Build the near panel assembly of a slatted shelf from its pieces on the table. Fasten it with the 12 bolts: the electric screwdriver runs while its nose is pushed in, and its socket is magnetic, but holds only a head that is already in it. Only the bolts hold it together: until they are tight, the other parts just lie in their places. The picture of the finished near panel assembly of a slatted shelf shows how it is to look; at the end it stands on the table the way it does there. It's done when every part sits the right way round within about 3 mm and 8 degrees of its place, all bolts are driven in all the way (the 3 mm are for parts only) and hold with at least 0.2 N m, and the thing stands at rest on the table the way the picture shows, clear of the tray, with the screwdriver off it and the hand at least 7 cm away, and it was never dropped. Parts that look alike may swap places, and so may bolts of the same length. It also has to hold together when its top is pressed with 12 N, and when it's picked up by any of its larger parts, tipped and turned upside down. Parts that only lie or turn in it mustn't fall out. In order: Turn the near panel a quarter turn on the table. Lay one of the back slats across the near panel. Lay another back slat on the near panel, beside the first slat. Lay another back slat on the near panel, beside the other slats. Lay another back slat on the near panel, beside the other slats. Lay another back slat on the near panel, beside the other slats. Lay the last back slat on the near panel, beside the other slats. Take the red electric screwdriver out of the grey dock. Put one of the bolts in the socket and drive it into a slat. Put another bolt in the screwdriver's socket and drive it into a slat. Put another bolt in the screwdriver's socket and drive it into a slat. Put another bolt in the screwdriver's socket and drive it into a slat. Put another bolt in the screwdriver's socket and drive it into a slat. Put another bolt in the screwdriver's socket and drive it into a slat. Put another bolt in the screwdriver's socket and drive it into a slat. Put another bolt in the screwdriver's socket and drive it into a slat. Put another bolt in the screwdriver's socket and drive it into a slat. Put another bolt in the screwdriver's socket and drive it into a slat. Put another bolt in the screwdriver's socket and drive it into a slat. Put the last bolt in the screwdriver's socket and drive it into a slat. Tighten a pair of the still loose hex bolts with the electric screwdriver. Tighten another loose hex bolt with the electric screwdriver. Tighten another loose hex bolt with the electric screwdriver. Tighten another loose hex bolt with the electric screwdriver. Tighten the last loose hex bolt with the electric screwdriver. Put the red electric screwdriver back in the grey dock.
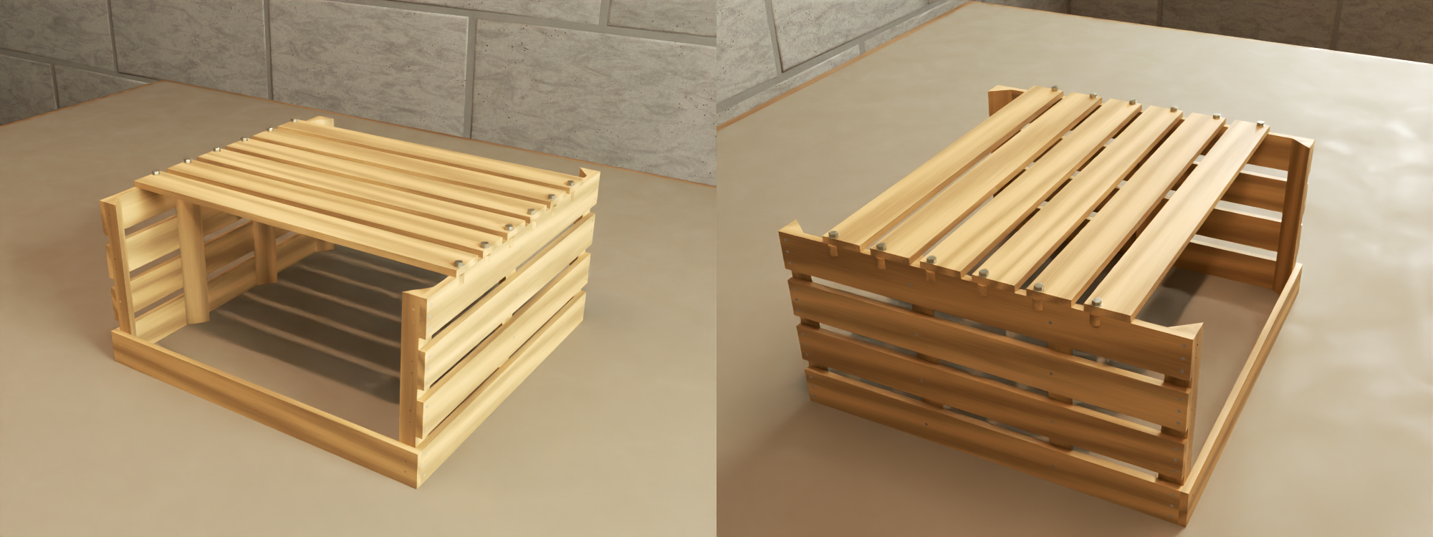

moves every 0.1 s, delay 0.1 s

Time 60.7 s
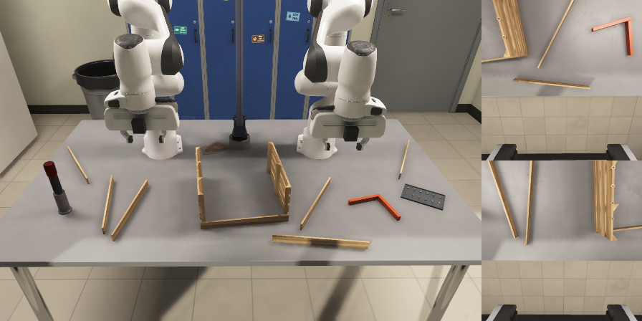C533 R430628473499600500600501500080e411551590 L573631467500600500600500499080e586553583

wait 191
R500500501500500500460 L500500500500501500460
R503503506500500500460 L498501502500504500460
R507506512500499500460 L496503505500509500460
R512511520500498500465 L493504508500516500472
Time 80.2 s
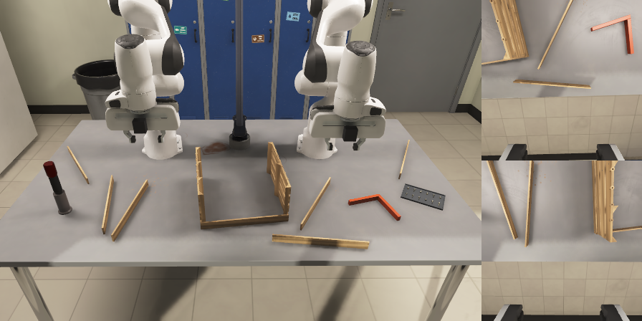C533 R431629475499600500600501500062e411551591 L572632468500600500600500495055e586552584

R516514527500498500500 L491506511500522500500
R520518534500498500500 L489507513500527500500
R523520539500497500500 L488508515500530500500
R524521541500496500500 L487508516500531500500
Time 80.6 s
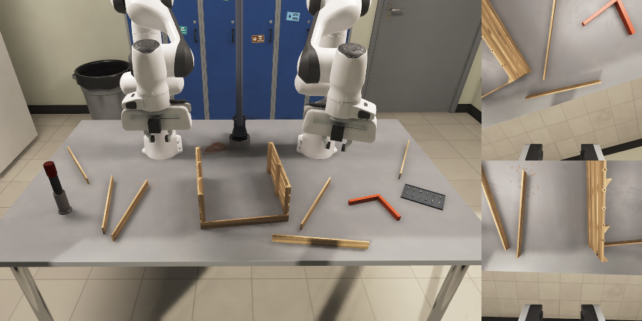C533 R439636488499600500600501504034e411551599 L568635472500600500592500460034e586552587

R524521542500497500500 L487508516500531500500
R524522542500497500500 L487509516500531500500
R523523542500497500500 L486509516500531500500
R522522540500497500500 L487508516500532500500
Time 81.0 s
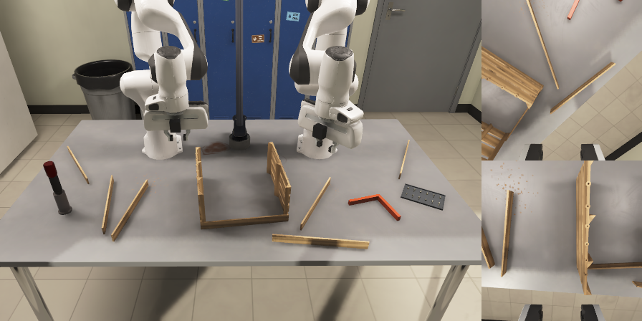C533 R449646506499600500600501509034e411551610 L562638479500600500563500422034e586551591

R522519537501497500500 L487508515500532500500
R517515530 L487508515500531500500
R512511522500498499500 L487509516500531500500
R507506513 L487508516500531501500
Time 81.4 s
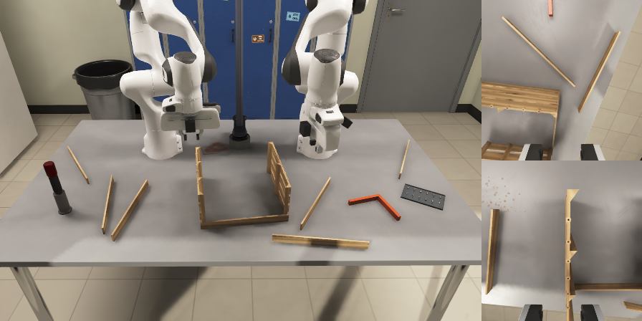C533 R457653520499600500599501512034e409552618 L557642486501600500518500402034e586551595

R503503506 L487508516500531501500
R501501502 L487509516500531500500
R501500501 L487509516500532500500
L487509515500532500500
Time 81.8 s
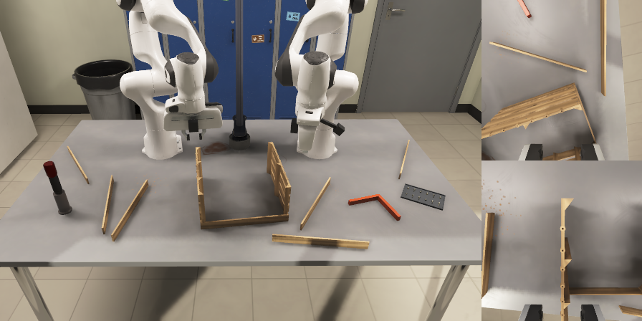C533 R459655523500600500599501513034e409553619 L551646493500600500470500405034e587551598

L487509515500531500500
L487508516500531500500
L488507516500531500500
L487508516501531500500
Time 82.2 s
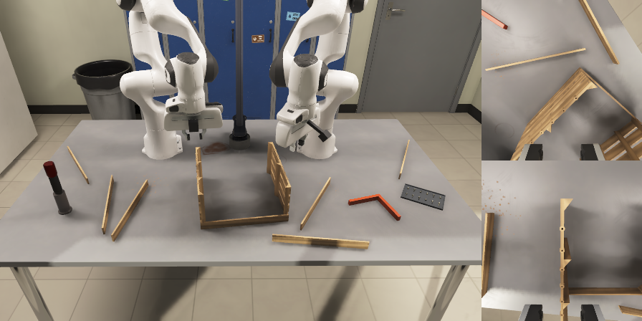C533 R459655523500600500599500513034e409553619 L545650500500600500429500430034e588551601

L486509515501531500500
L487509515500529500500
L489507514500526500500
L491505511500520500500
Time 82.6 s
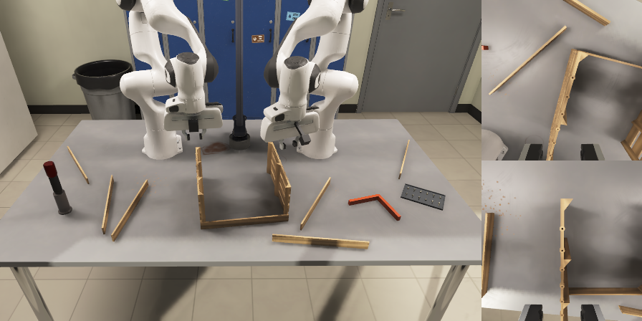C533 R459655523500600500599500513034e409553619 L540653507501600500405501469034e589551602

L494504507500514500500
L496502504500508500500
L498501502
hold
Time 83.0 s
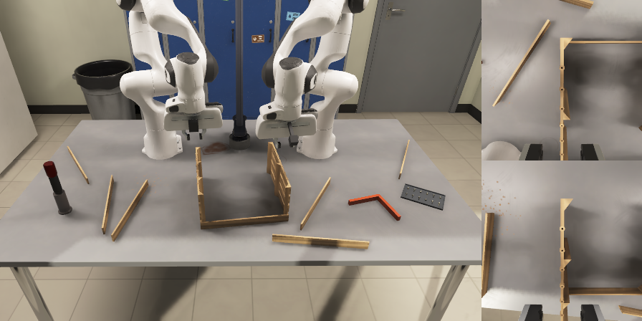C533 R459655523500600500599500513034e409553619 L537655510501600500401501488034e589551603

L500500500501500501500
hold
L500500500500500500500
hold
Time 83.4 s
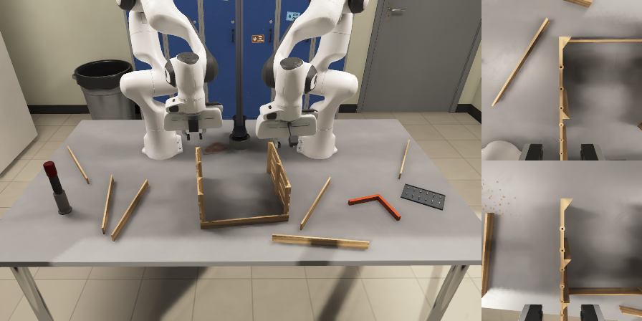C533 R459655523500600500599500513034e409553619 L537655510500600501401500488034e589551603

hold
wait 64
R500501499 L500502502
R501505495 L500505505
R502510491 L499509508
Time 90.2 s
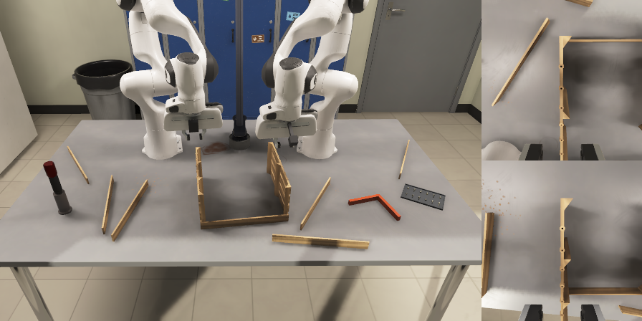C533 R459655523500600500599500513034e409553619 L537655510501600500401501488034e589551603

R502515487 L499515513
R503519482 L498520518
R503522479 L498523521
R502523478 L498524522
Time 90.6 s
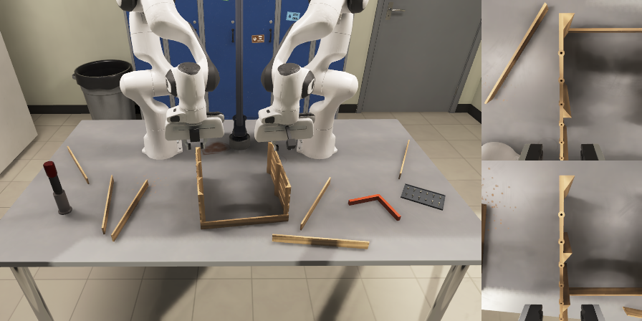C533 R460662516499600500599501513034e412551609 L536662516500600500401500488034e589551604

R503524478 L499525522
R502524479 L499525520
R502524482 L498524517
R502522486 L498521513
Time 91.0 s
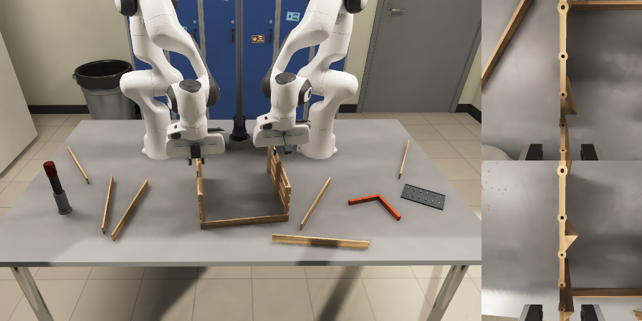C533 R461672507499600501599501513034e416551593 L536673526500600500401501488034e588551603

R501520491 L499519508
R501517495 L500517504
R501514498 L500514502
R500511500 L499510501
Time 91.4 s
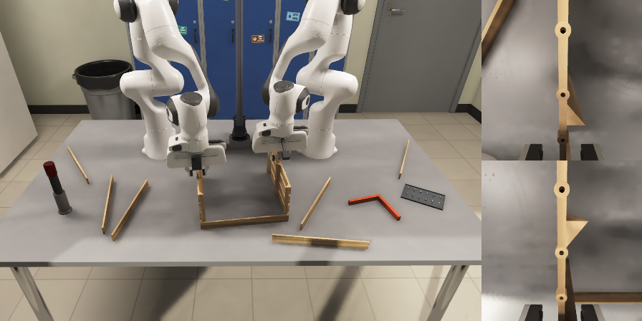C533 R462681504500600500599500513034e419553582 L535681529500600500401501488034e585551598

R499507500 L499506500
R500503500 L500503500
R500501500
R500501501 L500501500
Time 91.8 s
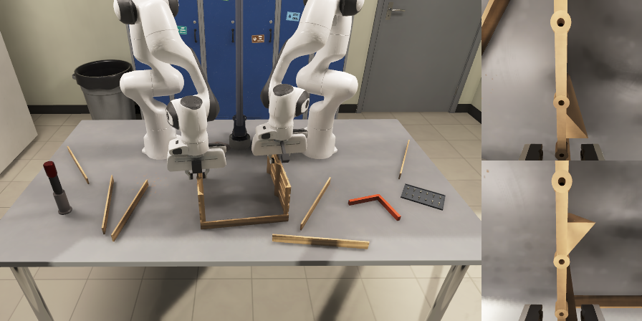C533 R461683503500600500599500513034e419554579 L535683529500600500401500488034e583551595

hold
hold
R500500500500500500466 L500500500500500500466
hold
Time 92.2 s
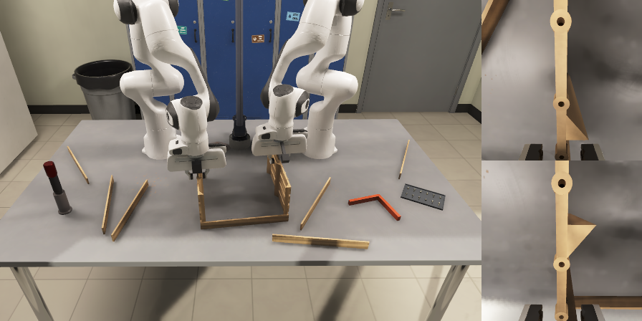C533 R461683504500600500599500513034e419554579 L535684529500600500401500488034e583551595

hold
hold
hold
hold
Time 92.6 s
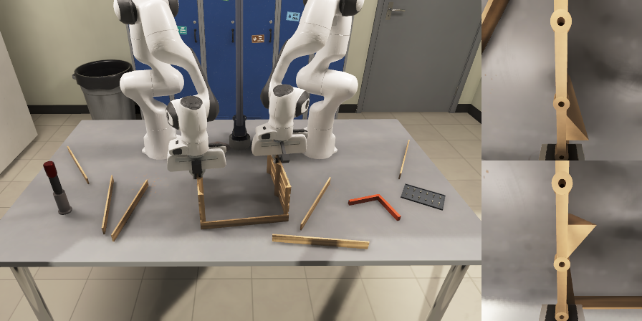C533 R461683504500600500599500513005e419554579 L535684529500600500401500488005e583551595

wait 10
R500498500 L500498499
R500495500 L500495499
R500491500 L499491499
R500486500 L499486500
R501482499500499500500 L500483501
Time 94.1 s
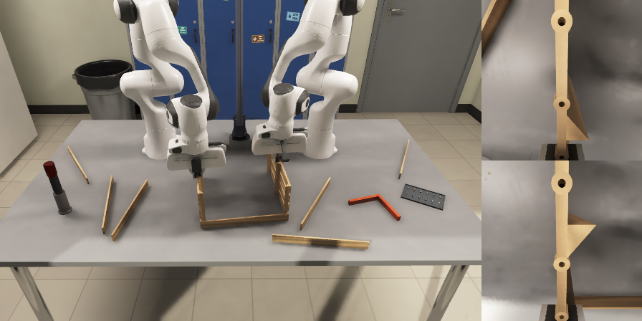C533 R461682504500600500599500512005e419554581 L535682529500600501401500488005e584551597

R502481498500498500500 L500482502500499500500
R502482494500496500500 L499484504500497500500
R503486490500493500500 L496486507500494500500
R505491486500490500500 L494490511500491500500
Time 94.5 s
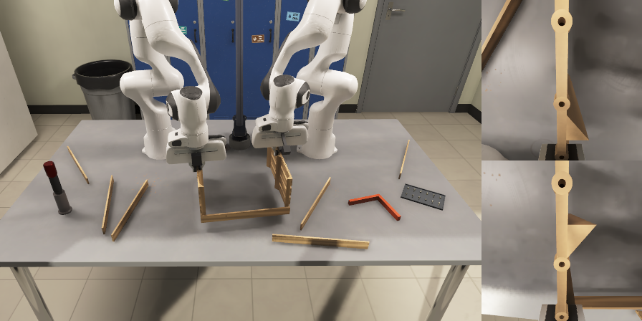C533 R462674502499600500599501515005e418553586 L535675530500600500401500485005e588551604

R508495482500487500500 L493494515500488500500
R511497479500484500500 L490497517500485500500
R513499478500483500500 L488499517500484500500
R515500478500482500500 L486500517500483500500
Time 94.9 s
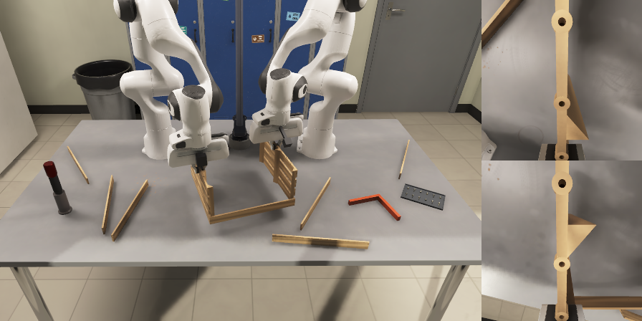C533 R465671495499600500594501534005e419554581 L531672536500600500406500466005e591551610

R517500479500482499500 L484500517501483500500
R518500480499482499500 L482499516501482500500
R519500481499481499500 L480499516501482500500
R520499483499481499500 L479499514501482500500
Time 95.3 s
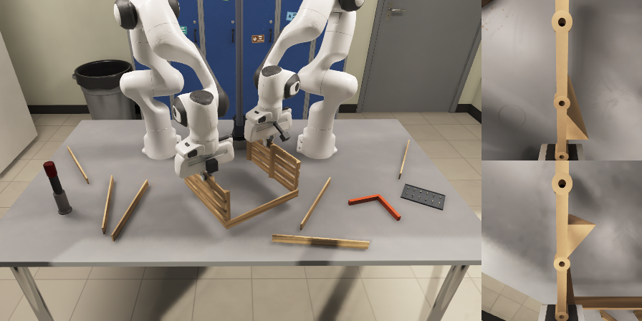C533 R472671486499600500581500559005e421557572 L525672543500600500419500442005e590552613

R522499484499481500500 L478500512501482500500
R523499485500481500500 L477500509500482501500
R523500487500481499500 L476499507501482501500
R524500488500481499500 L476498505501482500500
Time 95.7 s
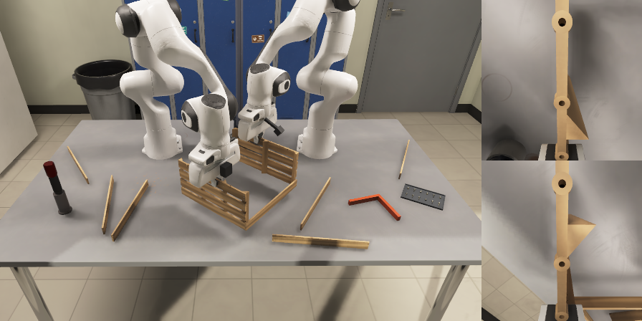C533 R481671478499600500560501580005e424561564 L515672548500600499439500421005e586552612

R526500490500481499500 L475499504500482500500
R526500492499481499500 L475499503500482501500
R525500494499482499500 L475499502500483501500
R525499495499482499500 L476499499500483501500
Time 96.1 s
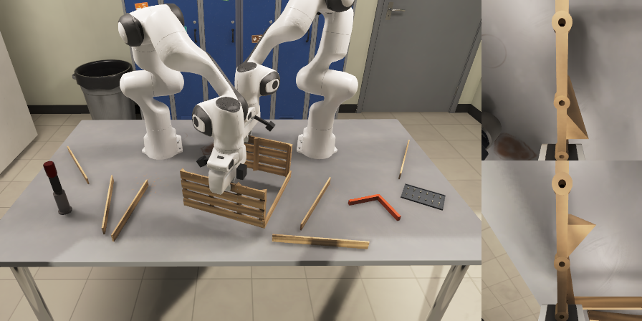C533 R492671474499600500535500594005e427566557 L505671550501600500464500407005e581551608

R524500496499483499500 L477500498500484501500
R521502499500485500500 L479502497500486501500
R517505500500487500500 L482505497499488501500
R513508501499490499500 L487508498499491501500
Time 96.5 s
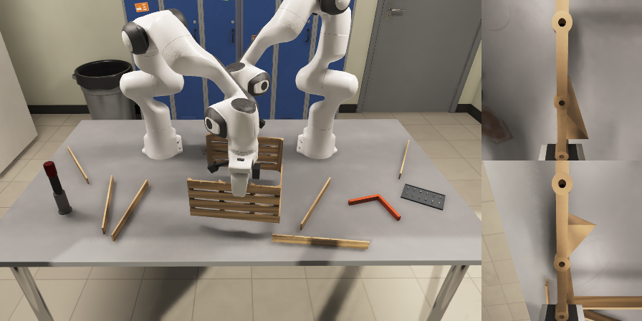C533 R502672473499600500510500599005e430570553 L495672550501600501489501401005e575552601

R507512501500494499500 L492512498500495501500
R504514500500497499500 L496514498500498501500
R502516500 L499516499
R501515500 L500515499
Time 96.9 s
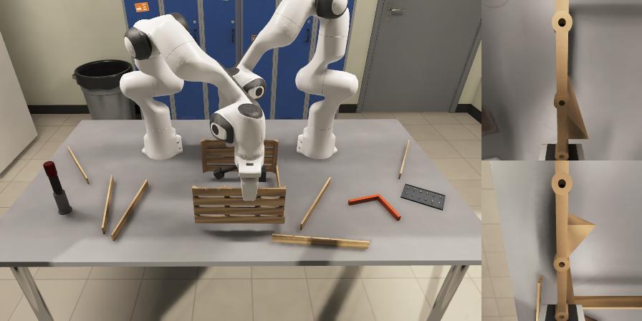C533 R506677473499600500500500600005e432573550 L491677549500600500499500400005e571553593

R500513500 L500513500
R500509501 L499509500
R500505501 L499507500
R500504501 L499504500
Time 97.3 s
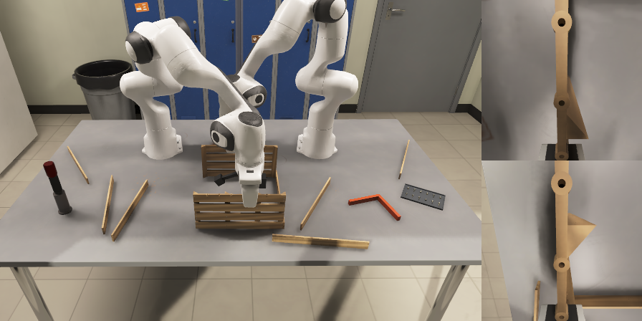C533 R506682473500600500500500600005e433575548 L491682549500600500500500400005e569554588

L500502500
R501502501 L500502500
hold
R501502501500500500521 L501501500500500500521
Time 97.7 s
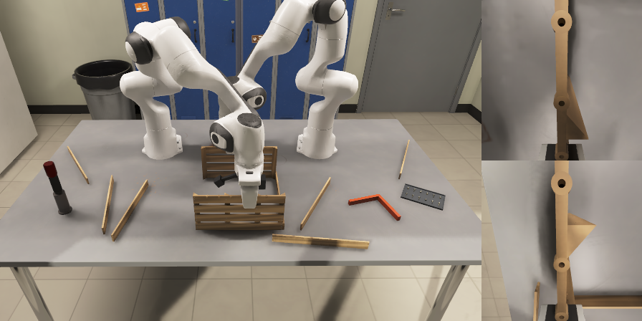C533 R506683473500600500500500600005e433575548 L490684549500600500500500400005e568555586

L501501500
hold
R500500500
hold
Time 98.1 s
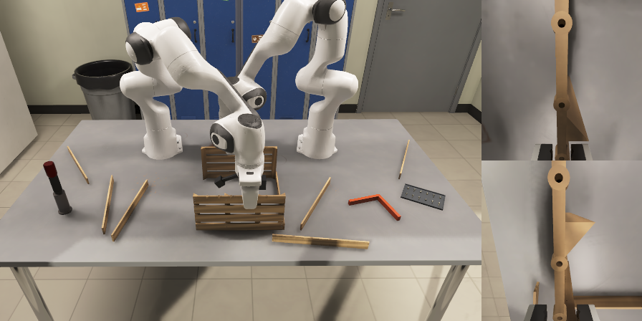C533 R506684473500600500500500600026e433575547 L490684549500600500500500400023e568555586

hold
hold
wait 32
L500496500
L500491500
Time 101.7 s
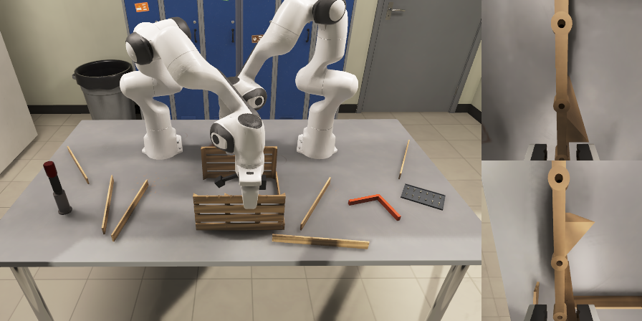C533 R506684473500600500500500600026e433575547 L491684549500600500500500400026e568555586

L500484500
L500478500
L502473500499500500500
L506472499498500500508
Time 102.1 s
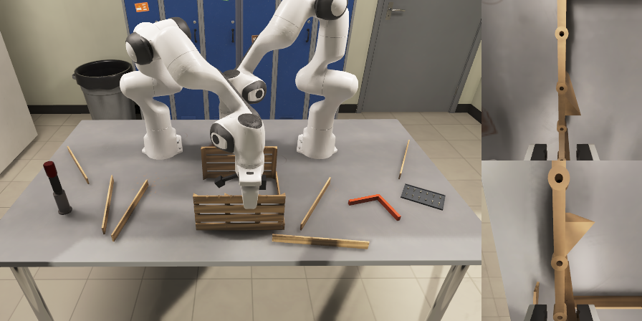C533 R506684473500600500500500600026e433575547 L491676549500600500500500400026e571553592

L515477496496499499500
L524485493493497498500
L534493491492493498500e514501534
L542498489491489498500
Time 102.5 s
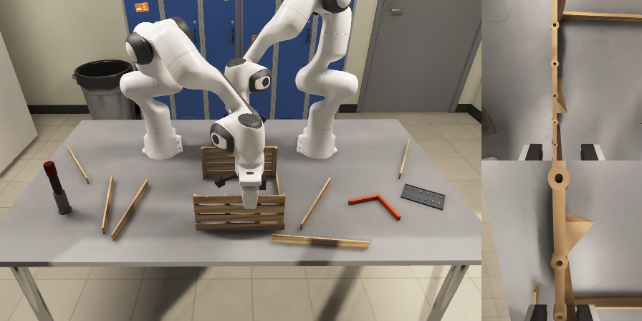C533 R506684473500600500500500600026e433575547 L499667547501600492503492400034e578552606

L547498485494485498500
L549497483498482498500
L548499481504484498500
L547502481509488498500
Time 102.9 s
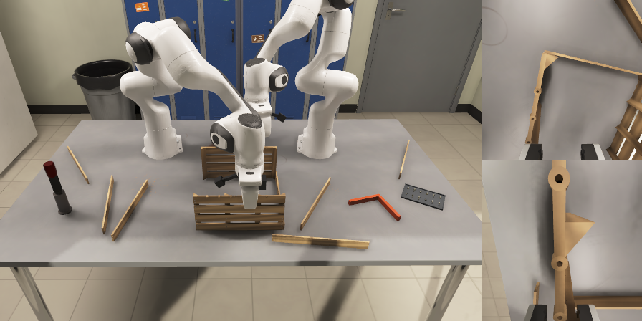C533 R506684473500600500500500600026e433575547 L519666540506599487525486404034e584553619

L546506478512492498500
L544508477513496499500
L543511475512497500500
L543512473509497501500
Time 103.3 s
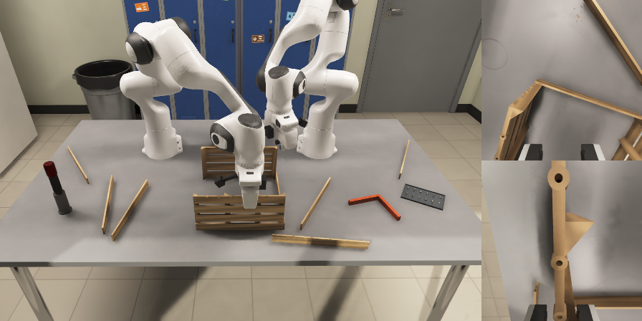C533 R506684473500600500500500600026e433575547 L538669531507600505534502406034e585552615

L543515474504497502500
L542518476500498503500
L542524481498500503500
L542529485497502502500
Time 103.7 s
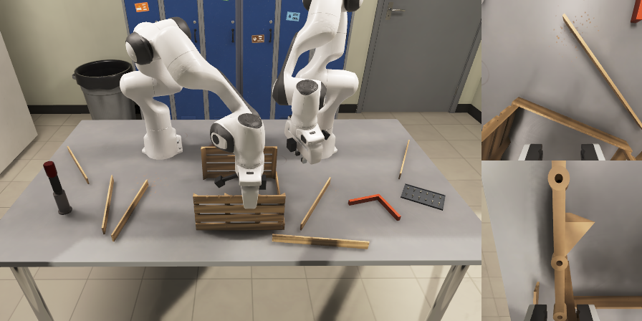C533 R506684473500600500500500600026e433575547 L556676520502599511537509407034e584551604

L542530488496501501500
L541528489495499501500
L539523491495495500500
L536518493495491500500
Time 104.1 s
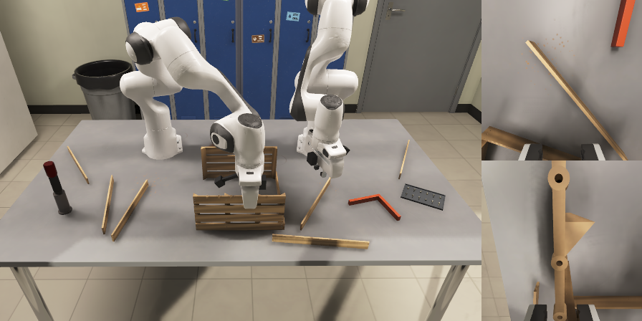C533 R506684473500600500500500600026e433575547 L574688516500600505537505407034e586551591

L528513496496490500500
L519508498497492499500
L510504498498495499500
L505501498
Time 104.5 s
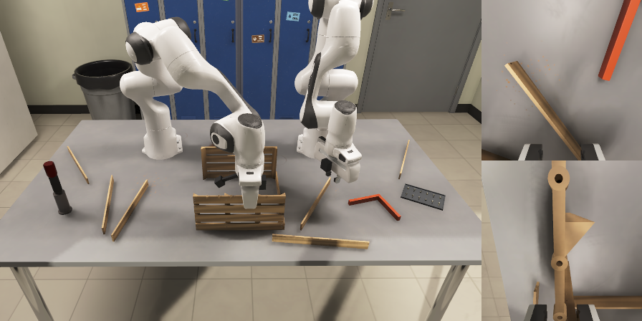C533 R506684473500600500500500600026e433575547 L585692514500600500548501412034e588552585

hold
hold
hold
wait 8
R500498500
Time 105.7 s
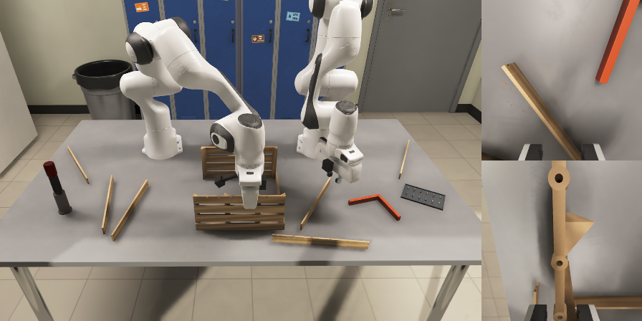C533 R506684473500600500500500600026e433575547 L585693514500600500549500413034e588552584

R500494500
R500488500
R499481500
R499474500500501500500
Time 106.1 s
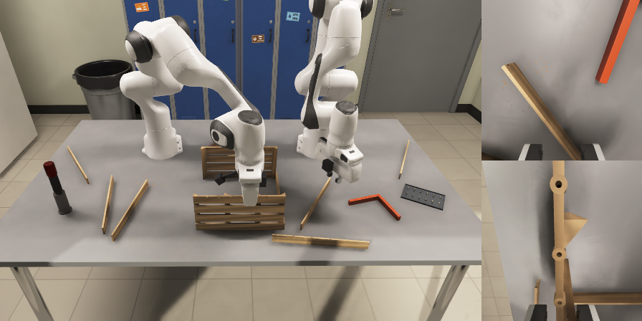C533 R506680473500600500500500600026e432574548 L585693514500600500549500413034e588552584

R500467499500502500500
R503465498501506499474
R505465497501512498500
R506468497501518497500
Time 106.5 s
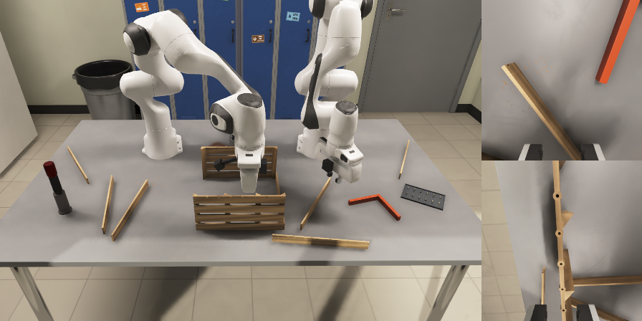C533 R507666473502600500507500600024e430570553 L585693514500600500549500413034e588552584

R507470497501524496500
R507473496502528495500
R507475497503530494500
R506475497503531494500
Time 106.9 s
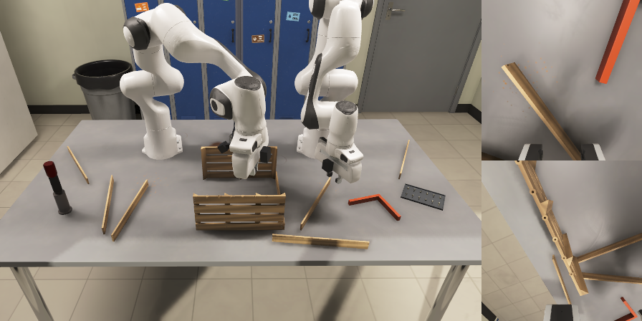C533 R510654471508600501543496590000e430567557 L585693514500600500549500413034e588552584

R506476498504530494500
R505478499505530494500
R503480501505530495500
R502481503506530495500
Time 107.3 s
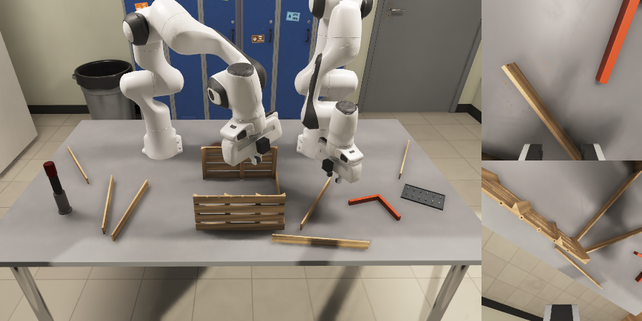C533 R512644470517598501579486560000e429565560 L585693514500600500549500413034e588552584

R501482505506530494500
R499484507507530494500
R498485511508530494500
R495487513509530494500
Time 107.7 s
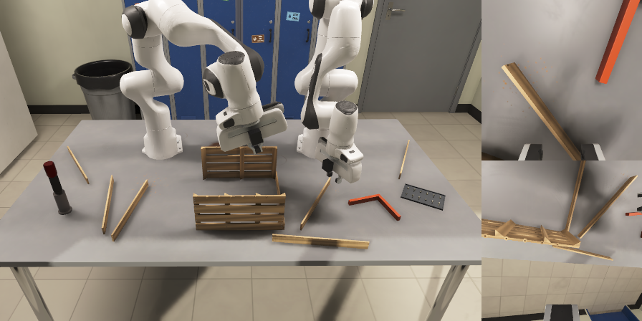C533 R512636473526597500595474516000e428561565 L585693514500600500549500413034e588552584

R493488515510529494500
R492490516510529494500
R490491519511528495500
R489493521512528495500
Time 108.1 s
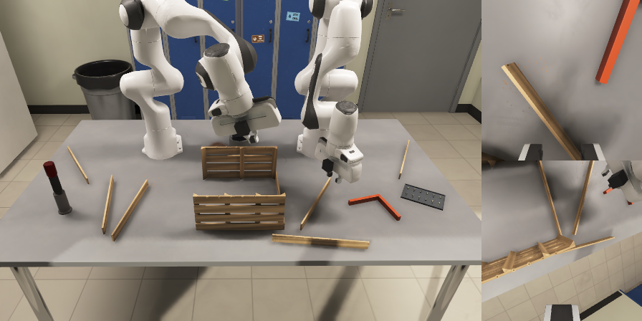C533 R509631480535594500589467468000e424557574 L585693514500600500549500413034e588552584

R487494522512528494500
R485497524513528494500
R483497526514528494500
R483497529514527495500
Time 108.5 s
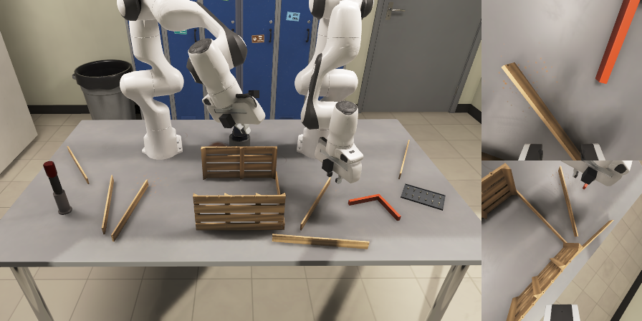C533 R503629490544590501562470428000e420553586 L585693514500600500549500413034e588552584

R482496530515526495500
R482498529515525495500
R481500528515524495500
R483500526514521495500
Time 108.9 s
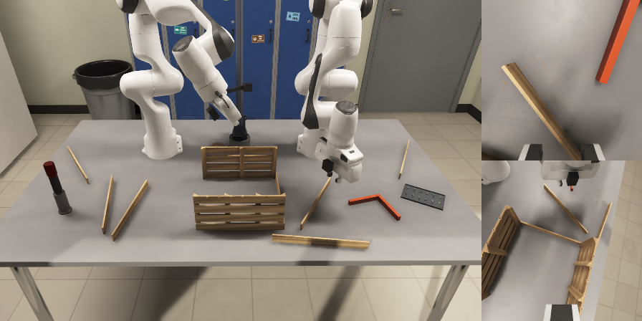C533 R495628503551586500525485404000e415551601 L585693514500600500549500413034e588552584

R486501520511517496500
R490502514508511498500
R494501508505506499500
R498500504
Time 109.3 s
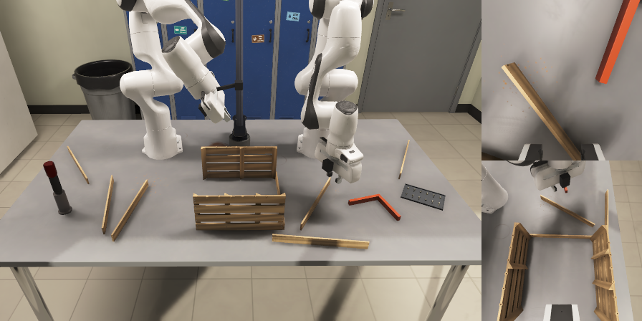C533 R489629511556583500501499400000e411552612 L585693514500600500549500413034e588552584

hold
hold
R500500500
hold
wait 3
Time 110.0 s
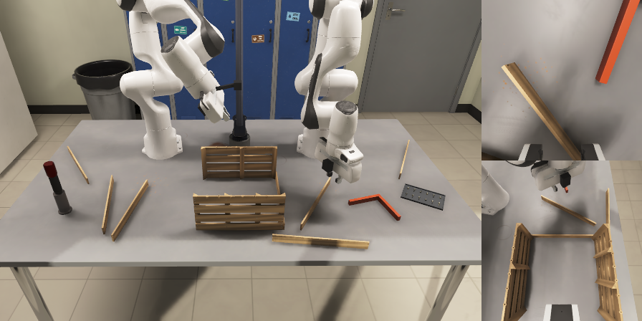C533 R489629511556583501501500400000e411552614 L585693514500600500549500413034e588552584

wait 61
L497502497500497500500
L492506493500493500500
L485511488500487500500
L478516483500482500500
L474521480500479500500
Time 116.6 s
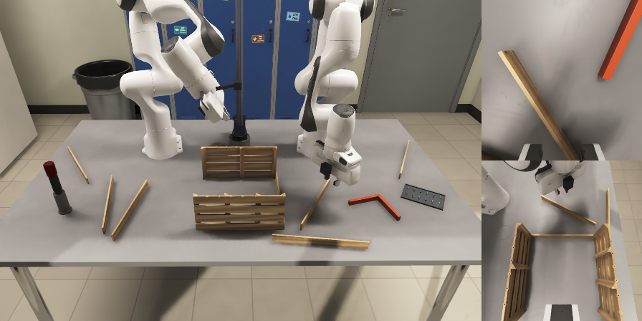C533 R489629511556583501501500400000e411552614 L582695511500600500558500418034e587554579

L471523478500477500500
L475523480500480500500
L481523485499485500500
L488521492499491501500
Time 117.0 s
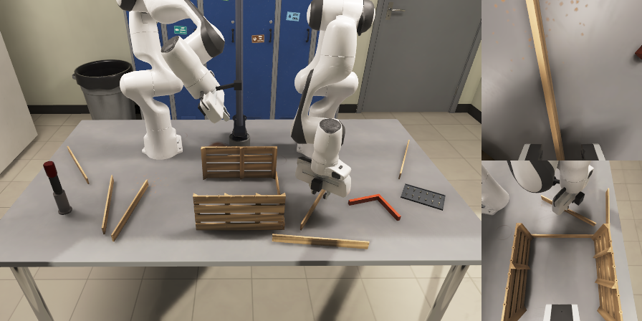C533 R489629511556583501501500400000e411552614 L571704502500600501581500441034e583560563

L494518497499496501500
L498513498
L500509499500500500500
L500505499
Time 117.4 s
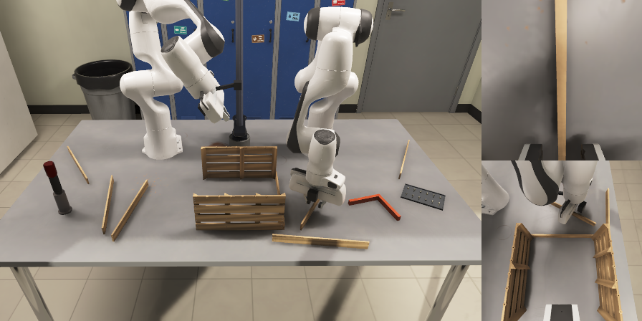C533 R489629511556583501501500400000e411552614 L567712499500600500586500449034e580565554

hold
hold
hold
L500500500
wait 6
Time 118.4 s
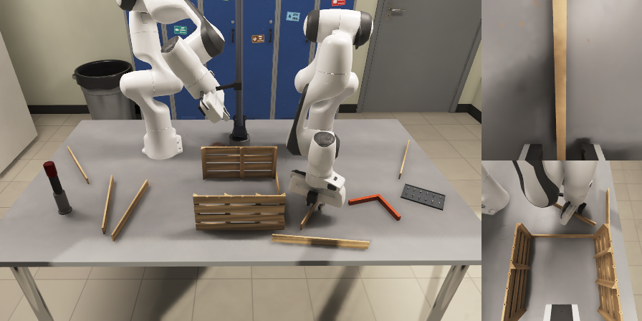C533 R489629511556583501501500400000e411552614 L567714499500600500586500449034e580566553

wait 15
L500500500500500500466
hold
hold
hold
hold
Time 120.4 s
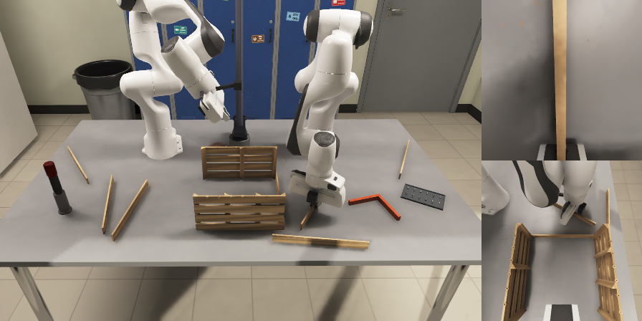C533 R489629511556583501501500400000e411552614 L567714499500600500586500449005e580566553

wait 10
L500499500
L500496500
L500491500
L499484500
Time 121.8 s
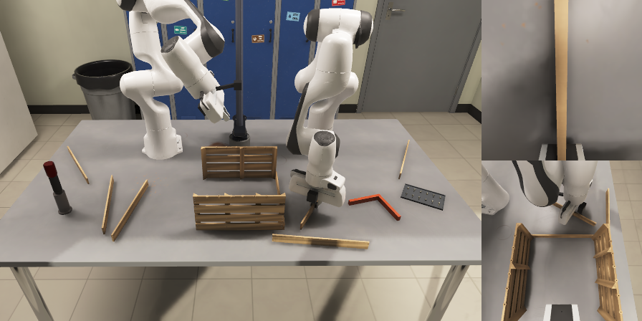C533 R489629511556583501501500400000e411552614 L567712499500600500586500449005e580566554

L498477500500499501500
L496468500500499504500
L494462500501499507500
L489457500501498513500
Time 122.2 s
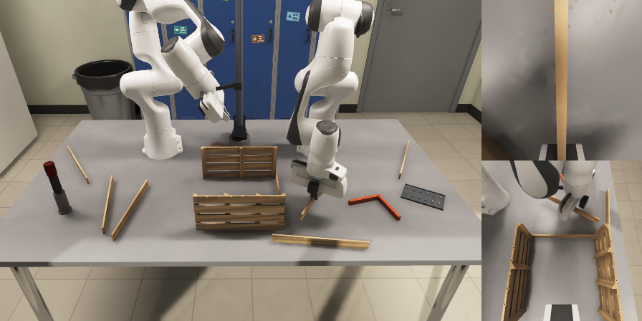C533 R489629511556583501501500400000e411552614 L566701499496600499586503450005e582560563

L484455501502496519500
L479453501502495524500
L475451501503495528500
L473450502503496530500
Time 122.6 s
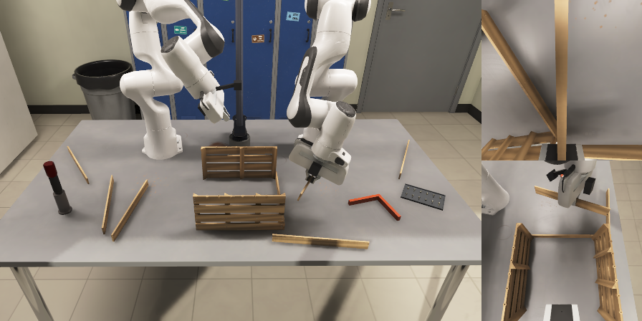C533 R489629511556583501501500400000e411552614 L559682500467594500584530455005e584553580

L472450501504495530500
L471452502505495530500
L470455502505495531500
L466459503506495532500
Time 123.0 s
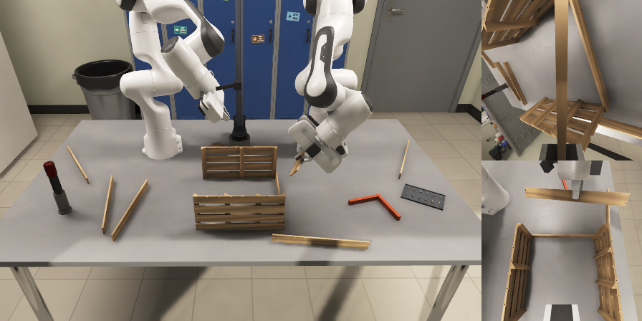C533 R489629511556583501501500400000e411552614 L546661501430571501566565464005e584551593

L463465504508496532500
L460476504509496531500
L458488503509496529500
L457502503510497526500
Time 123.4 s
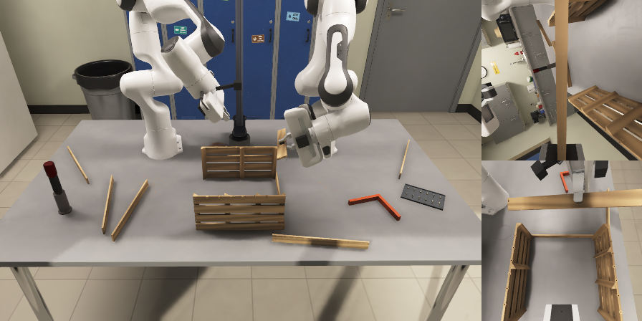C533 R489629511556583501501500400000e411552614 L530648503406534501533592477005e585551593

L458514503510498522500
L461525503510498516500
L464530503509498511500
L469534503508498507500
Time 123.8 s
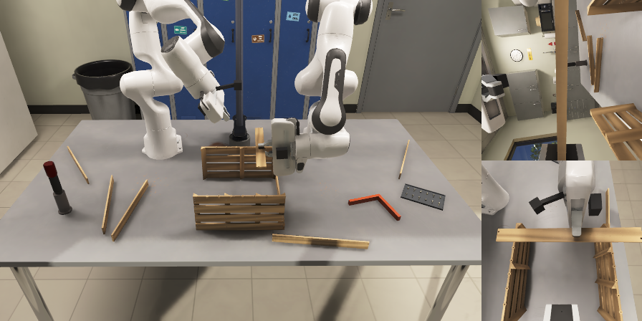C533 R489629511556583501501500400000e411552614 L512655504400506502506599491005e584555575

L474535503506499504500
L481532502504499502500
L487528502503500501500
L492523501
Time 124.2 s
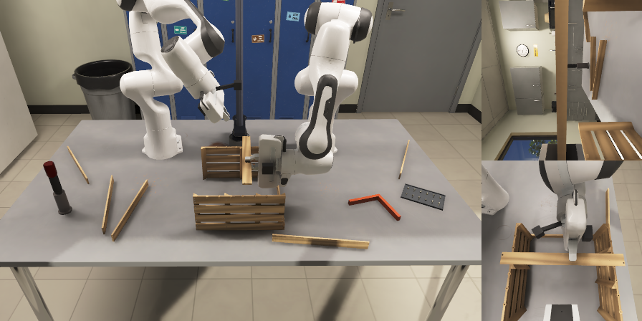C533 R489629511556583501501500400000e411552614 L502668505400500501500600499005e580563558

L496518501
L499511500
L500506500
L501503500
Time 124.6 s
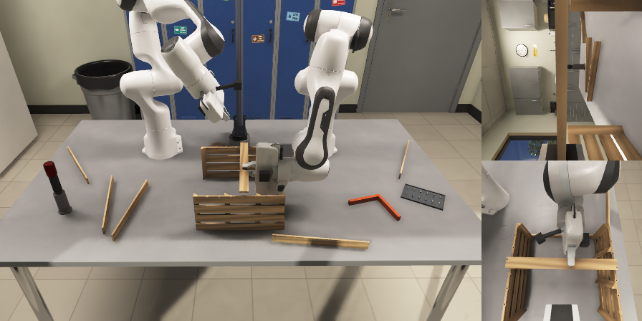C533 R489629511556583501501500400000e411552614 L501675505400500501500600500005e579568551

hold
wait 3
L500500499
hold
L500500500
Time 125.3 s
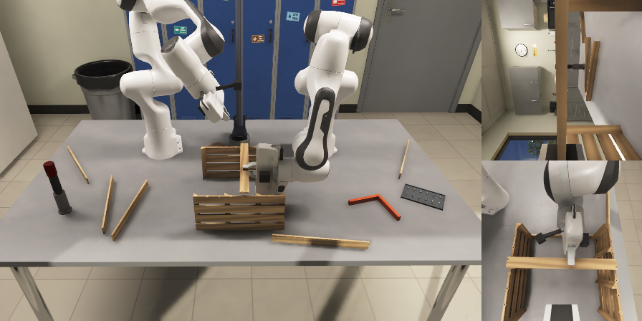C533 R489629511556583501501500400000e411552614 L501675505400500501500600500005e579568551

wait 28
L500501500
L500504499
L501507499500499500500
L501507499
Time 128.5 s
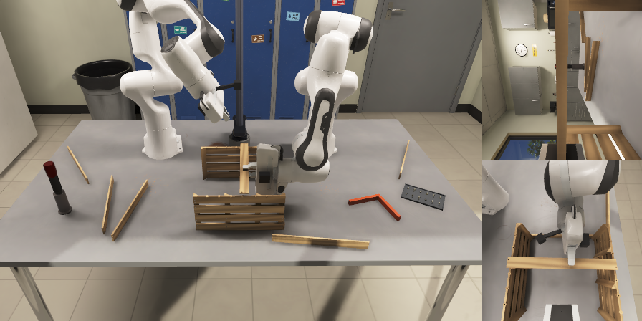C533 R489629511556583501501500400000e411552614 L501676505400500501500600500005e579569550

hold
hold
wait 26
L500500500500500500521
hold
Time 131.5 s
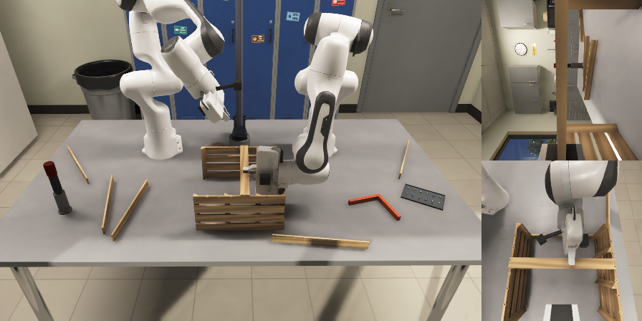C533 R489629511556583501501500400000e411552614 L501678504400500500500600500005e579570549

hold
hold
hold
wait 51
L503500500
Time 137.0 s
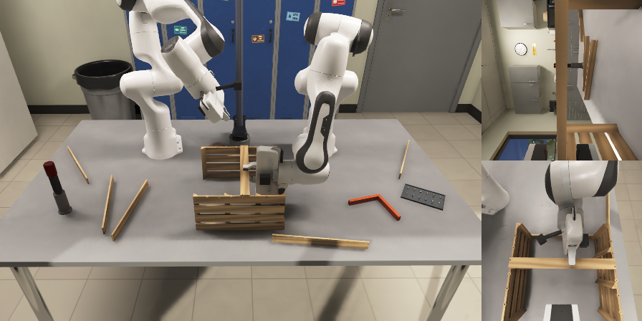C533 R489629511556583501501500400000e411552614 L501678504400500500500600500026e579570549

L507500500
L512499500
L516498500
L518493499
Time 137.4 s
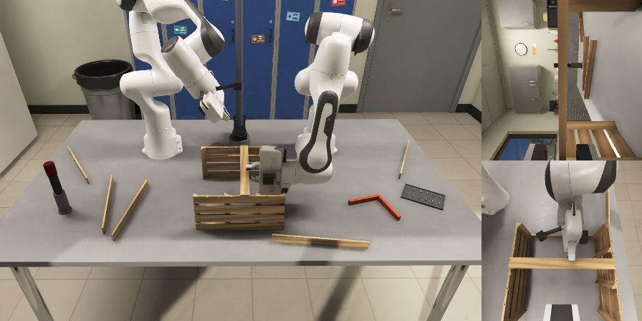C533 R489629511556583501501500400000e411552614 L505678505400500500500600500026e580569549

L517486500
L515479497498502498500
L514477495497503495508
L517482490494506491500
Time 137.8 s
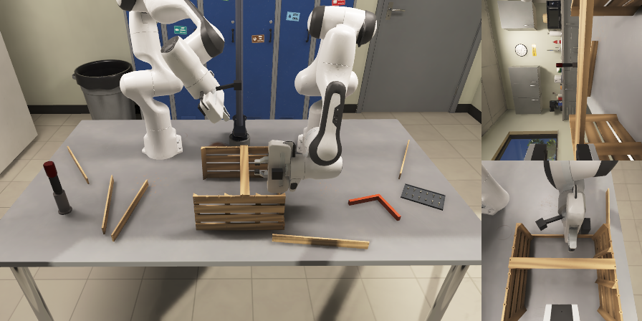C533 R489629511556583501501500400000e411552614 L512671504400502501502600498026e583565555

L522493485491510486500
L530505480488513482500
L536512477486514479500
L540516475485515477500
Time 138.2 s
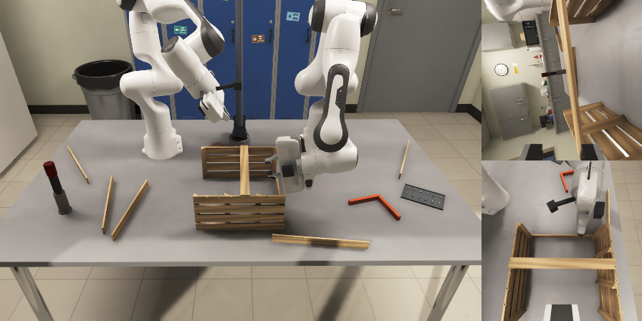C533 R489629511556583501501500400000e411552614 L523669497404525514522596482034e585561561

L540517473484516475500
L540519474484516475500
L539519475484516475500
L540519475484516475500
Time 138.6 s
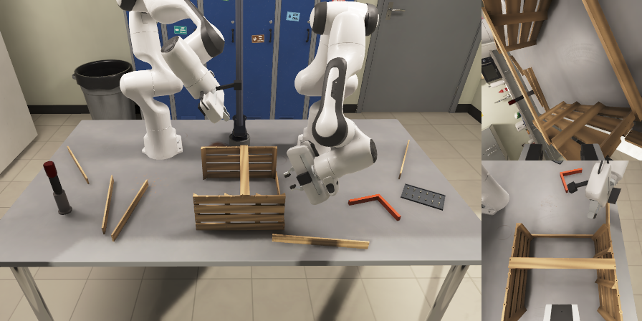C533 R489629511556583501501500400000e411552614 L541677486424561524546576453034e586562560

L541518474484516475500
L542518474485515475500
L541518474485515475500
L541517475484515476500
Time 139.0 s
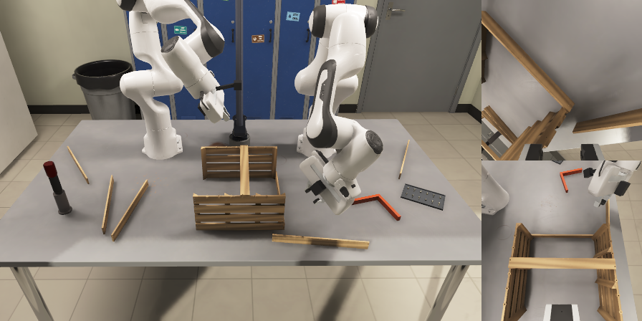C533 R489629511556583501501500400000e411552614 L559684475457588520554543428034e585563557

L539516475484515477500
L534514479487514479500
L528513483489511482500
L519509487491508487500
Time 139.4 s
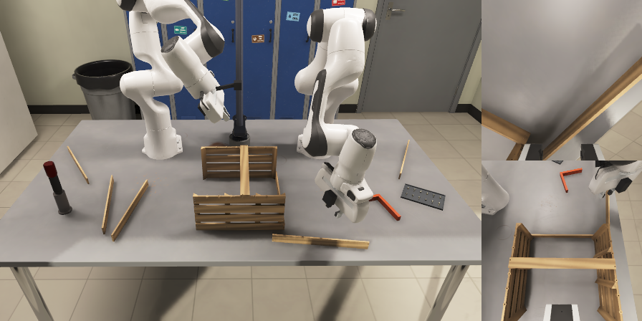C533 R489629511556583501501500400000e411552614 L575690465489599507545511411034e583565554

L511507493495505492500
L505504497498502496500
L503502499499500498500
hold
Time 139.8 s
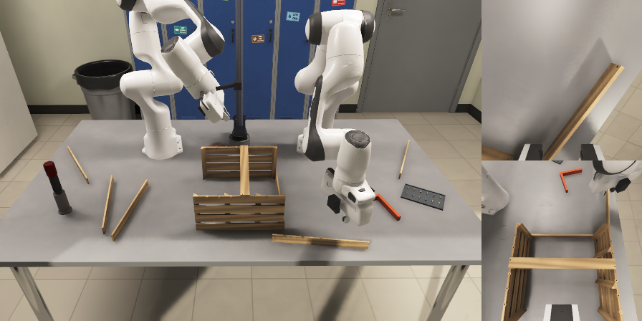C533 R489629511556583501501500400000e411552614 L580692462499600500540501408034e581567552

hold
hold
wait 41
L497502499500502500500
L490505497500507500500
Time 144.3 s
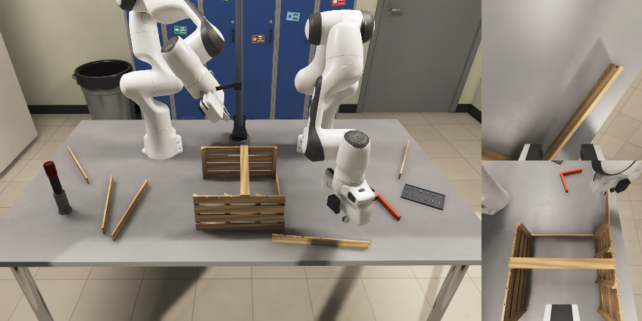C533 R489629511556583501501500400000e411552614 L579693462500600500540500408034e581567552

L482510494500512500500
L473516492500518500500
L468520490500522500500
L465523489500523500500
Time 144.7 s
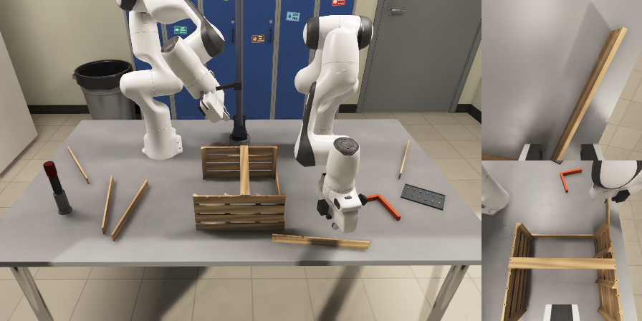C533 R489629511556583501501500400000e411552614 L570698459500600501519501402034e579570549

L470523490500521500500
L477523494500516500500
L485520496499510501500
L492518498499505501500
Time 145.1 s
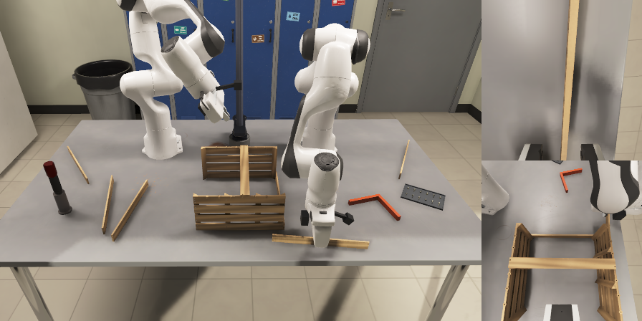C533 R489629511556583501501500400000e411552614 L559708456501600501491501400034e576578541

L497514498
L499510500
L500505500500500500500
L501503500
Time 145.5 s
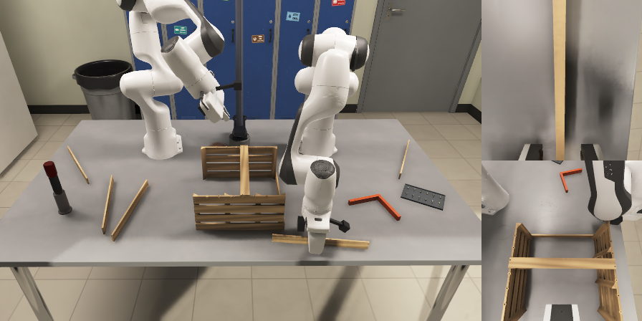C533 R489629511556583501501500400000e411552614 L557713455500600500488500401034e575582538

hold
hold
hold
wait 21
L500500500500500500466
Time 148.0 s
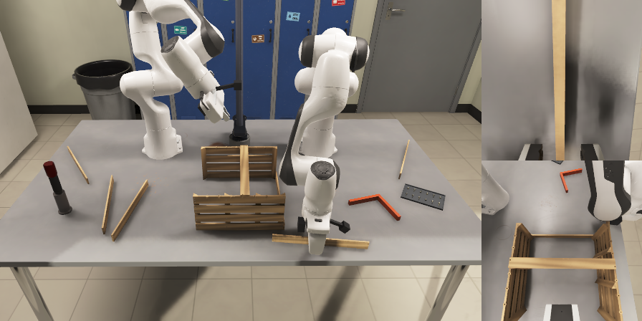C533 R489629511556583501501500400000e411552614 L557714455500600501488501401034e575582537

hold
hold
hold
hold
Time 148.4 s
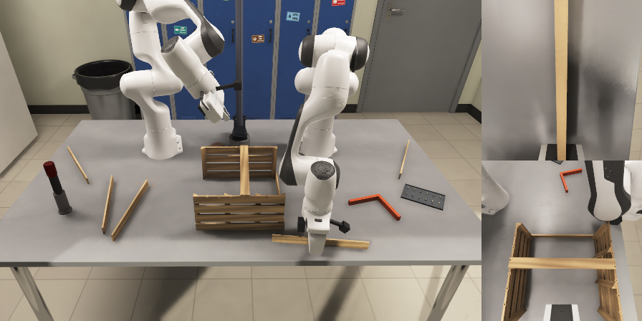C533 R489629511556583501501500400000e411552614 L557714455500600501488501401005e575582537

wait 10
L500498500
L500494500
L500488500
L500481501
L499473502500499501500e500484514
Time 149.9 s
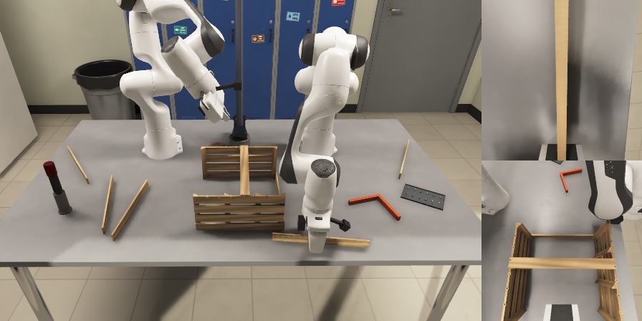C533 R489629511556583501501500400000e411552614 L557711455500600501488501401005e575581539

L498465502500497503500
L495460504501495505500
L492456509502491508500
L487453513502488512500
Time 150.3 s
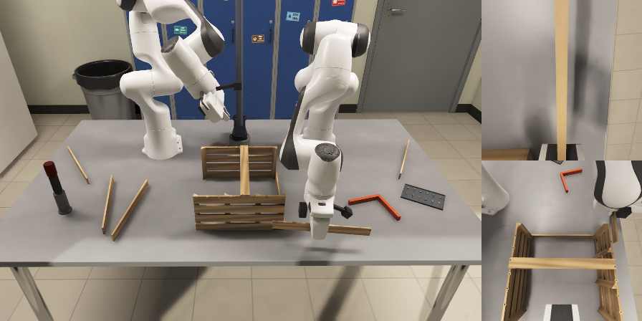C533 R489629511556583501501500400000e411552614 L556697457496600500492500400005e577573546

L485452516503485514500
L484453518505483516500
L483452520506483518500
L482453520507482519500
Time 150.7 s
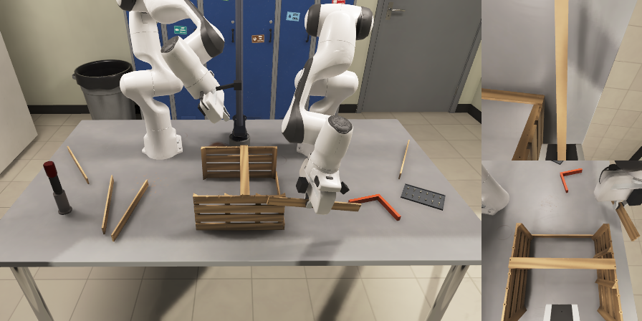C533 R489629511556583501501500400000e411552614 L550677463476597501514504401005e581562559

L480454519509481519500
L478458520511481520500
L478463522512482522500
L477471523514482523500
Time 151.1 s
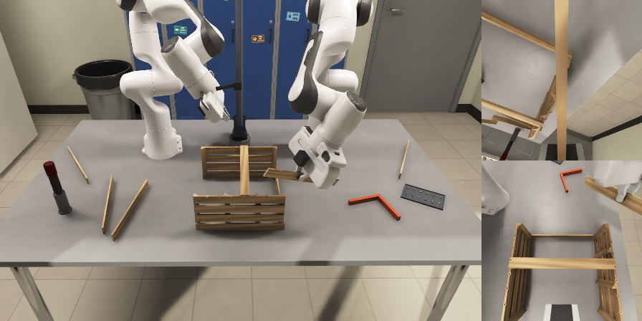C533 R489629511556583501501500400000e411552614 L542657472450587501538523410005e584555574

L477477523516483522500
L478485524518484522500
L479493524519485523500
L479502524519487523500
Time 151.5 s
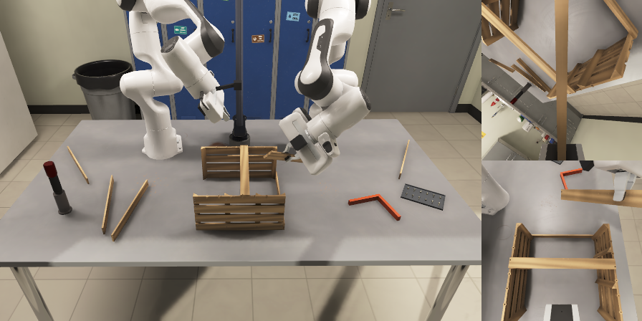C533 R489629511556583501501500400000e411552614 L532647482425566502547555431005e584553583

L479510524520489522500
L480518524522490522500
L480524523523492523500
L480528522522494522500
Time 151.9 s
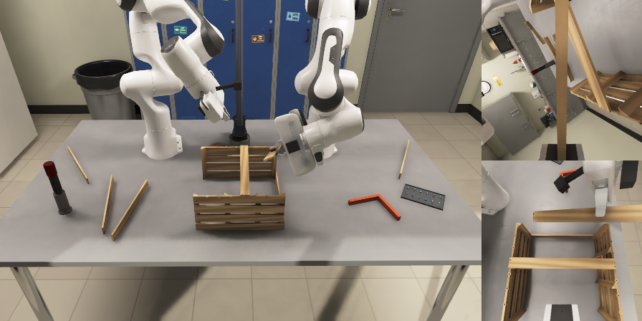C533 R489629511556583501501500400000e411552614 L523650492407537502534586461005e584553581

L481531521521495520500
L483532519518496517500
L486533515514498513500
L490530510509499508500
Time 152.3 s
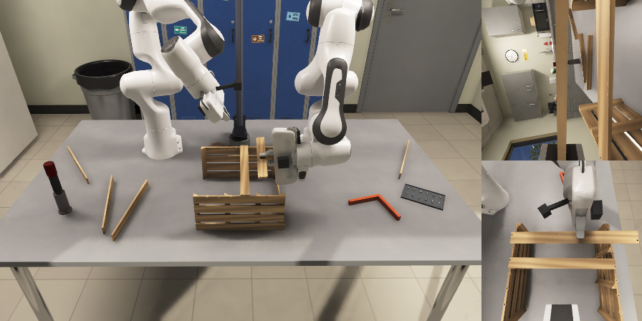C533 R489629511556583501501500400000e411552614 L515663501400508501508599491005e583559565

L493525505505500504500
L495519502
L497514501
L498508501
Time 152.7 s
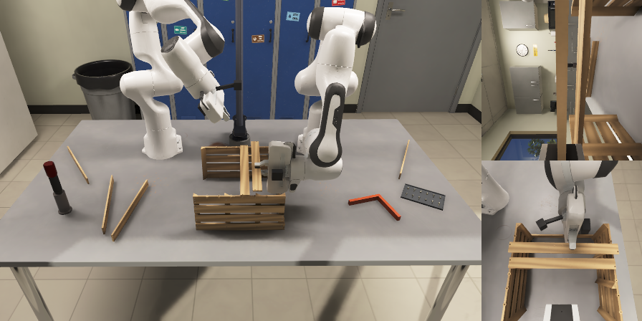C533 R489629511556583501501500400000e411552614 L511674504400500501500600499005e582566553

L499504500
hold
L500501500
hold
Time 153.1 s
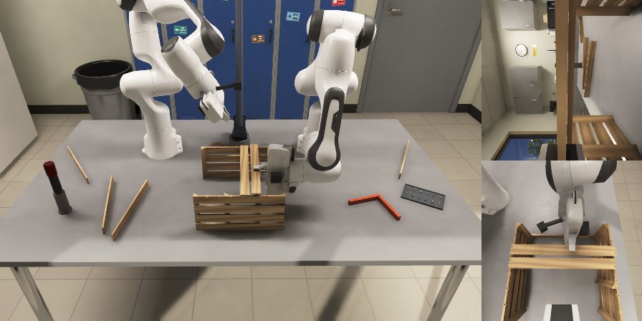C533 R489629511556583501501500400000e411552614 L511676504400500501500600499005e582567551

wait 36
L500501500
L500504501
L501506502500499500500
L501505501
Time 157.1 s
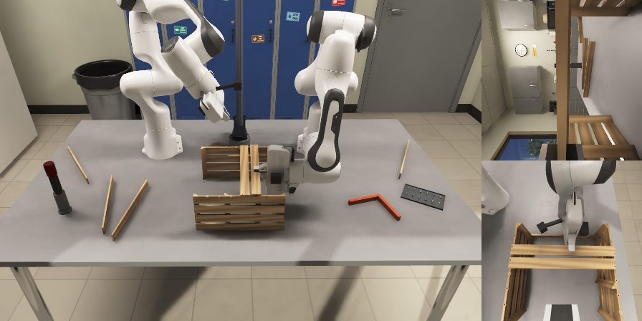C533 R489629511556583501501500400000e411552614 L511677504400500501500600499005e582568551

hold
hold
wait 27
L500500500500500500521
hold
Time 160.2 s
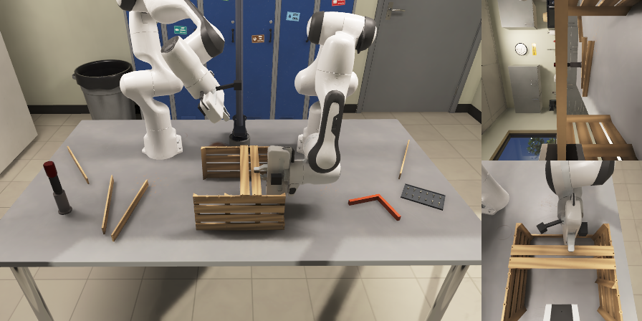C533 R489629511556583501501500400000e411552614 L511678505400500500500600500005e582568550

hold
hold
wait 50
L501500500
L504501500
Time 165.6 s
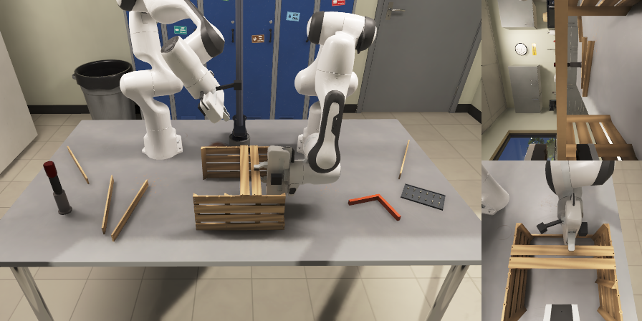C533 R489629511556583501501500400000e411552614 L511678505400500500500600500026e582568550

L509500500
L514499500
L516496500
L517490501
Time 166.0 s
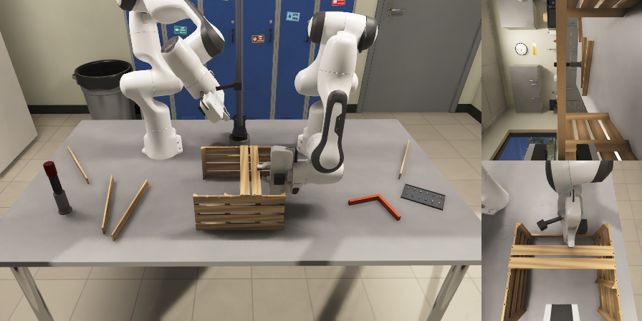C533 R489629511556583501501500400000e411552614 L514678505400500500500600500026e583568550

L516483501
L516477503499500498500
L518475506498501496508
L524481511496501494500
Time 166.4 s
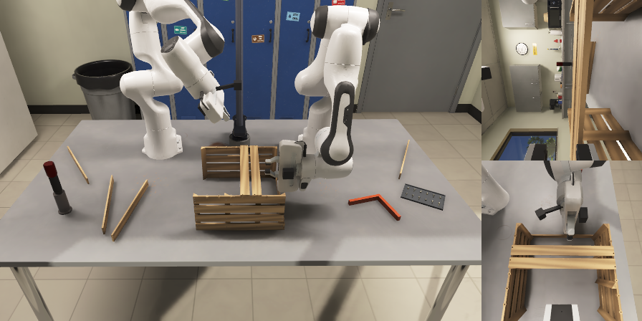C533 R489629511556583501501500400000e411552614 L522671505400501500501600499026e586563557

L532490515494501492500
L539498519493501490500
L544503521493502489500
L547508522493502488500
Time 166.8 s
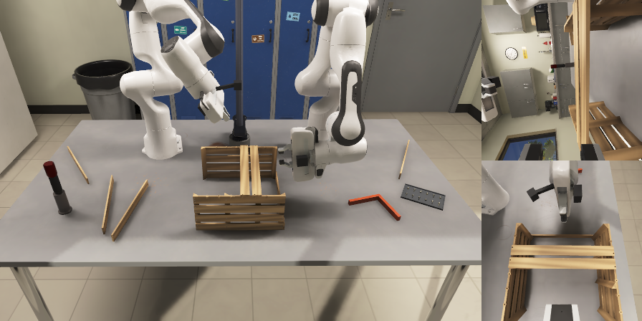C533 R489629511556583501501500400000e411552614 L535666512401513500513599491034e589556572

L548510522492503488500
L547510522492503487500
L547509521493503487500
L547509521493504487500
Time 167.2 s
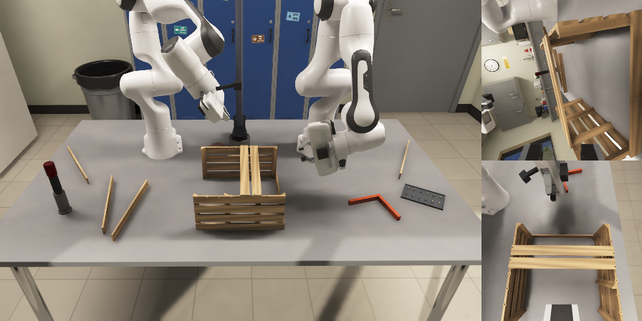C533 R489629511556583501501500400000e411552614 L555670521405531500530593479034e592552584

L548510521493504487500
L549510522493504487500
L549510523494505487500
L548509523494505487500
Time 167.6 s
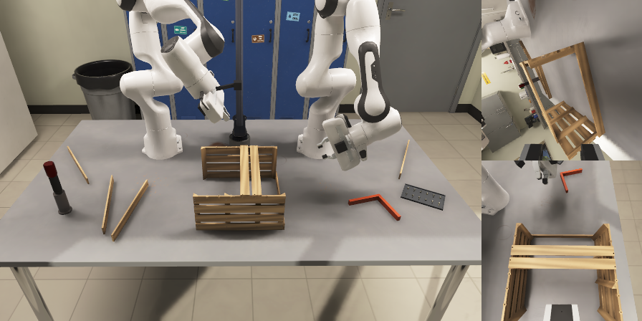C533 R489629511556583501501500400000e411552614 L576673531412548499545583468034e593551595

L548508522494506487500
L548507523494506487500
L548508523495506487500
L547508524495506487500
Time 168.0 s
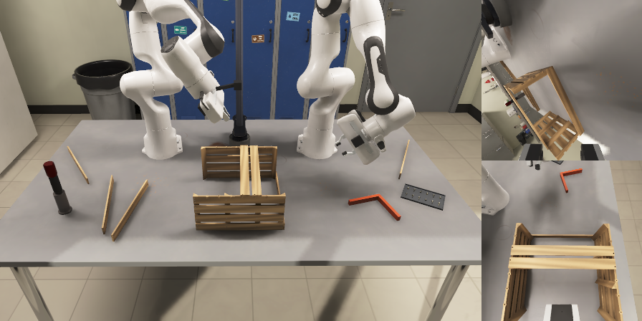C533 R489629511556583501501500400000e411552614 L597677541422563500557570456034e593551602

L547508524495506487500
L548509524495506486500
L549509523496507486500
L549509522497507487500
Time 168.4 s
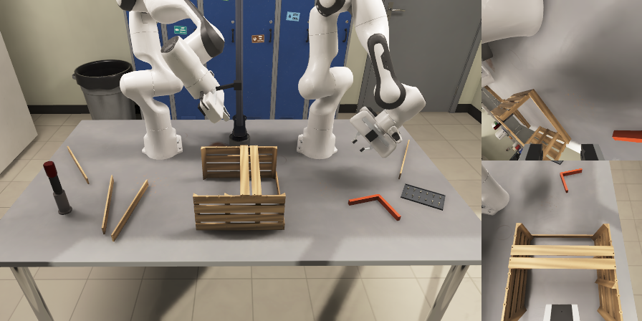C533 R489629511556583501501500400000e411552614 L617680551435576499564554446034e593551606

L548510521497507487500
L549511521497507486500
L550510522497507486500
L549510523497508487500
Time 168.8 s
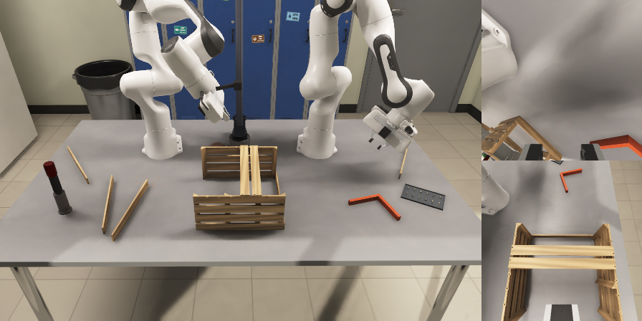C533 R489629511556583501501500400000e411552614 L638684560450587500567538436034e596551605

L549508524497508487500
L550508525498508486500
L552507525498507486500
L551508524499507487500
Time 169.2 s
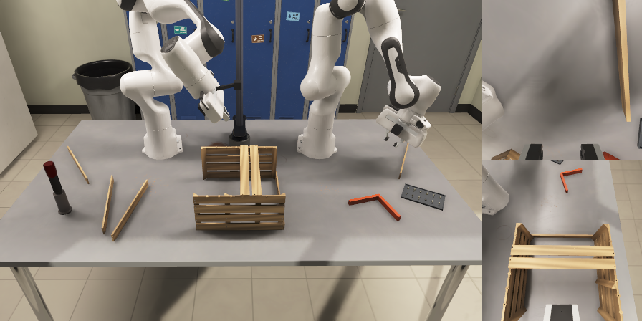C533 R489629511556583501501500400000e411552614 L659688570467594500565522427034e602552601

L550508522499508487500
L548508522499508487500
L546507522500507487500
L540507519500506488500
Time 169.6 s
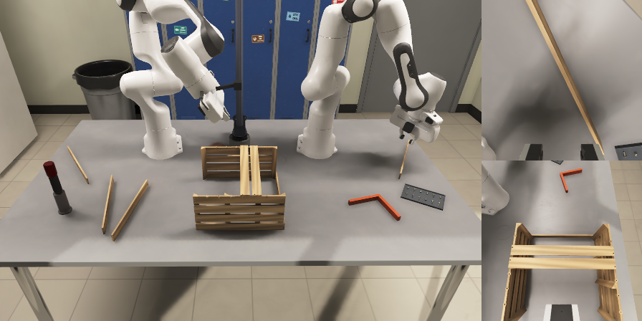C533 R489629511556583501501500400000e411552614 L680691580484599500559509420034e610554595

L533506515500505491500
L523504510500503493500
L513502506501502496500
L507500503501501498500
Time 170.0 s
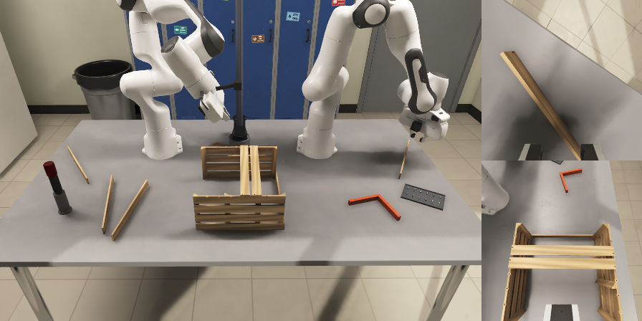C533 R489629511556583501501500400000e411552614 L694693587497600500553501415034e618557589

hold
L501500500500500499500
hold
hold
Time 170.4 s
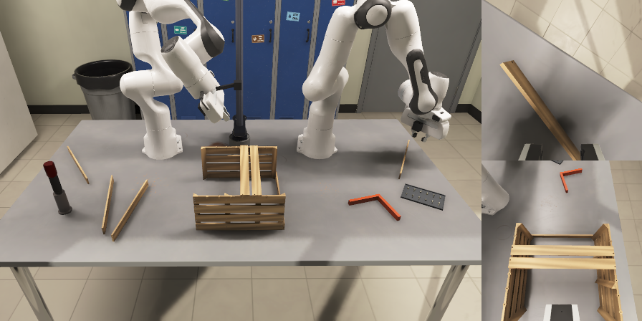C533 R489629511556583501501500400000e411552614 L696693588499600500552501415034e618557589

hold
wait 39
L497502498500498500500
L492505494500494500500
L486510488500488500500
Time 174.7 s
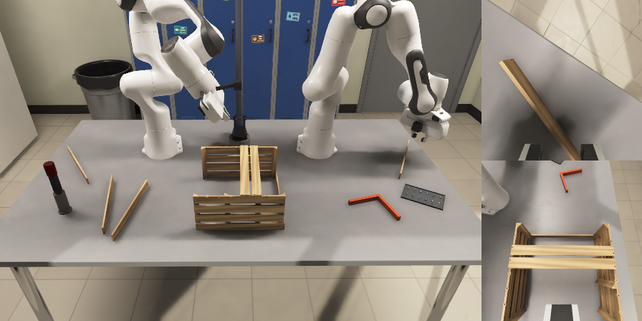C533 R489629511556583501501500400000e411552614 L695693587500600500554500416034e618557589

L480516482500481500500
L475522477500478500500
L474524476500477500500
L476524480500480500500
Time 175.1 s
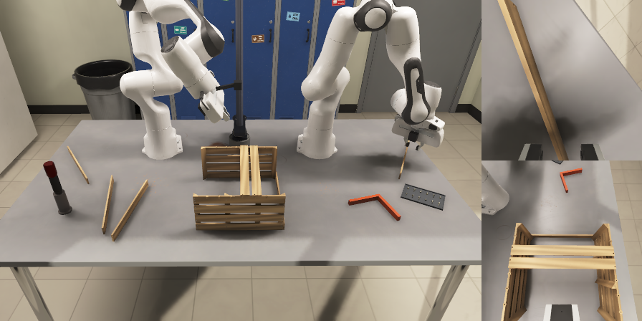C533 R489629511556583501501500400000e411552614 L686701579500600500576500435034e619558584

L482522486500485500500
L488520492500491500500
L495517496500496500500
L498513498500499501500
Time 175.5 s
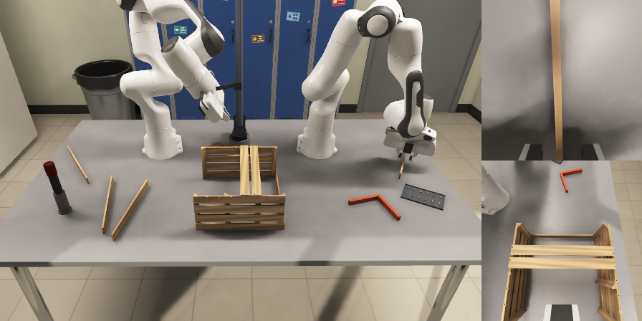C533 R489629511556583501501500400000e411552614 L679710573500600500588500452034e623563576

L499509499
L500505500500500500500
hold
hold
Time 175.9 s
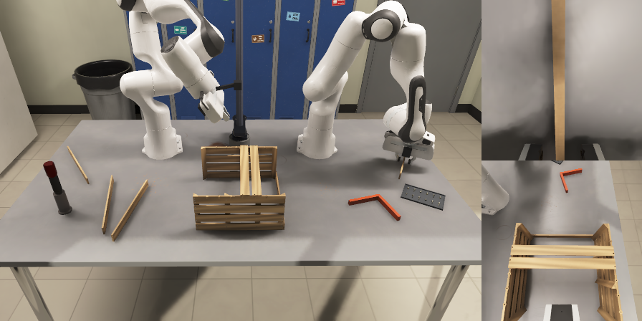C533 R489629511556583501501500400000e411552614 L679714573500600500588500453034e627565574

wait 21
L500500500500500500466
hold
hold
hold
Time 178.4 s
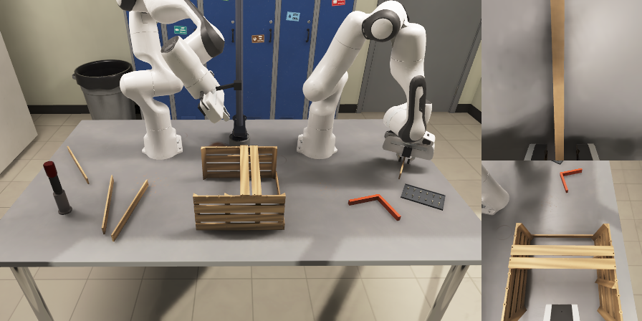C533 R489629511556583501501500400000e411552614 L679714573500600500588500453019e627565574

hold
hold
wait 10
L499497501
L499493501
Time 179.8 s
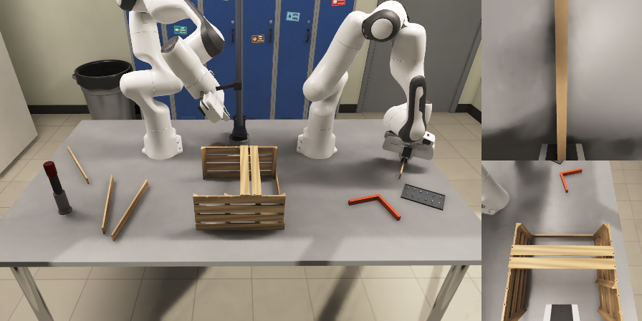C533 R489629511556583501501500400000e411552614 L679714573500600500588500453005e627565574

L500485500
L500478500500499500500
L499470497500497501500
L497464493500494503500
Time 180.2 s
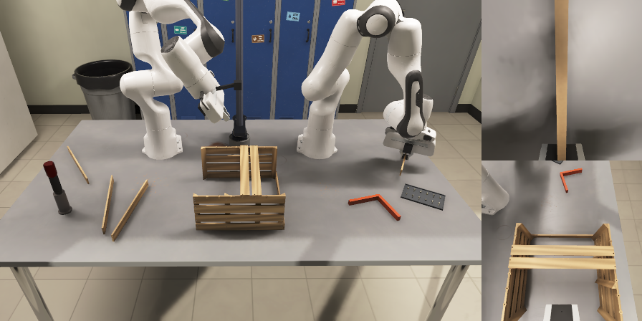C533 R489629511556583501501500400000e411552614 L679708573500600500588500453005e621561577

L494461487501488506500
L491462482502482508500
L487463477503478510500
L484463472504474511500
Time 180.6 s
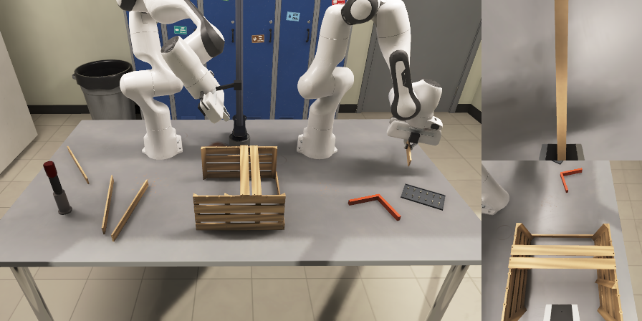C533 R489629511556583501501500400000e411552614 L676692568492600501595508470005e608554592

L481463467505473512500
L479465465505473513500
L477468464506474513500
L475471463508475512500
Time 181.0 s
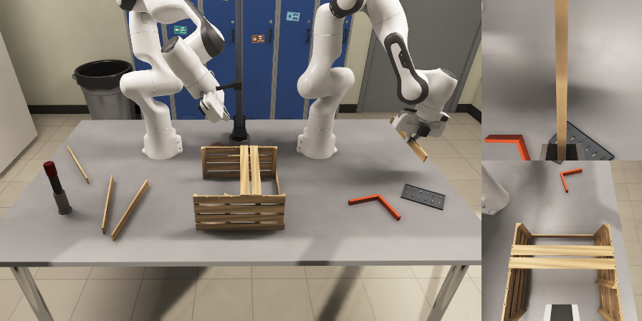C533 R489629511556583501501500400000e411552614 L668677555475597501596524511005e602552603

L471472463509476512500
L468473464509477512500
L466476463509479511500
L464480463510480511500
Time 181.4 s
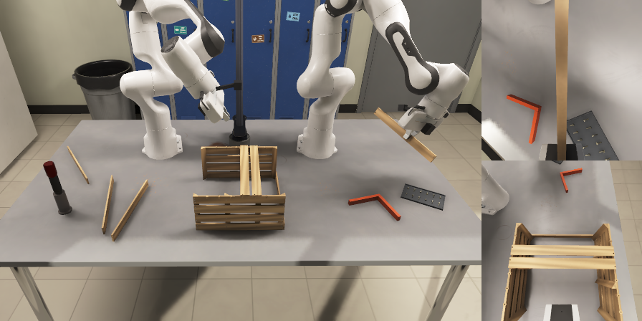C533 R489629511556583501501500400000e411552614 L656664540459591502580535549005e600551603

L461482465510481511500
L458484467510481511500
L457486469511482510500
L456487471511483510500
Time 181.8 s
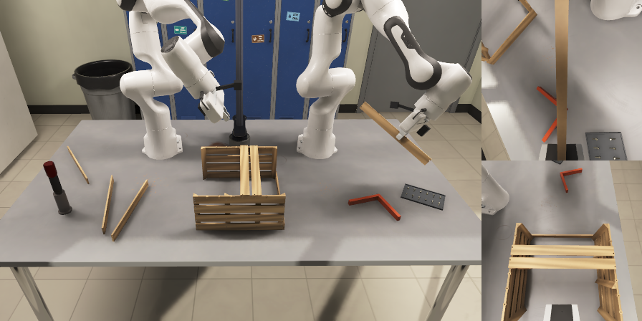C533 R489629511556583501501500400000e411552614 L640656526446584501556534576005e598551601

L454488473512484510500
L453489475512485510500
L451492478513485510500
L450493480513485510500
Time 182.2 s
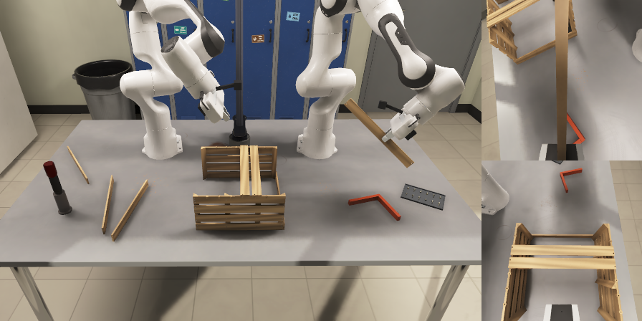C533 R489629511556583501501500400000e411552614 L621651515435576502531524592005e597551600

L448495482514485509500
L447496485514485509500
L446496488515486510500
L446496491516486511500
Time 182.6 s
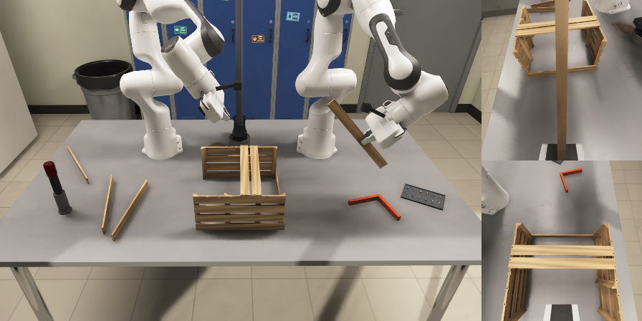C533 R489629511556583501501500400000e411552614 L599649508426567502507504600005e595551599

L446499495518486511500
L446500498519486511500
L447503500520487511500
L449505502521487512500
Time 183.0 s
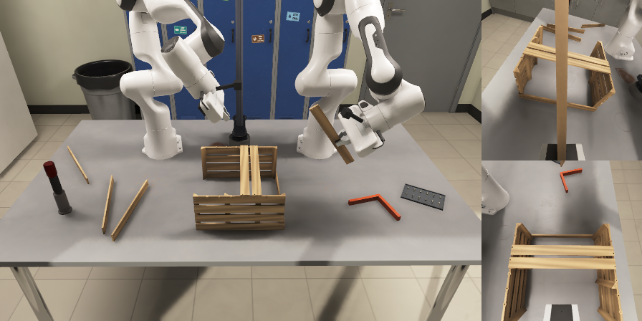C533 R489629511556583501501500400000e411552614 L575648506416555502487476596005e593551599

L449508504524487512500
L449509506525488512500
L452511509526489513500
L456513511527489513500
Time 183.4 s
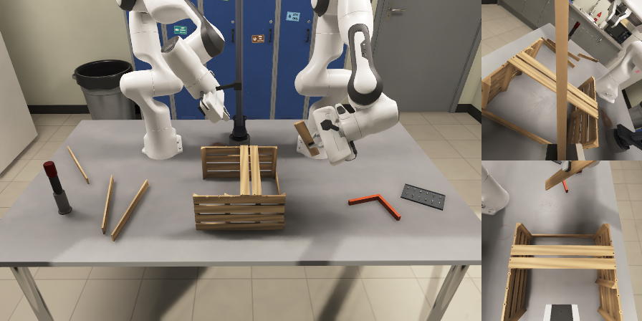C533 R489629511556583501501500400000e411552614 L553651508408539503478442578005e591551595

L460515512528491513500
L462516512528492513500
L466518511528493513500
L469520511527495512500
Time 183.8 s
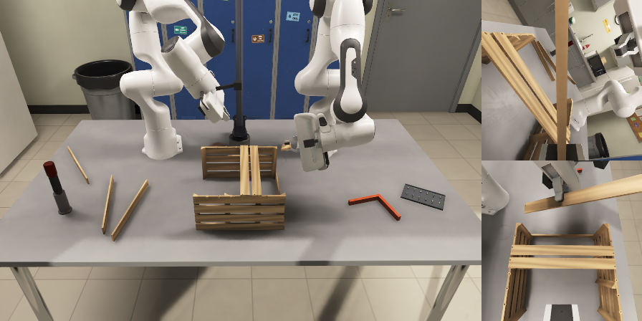C533 R489629511556583501501500400000e411552614 L536656513402520503483412544005e588552586

L474522510524496511500
L478523508520497509500
L484523505514498506500
L489523503508499503500
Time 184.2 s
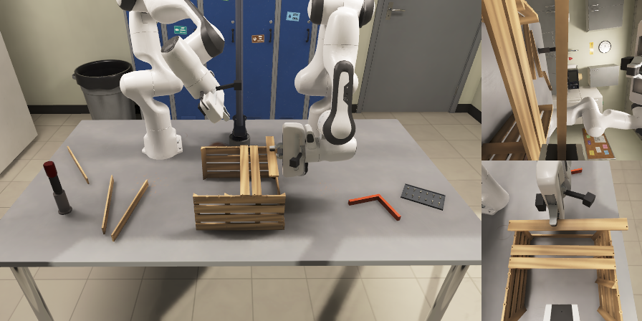C533 R489629511556583501501500400000e411552614 L524665517400504503497400508005e585557570

L494520501504499501500
L497516500
L499511500
L499506500
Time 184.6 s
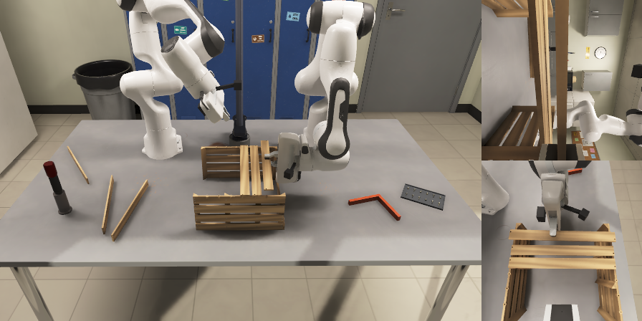C533 R489629511556583501501500400000e411552614 L521673518400500502500400500005e583562560

L500503499
hold
L500501500
hold
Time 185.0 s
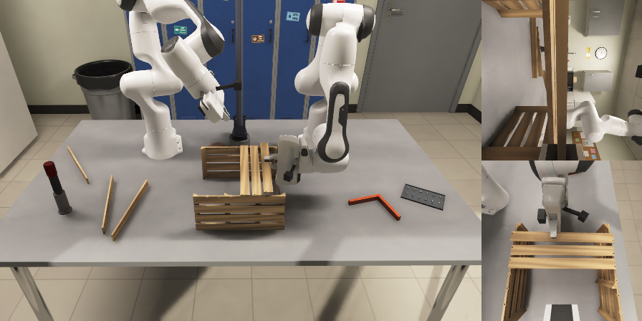C533 R489629511556583501501500400000e411552614 L521675518400501502499400500005e583563558

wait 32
L500503500500499500500
L500507499
L500509499500499500500
L500505499500499500500
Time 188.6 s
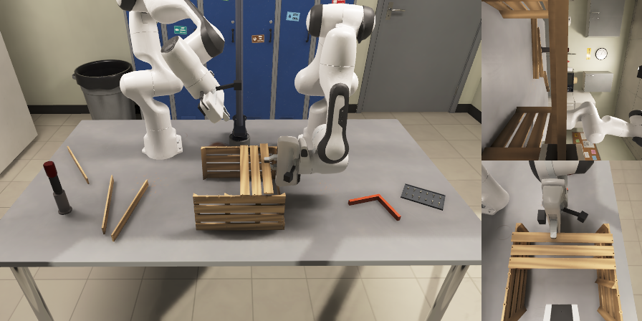C533 R489629511556583501501500400000e411552614 L520676518400501501499400500005e582563557

hold
hold
hold
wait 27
L500500500500500500521
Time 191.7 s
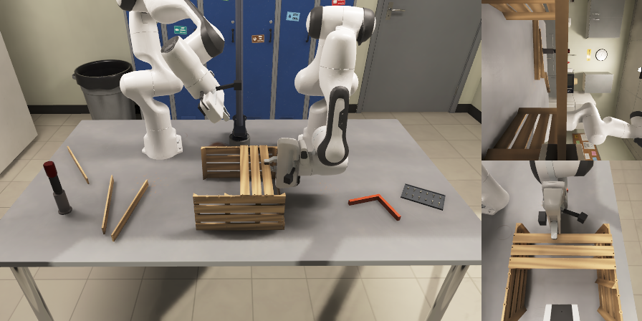C533 R489629511556583501501500400000e411552614 L520678517400501500499400500005e582564556

hold
hold
hold
hold
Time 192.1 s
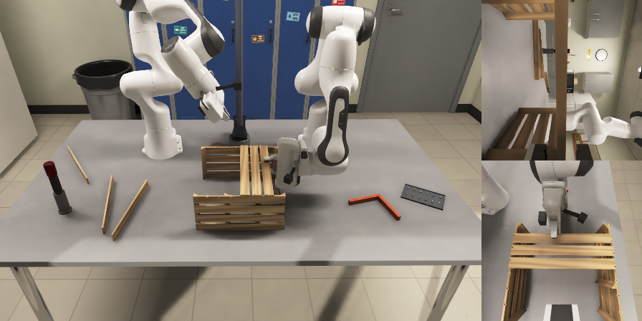C533 R489629511556583501501500400000e411552614 L520678517400501500499400500026e582564556

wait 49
R499500500500500500534
R495504500500499501500 L503500500
R489509500499497502500 L507500500
R480517500498494504500 L512499500
R472524500497491506500 L516497501
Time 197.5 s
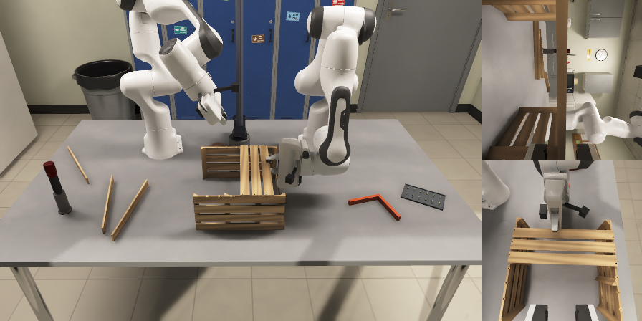C533 R485632511554584502504499400032e411552614 L522678518400501500499400500026e583564556

R466529500497489507500 L517491500
R462531500497488508500 L515484499
R459532500496488509500 L509475499497502499500
R458533501496487509500 L503468500495504498474
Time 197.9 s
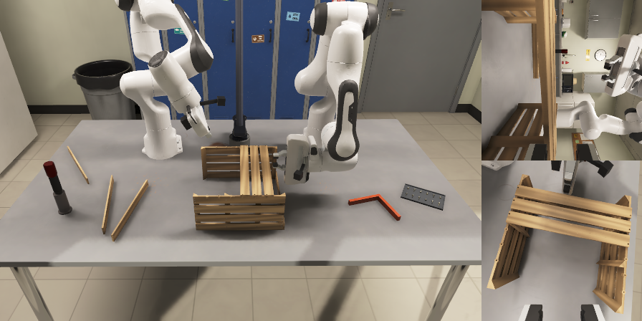C533 R470644511545589506522495402034e410551612 L529673518400501500499400500026e586562560

R457533500496487509500 L496465498491508497500
R457533500496488510500 L491468498486513495500
R457534500496488510500 L487471496482517493500
R459535500496487509500 L485473495479519492500
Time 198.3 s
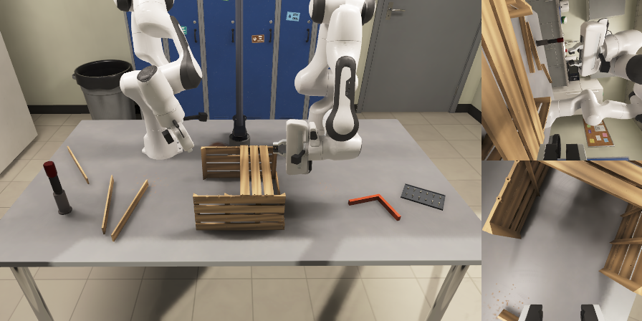C533 R452658511531595507541493409034e411551609 L527659517401508514494402518000e586555574

R459535500496487509500 L484474495477520492500
R459534499495487510500 L484475494477520492500
R459534500495488510500 L484476494477520491500
R459533500496488509500 L484476495477521491500
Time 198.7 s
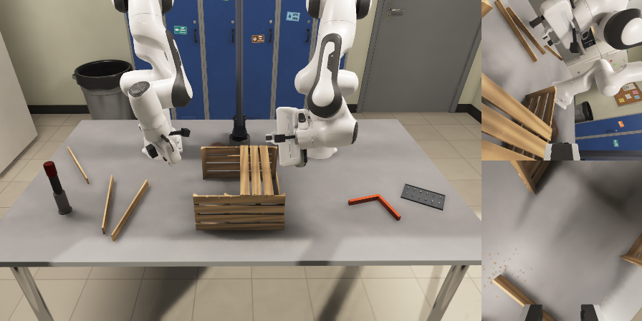C533 R434673511518598506560494420034e411551601 L521648514411529535493414551000e585553582

R460532500496488509500 L483475494477521491500
R461532500496488509500 L483476493477520491500
R467527499496490508500 L483475493477520491500
R474521499497493506500 L484475493477520491500
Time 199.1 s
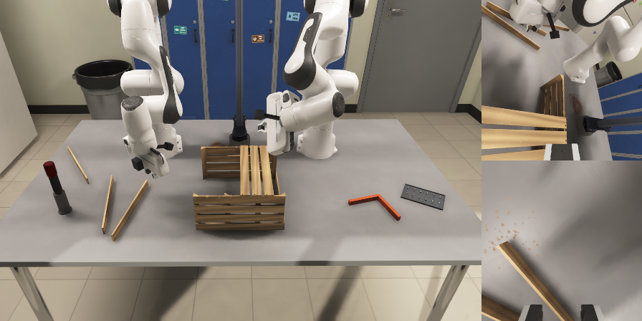C533 R417687511505600503574499432034e411551590 L514637512430554546503438579000e584552587

R484514498497496504500 L484475492476520491500
R491508499498498502500 L483476493477521491500
R496503499499499501500 L484477494477520491500
L484477494477520492500
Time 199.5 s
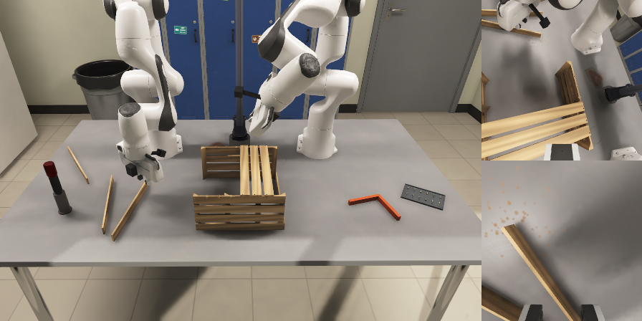C533 R411692511500600501578500437034e409553583 L507627508453578541524467591000e582552590

R500500499500500501500 L485479494479518492500
L487482494482516493500
L490486495486512495500
L493490497490508496500
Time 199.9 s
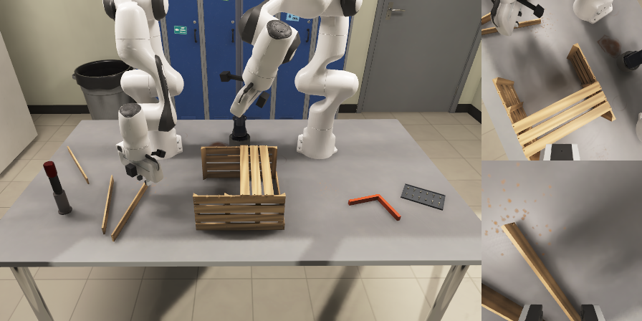C533 R410692511499600501578501437034e409553582 L501618505471592525546491588000e580552592

L496495498495504498500
L499498499498501499500
hold
hold
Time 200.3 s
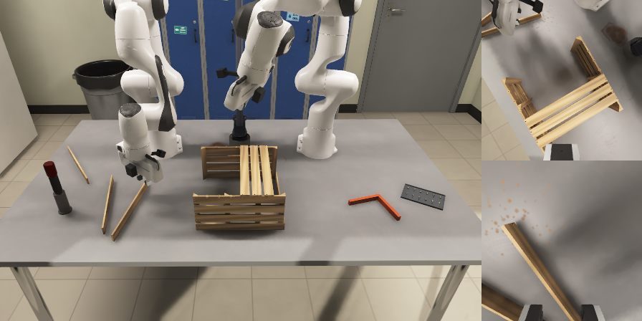C533 R410692511500600501578501437034e409553582 L500616505475595520550495586000e580552593

hold
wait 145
R499501498500498500500
R496505493500494500500
R491510486500489500500
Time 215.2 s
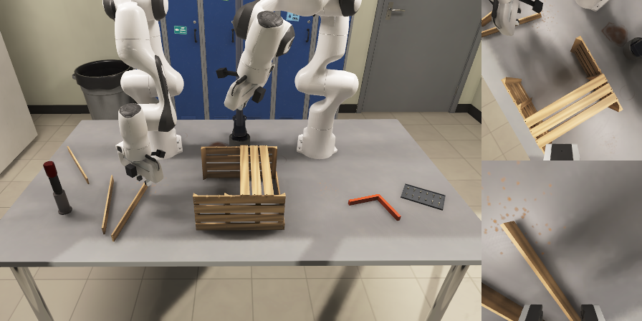C533 R410693510499600501580501439034e409553582 L500616505475595520550495586000e580552593

R485516478500484500500
R481519473500480500500
R480521471500478500500
R482522472499479500500
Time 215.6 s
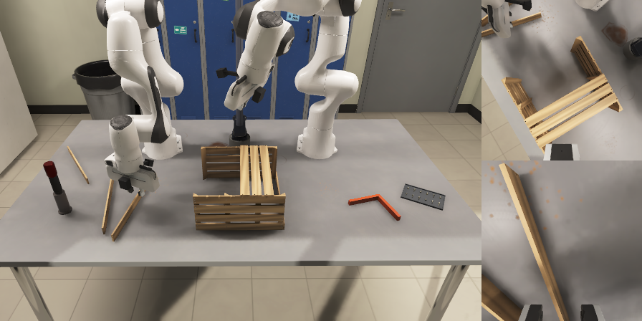C533 R404700500500600501593501462034e407557569 L500616505475595520550495586000e580551593

R486523479499484500500
R490521486499489500500
R495518493
R499515497499498500500
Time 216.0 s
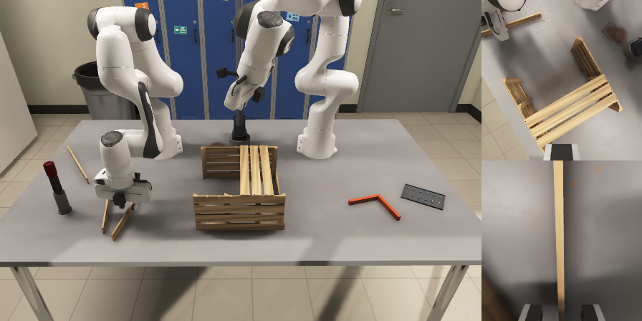C533 R398709492500600501599500483034e402564556 L500616505475595520550495586000e580551593

R501511499
R500506499
hold
R500501500
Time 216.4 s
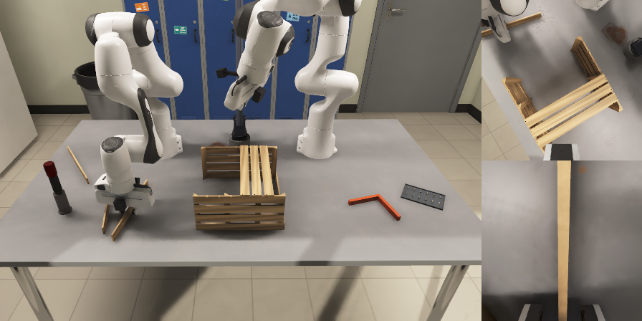C533 R398713491500600500599500484034e401568551 L500616505475595520550495586000e580551593

hold
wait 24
R500500500500500500466
hold
hold
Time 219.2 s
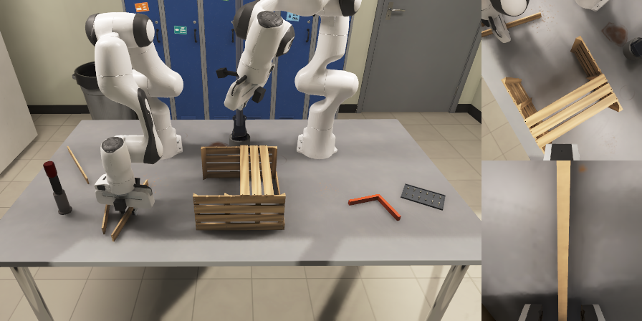C533 R398713491500600500599500484034e401568551 L500616505475595520550495586000e580552593

hold
hold
hold
hold
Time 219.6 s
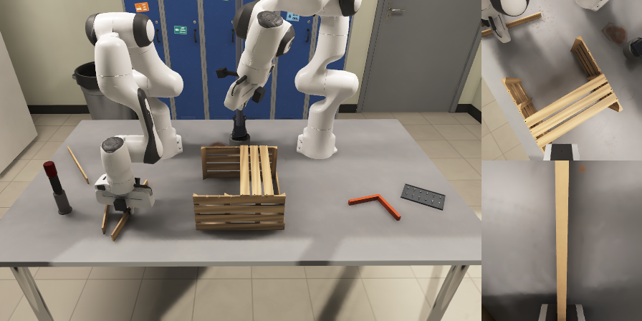C533 R398713491500600500599500484005e401568551 L500616505475595520550495586000e580552593

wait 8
R501498500
R501494500
R501489500
R501483499
R502476499
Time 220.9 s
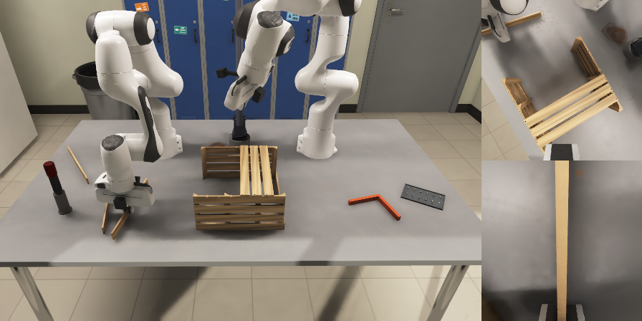C533 R399711491500600500599500484005e402566553 L500616505475595520550495586000e580552593

R505469500
R512464502501499499500
R522463503501499498500
R530464505501499497500
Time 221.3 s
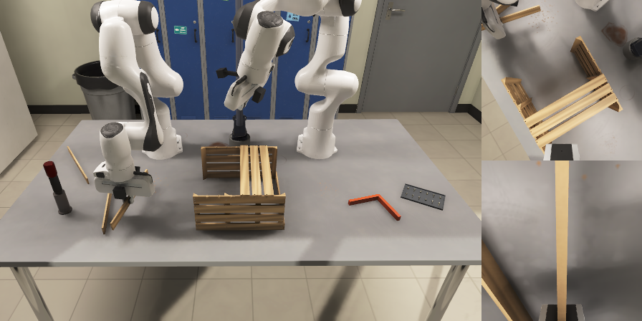C533 R401698491500600500599499485005e404559564 L500616505475595520550495586000e580552593

R537465506501498496500
R541466506500497494500
R544468505500497491500
R546471504500498488500
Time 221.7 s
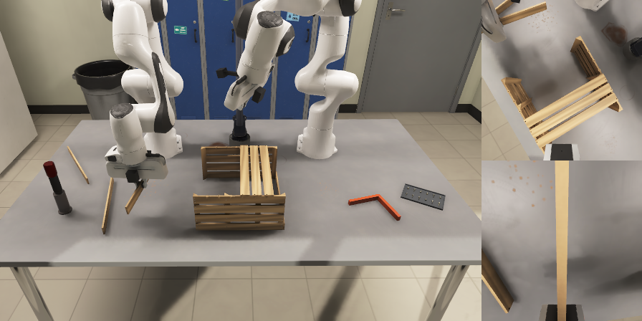C533 R416683494506600500599494487005e410553579 L500616505475595520550495586000e580552593

R548474504500498486500
R549477506500497483500
R550478507500497480500
R551480507500498476500
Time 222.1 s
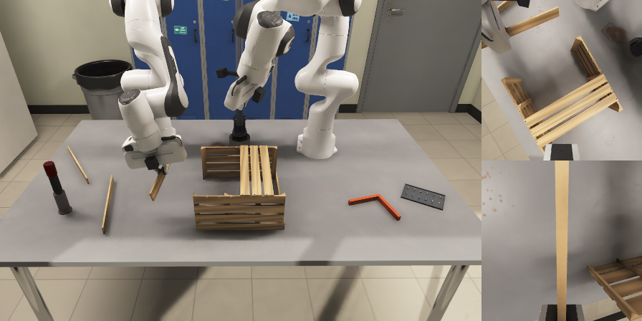C533 R436672496526597500596474491005e413552589 L500616505475595520550495586000e580552593

R551484506499498473500
R550489506499498471500
R550494507499498469500
R548497507499498468500
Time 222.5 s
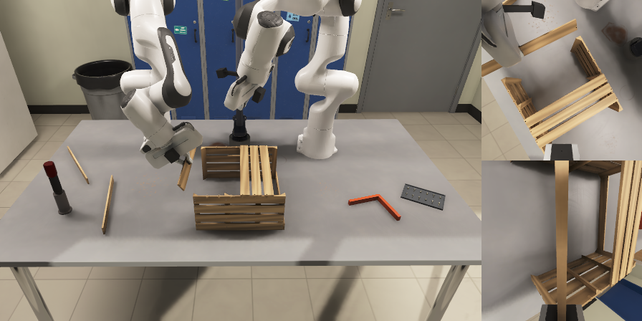C533 R458665499560580500580440495005e414551591 L500616505475595520550495586000e580552593

R545499506499499467500
R542500505499499467500
R539503504498500467500
R535506503498500470500
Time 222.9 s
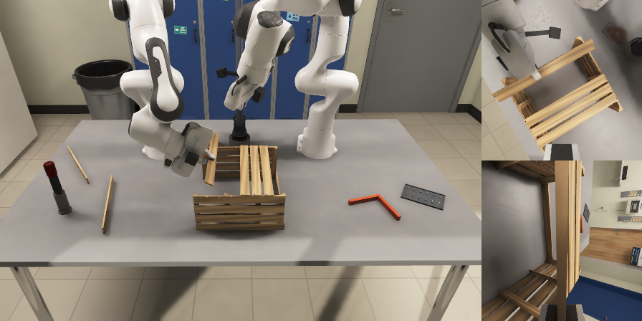C533 R478664502590544501544410498005e415554580 L500616505475595520550495586000e580551593

R529510503499500474500
R523514503500501480500
R517518502500501487500
R512519501500500493500
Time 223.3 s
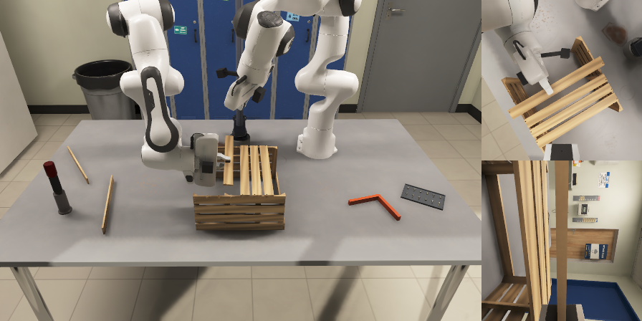C533 R491667504600507501507400500005e417561562 L500616505475595520550495586000e580551593

R507517501500500497500
R503514501
R501509500
R500505500
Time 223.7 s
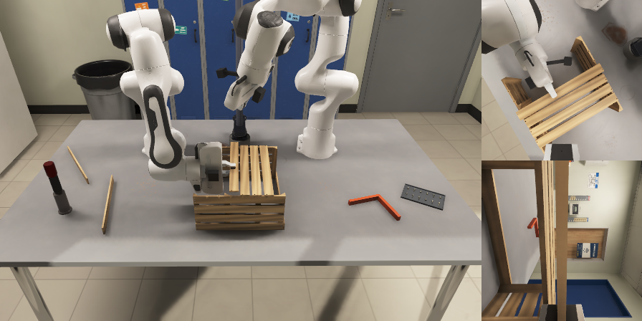C533 R495674504600500500500400501005e419567553 L500616505475595520550495586000e580551593

R500502500
hold
hold
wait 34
R499502500
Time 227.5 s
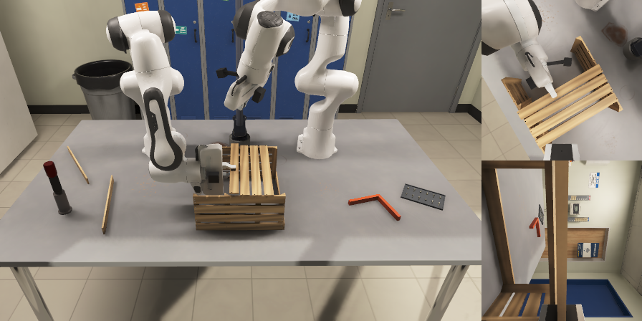C533 R495675504600500500500400500005e419568552 L500616505475595520550495586000e580552593

R499506500
R499508501500501500500
R499505501
hold
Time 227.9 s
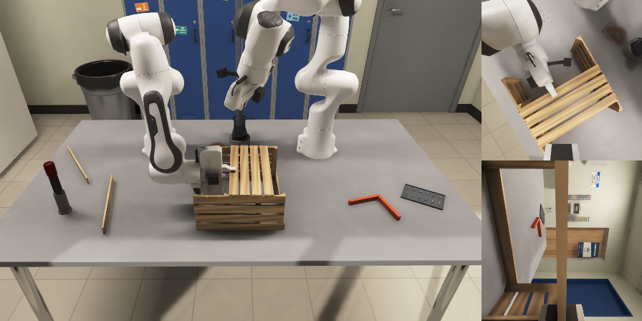C533 R495678504600500500500400500005e419569550 L500616505475595520550495586000e580552593

hold
R500500500
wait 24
R500500500500500500521
hold
hold
hold
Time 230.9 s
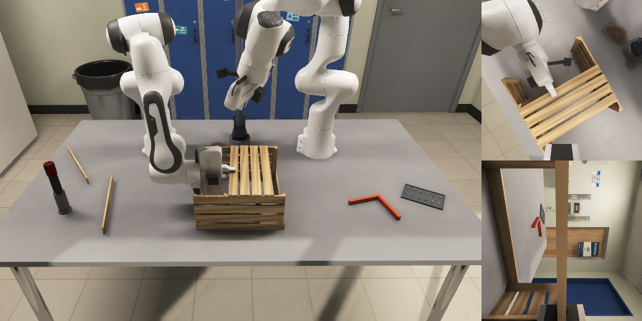C533 R495678504600501499501400500014e419569550 L500616505475595520550495586000e580552593

hold
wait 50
R499500500
R496500500
R492500500
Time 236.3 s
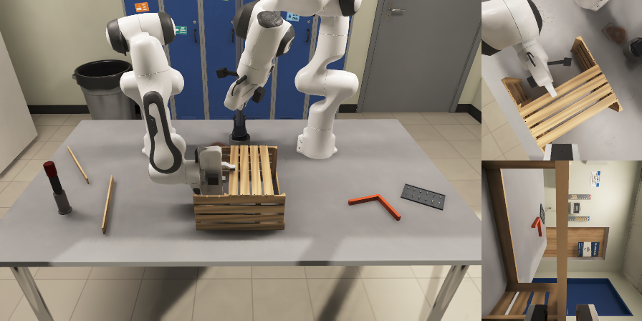C533 R494678504600501499501400500026e419569550 L500616505475595520550495586000e580552593

R487499500
R484496500
R483490499
R484483499499500501500
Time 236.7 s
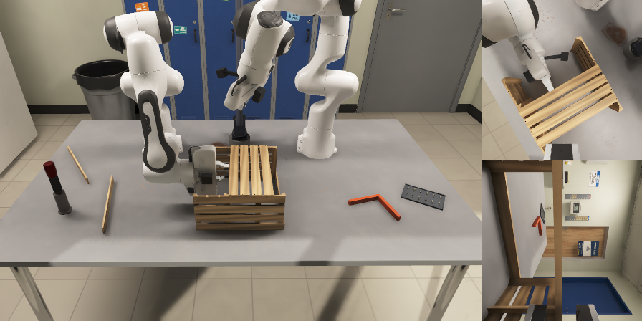C533 R488677504600501499501400500026e417568551 L500616505475595520550495586000e580552593

R485477500498499503500
R483475501496499505508
R475483503492499509500
R467493504489498513500
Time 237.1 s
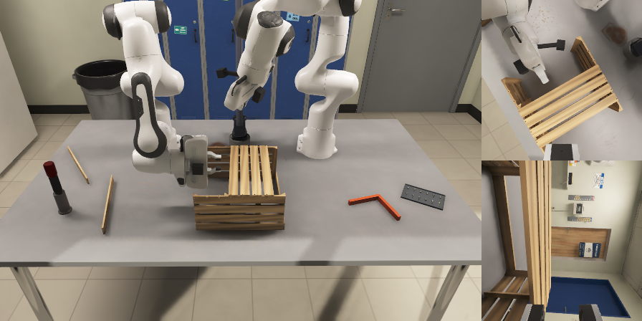C533 R481667504600507499507400505034e414561561 L500616505475595520550495586000e580552593

R459503505487497517500
R453509506485496520500
R450513506485494521500
R449515505485493522500
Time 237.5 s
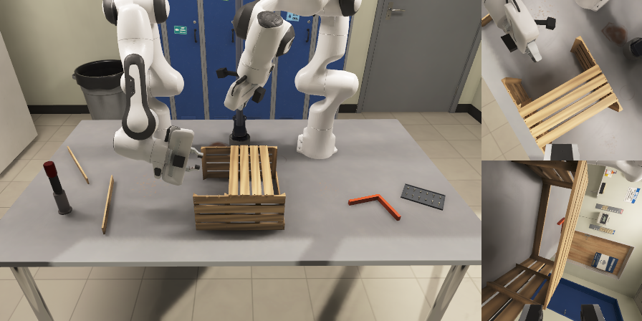C533 R462669507595532500531409526034e411555575 L500616505475595520550495586000e580552593

R447515506485492522500
R447515507486491522500
R447515506487490522500
R448515506488489522500
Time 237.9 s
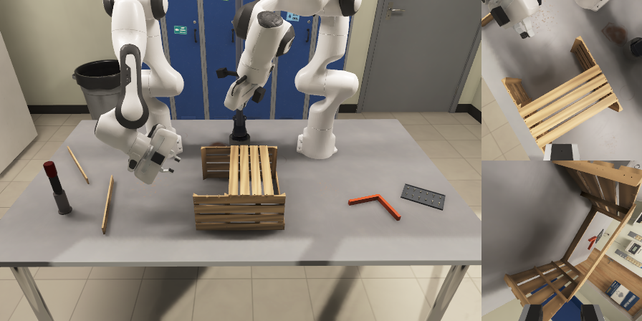C533 R440675510580560500552430549034e408552584 L500616505475595520550495586000e580552593

R447514505489488522500
R447513505490487522500
R446512504491486522500
R446513504492485523500
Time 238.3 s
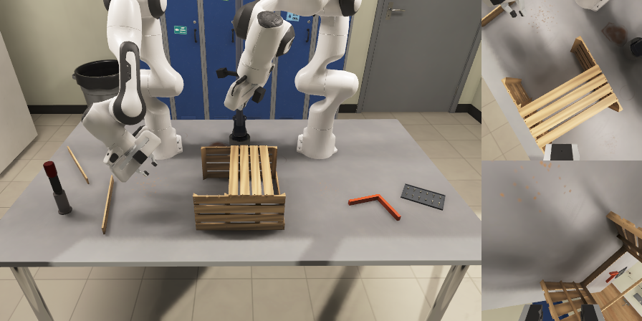C533 R417681512558582500559458569034e407552589 L500616505475595520550495586000e580552593

R446514506493485523500
R447514507494484522500
R448513506495484522500
R450513505497485521500
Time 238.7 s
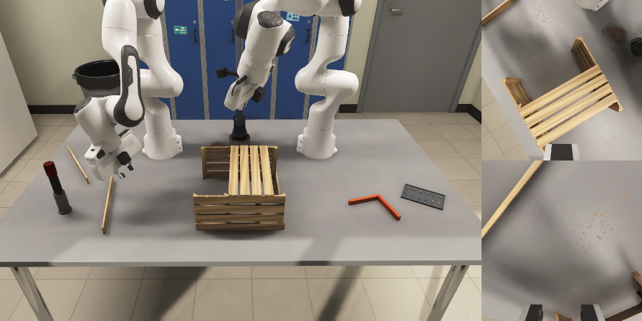C533 R394686514529596501550485585034e405552589 L500616505475595520550495586000e580551593

R456512503498486518500
R463511502498489515500
R474508502499492511500
R484505502500495507500
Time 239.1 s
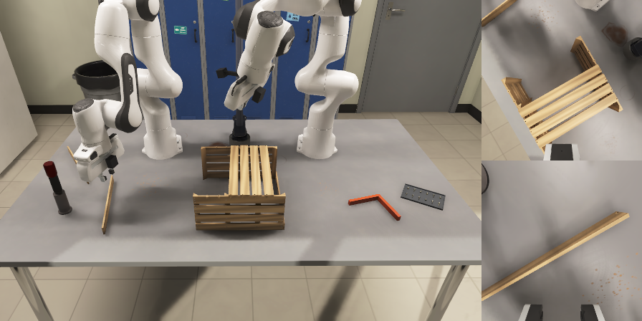C533 R376691516505600500535498594034e402552585 L500616505475595520550495586000e580551593

R493502500500498504500
R497501500
hold
R500501500
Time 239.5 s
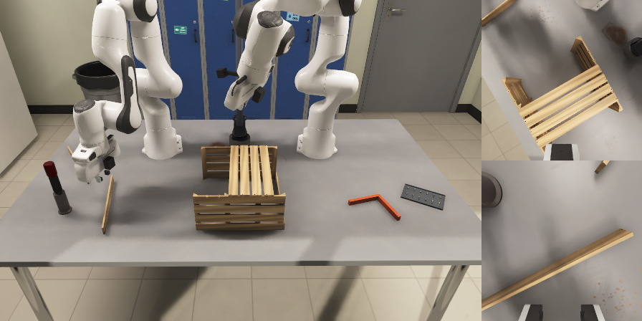C533 R373691516500600500532500595034e401553584 L500616505475595520550495586000e580552593

hold
hold
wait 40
R500502498500503500500
R501504495500508500500
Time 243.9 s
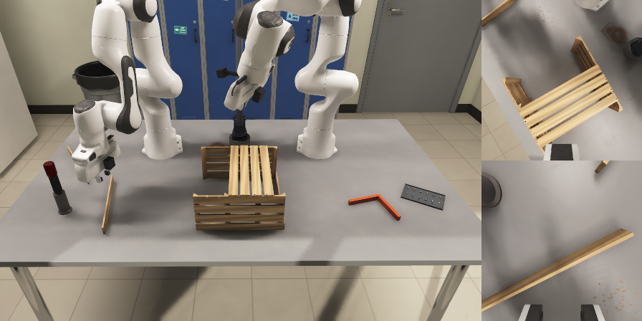C533 R373692516500600500533500594034e401553583 L500616505475595520550495586000e580552593

R502507492500515500500
R503508489500521500500
R503511486500525500500
R503514483500529501500
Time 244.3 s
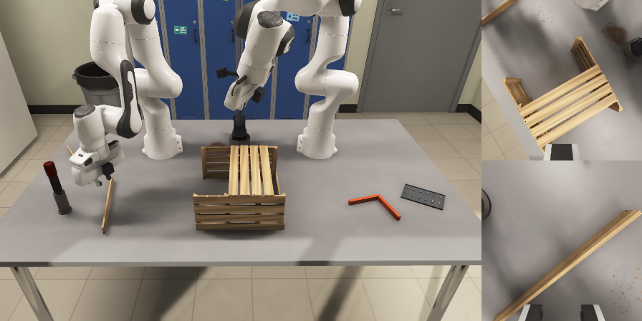C533 R374695512500600500556500583034e400554578 L500616505475595520550495586000e580551593

R504515482500531500500
R504515482499531500500
R504515484499529500500
R504515486500526500500
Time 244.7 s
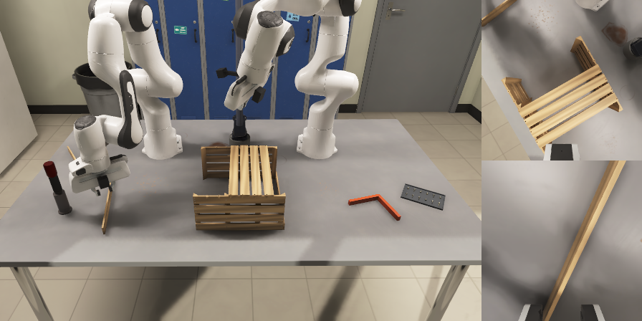C533 R375701504500600500587500548034e399558568 L500616505475595520550495586000e580551593

R503515488500521500500
R502516492500515500500
R501516496500509500500
R501515498
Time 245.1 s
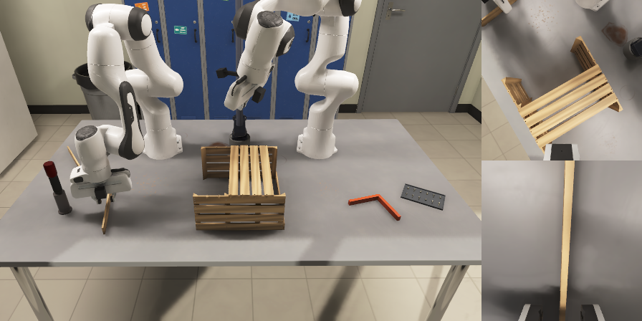C533 R376708500500600501598500521034e399563558 L500616505475595520550495586000e580551593

R501512500499501501500
R500508500
R500505500500500500500
hold
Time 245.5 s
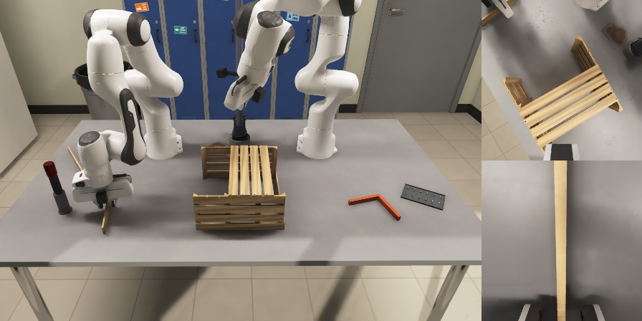C533 R377713499500600500598500519034e398566554 L500616505475595520550495586000e580551593

hold
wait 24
R500500499500500500466
hold
hold
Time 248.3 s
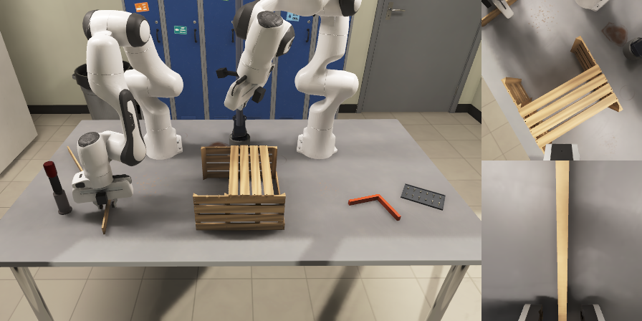C533 R377713499500600500598500519034e398567553 L500616505475595520550495586000e580552593

hold
hold
hold
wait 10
R501496500
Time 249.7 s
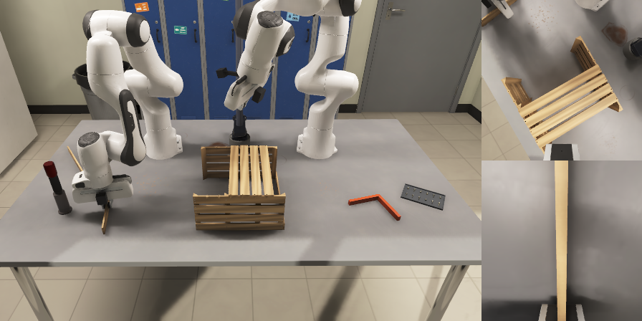C533 R377713499500600500598500519005e398567553 L500616505475595520550495586000e580552593

R501491500
R501483500
R502477500500500499500
R506470500500500497500
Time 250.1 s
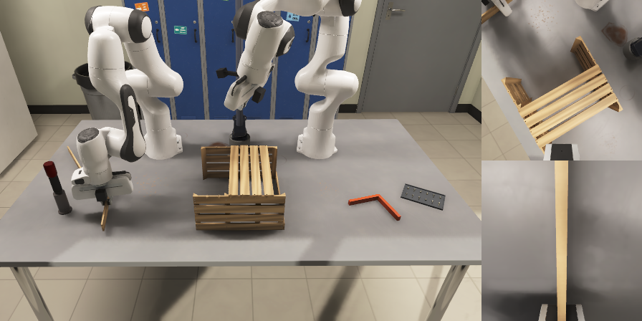C533 R377708499500600500598500519005e399564556 L500616505475595520550495586000e580552593

R511466500501500495500
R520464500502501491500
R529465501502501487500
R538467502502501484500
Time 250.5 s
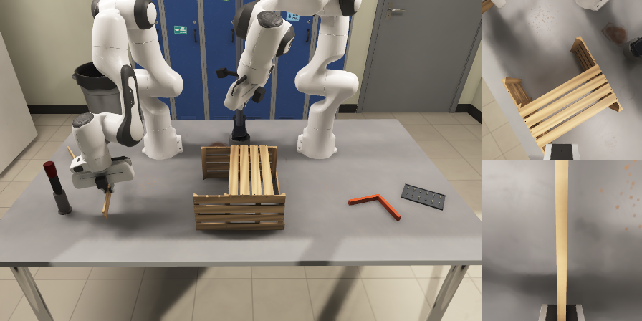C533 R384693499510600501598490518005e401557570 L500616505475595520550495586000e580552593

R543470504502502482500
R546471503502502480500
R548471502502501479500
R549472501503501479500
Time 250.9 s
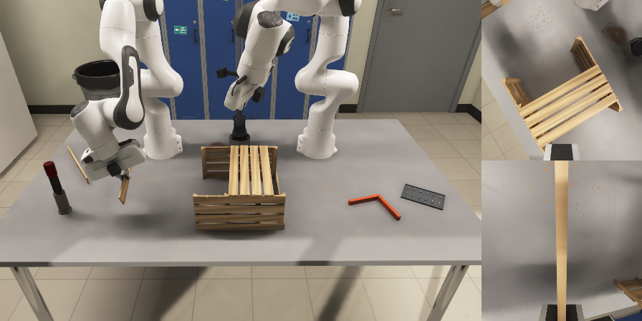C533 R402680501536593502592465515005e405553582 L500616505475595520550495586000e580552593

R549473502503502478500
R550476502502502478500
R551478502502502477500
R552482501502502477500
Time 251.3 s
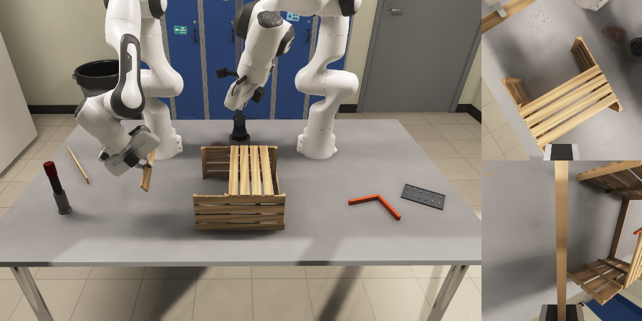C533 R423670502562578504577438511005e407552589 L500616505475595520550495586000e580552593

R553486501502502476500
R555490502502502476500
R556492502502502476500
R555496503502502476500
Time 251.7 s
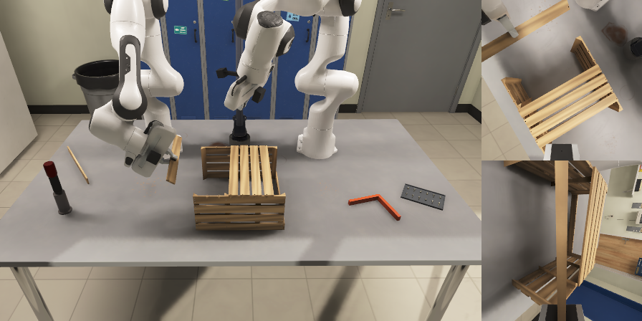C533 R446664502585552504552415507005e408552586 L500616505475595520550495586000e580552593

R553499504502502476500
R551503503503503476500
R549507502503503478500
R544512501502503481500
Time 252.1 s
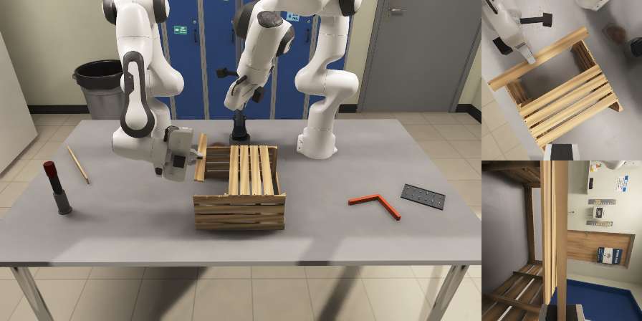C533 R469664504598521503520402502005e411555574 L500616505475595520550495586000e580551593

R536515501501502485500
R525518501501502490500
R516518501501501495500
R509517500501501498500
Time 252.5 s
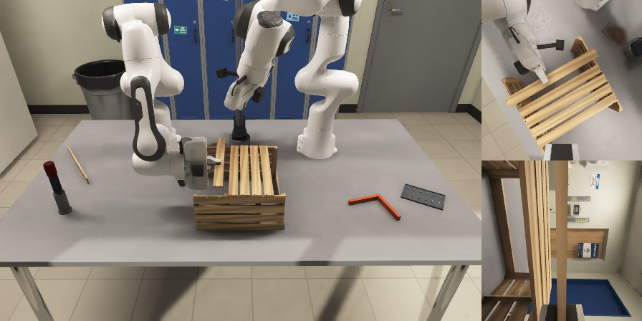C533 R483670504600501501501400501005e414562559 L500616505475595520550495586000e580551593

R504514500
R501510500
R500505500500500500500
R500502500
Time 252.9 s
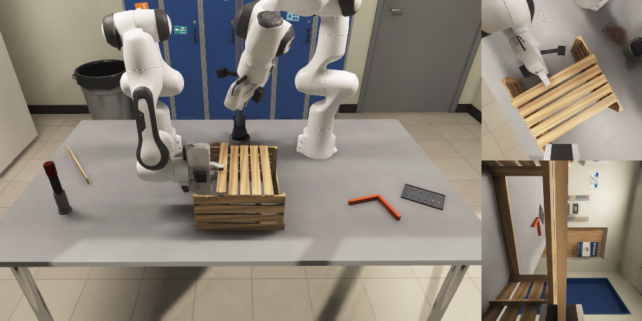C533 R484675504600500500500400500005e415567553 L500616505475595520550495586000e580551593

hold
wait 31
R501501500
R501504500
R500507500
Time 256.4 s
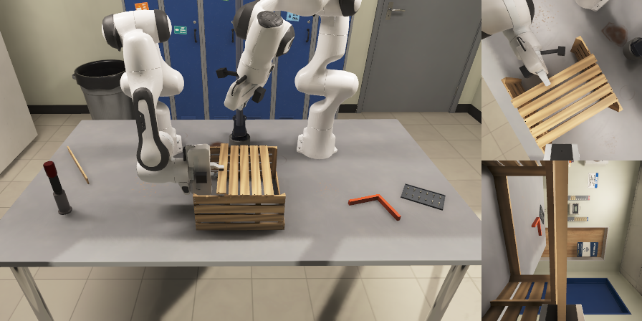C533 R485676504600500500500400500005e415567552 L500616505475595520550495586000e580552593

R500507500
hold
hold
hold
hold
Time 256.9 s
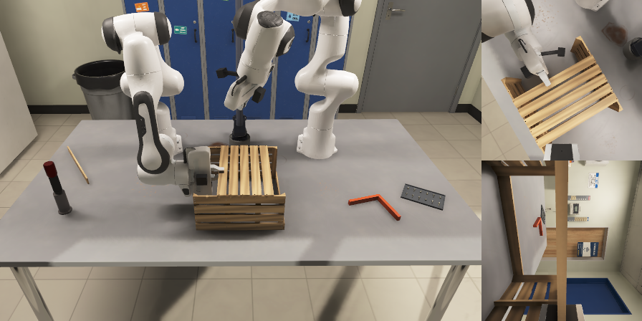C533 R485678504600500500500400500005e415568550 L500616505475595520550495586000e580552593

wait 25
R500500500500500500521
hold
hold
hold
hold
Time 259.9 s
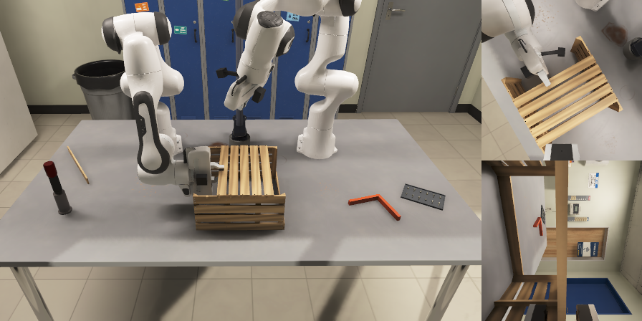C533 R485678504600500500500400500026e415568550 L500616505475595520550495586000e580552593

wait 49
R498500500
R494500500
R489499500
R485498500
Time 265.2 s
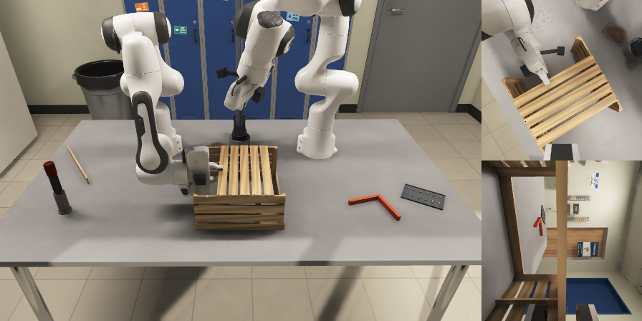C533 R483678504600500500500400500026e415568550 L500616505475595520550495586000e580552593

R483493500
R483487501
R484480502499500501500
R485476504498500502500
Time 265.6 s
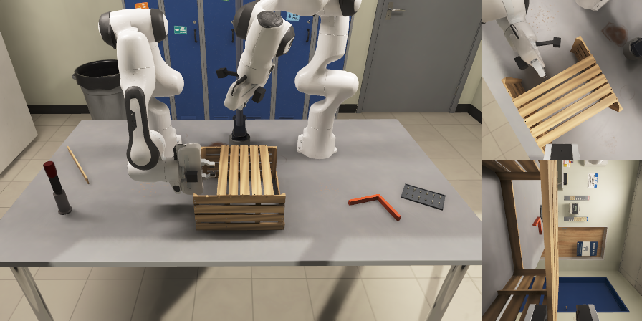C533 R476674505600500500500400500026e412566553 L500616505475595520550495586000e580552593

R481477507497499504508
R474485510495499507500
R466494514493499509500
R460502518492498511500
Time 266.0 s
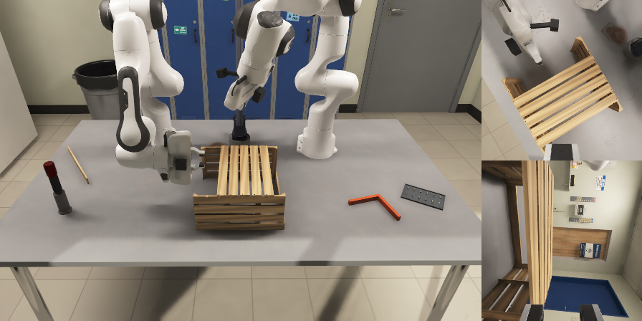C533 R466666508600509500509401506034e410558566 L500616505475595520550495586000e580552593

R455506521491498513500
R452507521491497513500
R451508521491497513500
R451509521491497513500
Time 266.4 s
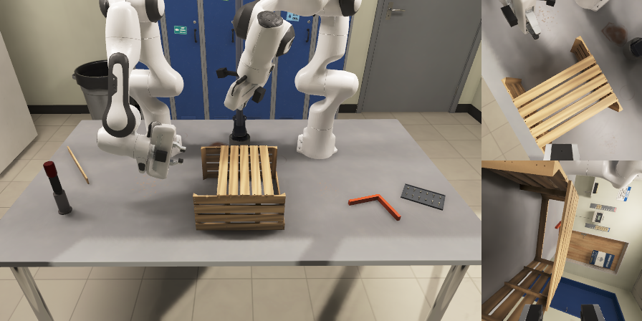C533 R446668517596527500526405520034e406554579 L500616505475595520550495586000e580552593

R452510522491496514500
R452510522492495514500
R451510521492495514500
R451510521492494514500
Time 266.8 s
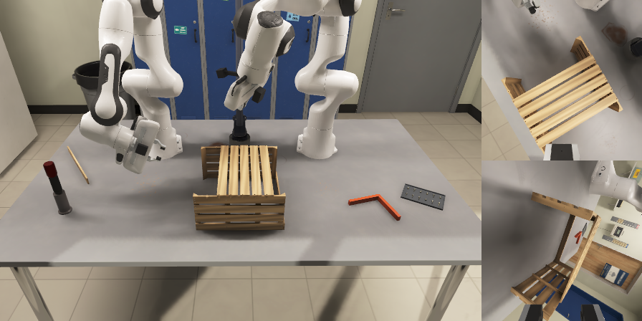C533 R425672526589545499542416534034e404551591 L500616505475595520550495586000e580552593

R451509520493494514500
R452509520493494514500
R452510520493494514500
R451511520493493514500
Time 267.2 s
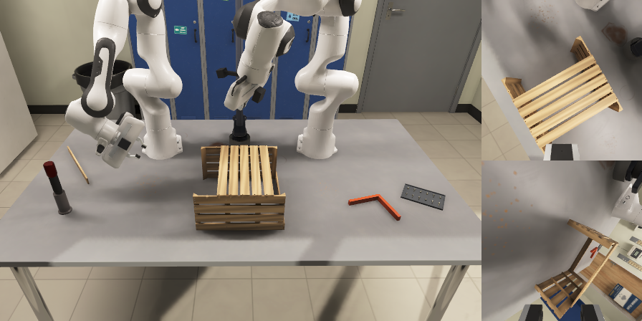C533 R404676535579562499555430547034e403551599 L500616505475595520550495586000e580552593

R450510521494493514500
R449509522494492514500
R450508522495492514500
R450508521495492514500
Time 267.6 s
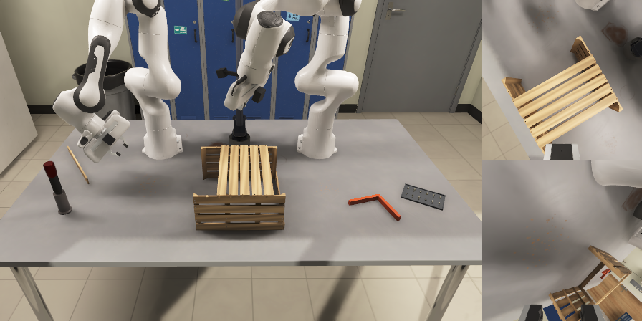C533 R383680544566576500561447559034e403551603 L500616505475595520550495586000e580551593

R450508521495492514500
R450508522496492514500
R450509522496492514500
R449510521496491514500
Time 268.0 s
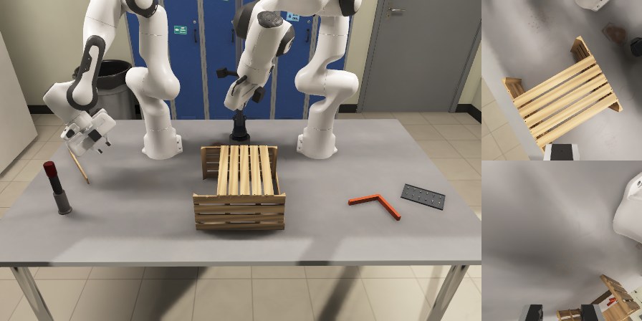C533 R362683554550587500562465570034e401551604 L500616505475595520550495586000e580551593

R449510521497491514500
R450509522498491515500
R450509522498491515500
R450510521498491514500
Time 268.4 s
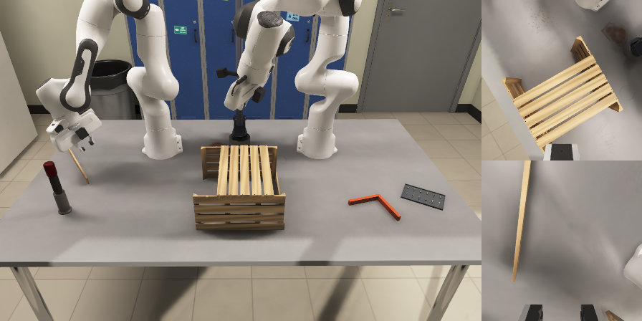C533 R340687563531595500558481580034e397552601 L500616505475595520550495586000e580551593

R450510521498491514500
R451509521499491514500
R455508519500491513500
R460507517500492512500
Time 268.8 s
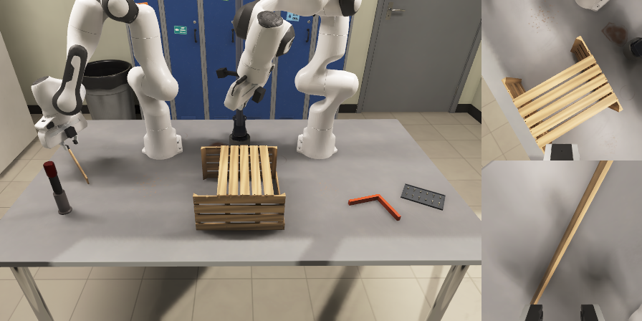C533 R320691572513599500548494587034e389553594 L500616505475595520550495586000e580551593

R468505514500494510500
R478504510500496507500
R487503505
R493502502500499502500
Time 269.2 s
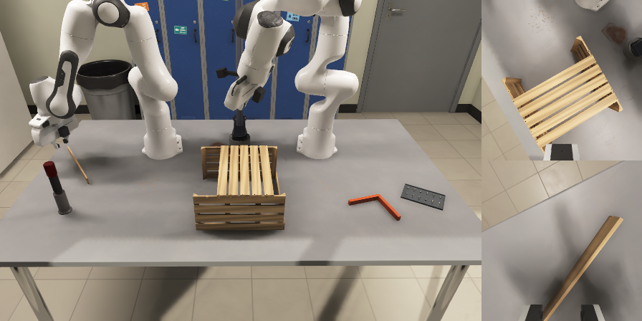C533 R308692577501600499541500591034e383556589 L500616505475595520550495586000e580551593

hold
hold
R500500500
hold
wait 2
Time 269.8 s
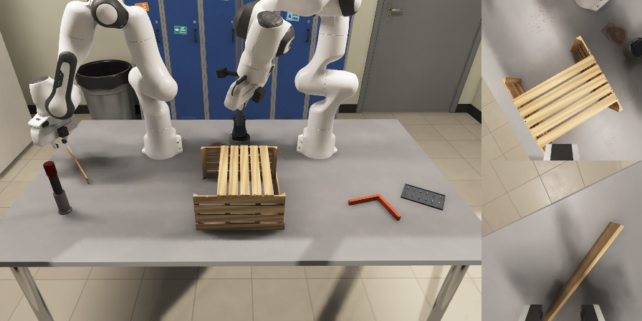C533 R307693577500600499541500591034e382556588 L500616505475595520550495586000e580552593

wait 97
R504502498500503500500
R509506494500508500500
R518511489501513500500
R526516486501519500500
R529521483500522500500
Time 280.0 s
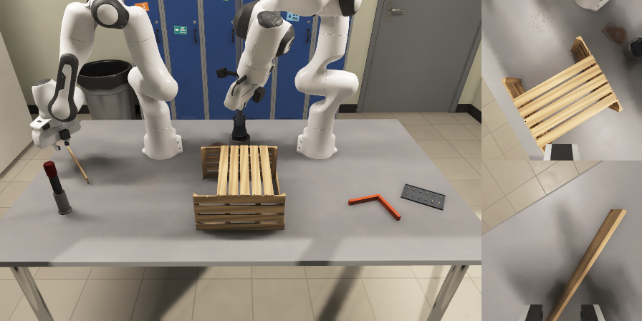C533 R311695574500600500551500586034e382556587 L500616505475595520550495586000e580552593

R529524482500523500500
R525524484500520500500
R519522489500514500500
R512519494500508500500
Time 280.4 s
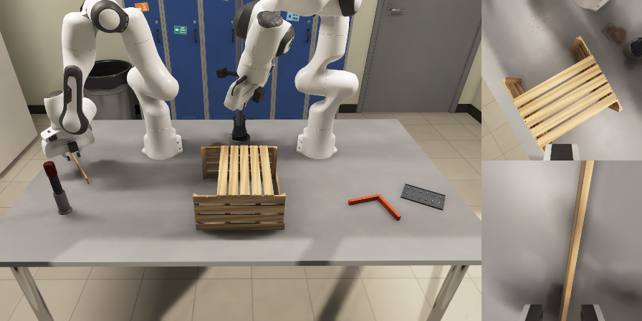C533 R323705567500600500576500564034e380559579 L500616505475595520550495586000e580552593

R506516496500504500500
R502512498
R500509499
R499505499
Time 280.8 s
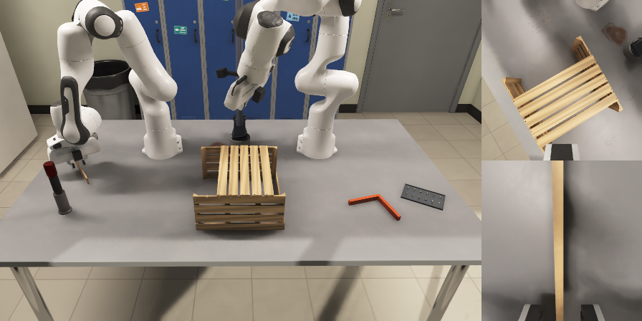C533 R326712565500600500582500558034e375563573 L500616505475595520550495586000e580551593

hold
hold
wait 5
R499500500
hold
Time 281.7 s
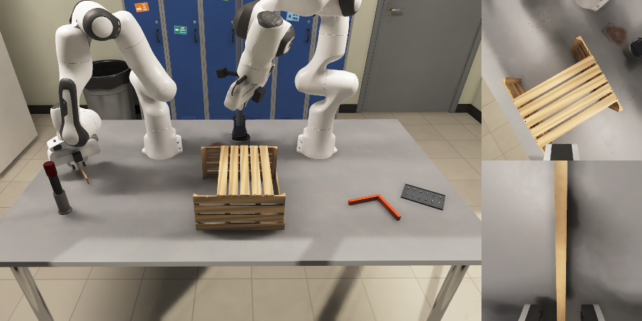C533 R326713565500600500581500558034e373564573 L500616505475595520550495586000e580552593

R500500500
hold
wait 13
R500500500500500500466
hold
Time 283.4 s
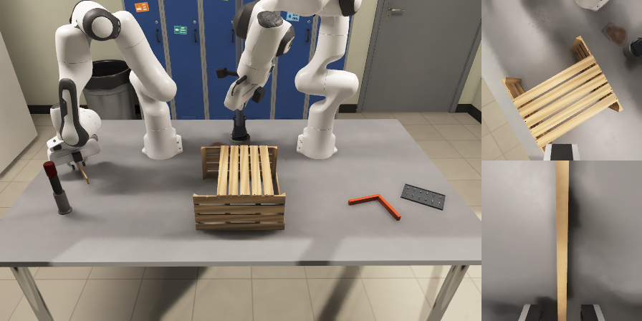C533 R326713565500600500581500558034e373564573 L500616505475595520550495586000e580552593

hold
hold
hold
hold
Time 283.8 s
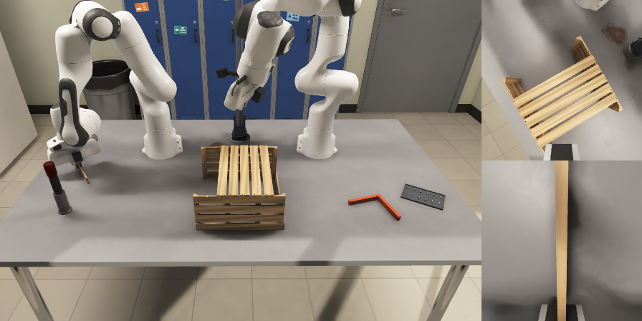C533 R326713565500600500581500558005e373564573 L500616505475595520550495586000e580552593

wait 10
R500498500
R500494499
R500487499
R500480499
R502473496500501498500
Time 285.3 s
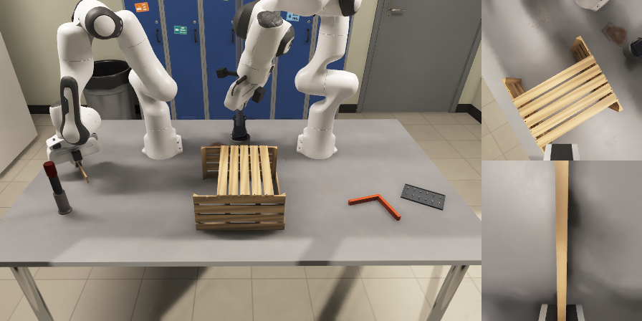C533 R326710565500600500581500558005e376562574 L500616505475595520550495586000e580552593

R506469491500501497500
R512468486500502494500
R519471482500504491500
R525473476501504488500
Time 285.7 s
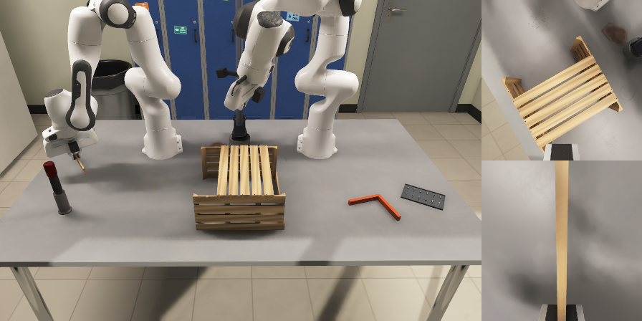C533 R329698561505600500583496556005e388555585 L500616505475595520550495586000e580552593

R530474469501504486500
R533476465501505485500
R535479464500505485500
R536481464500505485500
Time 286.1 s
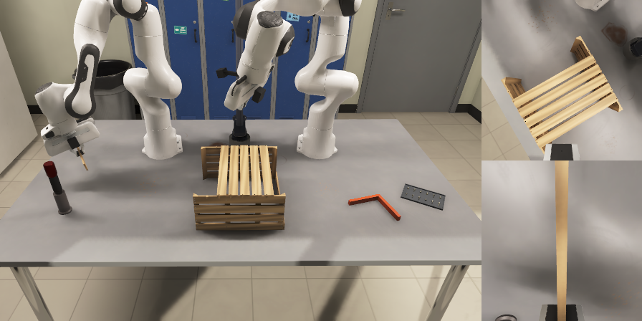C533 R341687549523597501584479549005e394552597 L500616505475595520550495586000e580552593

R537483465501505486500
R538484467501504486500
R540485468501504487500
R542485469501504487500
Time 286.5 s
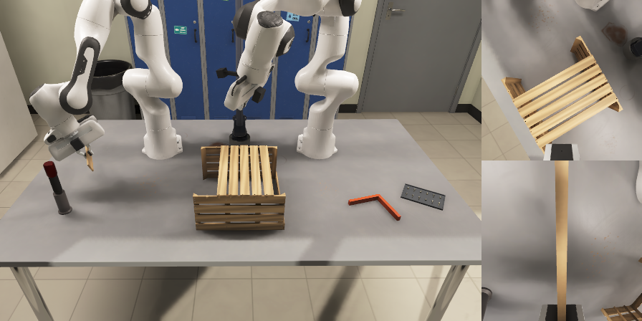C533 R357680535542591501582462543005e396552597 L500616505475595520550495586000e580552593

R544485470502504487500
R546487471502504487500
R549489472501503488500
R551490475501503488500
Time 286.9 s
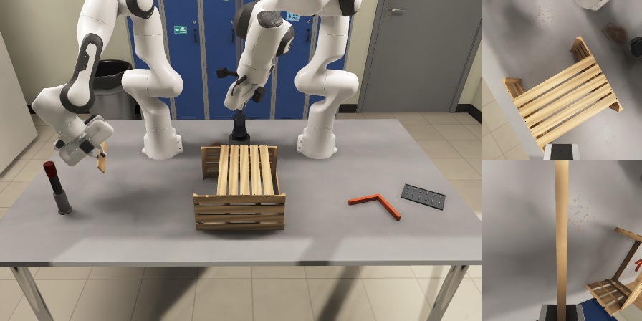C533 R376673522558582501576446536005e398552595 L500616505475595520550495586000e580552593

R552491478502504488500
R551492481503504487500
R550492481502503487500
R551492482502503487500
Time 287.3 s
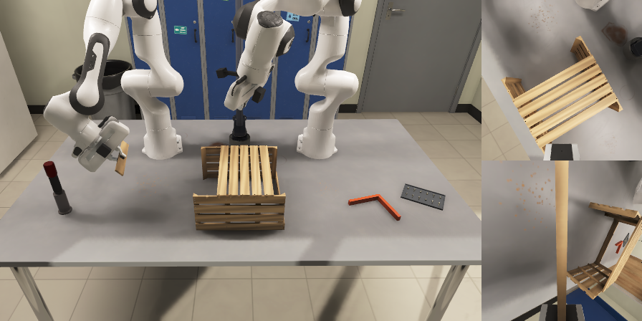C533 R397669513571571501567432529005e400552592 L500616505475595520550495586000e580552593

R552493485503504487500
R553495488503504486500
R553495490503503486500
R553496492504503485500
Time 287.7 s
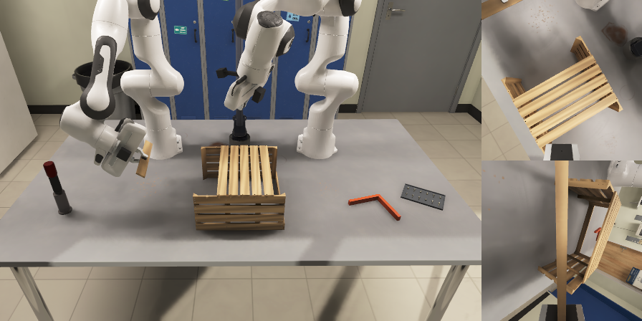C533 R420666507583556501555419523005e403552587 L500616505475595520550495586000e580552593

R553496493504503485500
R553498496505503484500
R554499497505503483500
R554501499506503482500
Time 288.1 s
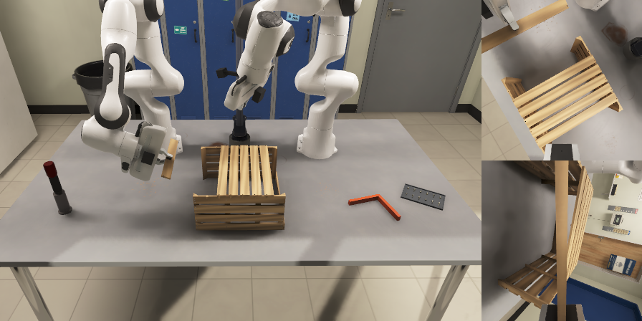C533 R442665505593537502536408515005e406553580 L500616505475595520550495586000e580552593

R553503500506503482500
R548506499506503483500
R541510499505502485500
R531514499504502489500
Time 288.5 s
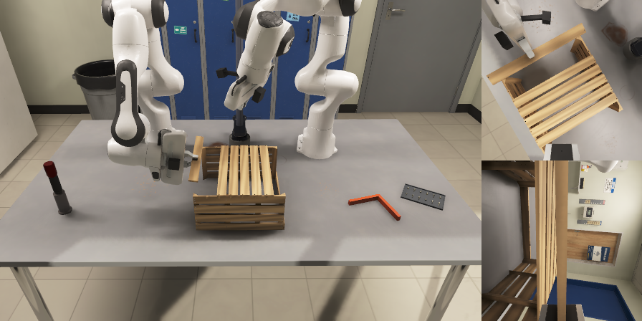C533 R464666505599512502512401504005e412558568 L500616505475595520550495586000e580551593

R522518498503502493500
R513518498501501496500
R507516499
R502511499
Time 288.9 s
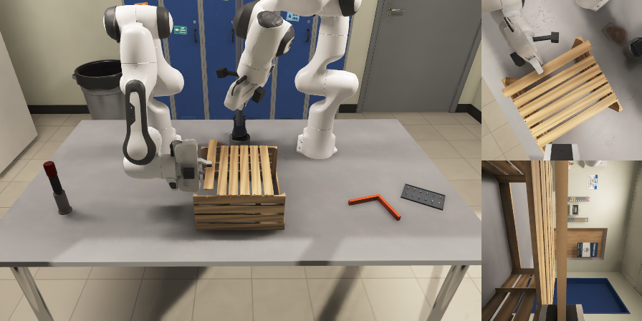C533 R475672505600500501501400500005e416564556 L500616505475595520550495586000e580551593

R500507499500501500500
hold
hold
hold
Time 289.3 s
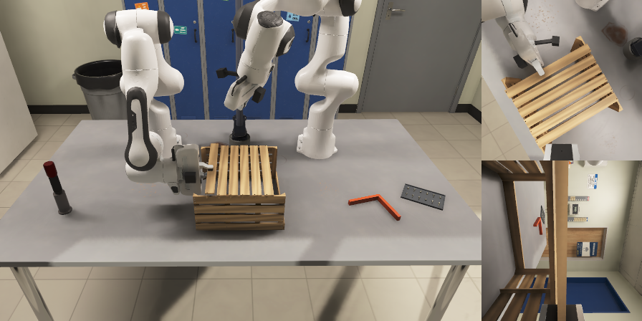C533 R475676504600500500500400500005e417566553 L500616505475595520550495586000e580551593

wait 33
R500501500
R500504500
R499507501
R499506501
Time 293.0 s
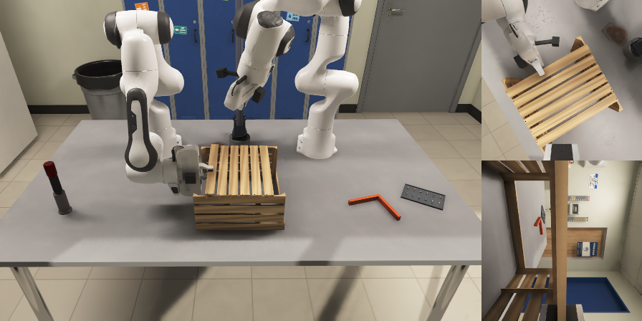C533 R475677504600500500500400500005e417567553 L500616505475595520550495586000e580552593

hold
hold
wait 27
R500500500500500500521
hold
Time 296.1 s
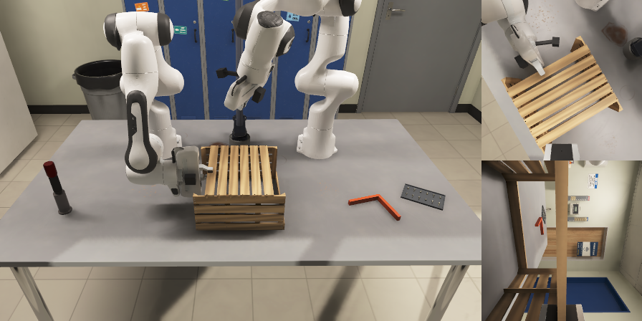C533 R475678504600500500500400500005e417568552 L500616505475595520550495586000e580552593

hold
hold
hold
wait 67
R498500500
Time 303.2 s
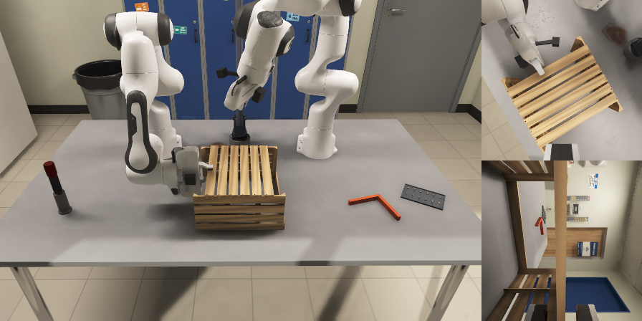C533 R475678504600500500500400500026e417568552 L500616505475595520550495586000e580552593

R494500500
R489499500
R485498500
R483493500
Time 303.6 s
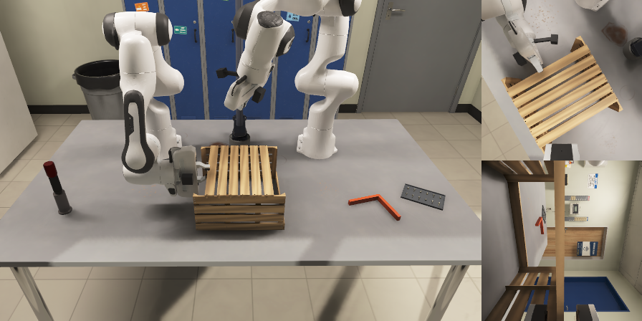C533 R472677504600500500500400500026e416567552 L500616505475595520550495586000e580552593

R483486500
R484478500498498500500
R484472500496496501534
R480472500492492502500
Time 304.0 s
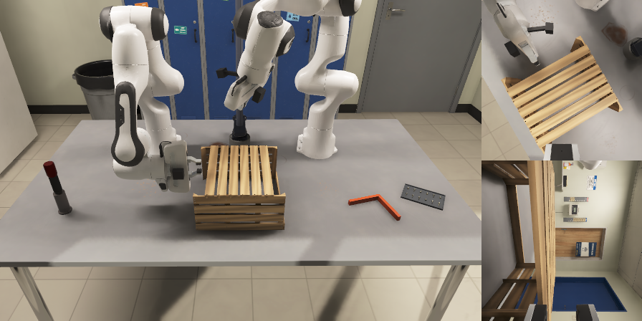C533 R464670505600500502500400502026e412564556 L500616505475595520550495586000e580552593

R471477500488487503500
R462485499483483505500
R455490498480479505500
R451493498479477506500
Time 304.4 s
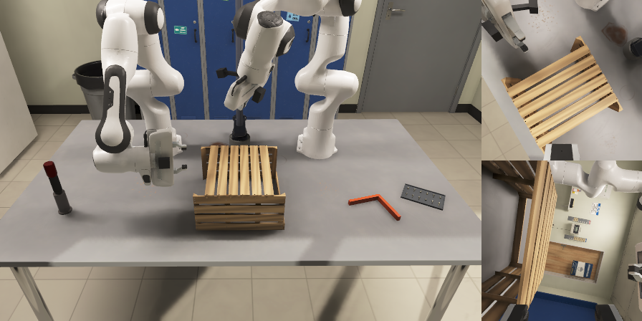C533 R451661504598509520504403523060e408560563 L500616505475595520550495586000e580552593

R449495499478477506500
R449495499478476506500
R448496499478476506500
R449495499478476506500
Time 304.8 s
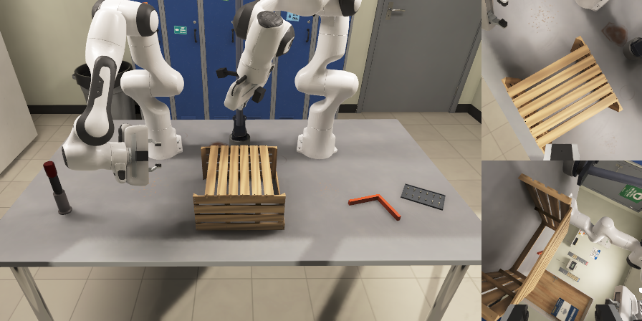C533 R429659504585528545499416554060e404561562 L500616505475595520550495586000e580552593

R448494499478476507500
R448494499478476507500
R448495498478477507500
R448496497478477507500
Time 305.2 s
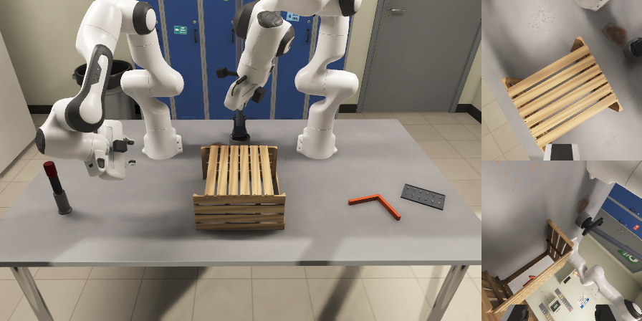C533 R406656504563552557483438576060e402559565 L500616505475595520550495586000e580552593

R448495496477476507500
R448495496477476507500
R449496497477477507500
R449497497478477507500
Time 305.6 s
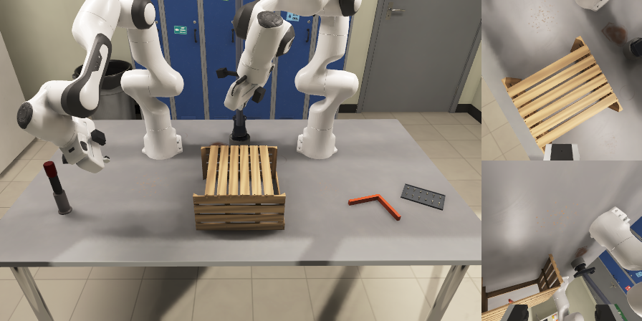C533 R384654503539576552460463584060e401557571 L500616505475595520550495586000e580552593

R449495496477477508500
R448495495477477508500
R447494494477477508500
R449496494478478507500
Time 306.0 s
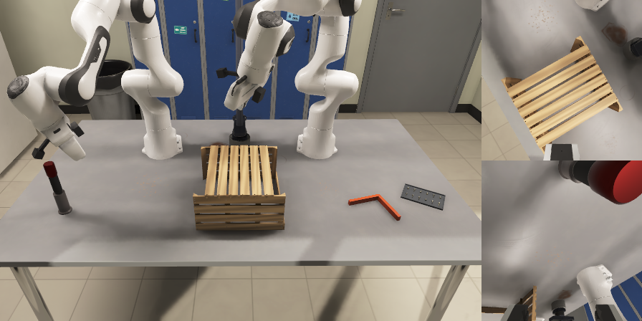C533 R362652501516593533435485574060e400553581 L500616505475595520550495586000e580552593

R450495494479480507500
R458500495482483506500
R468505496485486505500
R480509497490491503500
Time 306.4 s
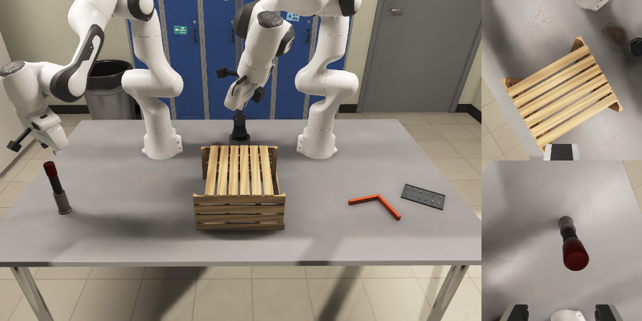C533 R342651499503600508417498555060e399552588 L500616505475595520550495586000e580552593

R489510499494496502500
R495509500497498502500
R498506500
R500503499
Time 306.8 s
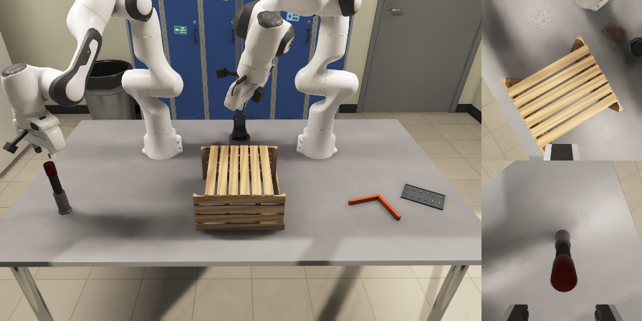C533 R338655499500600500413500550060e398552588 L500616505475595520550495586000e580552593

R500502500
R500501500
hold
hold
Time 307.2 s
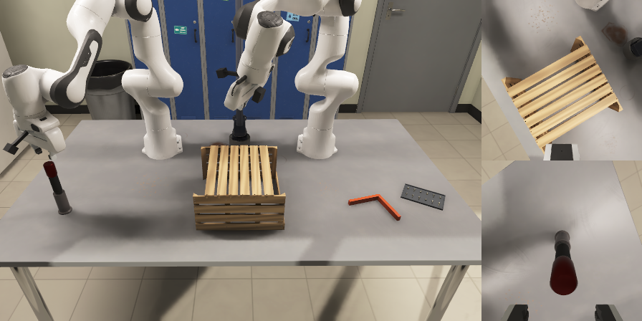C533 R338656498500600500413500550060e398553587 L500616505475595520550495586000e580552593

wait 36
R500504500
R500509501
R499515502
R498518501
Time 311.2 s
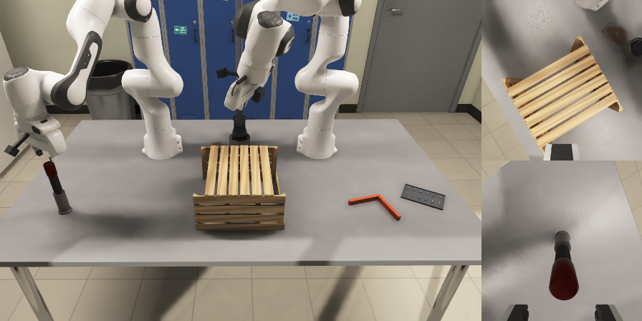C533 R338658499500600500413500550060e397553586 L500616505475595520550495586000e580552593

R499520502
R500519502
R500517501
R500516500
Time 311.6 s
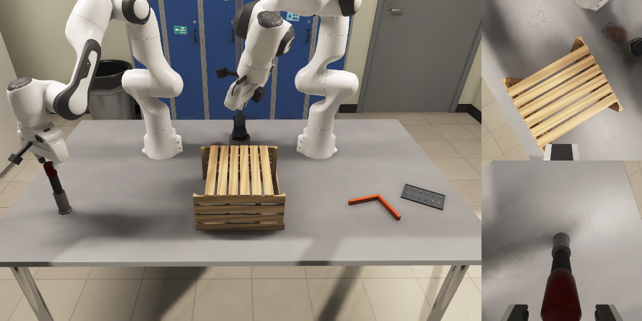C533 R338667499500600500413500550060e396554582 L500616505475595520550495586000e580551593

R500514499
R500512499
R500508500
R500505500
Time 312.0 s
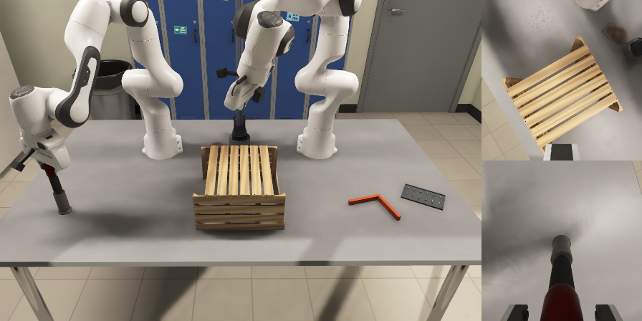C533 R338672499500600500413500550060e396555578 L500616505475595520550495586000e580551593

hold
hold
R501500500500500500460
R501500500500500500460
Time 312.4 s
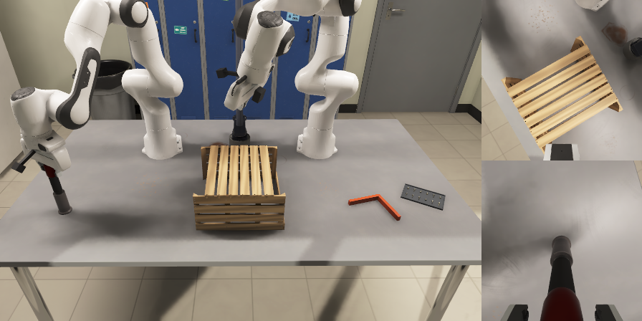C533 R338673499500600500413500550060e395555577 L500616505475595520550495586000e580552593

R500500499500500500460
R499500500500500500460
R500500500500500500461
hold
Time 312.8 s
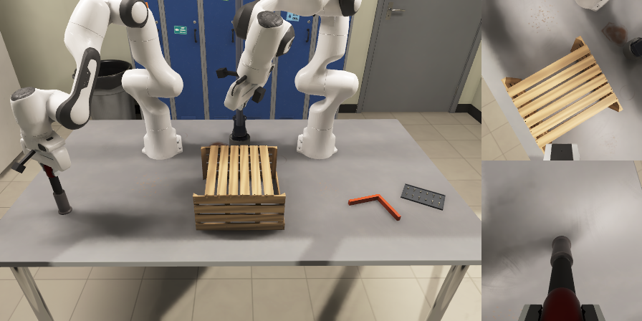C533 R338673499500600500413500550035e395555577 L500616505475595520550495586000e580552593

hold
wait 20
L502501500500500500514
R500497500 L508504501500499499510
R500494500500500499500 L517507501500496499500
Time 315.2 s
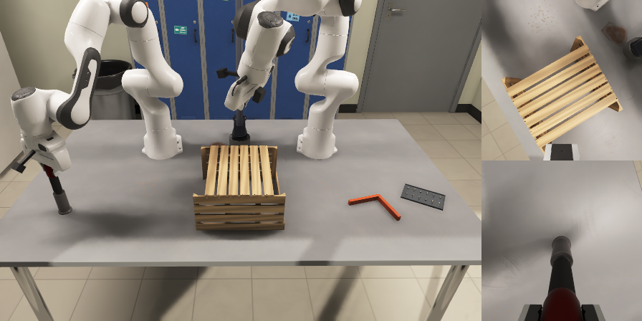C533 R338673499500600500413500550035e395555577 L500616505475595520550495586000e580551593

R500489500 L527511502501493498500
R500484499 L535514503501492497500
R500476499 L542516504501491496500
R500470500 L546517504501489496500
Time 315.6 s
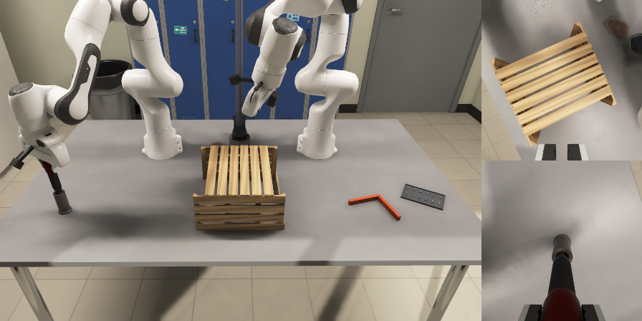C533 R338668499501600500413500550035e396555579 L513621506476595518541493591010e582551598

R500465500 L548520504501488495500
R502464499 L548521503501489495500
R506464499 L548521504501489495500
R512466499500499500500 L548521504501488496500
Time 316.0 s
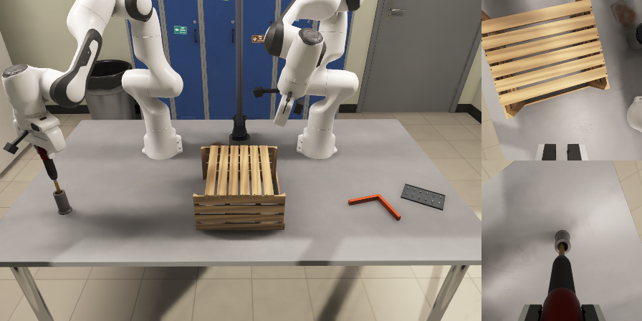C533 R338654499500600500413500550035e398552588 L534630507479596516524489596010e586551607

R522471500500498500500 L547521504501488496500
R532478501500497500500 L548522504501489495500
R541484502500497500500 L548521504501489495500
R548486501500497500500 L549521504501489496500
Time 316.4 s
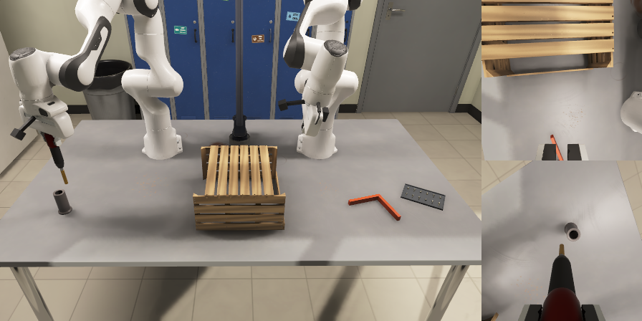C533 R349643499500600500412500547035e401551598 L555640509482597514506487599010e587552613

R552488501501497500500 L550520504500488496500
R552489502500497499500 L549519505500488495500
R553490502500496499500 L548519505500489495500
R553490501500496499500 L549520505500489496500
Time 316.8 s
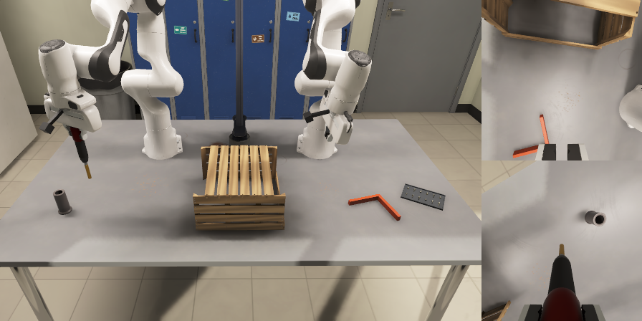C533 R371638500500600500410500543035e404551609 L576648511485598512487486598010e587552616

R553490502501496500500 L550521505500488496500
R552490503500496499500 L549521504500488496500
R552490503500496499500 L549521504500488496500
R551490502500497500500 L549521504500488496500
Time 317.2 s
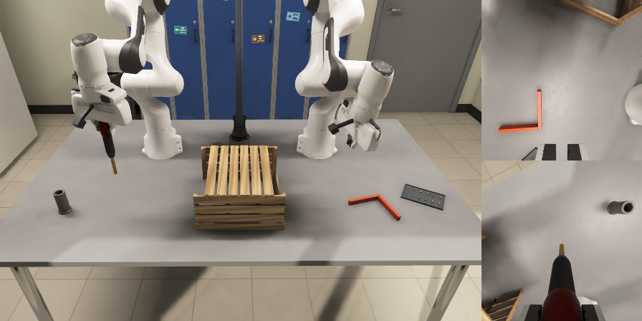C533 R394634501500600500408500538035e406552616 L597657514488599510470487594010e587552614

R552490501500497500500 L548521504499488496500
R552490501500496499500 L547521504499489496500
R552490502500496499500 L548522503500488496500
R553490502500496499500 L549522502500488496500
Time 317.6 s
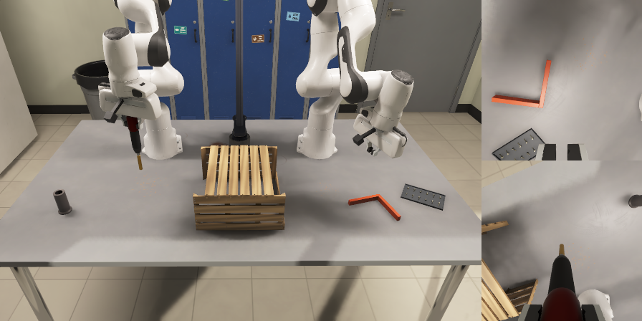C533 R417630502500600500406500534035e407553619 L618666516490599507453489588010e588551607

R553492503500496499500 L550522503499488496500
R552494503500496500500 L550521504499488496500
R552495502500497500500 L549521505499488496500
R553495501501497499500 L549521505499488496500
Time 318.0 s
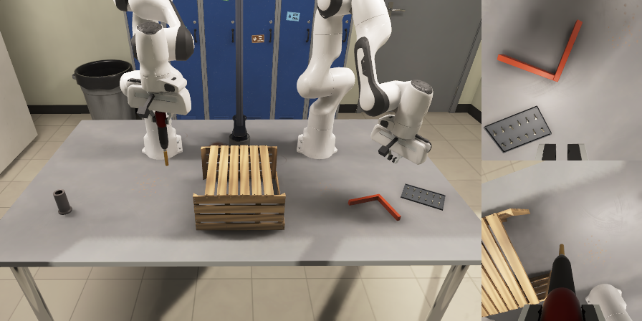C533 R439627503499600500404499528035e407552618 L639676518494600505437492577010e594551595

R553494501500496499500 L550521504499488497500
R552494502500496499500 L550522503499488497500
R553494502500496499500 L549522504498489497500
R552495502500496500500 L547522504498489497500
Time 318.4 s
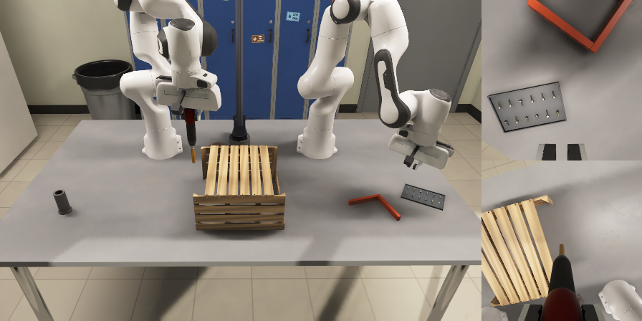C533 R462625504500600500403500524035e410551611 L660685520497600503424496565010e603554583

R552496502500496500500 L542519503499490497500
R552496502500497499500 L534515503499492497500
R553496501500497499500 L523509501499494498500
R553496501500496499500 L514505500
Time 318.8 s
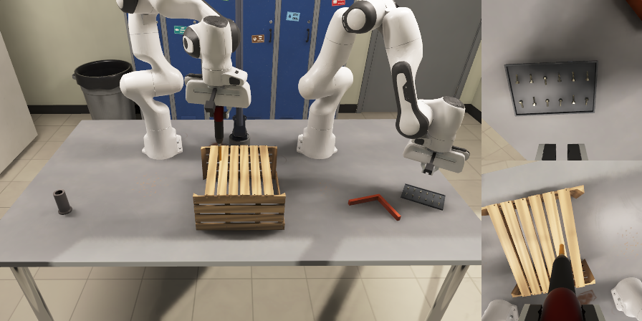C533 R485623505500600500402500519035e414551602 L676692521500600501416499554010e612559573

R552498502500496500500 L507502499500499499500
R552498502500496500500
R552499501500496499500
R551498500500496499500
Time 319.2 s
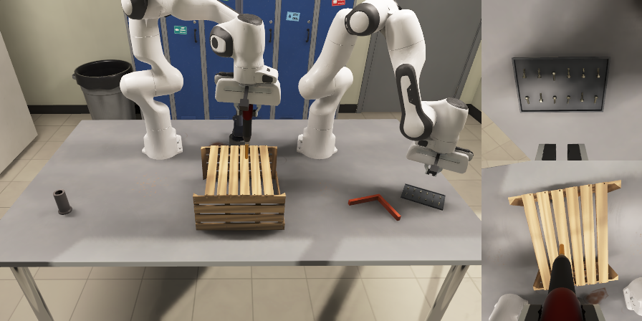C533 R508623506499600500401499513035e422552590 L679693521500600501415500552010e614561571

R552497501499497499500
R553497502499497499500
R554498503500496499500
R554500503500496500500
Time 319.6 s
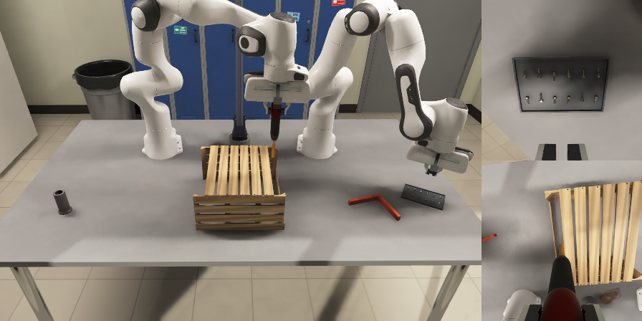C533 R530622507500600500400500508035e431558577 L679693521500600501415500552010e614561571

R553500503500496500500
R551500502500497499500
R548500501500497499500
R543500502499497499500
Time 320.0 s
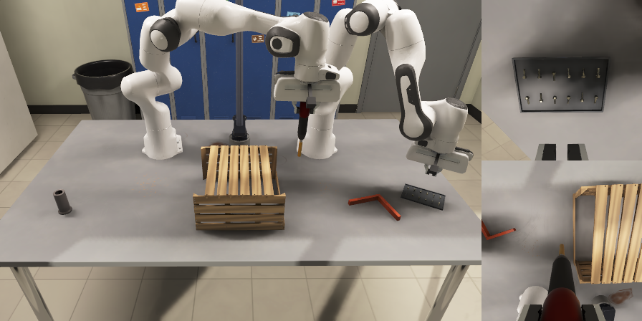C533 R553622508499600501400499503035e446569565 L679693521501600501415500552010e613561571

R533500502499498499500
R523499501500498499500
R513500500
R506500500
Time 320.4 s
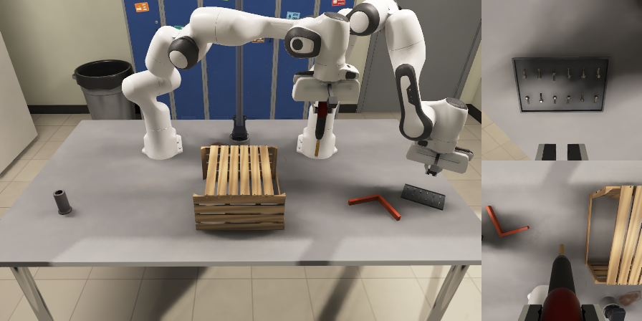C533 R566622508500600500400500500035e459581561 L679693521500600501415500552010e614561571

R503498500
hold
hold
hold
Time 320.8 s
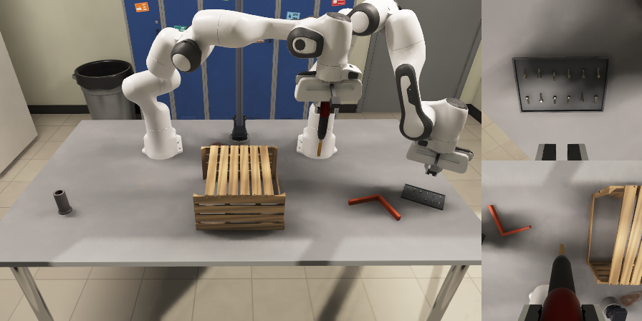C533 R567622508500600500400500500035e461584561 L679693521500600501415500552010e614561571

R500499499
hold
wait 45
L500502499
L500507496
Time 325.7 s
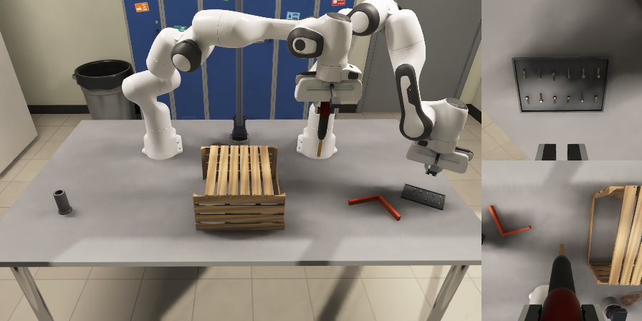C533 R567622508500600500400500500035e461584561 L679693521500600501415500552010e614561571

L499514492500499500500
L497522487
L496528484500499500500
L496528486
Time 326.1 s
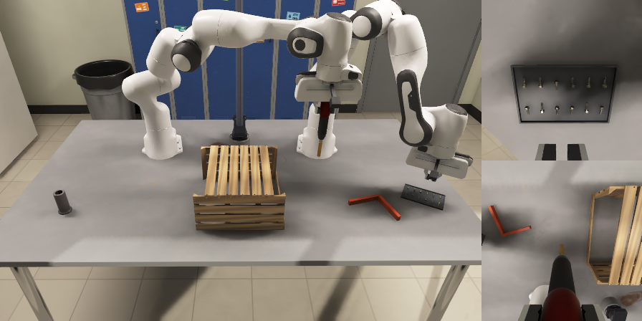C533 R567622508500600500400500500035e461584561 L678699518500600501414500552010e616564565

L498524489499499500500
L499517493
L500511496
L500505498
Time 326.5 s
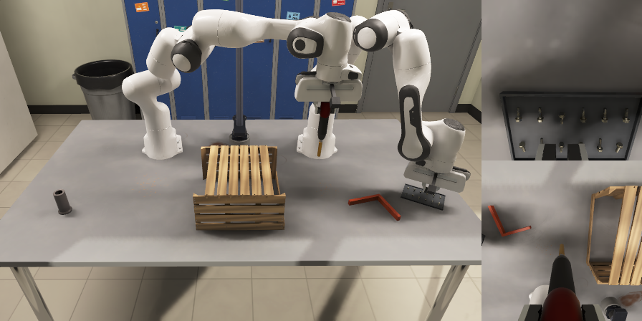C533 R567622508500600500400500500035e461584561 L677709513500600501414500550010e620570558

L500503500
hold
hold
hold
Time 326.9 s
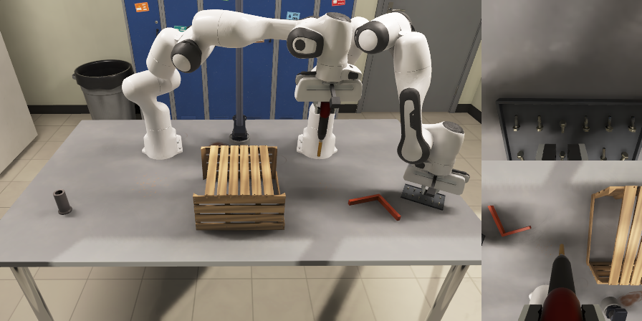C533 R567622508500600500400500500035e461584561 L677711512500600500414500550010e621571557

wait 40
L500501500500500500503
L499503500
L499504500500500500496
L499505500
L500506500
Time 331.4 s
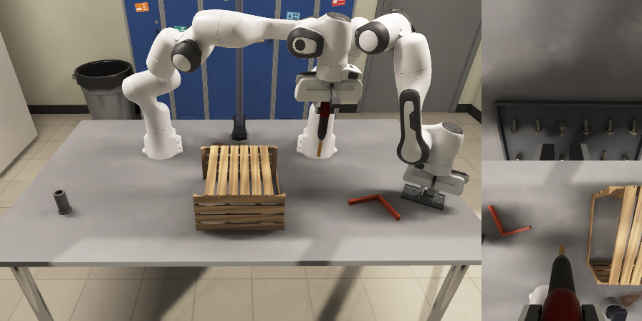C533 R567622508500600500400500500035e461584561 L677712512500600500414500550013e621572556

L499506500
L499504500
L500503500
hold
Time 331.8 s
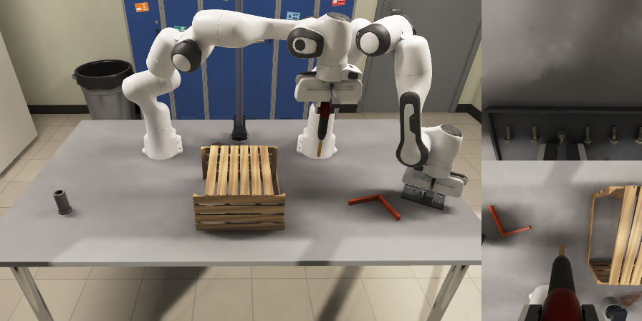C533 R567622508500600500400500500035e461584561 L677714512500600500414500550008e622573555

L500501500
hold
L500501500
hold
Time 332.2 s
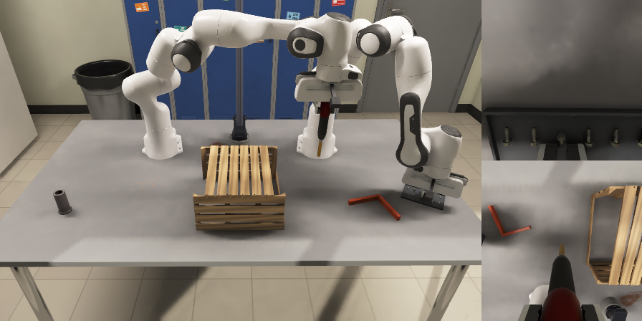C533 R567622508500600500400500500035e461584561 L677714512500600500414500550008e622574555

L500501500
hold
hold
L500501500
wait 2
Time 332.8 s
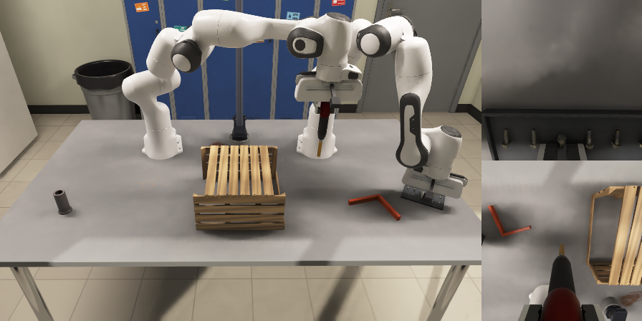C533 R567622508500600500400500500035e461584561 L677715512500600500414500550008e623574555

L500500500
L500501500
hold
L500501500
hold
L500502500
hold
L500500500
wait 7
L500500500500500500492
hold
hold
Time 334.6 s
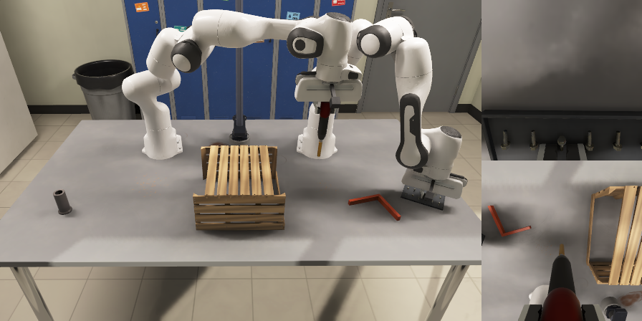C533 R567622508500600500400500500035e461584561 L677715512500600500414500550008e623574554

hold
hold
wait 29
L500498500
L500496500
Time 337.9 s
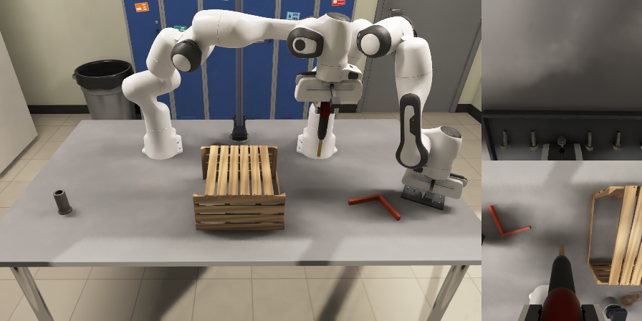C533 R567622508500600500400500500035e461584561 L677715512500600500414500550002e623574554

L499490500
L498484500500501500500
L496476500500501501500
L492471500500502504500
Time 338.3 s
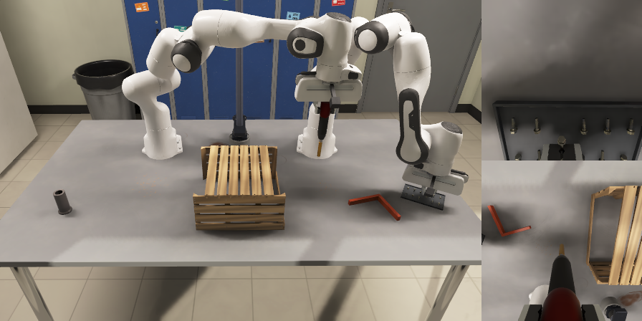C533 R567622508500600500400500500035e461584561 L676710512500600500414500551002e621571556

L484467500499504507500
L475467499498506511500
L466469498496508514500
L459470498495510517500
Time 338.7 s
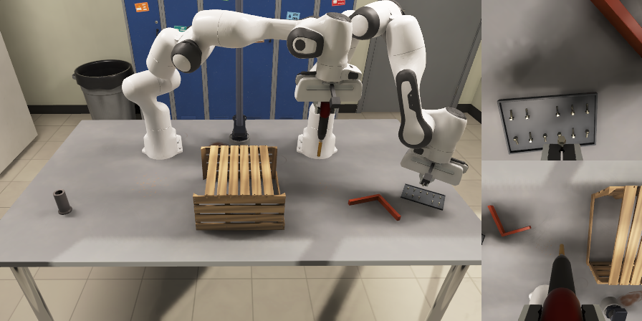C533 R567622508500600500400500500035e461584561 L668696512488599498418492557002e615563566

L453471498494511518500
L451473499493511519500
L449475499493511520500
L449477499492511521500
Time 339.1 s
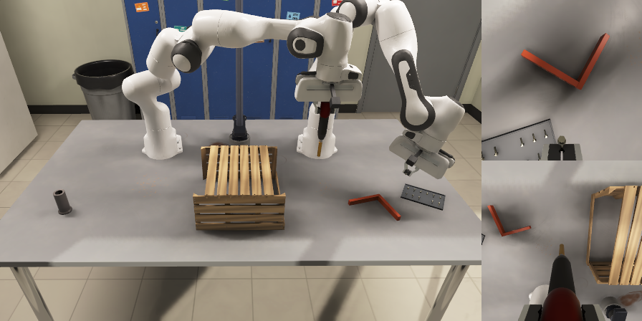C533 R567622508500600500400500500035e461584561 L648684512463592493433478571002e607556577

L448480498490511521500
L448484498489510521500
R501499500 L447487498488509522500
L446489499487509522500
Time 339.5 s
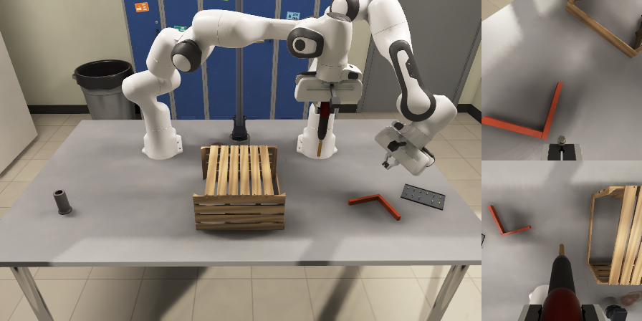C533 R567622508500600500400500500035e461584561 L625676511436576488453473584002e603554582

L446492498486509521500
L447496497486508521500
L447501497486506522500
L447503498485505521500
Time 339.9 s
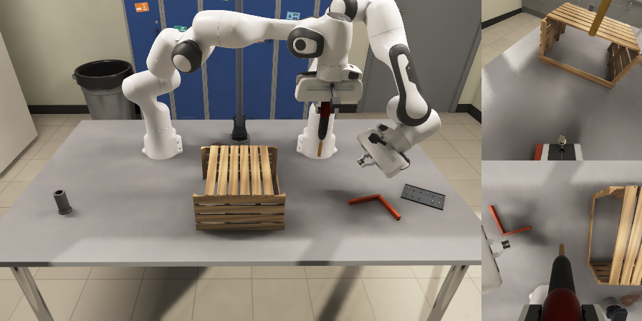C533 R567622508500600500400500500035e461584561 L602673510415550485472480594002e602554580

L448505499485504520500
L449506498485504519500
L453506499488502516500
L459504499491501512500
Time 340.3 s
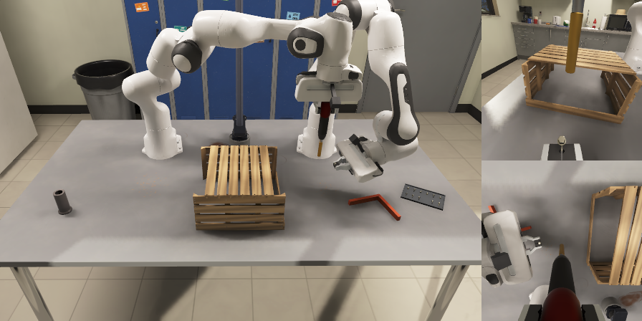C533 R567622508500600500400500500035e461584561 L580675509404521483482495598002e605558570

L468500498494501508500
L477497498
L486495498499500502500
L493493499
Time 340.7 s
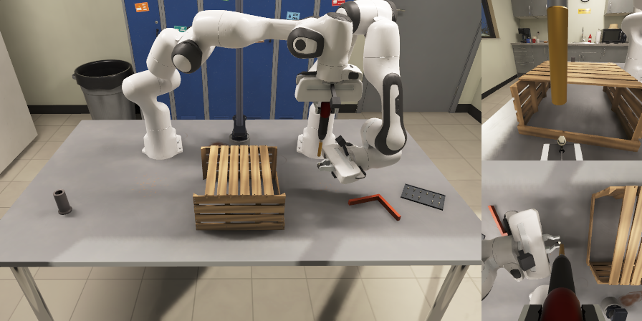C533 R567622508500600500400500500035e461584561 L567675509402510484483500599002e605561565

L497494500
L499496500
hold
L500499500
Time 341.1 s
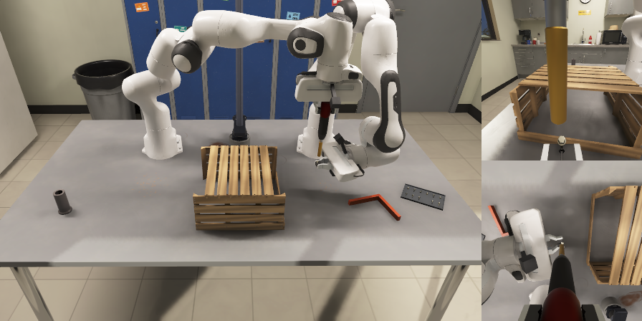C533 R567622508500600500400500500035e461584561 L566673508402509483483501599002e604560566

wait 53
L500499500
L501497500
L501494499
L501493499
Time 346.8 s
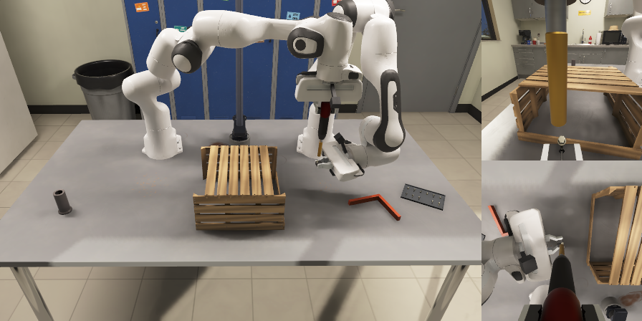C533 R567622508500600500400500500035e461584561 L566672508402509483483501599002e603559567

L500493499
L500493499
L501494499
L501495500
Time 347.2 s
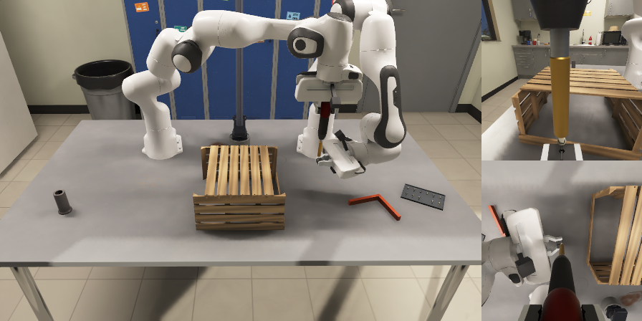C533 R567622508500600500400500500035e461584561 L566669508402509483483501599002e602558570

L500496500
L500496500
L500496500
L500495500
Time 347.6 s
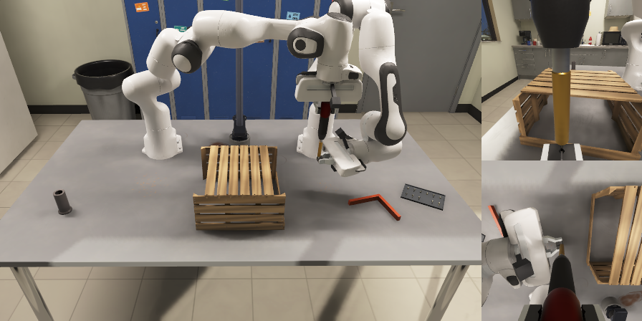C533 R567622508500600500400500500035e461584561 L566667508402509483483501599002e601557571

L499494500
L499493499
L500493499
R500504500 L500495500
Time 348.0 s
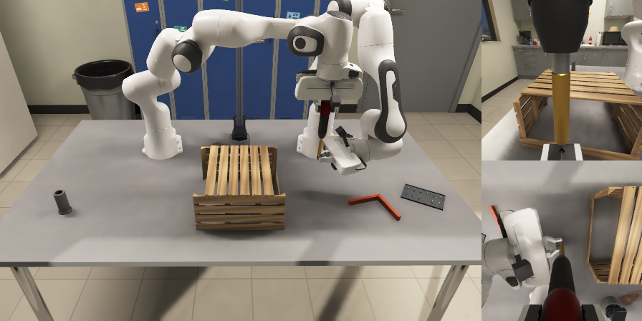C533 R567621508500600500400500500035e461584561 L566665508402509483483501599002e600556573

hold
hold
L500499500
L500502500
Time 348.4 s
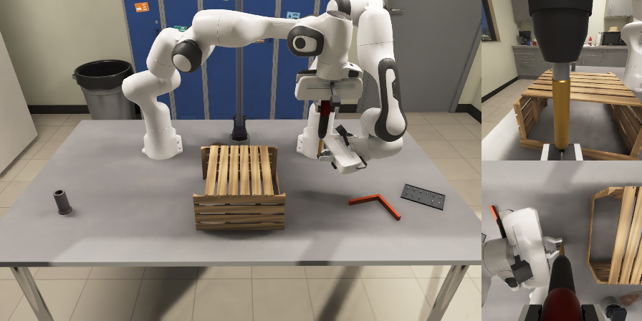C533 R567621508500600500400500500035e461584561 L566664508402509483483501599002e600556574

L500505500
hold
hold
hold
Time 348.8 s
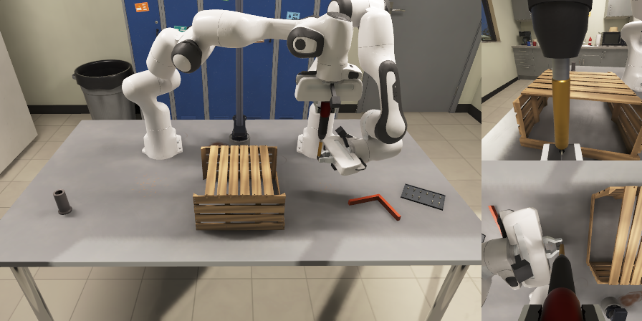C533 R567622508500600500400500500035e461584561 L566666508402509483483501599002e601557572

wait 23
L500500500
L500501500500500500514
L500501500500500500508
hold
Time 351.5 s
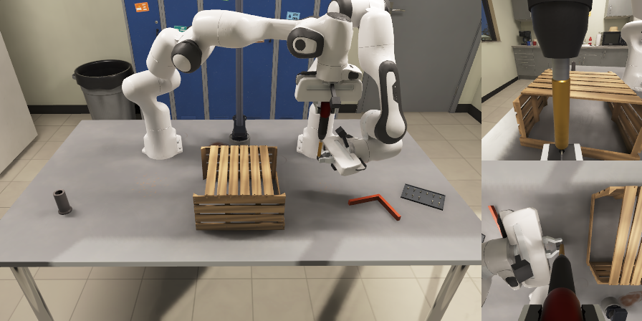C533 R567622508500600500400500500035e461584561 L566666508402509483483501599002e601557572

hold
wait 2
L500501500
L500503500
L501506500
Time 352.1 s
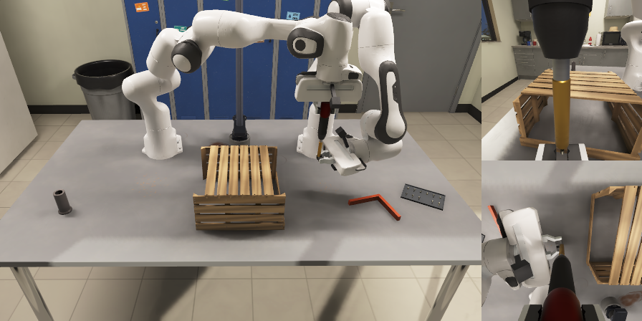C533 R567622508500600500400500500035e461584561 L566666508402509483483501599010e601557572

L502510501
L504513501
L509512501
L513509501
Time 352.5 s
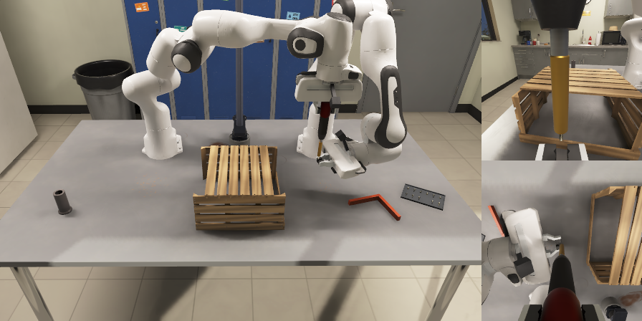C533 R567622508500600500400500500035e461584561 L567670508402509483483501599010e603559568

L514506502
L512503503
L508501502
L504501500
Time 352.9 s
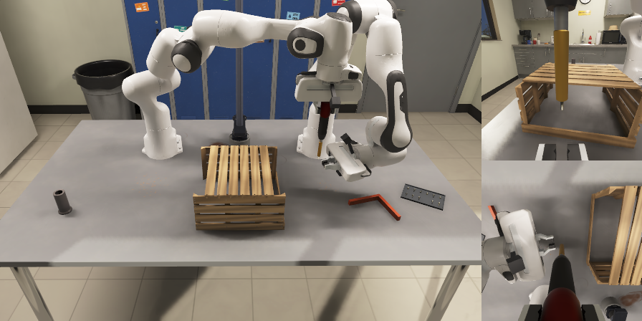C533 R567622508500600500400500500035e461584561 L573673509402509483483501599010e606560566

hold
hold
hold
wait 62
R497499498 L503500501499501499500
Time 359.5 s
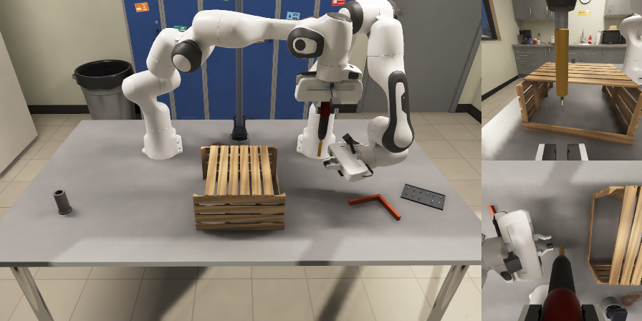C533 R567622508500600500400500500035e461584561 L574673509402509483483501599010e607561566

R491499494 L510502501496504497500
R482499487 L520504501492509494500
R474498481 L530507502489514492500
R467498476 L538509503486518490500e514507495
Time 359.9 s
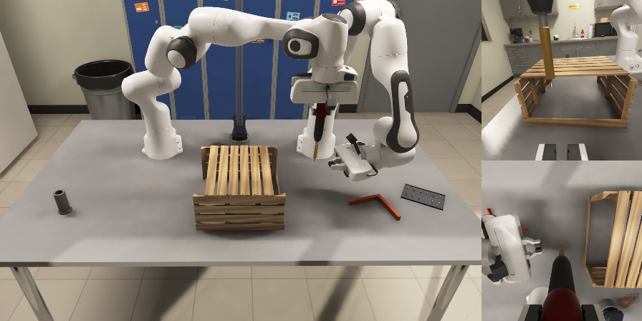C533 R562622504500600500400500500035e458581560 L580675510401514492493510599010e608561565

R461498472 L543511504484520488500
R458498470 L546512503482522487500
R457497469 L548513503481523486500
R458498469 L549513502481523486500
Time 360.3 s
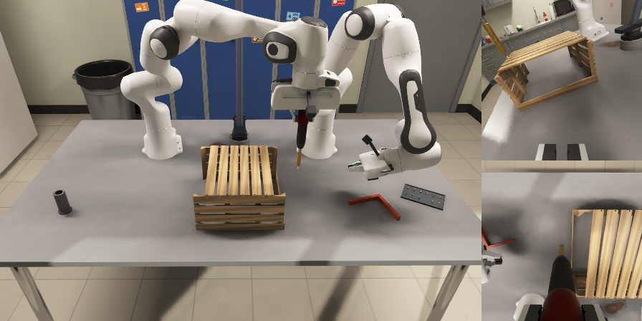C533 R545622492501600500400501500035e447573559 L599679511407532515526532591010e613564563

R458499468 L549513502482523486500
R460501469 L550513502482523486500
R465502472 L550512502482523486500
R473507479 L550511502481523486500
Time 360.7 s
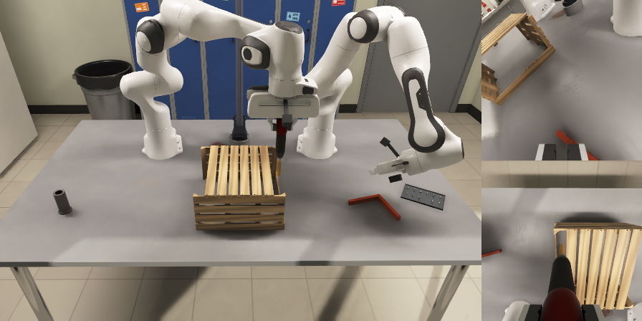C533 R528622479501600500400501500035e438569558 L621685512424556532561546565010e616566561

R482512487 L550511502481523485500
R489514493 L551511501481523485500
R495513497 L551512500481523485500
R498511498 L551513500481523485500
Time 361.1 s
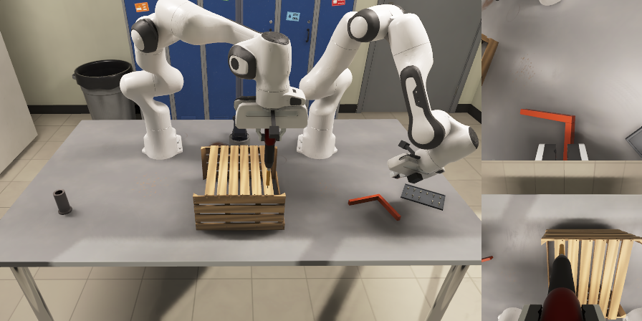C533 R520628473500600500400500500035e435568557 L642690513449579535586544526010e616565563

R500507500 L551513501481523485500
R500504500 L550513501481522486500
L550511500481522486500
L547512500482521486500
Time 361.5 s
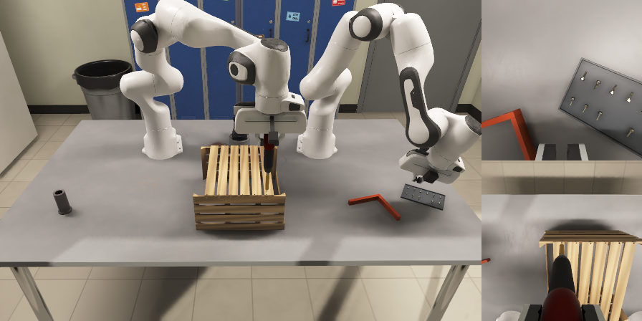C533 R520631473500600500400500500035e435569557 L664695513476594523595528484010e617565565

R500499501 L543513500483519487500
L535515501486516489500
L526517500490511492500
L516520499494507495500
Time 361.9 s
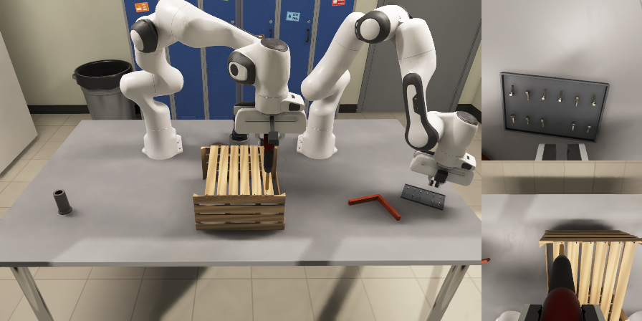C533 R520631473500600500400500500035e435568557 L681701513496600505589506455010e622566566

L508520500496503497500
L503517501
L500513500
L500509500
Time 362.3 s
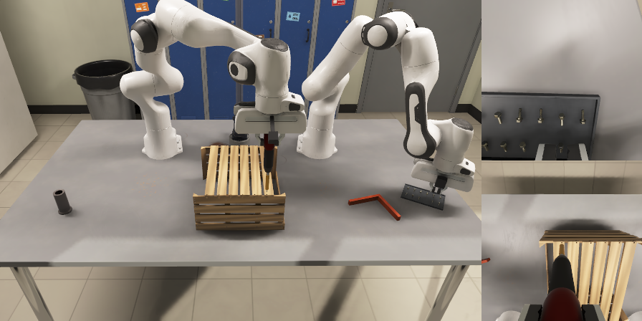C533 R520631473500600500400500500035e435568557 L684709513499600500587501451010e628571563

L500505501
hold
hold
hold
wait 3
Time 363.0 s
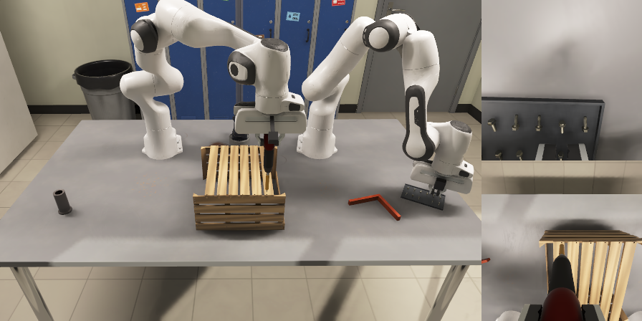C533 R520631473500600500400500500035e435568557 L684711513499600500587500451010e629572562

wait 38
L500501500500500500503
L500504500500497500503
L501506500500496500503
L501506499500498500503
L501505499500499500496
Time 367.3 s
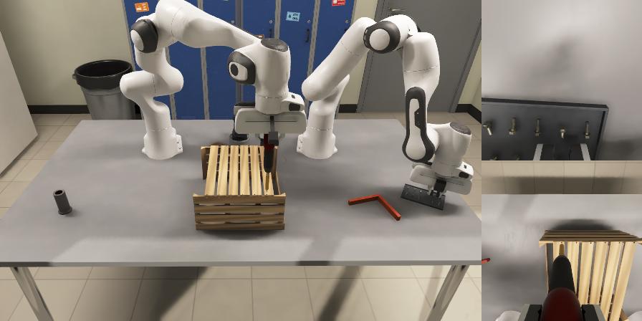C533 R520631473500600500400500500035e435568557 L684712513499600500589500454013e630573561

L500505500
L500504500
L500503500
L500502500
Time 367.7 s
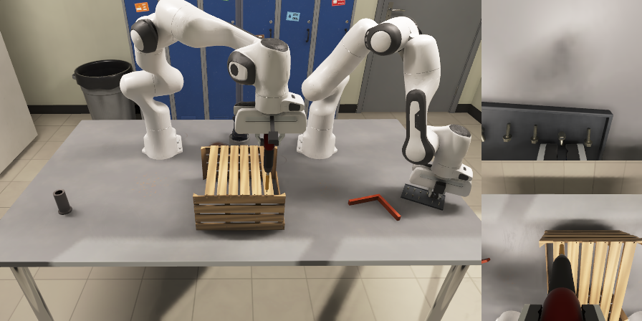C533 R520631473500600500400500500035e435568557 L684714513499600500589501455007e631575560

L500502500
hold
L500501500
L500500500500500500493
hold
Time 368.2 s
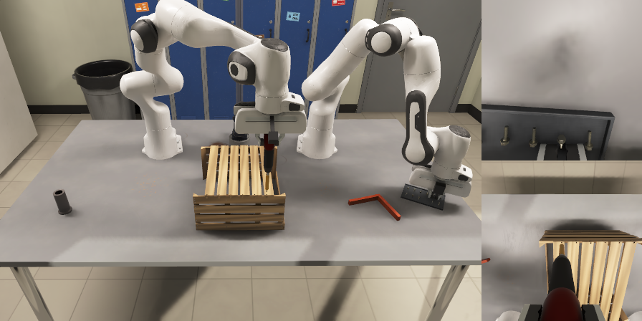C533 R520631473500600500400500500035e435568557 L685715513499600500589500455007e631575560

L500500500
hold
hold
hold
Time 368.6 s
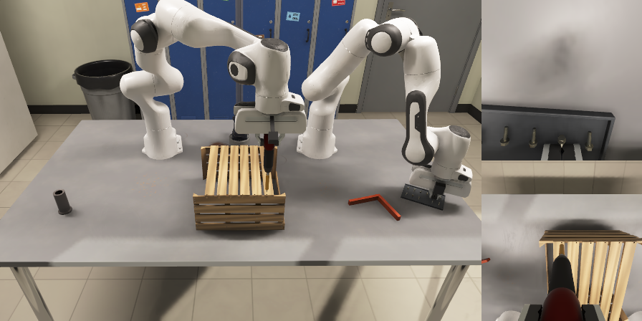C533 R520631473500600500400500500035e435568557 L684715513499600500589501455001e631575560

hold
hold
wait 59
R501500500
R503502501
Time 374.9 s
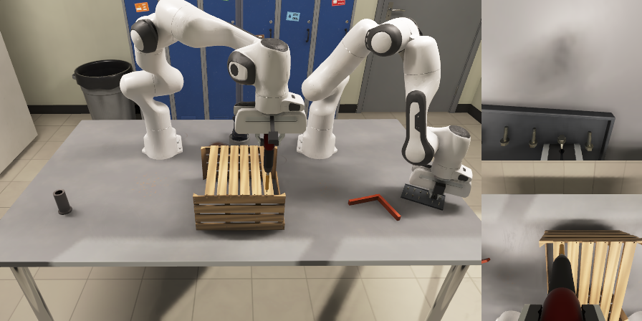C533 R520631473500600500400500500035e435568557 L684715513499600500589501455002e631575560

R503503502
R502502502
hold
hold
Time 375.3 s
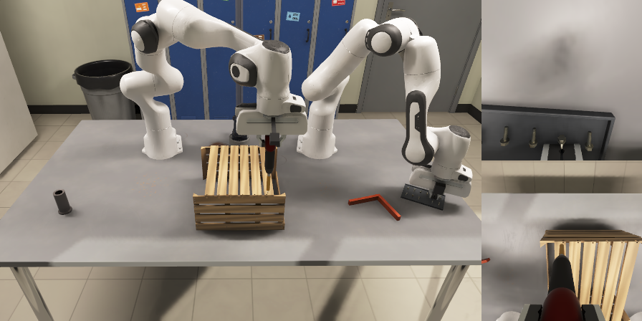C533 R521632474500600500400500500035e435569557 L684715513499600500589501455002e631575560

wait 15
R500501500
R500503500
R500503500
hold
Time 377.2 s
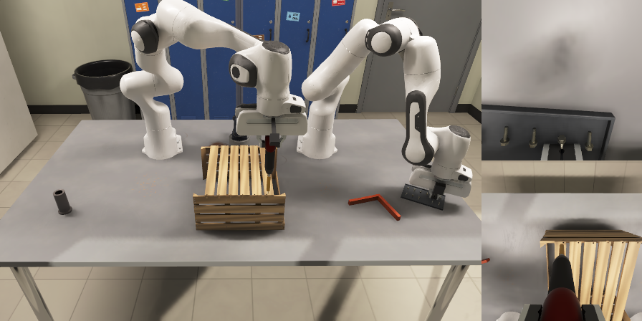C533 R521633474500600500400500500035e435569557 L684715513499600500589501455002e631575560

hold
hold
hold
hold
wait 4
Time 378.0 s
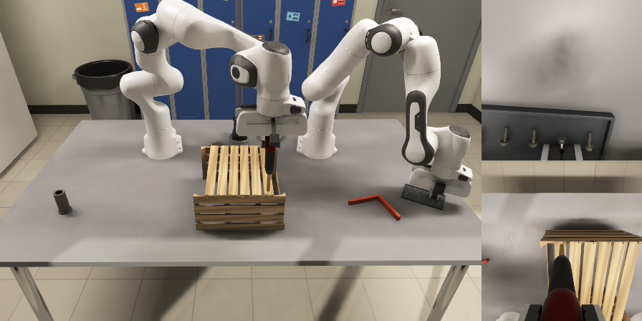C533 R521633474500600500400500500035e435569557 L684715513499600500589501455002e631575560

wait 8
R500499500
R500497500
R500496500
hold
hold
hold
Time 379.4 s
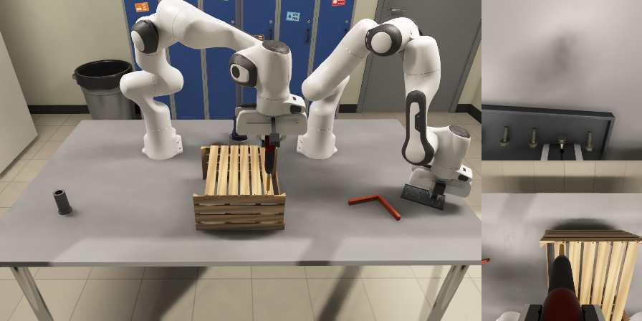C533 R521632474500600500400500500035e435569557 L684715513499600500589501455002e631575560

hold
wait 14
R498499499
R496499497499500500500
hold
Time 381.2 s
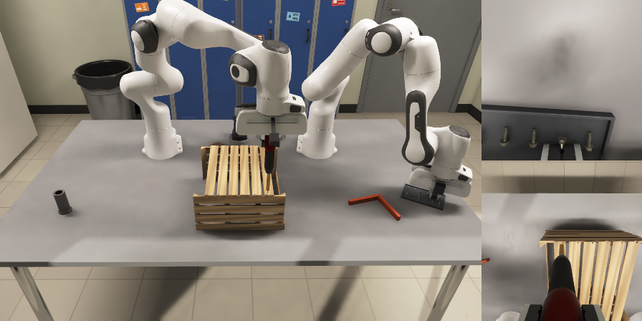C533 R521632474500600500400500500035e435569557 L684715513499600500589501455002e631575560

hold
hold
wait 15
R500500500
R500502500
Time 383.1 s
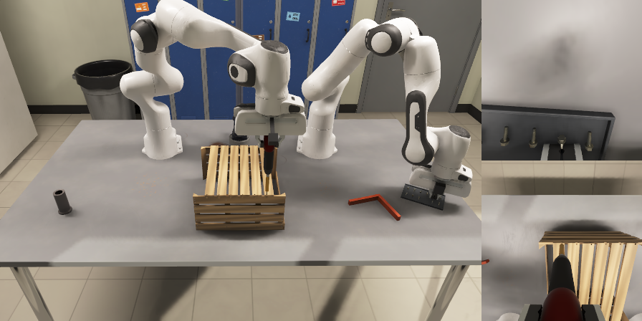C533 R520632473500600500400500500035e435568557 L684715513499600500589501455002e631575560

R500504500
R500503500
hold
hold
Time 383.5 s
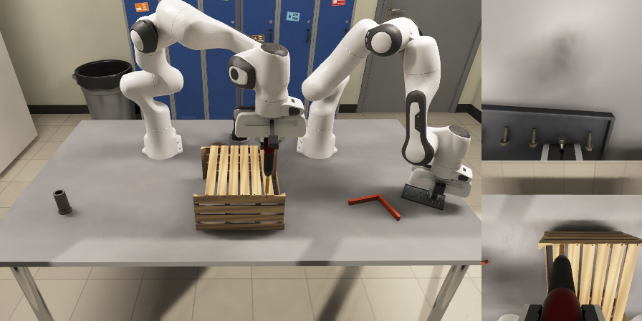C533 R520634473500600500400500500035e435569557 L684715513499600500589501455002e631575560

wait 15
R500500500
R500502500
R500503500
R500502500
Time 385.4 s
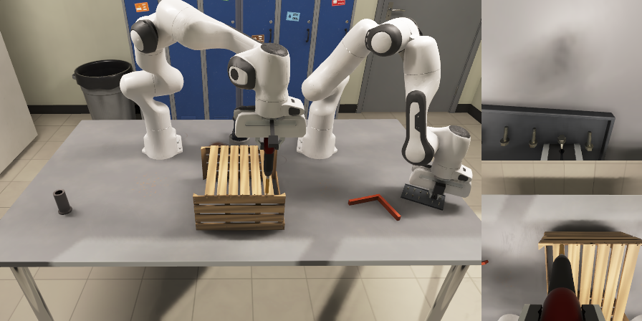C533 R520634473500600500400500500035e435569557 L684715513499600500589501455002e631575560

hold
hold
hold
hold
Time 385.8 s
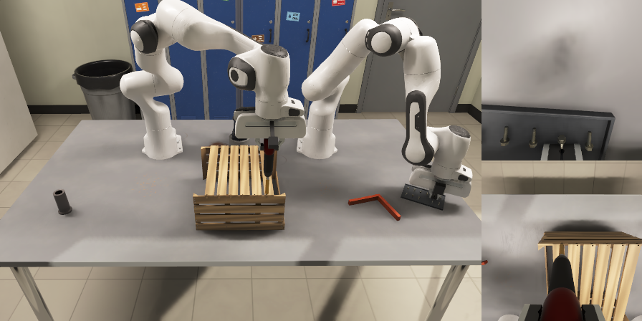C533 R520635473500600500400500500035e435569557 L684715513499600500589501455002e631575560

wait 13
R500501500
R500502500
R500503500
R499504500
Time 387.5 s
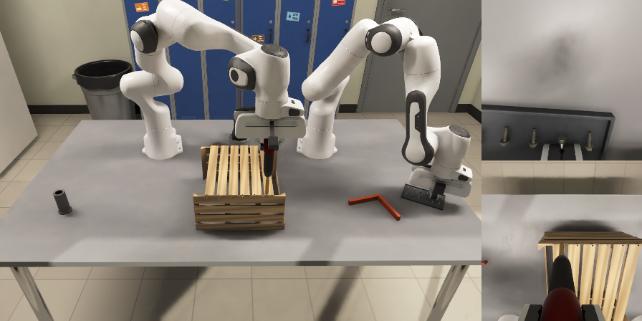C533 R520635473500600500400500500035e435569557 L684715513499600500589501455002e631575560

R499504500
R499504500
R500504500
R500504500
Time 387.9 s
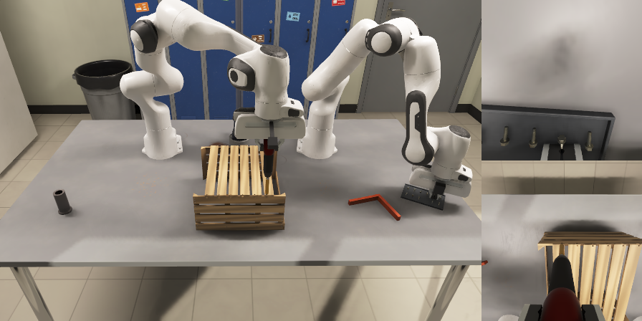C533 R520635473500600500400500500035e435569557 L684715513499600500589501455002e631575560

hold
hold
R500504500
hold
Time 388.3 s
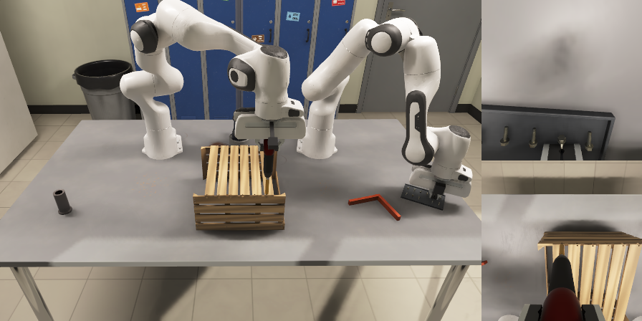C533 R520635473500600500400500500035e435569557 L684715513499600500589501455002e631575560

R500504500
R500504500
R500505500
hold
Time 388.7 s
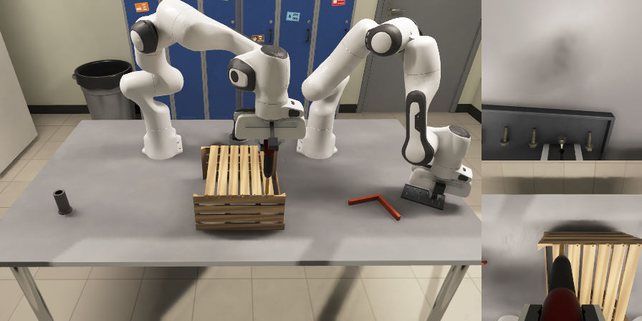C533 R520635473500600500400500500035e435569557 L684715513499600500589501455002e631575560

hold
hold
hold
hold
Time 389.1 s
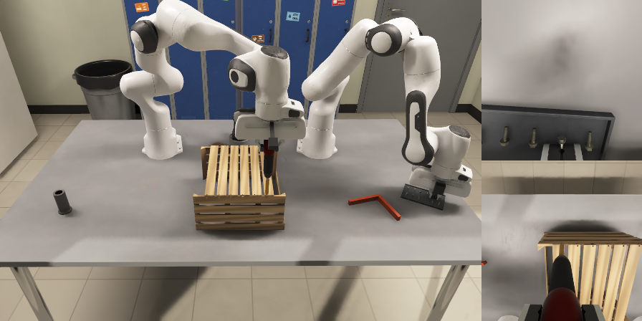C533 R520636473500600500400500500035e435569557 L684715513499600500589501455002e631575560

hold
hold
hold
hold
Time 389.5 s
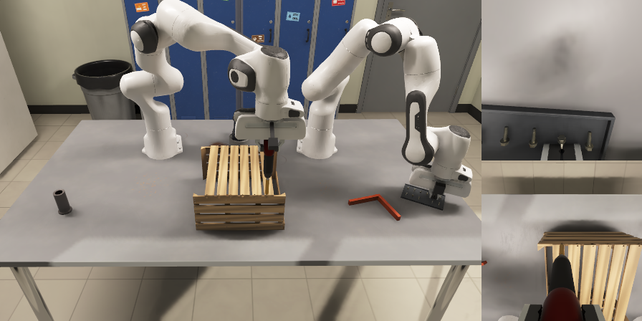C533 R520636473500600500400500500035e435569557 L684715513499600500589501455002e631575560

hold
hold
hold
hold
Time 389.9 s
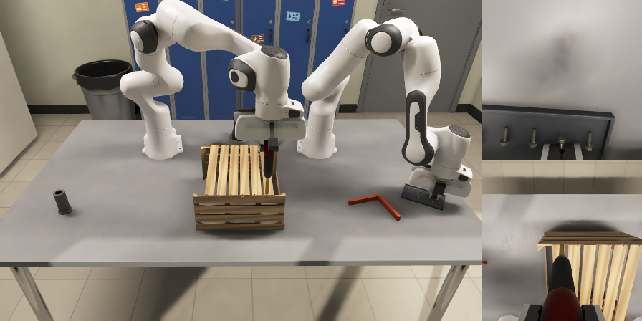C533 R520636473500600500400500500035e435569557 L684715513499600500589501455002e631575560

R500502500
R500501500
R500500500
hold
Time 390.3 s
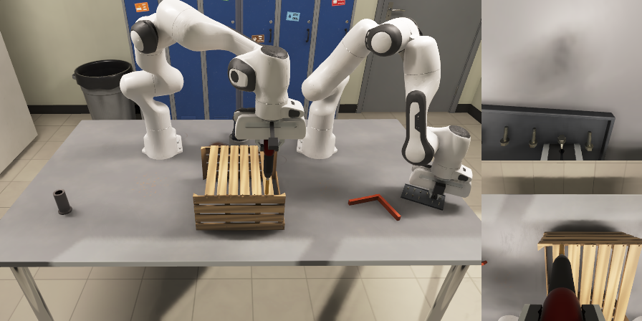C533 R520635473500600500400500500035e435569557 L684715513499600500589501455002e631575560

hold
hold
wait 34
R496500500500500498500
R490500500500500494500
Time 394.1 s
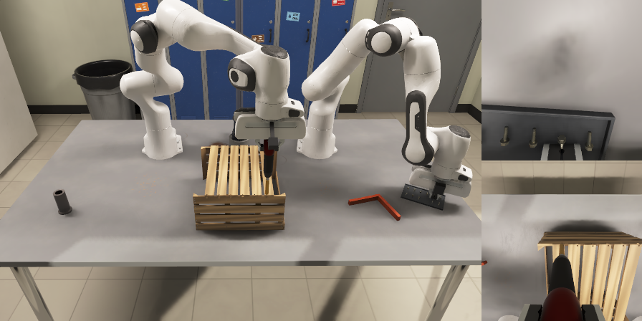C533 R520635473500600500400500500035e435569557 L684715513499600500589501455002e631575560

R483500500500500489500
R478501500500500485500 L500500500
R474503500501500482500
R473506501501500482500
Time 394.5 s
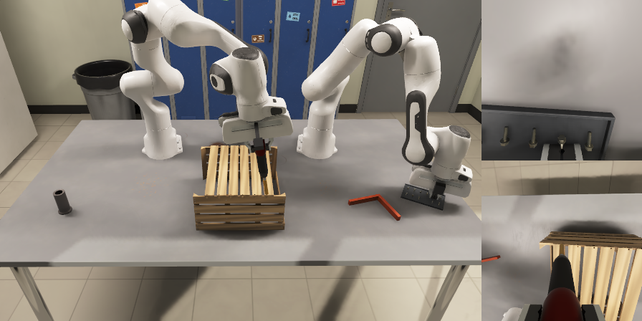C533 R512636473520598500402520499035e428563562 L684715513499600500589501455002e631575560

R476505501500501484500
R480503501500501488500
R484499500501500493500
R488494500501500497500
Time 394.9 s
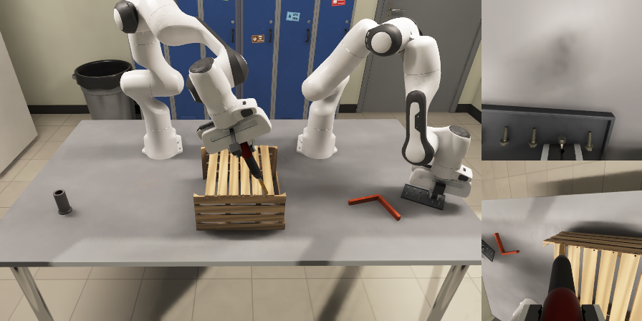C533 R503638474541591499409541500035e421558570 L684715513499600500589501455002e631575560

R492491500
R495490500500500499500
R497493500
hold
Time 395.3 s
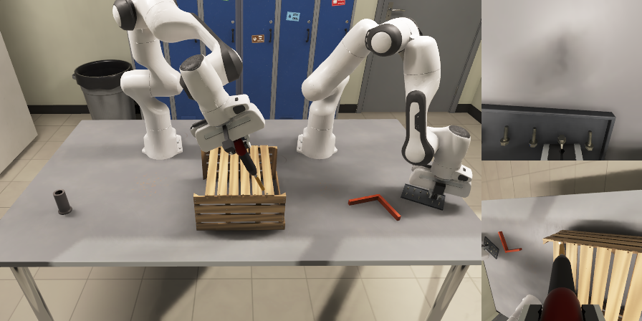C533 R499635474544590500410544500035e420557572 L684715513499600500589501455002e631575560

hold
R500499500
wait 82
R500497500 L500499500
R501492501 L500497500
R505487503 L500492500
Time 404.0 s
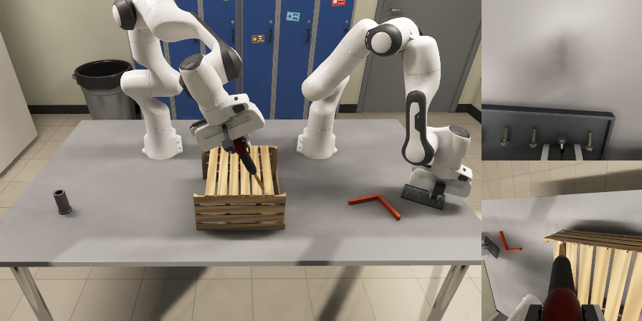C533 R499635474544590500410544500035e420556573 L684715513499600500589501455002e631575560

R512483506500500502500 L499486500
R520481510500500504500 L497480500501499501500
R529480516500500505500 L491475500503497502500
R536482519500500507500 L484473500506493504500
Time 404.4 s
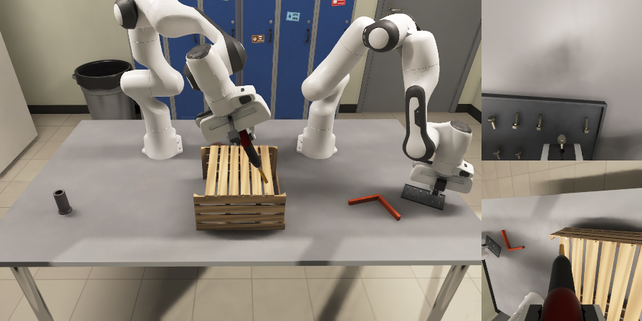C533 R504628476541591500409541500035e420556574 L684710513499600500589501455002e628572562

R542484521500499508500 L474475499510489507500
R545486521500499507500 L464480499514485510500
R546487522500500507500 L456484499517481512500
R546489523500500508500 L452487499518479514500
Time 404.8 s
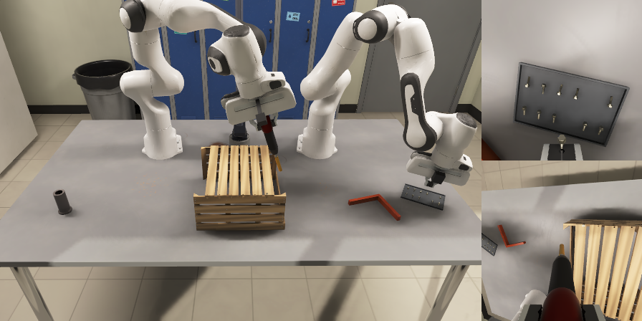C533 R521621485530596500404530500035e425558572 L673699513489599512595514471002e620566565

R546492524500499508500 L449488500519478515500
R547497524500499508500 L449487500519478515500
R547501523500500508500 L448487500519478515500
R546505523500500508500 L448488499519478516500
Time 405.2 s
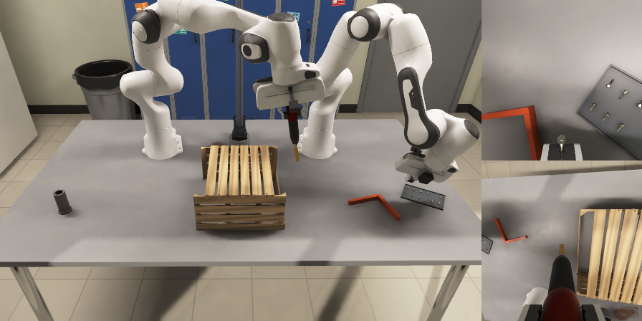C533 R541618495517599500401517500035e435564565 L652694513463588530593536510002e615565564

R543506522500499507500 L448489499519477516500
R539506520500499506500 L449488498519477516500
R533505516499500505500 L450488496519478515500
R525504512499500504500 L450489496519478515500
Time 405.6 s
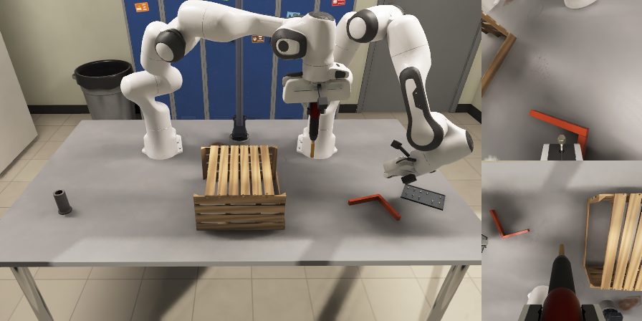C533 R560620504505600501400505500035e451576559 L630688513435568534574545551002e615565562

R515502507500500503500 L449489497519477515500
R506501503 L449489497518477516500
L449488497518477516500
R501499501 L449488497519477515500
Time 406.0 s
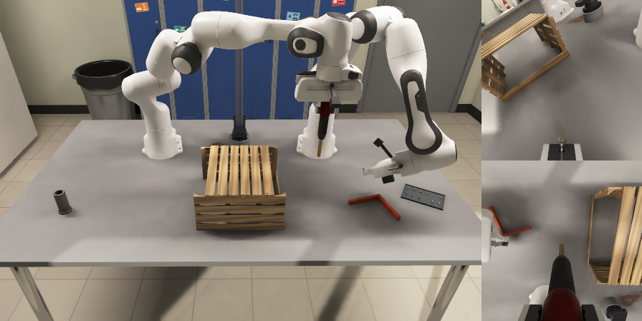C533 R567622508500600500400500500035e461585560 L608683511413544524542538582002e614566560

L450488498518477514500
L452488499517478514500
L455488497516479513500
R500499500 L459489496514483510500
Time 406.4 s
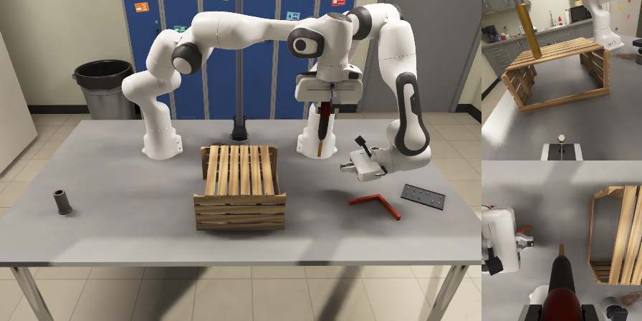C533 R567622508500600500400500500035e461585560 L586678511402521501505518598002e611564563

L464489497510488507500
L471490497506492505500
L479491497503495503500
L486492497
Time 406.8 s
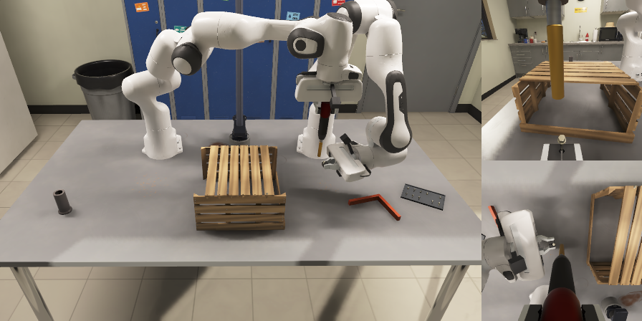C533 R567622508500600500400500500035e461585560 L571673509402510485485502599002e605560566

R500499500 L493493498
L497496500
L499497500
hold
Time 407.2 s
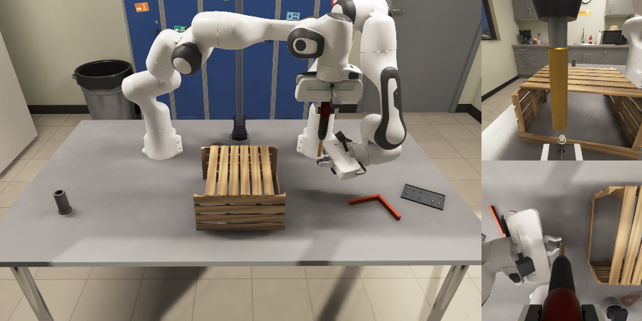C533 R567622508500600500400500500035e461585560 L567671508402509483483501599002e603559568

L500499499
hold
hold
hold
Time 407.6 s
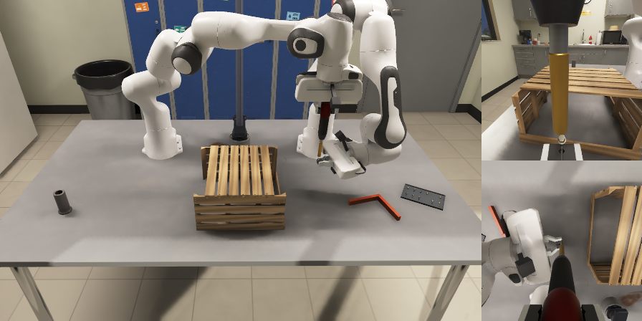C533 R567622508500600500400500500035e461585560 L567670508402509483483501599002e602558569

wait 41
L500499500
L500497500
L500495499
L500496499
L500497500
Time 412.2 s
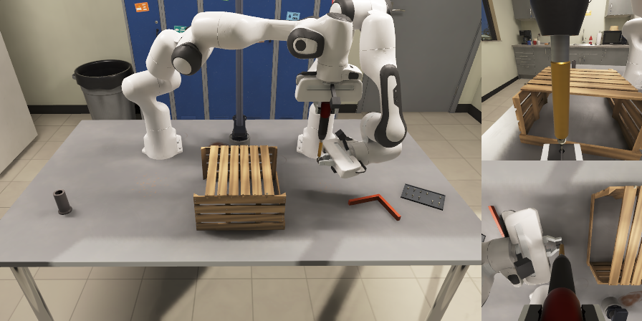C533 R567622508500600500400500500035e461585560 L567669508402509483483501599002e602558570

L500497500
L500496500
L500495500
L500494500
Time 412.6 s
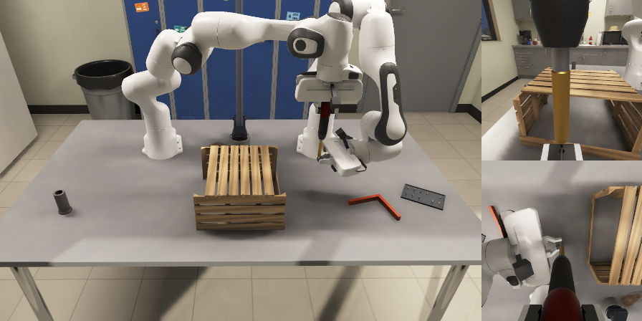C533 R567622508500600500400500500035e461585560 L567667508402510483483501599002e601557571

L500492500
L500492500
L500494500
hold
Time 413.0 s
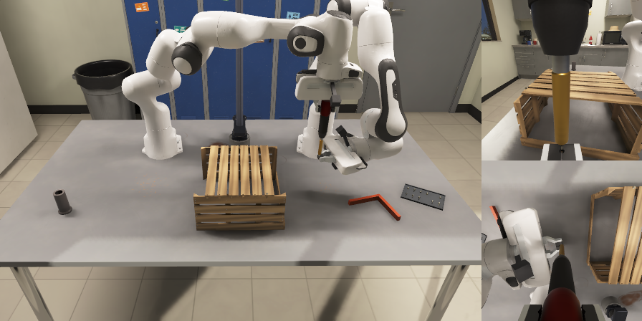C533 R567621508501600500400501500035e461585560 L567665508402510483483501599002e600556573

hold
L500500500
L500503500
L500505500
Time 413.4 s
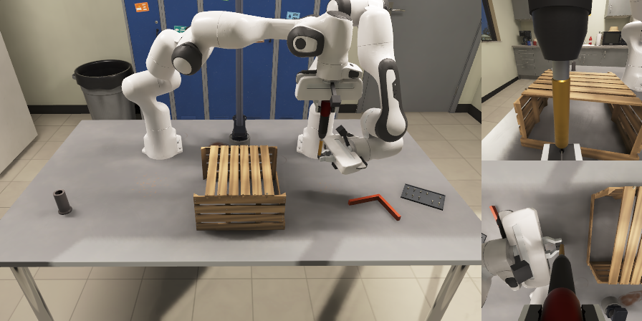C533 R567621508501600500400501500035e461585560 L567665508402510483483501599001e600556573

hold
L500501500
hold
hold
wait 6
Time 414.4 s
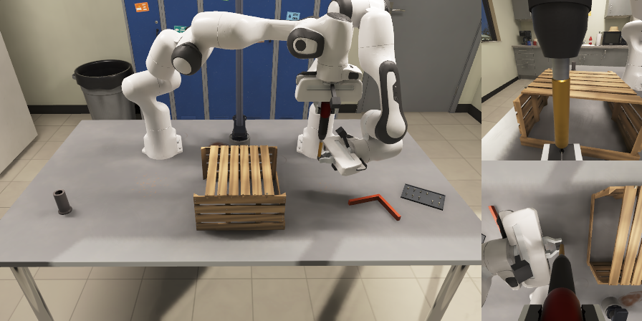C533 R567622508500600500400500500035e461585560 L567666508402509483483501599001e601557572

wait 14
L500500500500500500514
L500500500500500500508
hold
hold
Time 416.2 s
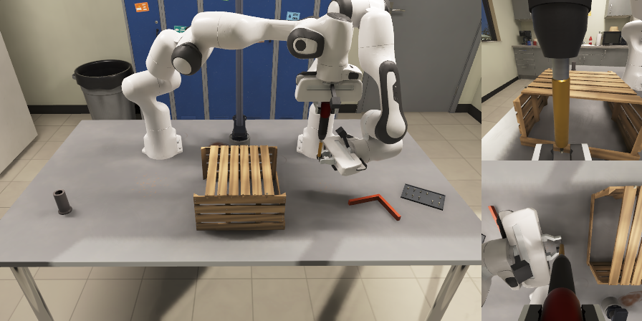C533 R567622508500600500400500500035e461585560 L567666508402509483483501599015e601557572

hold
hold
hold
L500502500
L500505500
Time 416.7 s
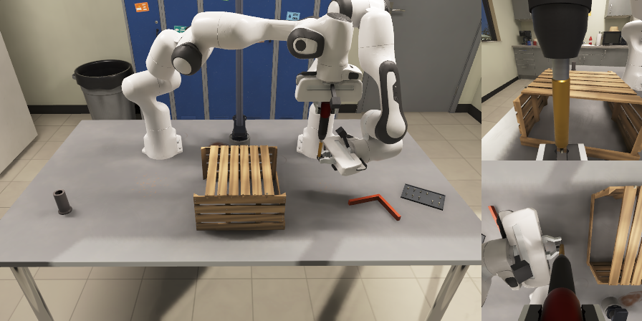C533 R567622508500600500400500500035e461585560 L567666508402509483483501599009e601557572

L501509500
L502511500
L506512501
L510510503
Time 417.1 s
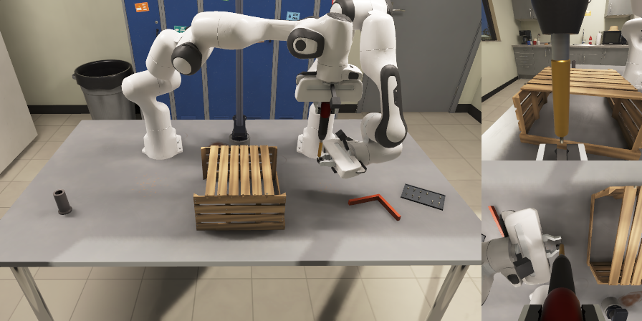C533 R567622508500600500400500500035e461585560 L567670508402509483483501599009e602558569

L513507503
L514504502
L512502501
L506501501
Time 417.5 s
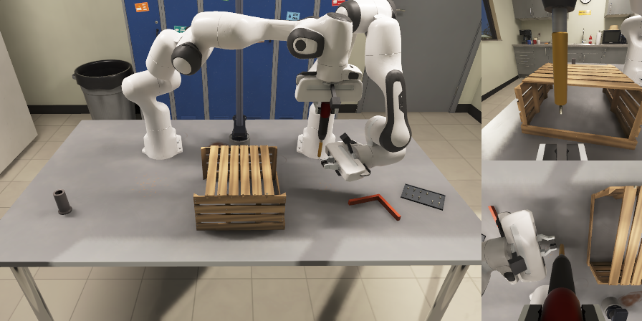C533 R567622508500600500400500500035e461585560 L572673509402509483483501599009e606560566

L502500501
hold
hold
hold
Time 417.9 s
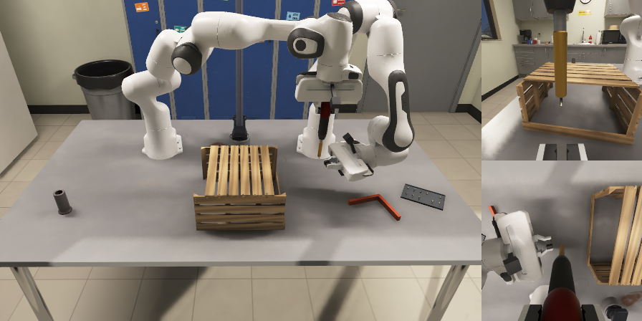C533 R567622508500600500400500500035e461585560 L574673509402509483483501599009e606560566

hold
hold
hold
hold
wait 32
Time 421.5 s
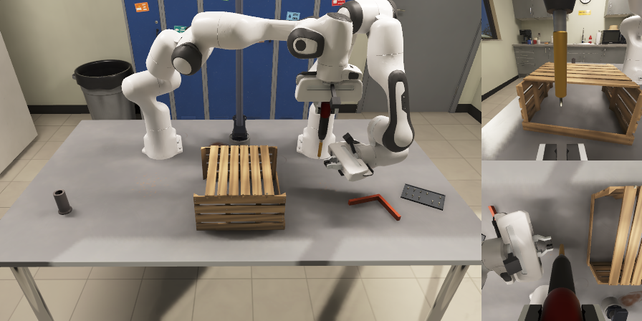C533 R567622508500600500400500500035e461585560 L574673509402509483483501599009e606560566

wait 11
R499498501 L501501500499501500500
R494496506 L507503501497504498500
R488493512 L514504503494507495500
R481488519 L522506504490512493500
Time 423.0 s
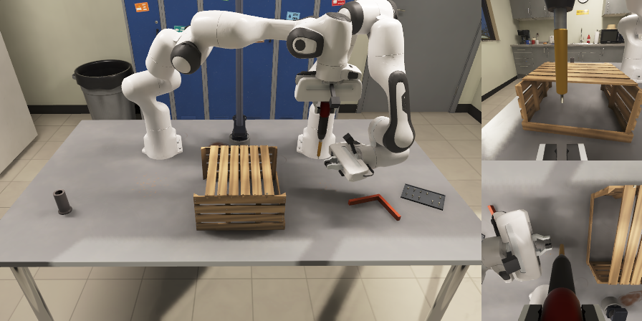C533 R566622509500600500400500500035e459583560 L575674510402510485486503599009e607561565

R474486524 L529508505487516491500e512505496
R468485530 L536511506484520489500
R465488534 L540512506482522487500
R463492536 L541512507482523486500
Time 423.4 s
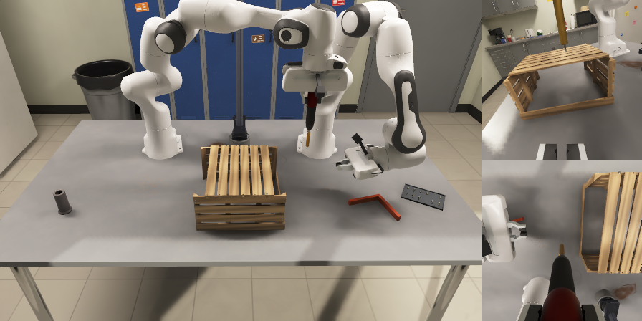C533 R556617519501600500400501500035e446568567 L587677512403522505509522597009e611563564

R463497536 L542512507481523486500
R463501536 L543512506481523487500
R463505536 L544512506482523486500
R465510534 L543512506482523486500
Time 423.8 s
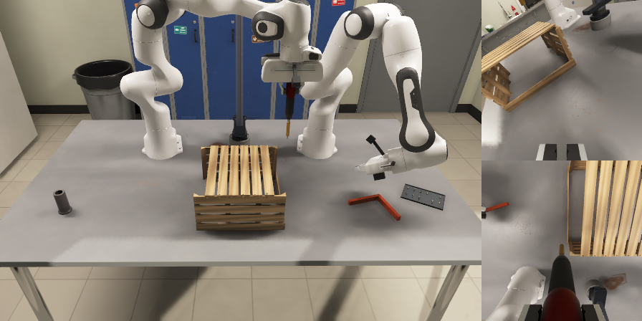C533 R540616535501600500400501500035e431555585 L606682515414545526546542578009e613564563

R469514530 L542512505481523486500
R476517523 L543513506481523486500
R483518516 L544512506481523486500
R490518509 L544512506481523486500
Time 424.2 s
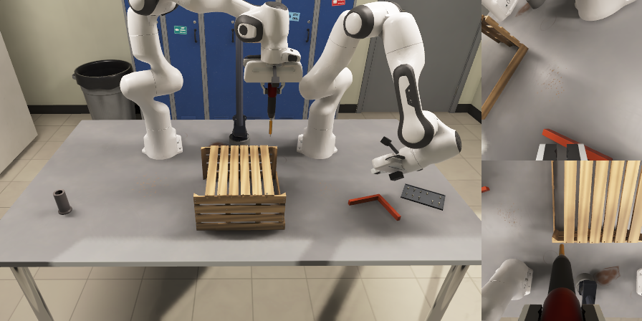C533 R527622548501600500400501500035e421552603 L625688517437569536576548544009e612563565

R496516504 L543510505481523485500
R499511501 L542510505481522485500
R500507500 L542511504481522485500
R499503500 L543511505481522486500
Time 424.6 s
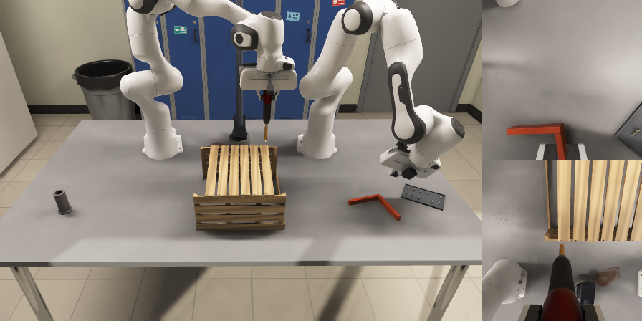C533 R524629550500600500400500500035e420552605 L643692519464588530593537502009e611560569

L541511505481522486500
L538512504482520487500
L532515503485518489500
L524518503489513491500
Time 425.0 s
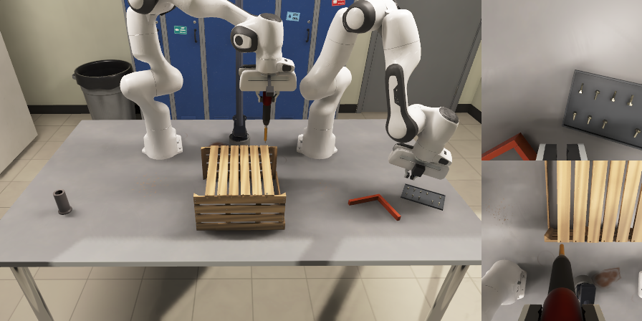C533 R524631550500600500400500500035e420552605 L661697521489599512592515463009e613560572

L516519503492508494500
L509520502495504496500
L504520500
L501516500
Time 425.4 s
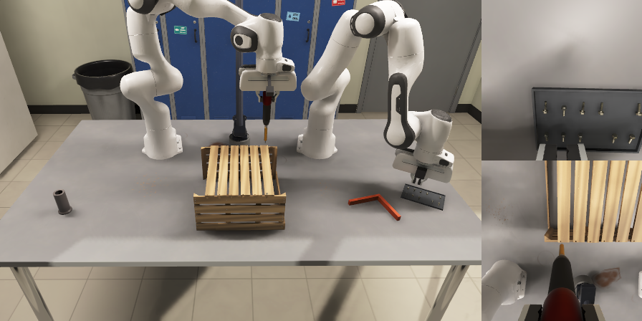C533 R524630550500600500400500500035e420552605 L669705522499600501586501449009e619564569

L501511501500500500500
L500507501
L499504500
L500501500
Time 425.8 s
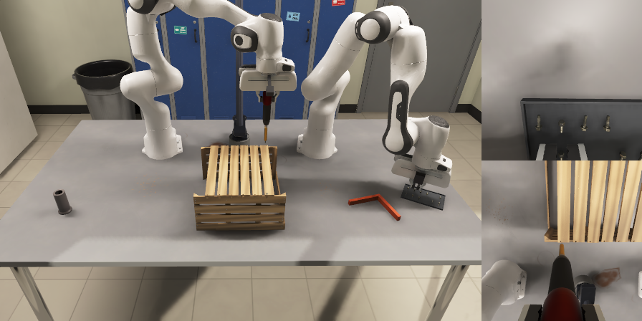C533 R524630550500600500400500500035e420552605 L669711522499600500586501449009e623567566

hold
hold
hold
hold
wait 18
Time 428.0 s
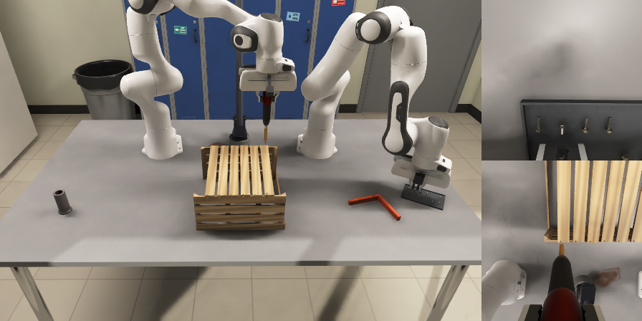C533 R524630550500600500400500500035e420552605 L669711522499600500586501449009e623567565

hold
hold
hold
hold
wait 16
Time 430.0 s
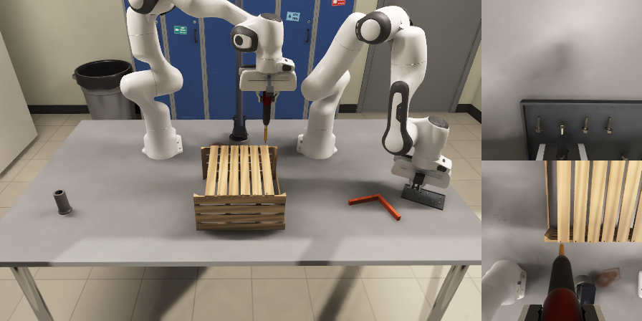C533 R524630550500600500400500500035e420552605 L669711522499600500586501449009e623567565

L500502499499501500500
L500504499
L500505500500501500500
L500505500
L500505500
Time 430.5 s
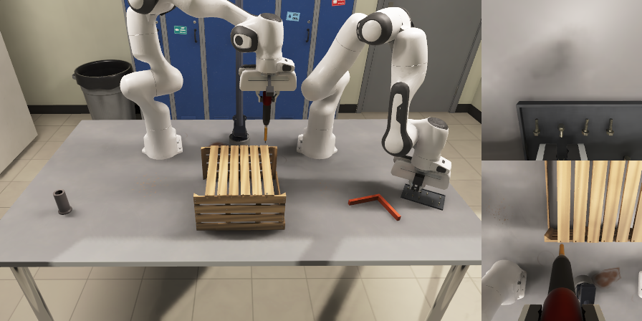C533 R524630550500600500400500500035e420552605 L669712522499600500585500448009e624568565

L500505500
L500504500
L500503500
L500502500
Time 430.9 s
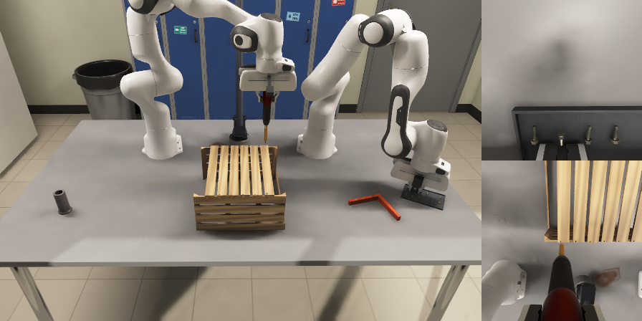C533 R524630550500600500400500500035e420552605 L669714522499600500585500448009e625569564

hold
hold
L500500500500500500491
hold
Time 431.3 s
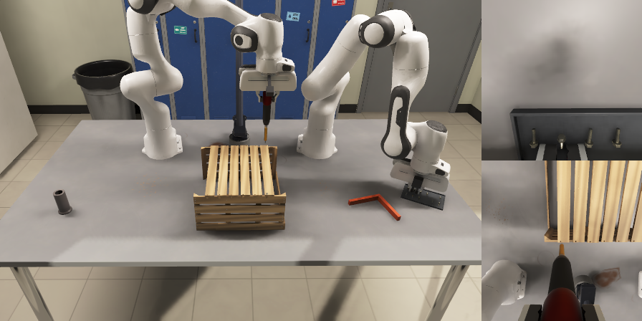C533 R524630550500600500400500500035e420552605 L669715522499600500585500448009e625570563

hold
hold
hold
hold
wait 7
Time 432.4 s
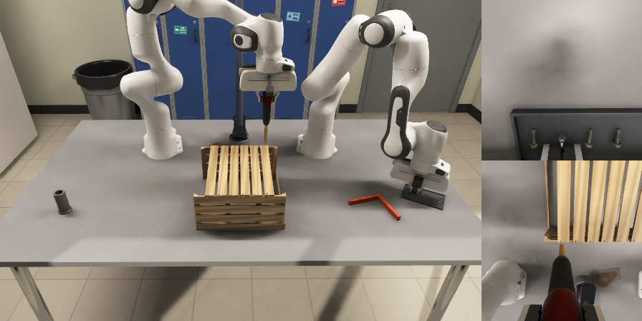C533 R524630550500600500400500500035e420552605 L669715522499600500585500448002e625570563

hold
hold
hold
hold
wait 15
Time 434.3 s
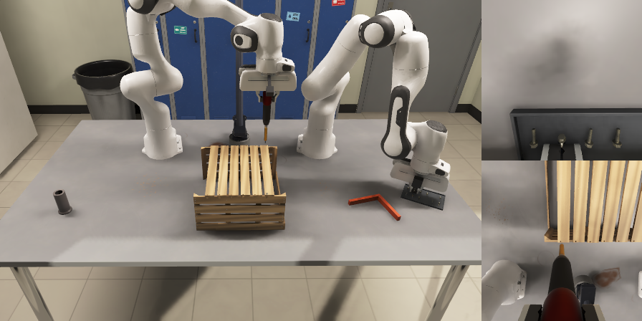C533 R524630550500600500400500500035e420552605 L669715522499600500585500448002e625570563

hold
hold
hold
hold
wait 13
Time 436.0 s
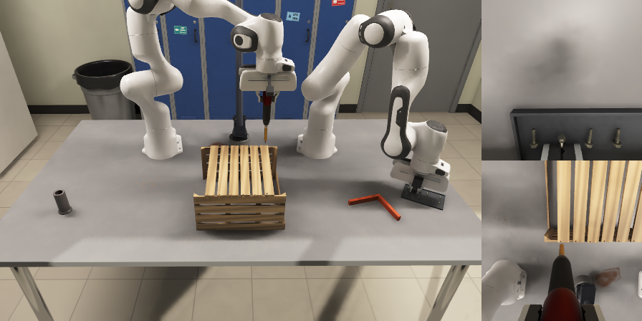C533 R524630550500600500400500500035e420552605 L669715522499600500585500448002e625570563

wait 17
R500500499
R500502496
R499504492501500500500
R499504493
hold
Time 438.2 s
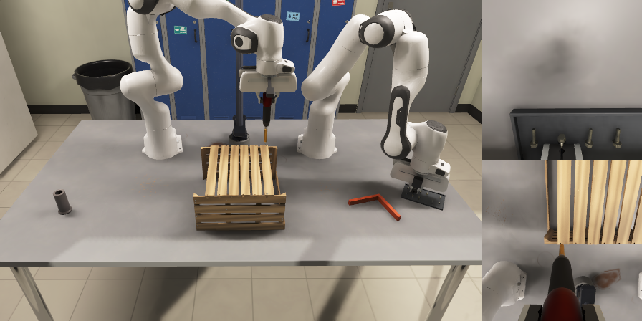C533 R524632549500600501400500500035e421552604 L669715522499600500585500448002e625570563

hold
hold
hold
hold
hold
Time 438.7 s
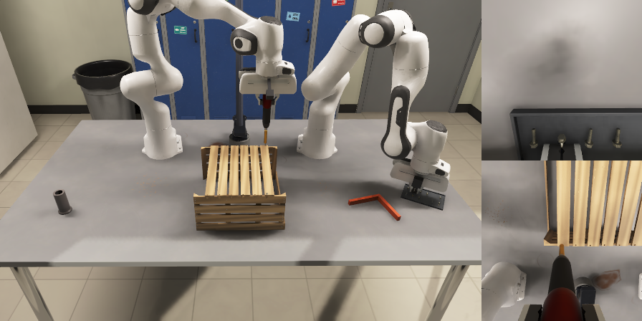C533 R524632548500600501400500500035e421552603 L669715522499600500585500448002e625570563

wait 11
R500500500
R500501500
R500502500
R500501500
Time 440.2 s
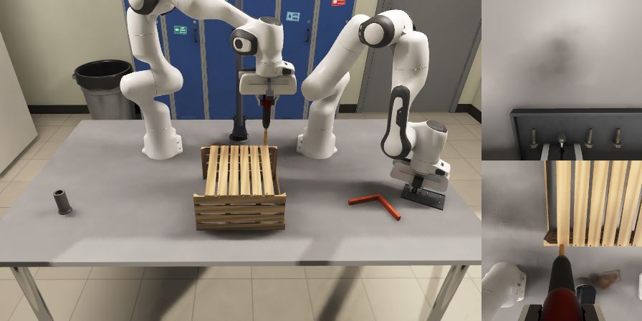C533 R524633548500600501400500500035e421552603 L669715522499600500585500448002e625570563

hold
hold
hold
hold
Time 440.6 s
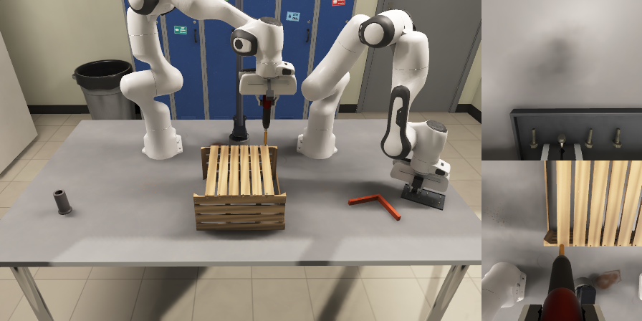C533 R524633548500600501400500500035e421552603 L669715522499600500585500448002e625570563

hold
hold
hold
hold
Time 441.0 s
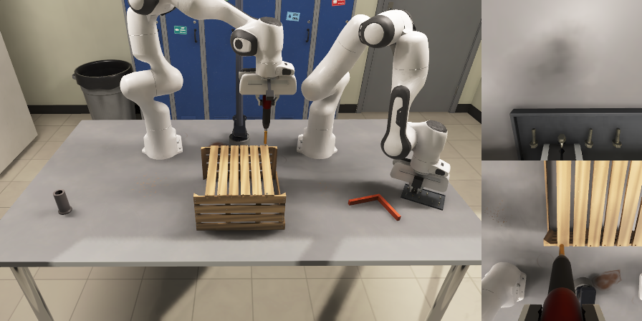C533 R524633548500600501400500500035e421552603 L669715522499600500585500448002e625570563

hold
hold
hold
hold
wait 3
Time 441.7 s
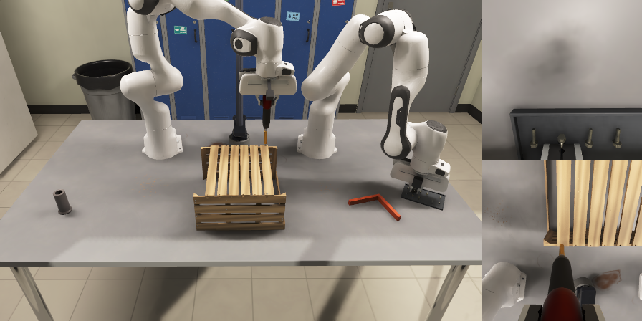C533 R524633548500600501400500500035e421552603 L669715522499600500585500448002e625570563

hold
hold
R500498500
R500496500
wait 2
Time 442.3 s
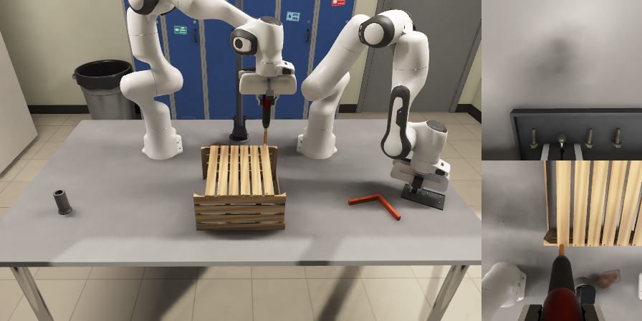C533 R524632548500600501400500500035e421552603 L669715522499600500585500448002e625570563

hold
hold
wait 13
R501499502
R503499505499500500500
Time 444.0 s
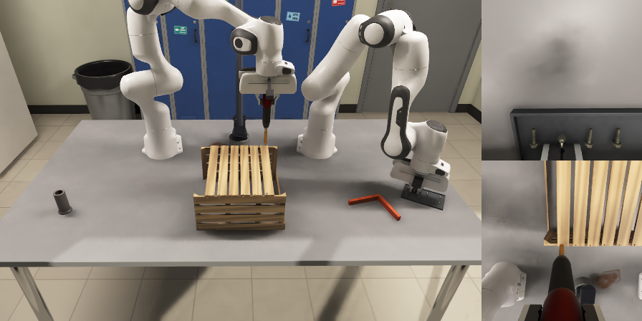C533 R524632548500600501400500500035e421552603 L669715522499600500585500448002e625570563

R503499506498500500500
R502499503
hold
hold
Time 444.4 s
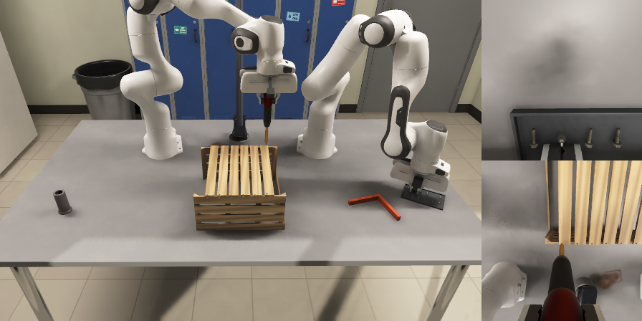C533 R525632550500600499400500500035e421552604 L669715522499600500585500448002e625570563

hold
hold
hold
hold
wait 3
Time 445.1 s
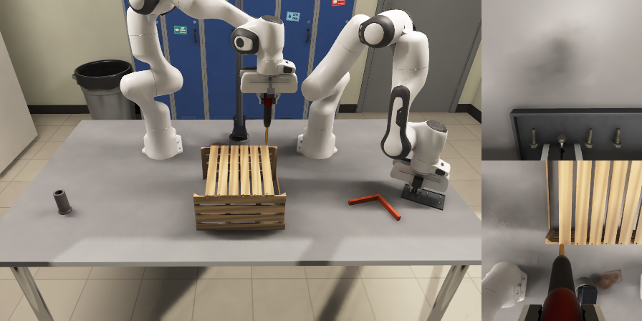C533 R525632550500600499400500500035e421552604 L669715522499600500585500448002e625570563

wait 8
R500500500
R500502500
R500504500
hold
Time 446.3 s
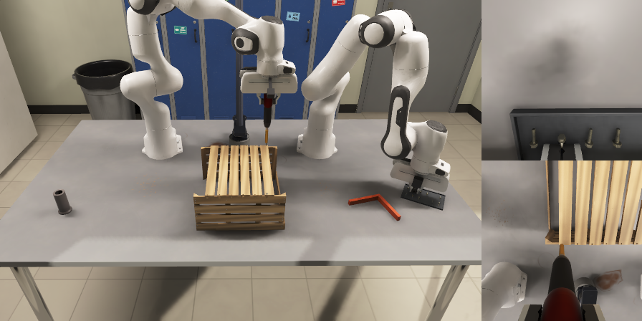C533 R525633550500600499400500500035e421552604 L669715522499600500585500448002e625570563

R500500500
hold
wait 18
R499499500500500501500
hold
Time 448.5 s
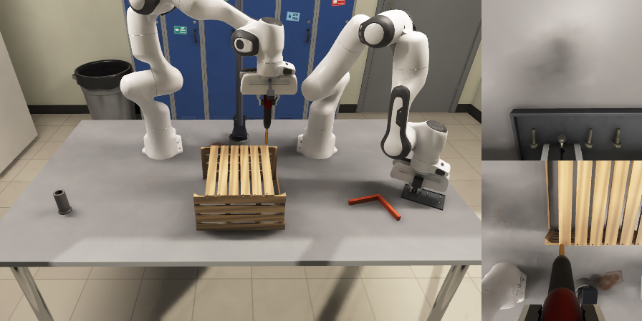C533 R525634550500600499400500500035e421552603 L669715522499600500585500448002e625570563

hold
hold
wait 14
R500500500
R500502500
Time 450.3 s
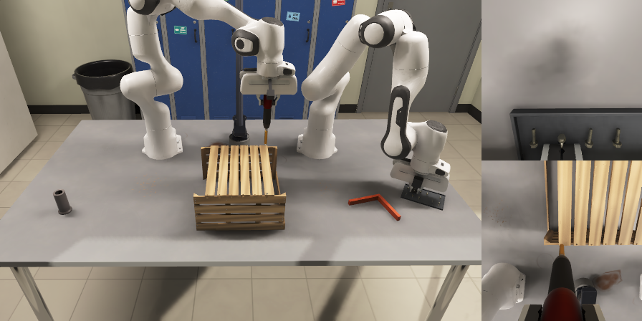C533 R524634550499600499400499500035e421552603 L669715522499600500585500448002e625570563

R500503500
R500502500
hold
hold
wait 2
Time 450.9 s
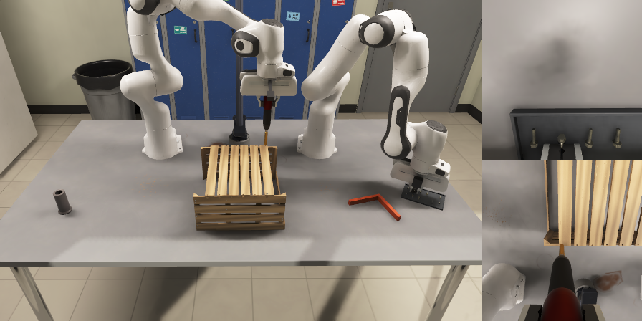C533 R524635550500600499400500500035e422552603 L669715522499600500585500448002e625570563

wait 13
R500500500
R500501501
R500503501
hold
R499504500
R499505500
hold
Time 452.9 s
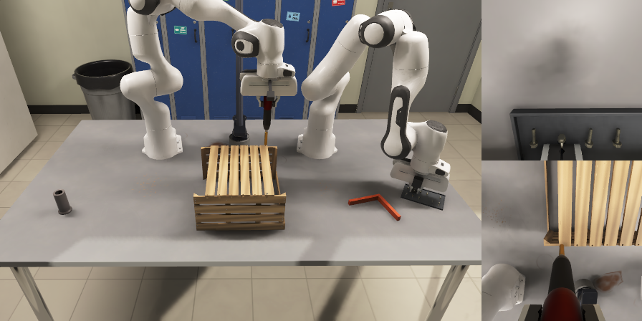C533 R524635550499600499400499500035e422552603 L669715522499600500585500448002e625570563

R500504500
hold
hold
hold
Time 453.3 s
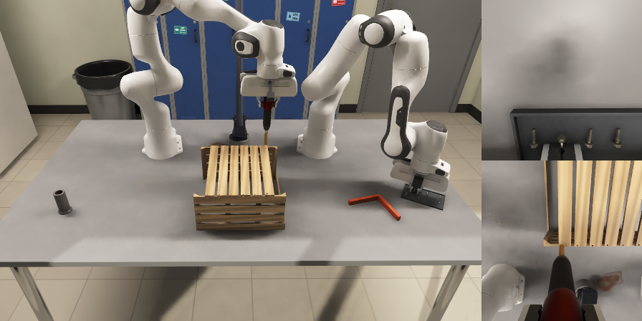C533 R524635550499600499400499500035e422552603 L669715522499600500585500448002e625570563

hold
hold
hold
hold
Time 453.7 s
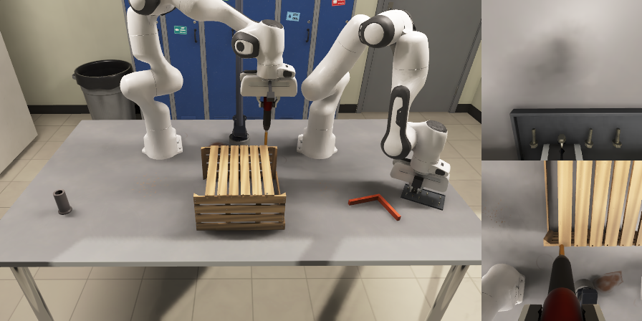C533 R524635550499600499400499500035e422552603 L669715522499600500585500448002e625570563

R499504500
hold
hold
hold
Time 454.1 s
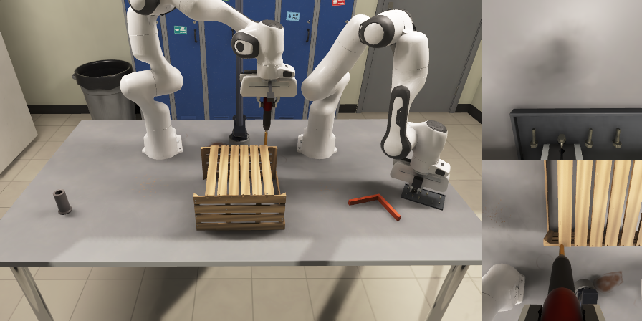C533 R524636550500600499400500500035e422552603 L669715522499600500585500448002e625570563

R500504500
hold
hold
hold
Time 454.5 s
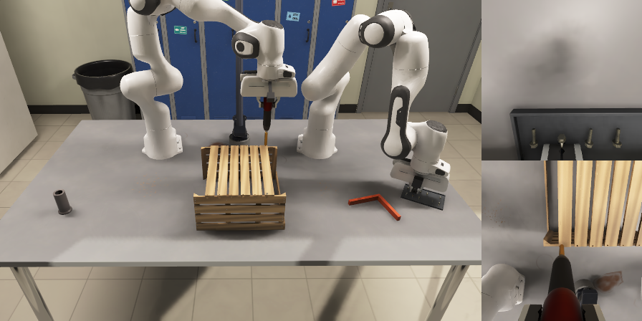C533 R525636550499600499400499500035e422552602 L669715522499600500585500448002e625570563

hold
hold
hold
hold
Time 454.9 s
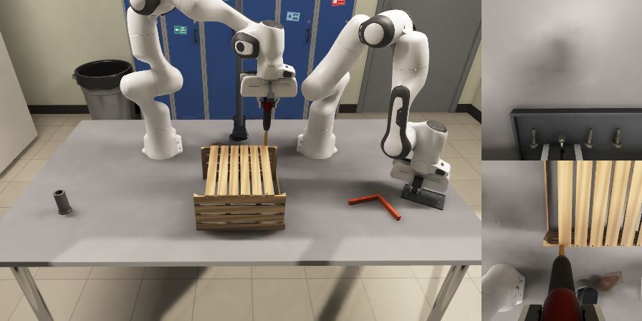C533 R524636550499600499400499500035e422552602 L669715522499600500585500448002e625570563

hold
hold
R500504500
hold
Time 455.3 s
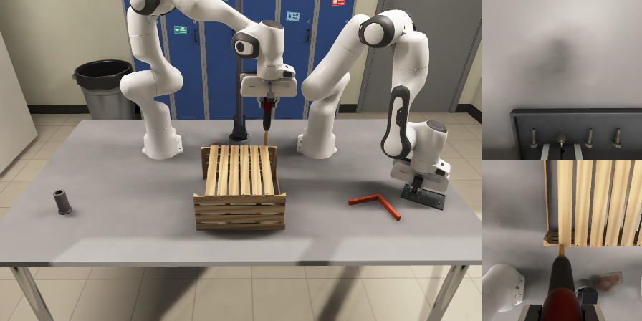C533 R524636550499600499400499500035e422552602 L669715522499600500585500448002e625570563

hold
hold
hold
hold
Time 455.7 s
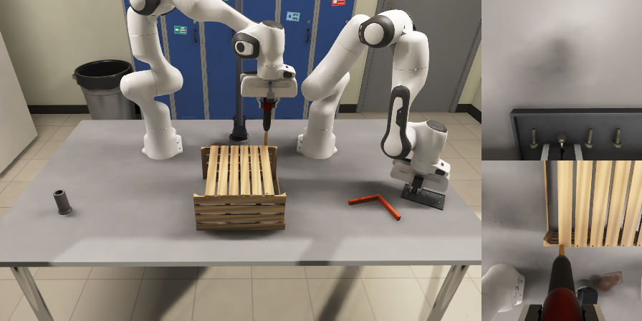C533 R525636550499600499400499500035e422552602 L669715522499600500585500448002e625570563

hold
R499504500
hold
hold
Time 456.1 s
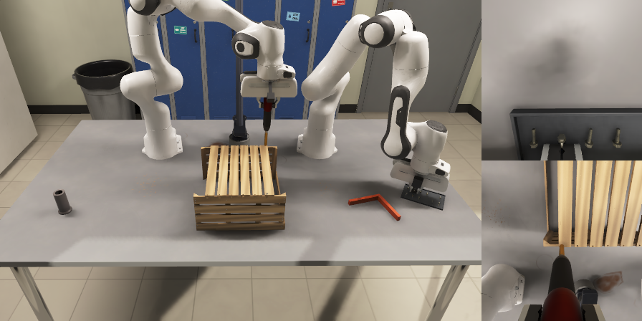C533 R525636550499600499400499500035e422552602 L669715522499600500585500448002e625570563

R500504500
hold
hold
hold
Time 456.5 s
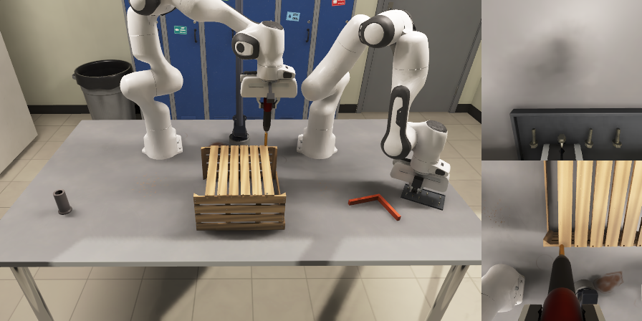C533 R525636550499600499400499500035e422552602 L669715522499600500585500448002e625570563

hold
hold
hold
hold
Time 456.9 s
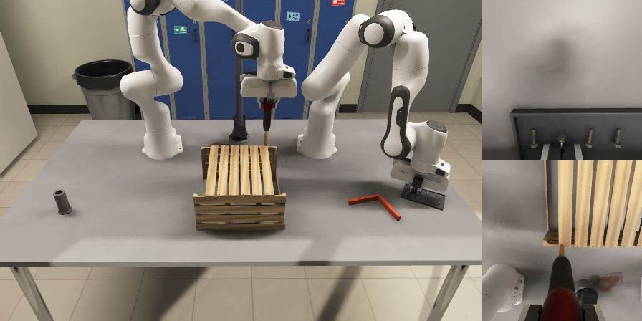C533 R525636550499600499400499499035e422552602 L669715522499600500585500448002e625570563

hold
hold
hold
hold
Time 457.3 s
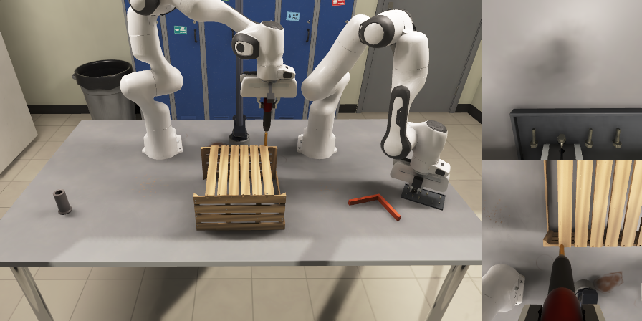C533 R524636550499600499400499500035e422552602 L669715522499600500585500448002e625570563

hold
R499503500
R499501500
R499499500
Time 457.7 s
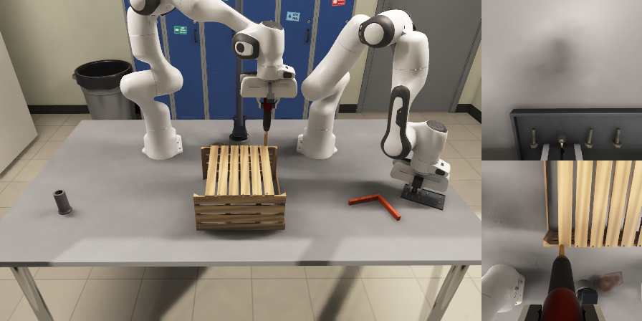C533 R524636550499600499400499500035e422552602 L669715522499600500585500448002e625570563

R500499500
R500500500
hold
hold
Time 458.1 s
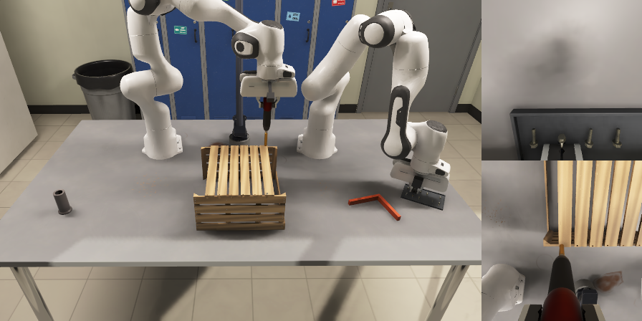C533 R524636550499600499400499500035e422552602 L669715522499600500585500448002e625570563

hold
hold
hold
hold
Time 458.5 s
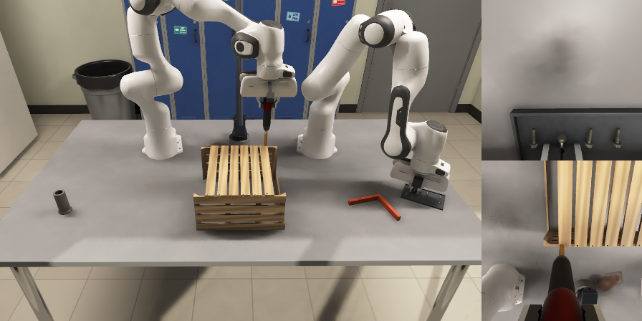C533 R524636550499600499400499500035e422552602 L669715522499600500585500448002e625570563

hold
hold
hold
hold
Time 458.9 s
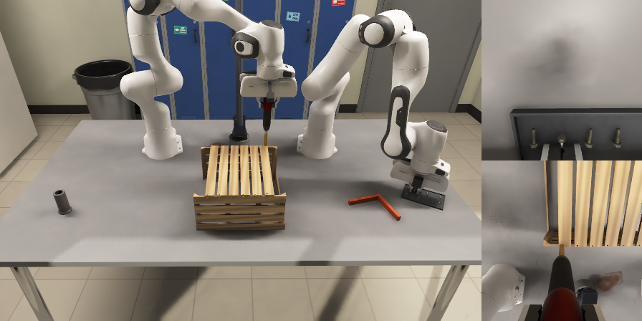C533 R524636550499600499400499500035e422552602 L669715522499600500585500448002e625570563

hold
hold
hold
hold
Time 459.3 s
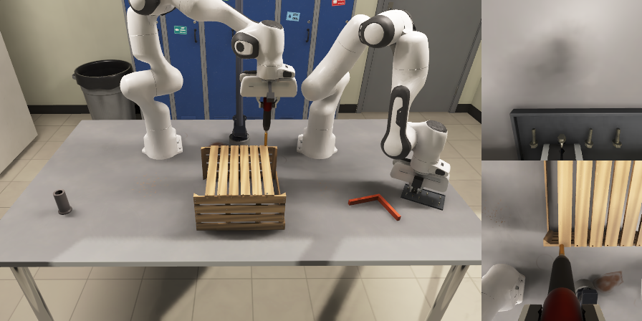C533 R524636550499600499400499500035e422552602 L669715522499600500585500448002e625570563

hold
hold
hold
hold
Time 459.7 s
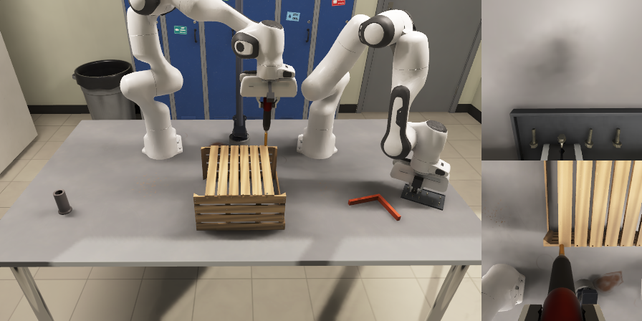C533 R524636550499600499400499500035e422552602 L669715522499600500585500448002e625570563

hold
hold
hold
hold
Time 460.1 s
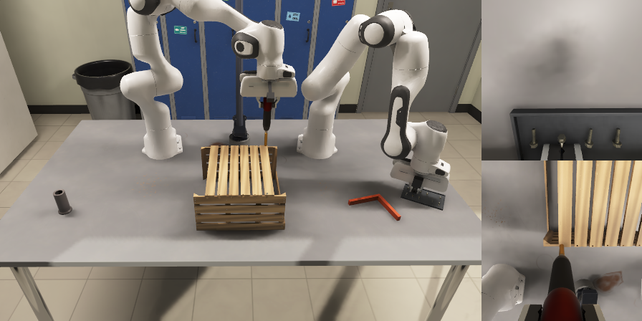C533 R524636550499600499400499500035e422552602 L669715522499600500585500448002e625570563

hold
hold
hold
hold
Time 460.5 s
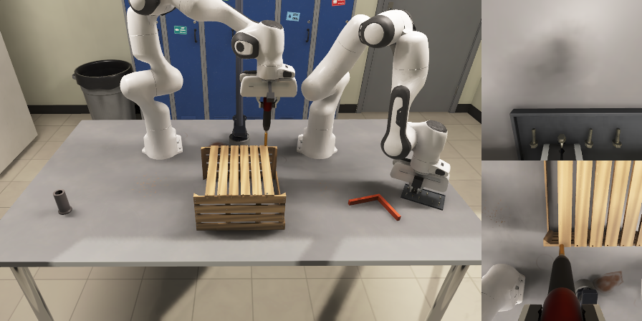C533 R524636550499600499400499500035e422552602 L669715522499600500585500448002e625570563

hold
hold
hold
hold
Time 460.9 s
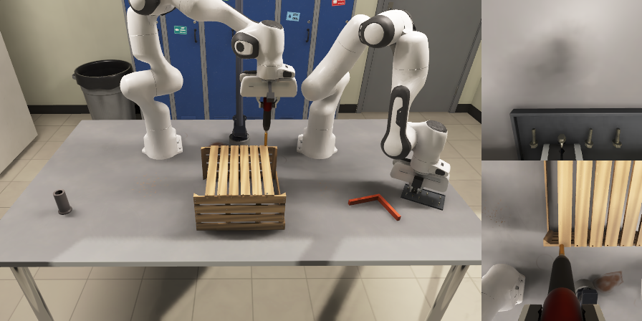C533 R524636550499600499400499500035e422552602 L669715522499600500585500448002e625570563

hold
hold
hold
hold
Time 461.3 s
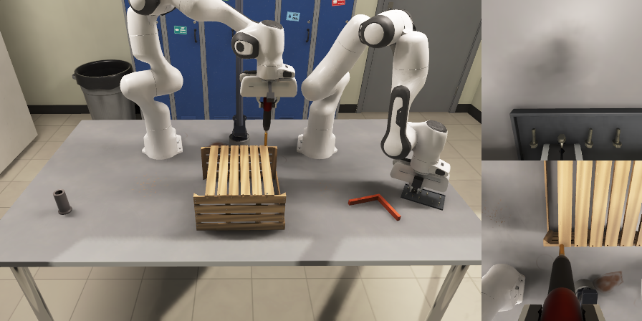C533 R524636550499600499400499500035e422552602 L669715522499600500585500448002e625570563

R505500500500500504500
R511500500500500508500
R519501500501500512500
R525502500501500516500
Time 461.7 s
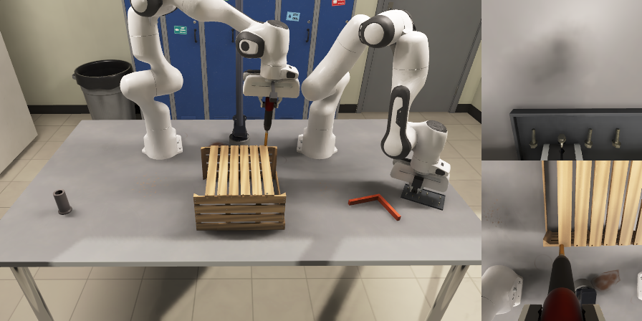C533 R527636550493600499400493500035e425552598 L669715522499600500585500448002e625570563

R528503499501499517500
R527504500501499516500
R524504500500500514500
R520503501500500512500
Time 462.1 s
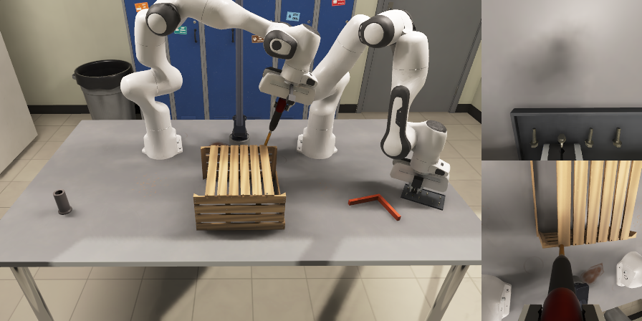C533 R537637549468595500405468500035e441561577 L669715522500600500585500448002e625570563

R515498500500500507500
R510494500500500504500
R507491501
R505492501
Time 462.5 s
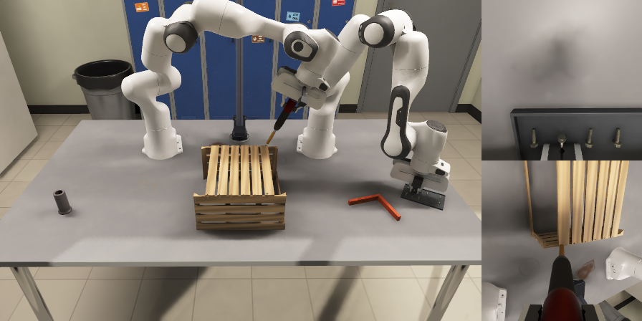C533 R544637549456590500410456501035e452570571 L669715522499600500585500448002e625570563

R502494500
R501497500
hold
hold
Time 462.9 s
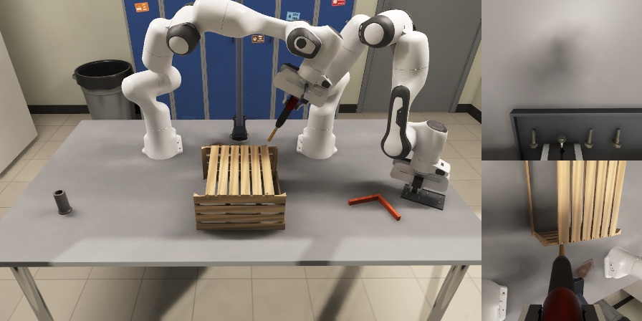C533 R545635549456590500410456501035e453571571 L669715522499600500585500448002e626570563

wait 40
R501495499 L500497500
R503491496500500499500 L499494500
R506487489500500497500 L499488500
R510486481500500494500 L498483500501499501500
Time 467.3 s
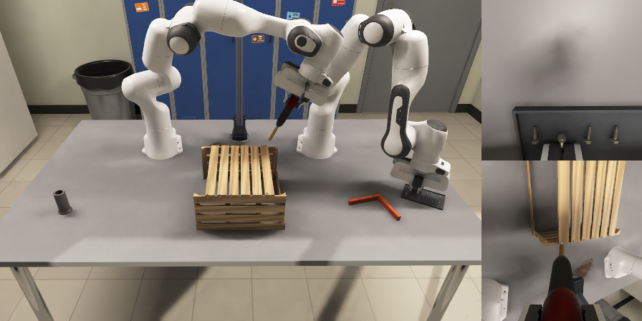C533 R546633549457590500410457500035e454571571 L669714522499600500585500448002e625569564

R515486471500500491500 L495476499503497502500
R520488463500500489500 L490473498505495503500
R522490458500500487500 L481474498509490505500
R523492456500500485500 L472478498513485509500
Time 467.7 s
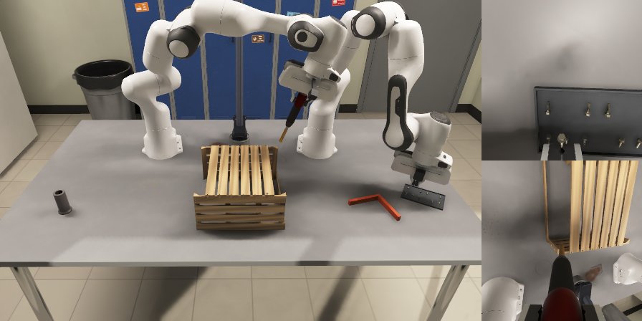C533 R552627537468595500405468500035e455574567 L667704522497600503588504452002e618563569

R523492456500500485500 L465483496516482511500
R522493458500500486500 L462486496518480513500
R519494465500500488500 L459488495519478514500
R515495472499500490500 L458488495519478514500
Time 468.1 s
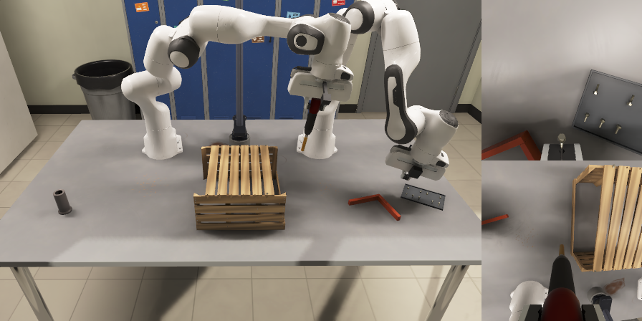C533 R562624518489599501401489500035e457580561 L653697521479595522595525480002e611560570

R511496481499500493500 L458489495519478514500
R507496489500500496500 L458489495519477514500
R503498496500500498500 L457489494520477514500
R501498499 L456488494520478515500
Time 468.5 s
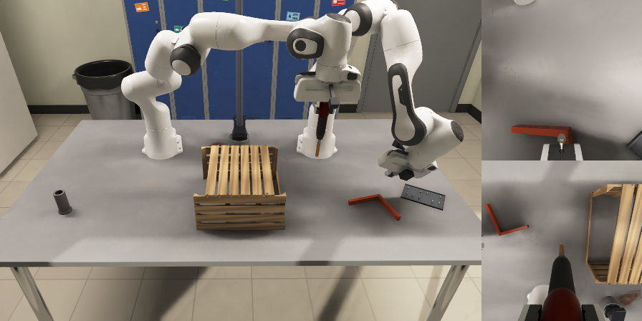C533 R567623509499600501400499500035e459585558 L635692519452581534588543522002e611562567

R501499499 L455488494519477515500
L455487494519477514500
L455487493519477514500
R500499501 L456487492518477515500
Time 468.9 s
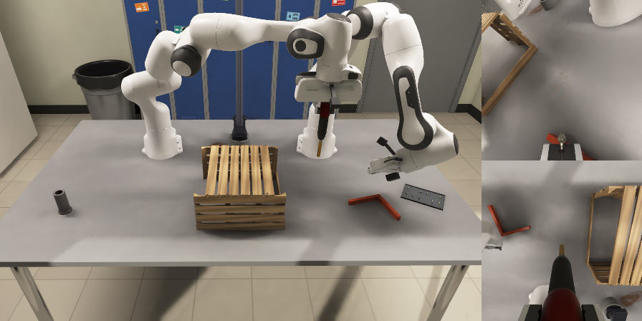C533 R567622509500600500400500500035e459585558 L616686516427559534565545561002e612564563

L457487493518477515500
L457488493519476514500
L458488493519476514500
L459488492518477514500
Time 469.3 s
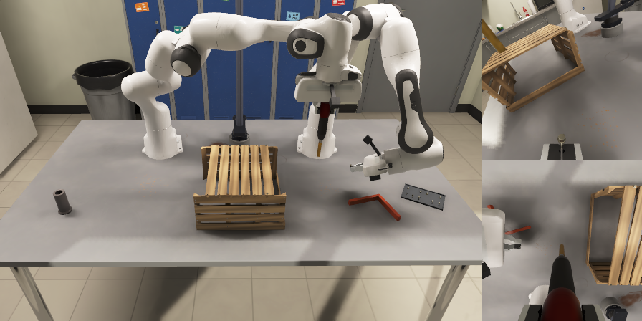C533 R567622509500600500400500500035e459585558 L597681513408534518530534589002e611564562

R500499500 L459489492517478513500
L460490492516480511500
L464491494513484509500
L470491495509489507500
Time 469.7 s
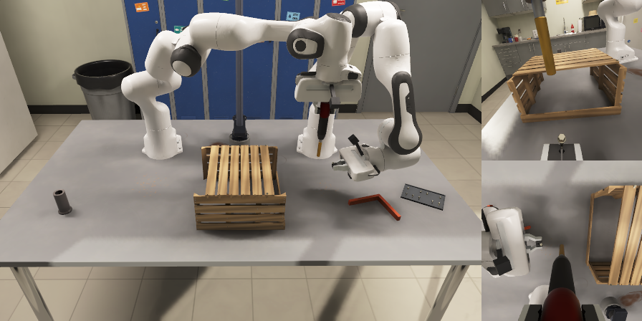C533 R567622509500600500400500500035e459585558 L579676510401515494495511599002e608562564

L476491496505493504500
L482492497502496502500
L489493499
L495494499501500500500
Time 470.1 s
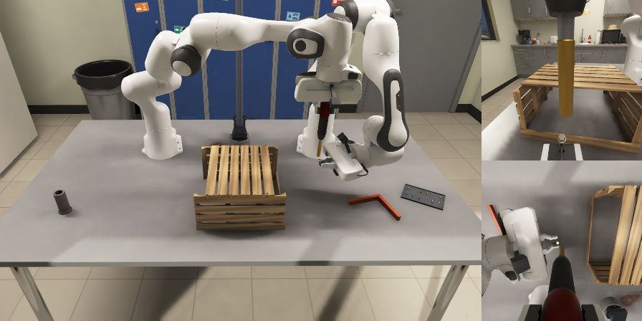C533 R567622509500600500400500500035e459585558 L568672508402509483483501599002e604559567

L498495500
L499497500
hold
hold
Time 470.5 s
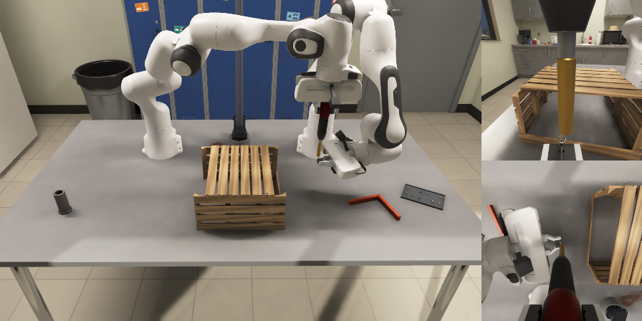C533 R567622509500600500400500500035e459585558 L567670508402510483483500599002e602558569

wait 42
L500500501
L499499503
L498497503
L499497502
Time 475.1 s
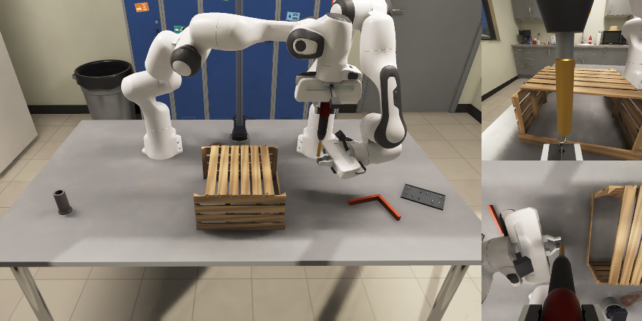C533 R567622509500600500400500500035e459585558 L567670508402509483483500599002e602558569

L500497501
L501497500
L500496500
L500495500
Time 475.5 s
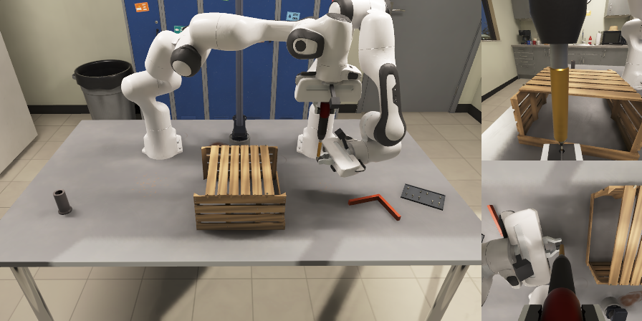C533 R567622509500600500400500500035e459585558 L566668509402510483483500599002e601557571

L500494500
L500493500
L500493500
hold
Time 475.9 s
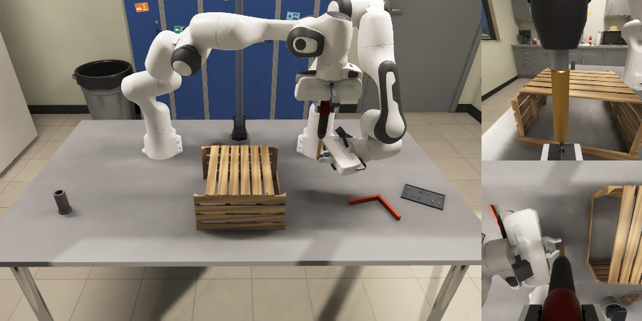C533 R567621509500600500400500500035e459585558 L567666509402510483483500599002e600556573

hold
L499498500
L499500500
L499503500
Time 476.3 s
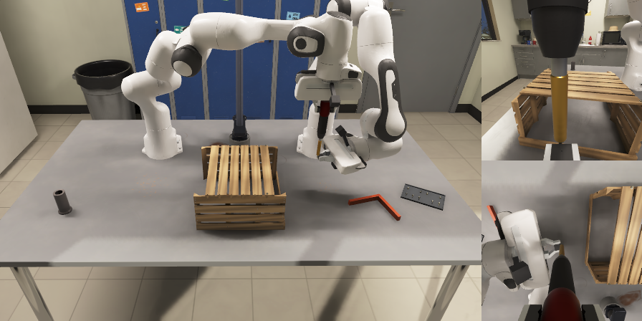C533 R567621509499600500400499500035e460585558 L567666509402510483483500599000e600556574

R500499500500500500500 L500499500500500500500
hold
hold
hold
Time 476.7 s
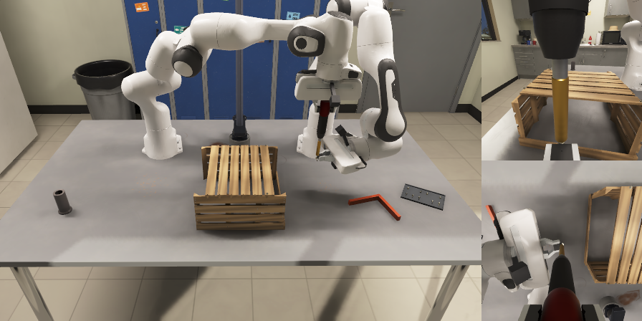C533 R567621509499600500400499500035e460585559 L567665509402510483483501599000e600556574

hold
hold
hold
hold
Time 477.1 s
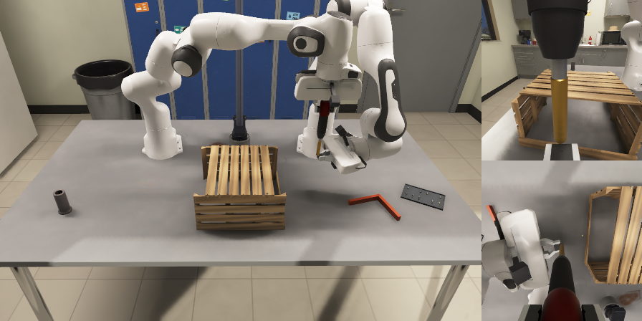C533 R567621509499600500400499500035e460585558 L567665509402510483483500599000e600556574

hold
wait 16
L500501500
L500503500
L500503500500500500514
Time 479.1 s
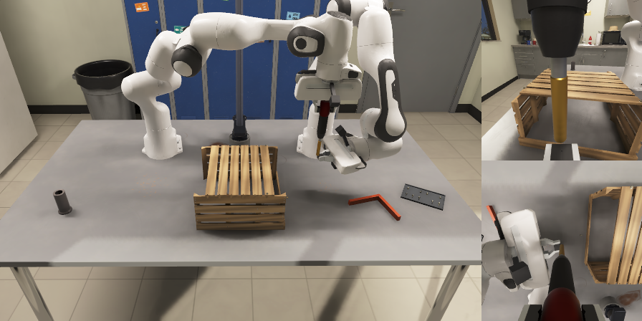C533 R567621509499600500400499500035e460585558 L567666509402510483483500599000e600556573

L500502500500500500510
hold
hold
hold
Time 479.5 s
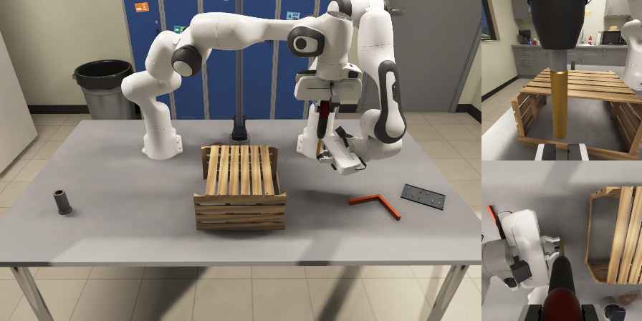C533 R567621509499600500400499500035e460585558 L567667509402510483483500599010e600557573

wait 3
L500501500
L500504500
L501507500
L501511500
L504512501
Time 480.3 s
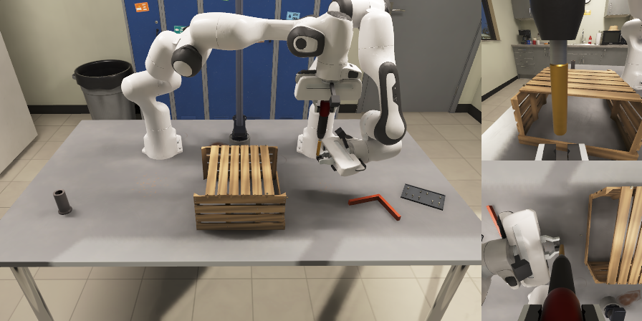C533 R567621509499600500400499500035e460585558 L567668509402510483483501599010e601557571

L510510502
L514507502
L514505503
L511503503
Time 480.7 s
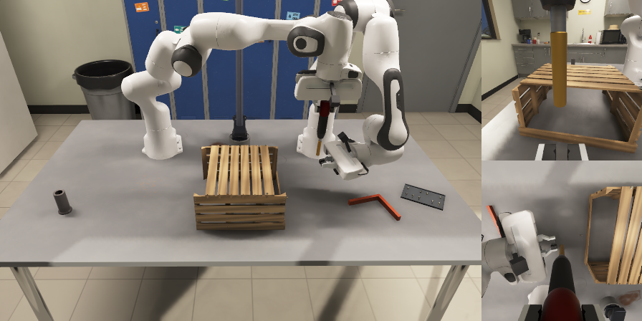C533 R567621509499600500400499500035e460585558 L570672510402510483483501599010e604559567

L507501501
L503500500
L501500500
hold
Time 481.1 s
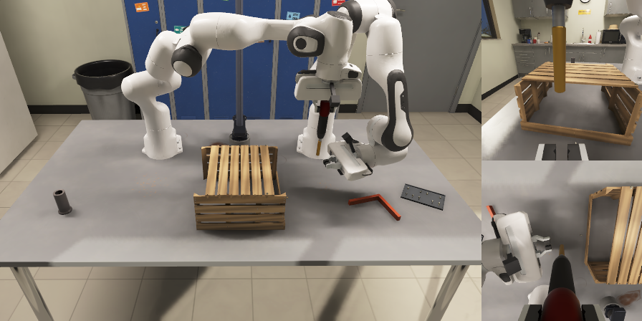C533 R567621509499600500400499500035e460585558 L574673510402510483483500599010e606560567

hold
L500500500
hold
R500499500
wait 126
R499499500
R492498500 L497499495498502496500
R483497499 L494499489496506492500
R472494499 L490497482494510487500
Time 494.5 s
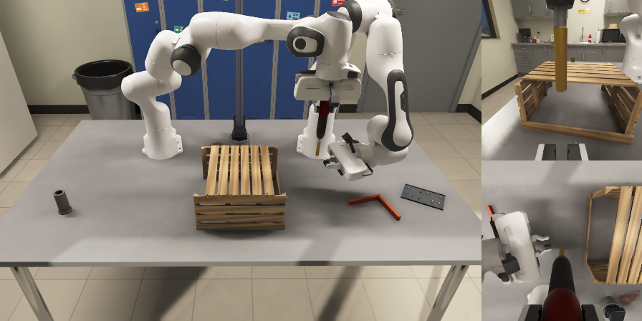C533 R565622509499600500400499500035e458584558 L573673510402512484484502599010e605560567

R463493501 L488497477492512483500
R454491500500500499500 L484497474490514479500
R448493500 L484500475489515476500
R445494499 L483502479488517474500
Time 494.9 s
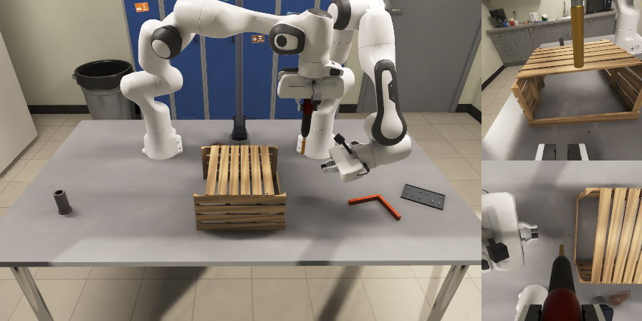C533 R550619509500600499400500500035e443569562 L569672500406534499504515599010e599558569

R446494500 L485506484488517474500
R447493499 L486511491488516474500
R448492499 L487515499488516474500
R448491499 L489519508488517474500
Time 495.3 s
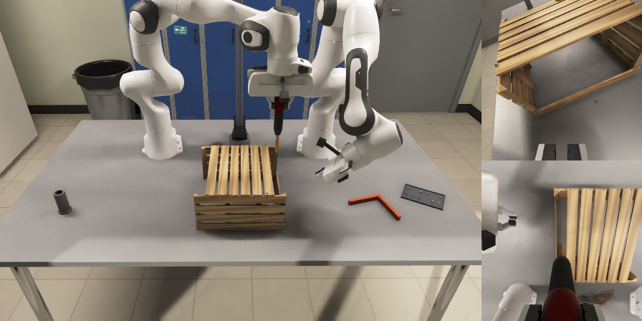C533 R527617508500600499400500499035e428557576 L562675493426567512536524590010e592556571

R448491500 L492525516488517475500
R449491501 L495529524488517475500
R450492500 L497531530488516474500
R455493500500500500500 L500532534489515475500
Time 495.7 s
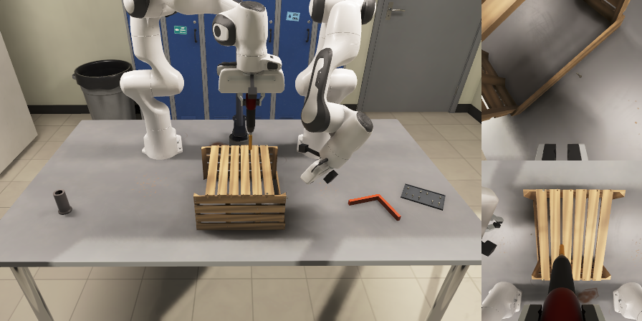C533 R505614508500600500400500500035e422552595 L559685499459590513566520573010e586555574

R461495499 L501532534490515477500
R473496499 L502527529491512482500
R483497500 L501519523493509487500
R492498501 L501512516496506492500
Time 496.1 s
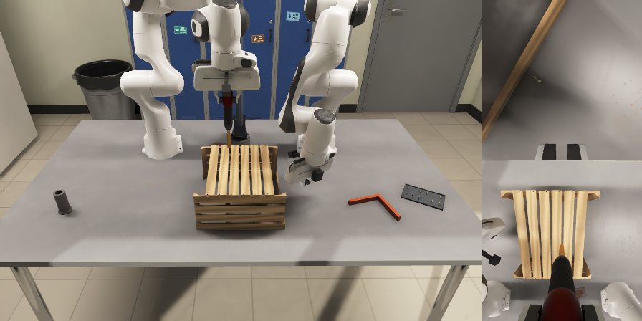C533 R488612508501600499400501499035e419552606 L559697512492600504584505554010e582555574

R497498501 L500507509498503496500
R499499500 L501503504
L501501501
L501501500500500500500
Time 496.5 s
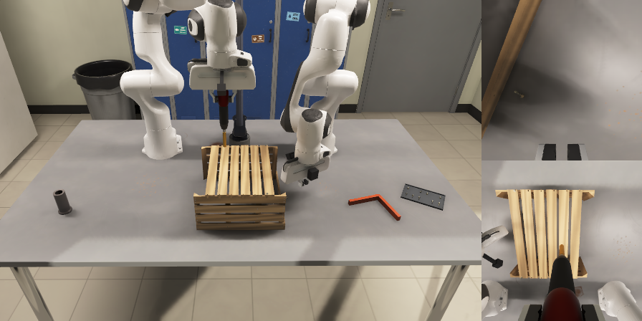C533 R486612508500600500400500500035e419552608 L559701516500600500587500550010e581556573

hold
L500500500
hold
hold
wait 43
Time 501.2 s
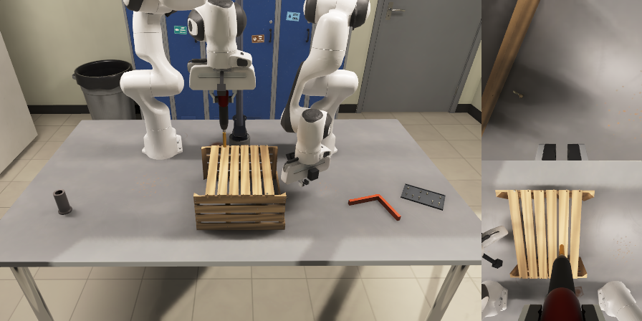C533 R486612508500600500400500500035e419552608 L559701516500600500587500550010e581556573

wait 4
L499500500500503500500
L498501500500508500500
L497502500500514500500
L497502499500519500500
L495503499500524500500
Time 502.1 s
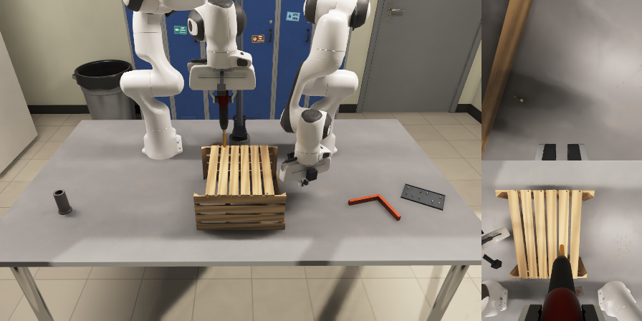C533 R486612508500600500400500500035e419552608 L558701516500600500592500539010e581556572

L494504499500529500500
L493504499500531500500
L494504499500531500500
L493504500500532500500
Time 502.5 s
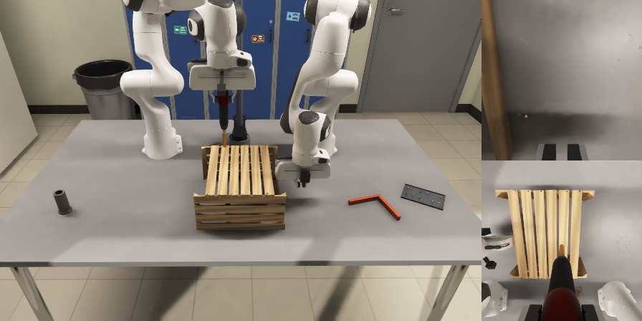C533 R486612508500600500400500500035e419552608 L556703515500600500600500498010e582557569

L493504500500532500500
L494504499500531500500
L494504499500531500500
L494504498500531500500
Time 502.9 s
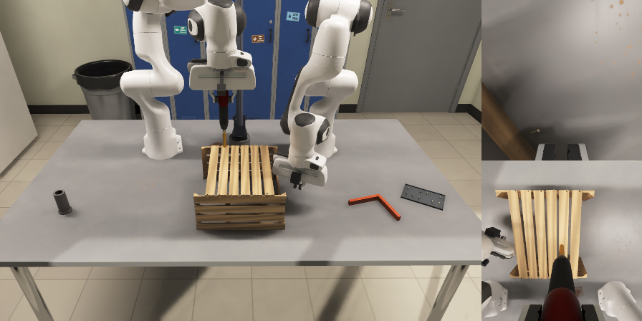C533 R486612508500600500400500500035e419552608 L553704515500600500587500451010e582559566

L493504499500531500500
L493504500500531501500
L494504499500531501500
L494505500500529500500
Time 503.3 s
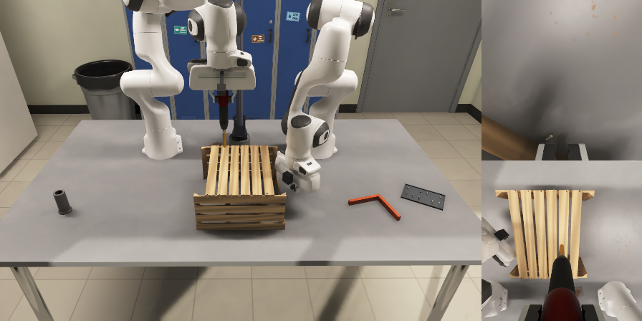C533 R486612508500600500400500500035e419552608 L550706515500600500554500416010e583560563

L493505500500526500500
L493505500500520500500
L493505499500513500500
L494505499500508501500
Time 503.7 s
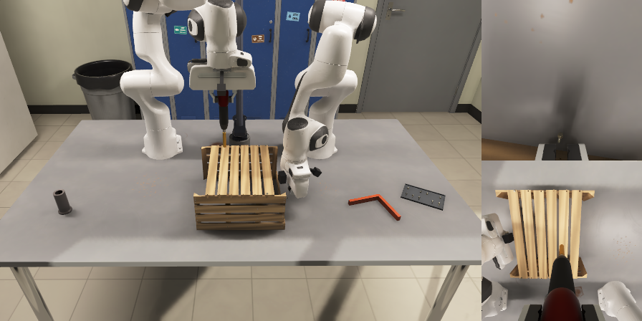C533 R486612508500600500400500500035e419552608 L547708515500600500517500401010e584562559

L496504500
L497502500500501500500
hold
hold
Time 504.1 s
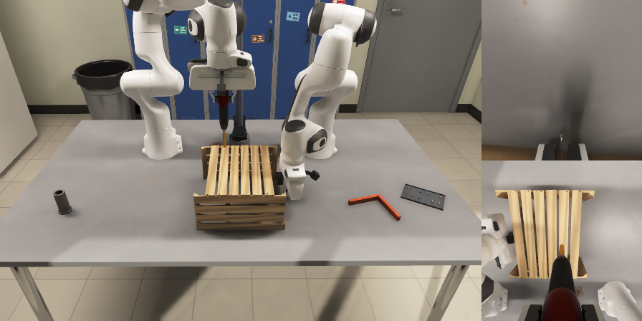C533 R486612508500600500400500500035e419552608 L545710514500600500509500400010e583564557

L500500500
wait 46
L500502500500505500500
L499504499500511500500
L499506499500511500500
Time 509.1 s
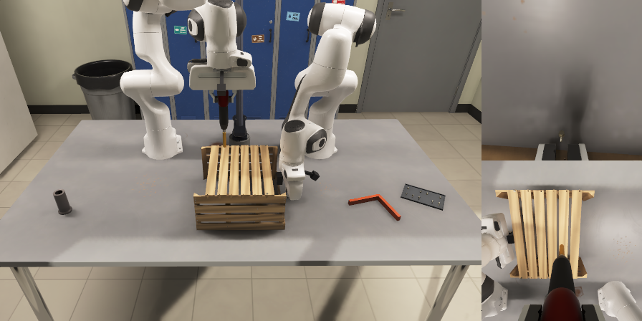C533 R486612508500600500400500500035e419552608 L545710514500600500507500400010e583564556

L500506500
L500506501
L500506500
L500506500e501505494
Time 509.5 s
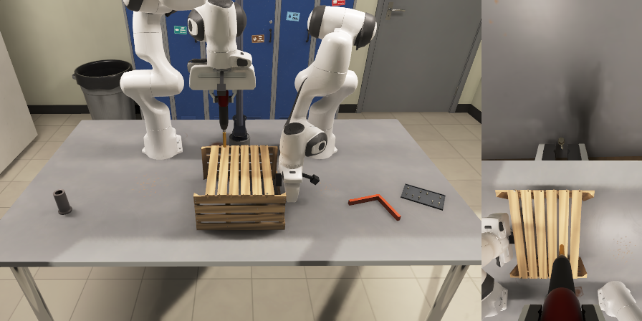C533 R486612508500600500400500500035e419552608 L545713514500600500497500400010e583566554

L501504500
L501503500
L500503500
L500503500
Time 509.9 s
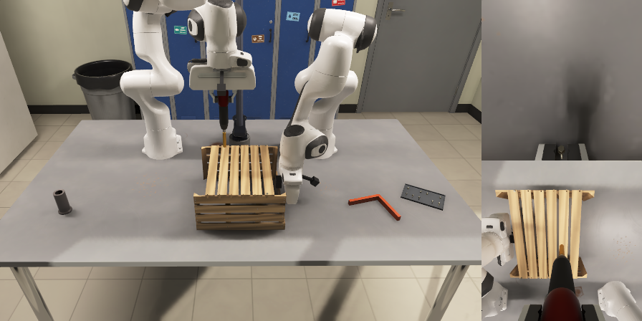C533 R486612508500600500400500500035e419552608 L545715514500600500497500400010e583567552

hold
L500501500
hold
hold
L500501500
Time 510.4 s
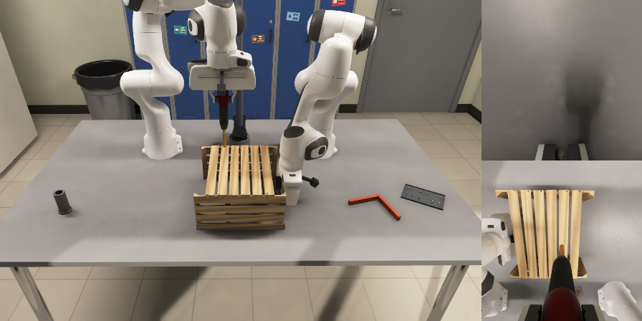C533 R486612508500600500400500500035e419552608 L545716514500600500497500400010e582568551

hold
hold
hold
hold
L500501500
hold
L500500500
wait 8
L500500500500500500490
hold
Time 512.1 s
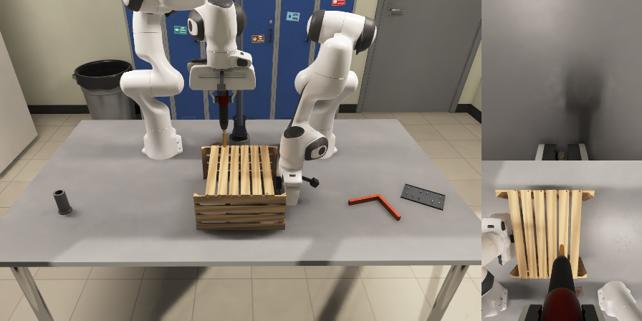C533 R486612508500600500400500500035e419552608 L545716514500600500497500400010e582568551

hold
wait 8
L500499500
L500496500
L501494500
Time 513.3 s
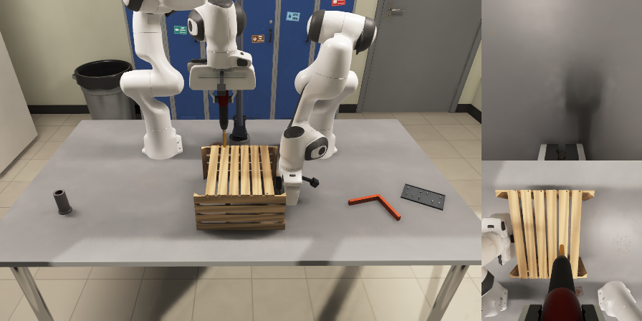C533 R486612508500600500400500500035e419552608 L545716514500600500497500400006e582568551

L504492500
L507492500
L513494499
L517497499
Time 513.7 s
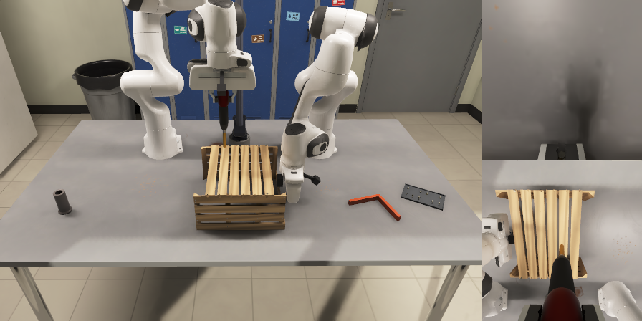C533 R486612508500600500400500500035e419552608 L546713514500600500497500400006e584566554

L517500499
L514502499
L510505500
L505507500
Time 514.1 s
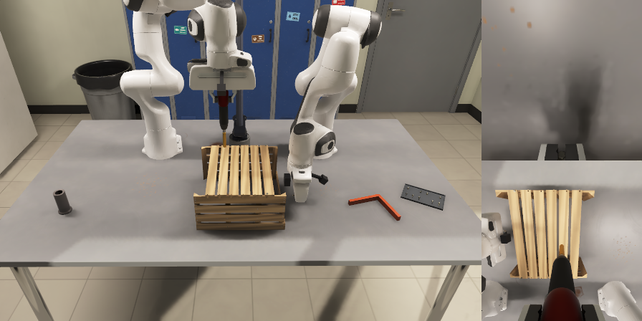C533 R486612508500600500400500500035e419552608 L553712514500600500497500400006e587565555

L502506500
L500504500
hold
L500501500
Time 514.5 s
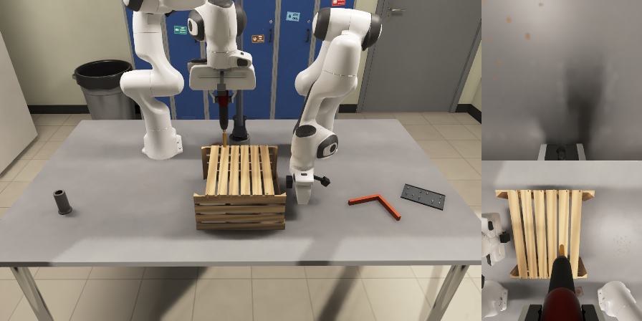C533 R486612508500600500400500500035e419552608 L555715514500600500497500400006e587566553

L500501500
L500502501
hold
L500501500500500500515
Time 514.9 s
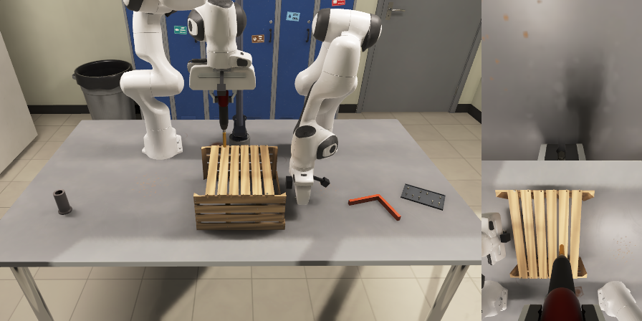C533 R486612508500600500400500500035e419552608 L555715514500600500497500400006e586567552

L500501500500500500504
hold
L500500500
hold
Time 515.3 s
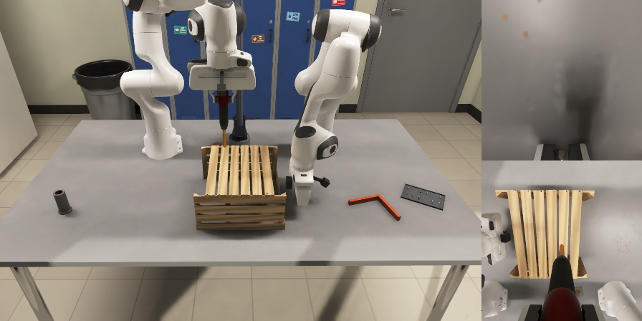C533 R486612508500600500400500500035e419552608 L555716514500600500497500400010e586567552

hold
L499500500
L495500500
L492500500
L491499501
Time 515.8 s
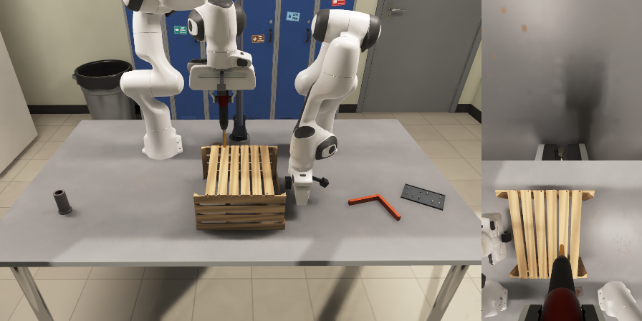C533 R486612508500600500400500500035e419552608 L553716514500600500497500400010e586567552

L492499501
L494500500
L496500500
L498501500
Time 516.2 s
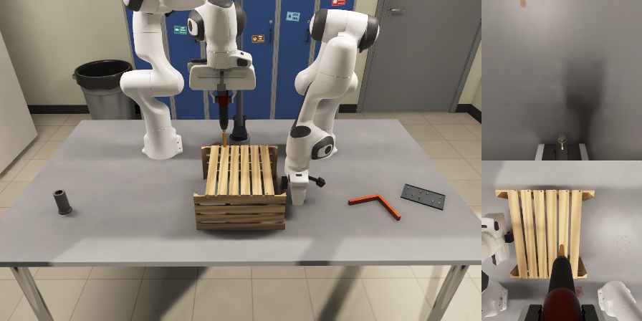C533 R486612508500600500400500500035e419552608 L550716514500600500497500400010e584567551

hold
hold
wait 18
L500501500
hold
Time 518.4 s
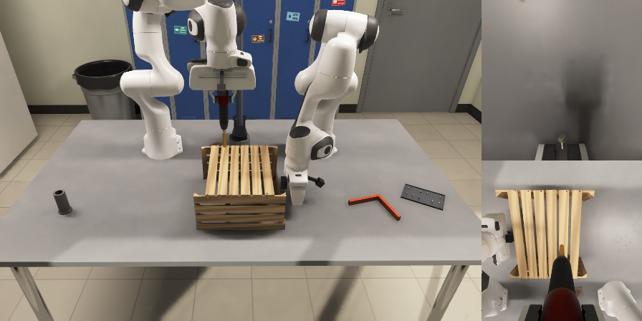C533 R486612508500600500400500500035e419552608 L550716514500600500497500400010e584567551

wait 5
L500500500500500500490
hold
hold
hold
hold
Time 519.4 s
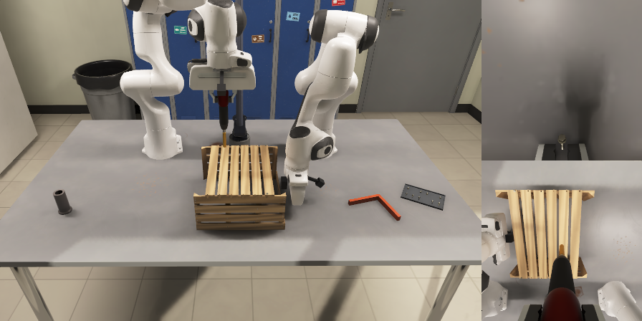C533 R486612508500600500400500500035e419552608 L550716514500600500497500400009e584568551

hold
hold
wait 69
L500499500
L500496500
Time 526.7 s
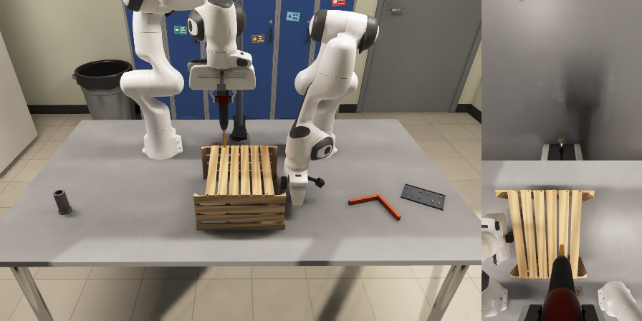C533 R486612508500600500400500500035e419552608 L550716514500600500497500400002e584568551

L500491500
L500485500
L500478499500497500500
L501472499500494500500
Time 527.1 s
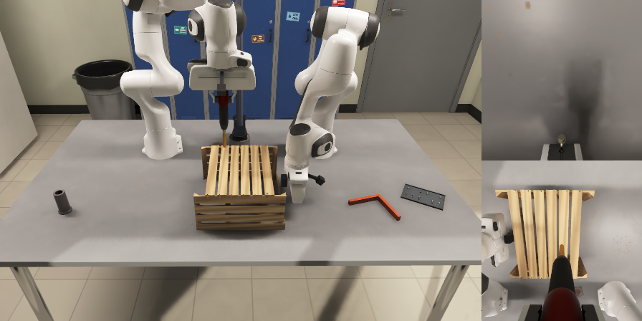C533 R486612508500600500400500500035e419552608 L550712514500600500497500400002e586565555

L502469499500489501500
L505470499500483501500
L507473499501477502500
L508475499501472502500
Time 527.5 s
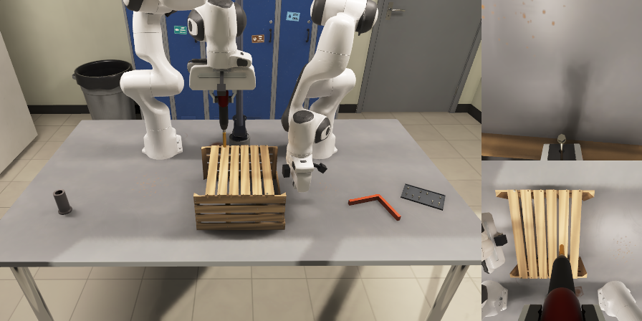C533 R486612508500600500400500500035e419552608 L551700514499600500514500401002e586557569

L509476498501470503500
L509477499501469504500
L509478499501468505500
L508480499502469505500
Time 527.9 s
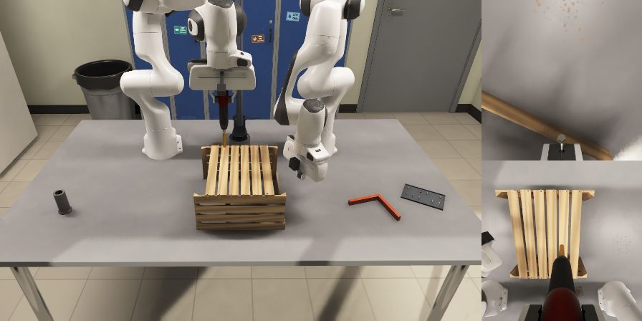C533 R486612508500600500400500500035e419552608 L555689513493600500555504417002e579553586

R504497499500499499500 L507482498503469507500
R510493497500499498500 L507483498504470509500
R518489494500498497500 L508484498504470510500
R527485491500496495500 L509486498505471510500
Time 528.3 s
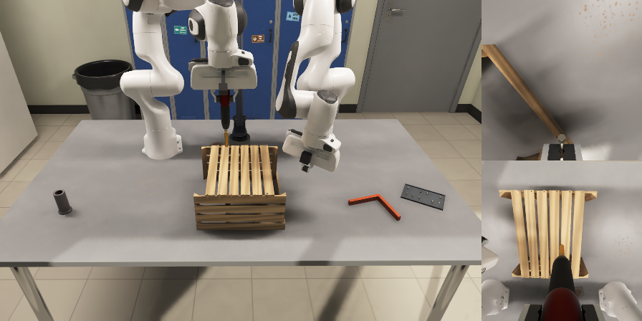C533 R488611508502600500400502499035e419552606 L558681513483599498586514452002e575552597

R535482488501496494500 L508488498506472511500
R541479486501496493500 L508489498507472512500
R546480486501496494500 L508491498508472513500
R549483488502497494500 L507493498509473515500
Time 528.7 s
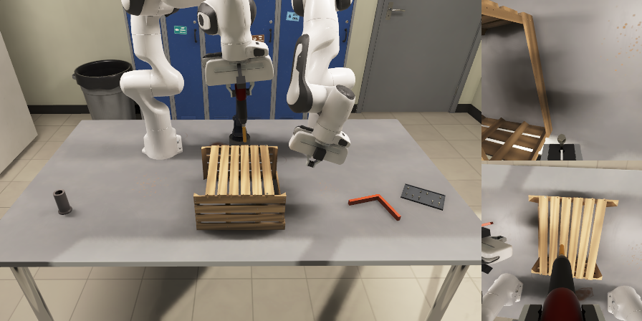C533 R502604503510600501401510493035e421552595 L562676512468595495595532495002e575552603

R550489489502498495500 L507494497510475516500
R550493491502499497500 L507495497511476516500
R551498494502500499500 L507497498512477517500
R551503497501501500500 L507498499513478518500
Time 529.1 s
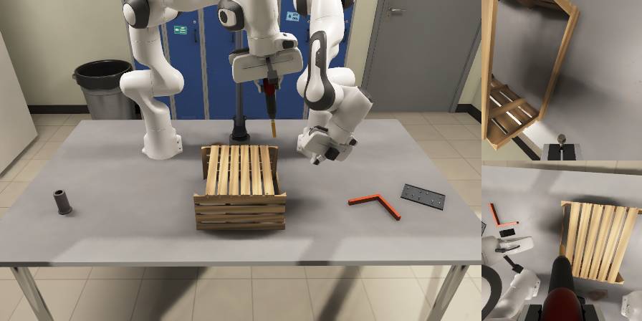C533 R524598498515599504402515490035e427557575 L565673511450586492579549537002e577552602

R550509500501501502500 L507499499515479519500
R550514505500502503500 L507499498516480520500
R548520509499503505500 L507501499516482520500
R546522514498503505500 L506502499516483521500
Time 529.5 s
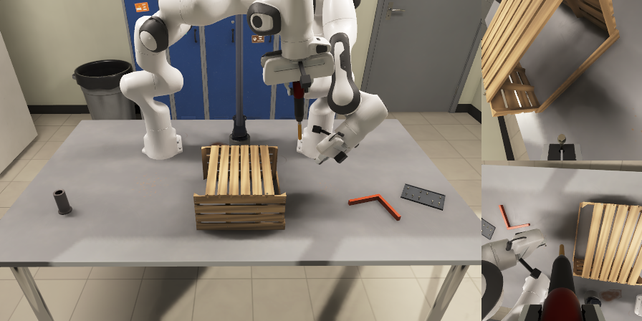C533 R545602498512599505401512493035e441569560 L567672510431571490546555570002e582551596

R540523516497503506500 L506503498517485522500
R534522517497503505500 L506503498519487523500
R526521515497502504500 L507503498519488523500
R516520511498501503500 L507503499519490523500
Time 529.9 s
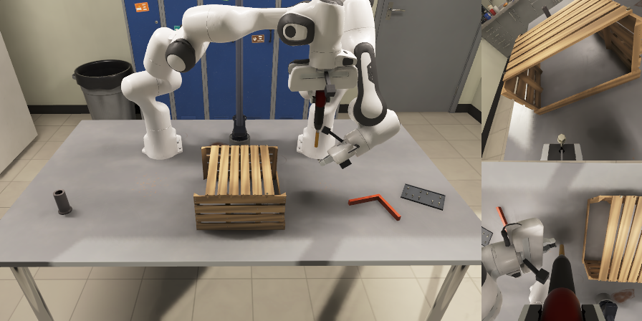C533 R563612504504600502400504498035e458583559 L570673510414549487511542590002e591552584

R509518507499501502500 L506503499518492523500
R503515504 L503503499518494522500
R500511503 L499501498515495519500
R499505500 L493499498511497514500
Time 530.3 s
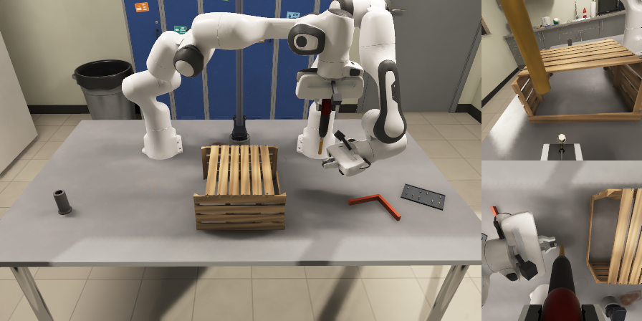C533 R568620508500600500400500500035e461586559 L572674509404523485488515598002e603557571

R499502500 L489497498507498509500e509505493
R499500500 L487495498503499505500
L490493499
L494493499
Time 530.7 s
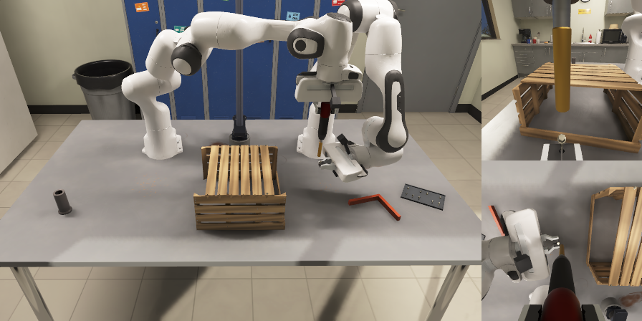C533 R567622508500600500400500500035e460584559 L568673508402509483483501599002e607560567

L498494499500500500500
L499496500
hold
L500499500
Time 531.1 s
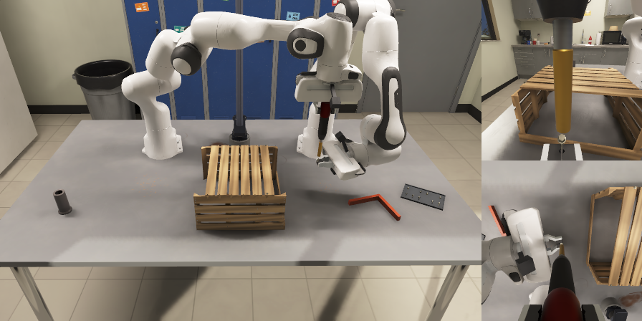C533 R567622508500600500400500500035e460584559 L566670508402509483483501599002e605559569

hold
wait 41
L500499500
L500496501
L500495501
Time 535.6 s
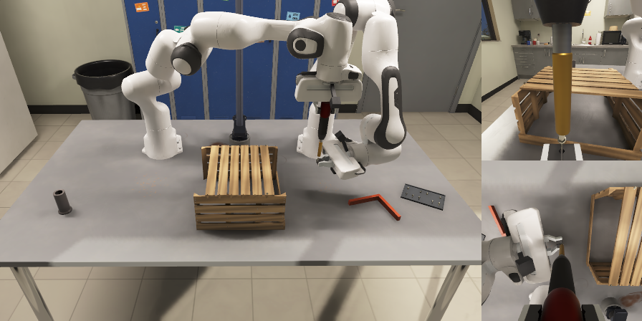C533 R567622508500600500400500500035e460584559 L566670508402509483483501599002e605559569

L500496501
L500497501
L500496500
L500495500
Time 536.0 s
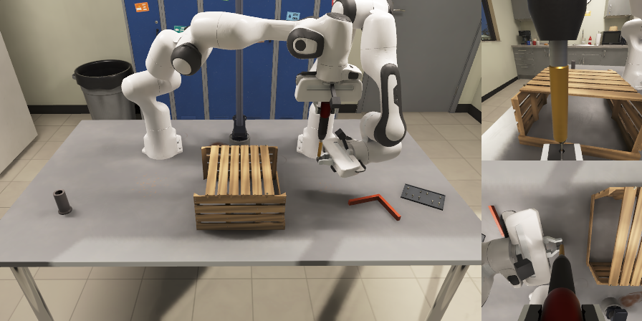C533 R567622508500600500400500500035e460584559 L566668508402509483483501599002e604558571

L500494500
L500493500
L500491499
L500492499
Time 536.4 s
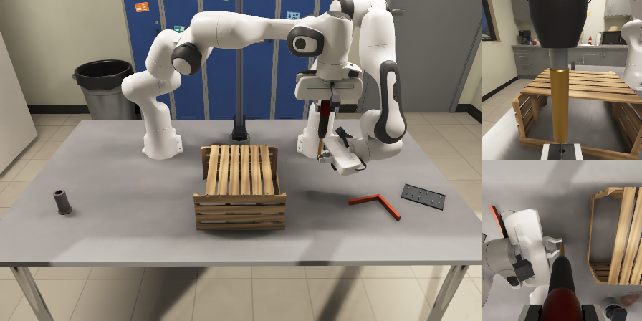C533 R567621508501600500400501500035e460584559 L566666508402510483483501599002e602557573

L500495500
R501506500500500500500
hold
R500505499 L500500500
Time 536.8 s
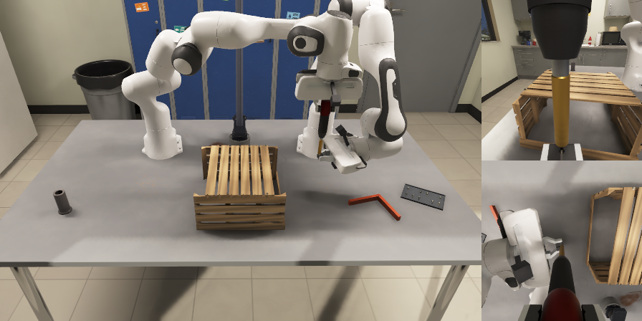C533 R567621508500600500400500500035e460585559 L566665508402509483483501599002e601556574

L500505500
L500506500
hold
hold
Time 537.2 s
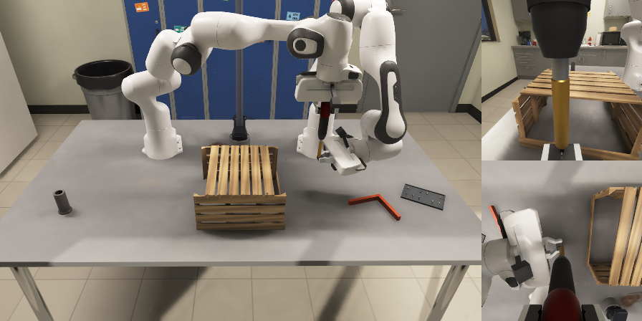C533 R567622508501600500400501500035e460584559 L566666508402509483483501599001e602557573

hold
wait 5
R500499500499500500500
hold
hold
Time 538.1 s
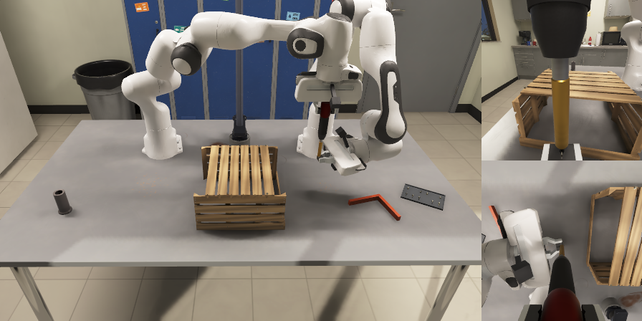C533 R567622508501600500400501500035e460584559 L566666508402509483483501599001e602557573

hold
hold
hold
hold
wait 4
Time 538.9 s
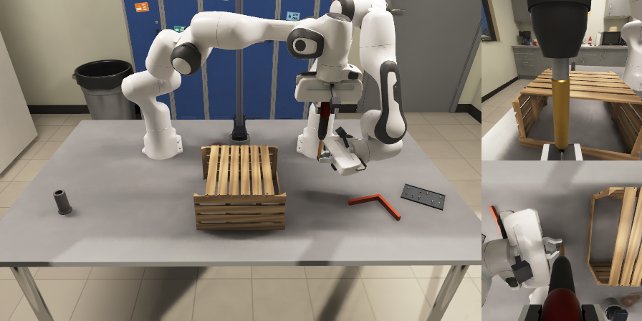C533 R567622508501600500400501500035e460584559 L566666508402509483483501599002e602557573

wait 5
L500501501500500500514
L500501501500500500508
hold
L500500500
hold
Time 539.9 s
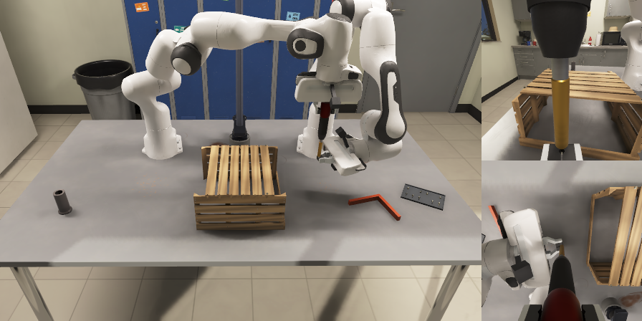C533 R567622508501600500400501500035e460584559 L566667508402509483483501599002e602557573

hold
hold
hold
hold
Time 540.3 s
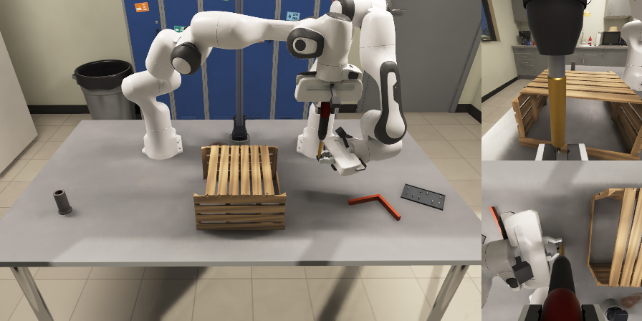C533 R567622508501600499400501500035e460584559 L566667508402509483483501599010e602557572

L500502500
L500505499
L501509500
L503512500
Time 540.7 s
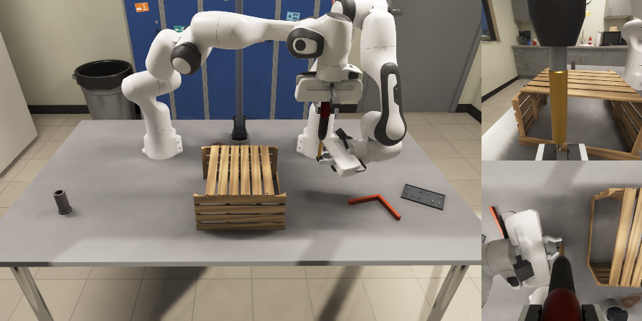C533 R567622508501600499400501500035e460584559 L566668508402509483483501599010e603557572

L507511501
L512509502
L514506503
L514504503
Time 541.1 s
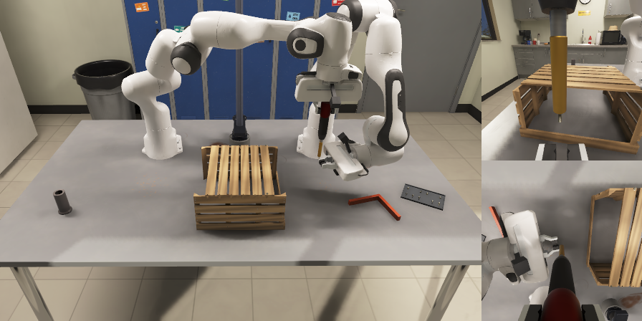C533 R567622508501600499400501500035e460584559 L570673509402509483483501599010e607560568

L510502501
L505501500
hold
hold
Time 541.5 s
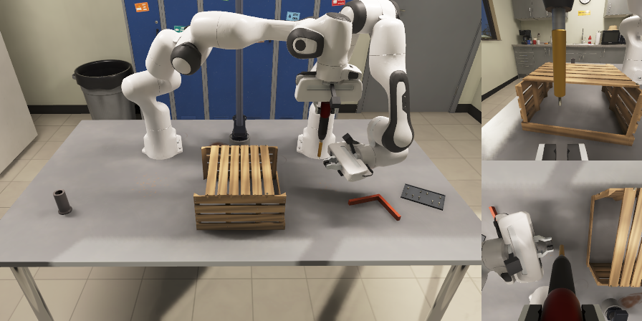C533 R567622508501600499400501500035e460584559 L574673510402509483483501599010e609561567

hold
hold
hold
hold
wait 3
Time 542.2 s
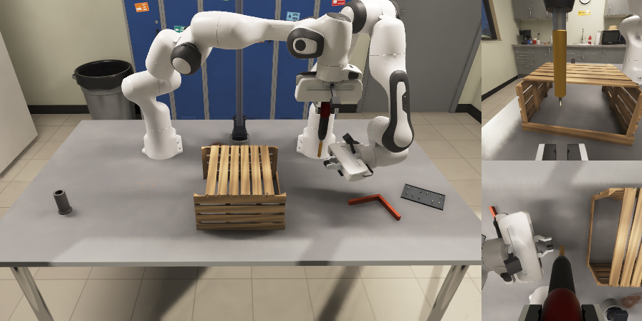C533 R567622508501600499400501500035e460584559 L574673509402509483483501599010e609561567

hold
hold
hold
hold
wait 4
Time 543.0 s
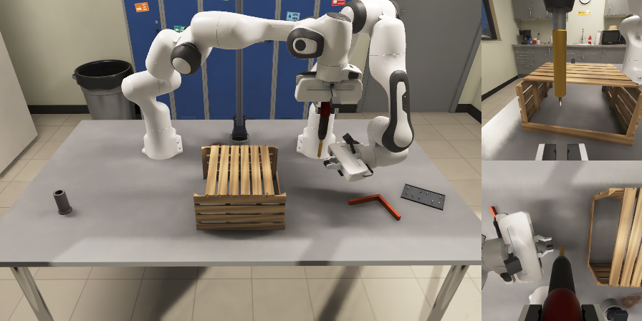C533 R567622508501600499400501500035e460584559 L574673509402509483483501599010e609561567

hold
hold
hold
hold
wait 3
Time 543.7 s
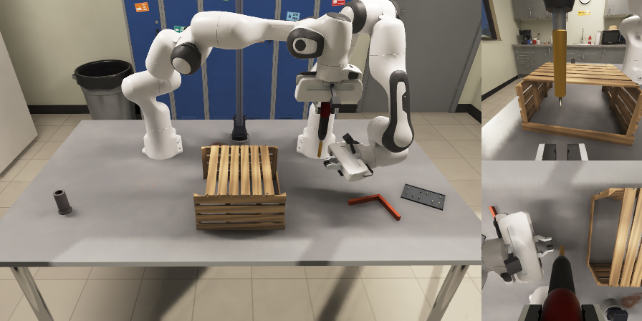C533 R567622508501600499400501500035e460584559 L574673509402509483483501599010e609561567

hold
hold
hold
hold
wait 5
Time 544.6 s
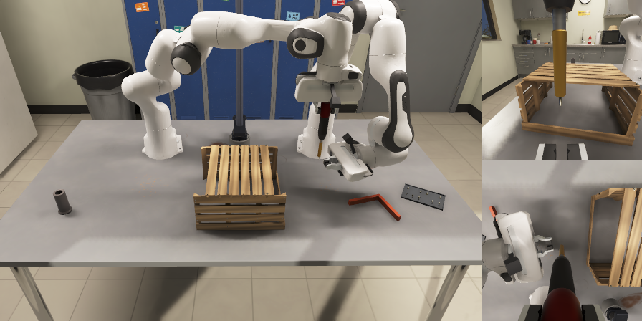C533 R567622508501600499400501500035e460584559 L574673509402509483483501599010e609561567

hold
hold
hold
hold
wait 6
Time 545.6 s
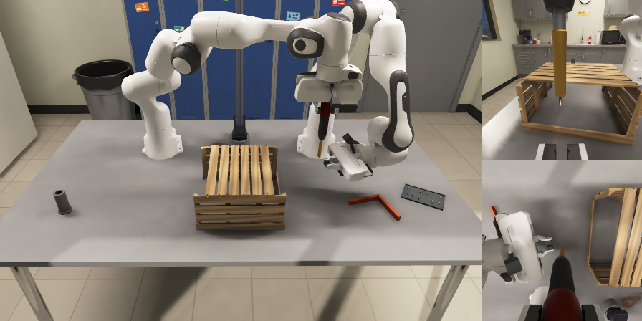C533 R567622508501600499400501500035e460584559 L574673509402509483483501599010e609561567

hold
hold
hold
hold
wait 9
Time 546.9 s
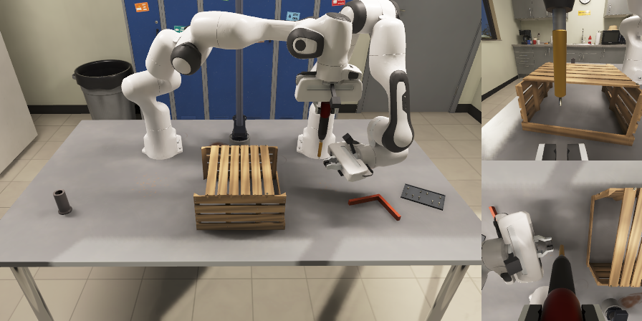C533 R567622508501600499400501500035e460584559 L574673509402509483483501599010e609561567

hold
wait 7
R499499500 L501500501
R494497497 L507501501502499498500
R487494492 L516504501505499495500
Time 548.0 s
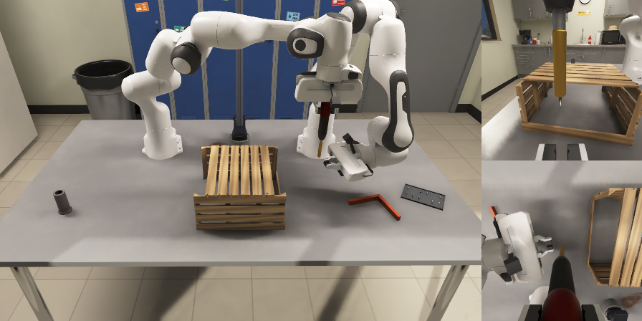C533 R567622508500600499400500500035e460584559 L574673510402509483483501599010e609561567

R478490486 L526507503508499490500
R471488482 L535510504510498487500
R464486478 L543511504512497484500
R460487476 L549513505514497482500
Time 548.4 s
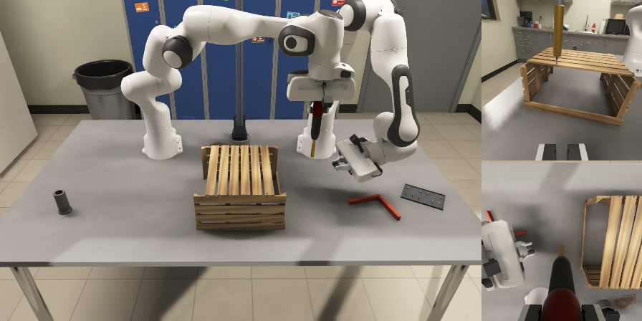C533 R559619503501600499400501499035e453578559 L585676511404523483481492598010e609559571

R457489474 L552512506514496481500
R456492474 L553513507514495481500
R454497473 L553513507514494481500
R454501473 L553515506513493480500
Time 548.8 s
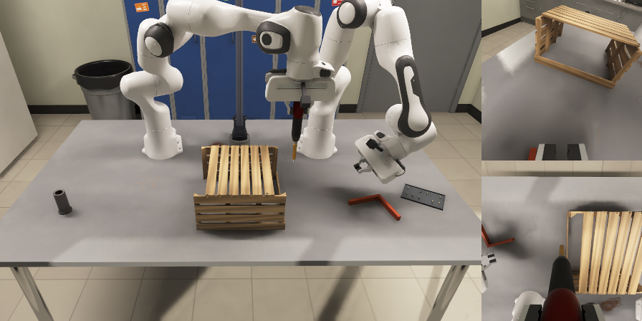C533 R540615492501600499400501499035e441570559 L607682513415551485470478593010e608557575

R456507473 L553514505513492480500
R458511474 L552513505512492480500
R463515478 L553512505511491480500
R469517482 L554512505511491479500
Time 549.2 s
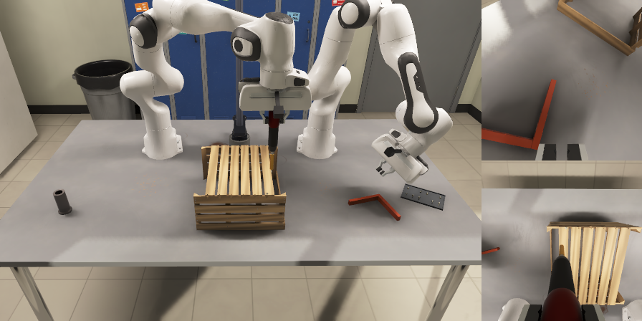C533 R521618480501600499400501499035e432565561 L630687516435575488453472583010e609557576

R479519488 L554512506510490479500
R488519492 L552512505509490479500
R495516497 L551513505508489479500
R497512499 L551514505507489479500
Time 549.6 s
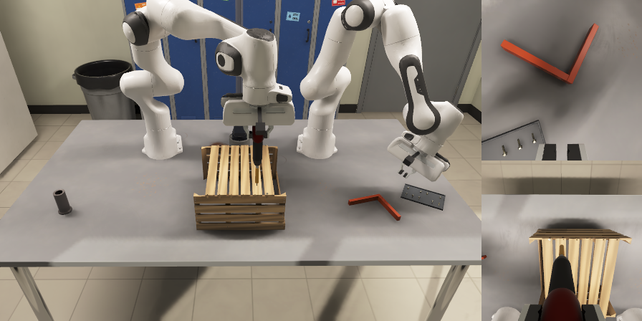C533 R512626474501600499400501500035e428564561 L653692518461592493433477571010e612559575

R499507500 L550515505506489480500
R500504500 L545517504505490482500
L536519503504492485500e514514483
L526519502503495489500
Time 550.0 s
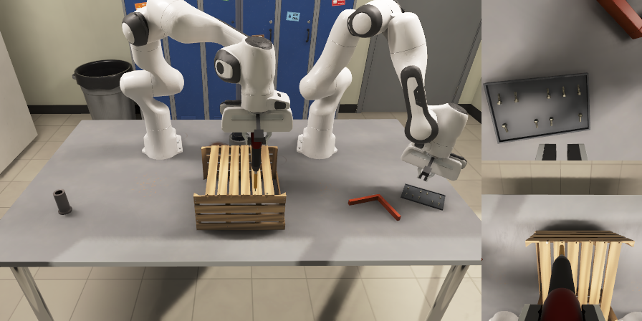C533 R511630474501600499400501500035e428564561 L674699521488599498418492557010e617563568

L516519502502497493500
L508519501
L502517500500500498500
L499513500
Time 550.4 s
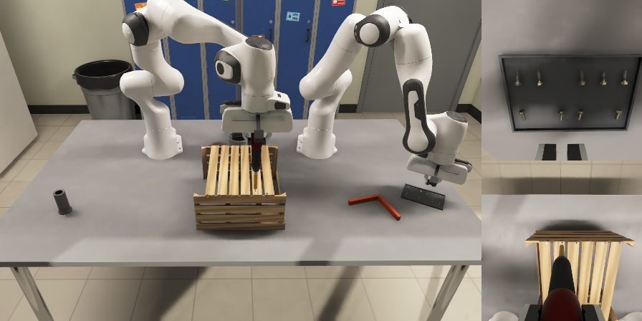C533 R511631474501600499400501500035e428564561 L682706521499600501415499552010e622568562

L499508499
L501505499
hold
L500501500
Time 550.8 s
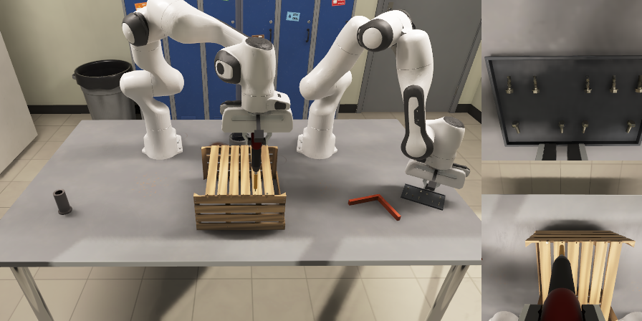C533 R511631474500600499400500500035e428564560 L682711521500600500415500552010e623571560

hold
hold
hold
hold
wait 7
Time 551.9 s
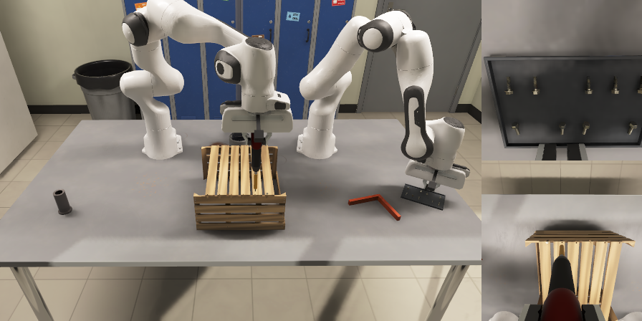C533 R511631474500600499400500500035e428564560 L682711521500600500415500552010e624571560

hold
hold
hold
hold
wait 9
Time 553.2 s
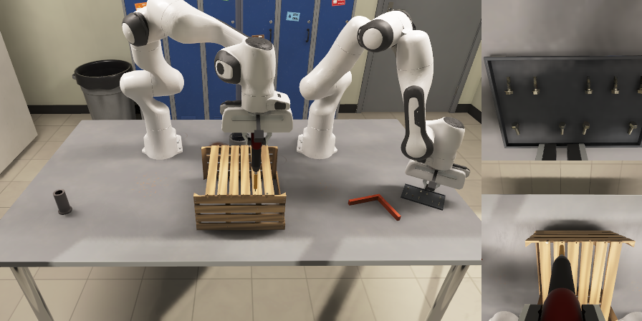C533 R511631474500600499400500500035e428564560 L682711521500600500415500552010e624571560

hold
hold
hold
hold
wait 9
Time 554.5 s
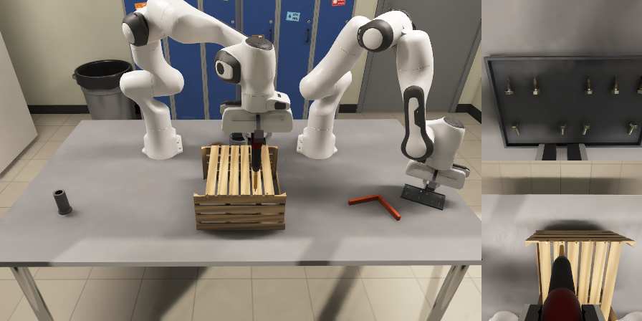C533 R511631474500600499400500500035e428564560 L682711521500600500415500552010e624571560

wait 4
L500501500500500500503
L500503501500500500503
L500505501500500500503
L500506500500500500496
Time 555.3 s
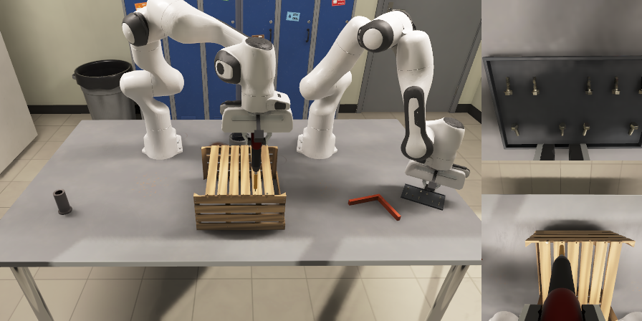C533 R511631474500600499400500500035e428564560 L682711521500600500415500552013e624571560

L500506499
L499505500
L499504500
L500503500
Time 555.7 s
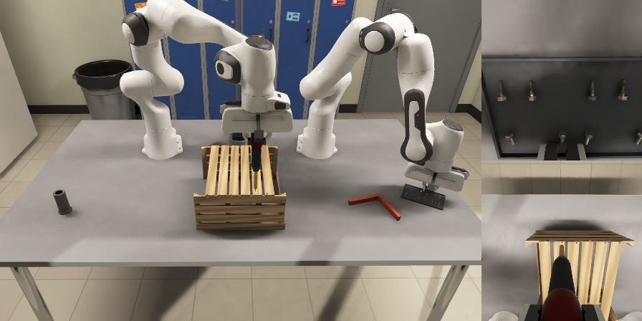C533 R511631474500600499400500500035e428564560 L682714521500600501415500552007e625573558

L500503500
L500502500
hold
hold
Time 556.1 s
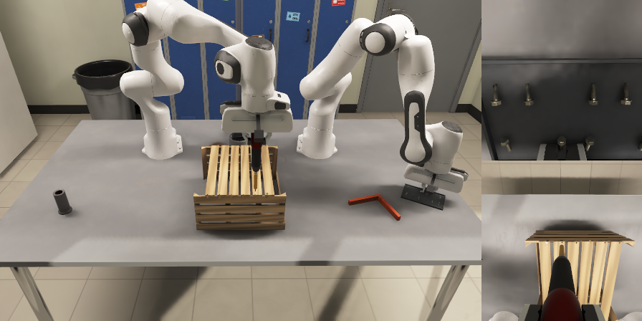C533 R511631474500600499400500500035e428564560 L682715521500600500415500552007e626573558

hold
hold
hold
hold
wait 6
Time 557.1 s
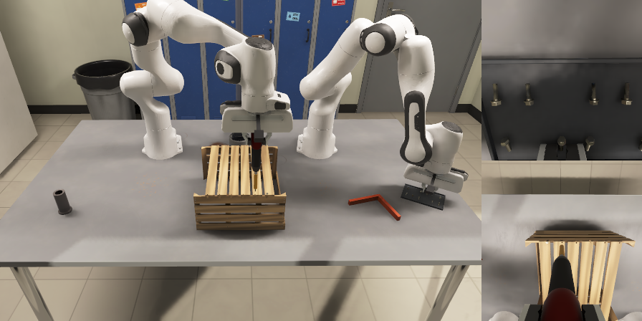C533 R511631474500600499400500500035e428564560 L682715521500600500415500552007e626573558

hold
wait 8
L500500500500500500493
hold
hold
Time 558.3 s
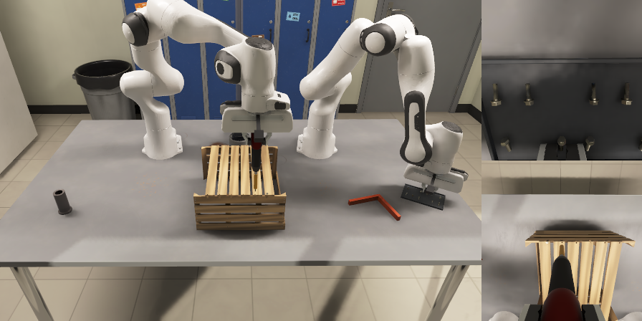C533 R511631474500600499400500500035e428564560 L682715521500600500415500552007e626573558

hold
hold
hold
hold
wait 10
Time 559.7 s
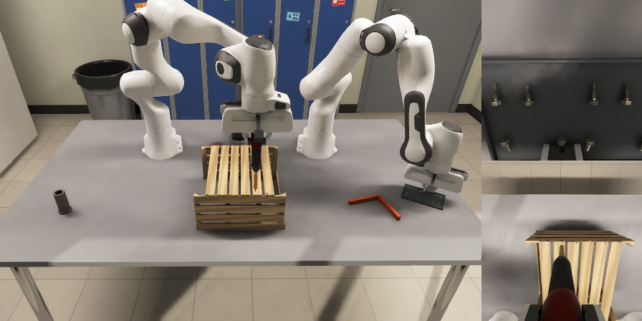C533 R511631474500600499400500500035e428564560 L682715521500600500415500552002e626573558

hold
hold
hold
hold
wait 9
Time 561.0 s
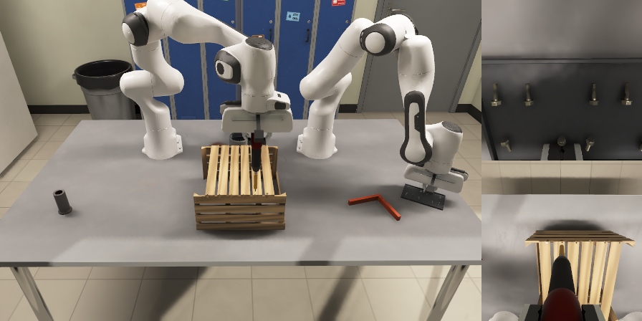C533 R511631474500600499400500500035e428564560 L682715521500600500415500552002e626573558

hold
hold
hold
hold
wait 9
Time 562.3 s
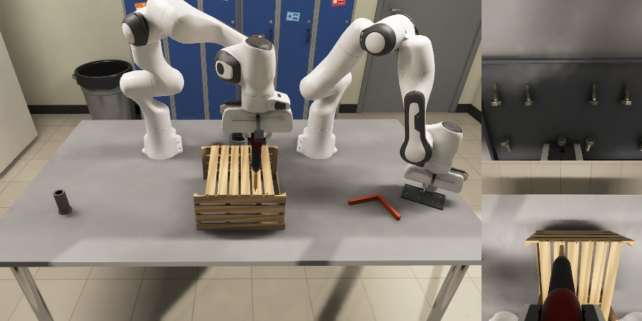C533 R511631474500600499400500500035e428564560 L682715521500600500415500552002e626573558

hold
hold
hold
hold
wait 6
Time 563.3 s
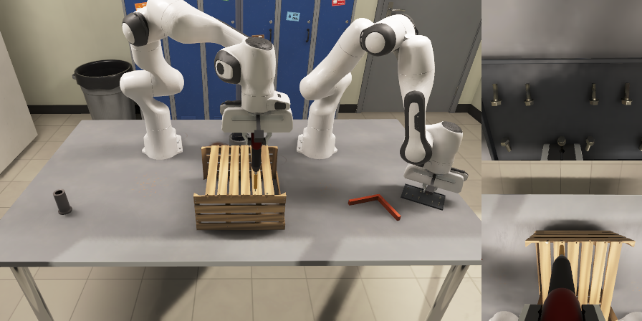C533 R511631474500600499400500500035e428564560 L682715521500600500415500552002e626573558

hold
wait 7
R500501498
R499504497
R499504497
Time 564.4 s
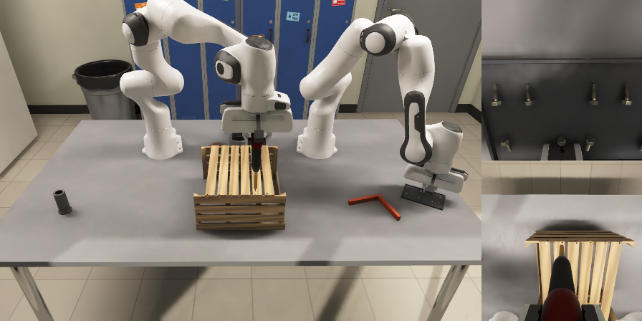C533 R511631474501600499400501500035e428564560 L682715521500600500415500552002e626573558

hold
hold
hold
hold
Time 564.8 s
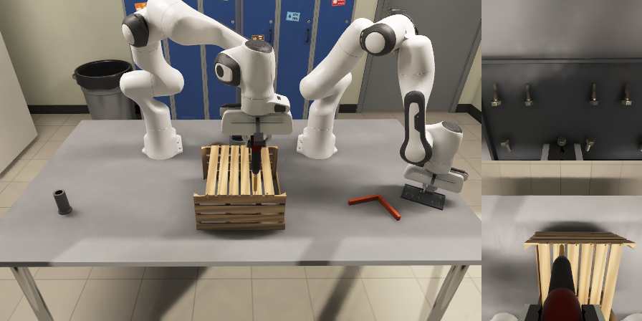C533 R511632473500600499400500500035e428565560 L682715521500600500415500552002e626573558

hold
hold
hold
hold
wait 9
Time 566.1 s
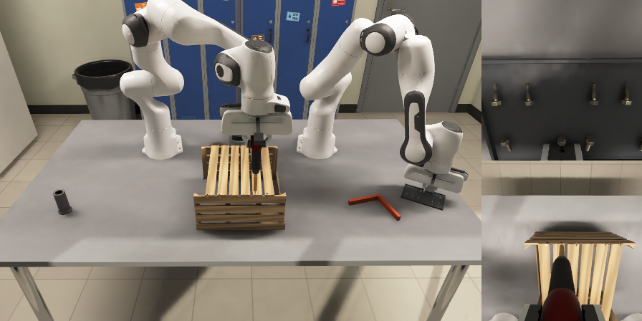C533 R511632473500600499400500500035e428565560 L682715521500600500415500552002e626573558

R500501500
R500504500
R500505500
hold
hold
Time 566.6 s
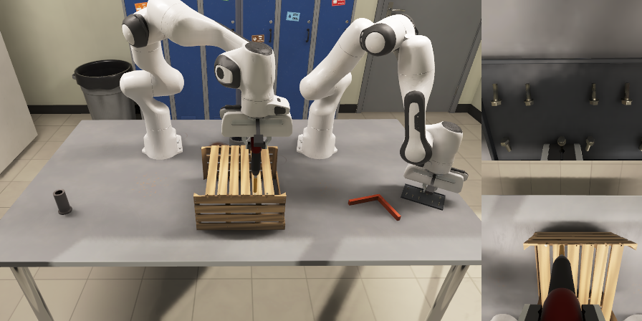C533 R511634473500600499400500500035e428565559 L682715521500600500415500552002e626573558

hold
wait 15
R499499500500500499500
hold
hold
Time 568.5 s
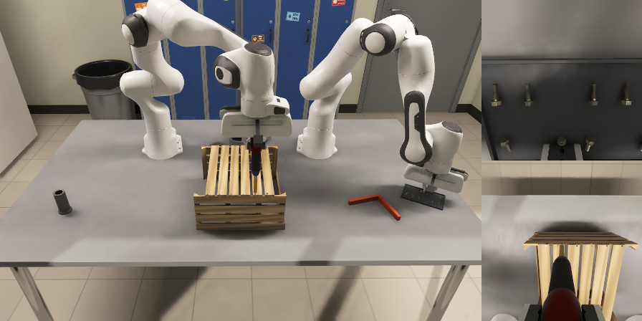C533 R511634473501600499400501500035e428565559 L682715521500600500415500552002e626573558

hold
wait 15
R500501500
R500503500
R500503500
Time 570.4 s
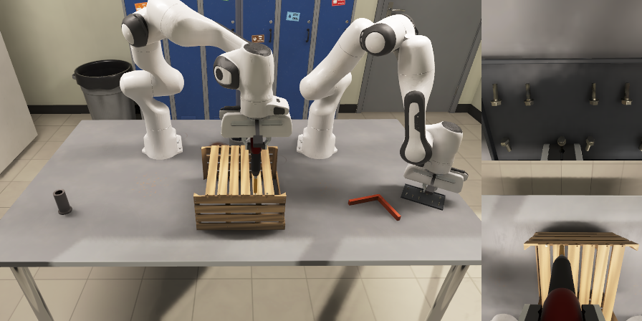C533 R511634473501600499400501500035e428564560 L682715521500600500415500552002e626573558

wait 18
R500501500
R500502500
R500503500
R500504500
R500504500
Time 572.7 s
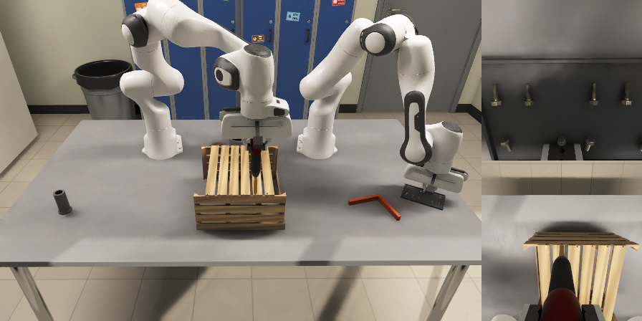C533 R511635473501600499400501500035e428565559 L682715521500600500415500552002e626573558

R500504500
R500504500
R500504500
R500504500
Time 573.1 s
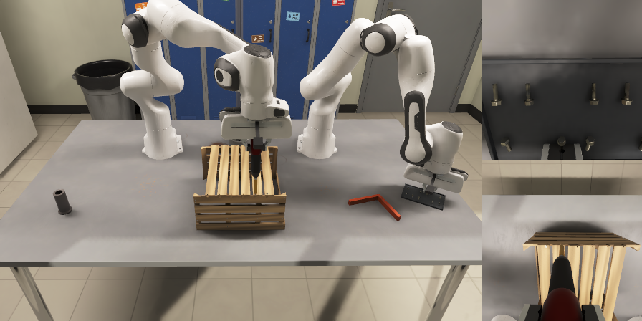C533 R511635473501600499400501500035e428565559 L682715521500600500415500552002e626573558

hold
hold
R500504500
hold
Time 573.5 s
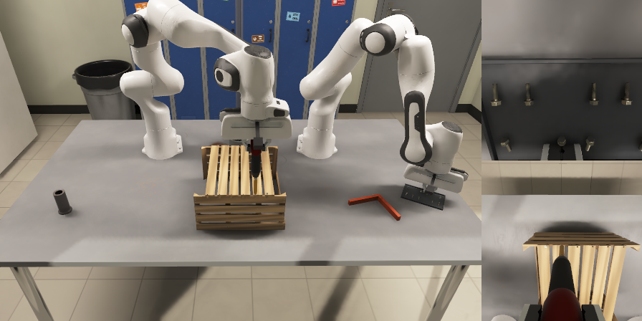C533 R511635473501600499400501500035e428565559 L682715521500600500415500552002e626573558

hold
R500504500
hold
hold
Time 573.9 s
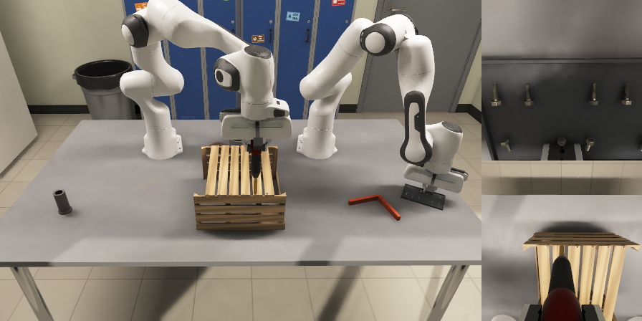C533 R511635473501600499400501500035e428565559 L682715521500600500415500552002e626573558

R500504500
hold
hold
hold
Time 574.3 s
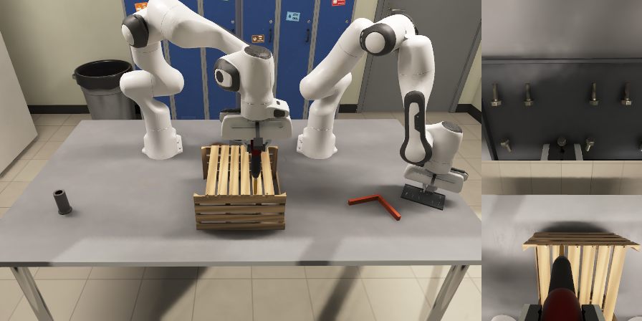C533 R511636473501600499400501500035e428565559 L682715521500600500415500552002e626573558

hold
hold
hold
hold
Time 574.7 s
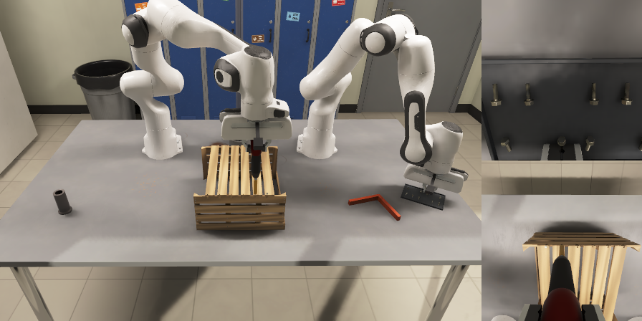C533 R511636473501600499400501500035e428565559 L682715521500600500415500552002e626573558

hold
hold
hold
R499502500
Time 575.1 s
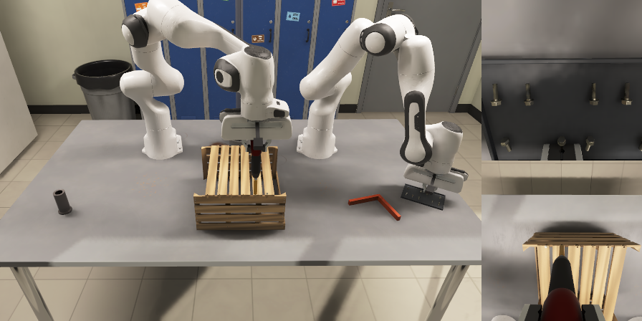C533 R511636473501600499400501500035e428565559 L682715521500600500415500552002e626573558

R499500501
hold
R500500500
R500500500
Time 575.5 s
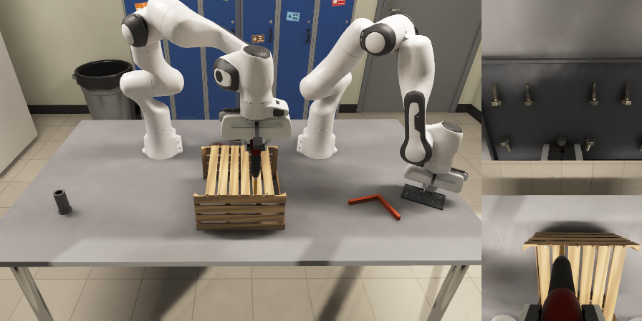C533 R510635473502600499400502500035e428564560 L682715521500600500415500552002e626573558

hold
hold
hold
hold
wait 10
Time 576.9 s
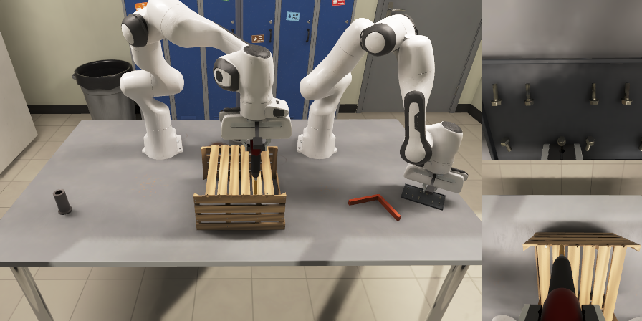C533 R510635473502600499400501500035e428564560 L682715521500600500415500552002e626573558

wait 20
R498500500500500499500
R493500500500500495500
R486500500500500490500
R480501500500500486500
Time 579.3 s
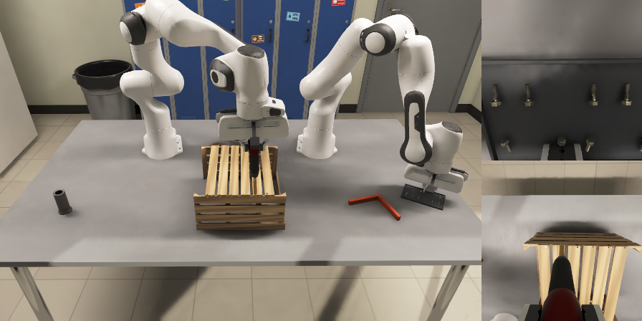C533 R508635473507600499400507499035e426563561 L682715521500600500415500552002e626573558

R476502501500500483500
R473504501501500482500
R474505501501501483500
R477504500501501487500
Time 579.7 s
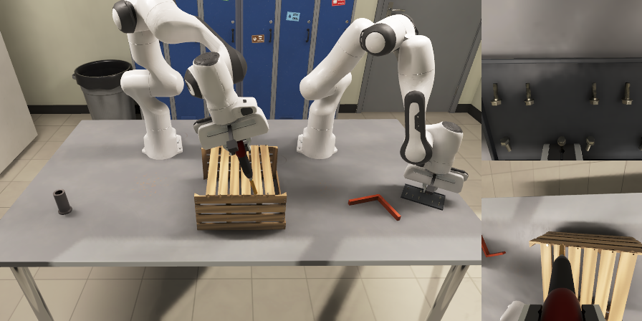C533 R498637473533594499406533499035e420558570 L682715521500600500415500552002e626573558

R482500500500500492500
R488495499500500495500
R492492500500500497500
R494491500501500499500
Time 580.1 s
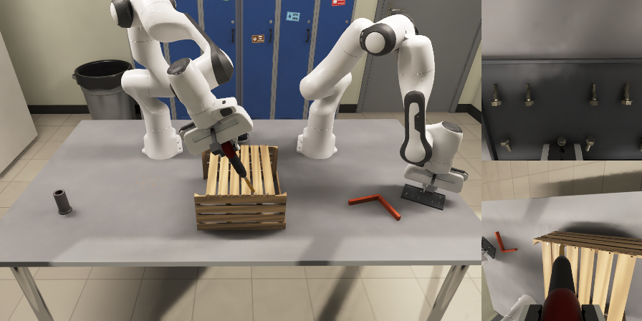C533 R491637473545589499411545499035e417555575 L682715521500600500415500552002e626573558

R496492500
hold
R500498500
hold
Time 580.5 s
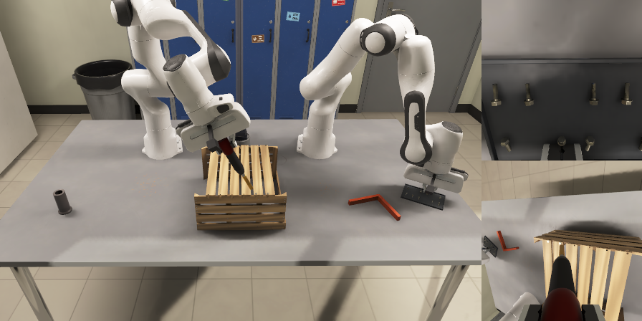C533 R490635473545589500411545500035e417555576 L682715521500600500415500552002e626573558

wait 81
R500498500 L500499500
R501494500 L500497500
R505490501 L500493500
R512487505500500502500 L499487500
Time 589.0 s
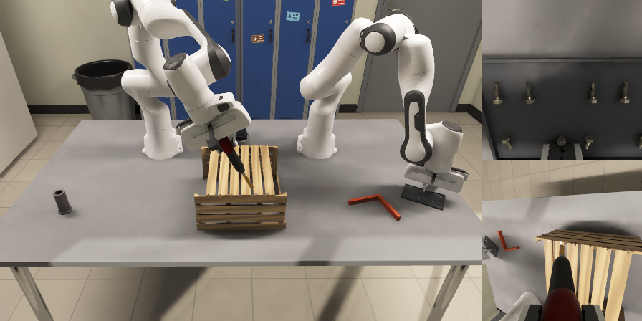C533 R490633473545589500411545500035e417555577 L682714521500600500415500552002e625573558

R520487510500500504500 L498481500500500501500
R531488514499500505500 L493475499499501503500
R539491516499500506500 L485473498499503506500
R545493520500499507500 L473475496498506510500
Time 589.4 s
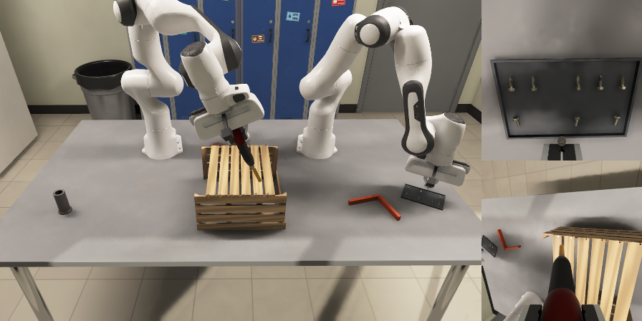C533 R501629478539592499408539500035e419555578 L680705521497600499415498553002e621568562

R546494522500499507500 L463480495497509514500
R547495523500500507500 L456484495495510518500
R547495522500500507500 L452486495494511520500
R548495521500499507500 L448485494493511521500
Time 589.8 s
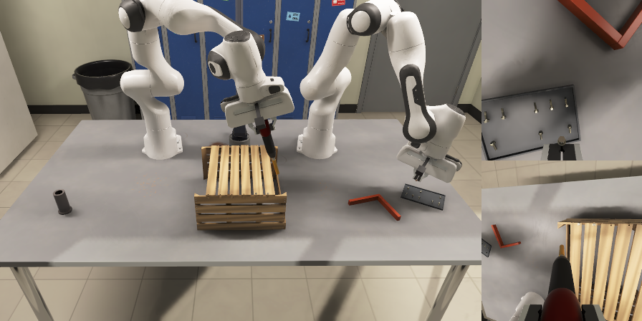C533 R520626487527596499404527500035e423557573 L663697519476597496425484564002e616561571

R549494521500499507500 L446484494492511521500
R548495522500500507500 L445485494491511521500
R546495523499500507500 L445487494490510521500
R546495522499499507500 L446488493489510521500
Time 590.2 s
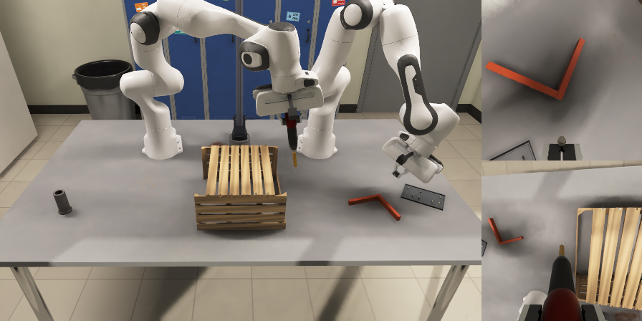C533 R541624497515599499401515500035e432563564 L640691517448585491443474578002e611558576

R546495521500499507500 L448488493489509521500
R543496518500500507500 L448488494488509520500
R538498516500500506500 L447488494487508520500
R528499512500500504500 L445487494487507520500
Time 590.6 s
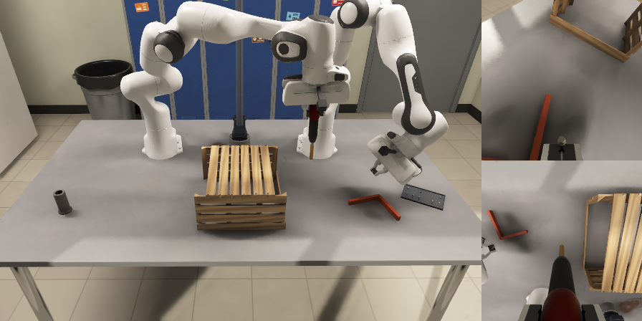C533 R560622505504600499400504500035e448575559 L618685514425565487462475589002e609557576

R518499507500500502500 L445487495486506521500
R510498504 L447486494486505520500
R505499502 L449486493486505520500
R502499500500500501500 L450485493486504519500
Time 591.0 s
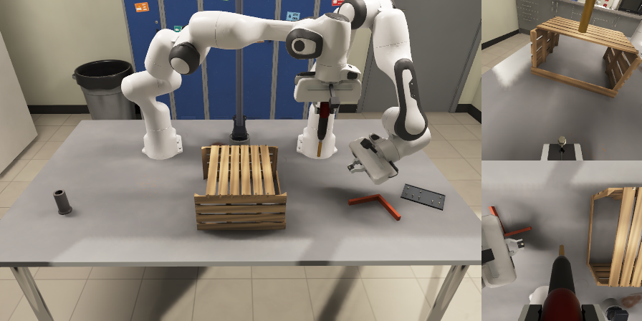C533 R567622508501600499400501500035e458583559 L594680511409538484477485596002e608558573

L452487494487503517500
L456489496490501513500e503505491
L463491497493501510500
L472491497496500506500
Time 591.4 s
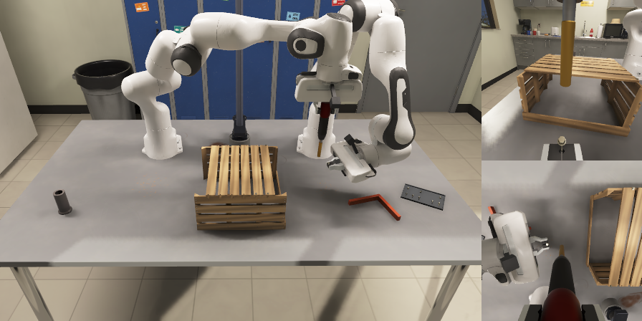C533 R567622508500600499400500500035e460585559 L575674509402514483483498598002e609560569

L480492497498500503500
L488492498
L494493499
L497494500
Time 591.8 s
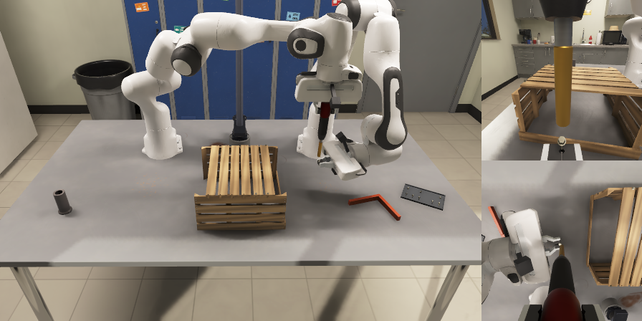C533 R567622508500600499400500500035e460585559 L567671508402510483483500599002e606559569

hold
L499498500
hold
hold
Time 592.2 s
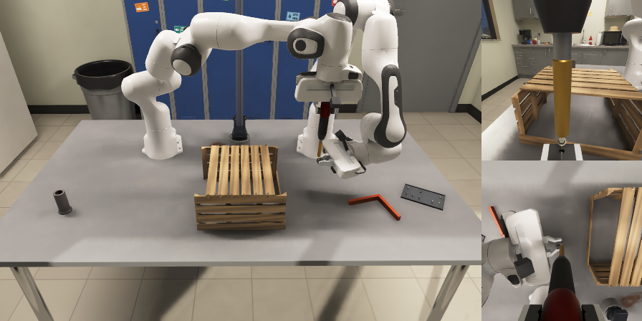C533 R567622508500600499400500500035e460585559 L566669508402509483483500599002e605558570

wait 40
L500499500
L500497500
L500497500
L500497501
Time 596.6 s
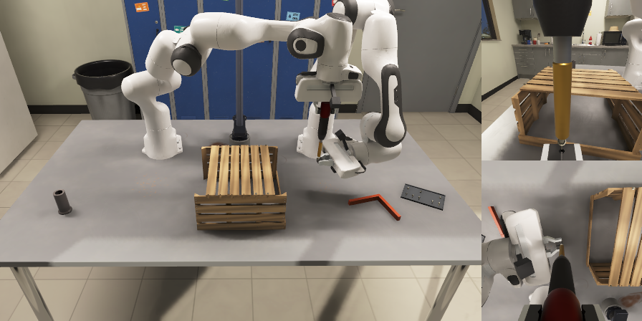C533 R567622508500600499400500500035e460585559 L566669508402509483483500599002e604558571

L500496501
L500496500
L500496500
L500495500
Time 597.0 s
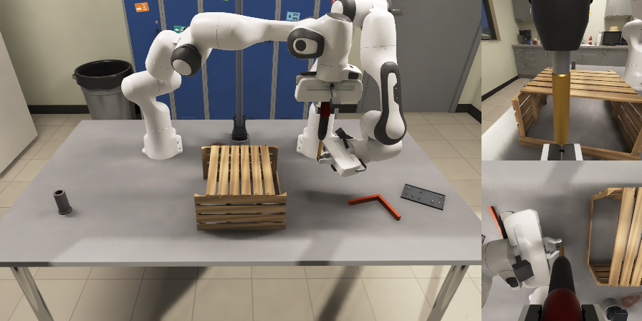C533 R567622508500600499400500500035e460585559 L567667508402510483483500599002e603557572

L500493500
L500493500499500501500
hold
hold
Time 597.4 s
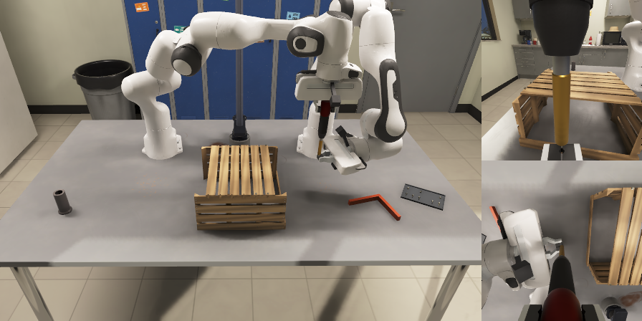C533 R567621508500600500400500500035e460585559 L567665508402510483483500599002e602556574

hold
hold
L500501500
L500503500
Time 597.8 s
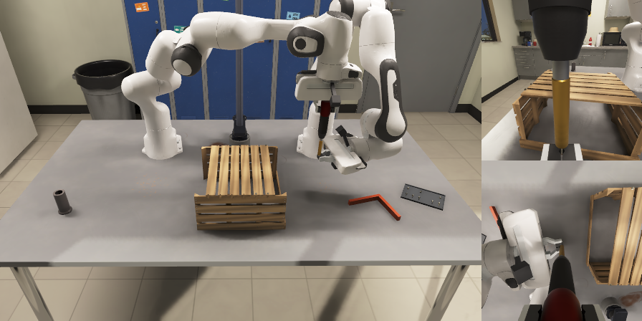C533 R567621508500600500400500500035e460585559 L567665508402509483483500599002e602556574

L500503500
hold
hold
hold
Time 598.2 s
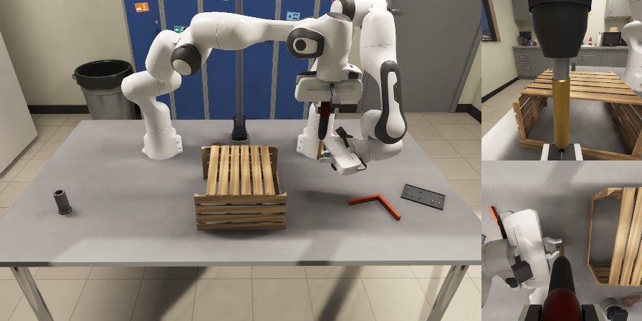C533 R567622508500600500400500500035e460585559 L567666508402509483483500599002e603557573

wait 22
L500500500
L500501500500500500514
L500501500500500500508
hold
hold
hold
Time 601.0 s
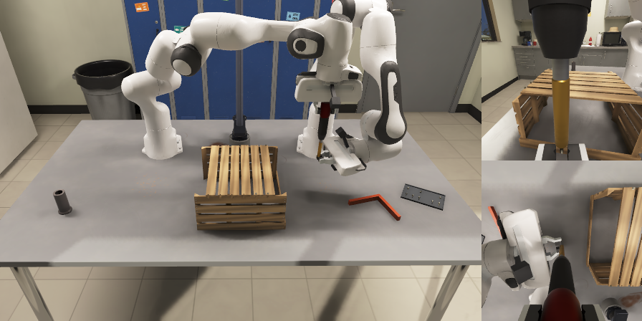C533 R567622508500600500400500500035e460585559 L566667508402509483483500599010e603557573

hold
L500501500
L501504500
L501508500
L503511500
L506512501
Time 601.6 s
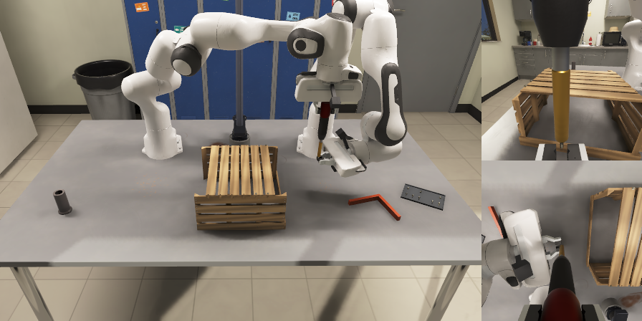C533 R567622508500600499400500500035e460585559 L567668508402509483483500599010e604558571

L511511502
L513507502
L514503503
L511501502
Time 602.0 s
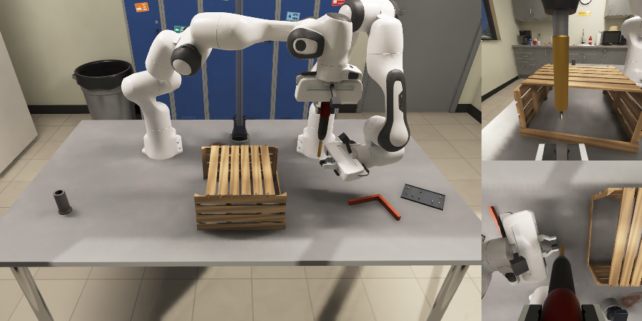C533 R567622508500600499400500500035e460585559 L571673509402509483483501599010e609560568

L506501501
L502501500
L501500500
hold
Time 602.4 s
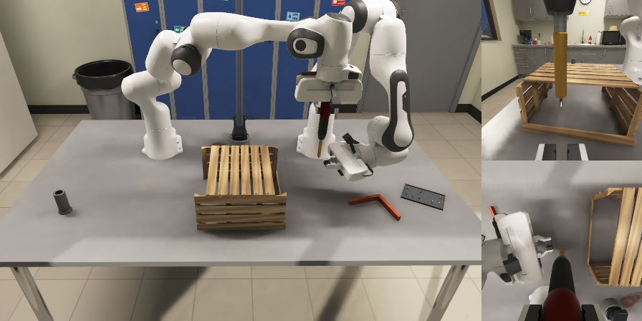C533 R567622508500600499400500500035e460585559 L574673510402509483483500599010e610561568

hold
hold
hold
hold
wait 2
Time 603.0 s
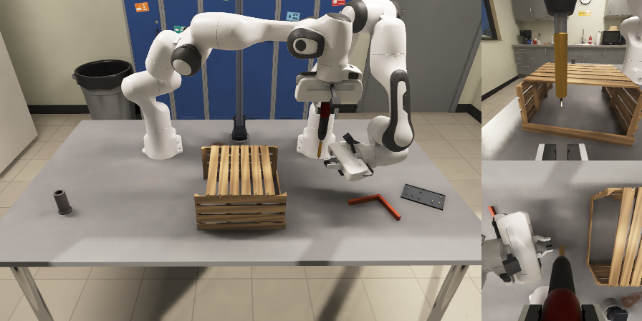C533 R567622508500600499400500500035e460585559 L574673510402509483483500599010e610561568

hold
hold
hold
hold
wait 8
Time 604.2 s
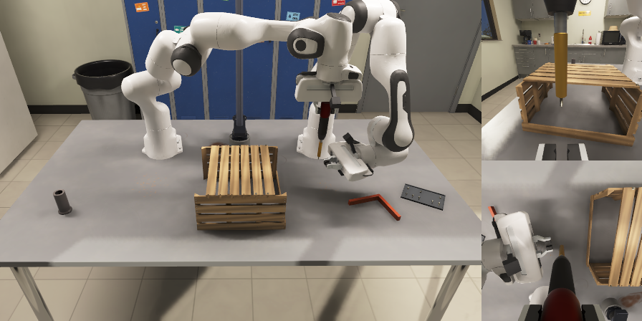C533 R567622508500600499400500500035e460585559 L574673510402509483483500599010e610561568

hold
hold
hold
hold
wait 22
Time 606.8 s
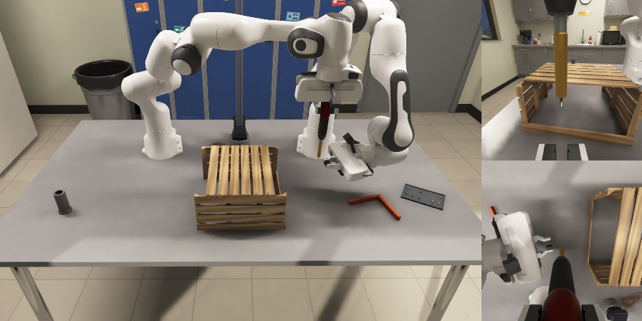C533 R567622508500600499400500500035e460585559 L574673510402509483483500599010e610561568

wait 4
R497498503 L503501500499502499500
R492495508 L508503501496505497500
R485491513 L515504502493509495500
R476488518 L522506503489513492500
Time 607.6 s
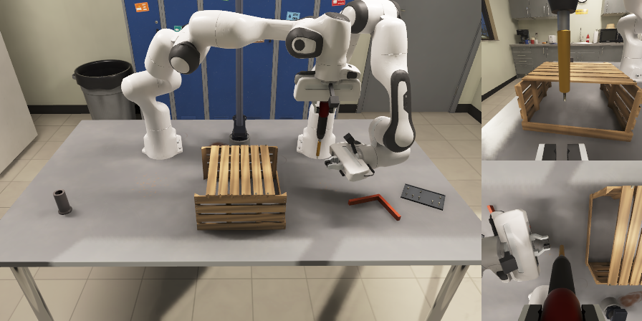C533 R566622510500600499400500500035e457582559 L576674510402510486486503599010e611561568

R469486524 L529508502486517490500
R464485528 L535510502483521488500
R461487531 L539512502482523487500
R459490532 L540513503482523487500
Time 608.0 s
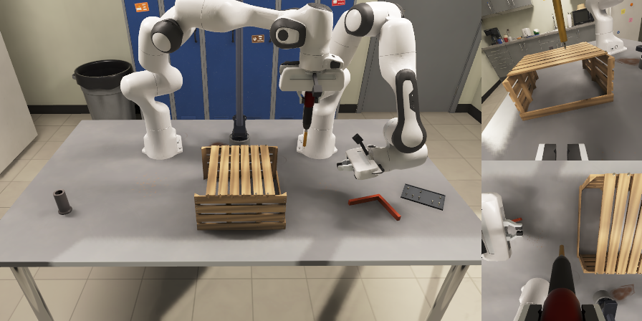C533 R554617520501600499400501500035e443566567 L588677511403524507512524596010e614563566

R459495533 L540514503481523487500
R458499533 L539514502481523486500
R459504532 L539513502481523486500
R461508531 L540512502481523486500
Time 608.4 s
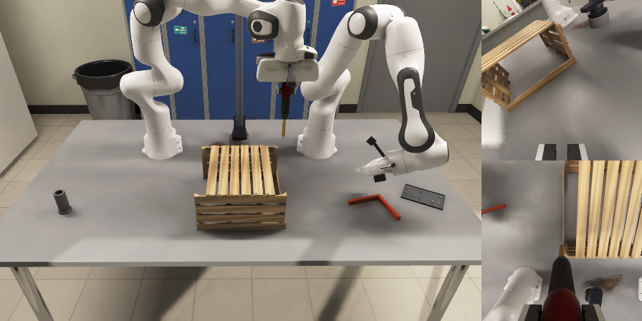C533 R536615534501600499400501500035e428554588 L605683512416546528549543576010e616565564

R464512529 L541512503482523486500
R469513526 L541513502481523486500
R475515520 L541514502481523486500
R483518514 L541513501481523486500
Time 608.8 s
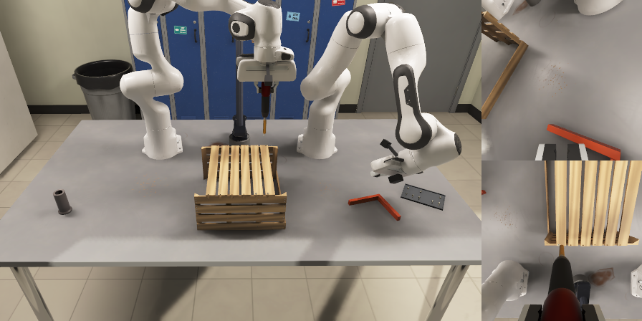C533 R520620546501600499400501500035e419552610 L623688513439570537578547541010e615564565

R490518508 L542511501481522485500
R495515503 L542511502481522485500
R498511501 L542511501480523486500
R500507501 L540511501481523486500
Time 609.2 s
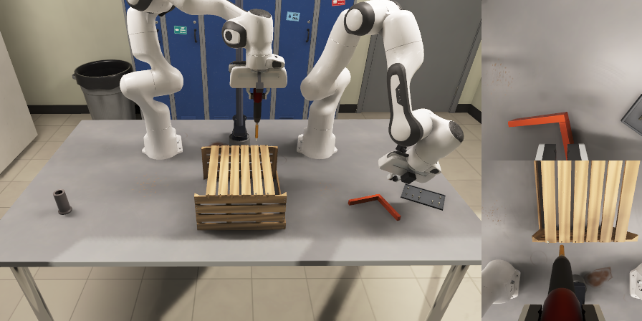C533 R515628550500600499400500500035e417552615 L641693513466589530593536499010e613562568

R500503501 L538511501482521486500
L535512501482519488500
R499499500 L529514501485516490500
L521517501489512492500
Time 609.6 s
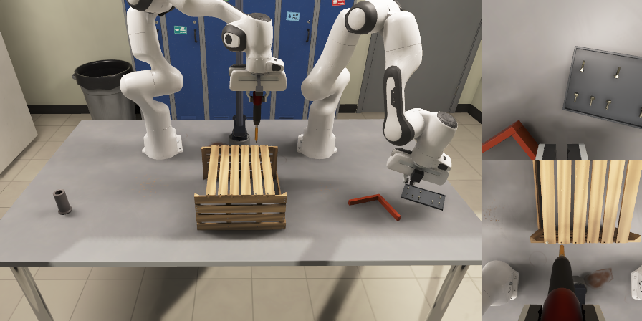C533 R515630550500600499400500500035e417552615 L658698513490599511591513461010e615561571

L513519500493508494500
L507520500496504497500
L503518499
L501514500e511508494
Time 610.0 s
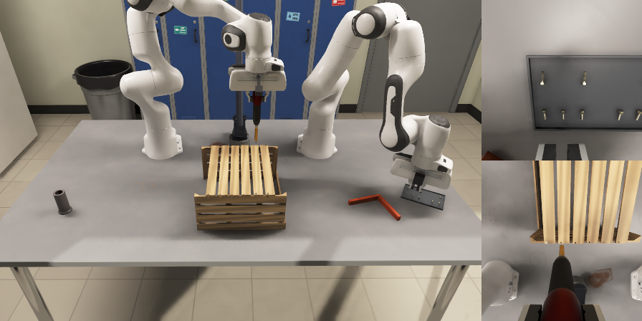C533 R515630550500600499400500500035e417552615 L664706513499600501586501448010e621565568

L500509500
L500505500
L500503500
hold
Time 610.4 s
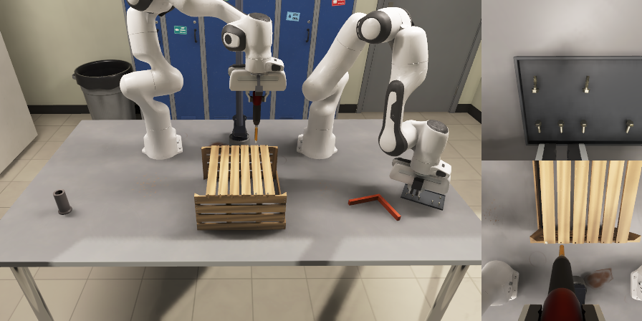C533 R515630550500600499400500500035e417552615 L664710513499600500586501448010e624568566

hold
L500500500
hold
hold
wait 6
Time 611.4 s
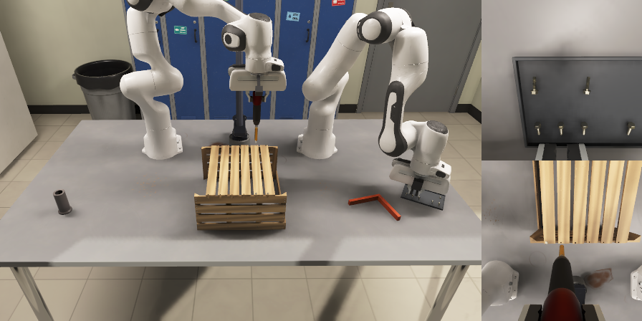C533 R515630550500600499400500500035e417552615 L664711513499600500586501448010e624568565

hold
hold
hold
hold
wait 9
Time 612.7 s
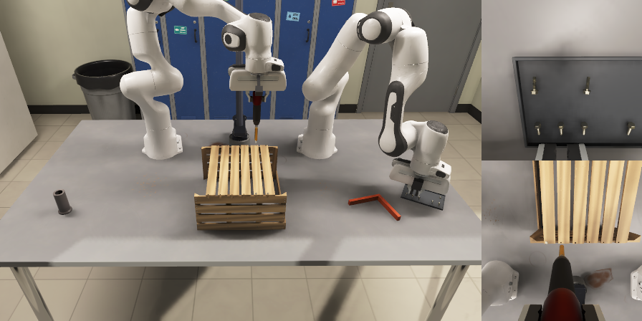C533 R515630550500600499400500500035e417552615 L664711513499600500586501448010e624568565

hold
hold
hold
hold
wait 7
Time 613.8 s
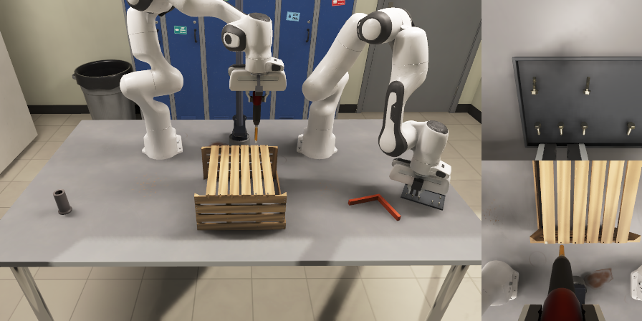C533 R515630550500600499400500500035e417552615 L664711513499600500586501448010e624568565

hold
hold
hold
hold
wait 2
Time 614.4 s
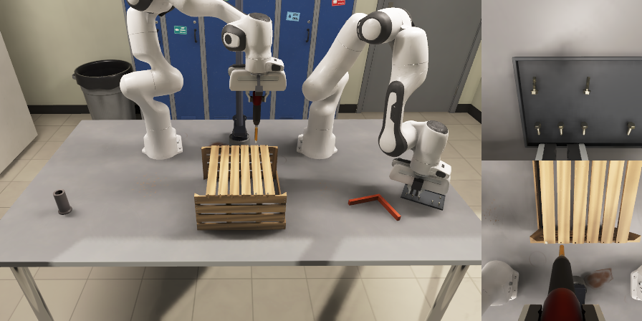C533 R515630550500600499400500500035e417552615 L664711513499600500586501448010e624568565

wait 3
L500502500
L500505500
L500506500
L500506500
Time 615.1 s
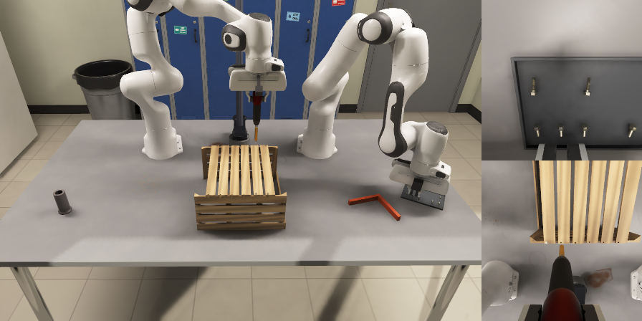C533 R515630550500600499400500500035e417552615 L664712513499600500586501448010e625569565

L500505500
L500505500
L500503499
L499503499
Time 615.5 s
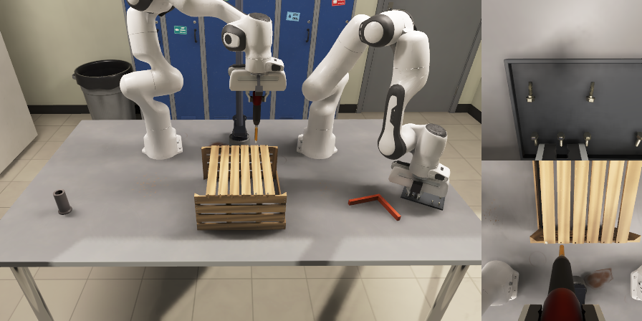C533 R515630550500600499400500500035e417552615 L664714513499600500586501448010e626570563

L500502500
L500502500
L500501500
hold
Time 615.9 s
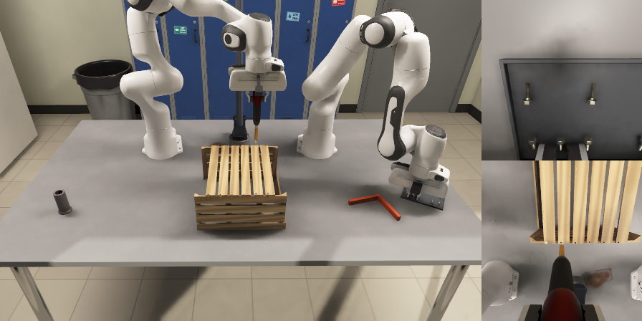C533 R515630550500600499400500500035e417552615 L664715513499600500586501448010e627571563

hold
hold
hold
hold
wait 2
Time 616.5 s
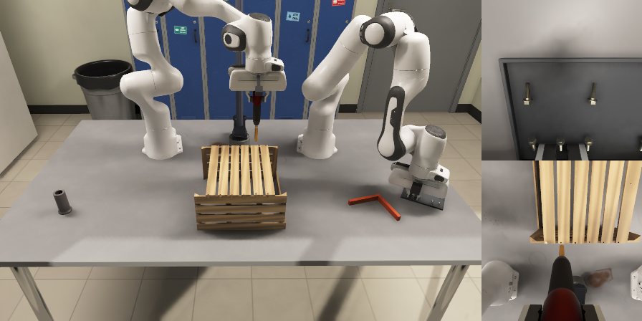C533 R515630550500600499400500500035e417552615 L664715513499600500586501448010e627571563

hold
hold
hold
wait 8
L500500500500500500490
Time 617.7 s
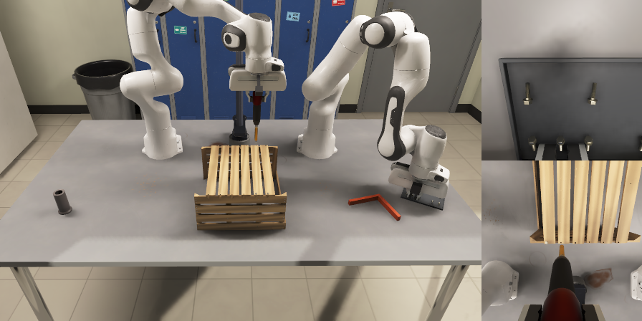C533 R515630550500600499400500500035e417552615 L664715513499600500586501448010e627571563

hold
hold
hold
hold
hold
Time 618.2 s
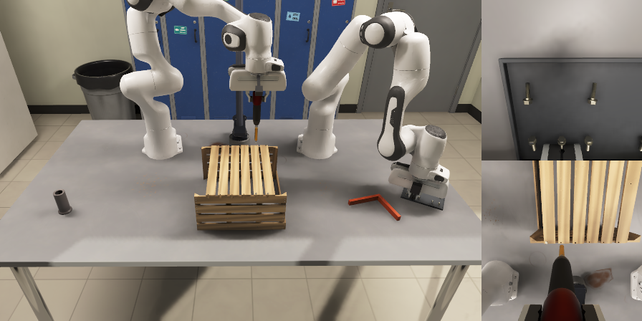C533 R515630550500600499400500500035e417552615 L664715513499600500586501448002e627571563

hold
hold
hold
hold
hold
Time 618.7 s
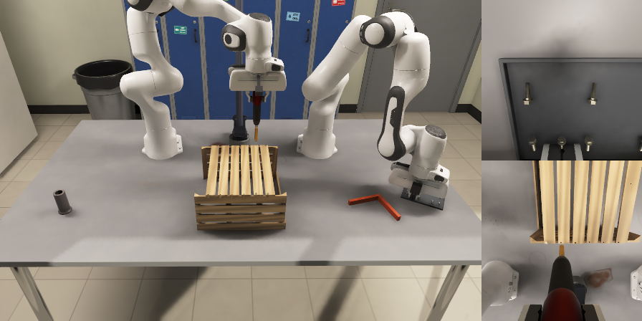C533 R515630550500600499400500500035e417552615 L664715513499600500586501448002e627571563

hold
hold
hold
hold
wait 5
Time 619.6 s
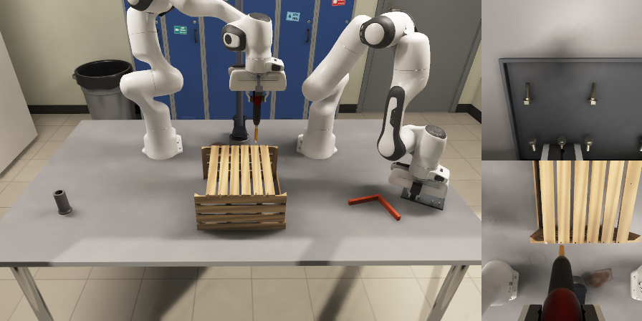C533 R515630550500600499400500500035e417552615 L664715513499600500586501448002e627571563

hold
hold
hold
hold
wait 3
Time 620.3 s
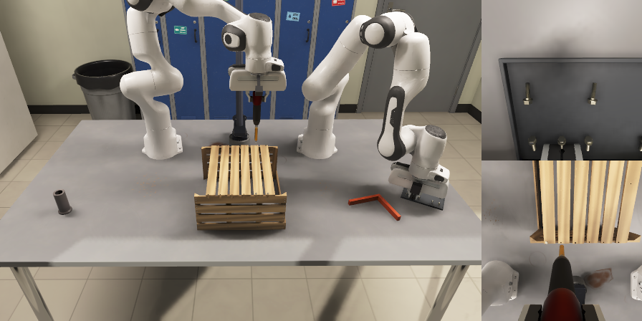C533 R515630550500600499400500500035e417552615 L664715513499600500586501448002e627571563

hold
hold
hold
hold
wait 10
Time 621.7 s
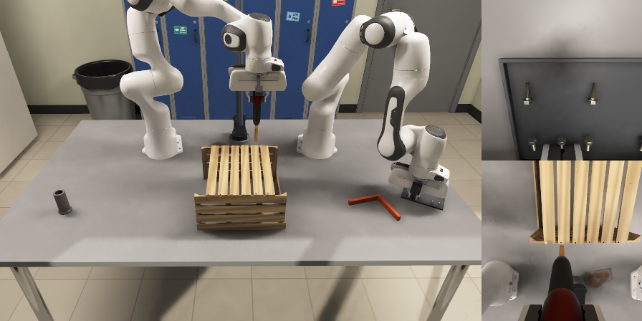C533 R515630550500600499400500500035e417552615 L664715513499600500586501448002e627571563

hold
hold
hold
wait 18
R501501499
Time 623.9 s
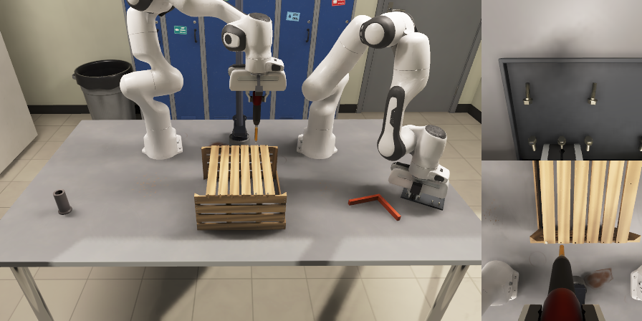C533 R515630550500600499400500500035e417552615 L664715513499600500586501448002e627571563

R501503499
R501504499499500500500
R501502499
hold
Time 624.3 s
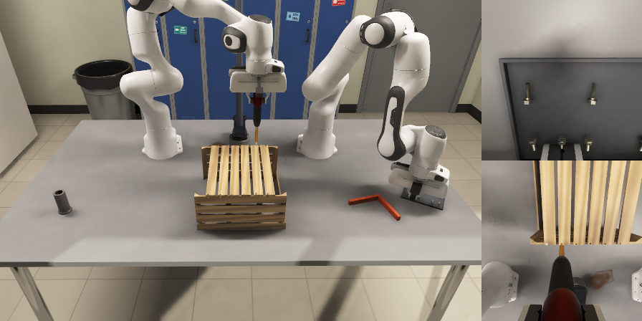C533 R515632550500600499400500500035e417552614 L664715513499600500586501448002e627571563

hold
hold
hold
hold
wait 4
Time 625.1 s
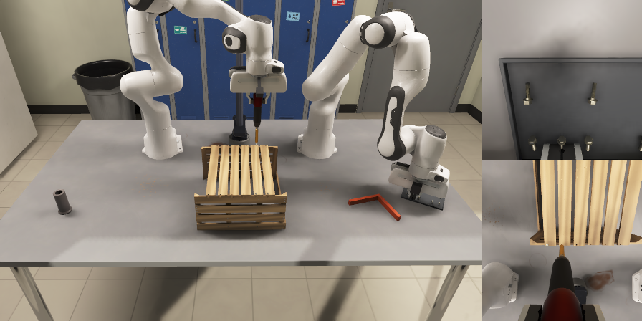C533 R515632550500600498400500500035e417552614 L664715513499600500586501448002e627571563

hold
hold
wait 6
R500502500
R500505500
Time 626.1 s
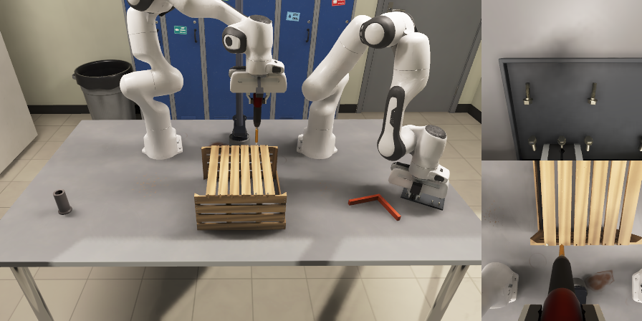C533 R515632550500600498400500500035e417552614 L664715513499600500586501448002e627571563

R500504500
R500501500
hold
hold
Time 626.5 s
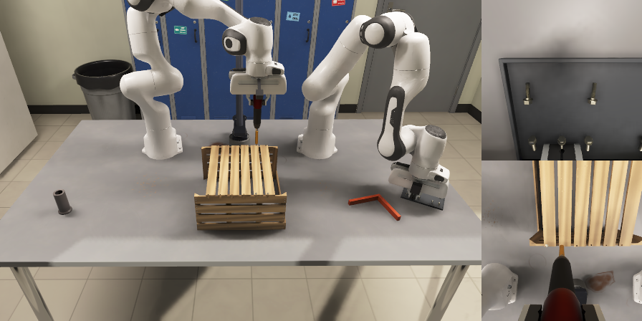C533 R515634550500600499400500500035e418552614 L664715513499600500586501448002e627571563

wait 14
R500500500
R500503500
R500503500
R500501500
hold
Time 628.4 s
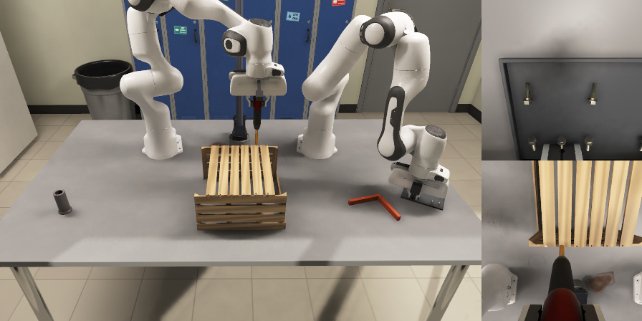C533 R515635550500600498400500500035e418552613 L664715513499600500586501448002e627571563

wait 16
R500501500
R500502500
R501503500
R500504500
R500504500
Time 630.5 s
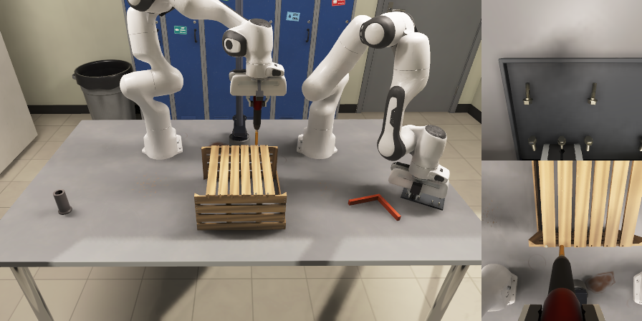C533 R515635550500600498400500500035e418552613 L664715513499600500586501448002e627571563

hold
R500503501
R500504501
hold
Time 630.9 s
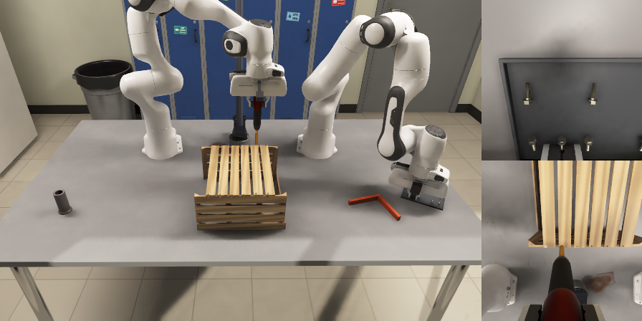C533 R515635550499600498400499500035e418552613 L664715513499600500586501448002e627571563

hold
hold
hold
R499504500
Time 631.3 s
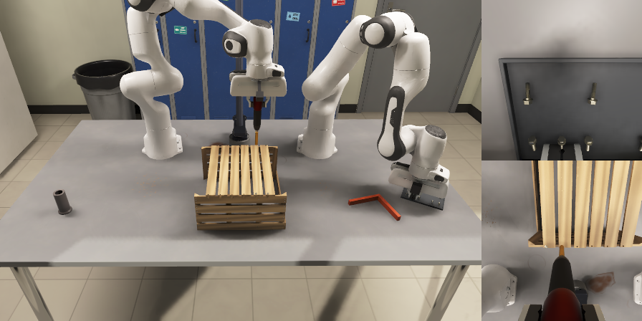C533 R515635550499600498400499500035e418552613 L664715513499600500586501448002e627571563

hold
hold
hold
hold
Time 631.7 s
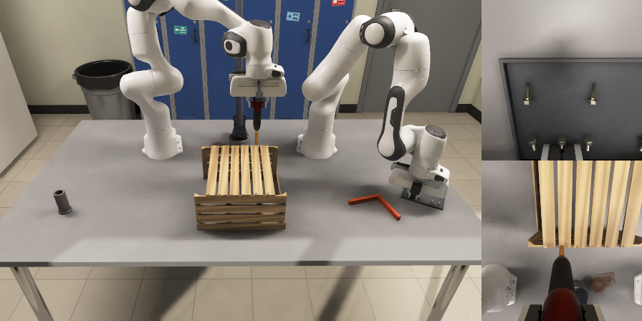C533 R515636550500600498400500500035e418552613 L664715513499600500586501448002e627571563

hold
hold
hold
R500504500
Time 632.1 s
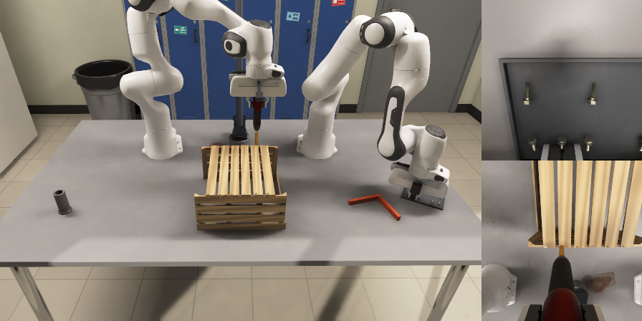C533 R515636550500600498400500500035e418552613 L664715513499600500586501448002e627571563

hold
hold
hold
R500504501
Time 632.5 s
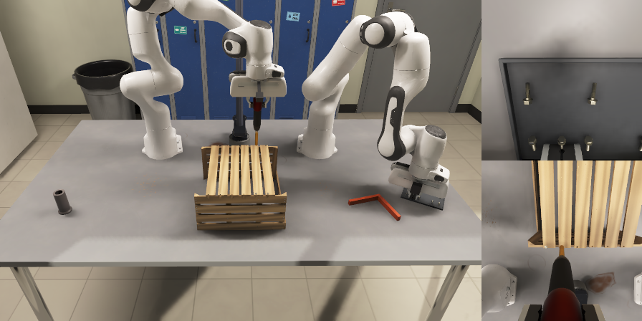C533 R515636550500600498400500500035e418552613 L664715513499600500586501448002e627571563

hold
hold
R500503500
hold
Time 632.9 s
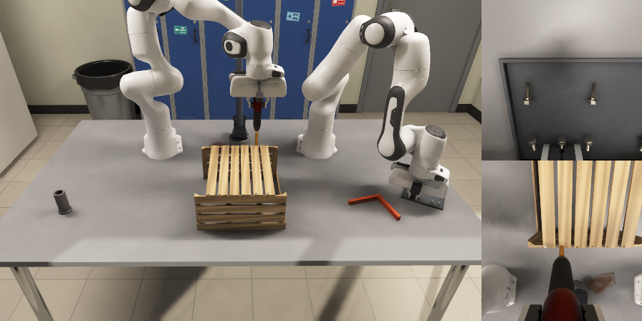C533 R515636550500600498400500500035e418552613 L664715513499600500586501448002e627571563

hold
hold
hold
hold
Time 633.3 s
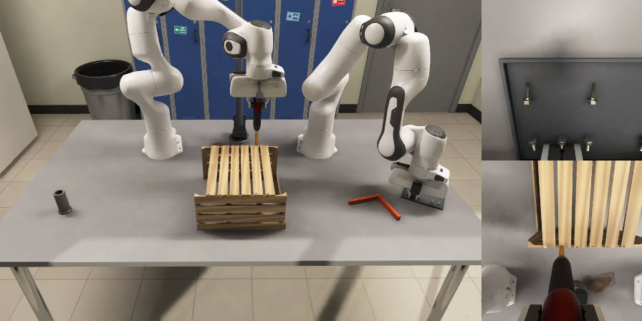C533 R515636550500600498400500500035e418552613 L664715513499600500586501448002e627571563

hold
hold
R500504500
hold
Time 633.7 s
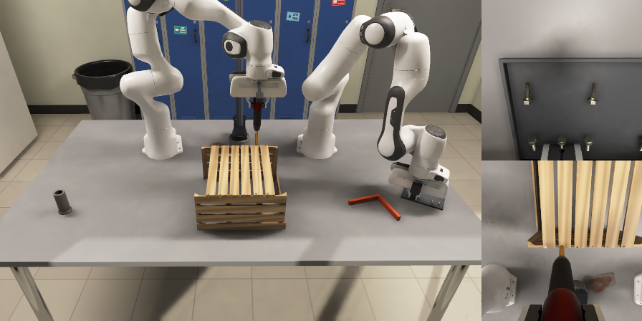C533 R515636550500600498400500500035e418552613 L664715513499600500586501448002e627571563

hold
hold
hold
hold
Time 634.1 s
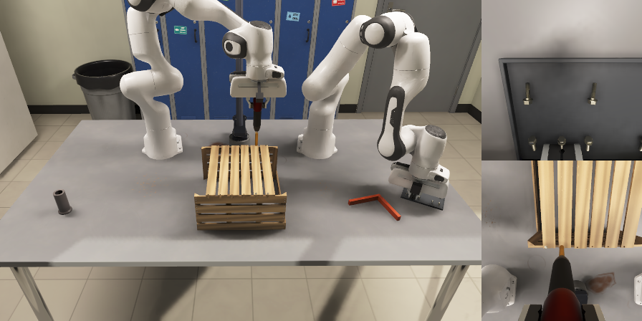C533 R515636550500600499400500500035e418552612 L664715513499600500586501448002e627571563

hold
R501504500
hold
hold
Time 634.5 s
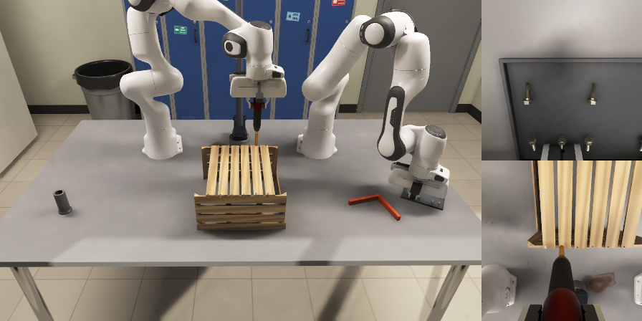C533 R515637550499600499400499500035e418552612 L664715513499600500586501448002e627571563

R500503501
hold
hold
R500503500
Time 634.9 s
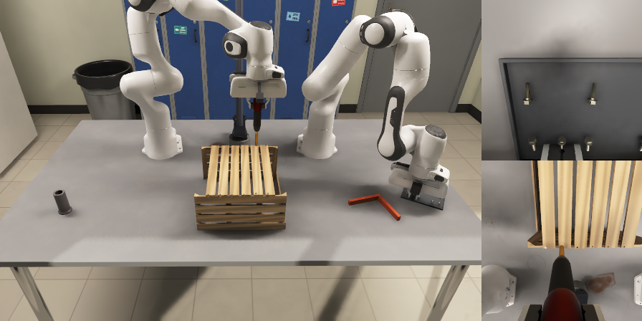C533 R515637550499600498400499500035e418552612 L664715513499600500586501448002e627571563

hold
hold
R500502501
R500500501
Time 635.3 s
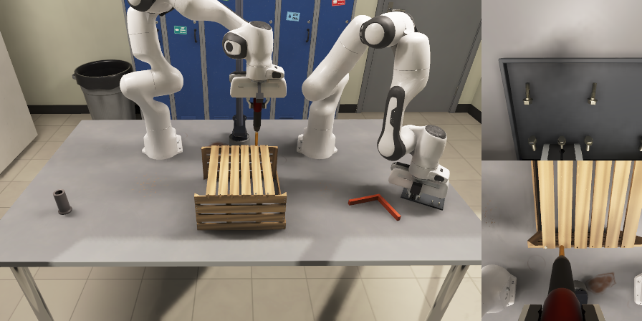C533 R515637550499600499400499500035e418552612 L664715513499600500586501448002e627571563

R500499500
R500499500
hold
hold
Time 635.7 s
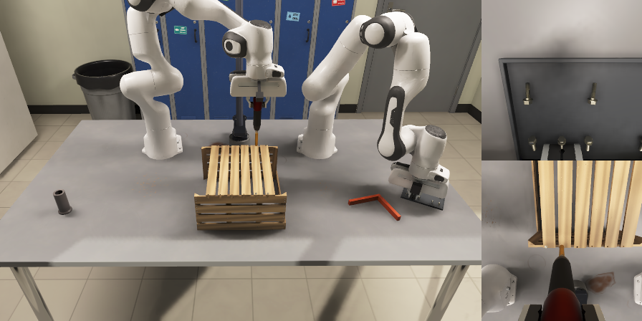C533 R515636550500600499400500500035e418552613 L664715513499600500586501448002e627571563

hold
R500500500
hold
hold
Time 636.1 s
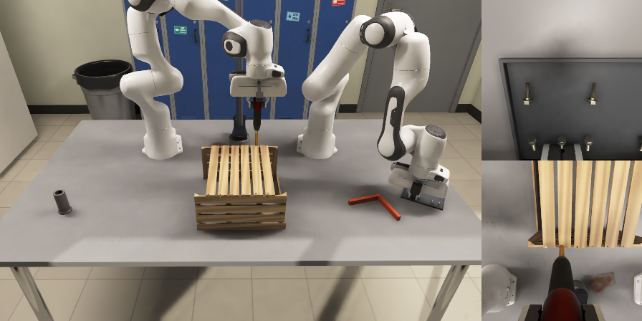C533 R515636550500600498400500500035e418552613 L664715513499600500586501448002e627571563

hold
hold
hold
hold
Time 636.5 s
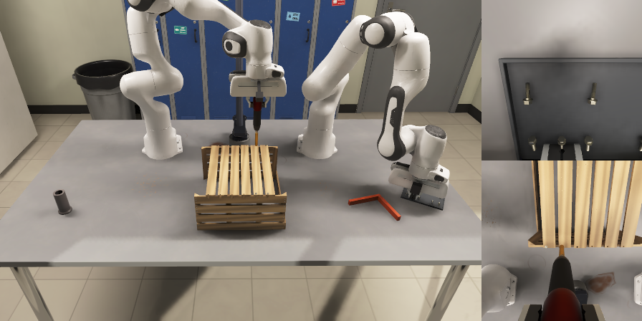C533 R515636550500600498400500500035e418552613 L664715513499600500586501448002e627571563

hold
hold
hold
hold
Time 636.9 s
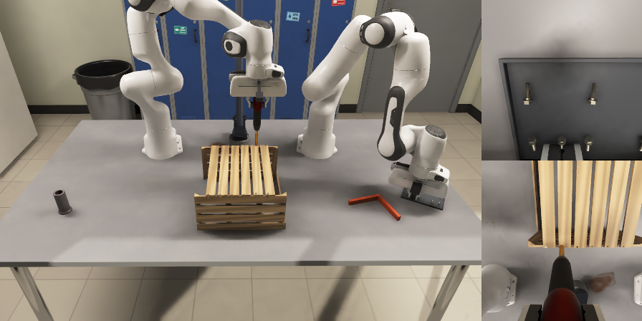C533 R515636550500600498400500500035e418552613 L664715513499600500586501448002e627571563

hold
hold
hold
hold
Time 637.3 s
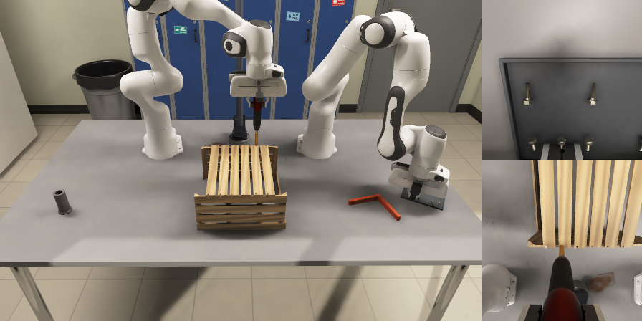C533 R515636550500600498400500500035e418552613 L664715513499600500586501448002e627571563

hold
hold
hold
hold
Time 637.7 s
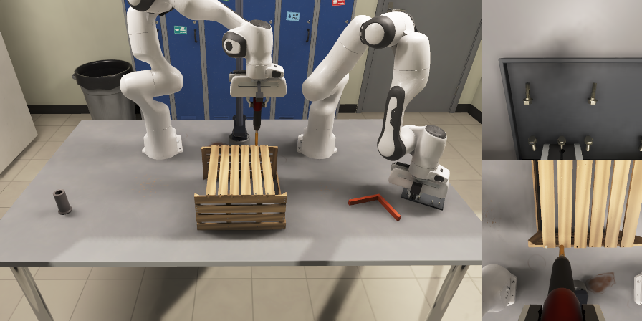C533 R515636550500600498400500500035e418552613 L664715513499600500586501448002e627571563

hold
hold
hold
hold
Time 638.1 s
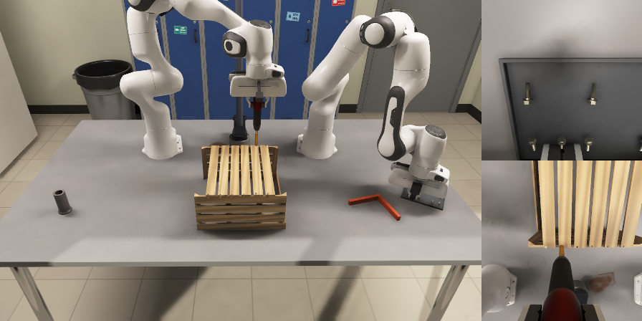C533 R515636550500600498400500500035e418552613 L664715513499600500586501448002e627571563

hold
hold
hold
hold
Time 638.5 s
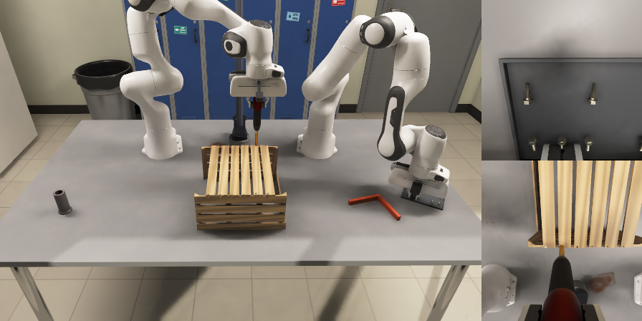C533 R515636550500600498400500500035e418552613 L664715513499600500586501448002e627571563

hold
hold
hold
hold
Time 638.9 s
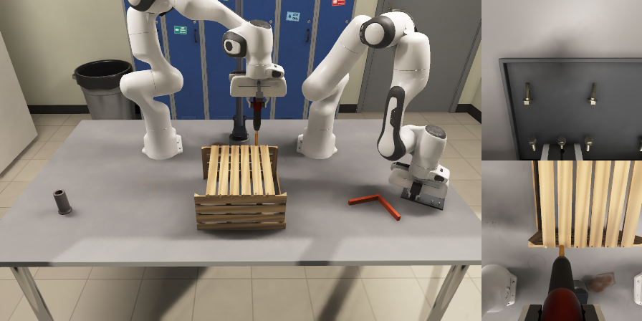C533 R515636550500600498400500500035e418552613 L664715513499600500586501448002e627571563

hold
hold
R502500500500500501500
R506500500500500505500
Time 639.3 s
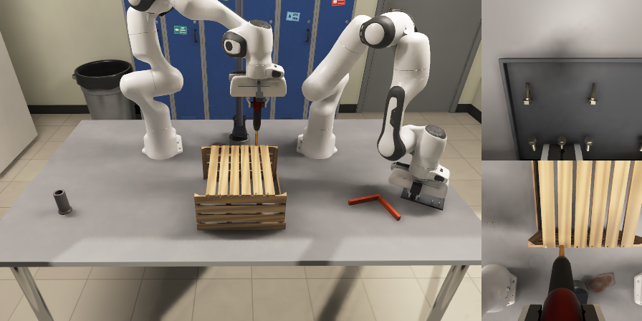C533 R515636550500600498400500500035e418552613 L664715513499600500586501448002e627571563

R513500500500500509500
R520501500501500513500
R525502500501500516500
R527503500501500517500
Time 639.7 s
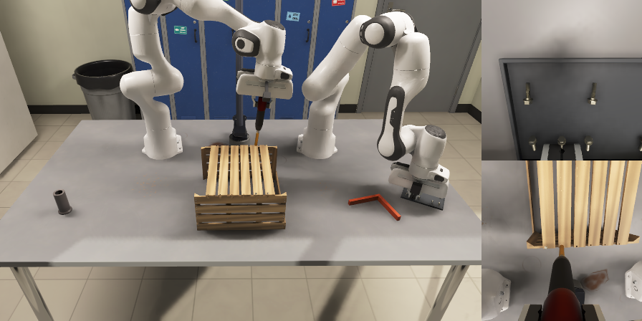C533 R520636550486599498401486500034e424552602 L664715513500600500586500448002e627571563

R526504500501499516500
R523504500501499514500
R519502500501500510500
R514498501501500506500
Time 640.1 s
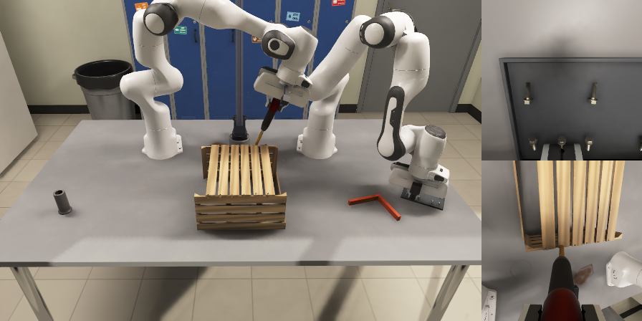C533 R531638550462592498408462500035e438560576 L664715513500600500586500448002e627571563

R509494501500500503500 L500500500
R506492501
R504492500
R502495500
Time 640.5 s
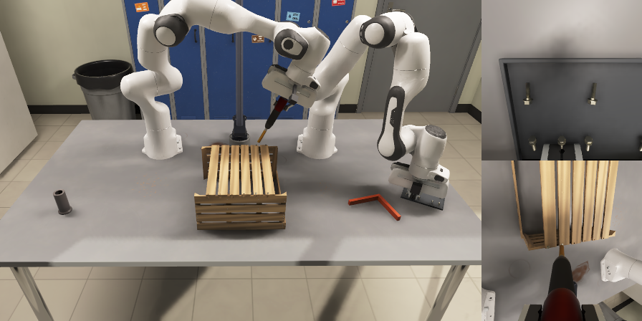C533 R535636550456590498410456500035e444565572 L664715513499600500586501448002e627571563

L500500500
hold
hold
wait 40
R501496499 L500499500
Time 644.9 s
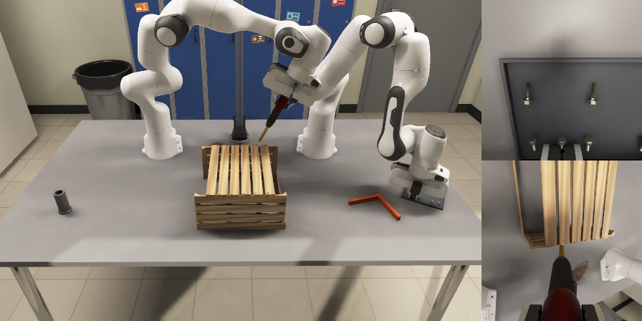C533 R536635550456590499410456500035e444565572 L664715513499600500586501448002e627571563

R502492498 L500496500
R505486494500500499500 L500491500
R509481488500500497500 L499485500
R514477480500500494500 L497479500501498501500
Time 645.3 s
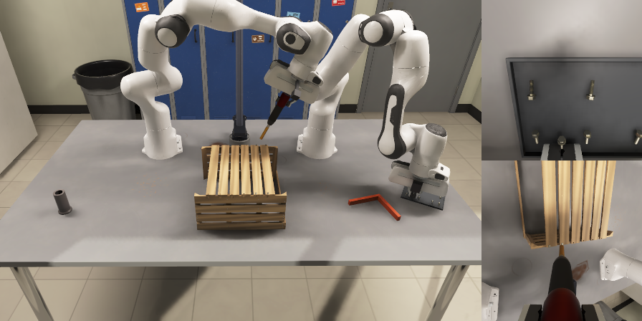C533 R537631548458591499409458500035e445565571 L664712513499600500586501448002e626570564

R520477472500500491500 L494474500504496502500
R525479466500500490500 L487473500507493504500
R528483462500500489500 L476476501511488507500
R530488461500500487500 L468480501514483510500
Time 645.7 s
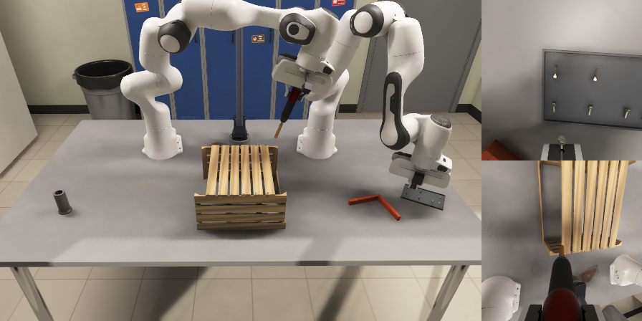C533 R547621535470595499405470500035e448569568 L660702513495600507590507456002e619563569

R530494460500500486500 L465484500517480512500
R530499461499500487500 L462487499519479514500
R529504462499500488500 L460488499520478514500
R525506467500500490500 L459488500520478514500
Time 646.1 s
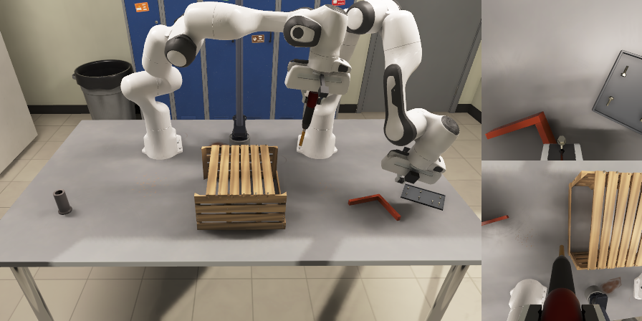C533 R560619518489599499401489500035e454577561 L644695514473593526595530490002e613561570

R519506475500500492500 L458488500519478514500
R513504485499500494500 L458488499519477514500
R507502492 L458487498519477515500
R503501497 L458488497519477515500
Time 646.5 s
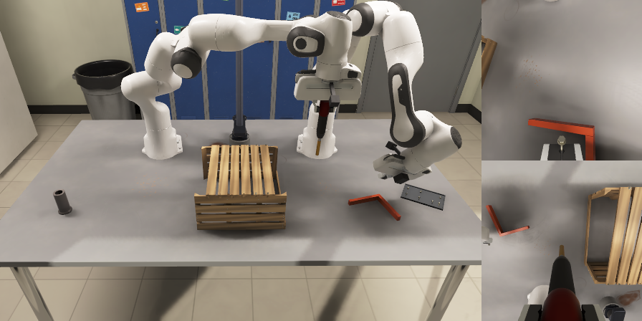C533 R567622509499600499400499500035e459585557 L627690514446576536584544532002e613562566

R501500499 L458488497519477515500
L459488497520477515500
L460488497519477514500
L460488497519477514500
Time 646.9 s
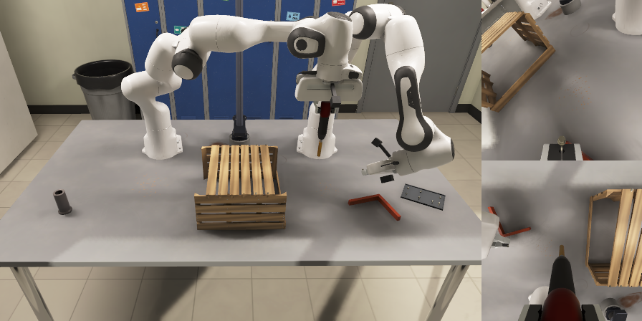C533 R567622508500600499400500500035e460586557 L609684512421552531556544570002e615564564

R500499500500500499500 L460488497519477514500
L460488496519477514500
R500499500 L460487495518477514500
L461487495518478513500
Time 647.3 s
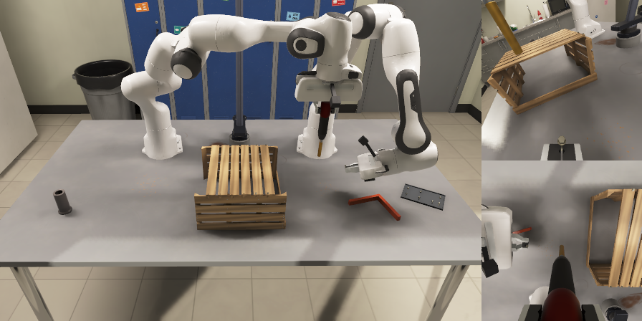C533 R567622508500600499400500500035e459586557 L591679511405529513521528594002e615564564

L463488496517479512500
L465489497514482511500
L468490497511486508500
L474491497507491505500
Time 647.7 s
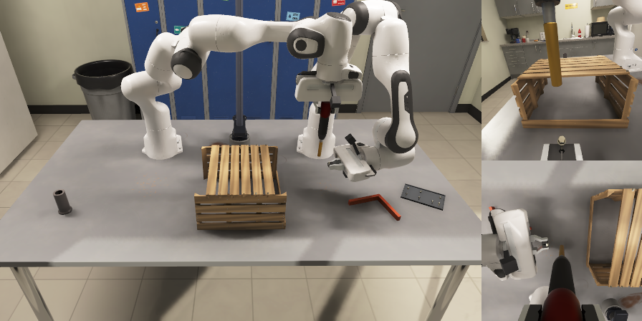C533 R567622508500600499400500500035e459586557 L575674509401512490490506599002e611562566

L480492498503495503500
L487493499
L492493499501499500500
L496494499
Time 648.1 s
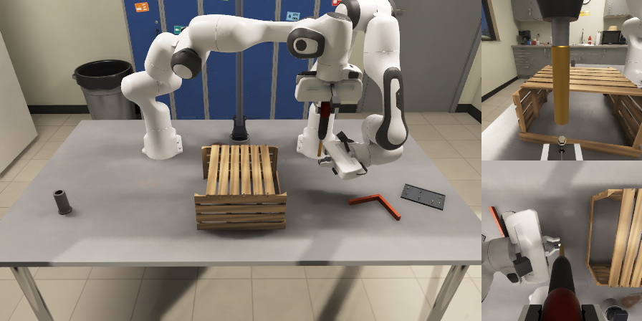C533 R567622508500600499400500500035e459586557 L568670508402509483483501599002e606559569

L498497499
L499498500
hold
hold
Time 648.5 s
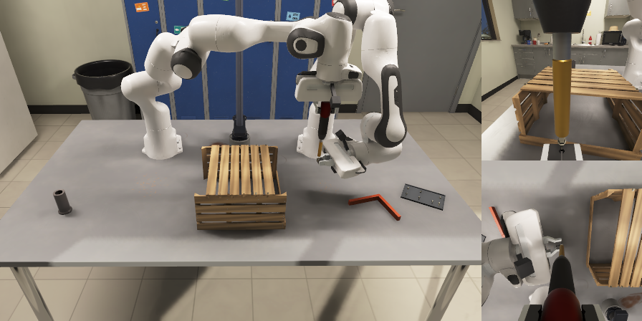C533 R567622508500600499400500500035e459586557 L567669508402509483483500599002e604558570

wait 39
L500499500
L501498500
L500497500
L500497500
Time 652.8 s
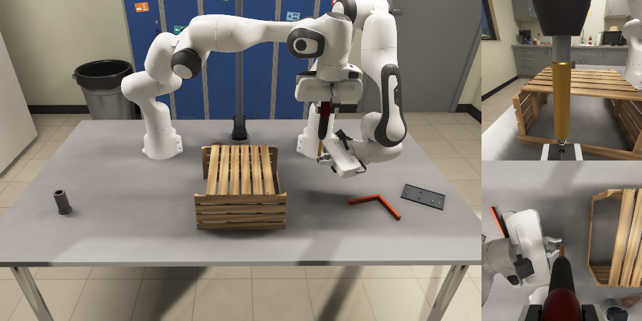C533 R567622508500600499400500500035e459586557 L567669508402509483483500599002e604558571

L499497500
L500496500
L500495500
L500495500
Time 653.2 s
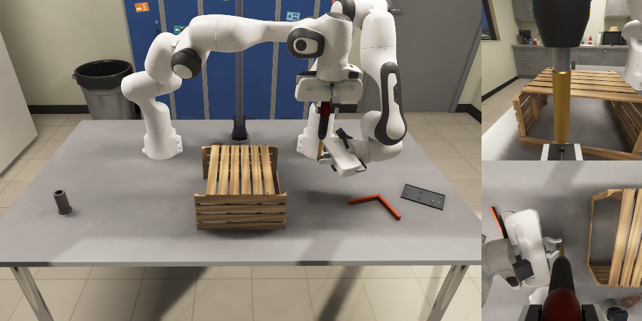C533 R567622508500600499400500500035e459586557 L567667508402509483483500599002e603557572

L500494501
L499493501
hold
L500497500
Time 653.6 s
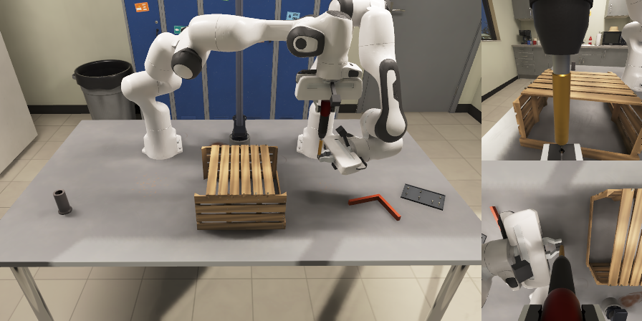C533 R567621508501600499400501500035e459586557 L567665508402510483483500599002e601556574

hold
R500505499
R500503499 L500502500
L500504500
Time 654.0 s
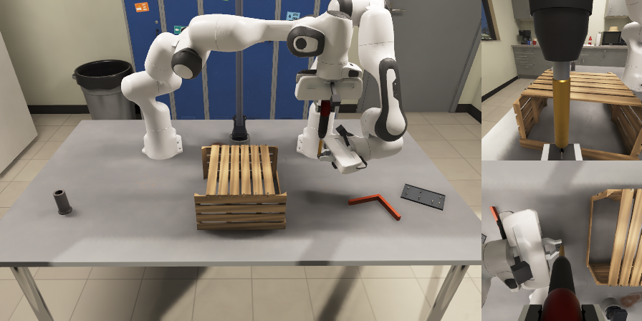C533 R567621508501600499400501500035e459586557 L567665508402510483483500599001e601556574

L500503500
R500501500
hold
hold
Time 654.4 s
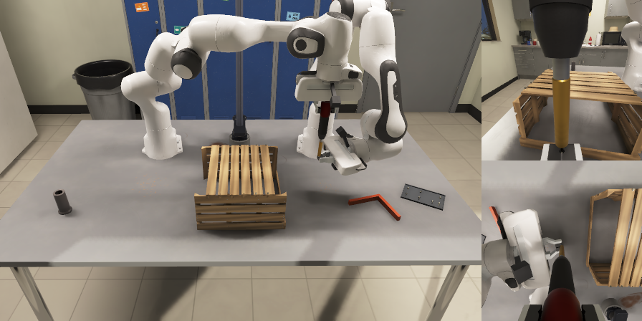C533 R567622508500600499400500500035e459586557 L567666508402509483483500599002e602557573

hold
hold
hold
L500500500
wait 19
L499501500500500500515
L499501500500500500508
L500501500
hold
hold
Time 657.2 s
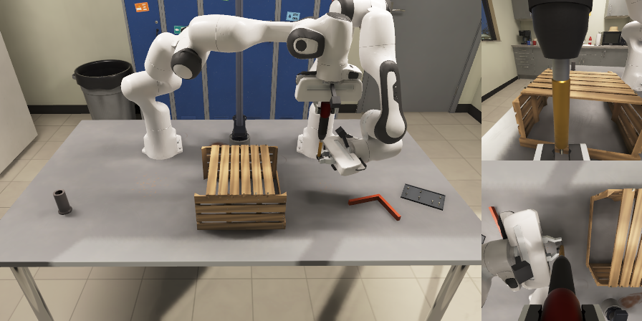C533 R567622508500600499400500500035e459586557 L566666508402509483483500599010e602557573

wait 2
L500502500
L500505500
L501509501
L502512501
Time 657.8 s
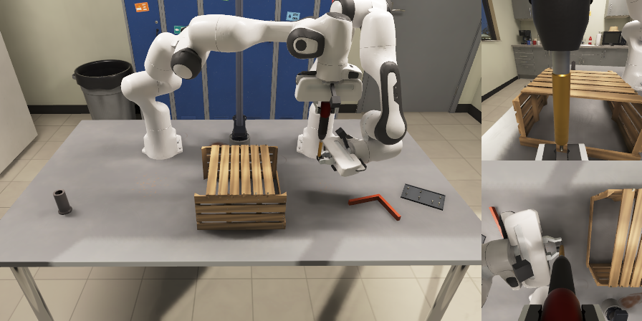C533 R567622508500600499400500500035e459586557 L567667508402509483483500599010e603557572

L507512501
L512510502
L514506502e513505497
L514504503
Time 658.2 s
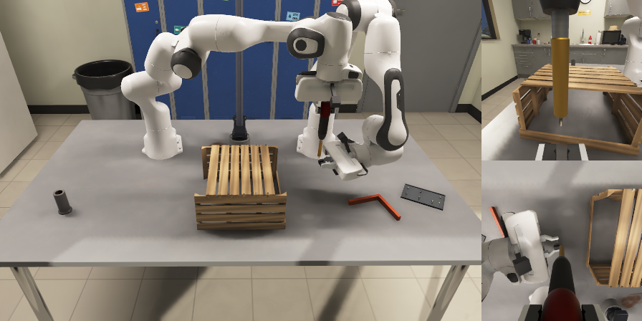C533 R567622508500600499400500500035e459586557 L570672509402509483483500599010e607560568

L510502502
L505501501
L502500500
hold
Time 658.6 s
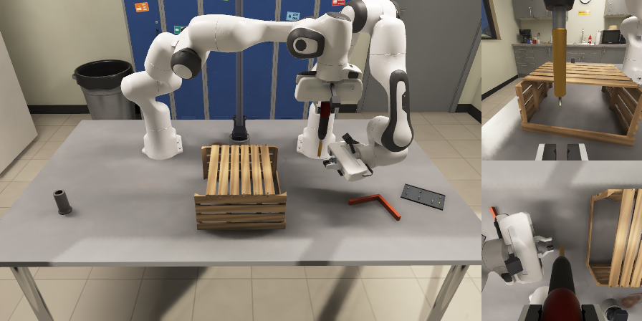C533 R567622508500600499400500500035e459586557 L574673510402509483483500599010e610561568

hold
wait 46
R497498498 L503501500501500499500
R491496495 L510502501503499496500
R482492491 L520505502506499492500
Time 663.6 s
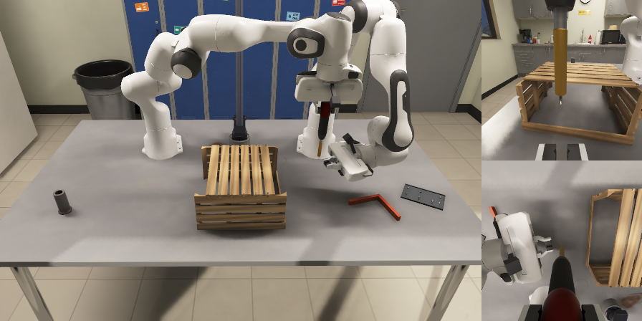C533 R567622508500600499400500500035e459585557 L574674510402510483483500599010e610561568

R473489486 L531508504509498489500
R465487482 L540510506512498485500
R459487480 L546511506514497483500
R456488478 L549513506515496481500
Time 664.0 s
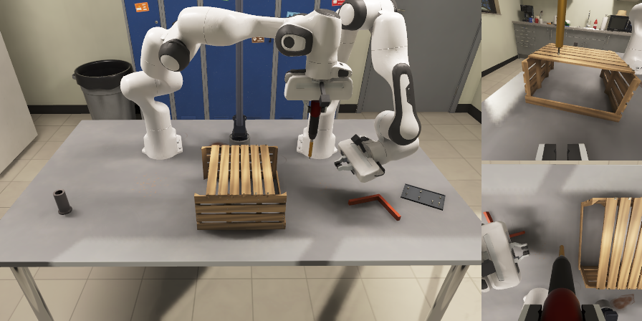C533 R556618502500600499400500499035e449578556 L587677512405528483480490597010e609558572

R454491477 L550514507515495480500
R453495476 L551514506514494480500
R453498475 L552514506513493479500
R452502475 L552514507513492479500
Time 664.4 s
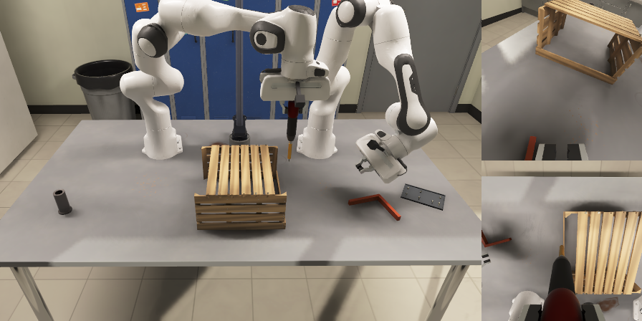C533 R537615493501600499400501499035e435568558 L609682514418556486467476591010e608557577

R452504476 L551513509513491479500
R454507477 L552514510512491479500
R457510477 L553514509511491479500
R462513480 L553514508511490478500
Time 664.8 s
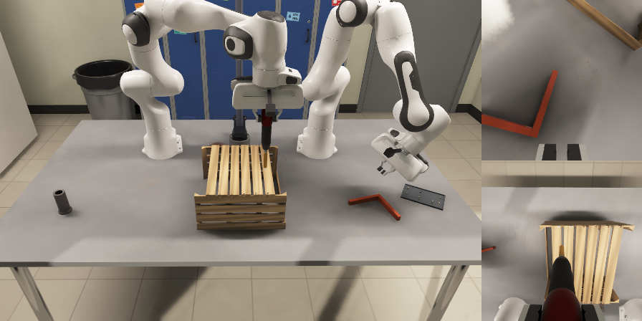C533 R516617482501600499400501499035e426563562 L632688518440580489448472581010e608556578

R471516485 L553514508510489478500
R481517491 L553515507508489478500
R490518496 L552516507507488479500
R495516498 L548515506506489480500
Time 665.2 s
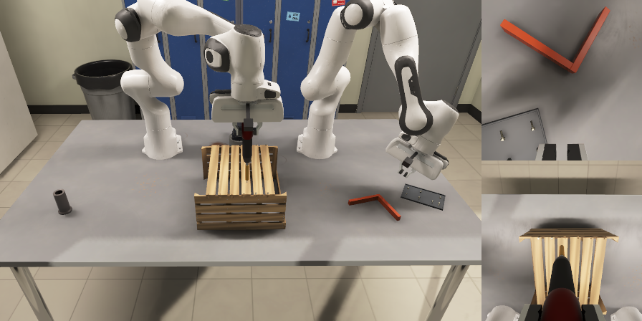C533 R503624475501600499400501499035e422561563 L655694522469595494428480567010e612558576

R499512499 L543515507505490482500
R499507499 L534517505504492485500
R500504500 L523520503503495489500e514513485
L513521501501498494500
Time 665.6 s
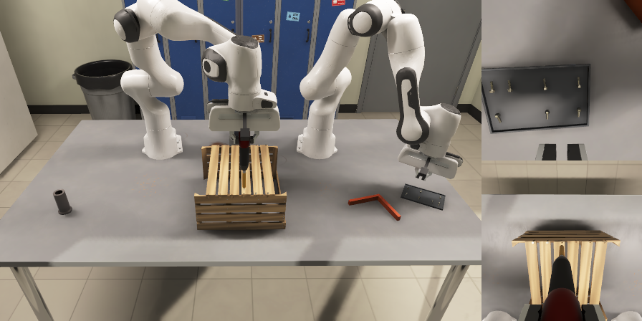C533 R502630475500600499400500500035e421561563 L674701524494600499416496554010e617562569

L505520501500499497500
L500517500
L499512499
L500507499
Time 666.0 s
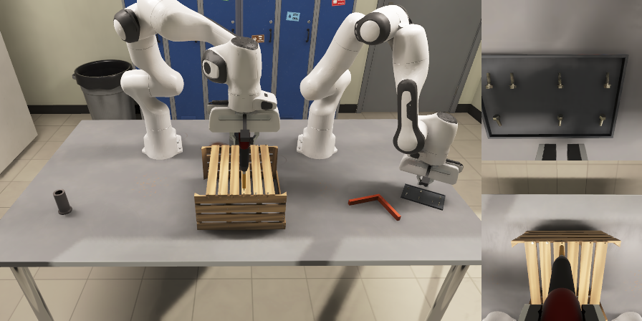C533 R502630475500600499400500500035e421561563 L677709525500600500414500552010e622567564

hold
L500502500
hold
hold
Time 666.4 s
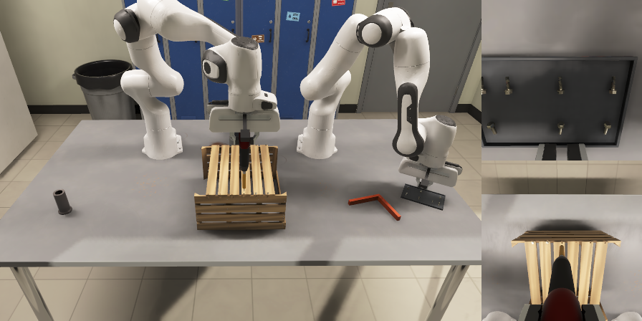C533 R502630475500600499400500500035e421561563 L677711524500600500414500552010e623568563

hold
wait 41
L501503500
L501505500
L500506500
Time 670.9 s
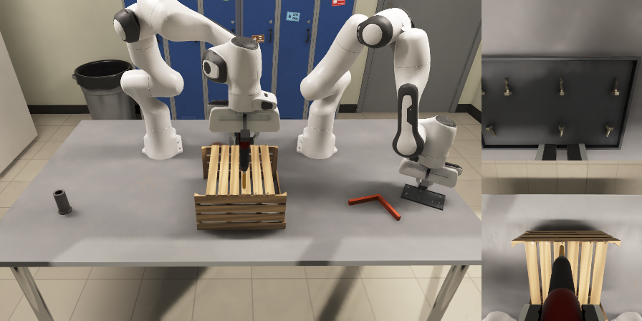C533 R502630475500600499400500500035e421561563 L677712524500600500414500552010e624569563

L500505500
L500505500
L500504500
L500503500
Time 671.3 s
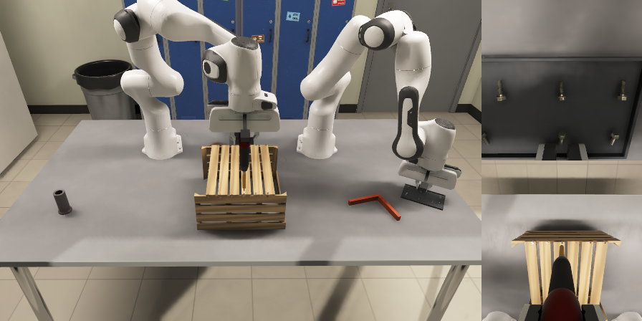C533 R502630475500600499400500500035e421561563 L677714524500600500414500552010e625570562

L501503500
hold
L500501500
L500500500
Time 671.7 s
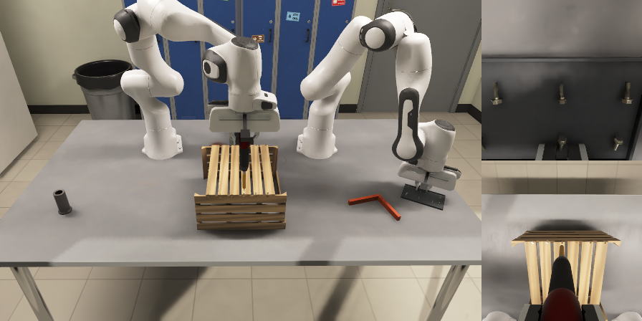C533 R502630475500600499400500500035e421561563 L677715524500600500414500552010e626571561

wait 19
L500500500500500500490
hold
hold
hold
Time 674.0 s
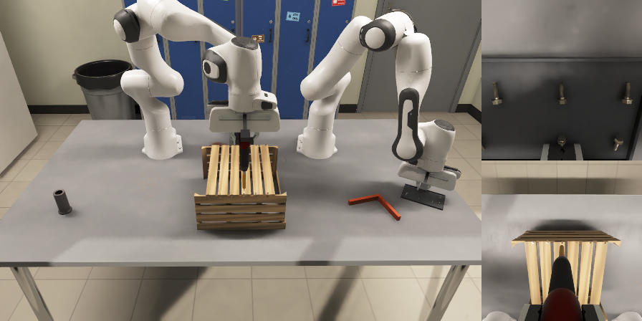C533 R502630475500600499400500500035e421561563 L677715524500600500414500552002e626571561

hold
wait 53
R500502499
R499504497
R499504497
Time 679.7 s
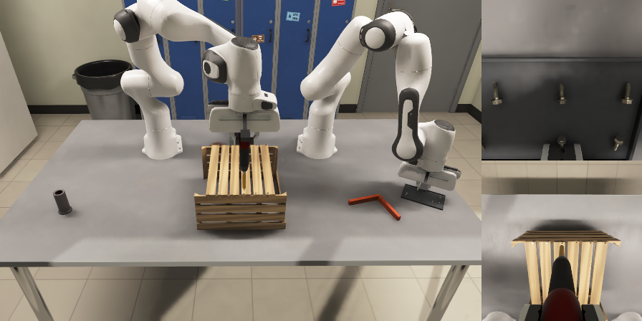C533 R502631474500600499400500500035e421561562 L677715524500600500414500552002e626571561

R500501498
hold
hold
hold
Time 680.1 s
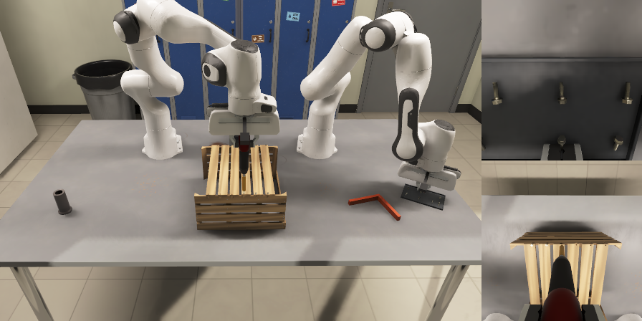C533 R502632474500600499400500500035e421562561 L677715524500600500414500552002e626571561

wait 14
R500500500
R500503500
R500504500
hold
R500500500
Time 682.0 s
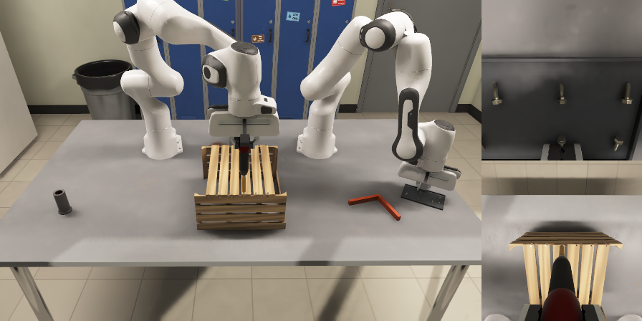C533 R502633474500600499400500500035e421562561 L677715524500600500414500552002e626571561

hold
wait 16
R499499499500500499500
hold
hold
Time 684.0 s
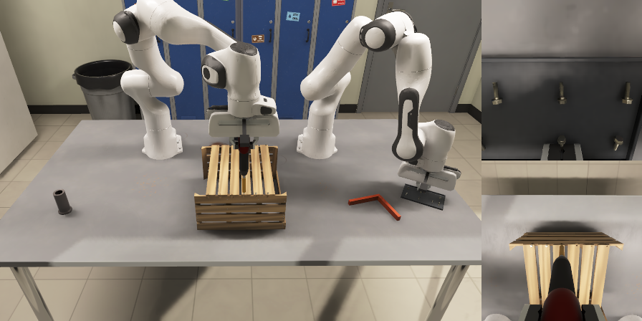C533 R502634473501600499400501500035e421562561 L677715524500600500414500552002e626571561

hold
hold
hold
hold
hold
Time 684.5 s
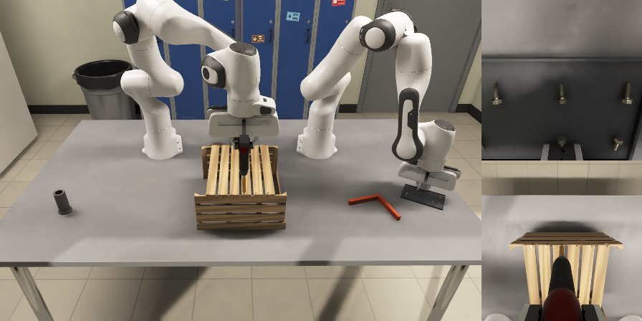C533 R502634473501600499400501500035e421562561 L677715524500600500414500552002e626571561

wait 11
R500501500
R500503500
R500503500
hold
hold
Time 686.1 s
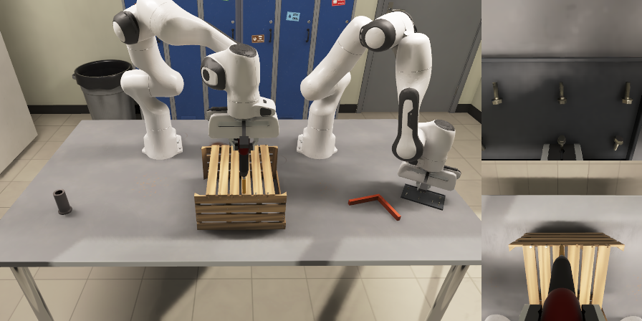C533 R502635473501600499400501500035e421562561 L677715524500600500414500552002e626571561

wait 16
R500501500
R500502500
R500503500
hold
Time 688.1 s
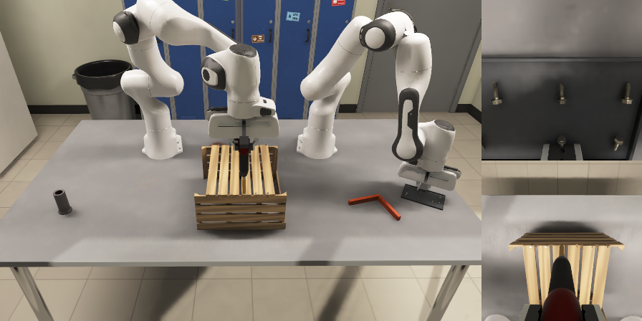C533 R502635473501600499400501500035e421562561 L677715524500600500414500552002e626571561

R500504501
R499505501
hold
hold
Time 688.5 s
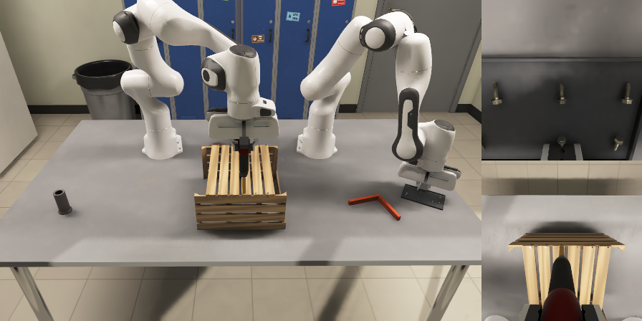C533 R501635473501600499400501500035e421562561 L677715524500600500414500552002e626571561

R500504500
hold
hold
R500503500
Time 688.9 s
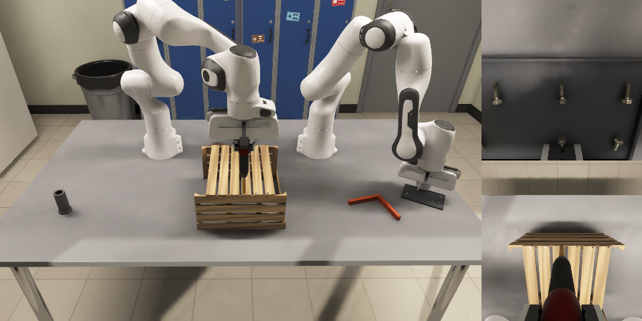C533 R502635473501600499400501500035e421562561 L677715524500600500414500552002e626571561

hold
R500504500
hold
hold
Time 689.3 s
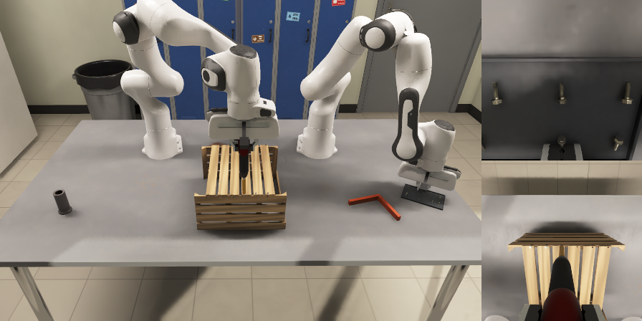C533 R502635473501600499400501500035e421562561 L677715524500600500414500552002e626571561

hold
hold
hold
hold
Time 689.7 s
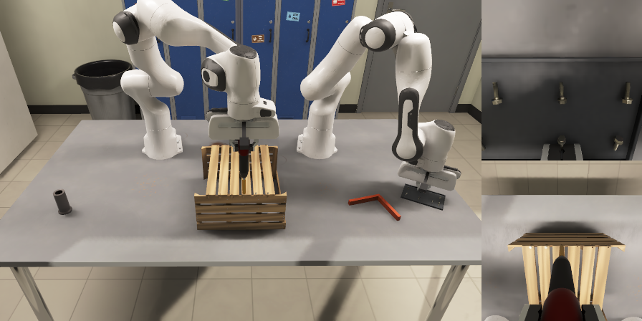C533 R502635473501600499400501500035e421562561 L677715524500600500414500552002e626571561

hold
hold
hold
hold
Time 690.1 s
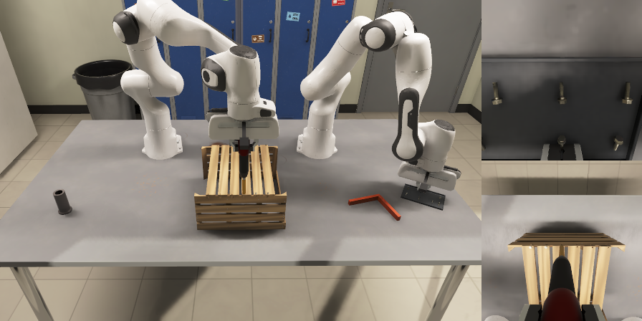C533 R502636473501600499400501500035e421562561 L677715524500600500414500552002e626571561

hold
hold
hold
hold
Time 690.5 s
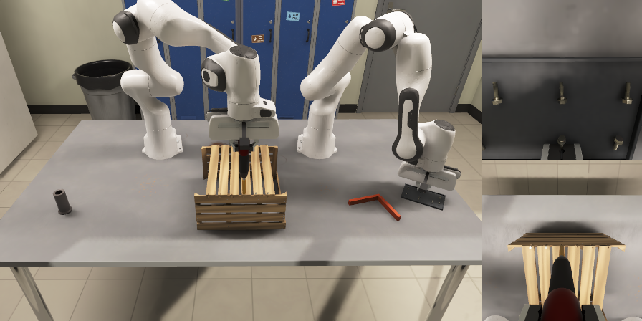C533 R502636473501600499400501500035e421562561 L677715524500600500414500552002e626571561

hold
R500501500
R499500500
R499500500
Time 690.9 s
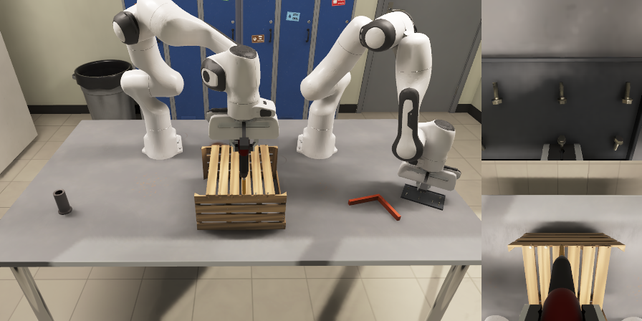C533 R502635473501600499400501500035e421562561 L677715524500600500414500552002e626571561

hold
R500500500
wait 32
R501500500500500501500
R506500500500500504500
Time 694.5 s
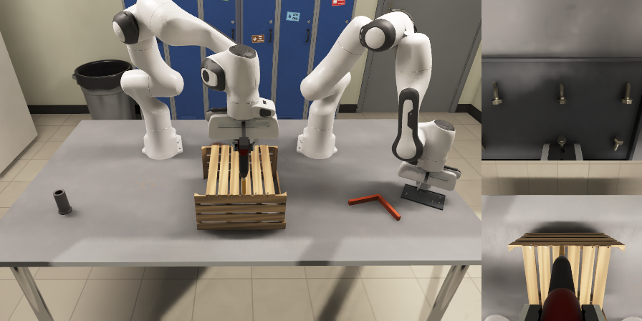C533 R501635473501600499400501500035e421562561 L677715524500600500414500552002e626571561

R512499500500500508500
R520500500500500513500
R525501500500500516500
R528503500500500518500
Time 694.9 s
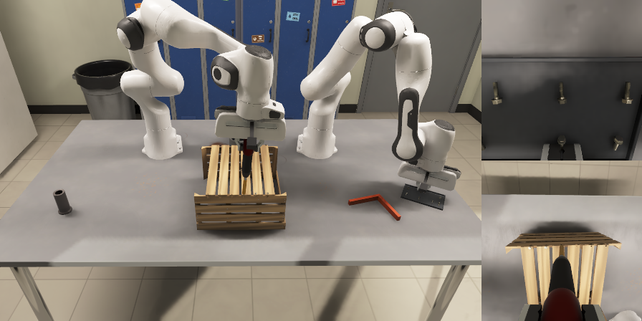C533 R506635473490599499401490500035e426566556 L677715524500600500414500552002e626571561

R528504500500499517500
R525503500500499515500
R521500500500500511500
R514497500500500508500
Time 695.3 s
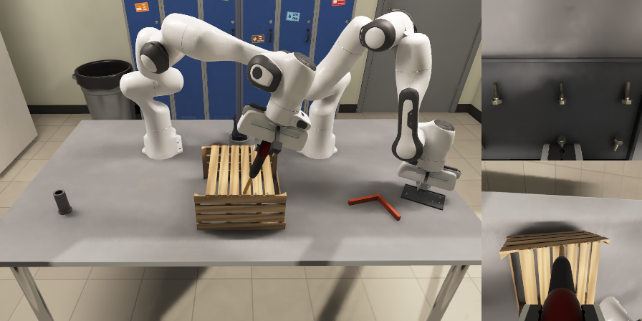C533 R517637473465594499406465500035e443581547 L677715524500600500414500552002e626571561

R509494500
R507491500499500502500
R504491500
R502495501
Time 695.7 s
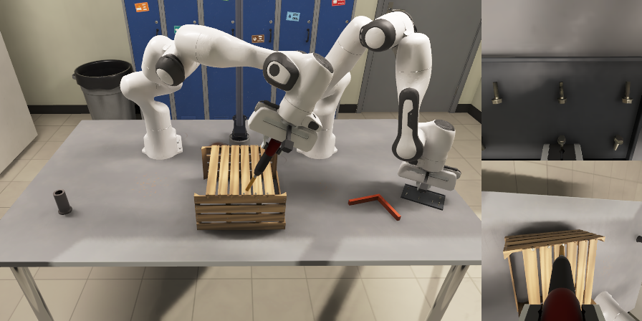C533 R522635473458591499409458500035e452589547 L677715524500600500414500552002e626571561

hold
hold
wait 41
R501498500
R502495502 L500497500
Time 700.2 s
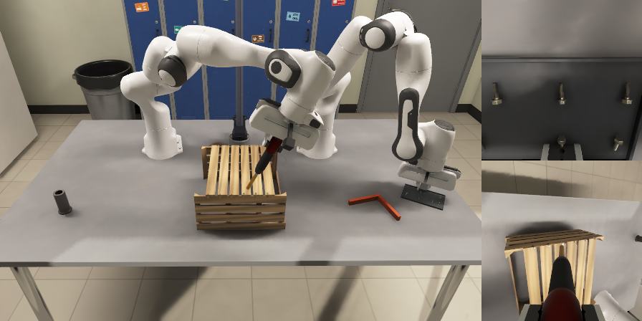C533 R522634473458591499409458500035e453590547 L677715524500600500414500552002e626571561

R505491504500500499500 L500493500
R511487508500500497500 L499487499
R518485513500500495500 L497482499500501501500
R527487521500500493500 L494474499500502502500
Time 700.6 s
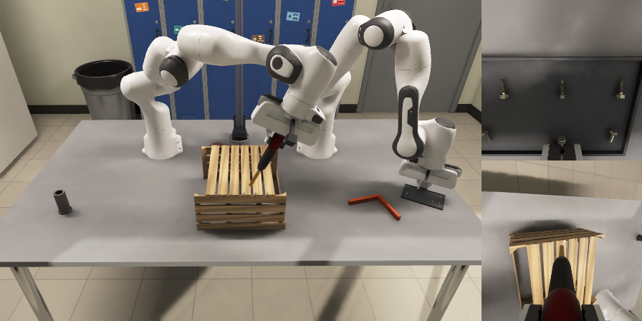C533 R525631475460592499408460500035e454590548 L677712524500600500414500552002e624569562

R533489526500500491500 L489468498499503505500
R538491530500499490500 L480465496498505509500
R541492533500499489500 L470467496498507512500
R543492534500500488500 L462468495496508515500
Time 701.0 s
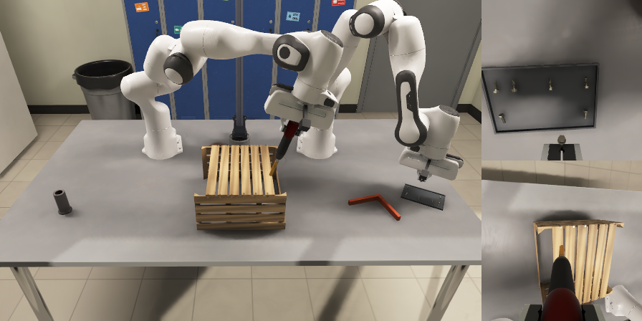C533 R538626485472596499404472500035e456589551 L672699523493600498417495556002e617562571

R542492532500500487500 L458469495495509518500
R541494531500500488500 L454471494494511519500
R538494530500500489500 L451472493493511520500
R531495524500500491500 L450474493492510520500
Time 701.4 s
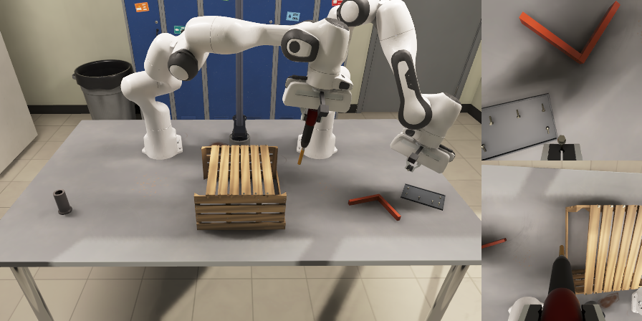C533 R556623500489599499401489500035e458587555 L654686521470595494429482568002e607555581

R522496516500500493500 L450476492491510520500
R513497510500500496500 L449480492490511521500
R506498505500500498500 L449483492489510521500
L448487492488509522500
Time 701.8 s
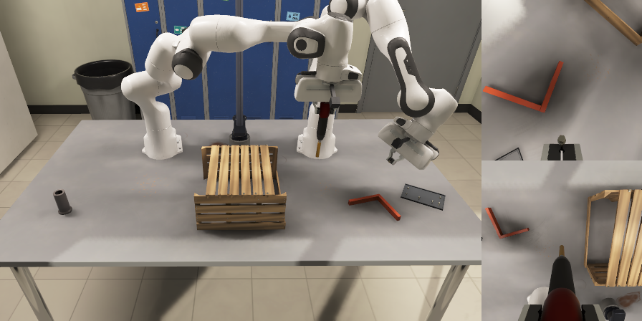C533 R567622508499600499400499500035e460586557 L633676518443582490447474581002e601553586

R500499500 L446490492487509522500
L445494492487508521500
R500499500 L446496492486507521500
L447499492485506521500
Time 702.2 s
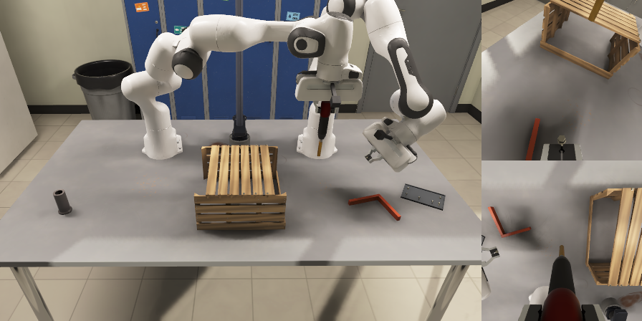C533 R567622508500600499400500500035e460586557 L610672515420559486467477591002e600553585

L448501493485505521500
L449504493485504520500
L452506492486503519500
L456505493489502515500
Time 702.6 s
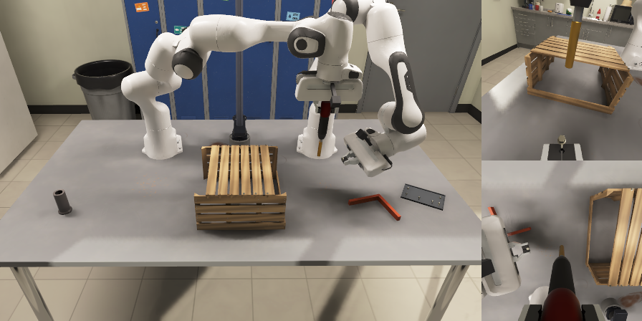C533 R567622508500600499400500500035e460586557 L587672511406529484480490598002e604556576

L462502494492501511500
L471498495496500507500
L479496497498500504500
R500499500500500499500 L487494498
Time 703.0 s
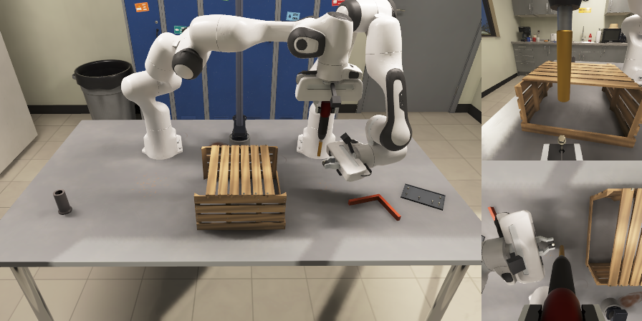C533 R567622508500600499400500500035e460586557 L571673509402510484483499599002e606560567

L493494499
L497495500
L498497500
L499498500
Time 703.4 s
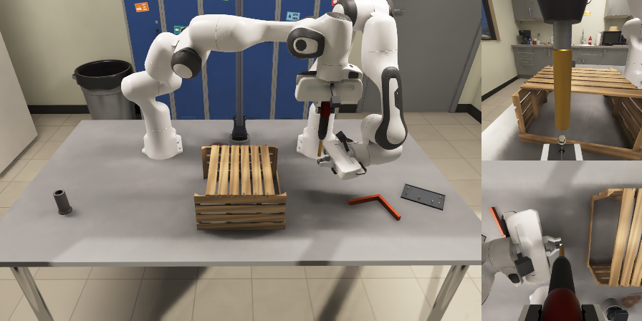C533 R567622508500600499400500500035e459586557 L567670508402509483483500599002e603559569

L500499500
hold
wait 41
L500499500
hold
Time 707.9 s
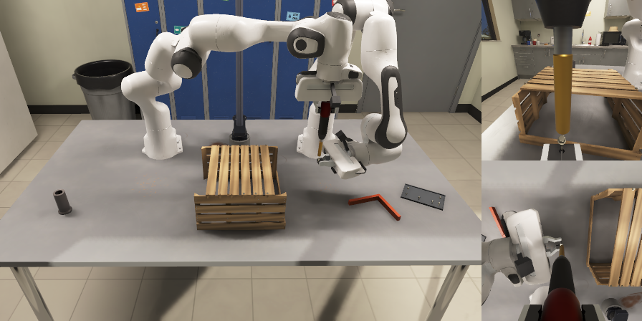C533 R567622508500600499400500500035e459586557 L567670508402509483483500599002e603558569

L499498501
hold
hold
hold
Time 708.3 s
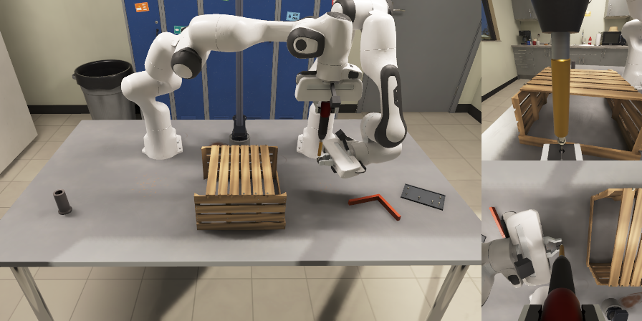C533 R567622508500600499400500500035e459586557 L567669508402509483483500599002e603558570

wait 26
L500499500
L500497500
L500496500
L500497500
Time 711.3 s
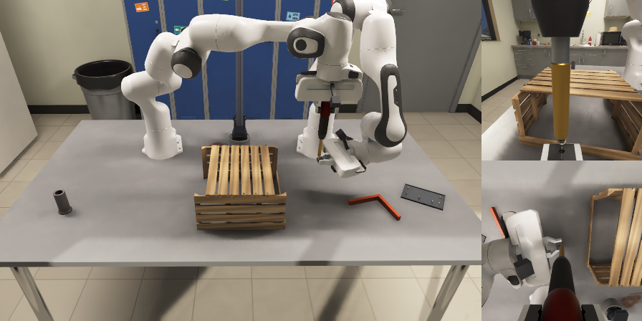C533 R567622508500600499400500500035e459586557 L567668508402509483483500599002e602558570

L500497500
L500496500
L500495500
L500495500
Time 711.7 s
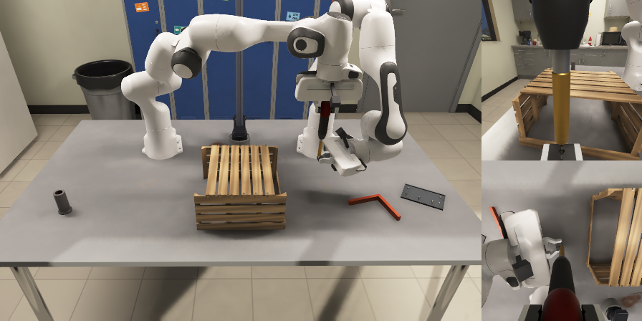C533 R567621508500600499400500500035e459586557 L567667508402509483483500599002e602557572

L500493500
L500492500
hold
L500497500
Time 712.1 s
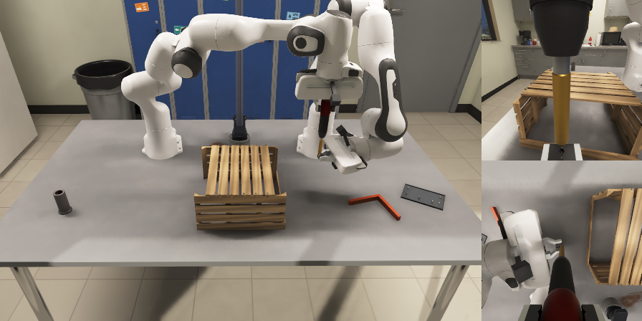C533 R567620508501600499400501500034e459585557 L567665508402510483483500599002e600556574

hold
hold
L500501500
L500504499
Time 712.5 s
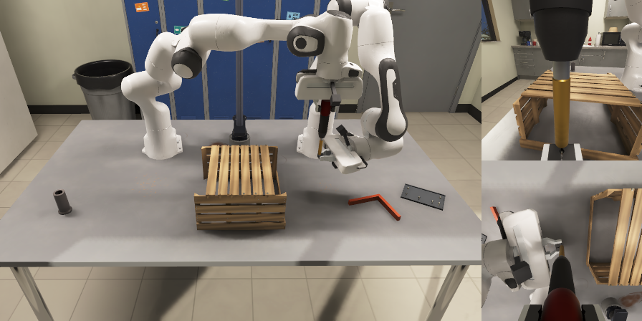C533 R567621508501600499400501500035e459586557 L567665508402509483483500599001e600556574

hold
L500501500
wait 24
L500500500
L500501500500500500514
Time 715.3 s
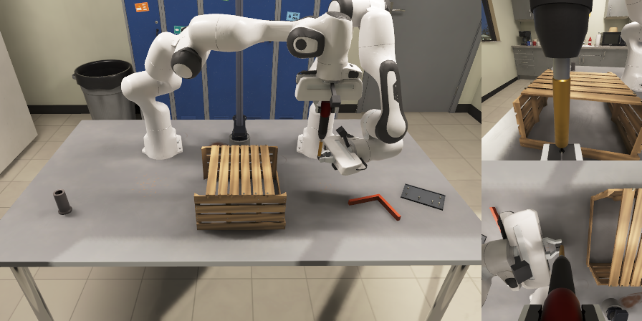C533 R567621508501600499400501500035e459585557 L567666508402509483483500599002e601557573

L500501500500500500508
L500501500
hold
hold
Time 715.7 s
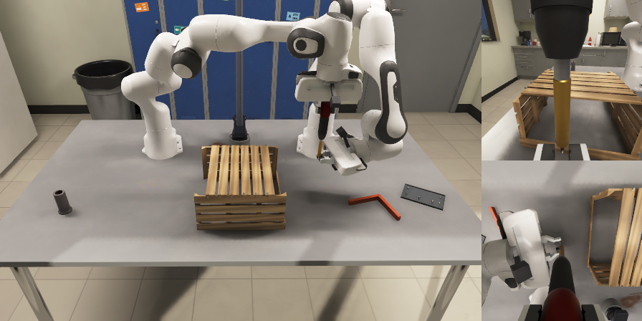C533 R567622508500600499400500500035e459586557 L567666508402509483483500599010e601557572

hold
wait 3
L500503500
L500506500
L501510500
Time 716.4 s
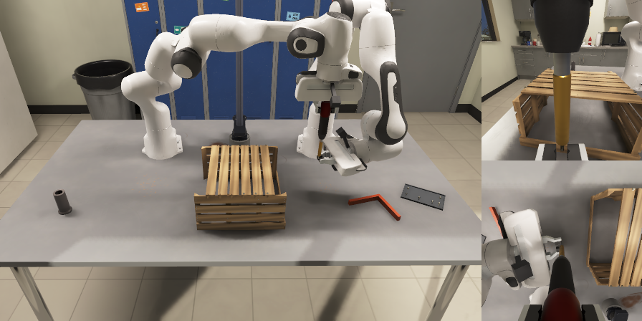C533 R567622508500600499400500500035e459586557 L567667508402509483483500599010e602557572

L503512500
L508511501
L512509503
L514506503
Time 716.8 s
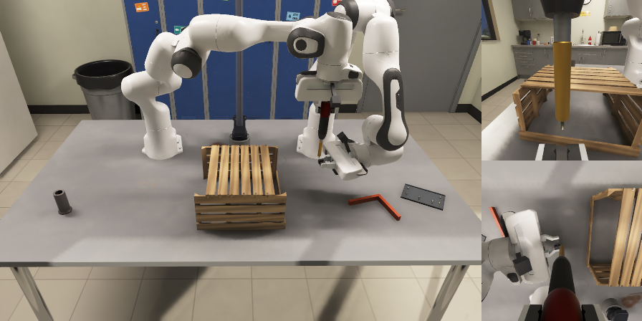C533 R567622508500600499400500500035e459585557 L569672508402509483483500599010e605559568

L513504502
L510501501
L505500501
L502500500
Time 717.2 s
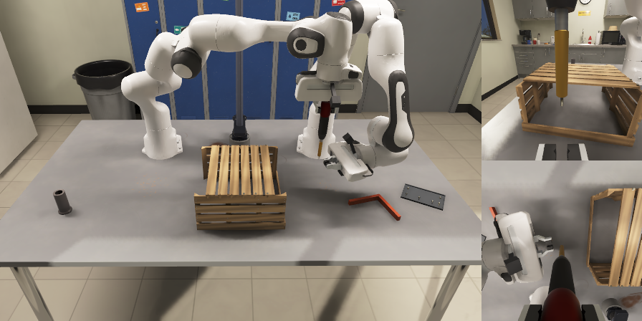C533 R567622508500600499400500500035e459585557 L574673509402509483483500599010e607560566

hold
L500500500
hold
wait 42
R498498502 L503501501499501499500
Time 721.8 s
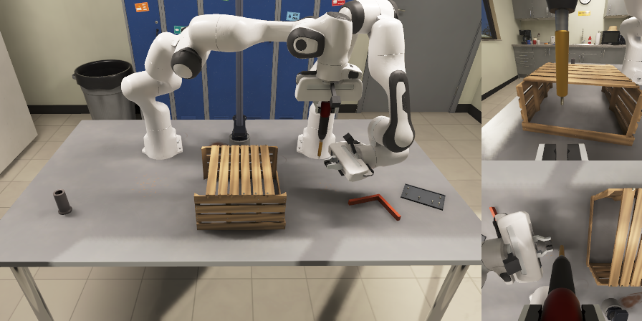C533 R567622508500600499400500500035e459586557 L574673509402509483483500599010e607561566

R492496506 L509503501497504497500
R484493511 L517505500493509495500
R476490517 L526506499489514493500
R469489522 L534508499486517491500
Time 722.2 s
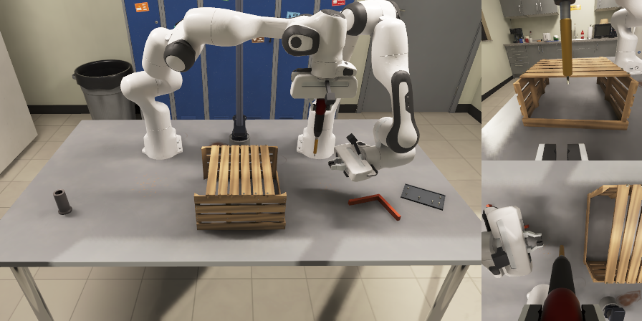C533 R563620512501600499400501500035e454580558 L580675510401513492493508599010e609561565

R462488526 L540510499483520488500
R457489529 L543512499482522487500
R456490530 L545512499482523487500
R456492530 L546512499481523487500
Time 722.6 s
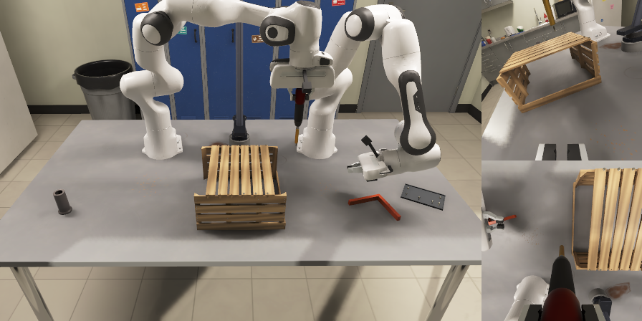C533 R546616523501600498400501500035e437563568 L597679509406531516526531591010e613565562

R455495530 L546512498481523486500
R455500530 L547513498481523486500
R455505529 L548512499481523486500
R456507528e487501569 L549511499481523486500
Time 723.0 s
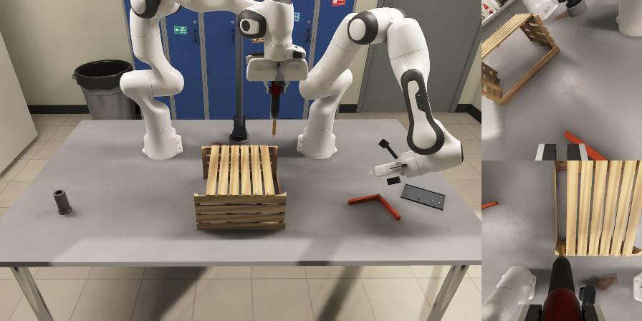C533 R527616536501600499400501500035e426553596 L618684509423555533561546565010e615567560

R459509529 L548511499481523486500
R463512526 L548512498481523486500
R470515520 L549512496481522486500
R479516514 L549512495481522486500
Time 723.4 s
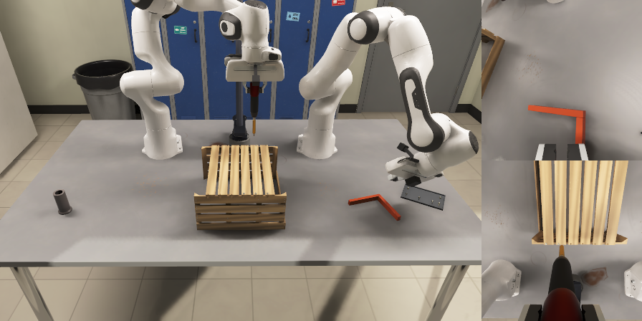C533 R510621547501600499400501500035e419554622 L639689508448577536585545526010e616566560

R488517508 L548511496481523485500
R494516504 L547511496480523485500
R497513502e502501502 L547512496480522486500
R499508501 L546513497481521487500
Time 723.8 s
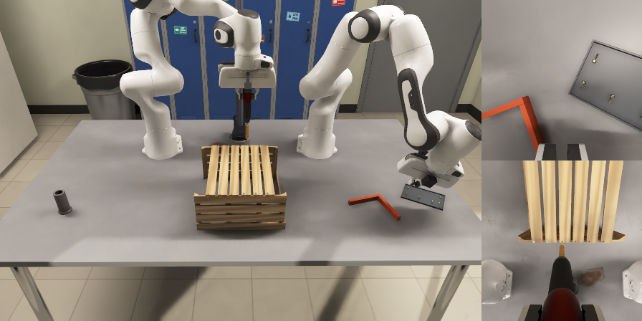C533 R506629551500600499400500500035e416556628 L659694506476594524594529484010e616566562

R500504499 L542514497483520487500
L536515497485517489500
L526518498489513492500
R500499500 L517519500492508494500
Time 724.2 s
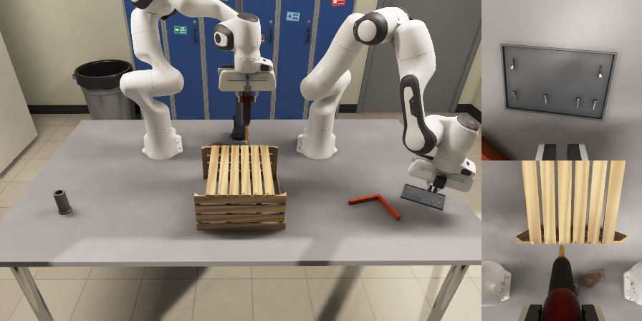C533 R505631550500600499400500500035e416556628 L676700504495600506588507453010e621567563

L508520500495504497500
L504517500
L501514500499500499500
L501510500
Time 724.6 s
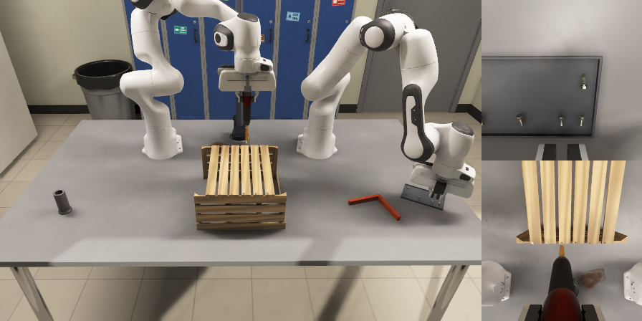C533 R505631550500600499400500500035e416556628 L679708504499600500585501448010e626572560

L500507500
hold
L500501501
hold
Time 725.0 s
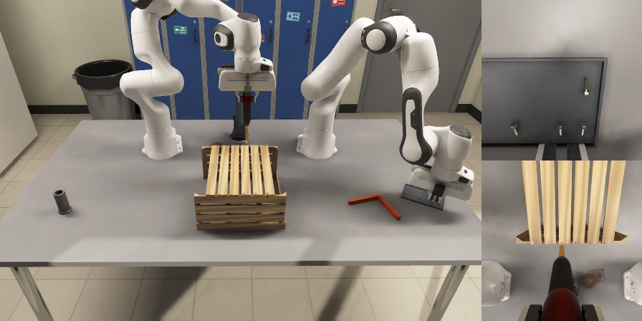C533 R505631550500600499400500500035e416556628 L679711504500600500586500448010e627574559

hold
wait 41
L499503499
L499505498
L499506499
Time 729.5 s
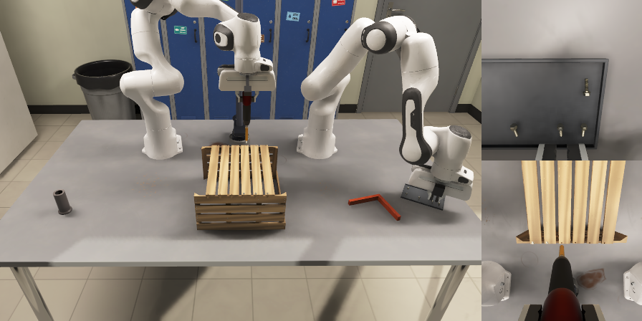C533 R505631550500600499400500500035e416556628 L679711504500600500586500448010e627574559

L500505500
L500505500
L500504500
L500503500
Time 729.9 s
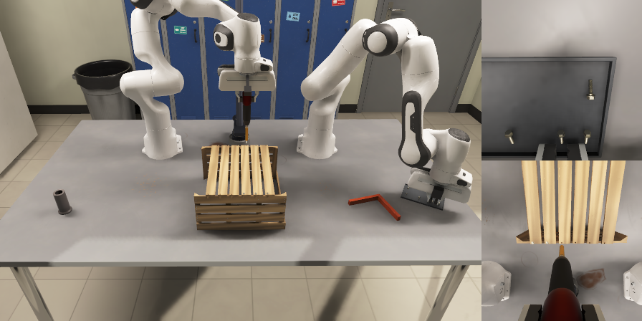C533 R505631550500600499400500500035e416556628 L679714504500600500586500448010e628575558

L500503500
L500503500
hold
hold
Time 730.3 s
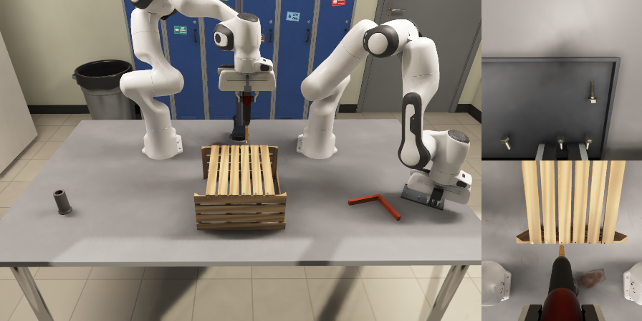C533 R505631550500600499400500500035e416556628 L679715504500600500586500448010e629576557

L500500500
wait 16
L500500500500500500490
hold
hold
hold
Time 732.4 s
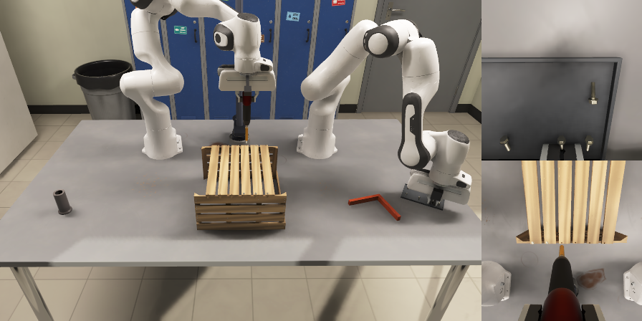C533 R505631550500600499400500500035e416556628 L679715504500600500586500448002e629576557

hold
hold
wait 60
R500500499
R500502497501500500500e499497493
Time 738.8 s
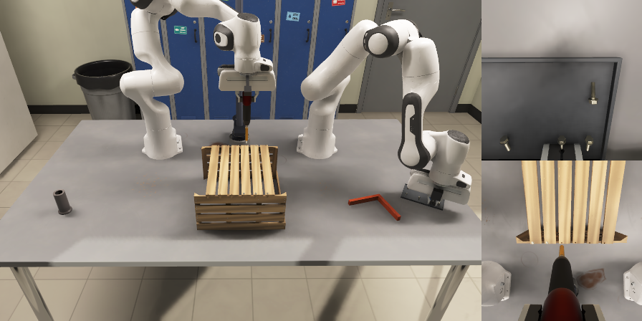C533 R505631550500600499400500500035e416556628 L679715504500600500586500448002e629576557

R500504495
Re499497491
R500500499
hold
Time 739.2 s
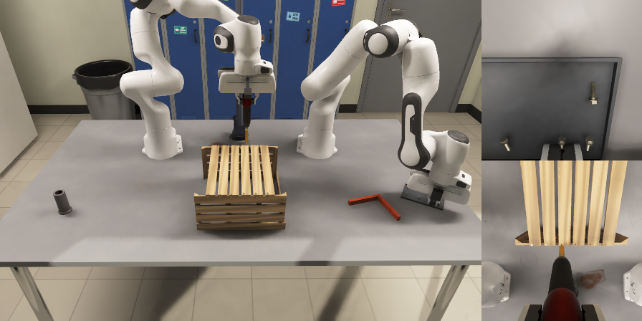C533 R505632549500600500400500500035e416555625 L679715504500600500586500448002e629576557

hold
hold
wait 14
R500501500
R500503500
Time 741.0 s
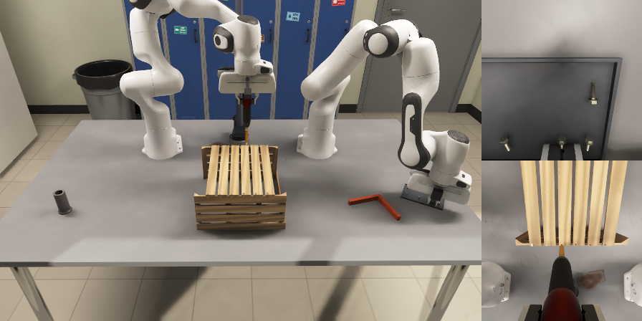C533 R505632549500600500400500500035e416555625 L679715504500600500586500448002e629576557

R500504500e498498495
hold
hold
hold
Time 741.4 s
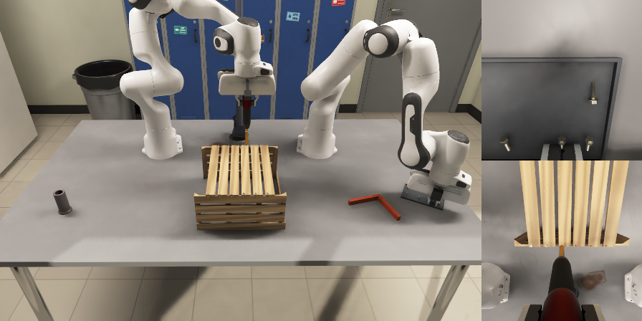C533 R505634549500600500400500500035e415554624 L679715504500600500586500448002e629576557

hold
hold
hold
hold
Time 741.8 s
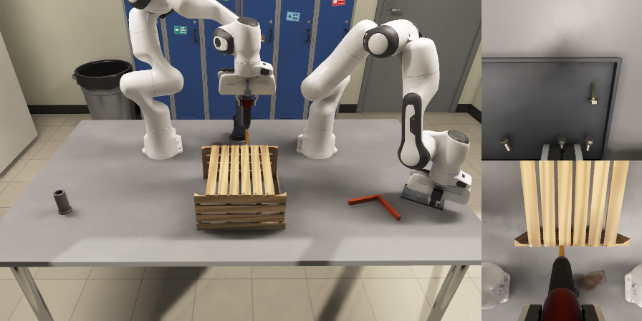C533 R505633549500600500400500500035e415554624 L679715504500600500586500448002e629576557

hold
hold
hold
hold
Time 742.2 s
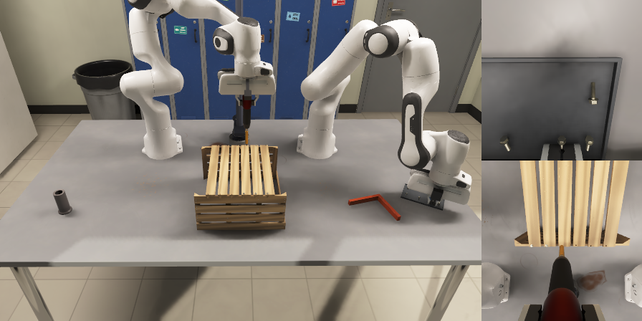C533 R505633549500600500400500500035e415554624 L679715504500600500586500448002e629576557

hold
hold
hold
hold
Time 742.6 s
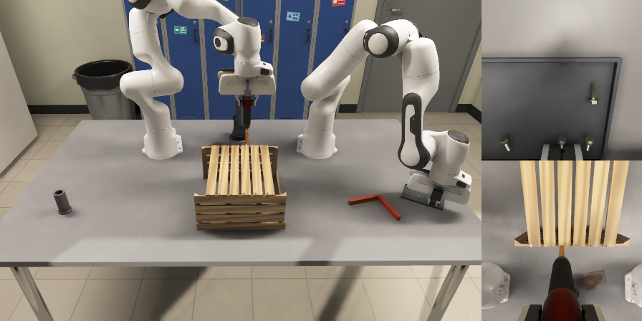C533 R505633549500600500400500500035e415554624 L679715504500600500586500448002e629576557

hold
hold
hold
R500501500
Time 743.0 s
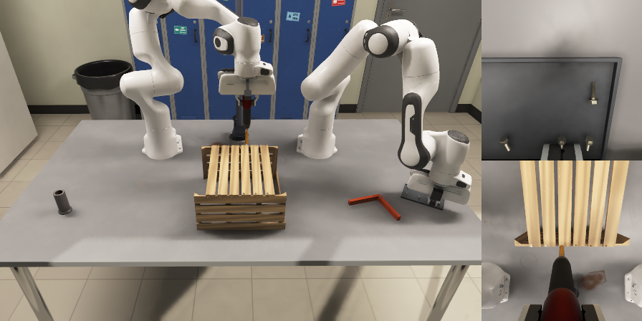C533 R505633549500600500400500500035e415554624 L679715504500600500586500448002e629576557

R500503500
R500503500
hold
hold
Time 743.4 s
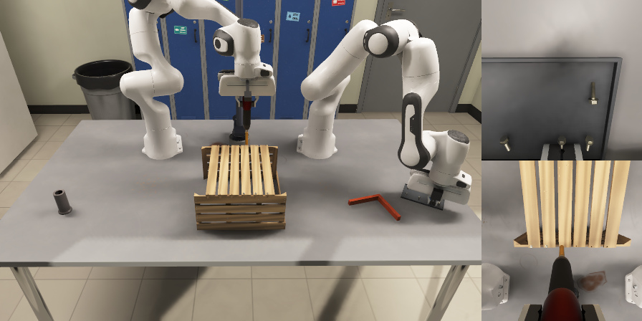C533 R505634549500600500400500500035e416554623 L679715504500600500586500448002e629576557

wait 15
R500501500
R500502500
R500503500
R500504500
R500504500
R499504500
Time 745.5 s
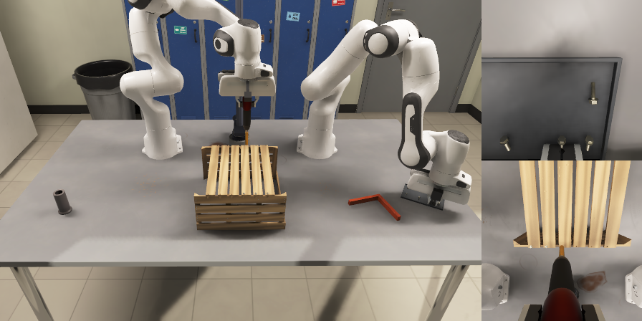C533 R505635549500600500400500500035e416554623 L679715504500600500586500448002e629576557

R499504500
R500504500
hold
hold
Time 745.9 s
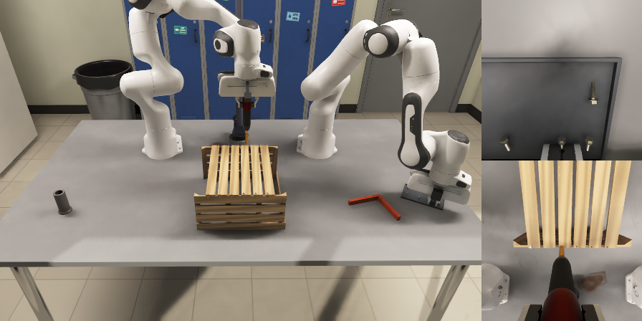C533 R505635549500600500400500500035e416554623 L679715504500600500586500448002e629576557

hold
R499504500
hold
hold
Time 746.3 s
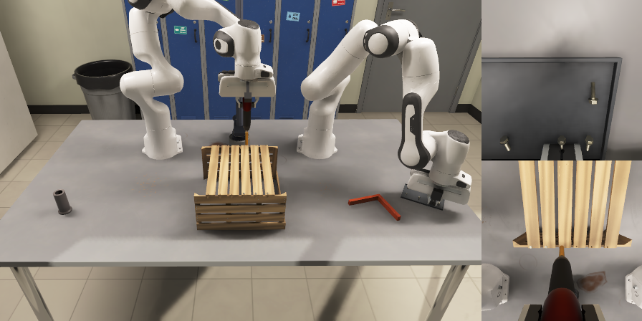C533 R505635549500600500400500500035e416554623 L679715504500600500586500448002e629576557

hold
hold
hold
R500504500
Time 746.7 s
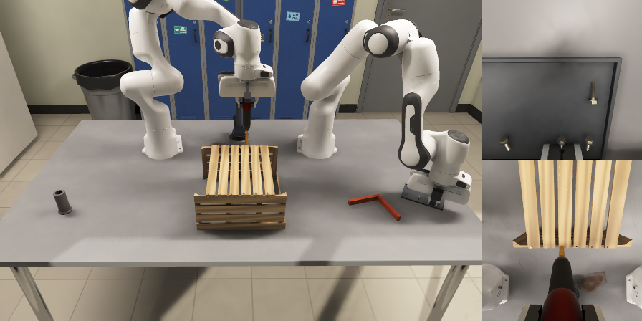C533 R505636549500600500400500500035e416554623 L679715504500600500586500448002e629576557

hold
R500503500
hold
hold
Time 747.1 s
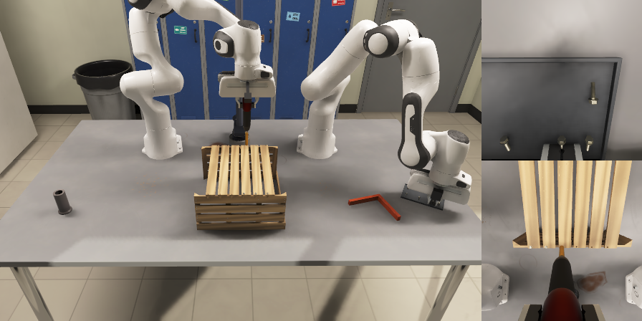C533 R505636549500600500400500500035e416554623 L679715504500600500586500448002e629576557

hold
hold
hold
hold
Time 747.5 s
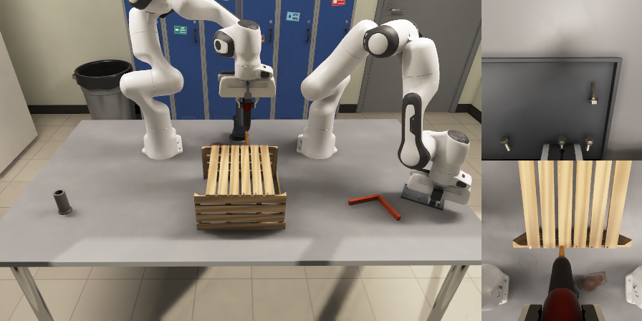C533 R505636549500600500400500500035e416554623 L679715504500600500586500448002e629576557

R499504500
hold
hold
hold
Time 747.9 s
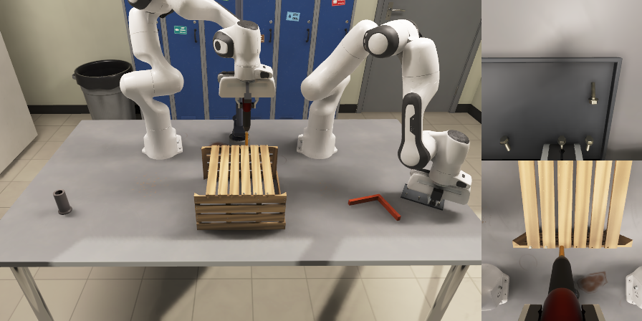C533 R505636549500600500400500500035e416554623 L679715504500600500586500448002e629576557

hold
hold
hold
hold
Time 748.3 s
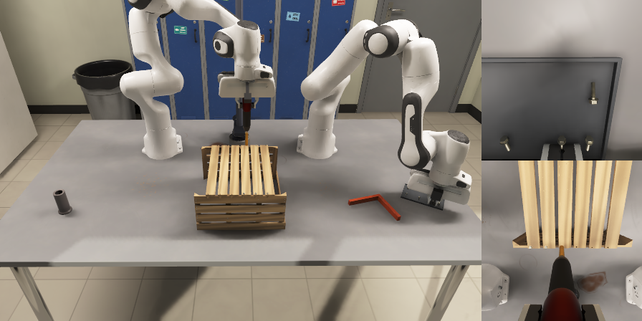C533 R505636549500600500400500500035e416554623 L679715504500600500586500448002e629576557

hold
hold
R500503501
hold
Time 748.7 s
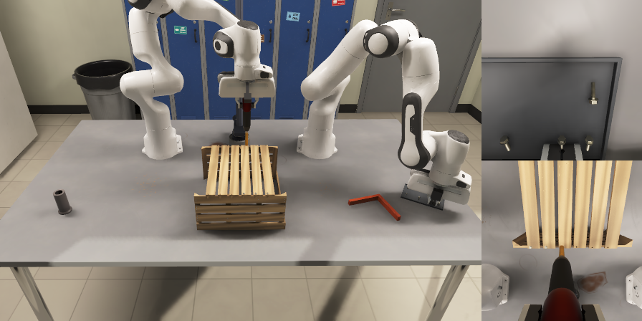C533 R505636549500600500400500500035e416554623 L679715504500600500586500448002e629576557

hold
R500504500
hold
hold
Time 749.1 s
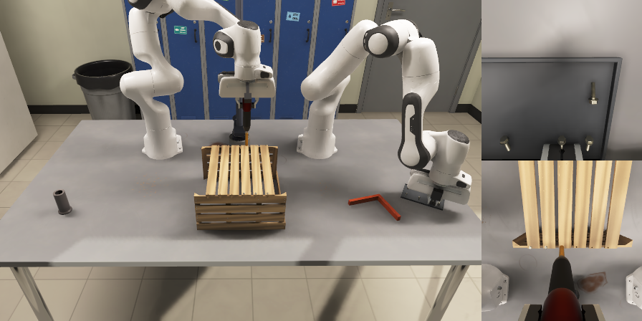C533 R505636549500600500400500500035e416554623 L679715504500600500586500448002e629576557

hold
hold
hold
hold
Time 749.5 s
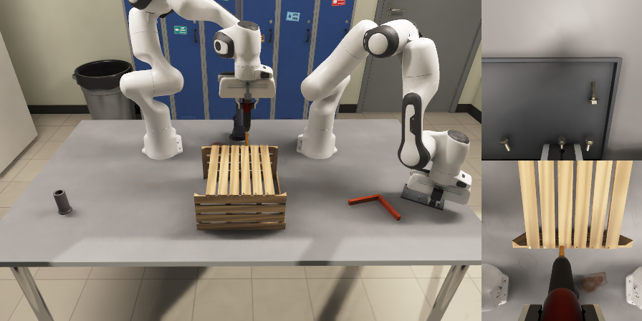C533 R505636549500600500400500499035e416554623 L679715504500600500586500448002e629576557

hold
hold
hold
hold
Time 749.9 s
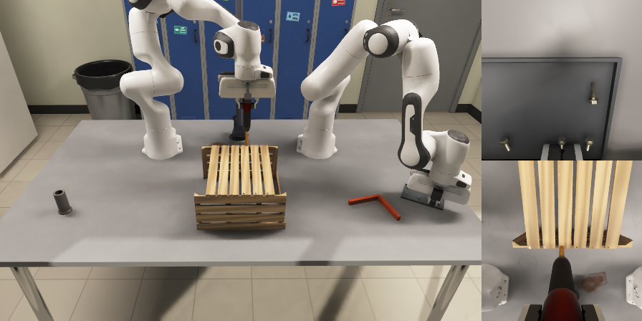C533 R505636549500600500400500500035e416554623 L679715504500600500586500448002e629576557

hold
hold
R500502500
R500500500
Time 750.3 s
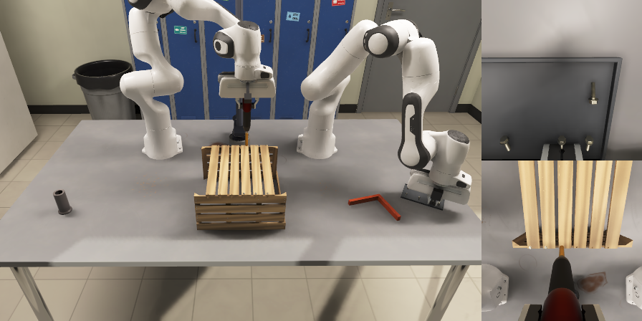C533 R505636549500600500400500500035e416554623 L679715504500600500586500448002e629576557

R500499500
R500499500
hold
hold
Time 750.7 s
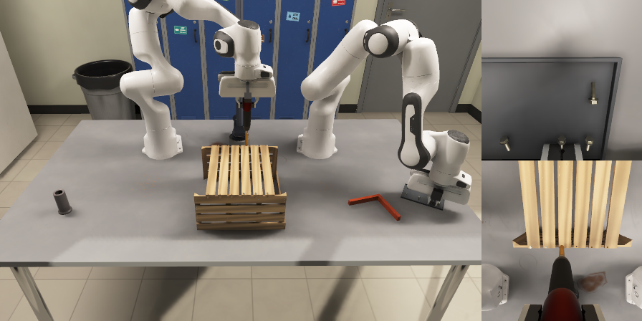C533 R505636549500600500400500500035e416554623 L679715504500600500586500448002e629576557

hold
hold
hold
hold
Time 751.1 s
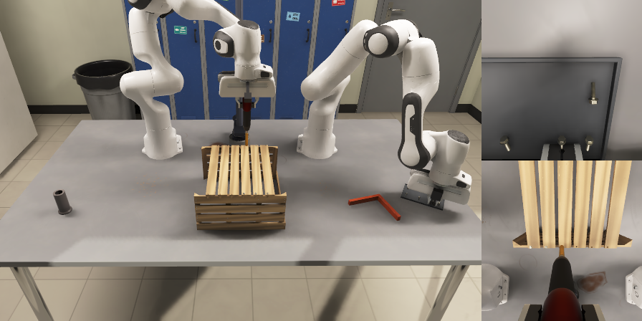C533 R505636549500600500400500500035e416554623 L679715504500600500586500448002e629576557

hold
hold
hold
hold
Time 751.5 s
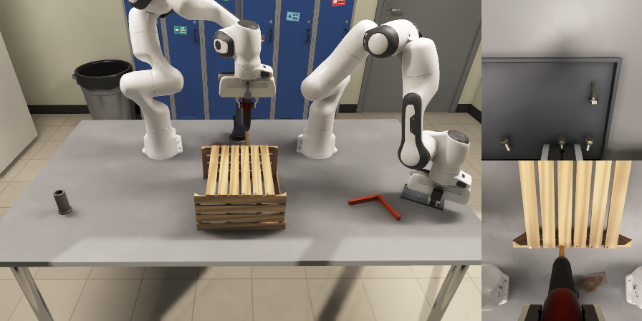C533 R505636549500600500400500500035e416554623 L679715504500600500586500448002e629576557

hold
hold
hold
hold
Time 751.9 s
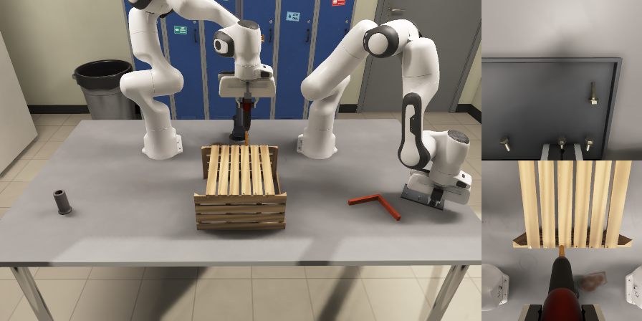C533 R505636549500600500400500500035e416554623 L679715504500600500586500448002e629576557

hold
hold
hold
hold
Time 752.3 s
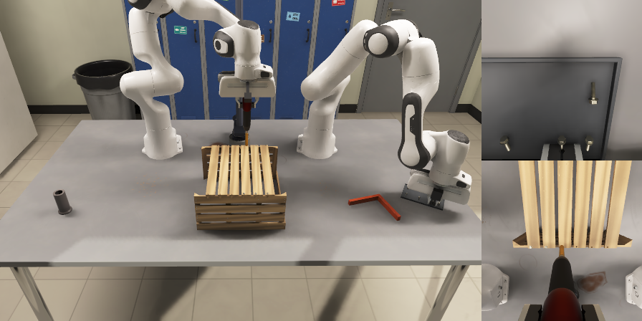C533 R505636549500600500400500500035e416554623 L679715504500600500586500448002e629576557

hold
hold
hold
hold
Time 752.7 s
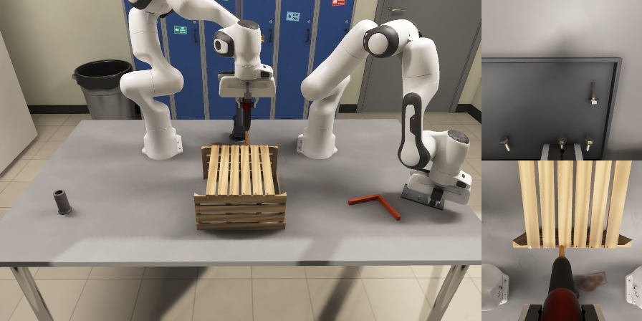C533 R505636549500600500400500500035e416554623 L679715504500600500586500448002e629576557

hold
hold
hold
hold
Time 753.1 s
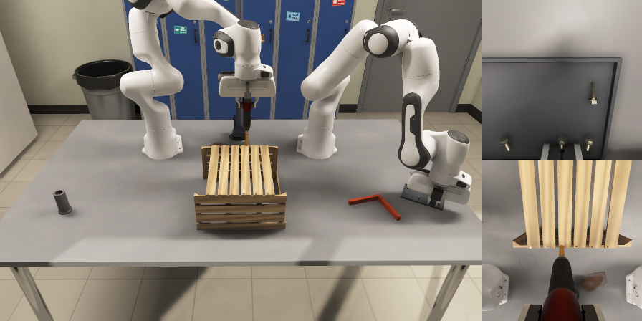C533 R505636549500600500400500500035e416554623 L679715504500600500586500448002e629576557

hold
hold
hold
hold
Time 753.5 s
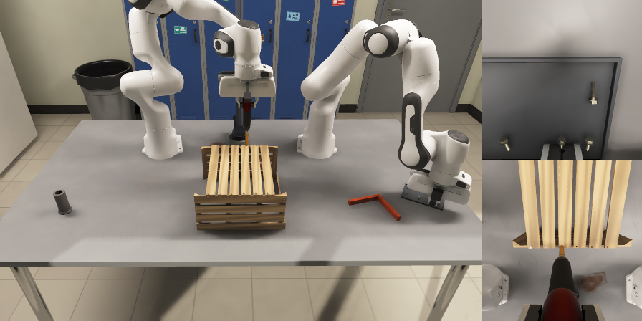C533 R505636549500600500400500500035e416554623 L679715504500600500586500448002e629576557

hold
hold
hold
hold
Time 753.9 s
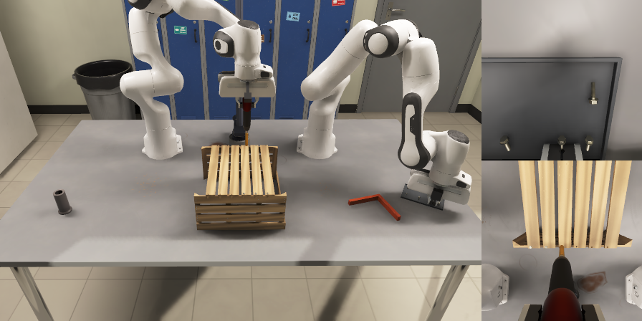C533 R505636549500600500400500500035e416554623 L679715504500600500586500448002e629576557

R503500500500500501500
R508500500500500505500
R515501500500500510500
R521502500501500514500
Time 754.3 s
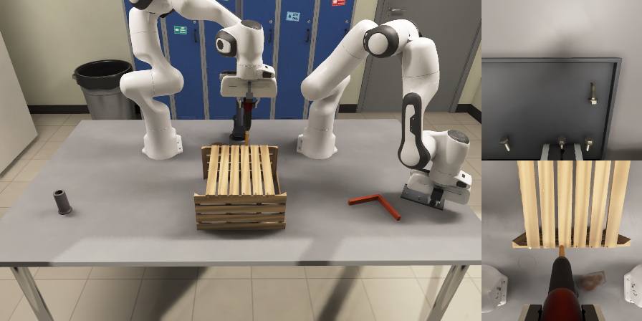C533 R507636549496600500400496500035e417554620 L679715504500600500586500448002e629576557

R526503500501500517500
R528504500501499517500
R526503500501499515500
R522502499501500512500
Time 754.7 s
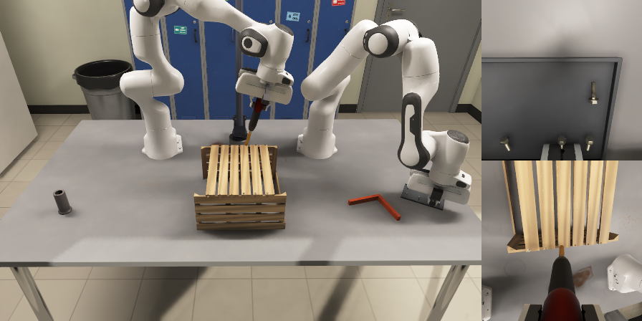C533 R517637549471596499404471500035e427553595 L679715504500600500586500448002e629576557

R518501500501500509500
R513497500501500506500
R509494500
R506492501
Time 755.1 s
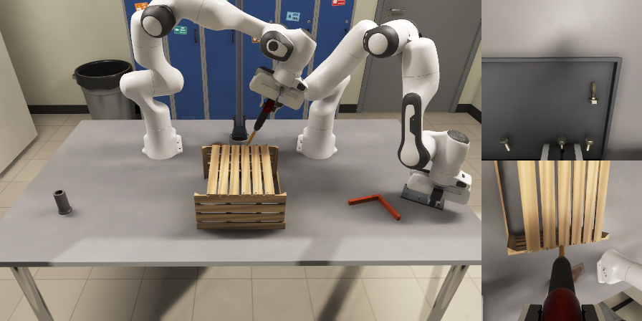C533 R525637549457590500410457500035e435560575 L679715504500600500586500448002e629576557

R503493501
hold
R501498500
hold
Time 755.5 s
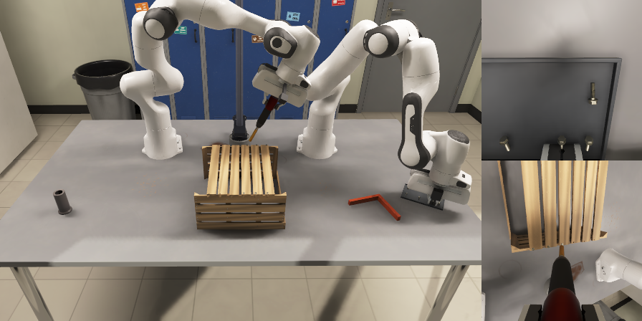C533 R527635549457590500410457500035e436560574 L679715504500600500586500448002e629576557

hold
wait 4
R500499500500500501500
hold
hold
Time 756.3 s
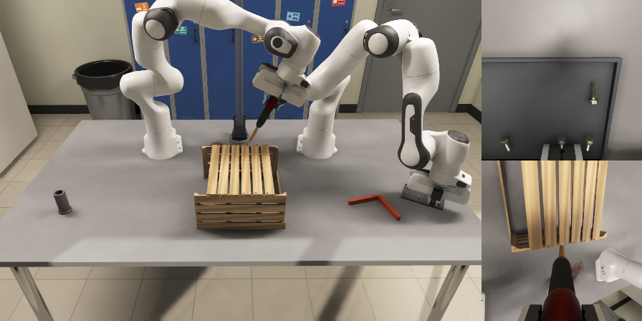C533 R527635549456590500410456500035e437561574 L679715504500600500586500448002e629576557

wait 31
R500498500 L500499500
R501493498 L500497500
R504488496500500499500 L500493500
R509483491500500497500 L499487500
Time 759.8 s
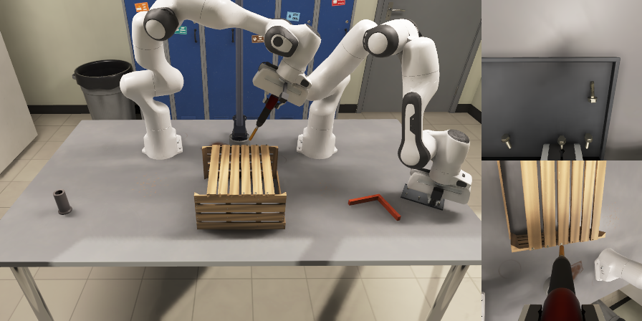C533 R527633548456590500410456500035e437561574 L679714504500600500586500448002e629576557

R515479485500500495500 L497481500501499501500
R522477477499500493500 L493475500503496502500
R528478471499500491500 L486473501506493504500
R533482467500500490500 L476475502510489506500
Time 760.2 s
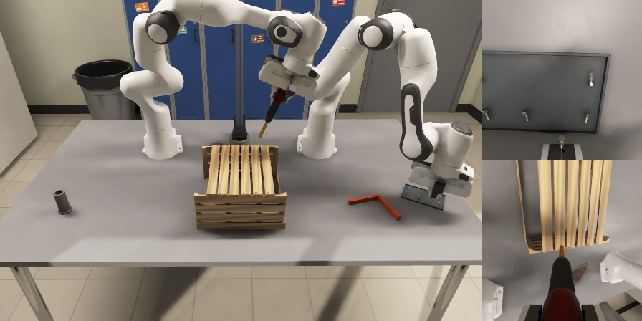C533 R535624541464593499407464500035e438562571 L677705504498600502588503452002e625571560

R536487465500500489500 L467479503514485509500
R537492464499500488500 L460484504517482512500
R536496463499500488500 L455487504518479513500
R535501463499500488500 L452488503519478514500
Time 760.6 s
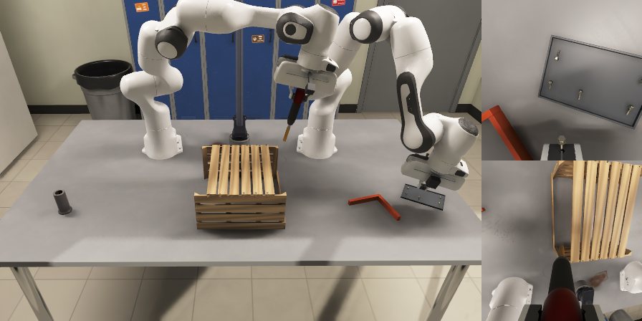C533 R550619525481598500402481500035e446571562 L662697506481596520595523477002e617566563

R533505465499500488500 L451488502520478514500
R529506471499499490500 L452488503520478514500
R524506477499499492500 L452488504520477515500
R517504485499500494500 L451487503519477515500
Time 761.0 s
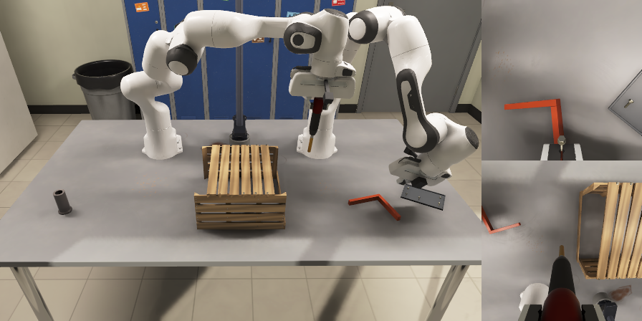C533 R563621511496600500400496500035e455582556 L642692508455582535589541519002e615566561

R510502491 L450487502519478515500
R505500497 L452488502519478514500
R502500499 L453489502519477514500
R500499500500500499500 L453489502519477515500
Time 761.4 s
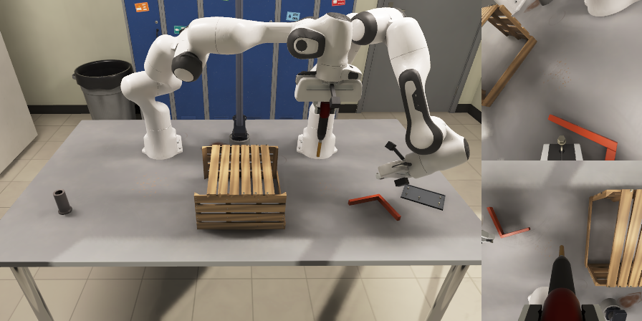C533 R567622508499600499400499500035e459587555 L621687509428561535567546559002e614567559

L453489502519477515500
R500498500 L453488501519476514500
L454487500519476514500
L454487501518477514500
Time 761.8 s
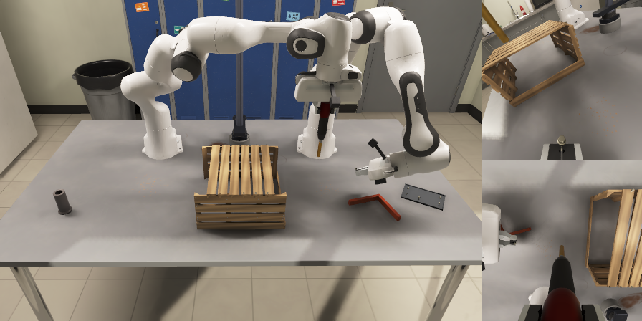C533 R567622508500600499400500500035e458586555 L601681509409536520532534588002e614566560

L454488501518478514500
L456489500517479512500
L459490499515481511500
L462490498512485509500
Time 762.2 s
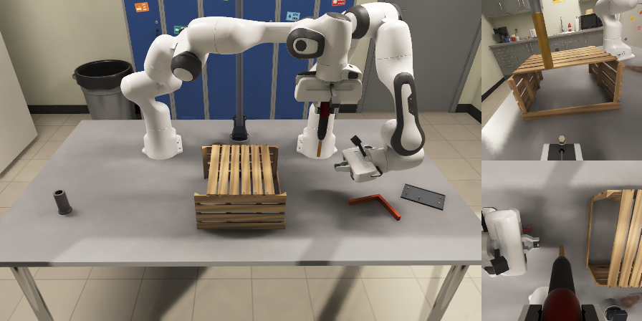C533 R567622508500600499400500500035e458586555 L581676510401516496498512599002e610563563

L468491498509489506500
L476491498505494503500
L483491498
L490491498500499500500
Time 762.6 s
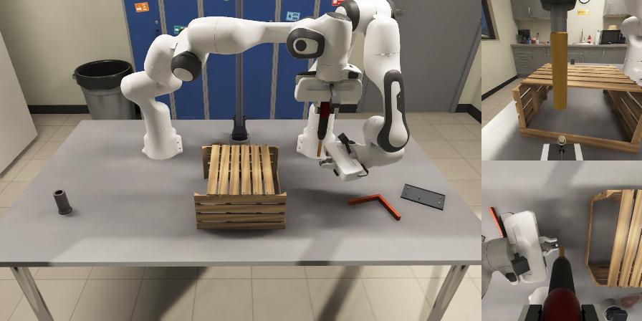C533 R567622508500600499400500500035e458586555 L569672509402509484484500599002e605560566

R500499500 L495493499
L498496500
L500498500
L500498500
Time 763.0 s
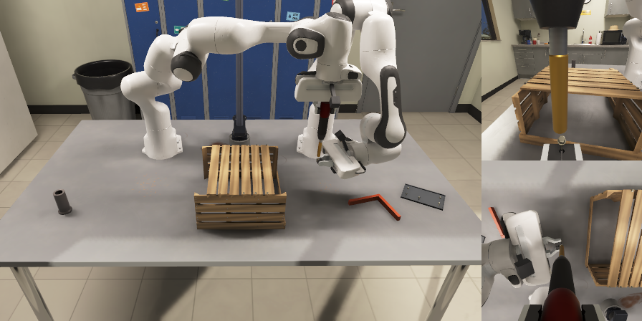C533 R567622508500600499400500500035e458586555 L567670508402510483483501599002e602558569

hold
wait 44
L499500499
hold
hold
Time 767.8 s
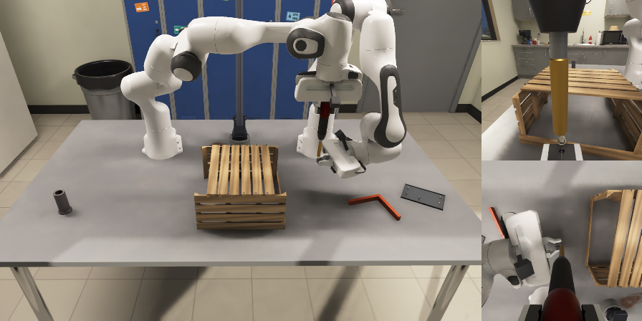C533 R567622508500600499400500500035e458586555 L566669508402509483483501599002e602558569

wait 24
L500499500
L500498500
L500497500
L500496500
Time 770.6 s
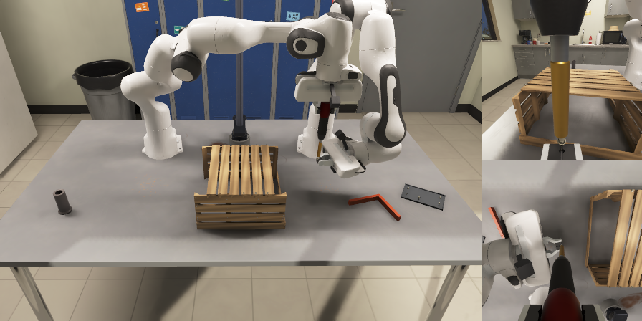C533 R567622508500600499400500500035e458586555 L566669508402509483483501599002e602558570

L500496500
L500496499
L500496500
L500496500
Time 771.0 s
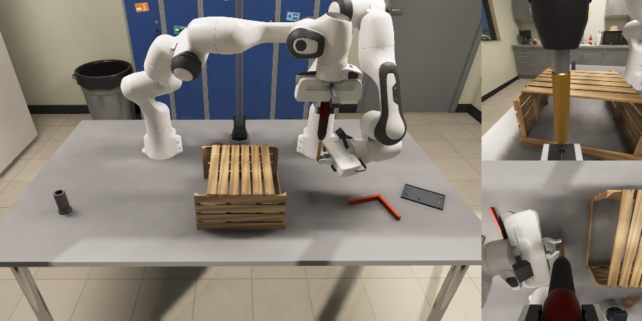C533 R567622508500600499400500500035e458586555 L566667508402510483483501599002e601557571

L500495500
L500493500
L500493500
L500495500
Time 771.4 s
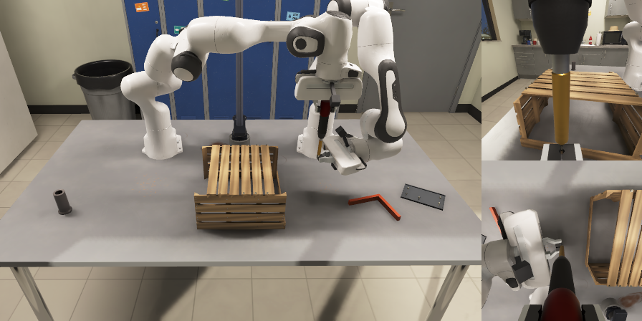C533 R567621508501600499400501500035e459586555 L566665508402510483483500599002e600556573

R500505500
hold
hold
L500502500
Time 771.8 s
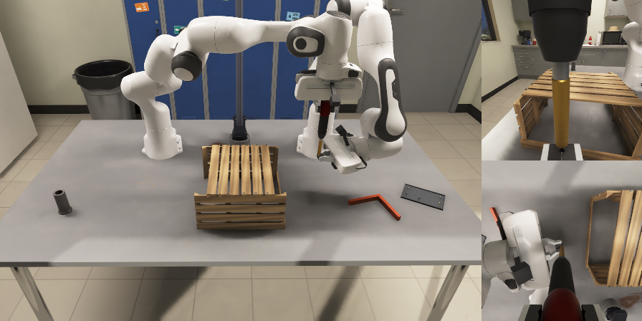C533 R567621508500600499400500500035e459586555 L566665508402510483483501599002e600556574

L500504500
hold
L500500500
hold
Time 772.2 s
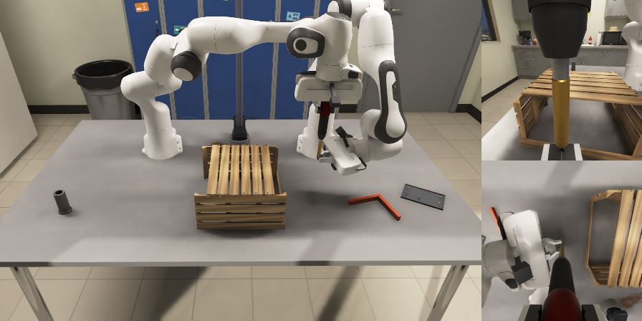C533 R567622508500600499400500500035e458586555 L566666508402509483483501599001e600557572

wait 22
L500500500
L500501500500500500514
L500501500500500500508
hold
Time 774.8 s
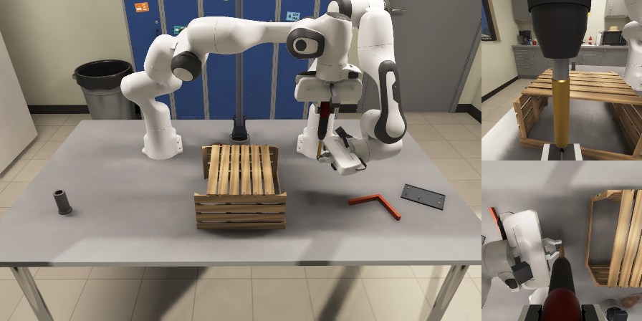C533 R567622508500600499400500500035e458586555 L566666508402510483483501599005e600557572

hold
hold
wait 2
L499503500
L500507499
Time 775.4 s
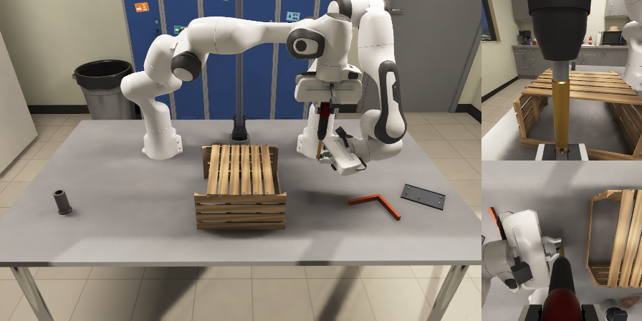C533 R567622508500600499400500500035e458586555 L566666508402510483483501599010e601557572

L501510500
L504512500
L508510501
L512508502
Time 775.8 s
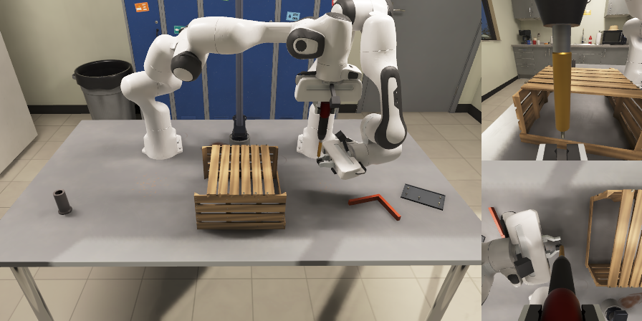C533 R567622508500600499400500500035e458586555 L567671508402509483483501599009e603558568

L514505503
L513504503
L509502501
L504501500
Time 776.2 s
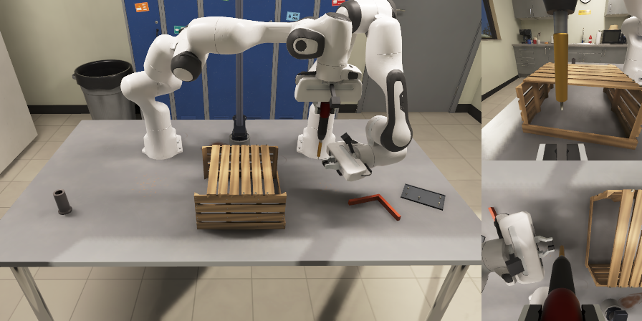C533 R567622508500600499400500500035e458586555 L573673509402510483483501599009e606560567

L501500500
hold
hold
hold
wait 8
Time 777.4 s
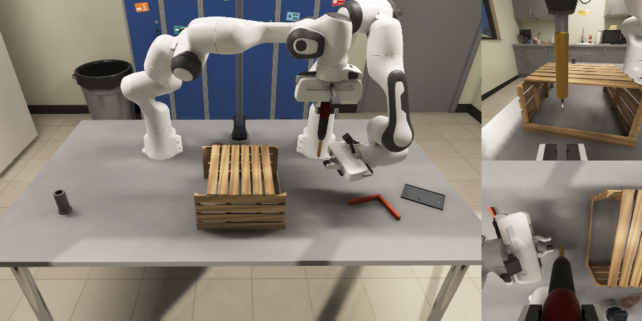C533 R567622508500600499400500500035e458586555 L573673509402510483483501599009e606560566

hold
hold
hold
hold
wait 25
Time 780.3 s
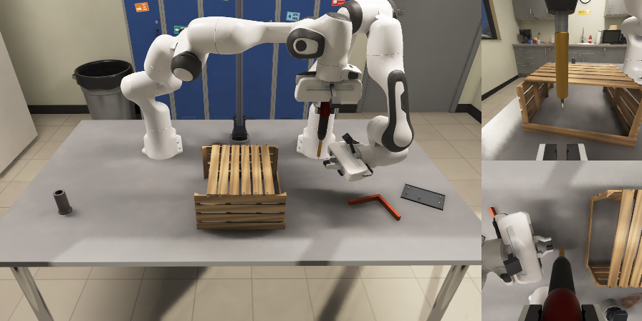C533 R567622508500600499400500500035e458586555 L573673509402510483483501599009e606560566

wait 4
R497498499 L502501500499501499500
R491496497 L508502501497504497500
R482492493 L516505501493509495500
R473490488 L525507501489514493500
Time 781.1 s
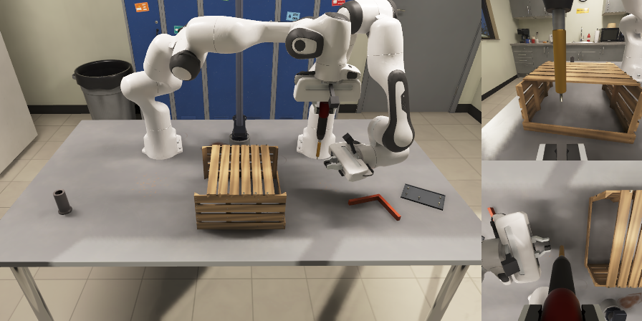C533 R565621507500600499400500500035e457585555 L575673509402511486486503599009e607560566

R465488483 L532510501486517491500
R458488481e464478497 L538512501483520488500
R454488479 L540513501482522487500
R453490478 L541512501482523487500
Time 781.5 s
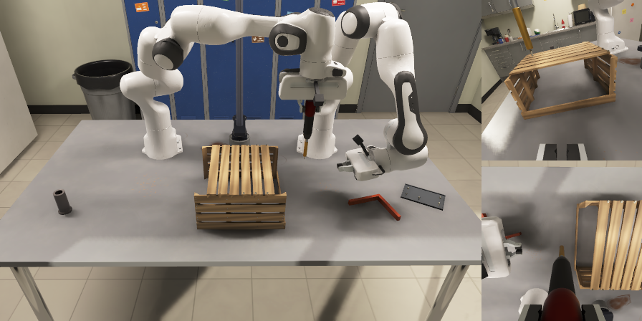C533 R551617501500600498400500500035e444576554 L588678510403523506512523596009e611563562

R453492478 L541512501482523487500
R452496478 L542512501481523486500
R452499478 L543513501481523486500
R452502478 L544512501481523486500
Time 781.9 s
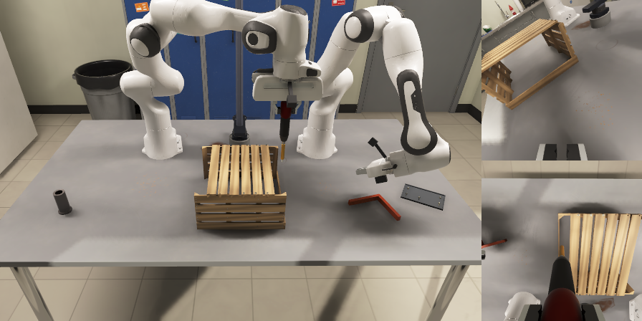C533 R531614491501600499400501500035e430567557 L606683511416546528548543577009e613565560

R452503478 L543512501482523486500
R452505478 L542511500481523486500
R454508480 L542512499481523486500
R458511482 L544512499481523486500
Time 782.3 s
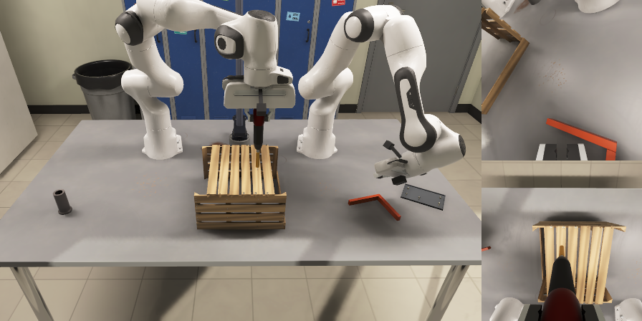C533 R510616482501600499400501499035e420561562 L625688511438570536578547542009e612565561

R465513485 L544512500481523486500
R474517489 L544511500481522485500
R483519493 L543510499481522485500
R491518497 L543510499481523486500
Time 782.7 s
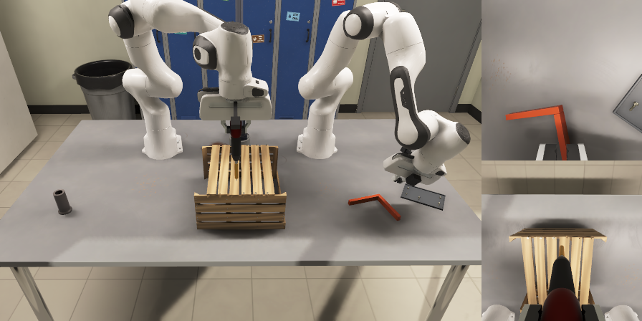C533 R495623475500600499400500500035e416559566 L644693510466589530593536499009e612563564

R497514499 L541511500481522487500
R500509500 L538512500482520487500
R500505499 L532514500485517489500
R500502500 L523517499489512492500
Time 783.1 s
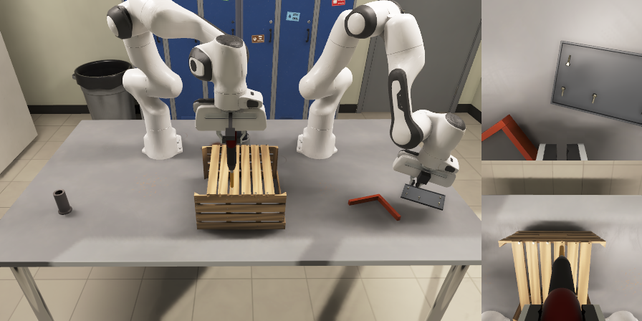C533 R492629474500600499400500500035e415559565 L662698510490599512591514461009e614563566

L515520499493507495500
L507521500496503497500
L503519501498501498500
L500514500
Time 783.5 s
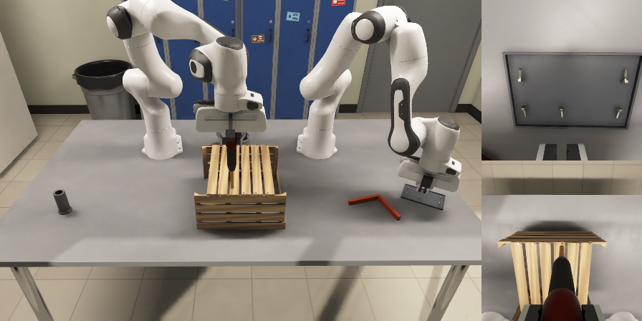C533 R492630474500600499400500500035e415559565 L669706510499600501586502449009e620567563

L500510500
L500506500499500500500
L500503501
hold
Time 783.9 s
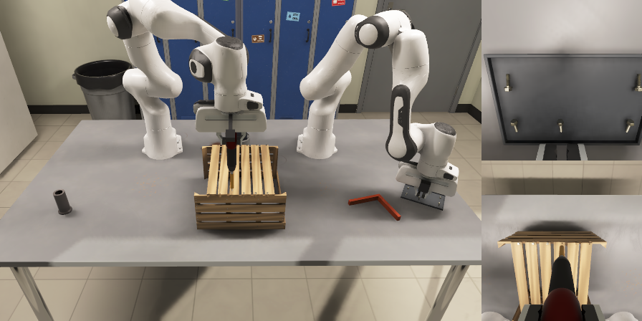C533 R492630474500600499400500500035e415559565 L669711510500600500586501448009e622570560

L500500501
hold
hold
hold
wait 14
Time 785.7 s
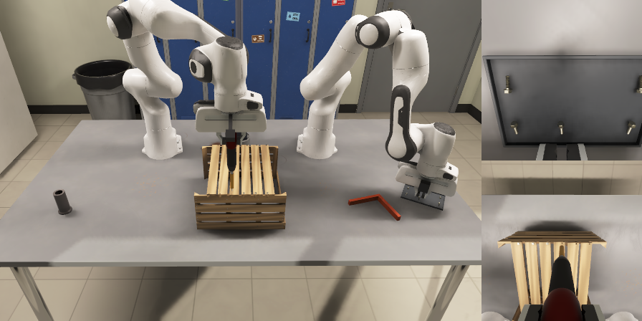C533 R492630474500600499400500500035e415559565 L669711510500600500586500448009e622570560

hold
hold
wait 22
L501503500
L501505500
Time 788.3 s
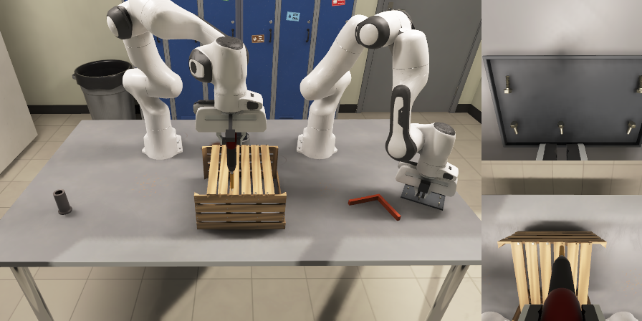C533 R492630474500600499400500500035e415559565 L669711510500600500586500448009e622570560

L500506501
L500505500
L500505500
L500504500
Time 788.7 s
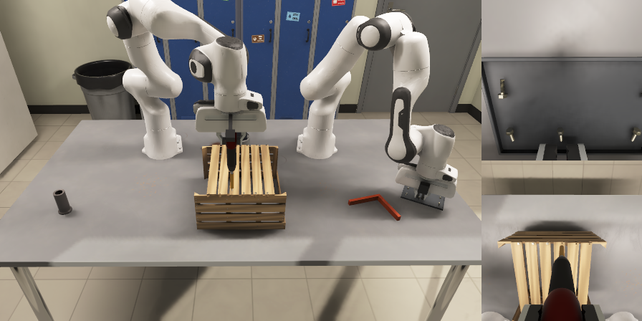C533 R492630474500600499400500500035e415559565 L669713510500600500586500448009e623571559

L500503500
L499503500
L499503500
hold
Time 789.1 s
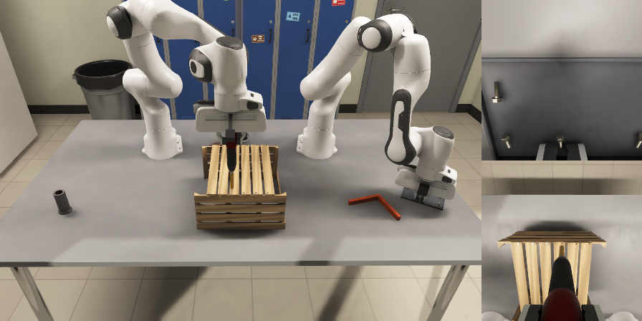C533 R492630474500600499400500500035e415559565 L669714510500600500586500448009e624572558

hold
hold
hold
hold
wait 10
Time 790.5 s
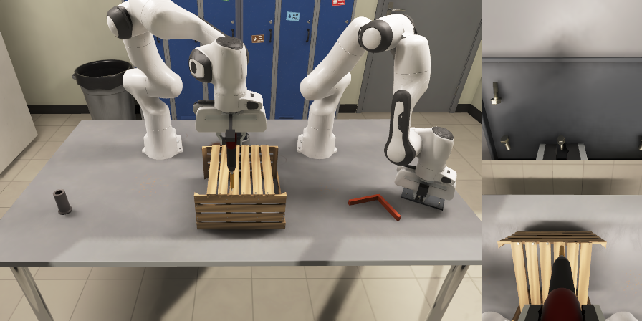C533 R492630474500600499400500500035e415559565 L669715510500600500586500448009e624572558

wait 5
L500501500500500500491
hold
L500500500
hold
hold
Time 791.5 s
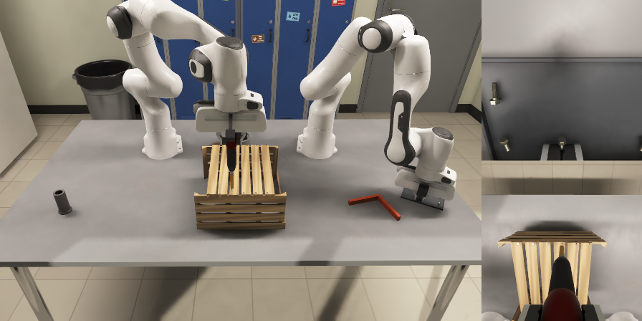C533 R492630474500600499400500500035e415559565 L669715510500600500586500448002e624572558

hold
hold
hold
hold
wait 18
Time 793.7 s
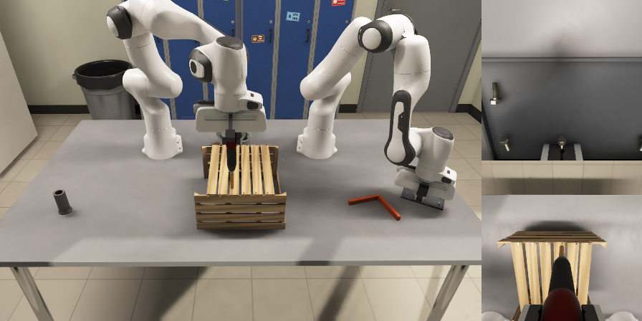C533 R492630474500600499400500500035e415559565 L669715510500600500586500448002e624572558

hold
hold
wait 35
R500501499
R500503498
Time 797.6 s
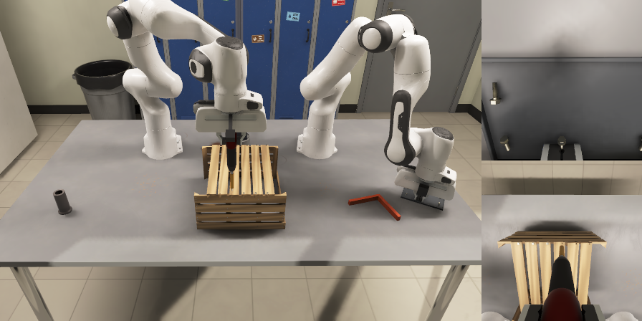C533 R492630474500600499400500500035e415559565 L669715510500600500586500448002e624572558

R499505497
hold
hold
hold
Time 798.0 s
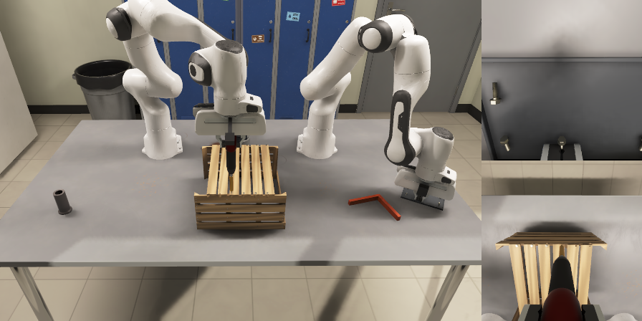C533 R492632473500600499400500500035e415560564 L669715510500600500586500448002e624572558

hold
hold
hold
hold
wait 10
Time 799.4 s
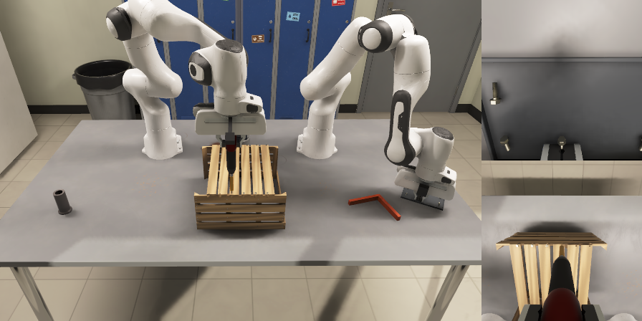C533 R492632473500600499400500500035e415560564 L669715510500600500586500448002e624572558

hold
R500501500
R500503500
R500504500
hold
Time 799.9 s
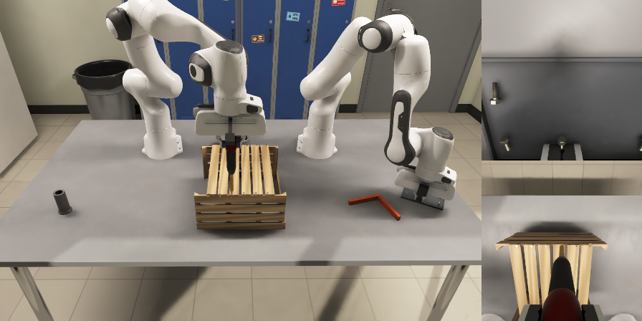C533 R492633473500600499400500500035e415560564 L669715510500600500586500448002e624572558

hold
hold
hold
hold
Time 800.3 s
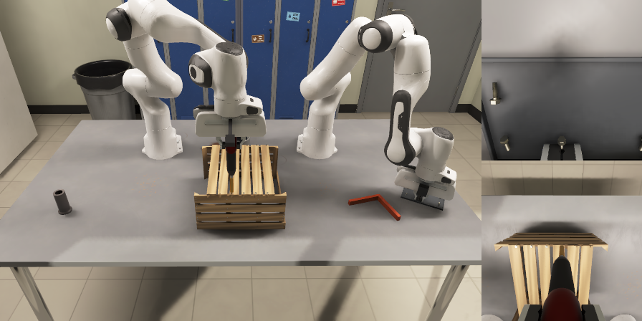C533 R492633473500600499400500500035e415560563 L669715510500600500586500448002e624572558

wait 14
R500501500
R500503500
R500504500
hold
hold
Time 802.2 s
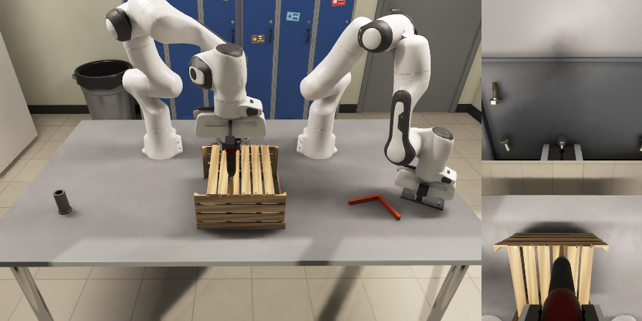C533 R492634473500600499400500500035e415560563 L669715510500600500586500448002e624572558

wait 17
R500501500
R500502500
R500503500
R500503500
R500504500
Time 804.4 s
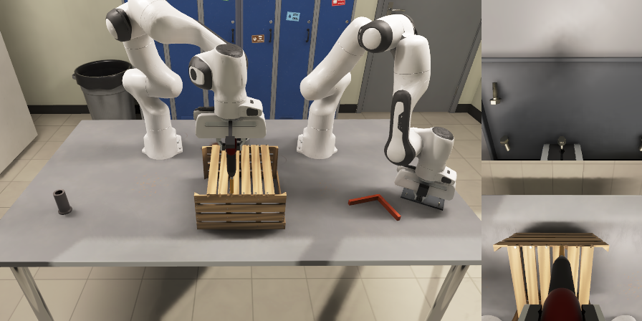C533 R492635473500600499400500500035e415560563 L669715510500600500586500448002e624572558

R500504500
R500504500
hold
hold
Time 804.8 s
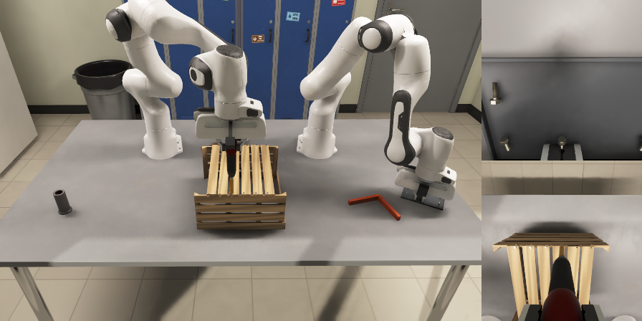C533 R492635473500600499400500500035e415560563 L669715510500600500586500448002e624572558

hold
hold
hold
R499504500
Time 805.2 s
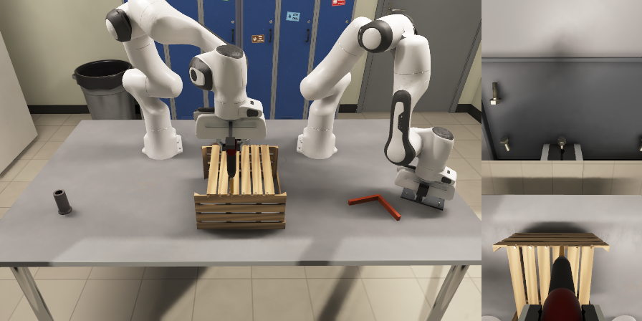C533 R492635473500600499400500500035e415560563 L669715510500600500586500448002e624572558

hold
hold
hold
hold
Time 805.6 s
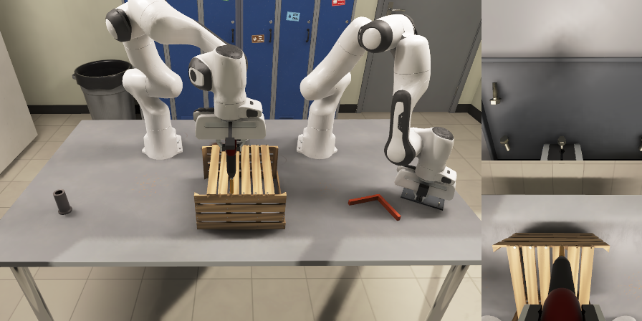C533 R492635473500600499400500500035e415560563 L669715510500600500586500448002e624572558

R500504500
hold
hold
hold
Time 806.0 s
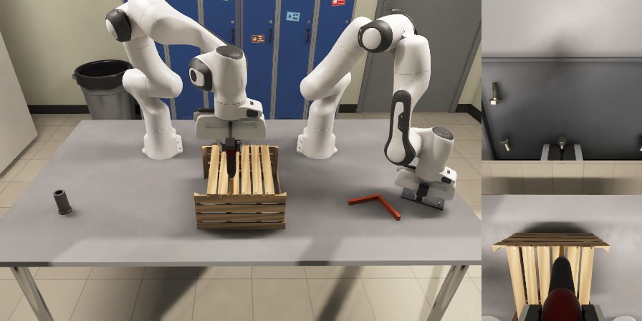C533 R492636473500600499400500500035e415560563 L669715510500600500586500448002e624572558

hold
hold
hold
hold
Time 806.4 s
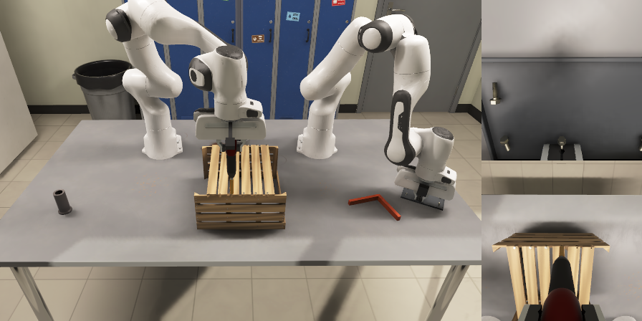C533 R492636473500600499400500500035e415560563 L669715510500600500586500448002e624572558

hold
hold
hold
R500501500
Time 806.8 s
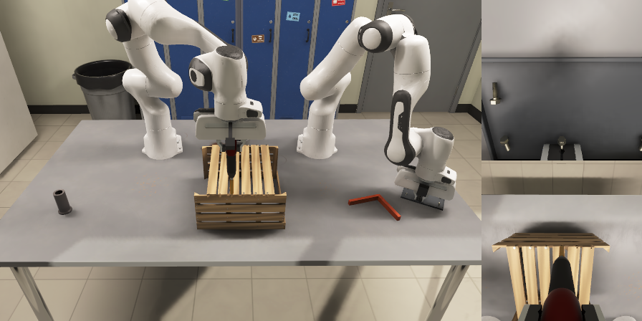C533 R492636473500600499400500500035e415560563 L669715510500600500586500448002e624572558

R500500501
R500500501
R500500500
hold
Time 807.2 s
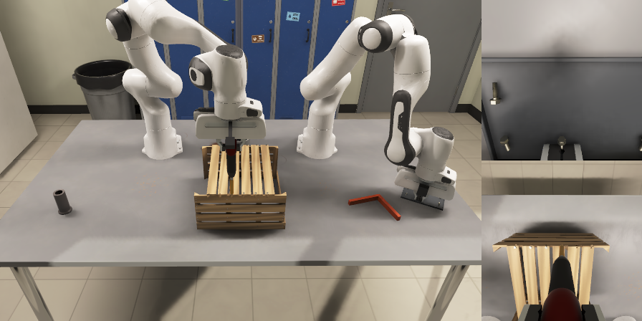C533 R492635474500600499400500500035e415560563 L669715510500600500586500448002e624572558

R500500500
hold
hold
hold
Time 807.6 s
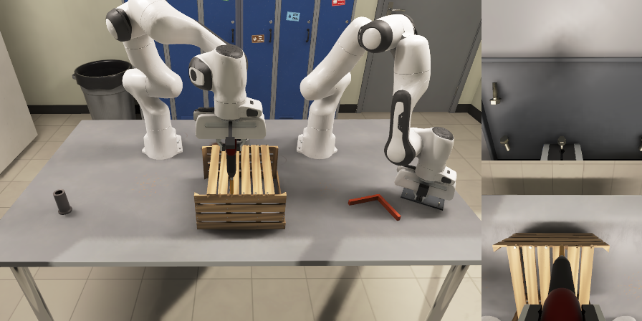C533 R492635473500600499400500500035e415560563 L669715510500600500586500448002e624572558

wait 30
R504500500500500502500
R510500500500500506500
R518500500500500511500
R524501500500500515500
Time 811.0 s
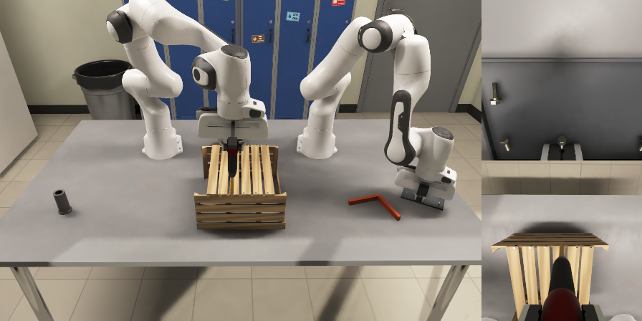C533 R494635473496600499400496500035e416562561 L669715510500600500586500448002e624572558

R527503500500500517500
R528505500500500518500
R526505500500500516500
R522503500500499513500
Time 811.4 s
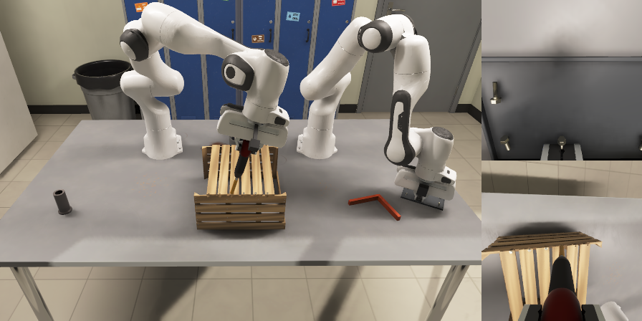C533 R504637473470596499404470500034e429572549 L669715510500600500586500448002e624572558

R516498500501500508500
R511493500501500505500 L500500500
R508491499
R506491500
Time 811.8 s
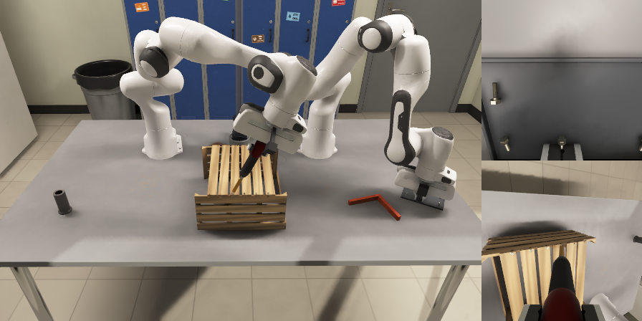C533 R511637473457590500410457500035e441582545 L669715510500600500586500448002e624572558

R503493499
hold
hold
hold
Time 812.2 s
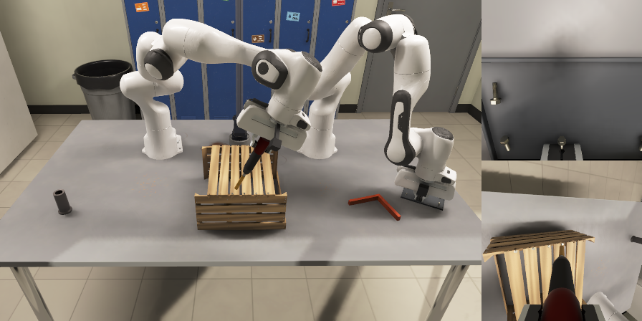C533 R513634473457590499410457500035e443583545 L669715510500600500586500448002e624572558

hold
hold
R500499500500500501500
hold
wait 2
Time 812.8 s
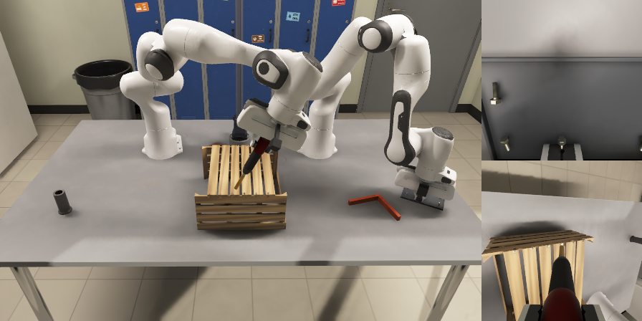C533 R513634473456590499410456500035e443583545 L669715510500600500586500448002e624572558

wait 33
R500498501
R501495502 L500497500
R504491503500500499500 L500494500
R511488507500500497500 L500488500
R518486512499500496500 L498482500501499500500
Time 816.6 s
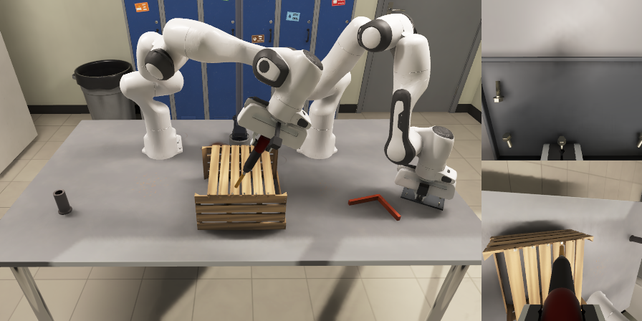C533 R514633474457590499410457500035e444583546 L669714510500600500586500448002e624572559

R528487519499500494500 L496476500503497501500
R536490524500500492500 L490474501505495504500
R541492526500500490500 L481475501509490506500
R543492527500499489500 L473479501513486508500
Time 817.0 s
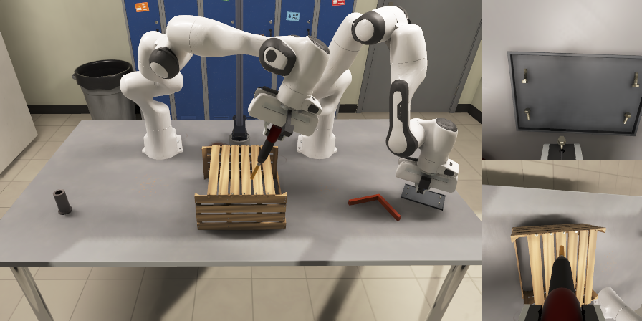C533 R525628481465594499406465500035e446583548 L667705510497600503588504452002e618566563

R544492528500499489500 L465483501516482511500
R544493530500500489500 L460486501518479513500
R543493530500500490500 L457487500519478514500
R542493530500500490500 L456488500519478514500
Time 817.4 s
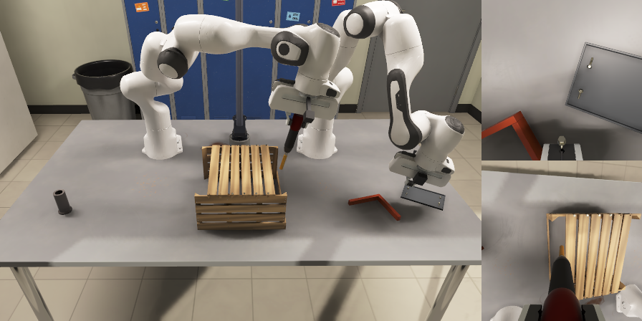C533 R544625493481598499402481500035e451583551 L653697511479595522595525480002e612563565

R539494527500500490500 L456488500519478514500
R535494522499500491500 L456489500520478514500
R528496516500499493500 L456488500520477515500
R519498511500499495500 L456488499519477515500
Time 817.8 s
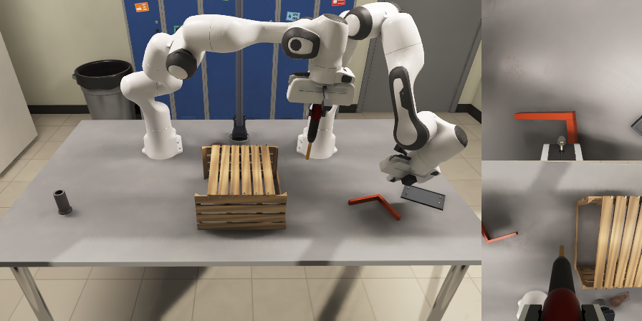C533 R561622505495600498400495500035e456585554 L634692511453581535588542522002e611564562

R510499505500500497500 L457487499519477514500
R505499502 L456487500519478514500
R502499500 L456487499519477515500
R500499500 L457487498519477515500
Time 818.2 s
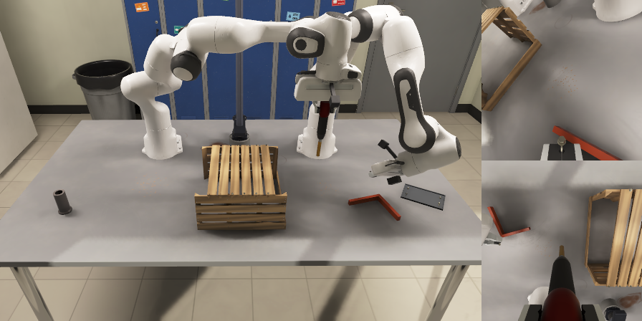C533 R567622508500600499400500499035e458586555 L615686512427559534565545561002e612565560

L457488498519477514500
L457488497519477514500
L457488497518477514500
L458488498518477514500
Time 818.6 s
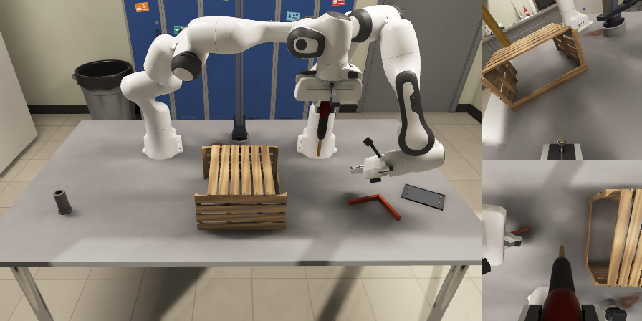C533 R567622508500600499400500499035e458586555 L597681511408534519530533589002e611565560

L460489498517478513500
L462490498516480511500
L465490497513484509500
R500499500500500499500 L469490497509488506500
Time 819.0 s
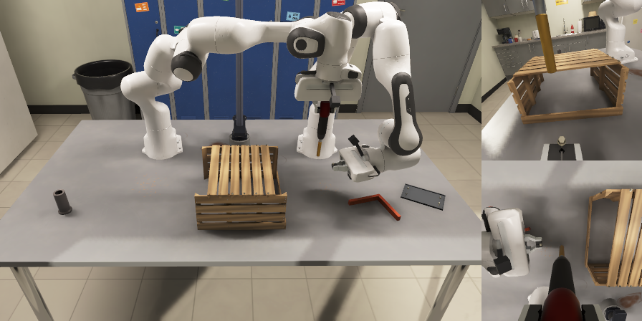C533 R567622508500600499400500499035e458586555 L579676510401515494496511599002e608562563

L476491498505493504500
L482491499503497502500
L490492499
L495493499
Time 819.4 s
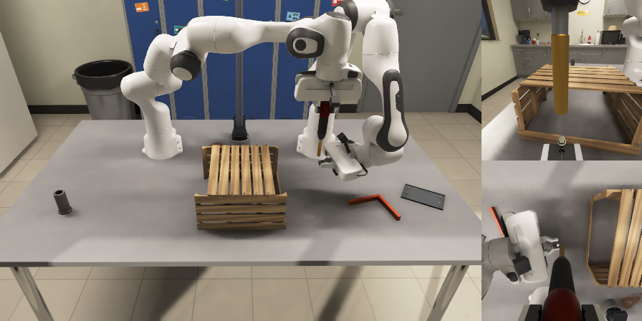C533 R567622508501600499400501500035e458586555 L568672509402509484484500599002e603559567

L498496500
L499497500
hold
hold
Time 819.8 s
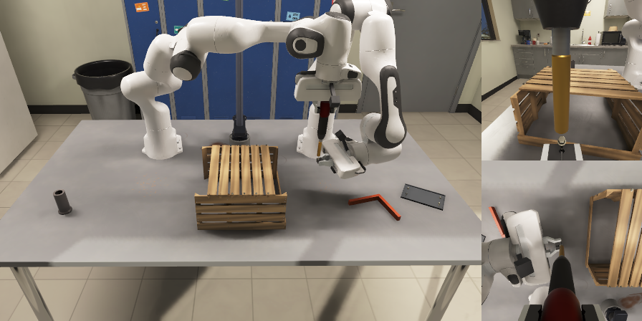C533 R567622508501600499400500500035e458586555 L567669508402509484484500599002e602558569

L500500500
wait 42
L499500500
hold
L499500500
hold
hold
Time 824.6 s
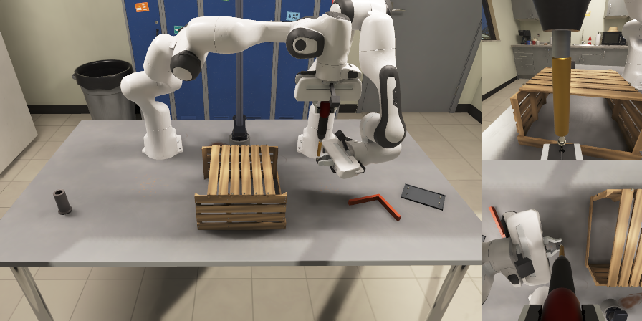C533 R567622508500600499400500499035e458586555 L566669508402509484484500599002e602558569

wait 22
L500499500
L499497500
L499496500
L499496500
L500496500
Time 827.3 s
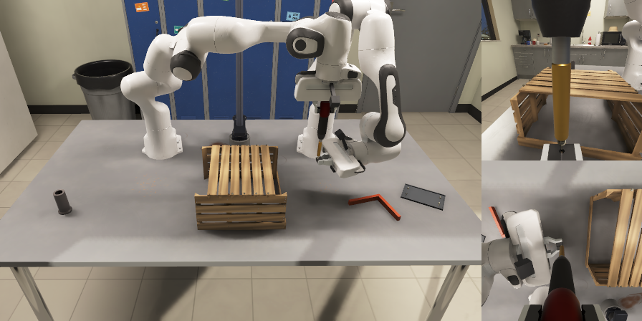C533 R567622508500600499400500499035e458586555 L566668508402509484484500599002e601558570

L500496500
L500496500
L500496500
L500494500
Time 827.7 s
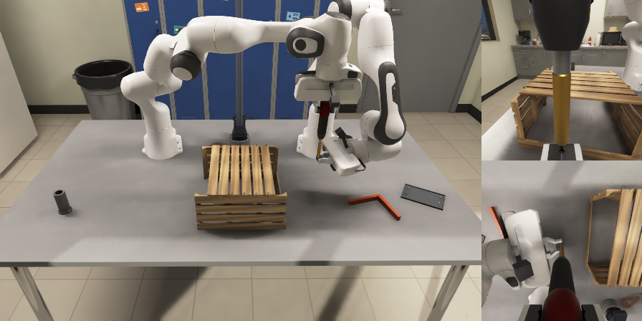C533 R567621508500600499400500499035e458586555 L566667508402509484484500599002e600557572

L500493499
L500492499
hold
hold
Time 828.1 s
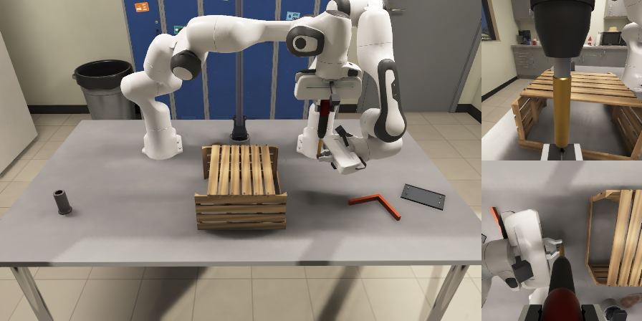C533 R567621508501600498400501499034e458586555 L566665508402510484484500599002e599556574

hold
hold
L500501500
L500504500
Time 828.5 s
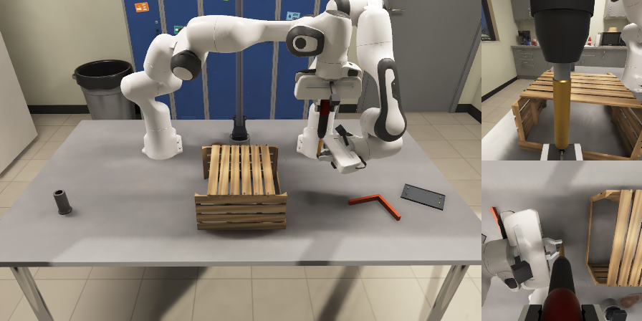C533 R567620508501600498400501499035e458586555 L566664508402509484484500599002e599556574

L500503500
hold
hold
hold
hold
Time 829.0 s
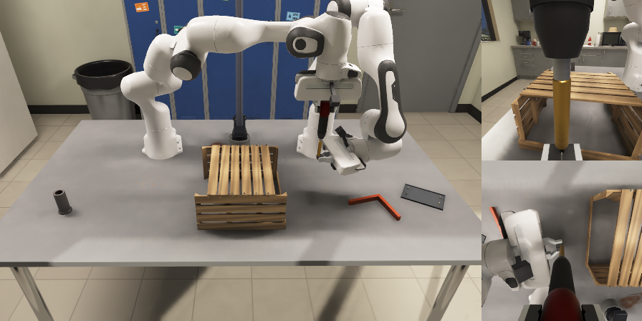C533 R567621508501600498400501499035e458586555 L566666508402509484484500599001e600556572

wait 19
L500500500
L500501500
L500502500500500500514
L500502500500500500508
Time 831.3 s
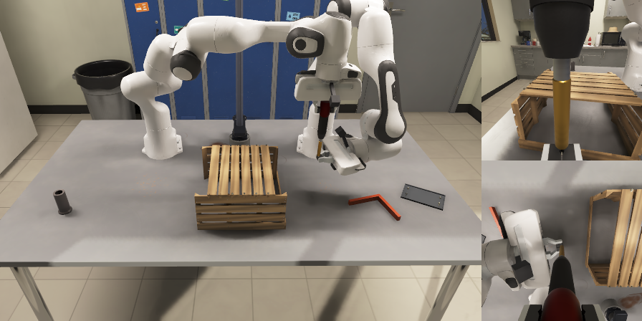C533 R567622508500600498400500499035e458586555 L566666508402509484484500599001e600557572

hold
hold
hold
hold
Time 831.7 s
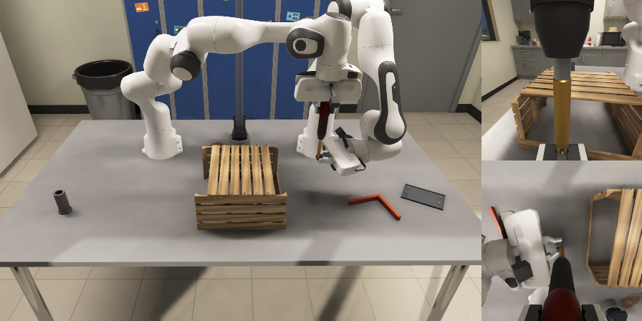C533 R567622508500600499400500499035e458586555 L566666508402509484484500599009e600557572

L500501500
L500504500
L500507500
L501510501
L504512501
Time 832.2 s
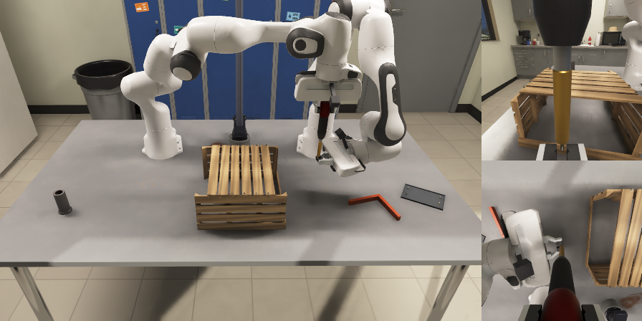C533 R567622508500600499400500499035e458586555 L566668508402509484484500599009e601558570

L510510502
L513507503
L514505503
L512503503
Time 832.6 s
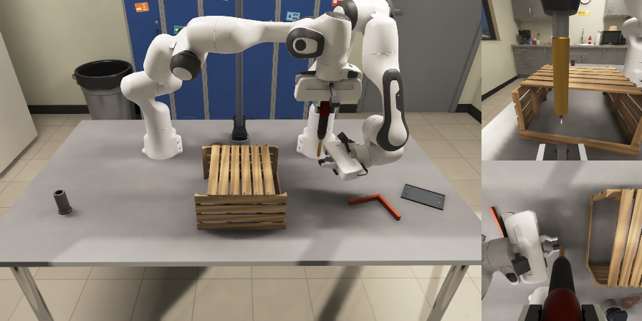C533 R567622508501600499400501499035e458586555 L570672509402509484484500599009e604560567

L508501502
L504501500
hold
hold
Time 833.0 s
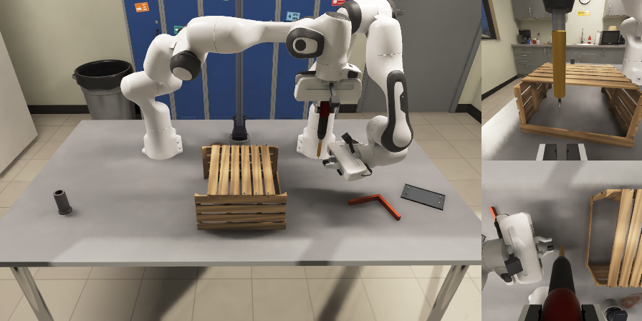C533 R567622508501600499400500499035e458586555 L573673510402509484484500599009e606560566

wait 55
R495497503 L506501501502500498500
R488495507 L514504503505500494500
R479490512 L525507505509499490500
R471489518e463468505 L533510507512498487500
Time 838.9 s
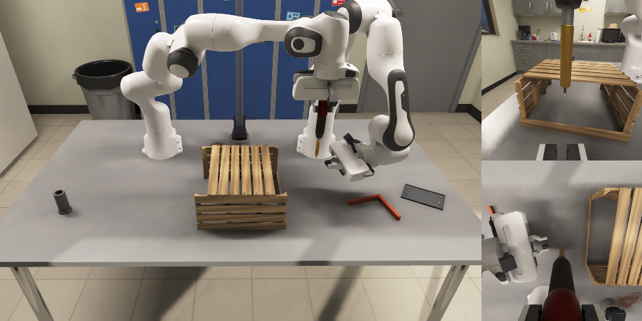C533 R564621510500600498400500499035e454582555 L576674510402514484483497599009e605560567

R464488522 L542512509514497484500
R458489524 L547513510516497481500
R455489525 L551513510516496480500
R454489527 L551514510516495479500
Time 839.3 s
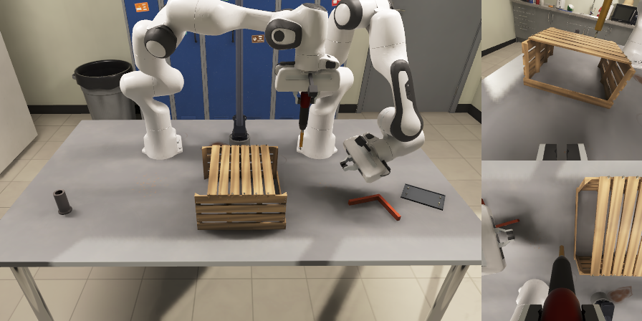C533 R550617519501600498400501499035e437567561 L593679514409538486477481595009e605557573

R456491528 L550514510516494479500
R458496528 L549513507515494480500
R457502527e502489594 L550514506514493479500
R454503526500501502500 L551515507513492478500
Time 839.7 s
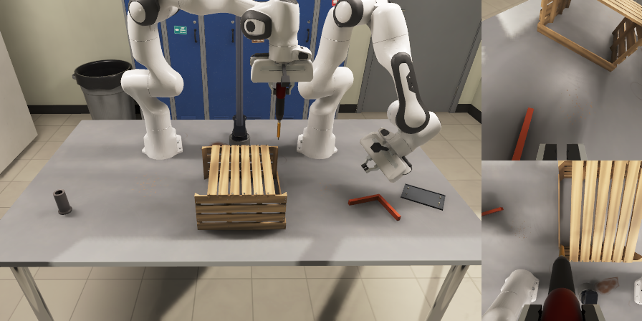C533 R531614530501600499400501499035e426553591 L615685518425565491462468587009e605556577

R453502524 L551514508513491478500
R456506526500500501500 L551514509513490478500
R458509525 L551514509512490477500
R461510524e484514545 L552513510510490477500
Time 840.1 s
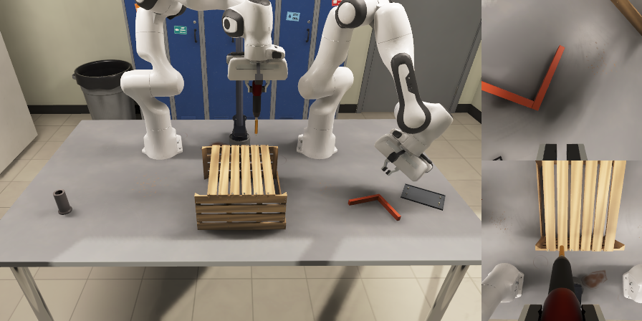C533 R511617541501600499400501500035e423555623 L638691522450586497440467573009e607556576

R468513520 L549513510509490479500
R478517515 L543515509508491481500
R487519509 L533518507506493484500
R494517505 L522520506503495488500
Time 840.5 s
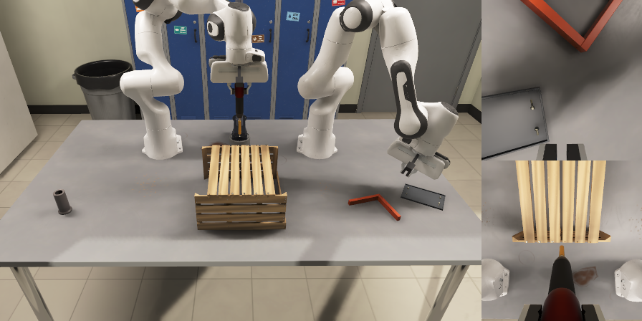C533 R498623550501600499400501500035e417560639 L659697526477597505422479559009e610559572

R498513501 L513521504502497493500
R500508500 L507520502
R501504499 L502516501
L500511501500500499500
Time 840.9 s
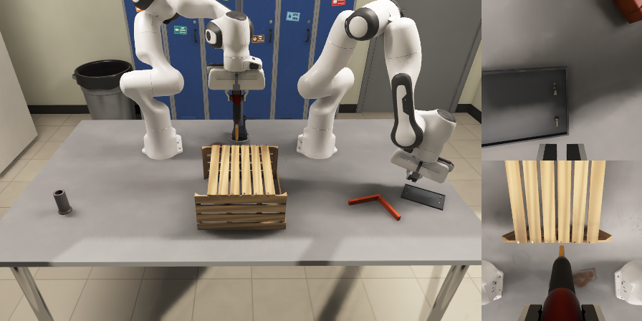C533 R496630551500600499400500500035e416561639 L666705527488599508417485554009e614563565

R500500500 L500507500
L500504500
hold
hold
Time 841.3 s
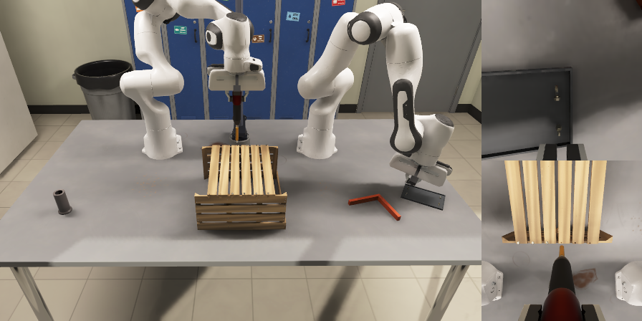C533 R496630551500600499400500500035e416560639 L666708528488599508417486554009e615565562

L499501499
hold
L500500500
hold
hold
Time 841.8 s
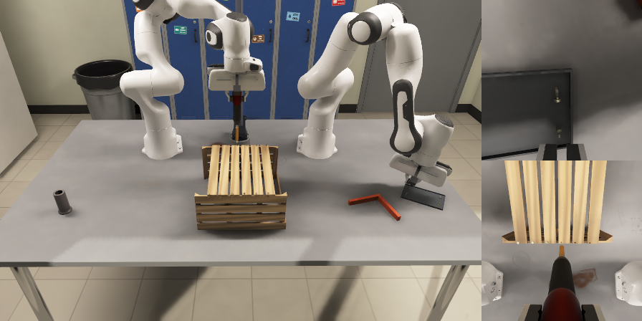C533 R496630551500600499400500500035e416561639 L666709527488599508417486554009e615565562

hold
hold
hold
hold
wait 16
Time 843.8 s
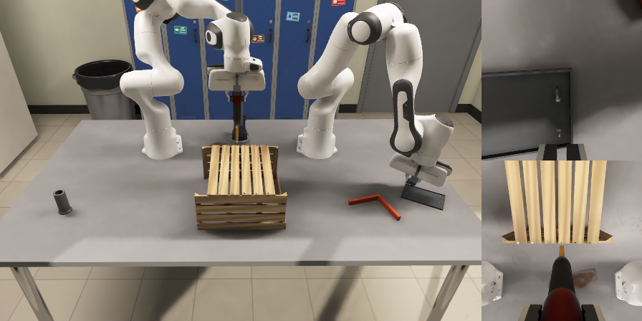C533 R496630551500600499400500500035e416561639 L666709528488599508417486554009e615565562

hold
hold
hold
hold
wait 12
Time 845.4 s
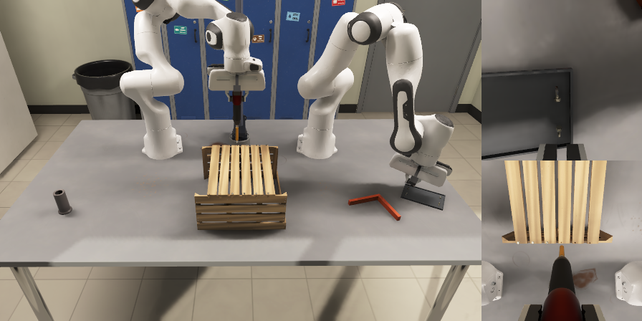C533 R496630551500600499400500500035e416560639 L666709528488599508417486554009e615565562

hold
L500502500
L499504500
L499506500
L500506500
L500506500
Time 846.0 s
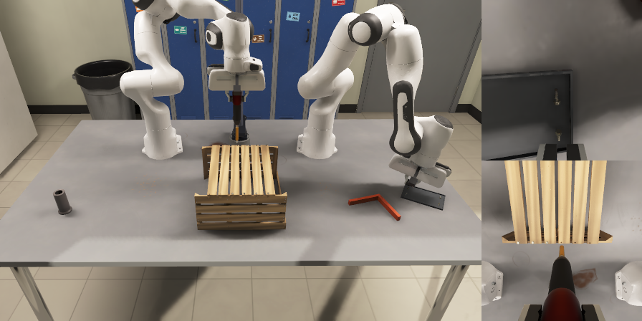C533 R496630551500600499400500500035e416561639 L665710527488599508417486554009e616566561

L500505500
L500505500
L500505500
L500505500
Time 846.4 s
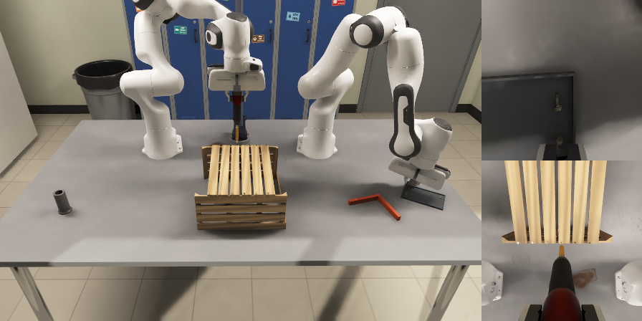C533 R496630551500600499400500500035e416561639 L665712527488599508417486554009e617568559

L500503500
L500502500
hold
L500501500
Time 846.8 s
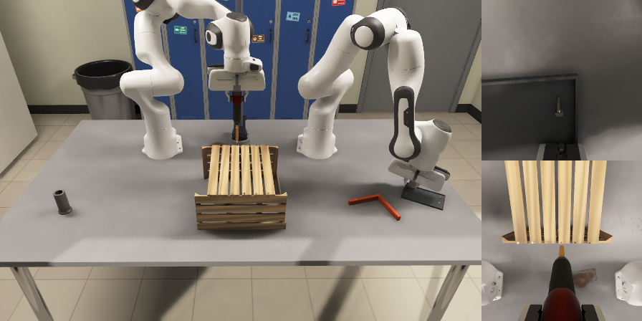C533 R496630551500600499400500500035e416561639 L665714527488599507417486554009e618569559

hold
hold
L500501499
hold
hold
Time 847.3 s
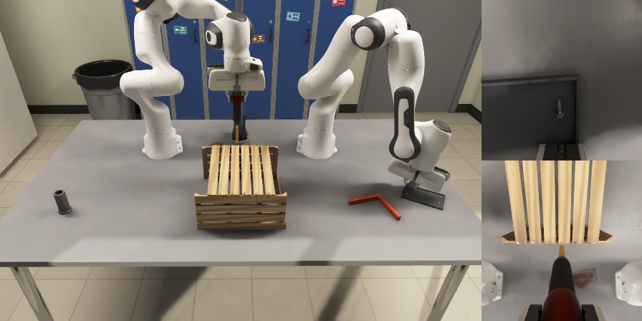C533 R496630551500600499400500500035e416560639 L665714527488599507417486554009e618569558

L500500500
L500501500
hold
hold
L500501501
hold
L499502501
hold
L500500500
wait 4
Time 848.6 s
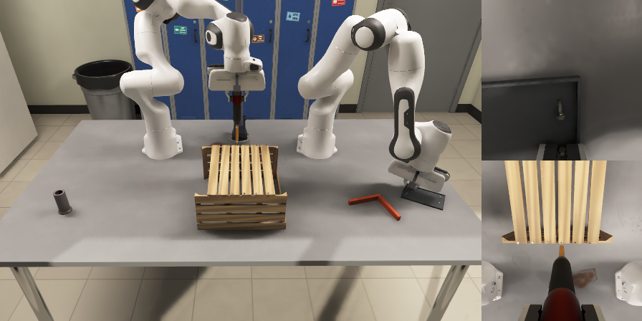C533 R496630551500600499400500500035e416560639 L665715527488599507417486554009e618569558

hold
hold
hold
L500500500500500500491
L499500500
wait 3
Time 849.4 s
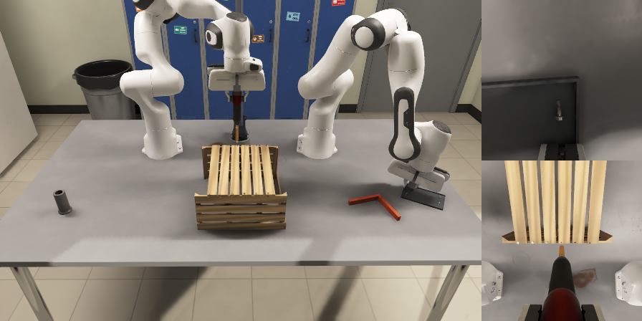C533 R496630551500600499400500500035e416560639 L665715527488599508417486554006e618569558

hold
hold
hold
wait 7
L501499499
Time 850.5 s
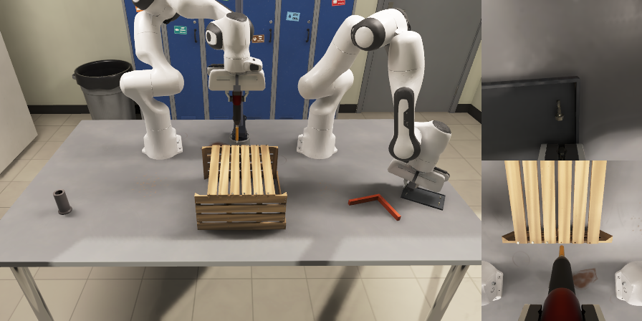C533 R496630551500600499400500500035e416560639 L665715527488599508417486554006e618569558

L502497497
L504497494
L504498494
hold
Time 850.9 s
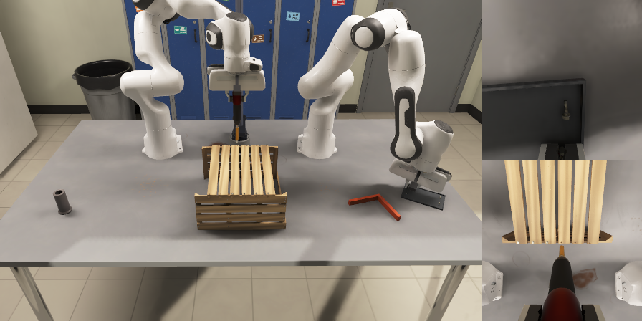C533 R496630551500600499400500500035e416561639 L666714525488599508417486554006e618569558

L501500499
L501500499
hold
L500501500
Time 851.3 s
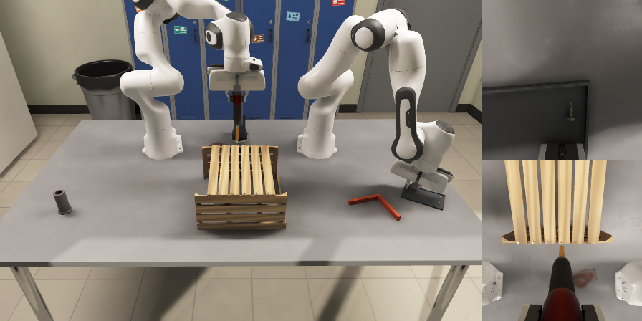C533 R496630551500600499400500500035e416561639 L667714525488599508417486554006e618569558

L500502500
L500502500
L500501500500500500514
L500500500500500500504
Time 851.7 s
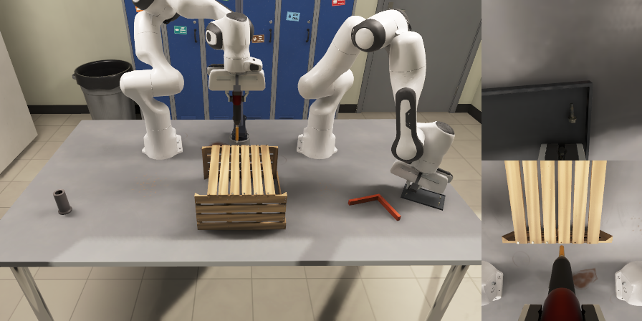C533 R496630551500600499400500500035e416560639 L667714525488599508417486554006e618570557

L500500500
hold
hold
hold
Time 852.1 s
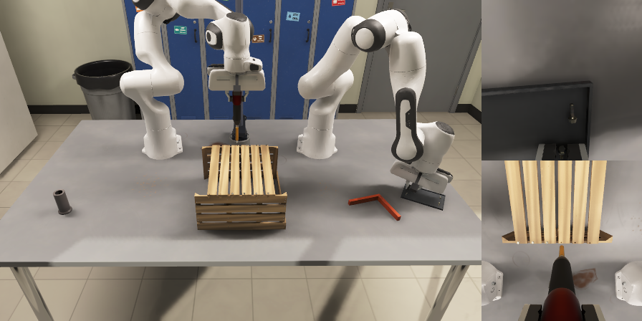C533 R496630551500600499400500500035e416560639 L667714525488599508417486554010e618570557

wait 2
L501500501499500499500
L503500503498500497500
L504501505497500495500
L503501505496500493500
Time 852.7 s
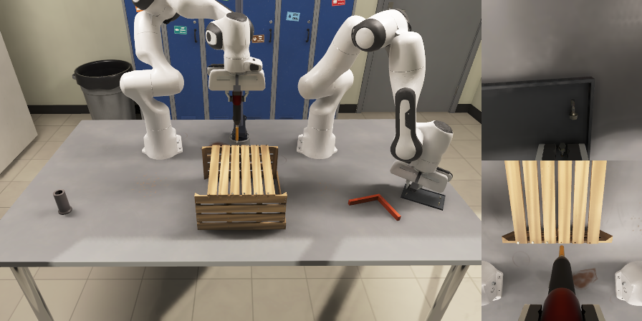C533 R496630551500600499400500500035e416560639 L668714526491599506417490554010e618570557

L503501505496500494500
L502500504498500495500
L502501504499500497500
hold
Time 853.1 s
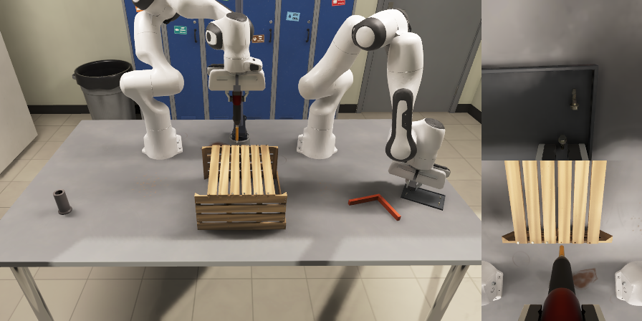C533 R496630551500600499400500500035e416560639 L669715528500600501416499555010e619569558

L500501501
L499501499
hold
hold
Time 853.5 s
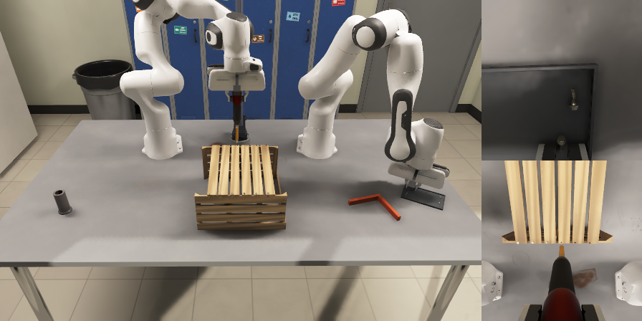C533 R496630551500600499400500500035e416560639 L669715528500600501416500555010e619569558

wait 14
L500500500500500500490
hold
hold
hold
hold
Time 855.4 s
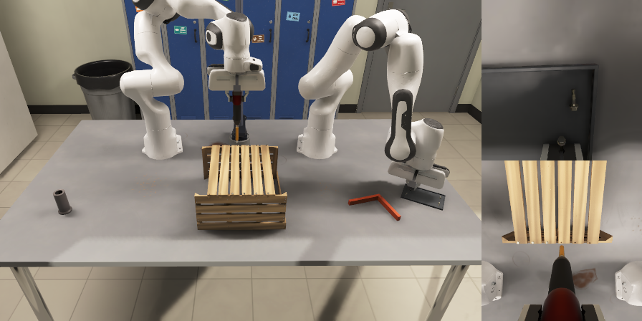C533 R496630551500600499400500500035e416560639 L669715528500600501416500555002e619569558

hold
hold
hold
hold
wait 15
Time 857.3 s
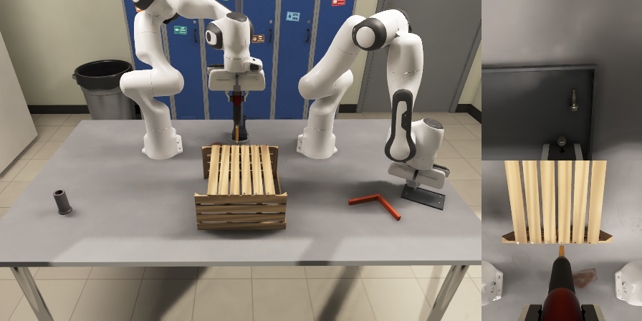C533 R496630551500600499400500500035e416560639 L669715528500600501416500555002e619569558

hold
hold
hold
hold
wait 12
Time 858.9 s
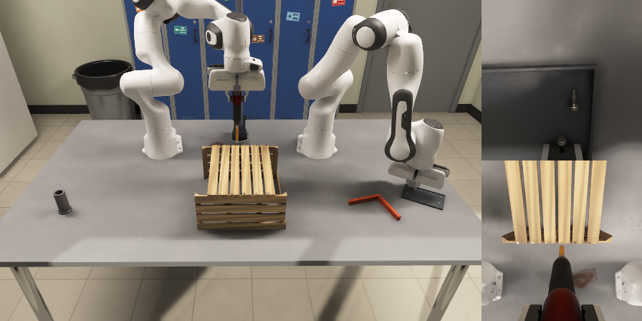C533 R496630551500600499400500500035e416560639 L669715528500600501416500555002e619569558

hold
hold
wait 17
R500501498
R501503496501500500500e499495491
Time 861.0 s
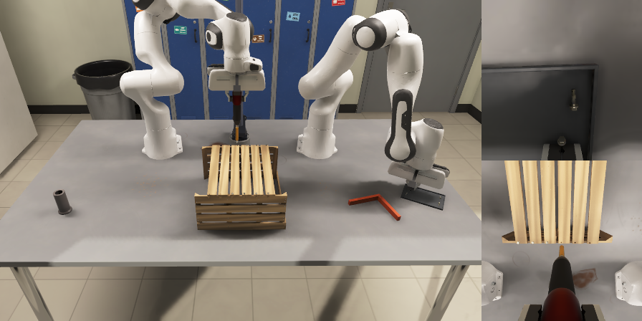C533 R496630551500600499400500500035e416560639 L669715528500600501416500555002e619569558

R501505495
hold
R500500499
hold
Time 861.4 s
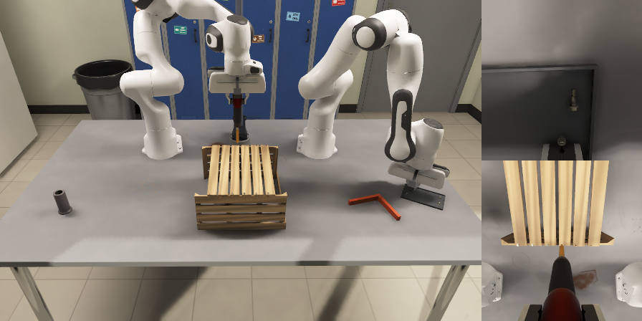C533 R497632549500600500400500499035e416559636 L669715528500600501416500555002e619569558

hold
hold
hold
hold
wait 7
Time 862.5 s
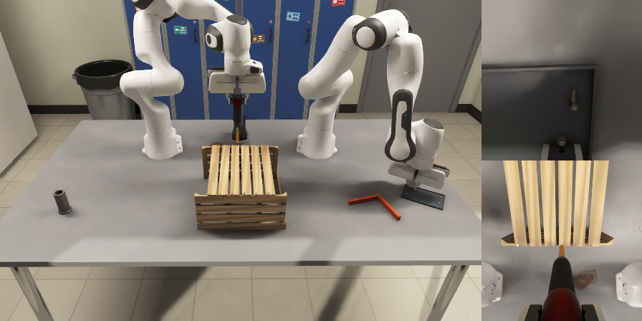C533 R497632549500600500400500500035e416559636 L669715528500600501416500555002e619569558

hold
hold
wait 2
R500501500e497498496
R500503500
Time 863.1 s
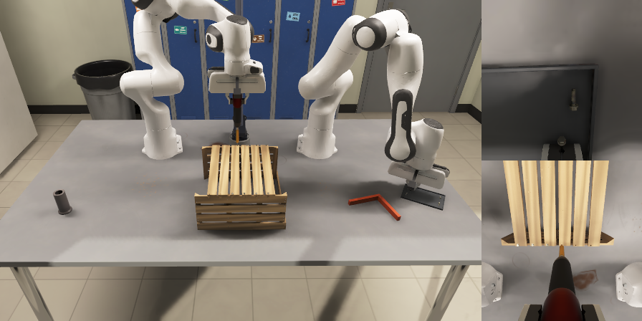C533 R497632549500600500400500500035e416559636 L669715528500600501416500555002e619569558

R500504500
hold
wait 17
R500499500
R500495500
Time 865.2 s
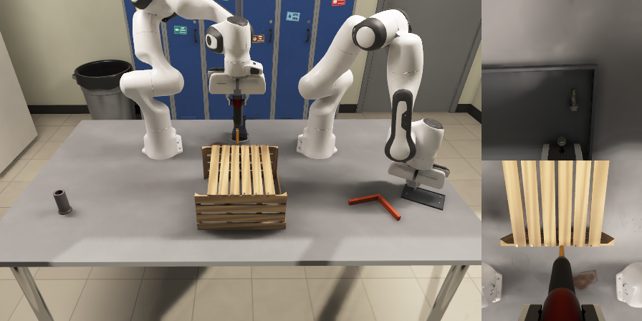C533 R497633549500600500400500500035e416558635 L669715528500600501416500555002e619569558

R500492500500500500500e502502504
R500492500
hold
R500499500
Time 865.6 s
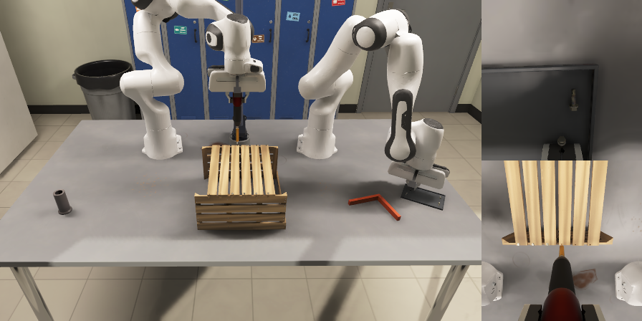C533 R497630549500600500400500499035e416559636 L669715528500600501416500555002e619569558

hold
hold
hold
hold
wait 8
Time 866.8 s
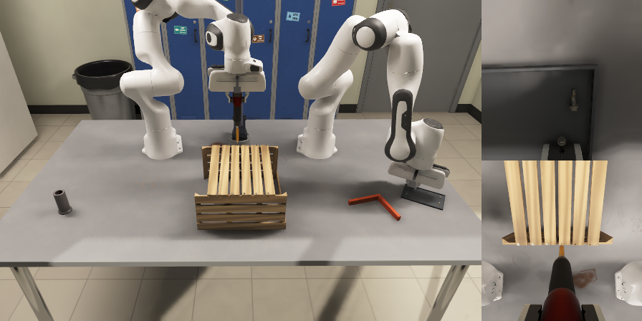C533 R497630549500600500400500500035e416559636 L669715528500600501416500555002e619569558

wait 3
R500499502
R500499503
hold
hold
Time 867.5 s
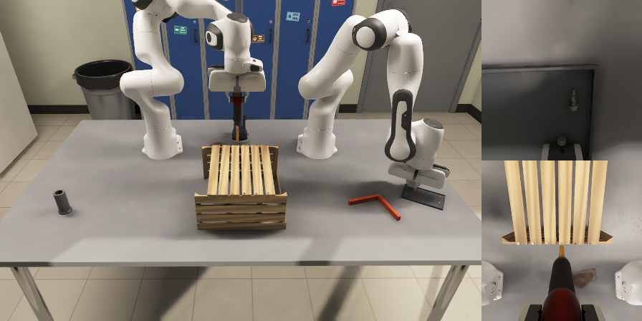C533 R497630550500600500400500500035e416559636 L669715528500600501416500555002e619569558

hold
hold
hold
hold
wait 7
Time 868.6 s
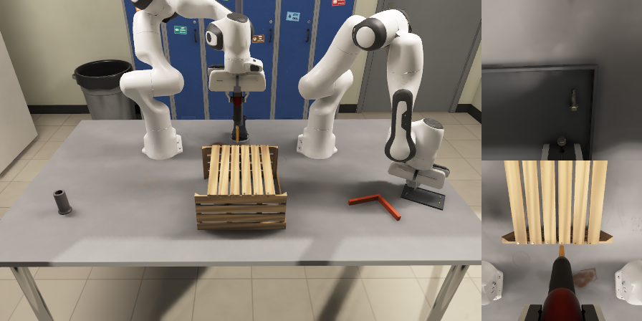C533 R497630550500600500400500500035e416559636 L669715528500600501416500555002e619569558

hold
hold
hold
hold
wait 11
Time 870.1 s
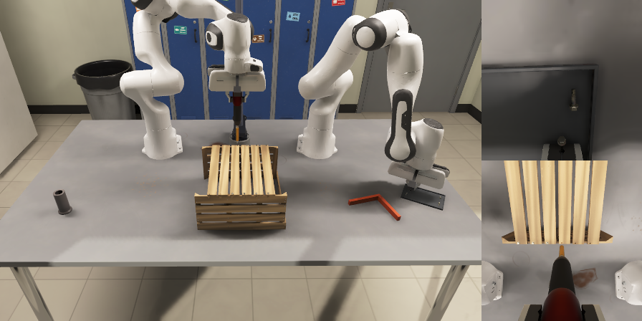C533 R497630550500600500400500500035e416559636 L669715528500600501416500555002e619569558

hold
hold
hold
hold
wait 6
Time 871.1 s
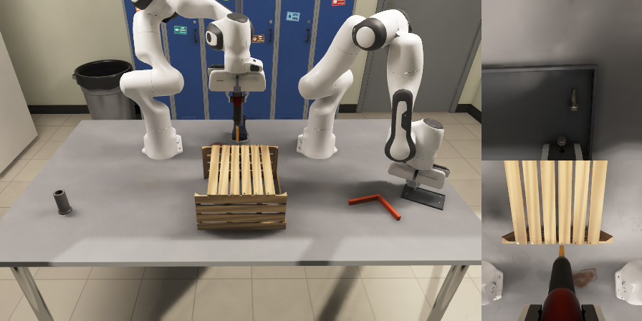C533 R497630550500600500400500500035e416559636 L669715528500600501416500555002e619569558

hold
hold
hold
hold
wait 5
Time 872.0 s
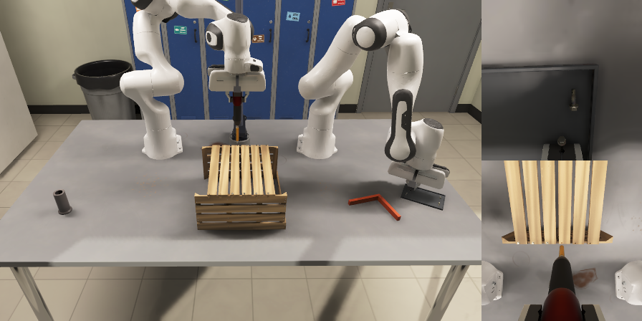C533 R497630550500600500400500500035e416559636 L669715528500600501416500555002e619569558

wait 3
R500500500
R500502500499500500500e497498497
R500504499
R500503499499500500500
hold
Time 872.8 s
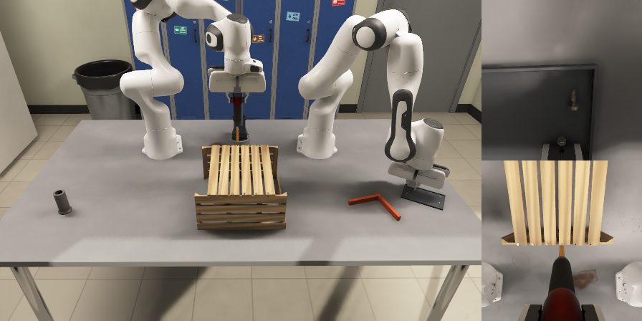C533 R497632550500600499400500500035e415559635 L669715528500600501416500555002e619569558

hold
hold
hold
hold
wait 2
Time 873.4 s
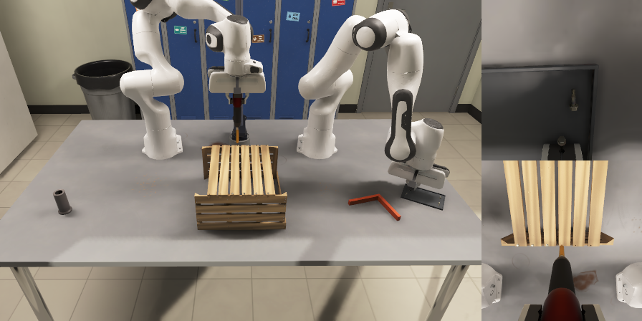C533 R497632550500600499400500500035e415559635 L669715528500600501416500555002e619569558

hold
hold
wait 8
Re497499498
R500499501
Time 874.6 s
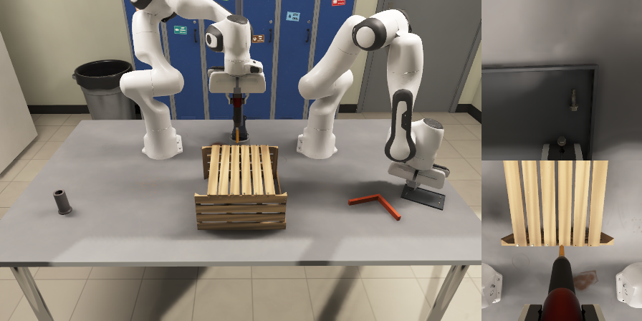C533 R497632550500600499400500500035e415559635 L669715528500600501416500555002e619569558

R500499501499500500500
hold
hold
hold
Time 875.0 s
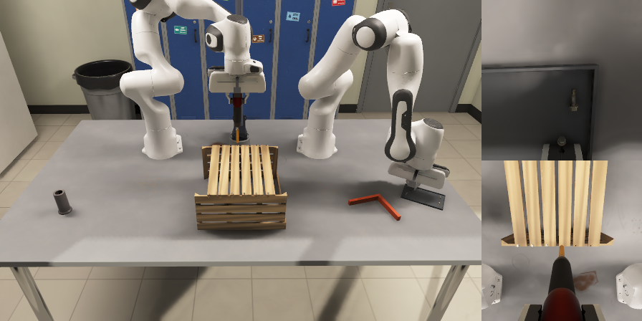C533 R497632550500600497400500500035e414559635 L669715528500600501416500555002e619569558

hold
hold
hold
hold
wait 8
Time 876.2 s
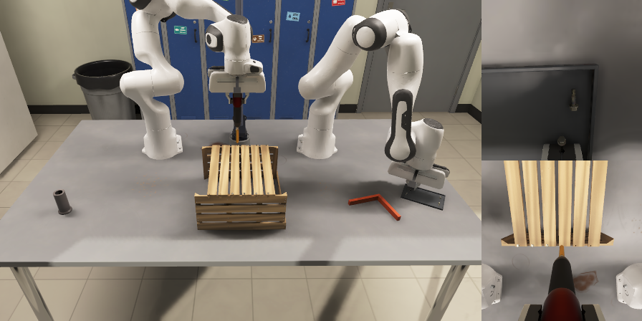C533 R497632550500600498400500500035e414559635 L669715528500600501416500555002e619569558

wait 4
R500502500
R500504500e498498496
R500503500
hold
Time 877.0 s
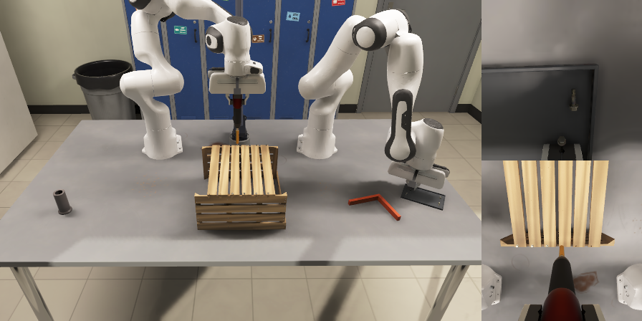C533 R497633550500600498400500500035e414558635 L669715528500600501416500555002e619569558

R500499500
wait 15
R500501500
R500504500
R500504500
hold
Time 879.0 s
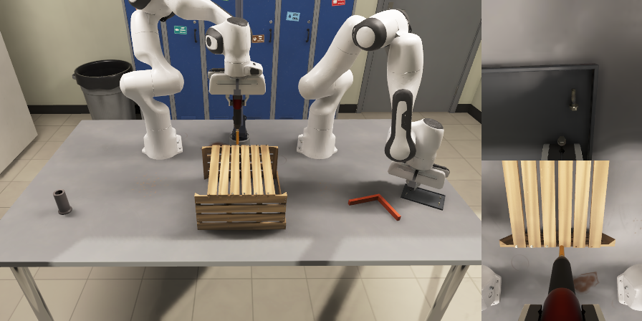C533 R497634550500600498400500500035e414558634 L669715528500600501416500555002e619569558

hold
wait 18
R501501500
hold
R500501501
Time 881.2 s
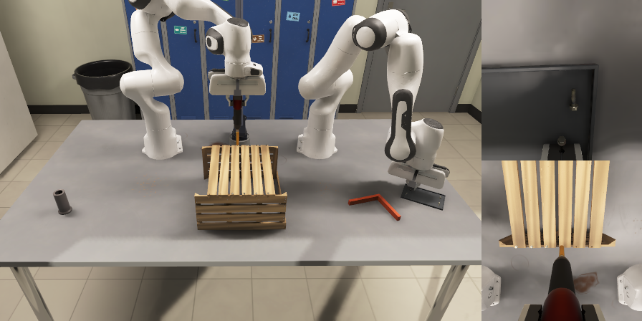C533 R497634550499600497400499500035e414558634 L669715528500600501416500555002e619569558

R499501502
R498501501
R498501500
R499501499
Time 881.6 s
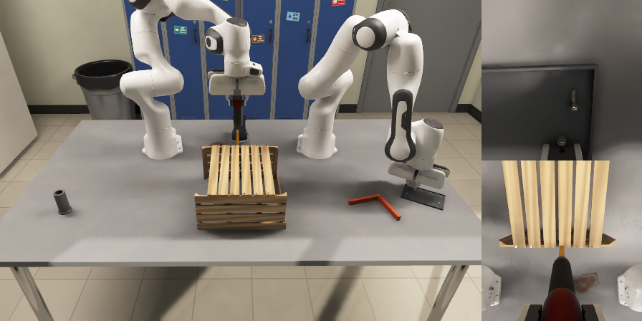C533 R496634550500600497400500500035e413558635 L669715528500600501416500555002e619569558

R501500499
R502501500
R503501501
R502501502
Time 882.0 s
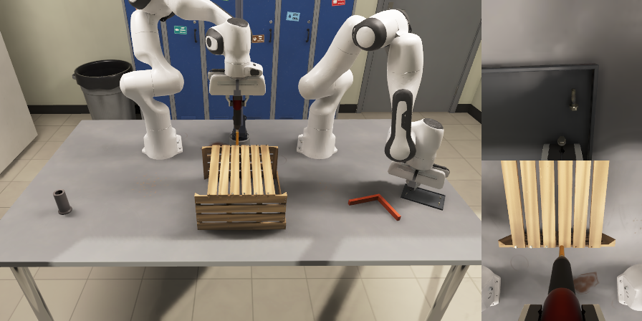C533 R497634550499600497400499500035e414558634 L669715528500600501416500555002e619569558

R500501502
R498501501
R497501500
R498501499
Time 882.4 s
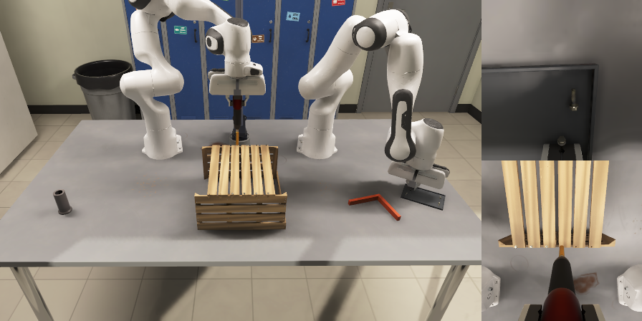C533 R496634550500600497400500500035e413558635 L669715528500600501416500555002e619569558

R500501498
R503501499
R504501500
R503500502
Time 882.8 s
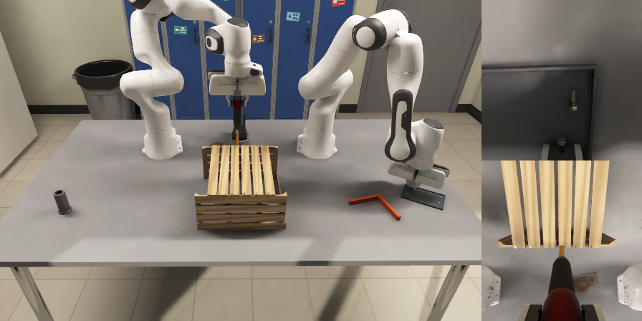C533 R497634550499600498400499500035e414558634 L669715528500600501416500555002e619569558

R501500502
R498501501
R497501500
hold
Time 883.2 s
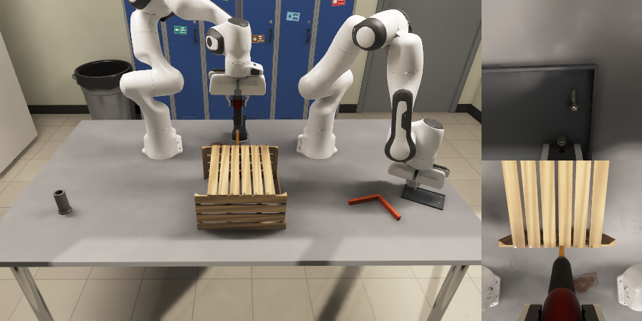C533 R497634550499600497400499500035e414558634 L669715528500600501416500555002e619569558

R500501499
hold
hold
hold
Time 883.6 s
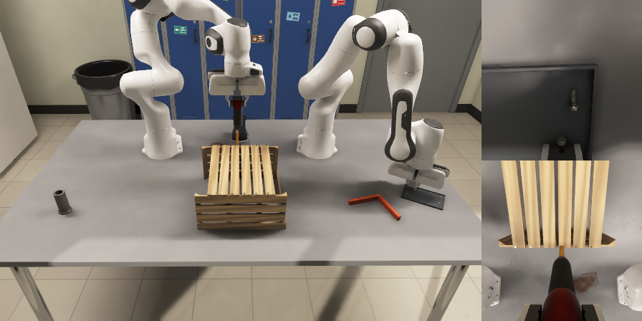C533 R496634550500600498400500500035e413558634 L669715528500600501416500555002e619569558

hold
hold
hold
hold
hold
hold
hold
hold
hold
hold
hold
hold
hold
hold
hold
R500500500
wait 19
R500501500
hold
R500503500
R500504500
R500504500
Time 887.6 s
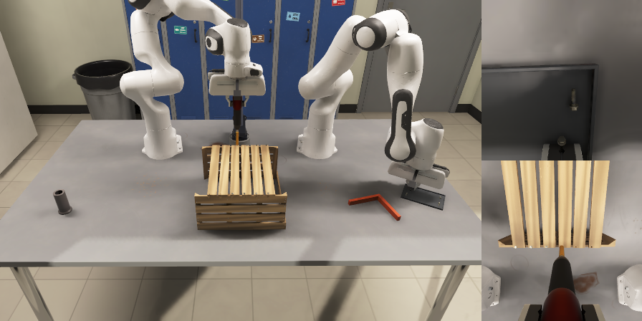C533 R496635550499600498400499500035e413558634 L669715528500600501416500555002e619569558

R500504500
R500504500
hold
hold
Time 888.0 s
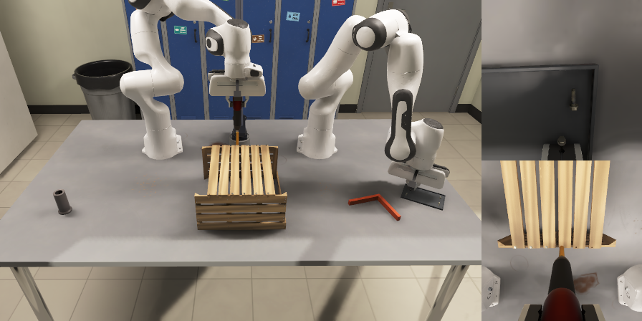C533 R497635550499600497400499500035e414558633 L669715528500600501416500555002e619569558

hold
hold
hold
hold
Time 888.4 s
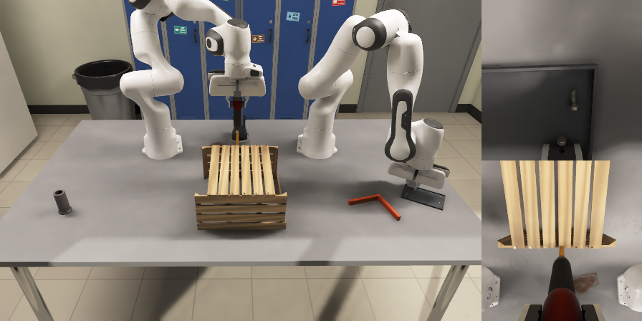C533 R497635550499600498400499500035e414558633 L669715528500600501416500555002e619569558

hold
R500503501
hold
hold
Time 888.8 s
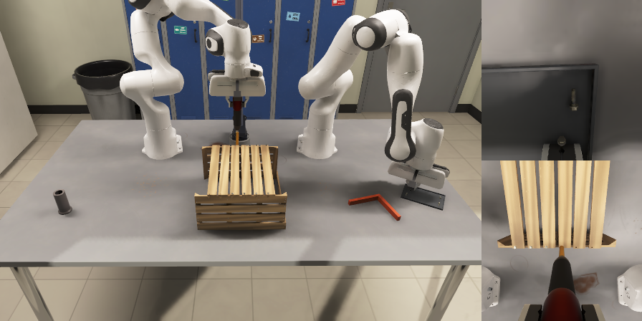C533 R497635550499600497400499500035e414558634 L669715528500600501416500555002e619569558

R500503500
hold
hold
R500503500
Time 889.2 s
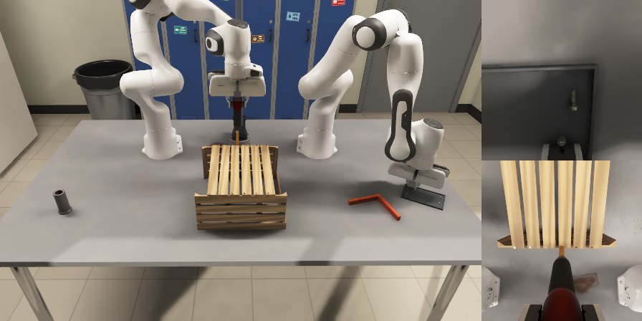C533 R497635550499600497400499500035e414558634 L669715528500600501416500555002e619569558

hold
hold
hold
R499503501
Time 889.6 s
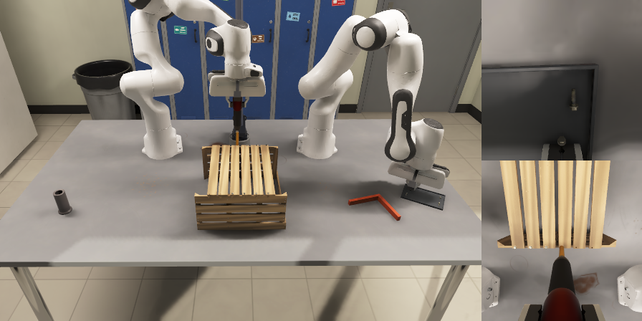C533 R497636550499600497400499500035e414558633 L669715528500600501416500555002e619569558

hold
R500504500
hold
hold
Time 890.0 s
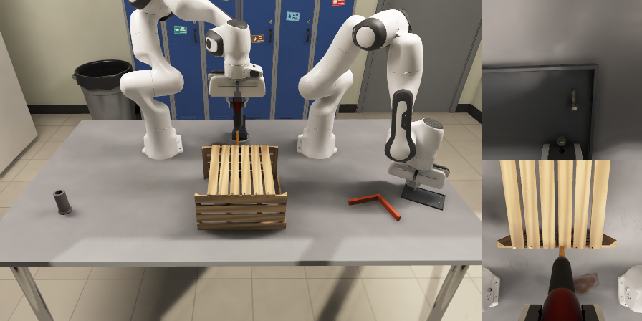C533 R496636550499600497400499500035e413558634 L669715528500600501416500555002e619569558

hold
hold
hold
hold
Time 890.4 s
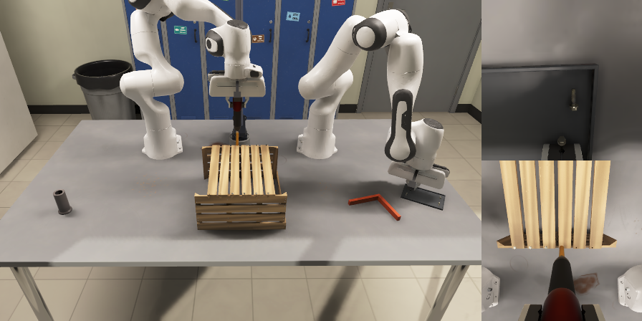C533 R496636550499600497400499500035e414558633 L669715528500600501416500555002e619569558

hold
R500503500
hold
hold
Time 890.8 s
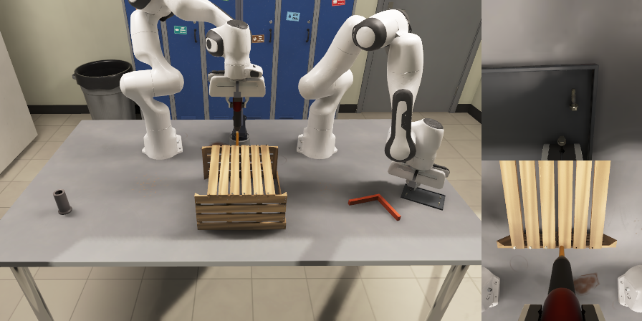C533 R497636550499600497400499500035e414558633 L669715528500600501416500555002e619569558

R500503500
hold
R500504500
hold
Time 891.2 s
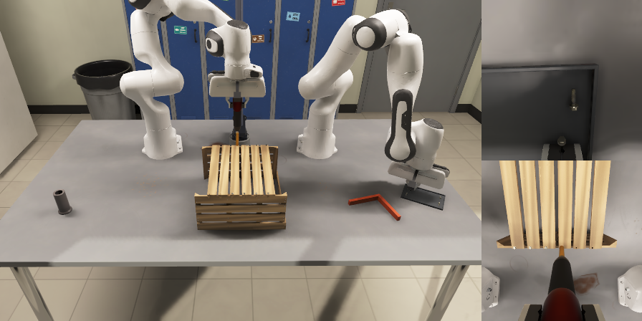C533 R497636550499600497400499500035e414558633 L669715528500600501416500555002e619569558

hold
hold
hold
hold
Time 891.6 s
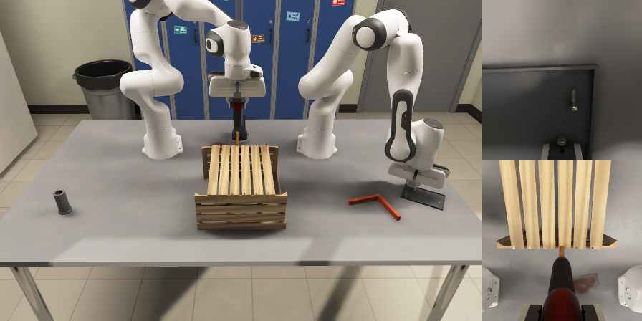C533 R497636550499600497400499500035e414558633 L669715528500600501416500555002e619569558

hold
hold
hold
hold
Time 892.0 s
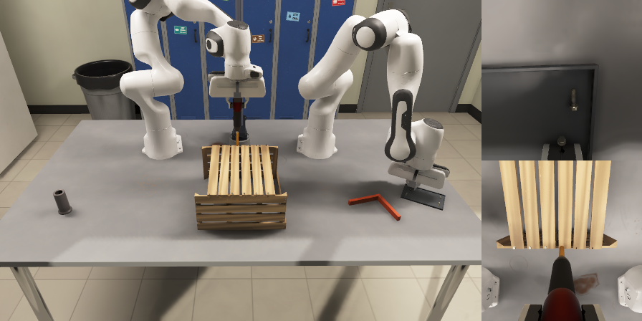C533 R497636550499600497400499500035e414558633 L669715528500600501416500555002e619569558

hold
hold
hold
R500501500
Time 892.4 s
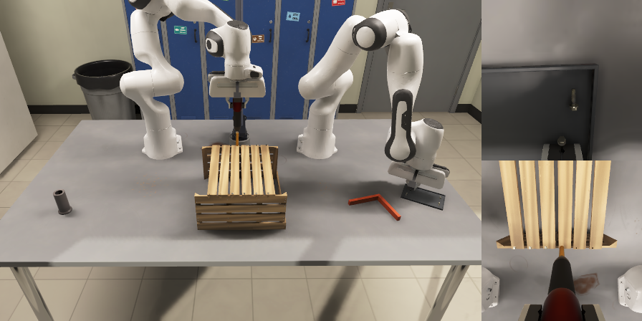C533 R497636550499600497400499500035e414558633 L669715528500600501416500555002e619569558

R500500500
R500499501
R500499501
hold
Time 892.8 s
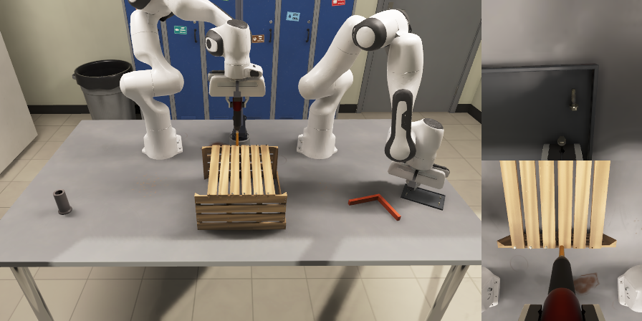C533 R496636550499600497400499500035e413558633 L669715528500600501416500555002e619569558

R500500500
hold
hold
hold
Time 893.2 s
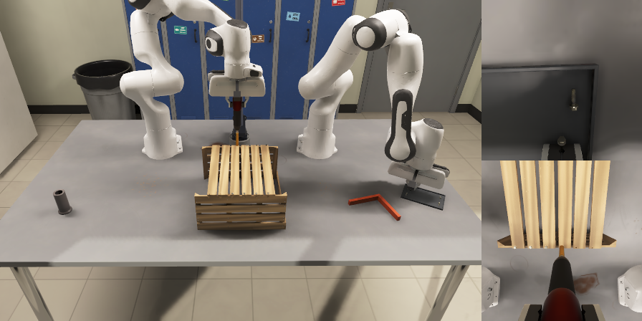C533 R496636550500600497400500500035e413558634 L669715528500600501416500555002e619569558

hold
hold
hold
hold
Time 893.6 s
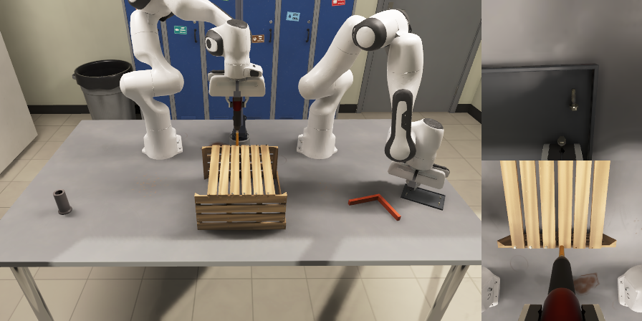C533 R496636550500600497400500500035e413558634 L669715528500600501416500555002e619569558

hold
hold
hold
hold
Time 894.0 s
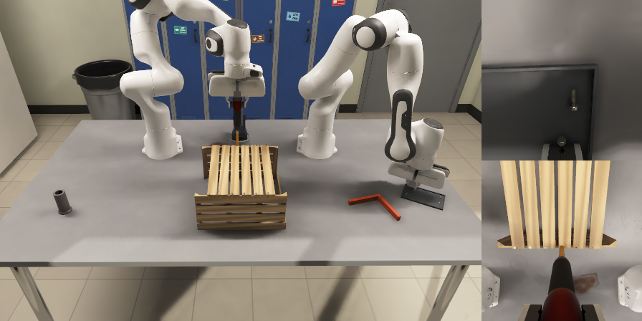C533 R496636550500600497400500500035e413558634 L669715528500600501416500555002e619569558

hold
hold
hold
hold
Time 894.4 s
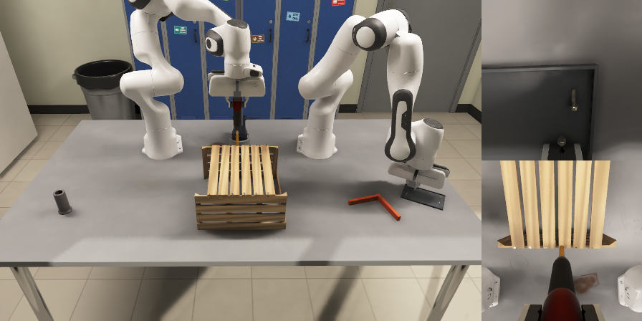C533 R496636550500600497400500500035e413558634 L669715528500600501416500555002e619569558

hold
hold
hold
hold
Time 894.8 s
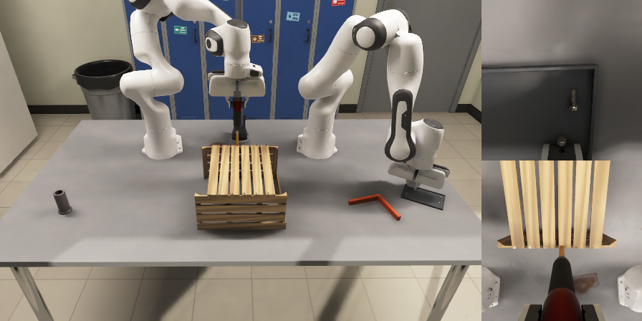C533 R496636550500600497400500500035e413558634 L669715528500600501416500555002e619569558

hold
hold
hold
hold
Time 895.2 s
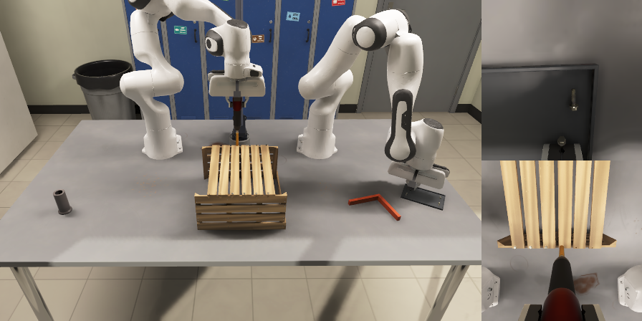C533 R496636550500600497400500500035e413558634 L669715528500600501416500555002e619569558

hold
hold
hold
hold
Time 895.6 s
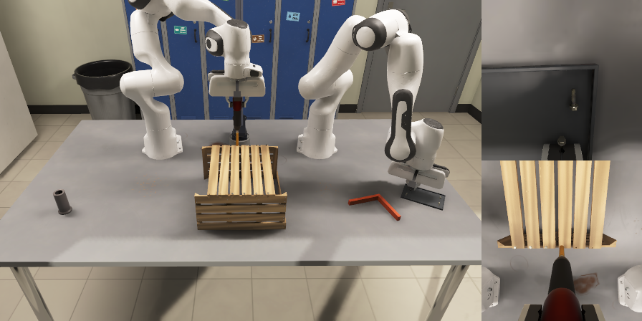C533 R496636550500600497400500500035e413558634 L669715528500600501416500555002e619569558

hold
hold
hold
hold
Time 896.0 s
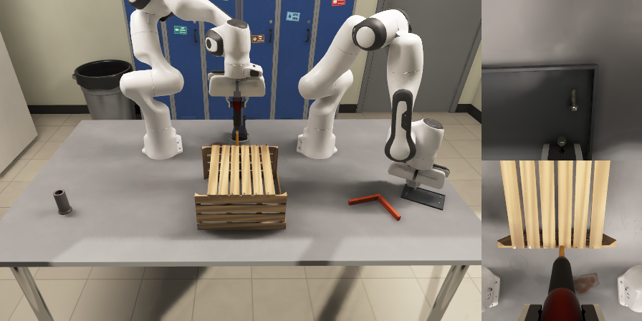C533 R496636550500600497400500500035e413558634 L669715528500600501416500555002e619569558

hold
hold
hold
R503500500500500502500
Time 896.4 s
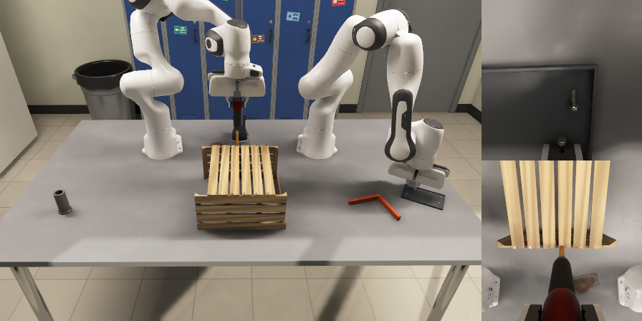C533 R496636550500600497400500500035e413558634 L669715528500600501416500555002e619569558

R508500500500500505500
R515500500500500510500
R522501500500500514500
R526503500501500517500 L500500500
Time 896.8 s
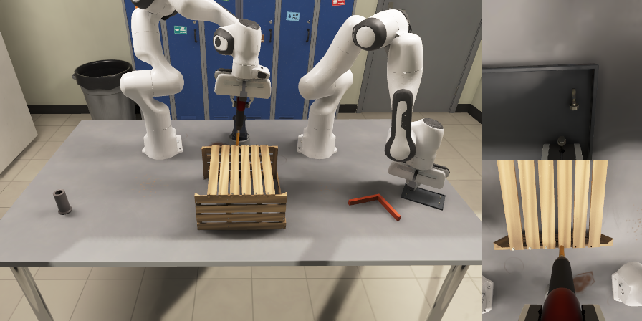C533 R501636550487599497401487500035e417556629 L669715528500600500416500555002e619569558

R528505501501499517500
R526505501501499515500
R522503500500500512500
R517499498501500508500
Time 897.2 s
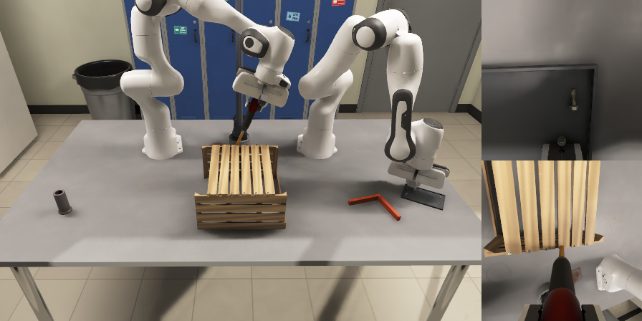C533 R512638550462593497407462500035e427553602 L669715528500600501416500555002e619569558

R512496498501500505500
R508494500500500503500e504507473
R505492501
R503493501
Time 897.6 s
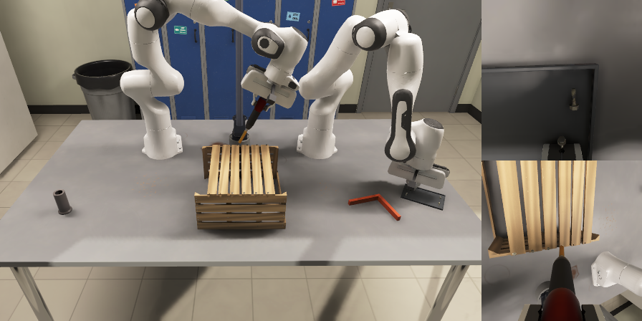C533 R517636550456590497410456500035e429556582 L669715528500600501416500555002e619569558

hold
R501499500
hold
hold
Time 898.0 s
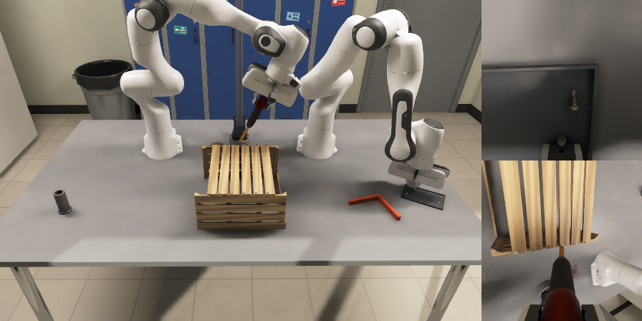C533 R518635550456590497410456500035e429556580 L669715528500600501416500555002e619569558

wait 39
R500497499 L500499500
R502493498 L500496500
R506487496500500499500 L500491500
R511483492500500498500 L500485500
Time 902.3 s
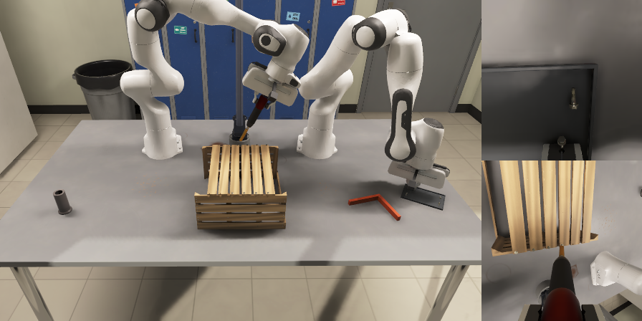C533 R518634550456590497410456500035e429556580 L669714528500600501416500555002e618569559

R518480485500500496500 L497479499500501501500
R525479478501500493500 L491474498499502504500
R532480473501500491500 L483472497498504508500
R536482469500500491500 L472474495497507512500
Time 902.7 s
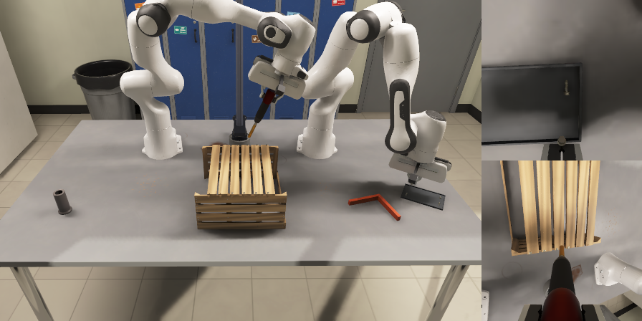C533 R525625543462593498407462500035e431559574 L667706527498600500417498556002e613563565

R538486467500500490500 L461479493496509516500
R540489466500500489500 L453482491494511520500
R541494466499500489500 L450485490493512523500
R540499465499500489500 L449486489492512523500
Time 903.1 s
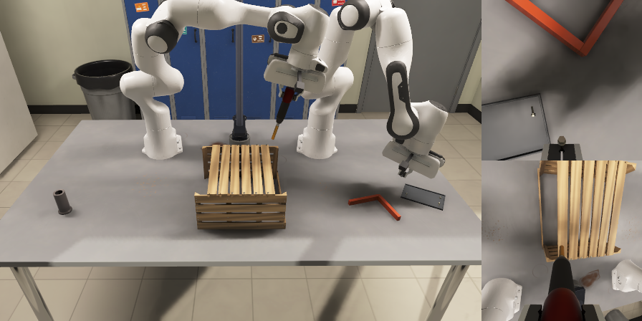C533 R542619530477597499403477500035e440568562 L652696525476597495427485566002e608557575

R539503466500500489500 L448487489491512523500
R537505468500500490500 L448486490489511524500
R533506473499499491500 L448486490488510524500
R527505480499499492500 L449486489487510523500
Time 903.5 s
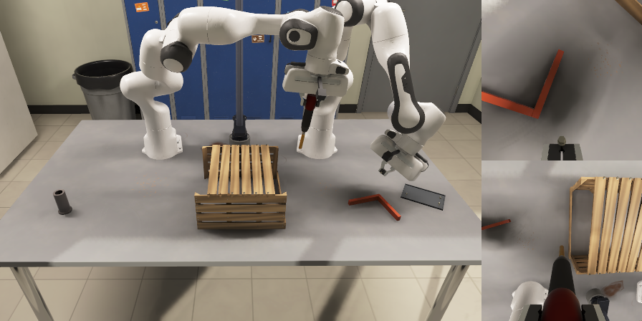C533 R558620515491600499400491500035e451580555 L629690520445583490447474581002e605555578

R518503486499500494500 L448486490487509523500
R510501493 L449485491486508523500
R505499497 L449484491485507523500
R503498500 L448484491484506522500
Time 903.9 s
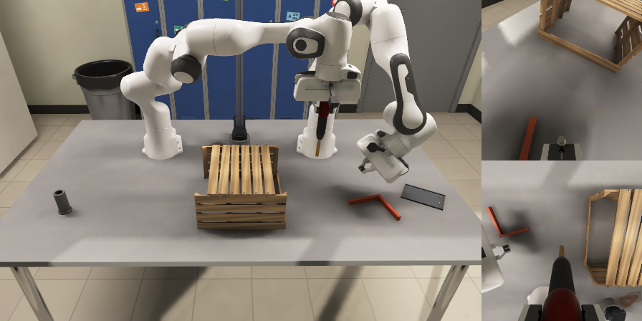C533 R566622508499600499400499500035e458587554 L607684516420558486467477592002e605556576

L447485491485505522500
R500499500500500499500 L449485491485504521500
L452486492487503518500
L458487492489501514500
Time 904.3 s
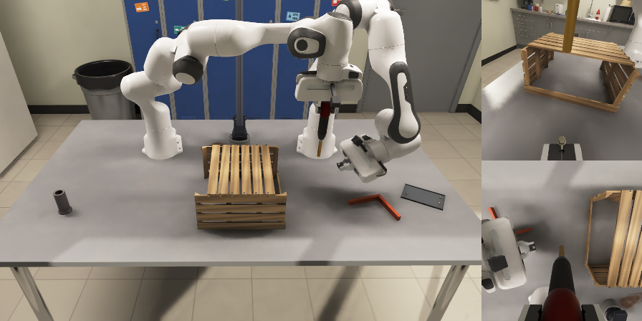C533 R567622508500600498400500500035e458588554 L585677512405527484481491598002e605558571

L466489493493500511500
L474491495496500506500
L482492497498500503500
L490492498
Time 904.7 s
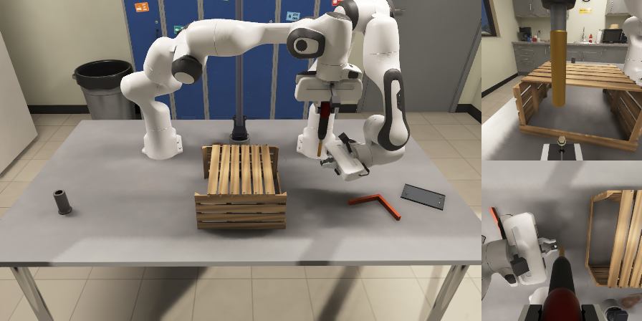C533 R567622508500600499400500500035e458588554 L569672509402510483483499599002e603559567

L495493499
L498495499
L500498499
L500499499
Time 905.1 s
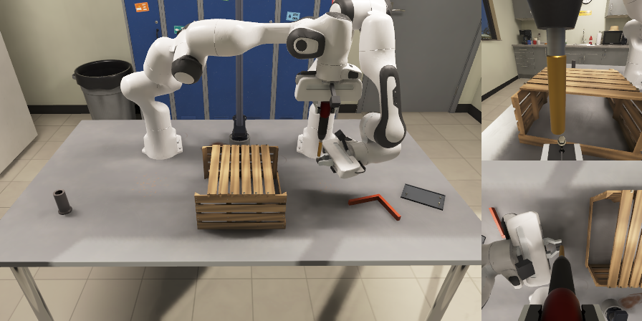C533 R567622508500600499400500500035e458588554 L566669509402509483483500598002e601558569

hold
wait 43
L500500499
L499500498
hold
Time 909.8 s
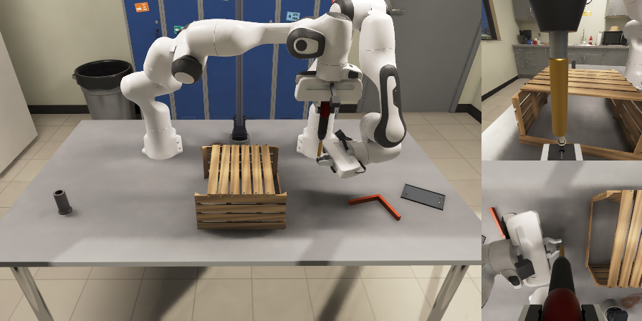C533 R567622508500600499400500500035e458588554 L567669508402509483483500598002e601558569

hold
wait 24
L500498500
L500497500
L500497500
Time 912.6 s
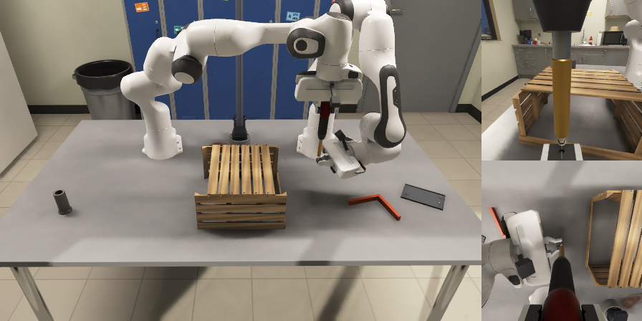C533 R567622508500600499400500500035e458588554 L566669508402509483483500599002e601558569

L500497500
L500496500
L500496500
L500496500
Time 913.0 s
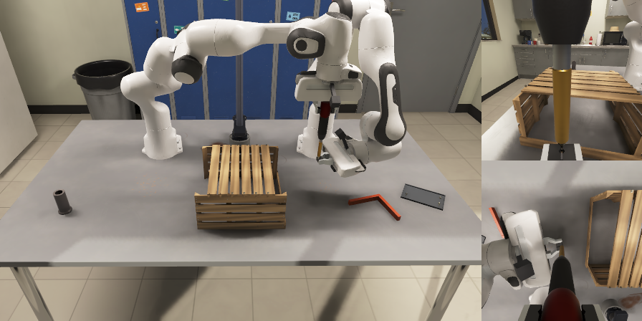C533 R567622508500600499400500500035e458588554 L566668508402509483483500598002e601557571

R500499501 L500495500
L500493499
L500492499
L500493500
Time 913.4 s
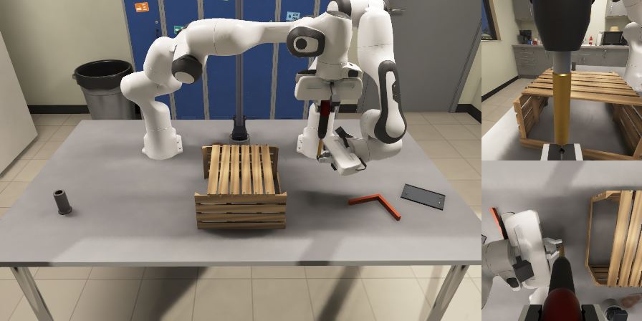C533 R567621508501600498400501500035e458587554 L566666508402510483483500598002e600556573

hold
hold
hold
L500501500
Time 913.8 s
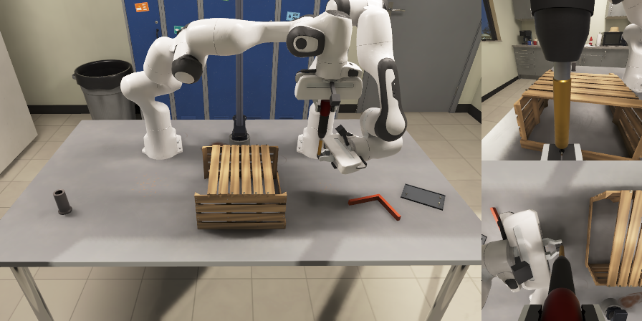C533 R567621508501600498400501500035e458587554 L566664508402510483483500599002e599556574

L500504500
L500504500
L500502500
hold
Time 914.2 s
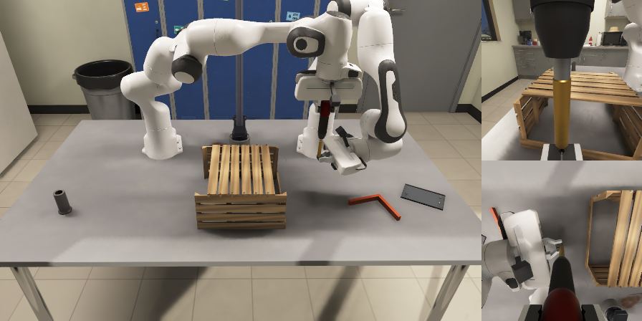C533 R567621508500600498400500500034e458587554 L566666508402509483483500599002e600556572

hold
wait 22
L500501500
L500501500500500500514
L500501500500500500508
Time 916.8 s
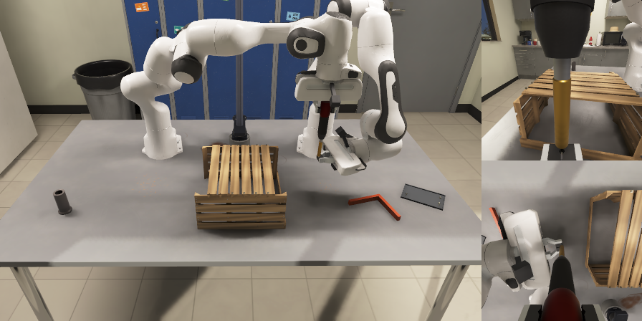C533 R567622508500600498400500500034e458587554 L566666508402509483483500599002e600557572

hold
hold
hold
hold
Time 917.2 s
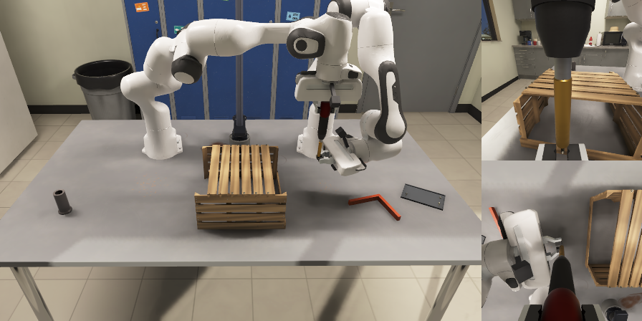C533 R567622508500600499400500500034e458587554 L566666508402509483483500599010e600557572

L500501500
L500504500
L500507500
L501511501
L505512501
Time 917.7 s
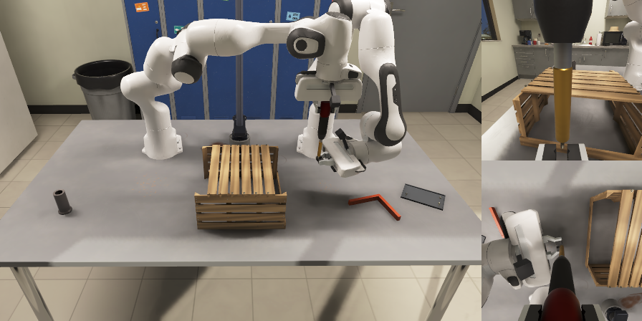C533 R567622508500600498400500500034e458587554 L566668508402509483483500599010e601557570

L511510501
L514507502
L514505503
L511503503
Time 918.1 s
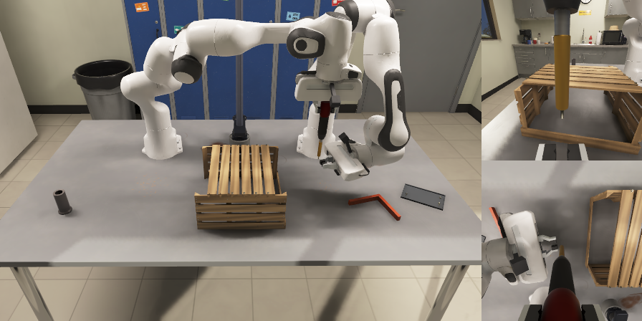C533 R567622508500600498400500500034e458587554 L571673509402509483483500599010e604560567

L507501501
hold
L501500500
hold
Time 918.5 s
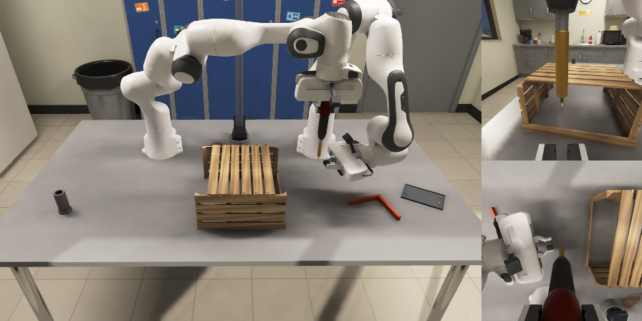C533 R567622508500600499400500500034e458587554 L574673509402509483483500599010e606560566

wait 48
R499499499 L501501500
R493500496498500502500 L506502501497503498500
R485502492496500505500 L512504502494507496500
R475503487495500507500 L520506503490512494500
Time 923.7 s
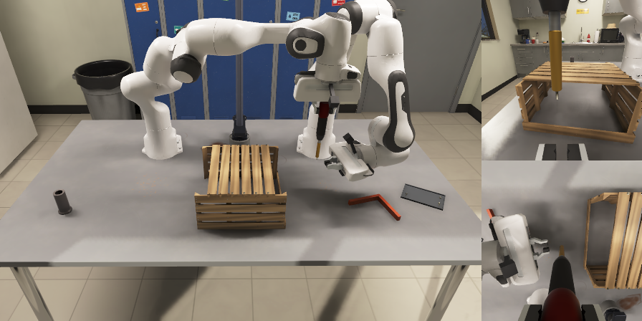C533 R565622507498600496400498500034e457587554 L575674510402511486486504599010e606560566

R467505483495500508500 L527509504486516492500
R460503478495500508500 L533509505483519490500
R456502477496499509500 L537509505481521489500
R452501476498499507500e472483497 L540510505480523488500
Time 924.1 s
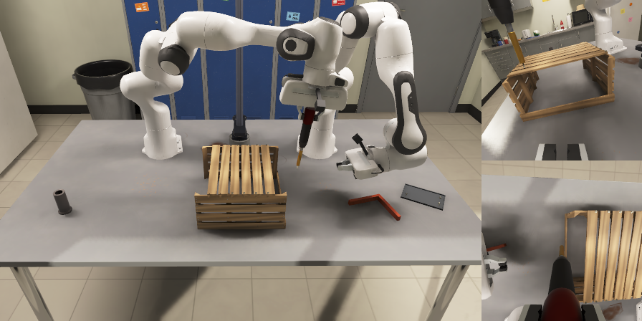C533 R550624499486598488401486500034e450580553 L588677512403522506512525596010e609563563

R452500477500500505500 L541512506480523488500
R452499478501501503500 L540512507480523488500
R454498480502500502500 L539512507481523488500
R452498480503500500500 L539511506481523488500
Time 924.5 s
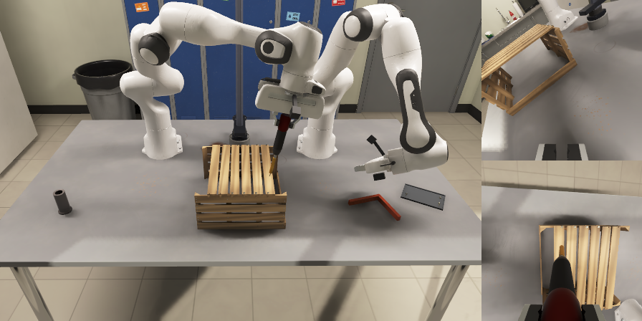C533 R529625489480597488402480499034e437573553 L605682514414544528548547574010e612564561

R451496482504501498500 L540511505480523487500
R450493483504501496500 L541511504480523487500
R450492483504501495500e470483516 L541511503480523487500
R451493485504501493500 L541512503480522488500
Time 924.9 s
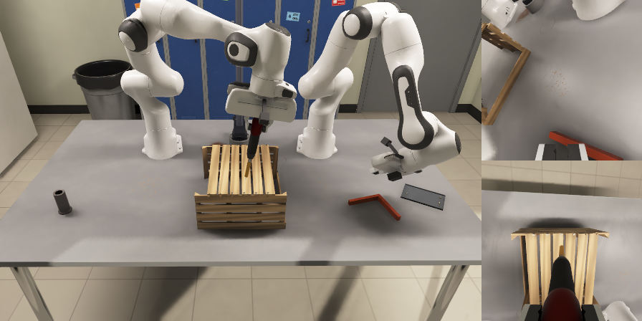C533 R508623481484599493401484498034e424565557 L623687516435567537576553537010e611563563

R454495487503501492500 L540512503480522488500
R460499489502501492500 L540511504479522487500
R466504491502501493500 L540510503479523487500
R475509494501501495500 L540511503480522487500
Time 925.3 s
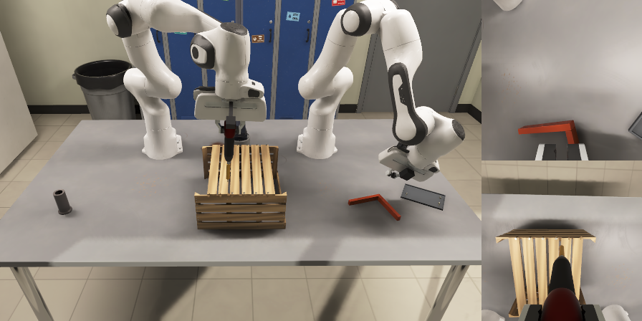C533 R489623476496600498400496499034e414558567 L641692518460586530590544494010e610561567

R485512497501501497500 L538511503481521487500
R494513499 L534513503483518489500
R497512499 L528515502485515491500
R500508501 L519518502490511493500
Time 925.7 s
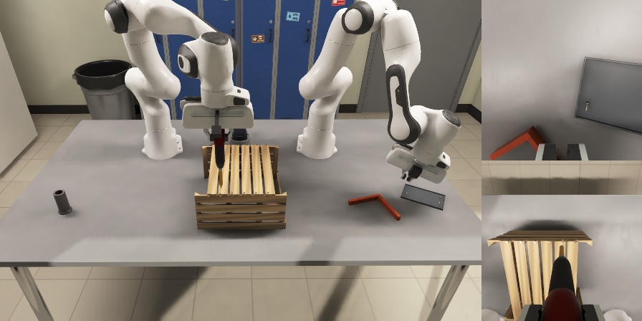C533 R484628475500600499400500500034e413557570 L656697518481597514588523458010e611560570

R501504501 L512520502494506496500
R500501500 L506520502497503498500
L502517501498501499500
L499512499
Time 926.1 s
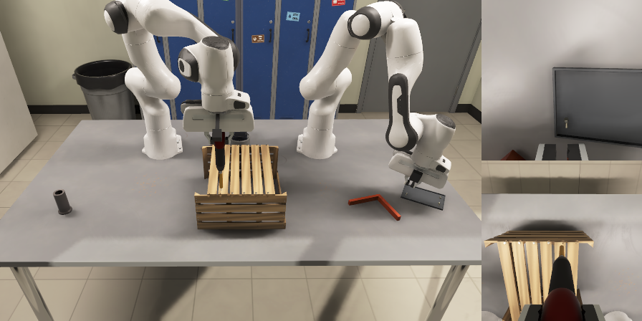C533 R484630475500600499400500500034e413557570 L661705519487599508584515448010e616563566

L500508500
L500505500
hold
R501499500
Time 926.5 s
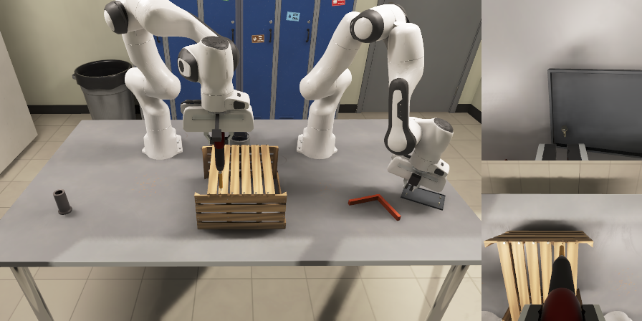C533 R484630475500600499400500500034e413557570 L661709519488599507584514448010e618565564

hold
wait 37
L500501500
L500503500500499500500
L500505500500498500500
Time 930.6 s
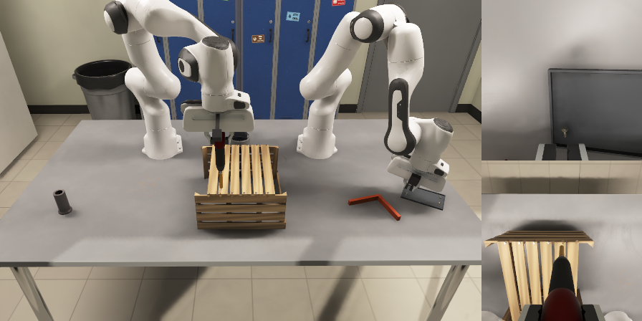C533 R484630475500600499400500500034e413557570 L661709519488599507584514448010e618566564

L500506500
L500506499
L500505499
L500505500
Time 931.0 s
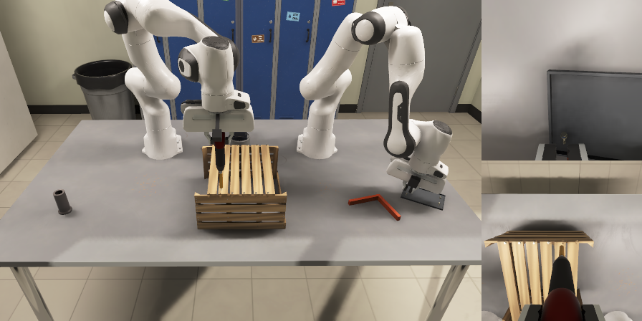C533 R484630475500600499400500500034e413557570 L661711519487599507585514450010e619567562

L500505500
L500505500
L500503500
L500503500
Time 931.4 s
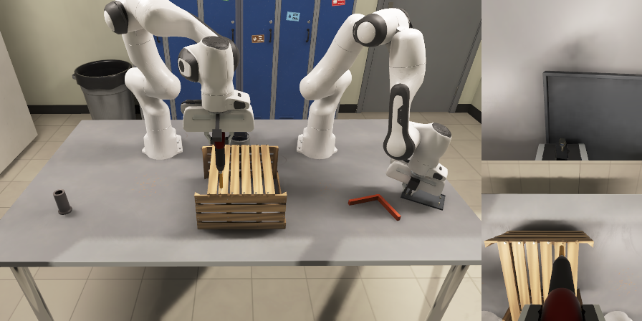C533 R484630475500600499400500500034e413557570 L661713519487599507585514450010e620568561

L500502500
L501502500
hold
L500501500
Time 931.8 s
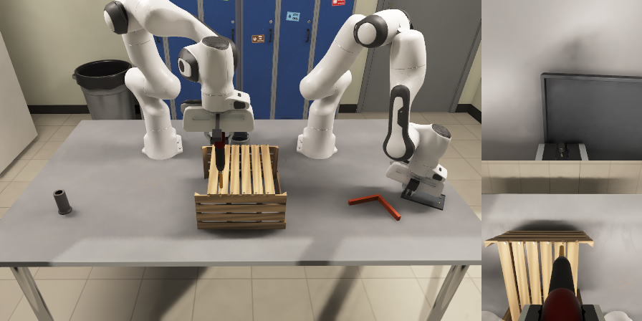C533 R484630475500600499400500500034e413557570 L661714519488599507585514450010e621569561

hold
hold
L500501500
hold
hold
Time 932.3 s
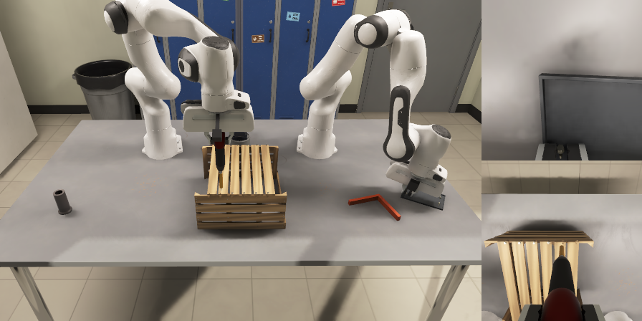C533 R484630475500600499400500500034e413557570 L661715519487599507585514450010e621569560

L499501500
hold
hold
hold
L499502499
hold
L500500500
L500500500500500500500
hold
hold
L500500500
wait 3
L499500500500500500490
hold
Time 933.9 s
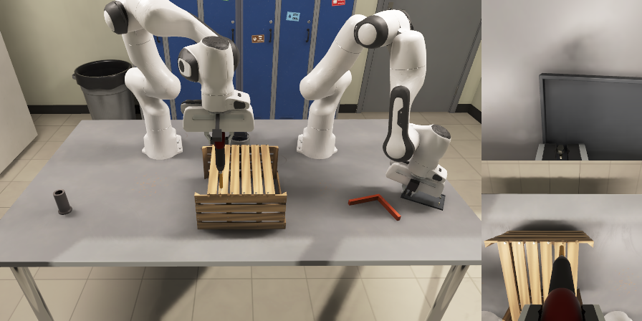C533 R484630475500600499400500500034e413557570 L661715519488599507585514450010e621569560

hold
hold
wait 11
L501499499
L502498499
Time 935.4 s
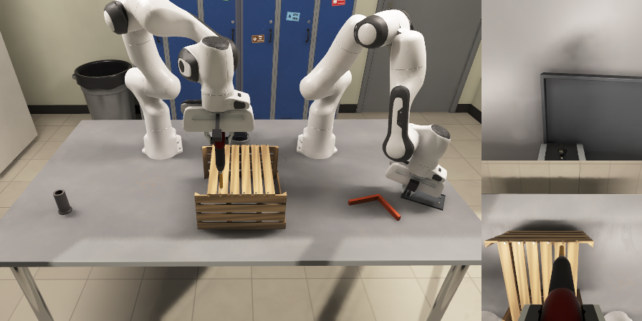C533 R484630475500600499400500500034e413557570 L661715519488599507585514450006e621569560

L504497500
L506497500
L506498500
hold
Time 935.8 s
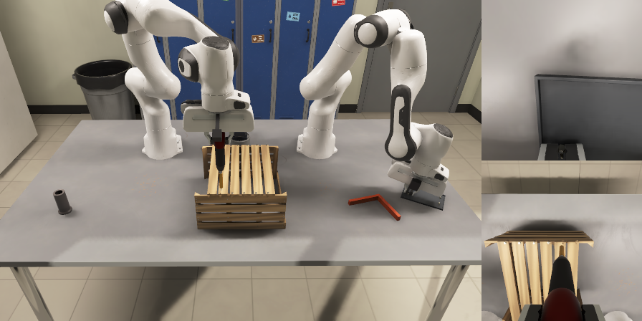C533 R484630475500600499400500500034e413557570 L663713518488599507585514450006e621569561

L501500501
L501500500
L501501500
L500502500
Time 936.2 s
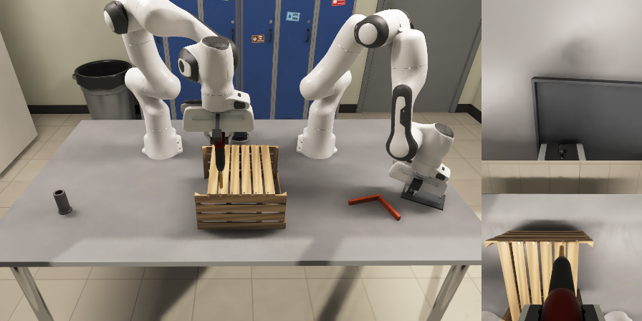C533 R484630475500600499400500500034e413557570 L663713518488599507585514450006e621569561

L500502500
L500502500
L500501500500500500515
L500500500500500500504
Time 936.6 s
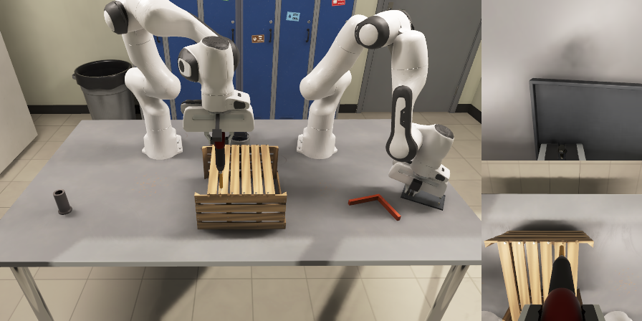C533 R484630475500600499400500500034e413557570 L663714519488599507585514450006e622569560

hold
hold
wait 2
L499500498499500498500
L498501496498500496500
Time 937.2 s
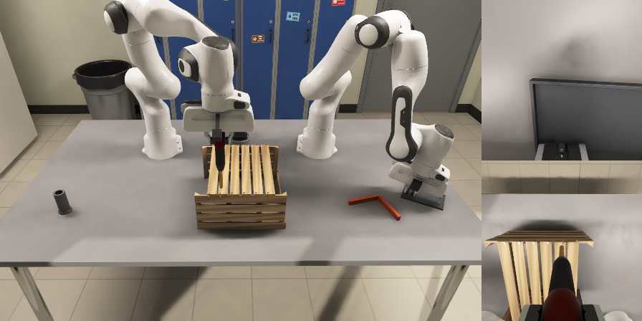C533 R484630475500600499400500500034e413557570 L663714519488599507585514450010e622569560

L497501495497500494500
L497501496497500494500
L497501495497500494500
L498501496497500496500
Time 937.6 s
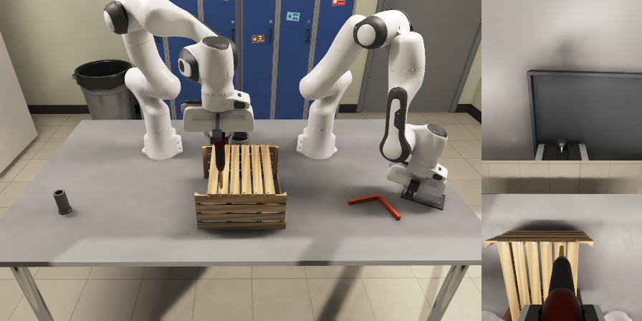C533 R484630475500600499400500500034e413557570 L662715517495600503586506450010e620569559

L498501498498500498500
L500501499
L500501499500500499500
hold
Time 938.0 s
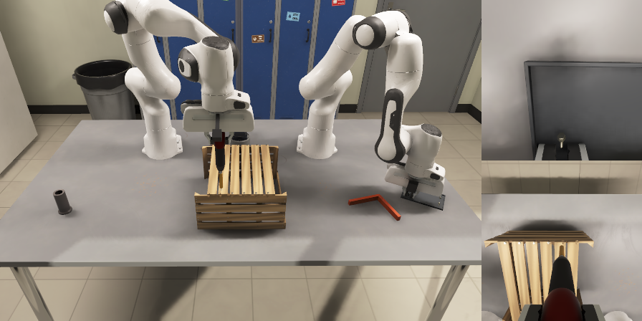C533 R484630475500600499400500500034e413557570 L661715515499600500586501450010e620570558

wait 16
L500500500500500500490
hold
hold
hold
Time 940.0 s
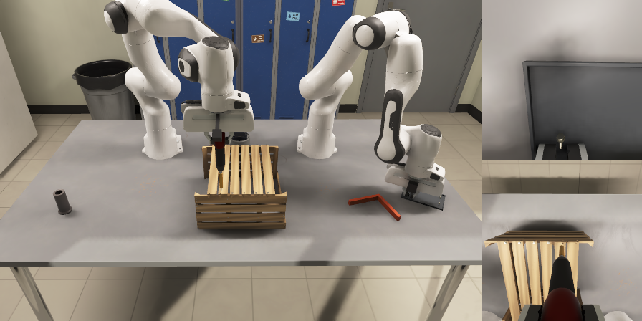C533 R484630475500600499400500500034e413557570 L662715515500600500586500450004e619570558

hold
hold
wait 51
R500500500
R498502499
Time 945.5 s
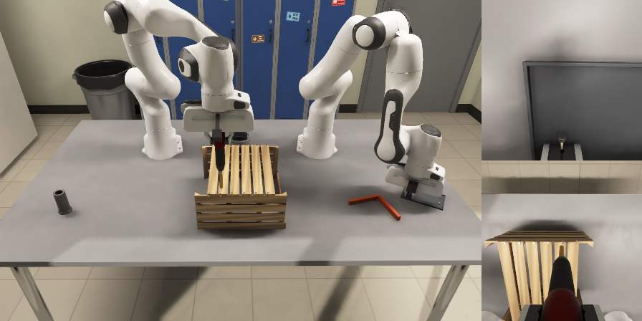C533 R484630475500600499400500500034e413557570 L662715515500600500586500450002e619570558

R496504498500500499500
R496504498
hold
hold
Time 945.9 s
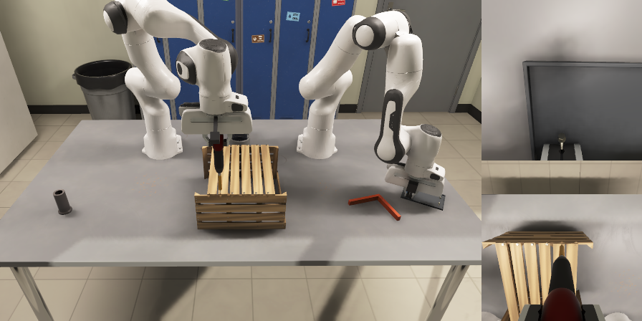C533 R482632474501600499400501500034e412557570 L662715515500600500586500450002e619570558

hold
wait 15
R500499501
R500499501499500500500
hold
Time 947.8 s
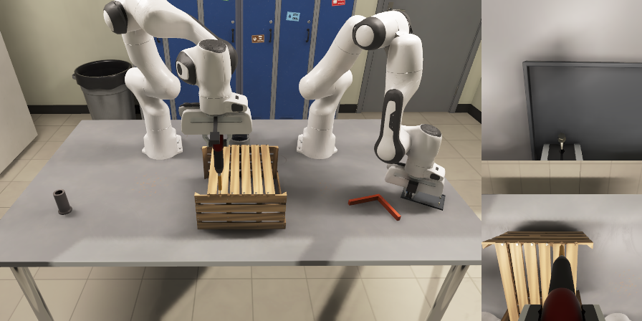C533 R483632474501600499400501500034e412557570 L662715515500600500586500450002e619570558

hold
hold
hold
hold
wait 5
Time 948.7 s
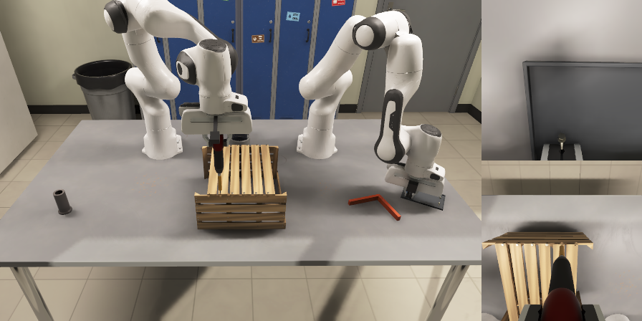C533 R483632474501600498400501500034e413557570 L662715515500600500586500450002e619570558

hold
hold
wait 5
R500500500
R500503500
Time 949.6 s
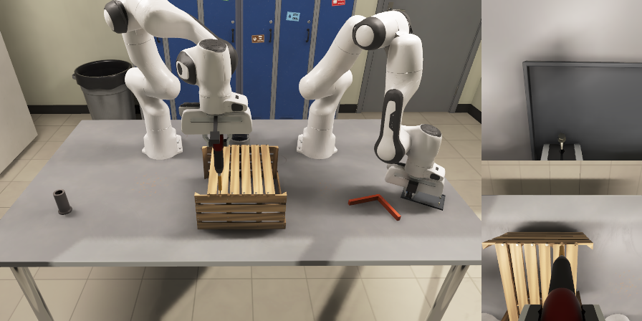C533 R483632474501600498400501500034e413557570 L662715515500600500586500450002e619570558

R500504500
hold
R500500500
hold
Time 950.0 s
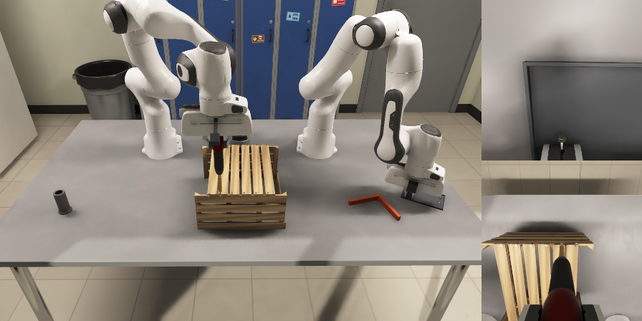C533 R483633474501600498400501500034e412557570 L662715515500600500586500450002e619570558

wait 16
R500499499
R500499498
hold
hold
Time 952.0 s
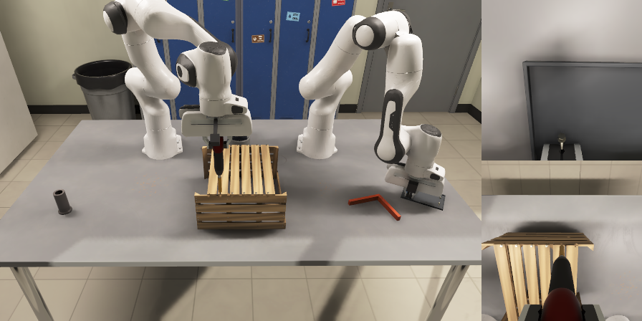C533 R483633474501600499400501500034e412557569 L662715515500600500586500450002e619570558

hold
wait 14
R500500500
R500502500
R500503500
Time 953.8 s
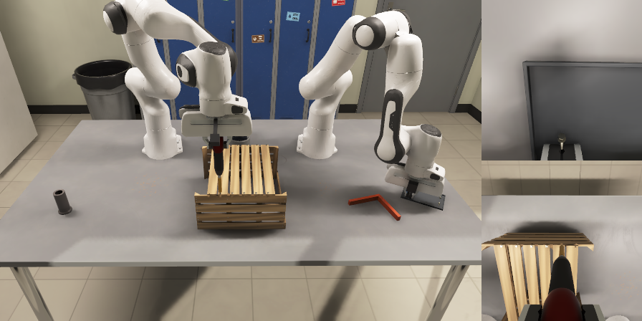C533 R483633474501600498400501500034e412557569 L662715515500600500586500450002e619570558

R500502500
hold
hold
hold
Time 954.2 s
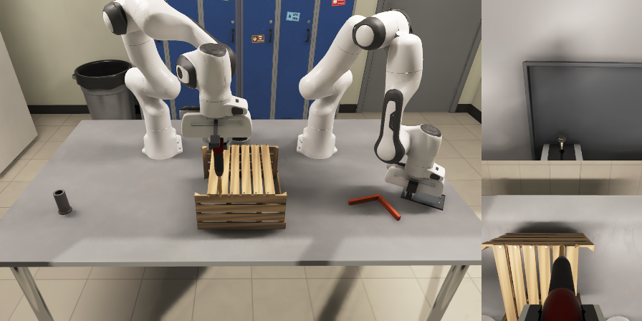C533 R483634474501600498400501500034e412557569 L662715515500600500586500450002e619570558

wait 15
R500501500
R500502500
R500503500
R500504500
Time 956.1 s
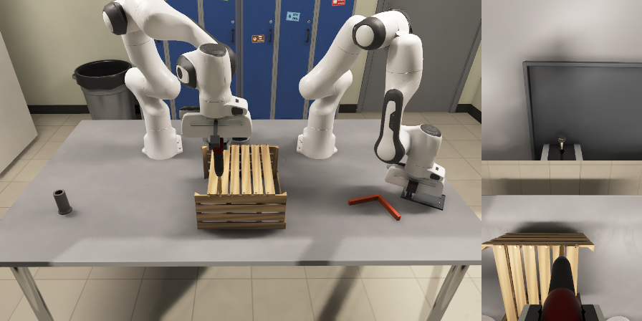C533 R483634474501600498400501500034e412557569 L662715515500600500586500450002e619570558

R500504501
R499504501
hold
R500503500
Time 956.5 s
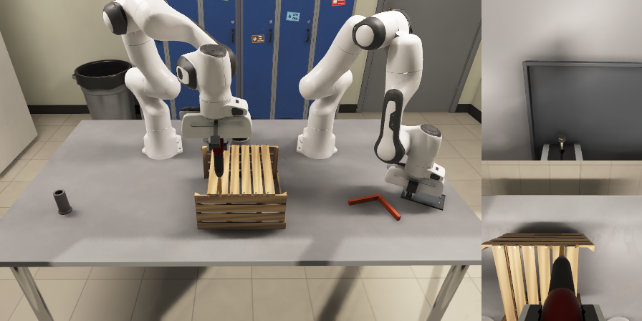C533 R483635474501600498400501500034e412557569 L662715515500600500586500450002e619570558

hold
hold
hold
hold
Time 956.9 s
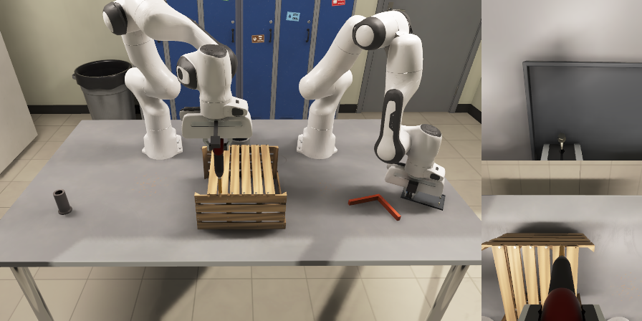C533 R483635474501600498400501500034e412557569 L662715515500600500586500450002e619570558

R499503500
hold
hold
R500503501
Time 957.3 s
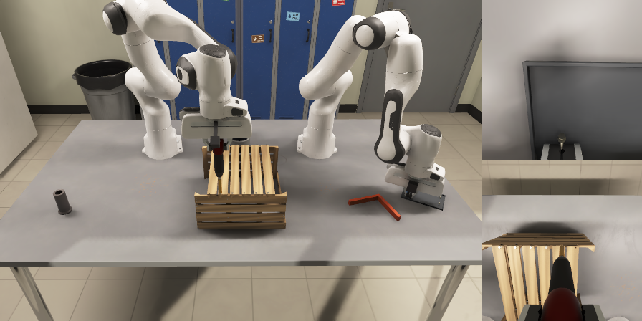C533 R482635474501600498400501500034e412557569 L662715515500600500586500450002e619570558

hold
R500503501
hold
hold
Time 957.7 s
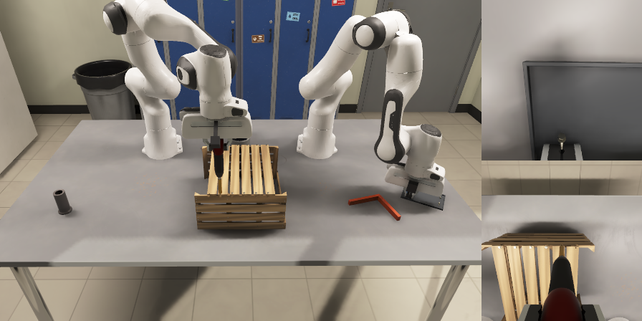C533 R483635474501600498400501500034e412557569 L662715515500600500586500450002e619570558

hold
hold
hold
hold
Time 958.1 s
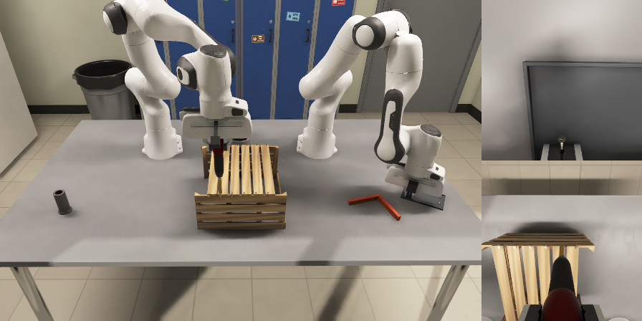C533 R483635474501600498400501500034e412557569 L662715515500600500586500450002e619570558

hold
hold
hold
hold
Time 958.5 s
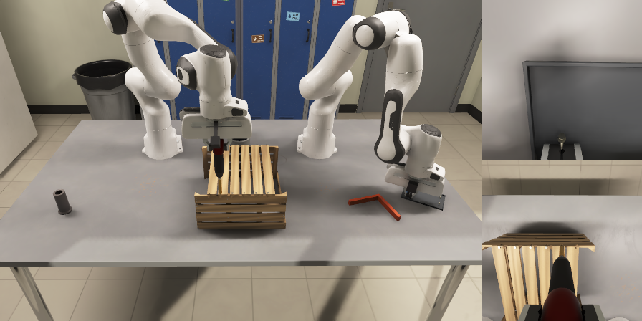C533 R483635474501600498400501500034e412557569 L662715515500600500586500450002e619570558

R500501500
R500500500
R500499500
hold
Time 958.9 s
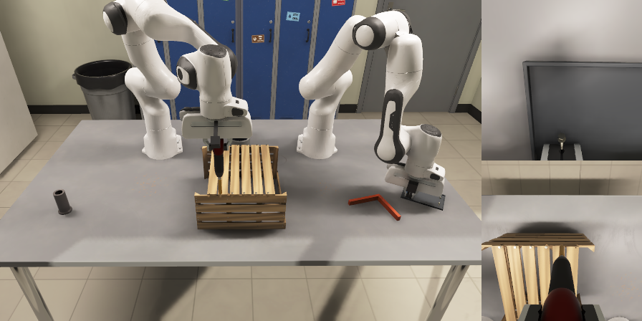C533 R483635474501600498400501500034e412557569 L662715515500600500586500450002e619570558

hold
R500499500
hold
hold
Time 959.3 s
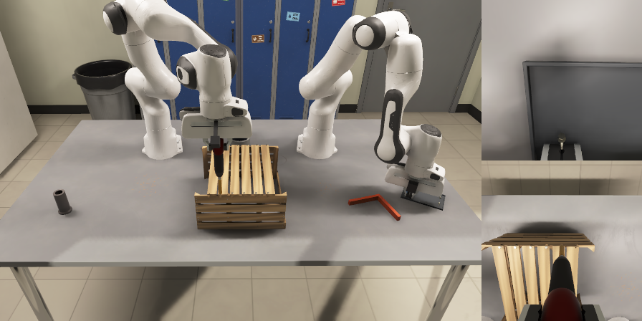C533 R483635474501600498400501500034e412557569 L662715515500600500586500450002e619570558

hold
hold
hold
hold
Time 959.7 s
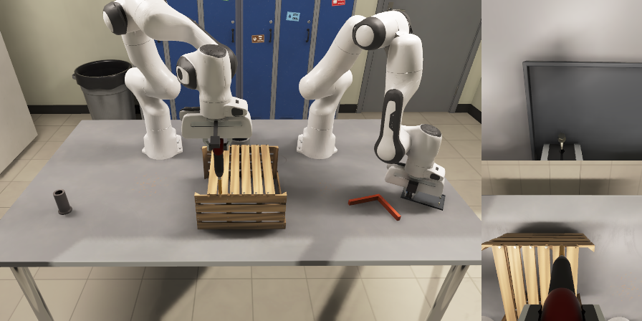C533 R483635474501600498400501500034e412557569 L662715515500600500586500450002e619570558

hold
hold
hold
hold
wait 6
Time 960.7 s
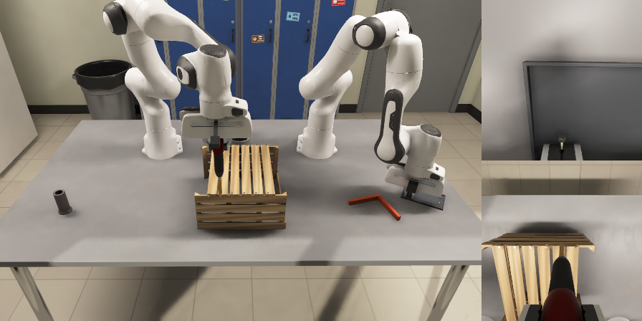C533 R483635474501600498400501500034e412557569 L662715515500600500586500450002e619570558

hold
hold
hold
hold
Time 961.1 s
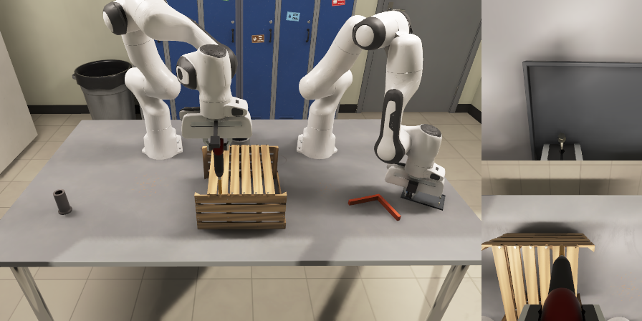C533 R483635474501600498400501500034e412557569 L662715515500600500586500450002e619570558

hold
hold
hold
hold
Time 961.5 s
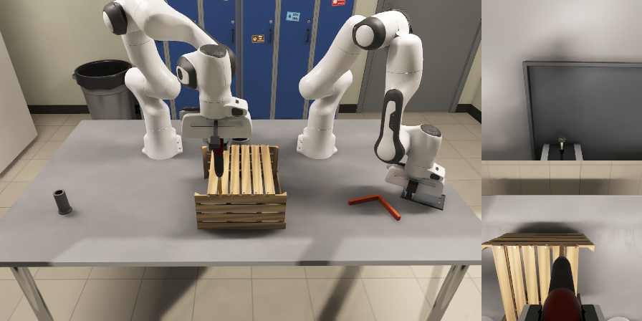C533 R483635474501600498400501500034e412557569 L662715515500600500586500450002e619570558

hold
hold
hold
hold
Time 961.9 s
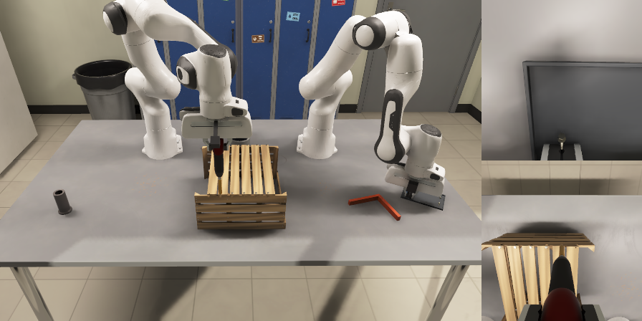C533 R483635474501600498400501500034e412557569 L662715515500600500586500450002e619570558

hold
hold
hold
hold
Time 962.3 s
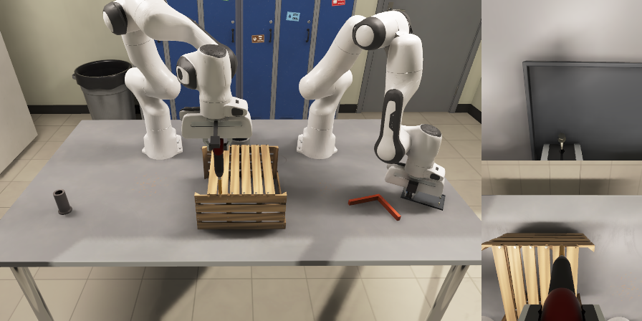C533 R483635474501600498400501500034e412557569 L662715515500600500586500450002e619570558

R504499500501500502500
R510499500500500506500
R518500501500500511500
R525501500500499515500
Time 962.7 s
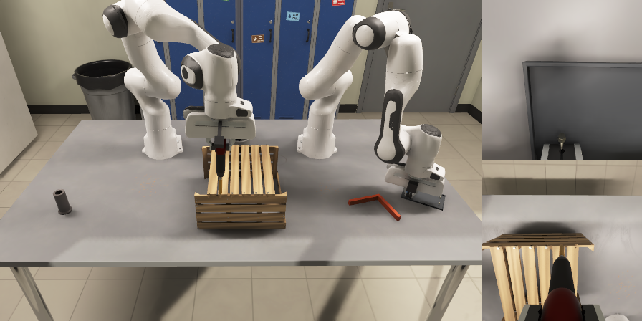C533 R485635474494600498400494500034e412558566 L662715515500600500586500450002e619570558

R527503500501499517500
R528504500500500518500
R525504500500500516500
R522503501501500513500 L500500500
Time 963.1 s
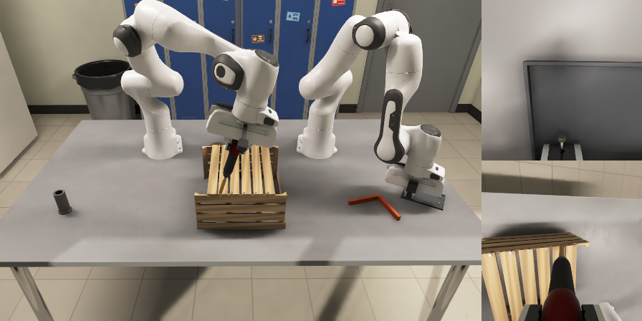C533 R496637474468595498405468500034e421567553 L662715515500600500586500450002e619570558

R516500501500500509500
R512496501500499505500
R508491500500499503500
R505491500
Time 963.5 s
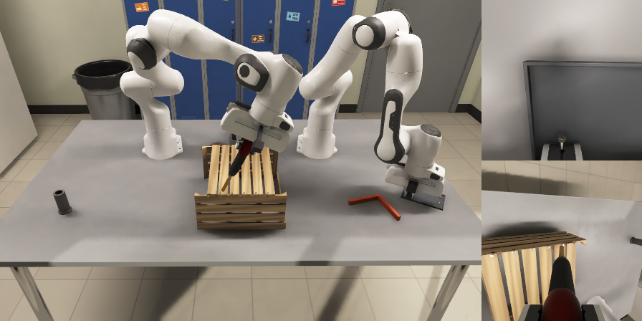C533 R502636474458591499409458500034e431575547 L662715515500600500586500450002e619570558

R504494500
hold
hold
hold
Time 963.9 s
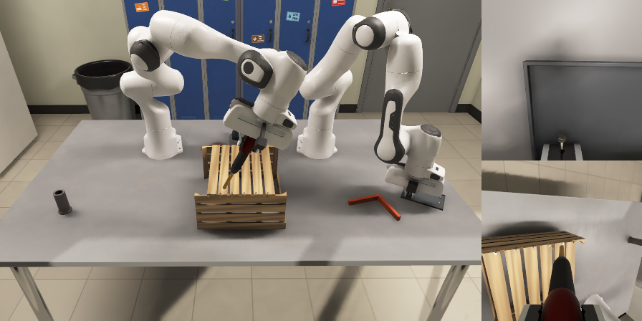C533 R504634474457590499410457500034e433576547 L662715515500600500586500450002e619570558

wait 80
L500500500500500500514
L500500500500500500506
hold
hold
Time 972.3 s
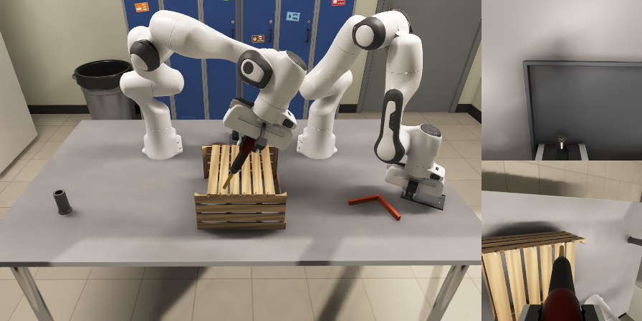C533 R504634474457590498410457500034e433576547 L662715515500600500586500450009e619570558

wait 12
L500500501
L501500502
hold
hold
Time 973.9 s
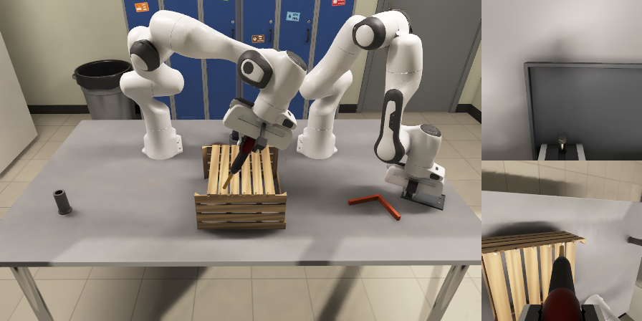C533 R504634474457590498410457500034e433576547 L662715516500600500586500450006e619570558

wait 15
L500500500500500500494
hold
hold
hold
hold
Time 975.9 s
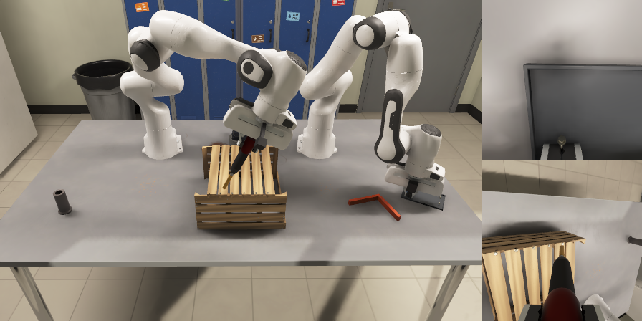C533 R504634474457590498410457500034e433576547 L662715516500600500586500450002e619570558

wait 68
R500497500 L500499500
R502493501 L500497500
R505488503500500499500 L500493500
R511483506500500498500 L499487500
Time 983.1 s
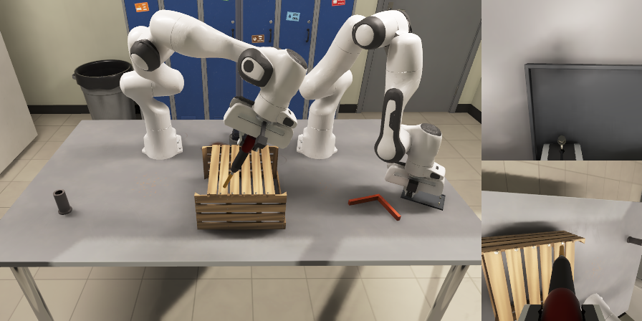C533 R504633474457590499410457500034e433576547 L662714516500600500586500450002e619569559

R518479510500500496500 L498481500501499501500
R529479516500500494500 L495475499503496502500
R537480520499500493500 L489472499506493504500
R542483522500500493500 L480475498510490506500
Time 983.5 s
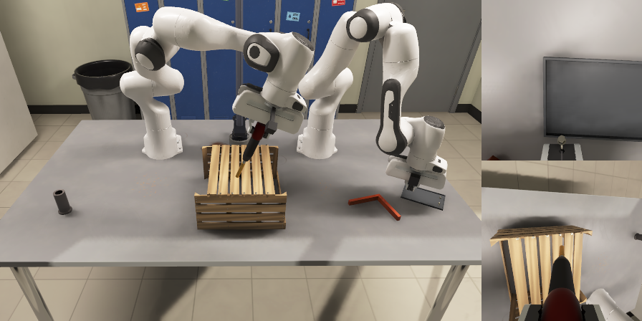C533 R514624479464593499407464500034e436576548 L660705516498600503588503453002e615565563

R545485523500500492500 L473480498513485509500
R546489524500500491500 L467484498516481512500
R548491525500499490500 L463486499518479513500
R548496526500499490500 L460487499519478514500
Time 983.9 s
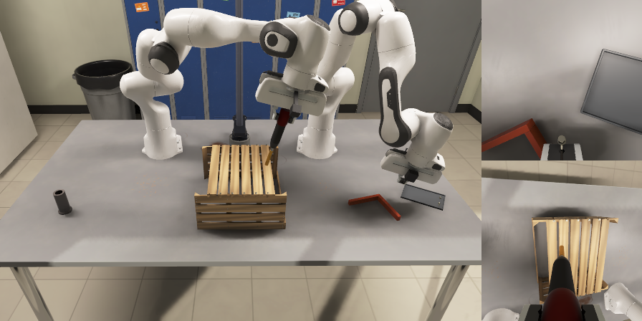C533 R533618490476597498403476500034e444579550 L648697515481596520595523479002e608560567

R547500526500500491500 L459488498519478514500
R546503525500500491500 L459489498520478514500
R543505523500500491500 L460490499520478515500
R538506521500500492500 L460489498519477515500
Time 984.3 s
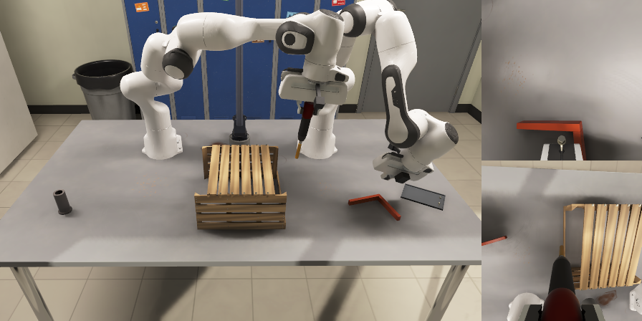C533 R554619501490599499401490500034e453583552 L631692515455582535589541520002e607561565

R532504518500500493500 L459488497519477515500
R523504512500500495500 L458487496519477515500
R514502506500500496500 L459487497519477515500
R506502502 L459487497519477514500
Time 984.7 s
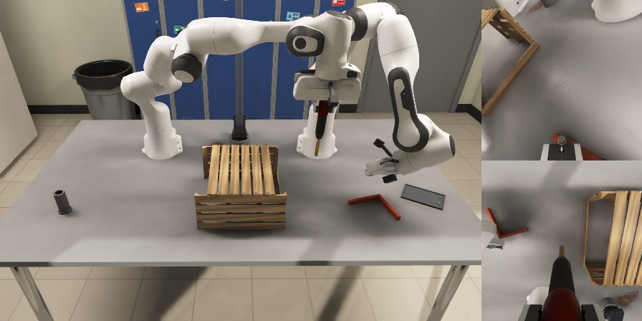C533 R566621508499600499400499500034e458587554 L613687514428560534566545560002e608563561

R502500501 L460487497519477514500
R501499501 L461487496518477515500
L462488495518476515500
L462488495519477514500
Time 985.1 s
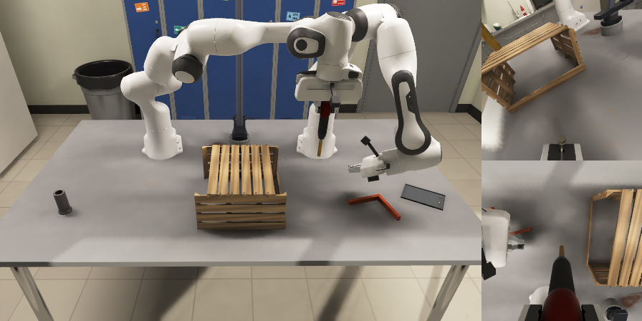C533 R567621508500600499400500500034e459587554 L596681512409536519532534588002e608564560

L462488495518478513500
L463488495517479512500
L465489496515481511500
L469491496511485509500
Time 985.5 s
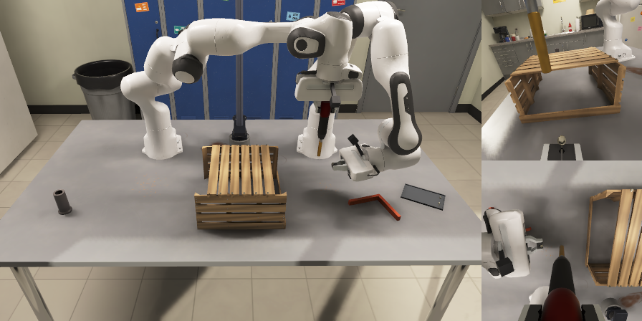C533 R567622508500600499400500500034e459588554 L579676510401516496497511599002e606562562

L473493496507490506500
L479493497504494503500
L484492498502497501500
L491492498
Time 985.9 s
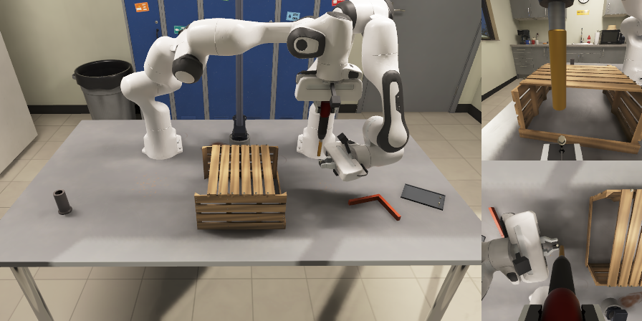C533 R567621508500600499400500500034e459588554 L568672509402509484484501599002e602560565

L495494499
L498496499
L499497500
hold
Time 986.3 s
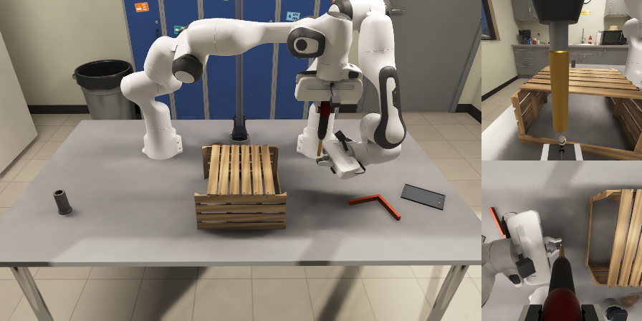C533 R567621508500600499400500500034e459587554 L566670508402510483483501599002e600558568

hold
L500500499
hold
hold
hold
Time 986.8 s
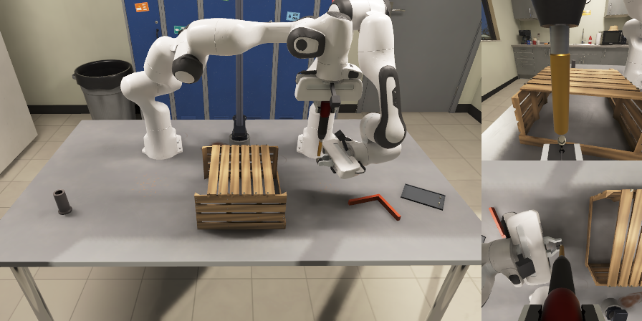C533 R567621508500600499400500500034e459587554 L566670508402509483483501599002e600558568

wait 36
L500498500
L500496500
L500495500
L500496500
L500496500
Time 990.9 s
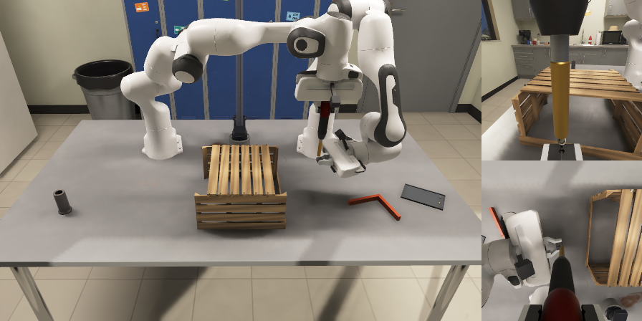C533 R567621508500600499400500500034e459587554 L566668508402509483483501599002e600558570

L500496500
L500496500
L500495500
L500494500
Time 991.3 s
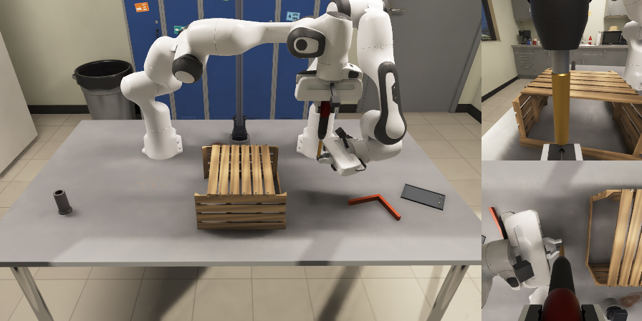C533 R567621508500600499400500500034e459587554 L566667508402510483483501599002e599557571

L500492499500500501500
L500493500
L500495500
hold
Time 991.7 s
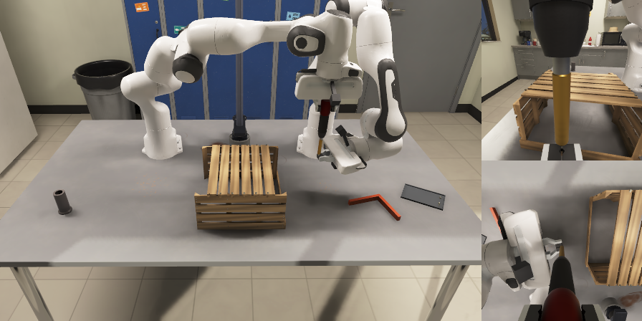C533 R567620508500600499400500500034e459587555 L566665508402509483483500599002e599556573

hold
L500500500
L500503500
R500504499500500500500 L500504500
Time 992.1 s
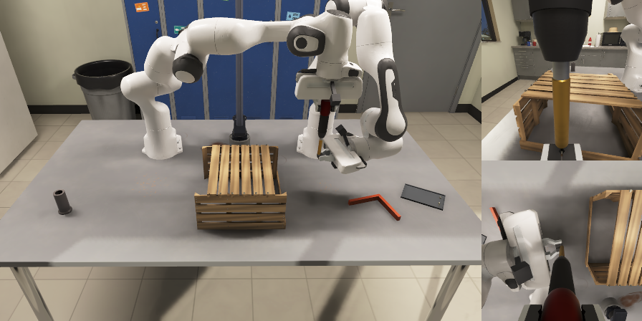C533 R567620508500600499400500500034e459587555 L566664508402509483483500599002e599556573

hold
L500501500
L500500500
hold
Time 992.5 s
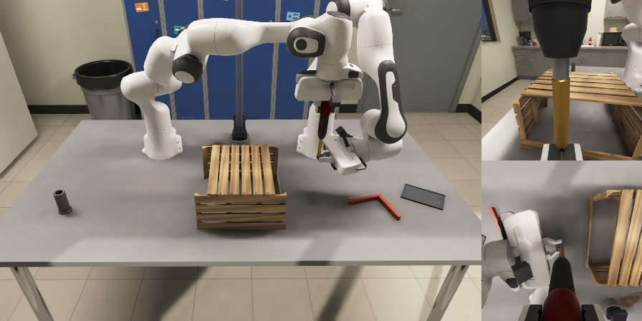C533 R567621508500600499400500500034e459587554 L566666508402509483483500599002e599557572

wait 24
L500501500500500500514
L500501500500500500508
L500500500
hold
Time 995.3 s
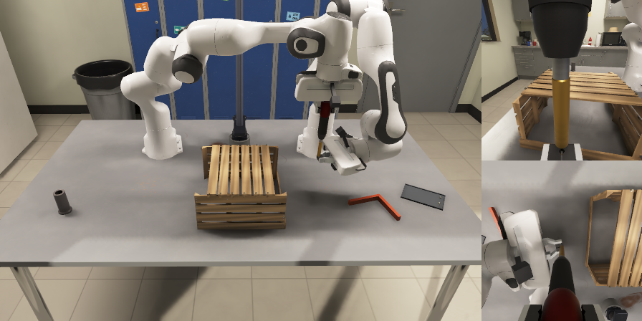C533 R567622508500600499400500500034e459587554 L566666508402509483483500599008e599557572

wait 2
L500501500
L500503500
L501507500
L502511500
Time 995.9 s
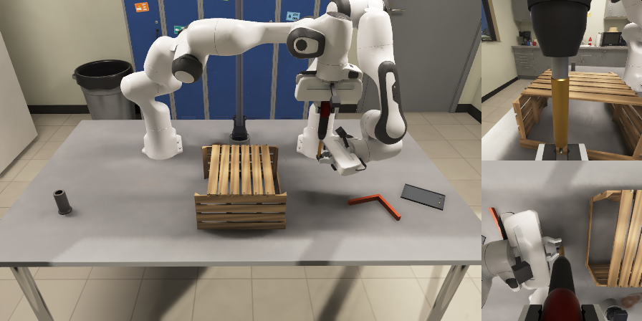C533 R567622508500600499400500500034e459587554 L566666508402509483483500599010e599557571

L504513501
L509511501
L513508502
L515505502
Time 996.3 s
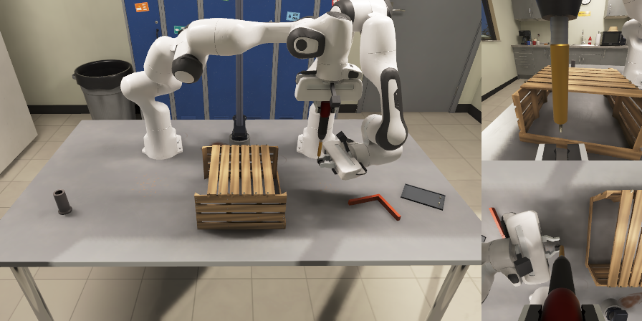C533 R567621508500600499400500500034e459587554 L568671508402509483483500599010e602559566

L513503502
L508501501
L503500501
L501500500
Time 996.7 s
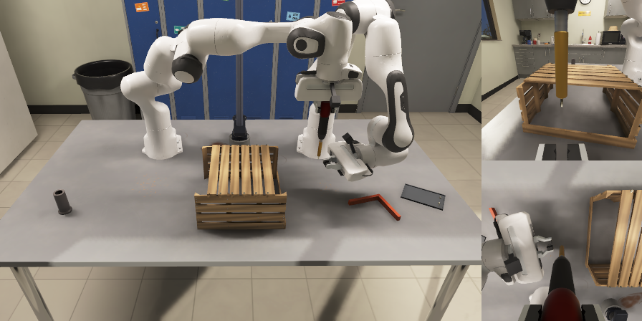C533 R567621508500600499400500500034e458587554 L574673509402509483483500599010e604560565

hold
hold
hold
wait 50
R497498502 L504501500501500498500
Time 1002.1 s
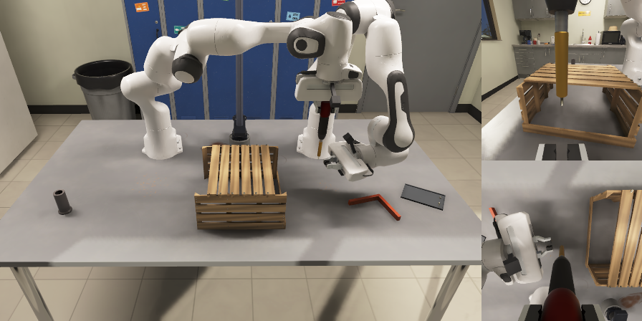C533 R567621508500600499400500500034e459587554 L574673509402509483483500599010e604560565

R491497505 L511502501503499496500
R482493509e473478496 L521504501506498493500
R472491513 L533507501508498489500
R464489518 L542508501510498485500
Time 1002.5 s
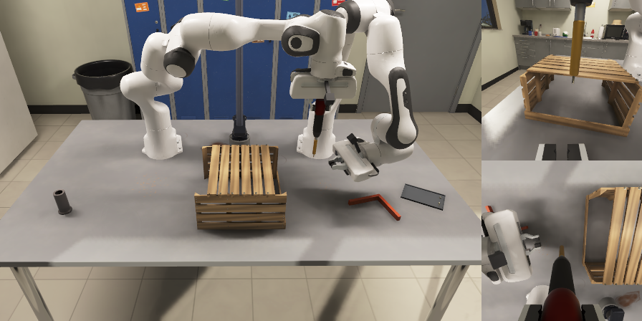C533 R562620511500600498400500500034e453582554 L580674510403518482481495598010e604559567

R458488522 L547509501513496483500
R454488524 L550510500513495482500
R453489526 L551513500513494481500
R457491525 L547512500512494482500
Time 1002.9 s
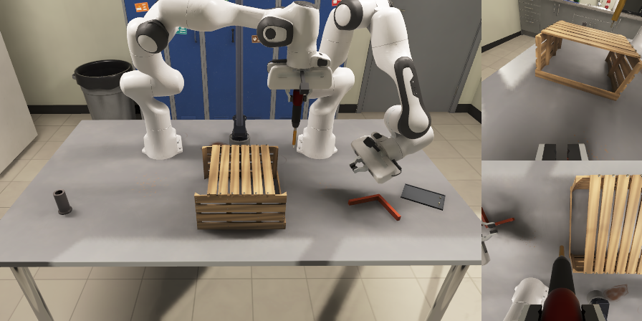C533 R544616520501600498400501500034e433565561 L601679510412544482473483595010e605557572

R466494519 L536509500509495486500
R474497515 L528507501506496489500
R477499513 L525506501506497490500
R474501514500500501500 L530506501507496488500
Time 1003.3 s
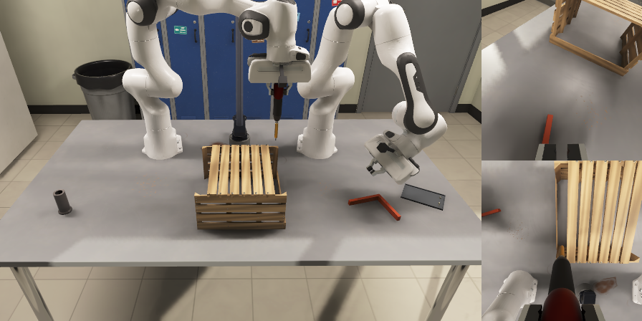C533 R530614528501600499400501500034e425554584 L617682510423562483462477590010e606557574

R464502518 L539509502508493484500
R455500521 L548510502509491481500
R453501525 L553510502510490481500
R453505525e486514554 L554510502510489480500
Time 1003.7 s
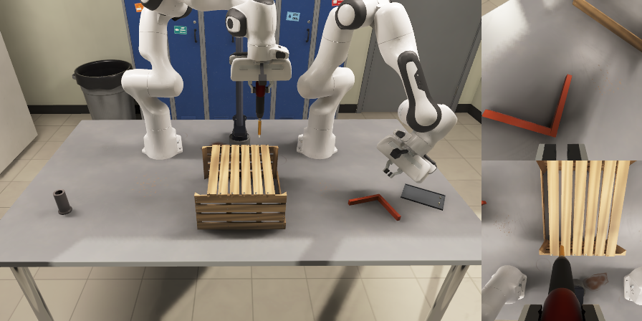C533 R514615537501600499400501500034e430556619 L635686511442580485447477581010e606557574

R453508524 L554511502508489480500
R456510522 L554511501507489479500
R462512519e484516533 L554512501507488479500
R470515516 L553511501505487480500
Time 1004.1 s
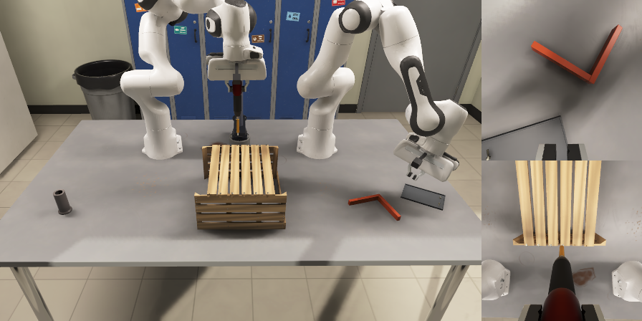C533 R495619546501600499400501500034e422562640 L659691512469594488428485568010e609559571

R479518511 L552512503504487480500
R488519506 L549512502504488480500
R495516502 L543513501503490482500
R499512501 L536516500502492486500
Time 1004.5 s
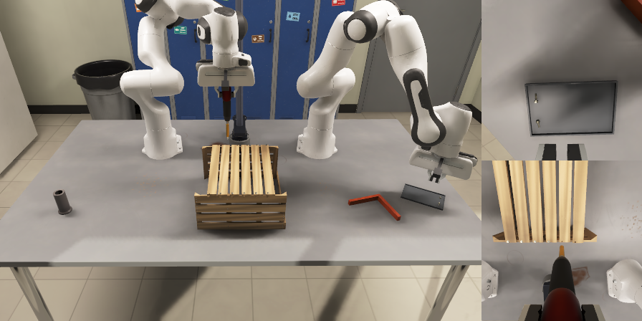C533 R487627551500600499400500500034e417567649 L681695513498600492415503553010e612564563

R500508500 L524520500501494490500
R501504500e503501501 L513521500500497494500
L505520500500499497500
L502518500
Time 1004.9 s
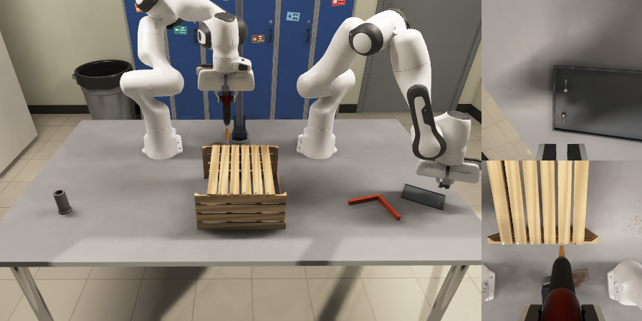C533 R487630551500600499400500500034e417567648 L690703513511599493413513547010e615571554

L500513500500500499500
L500508500
L500505499
hold
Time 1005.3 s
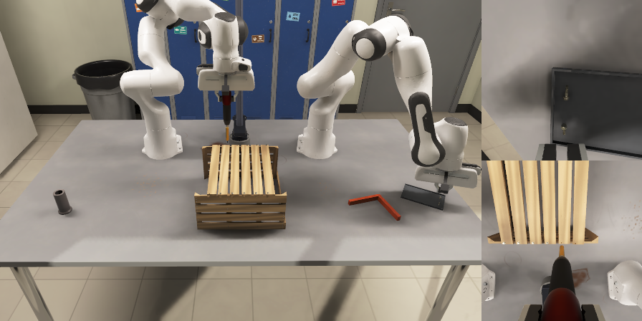C533 R487630551500600499400500500034e418567649 L690708513512599493413514547010e618574551

hold
hold
L500500500
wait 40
L500502500500501500500
L501504500501502500500
L501506501501503500500
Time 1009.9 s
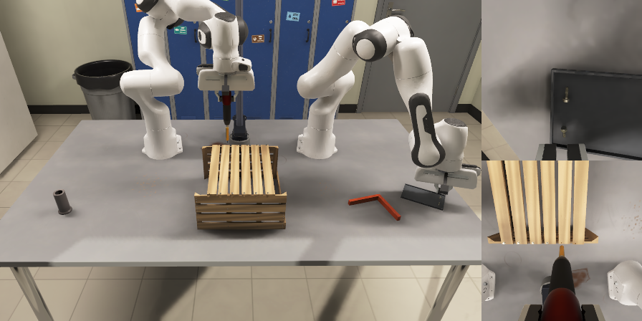C533 R487630551500600499400500500034e418567649 L690709513512599493413514547010e618575551

L501506500
L501506500
L500506499
L500506500
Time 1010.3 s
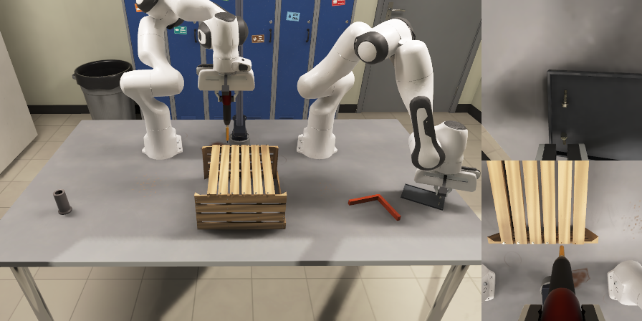C533 R487630551500600499400500500034e418567649 L691711513512599494414514550010e620576550

L500505500
L500504500
L500503500
L500502500
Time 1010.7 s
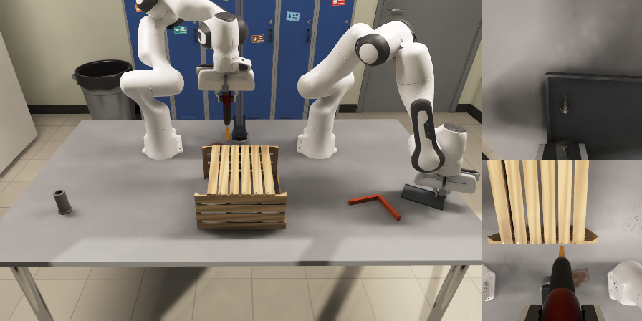C533 R487630551500600499400500500034e418567649 L691713512512599494414514550010e621578549

L500501500
L500501500
hold
L500501500
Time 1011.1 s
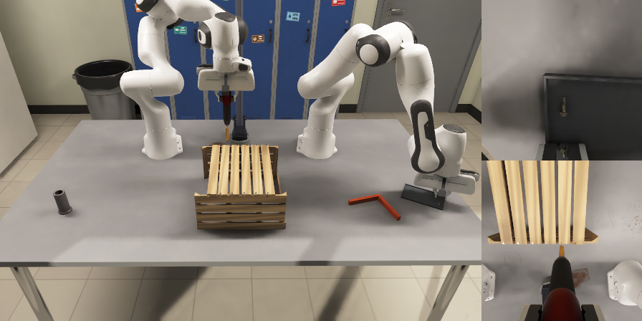C533 R487630551500600499400500500034e418567649 L691714513512599494414514550010e621578549

hold
L500501500
hold
hold
hold
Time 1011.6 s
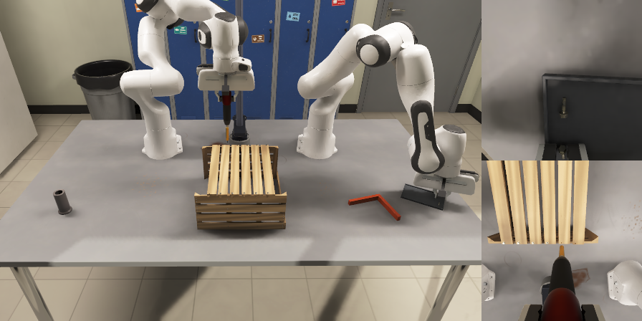C533 R487630551500600499400500500034e418567649 L691715513512599493414514550010e621579548

L500501500
hold
hold
hold
L500502500
hold
hold
hold
L500503500
hold
L500500500
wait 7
L500500500500500500490
hold
hold
hold
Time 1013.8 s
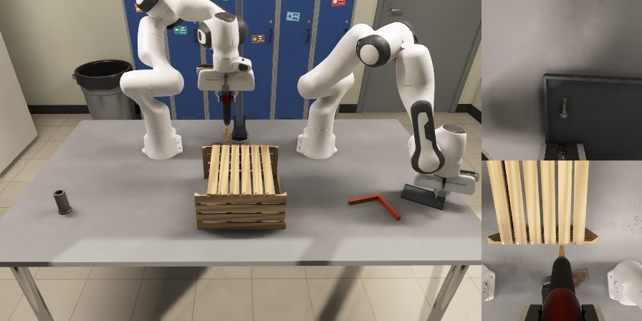C533 R487630551500600499400500500034e418567649 L691715512512599493414514550006e621579548

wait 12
L499500500
L498499501
L496497501
L494497500
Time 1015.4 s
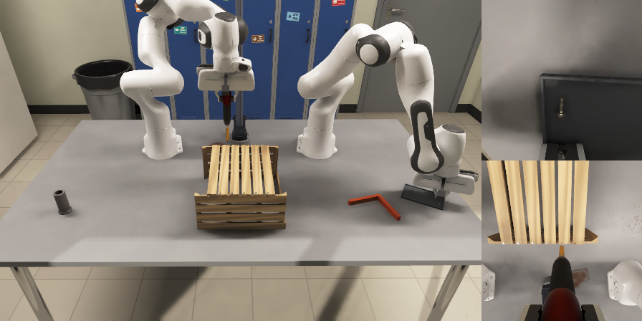C533 R487630551500600499400500500034e418567649 L690714513512599493414514550006e621578549

L493498500
L495500501
L498499500
L499500500
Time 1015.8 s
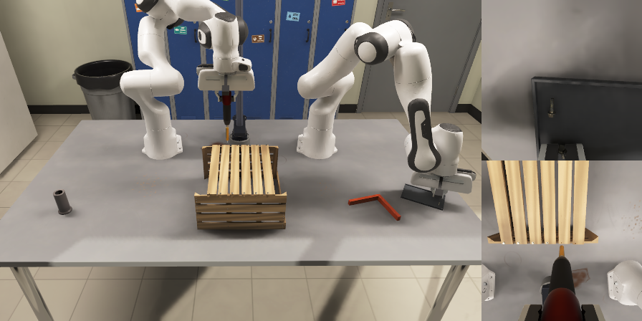C533 R487630551500600499400500500034e418567649 L688714513512599493414514549006e620577549

hold
L500501500
L500502500
L500503500
L500502500500500500514
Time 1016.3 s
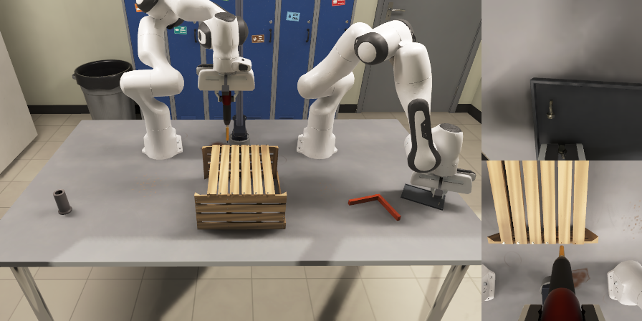C533 R487630551500600499400500500034e418567649 L688714513512599493414514550006e620577549

L500501500500500500504
hold
hold
hold
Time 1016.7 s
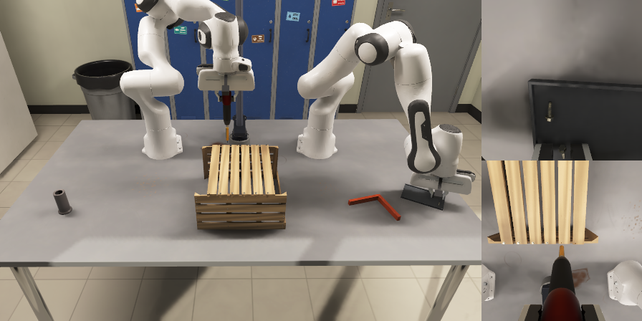C533 R487630551500600499400500500034e418567649 L688715513512599493414514550020e620578549

hold
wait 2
L500500501
L501500503501500503500
L503500505503500505500
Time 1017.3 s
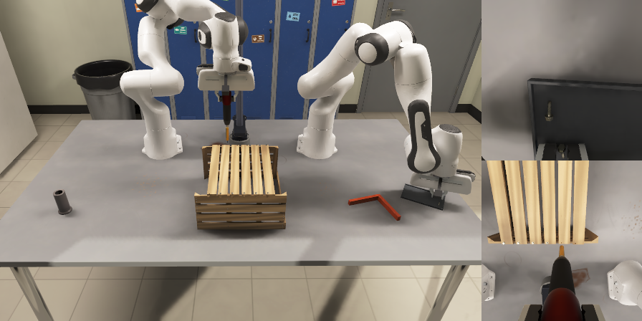C533 R487630551500600499400500500034e418567649 L688715513511599494414513550010e620578549

L504500506504500506500
L502500505504500506500
L503500504503500505500
L502500502502500503500
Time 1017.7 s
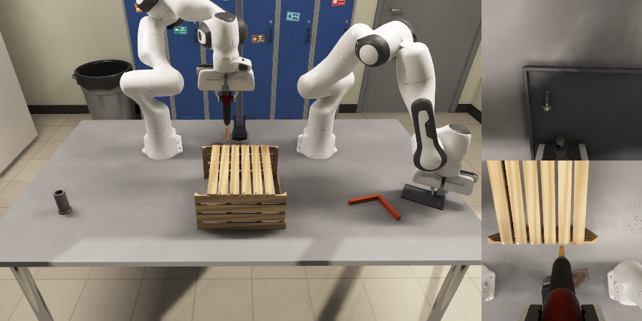C533 R487630551500600499400500500034e418567649 L689715516503600499413503550010e620578549

L501501502
hold
hold
hold
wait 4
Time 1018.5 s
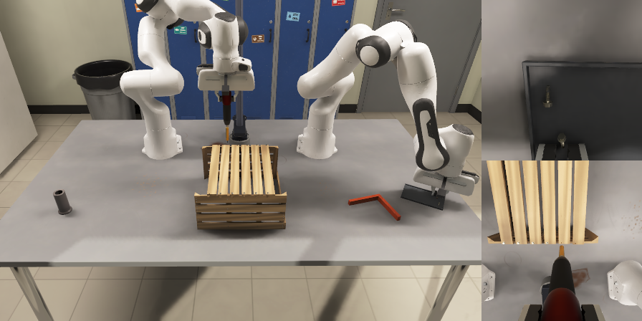C533 R487630551500600499400500500034e418567649 L689715516501600501413501550010e621578548

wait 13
L500501500
hold
hold
hold
hold
hold
hold
hold
L500500500500500500490
hold
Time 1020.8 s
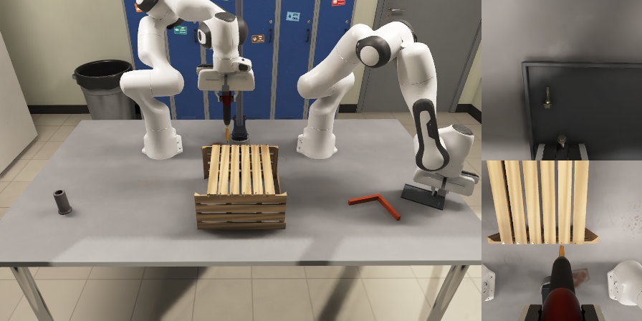C533 R487630551500600499400500500034e418567649 L689715516501600501413501550010e621578548

hold
hold
hold
hold
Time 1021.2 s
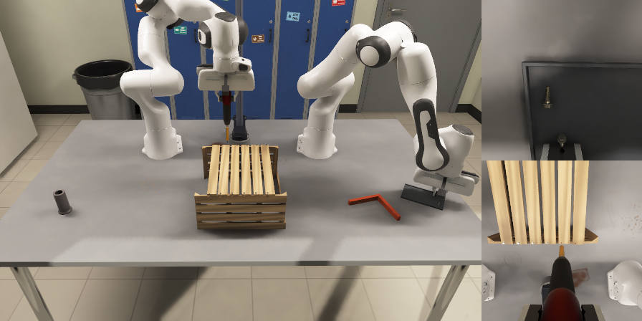C533 R487630551500600499400500500034e418567649 L689715516501600500413501550002e621578548

hold
hold
hold
hold
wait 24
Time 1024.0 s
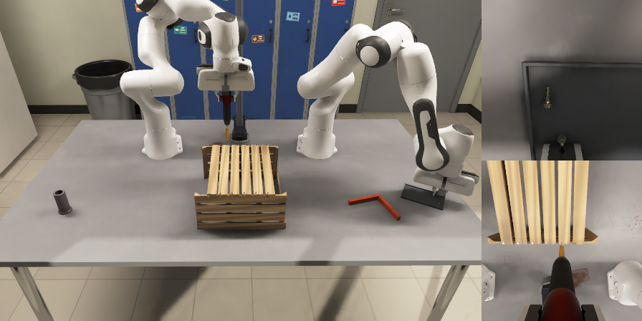C533 R487630551500600499400500500034e418567649 L689715516501600500413501550002e621578548

hold
hold
hold
hold
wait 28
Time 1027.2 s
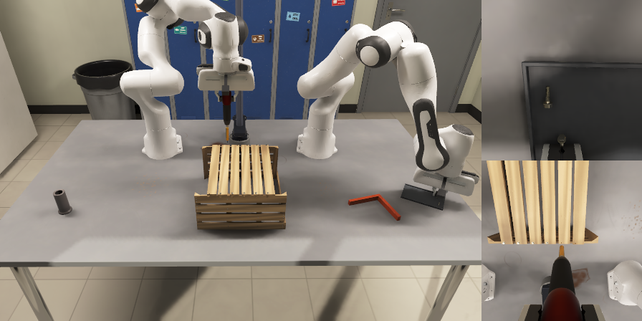C533 R487630551500600499400500500034e418567649 L689715516501600500413501550002e621578548

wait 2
R500500499
R501503497501500500500
R501505495
hold
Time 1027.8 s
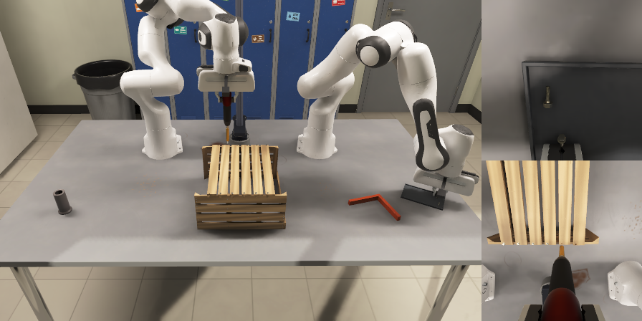C533 R487631550500600500400500500034e418566648 L689715516501600500413501550002e621578548

R500500499
hold
hold
hold
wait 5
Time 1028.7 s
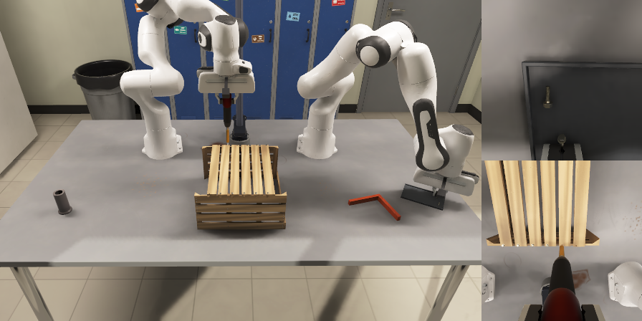C533 R487632549500600500400500500034e419566647 L689715516501600500413501550002e621578548

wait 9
R500501500
R500503500
R500504500
hold
hold
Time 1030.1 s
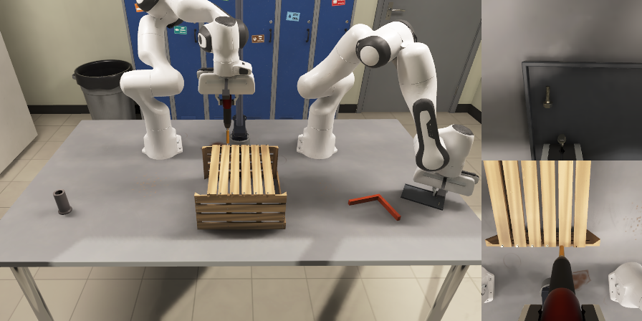C533 R487633549500600500400500500034e419565647 L689715516501600500413501550002e621578548

hold
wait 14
R500500500e497497497
R500502500
R500503500
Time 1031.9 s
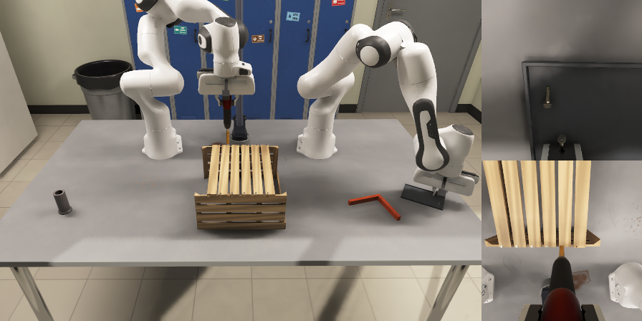C533 R487634549500600500400500500034e418565646 L689715516501600501413501550002e621578548

hold
hold
hold
hold
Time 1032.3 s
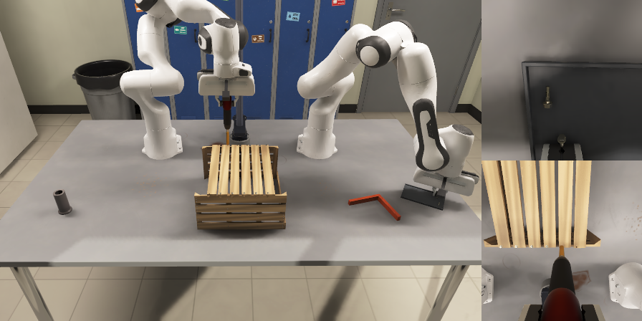C533 R487634549500600500400500500034e418565646 L689715516501600500413501550002e621578548

hold
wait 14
R501501500
hold
R501501501
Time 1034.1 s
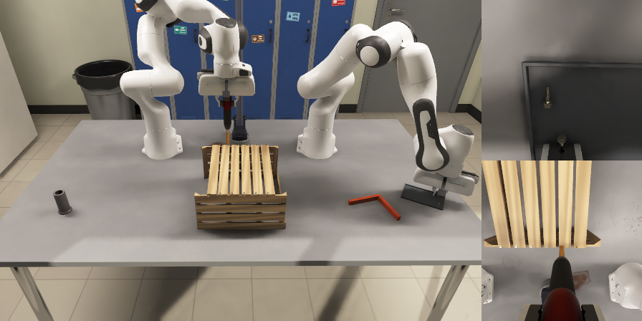C533 R487634549499600500400499500034e418565645 L689715516501600500413501550002e621578548

R500501502
R499501501
R497501500
hold
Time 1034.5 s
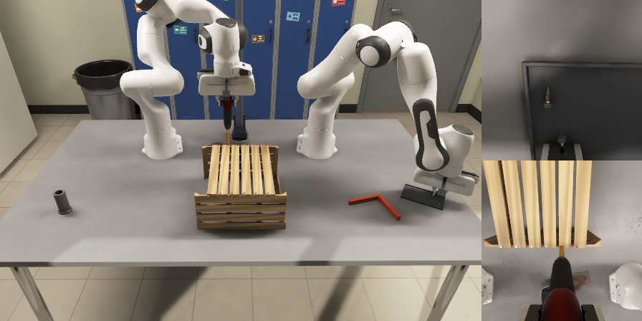C533 R487634550500600499400500500034e418565646 L689715516501600500413501550002e621578548

R499501499
R501501499
R502501499
R503500501
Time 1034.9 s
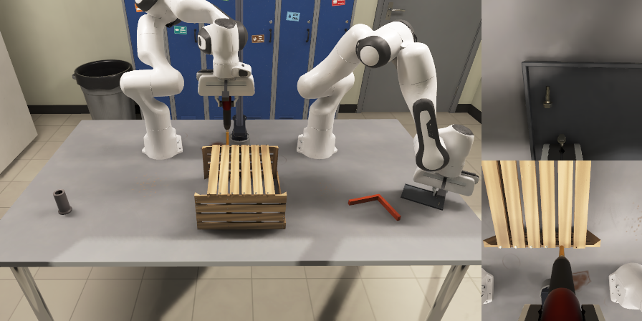C533 R487634549499600500400499500034e418565646 L689715516501600500413501550002e621578548

hold
R500500502
R498500501
R497500500
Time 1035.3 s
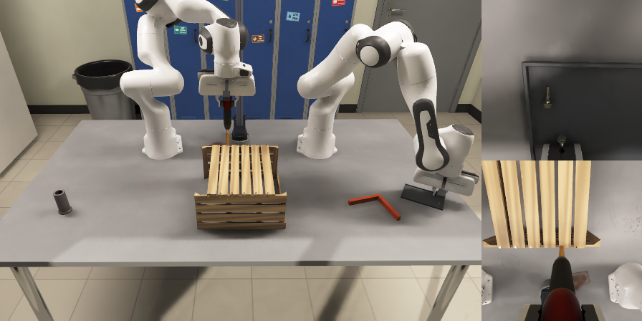C533 R487634550499600499400499500034e418565646 L689715516501600500413501550002e621578548

R498500498
R500500498
R502500499
R503500500
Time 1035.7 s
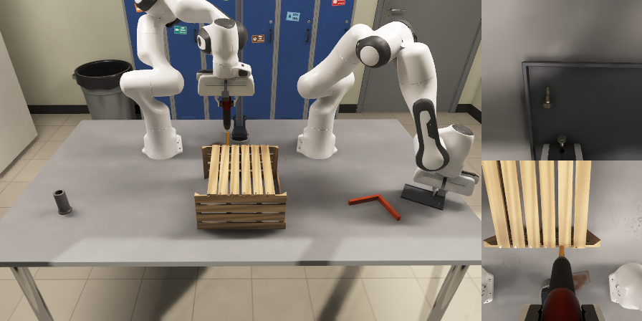C533 R487634549500600500400500500034e417565645 L689715516501600500413501550002e621578548

R503500501
R501500502
R498500502
hold
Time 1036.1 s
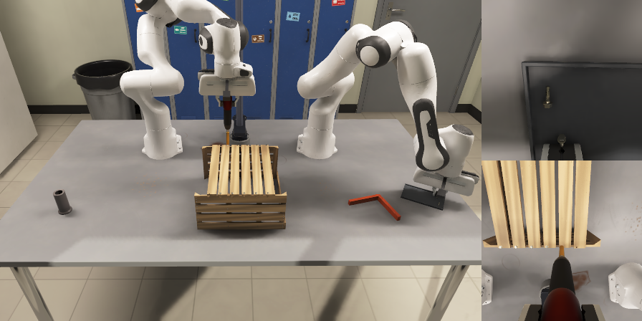C533 R487634549499600499400499500034e418564645 L689715516501600500413501550002e621578548

hold
R501500499
hold
hold
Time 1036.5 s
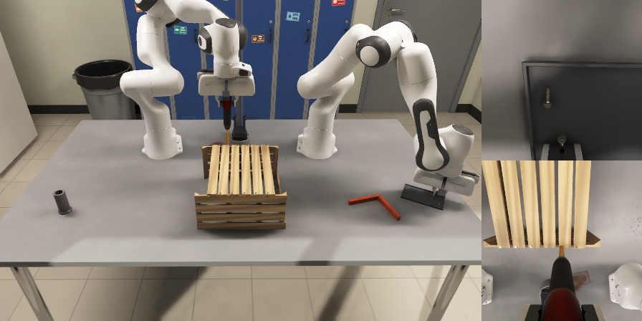C533 R487634549499600499400499500034e417565646 L689715516501600500413501550002e621578548

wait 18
R500500500500500500500
hold
hold
hold
hold
hold
hold
hold
hold
hold
hold
hold
hold
hold
hold
hold
hold
hold
R500501500
R500502500
R499503500
R499503500
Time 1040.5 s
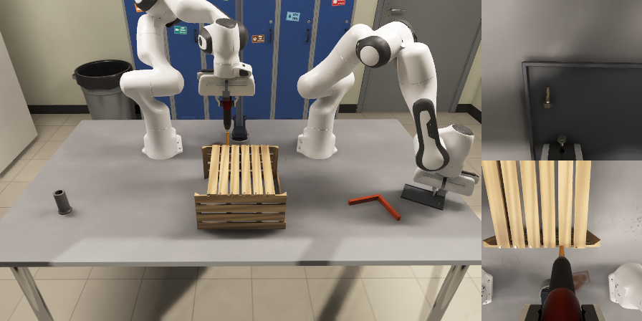C533 R487634549499600500400499500034e417564645 L689715516501600500413501550002e621578548

R500504500
R500504500
R500504500
hold
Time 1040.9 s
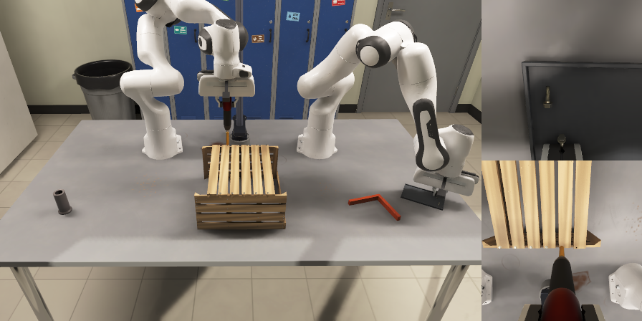C533 R487635549499600500400499500034e418564645 L689715516501600500413501550002e621578548

hold
hold
hold
hold
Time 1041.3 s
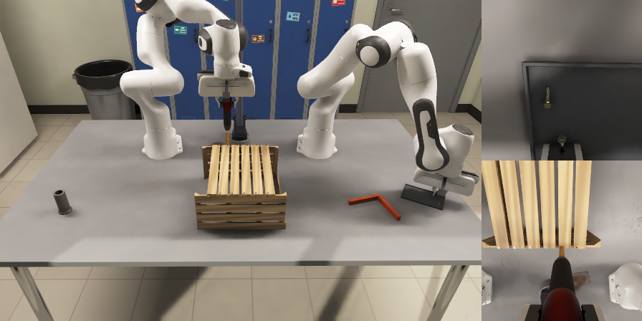C533 R487635549499600500400499500034e418564645 L689715516501600500413501550002e621578548

hold
hold
R500504500
hold
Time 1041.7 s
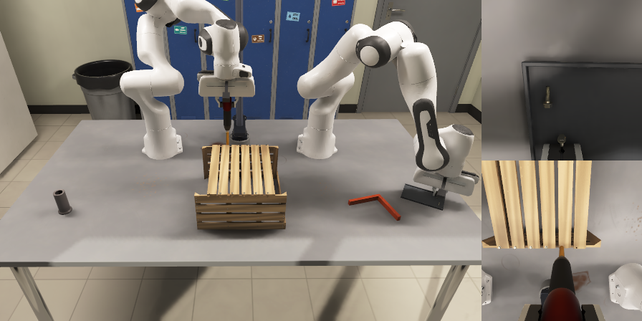C533 R487635549499600500400499500034e418564645 L689715516501600500413501550002e621578548

hold
hold
hold
hold
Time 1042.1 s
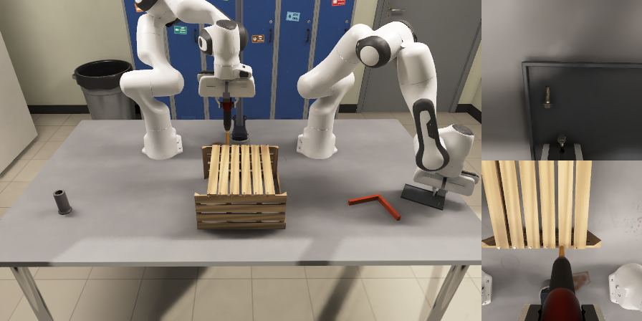C533 R487636549499600500400499500034e418564645 L689715516501600500413501550002e621578548

hold
hold
R500503501
hold
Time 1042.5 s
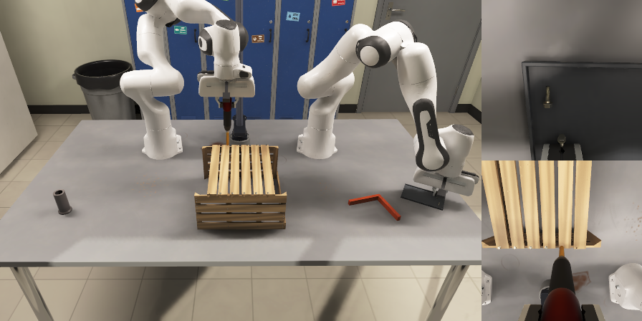C533 R487636549499600500400499500034e418564645 L689715516501600500413501550002e621578548

hold
hold
R499503500
hold
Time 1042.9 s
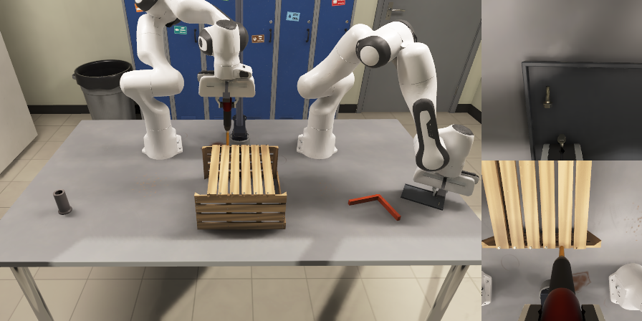C533 R487636549499600499400499500034e418564645 L689715516501600500413501550002e621578548

R500503500
hold
R500503500
R499504500
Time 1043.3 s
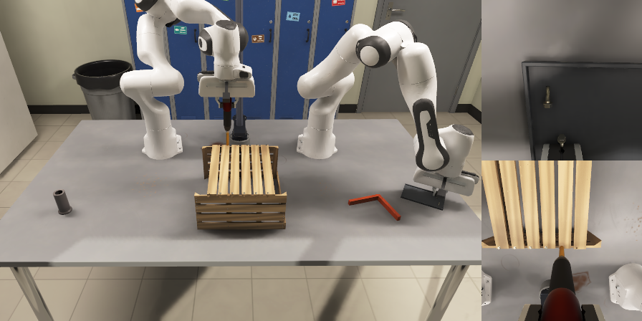C533 R487636549499600499400499500034e418564645 L689715516501600500413501550002e621578548

hold
hold
hold
hold
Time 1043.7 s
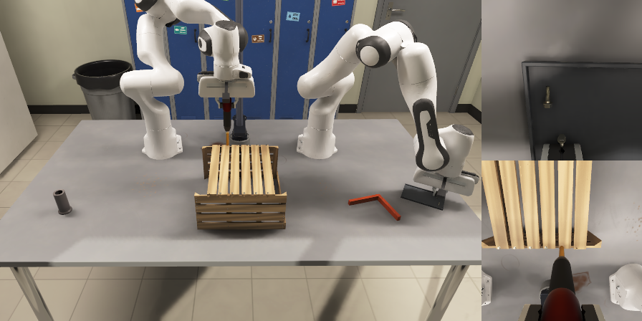C533 R487636549499600499400499500034e417564645 L689715516501600500413501550002e621578548

hold
R500504500
hold
hold
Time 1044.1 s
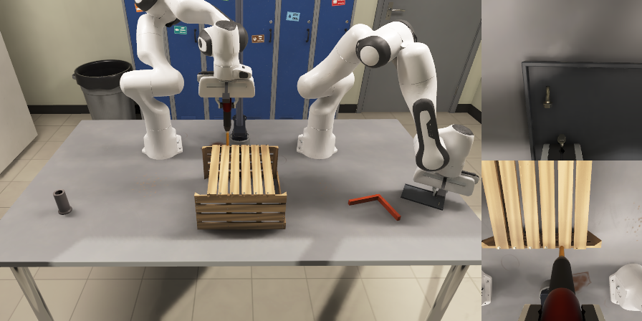C533 R487636549499600499400499500034e417564645 L689715516501600500413501550002e621578548

hold
hold
hold
hold
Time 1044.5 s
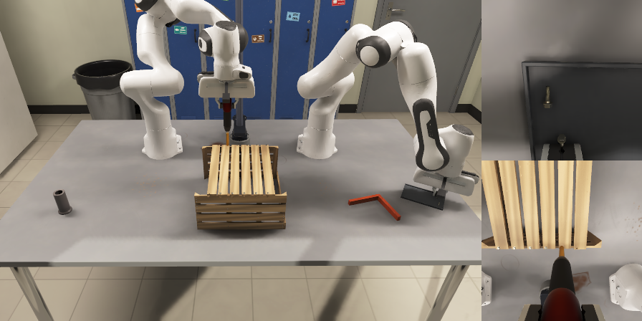C533 R487636549499600500400499500034e417564645 L689715516501600500413501550002e621578548

hold
hold
hold
hold
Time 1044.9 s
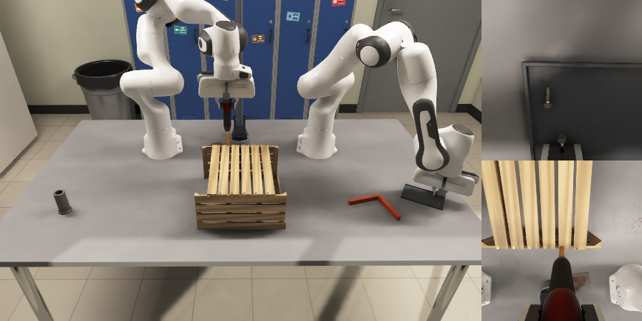C533 R487636549499600500400499500034e417564645 L689715516501600500413501550002e621578548

hold
hold
hold
hold
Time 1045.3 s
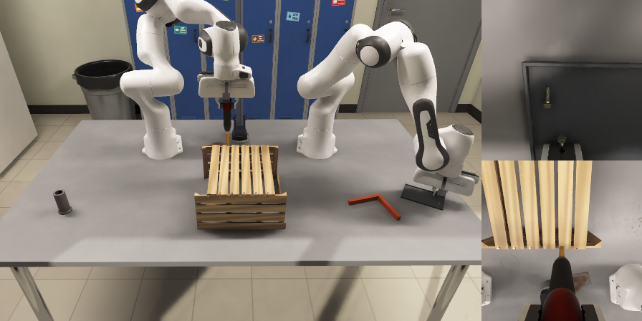C533 R487636549499600500400499500034e417564645 L689715516501600500413501550002e621578548

R500502500
R500500500
R500499500
R500499500
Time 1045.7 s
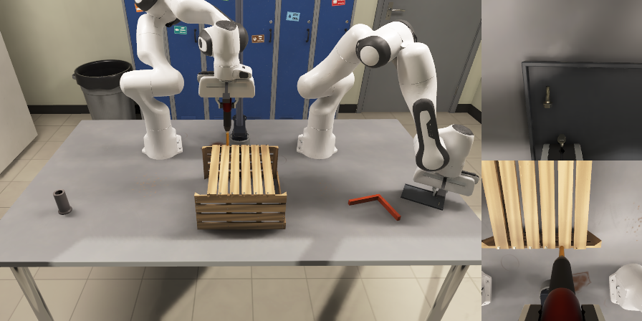C533 R487636549499600500400499500034e417564645 L689715516501600500413501550002e621578548

hold
R500500500
hold
hold
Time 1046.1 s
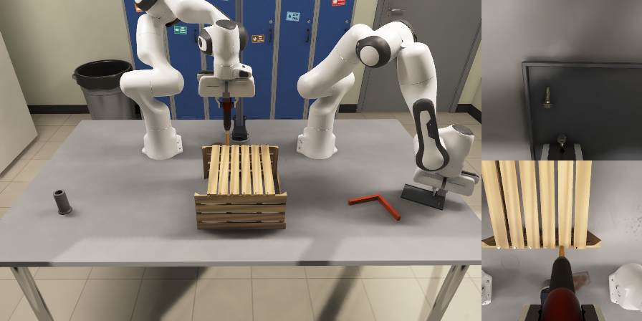C533 R487636549499600500400499500034e417564645 L689715516501600500413501550002e621578548

hold
hold
hold
hold
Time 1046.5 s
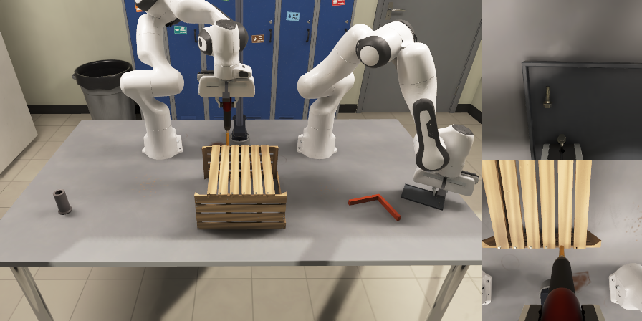C533 R487636549499600500400499500034e417564645 L689715516501600500413501550002e621578548

hold
hold
hold
hold
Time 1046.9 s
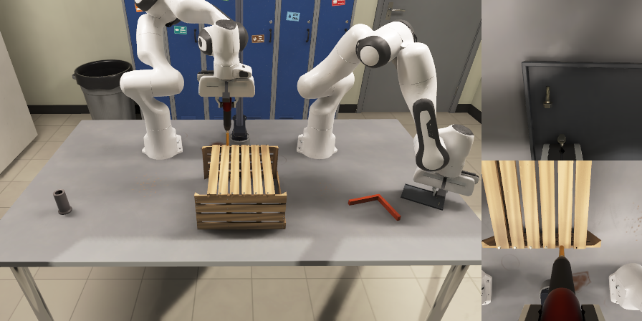C533 R487636549499600500400499500034e417564645 L689715516501600500413501550002e621578548

hold
hold
hold
hold
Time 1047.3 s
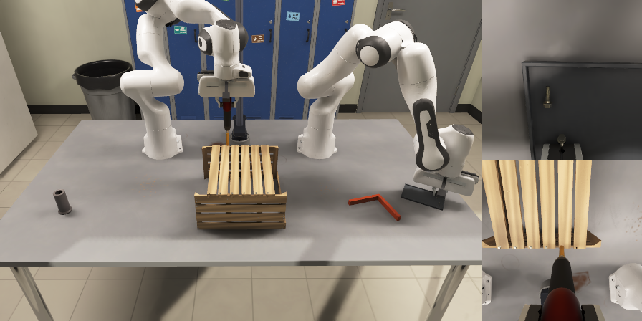C533 R487636549499600500400499500034e417564645 L689715516501600500413501550002e621578548

hold
hold
hold
hold
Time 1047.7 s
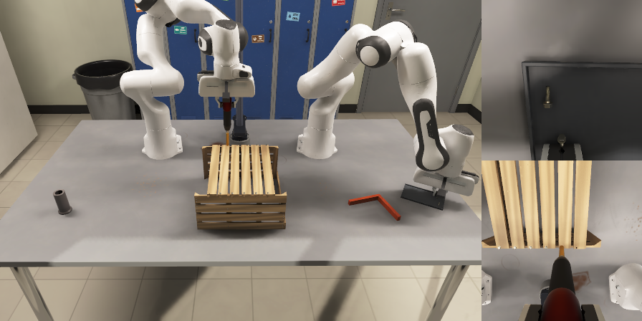C533 R487636549499600500400499500034e417564645 L689715516501600500413501550002e621578548

hold
hold
hold
hold
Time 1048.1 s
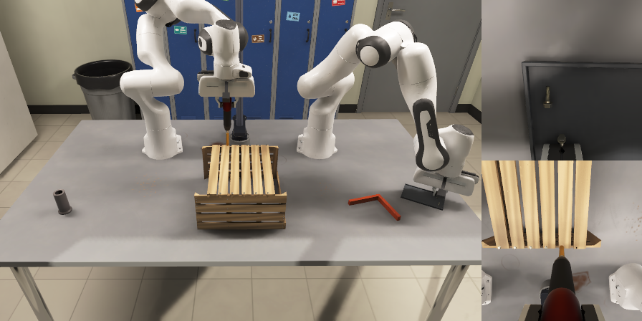C533 R487636549499600500400499500034e417564645 L689715516501600500413501550002e621578548

hold
hold
hold
hold
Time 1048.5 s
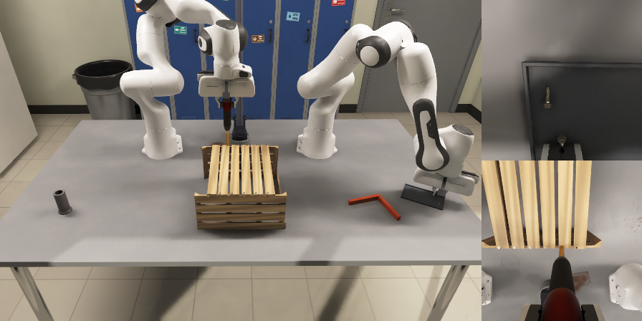C533 R487636549499600500400499500034e417564645 L689715516501600500413501550002e621578548

hold
hold
hold
hold
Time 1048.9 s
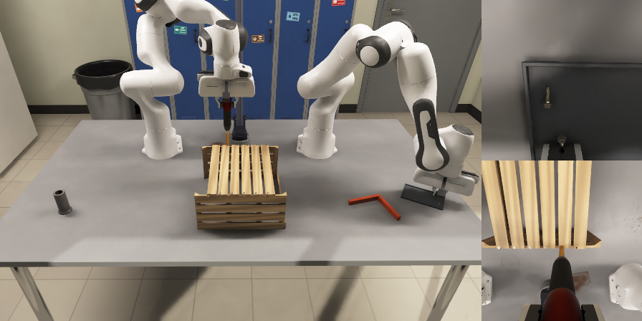C533 R487636549499600500400499500034e417564645 L689715516501600500413501550002e621578548

hold
hold
R503500500500500502500
R508500500500500505500
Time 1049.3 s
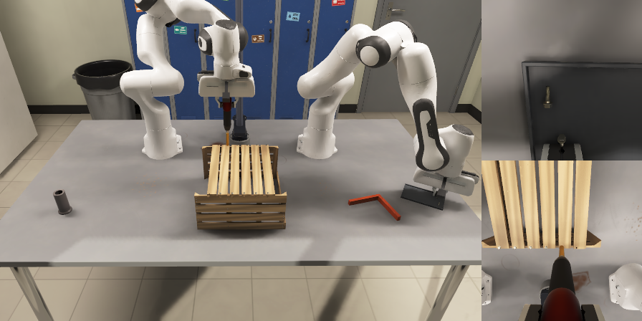C533 R487636549499600500400499500034e417564645 L689715516501600500413501550002e621578548

R515500500500500510500
R521501500500500514500e523492477
R526503500500500517500
R528506500501500517500
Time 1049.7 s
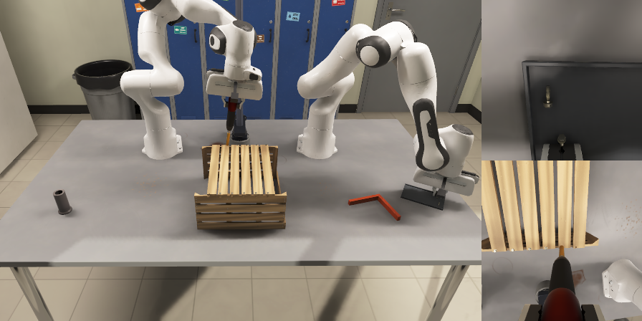C533 R493636549484599500401484500034e424561638 L689715516501600500413501550002e621578548

R527506500500499515500e524491460
R522504500500499512500
R517500500500499508500
R512495499500500504500
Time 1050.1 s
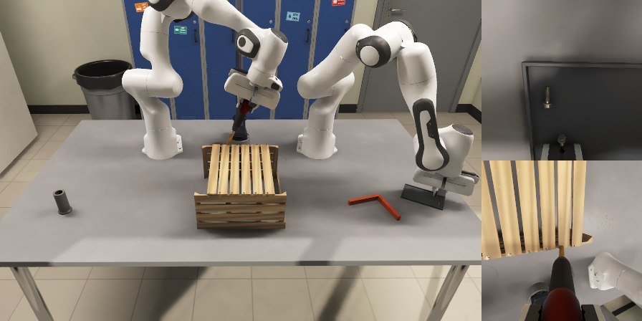C533 R504638550459591500409459500034e435558620 L689715516501600500413501550002e621578548

R509492500500500502500
R506491499
R504493500
R502496500
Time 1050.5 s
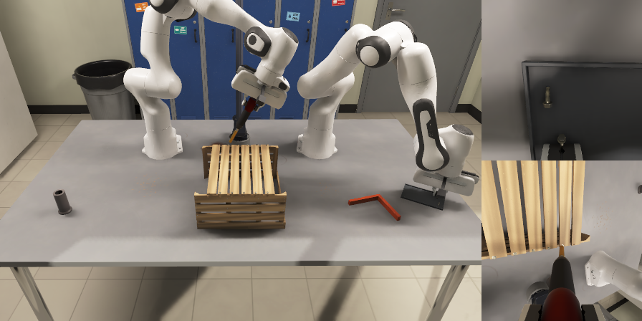C533 R508636549455590500410455500034e437557615 L689715516501600500413501550002e621578548

hold
hold
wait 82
R500498500
R501495500 L500497500
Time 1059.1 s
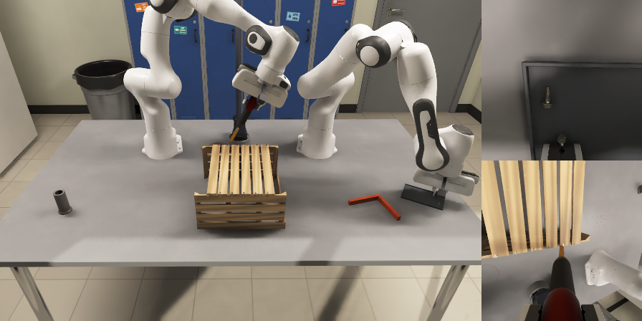C533 R508635549456590500410456500034e437557615 L689715516501600500413501550002e621578548

R503490498 L500494500
R508485494500500498500 L500488500
R515481488500500496500e505501493 L499483500500500501500
R524480482500500495500 L495475500500501504500
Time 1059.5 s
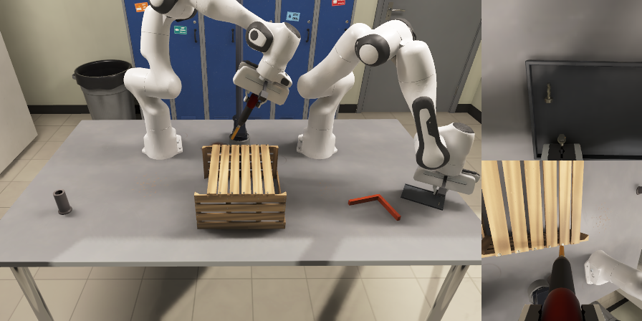C533 R510631548457590500410457500034e437557614 L689713516501600500413501550002e620577549

R533480478500500493500 L490470500499502507500
R538480474500500491500 L481467499497504513500
R541483472499500490500 L471468498496506519500
R542488471499500490500 L462470498494508524500
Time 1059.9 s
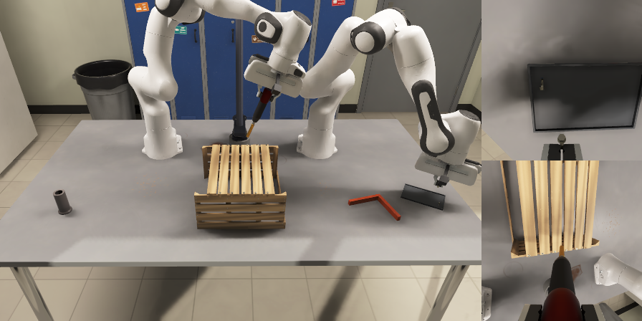C533 R523623539466594500406466500034e446560609 L685700516491600498415493553002e616569558

R542492470499500490500 L456472497493509527500
R542495469499500490500 L453473497491509529500
R542498468500500489500 L452473496490509529500
R542501469500500489500 L451474496489509528500
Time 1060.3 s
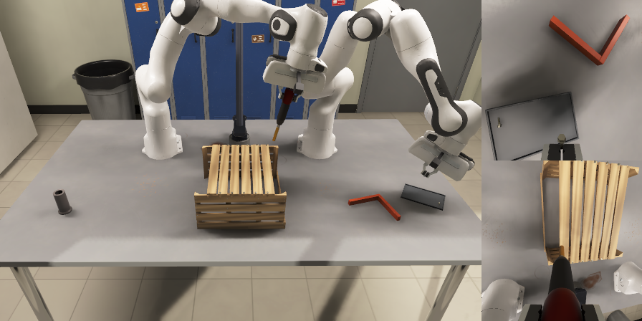C533 R541619526479598499402479500034e460569603 L667688515455589492430471565002e615563567

R542504470499500490500 L449476495489509526500
R539506474499500491500 L449479496488508524500
R533507477500500492500 L448482497487507523500
R524505482500500493500 L447484498487506522500
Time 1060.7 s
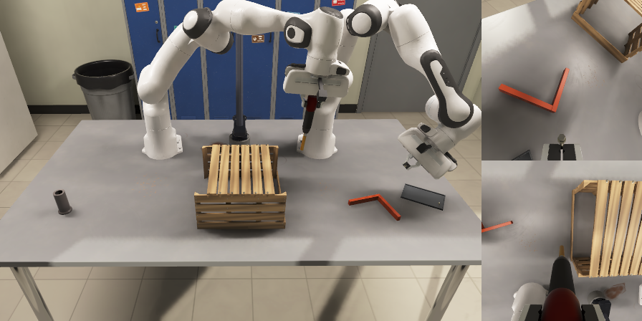C533 R559620514493600499400493500034e471581590 L645678513425565487452461579002e615561571

R515503488500500495500 L446486498487506520500
R509500495 L446489497486505518500
R504500498 L447493496486504516500
L447497495487503514500
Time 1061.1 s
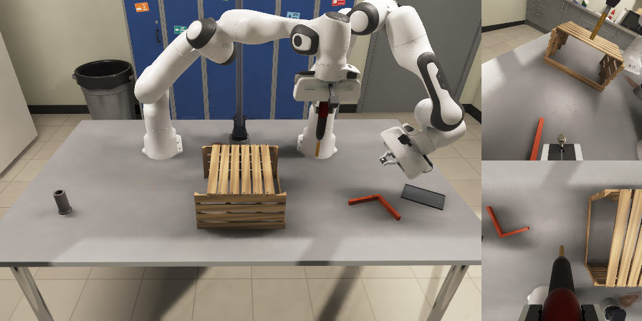C533 R566622508500600499400500500034e474587582 L622672512409538484471467590002e613560571

R500499499 L446499496487503512500
L446501497487503509500
L447503498487502507500
L448505499488502505500
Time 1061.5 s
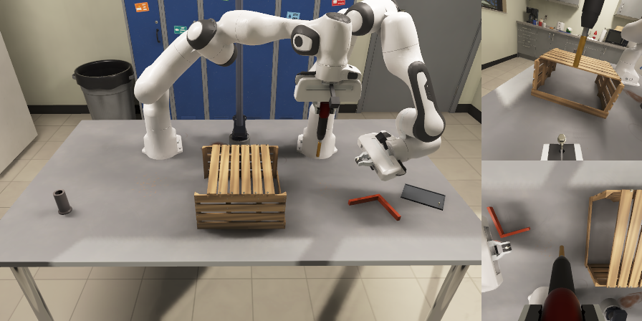C533 R567622508500600499400500500034e474588582 L599671511403518483480481596002e611561568

L450506499489501503500
L454505498491501502500
L460502497494500501500e493499499
L469498496497500500500
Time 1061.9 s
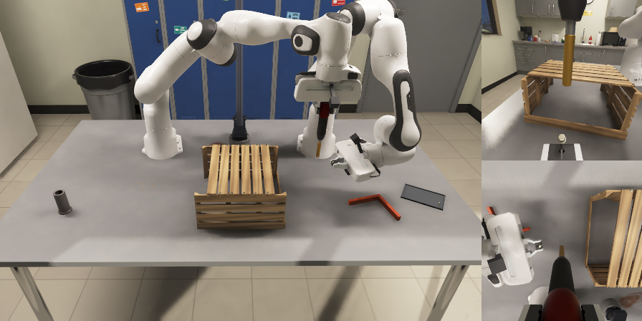C533 R567622508500600499400500500034e474588582 L578673510402510484483497599002e606561565

L478495496498500499500
L486494498
L492493500
L497495500
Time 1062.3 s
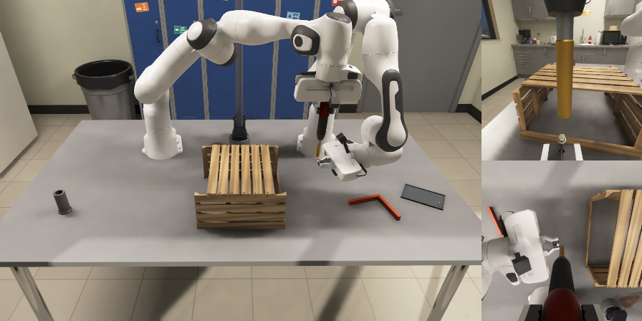C533 R567622508500600499400500500034e474588582 L567672508402509484483500599002e603559567

L499497499
L500498499
hold
hold
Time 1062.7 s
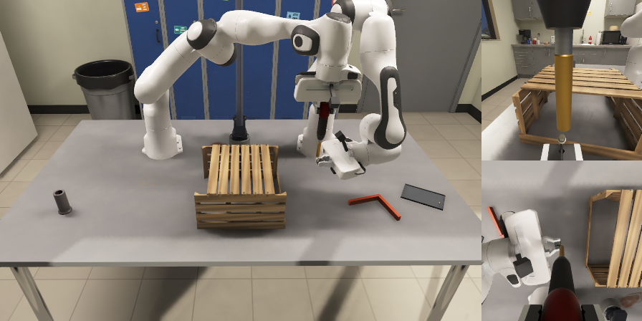C533 R567622508500600499400500500034e474588582 L567670508402509483483500599002e602558568

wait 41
L499500501
L498500501
L497501501
L498501501
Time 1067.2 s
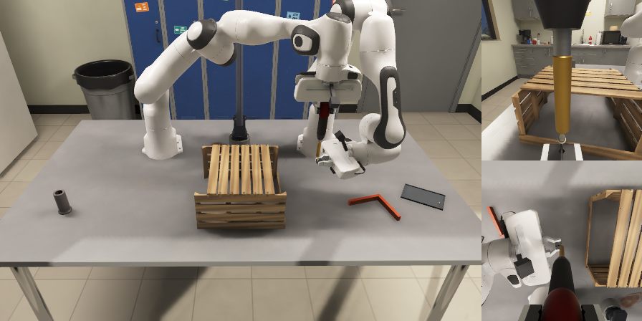C533 R567622508500600499400500500034e474588582 L566670508402509483483500599002e602558569

L499500501
hold
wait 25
L500499500
L500498500
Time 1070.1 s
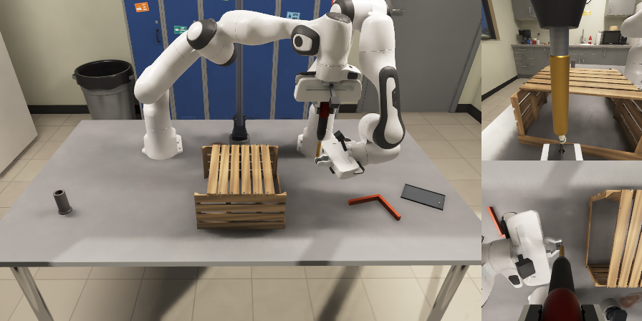C533 R567622508500600499400500500034e474588582 L566670509402509483483500599002e602558569

L500497499
L499497499
L499496500
L500496500
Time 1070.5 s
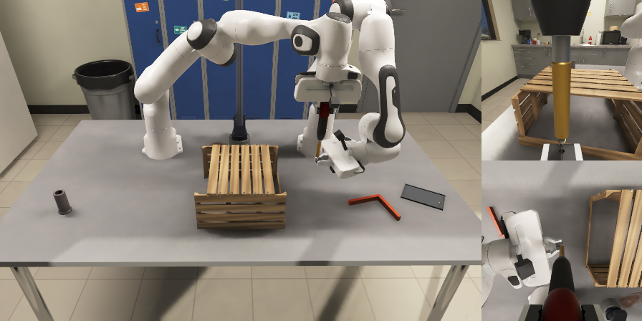C533 R567622508500600499400500500034e474588582 L566669508402509483483500599002e601558570

L500495500
R500499500 L500495500
L500493500
L500491500
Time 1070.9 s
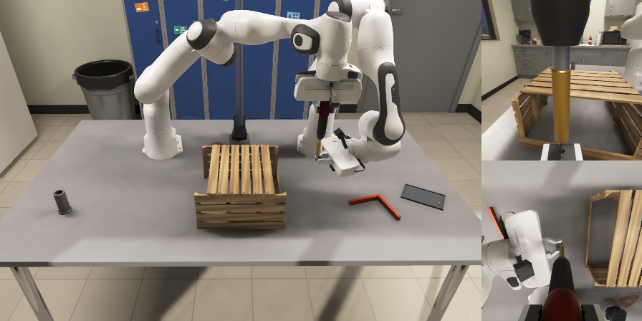C533 R566621508500600499400500500034e474588582 L565667509402510483483500599002e600557571

L500492500
hold
hold
hold
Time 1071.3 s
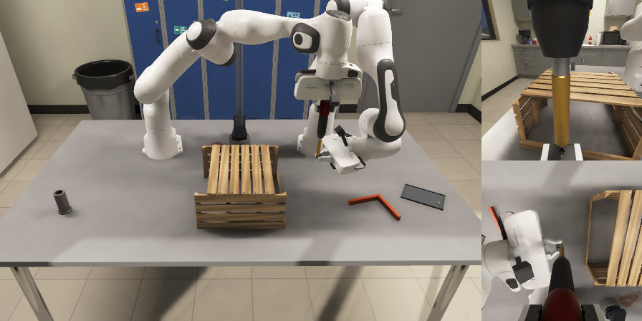C533 R566621508500600499400500500034e474588581 L566665509402510483483500599002e599556573

L500501500
L500504500
L500505501
hold
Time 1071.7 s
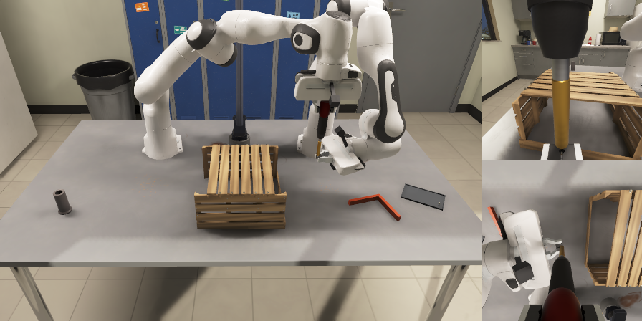C533 R567622508500600499400500500034e474588582 L565666508402510483483500599002e600556572

hold
hold
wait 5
R500499500499500500500
hold
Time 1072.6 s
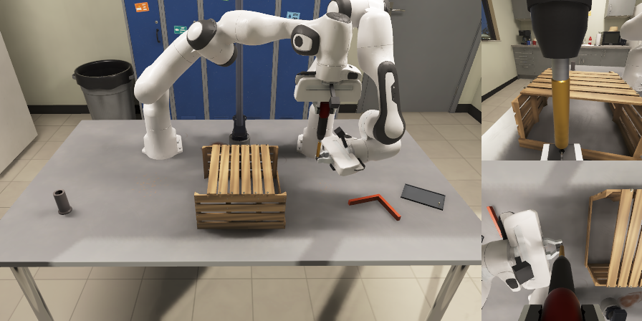C533 R567622508500600499400500500034e474588582 L566667509402509483483500599002e600557572

hold
hold
L500500500
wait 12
L500498500
L501494500
L501491500
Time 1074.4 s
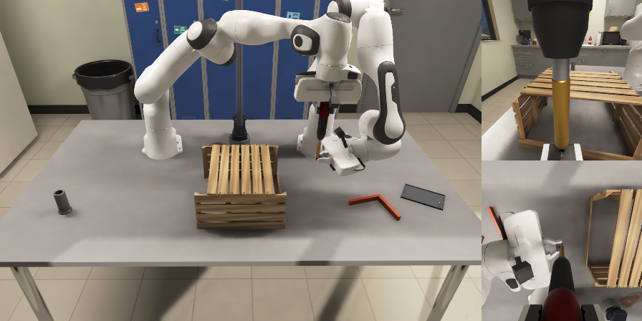C533 R567622508500600499400500500034e474588582 L566667509402510483483500599002e600557572

hold
R500503499499500500500
hold
L500500500
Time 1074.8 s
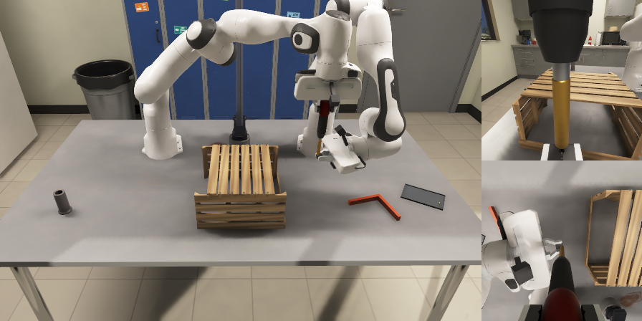C533 R567621508500600499400500500034e474587582 L566665509402510483483500599002e599556574

L500504500
L499507500
hold
R500500500
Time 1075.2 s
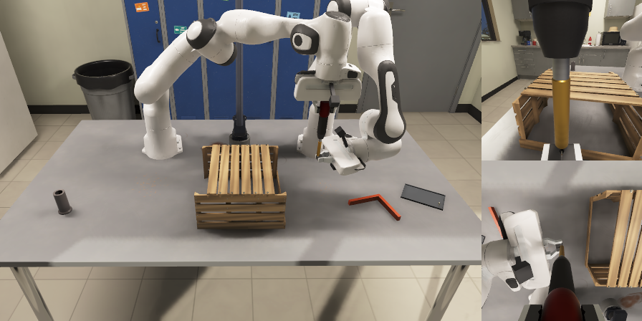C533 R567622508500600499400500500034e474587582 L566667508402509483483500599001e600557572

hold
hold
hold
hold
hold
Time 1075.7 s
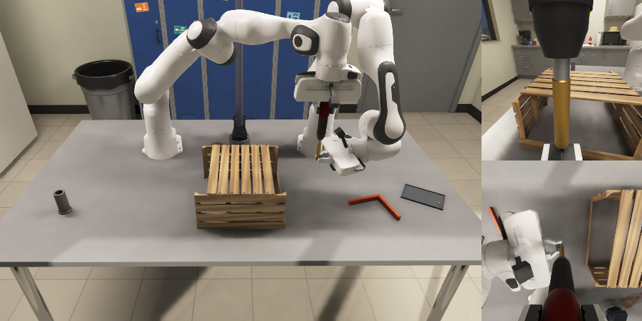C533 R566622508500600499400500500034e474587582 L566667509402509483483500599001e600557572

hold
hold
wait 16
L500501500500500500509
hold
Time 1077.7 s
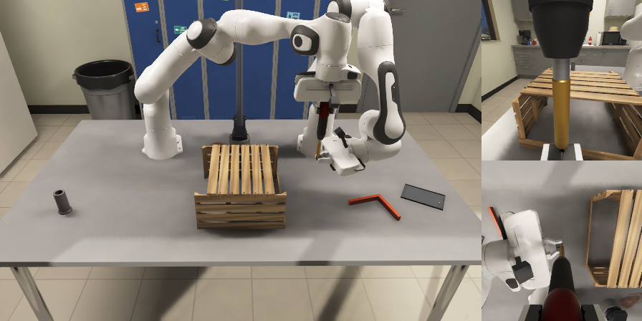C533 R566622508500600499400500500034e474587582 L566667509402509483483500599002e600557572

L500501501
L500501501500500500509
hold
L500502500
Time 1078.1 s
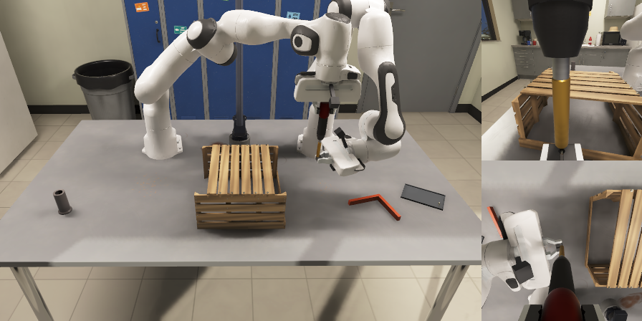C533 R566622508500600499400500500034e474587582 L566667509402509483483500599003e600557572

L500503500
L500505500
L500506500500500500509
L500506500
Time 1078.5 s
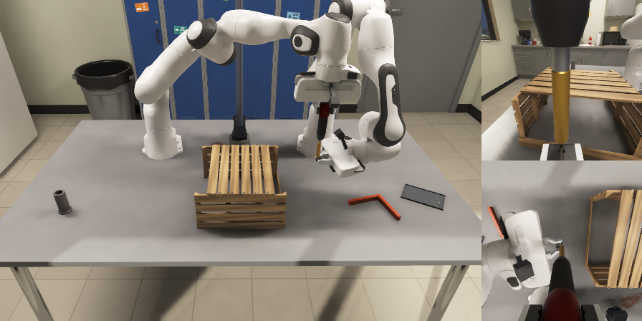C533 R566622508500600499400500500034e474587583 L566669509402509483483500599003e601557570

L500506501
L500506501
L500505500500500500497
R500499500 L500499500
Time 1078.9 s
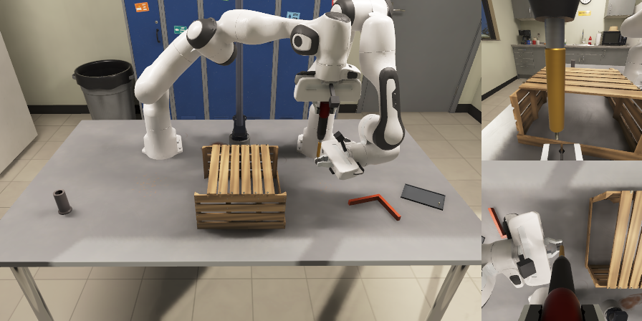C533 R567622508500600498400500500034e474587583 L566671509402509483483500599002e602559568

hold
hold
hold
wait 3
L504502500500500500514
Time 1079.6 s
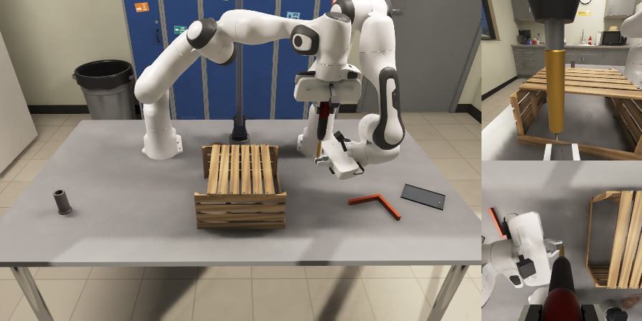C533 R567622508500600498400500500034e474587583 L566671509402509483483500599000e602559568

L516507501500500500510
L524511502
L517508502
L505502501
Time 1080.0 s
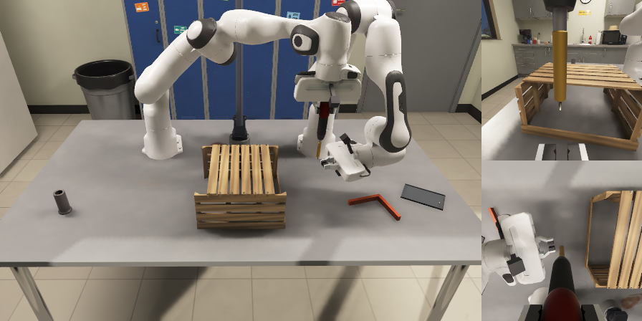C533 R566622508500600498400500500034e474587583 L572674510402509483483500599010e605560566

hold
hold
L500500500
hold
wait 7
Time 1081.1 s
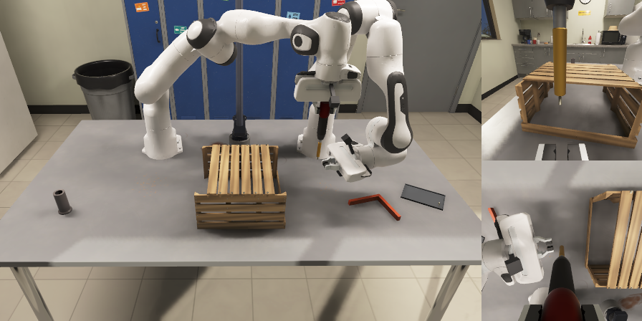C533 R567622508500600498400500500034e474587583 L573674510402509483483500599010e606561565

hold
hold
hold
hold
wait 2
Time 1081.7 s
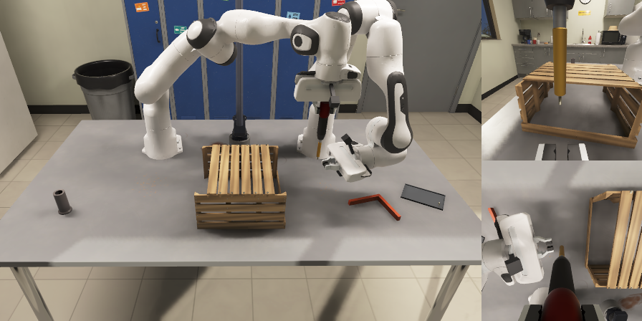C533 R567622508500600498400500500034e474587583 L573674510402509483483500599010e606561565

hold
hold
hold
hold
hold
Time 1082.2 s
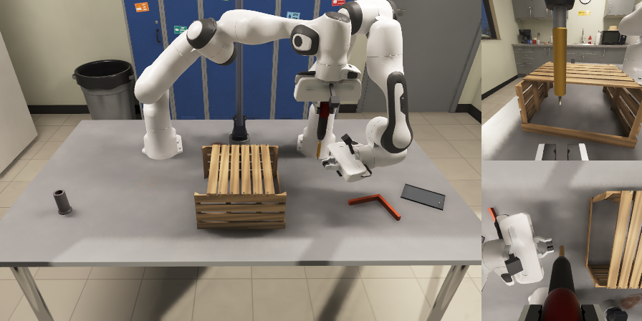C533 R567622508500600498400500500034e474587583 L573674510402509483483500599010e606561565

hold
hold
hold
hold
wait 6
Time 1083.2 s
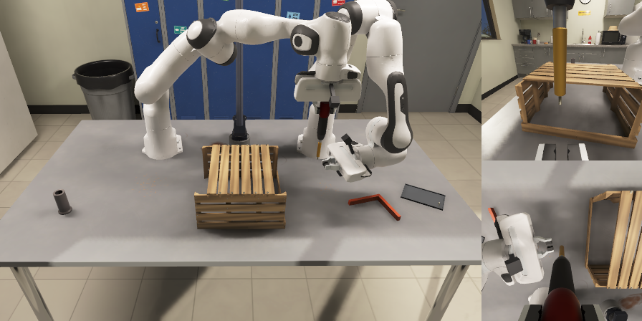C533 R567622508500600498400500500034e474587583 L573674510402509483483500599010e606561565

hold
hold
hold
hold
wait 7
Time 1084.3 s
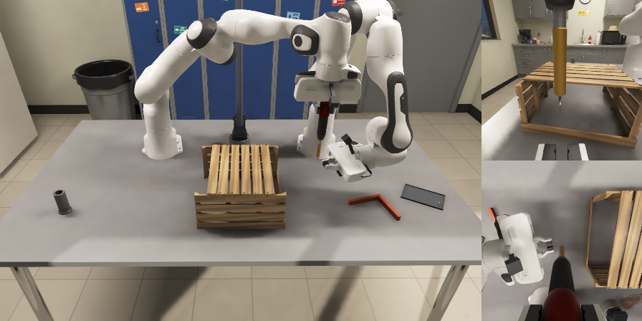C533 R567622508500600498400500500034e474587583 L573674510402509483483500599010e606561565

hold
hold
hold
hold
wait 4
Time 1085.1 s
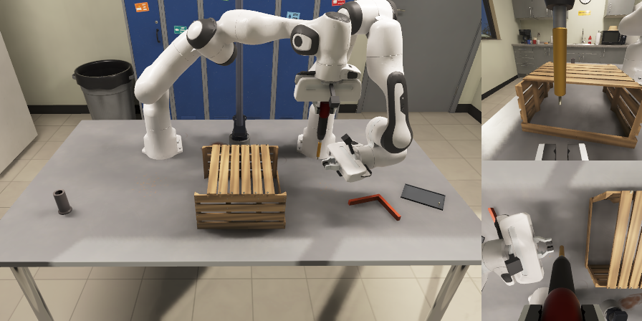C533 R567622508500600498400500500034e474587583 L573674510402509483483500599010e606561565

hold
R499494502499500500500 L505499500498502498500
R497486504498500499500 L512498500496506496500
R495475508496500498500 L522495500492511493500
R493466510495500498500 L530493500488515491500
R491458512494500497500 L538492499486519489500
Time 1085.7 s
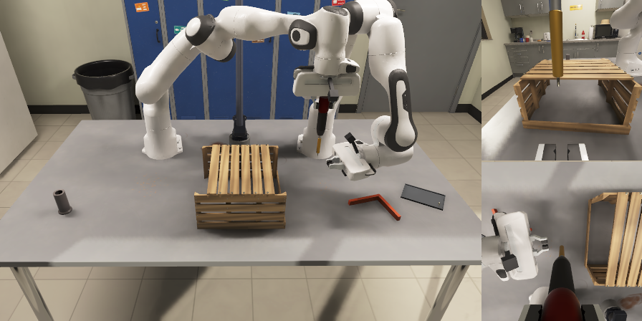C533 R565617510501600495400501500034e473584586 L578673510401514491492507599010e607560566

R488454512494500497500 L543494500484522487500
R486452511494501496500 L546495500483523486500
R484452510494501496500 L548496500483523486500
R481452508494501496500 L549498499483524486500
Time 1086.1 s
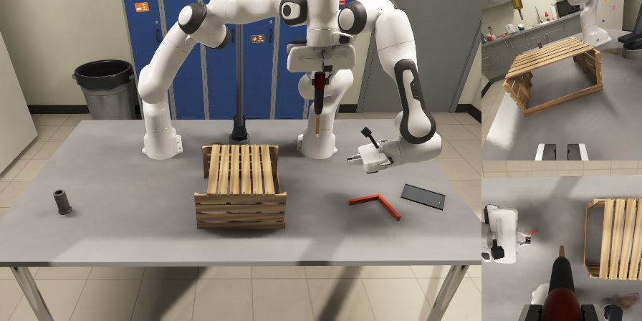C533 R561598515506599486400507500034e466574594 L596670510407533515525529592010e608560567

R478453507494501495500 L550501498482524486500
R473455505495501495500 L549503498482524485500
R469456502496501495500 L547504498483523485500
R466459499496501495500 L547507498483523485500
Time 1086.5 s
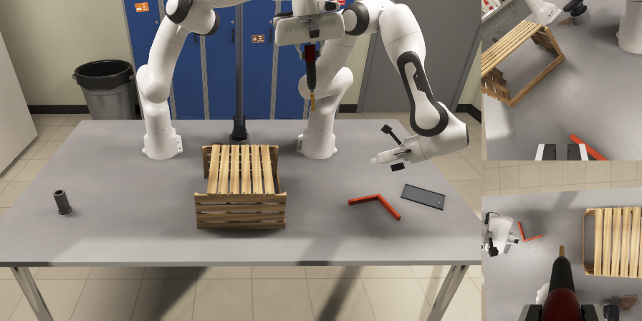C533 R551578518513597477401514501034e455565600 L618670509425557533561542567010e609561567

R464461497497501495500 L549511498483523485500
R462467493498501495500e457481495 L548513498483523485500
R461474489499502496500 L547515497483522486500
R460482484500502497500 L547517497483522486500
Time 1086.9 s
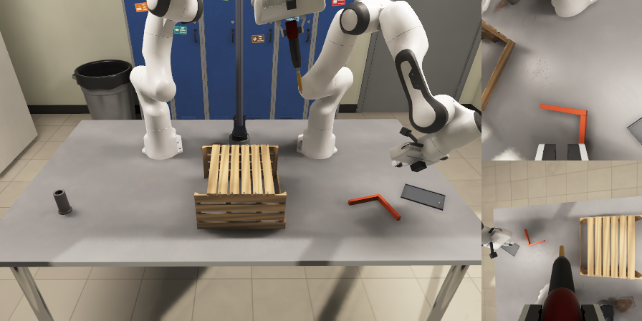C533 R535561516521594472402522501034e438556600 L639674508451579537587539531010e609560568

R458486482501502497500 L548520498483522485500
R456492478501502497500 L548522497482523485500
R456500476502502498500 L549525497482523485500e511503502
R458509475503501499500 L548527497482522485500
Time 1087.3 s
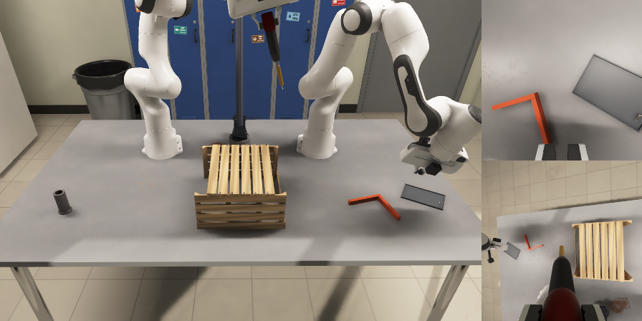C533 R517556508525593473404527504034e430553603 L659682507479594526597524491010e611561568

R461515473503501500500 L545527496482521486500
R464522472503501501500e498499497 L540527496484519487500
R468529473504501502500 L534527498487516489500
R471534476505500503500 L524527498490512492500
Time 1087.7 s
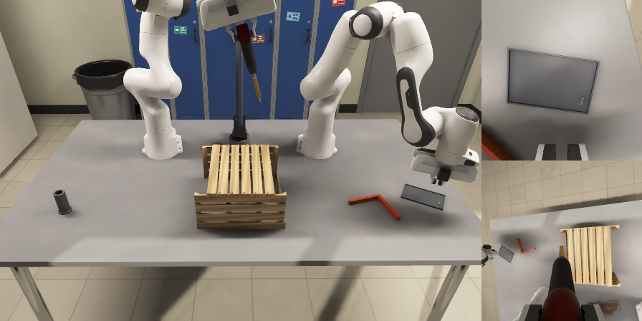C533 R500563496525594477404527506034e428553604 L679693505503600505591499458010e619564566

R475538477505499504500 L513526499493507495500
R477540479504499505500 L505523499496503497500
R478542481504499505500 L502520499
R481543483505498505500 L500515499
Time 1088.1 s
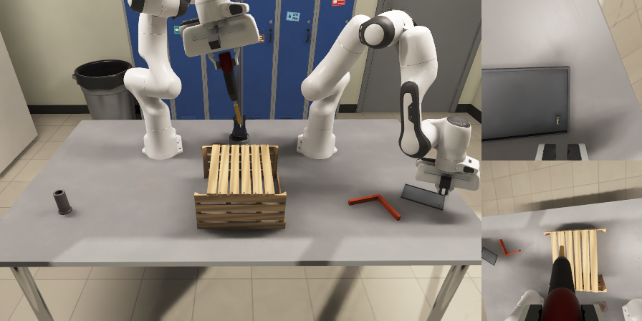C533 R489579486520597484403521507034e425552599 L686704504511599494584487448010e626571562

R482545484505498506500 L500509500
R483546487504498507500 L500504500
R485546491504497507500
R487546493504496507500
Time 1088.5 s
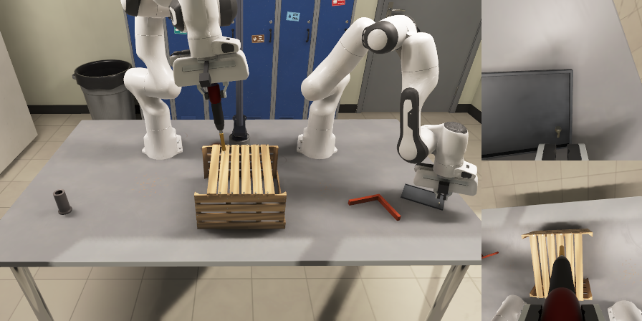C533 R481599479512599492401512505034e422552591 L686708504512599493584487448010e628573560

R488546493503497506500 L500500500
R491542495503498505500
R494535496502498504500
R497527498
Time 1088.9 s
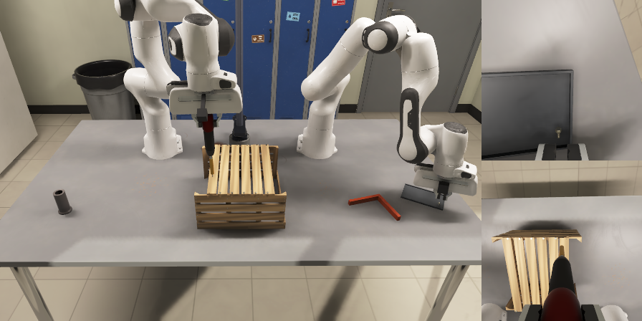C533 R475619476502600498400502501034e418553583 L686709504512599493584487448010e628573560

R498521500500499501500
R499514500
R500508500
R501503499
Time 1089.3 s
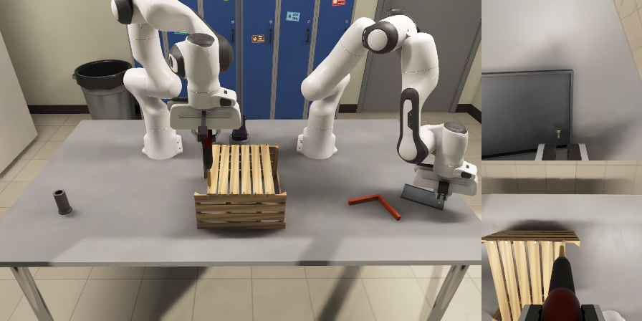C533 R474629475500600498400500499034e417554579 L686709504512599493584487448010e628573560

R501501500
R500500500
hold
hold
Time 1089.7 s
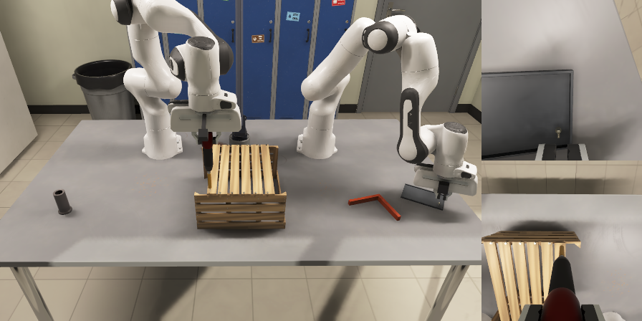C533 R475631475500600498400500499034e417554579 L686709504512599493584487448010e628573560

hold
hold
hold
hold
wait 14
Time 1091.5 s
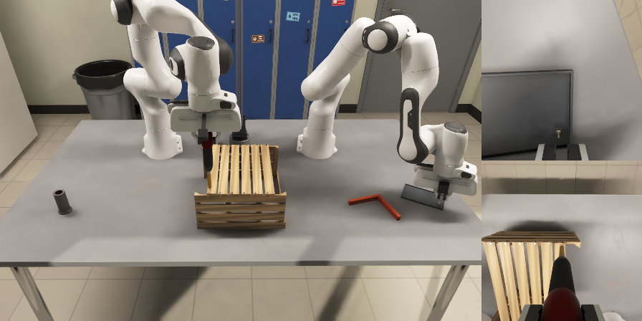C533 R475630475500600498400500500034e417554579 L686709504512599493584487448010e628573560

hold
hold
hold
hold
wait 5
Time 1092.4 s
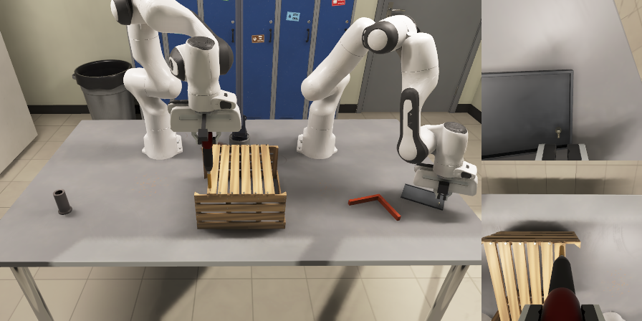C533 R475630475500600498400500500034e417554579 L686709504512599493584487448010e628573560

hold
hold
hold
hold
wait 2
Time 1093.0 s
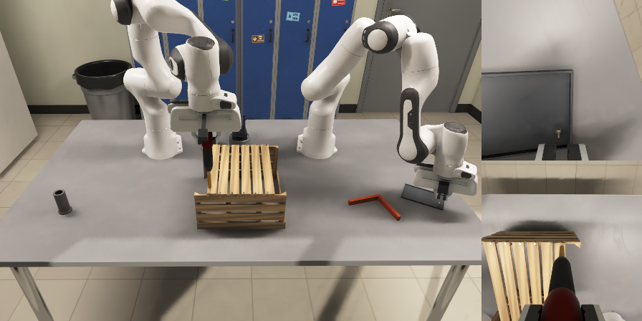C533 R475630475500600498400500500034e417554579 L686709504512599493584487448010e628573560

hold
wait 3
L500502500500499500500
L500504500500498500500
L499505499499497500500
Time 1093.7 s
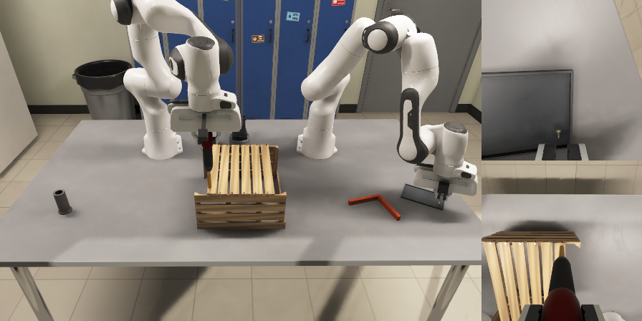C533 R475630475500600498400500500034e417554579 L686709504512599493585487448010e628574560

L500506499
L500507500500499500500
L500506500
L499505499
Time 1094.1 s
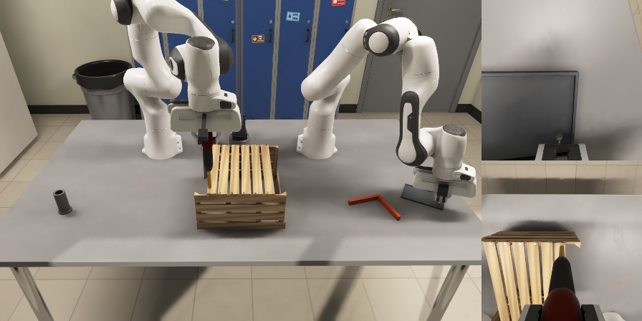C533 R475630475500600498400500500034e417554579 L686712504512599493586486451010e629575558

L499505501
L500505501
L501503500
L500502500
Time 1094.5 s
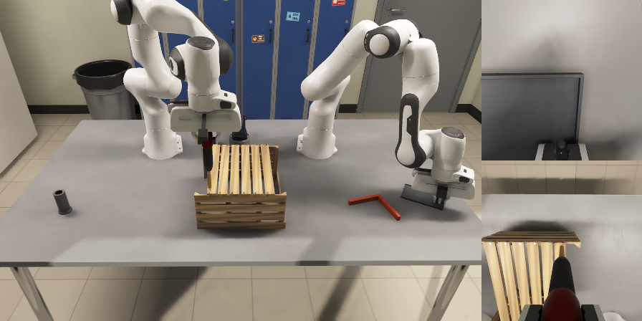C533 R475630475500600498400500500034e417554579 L686714504512599493586486451010e630577557

L500501500
hold
L500501500
hold
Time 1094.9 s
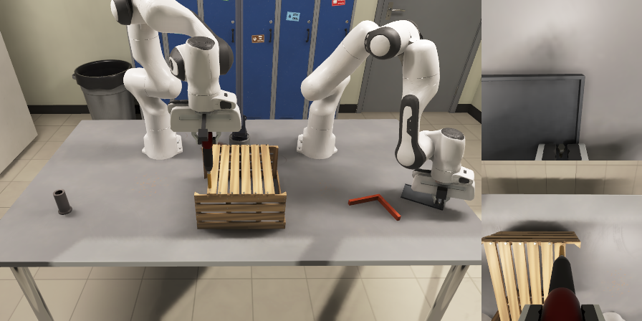C533 R475630475500600498400500500034e417554579 L686714504512599493586486451010e630577557

hold
hold
L499501500
hold
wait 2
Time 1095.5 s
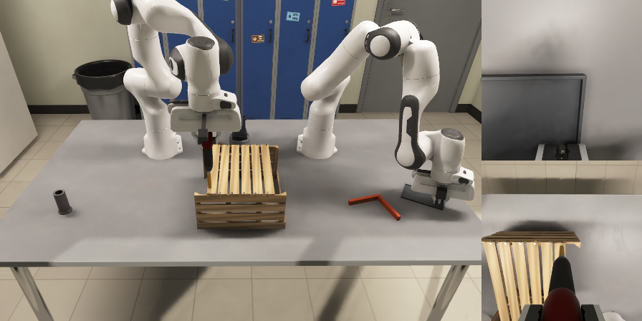C533 R475630475500600498400500500034e417554579 L685715504512599493586486451010e630577557

hold
L501501500
L500501500
hold
L500502500
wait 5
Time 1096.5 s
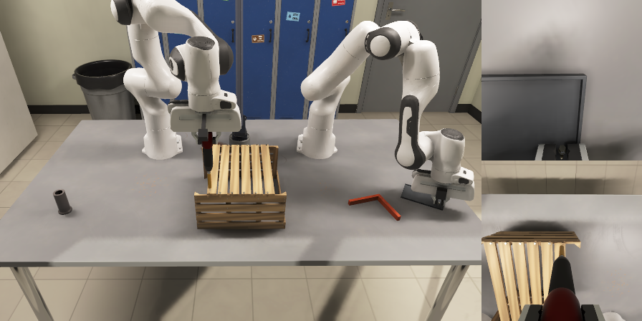C533 R475630475500600498400500500034e417554579 L685715504512599493586486451010e630577557

hold
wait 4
L500501500
L500498500
L500494500
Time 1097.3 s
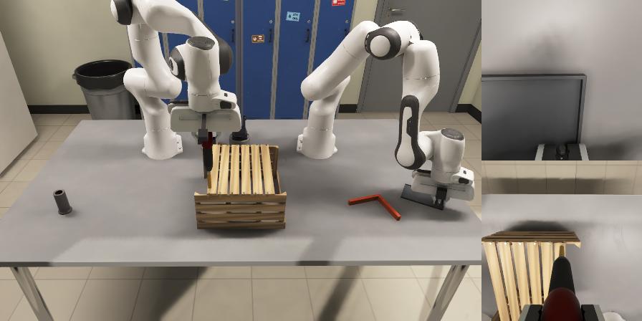C533 R475630475500600498400500500034e417554579 L685715504512599493586486451010e630577557

L500490499
L500489499
L500490500
L500492500
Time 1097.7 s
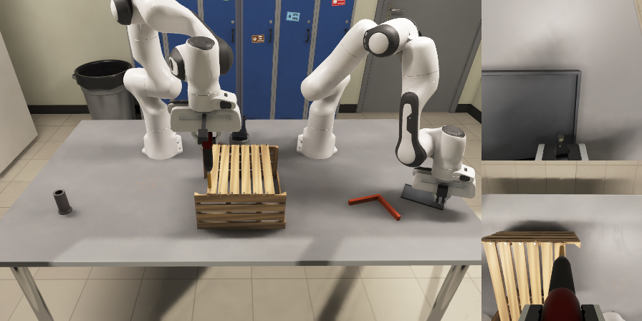C533 R475630475500600498400500500034e417554579 L685711504512599493586486451010e629575558

L500493500
hold
hold
hold
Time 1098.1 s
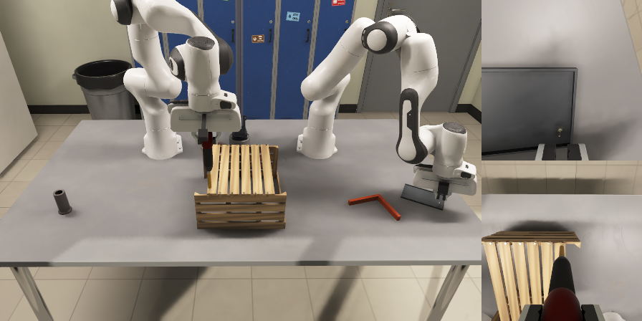C533 R475630475500600498400500500034e417554579 L685709504512599493586486451010e628573560

hold
hold
hold
hold
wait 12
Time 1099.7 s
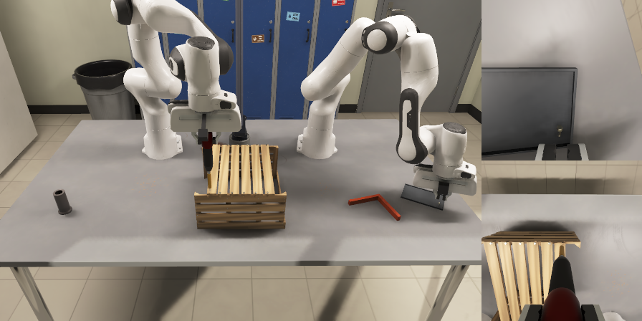C533 R475630475500600498400500500034e417554579 L685709504512599493586486451010e628573560

hold
hold
hold
hold
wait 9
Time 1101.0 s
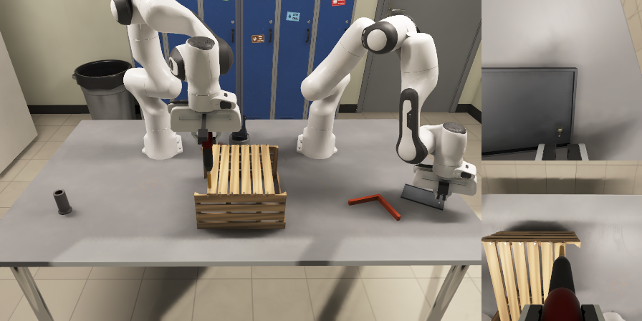C533 R475630475500600498400500500034e417554579 L685709504512599493586486451010e628573560

hold
hold
hold
hold
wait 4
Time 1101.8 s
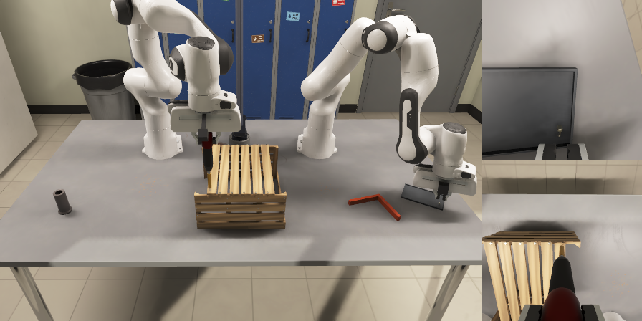C533 R475630475500600498400500500034e417554579 L685709504512599493586486451010e628573560

hold
hold
hold
hold
L500501501
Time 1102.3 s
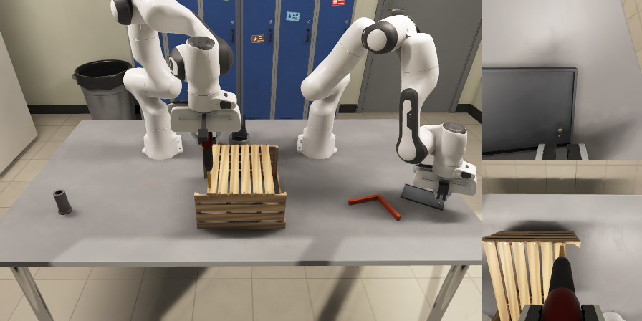C533 R475630475500600498400500500034e417554579 L685709504512599493586486451010e628573560

L500504501500501500500
L500506501
L500506500
L501505500
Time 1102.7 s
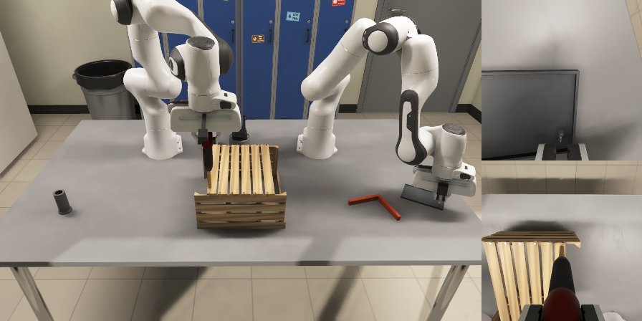C533 R475630475500600498400500500034e417554579 L685710504512599493586486450010e628574559

L501506500
L500505500
L500505500
L500504500
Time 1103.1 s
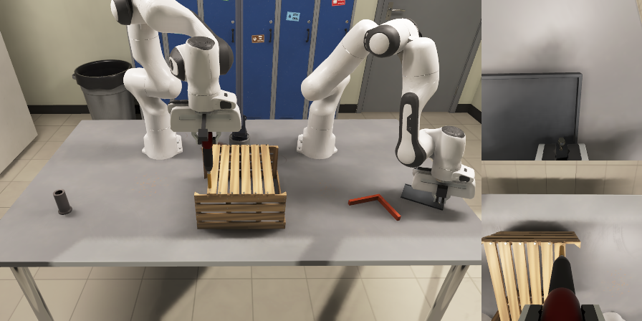C533 R475630475500600498400500500034e417554579 L685713504512599493586486450010e630576558

L500504500
L500502499
L500502499
hold
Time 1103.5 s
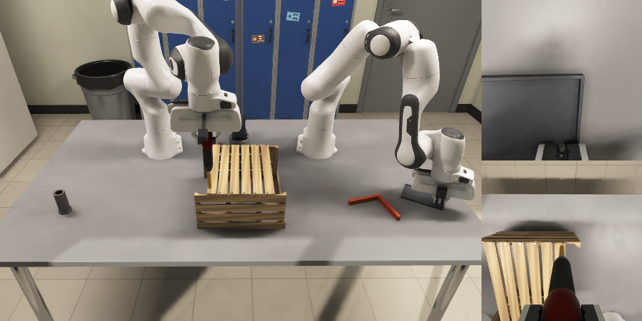C533 R475630475500600498400500500034e417554579 L686714504512599493586486450010e630577557

hold
L500501501
hold
hold
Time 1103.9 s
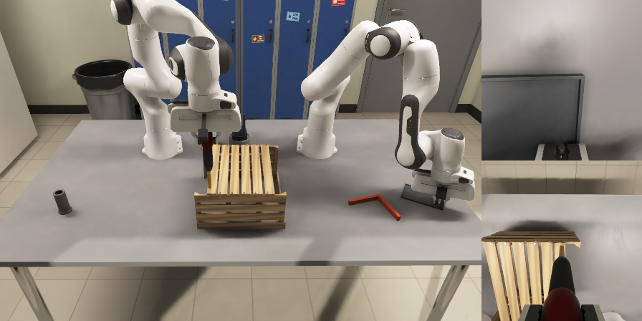C533 R475630475500600498400500500034e417554579 L686715504512599493586486450010e630577557

hold
L500500499
L500501499
hold
hold
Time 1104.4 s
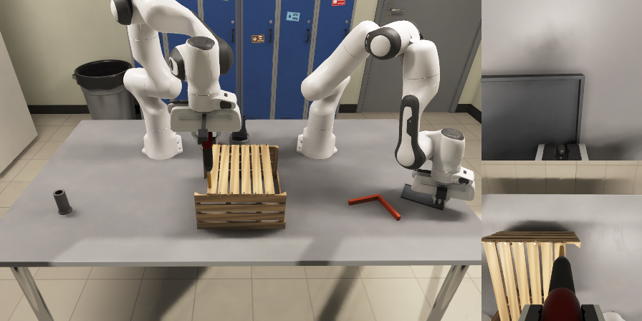C533 R475630475500600498400500500034e417554579 L686715504512599493586486450010e630577557

L500502501
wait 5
L499503501
hold
L500500500
hold
hold
hold
hold
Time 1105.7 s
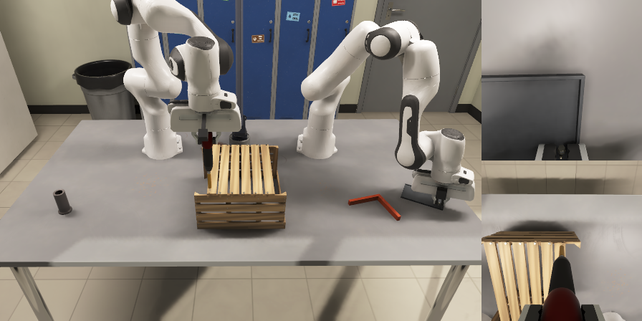C533 R475630475500600498400500500034e417554579 L686715504512599493586486450010e630577557

hold
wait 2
L500500501500500500490
hold
hold
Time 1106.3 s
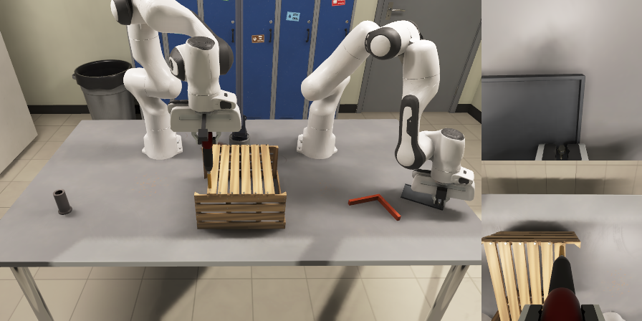C533 R475630475500600498400500500034e417554579 L686715504512599493586486450010e630577557

hold
hold
hold
hold
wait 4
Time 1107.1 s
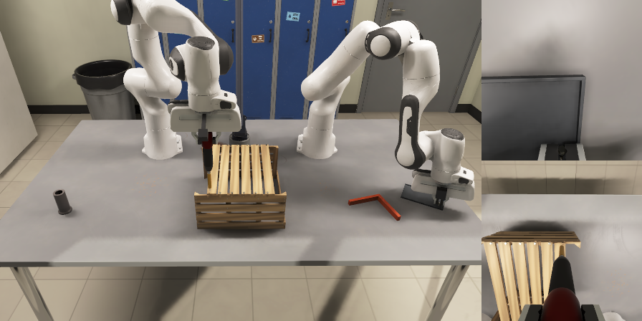C533 R475630475500600498400500500034e417554579 L686715504512599493586486450006e630577557

hold
hold
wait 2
L499498502
L497497505
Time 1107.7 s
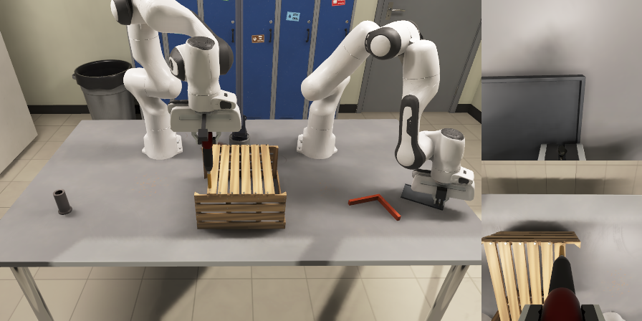C533 R475630475500600498400500500034e417554579 L686715504512599493586486450006e630577557

L496497506
L497498505
L498500503
hold
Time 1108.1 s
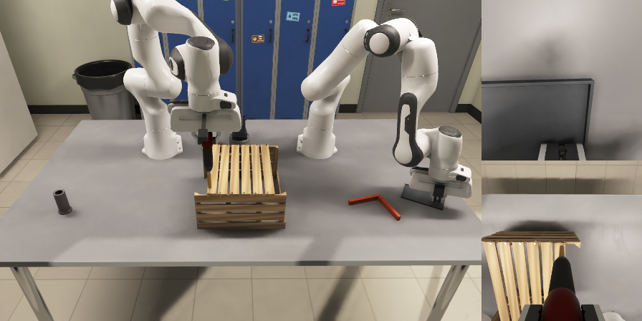C533 R475630475500600498400500500034e417554579 L684714506512599493586486450006e630576558

hold
L500500500
L500501500
L500502500
L500502500
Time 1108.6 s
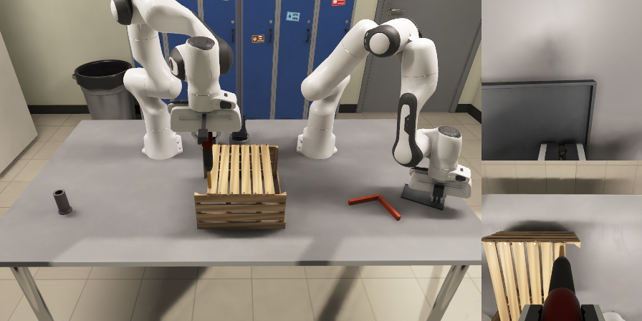C533 R475630475500600498400500500034e417554579 L684714507512599493586486450006e630576558

L500501500500500500514
L500501500500500500504
hold
hold
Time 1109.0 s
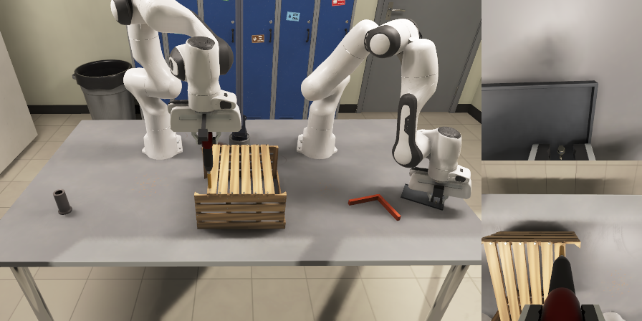C533 R475630475500600498400500500034e417554579 L684715507512599493586486450018e630576558

hold
hold
hold
hold
L499500499501500501500
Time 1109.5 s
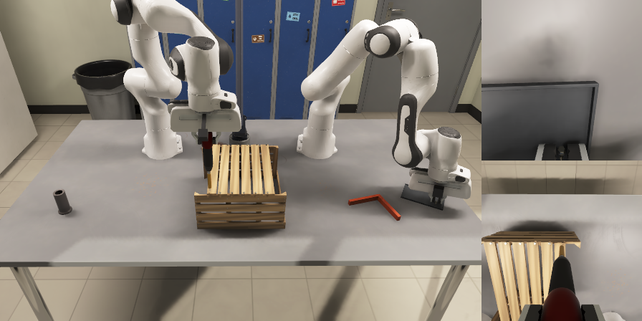C533 R475630475500600498400500500034e417554579 L684715507512599493586486450010e630576558

L498500496502500504500
L497500494503500506500
L497500495504500506500
L497500495504500506500
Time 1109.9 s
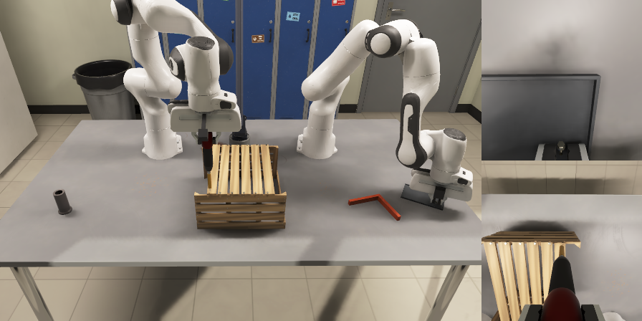C533 R475630475500600498400500500034e417554579 L683715505506600496586493450010e631577558

L498500496503500505500
L499500498
L500501499500500501500
hold
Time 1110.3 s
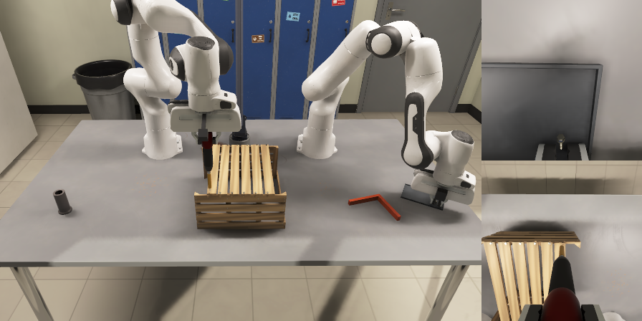C533 R475630475500600498400500500034e417554579 L682715504500600500586500450010e632577558

hold
hold
hold
hold
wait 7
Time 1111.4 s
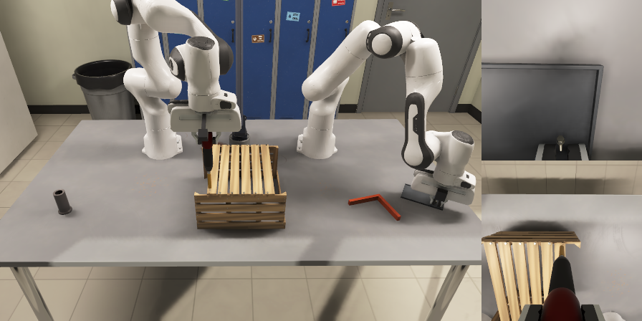C533 R475630475500600498400500500034e417554579 L682715504500600500586500450010e632577558

hold
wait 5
L500500500500500500490
hold
hold
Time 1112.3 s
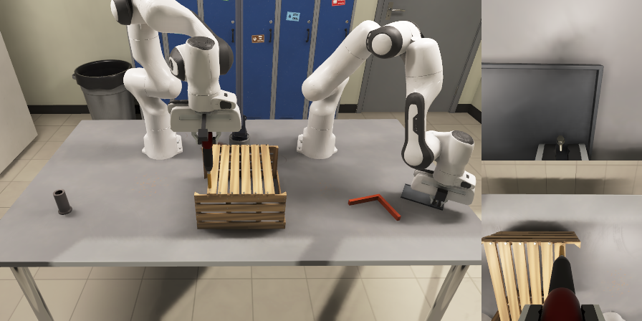C533 R475630475500600498400500500034e417554579 L682715503500600500586500450010e632577558

hold
hold
hold
hold
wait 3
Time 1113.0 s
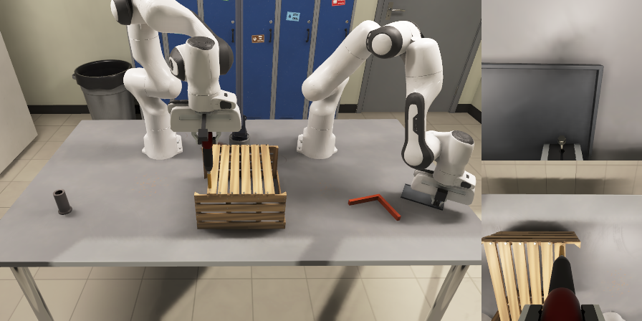C533 R475630475500600498400500500034e417554579 L682715504500600500586500450002e632577558

hold
hold
hold
hold
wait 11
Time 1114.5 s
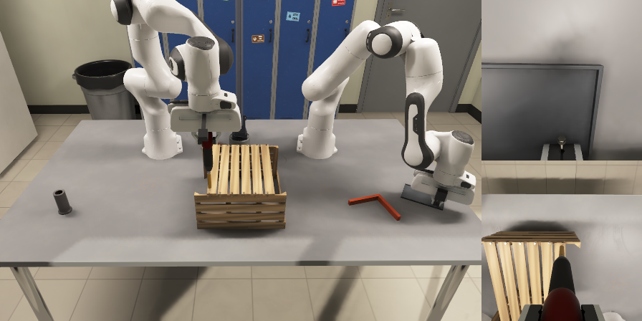C533 R475630475500600498400500500034e417554579 L682715503500600500586500450002e632577558

hold
hold
hold
hold
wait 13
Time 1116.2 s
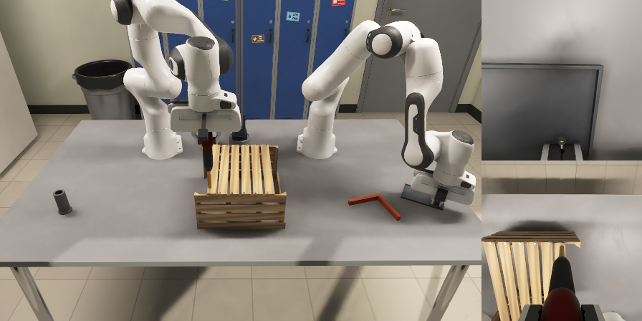C533 R475630475500600498400500500034e417554579 L682715503500600500586500450002e632577558

hold
hold
hold
hold
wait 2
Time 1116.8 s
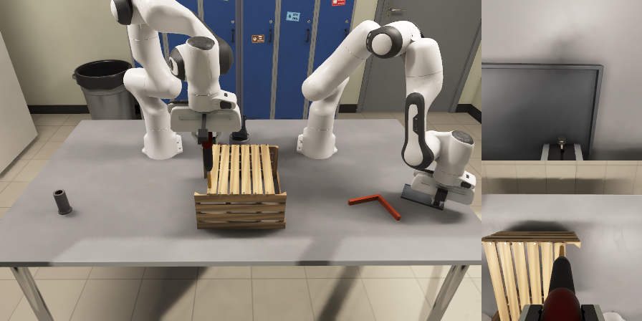C533 R475630475500600498400500500034e417554579 L682715503500600500586500450002e632577558

hold
hold
hold
hold
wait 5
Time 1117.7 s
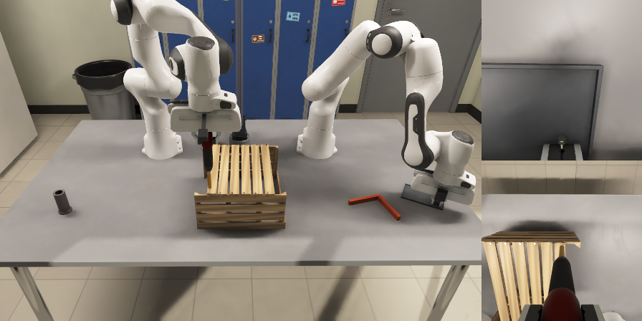C533 R475630475500600498400500500034e417554579 L682715503500600500586500450002e632577558

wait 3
R498501499
R496504499500500499500
R496504499
hold
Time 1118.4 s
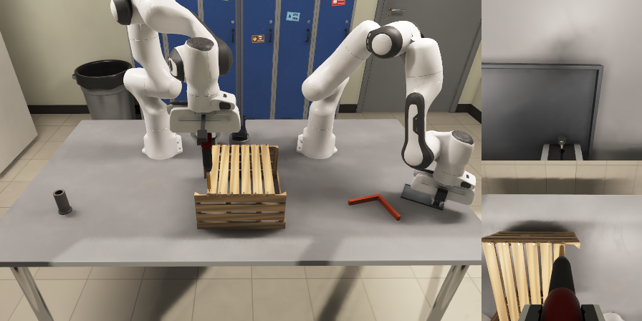C533 R474631475501600498400501500034e417554579 L682715503500600500586500450002e632577558

hold
hold
hold
hold
hold
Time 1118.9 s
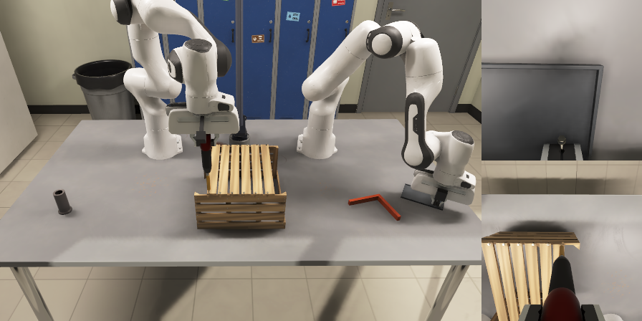C533 R473632475501600498400501500034e417554579 L682715504500600500586500450002e632577558

hold
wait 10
R500500500
R500502500
R500504500
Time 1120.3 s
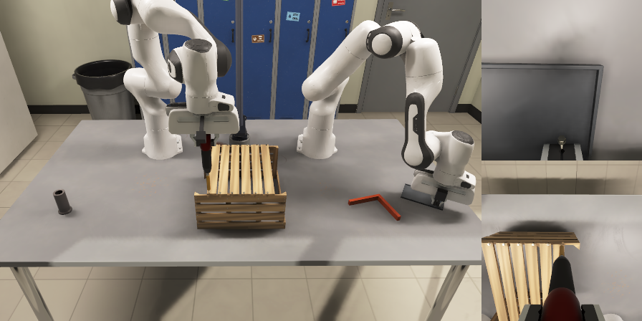C533 R473632475501600498400501500034e417554579 L682715504500600500586500450002e632577558

hold
R500500500
hold
hold
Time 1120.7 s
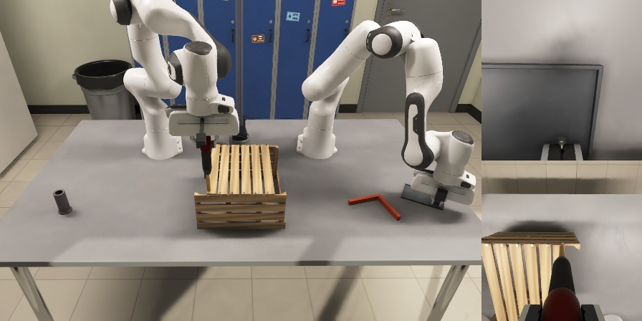C533 R473633475501600498400501500034e416554578 L682715503500600500586500450002e632577558

hold
hold
hold
hold
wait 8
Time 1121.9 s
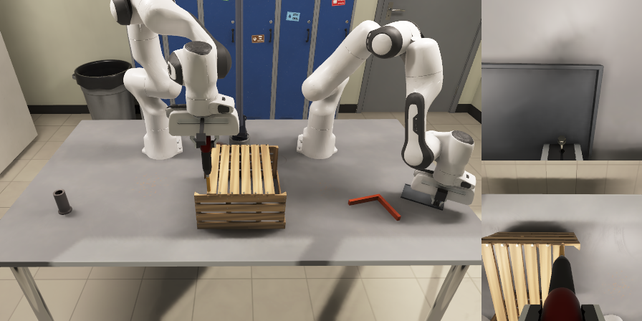C533 R473633475501600498400501500034e416554578 L682715503500600500586500450002e632577558

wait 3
R499499499
R498499498
hold
hold
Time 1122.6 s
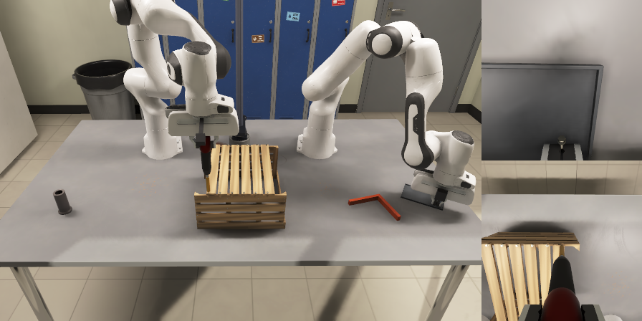C533 R473633474501600499400501500034e416554578 L682715504500600500586500450002e632577558

hold
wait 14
R500500500
R500502500
R500503500
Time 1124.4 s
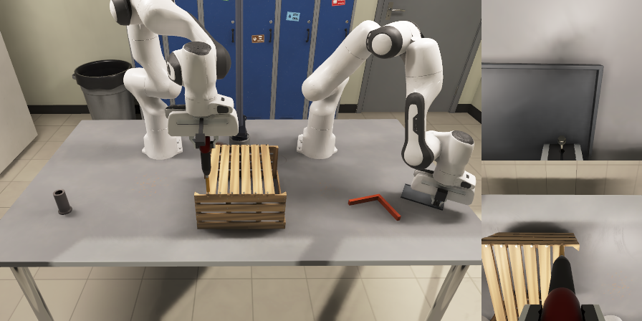C533 R473634474501600498400501500034e416554578 L682715503500600500586500450002e632577558

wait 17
R500501500
R500501499
R500501498
R501501499
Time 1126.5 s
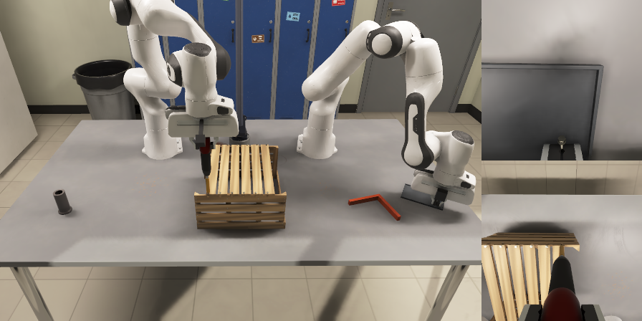C533 R473634474501600499400501500034e416554577 L682715503500600500586500450002e632577558

R502500500
R501500502
R500500502
R498500501
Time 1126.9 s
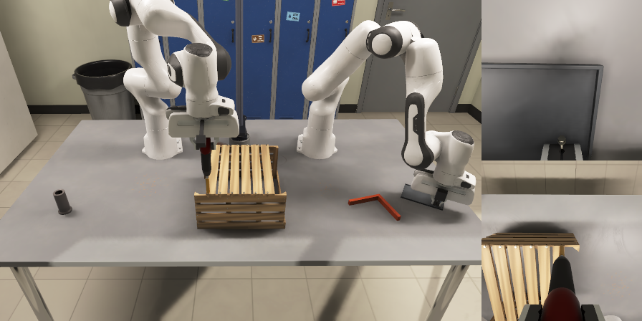C533 R473634474500600498400500500034e416555577 L682715503500600500586500450002e632577558

R498501500
R498501499
R500501498
R501501498
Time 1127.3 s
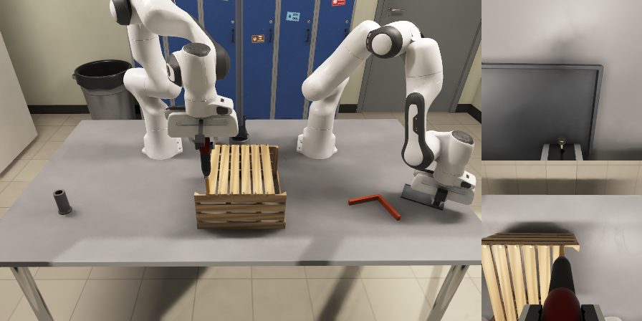C533 R473634474501600498400501500034e416554578 L682715504500600500586500450002e632577558

R503500500
R502500502
R501500503
R498500502
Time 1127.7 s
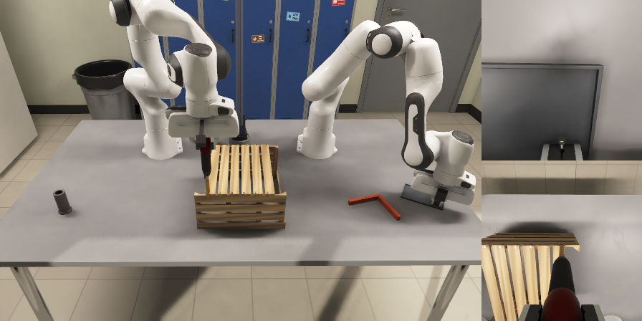C533 R473634474500600498400500500034e416554577 L682715503500600500586500450002e632577558

R497500501
R497500499
R499500497
R501500497
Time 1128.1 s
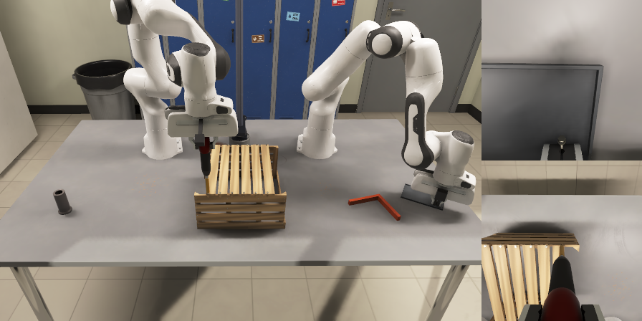C533 R472634475501600498400501499034e416554579 L682715504500600500586500450002e632577558

R503500499
R503500501
R502500503
R500500503
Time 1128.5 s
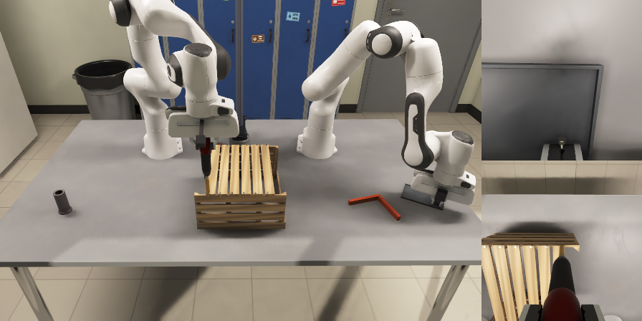C533 R473634474500600499400500500034e416555577 L682715503500600500586500450002e632577558

R498500502
R498500500
R500500499
R501500499
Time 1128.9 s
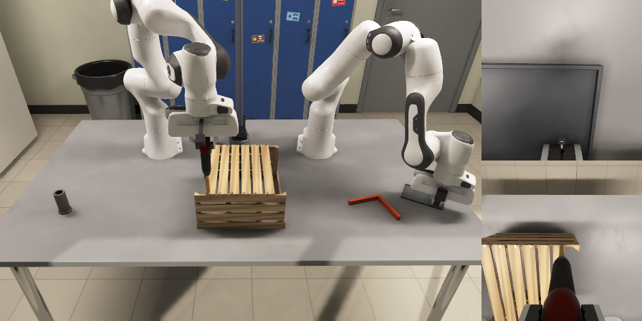C533 R473634475501600498400501500034e416554579 L682715504500600500586500450002e632577558

hold
hold
hold
hold
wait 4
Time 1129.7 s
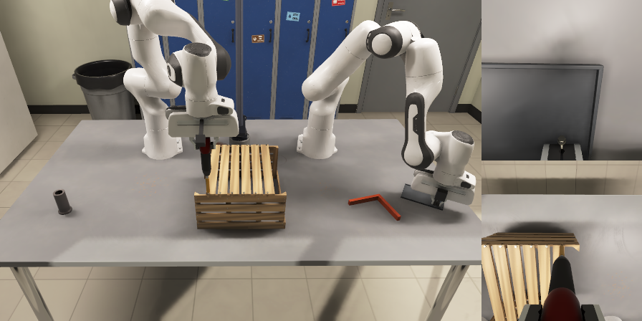C533 R473634475501600498400501500034e416554578 L682715503500600500586500450002e632577558

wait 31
R500500498
R501500498
R502500500
R502500501
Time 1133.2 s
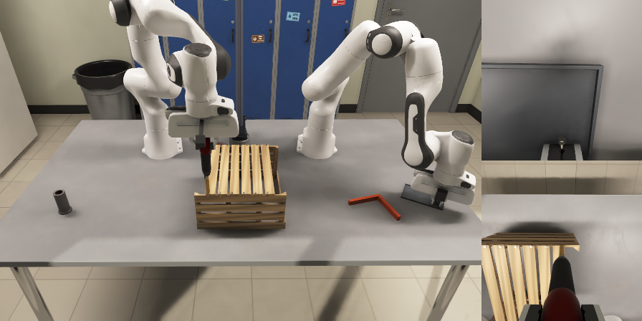C533 R473634474501600499400501500034e416555577 L682715503500600500586500450002e632577558

R501500502
R499500502
R497500501
R498500499
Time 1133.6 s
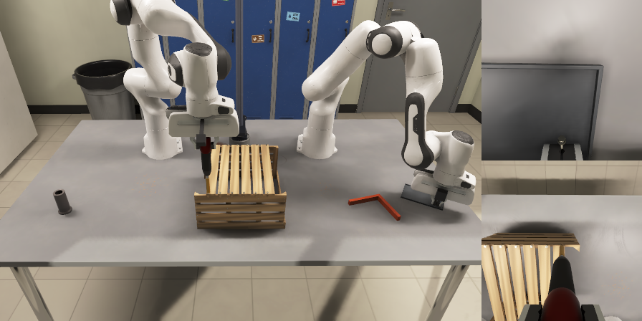C533 R473634475501600498400501499034e416554578 L682715503500600500586500450002e632577558

R500500497
hold
R502500499
R503500501
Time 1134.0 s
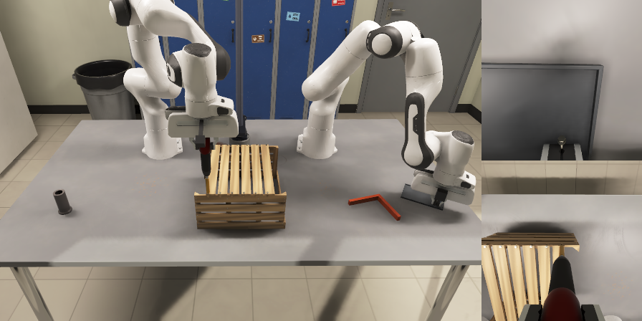C533 R473634474501600499400501500034e416555577 L682715504500600500586500450002e632577558

R502500503
R500500503
R497500501
R496500499
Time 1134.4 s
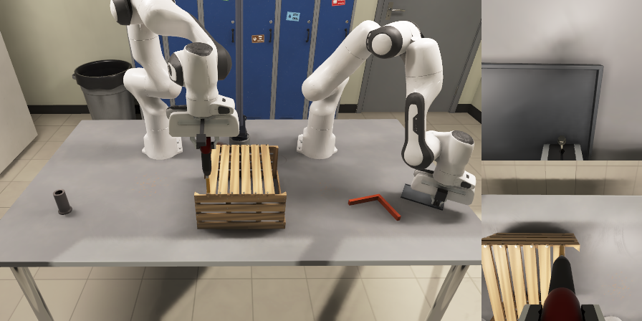C533 R473634475501600498400501499034e416554578 L682715503500600500586500450002e632577558

R498500497
R500500497
R503500498
R504500500
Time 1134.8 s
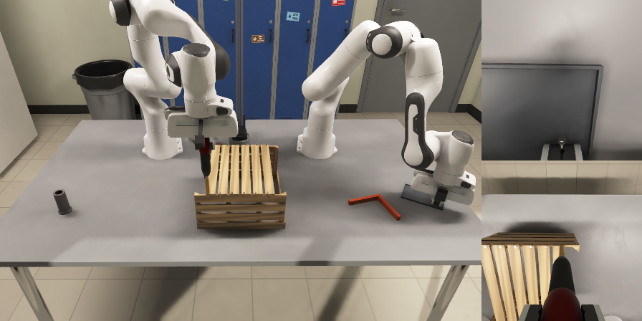C533 R473634474501600499400501500034e416554577 L682715504500600500586500450002e632577558

R503500503
R500500504
R497500503
R497500501
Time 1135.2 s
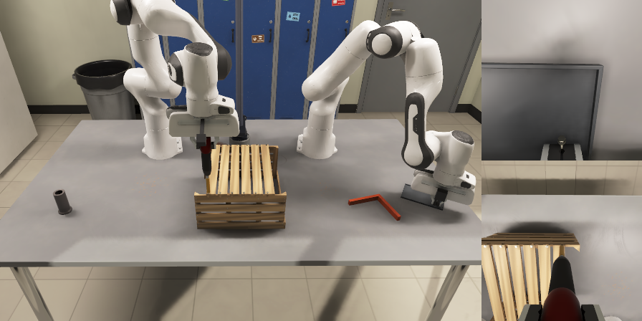C533 R473634475501600497400501499034e416554578 L682715503500600500586500450002e632577558

R499500499
R501500498
hold
hold
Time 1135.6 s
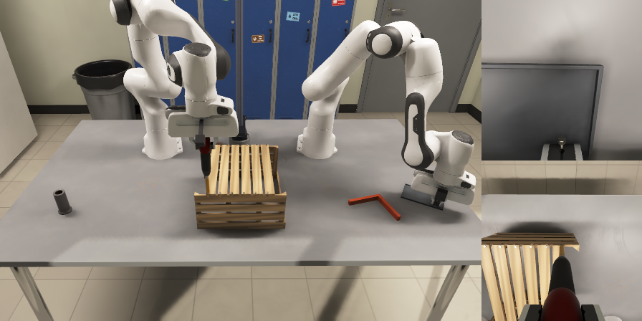C533 R473634475501600498400501500034e416554578 L682715503500600500586500450002e632577558

hold
hold
hold
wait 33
R500500499
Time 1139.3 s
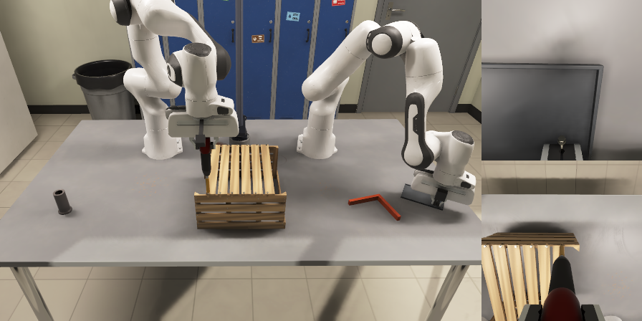C533 R473634475501600498400501500034e416554578 L682715503500600500586500450002e632577558

R500500497
R501500497
R502500499
R502500502
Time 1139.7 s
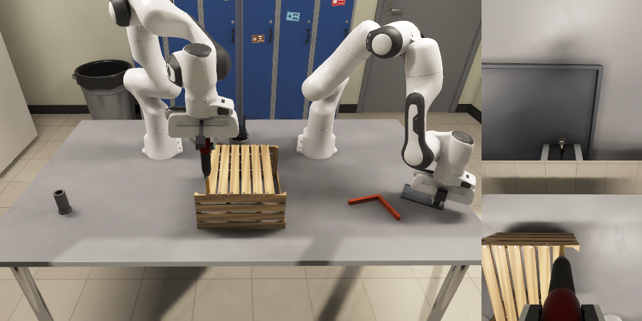C533 R473634474501600499400501500034e416555576 L682715504500600500586500450002e632577558

R501500504
R498500503
R497500501
R497500499
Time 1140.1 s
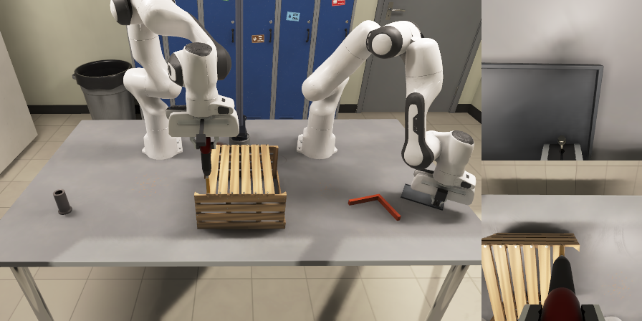C533 R473634475501600498400501500034e416554578 L682715503500600500586500450002e632577558

R499500497
R501500497
R503500498
R504500501
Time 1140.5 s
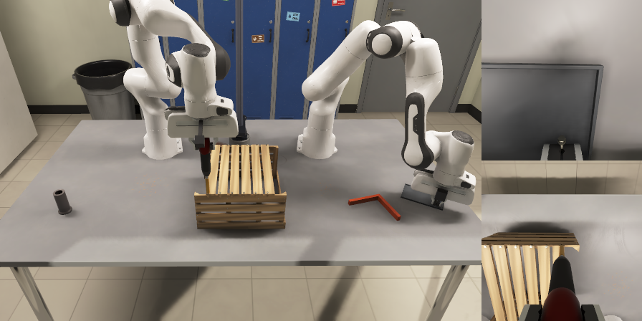C533 R473634474501600499400501500034e416555577 L682715503500600500586500450002e632577558

R502500503
R500500504
R497500502
R496500499
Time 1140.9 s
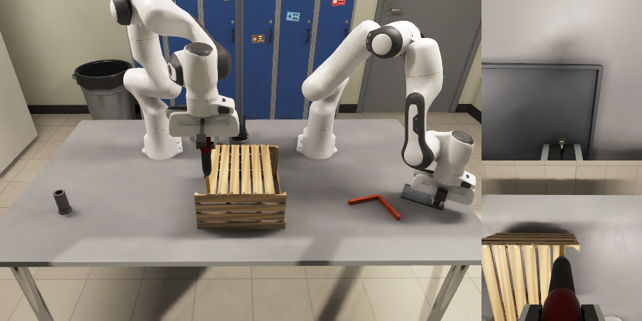C533 R473634475501600497400501499034e416554578 L682715503500600500586500450002e632577558

R497500496
R500500495
R503500497
R505500500
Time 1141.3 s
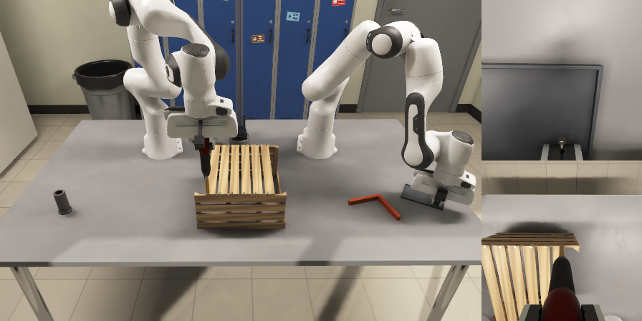C533 R472634474501600499400501500034e416555577 L682715504500600500586500450002e632577558

R504500504
R501500505
R497500504
R496500501
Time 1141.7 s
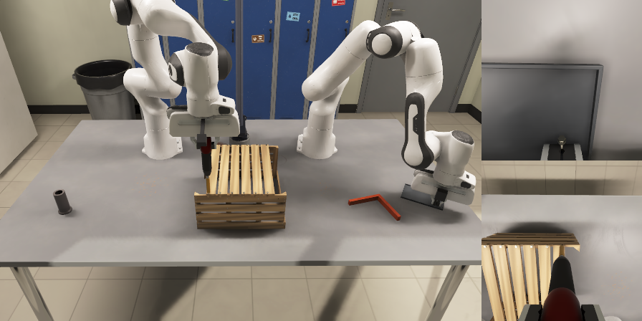C533 R473634475500600497400500499034e416554578 L682715503500600500586500450002e632577558

R498500499
R501500498
hold
hold
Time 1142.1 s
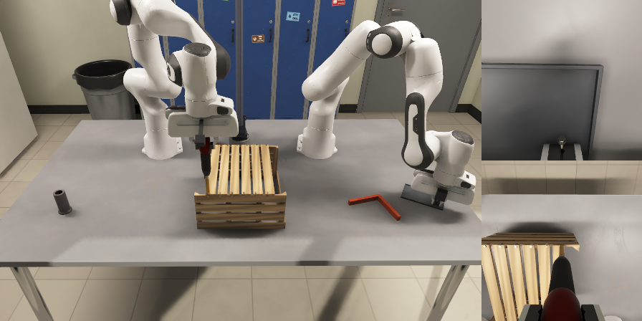C533 R473634475501600498400501500034e416554578 L682715503500600500586500450002e632577558

hold
hold
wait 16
R500500500500500500500
hold
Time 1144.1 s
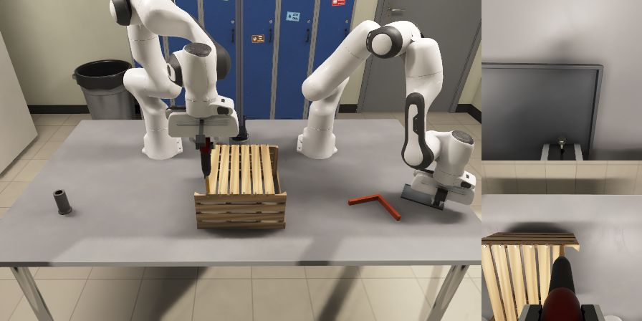C533 R473634474501600498400501500034e416554578 L682715503500600500586500450002e632577558

hold
hold
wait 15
R500499500
R500497500
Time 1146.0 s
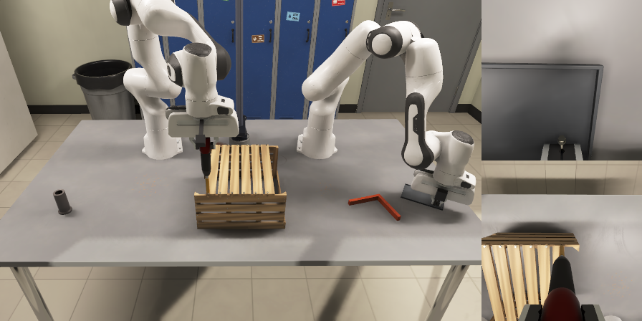C533 R473634474501600498400501500034e416554578 L682715503500600500586500450002e632577558

R500496500
hold
hold
hold
hold
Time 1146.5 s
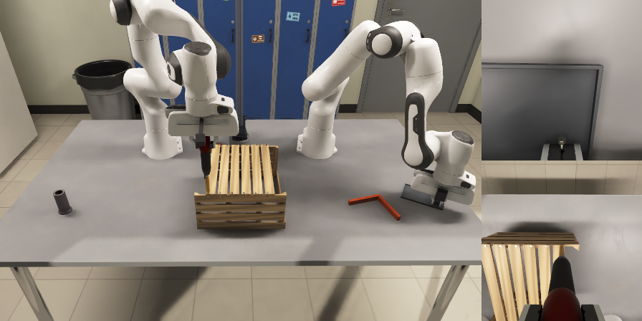C533 R473634475501600498400501500034e416554578 L682715503500600500586500450002e632577558

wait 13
R501499500
R502498499500500501500
hold
hold
hold
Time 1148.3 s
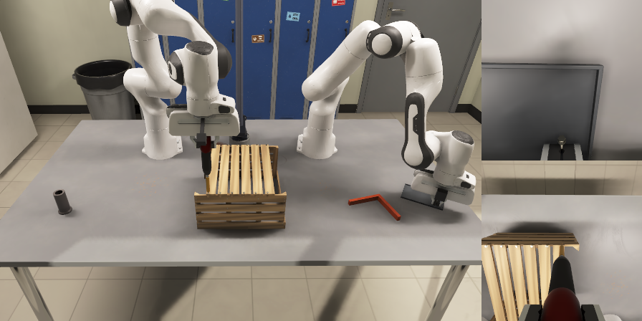C533 R473633474500600498400500499034e416555577 L682715503500600500586500450002e632577558

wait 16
R500501500
R500503500
R500503500
hold
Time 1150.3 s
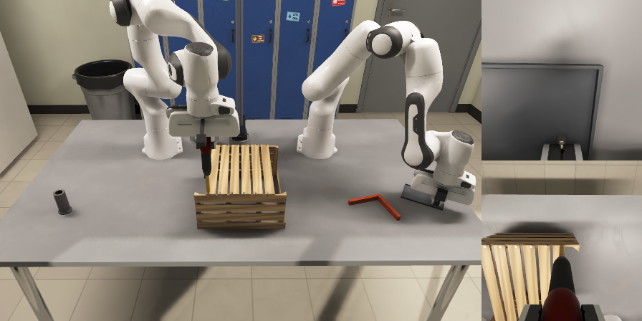C533 R473634474500600498400500500034e416555577 L682715503500600500586500450002e632577558

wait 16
R500500500
R500501500
R500502500
R500503500
R500504500
R500505500
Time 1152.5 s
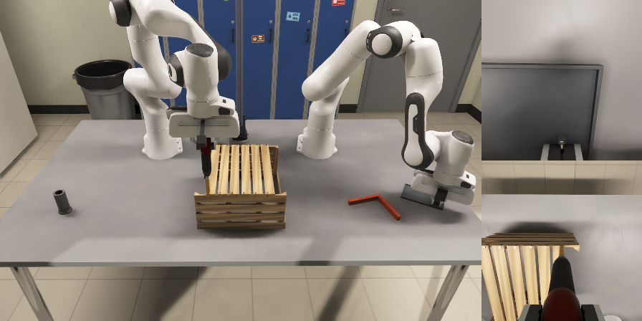C533 R473635474500600499400500500034e416555577 L682715503500600500586500450002e632577558

hold
hold
hold
R500504500
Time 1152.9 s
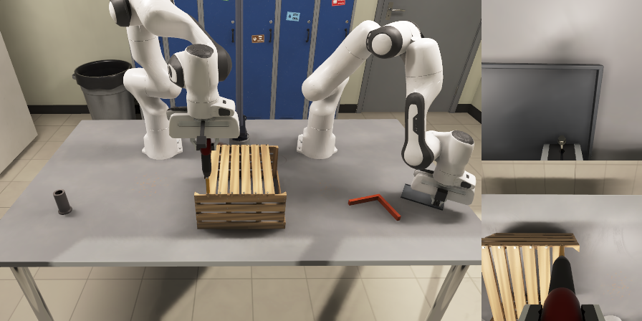C533 R473635474500600499400500500034e416555576 L682715503500600500586500450002e632577558

hold
hold
hold
hold
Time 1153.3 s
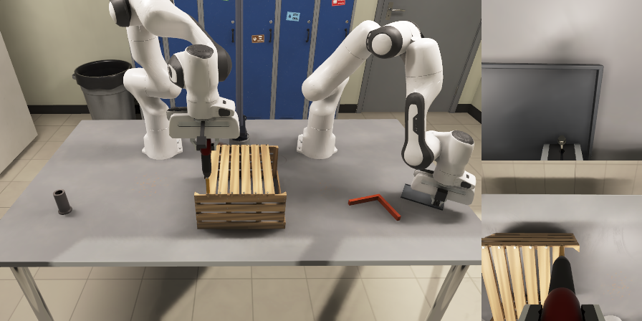C533 R473635474500600499400500500034e416555576 L682715503500600500586500450002e632577558

hold
hold
hold
R500504501
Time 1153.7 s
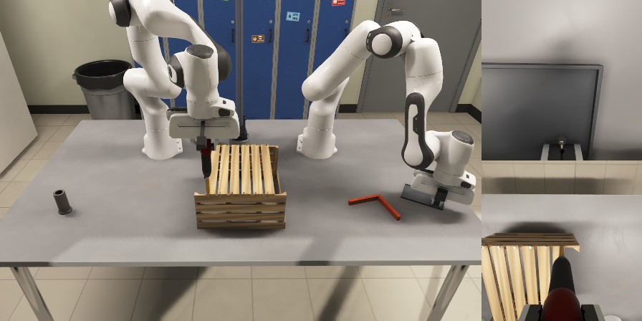C533 R473635474500600499400500500034e416555576 L682715503500600500586500450002e632577558

hold
hold
hold
hold
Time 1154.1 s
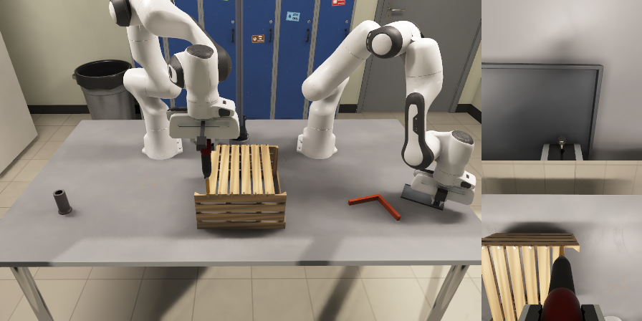C533 R473635474500600498400500500034e416555576 L682715503500600500586500450002e632577558

hold
hold
hold
hold
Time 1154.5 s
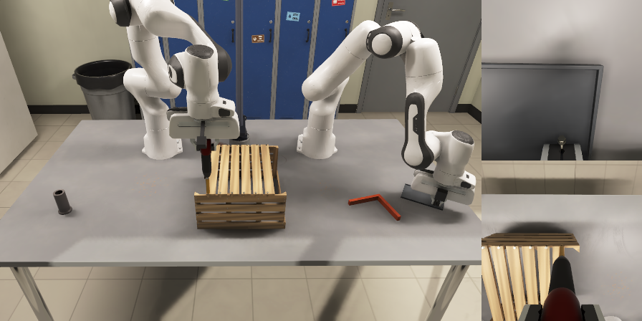C533 R473635474500600498400500500034e416555576 L682715503500600500586500450002e632577558

hold
hold
R500502500
R500501500
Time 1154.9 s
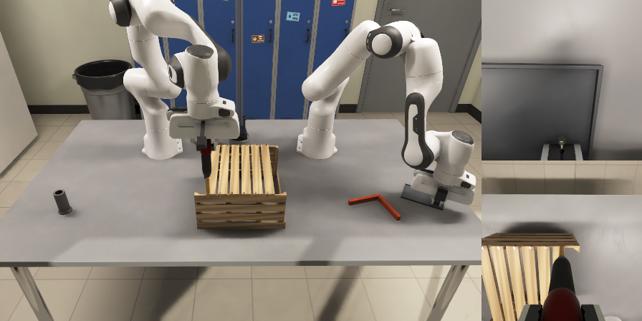C533 R473636474500600498400500500034e416555576 L682715503500600500586500450002e632577558

R500500500
R500500500
R500500500
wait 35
R502500500500500501500
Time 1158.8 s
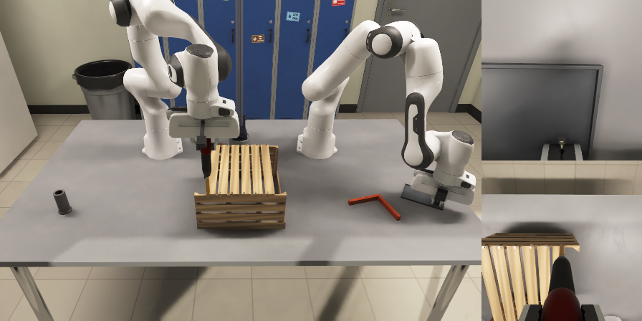C533 R473635474500600498400500500034e416555577 L682715503500600500586500450002e632577558

R507500500500500505500
R514500500500500509500
R521502500500500514500
R525503500500500517500
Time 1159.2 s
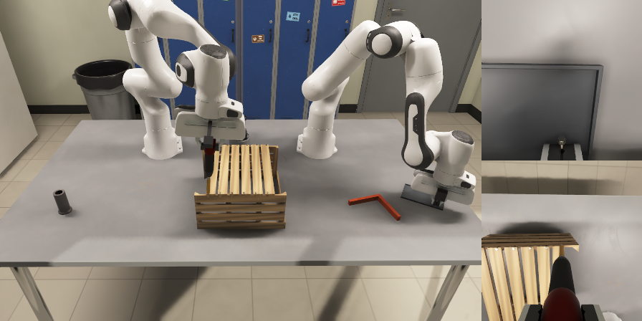C533 R477635474489599498401489500034e416556573 L682715503500600500586500450002e632577558

R526505499500499517500
R525505499500499516500
R523504499500500514500
R519501500500500510500 L500500500
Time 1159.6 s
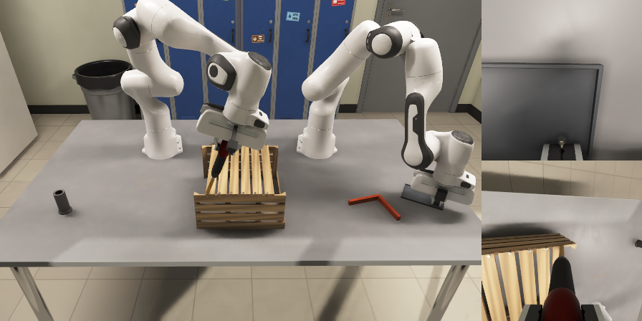C533 R488637474464593498407464500034e421564558 L682715503500600500586500450002e632577558

R513497500500500506500
R510493500500499503500
R507490501 L500500500
R505491501500500501500
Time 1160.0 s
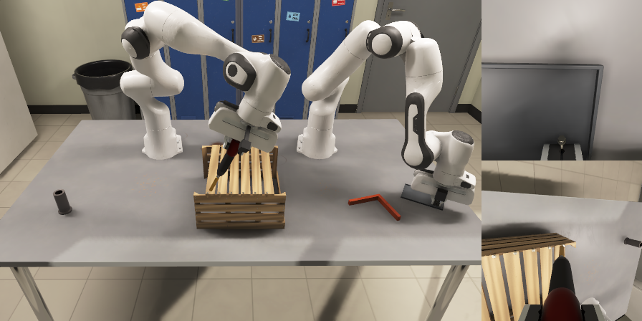C533 R494636474457590498410457500034e427570552 L682715504500600500586500450002e632577558

hold
hold
R499499499 L500500500
hold
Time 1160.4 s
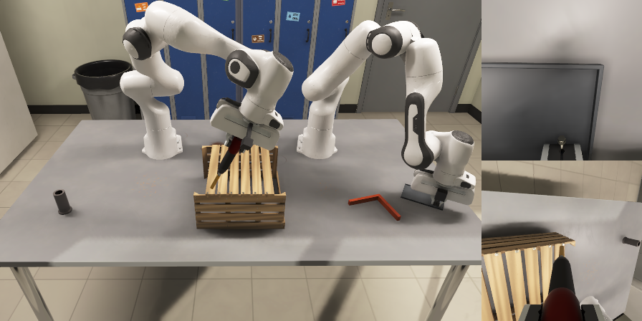C533 R494634474456590498410456500034e428570552 L682715503500600500586500450002e632577558

hold
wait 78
R501497501 L500499500
R503494502 L500497500
R507490503500500499500 L500492500
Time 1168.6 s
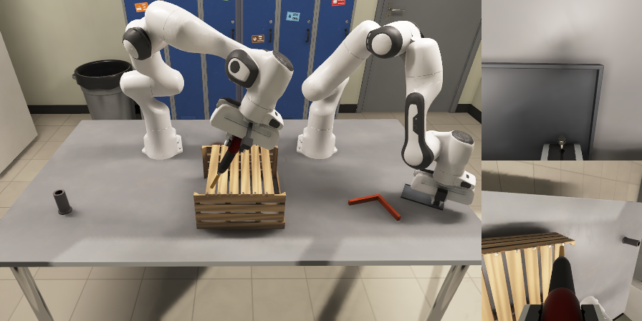C533 R494634474456590498410456500034e428570552 L682715503500600500586500450002e632577558

R514487506500500498500 L499486501
R523487510500500496500 L497480500501499501500
R533489515500500494500 L492475500503496502500
R539492518500500493500 L484473500506493504500
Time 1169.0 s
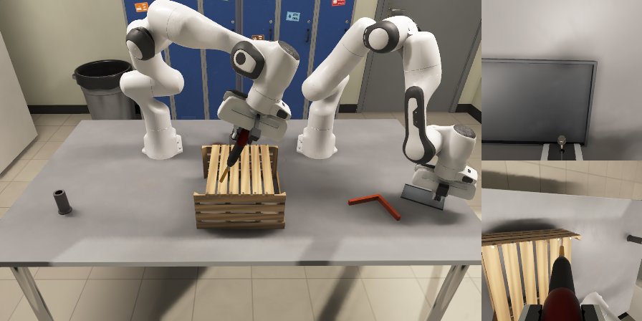C533 R502629478460592498408460500034e430570552 L681708504499600501587501451002e629574561

R544493521500499492500 L474476502510489507500
R547494522500500492500 L465481504514485510500
R549494523500500492500 L459484504517481512500
R549496524500500491500 L454486503519479513500
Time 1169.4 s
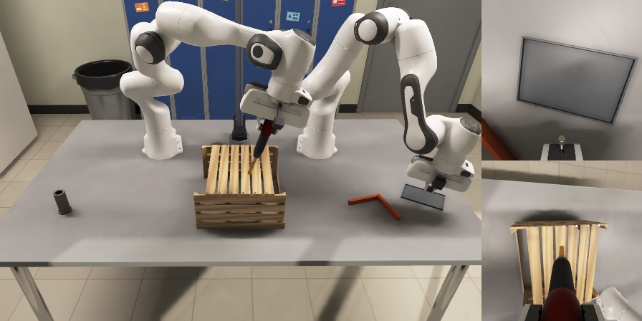C533 R521626487471596499404471500034e436572552 L669699505486598515594518470002e622568563

R549496522500499491500 L450487502520478514500
R548496521500499491500 L449488502520478514500
R549497521499500491500 L450489503519477514500
R548496521499500491500 L449489504519477515500
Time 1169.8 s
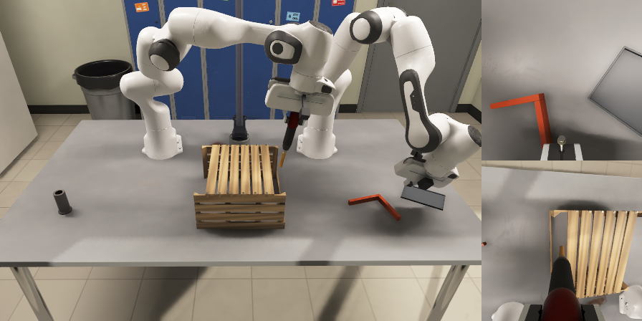C533 R543624496485599498401485500034e444577552 L648693506461586532592538510002e618567562

R547495522500500492500 L450488503519477515500
R542494519500500492500 L450487502520478515500
R534496516500500494500 L451487503520478515500
R523497511500500495500 L451488504519477515500
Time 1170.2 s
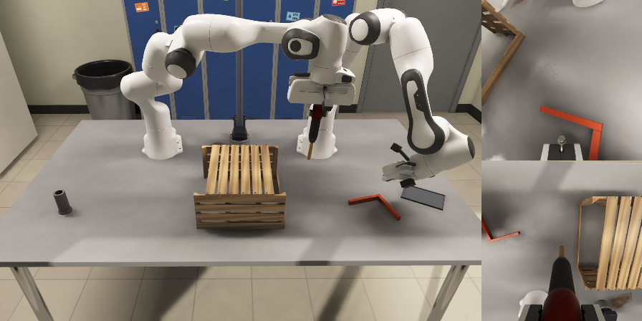C533 R562622505496600498400496500034e455584554 L627688508433565536572546552002e617567560

R514498507 L452488503519477514500
R507497503 L452488502519477514500
L451488502519477515500
R501499501 L451487502518477515500
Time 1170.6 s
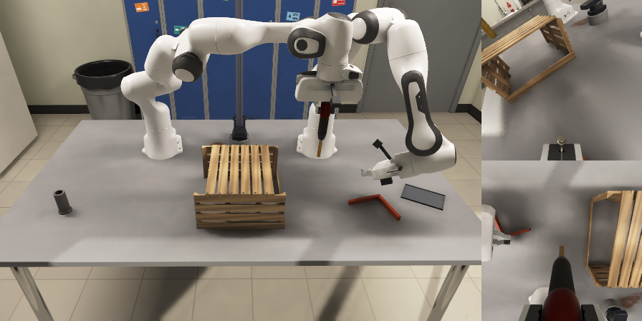C533 R567622508500600498400500500034e459587555 L606683509412541524540538584002e616567560

R500499500499500499500 L452487501518477514500
L453489501518477513500
L454490501517479512500
L458490501515482511500
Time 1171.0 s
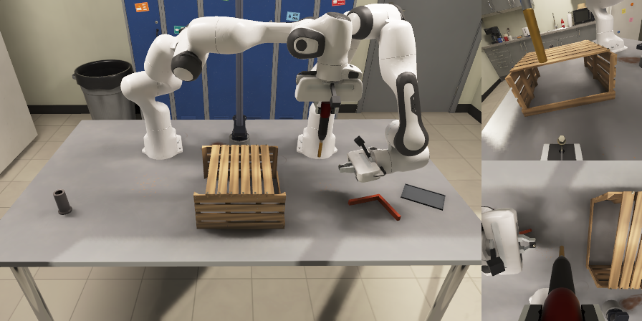C533 R567622508500600498400500500034e459586555 L585677509402519500503517599002e613564563

L463490499511486508500
L470491498507490505500
L477492499504495503500
L485492499502498502500
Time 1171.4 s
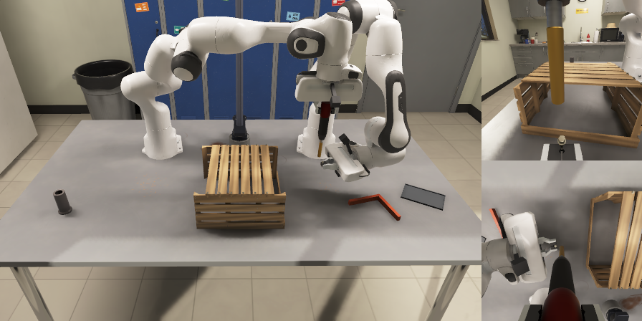C533 R567622508500600498400500500034e459586555 L570673509402510484484502599002e607560566

L491493499
L496494499
L499496500
L500498500
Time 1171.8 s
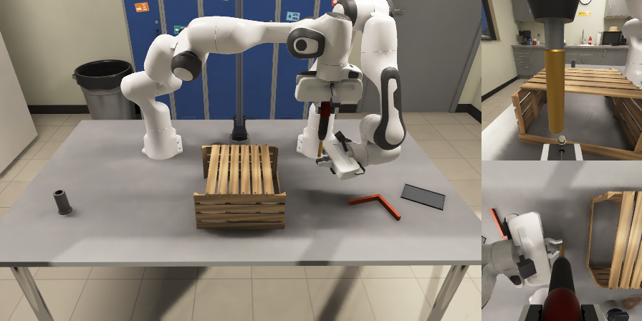C533 R567622508500600498400500500034e458586555 L566670509402509483483500599002e604559568

hold
L500500499
hold
hold
hold
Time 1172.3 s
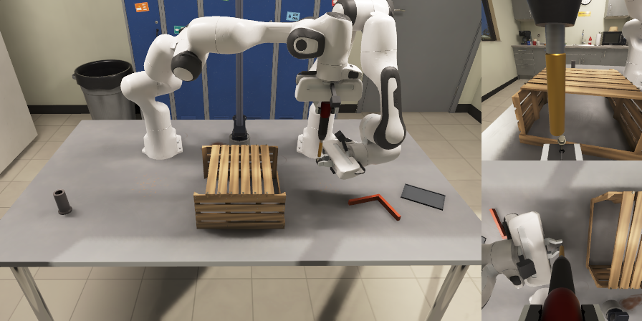C533 R567622508500600498400500500034e458586555 L566670508402509483483500599002e604559569

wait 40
L500500499
L501499498
L501498498
hold
hold
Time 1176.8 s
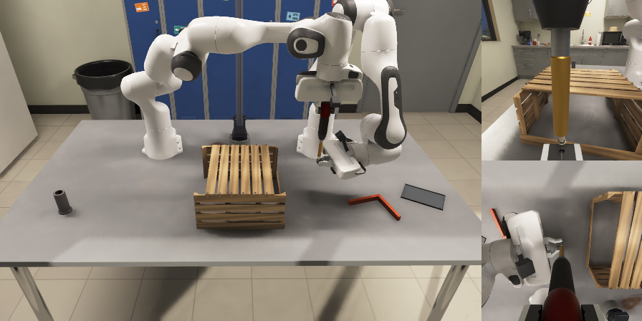C533 R567622508500600498400500500034e458586555 L566670508402509483483500599002e604559569

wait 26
L500499500
L500497499
L500496499
L500497500
L500497500
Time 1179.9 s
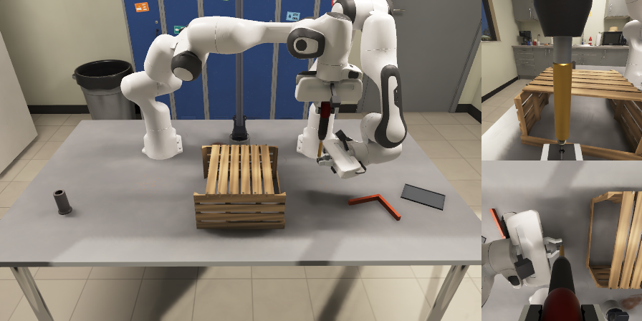C533 R567622508500600498400500500034e458586555 L567669507402509483483500599002e603558570

L500497500
L500496500
L500495500
L500494500
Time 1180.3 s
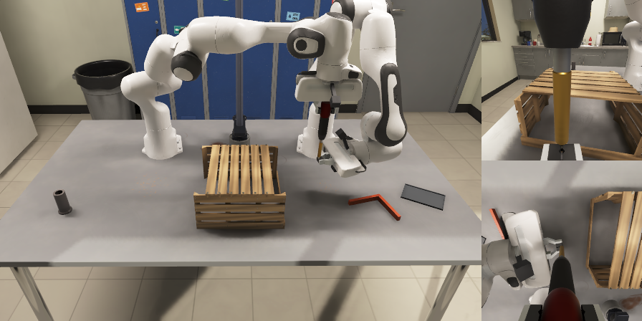C533 R567622508500600498400500500034e459586555 L566667508402509483483500599002e602557571

L500493500
L500493500
L500494500
hold
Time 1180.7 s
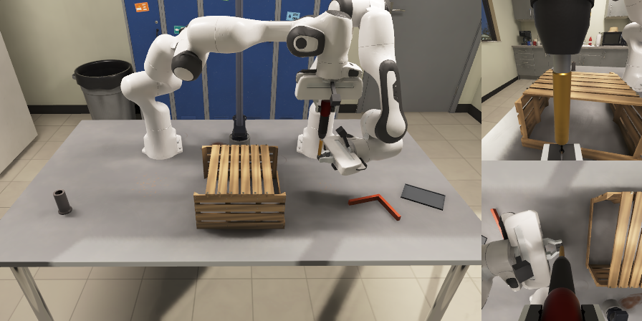C533 R567620508501600498400501500034e459586556 L567665508402509483483500599002e601556573

hold
L499500500
L499503500
L499505500
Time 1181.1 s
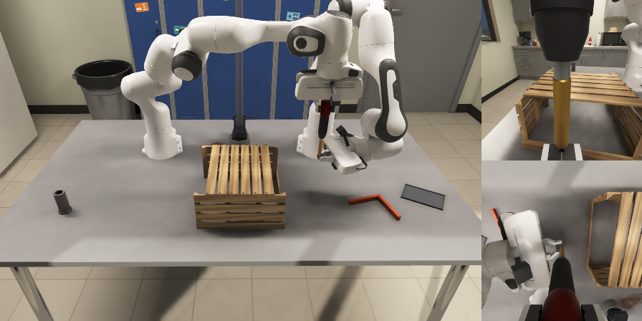C533 R567621508500600498400500500034e459586556 L566665508402509483483500599002e601556573

hold
L500501500
hold
hold
hold
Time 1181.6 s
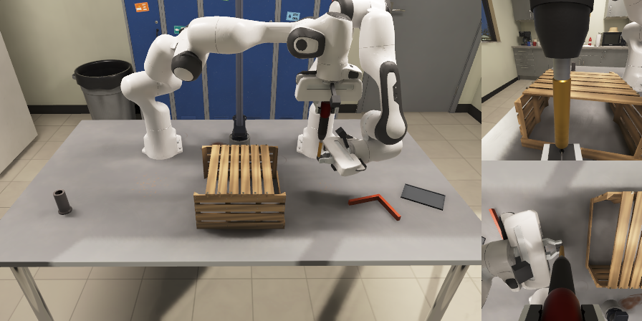C533 R567622508500600498400500500034e459586556 L566666508402509483483500599001e602557572

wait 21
L500500500500500500514
L500500500500500500508
hold
R500499500
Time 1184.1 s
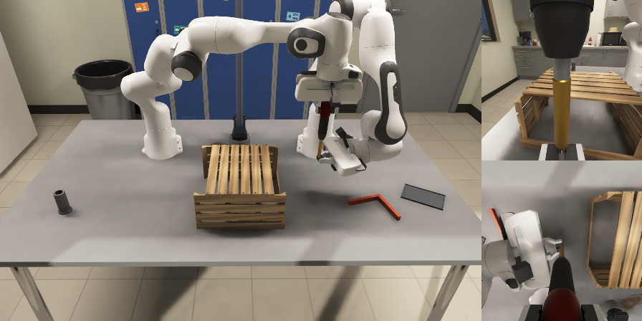C533 R567622508500600498400500500034e459586555 L566666508402509483483500599012e602557572

hold
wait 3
L500502500
L500504500
L500507501
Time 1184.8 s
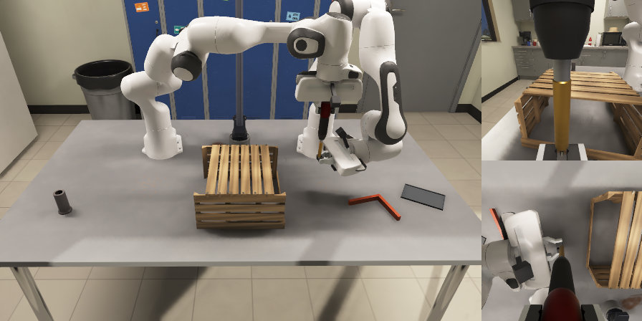C533 R567622508500600498400500500034e458586555 L566667508402509483483500599009e602557572

L502511501
L505512500
L510511500
L514507501
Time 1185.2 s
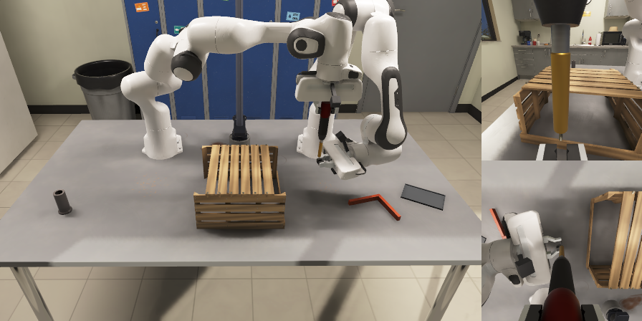C533 R567622508500600498400500500034e458586555 L567671508402509483483500599009e604559568

L515504503
L512502502
L507501501
L503500501
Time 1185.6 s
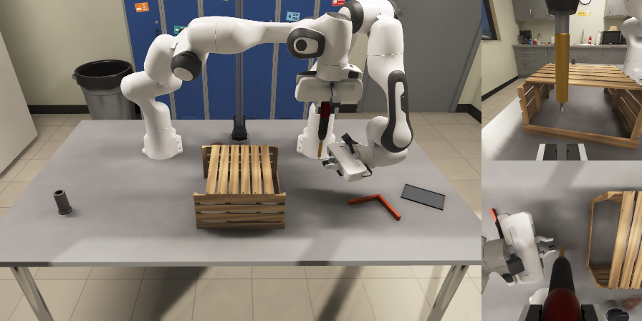C533 R567622508500600498400500500034e458586555 L573673509402509483483500599009e607561566

hold
L500501500
hold
hold
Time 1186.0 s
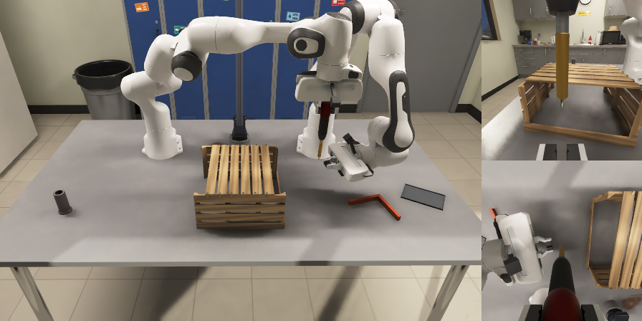C533 R567622508500600498400500500034e459586555 L574673509402509483483500599009e608561566

hold
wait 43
R497498502 L501497499500500500540
R490496505 L504490497500500500540
R481493508 L509482493500500500540
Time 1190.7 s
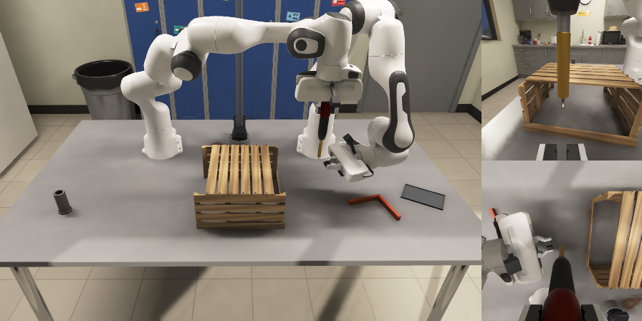C533 R567622508500600498400500500034e458586555 L574673509402509483483500599009e608561566

R472491513501500500500 L514473490500500500540
R463489518 L517466488500500500535
R456488521e453460519 L518460486
R453488523 L518461486
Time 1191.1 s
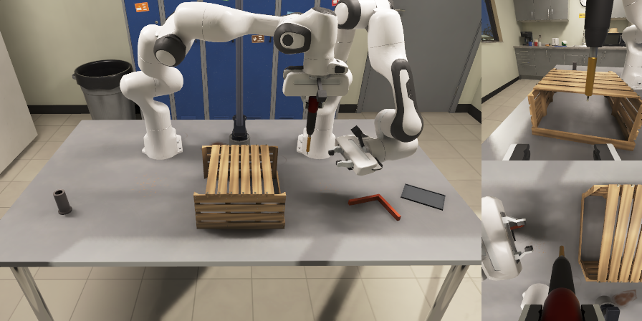C533 R556619514501600498400501500034e444572558 L579662505402509483483500599064e605557573

R452489523 L517465487
R451490524 L513473489
R450494523 L508481493
R451498523 L505489496
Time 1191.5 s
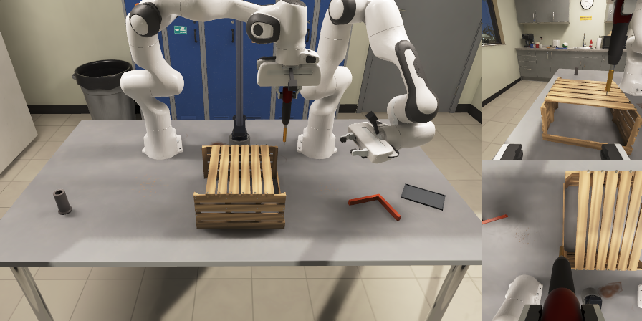C533 R535615523501600498400501500034e427556577 L586647499402509483483500599070e602554579

R450500523500500502500
R450499522 L500499499
R451500523
R453502523
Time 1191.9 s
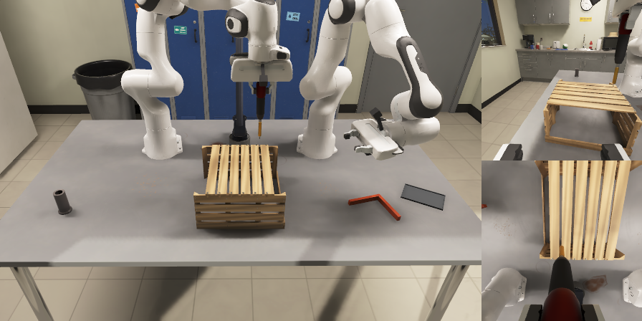C533 R514615533501600498400501499034e427554616 L588644498402509483483500599070e601554580

R453505523 L500500500
R454507523
R456509522e481518540
R460510520
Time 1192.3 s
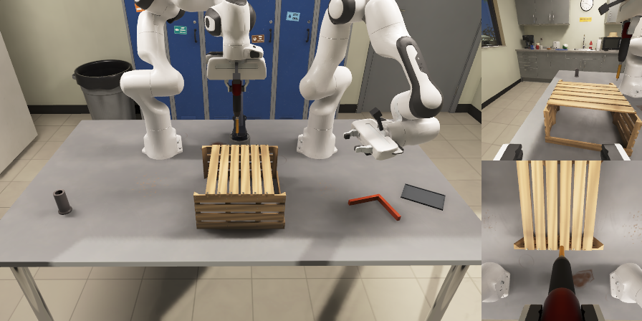C533 R494617543501600498400501500034e419560638 L588644498402509483483500599070e601554580

R466512517
R474514514
R484517509e493510513
R492516504
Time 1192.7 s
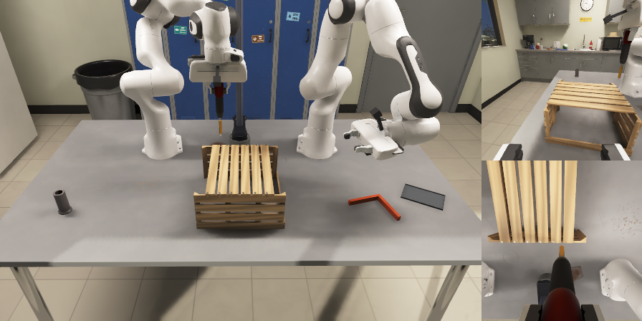C533 R479623550500600498400500500034e411567650 L588644498402509483483500599070e601554580

R497513501
R499509500
R500505500
R500502500
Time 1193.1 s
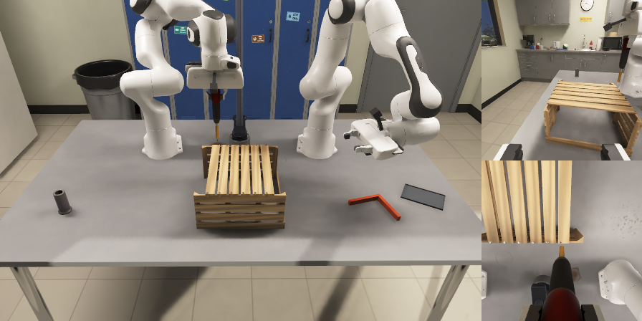C533 R477629551499600498400499500034e411569652 L588644498402509483483500599070e601554580

R500500500500500499500
hold
hold
hold
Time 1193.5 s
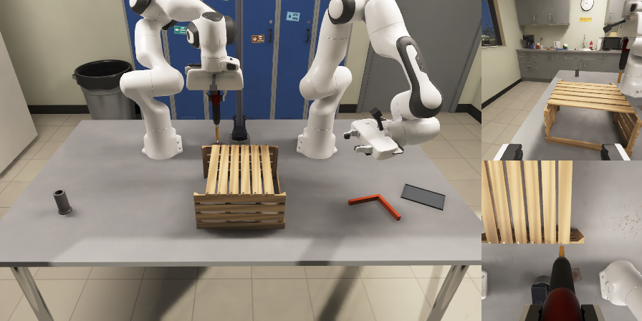C533 R477630551500600499400500500034e410569652 L588644498402509483483500599070e601554580

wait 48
R501500499
R501503498e495495494
R500506498e491493491
R500504499
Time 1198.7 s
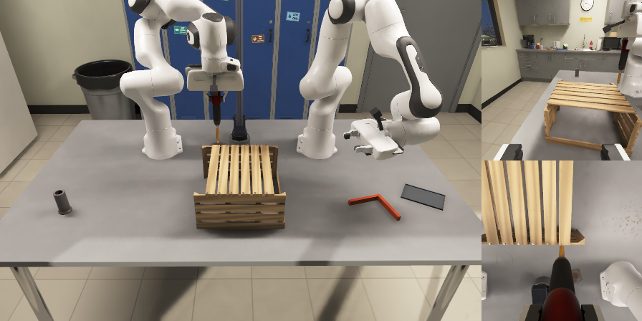C533 R477631551500600499400500500034e410568651 L588644498402509483483500599070e601554580

R500501500499500500500
R500499500
hold
hold
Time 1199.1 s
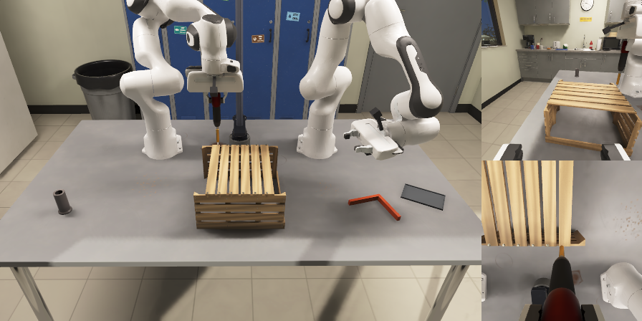C533 R477632551500600498400500500034e408567649 L588644498402509483483500599070e601554580

hold
hold
hold
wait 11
R500501500e496497496
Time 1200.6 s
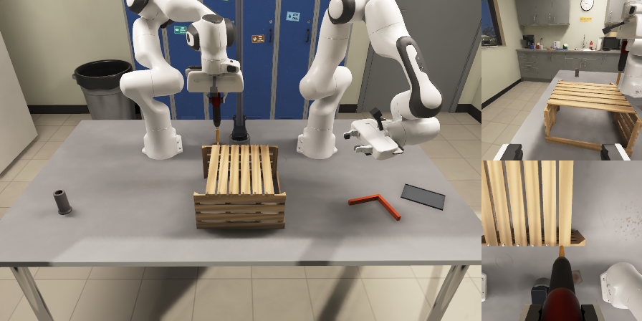C533 R477632551500600498400500500034e408567649 L588644498402509483483500599070e601554580

R500503500e492495492
R500504500
hold
hold
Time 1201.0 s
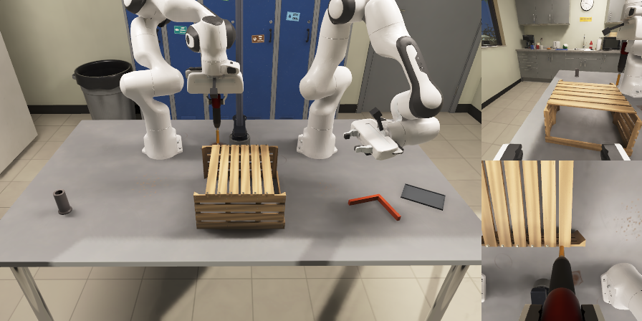C533 R477633551500600498400500500034e406565648 L588644498402509483483500599070e601554580

hold
hold
hold
hold
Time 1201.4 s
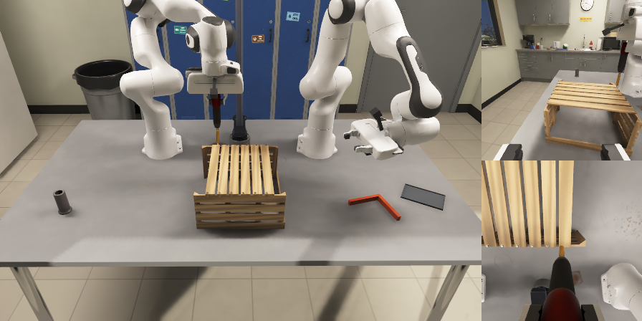C533 R477633551500600498400500500034e406565647 L588644498402509483483500599070e601554580

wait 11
Re497498497
hold
R499499500e495497496
hold
hold
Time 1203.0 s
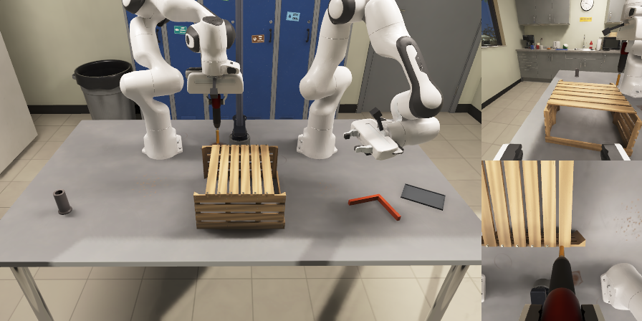C533 R477633551500600498400500500034e405565646 L588644498402509483483500599070e601554580

hold
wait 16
R500501500
R500503500
R500503500
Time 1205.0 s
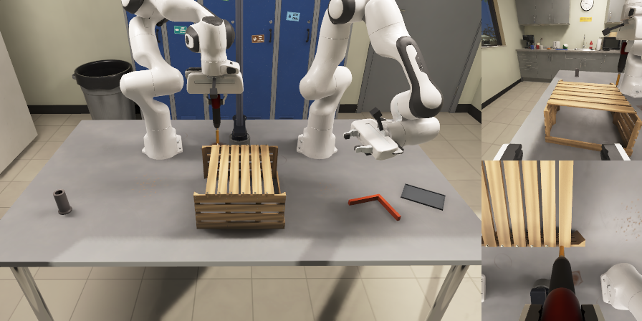C533 R477633551500600498400500500034e404565646 L588644498402509483483500599070e601554580

hold
hold
hold
hold
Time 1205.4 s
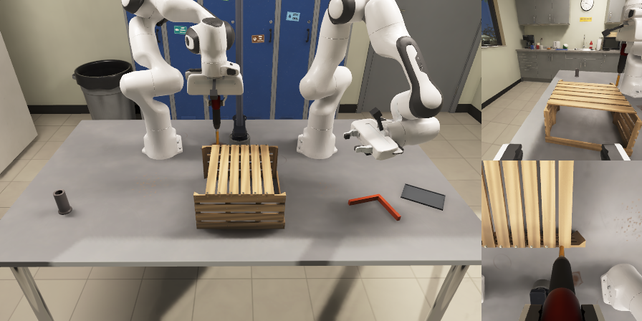C533 R477634551500600498400500500034e404564646 L588644498402509483483500599070e601554580

hold
hold
hold
hold
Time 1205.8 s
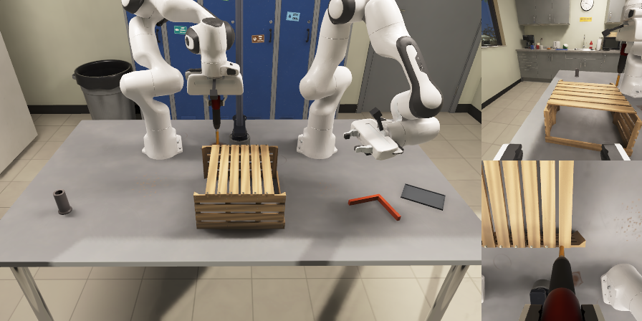C533 R477634551500600498400500500034e404564646 L588644498402509483483500599070e601554580

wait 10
R500500500
R500501501
R500502501
R500503500
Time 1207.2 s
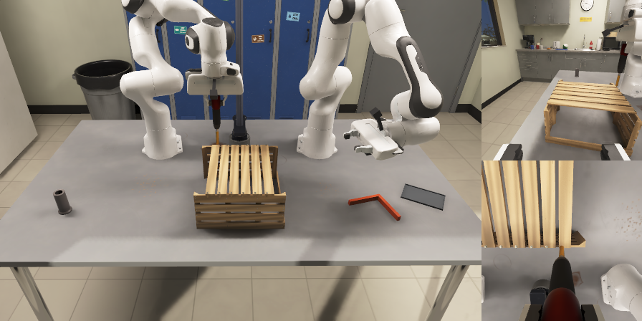C533 R477634551500600497400500500034e404564646 L588644498402509483483500599070e601554580

R500504500
R500505500
hold
R500504500
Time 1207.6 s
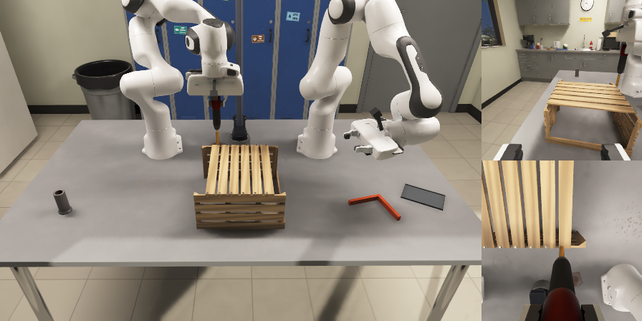C533 R477635551500600497400500500034e404564646 L588644498402509483483500599070e601554580

hold
hold
hold
hold
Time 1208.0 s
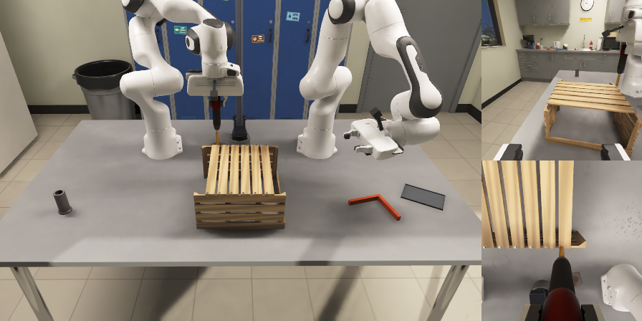C533 R477635551500600498400500500034e405564646 L588644498402509483483500599070e601554580

R500504500
hold
hold
R499503500
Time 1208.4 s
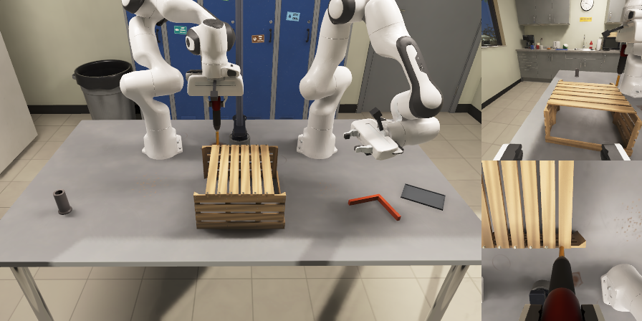C533 R477635551500600498400500500034e405564645 L588644498402509483483500599070e601554580

hold
hold
hold
R499504500
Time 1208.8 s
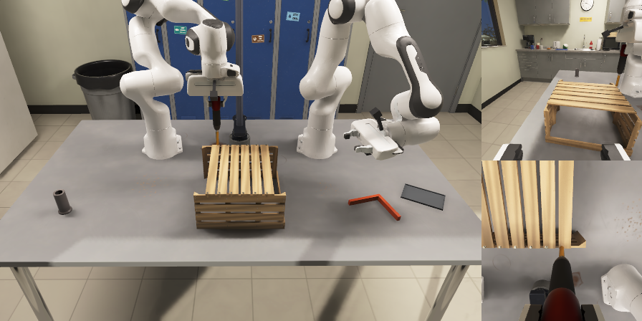C533 R477635551500600498400500500034e404564645 L588644498402509483483500599070e601554580

hold
hold
R500503501
hold
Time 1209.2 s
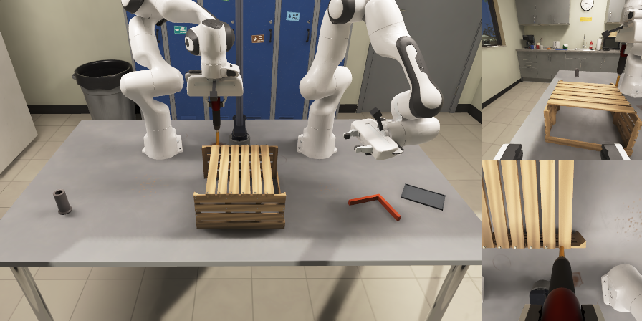C533 R477636550500600498400500500034e404564645 L588644498402509483483500599070e601554580

hold
hold
hold
hold
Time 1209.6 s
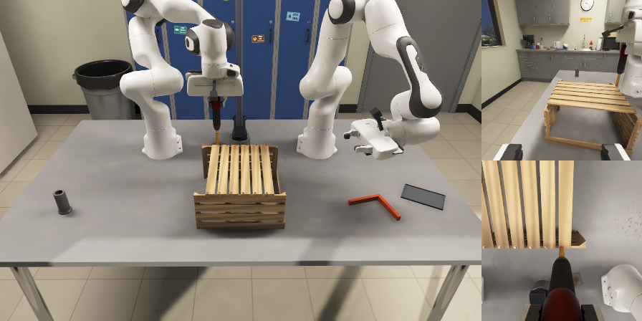C533 R477636551500600497400500500034e404564646 L588644498402509483483500599070e601554580

hold
hold
R500504500
hold
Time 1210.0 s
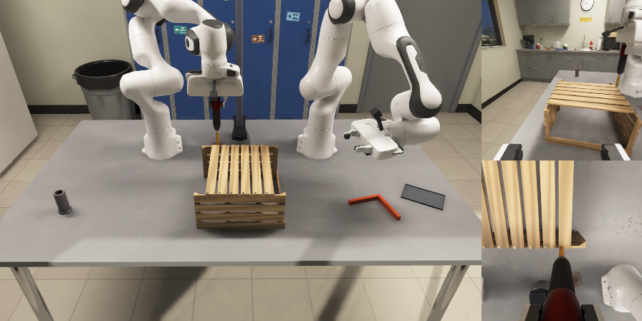C533 R477636551500600497400500500034e404564646 L588644498402509483483500599070e601554580

hold
R500503500
hold
hold
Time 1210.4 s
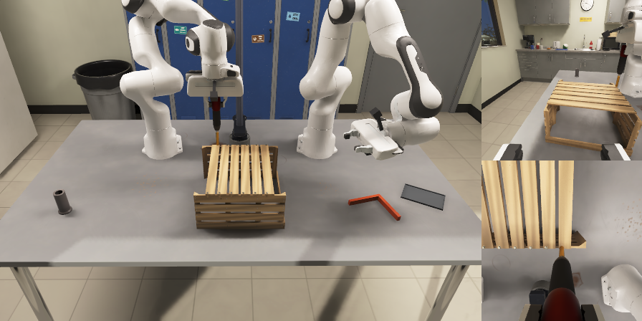C533 R477636551500600498400500500034e404564645 L588644498402509483483500599070e601554580

hold
hold
R500504500
hold
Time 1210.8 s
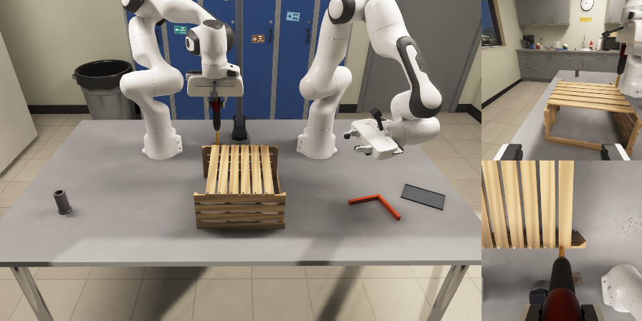C533 R477636551500600498400500500034e405564645 L588644498402509483483500599070e601554580

hold
hold
hold
hold
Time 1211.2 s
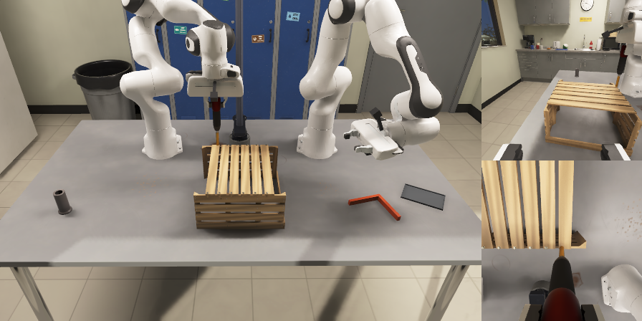C533 R477636551500600498400500500034e405564645 L588644498402509483483500599070e601554580

hold
hold
R499504501
hold
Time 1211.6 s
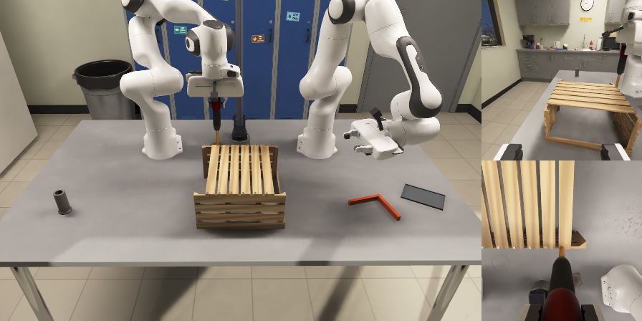C533 R477636551500600498400500500034e405564645 L588644498402509483483500599070e601554580

R500503500
R500503500
hold
hold
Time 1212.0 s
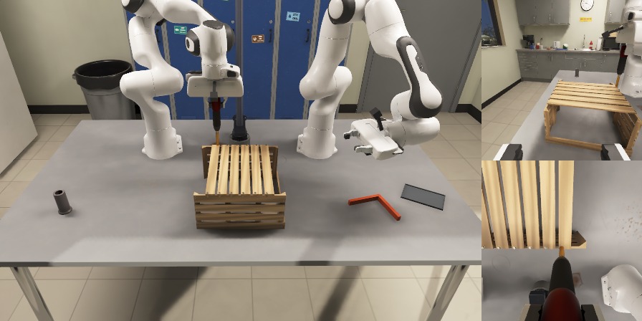C533 R477636551500600497400500500034e404564645 L588644498402509483483500599070e601554580

R500501500
R500499500
R500499500
R499500500
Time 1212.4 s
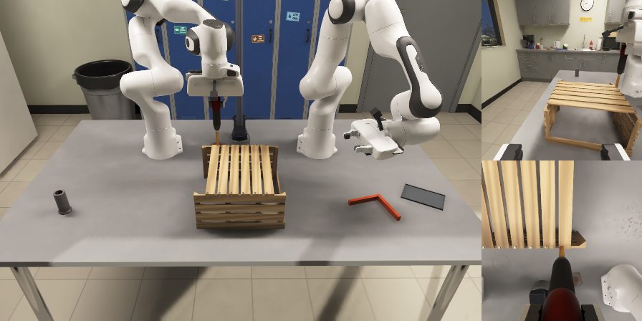C533 R477635551500600498400500500034e404564645 L588644498402509483483500599070e601554580

R500500500
R500500500
hold
hold
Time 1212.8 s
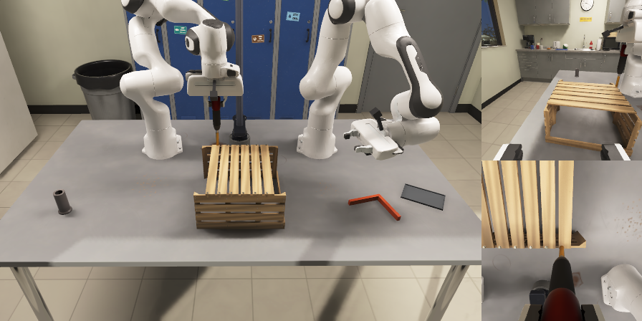C533 R477635551500600498400500500034e404564645 L588644498402509483483500599070e601554580

hold
hold
hold
hold
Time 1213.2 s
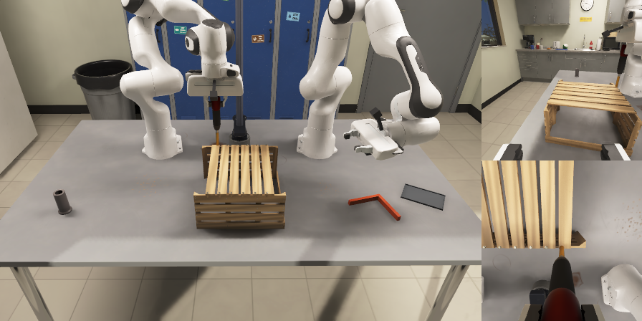C533 R477635551500600498400500500034e404564646 L588644498402509483483500599070e601554580

hold
hold
hold
hold
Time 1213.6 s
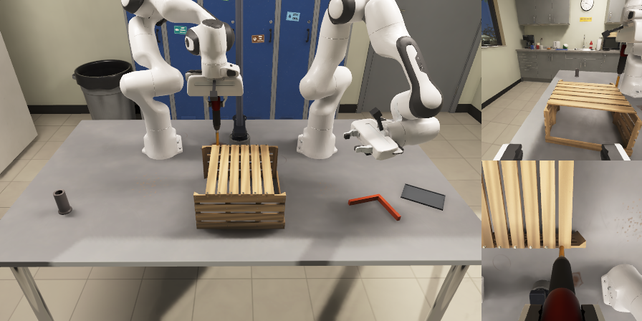C533 R477635551500600498400500500034e404564646 L588644498402509483483500599070e601554580

hold
hold
hold
hold
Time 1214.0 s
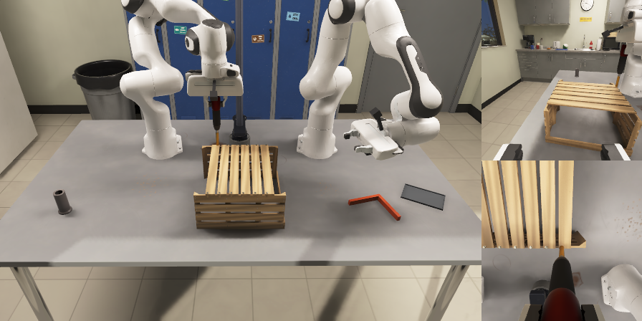C533 R477635551500600498400500500034e404564646 L588644498402509483483500599070e601554580

hold
hold
hold
hold
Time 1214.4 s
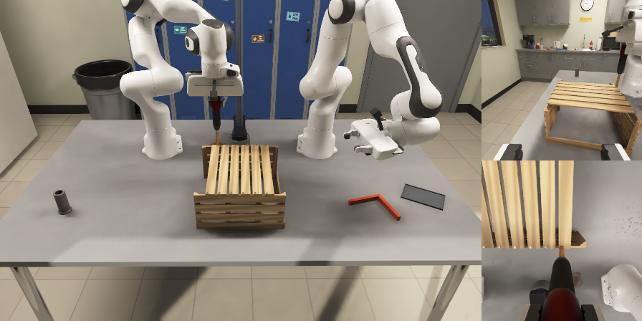C533 R477635551500600498400500500034e404564646 L588644498402509483483500599070e601554580

hold
hold
hold
hold
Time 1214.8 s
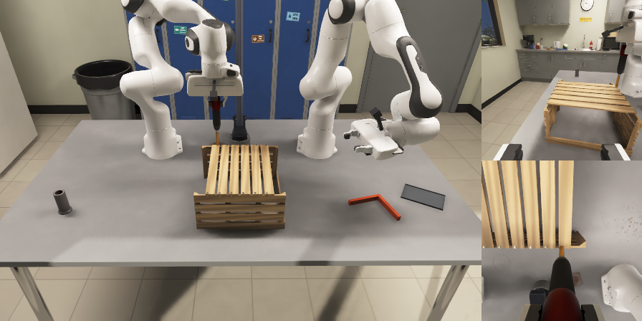C533 R477635551500600498400500500034e404564646 L588644498402509483483500599070e601554580

hold
hold
hold
hold
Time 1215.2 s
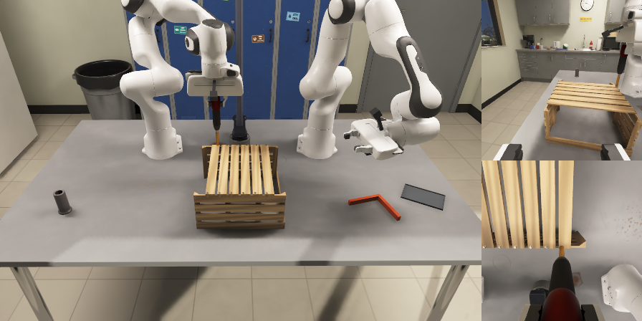C533 R477635551500600498400500500034e404564646 L588644498402509483483500599070e601554580

hold
hold
hold
hold
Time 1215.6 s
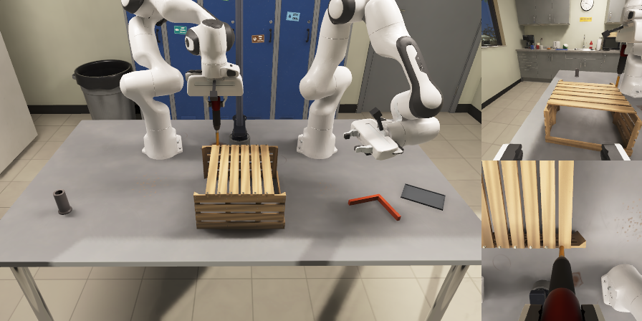C533 R477635551500600498400500500034e404564646 L588644498402509483483500599070e601554580

hold
hold
hold
R503500500500500502500
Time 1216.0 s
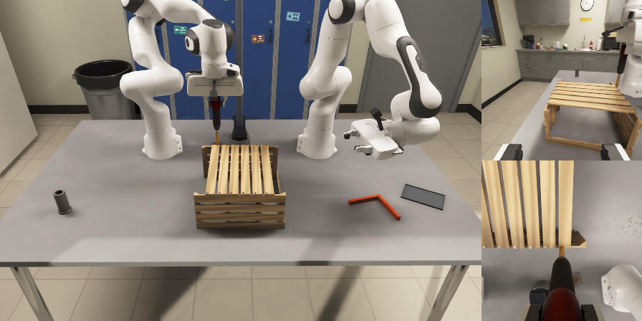C533 R477635551500600498400500500034e404564646 L588644498402509483483500599070e601554580

R508500500500500506500
R515500500500500510500
R523501500500500515500
R527503499501500517500
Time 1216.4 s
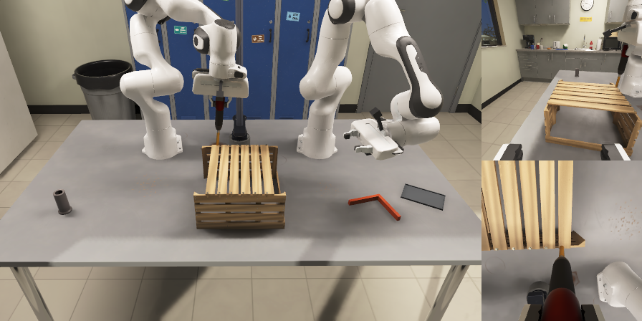C533 R482636551488599497401488500034e408562642 L588644498402509483483500599070e601554580

R528505499500500517500
R525505499500500515500e526489462
R521504499500499512500
R516500499499499507500
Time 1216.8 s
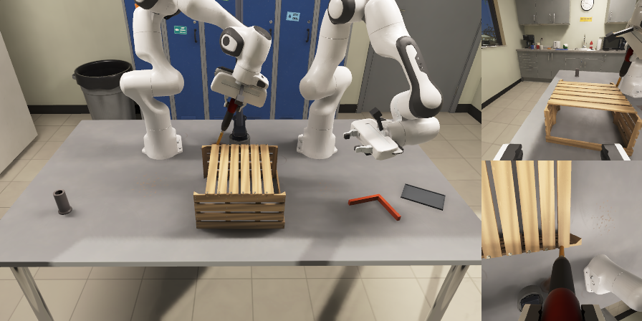C533 R493638550462593499407462501034e421555624 L588644498402509483483500599070e601554580

R512495500499499503500
R509491500500499502500
R506491500
R503493500
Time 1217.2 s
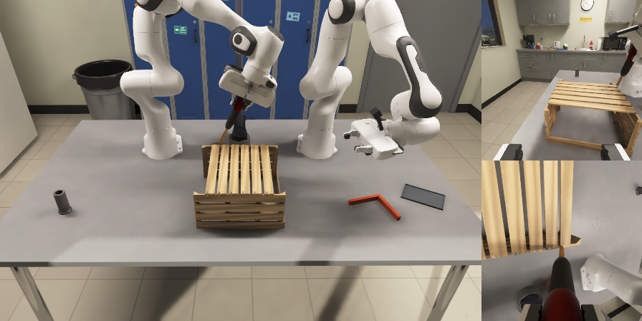C533 R498636550457590497410457499034e425554616 L588644498402509483483500599070e601554580

hold
hold
R500499500500501501500
hold
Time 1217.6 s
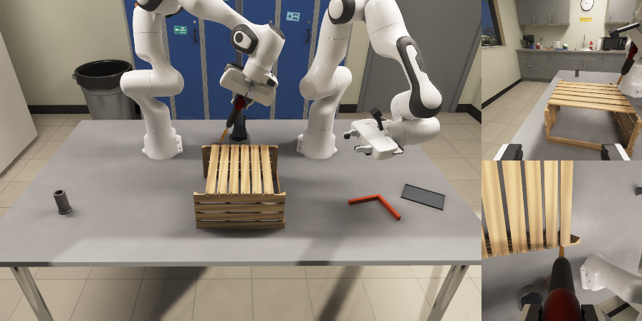C533 R498635550457590497410457500034e425554615 L588644498402509483483500599070e601554580

hold
hold
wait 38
R499497496
R497494490500500499500
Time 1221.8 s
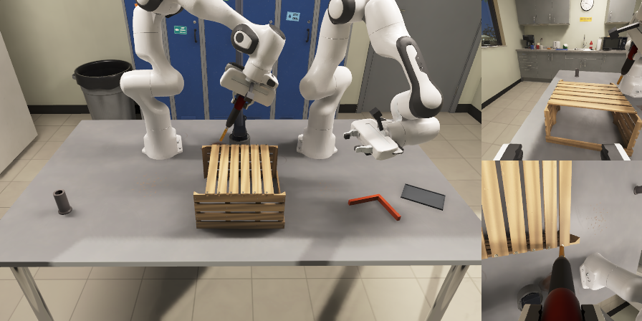C533 R498634550457590498410457500034e425554614 L588644498402509483483500599070e601554580

R493490480500500497500
R490488471500500495500
R487487463500500493500
R485486457500500493500
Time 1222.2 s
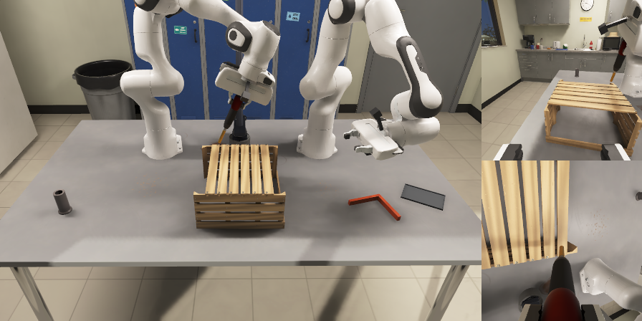C533 R495630540462592498408462500034e424553614 L588644498402509483483500599070e601554580

R484486454500500493500e500499491
R483488452500501492500
R483491451499501492500
R483494449500500492500
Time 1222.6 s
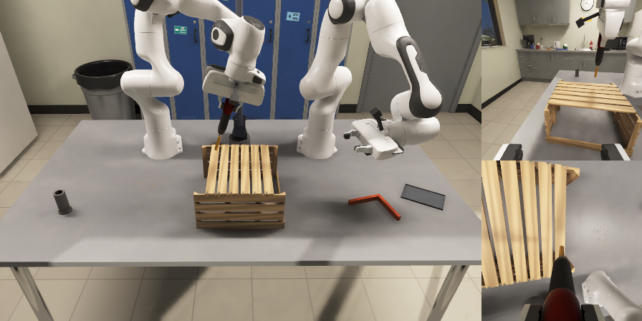C533 R488625520473596499404473500034e424553610 L588644498402509483483500599070e601554580

R484497449500500492500
R483501449499500492500
R485504450499500491500
R486505451500500491500
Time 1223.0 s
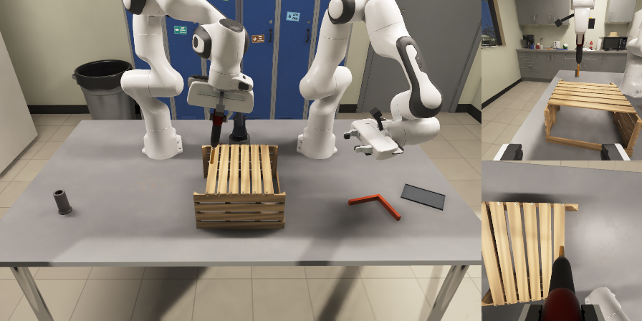C533 R481625498485599498401485499034e422552598 L588644498402509483483500599070e601554580

R486508455500500492500
R487511460499500493500
R490511469499501495500
R493511479500501496500
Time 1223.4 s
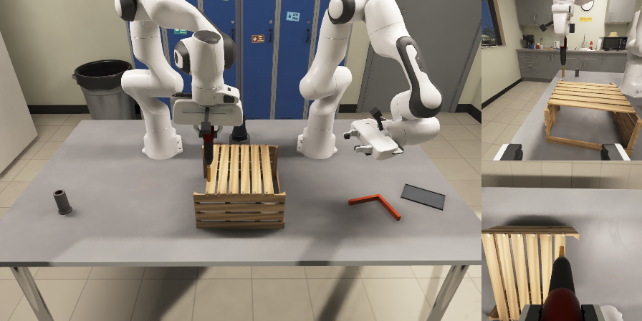C533 R475629479497600499400497500034e419553584 L588644498402509483483500599070e601554580

R497508488
R498506495
R501502499
hold
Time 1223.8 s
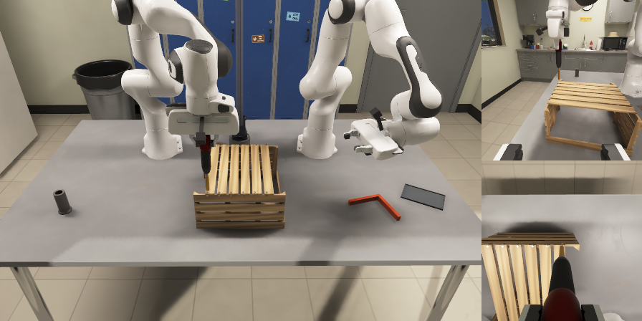C533 R473632474500600499400500500034e418554578 L588644498402509483483500599070e601554580

R500500501
hold
R500499500
hold
R500499500500499499500
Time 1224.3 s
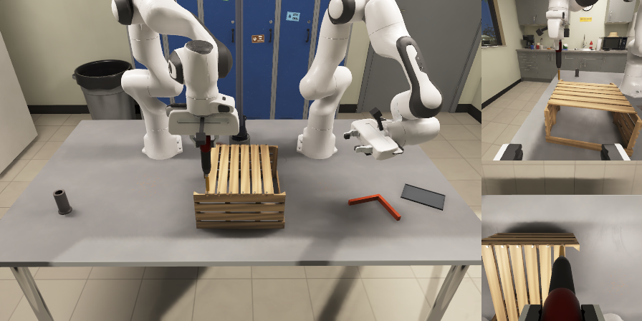C533 R473633474500600499400500500034e418554578 L588644498402509483483500599070e601554580

hold
R500499500500500500500
hold
hold
hold
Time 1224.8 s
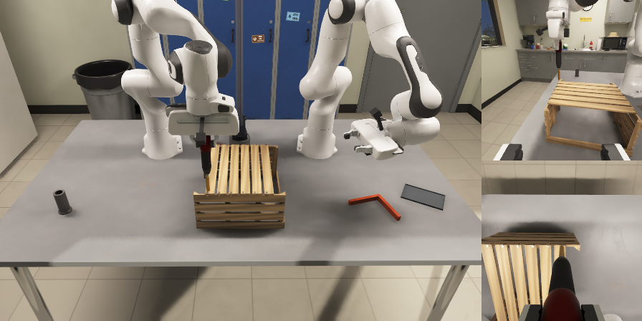C533 R473633474500600499400500500034e418554578 L588644498402509483483500599070e601554580

hold
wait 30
R499501500
R498504500
R497504500
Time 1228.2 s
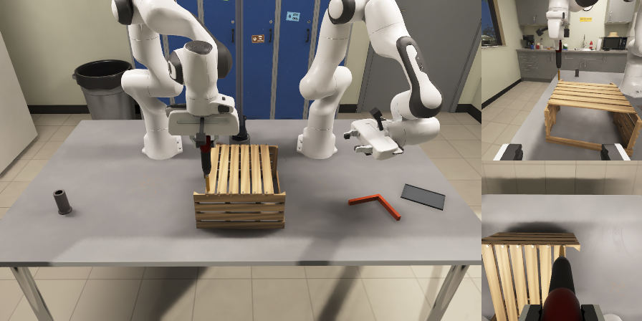C533 R473633474500600499400500500034e418554578 L588644498402509483483500599070e601554580

hold
hold
hold
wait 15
R500501500
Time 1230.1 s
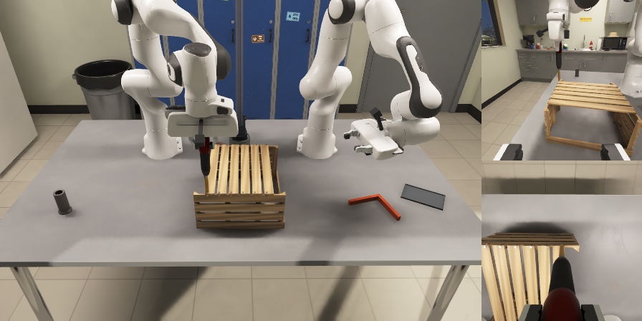C533 R472634474500600499400500500034e418554578 L588644498402509483483500599070e601554580

R501503500
R501504500
R500504500
R500506500
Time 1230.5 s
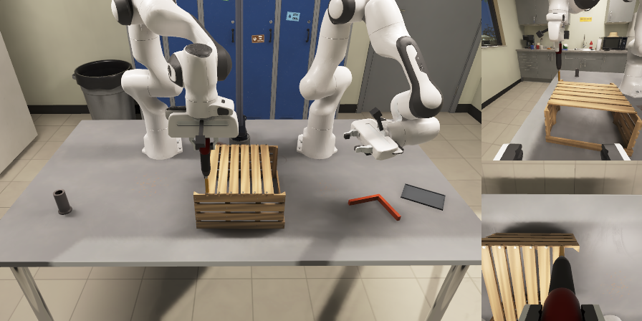C533 R473635474500600499400500500034e418554578 L588644498402509483483500599070e601554580

R500506501
R500505501
hold
R500504500
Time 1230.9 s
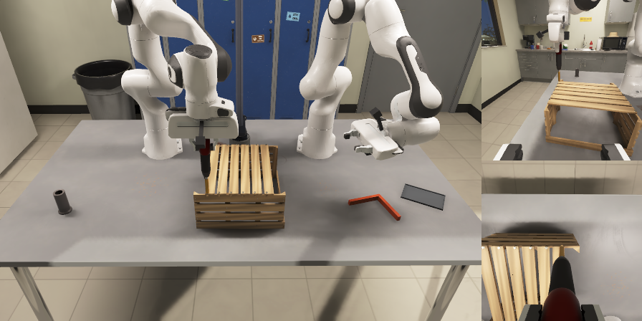C533 R473635474500600498400500500034e418554578 L588644498402509483483500599070e601554580

hold
hold
R500504501
hold
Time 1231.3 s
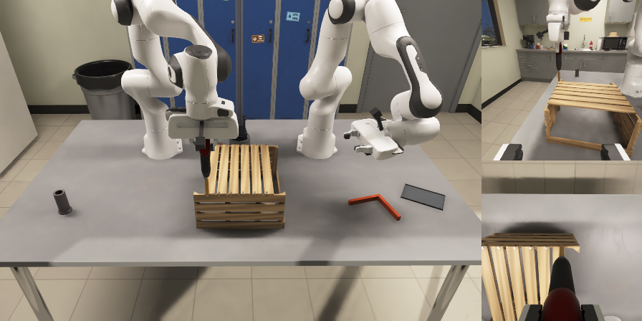C533 R473636474500600499400500500034e417555577 L588644498402509483483500599070e601554580

hold
hold
hold
hold
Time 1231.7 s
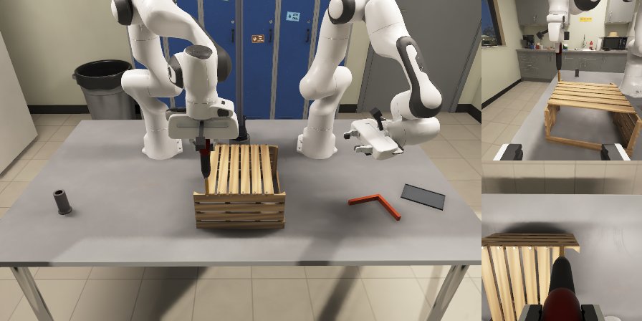C533 R473636474500600498400500500034e418555578 L588644498402509483483500599070e601554580

R499504500
hold
hold
R500504500
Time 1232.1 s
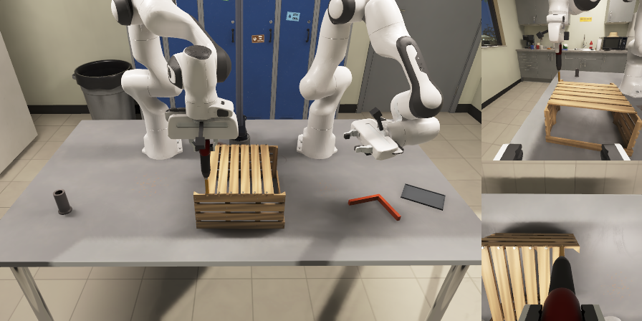C533 R472636474500600499400500500034e417555578 L588644498402509483483500599070e601554580

hold
hold
hold
hold
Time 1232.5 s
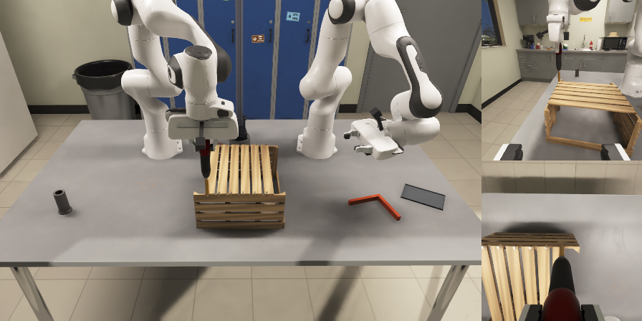C533 R472636474500600499400500498034e417555577 L588644498402509483483500599070e601554580

hold
hold
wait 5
R499501501
R499500501
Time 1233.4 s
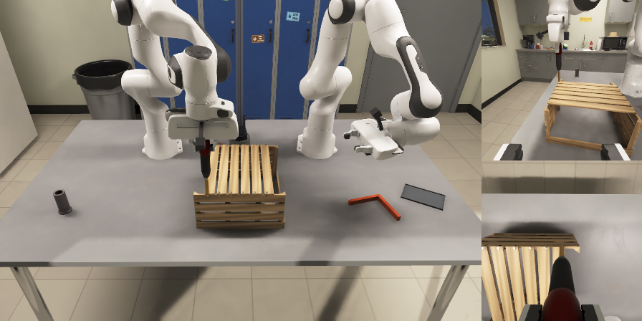C533 R472636474500600499400500500034e417555577 L588644498402509483483500599070e601554580

R500500500
R500500500
hold
hold
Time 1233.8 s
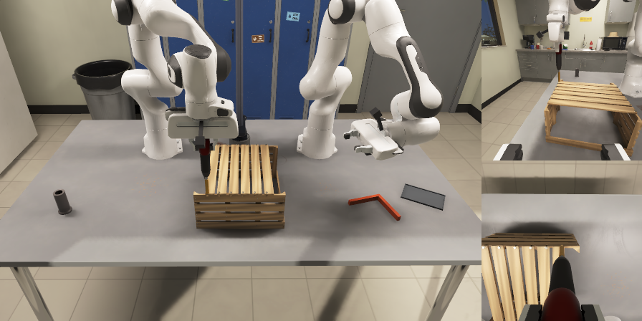C533 R472635474500600499400500500034e417554578 L588644498402509483483500599070e601554580

hold
hold
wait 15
R502500500500500501500
R507500500500500505500
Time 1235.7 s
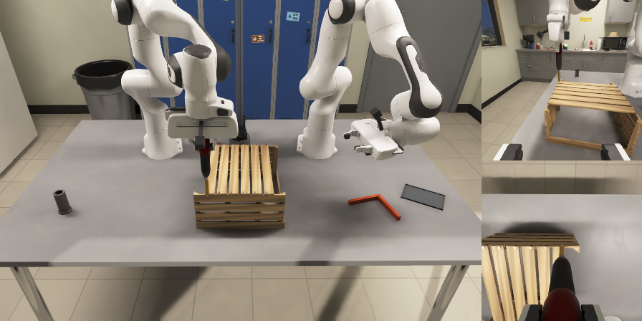C533 R472635474500600498400500500034e417554578 L588644498402509483483500599070e601554580

R514500500500500510500
R522500500500500514500
R527502500500500517500
R529504499500499517500
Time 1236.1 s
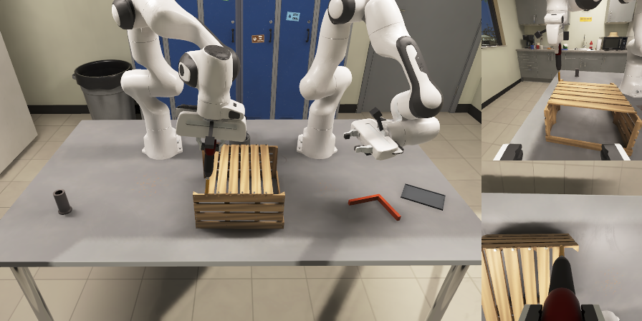C533 R478636475485599498401485500034e419557572 L588644498402509483483500599070e601554580

R526505499501500515500
R522504499501500513500
R518501500501500510500
R514496501501500505500
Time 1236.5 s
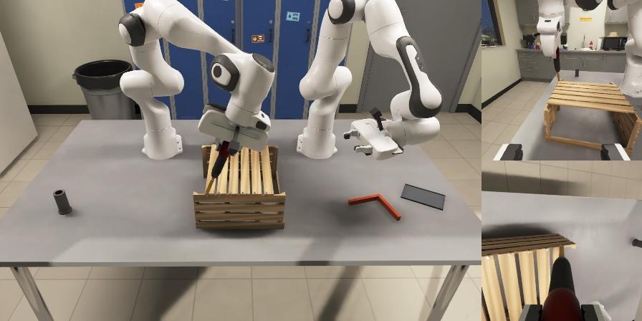C533 R488638474461592498408461500034e427565559 L588644498402509483483500599070e601554580

R509492500500500503500
R506491501
R504493501
hold
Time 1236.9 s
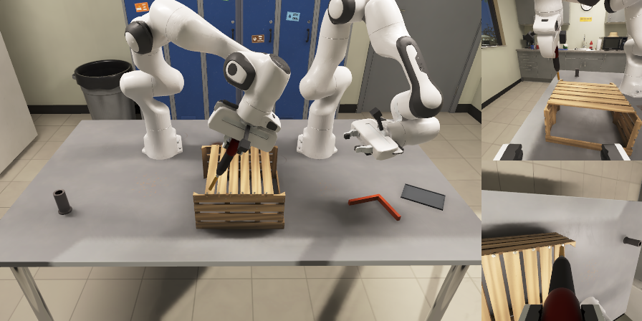C533 R493636474456590499410456500034e430568556 L588644498402509483483500599070e601554580

R501498500
hold
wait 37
R499497500500500499500
R497491500500500496500
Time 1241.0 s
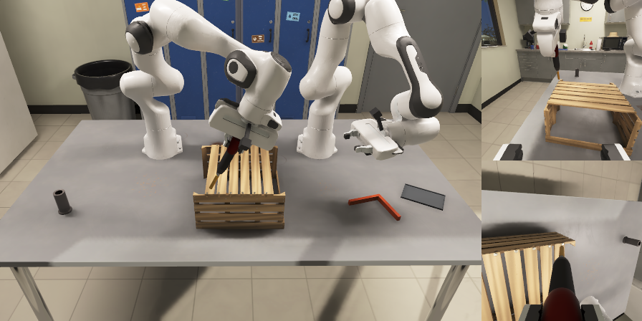C533 R493635474456590499410456500034e431568556 L588644498402509483483500599070e601554580

R493485500500500492500
R488482500500500486500
R483485500500500482500
R481491501500500479500
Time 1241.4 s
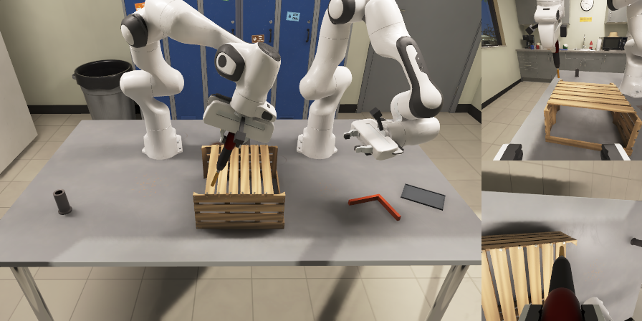C533 R490630475468595499405468500034e426563561 L588644498402509483483500599070e601554580

R482500501500500480500
R485507499499501485500
R491510500500501490500
R495508500500500495500 L500500500
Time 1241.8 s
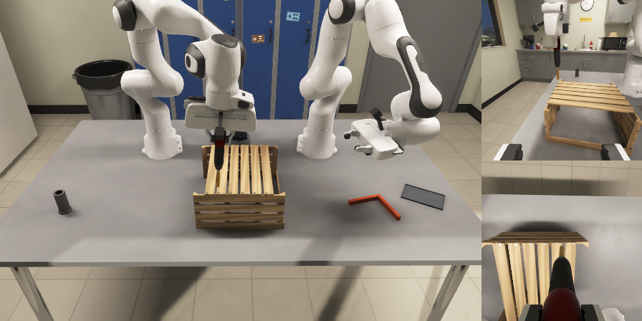C533 R483629475495600498400495500034e419556573 L588644498402509483483500599070e601554580

R497504500500500498500
R499502500
hold
L500500500
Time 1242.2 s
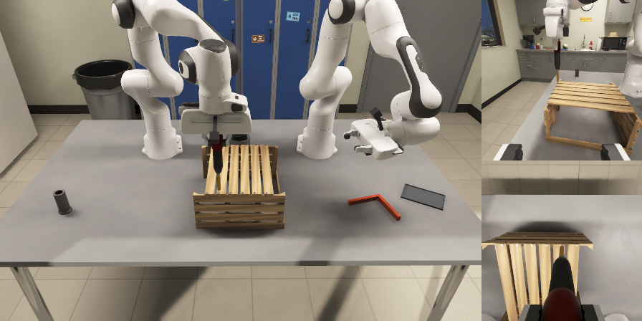C533 R482632475500600498400500500034e418556574 L588644498402509483483500599070e601554580

hold
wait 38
R500502500
R501505499499500501500
R501504499
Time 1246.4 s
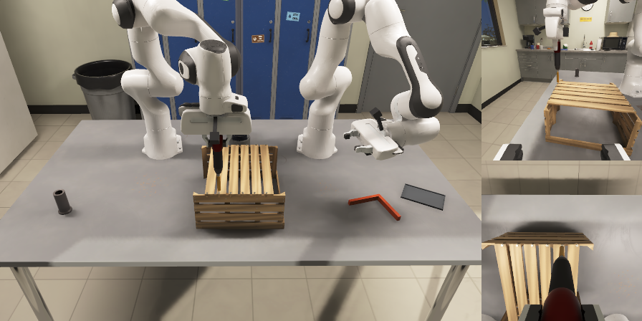C533 R482633475500600498400500500034e419556574 L588644498402509483483500599070e601554580

hold
R500499500
hold
hold
hold
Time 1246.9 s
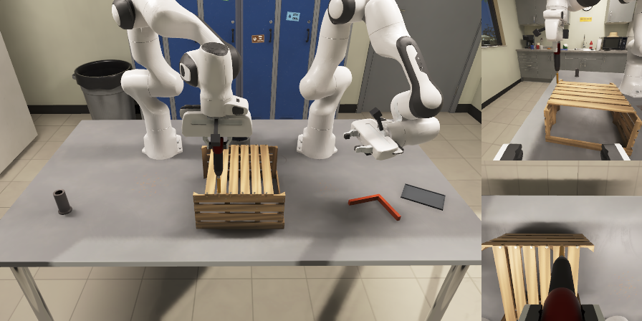C533 R482634474499600497400499500034e419556574 L588644498402509483483500599070e601554580

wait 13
R499501500
R499503500
R499504500
R500505500
R500505500
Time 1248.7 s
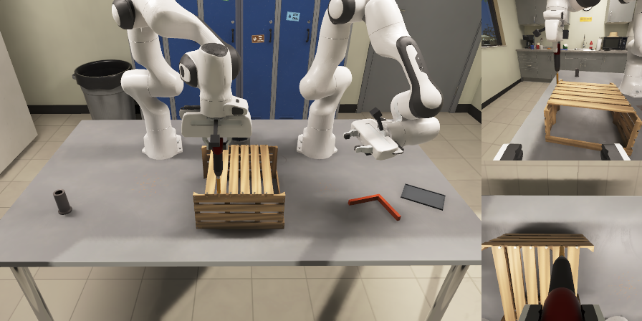C533 R482635474499600497400499500034e419556573 L588644498402509483483500599070e601554580

R500505500
hold
R500504501
hold
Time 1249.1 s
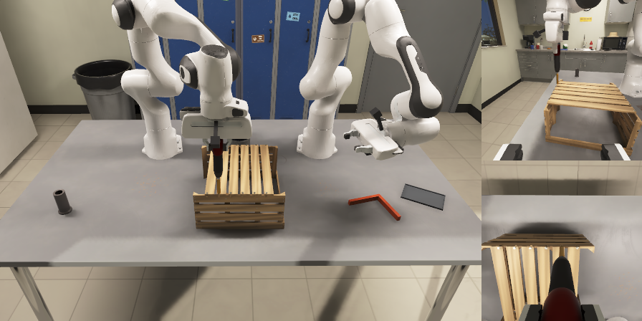C533 R482636474499600498400499500034e419556573 L588644498402509483483500599070e601554580

hold
hold
hold
hold
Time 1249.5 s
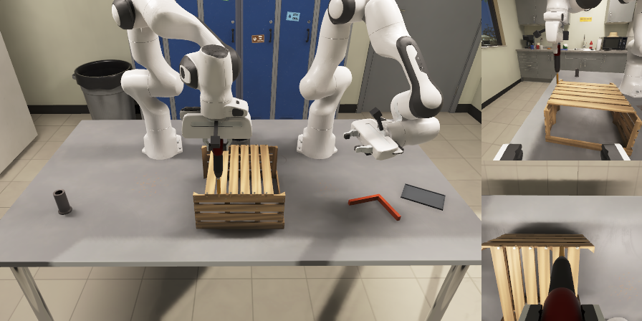C533 R482636474499600497400499500034e419556573 L588644498402509483483500599070e601554580

R500504500
hold
hold
hold
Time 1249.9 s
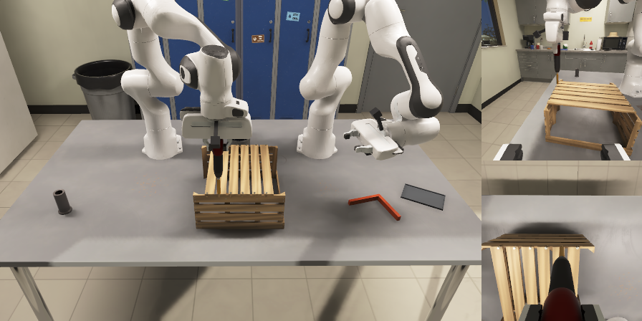C533 R482636474499600497400499500034e419556573 L588644498402509483483500599070e601554580

hold
hold
R500504500
hold
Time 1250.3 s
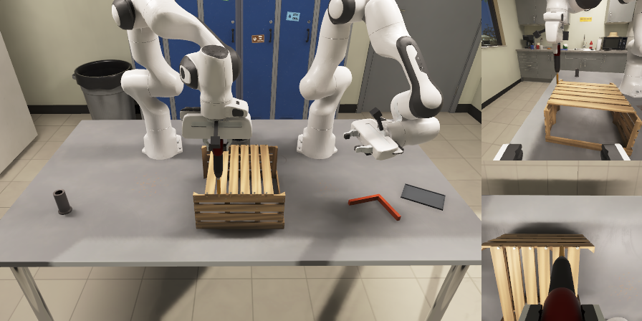C533 R482636474499600497400499500034e419556573 L588644498402509483483500599070e601554580

hold
hold
hold
hold
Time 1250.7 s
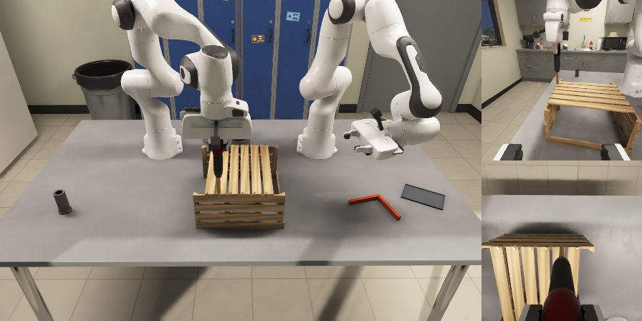C533 R482636474499600497400499500034e419556573 L588644498402509483483500599070e601554580

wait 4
R500503500
R500501500
R500499500
R500499500
hold
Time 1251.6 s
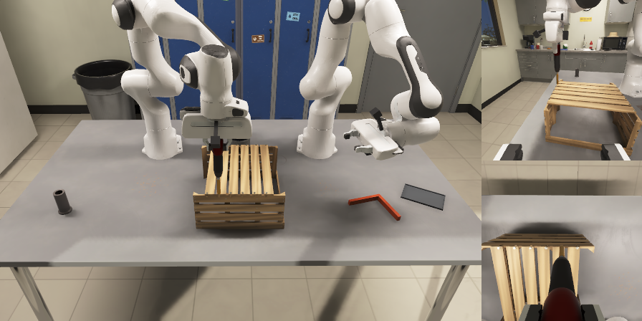C533 R482635474499600498400499500034e419556573 L588644498402509483483500599070e601554580

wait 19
R501500500
R505500500500500503500
R511500499500500508500
R519501499500500513500
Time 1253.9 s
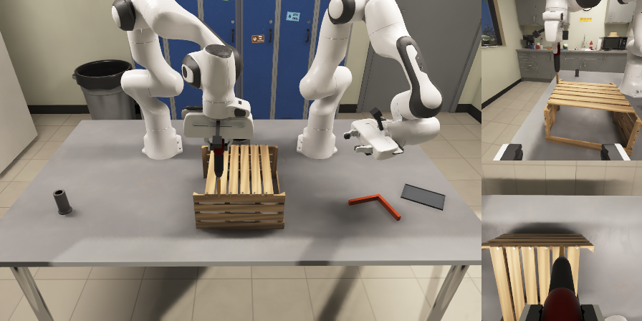C533 R484635474495600498400495500034e419556572 L588644498402509483483500599070e601554580

R524502499500500515500
R527503500500500517500
R527504500500500517500
R525504501500499515500
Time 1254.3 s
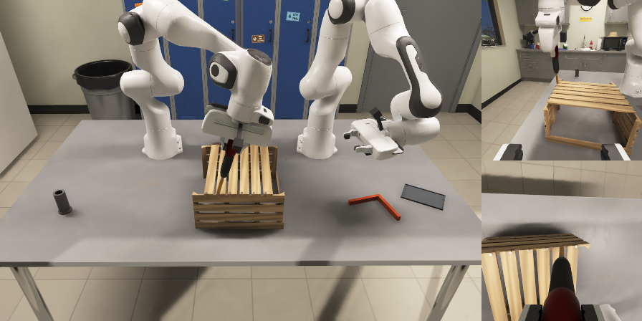C533 R493637474470595498405470501034e425563561 L588644498402509483483500599070e601554580

R521502501500499512500
R516498500501500507500
R510494500501500504500 L500500500
R507492500
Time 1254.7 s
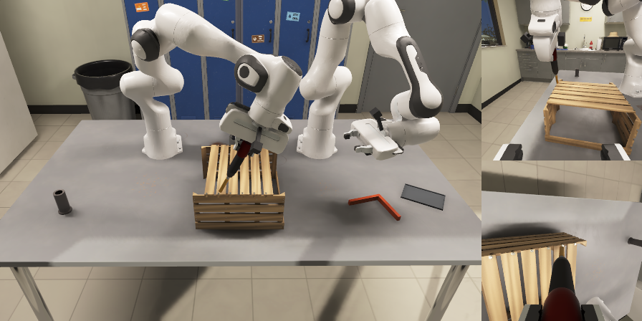C533 R501637474456590498410456500034e435572552 L588644498402509483483500599070e601554580

R506492500
R504495499
hold
hold
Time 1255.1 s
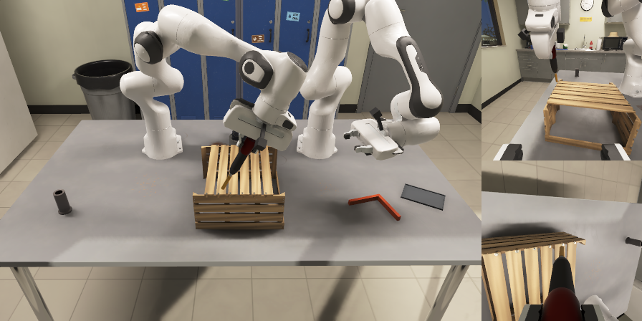C533 R504635474456590498410455500034e437574552 L588644498402509483483500599070e601554580

hold
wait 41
R499497500
R497492501500500497500
R494486501500500492500
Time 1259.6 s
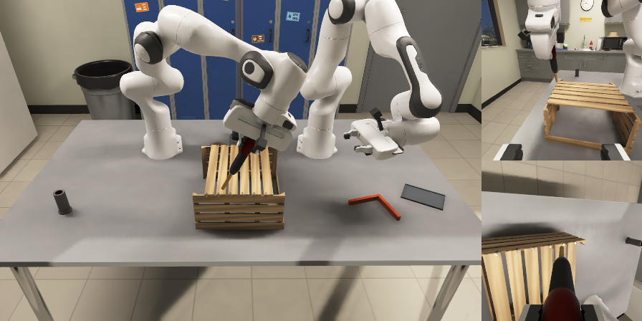C533 R503635474455589498411455500034e437574552 L588644498402509483483500599070e601554580

R488481500500500486500
R484482500500501482500
R480489500500501479500
R480498500500500479500
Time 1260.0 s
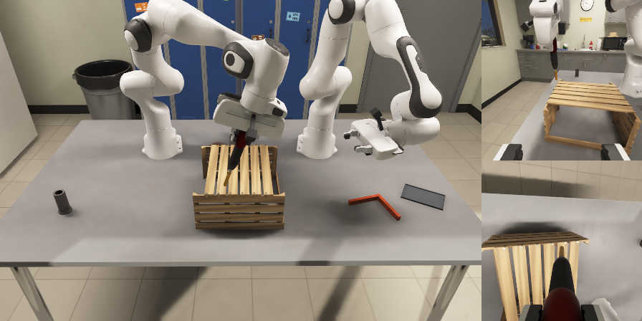C533 R499628474473596498404473500034e428565558 L588644498402509483483500599070e601554580

R483506500500500483500
R489511500500501488500
R494509500500501494500 L500500500
R497504500500500498500
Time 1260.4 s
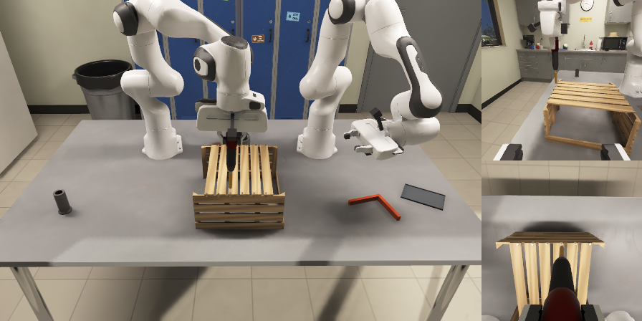C533 R492631474498600498400498500034e420558568 L588644498402509483483500599070e601554580

R499501501
hold
hold
R500499500 L500500500
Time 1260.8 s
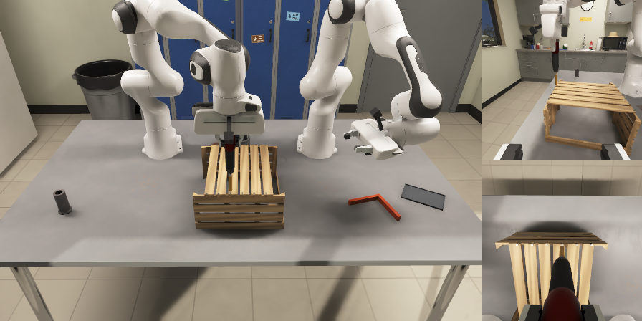C533 R491632474500600498400500500034e420558569 L588644498402509483483500599070e601554580

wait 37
R500501499
R499504497500500499500
R498505497
hold
hold
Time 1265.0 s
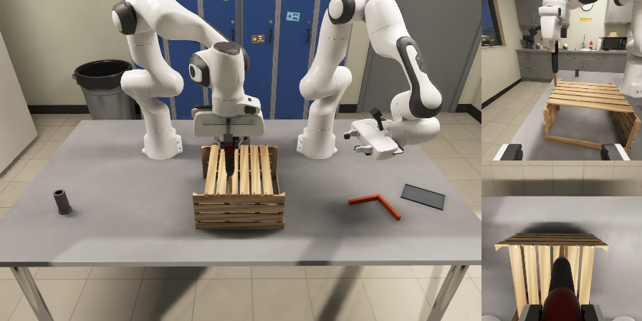C533 R491634473501600498400501500034e419558568 L588644498402509483483500599070e601554580

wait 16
R500500500
R500501500
R500503500
R500503501
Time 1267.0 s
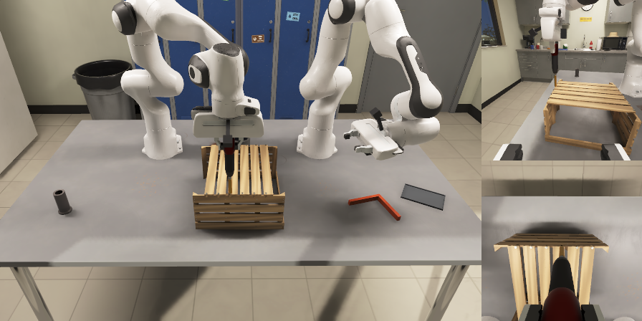C533 R491634473501600498400501500034e419558568 L588644498402509483483500599070e601554580

R500505501
R500506500
R499506500
R499505500
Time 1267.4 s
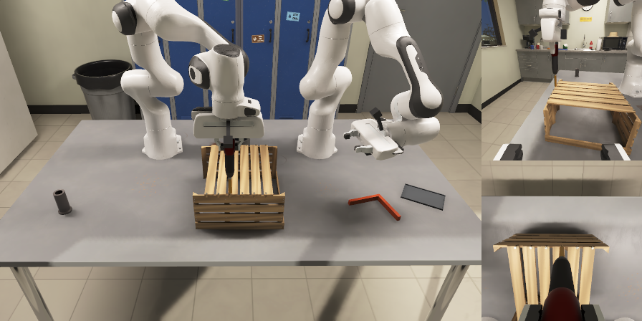C533 R491635473500600498400500500034e420558568 L588644498402509483483500599070e601554580

R499505500
hold
R500505500
hold
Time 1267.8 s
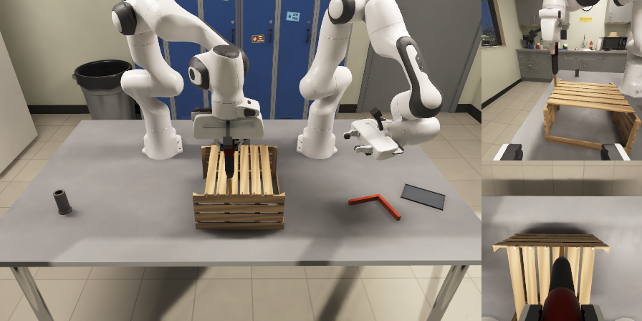C533 R491635473501600498400501500034e419558568 L588644498402509483483500599070e601554580

hold
hold
hold
hold
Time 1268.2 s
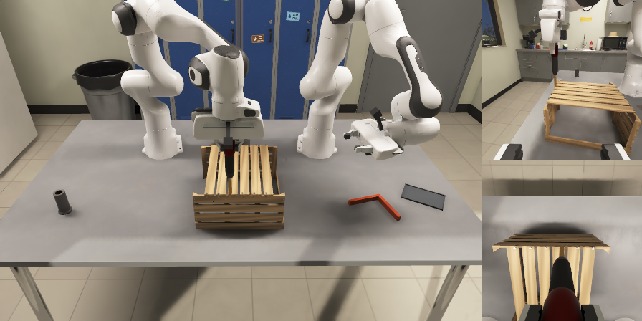C533 R491636473501600498400501500034e419558568 L588644498402509483483500599070e601554580

hold
hold
hold
hold
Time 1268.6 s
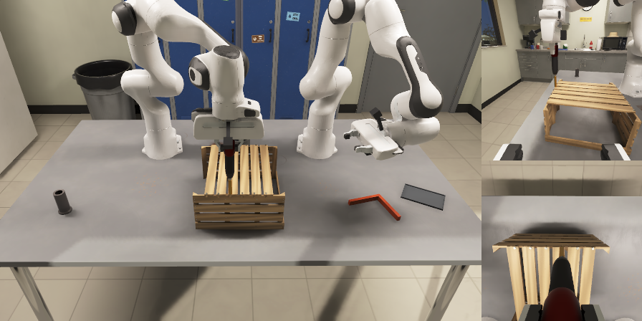C533 R491636473501600498400501500034e419558568 L588644498402509483483500599070e601554580

hold
hold
hold
hold
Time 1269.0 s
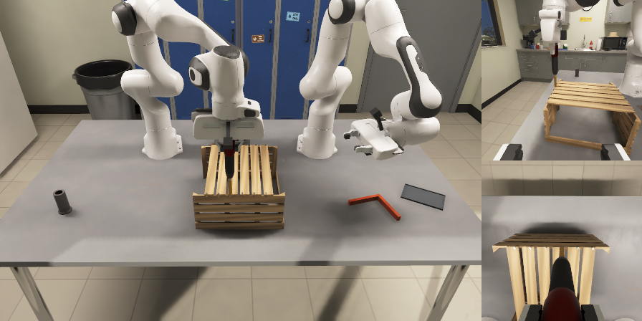C533 R491636473501600498400501500034e419558568 L588644498402509483483500599070e601554580

R499504500
hold
hold
hold
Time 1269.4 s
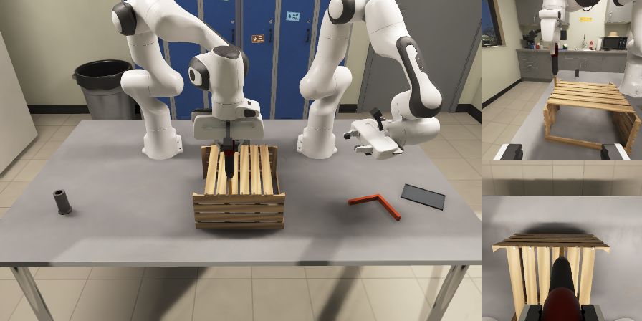C533 R491636473501600498400501499034e419558568 L588644498402509483483500599070e601554580

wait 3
R500501500
R500500501
R500500501
R500500500
hold
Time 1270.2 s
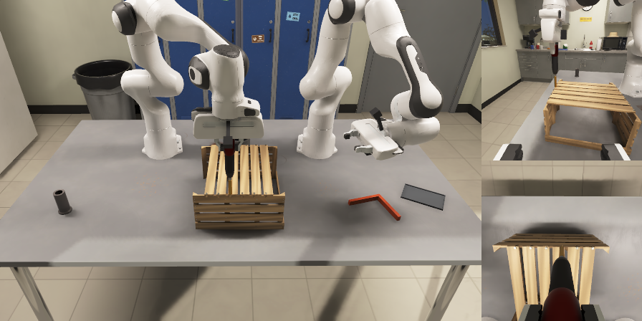C533 R491635474501600498400501500034e420558568 L588644498402509483483500599070e601554580

hold
hold
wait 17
R501500500
R505500500500500503500
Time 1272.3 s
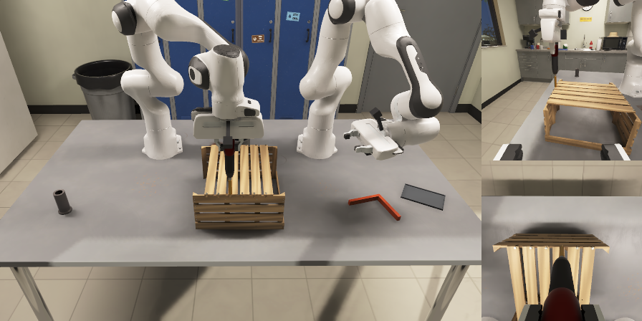C533 R491635473501600498400501500034e419558568 L588644498402509483483500599070e601554580

R510499500500500507500
R517500500500500512500
R523501499500500515500
R529503500500500517500
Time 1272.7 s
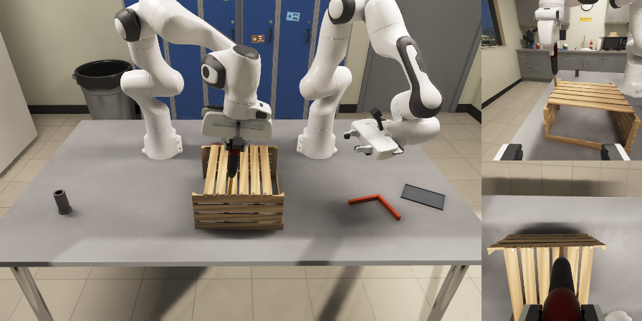C533 R496636473486599498401486500034e422561563 L588644498402509483483500599070e601554580

R530504500500500517500
R527503501501499515500
R522501501501499512500
R516498501500500508500
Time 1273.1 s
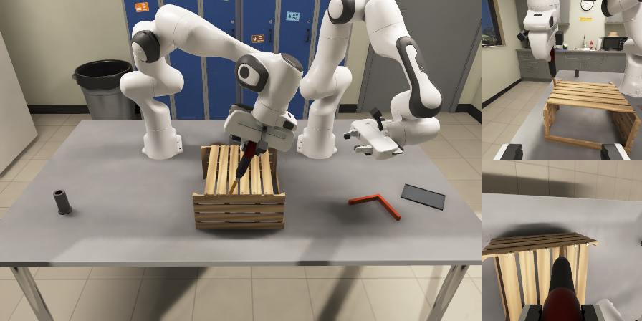C533 R507637473462593498407462500034e435573551 L588644498402509483483500599070e601554580

R511494501500500504500 L500500500
R507491500
R505491500
hold
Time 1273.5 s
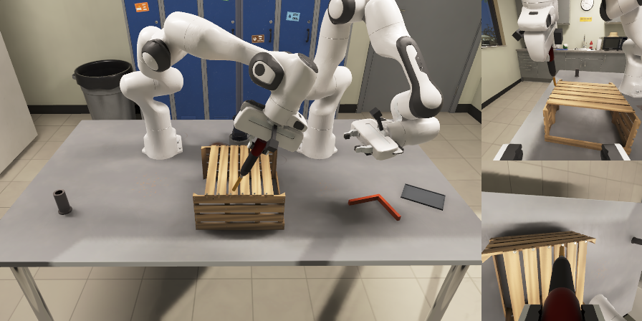C533 R512635474457590498410457500034e442579549 L588644498402509483483500599070e601554580

R501498500
hold
hold
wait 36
R499497500
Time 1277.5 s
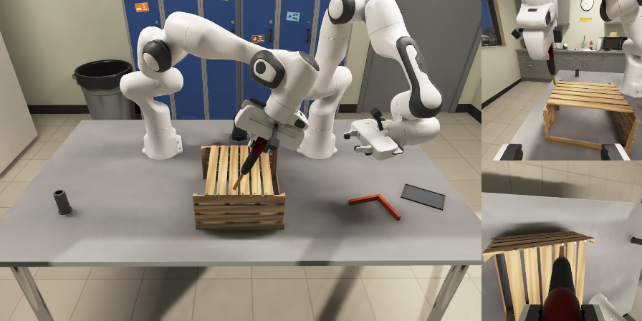C533 R512634473457590498410457500034e443579549 L588644498402509483483500599070e601554580

R497491500500500497500
R494486500500500493500
R488482500500500487500
R484484500500500482500
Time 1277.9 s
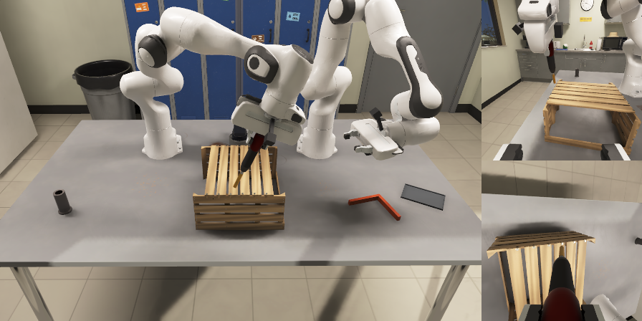C533 R510631473464593498407464500034e440576550 L588644498402509483483500599070e601554580

R480489498500501478500
R481499499501500479500
R484507500500500484500
R491510501500501490500 L500500500
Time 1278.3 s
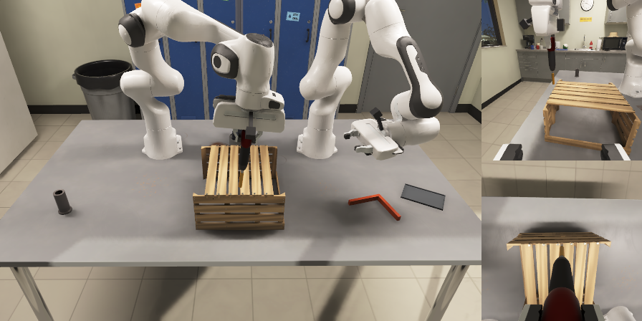C533 R502628473493600498400493499034e425564559 L588644498402509483483500599070e601554580

R496508501500501495500
R498505500500500498500
hold
R500500500
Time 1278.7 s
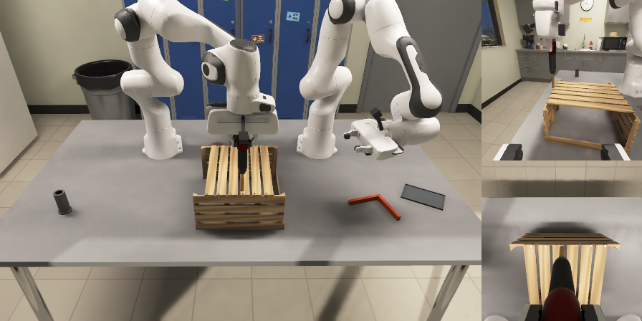C533 R501632473500600498400500500034e422561563 L588644498402509483483500599070e601554580

R500500500 L500500500
hold
hold
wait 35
R501502500
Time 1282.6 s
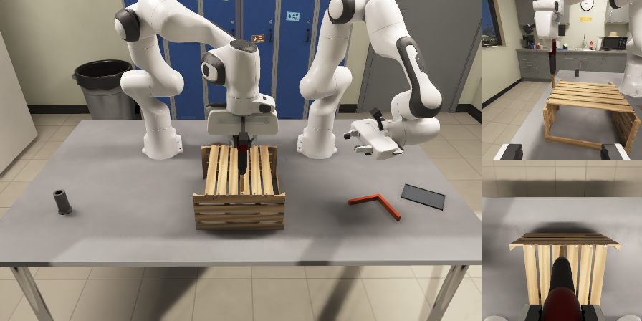C533 R501632473500600498400500500034e422561563 L588644498402509483483500599070e601554580

R502505499
hold
R500501500
R500499500
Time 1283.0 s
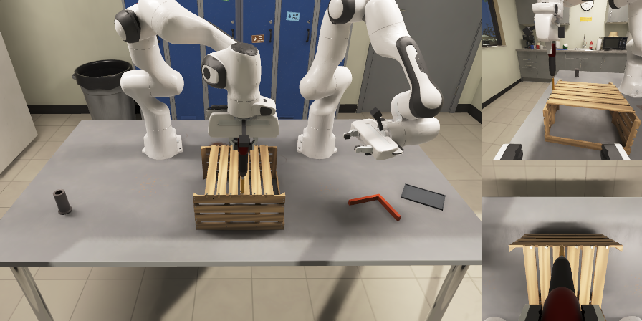C533 R501634473500600498400500500034e422562562 L588644498402509483483500599070e601554580

hold
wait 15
R500501500
R500503500
R499503500
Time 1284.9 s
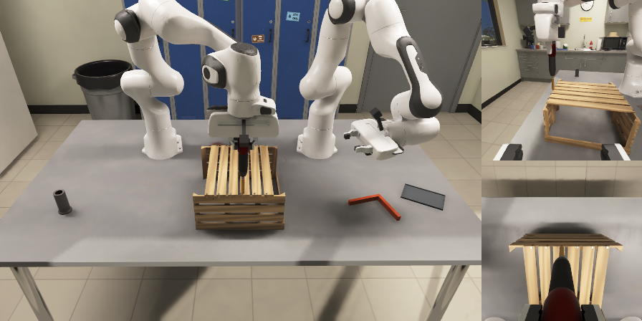C533 R501634473500600497400500500034e422562562 L588644498402509483483500599070e601554580

R499505500
R500506500
R500506500
R500505500
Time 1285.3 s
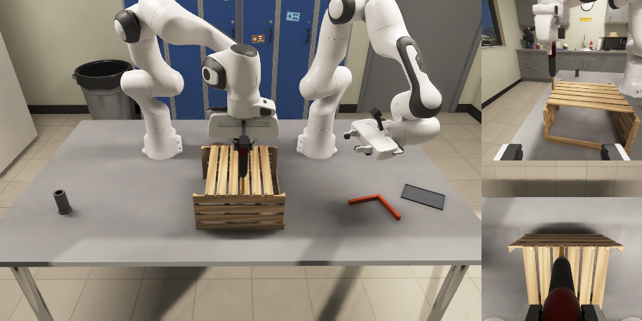C533 R501635473500600497400500500034e422562562 L588644498402509483483500599070e601554580

hold
R500505501
hold
hold
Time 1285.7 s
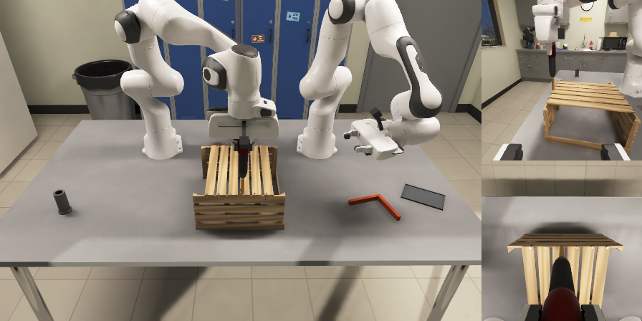C533 R501635473499600498400499500034e422562562 L588644498402509483483500599070e601554580

R500504500
hold
hold
hold
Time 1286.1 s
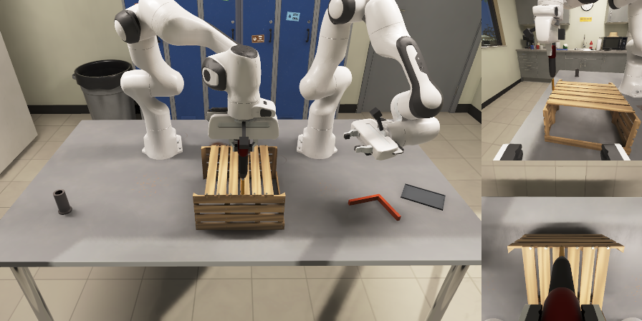C533 R501635473500600498400500500034e422562562 L588644498402509483483500599070e601554580

R500504500
hold
hold
hold
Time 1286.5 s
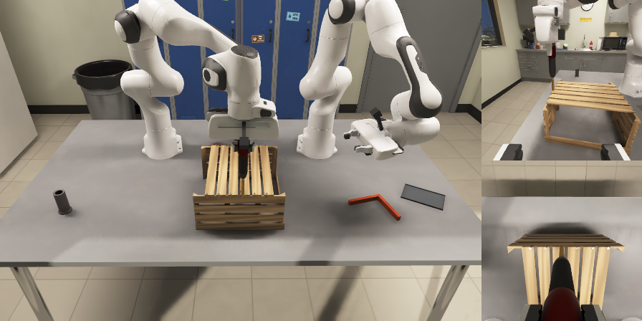C533 R501636473499600498400499500034e422562562 L588644498402509483483500599070e601554580

R500504500
hold
hold
R499504500
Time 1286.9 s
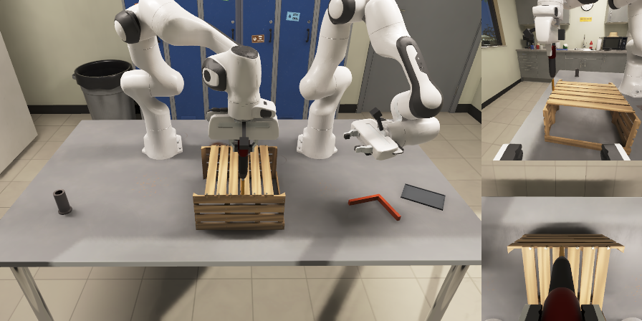C533 R501636473499600498400499500034e422562561 L588644498402509483483500599070e601554580

hold
hold
hold
hold
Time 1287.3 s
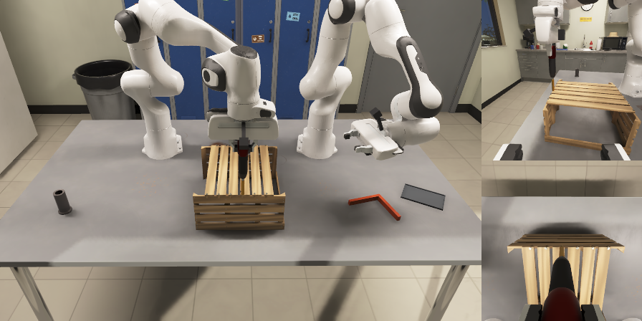C533 R501636473500600498400500500034e422562562 L588644498402509483483500599070e601554580

hold
hold
R500502500
R500500500
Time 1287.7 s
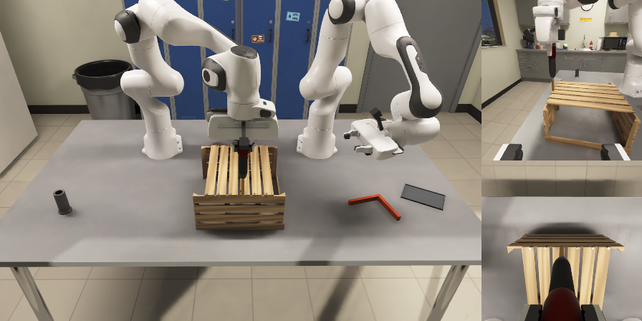C533 R501636473500600498400500500034e422562562 L588644498402509483483500599070e601554580

R500499500
R500499500
hold
hold
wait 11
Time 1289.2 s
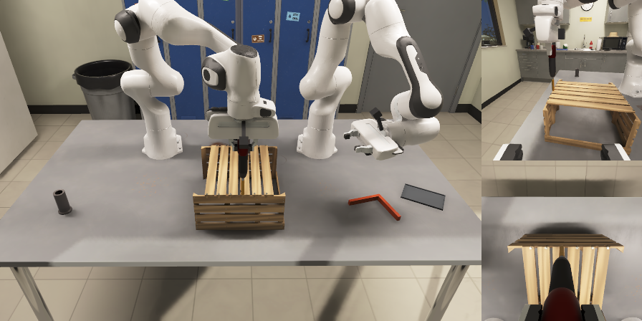C533 R501635473500600498400500500034e422562562 L588644498402509483483500599070e601554580

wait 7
R501500500500500501500
R506500500500500504500
R512500500500500508500
R519501500500500513500
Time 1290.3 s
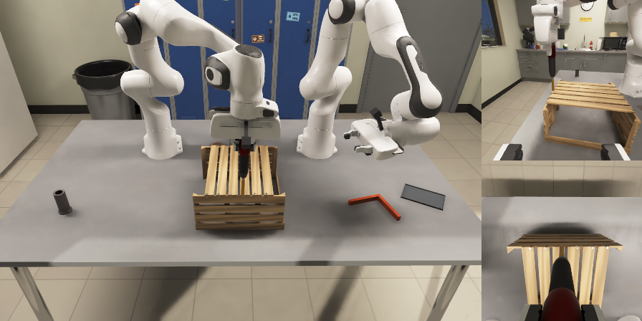C533 R503635473495600498400495500034e423563561 L588644498402509483483500599070e601554580

R525502500500500516500
R528504500500500517500
R529505500500499516500
R526504500501499514500
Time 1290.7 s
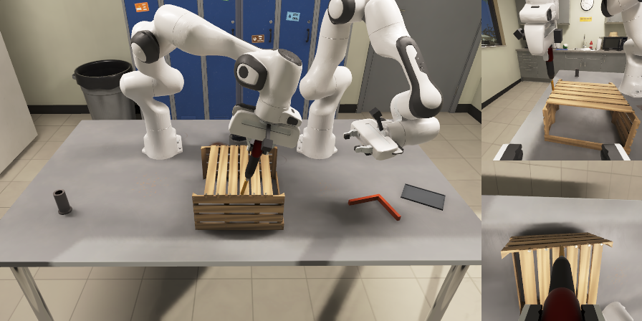C533 R513637473471596498404471500034e435573551 L588644498402509483483500599070e601554580

R521502500500500512500
R515498501500500508500
R511493501500500504500
R507490500
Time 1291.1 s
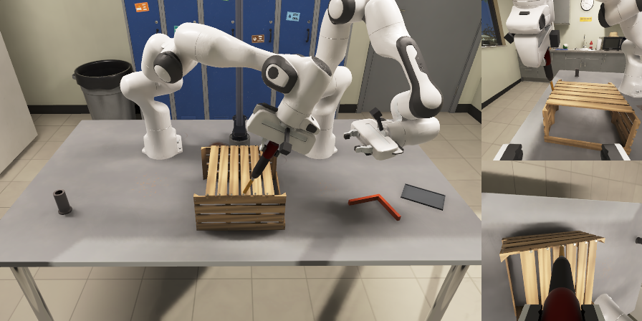C533 R521637473457590498410457500034e450587547 L588644498402509483483500599070e601554580

R505492501
R502495501
hold
R500499500
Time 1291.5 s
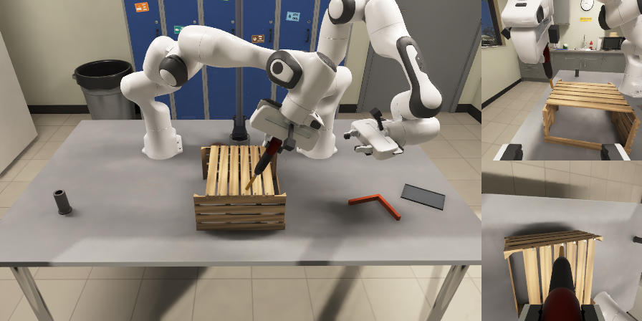C533 R522635473456590498410456500034e454590547 L588644498402509483483500599070e601554580

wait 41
R498494500500500498500
R495488500500500495500
R490482499500500489500
R485482499500500483500
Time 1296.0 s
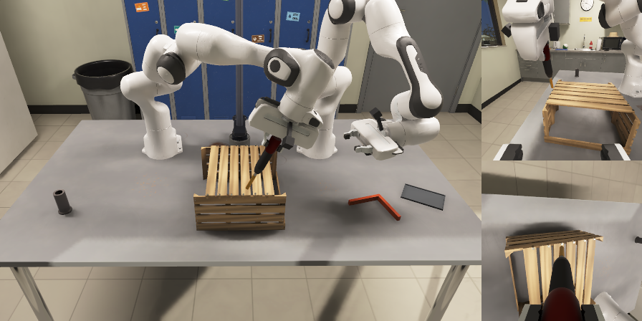C533 R521632473459591498409459500034e451587548 L588644498402509483483500599070e601554580

R481486500500500479500
R480495501501500478500
R482504501501501481500
R485510500500501486500
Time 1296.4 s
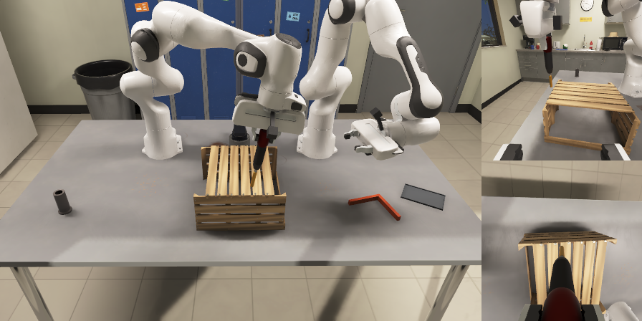C533 R515628473486599498401486499034e432570553 L588644498402509483483500599070e601554580

R492509500500500492500
R496506499 L500500500
R499502500
R500501500
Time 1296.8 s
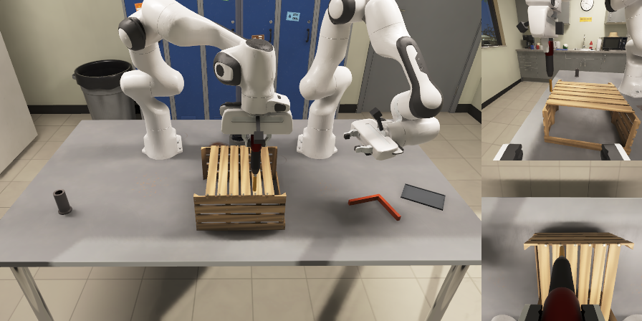C533 R511631473500600498400500500034e425565557 L588644498402509483483500599070e601554580

hold
R500500500500500499500
hold
hold
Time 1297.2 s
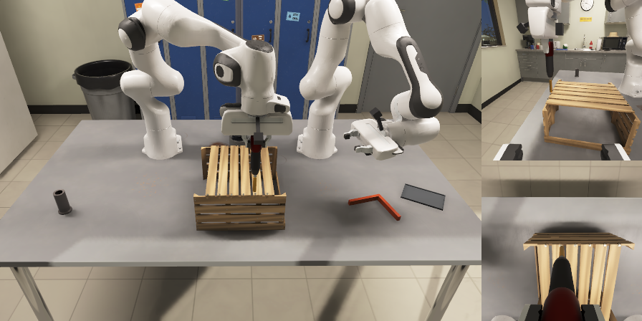C533 R511632473500600498400500500034e425565557 L588644498402509483483500599070e601554580

hold
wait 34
R501500500
R503503499500500501500
R503504498
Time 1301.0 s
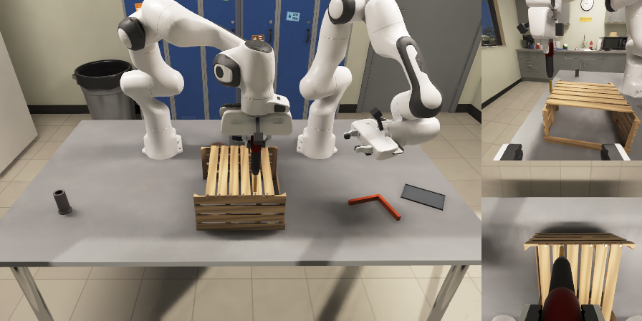C533 R511632473500600498400500500034e425565557 L588644498402509483483500599070e601554580

hold
hold
hold
hold
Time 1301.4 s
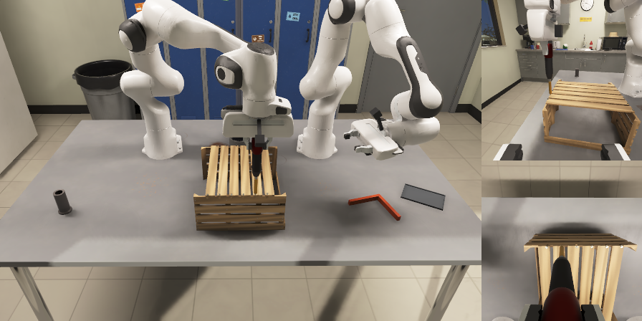C533 R511633472500600498400500500034e426566556 L588644498402509483483500599070e601554580

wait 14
R500500500
R500502500
R500503500
R500504500
R500505500
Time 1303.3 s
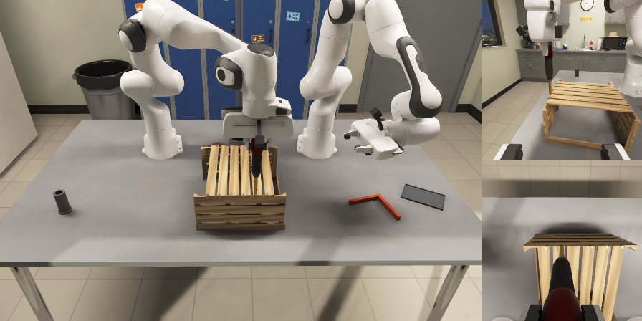C533 R511634472500600498400500500034e426566556 L588644498402509483483500599070e601554580

R500504501
R500505501
hold
R500504500
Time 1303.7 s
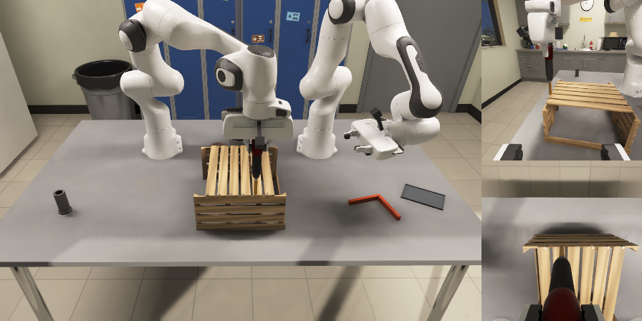C533 R511635473499600497400499500034e426566556 L588644498402509483483500599070e601554580

hold
R500504500
R500504500
hold
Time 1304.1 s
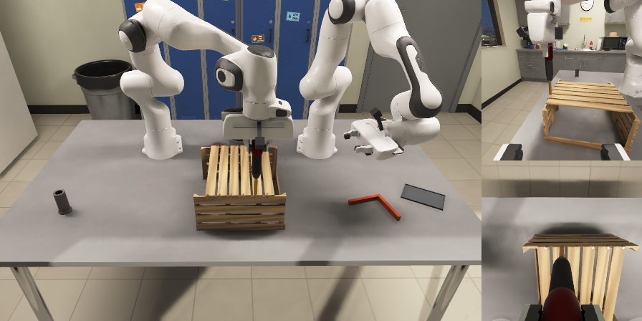C533 R511635473499600498400499500034e426566556 L588644498402509483483500599070e601554580

R500504500
hold
hold
hold
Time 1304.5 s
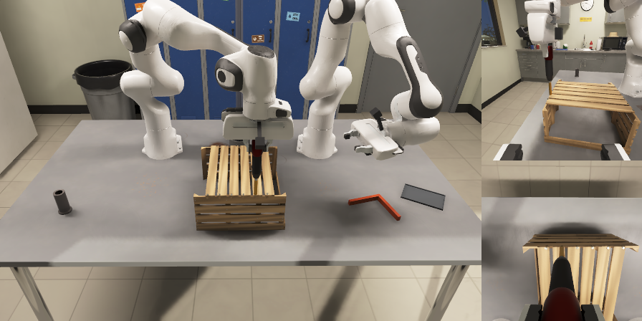C533 R511635472499600498400499500034e426566556 L588644498402509483483500599070e601554580

hold
R500504500
hold
hold
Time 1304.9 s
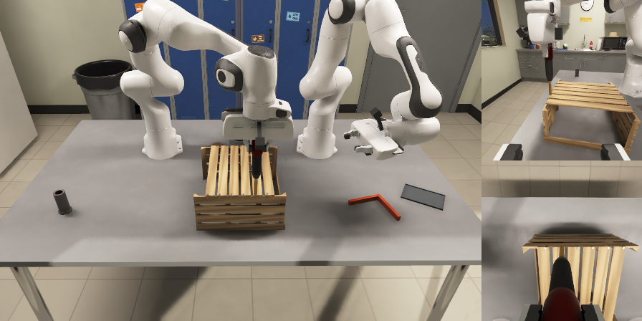C533 R511635472499600498400499500034e426566556 L588644498402509483483500599070e601554580

hold
hold
hold
hold
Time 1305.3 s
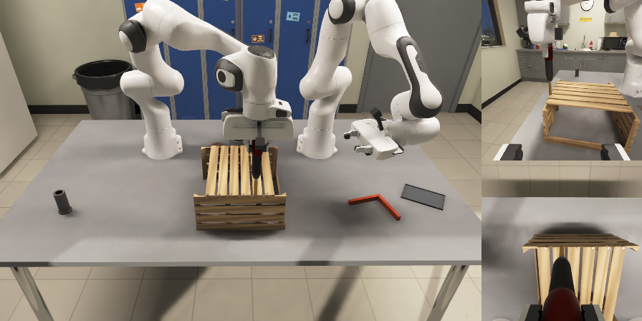C533 R511635472499600498400499499034e426566556 L588644498402509483483500599070e601554580

hold
hold
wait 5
R500503500
R500501500
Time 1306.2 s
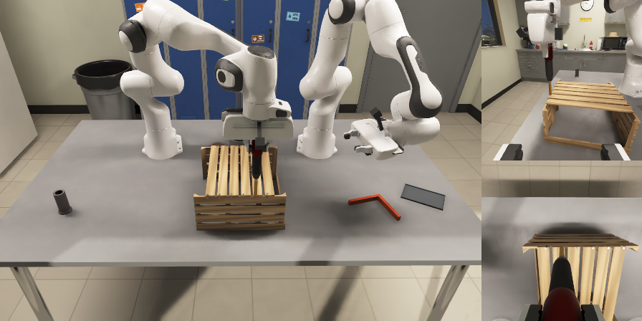C533 R511636472499600498400499500034e426566556 L588644498402509483483500599070e601554580

R500500500
R500500500
R500500500
hold
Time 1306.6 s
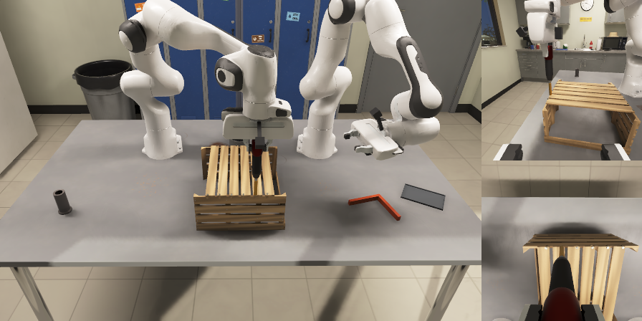C533 R511635472499600498400499500034e426566556 L588644498402509483483500599070e601554580

hold
hold
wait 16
R498500500500500498500
R492500500500500495500
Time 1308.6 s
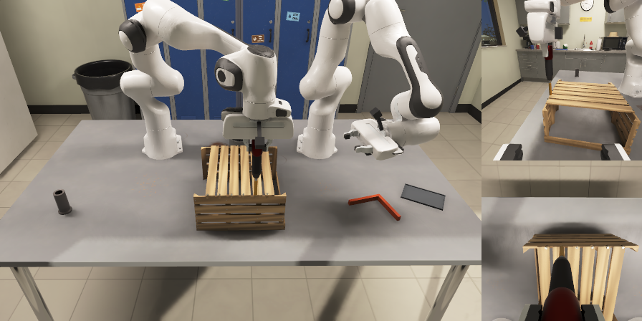C533 R511635472500600498400500500034e426566556 L588644498402509483483500599070e601554580

R485500500500500490500
R478501500501500485500
R474503500500500483500
R473504501500500482500
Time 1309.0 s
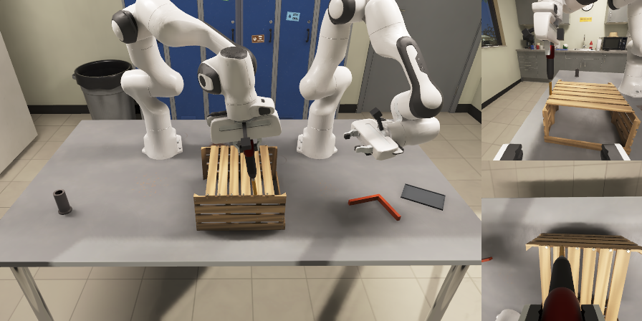C533 R504636472518598498402518499034e420562561 L588644498402509483483500599070e601554580

R475504501500501484500
R478502500501501487500
R482499500501500491500
R487494500501500495500
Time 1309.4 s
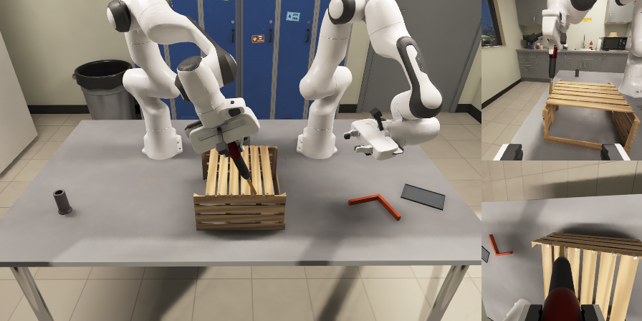C533 R494638473541591498409540499034e415557571 L588644498402509483483500599070e601554580

R492492500
R495491500
R496492500500500500500
hold
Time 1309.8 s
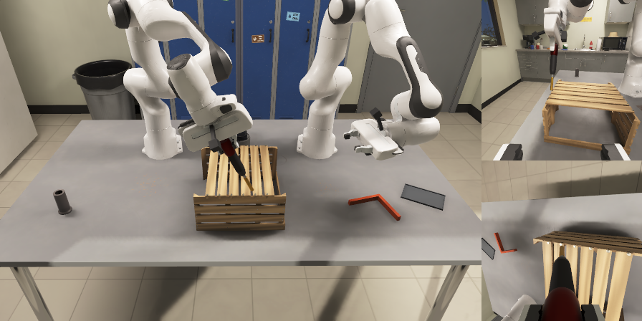C533 R490635473543590498410543500034e415555574 L588644498402509483483500599070e601554580

hold
hold
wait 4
R500499500500500499500
hold
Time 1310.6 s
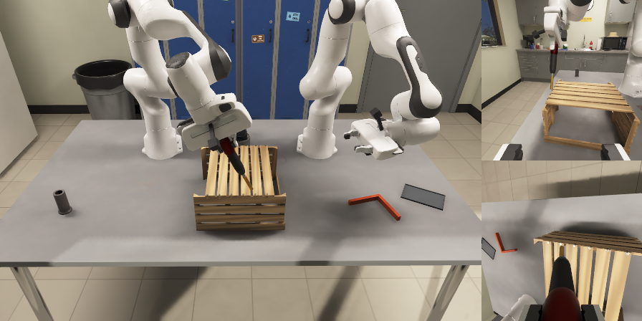C533 R490634473543590498410543500034e415555575 L588644498402509483483500599070e601554580

hold
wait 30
R501498500500500501500
R505493500500500503500
R513488500500500505500
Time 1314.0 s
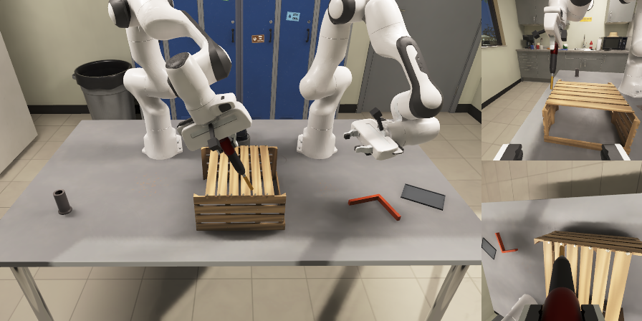C533 R490634473543590498410543500034e415555575 L588644498402509483483500599070e601554580

R523483500500500508500
R532482500500499512500
R540483500500499515500
R542490500500500516500
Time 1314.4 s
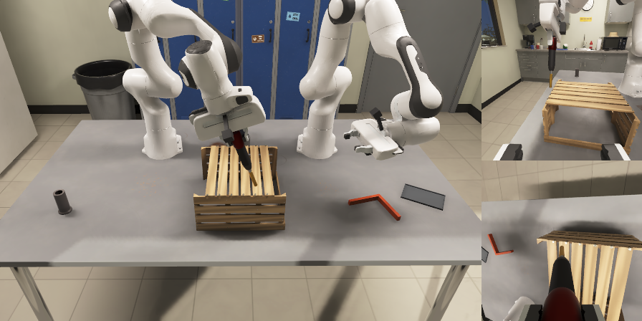C533 R499628473530595498405530500034e417557570 L588644498402509483483500599070e601554580

R541500500500500515500
R535509500500500513500
R526514500500499510500
R517513500499499506500
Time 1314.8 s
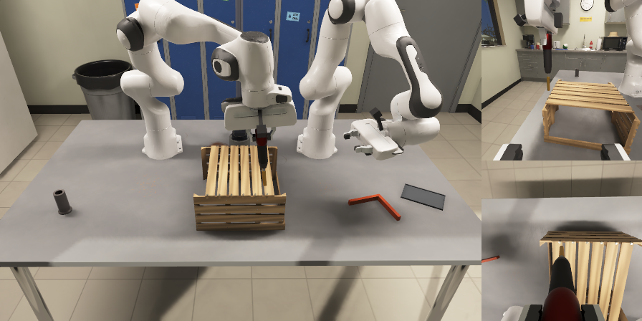C533 R516627473507600499400507501034e425567555 L588644498402509483483500599070e601554580

R509509500499500503500
R504505501500500501500
R501502500
hold
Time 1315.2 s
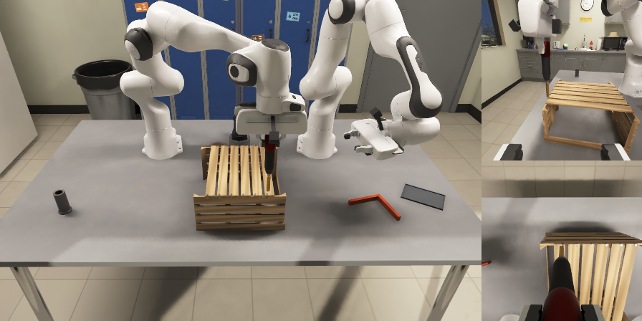C533 R521631473501600498400501500034e430571552 L588644498402509483483500599070e601554580

hold
hold
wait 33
R499502499
R498505498
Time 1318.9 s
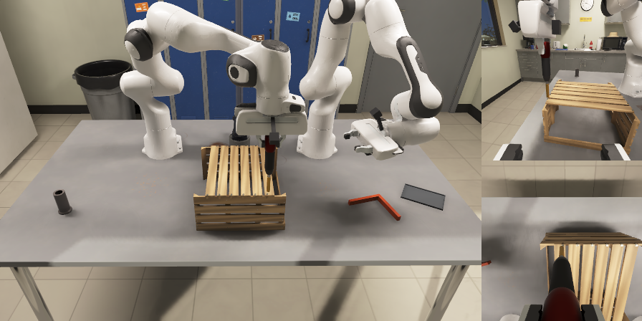C533 R521632473501600498400501500034e430571551 L588644498402509483483500599070e601554580

R497505499
hold
hold
hold
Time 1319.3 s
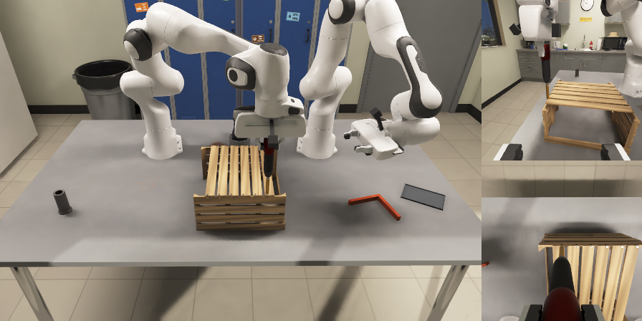C533 R520634472501600498400501500034e429571551 L588644498402509483483500599070e601554580

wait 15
R500501500
R500503500
R500504500
R500504500
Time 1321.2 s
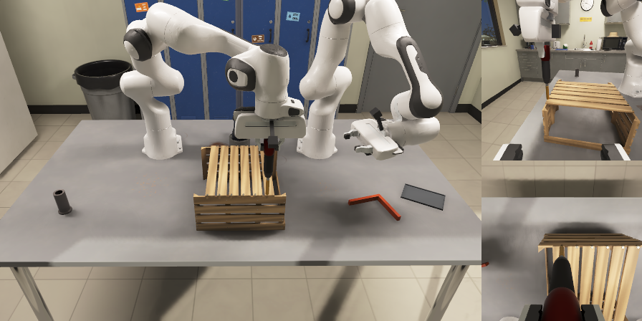C533 R520635472501600498400501500034e429571551 L588644498402509483483500599070e601554580

R500505500
R500505500
hold
R499504500
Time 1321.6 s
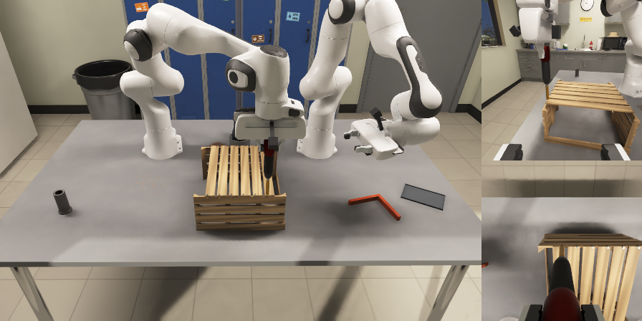C533 R520635472501600498400501500034e429571551 L588644498402509483483500599070e601554580

hold
R500504500
hold
hold
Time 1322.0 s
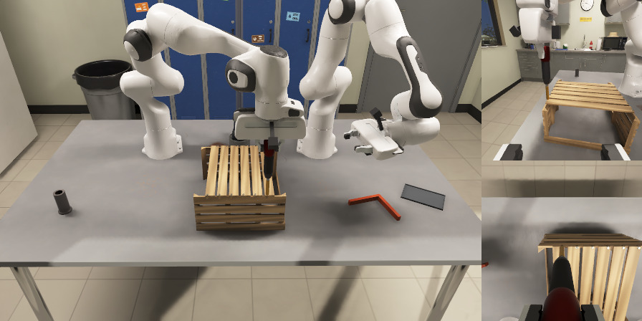C533 R520635472501600498400501500034e429571551 L588644498402509483483500599070e601554580

R499504500
hold
hold
R500504500
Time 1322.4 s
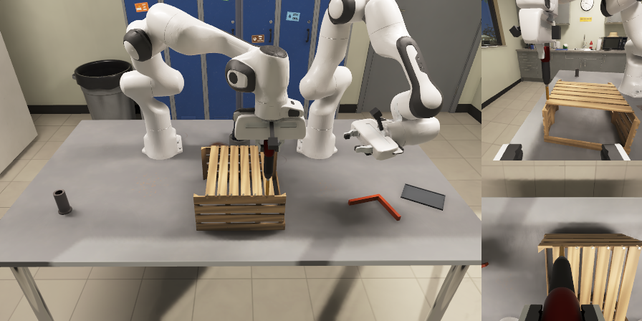C533 R520635472501600498400501500034e429571551 L588644498402509483483500599070e601554580

hold
hold
hold
hold
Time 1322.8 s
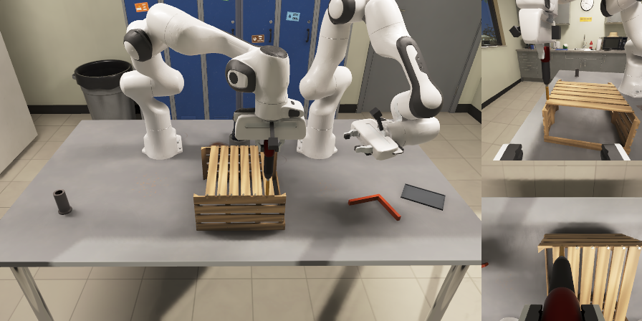C533 R520635472501600498400501500034e429571551 L588644498402509483483500599070e601554580

hold
hold
R500504500
hold
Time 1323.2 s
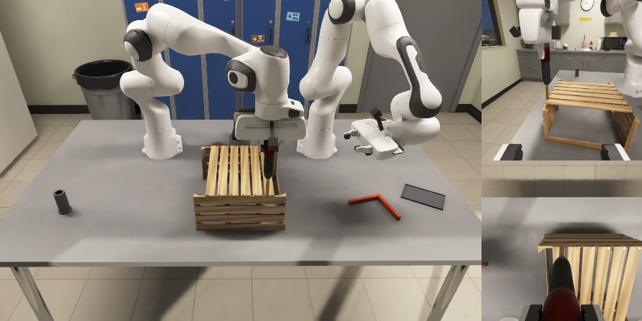C533 R520635472501600498400501500034e429571551 L588644498402509483483500599070e601554580

hold
hold
hold
hold
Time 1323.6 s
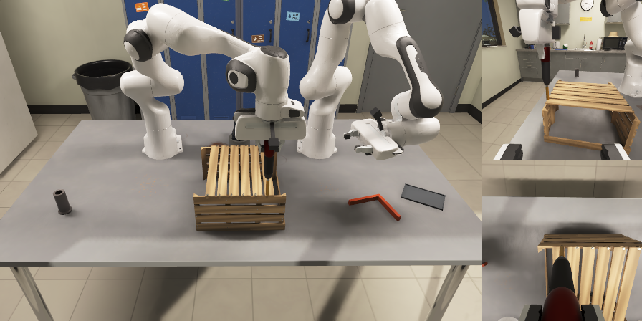C533 R520635472501600498400501499034e429571551 L588644498402509483483500599070e601554580

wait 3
R499503500
R499501500
R499499500
R500499501
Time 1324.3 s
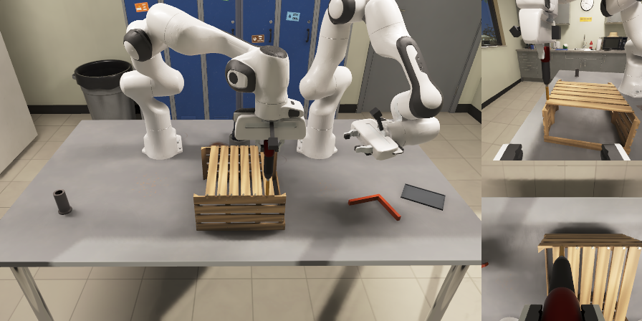C533 R520635472501600498400501500034e429571551 L588644498402509483483500599070e601554580

hold
R500499500
hold
hold
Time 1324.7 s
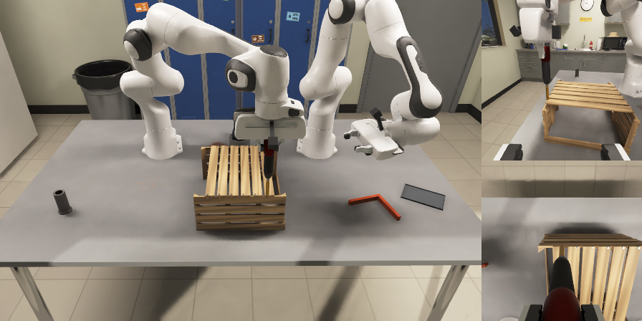C533 R520635472501600498400501500034e429571551 L588644498402509483483500599070e601554580

hold
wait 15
R497499500501500499500
R492499501500500495500
R484500501500500490500
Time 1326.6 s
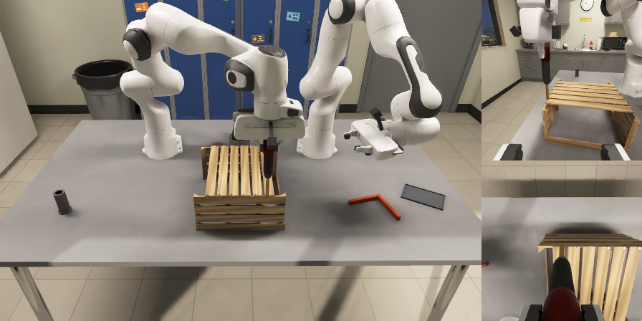C533 R519635472503600498400503500034e429571551 L588644498402509483483500599070e601554580

R477501501501500486500
R473503500501500483500
R472505500501500483500
R474505501501500485500
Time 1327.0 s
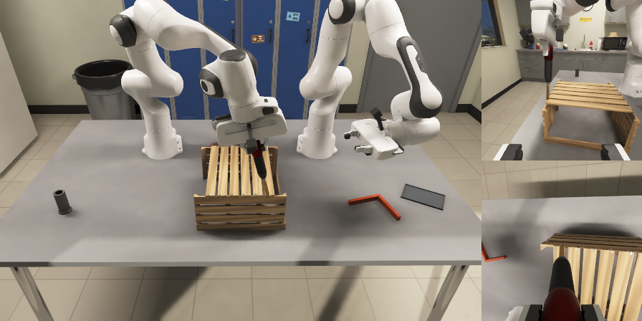C533 R510636472527596498404527499034e419563559 L588644498402509483483500599070e601554580

R478504501501501488500
R482501501501500492500
R488495501501499496500
R492492500501500498500
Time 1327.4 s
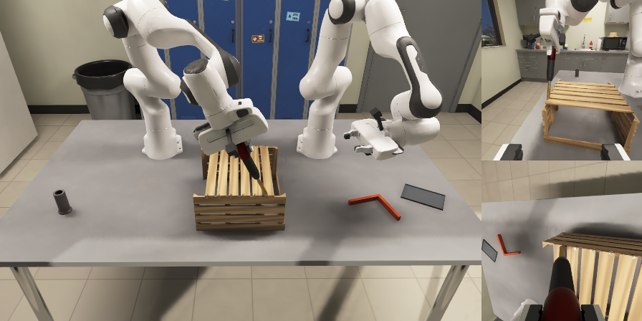C533 R501638473543590498410543500034e413559565 L588644498402509483483500599070e601554580

R495490500
R497492499
hold
R499498500
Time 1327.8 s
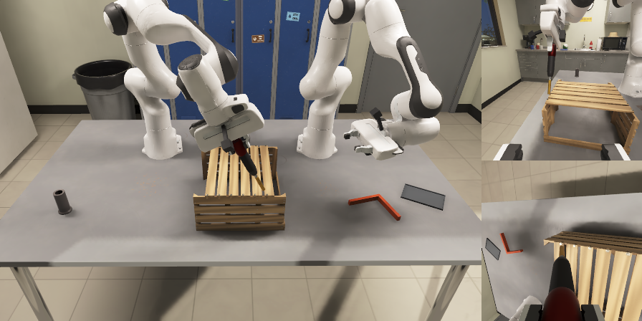C533 R499635472544590499410544500034e413558568 L588644498402509483483500599070e601554580

hold
R500499500499500499500
hold
hold
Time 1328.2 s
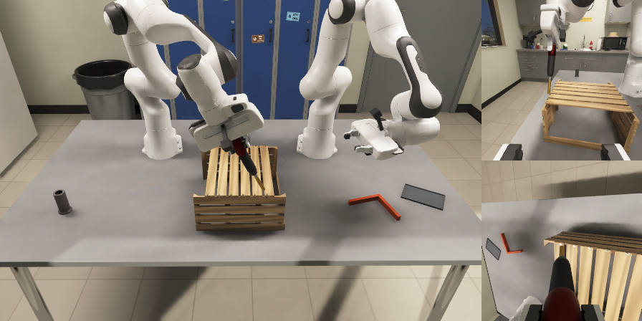C533 R499634472545589498411545500034e413557568 L588644498402509483483500599070e601554580

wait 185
R499499500
R494497498
R487494496501501501500
R477491494501503502500
R468489492501504503500
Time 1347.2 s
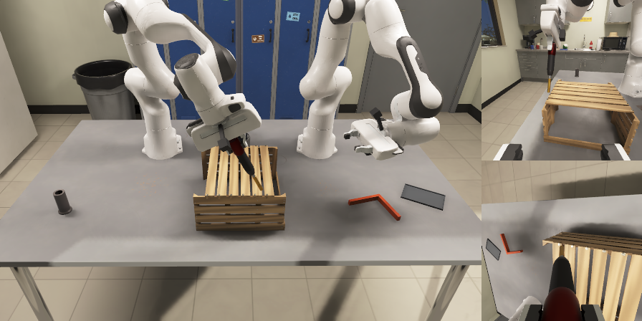C533 R496634472544590498410544501034e413557570 L588644498402509483483500599070e601554580

R459488489501505504500
R454487488501505505500
R450488488501505505500
R449490488502505504500
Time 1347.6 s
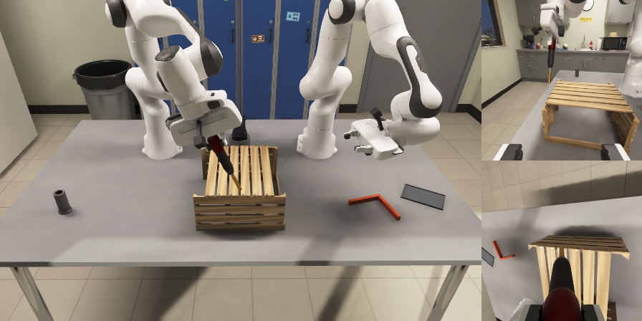C533 R480629467539592497408539507034e413555576 L588644498402509483483500599070e601554580

R448491489502505504500
R448492492501505504500
R448493495501505504500
R447494497501504504500
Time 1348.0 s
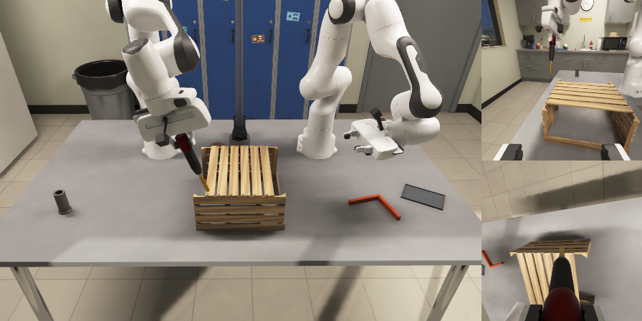C533 R458625463533594496407533515034e413554580 L588644498402509483483500599070e601554580

R447495499501504504500
R447497501501505504500
R447499503502505504500
R447499504502504504500
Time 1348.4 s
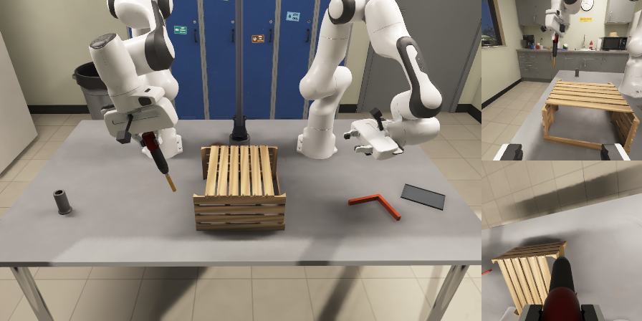C533 R435624462527596495406527522034e413553583 L588644498402509483483500599070e601554580

R447501505501504504500
R447502506501504504500
R447503509501504504500
R447503512501504504500
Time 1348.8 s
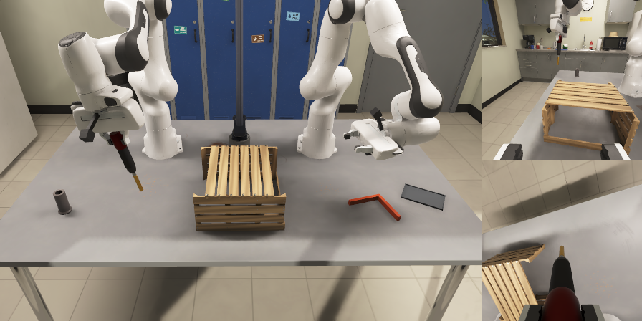C533 R412624465521598495406521528034e411552585 L588644498402509483483500599070e601554580

R448503515501504504500
R450504517501504504500
R450505518501504503500e502499504
R451507519501504503500
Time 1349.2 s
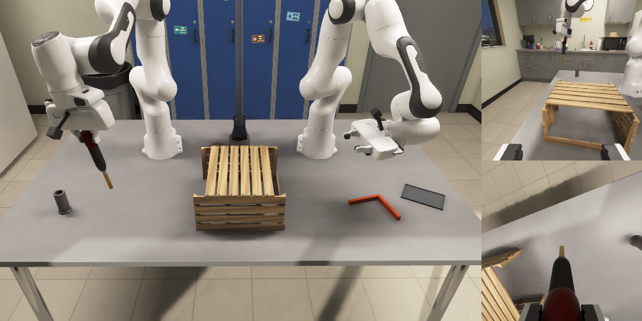C533 R389626471515599496407516534034e411552587 L588644498402509483483500599070e601554580

R451507520501505504500
R452508522501505504500
R453509523501504504500
R455511524502504504500
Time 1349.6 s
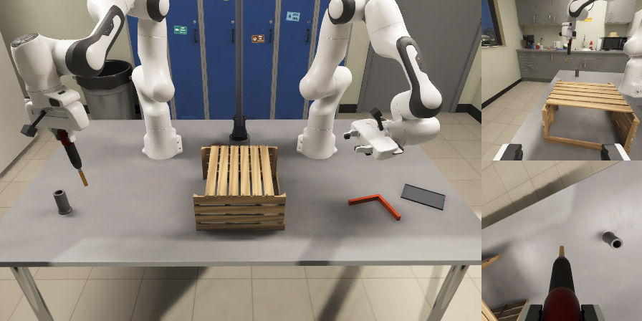C533 R368629479510599496409511540034e410552588 L588644498402509483483500599070e601554580

R457511525502505504500
R458512526501505504500
R463512524501504504500
R468513522501503504500
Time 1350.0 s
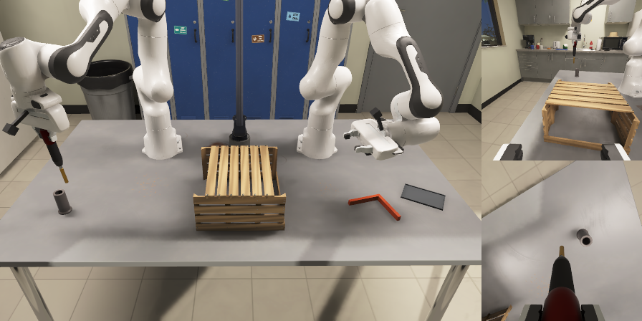C533 R349635490504600498411505546034e408551589 L588644498402509483483500599070e601554580

R476514516501502503500
R485515510500502502500
R493515505
R497515502
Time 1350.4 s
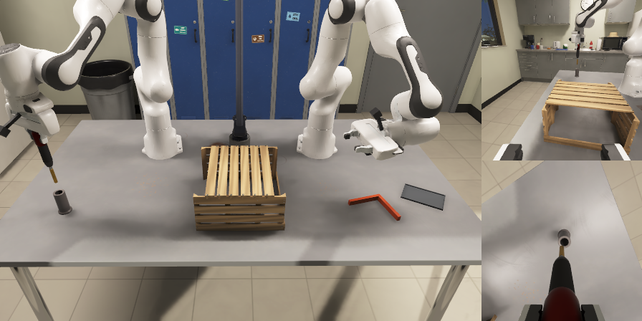C533 R338641497500600499413501549034e406552589 L588644498402509483483500599070e601554580

R499515500
R500516500
R500517500
R500517500
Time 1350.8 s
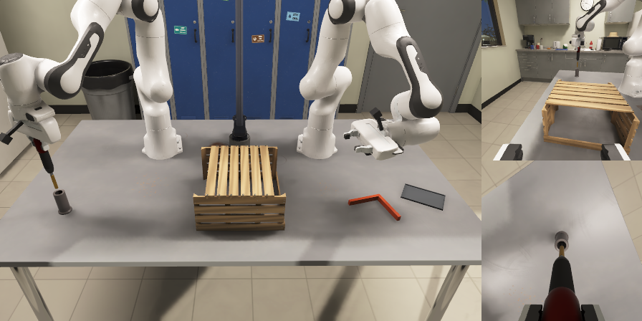C533 R337648498500600498413501550034e403552588 L588644498402509483483500599070e601554580

R500517500
R500518501
R501519501
R501519500
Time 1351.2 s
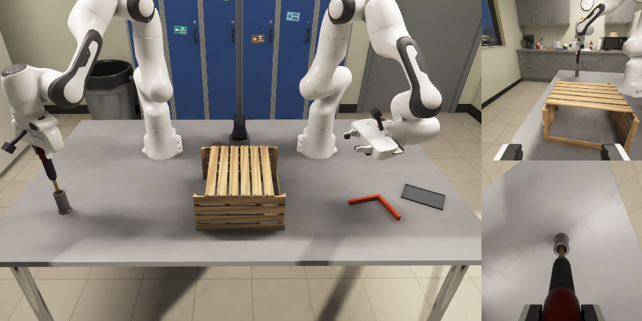C533 R337656498500600498413500549034e399553586 L588644498402509483483500599070e601554580

R501517500
R500516501
R500513500
R500511500
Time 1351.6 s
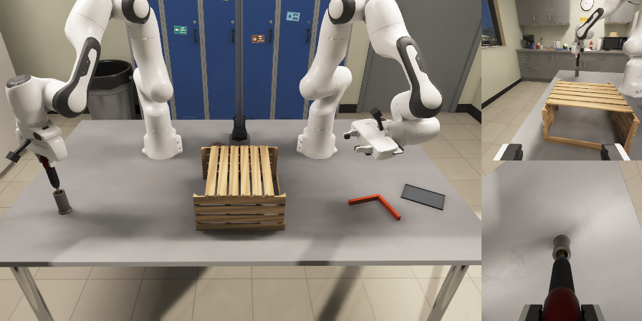C533 R337664498500600498413500550034e395554583 L588644498402509483483500599070e601554580

R500508500
R500506500
R500504501
R500502501
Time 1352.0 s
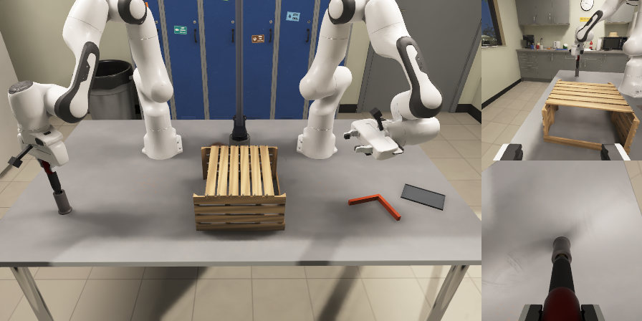C533 R337669498500600498413501549034e393554582 L588644498402509483483500599070e601554580

hold
hold
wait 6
R500500500
R500501499
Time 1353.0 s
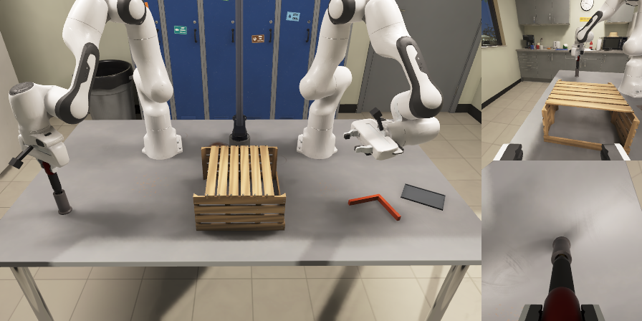C533 R337669498500600498413501549034e393555581 L588644498402509483483500599070e601554580

R500503499
R500503500
R500502500
R500501500
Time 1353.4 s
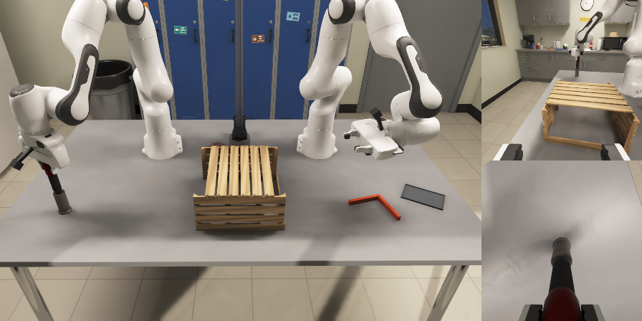C533 R337671498500600498413501550034e392555581 L588644498402509483483500599070e601554580

R500501500
R501502501
R501502500
R500501500
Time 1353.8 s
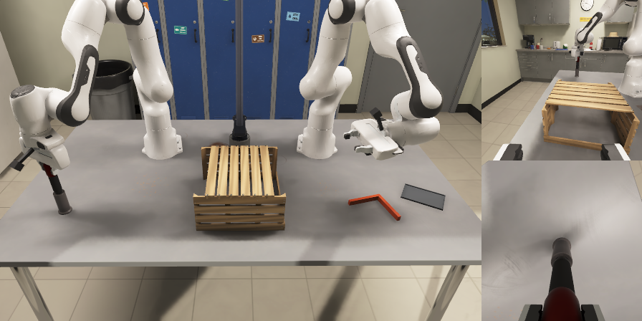C533 R337672498500600498413501550034e391555581 L588644498402509483483500599070e601554580

R500501500
hold
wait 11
R500501500501500500536
hold
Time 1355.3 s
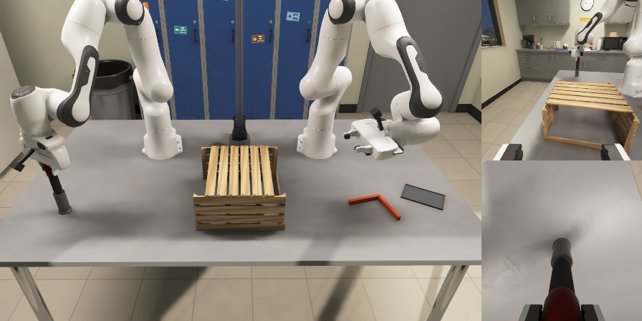C533 R337672498499600498413500549034e391555580 L588644498402509483483500599070e601554580

hold
hold
hold
hold
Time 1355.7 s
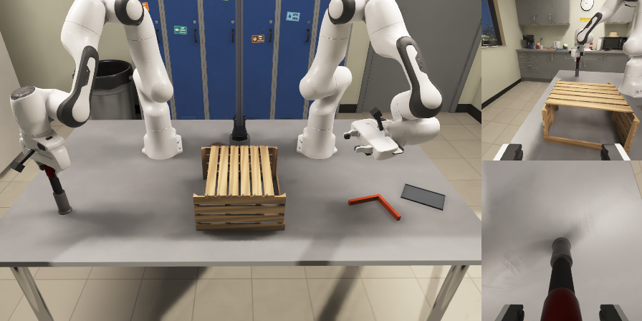C533 R337672498499600499413500549070e391555580 L588644498402509483483500599070e601554580

R500499500
R501496500
R501491500
R501485500
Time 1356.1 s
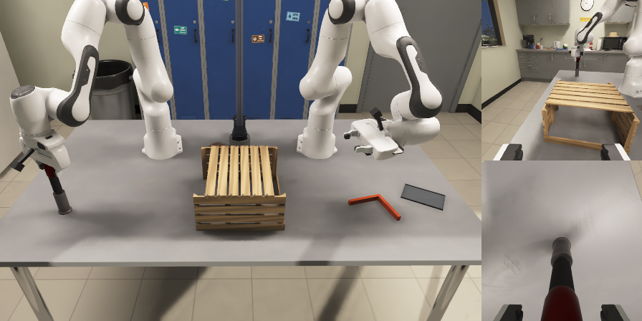C533 R337671498499600499413500550070e391555580 L588644498402509483483500599070e601554580

R500480500
R500475501
R500473502
R499472501
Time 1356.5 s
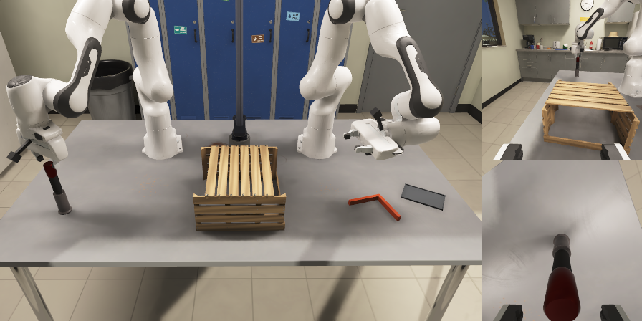C533 R337662499499600499413500550070e396553584 L588644498402509483483500599070e601554580

R499474500
R499479500
R500485500
R500491499
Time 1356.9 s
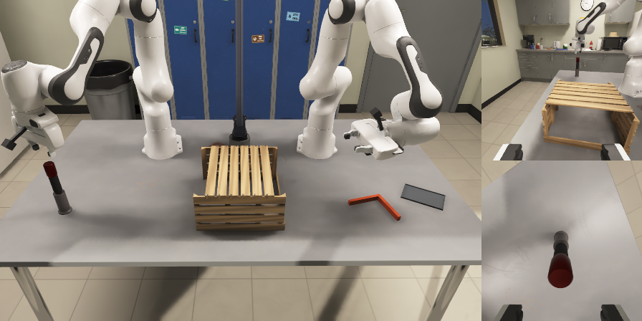C533 R337652499499600499413500550070e402552587 L588644498402509483483500599070e601554580

R500496499
hold
R501500500
hold
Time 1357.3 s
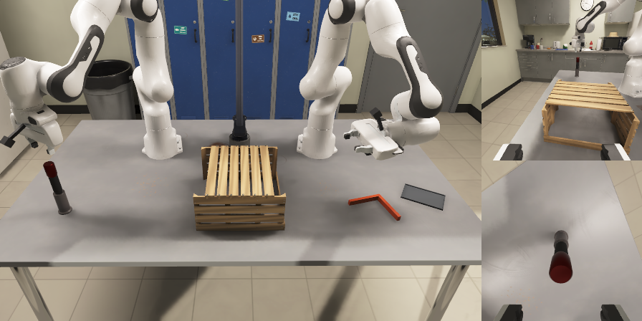C533 R337650499499600499413500550070e402552588 L588644498402509483483500599070e601554580

hold
hold
hold
hold
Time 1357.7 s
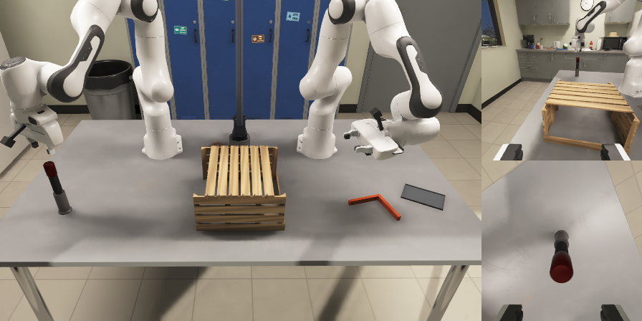C533 R337650499499600499413500550070e403552588 L588644498402509483483500599070e601554580

hold
hold
hold
hold
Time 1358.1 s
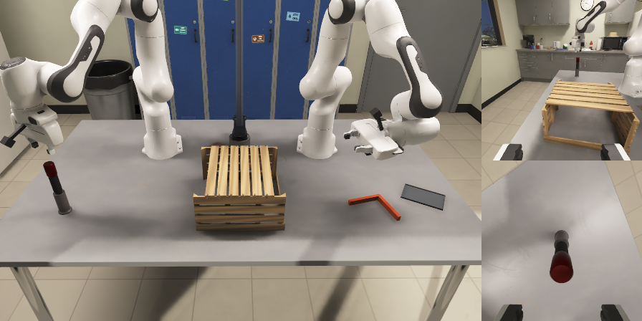C533 R337650499499600499413500550070e402552588 L588644498402509483483500599070e601554580

done
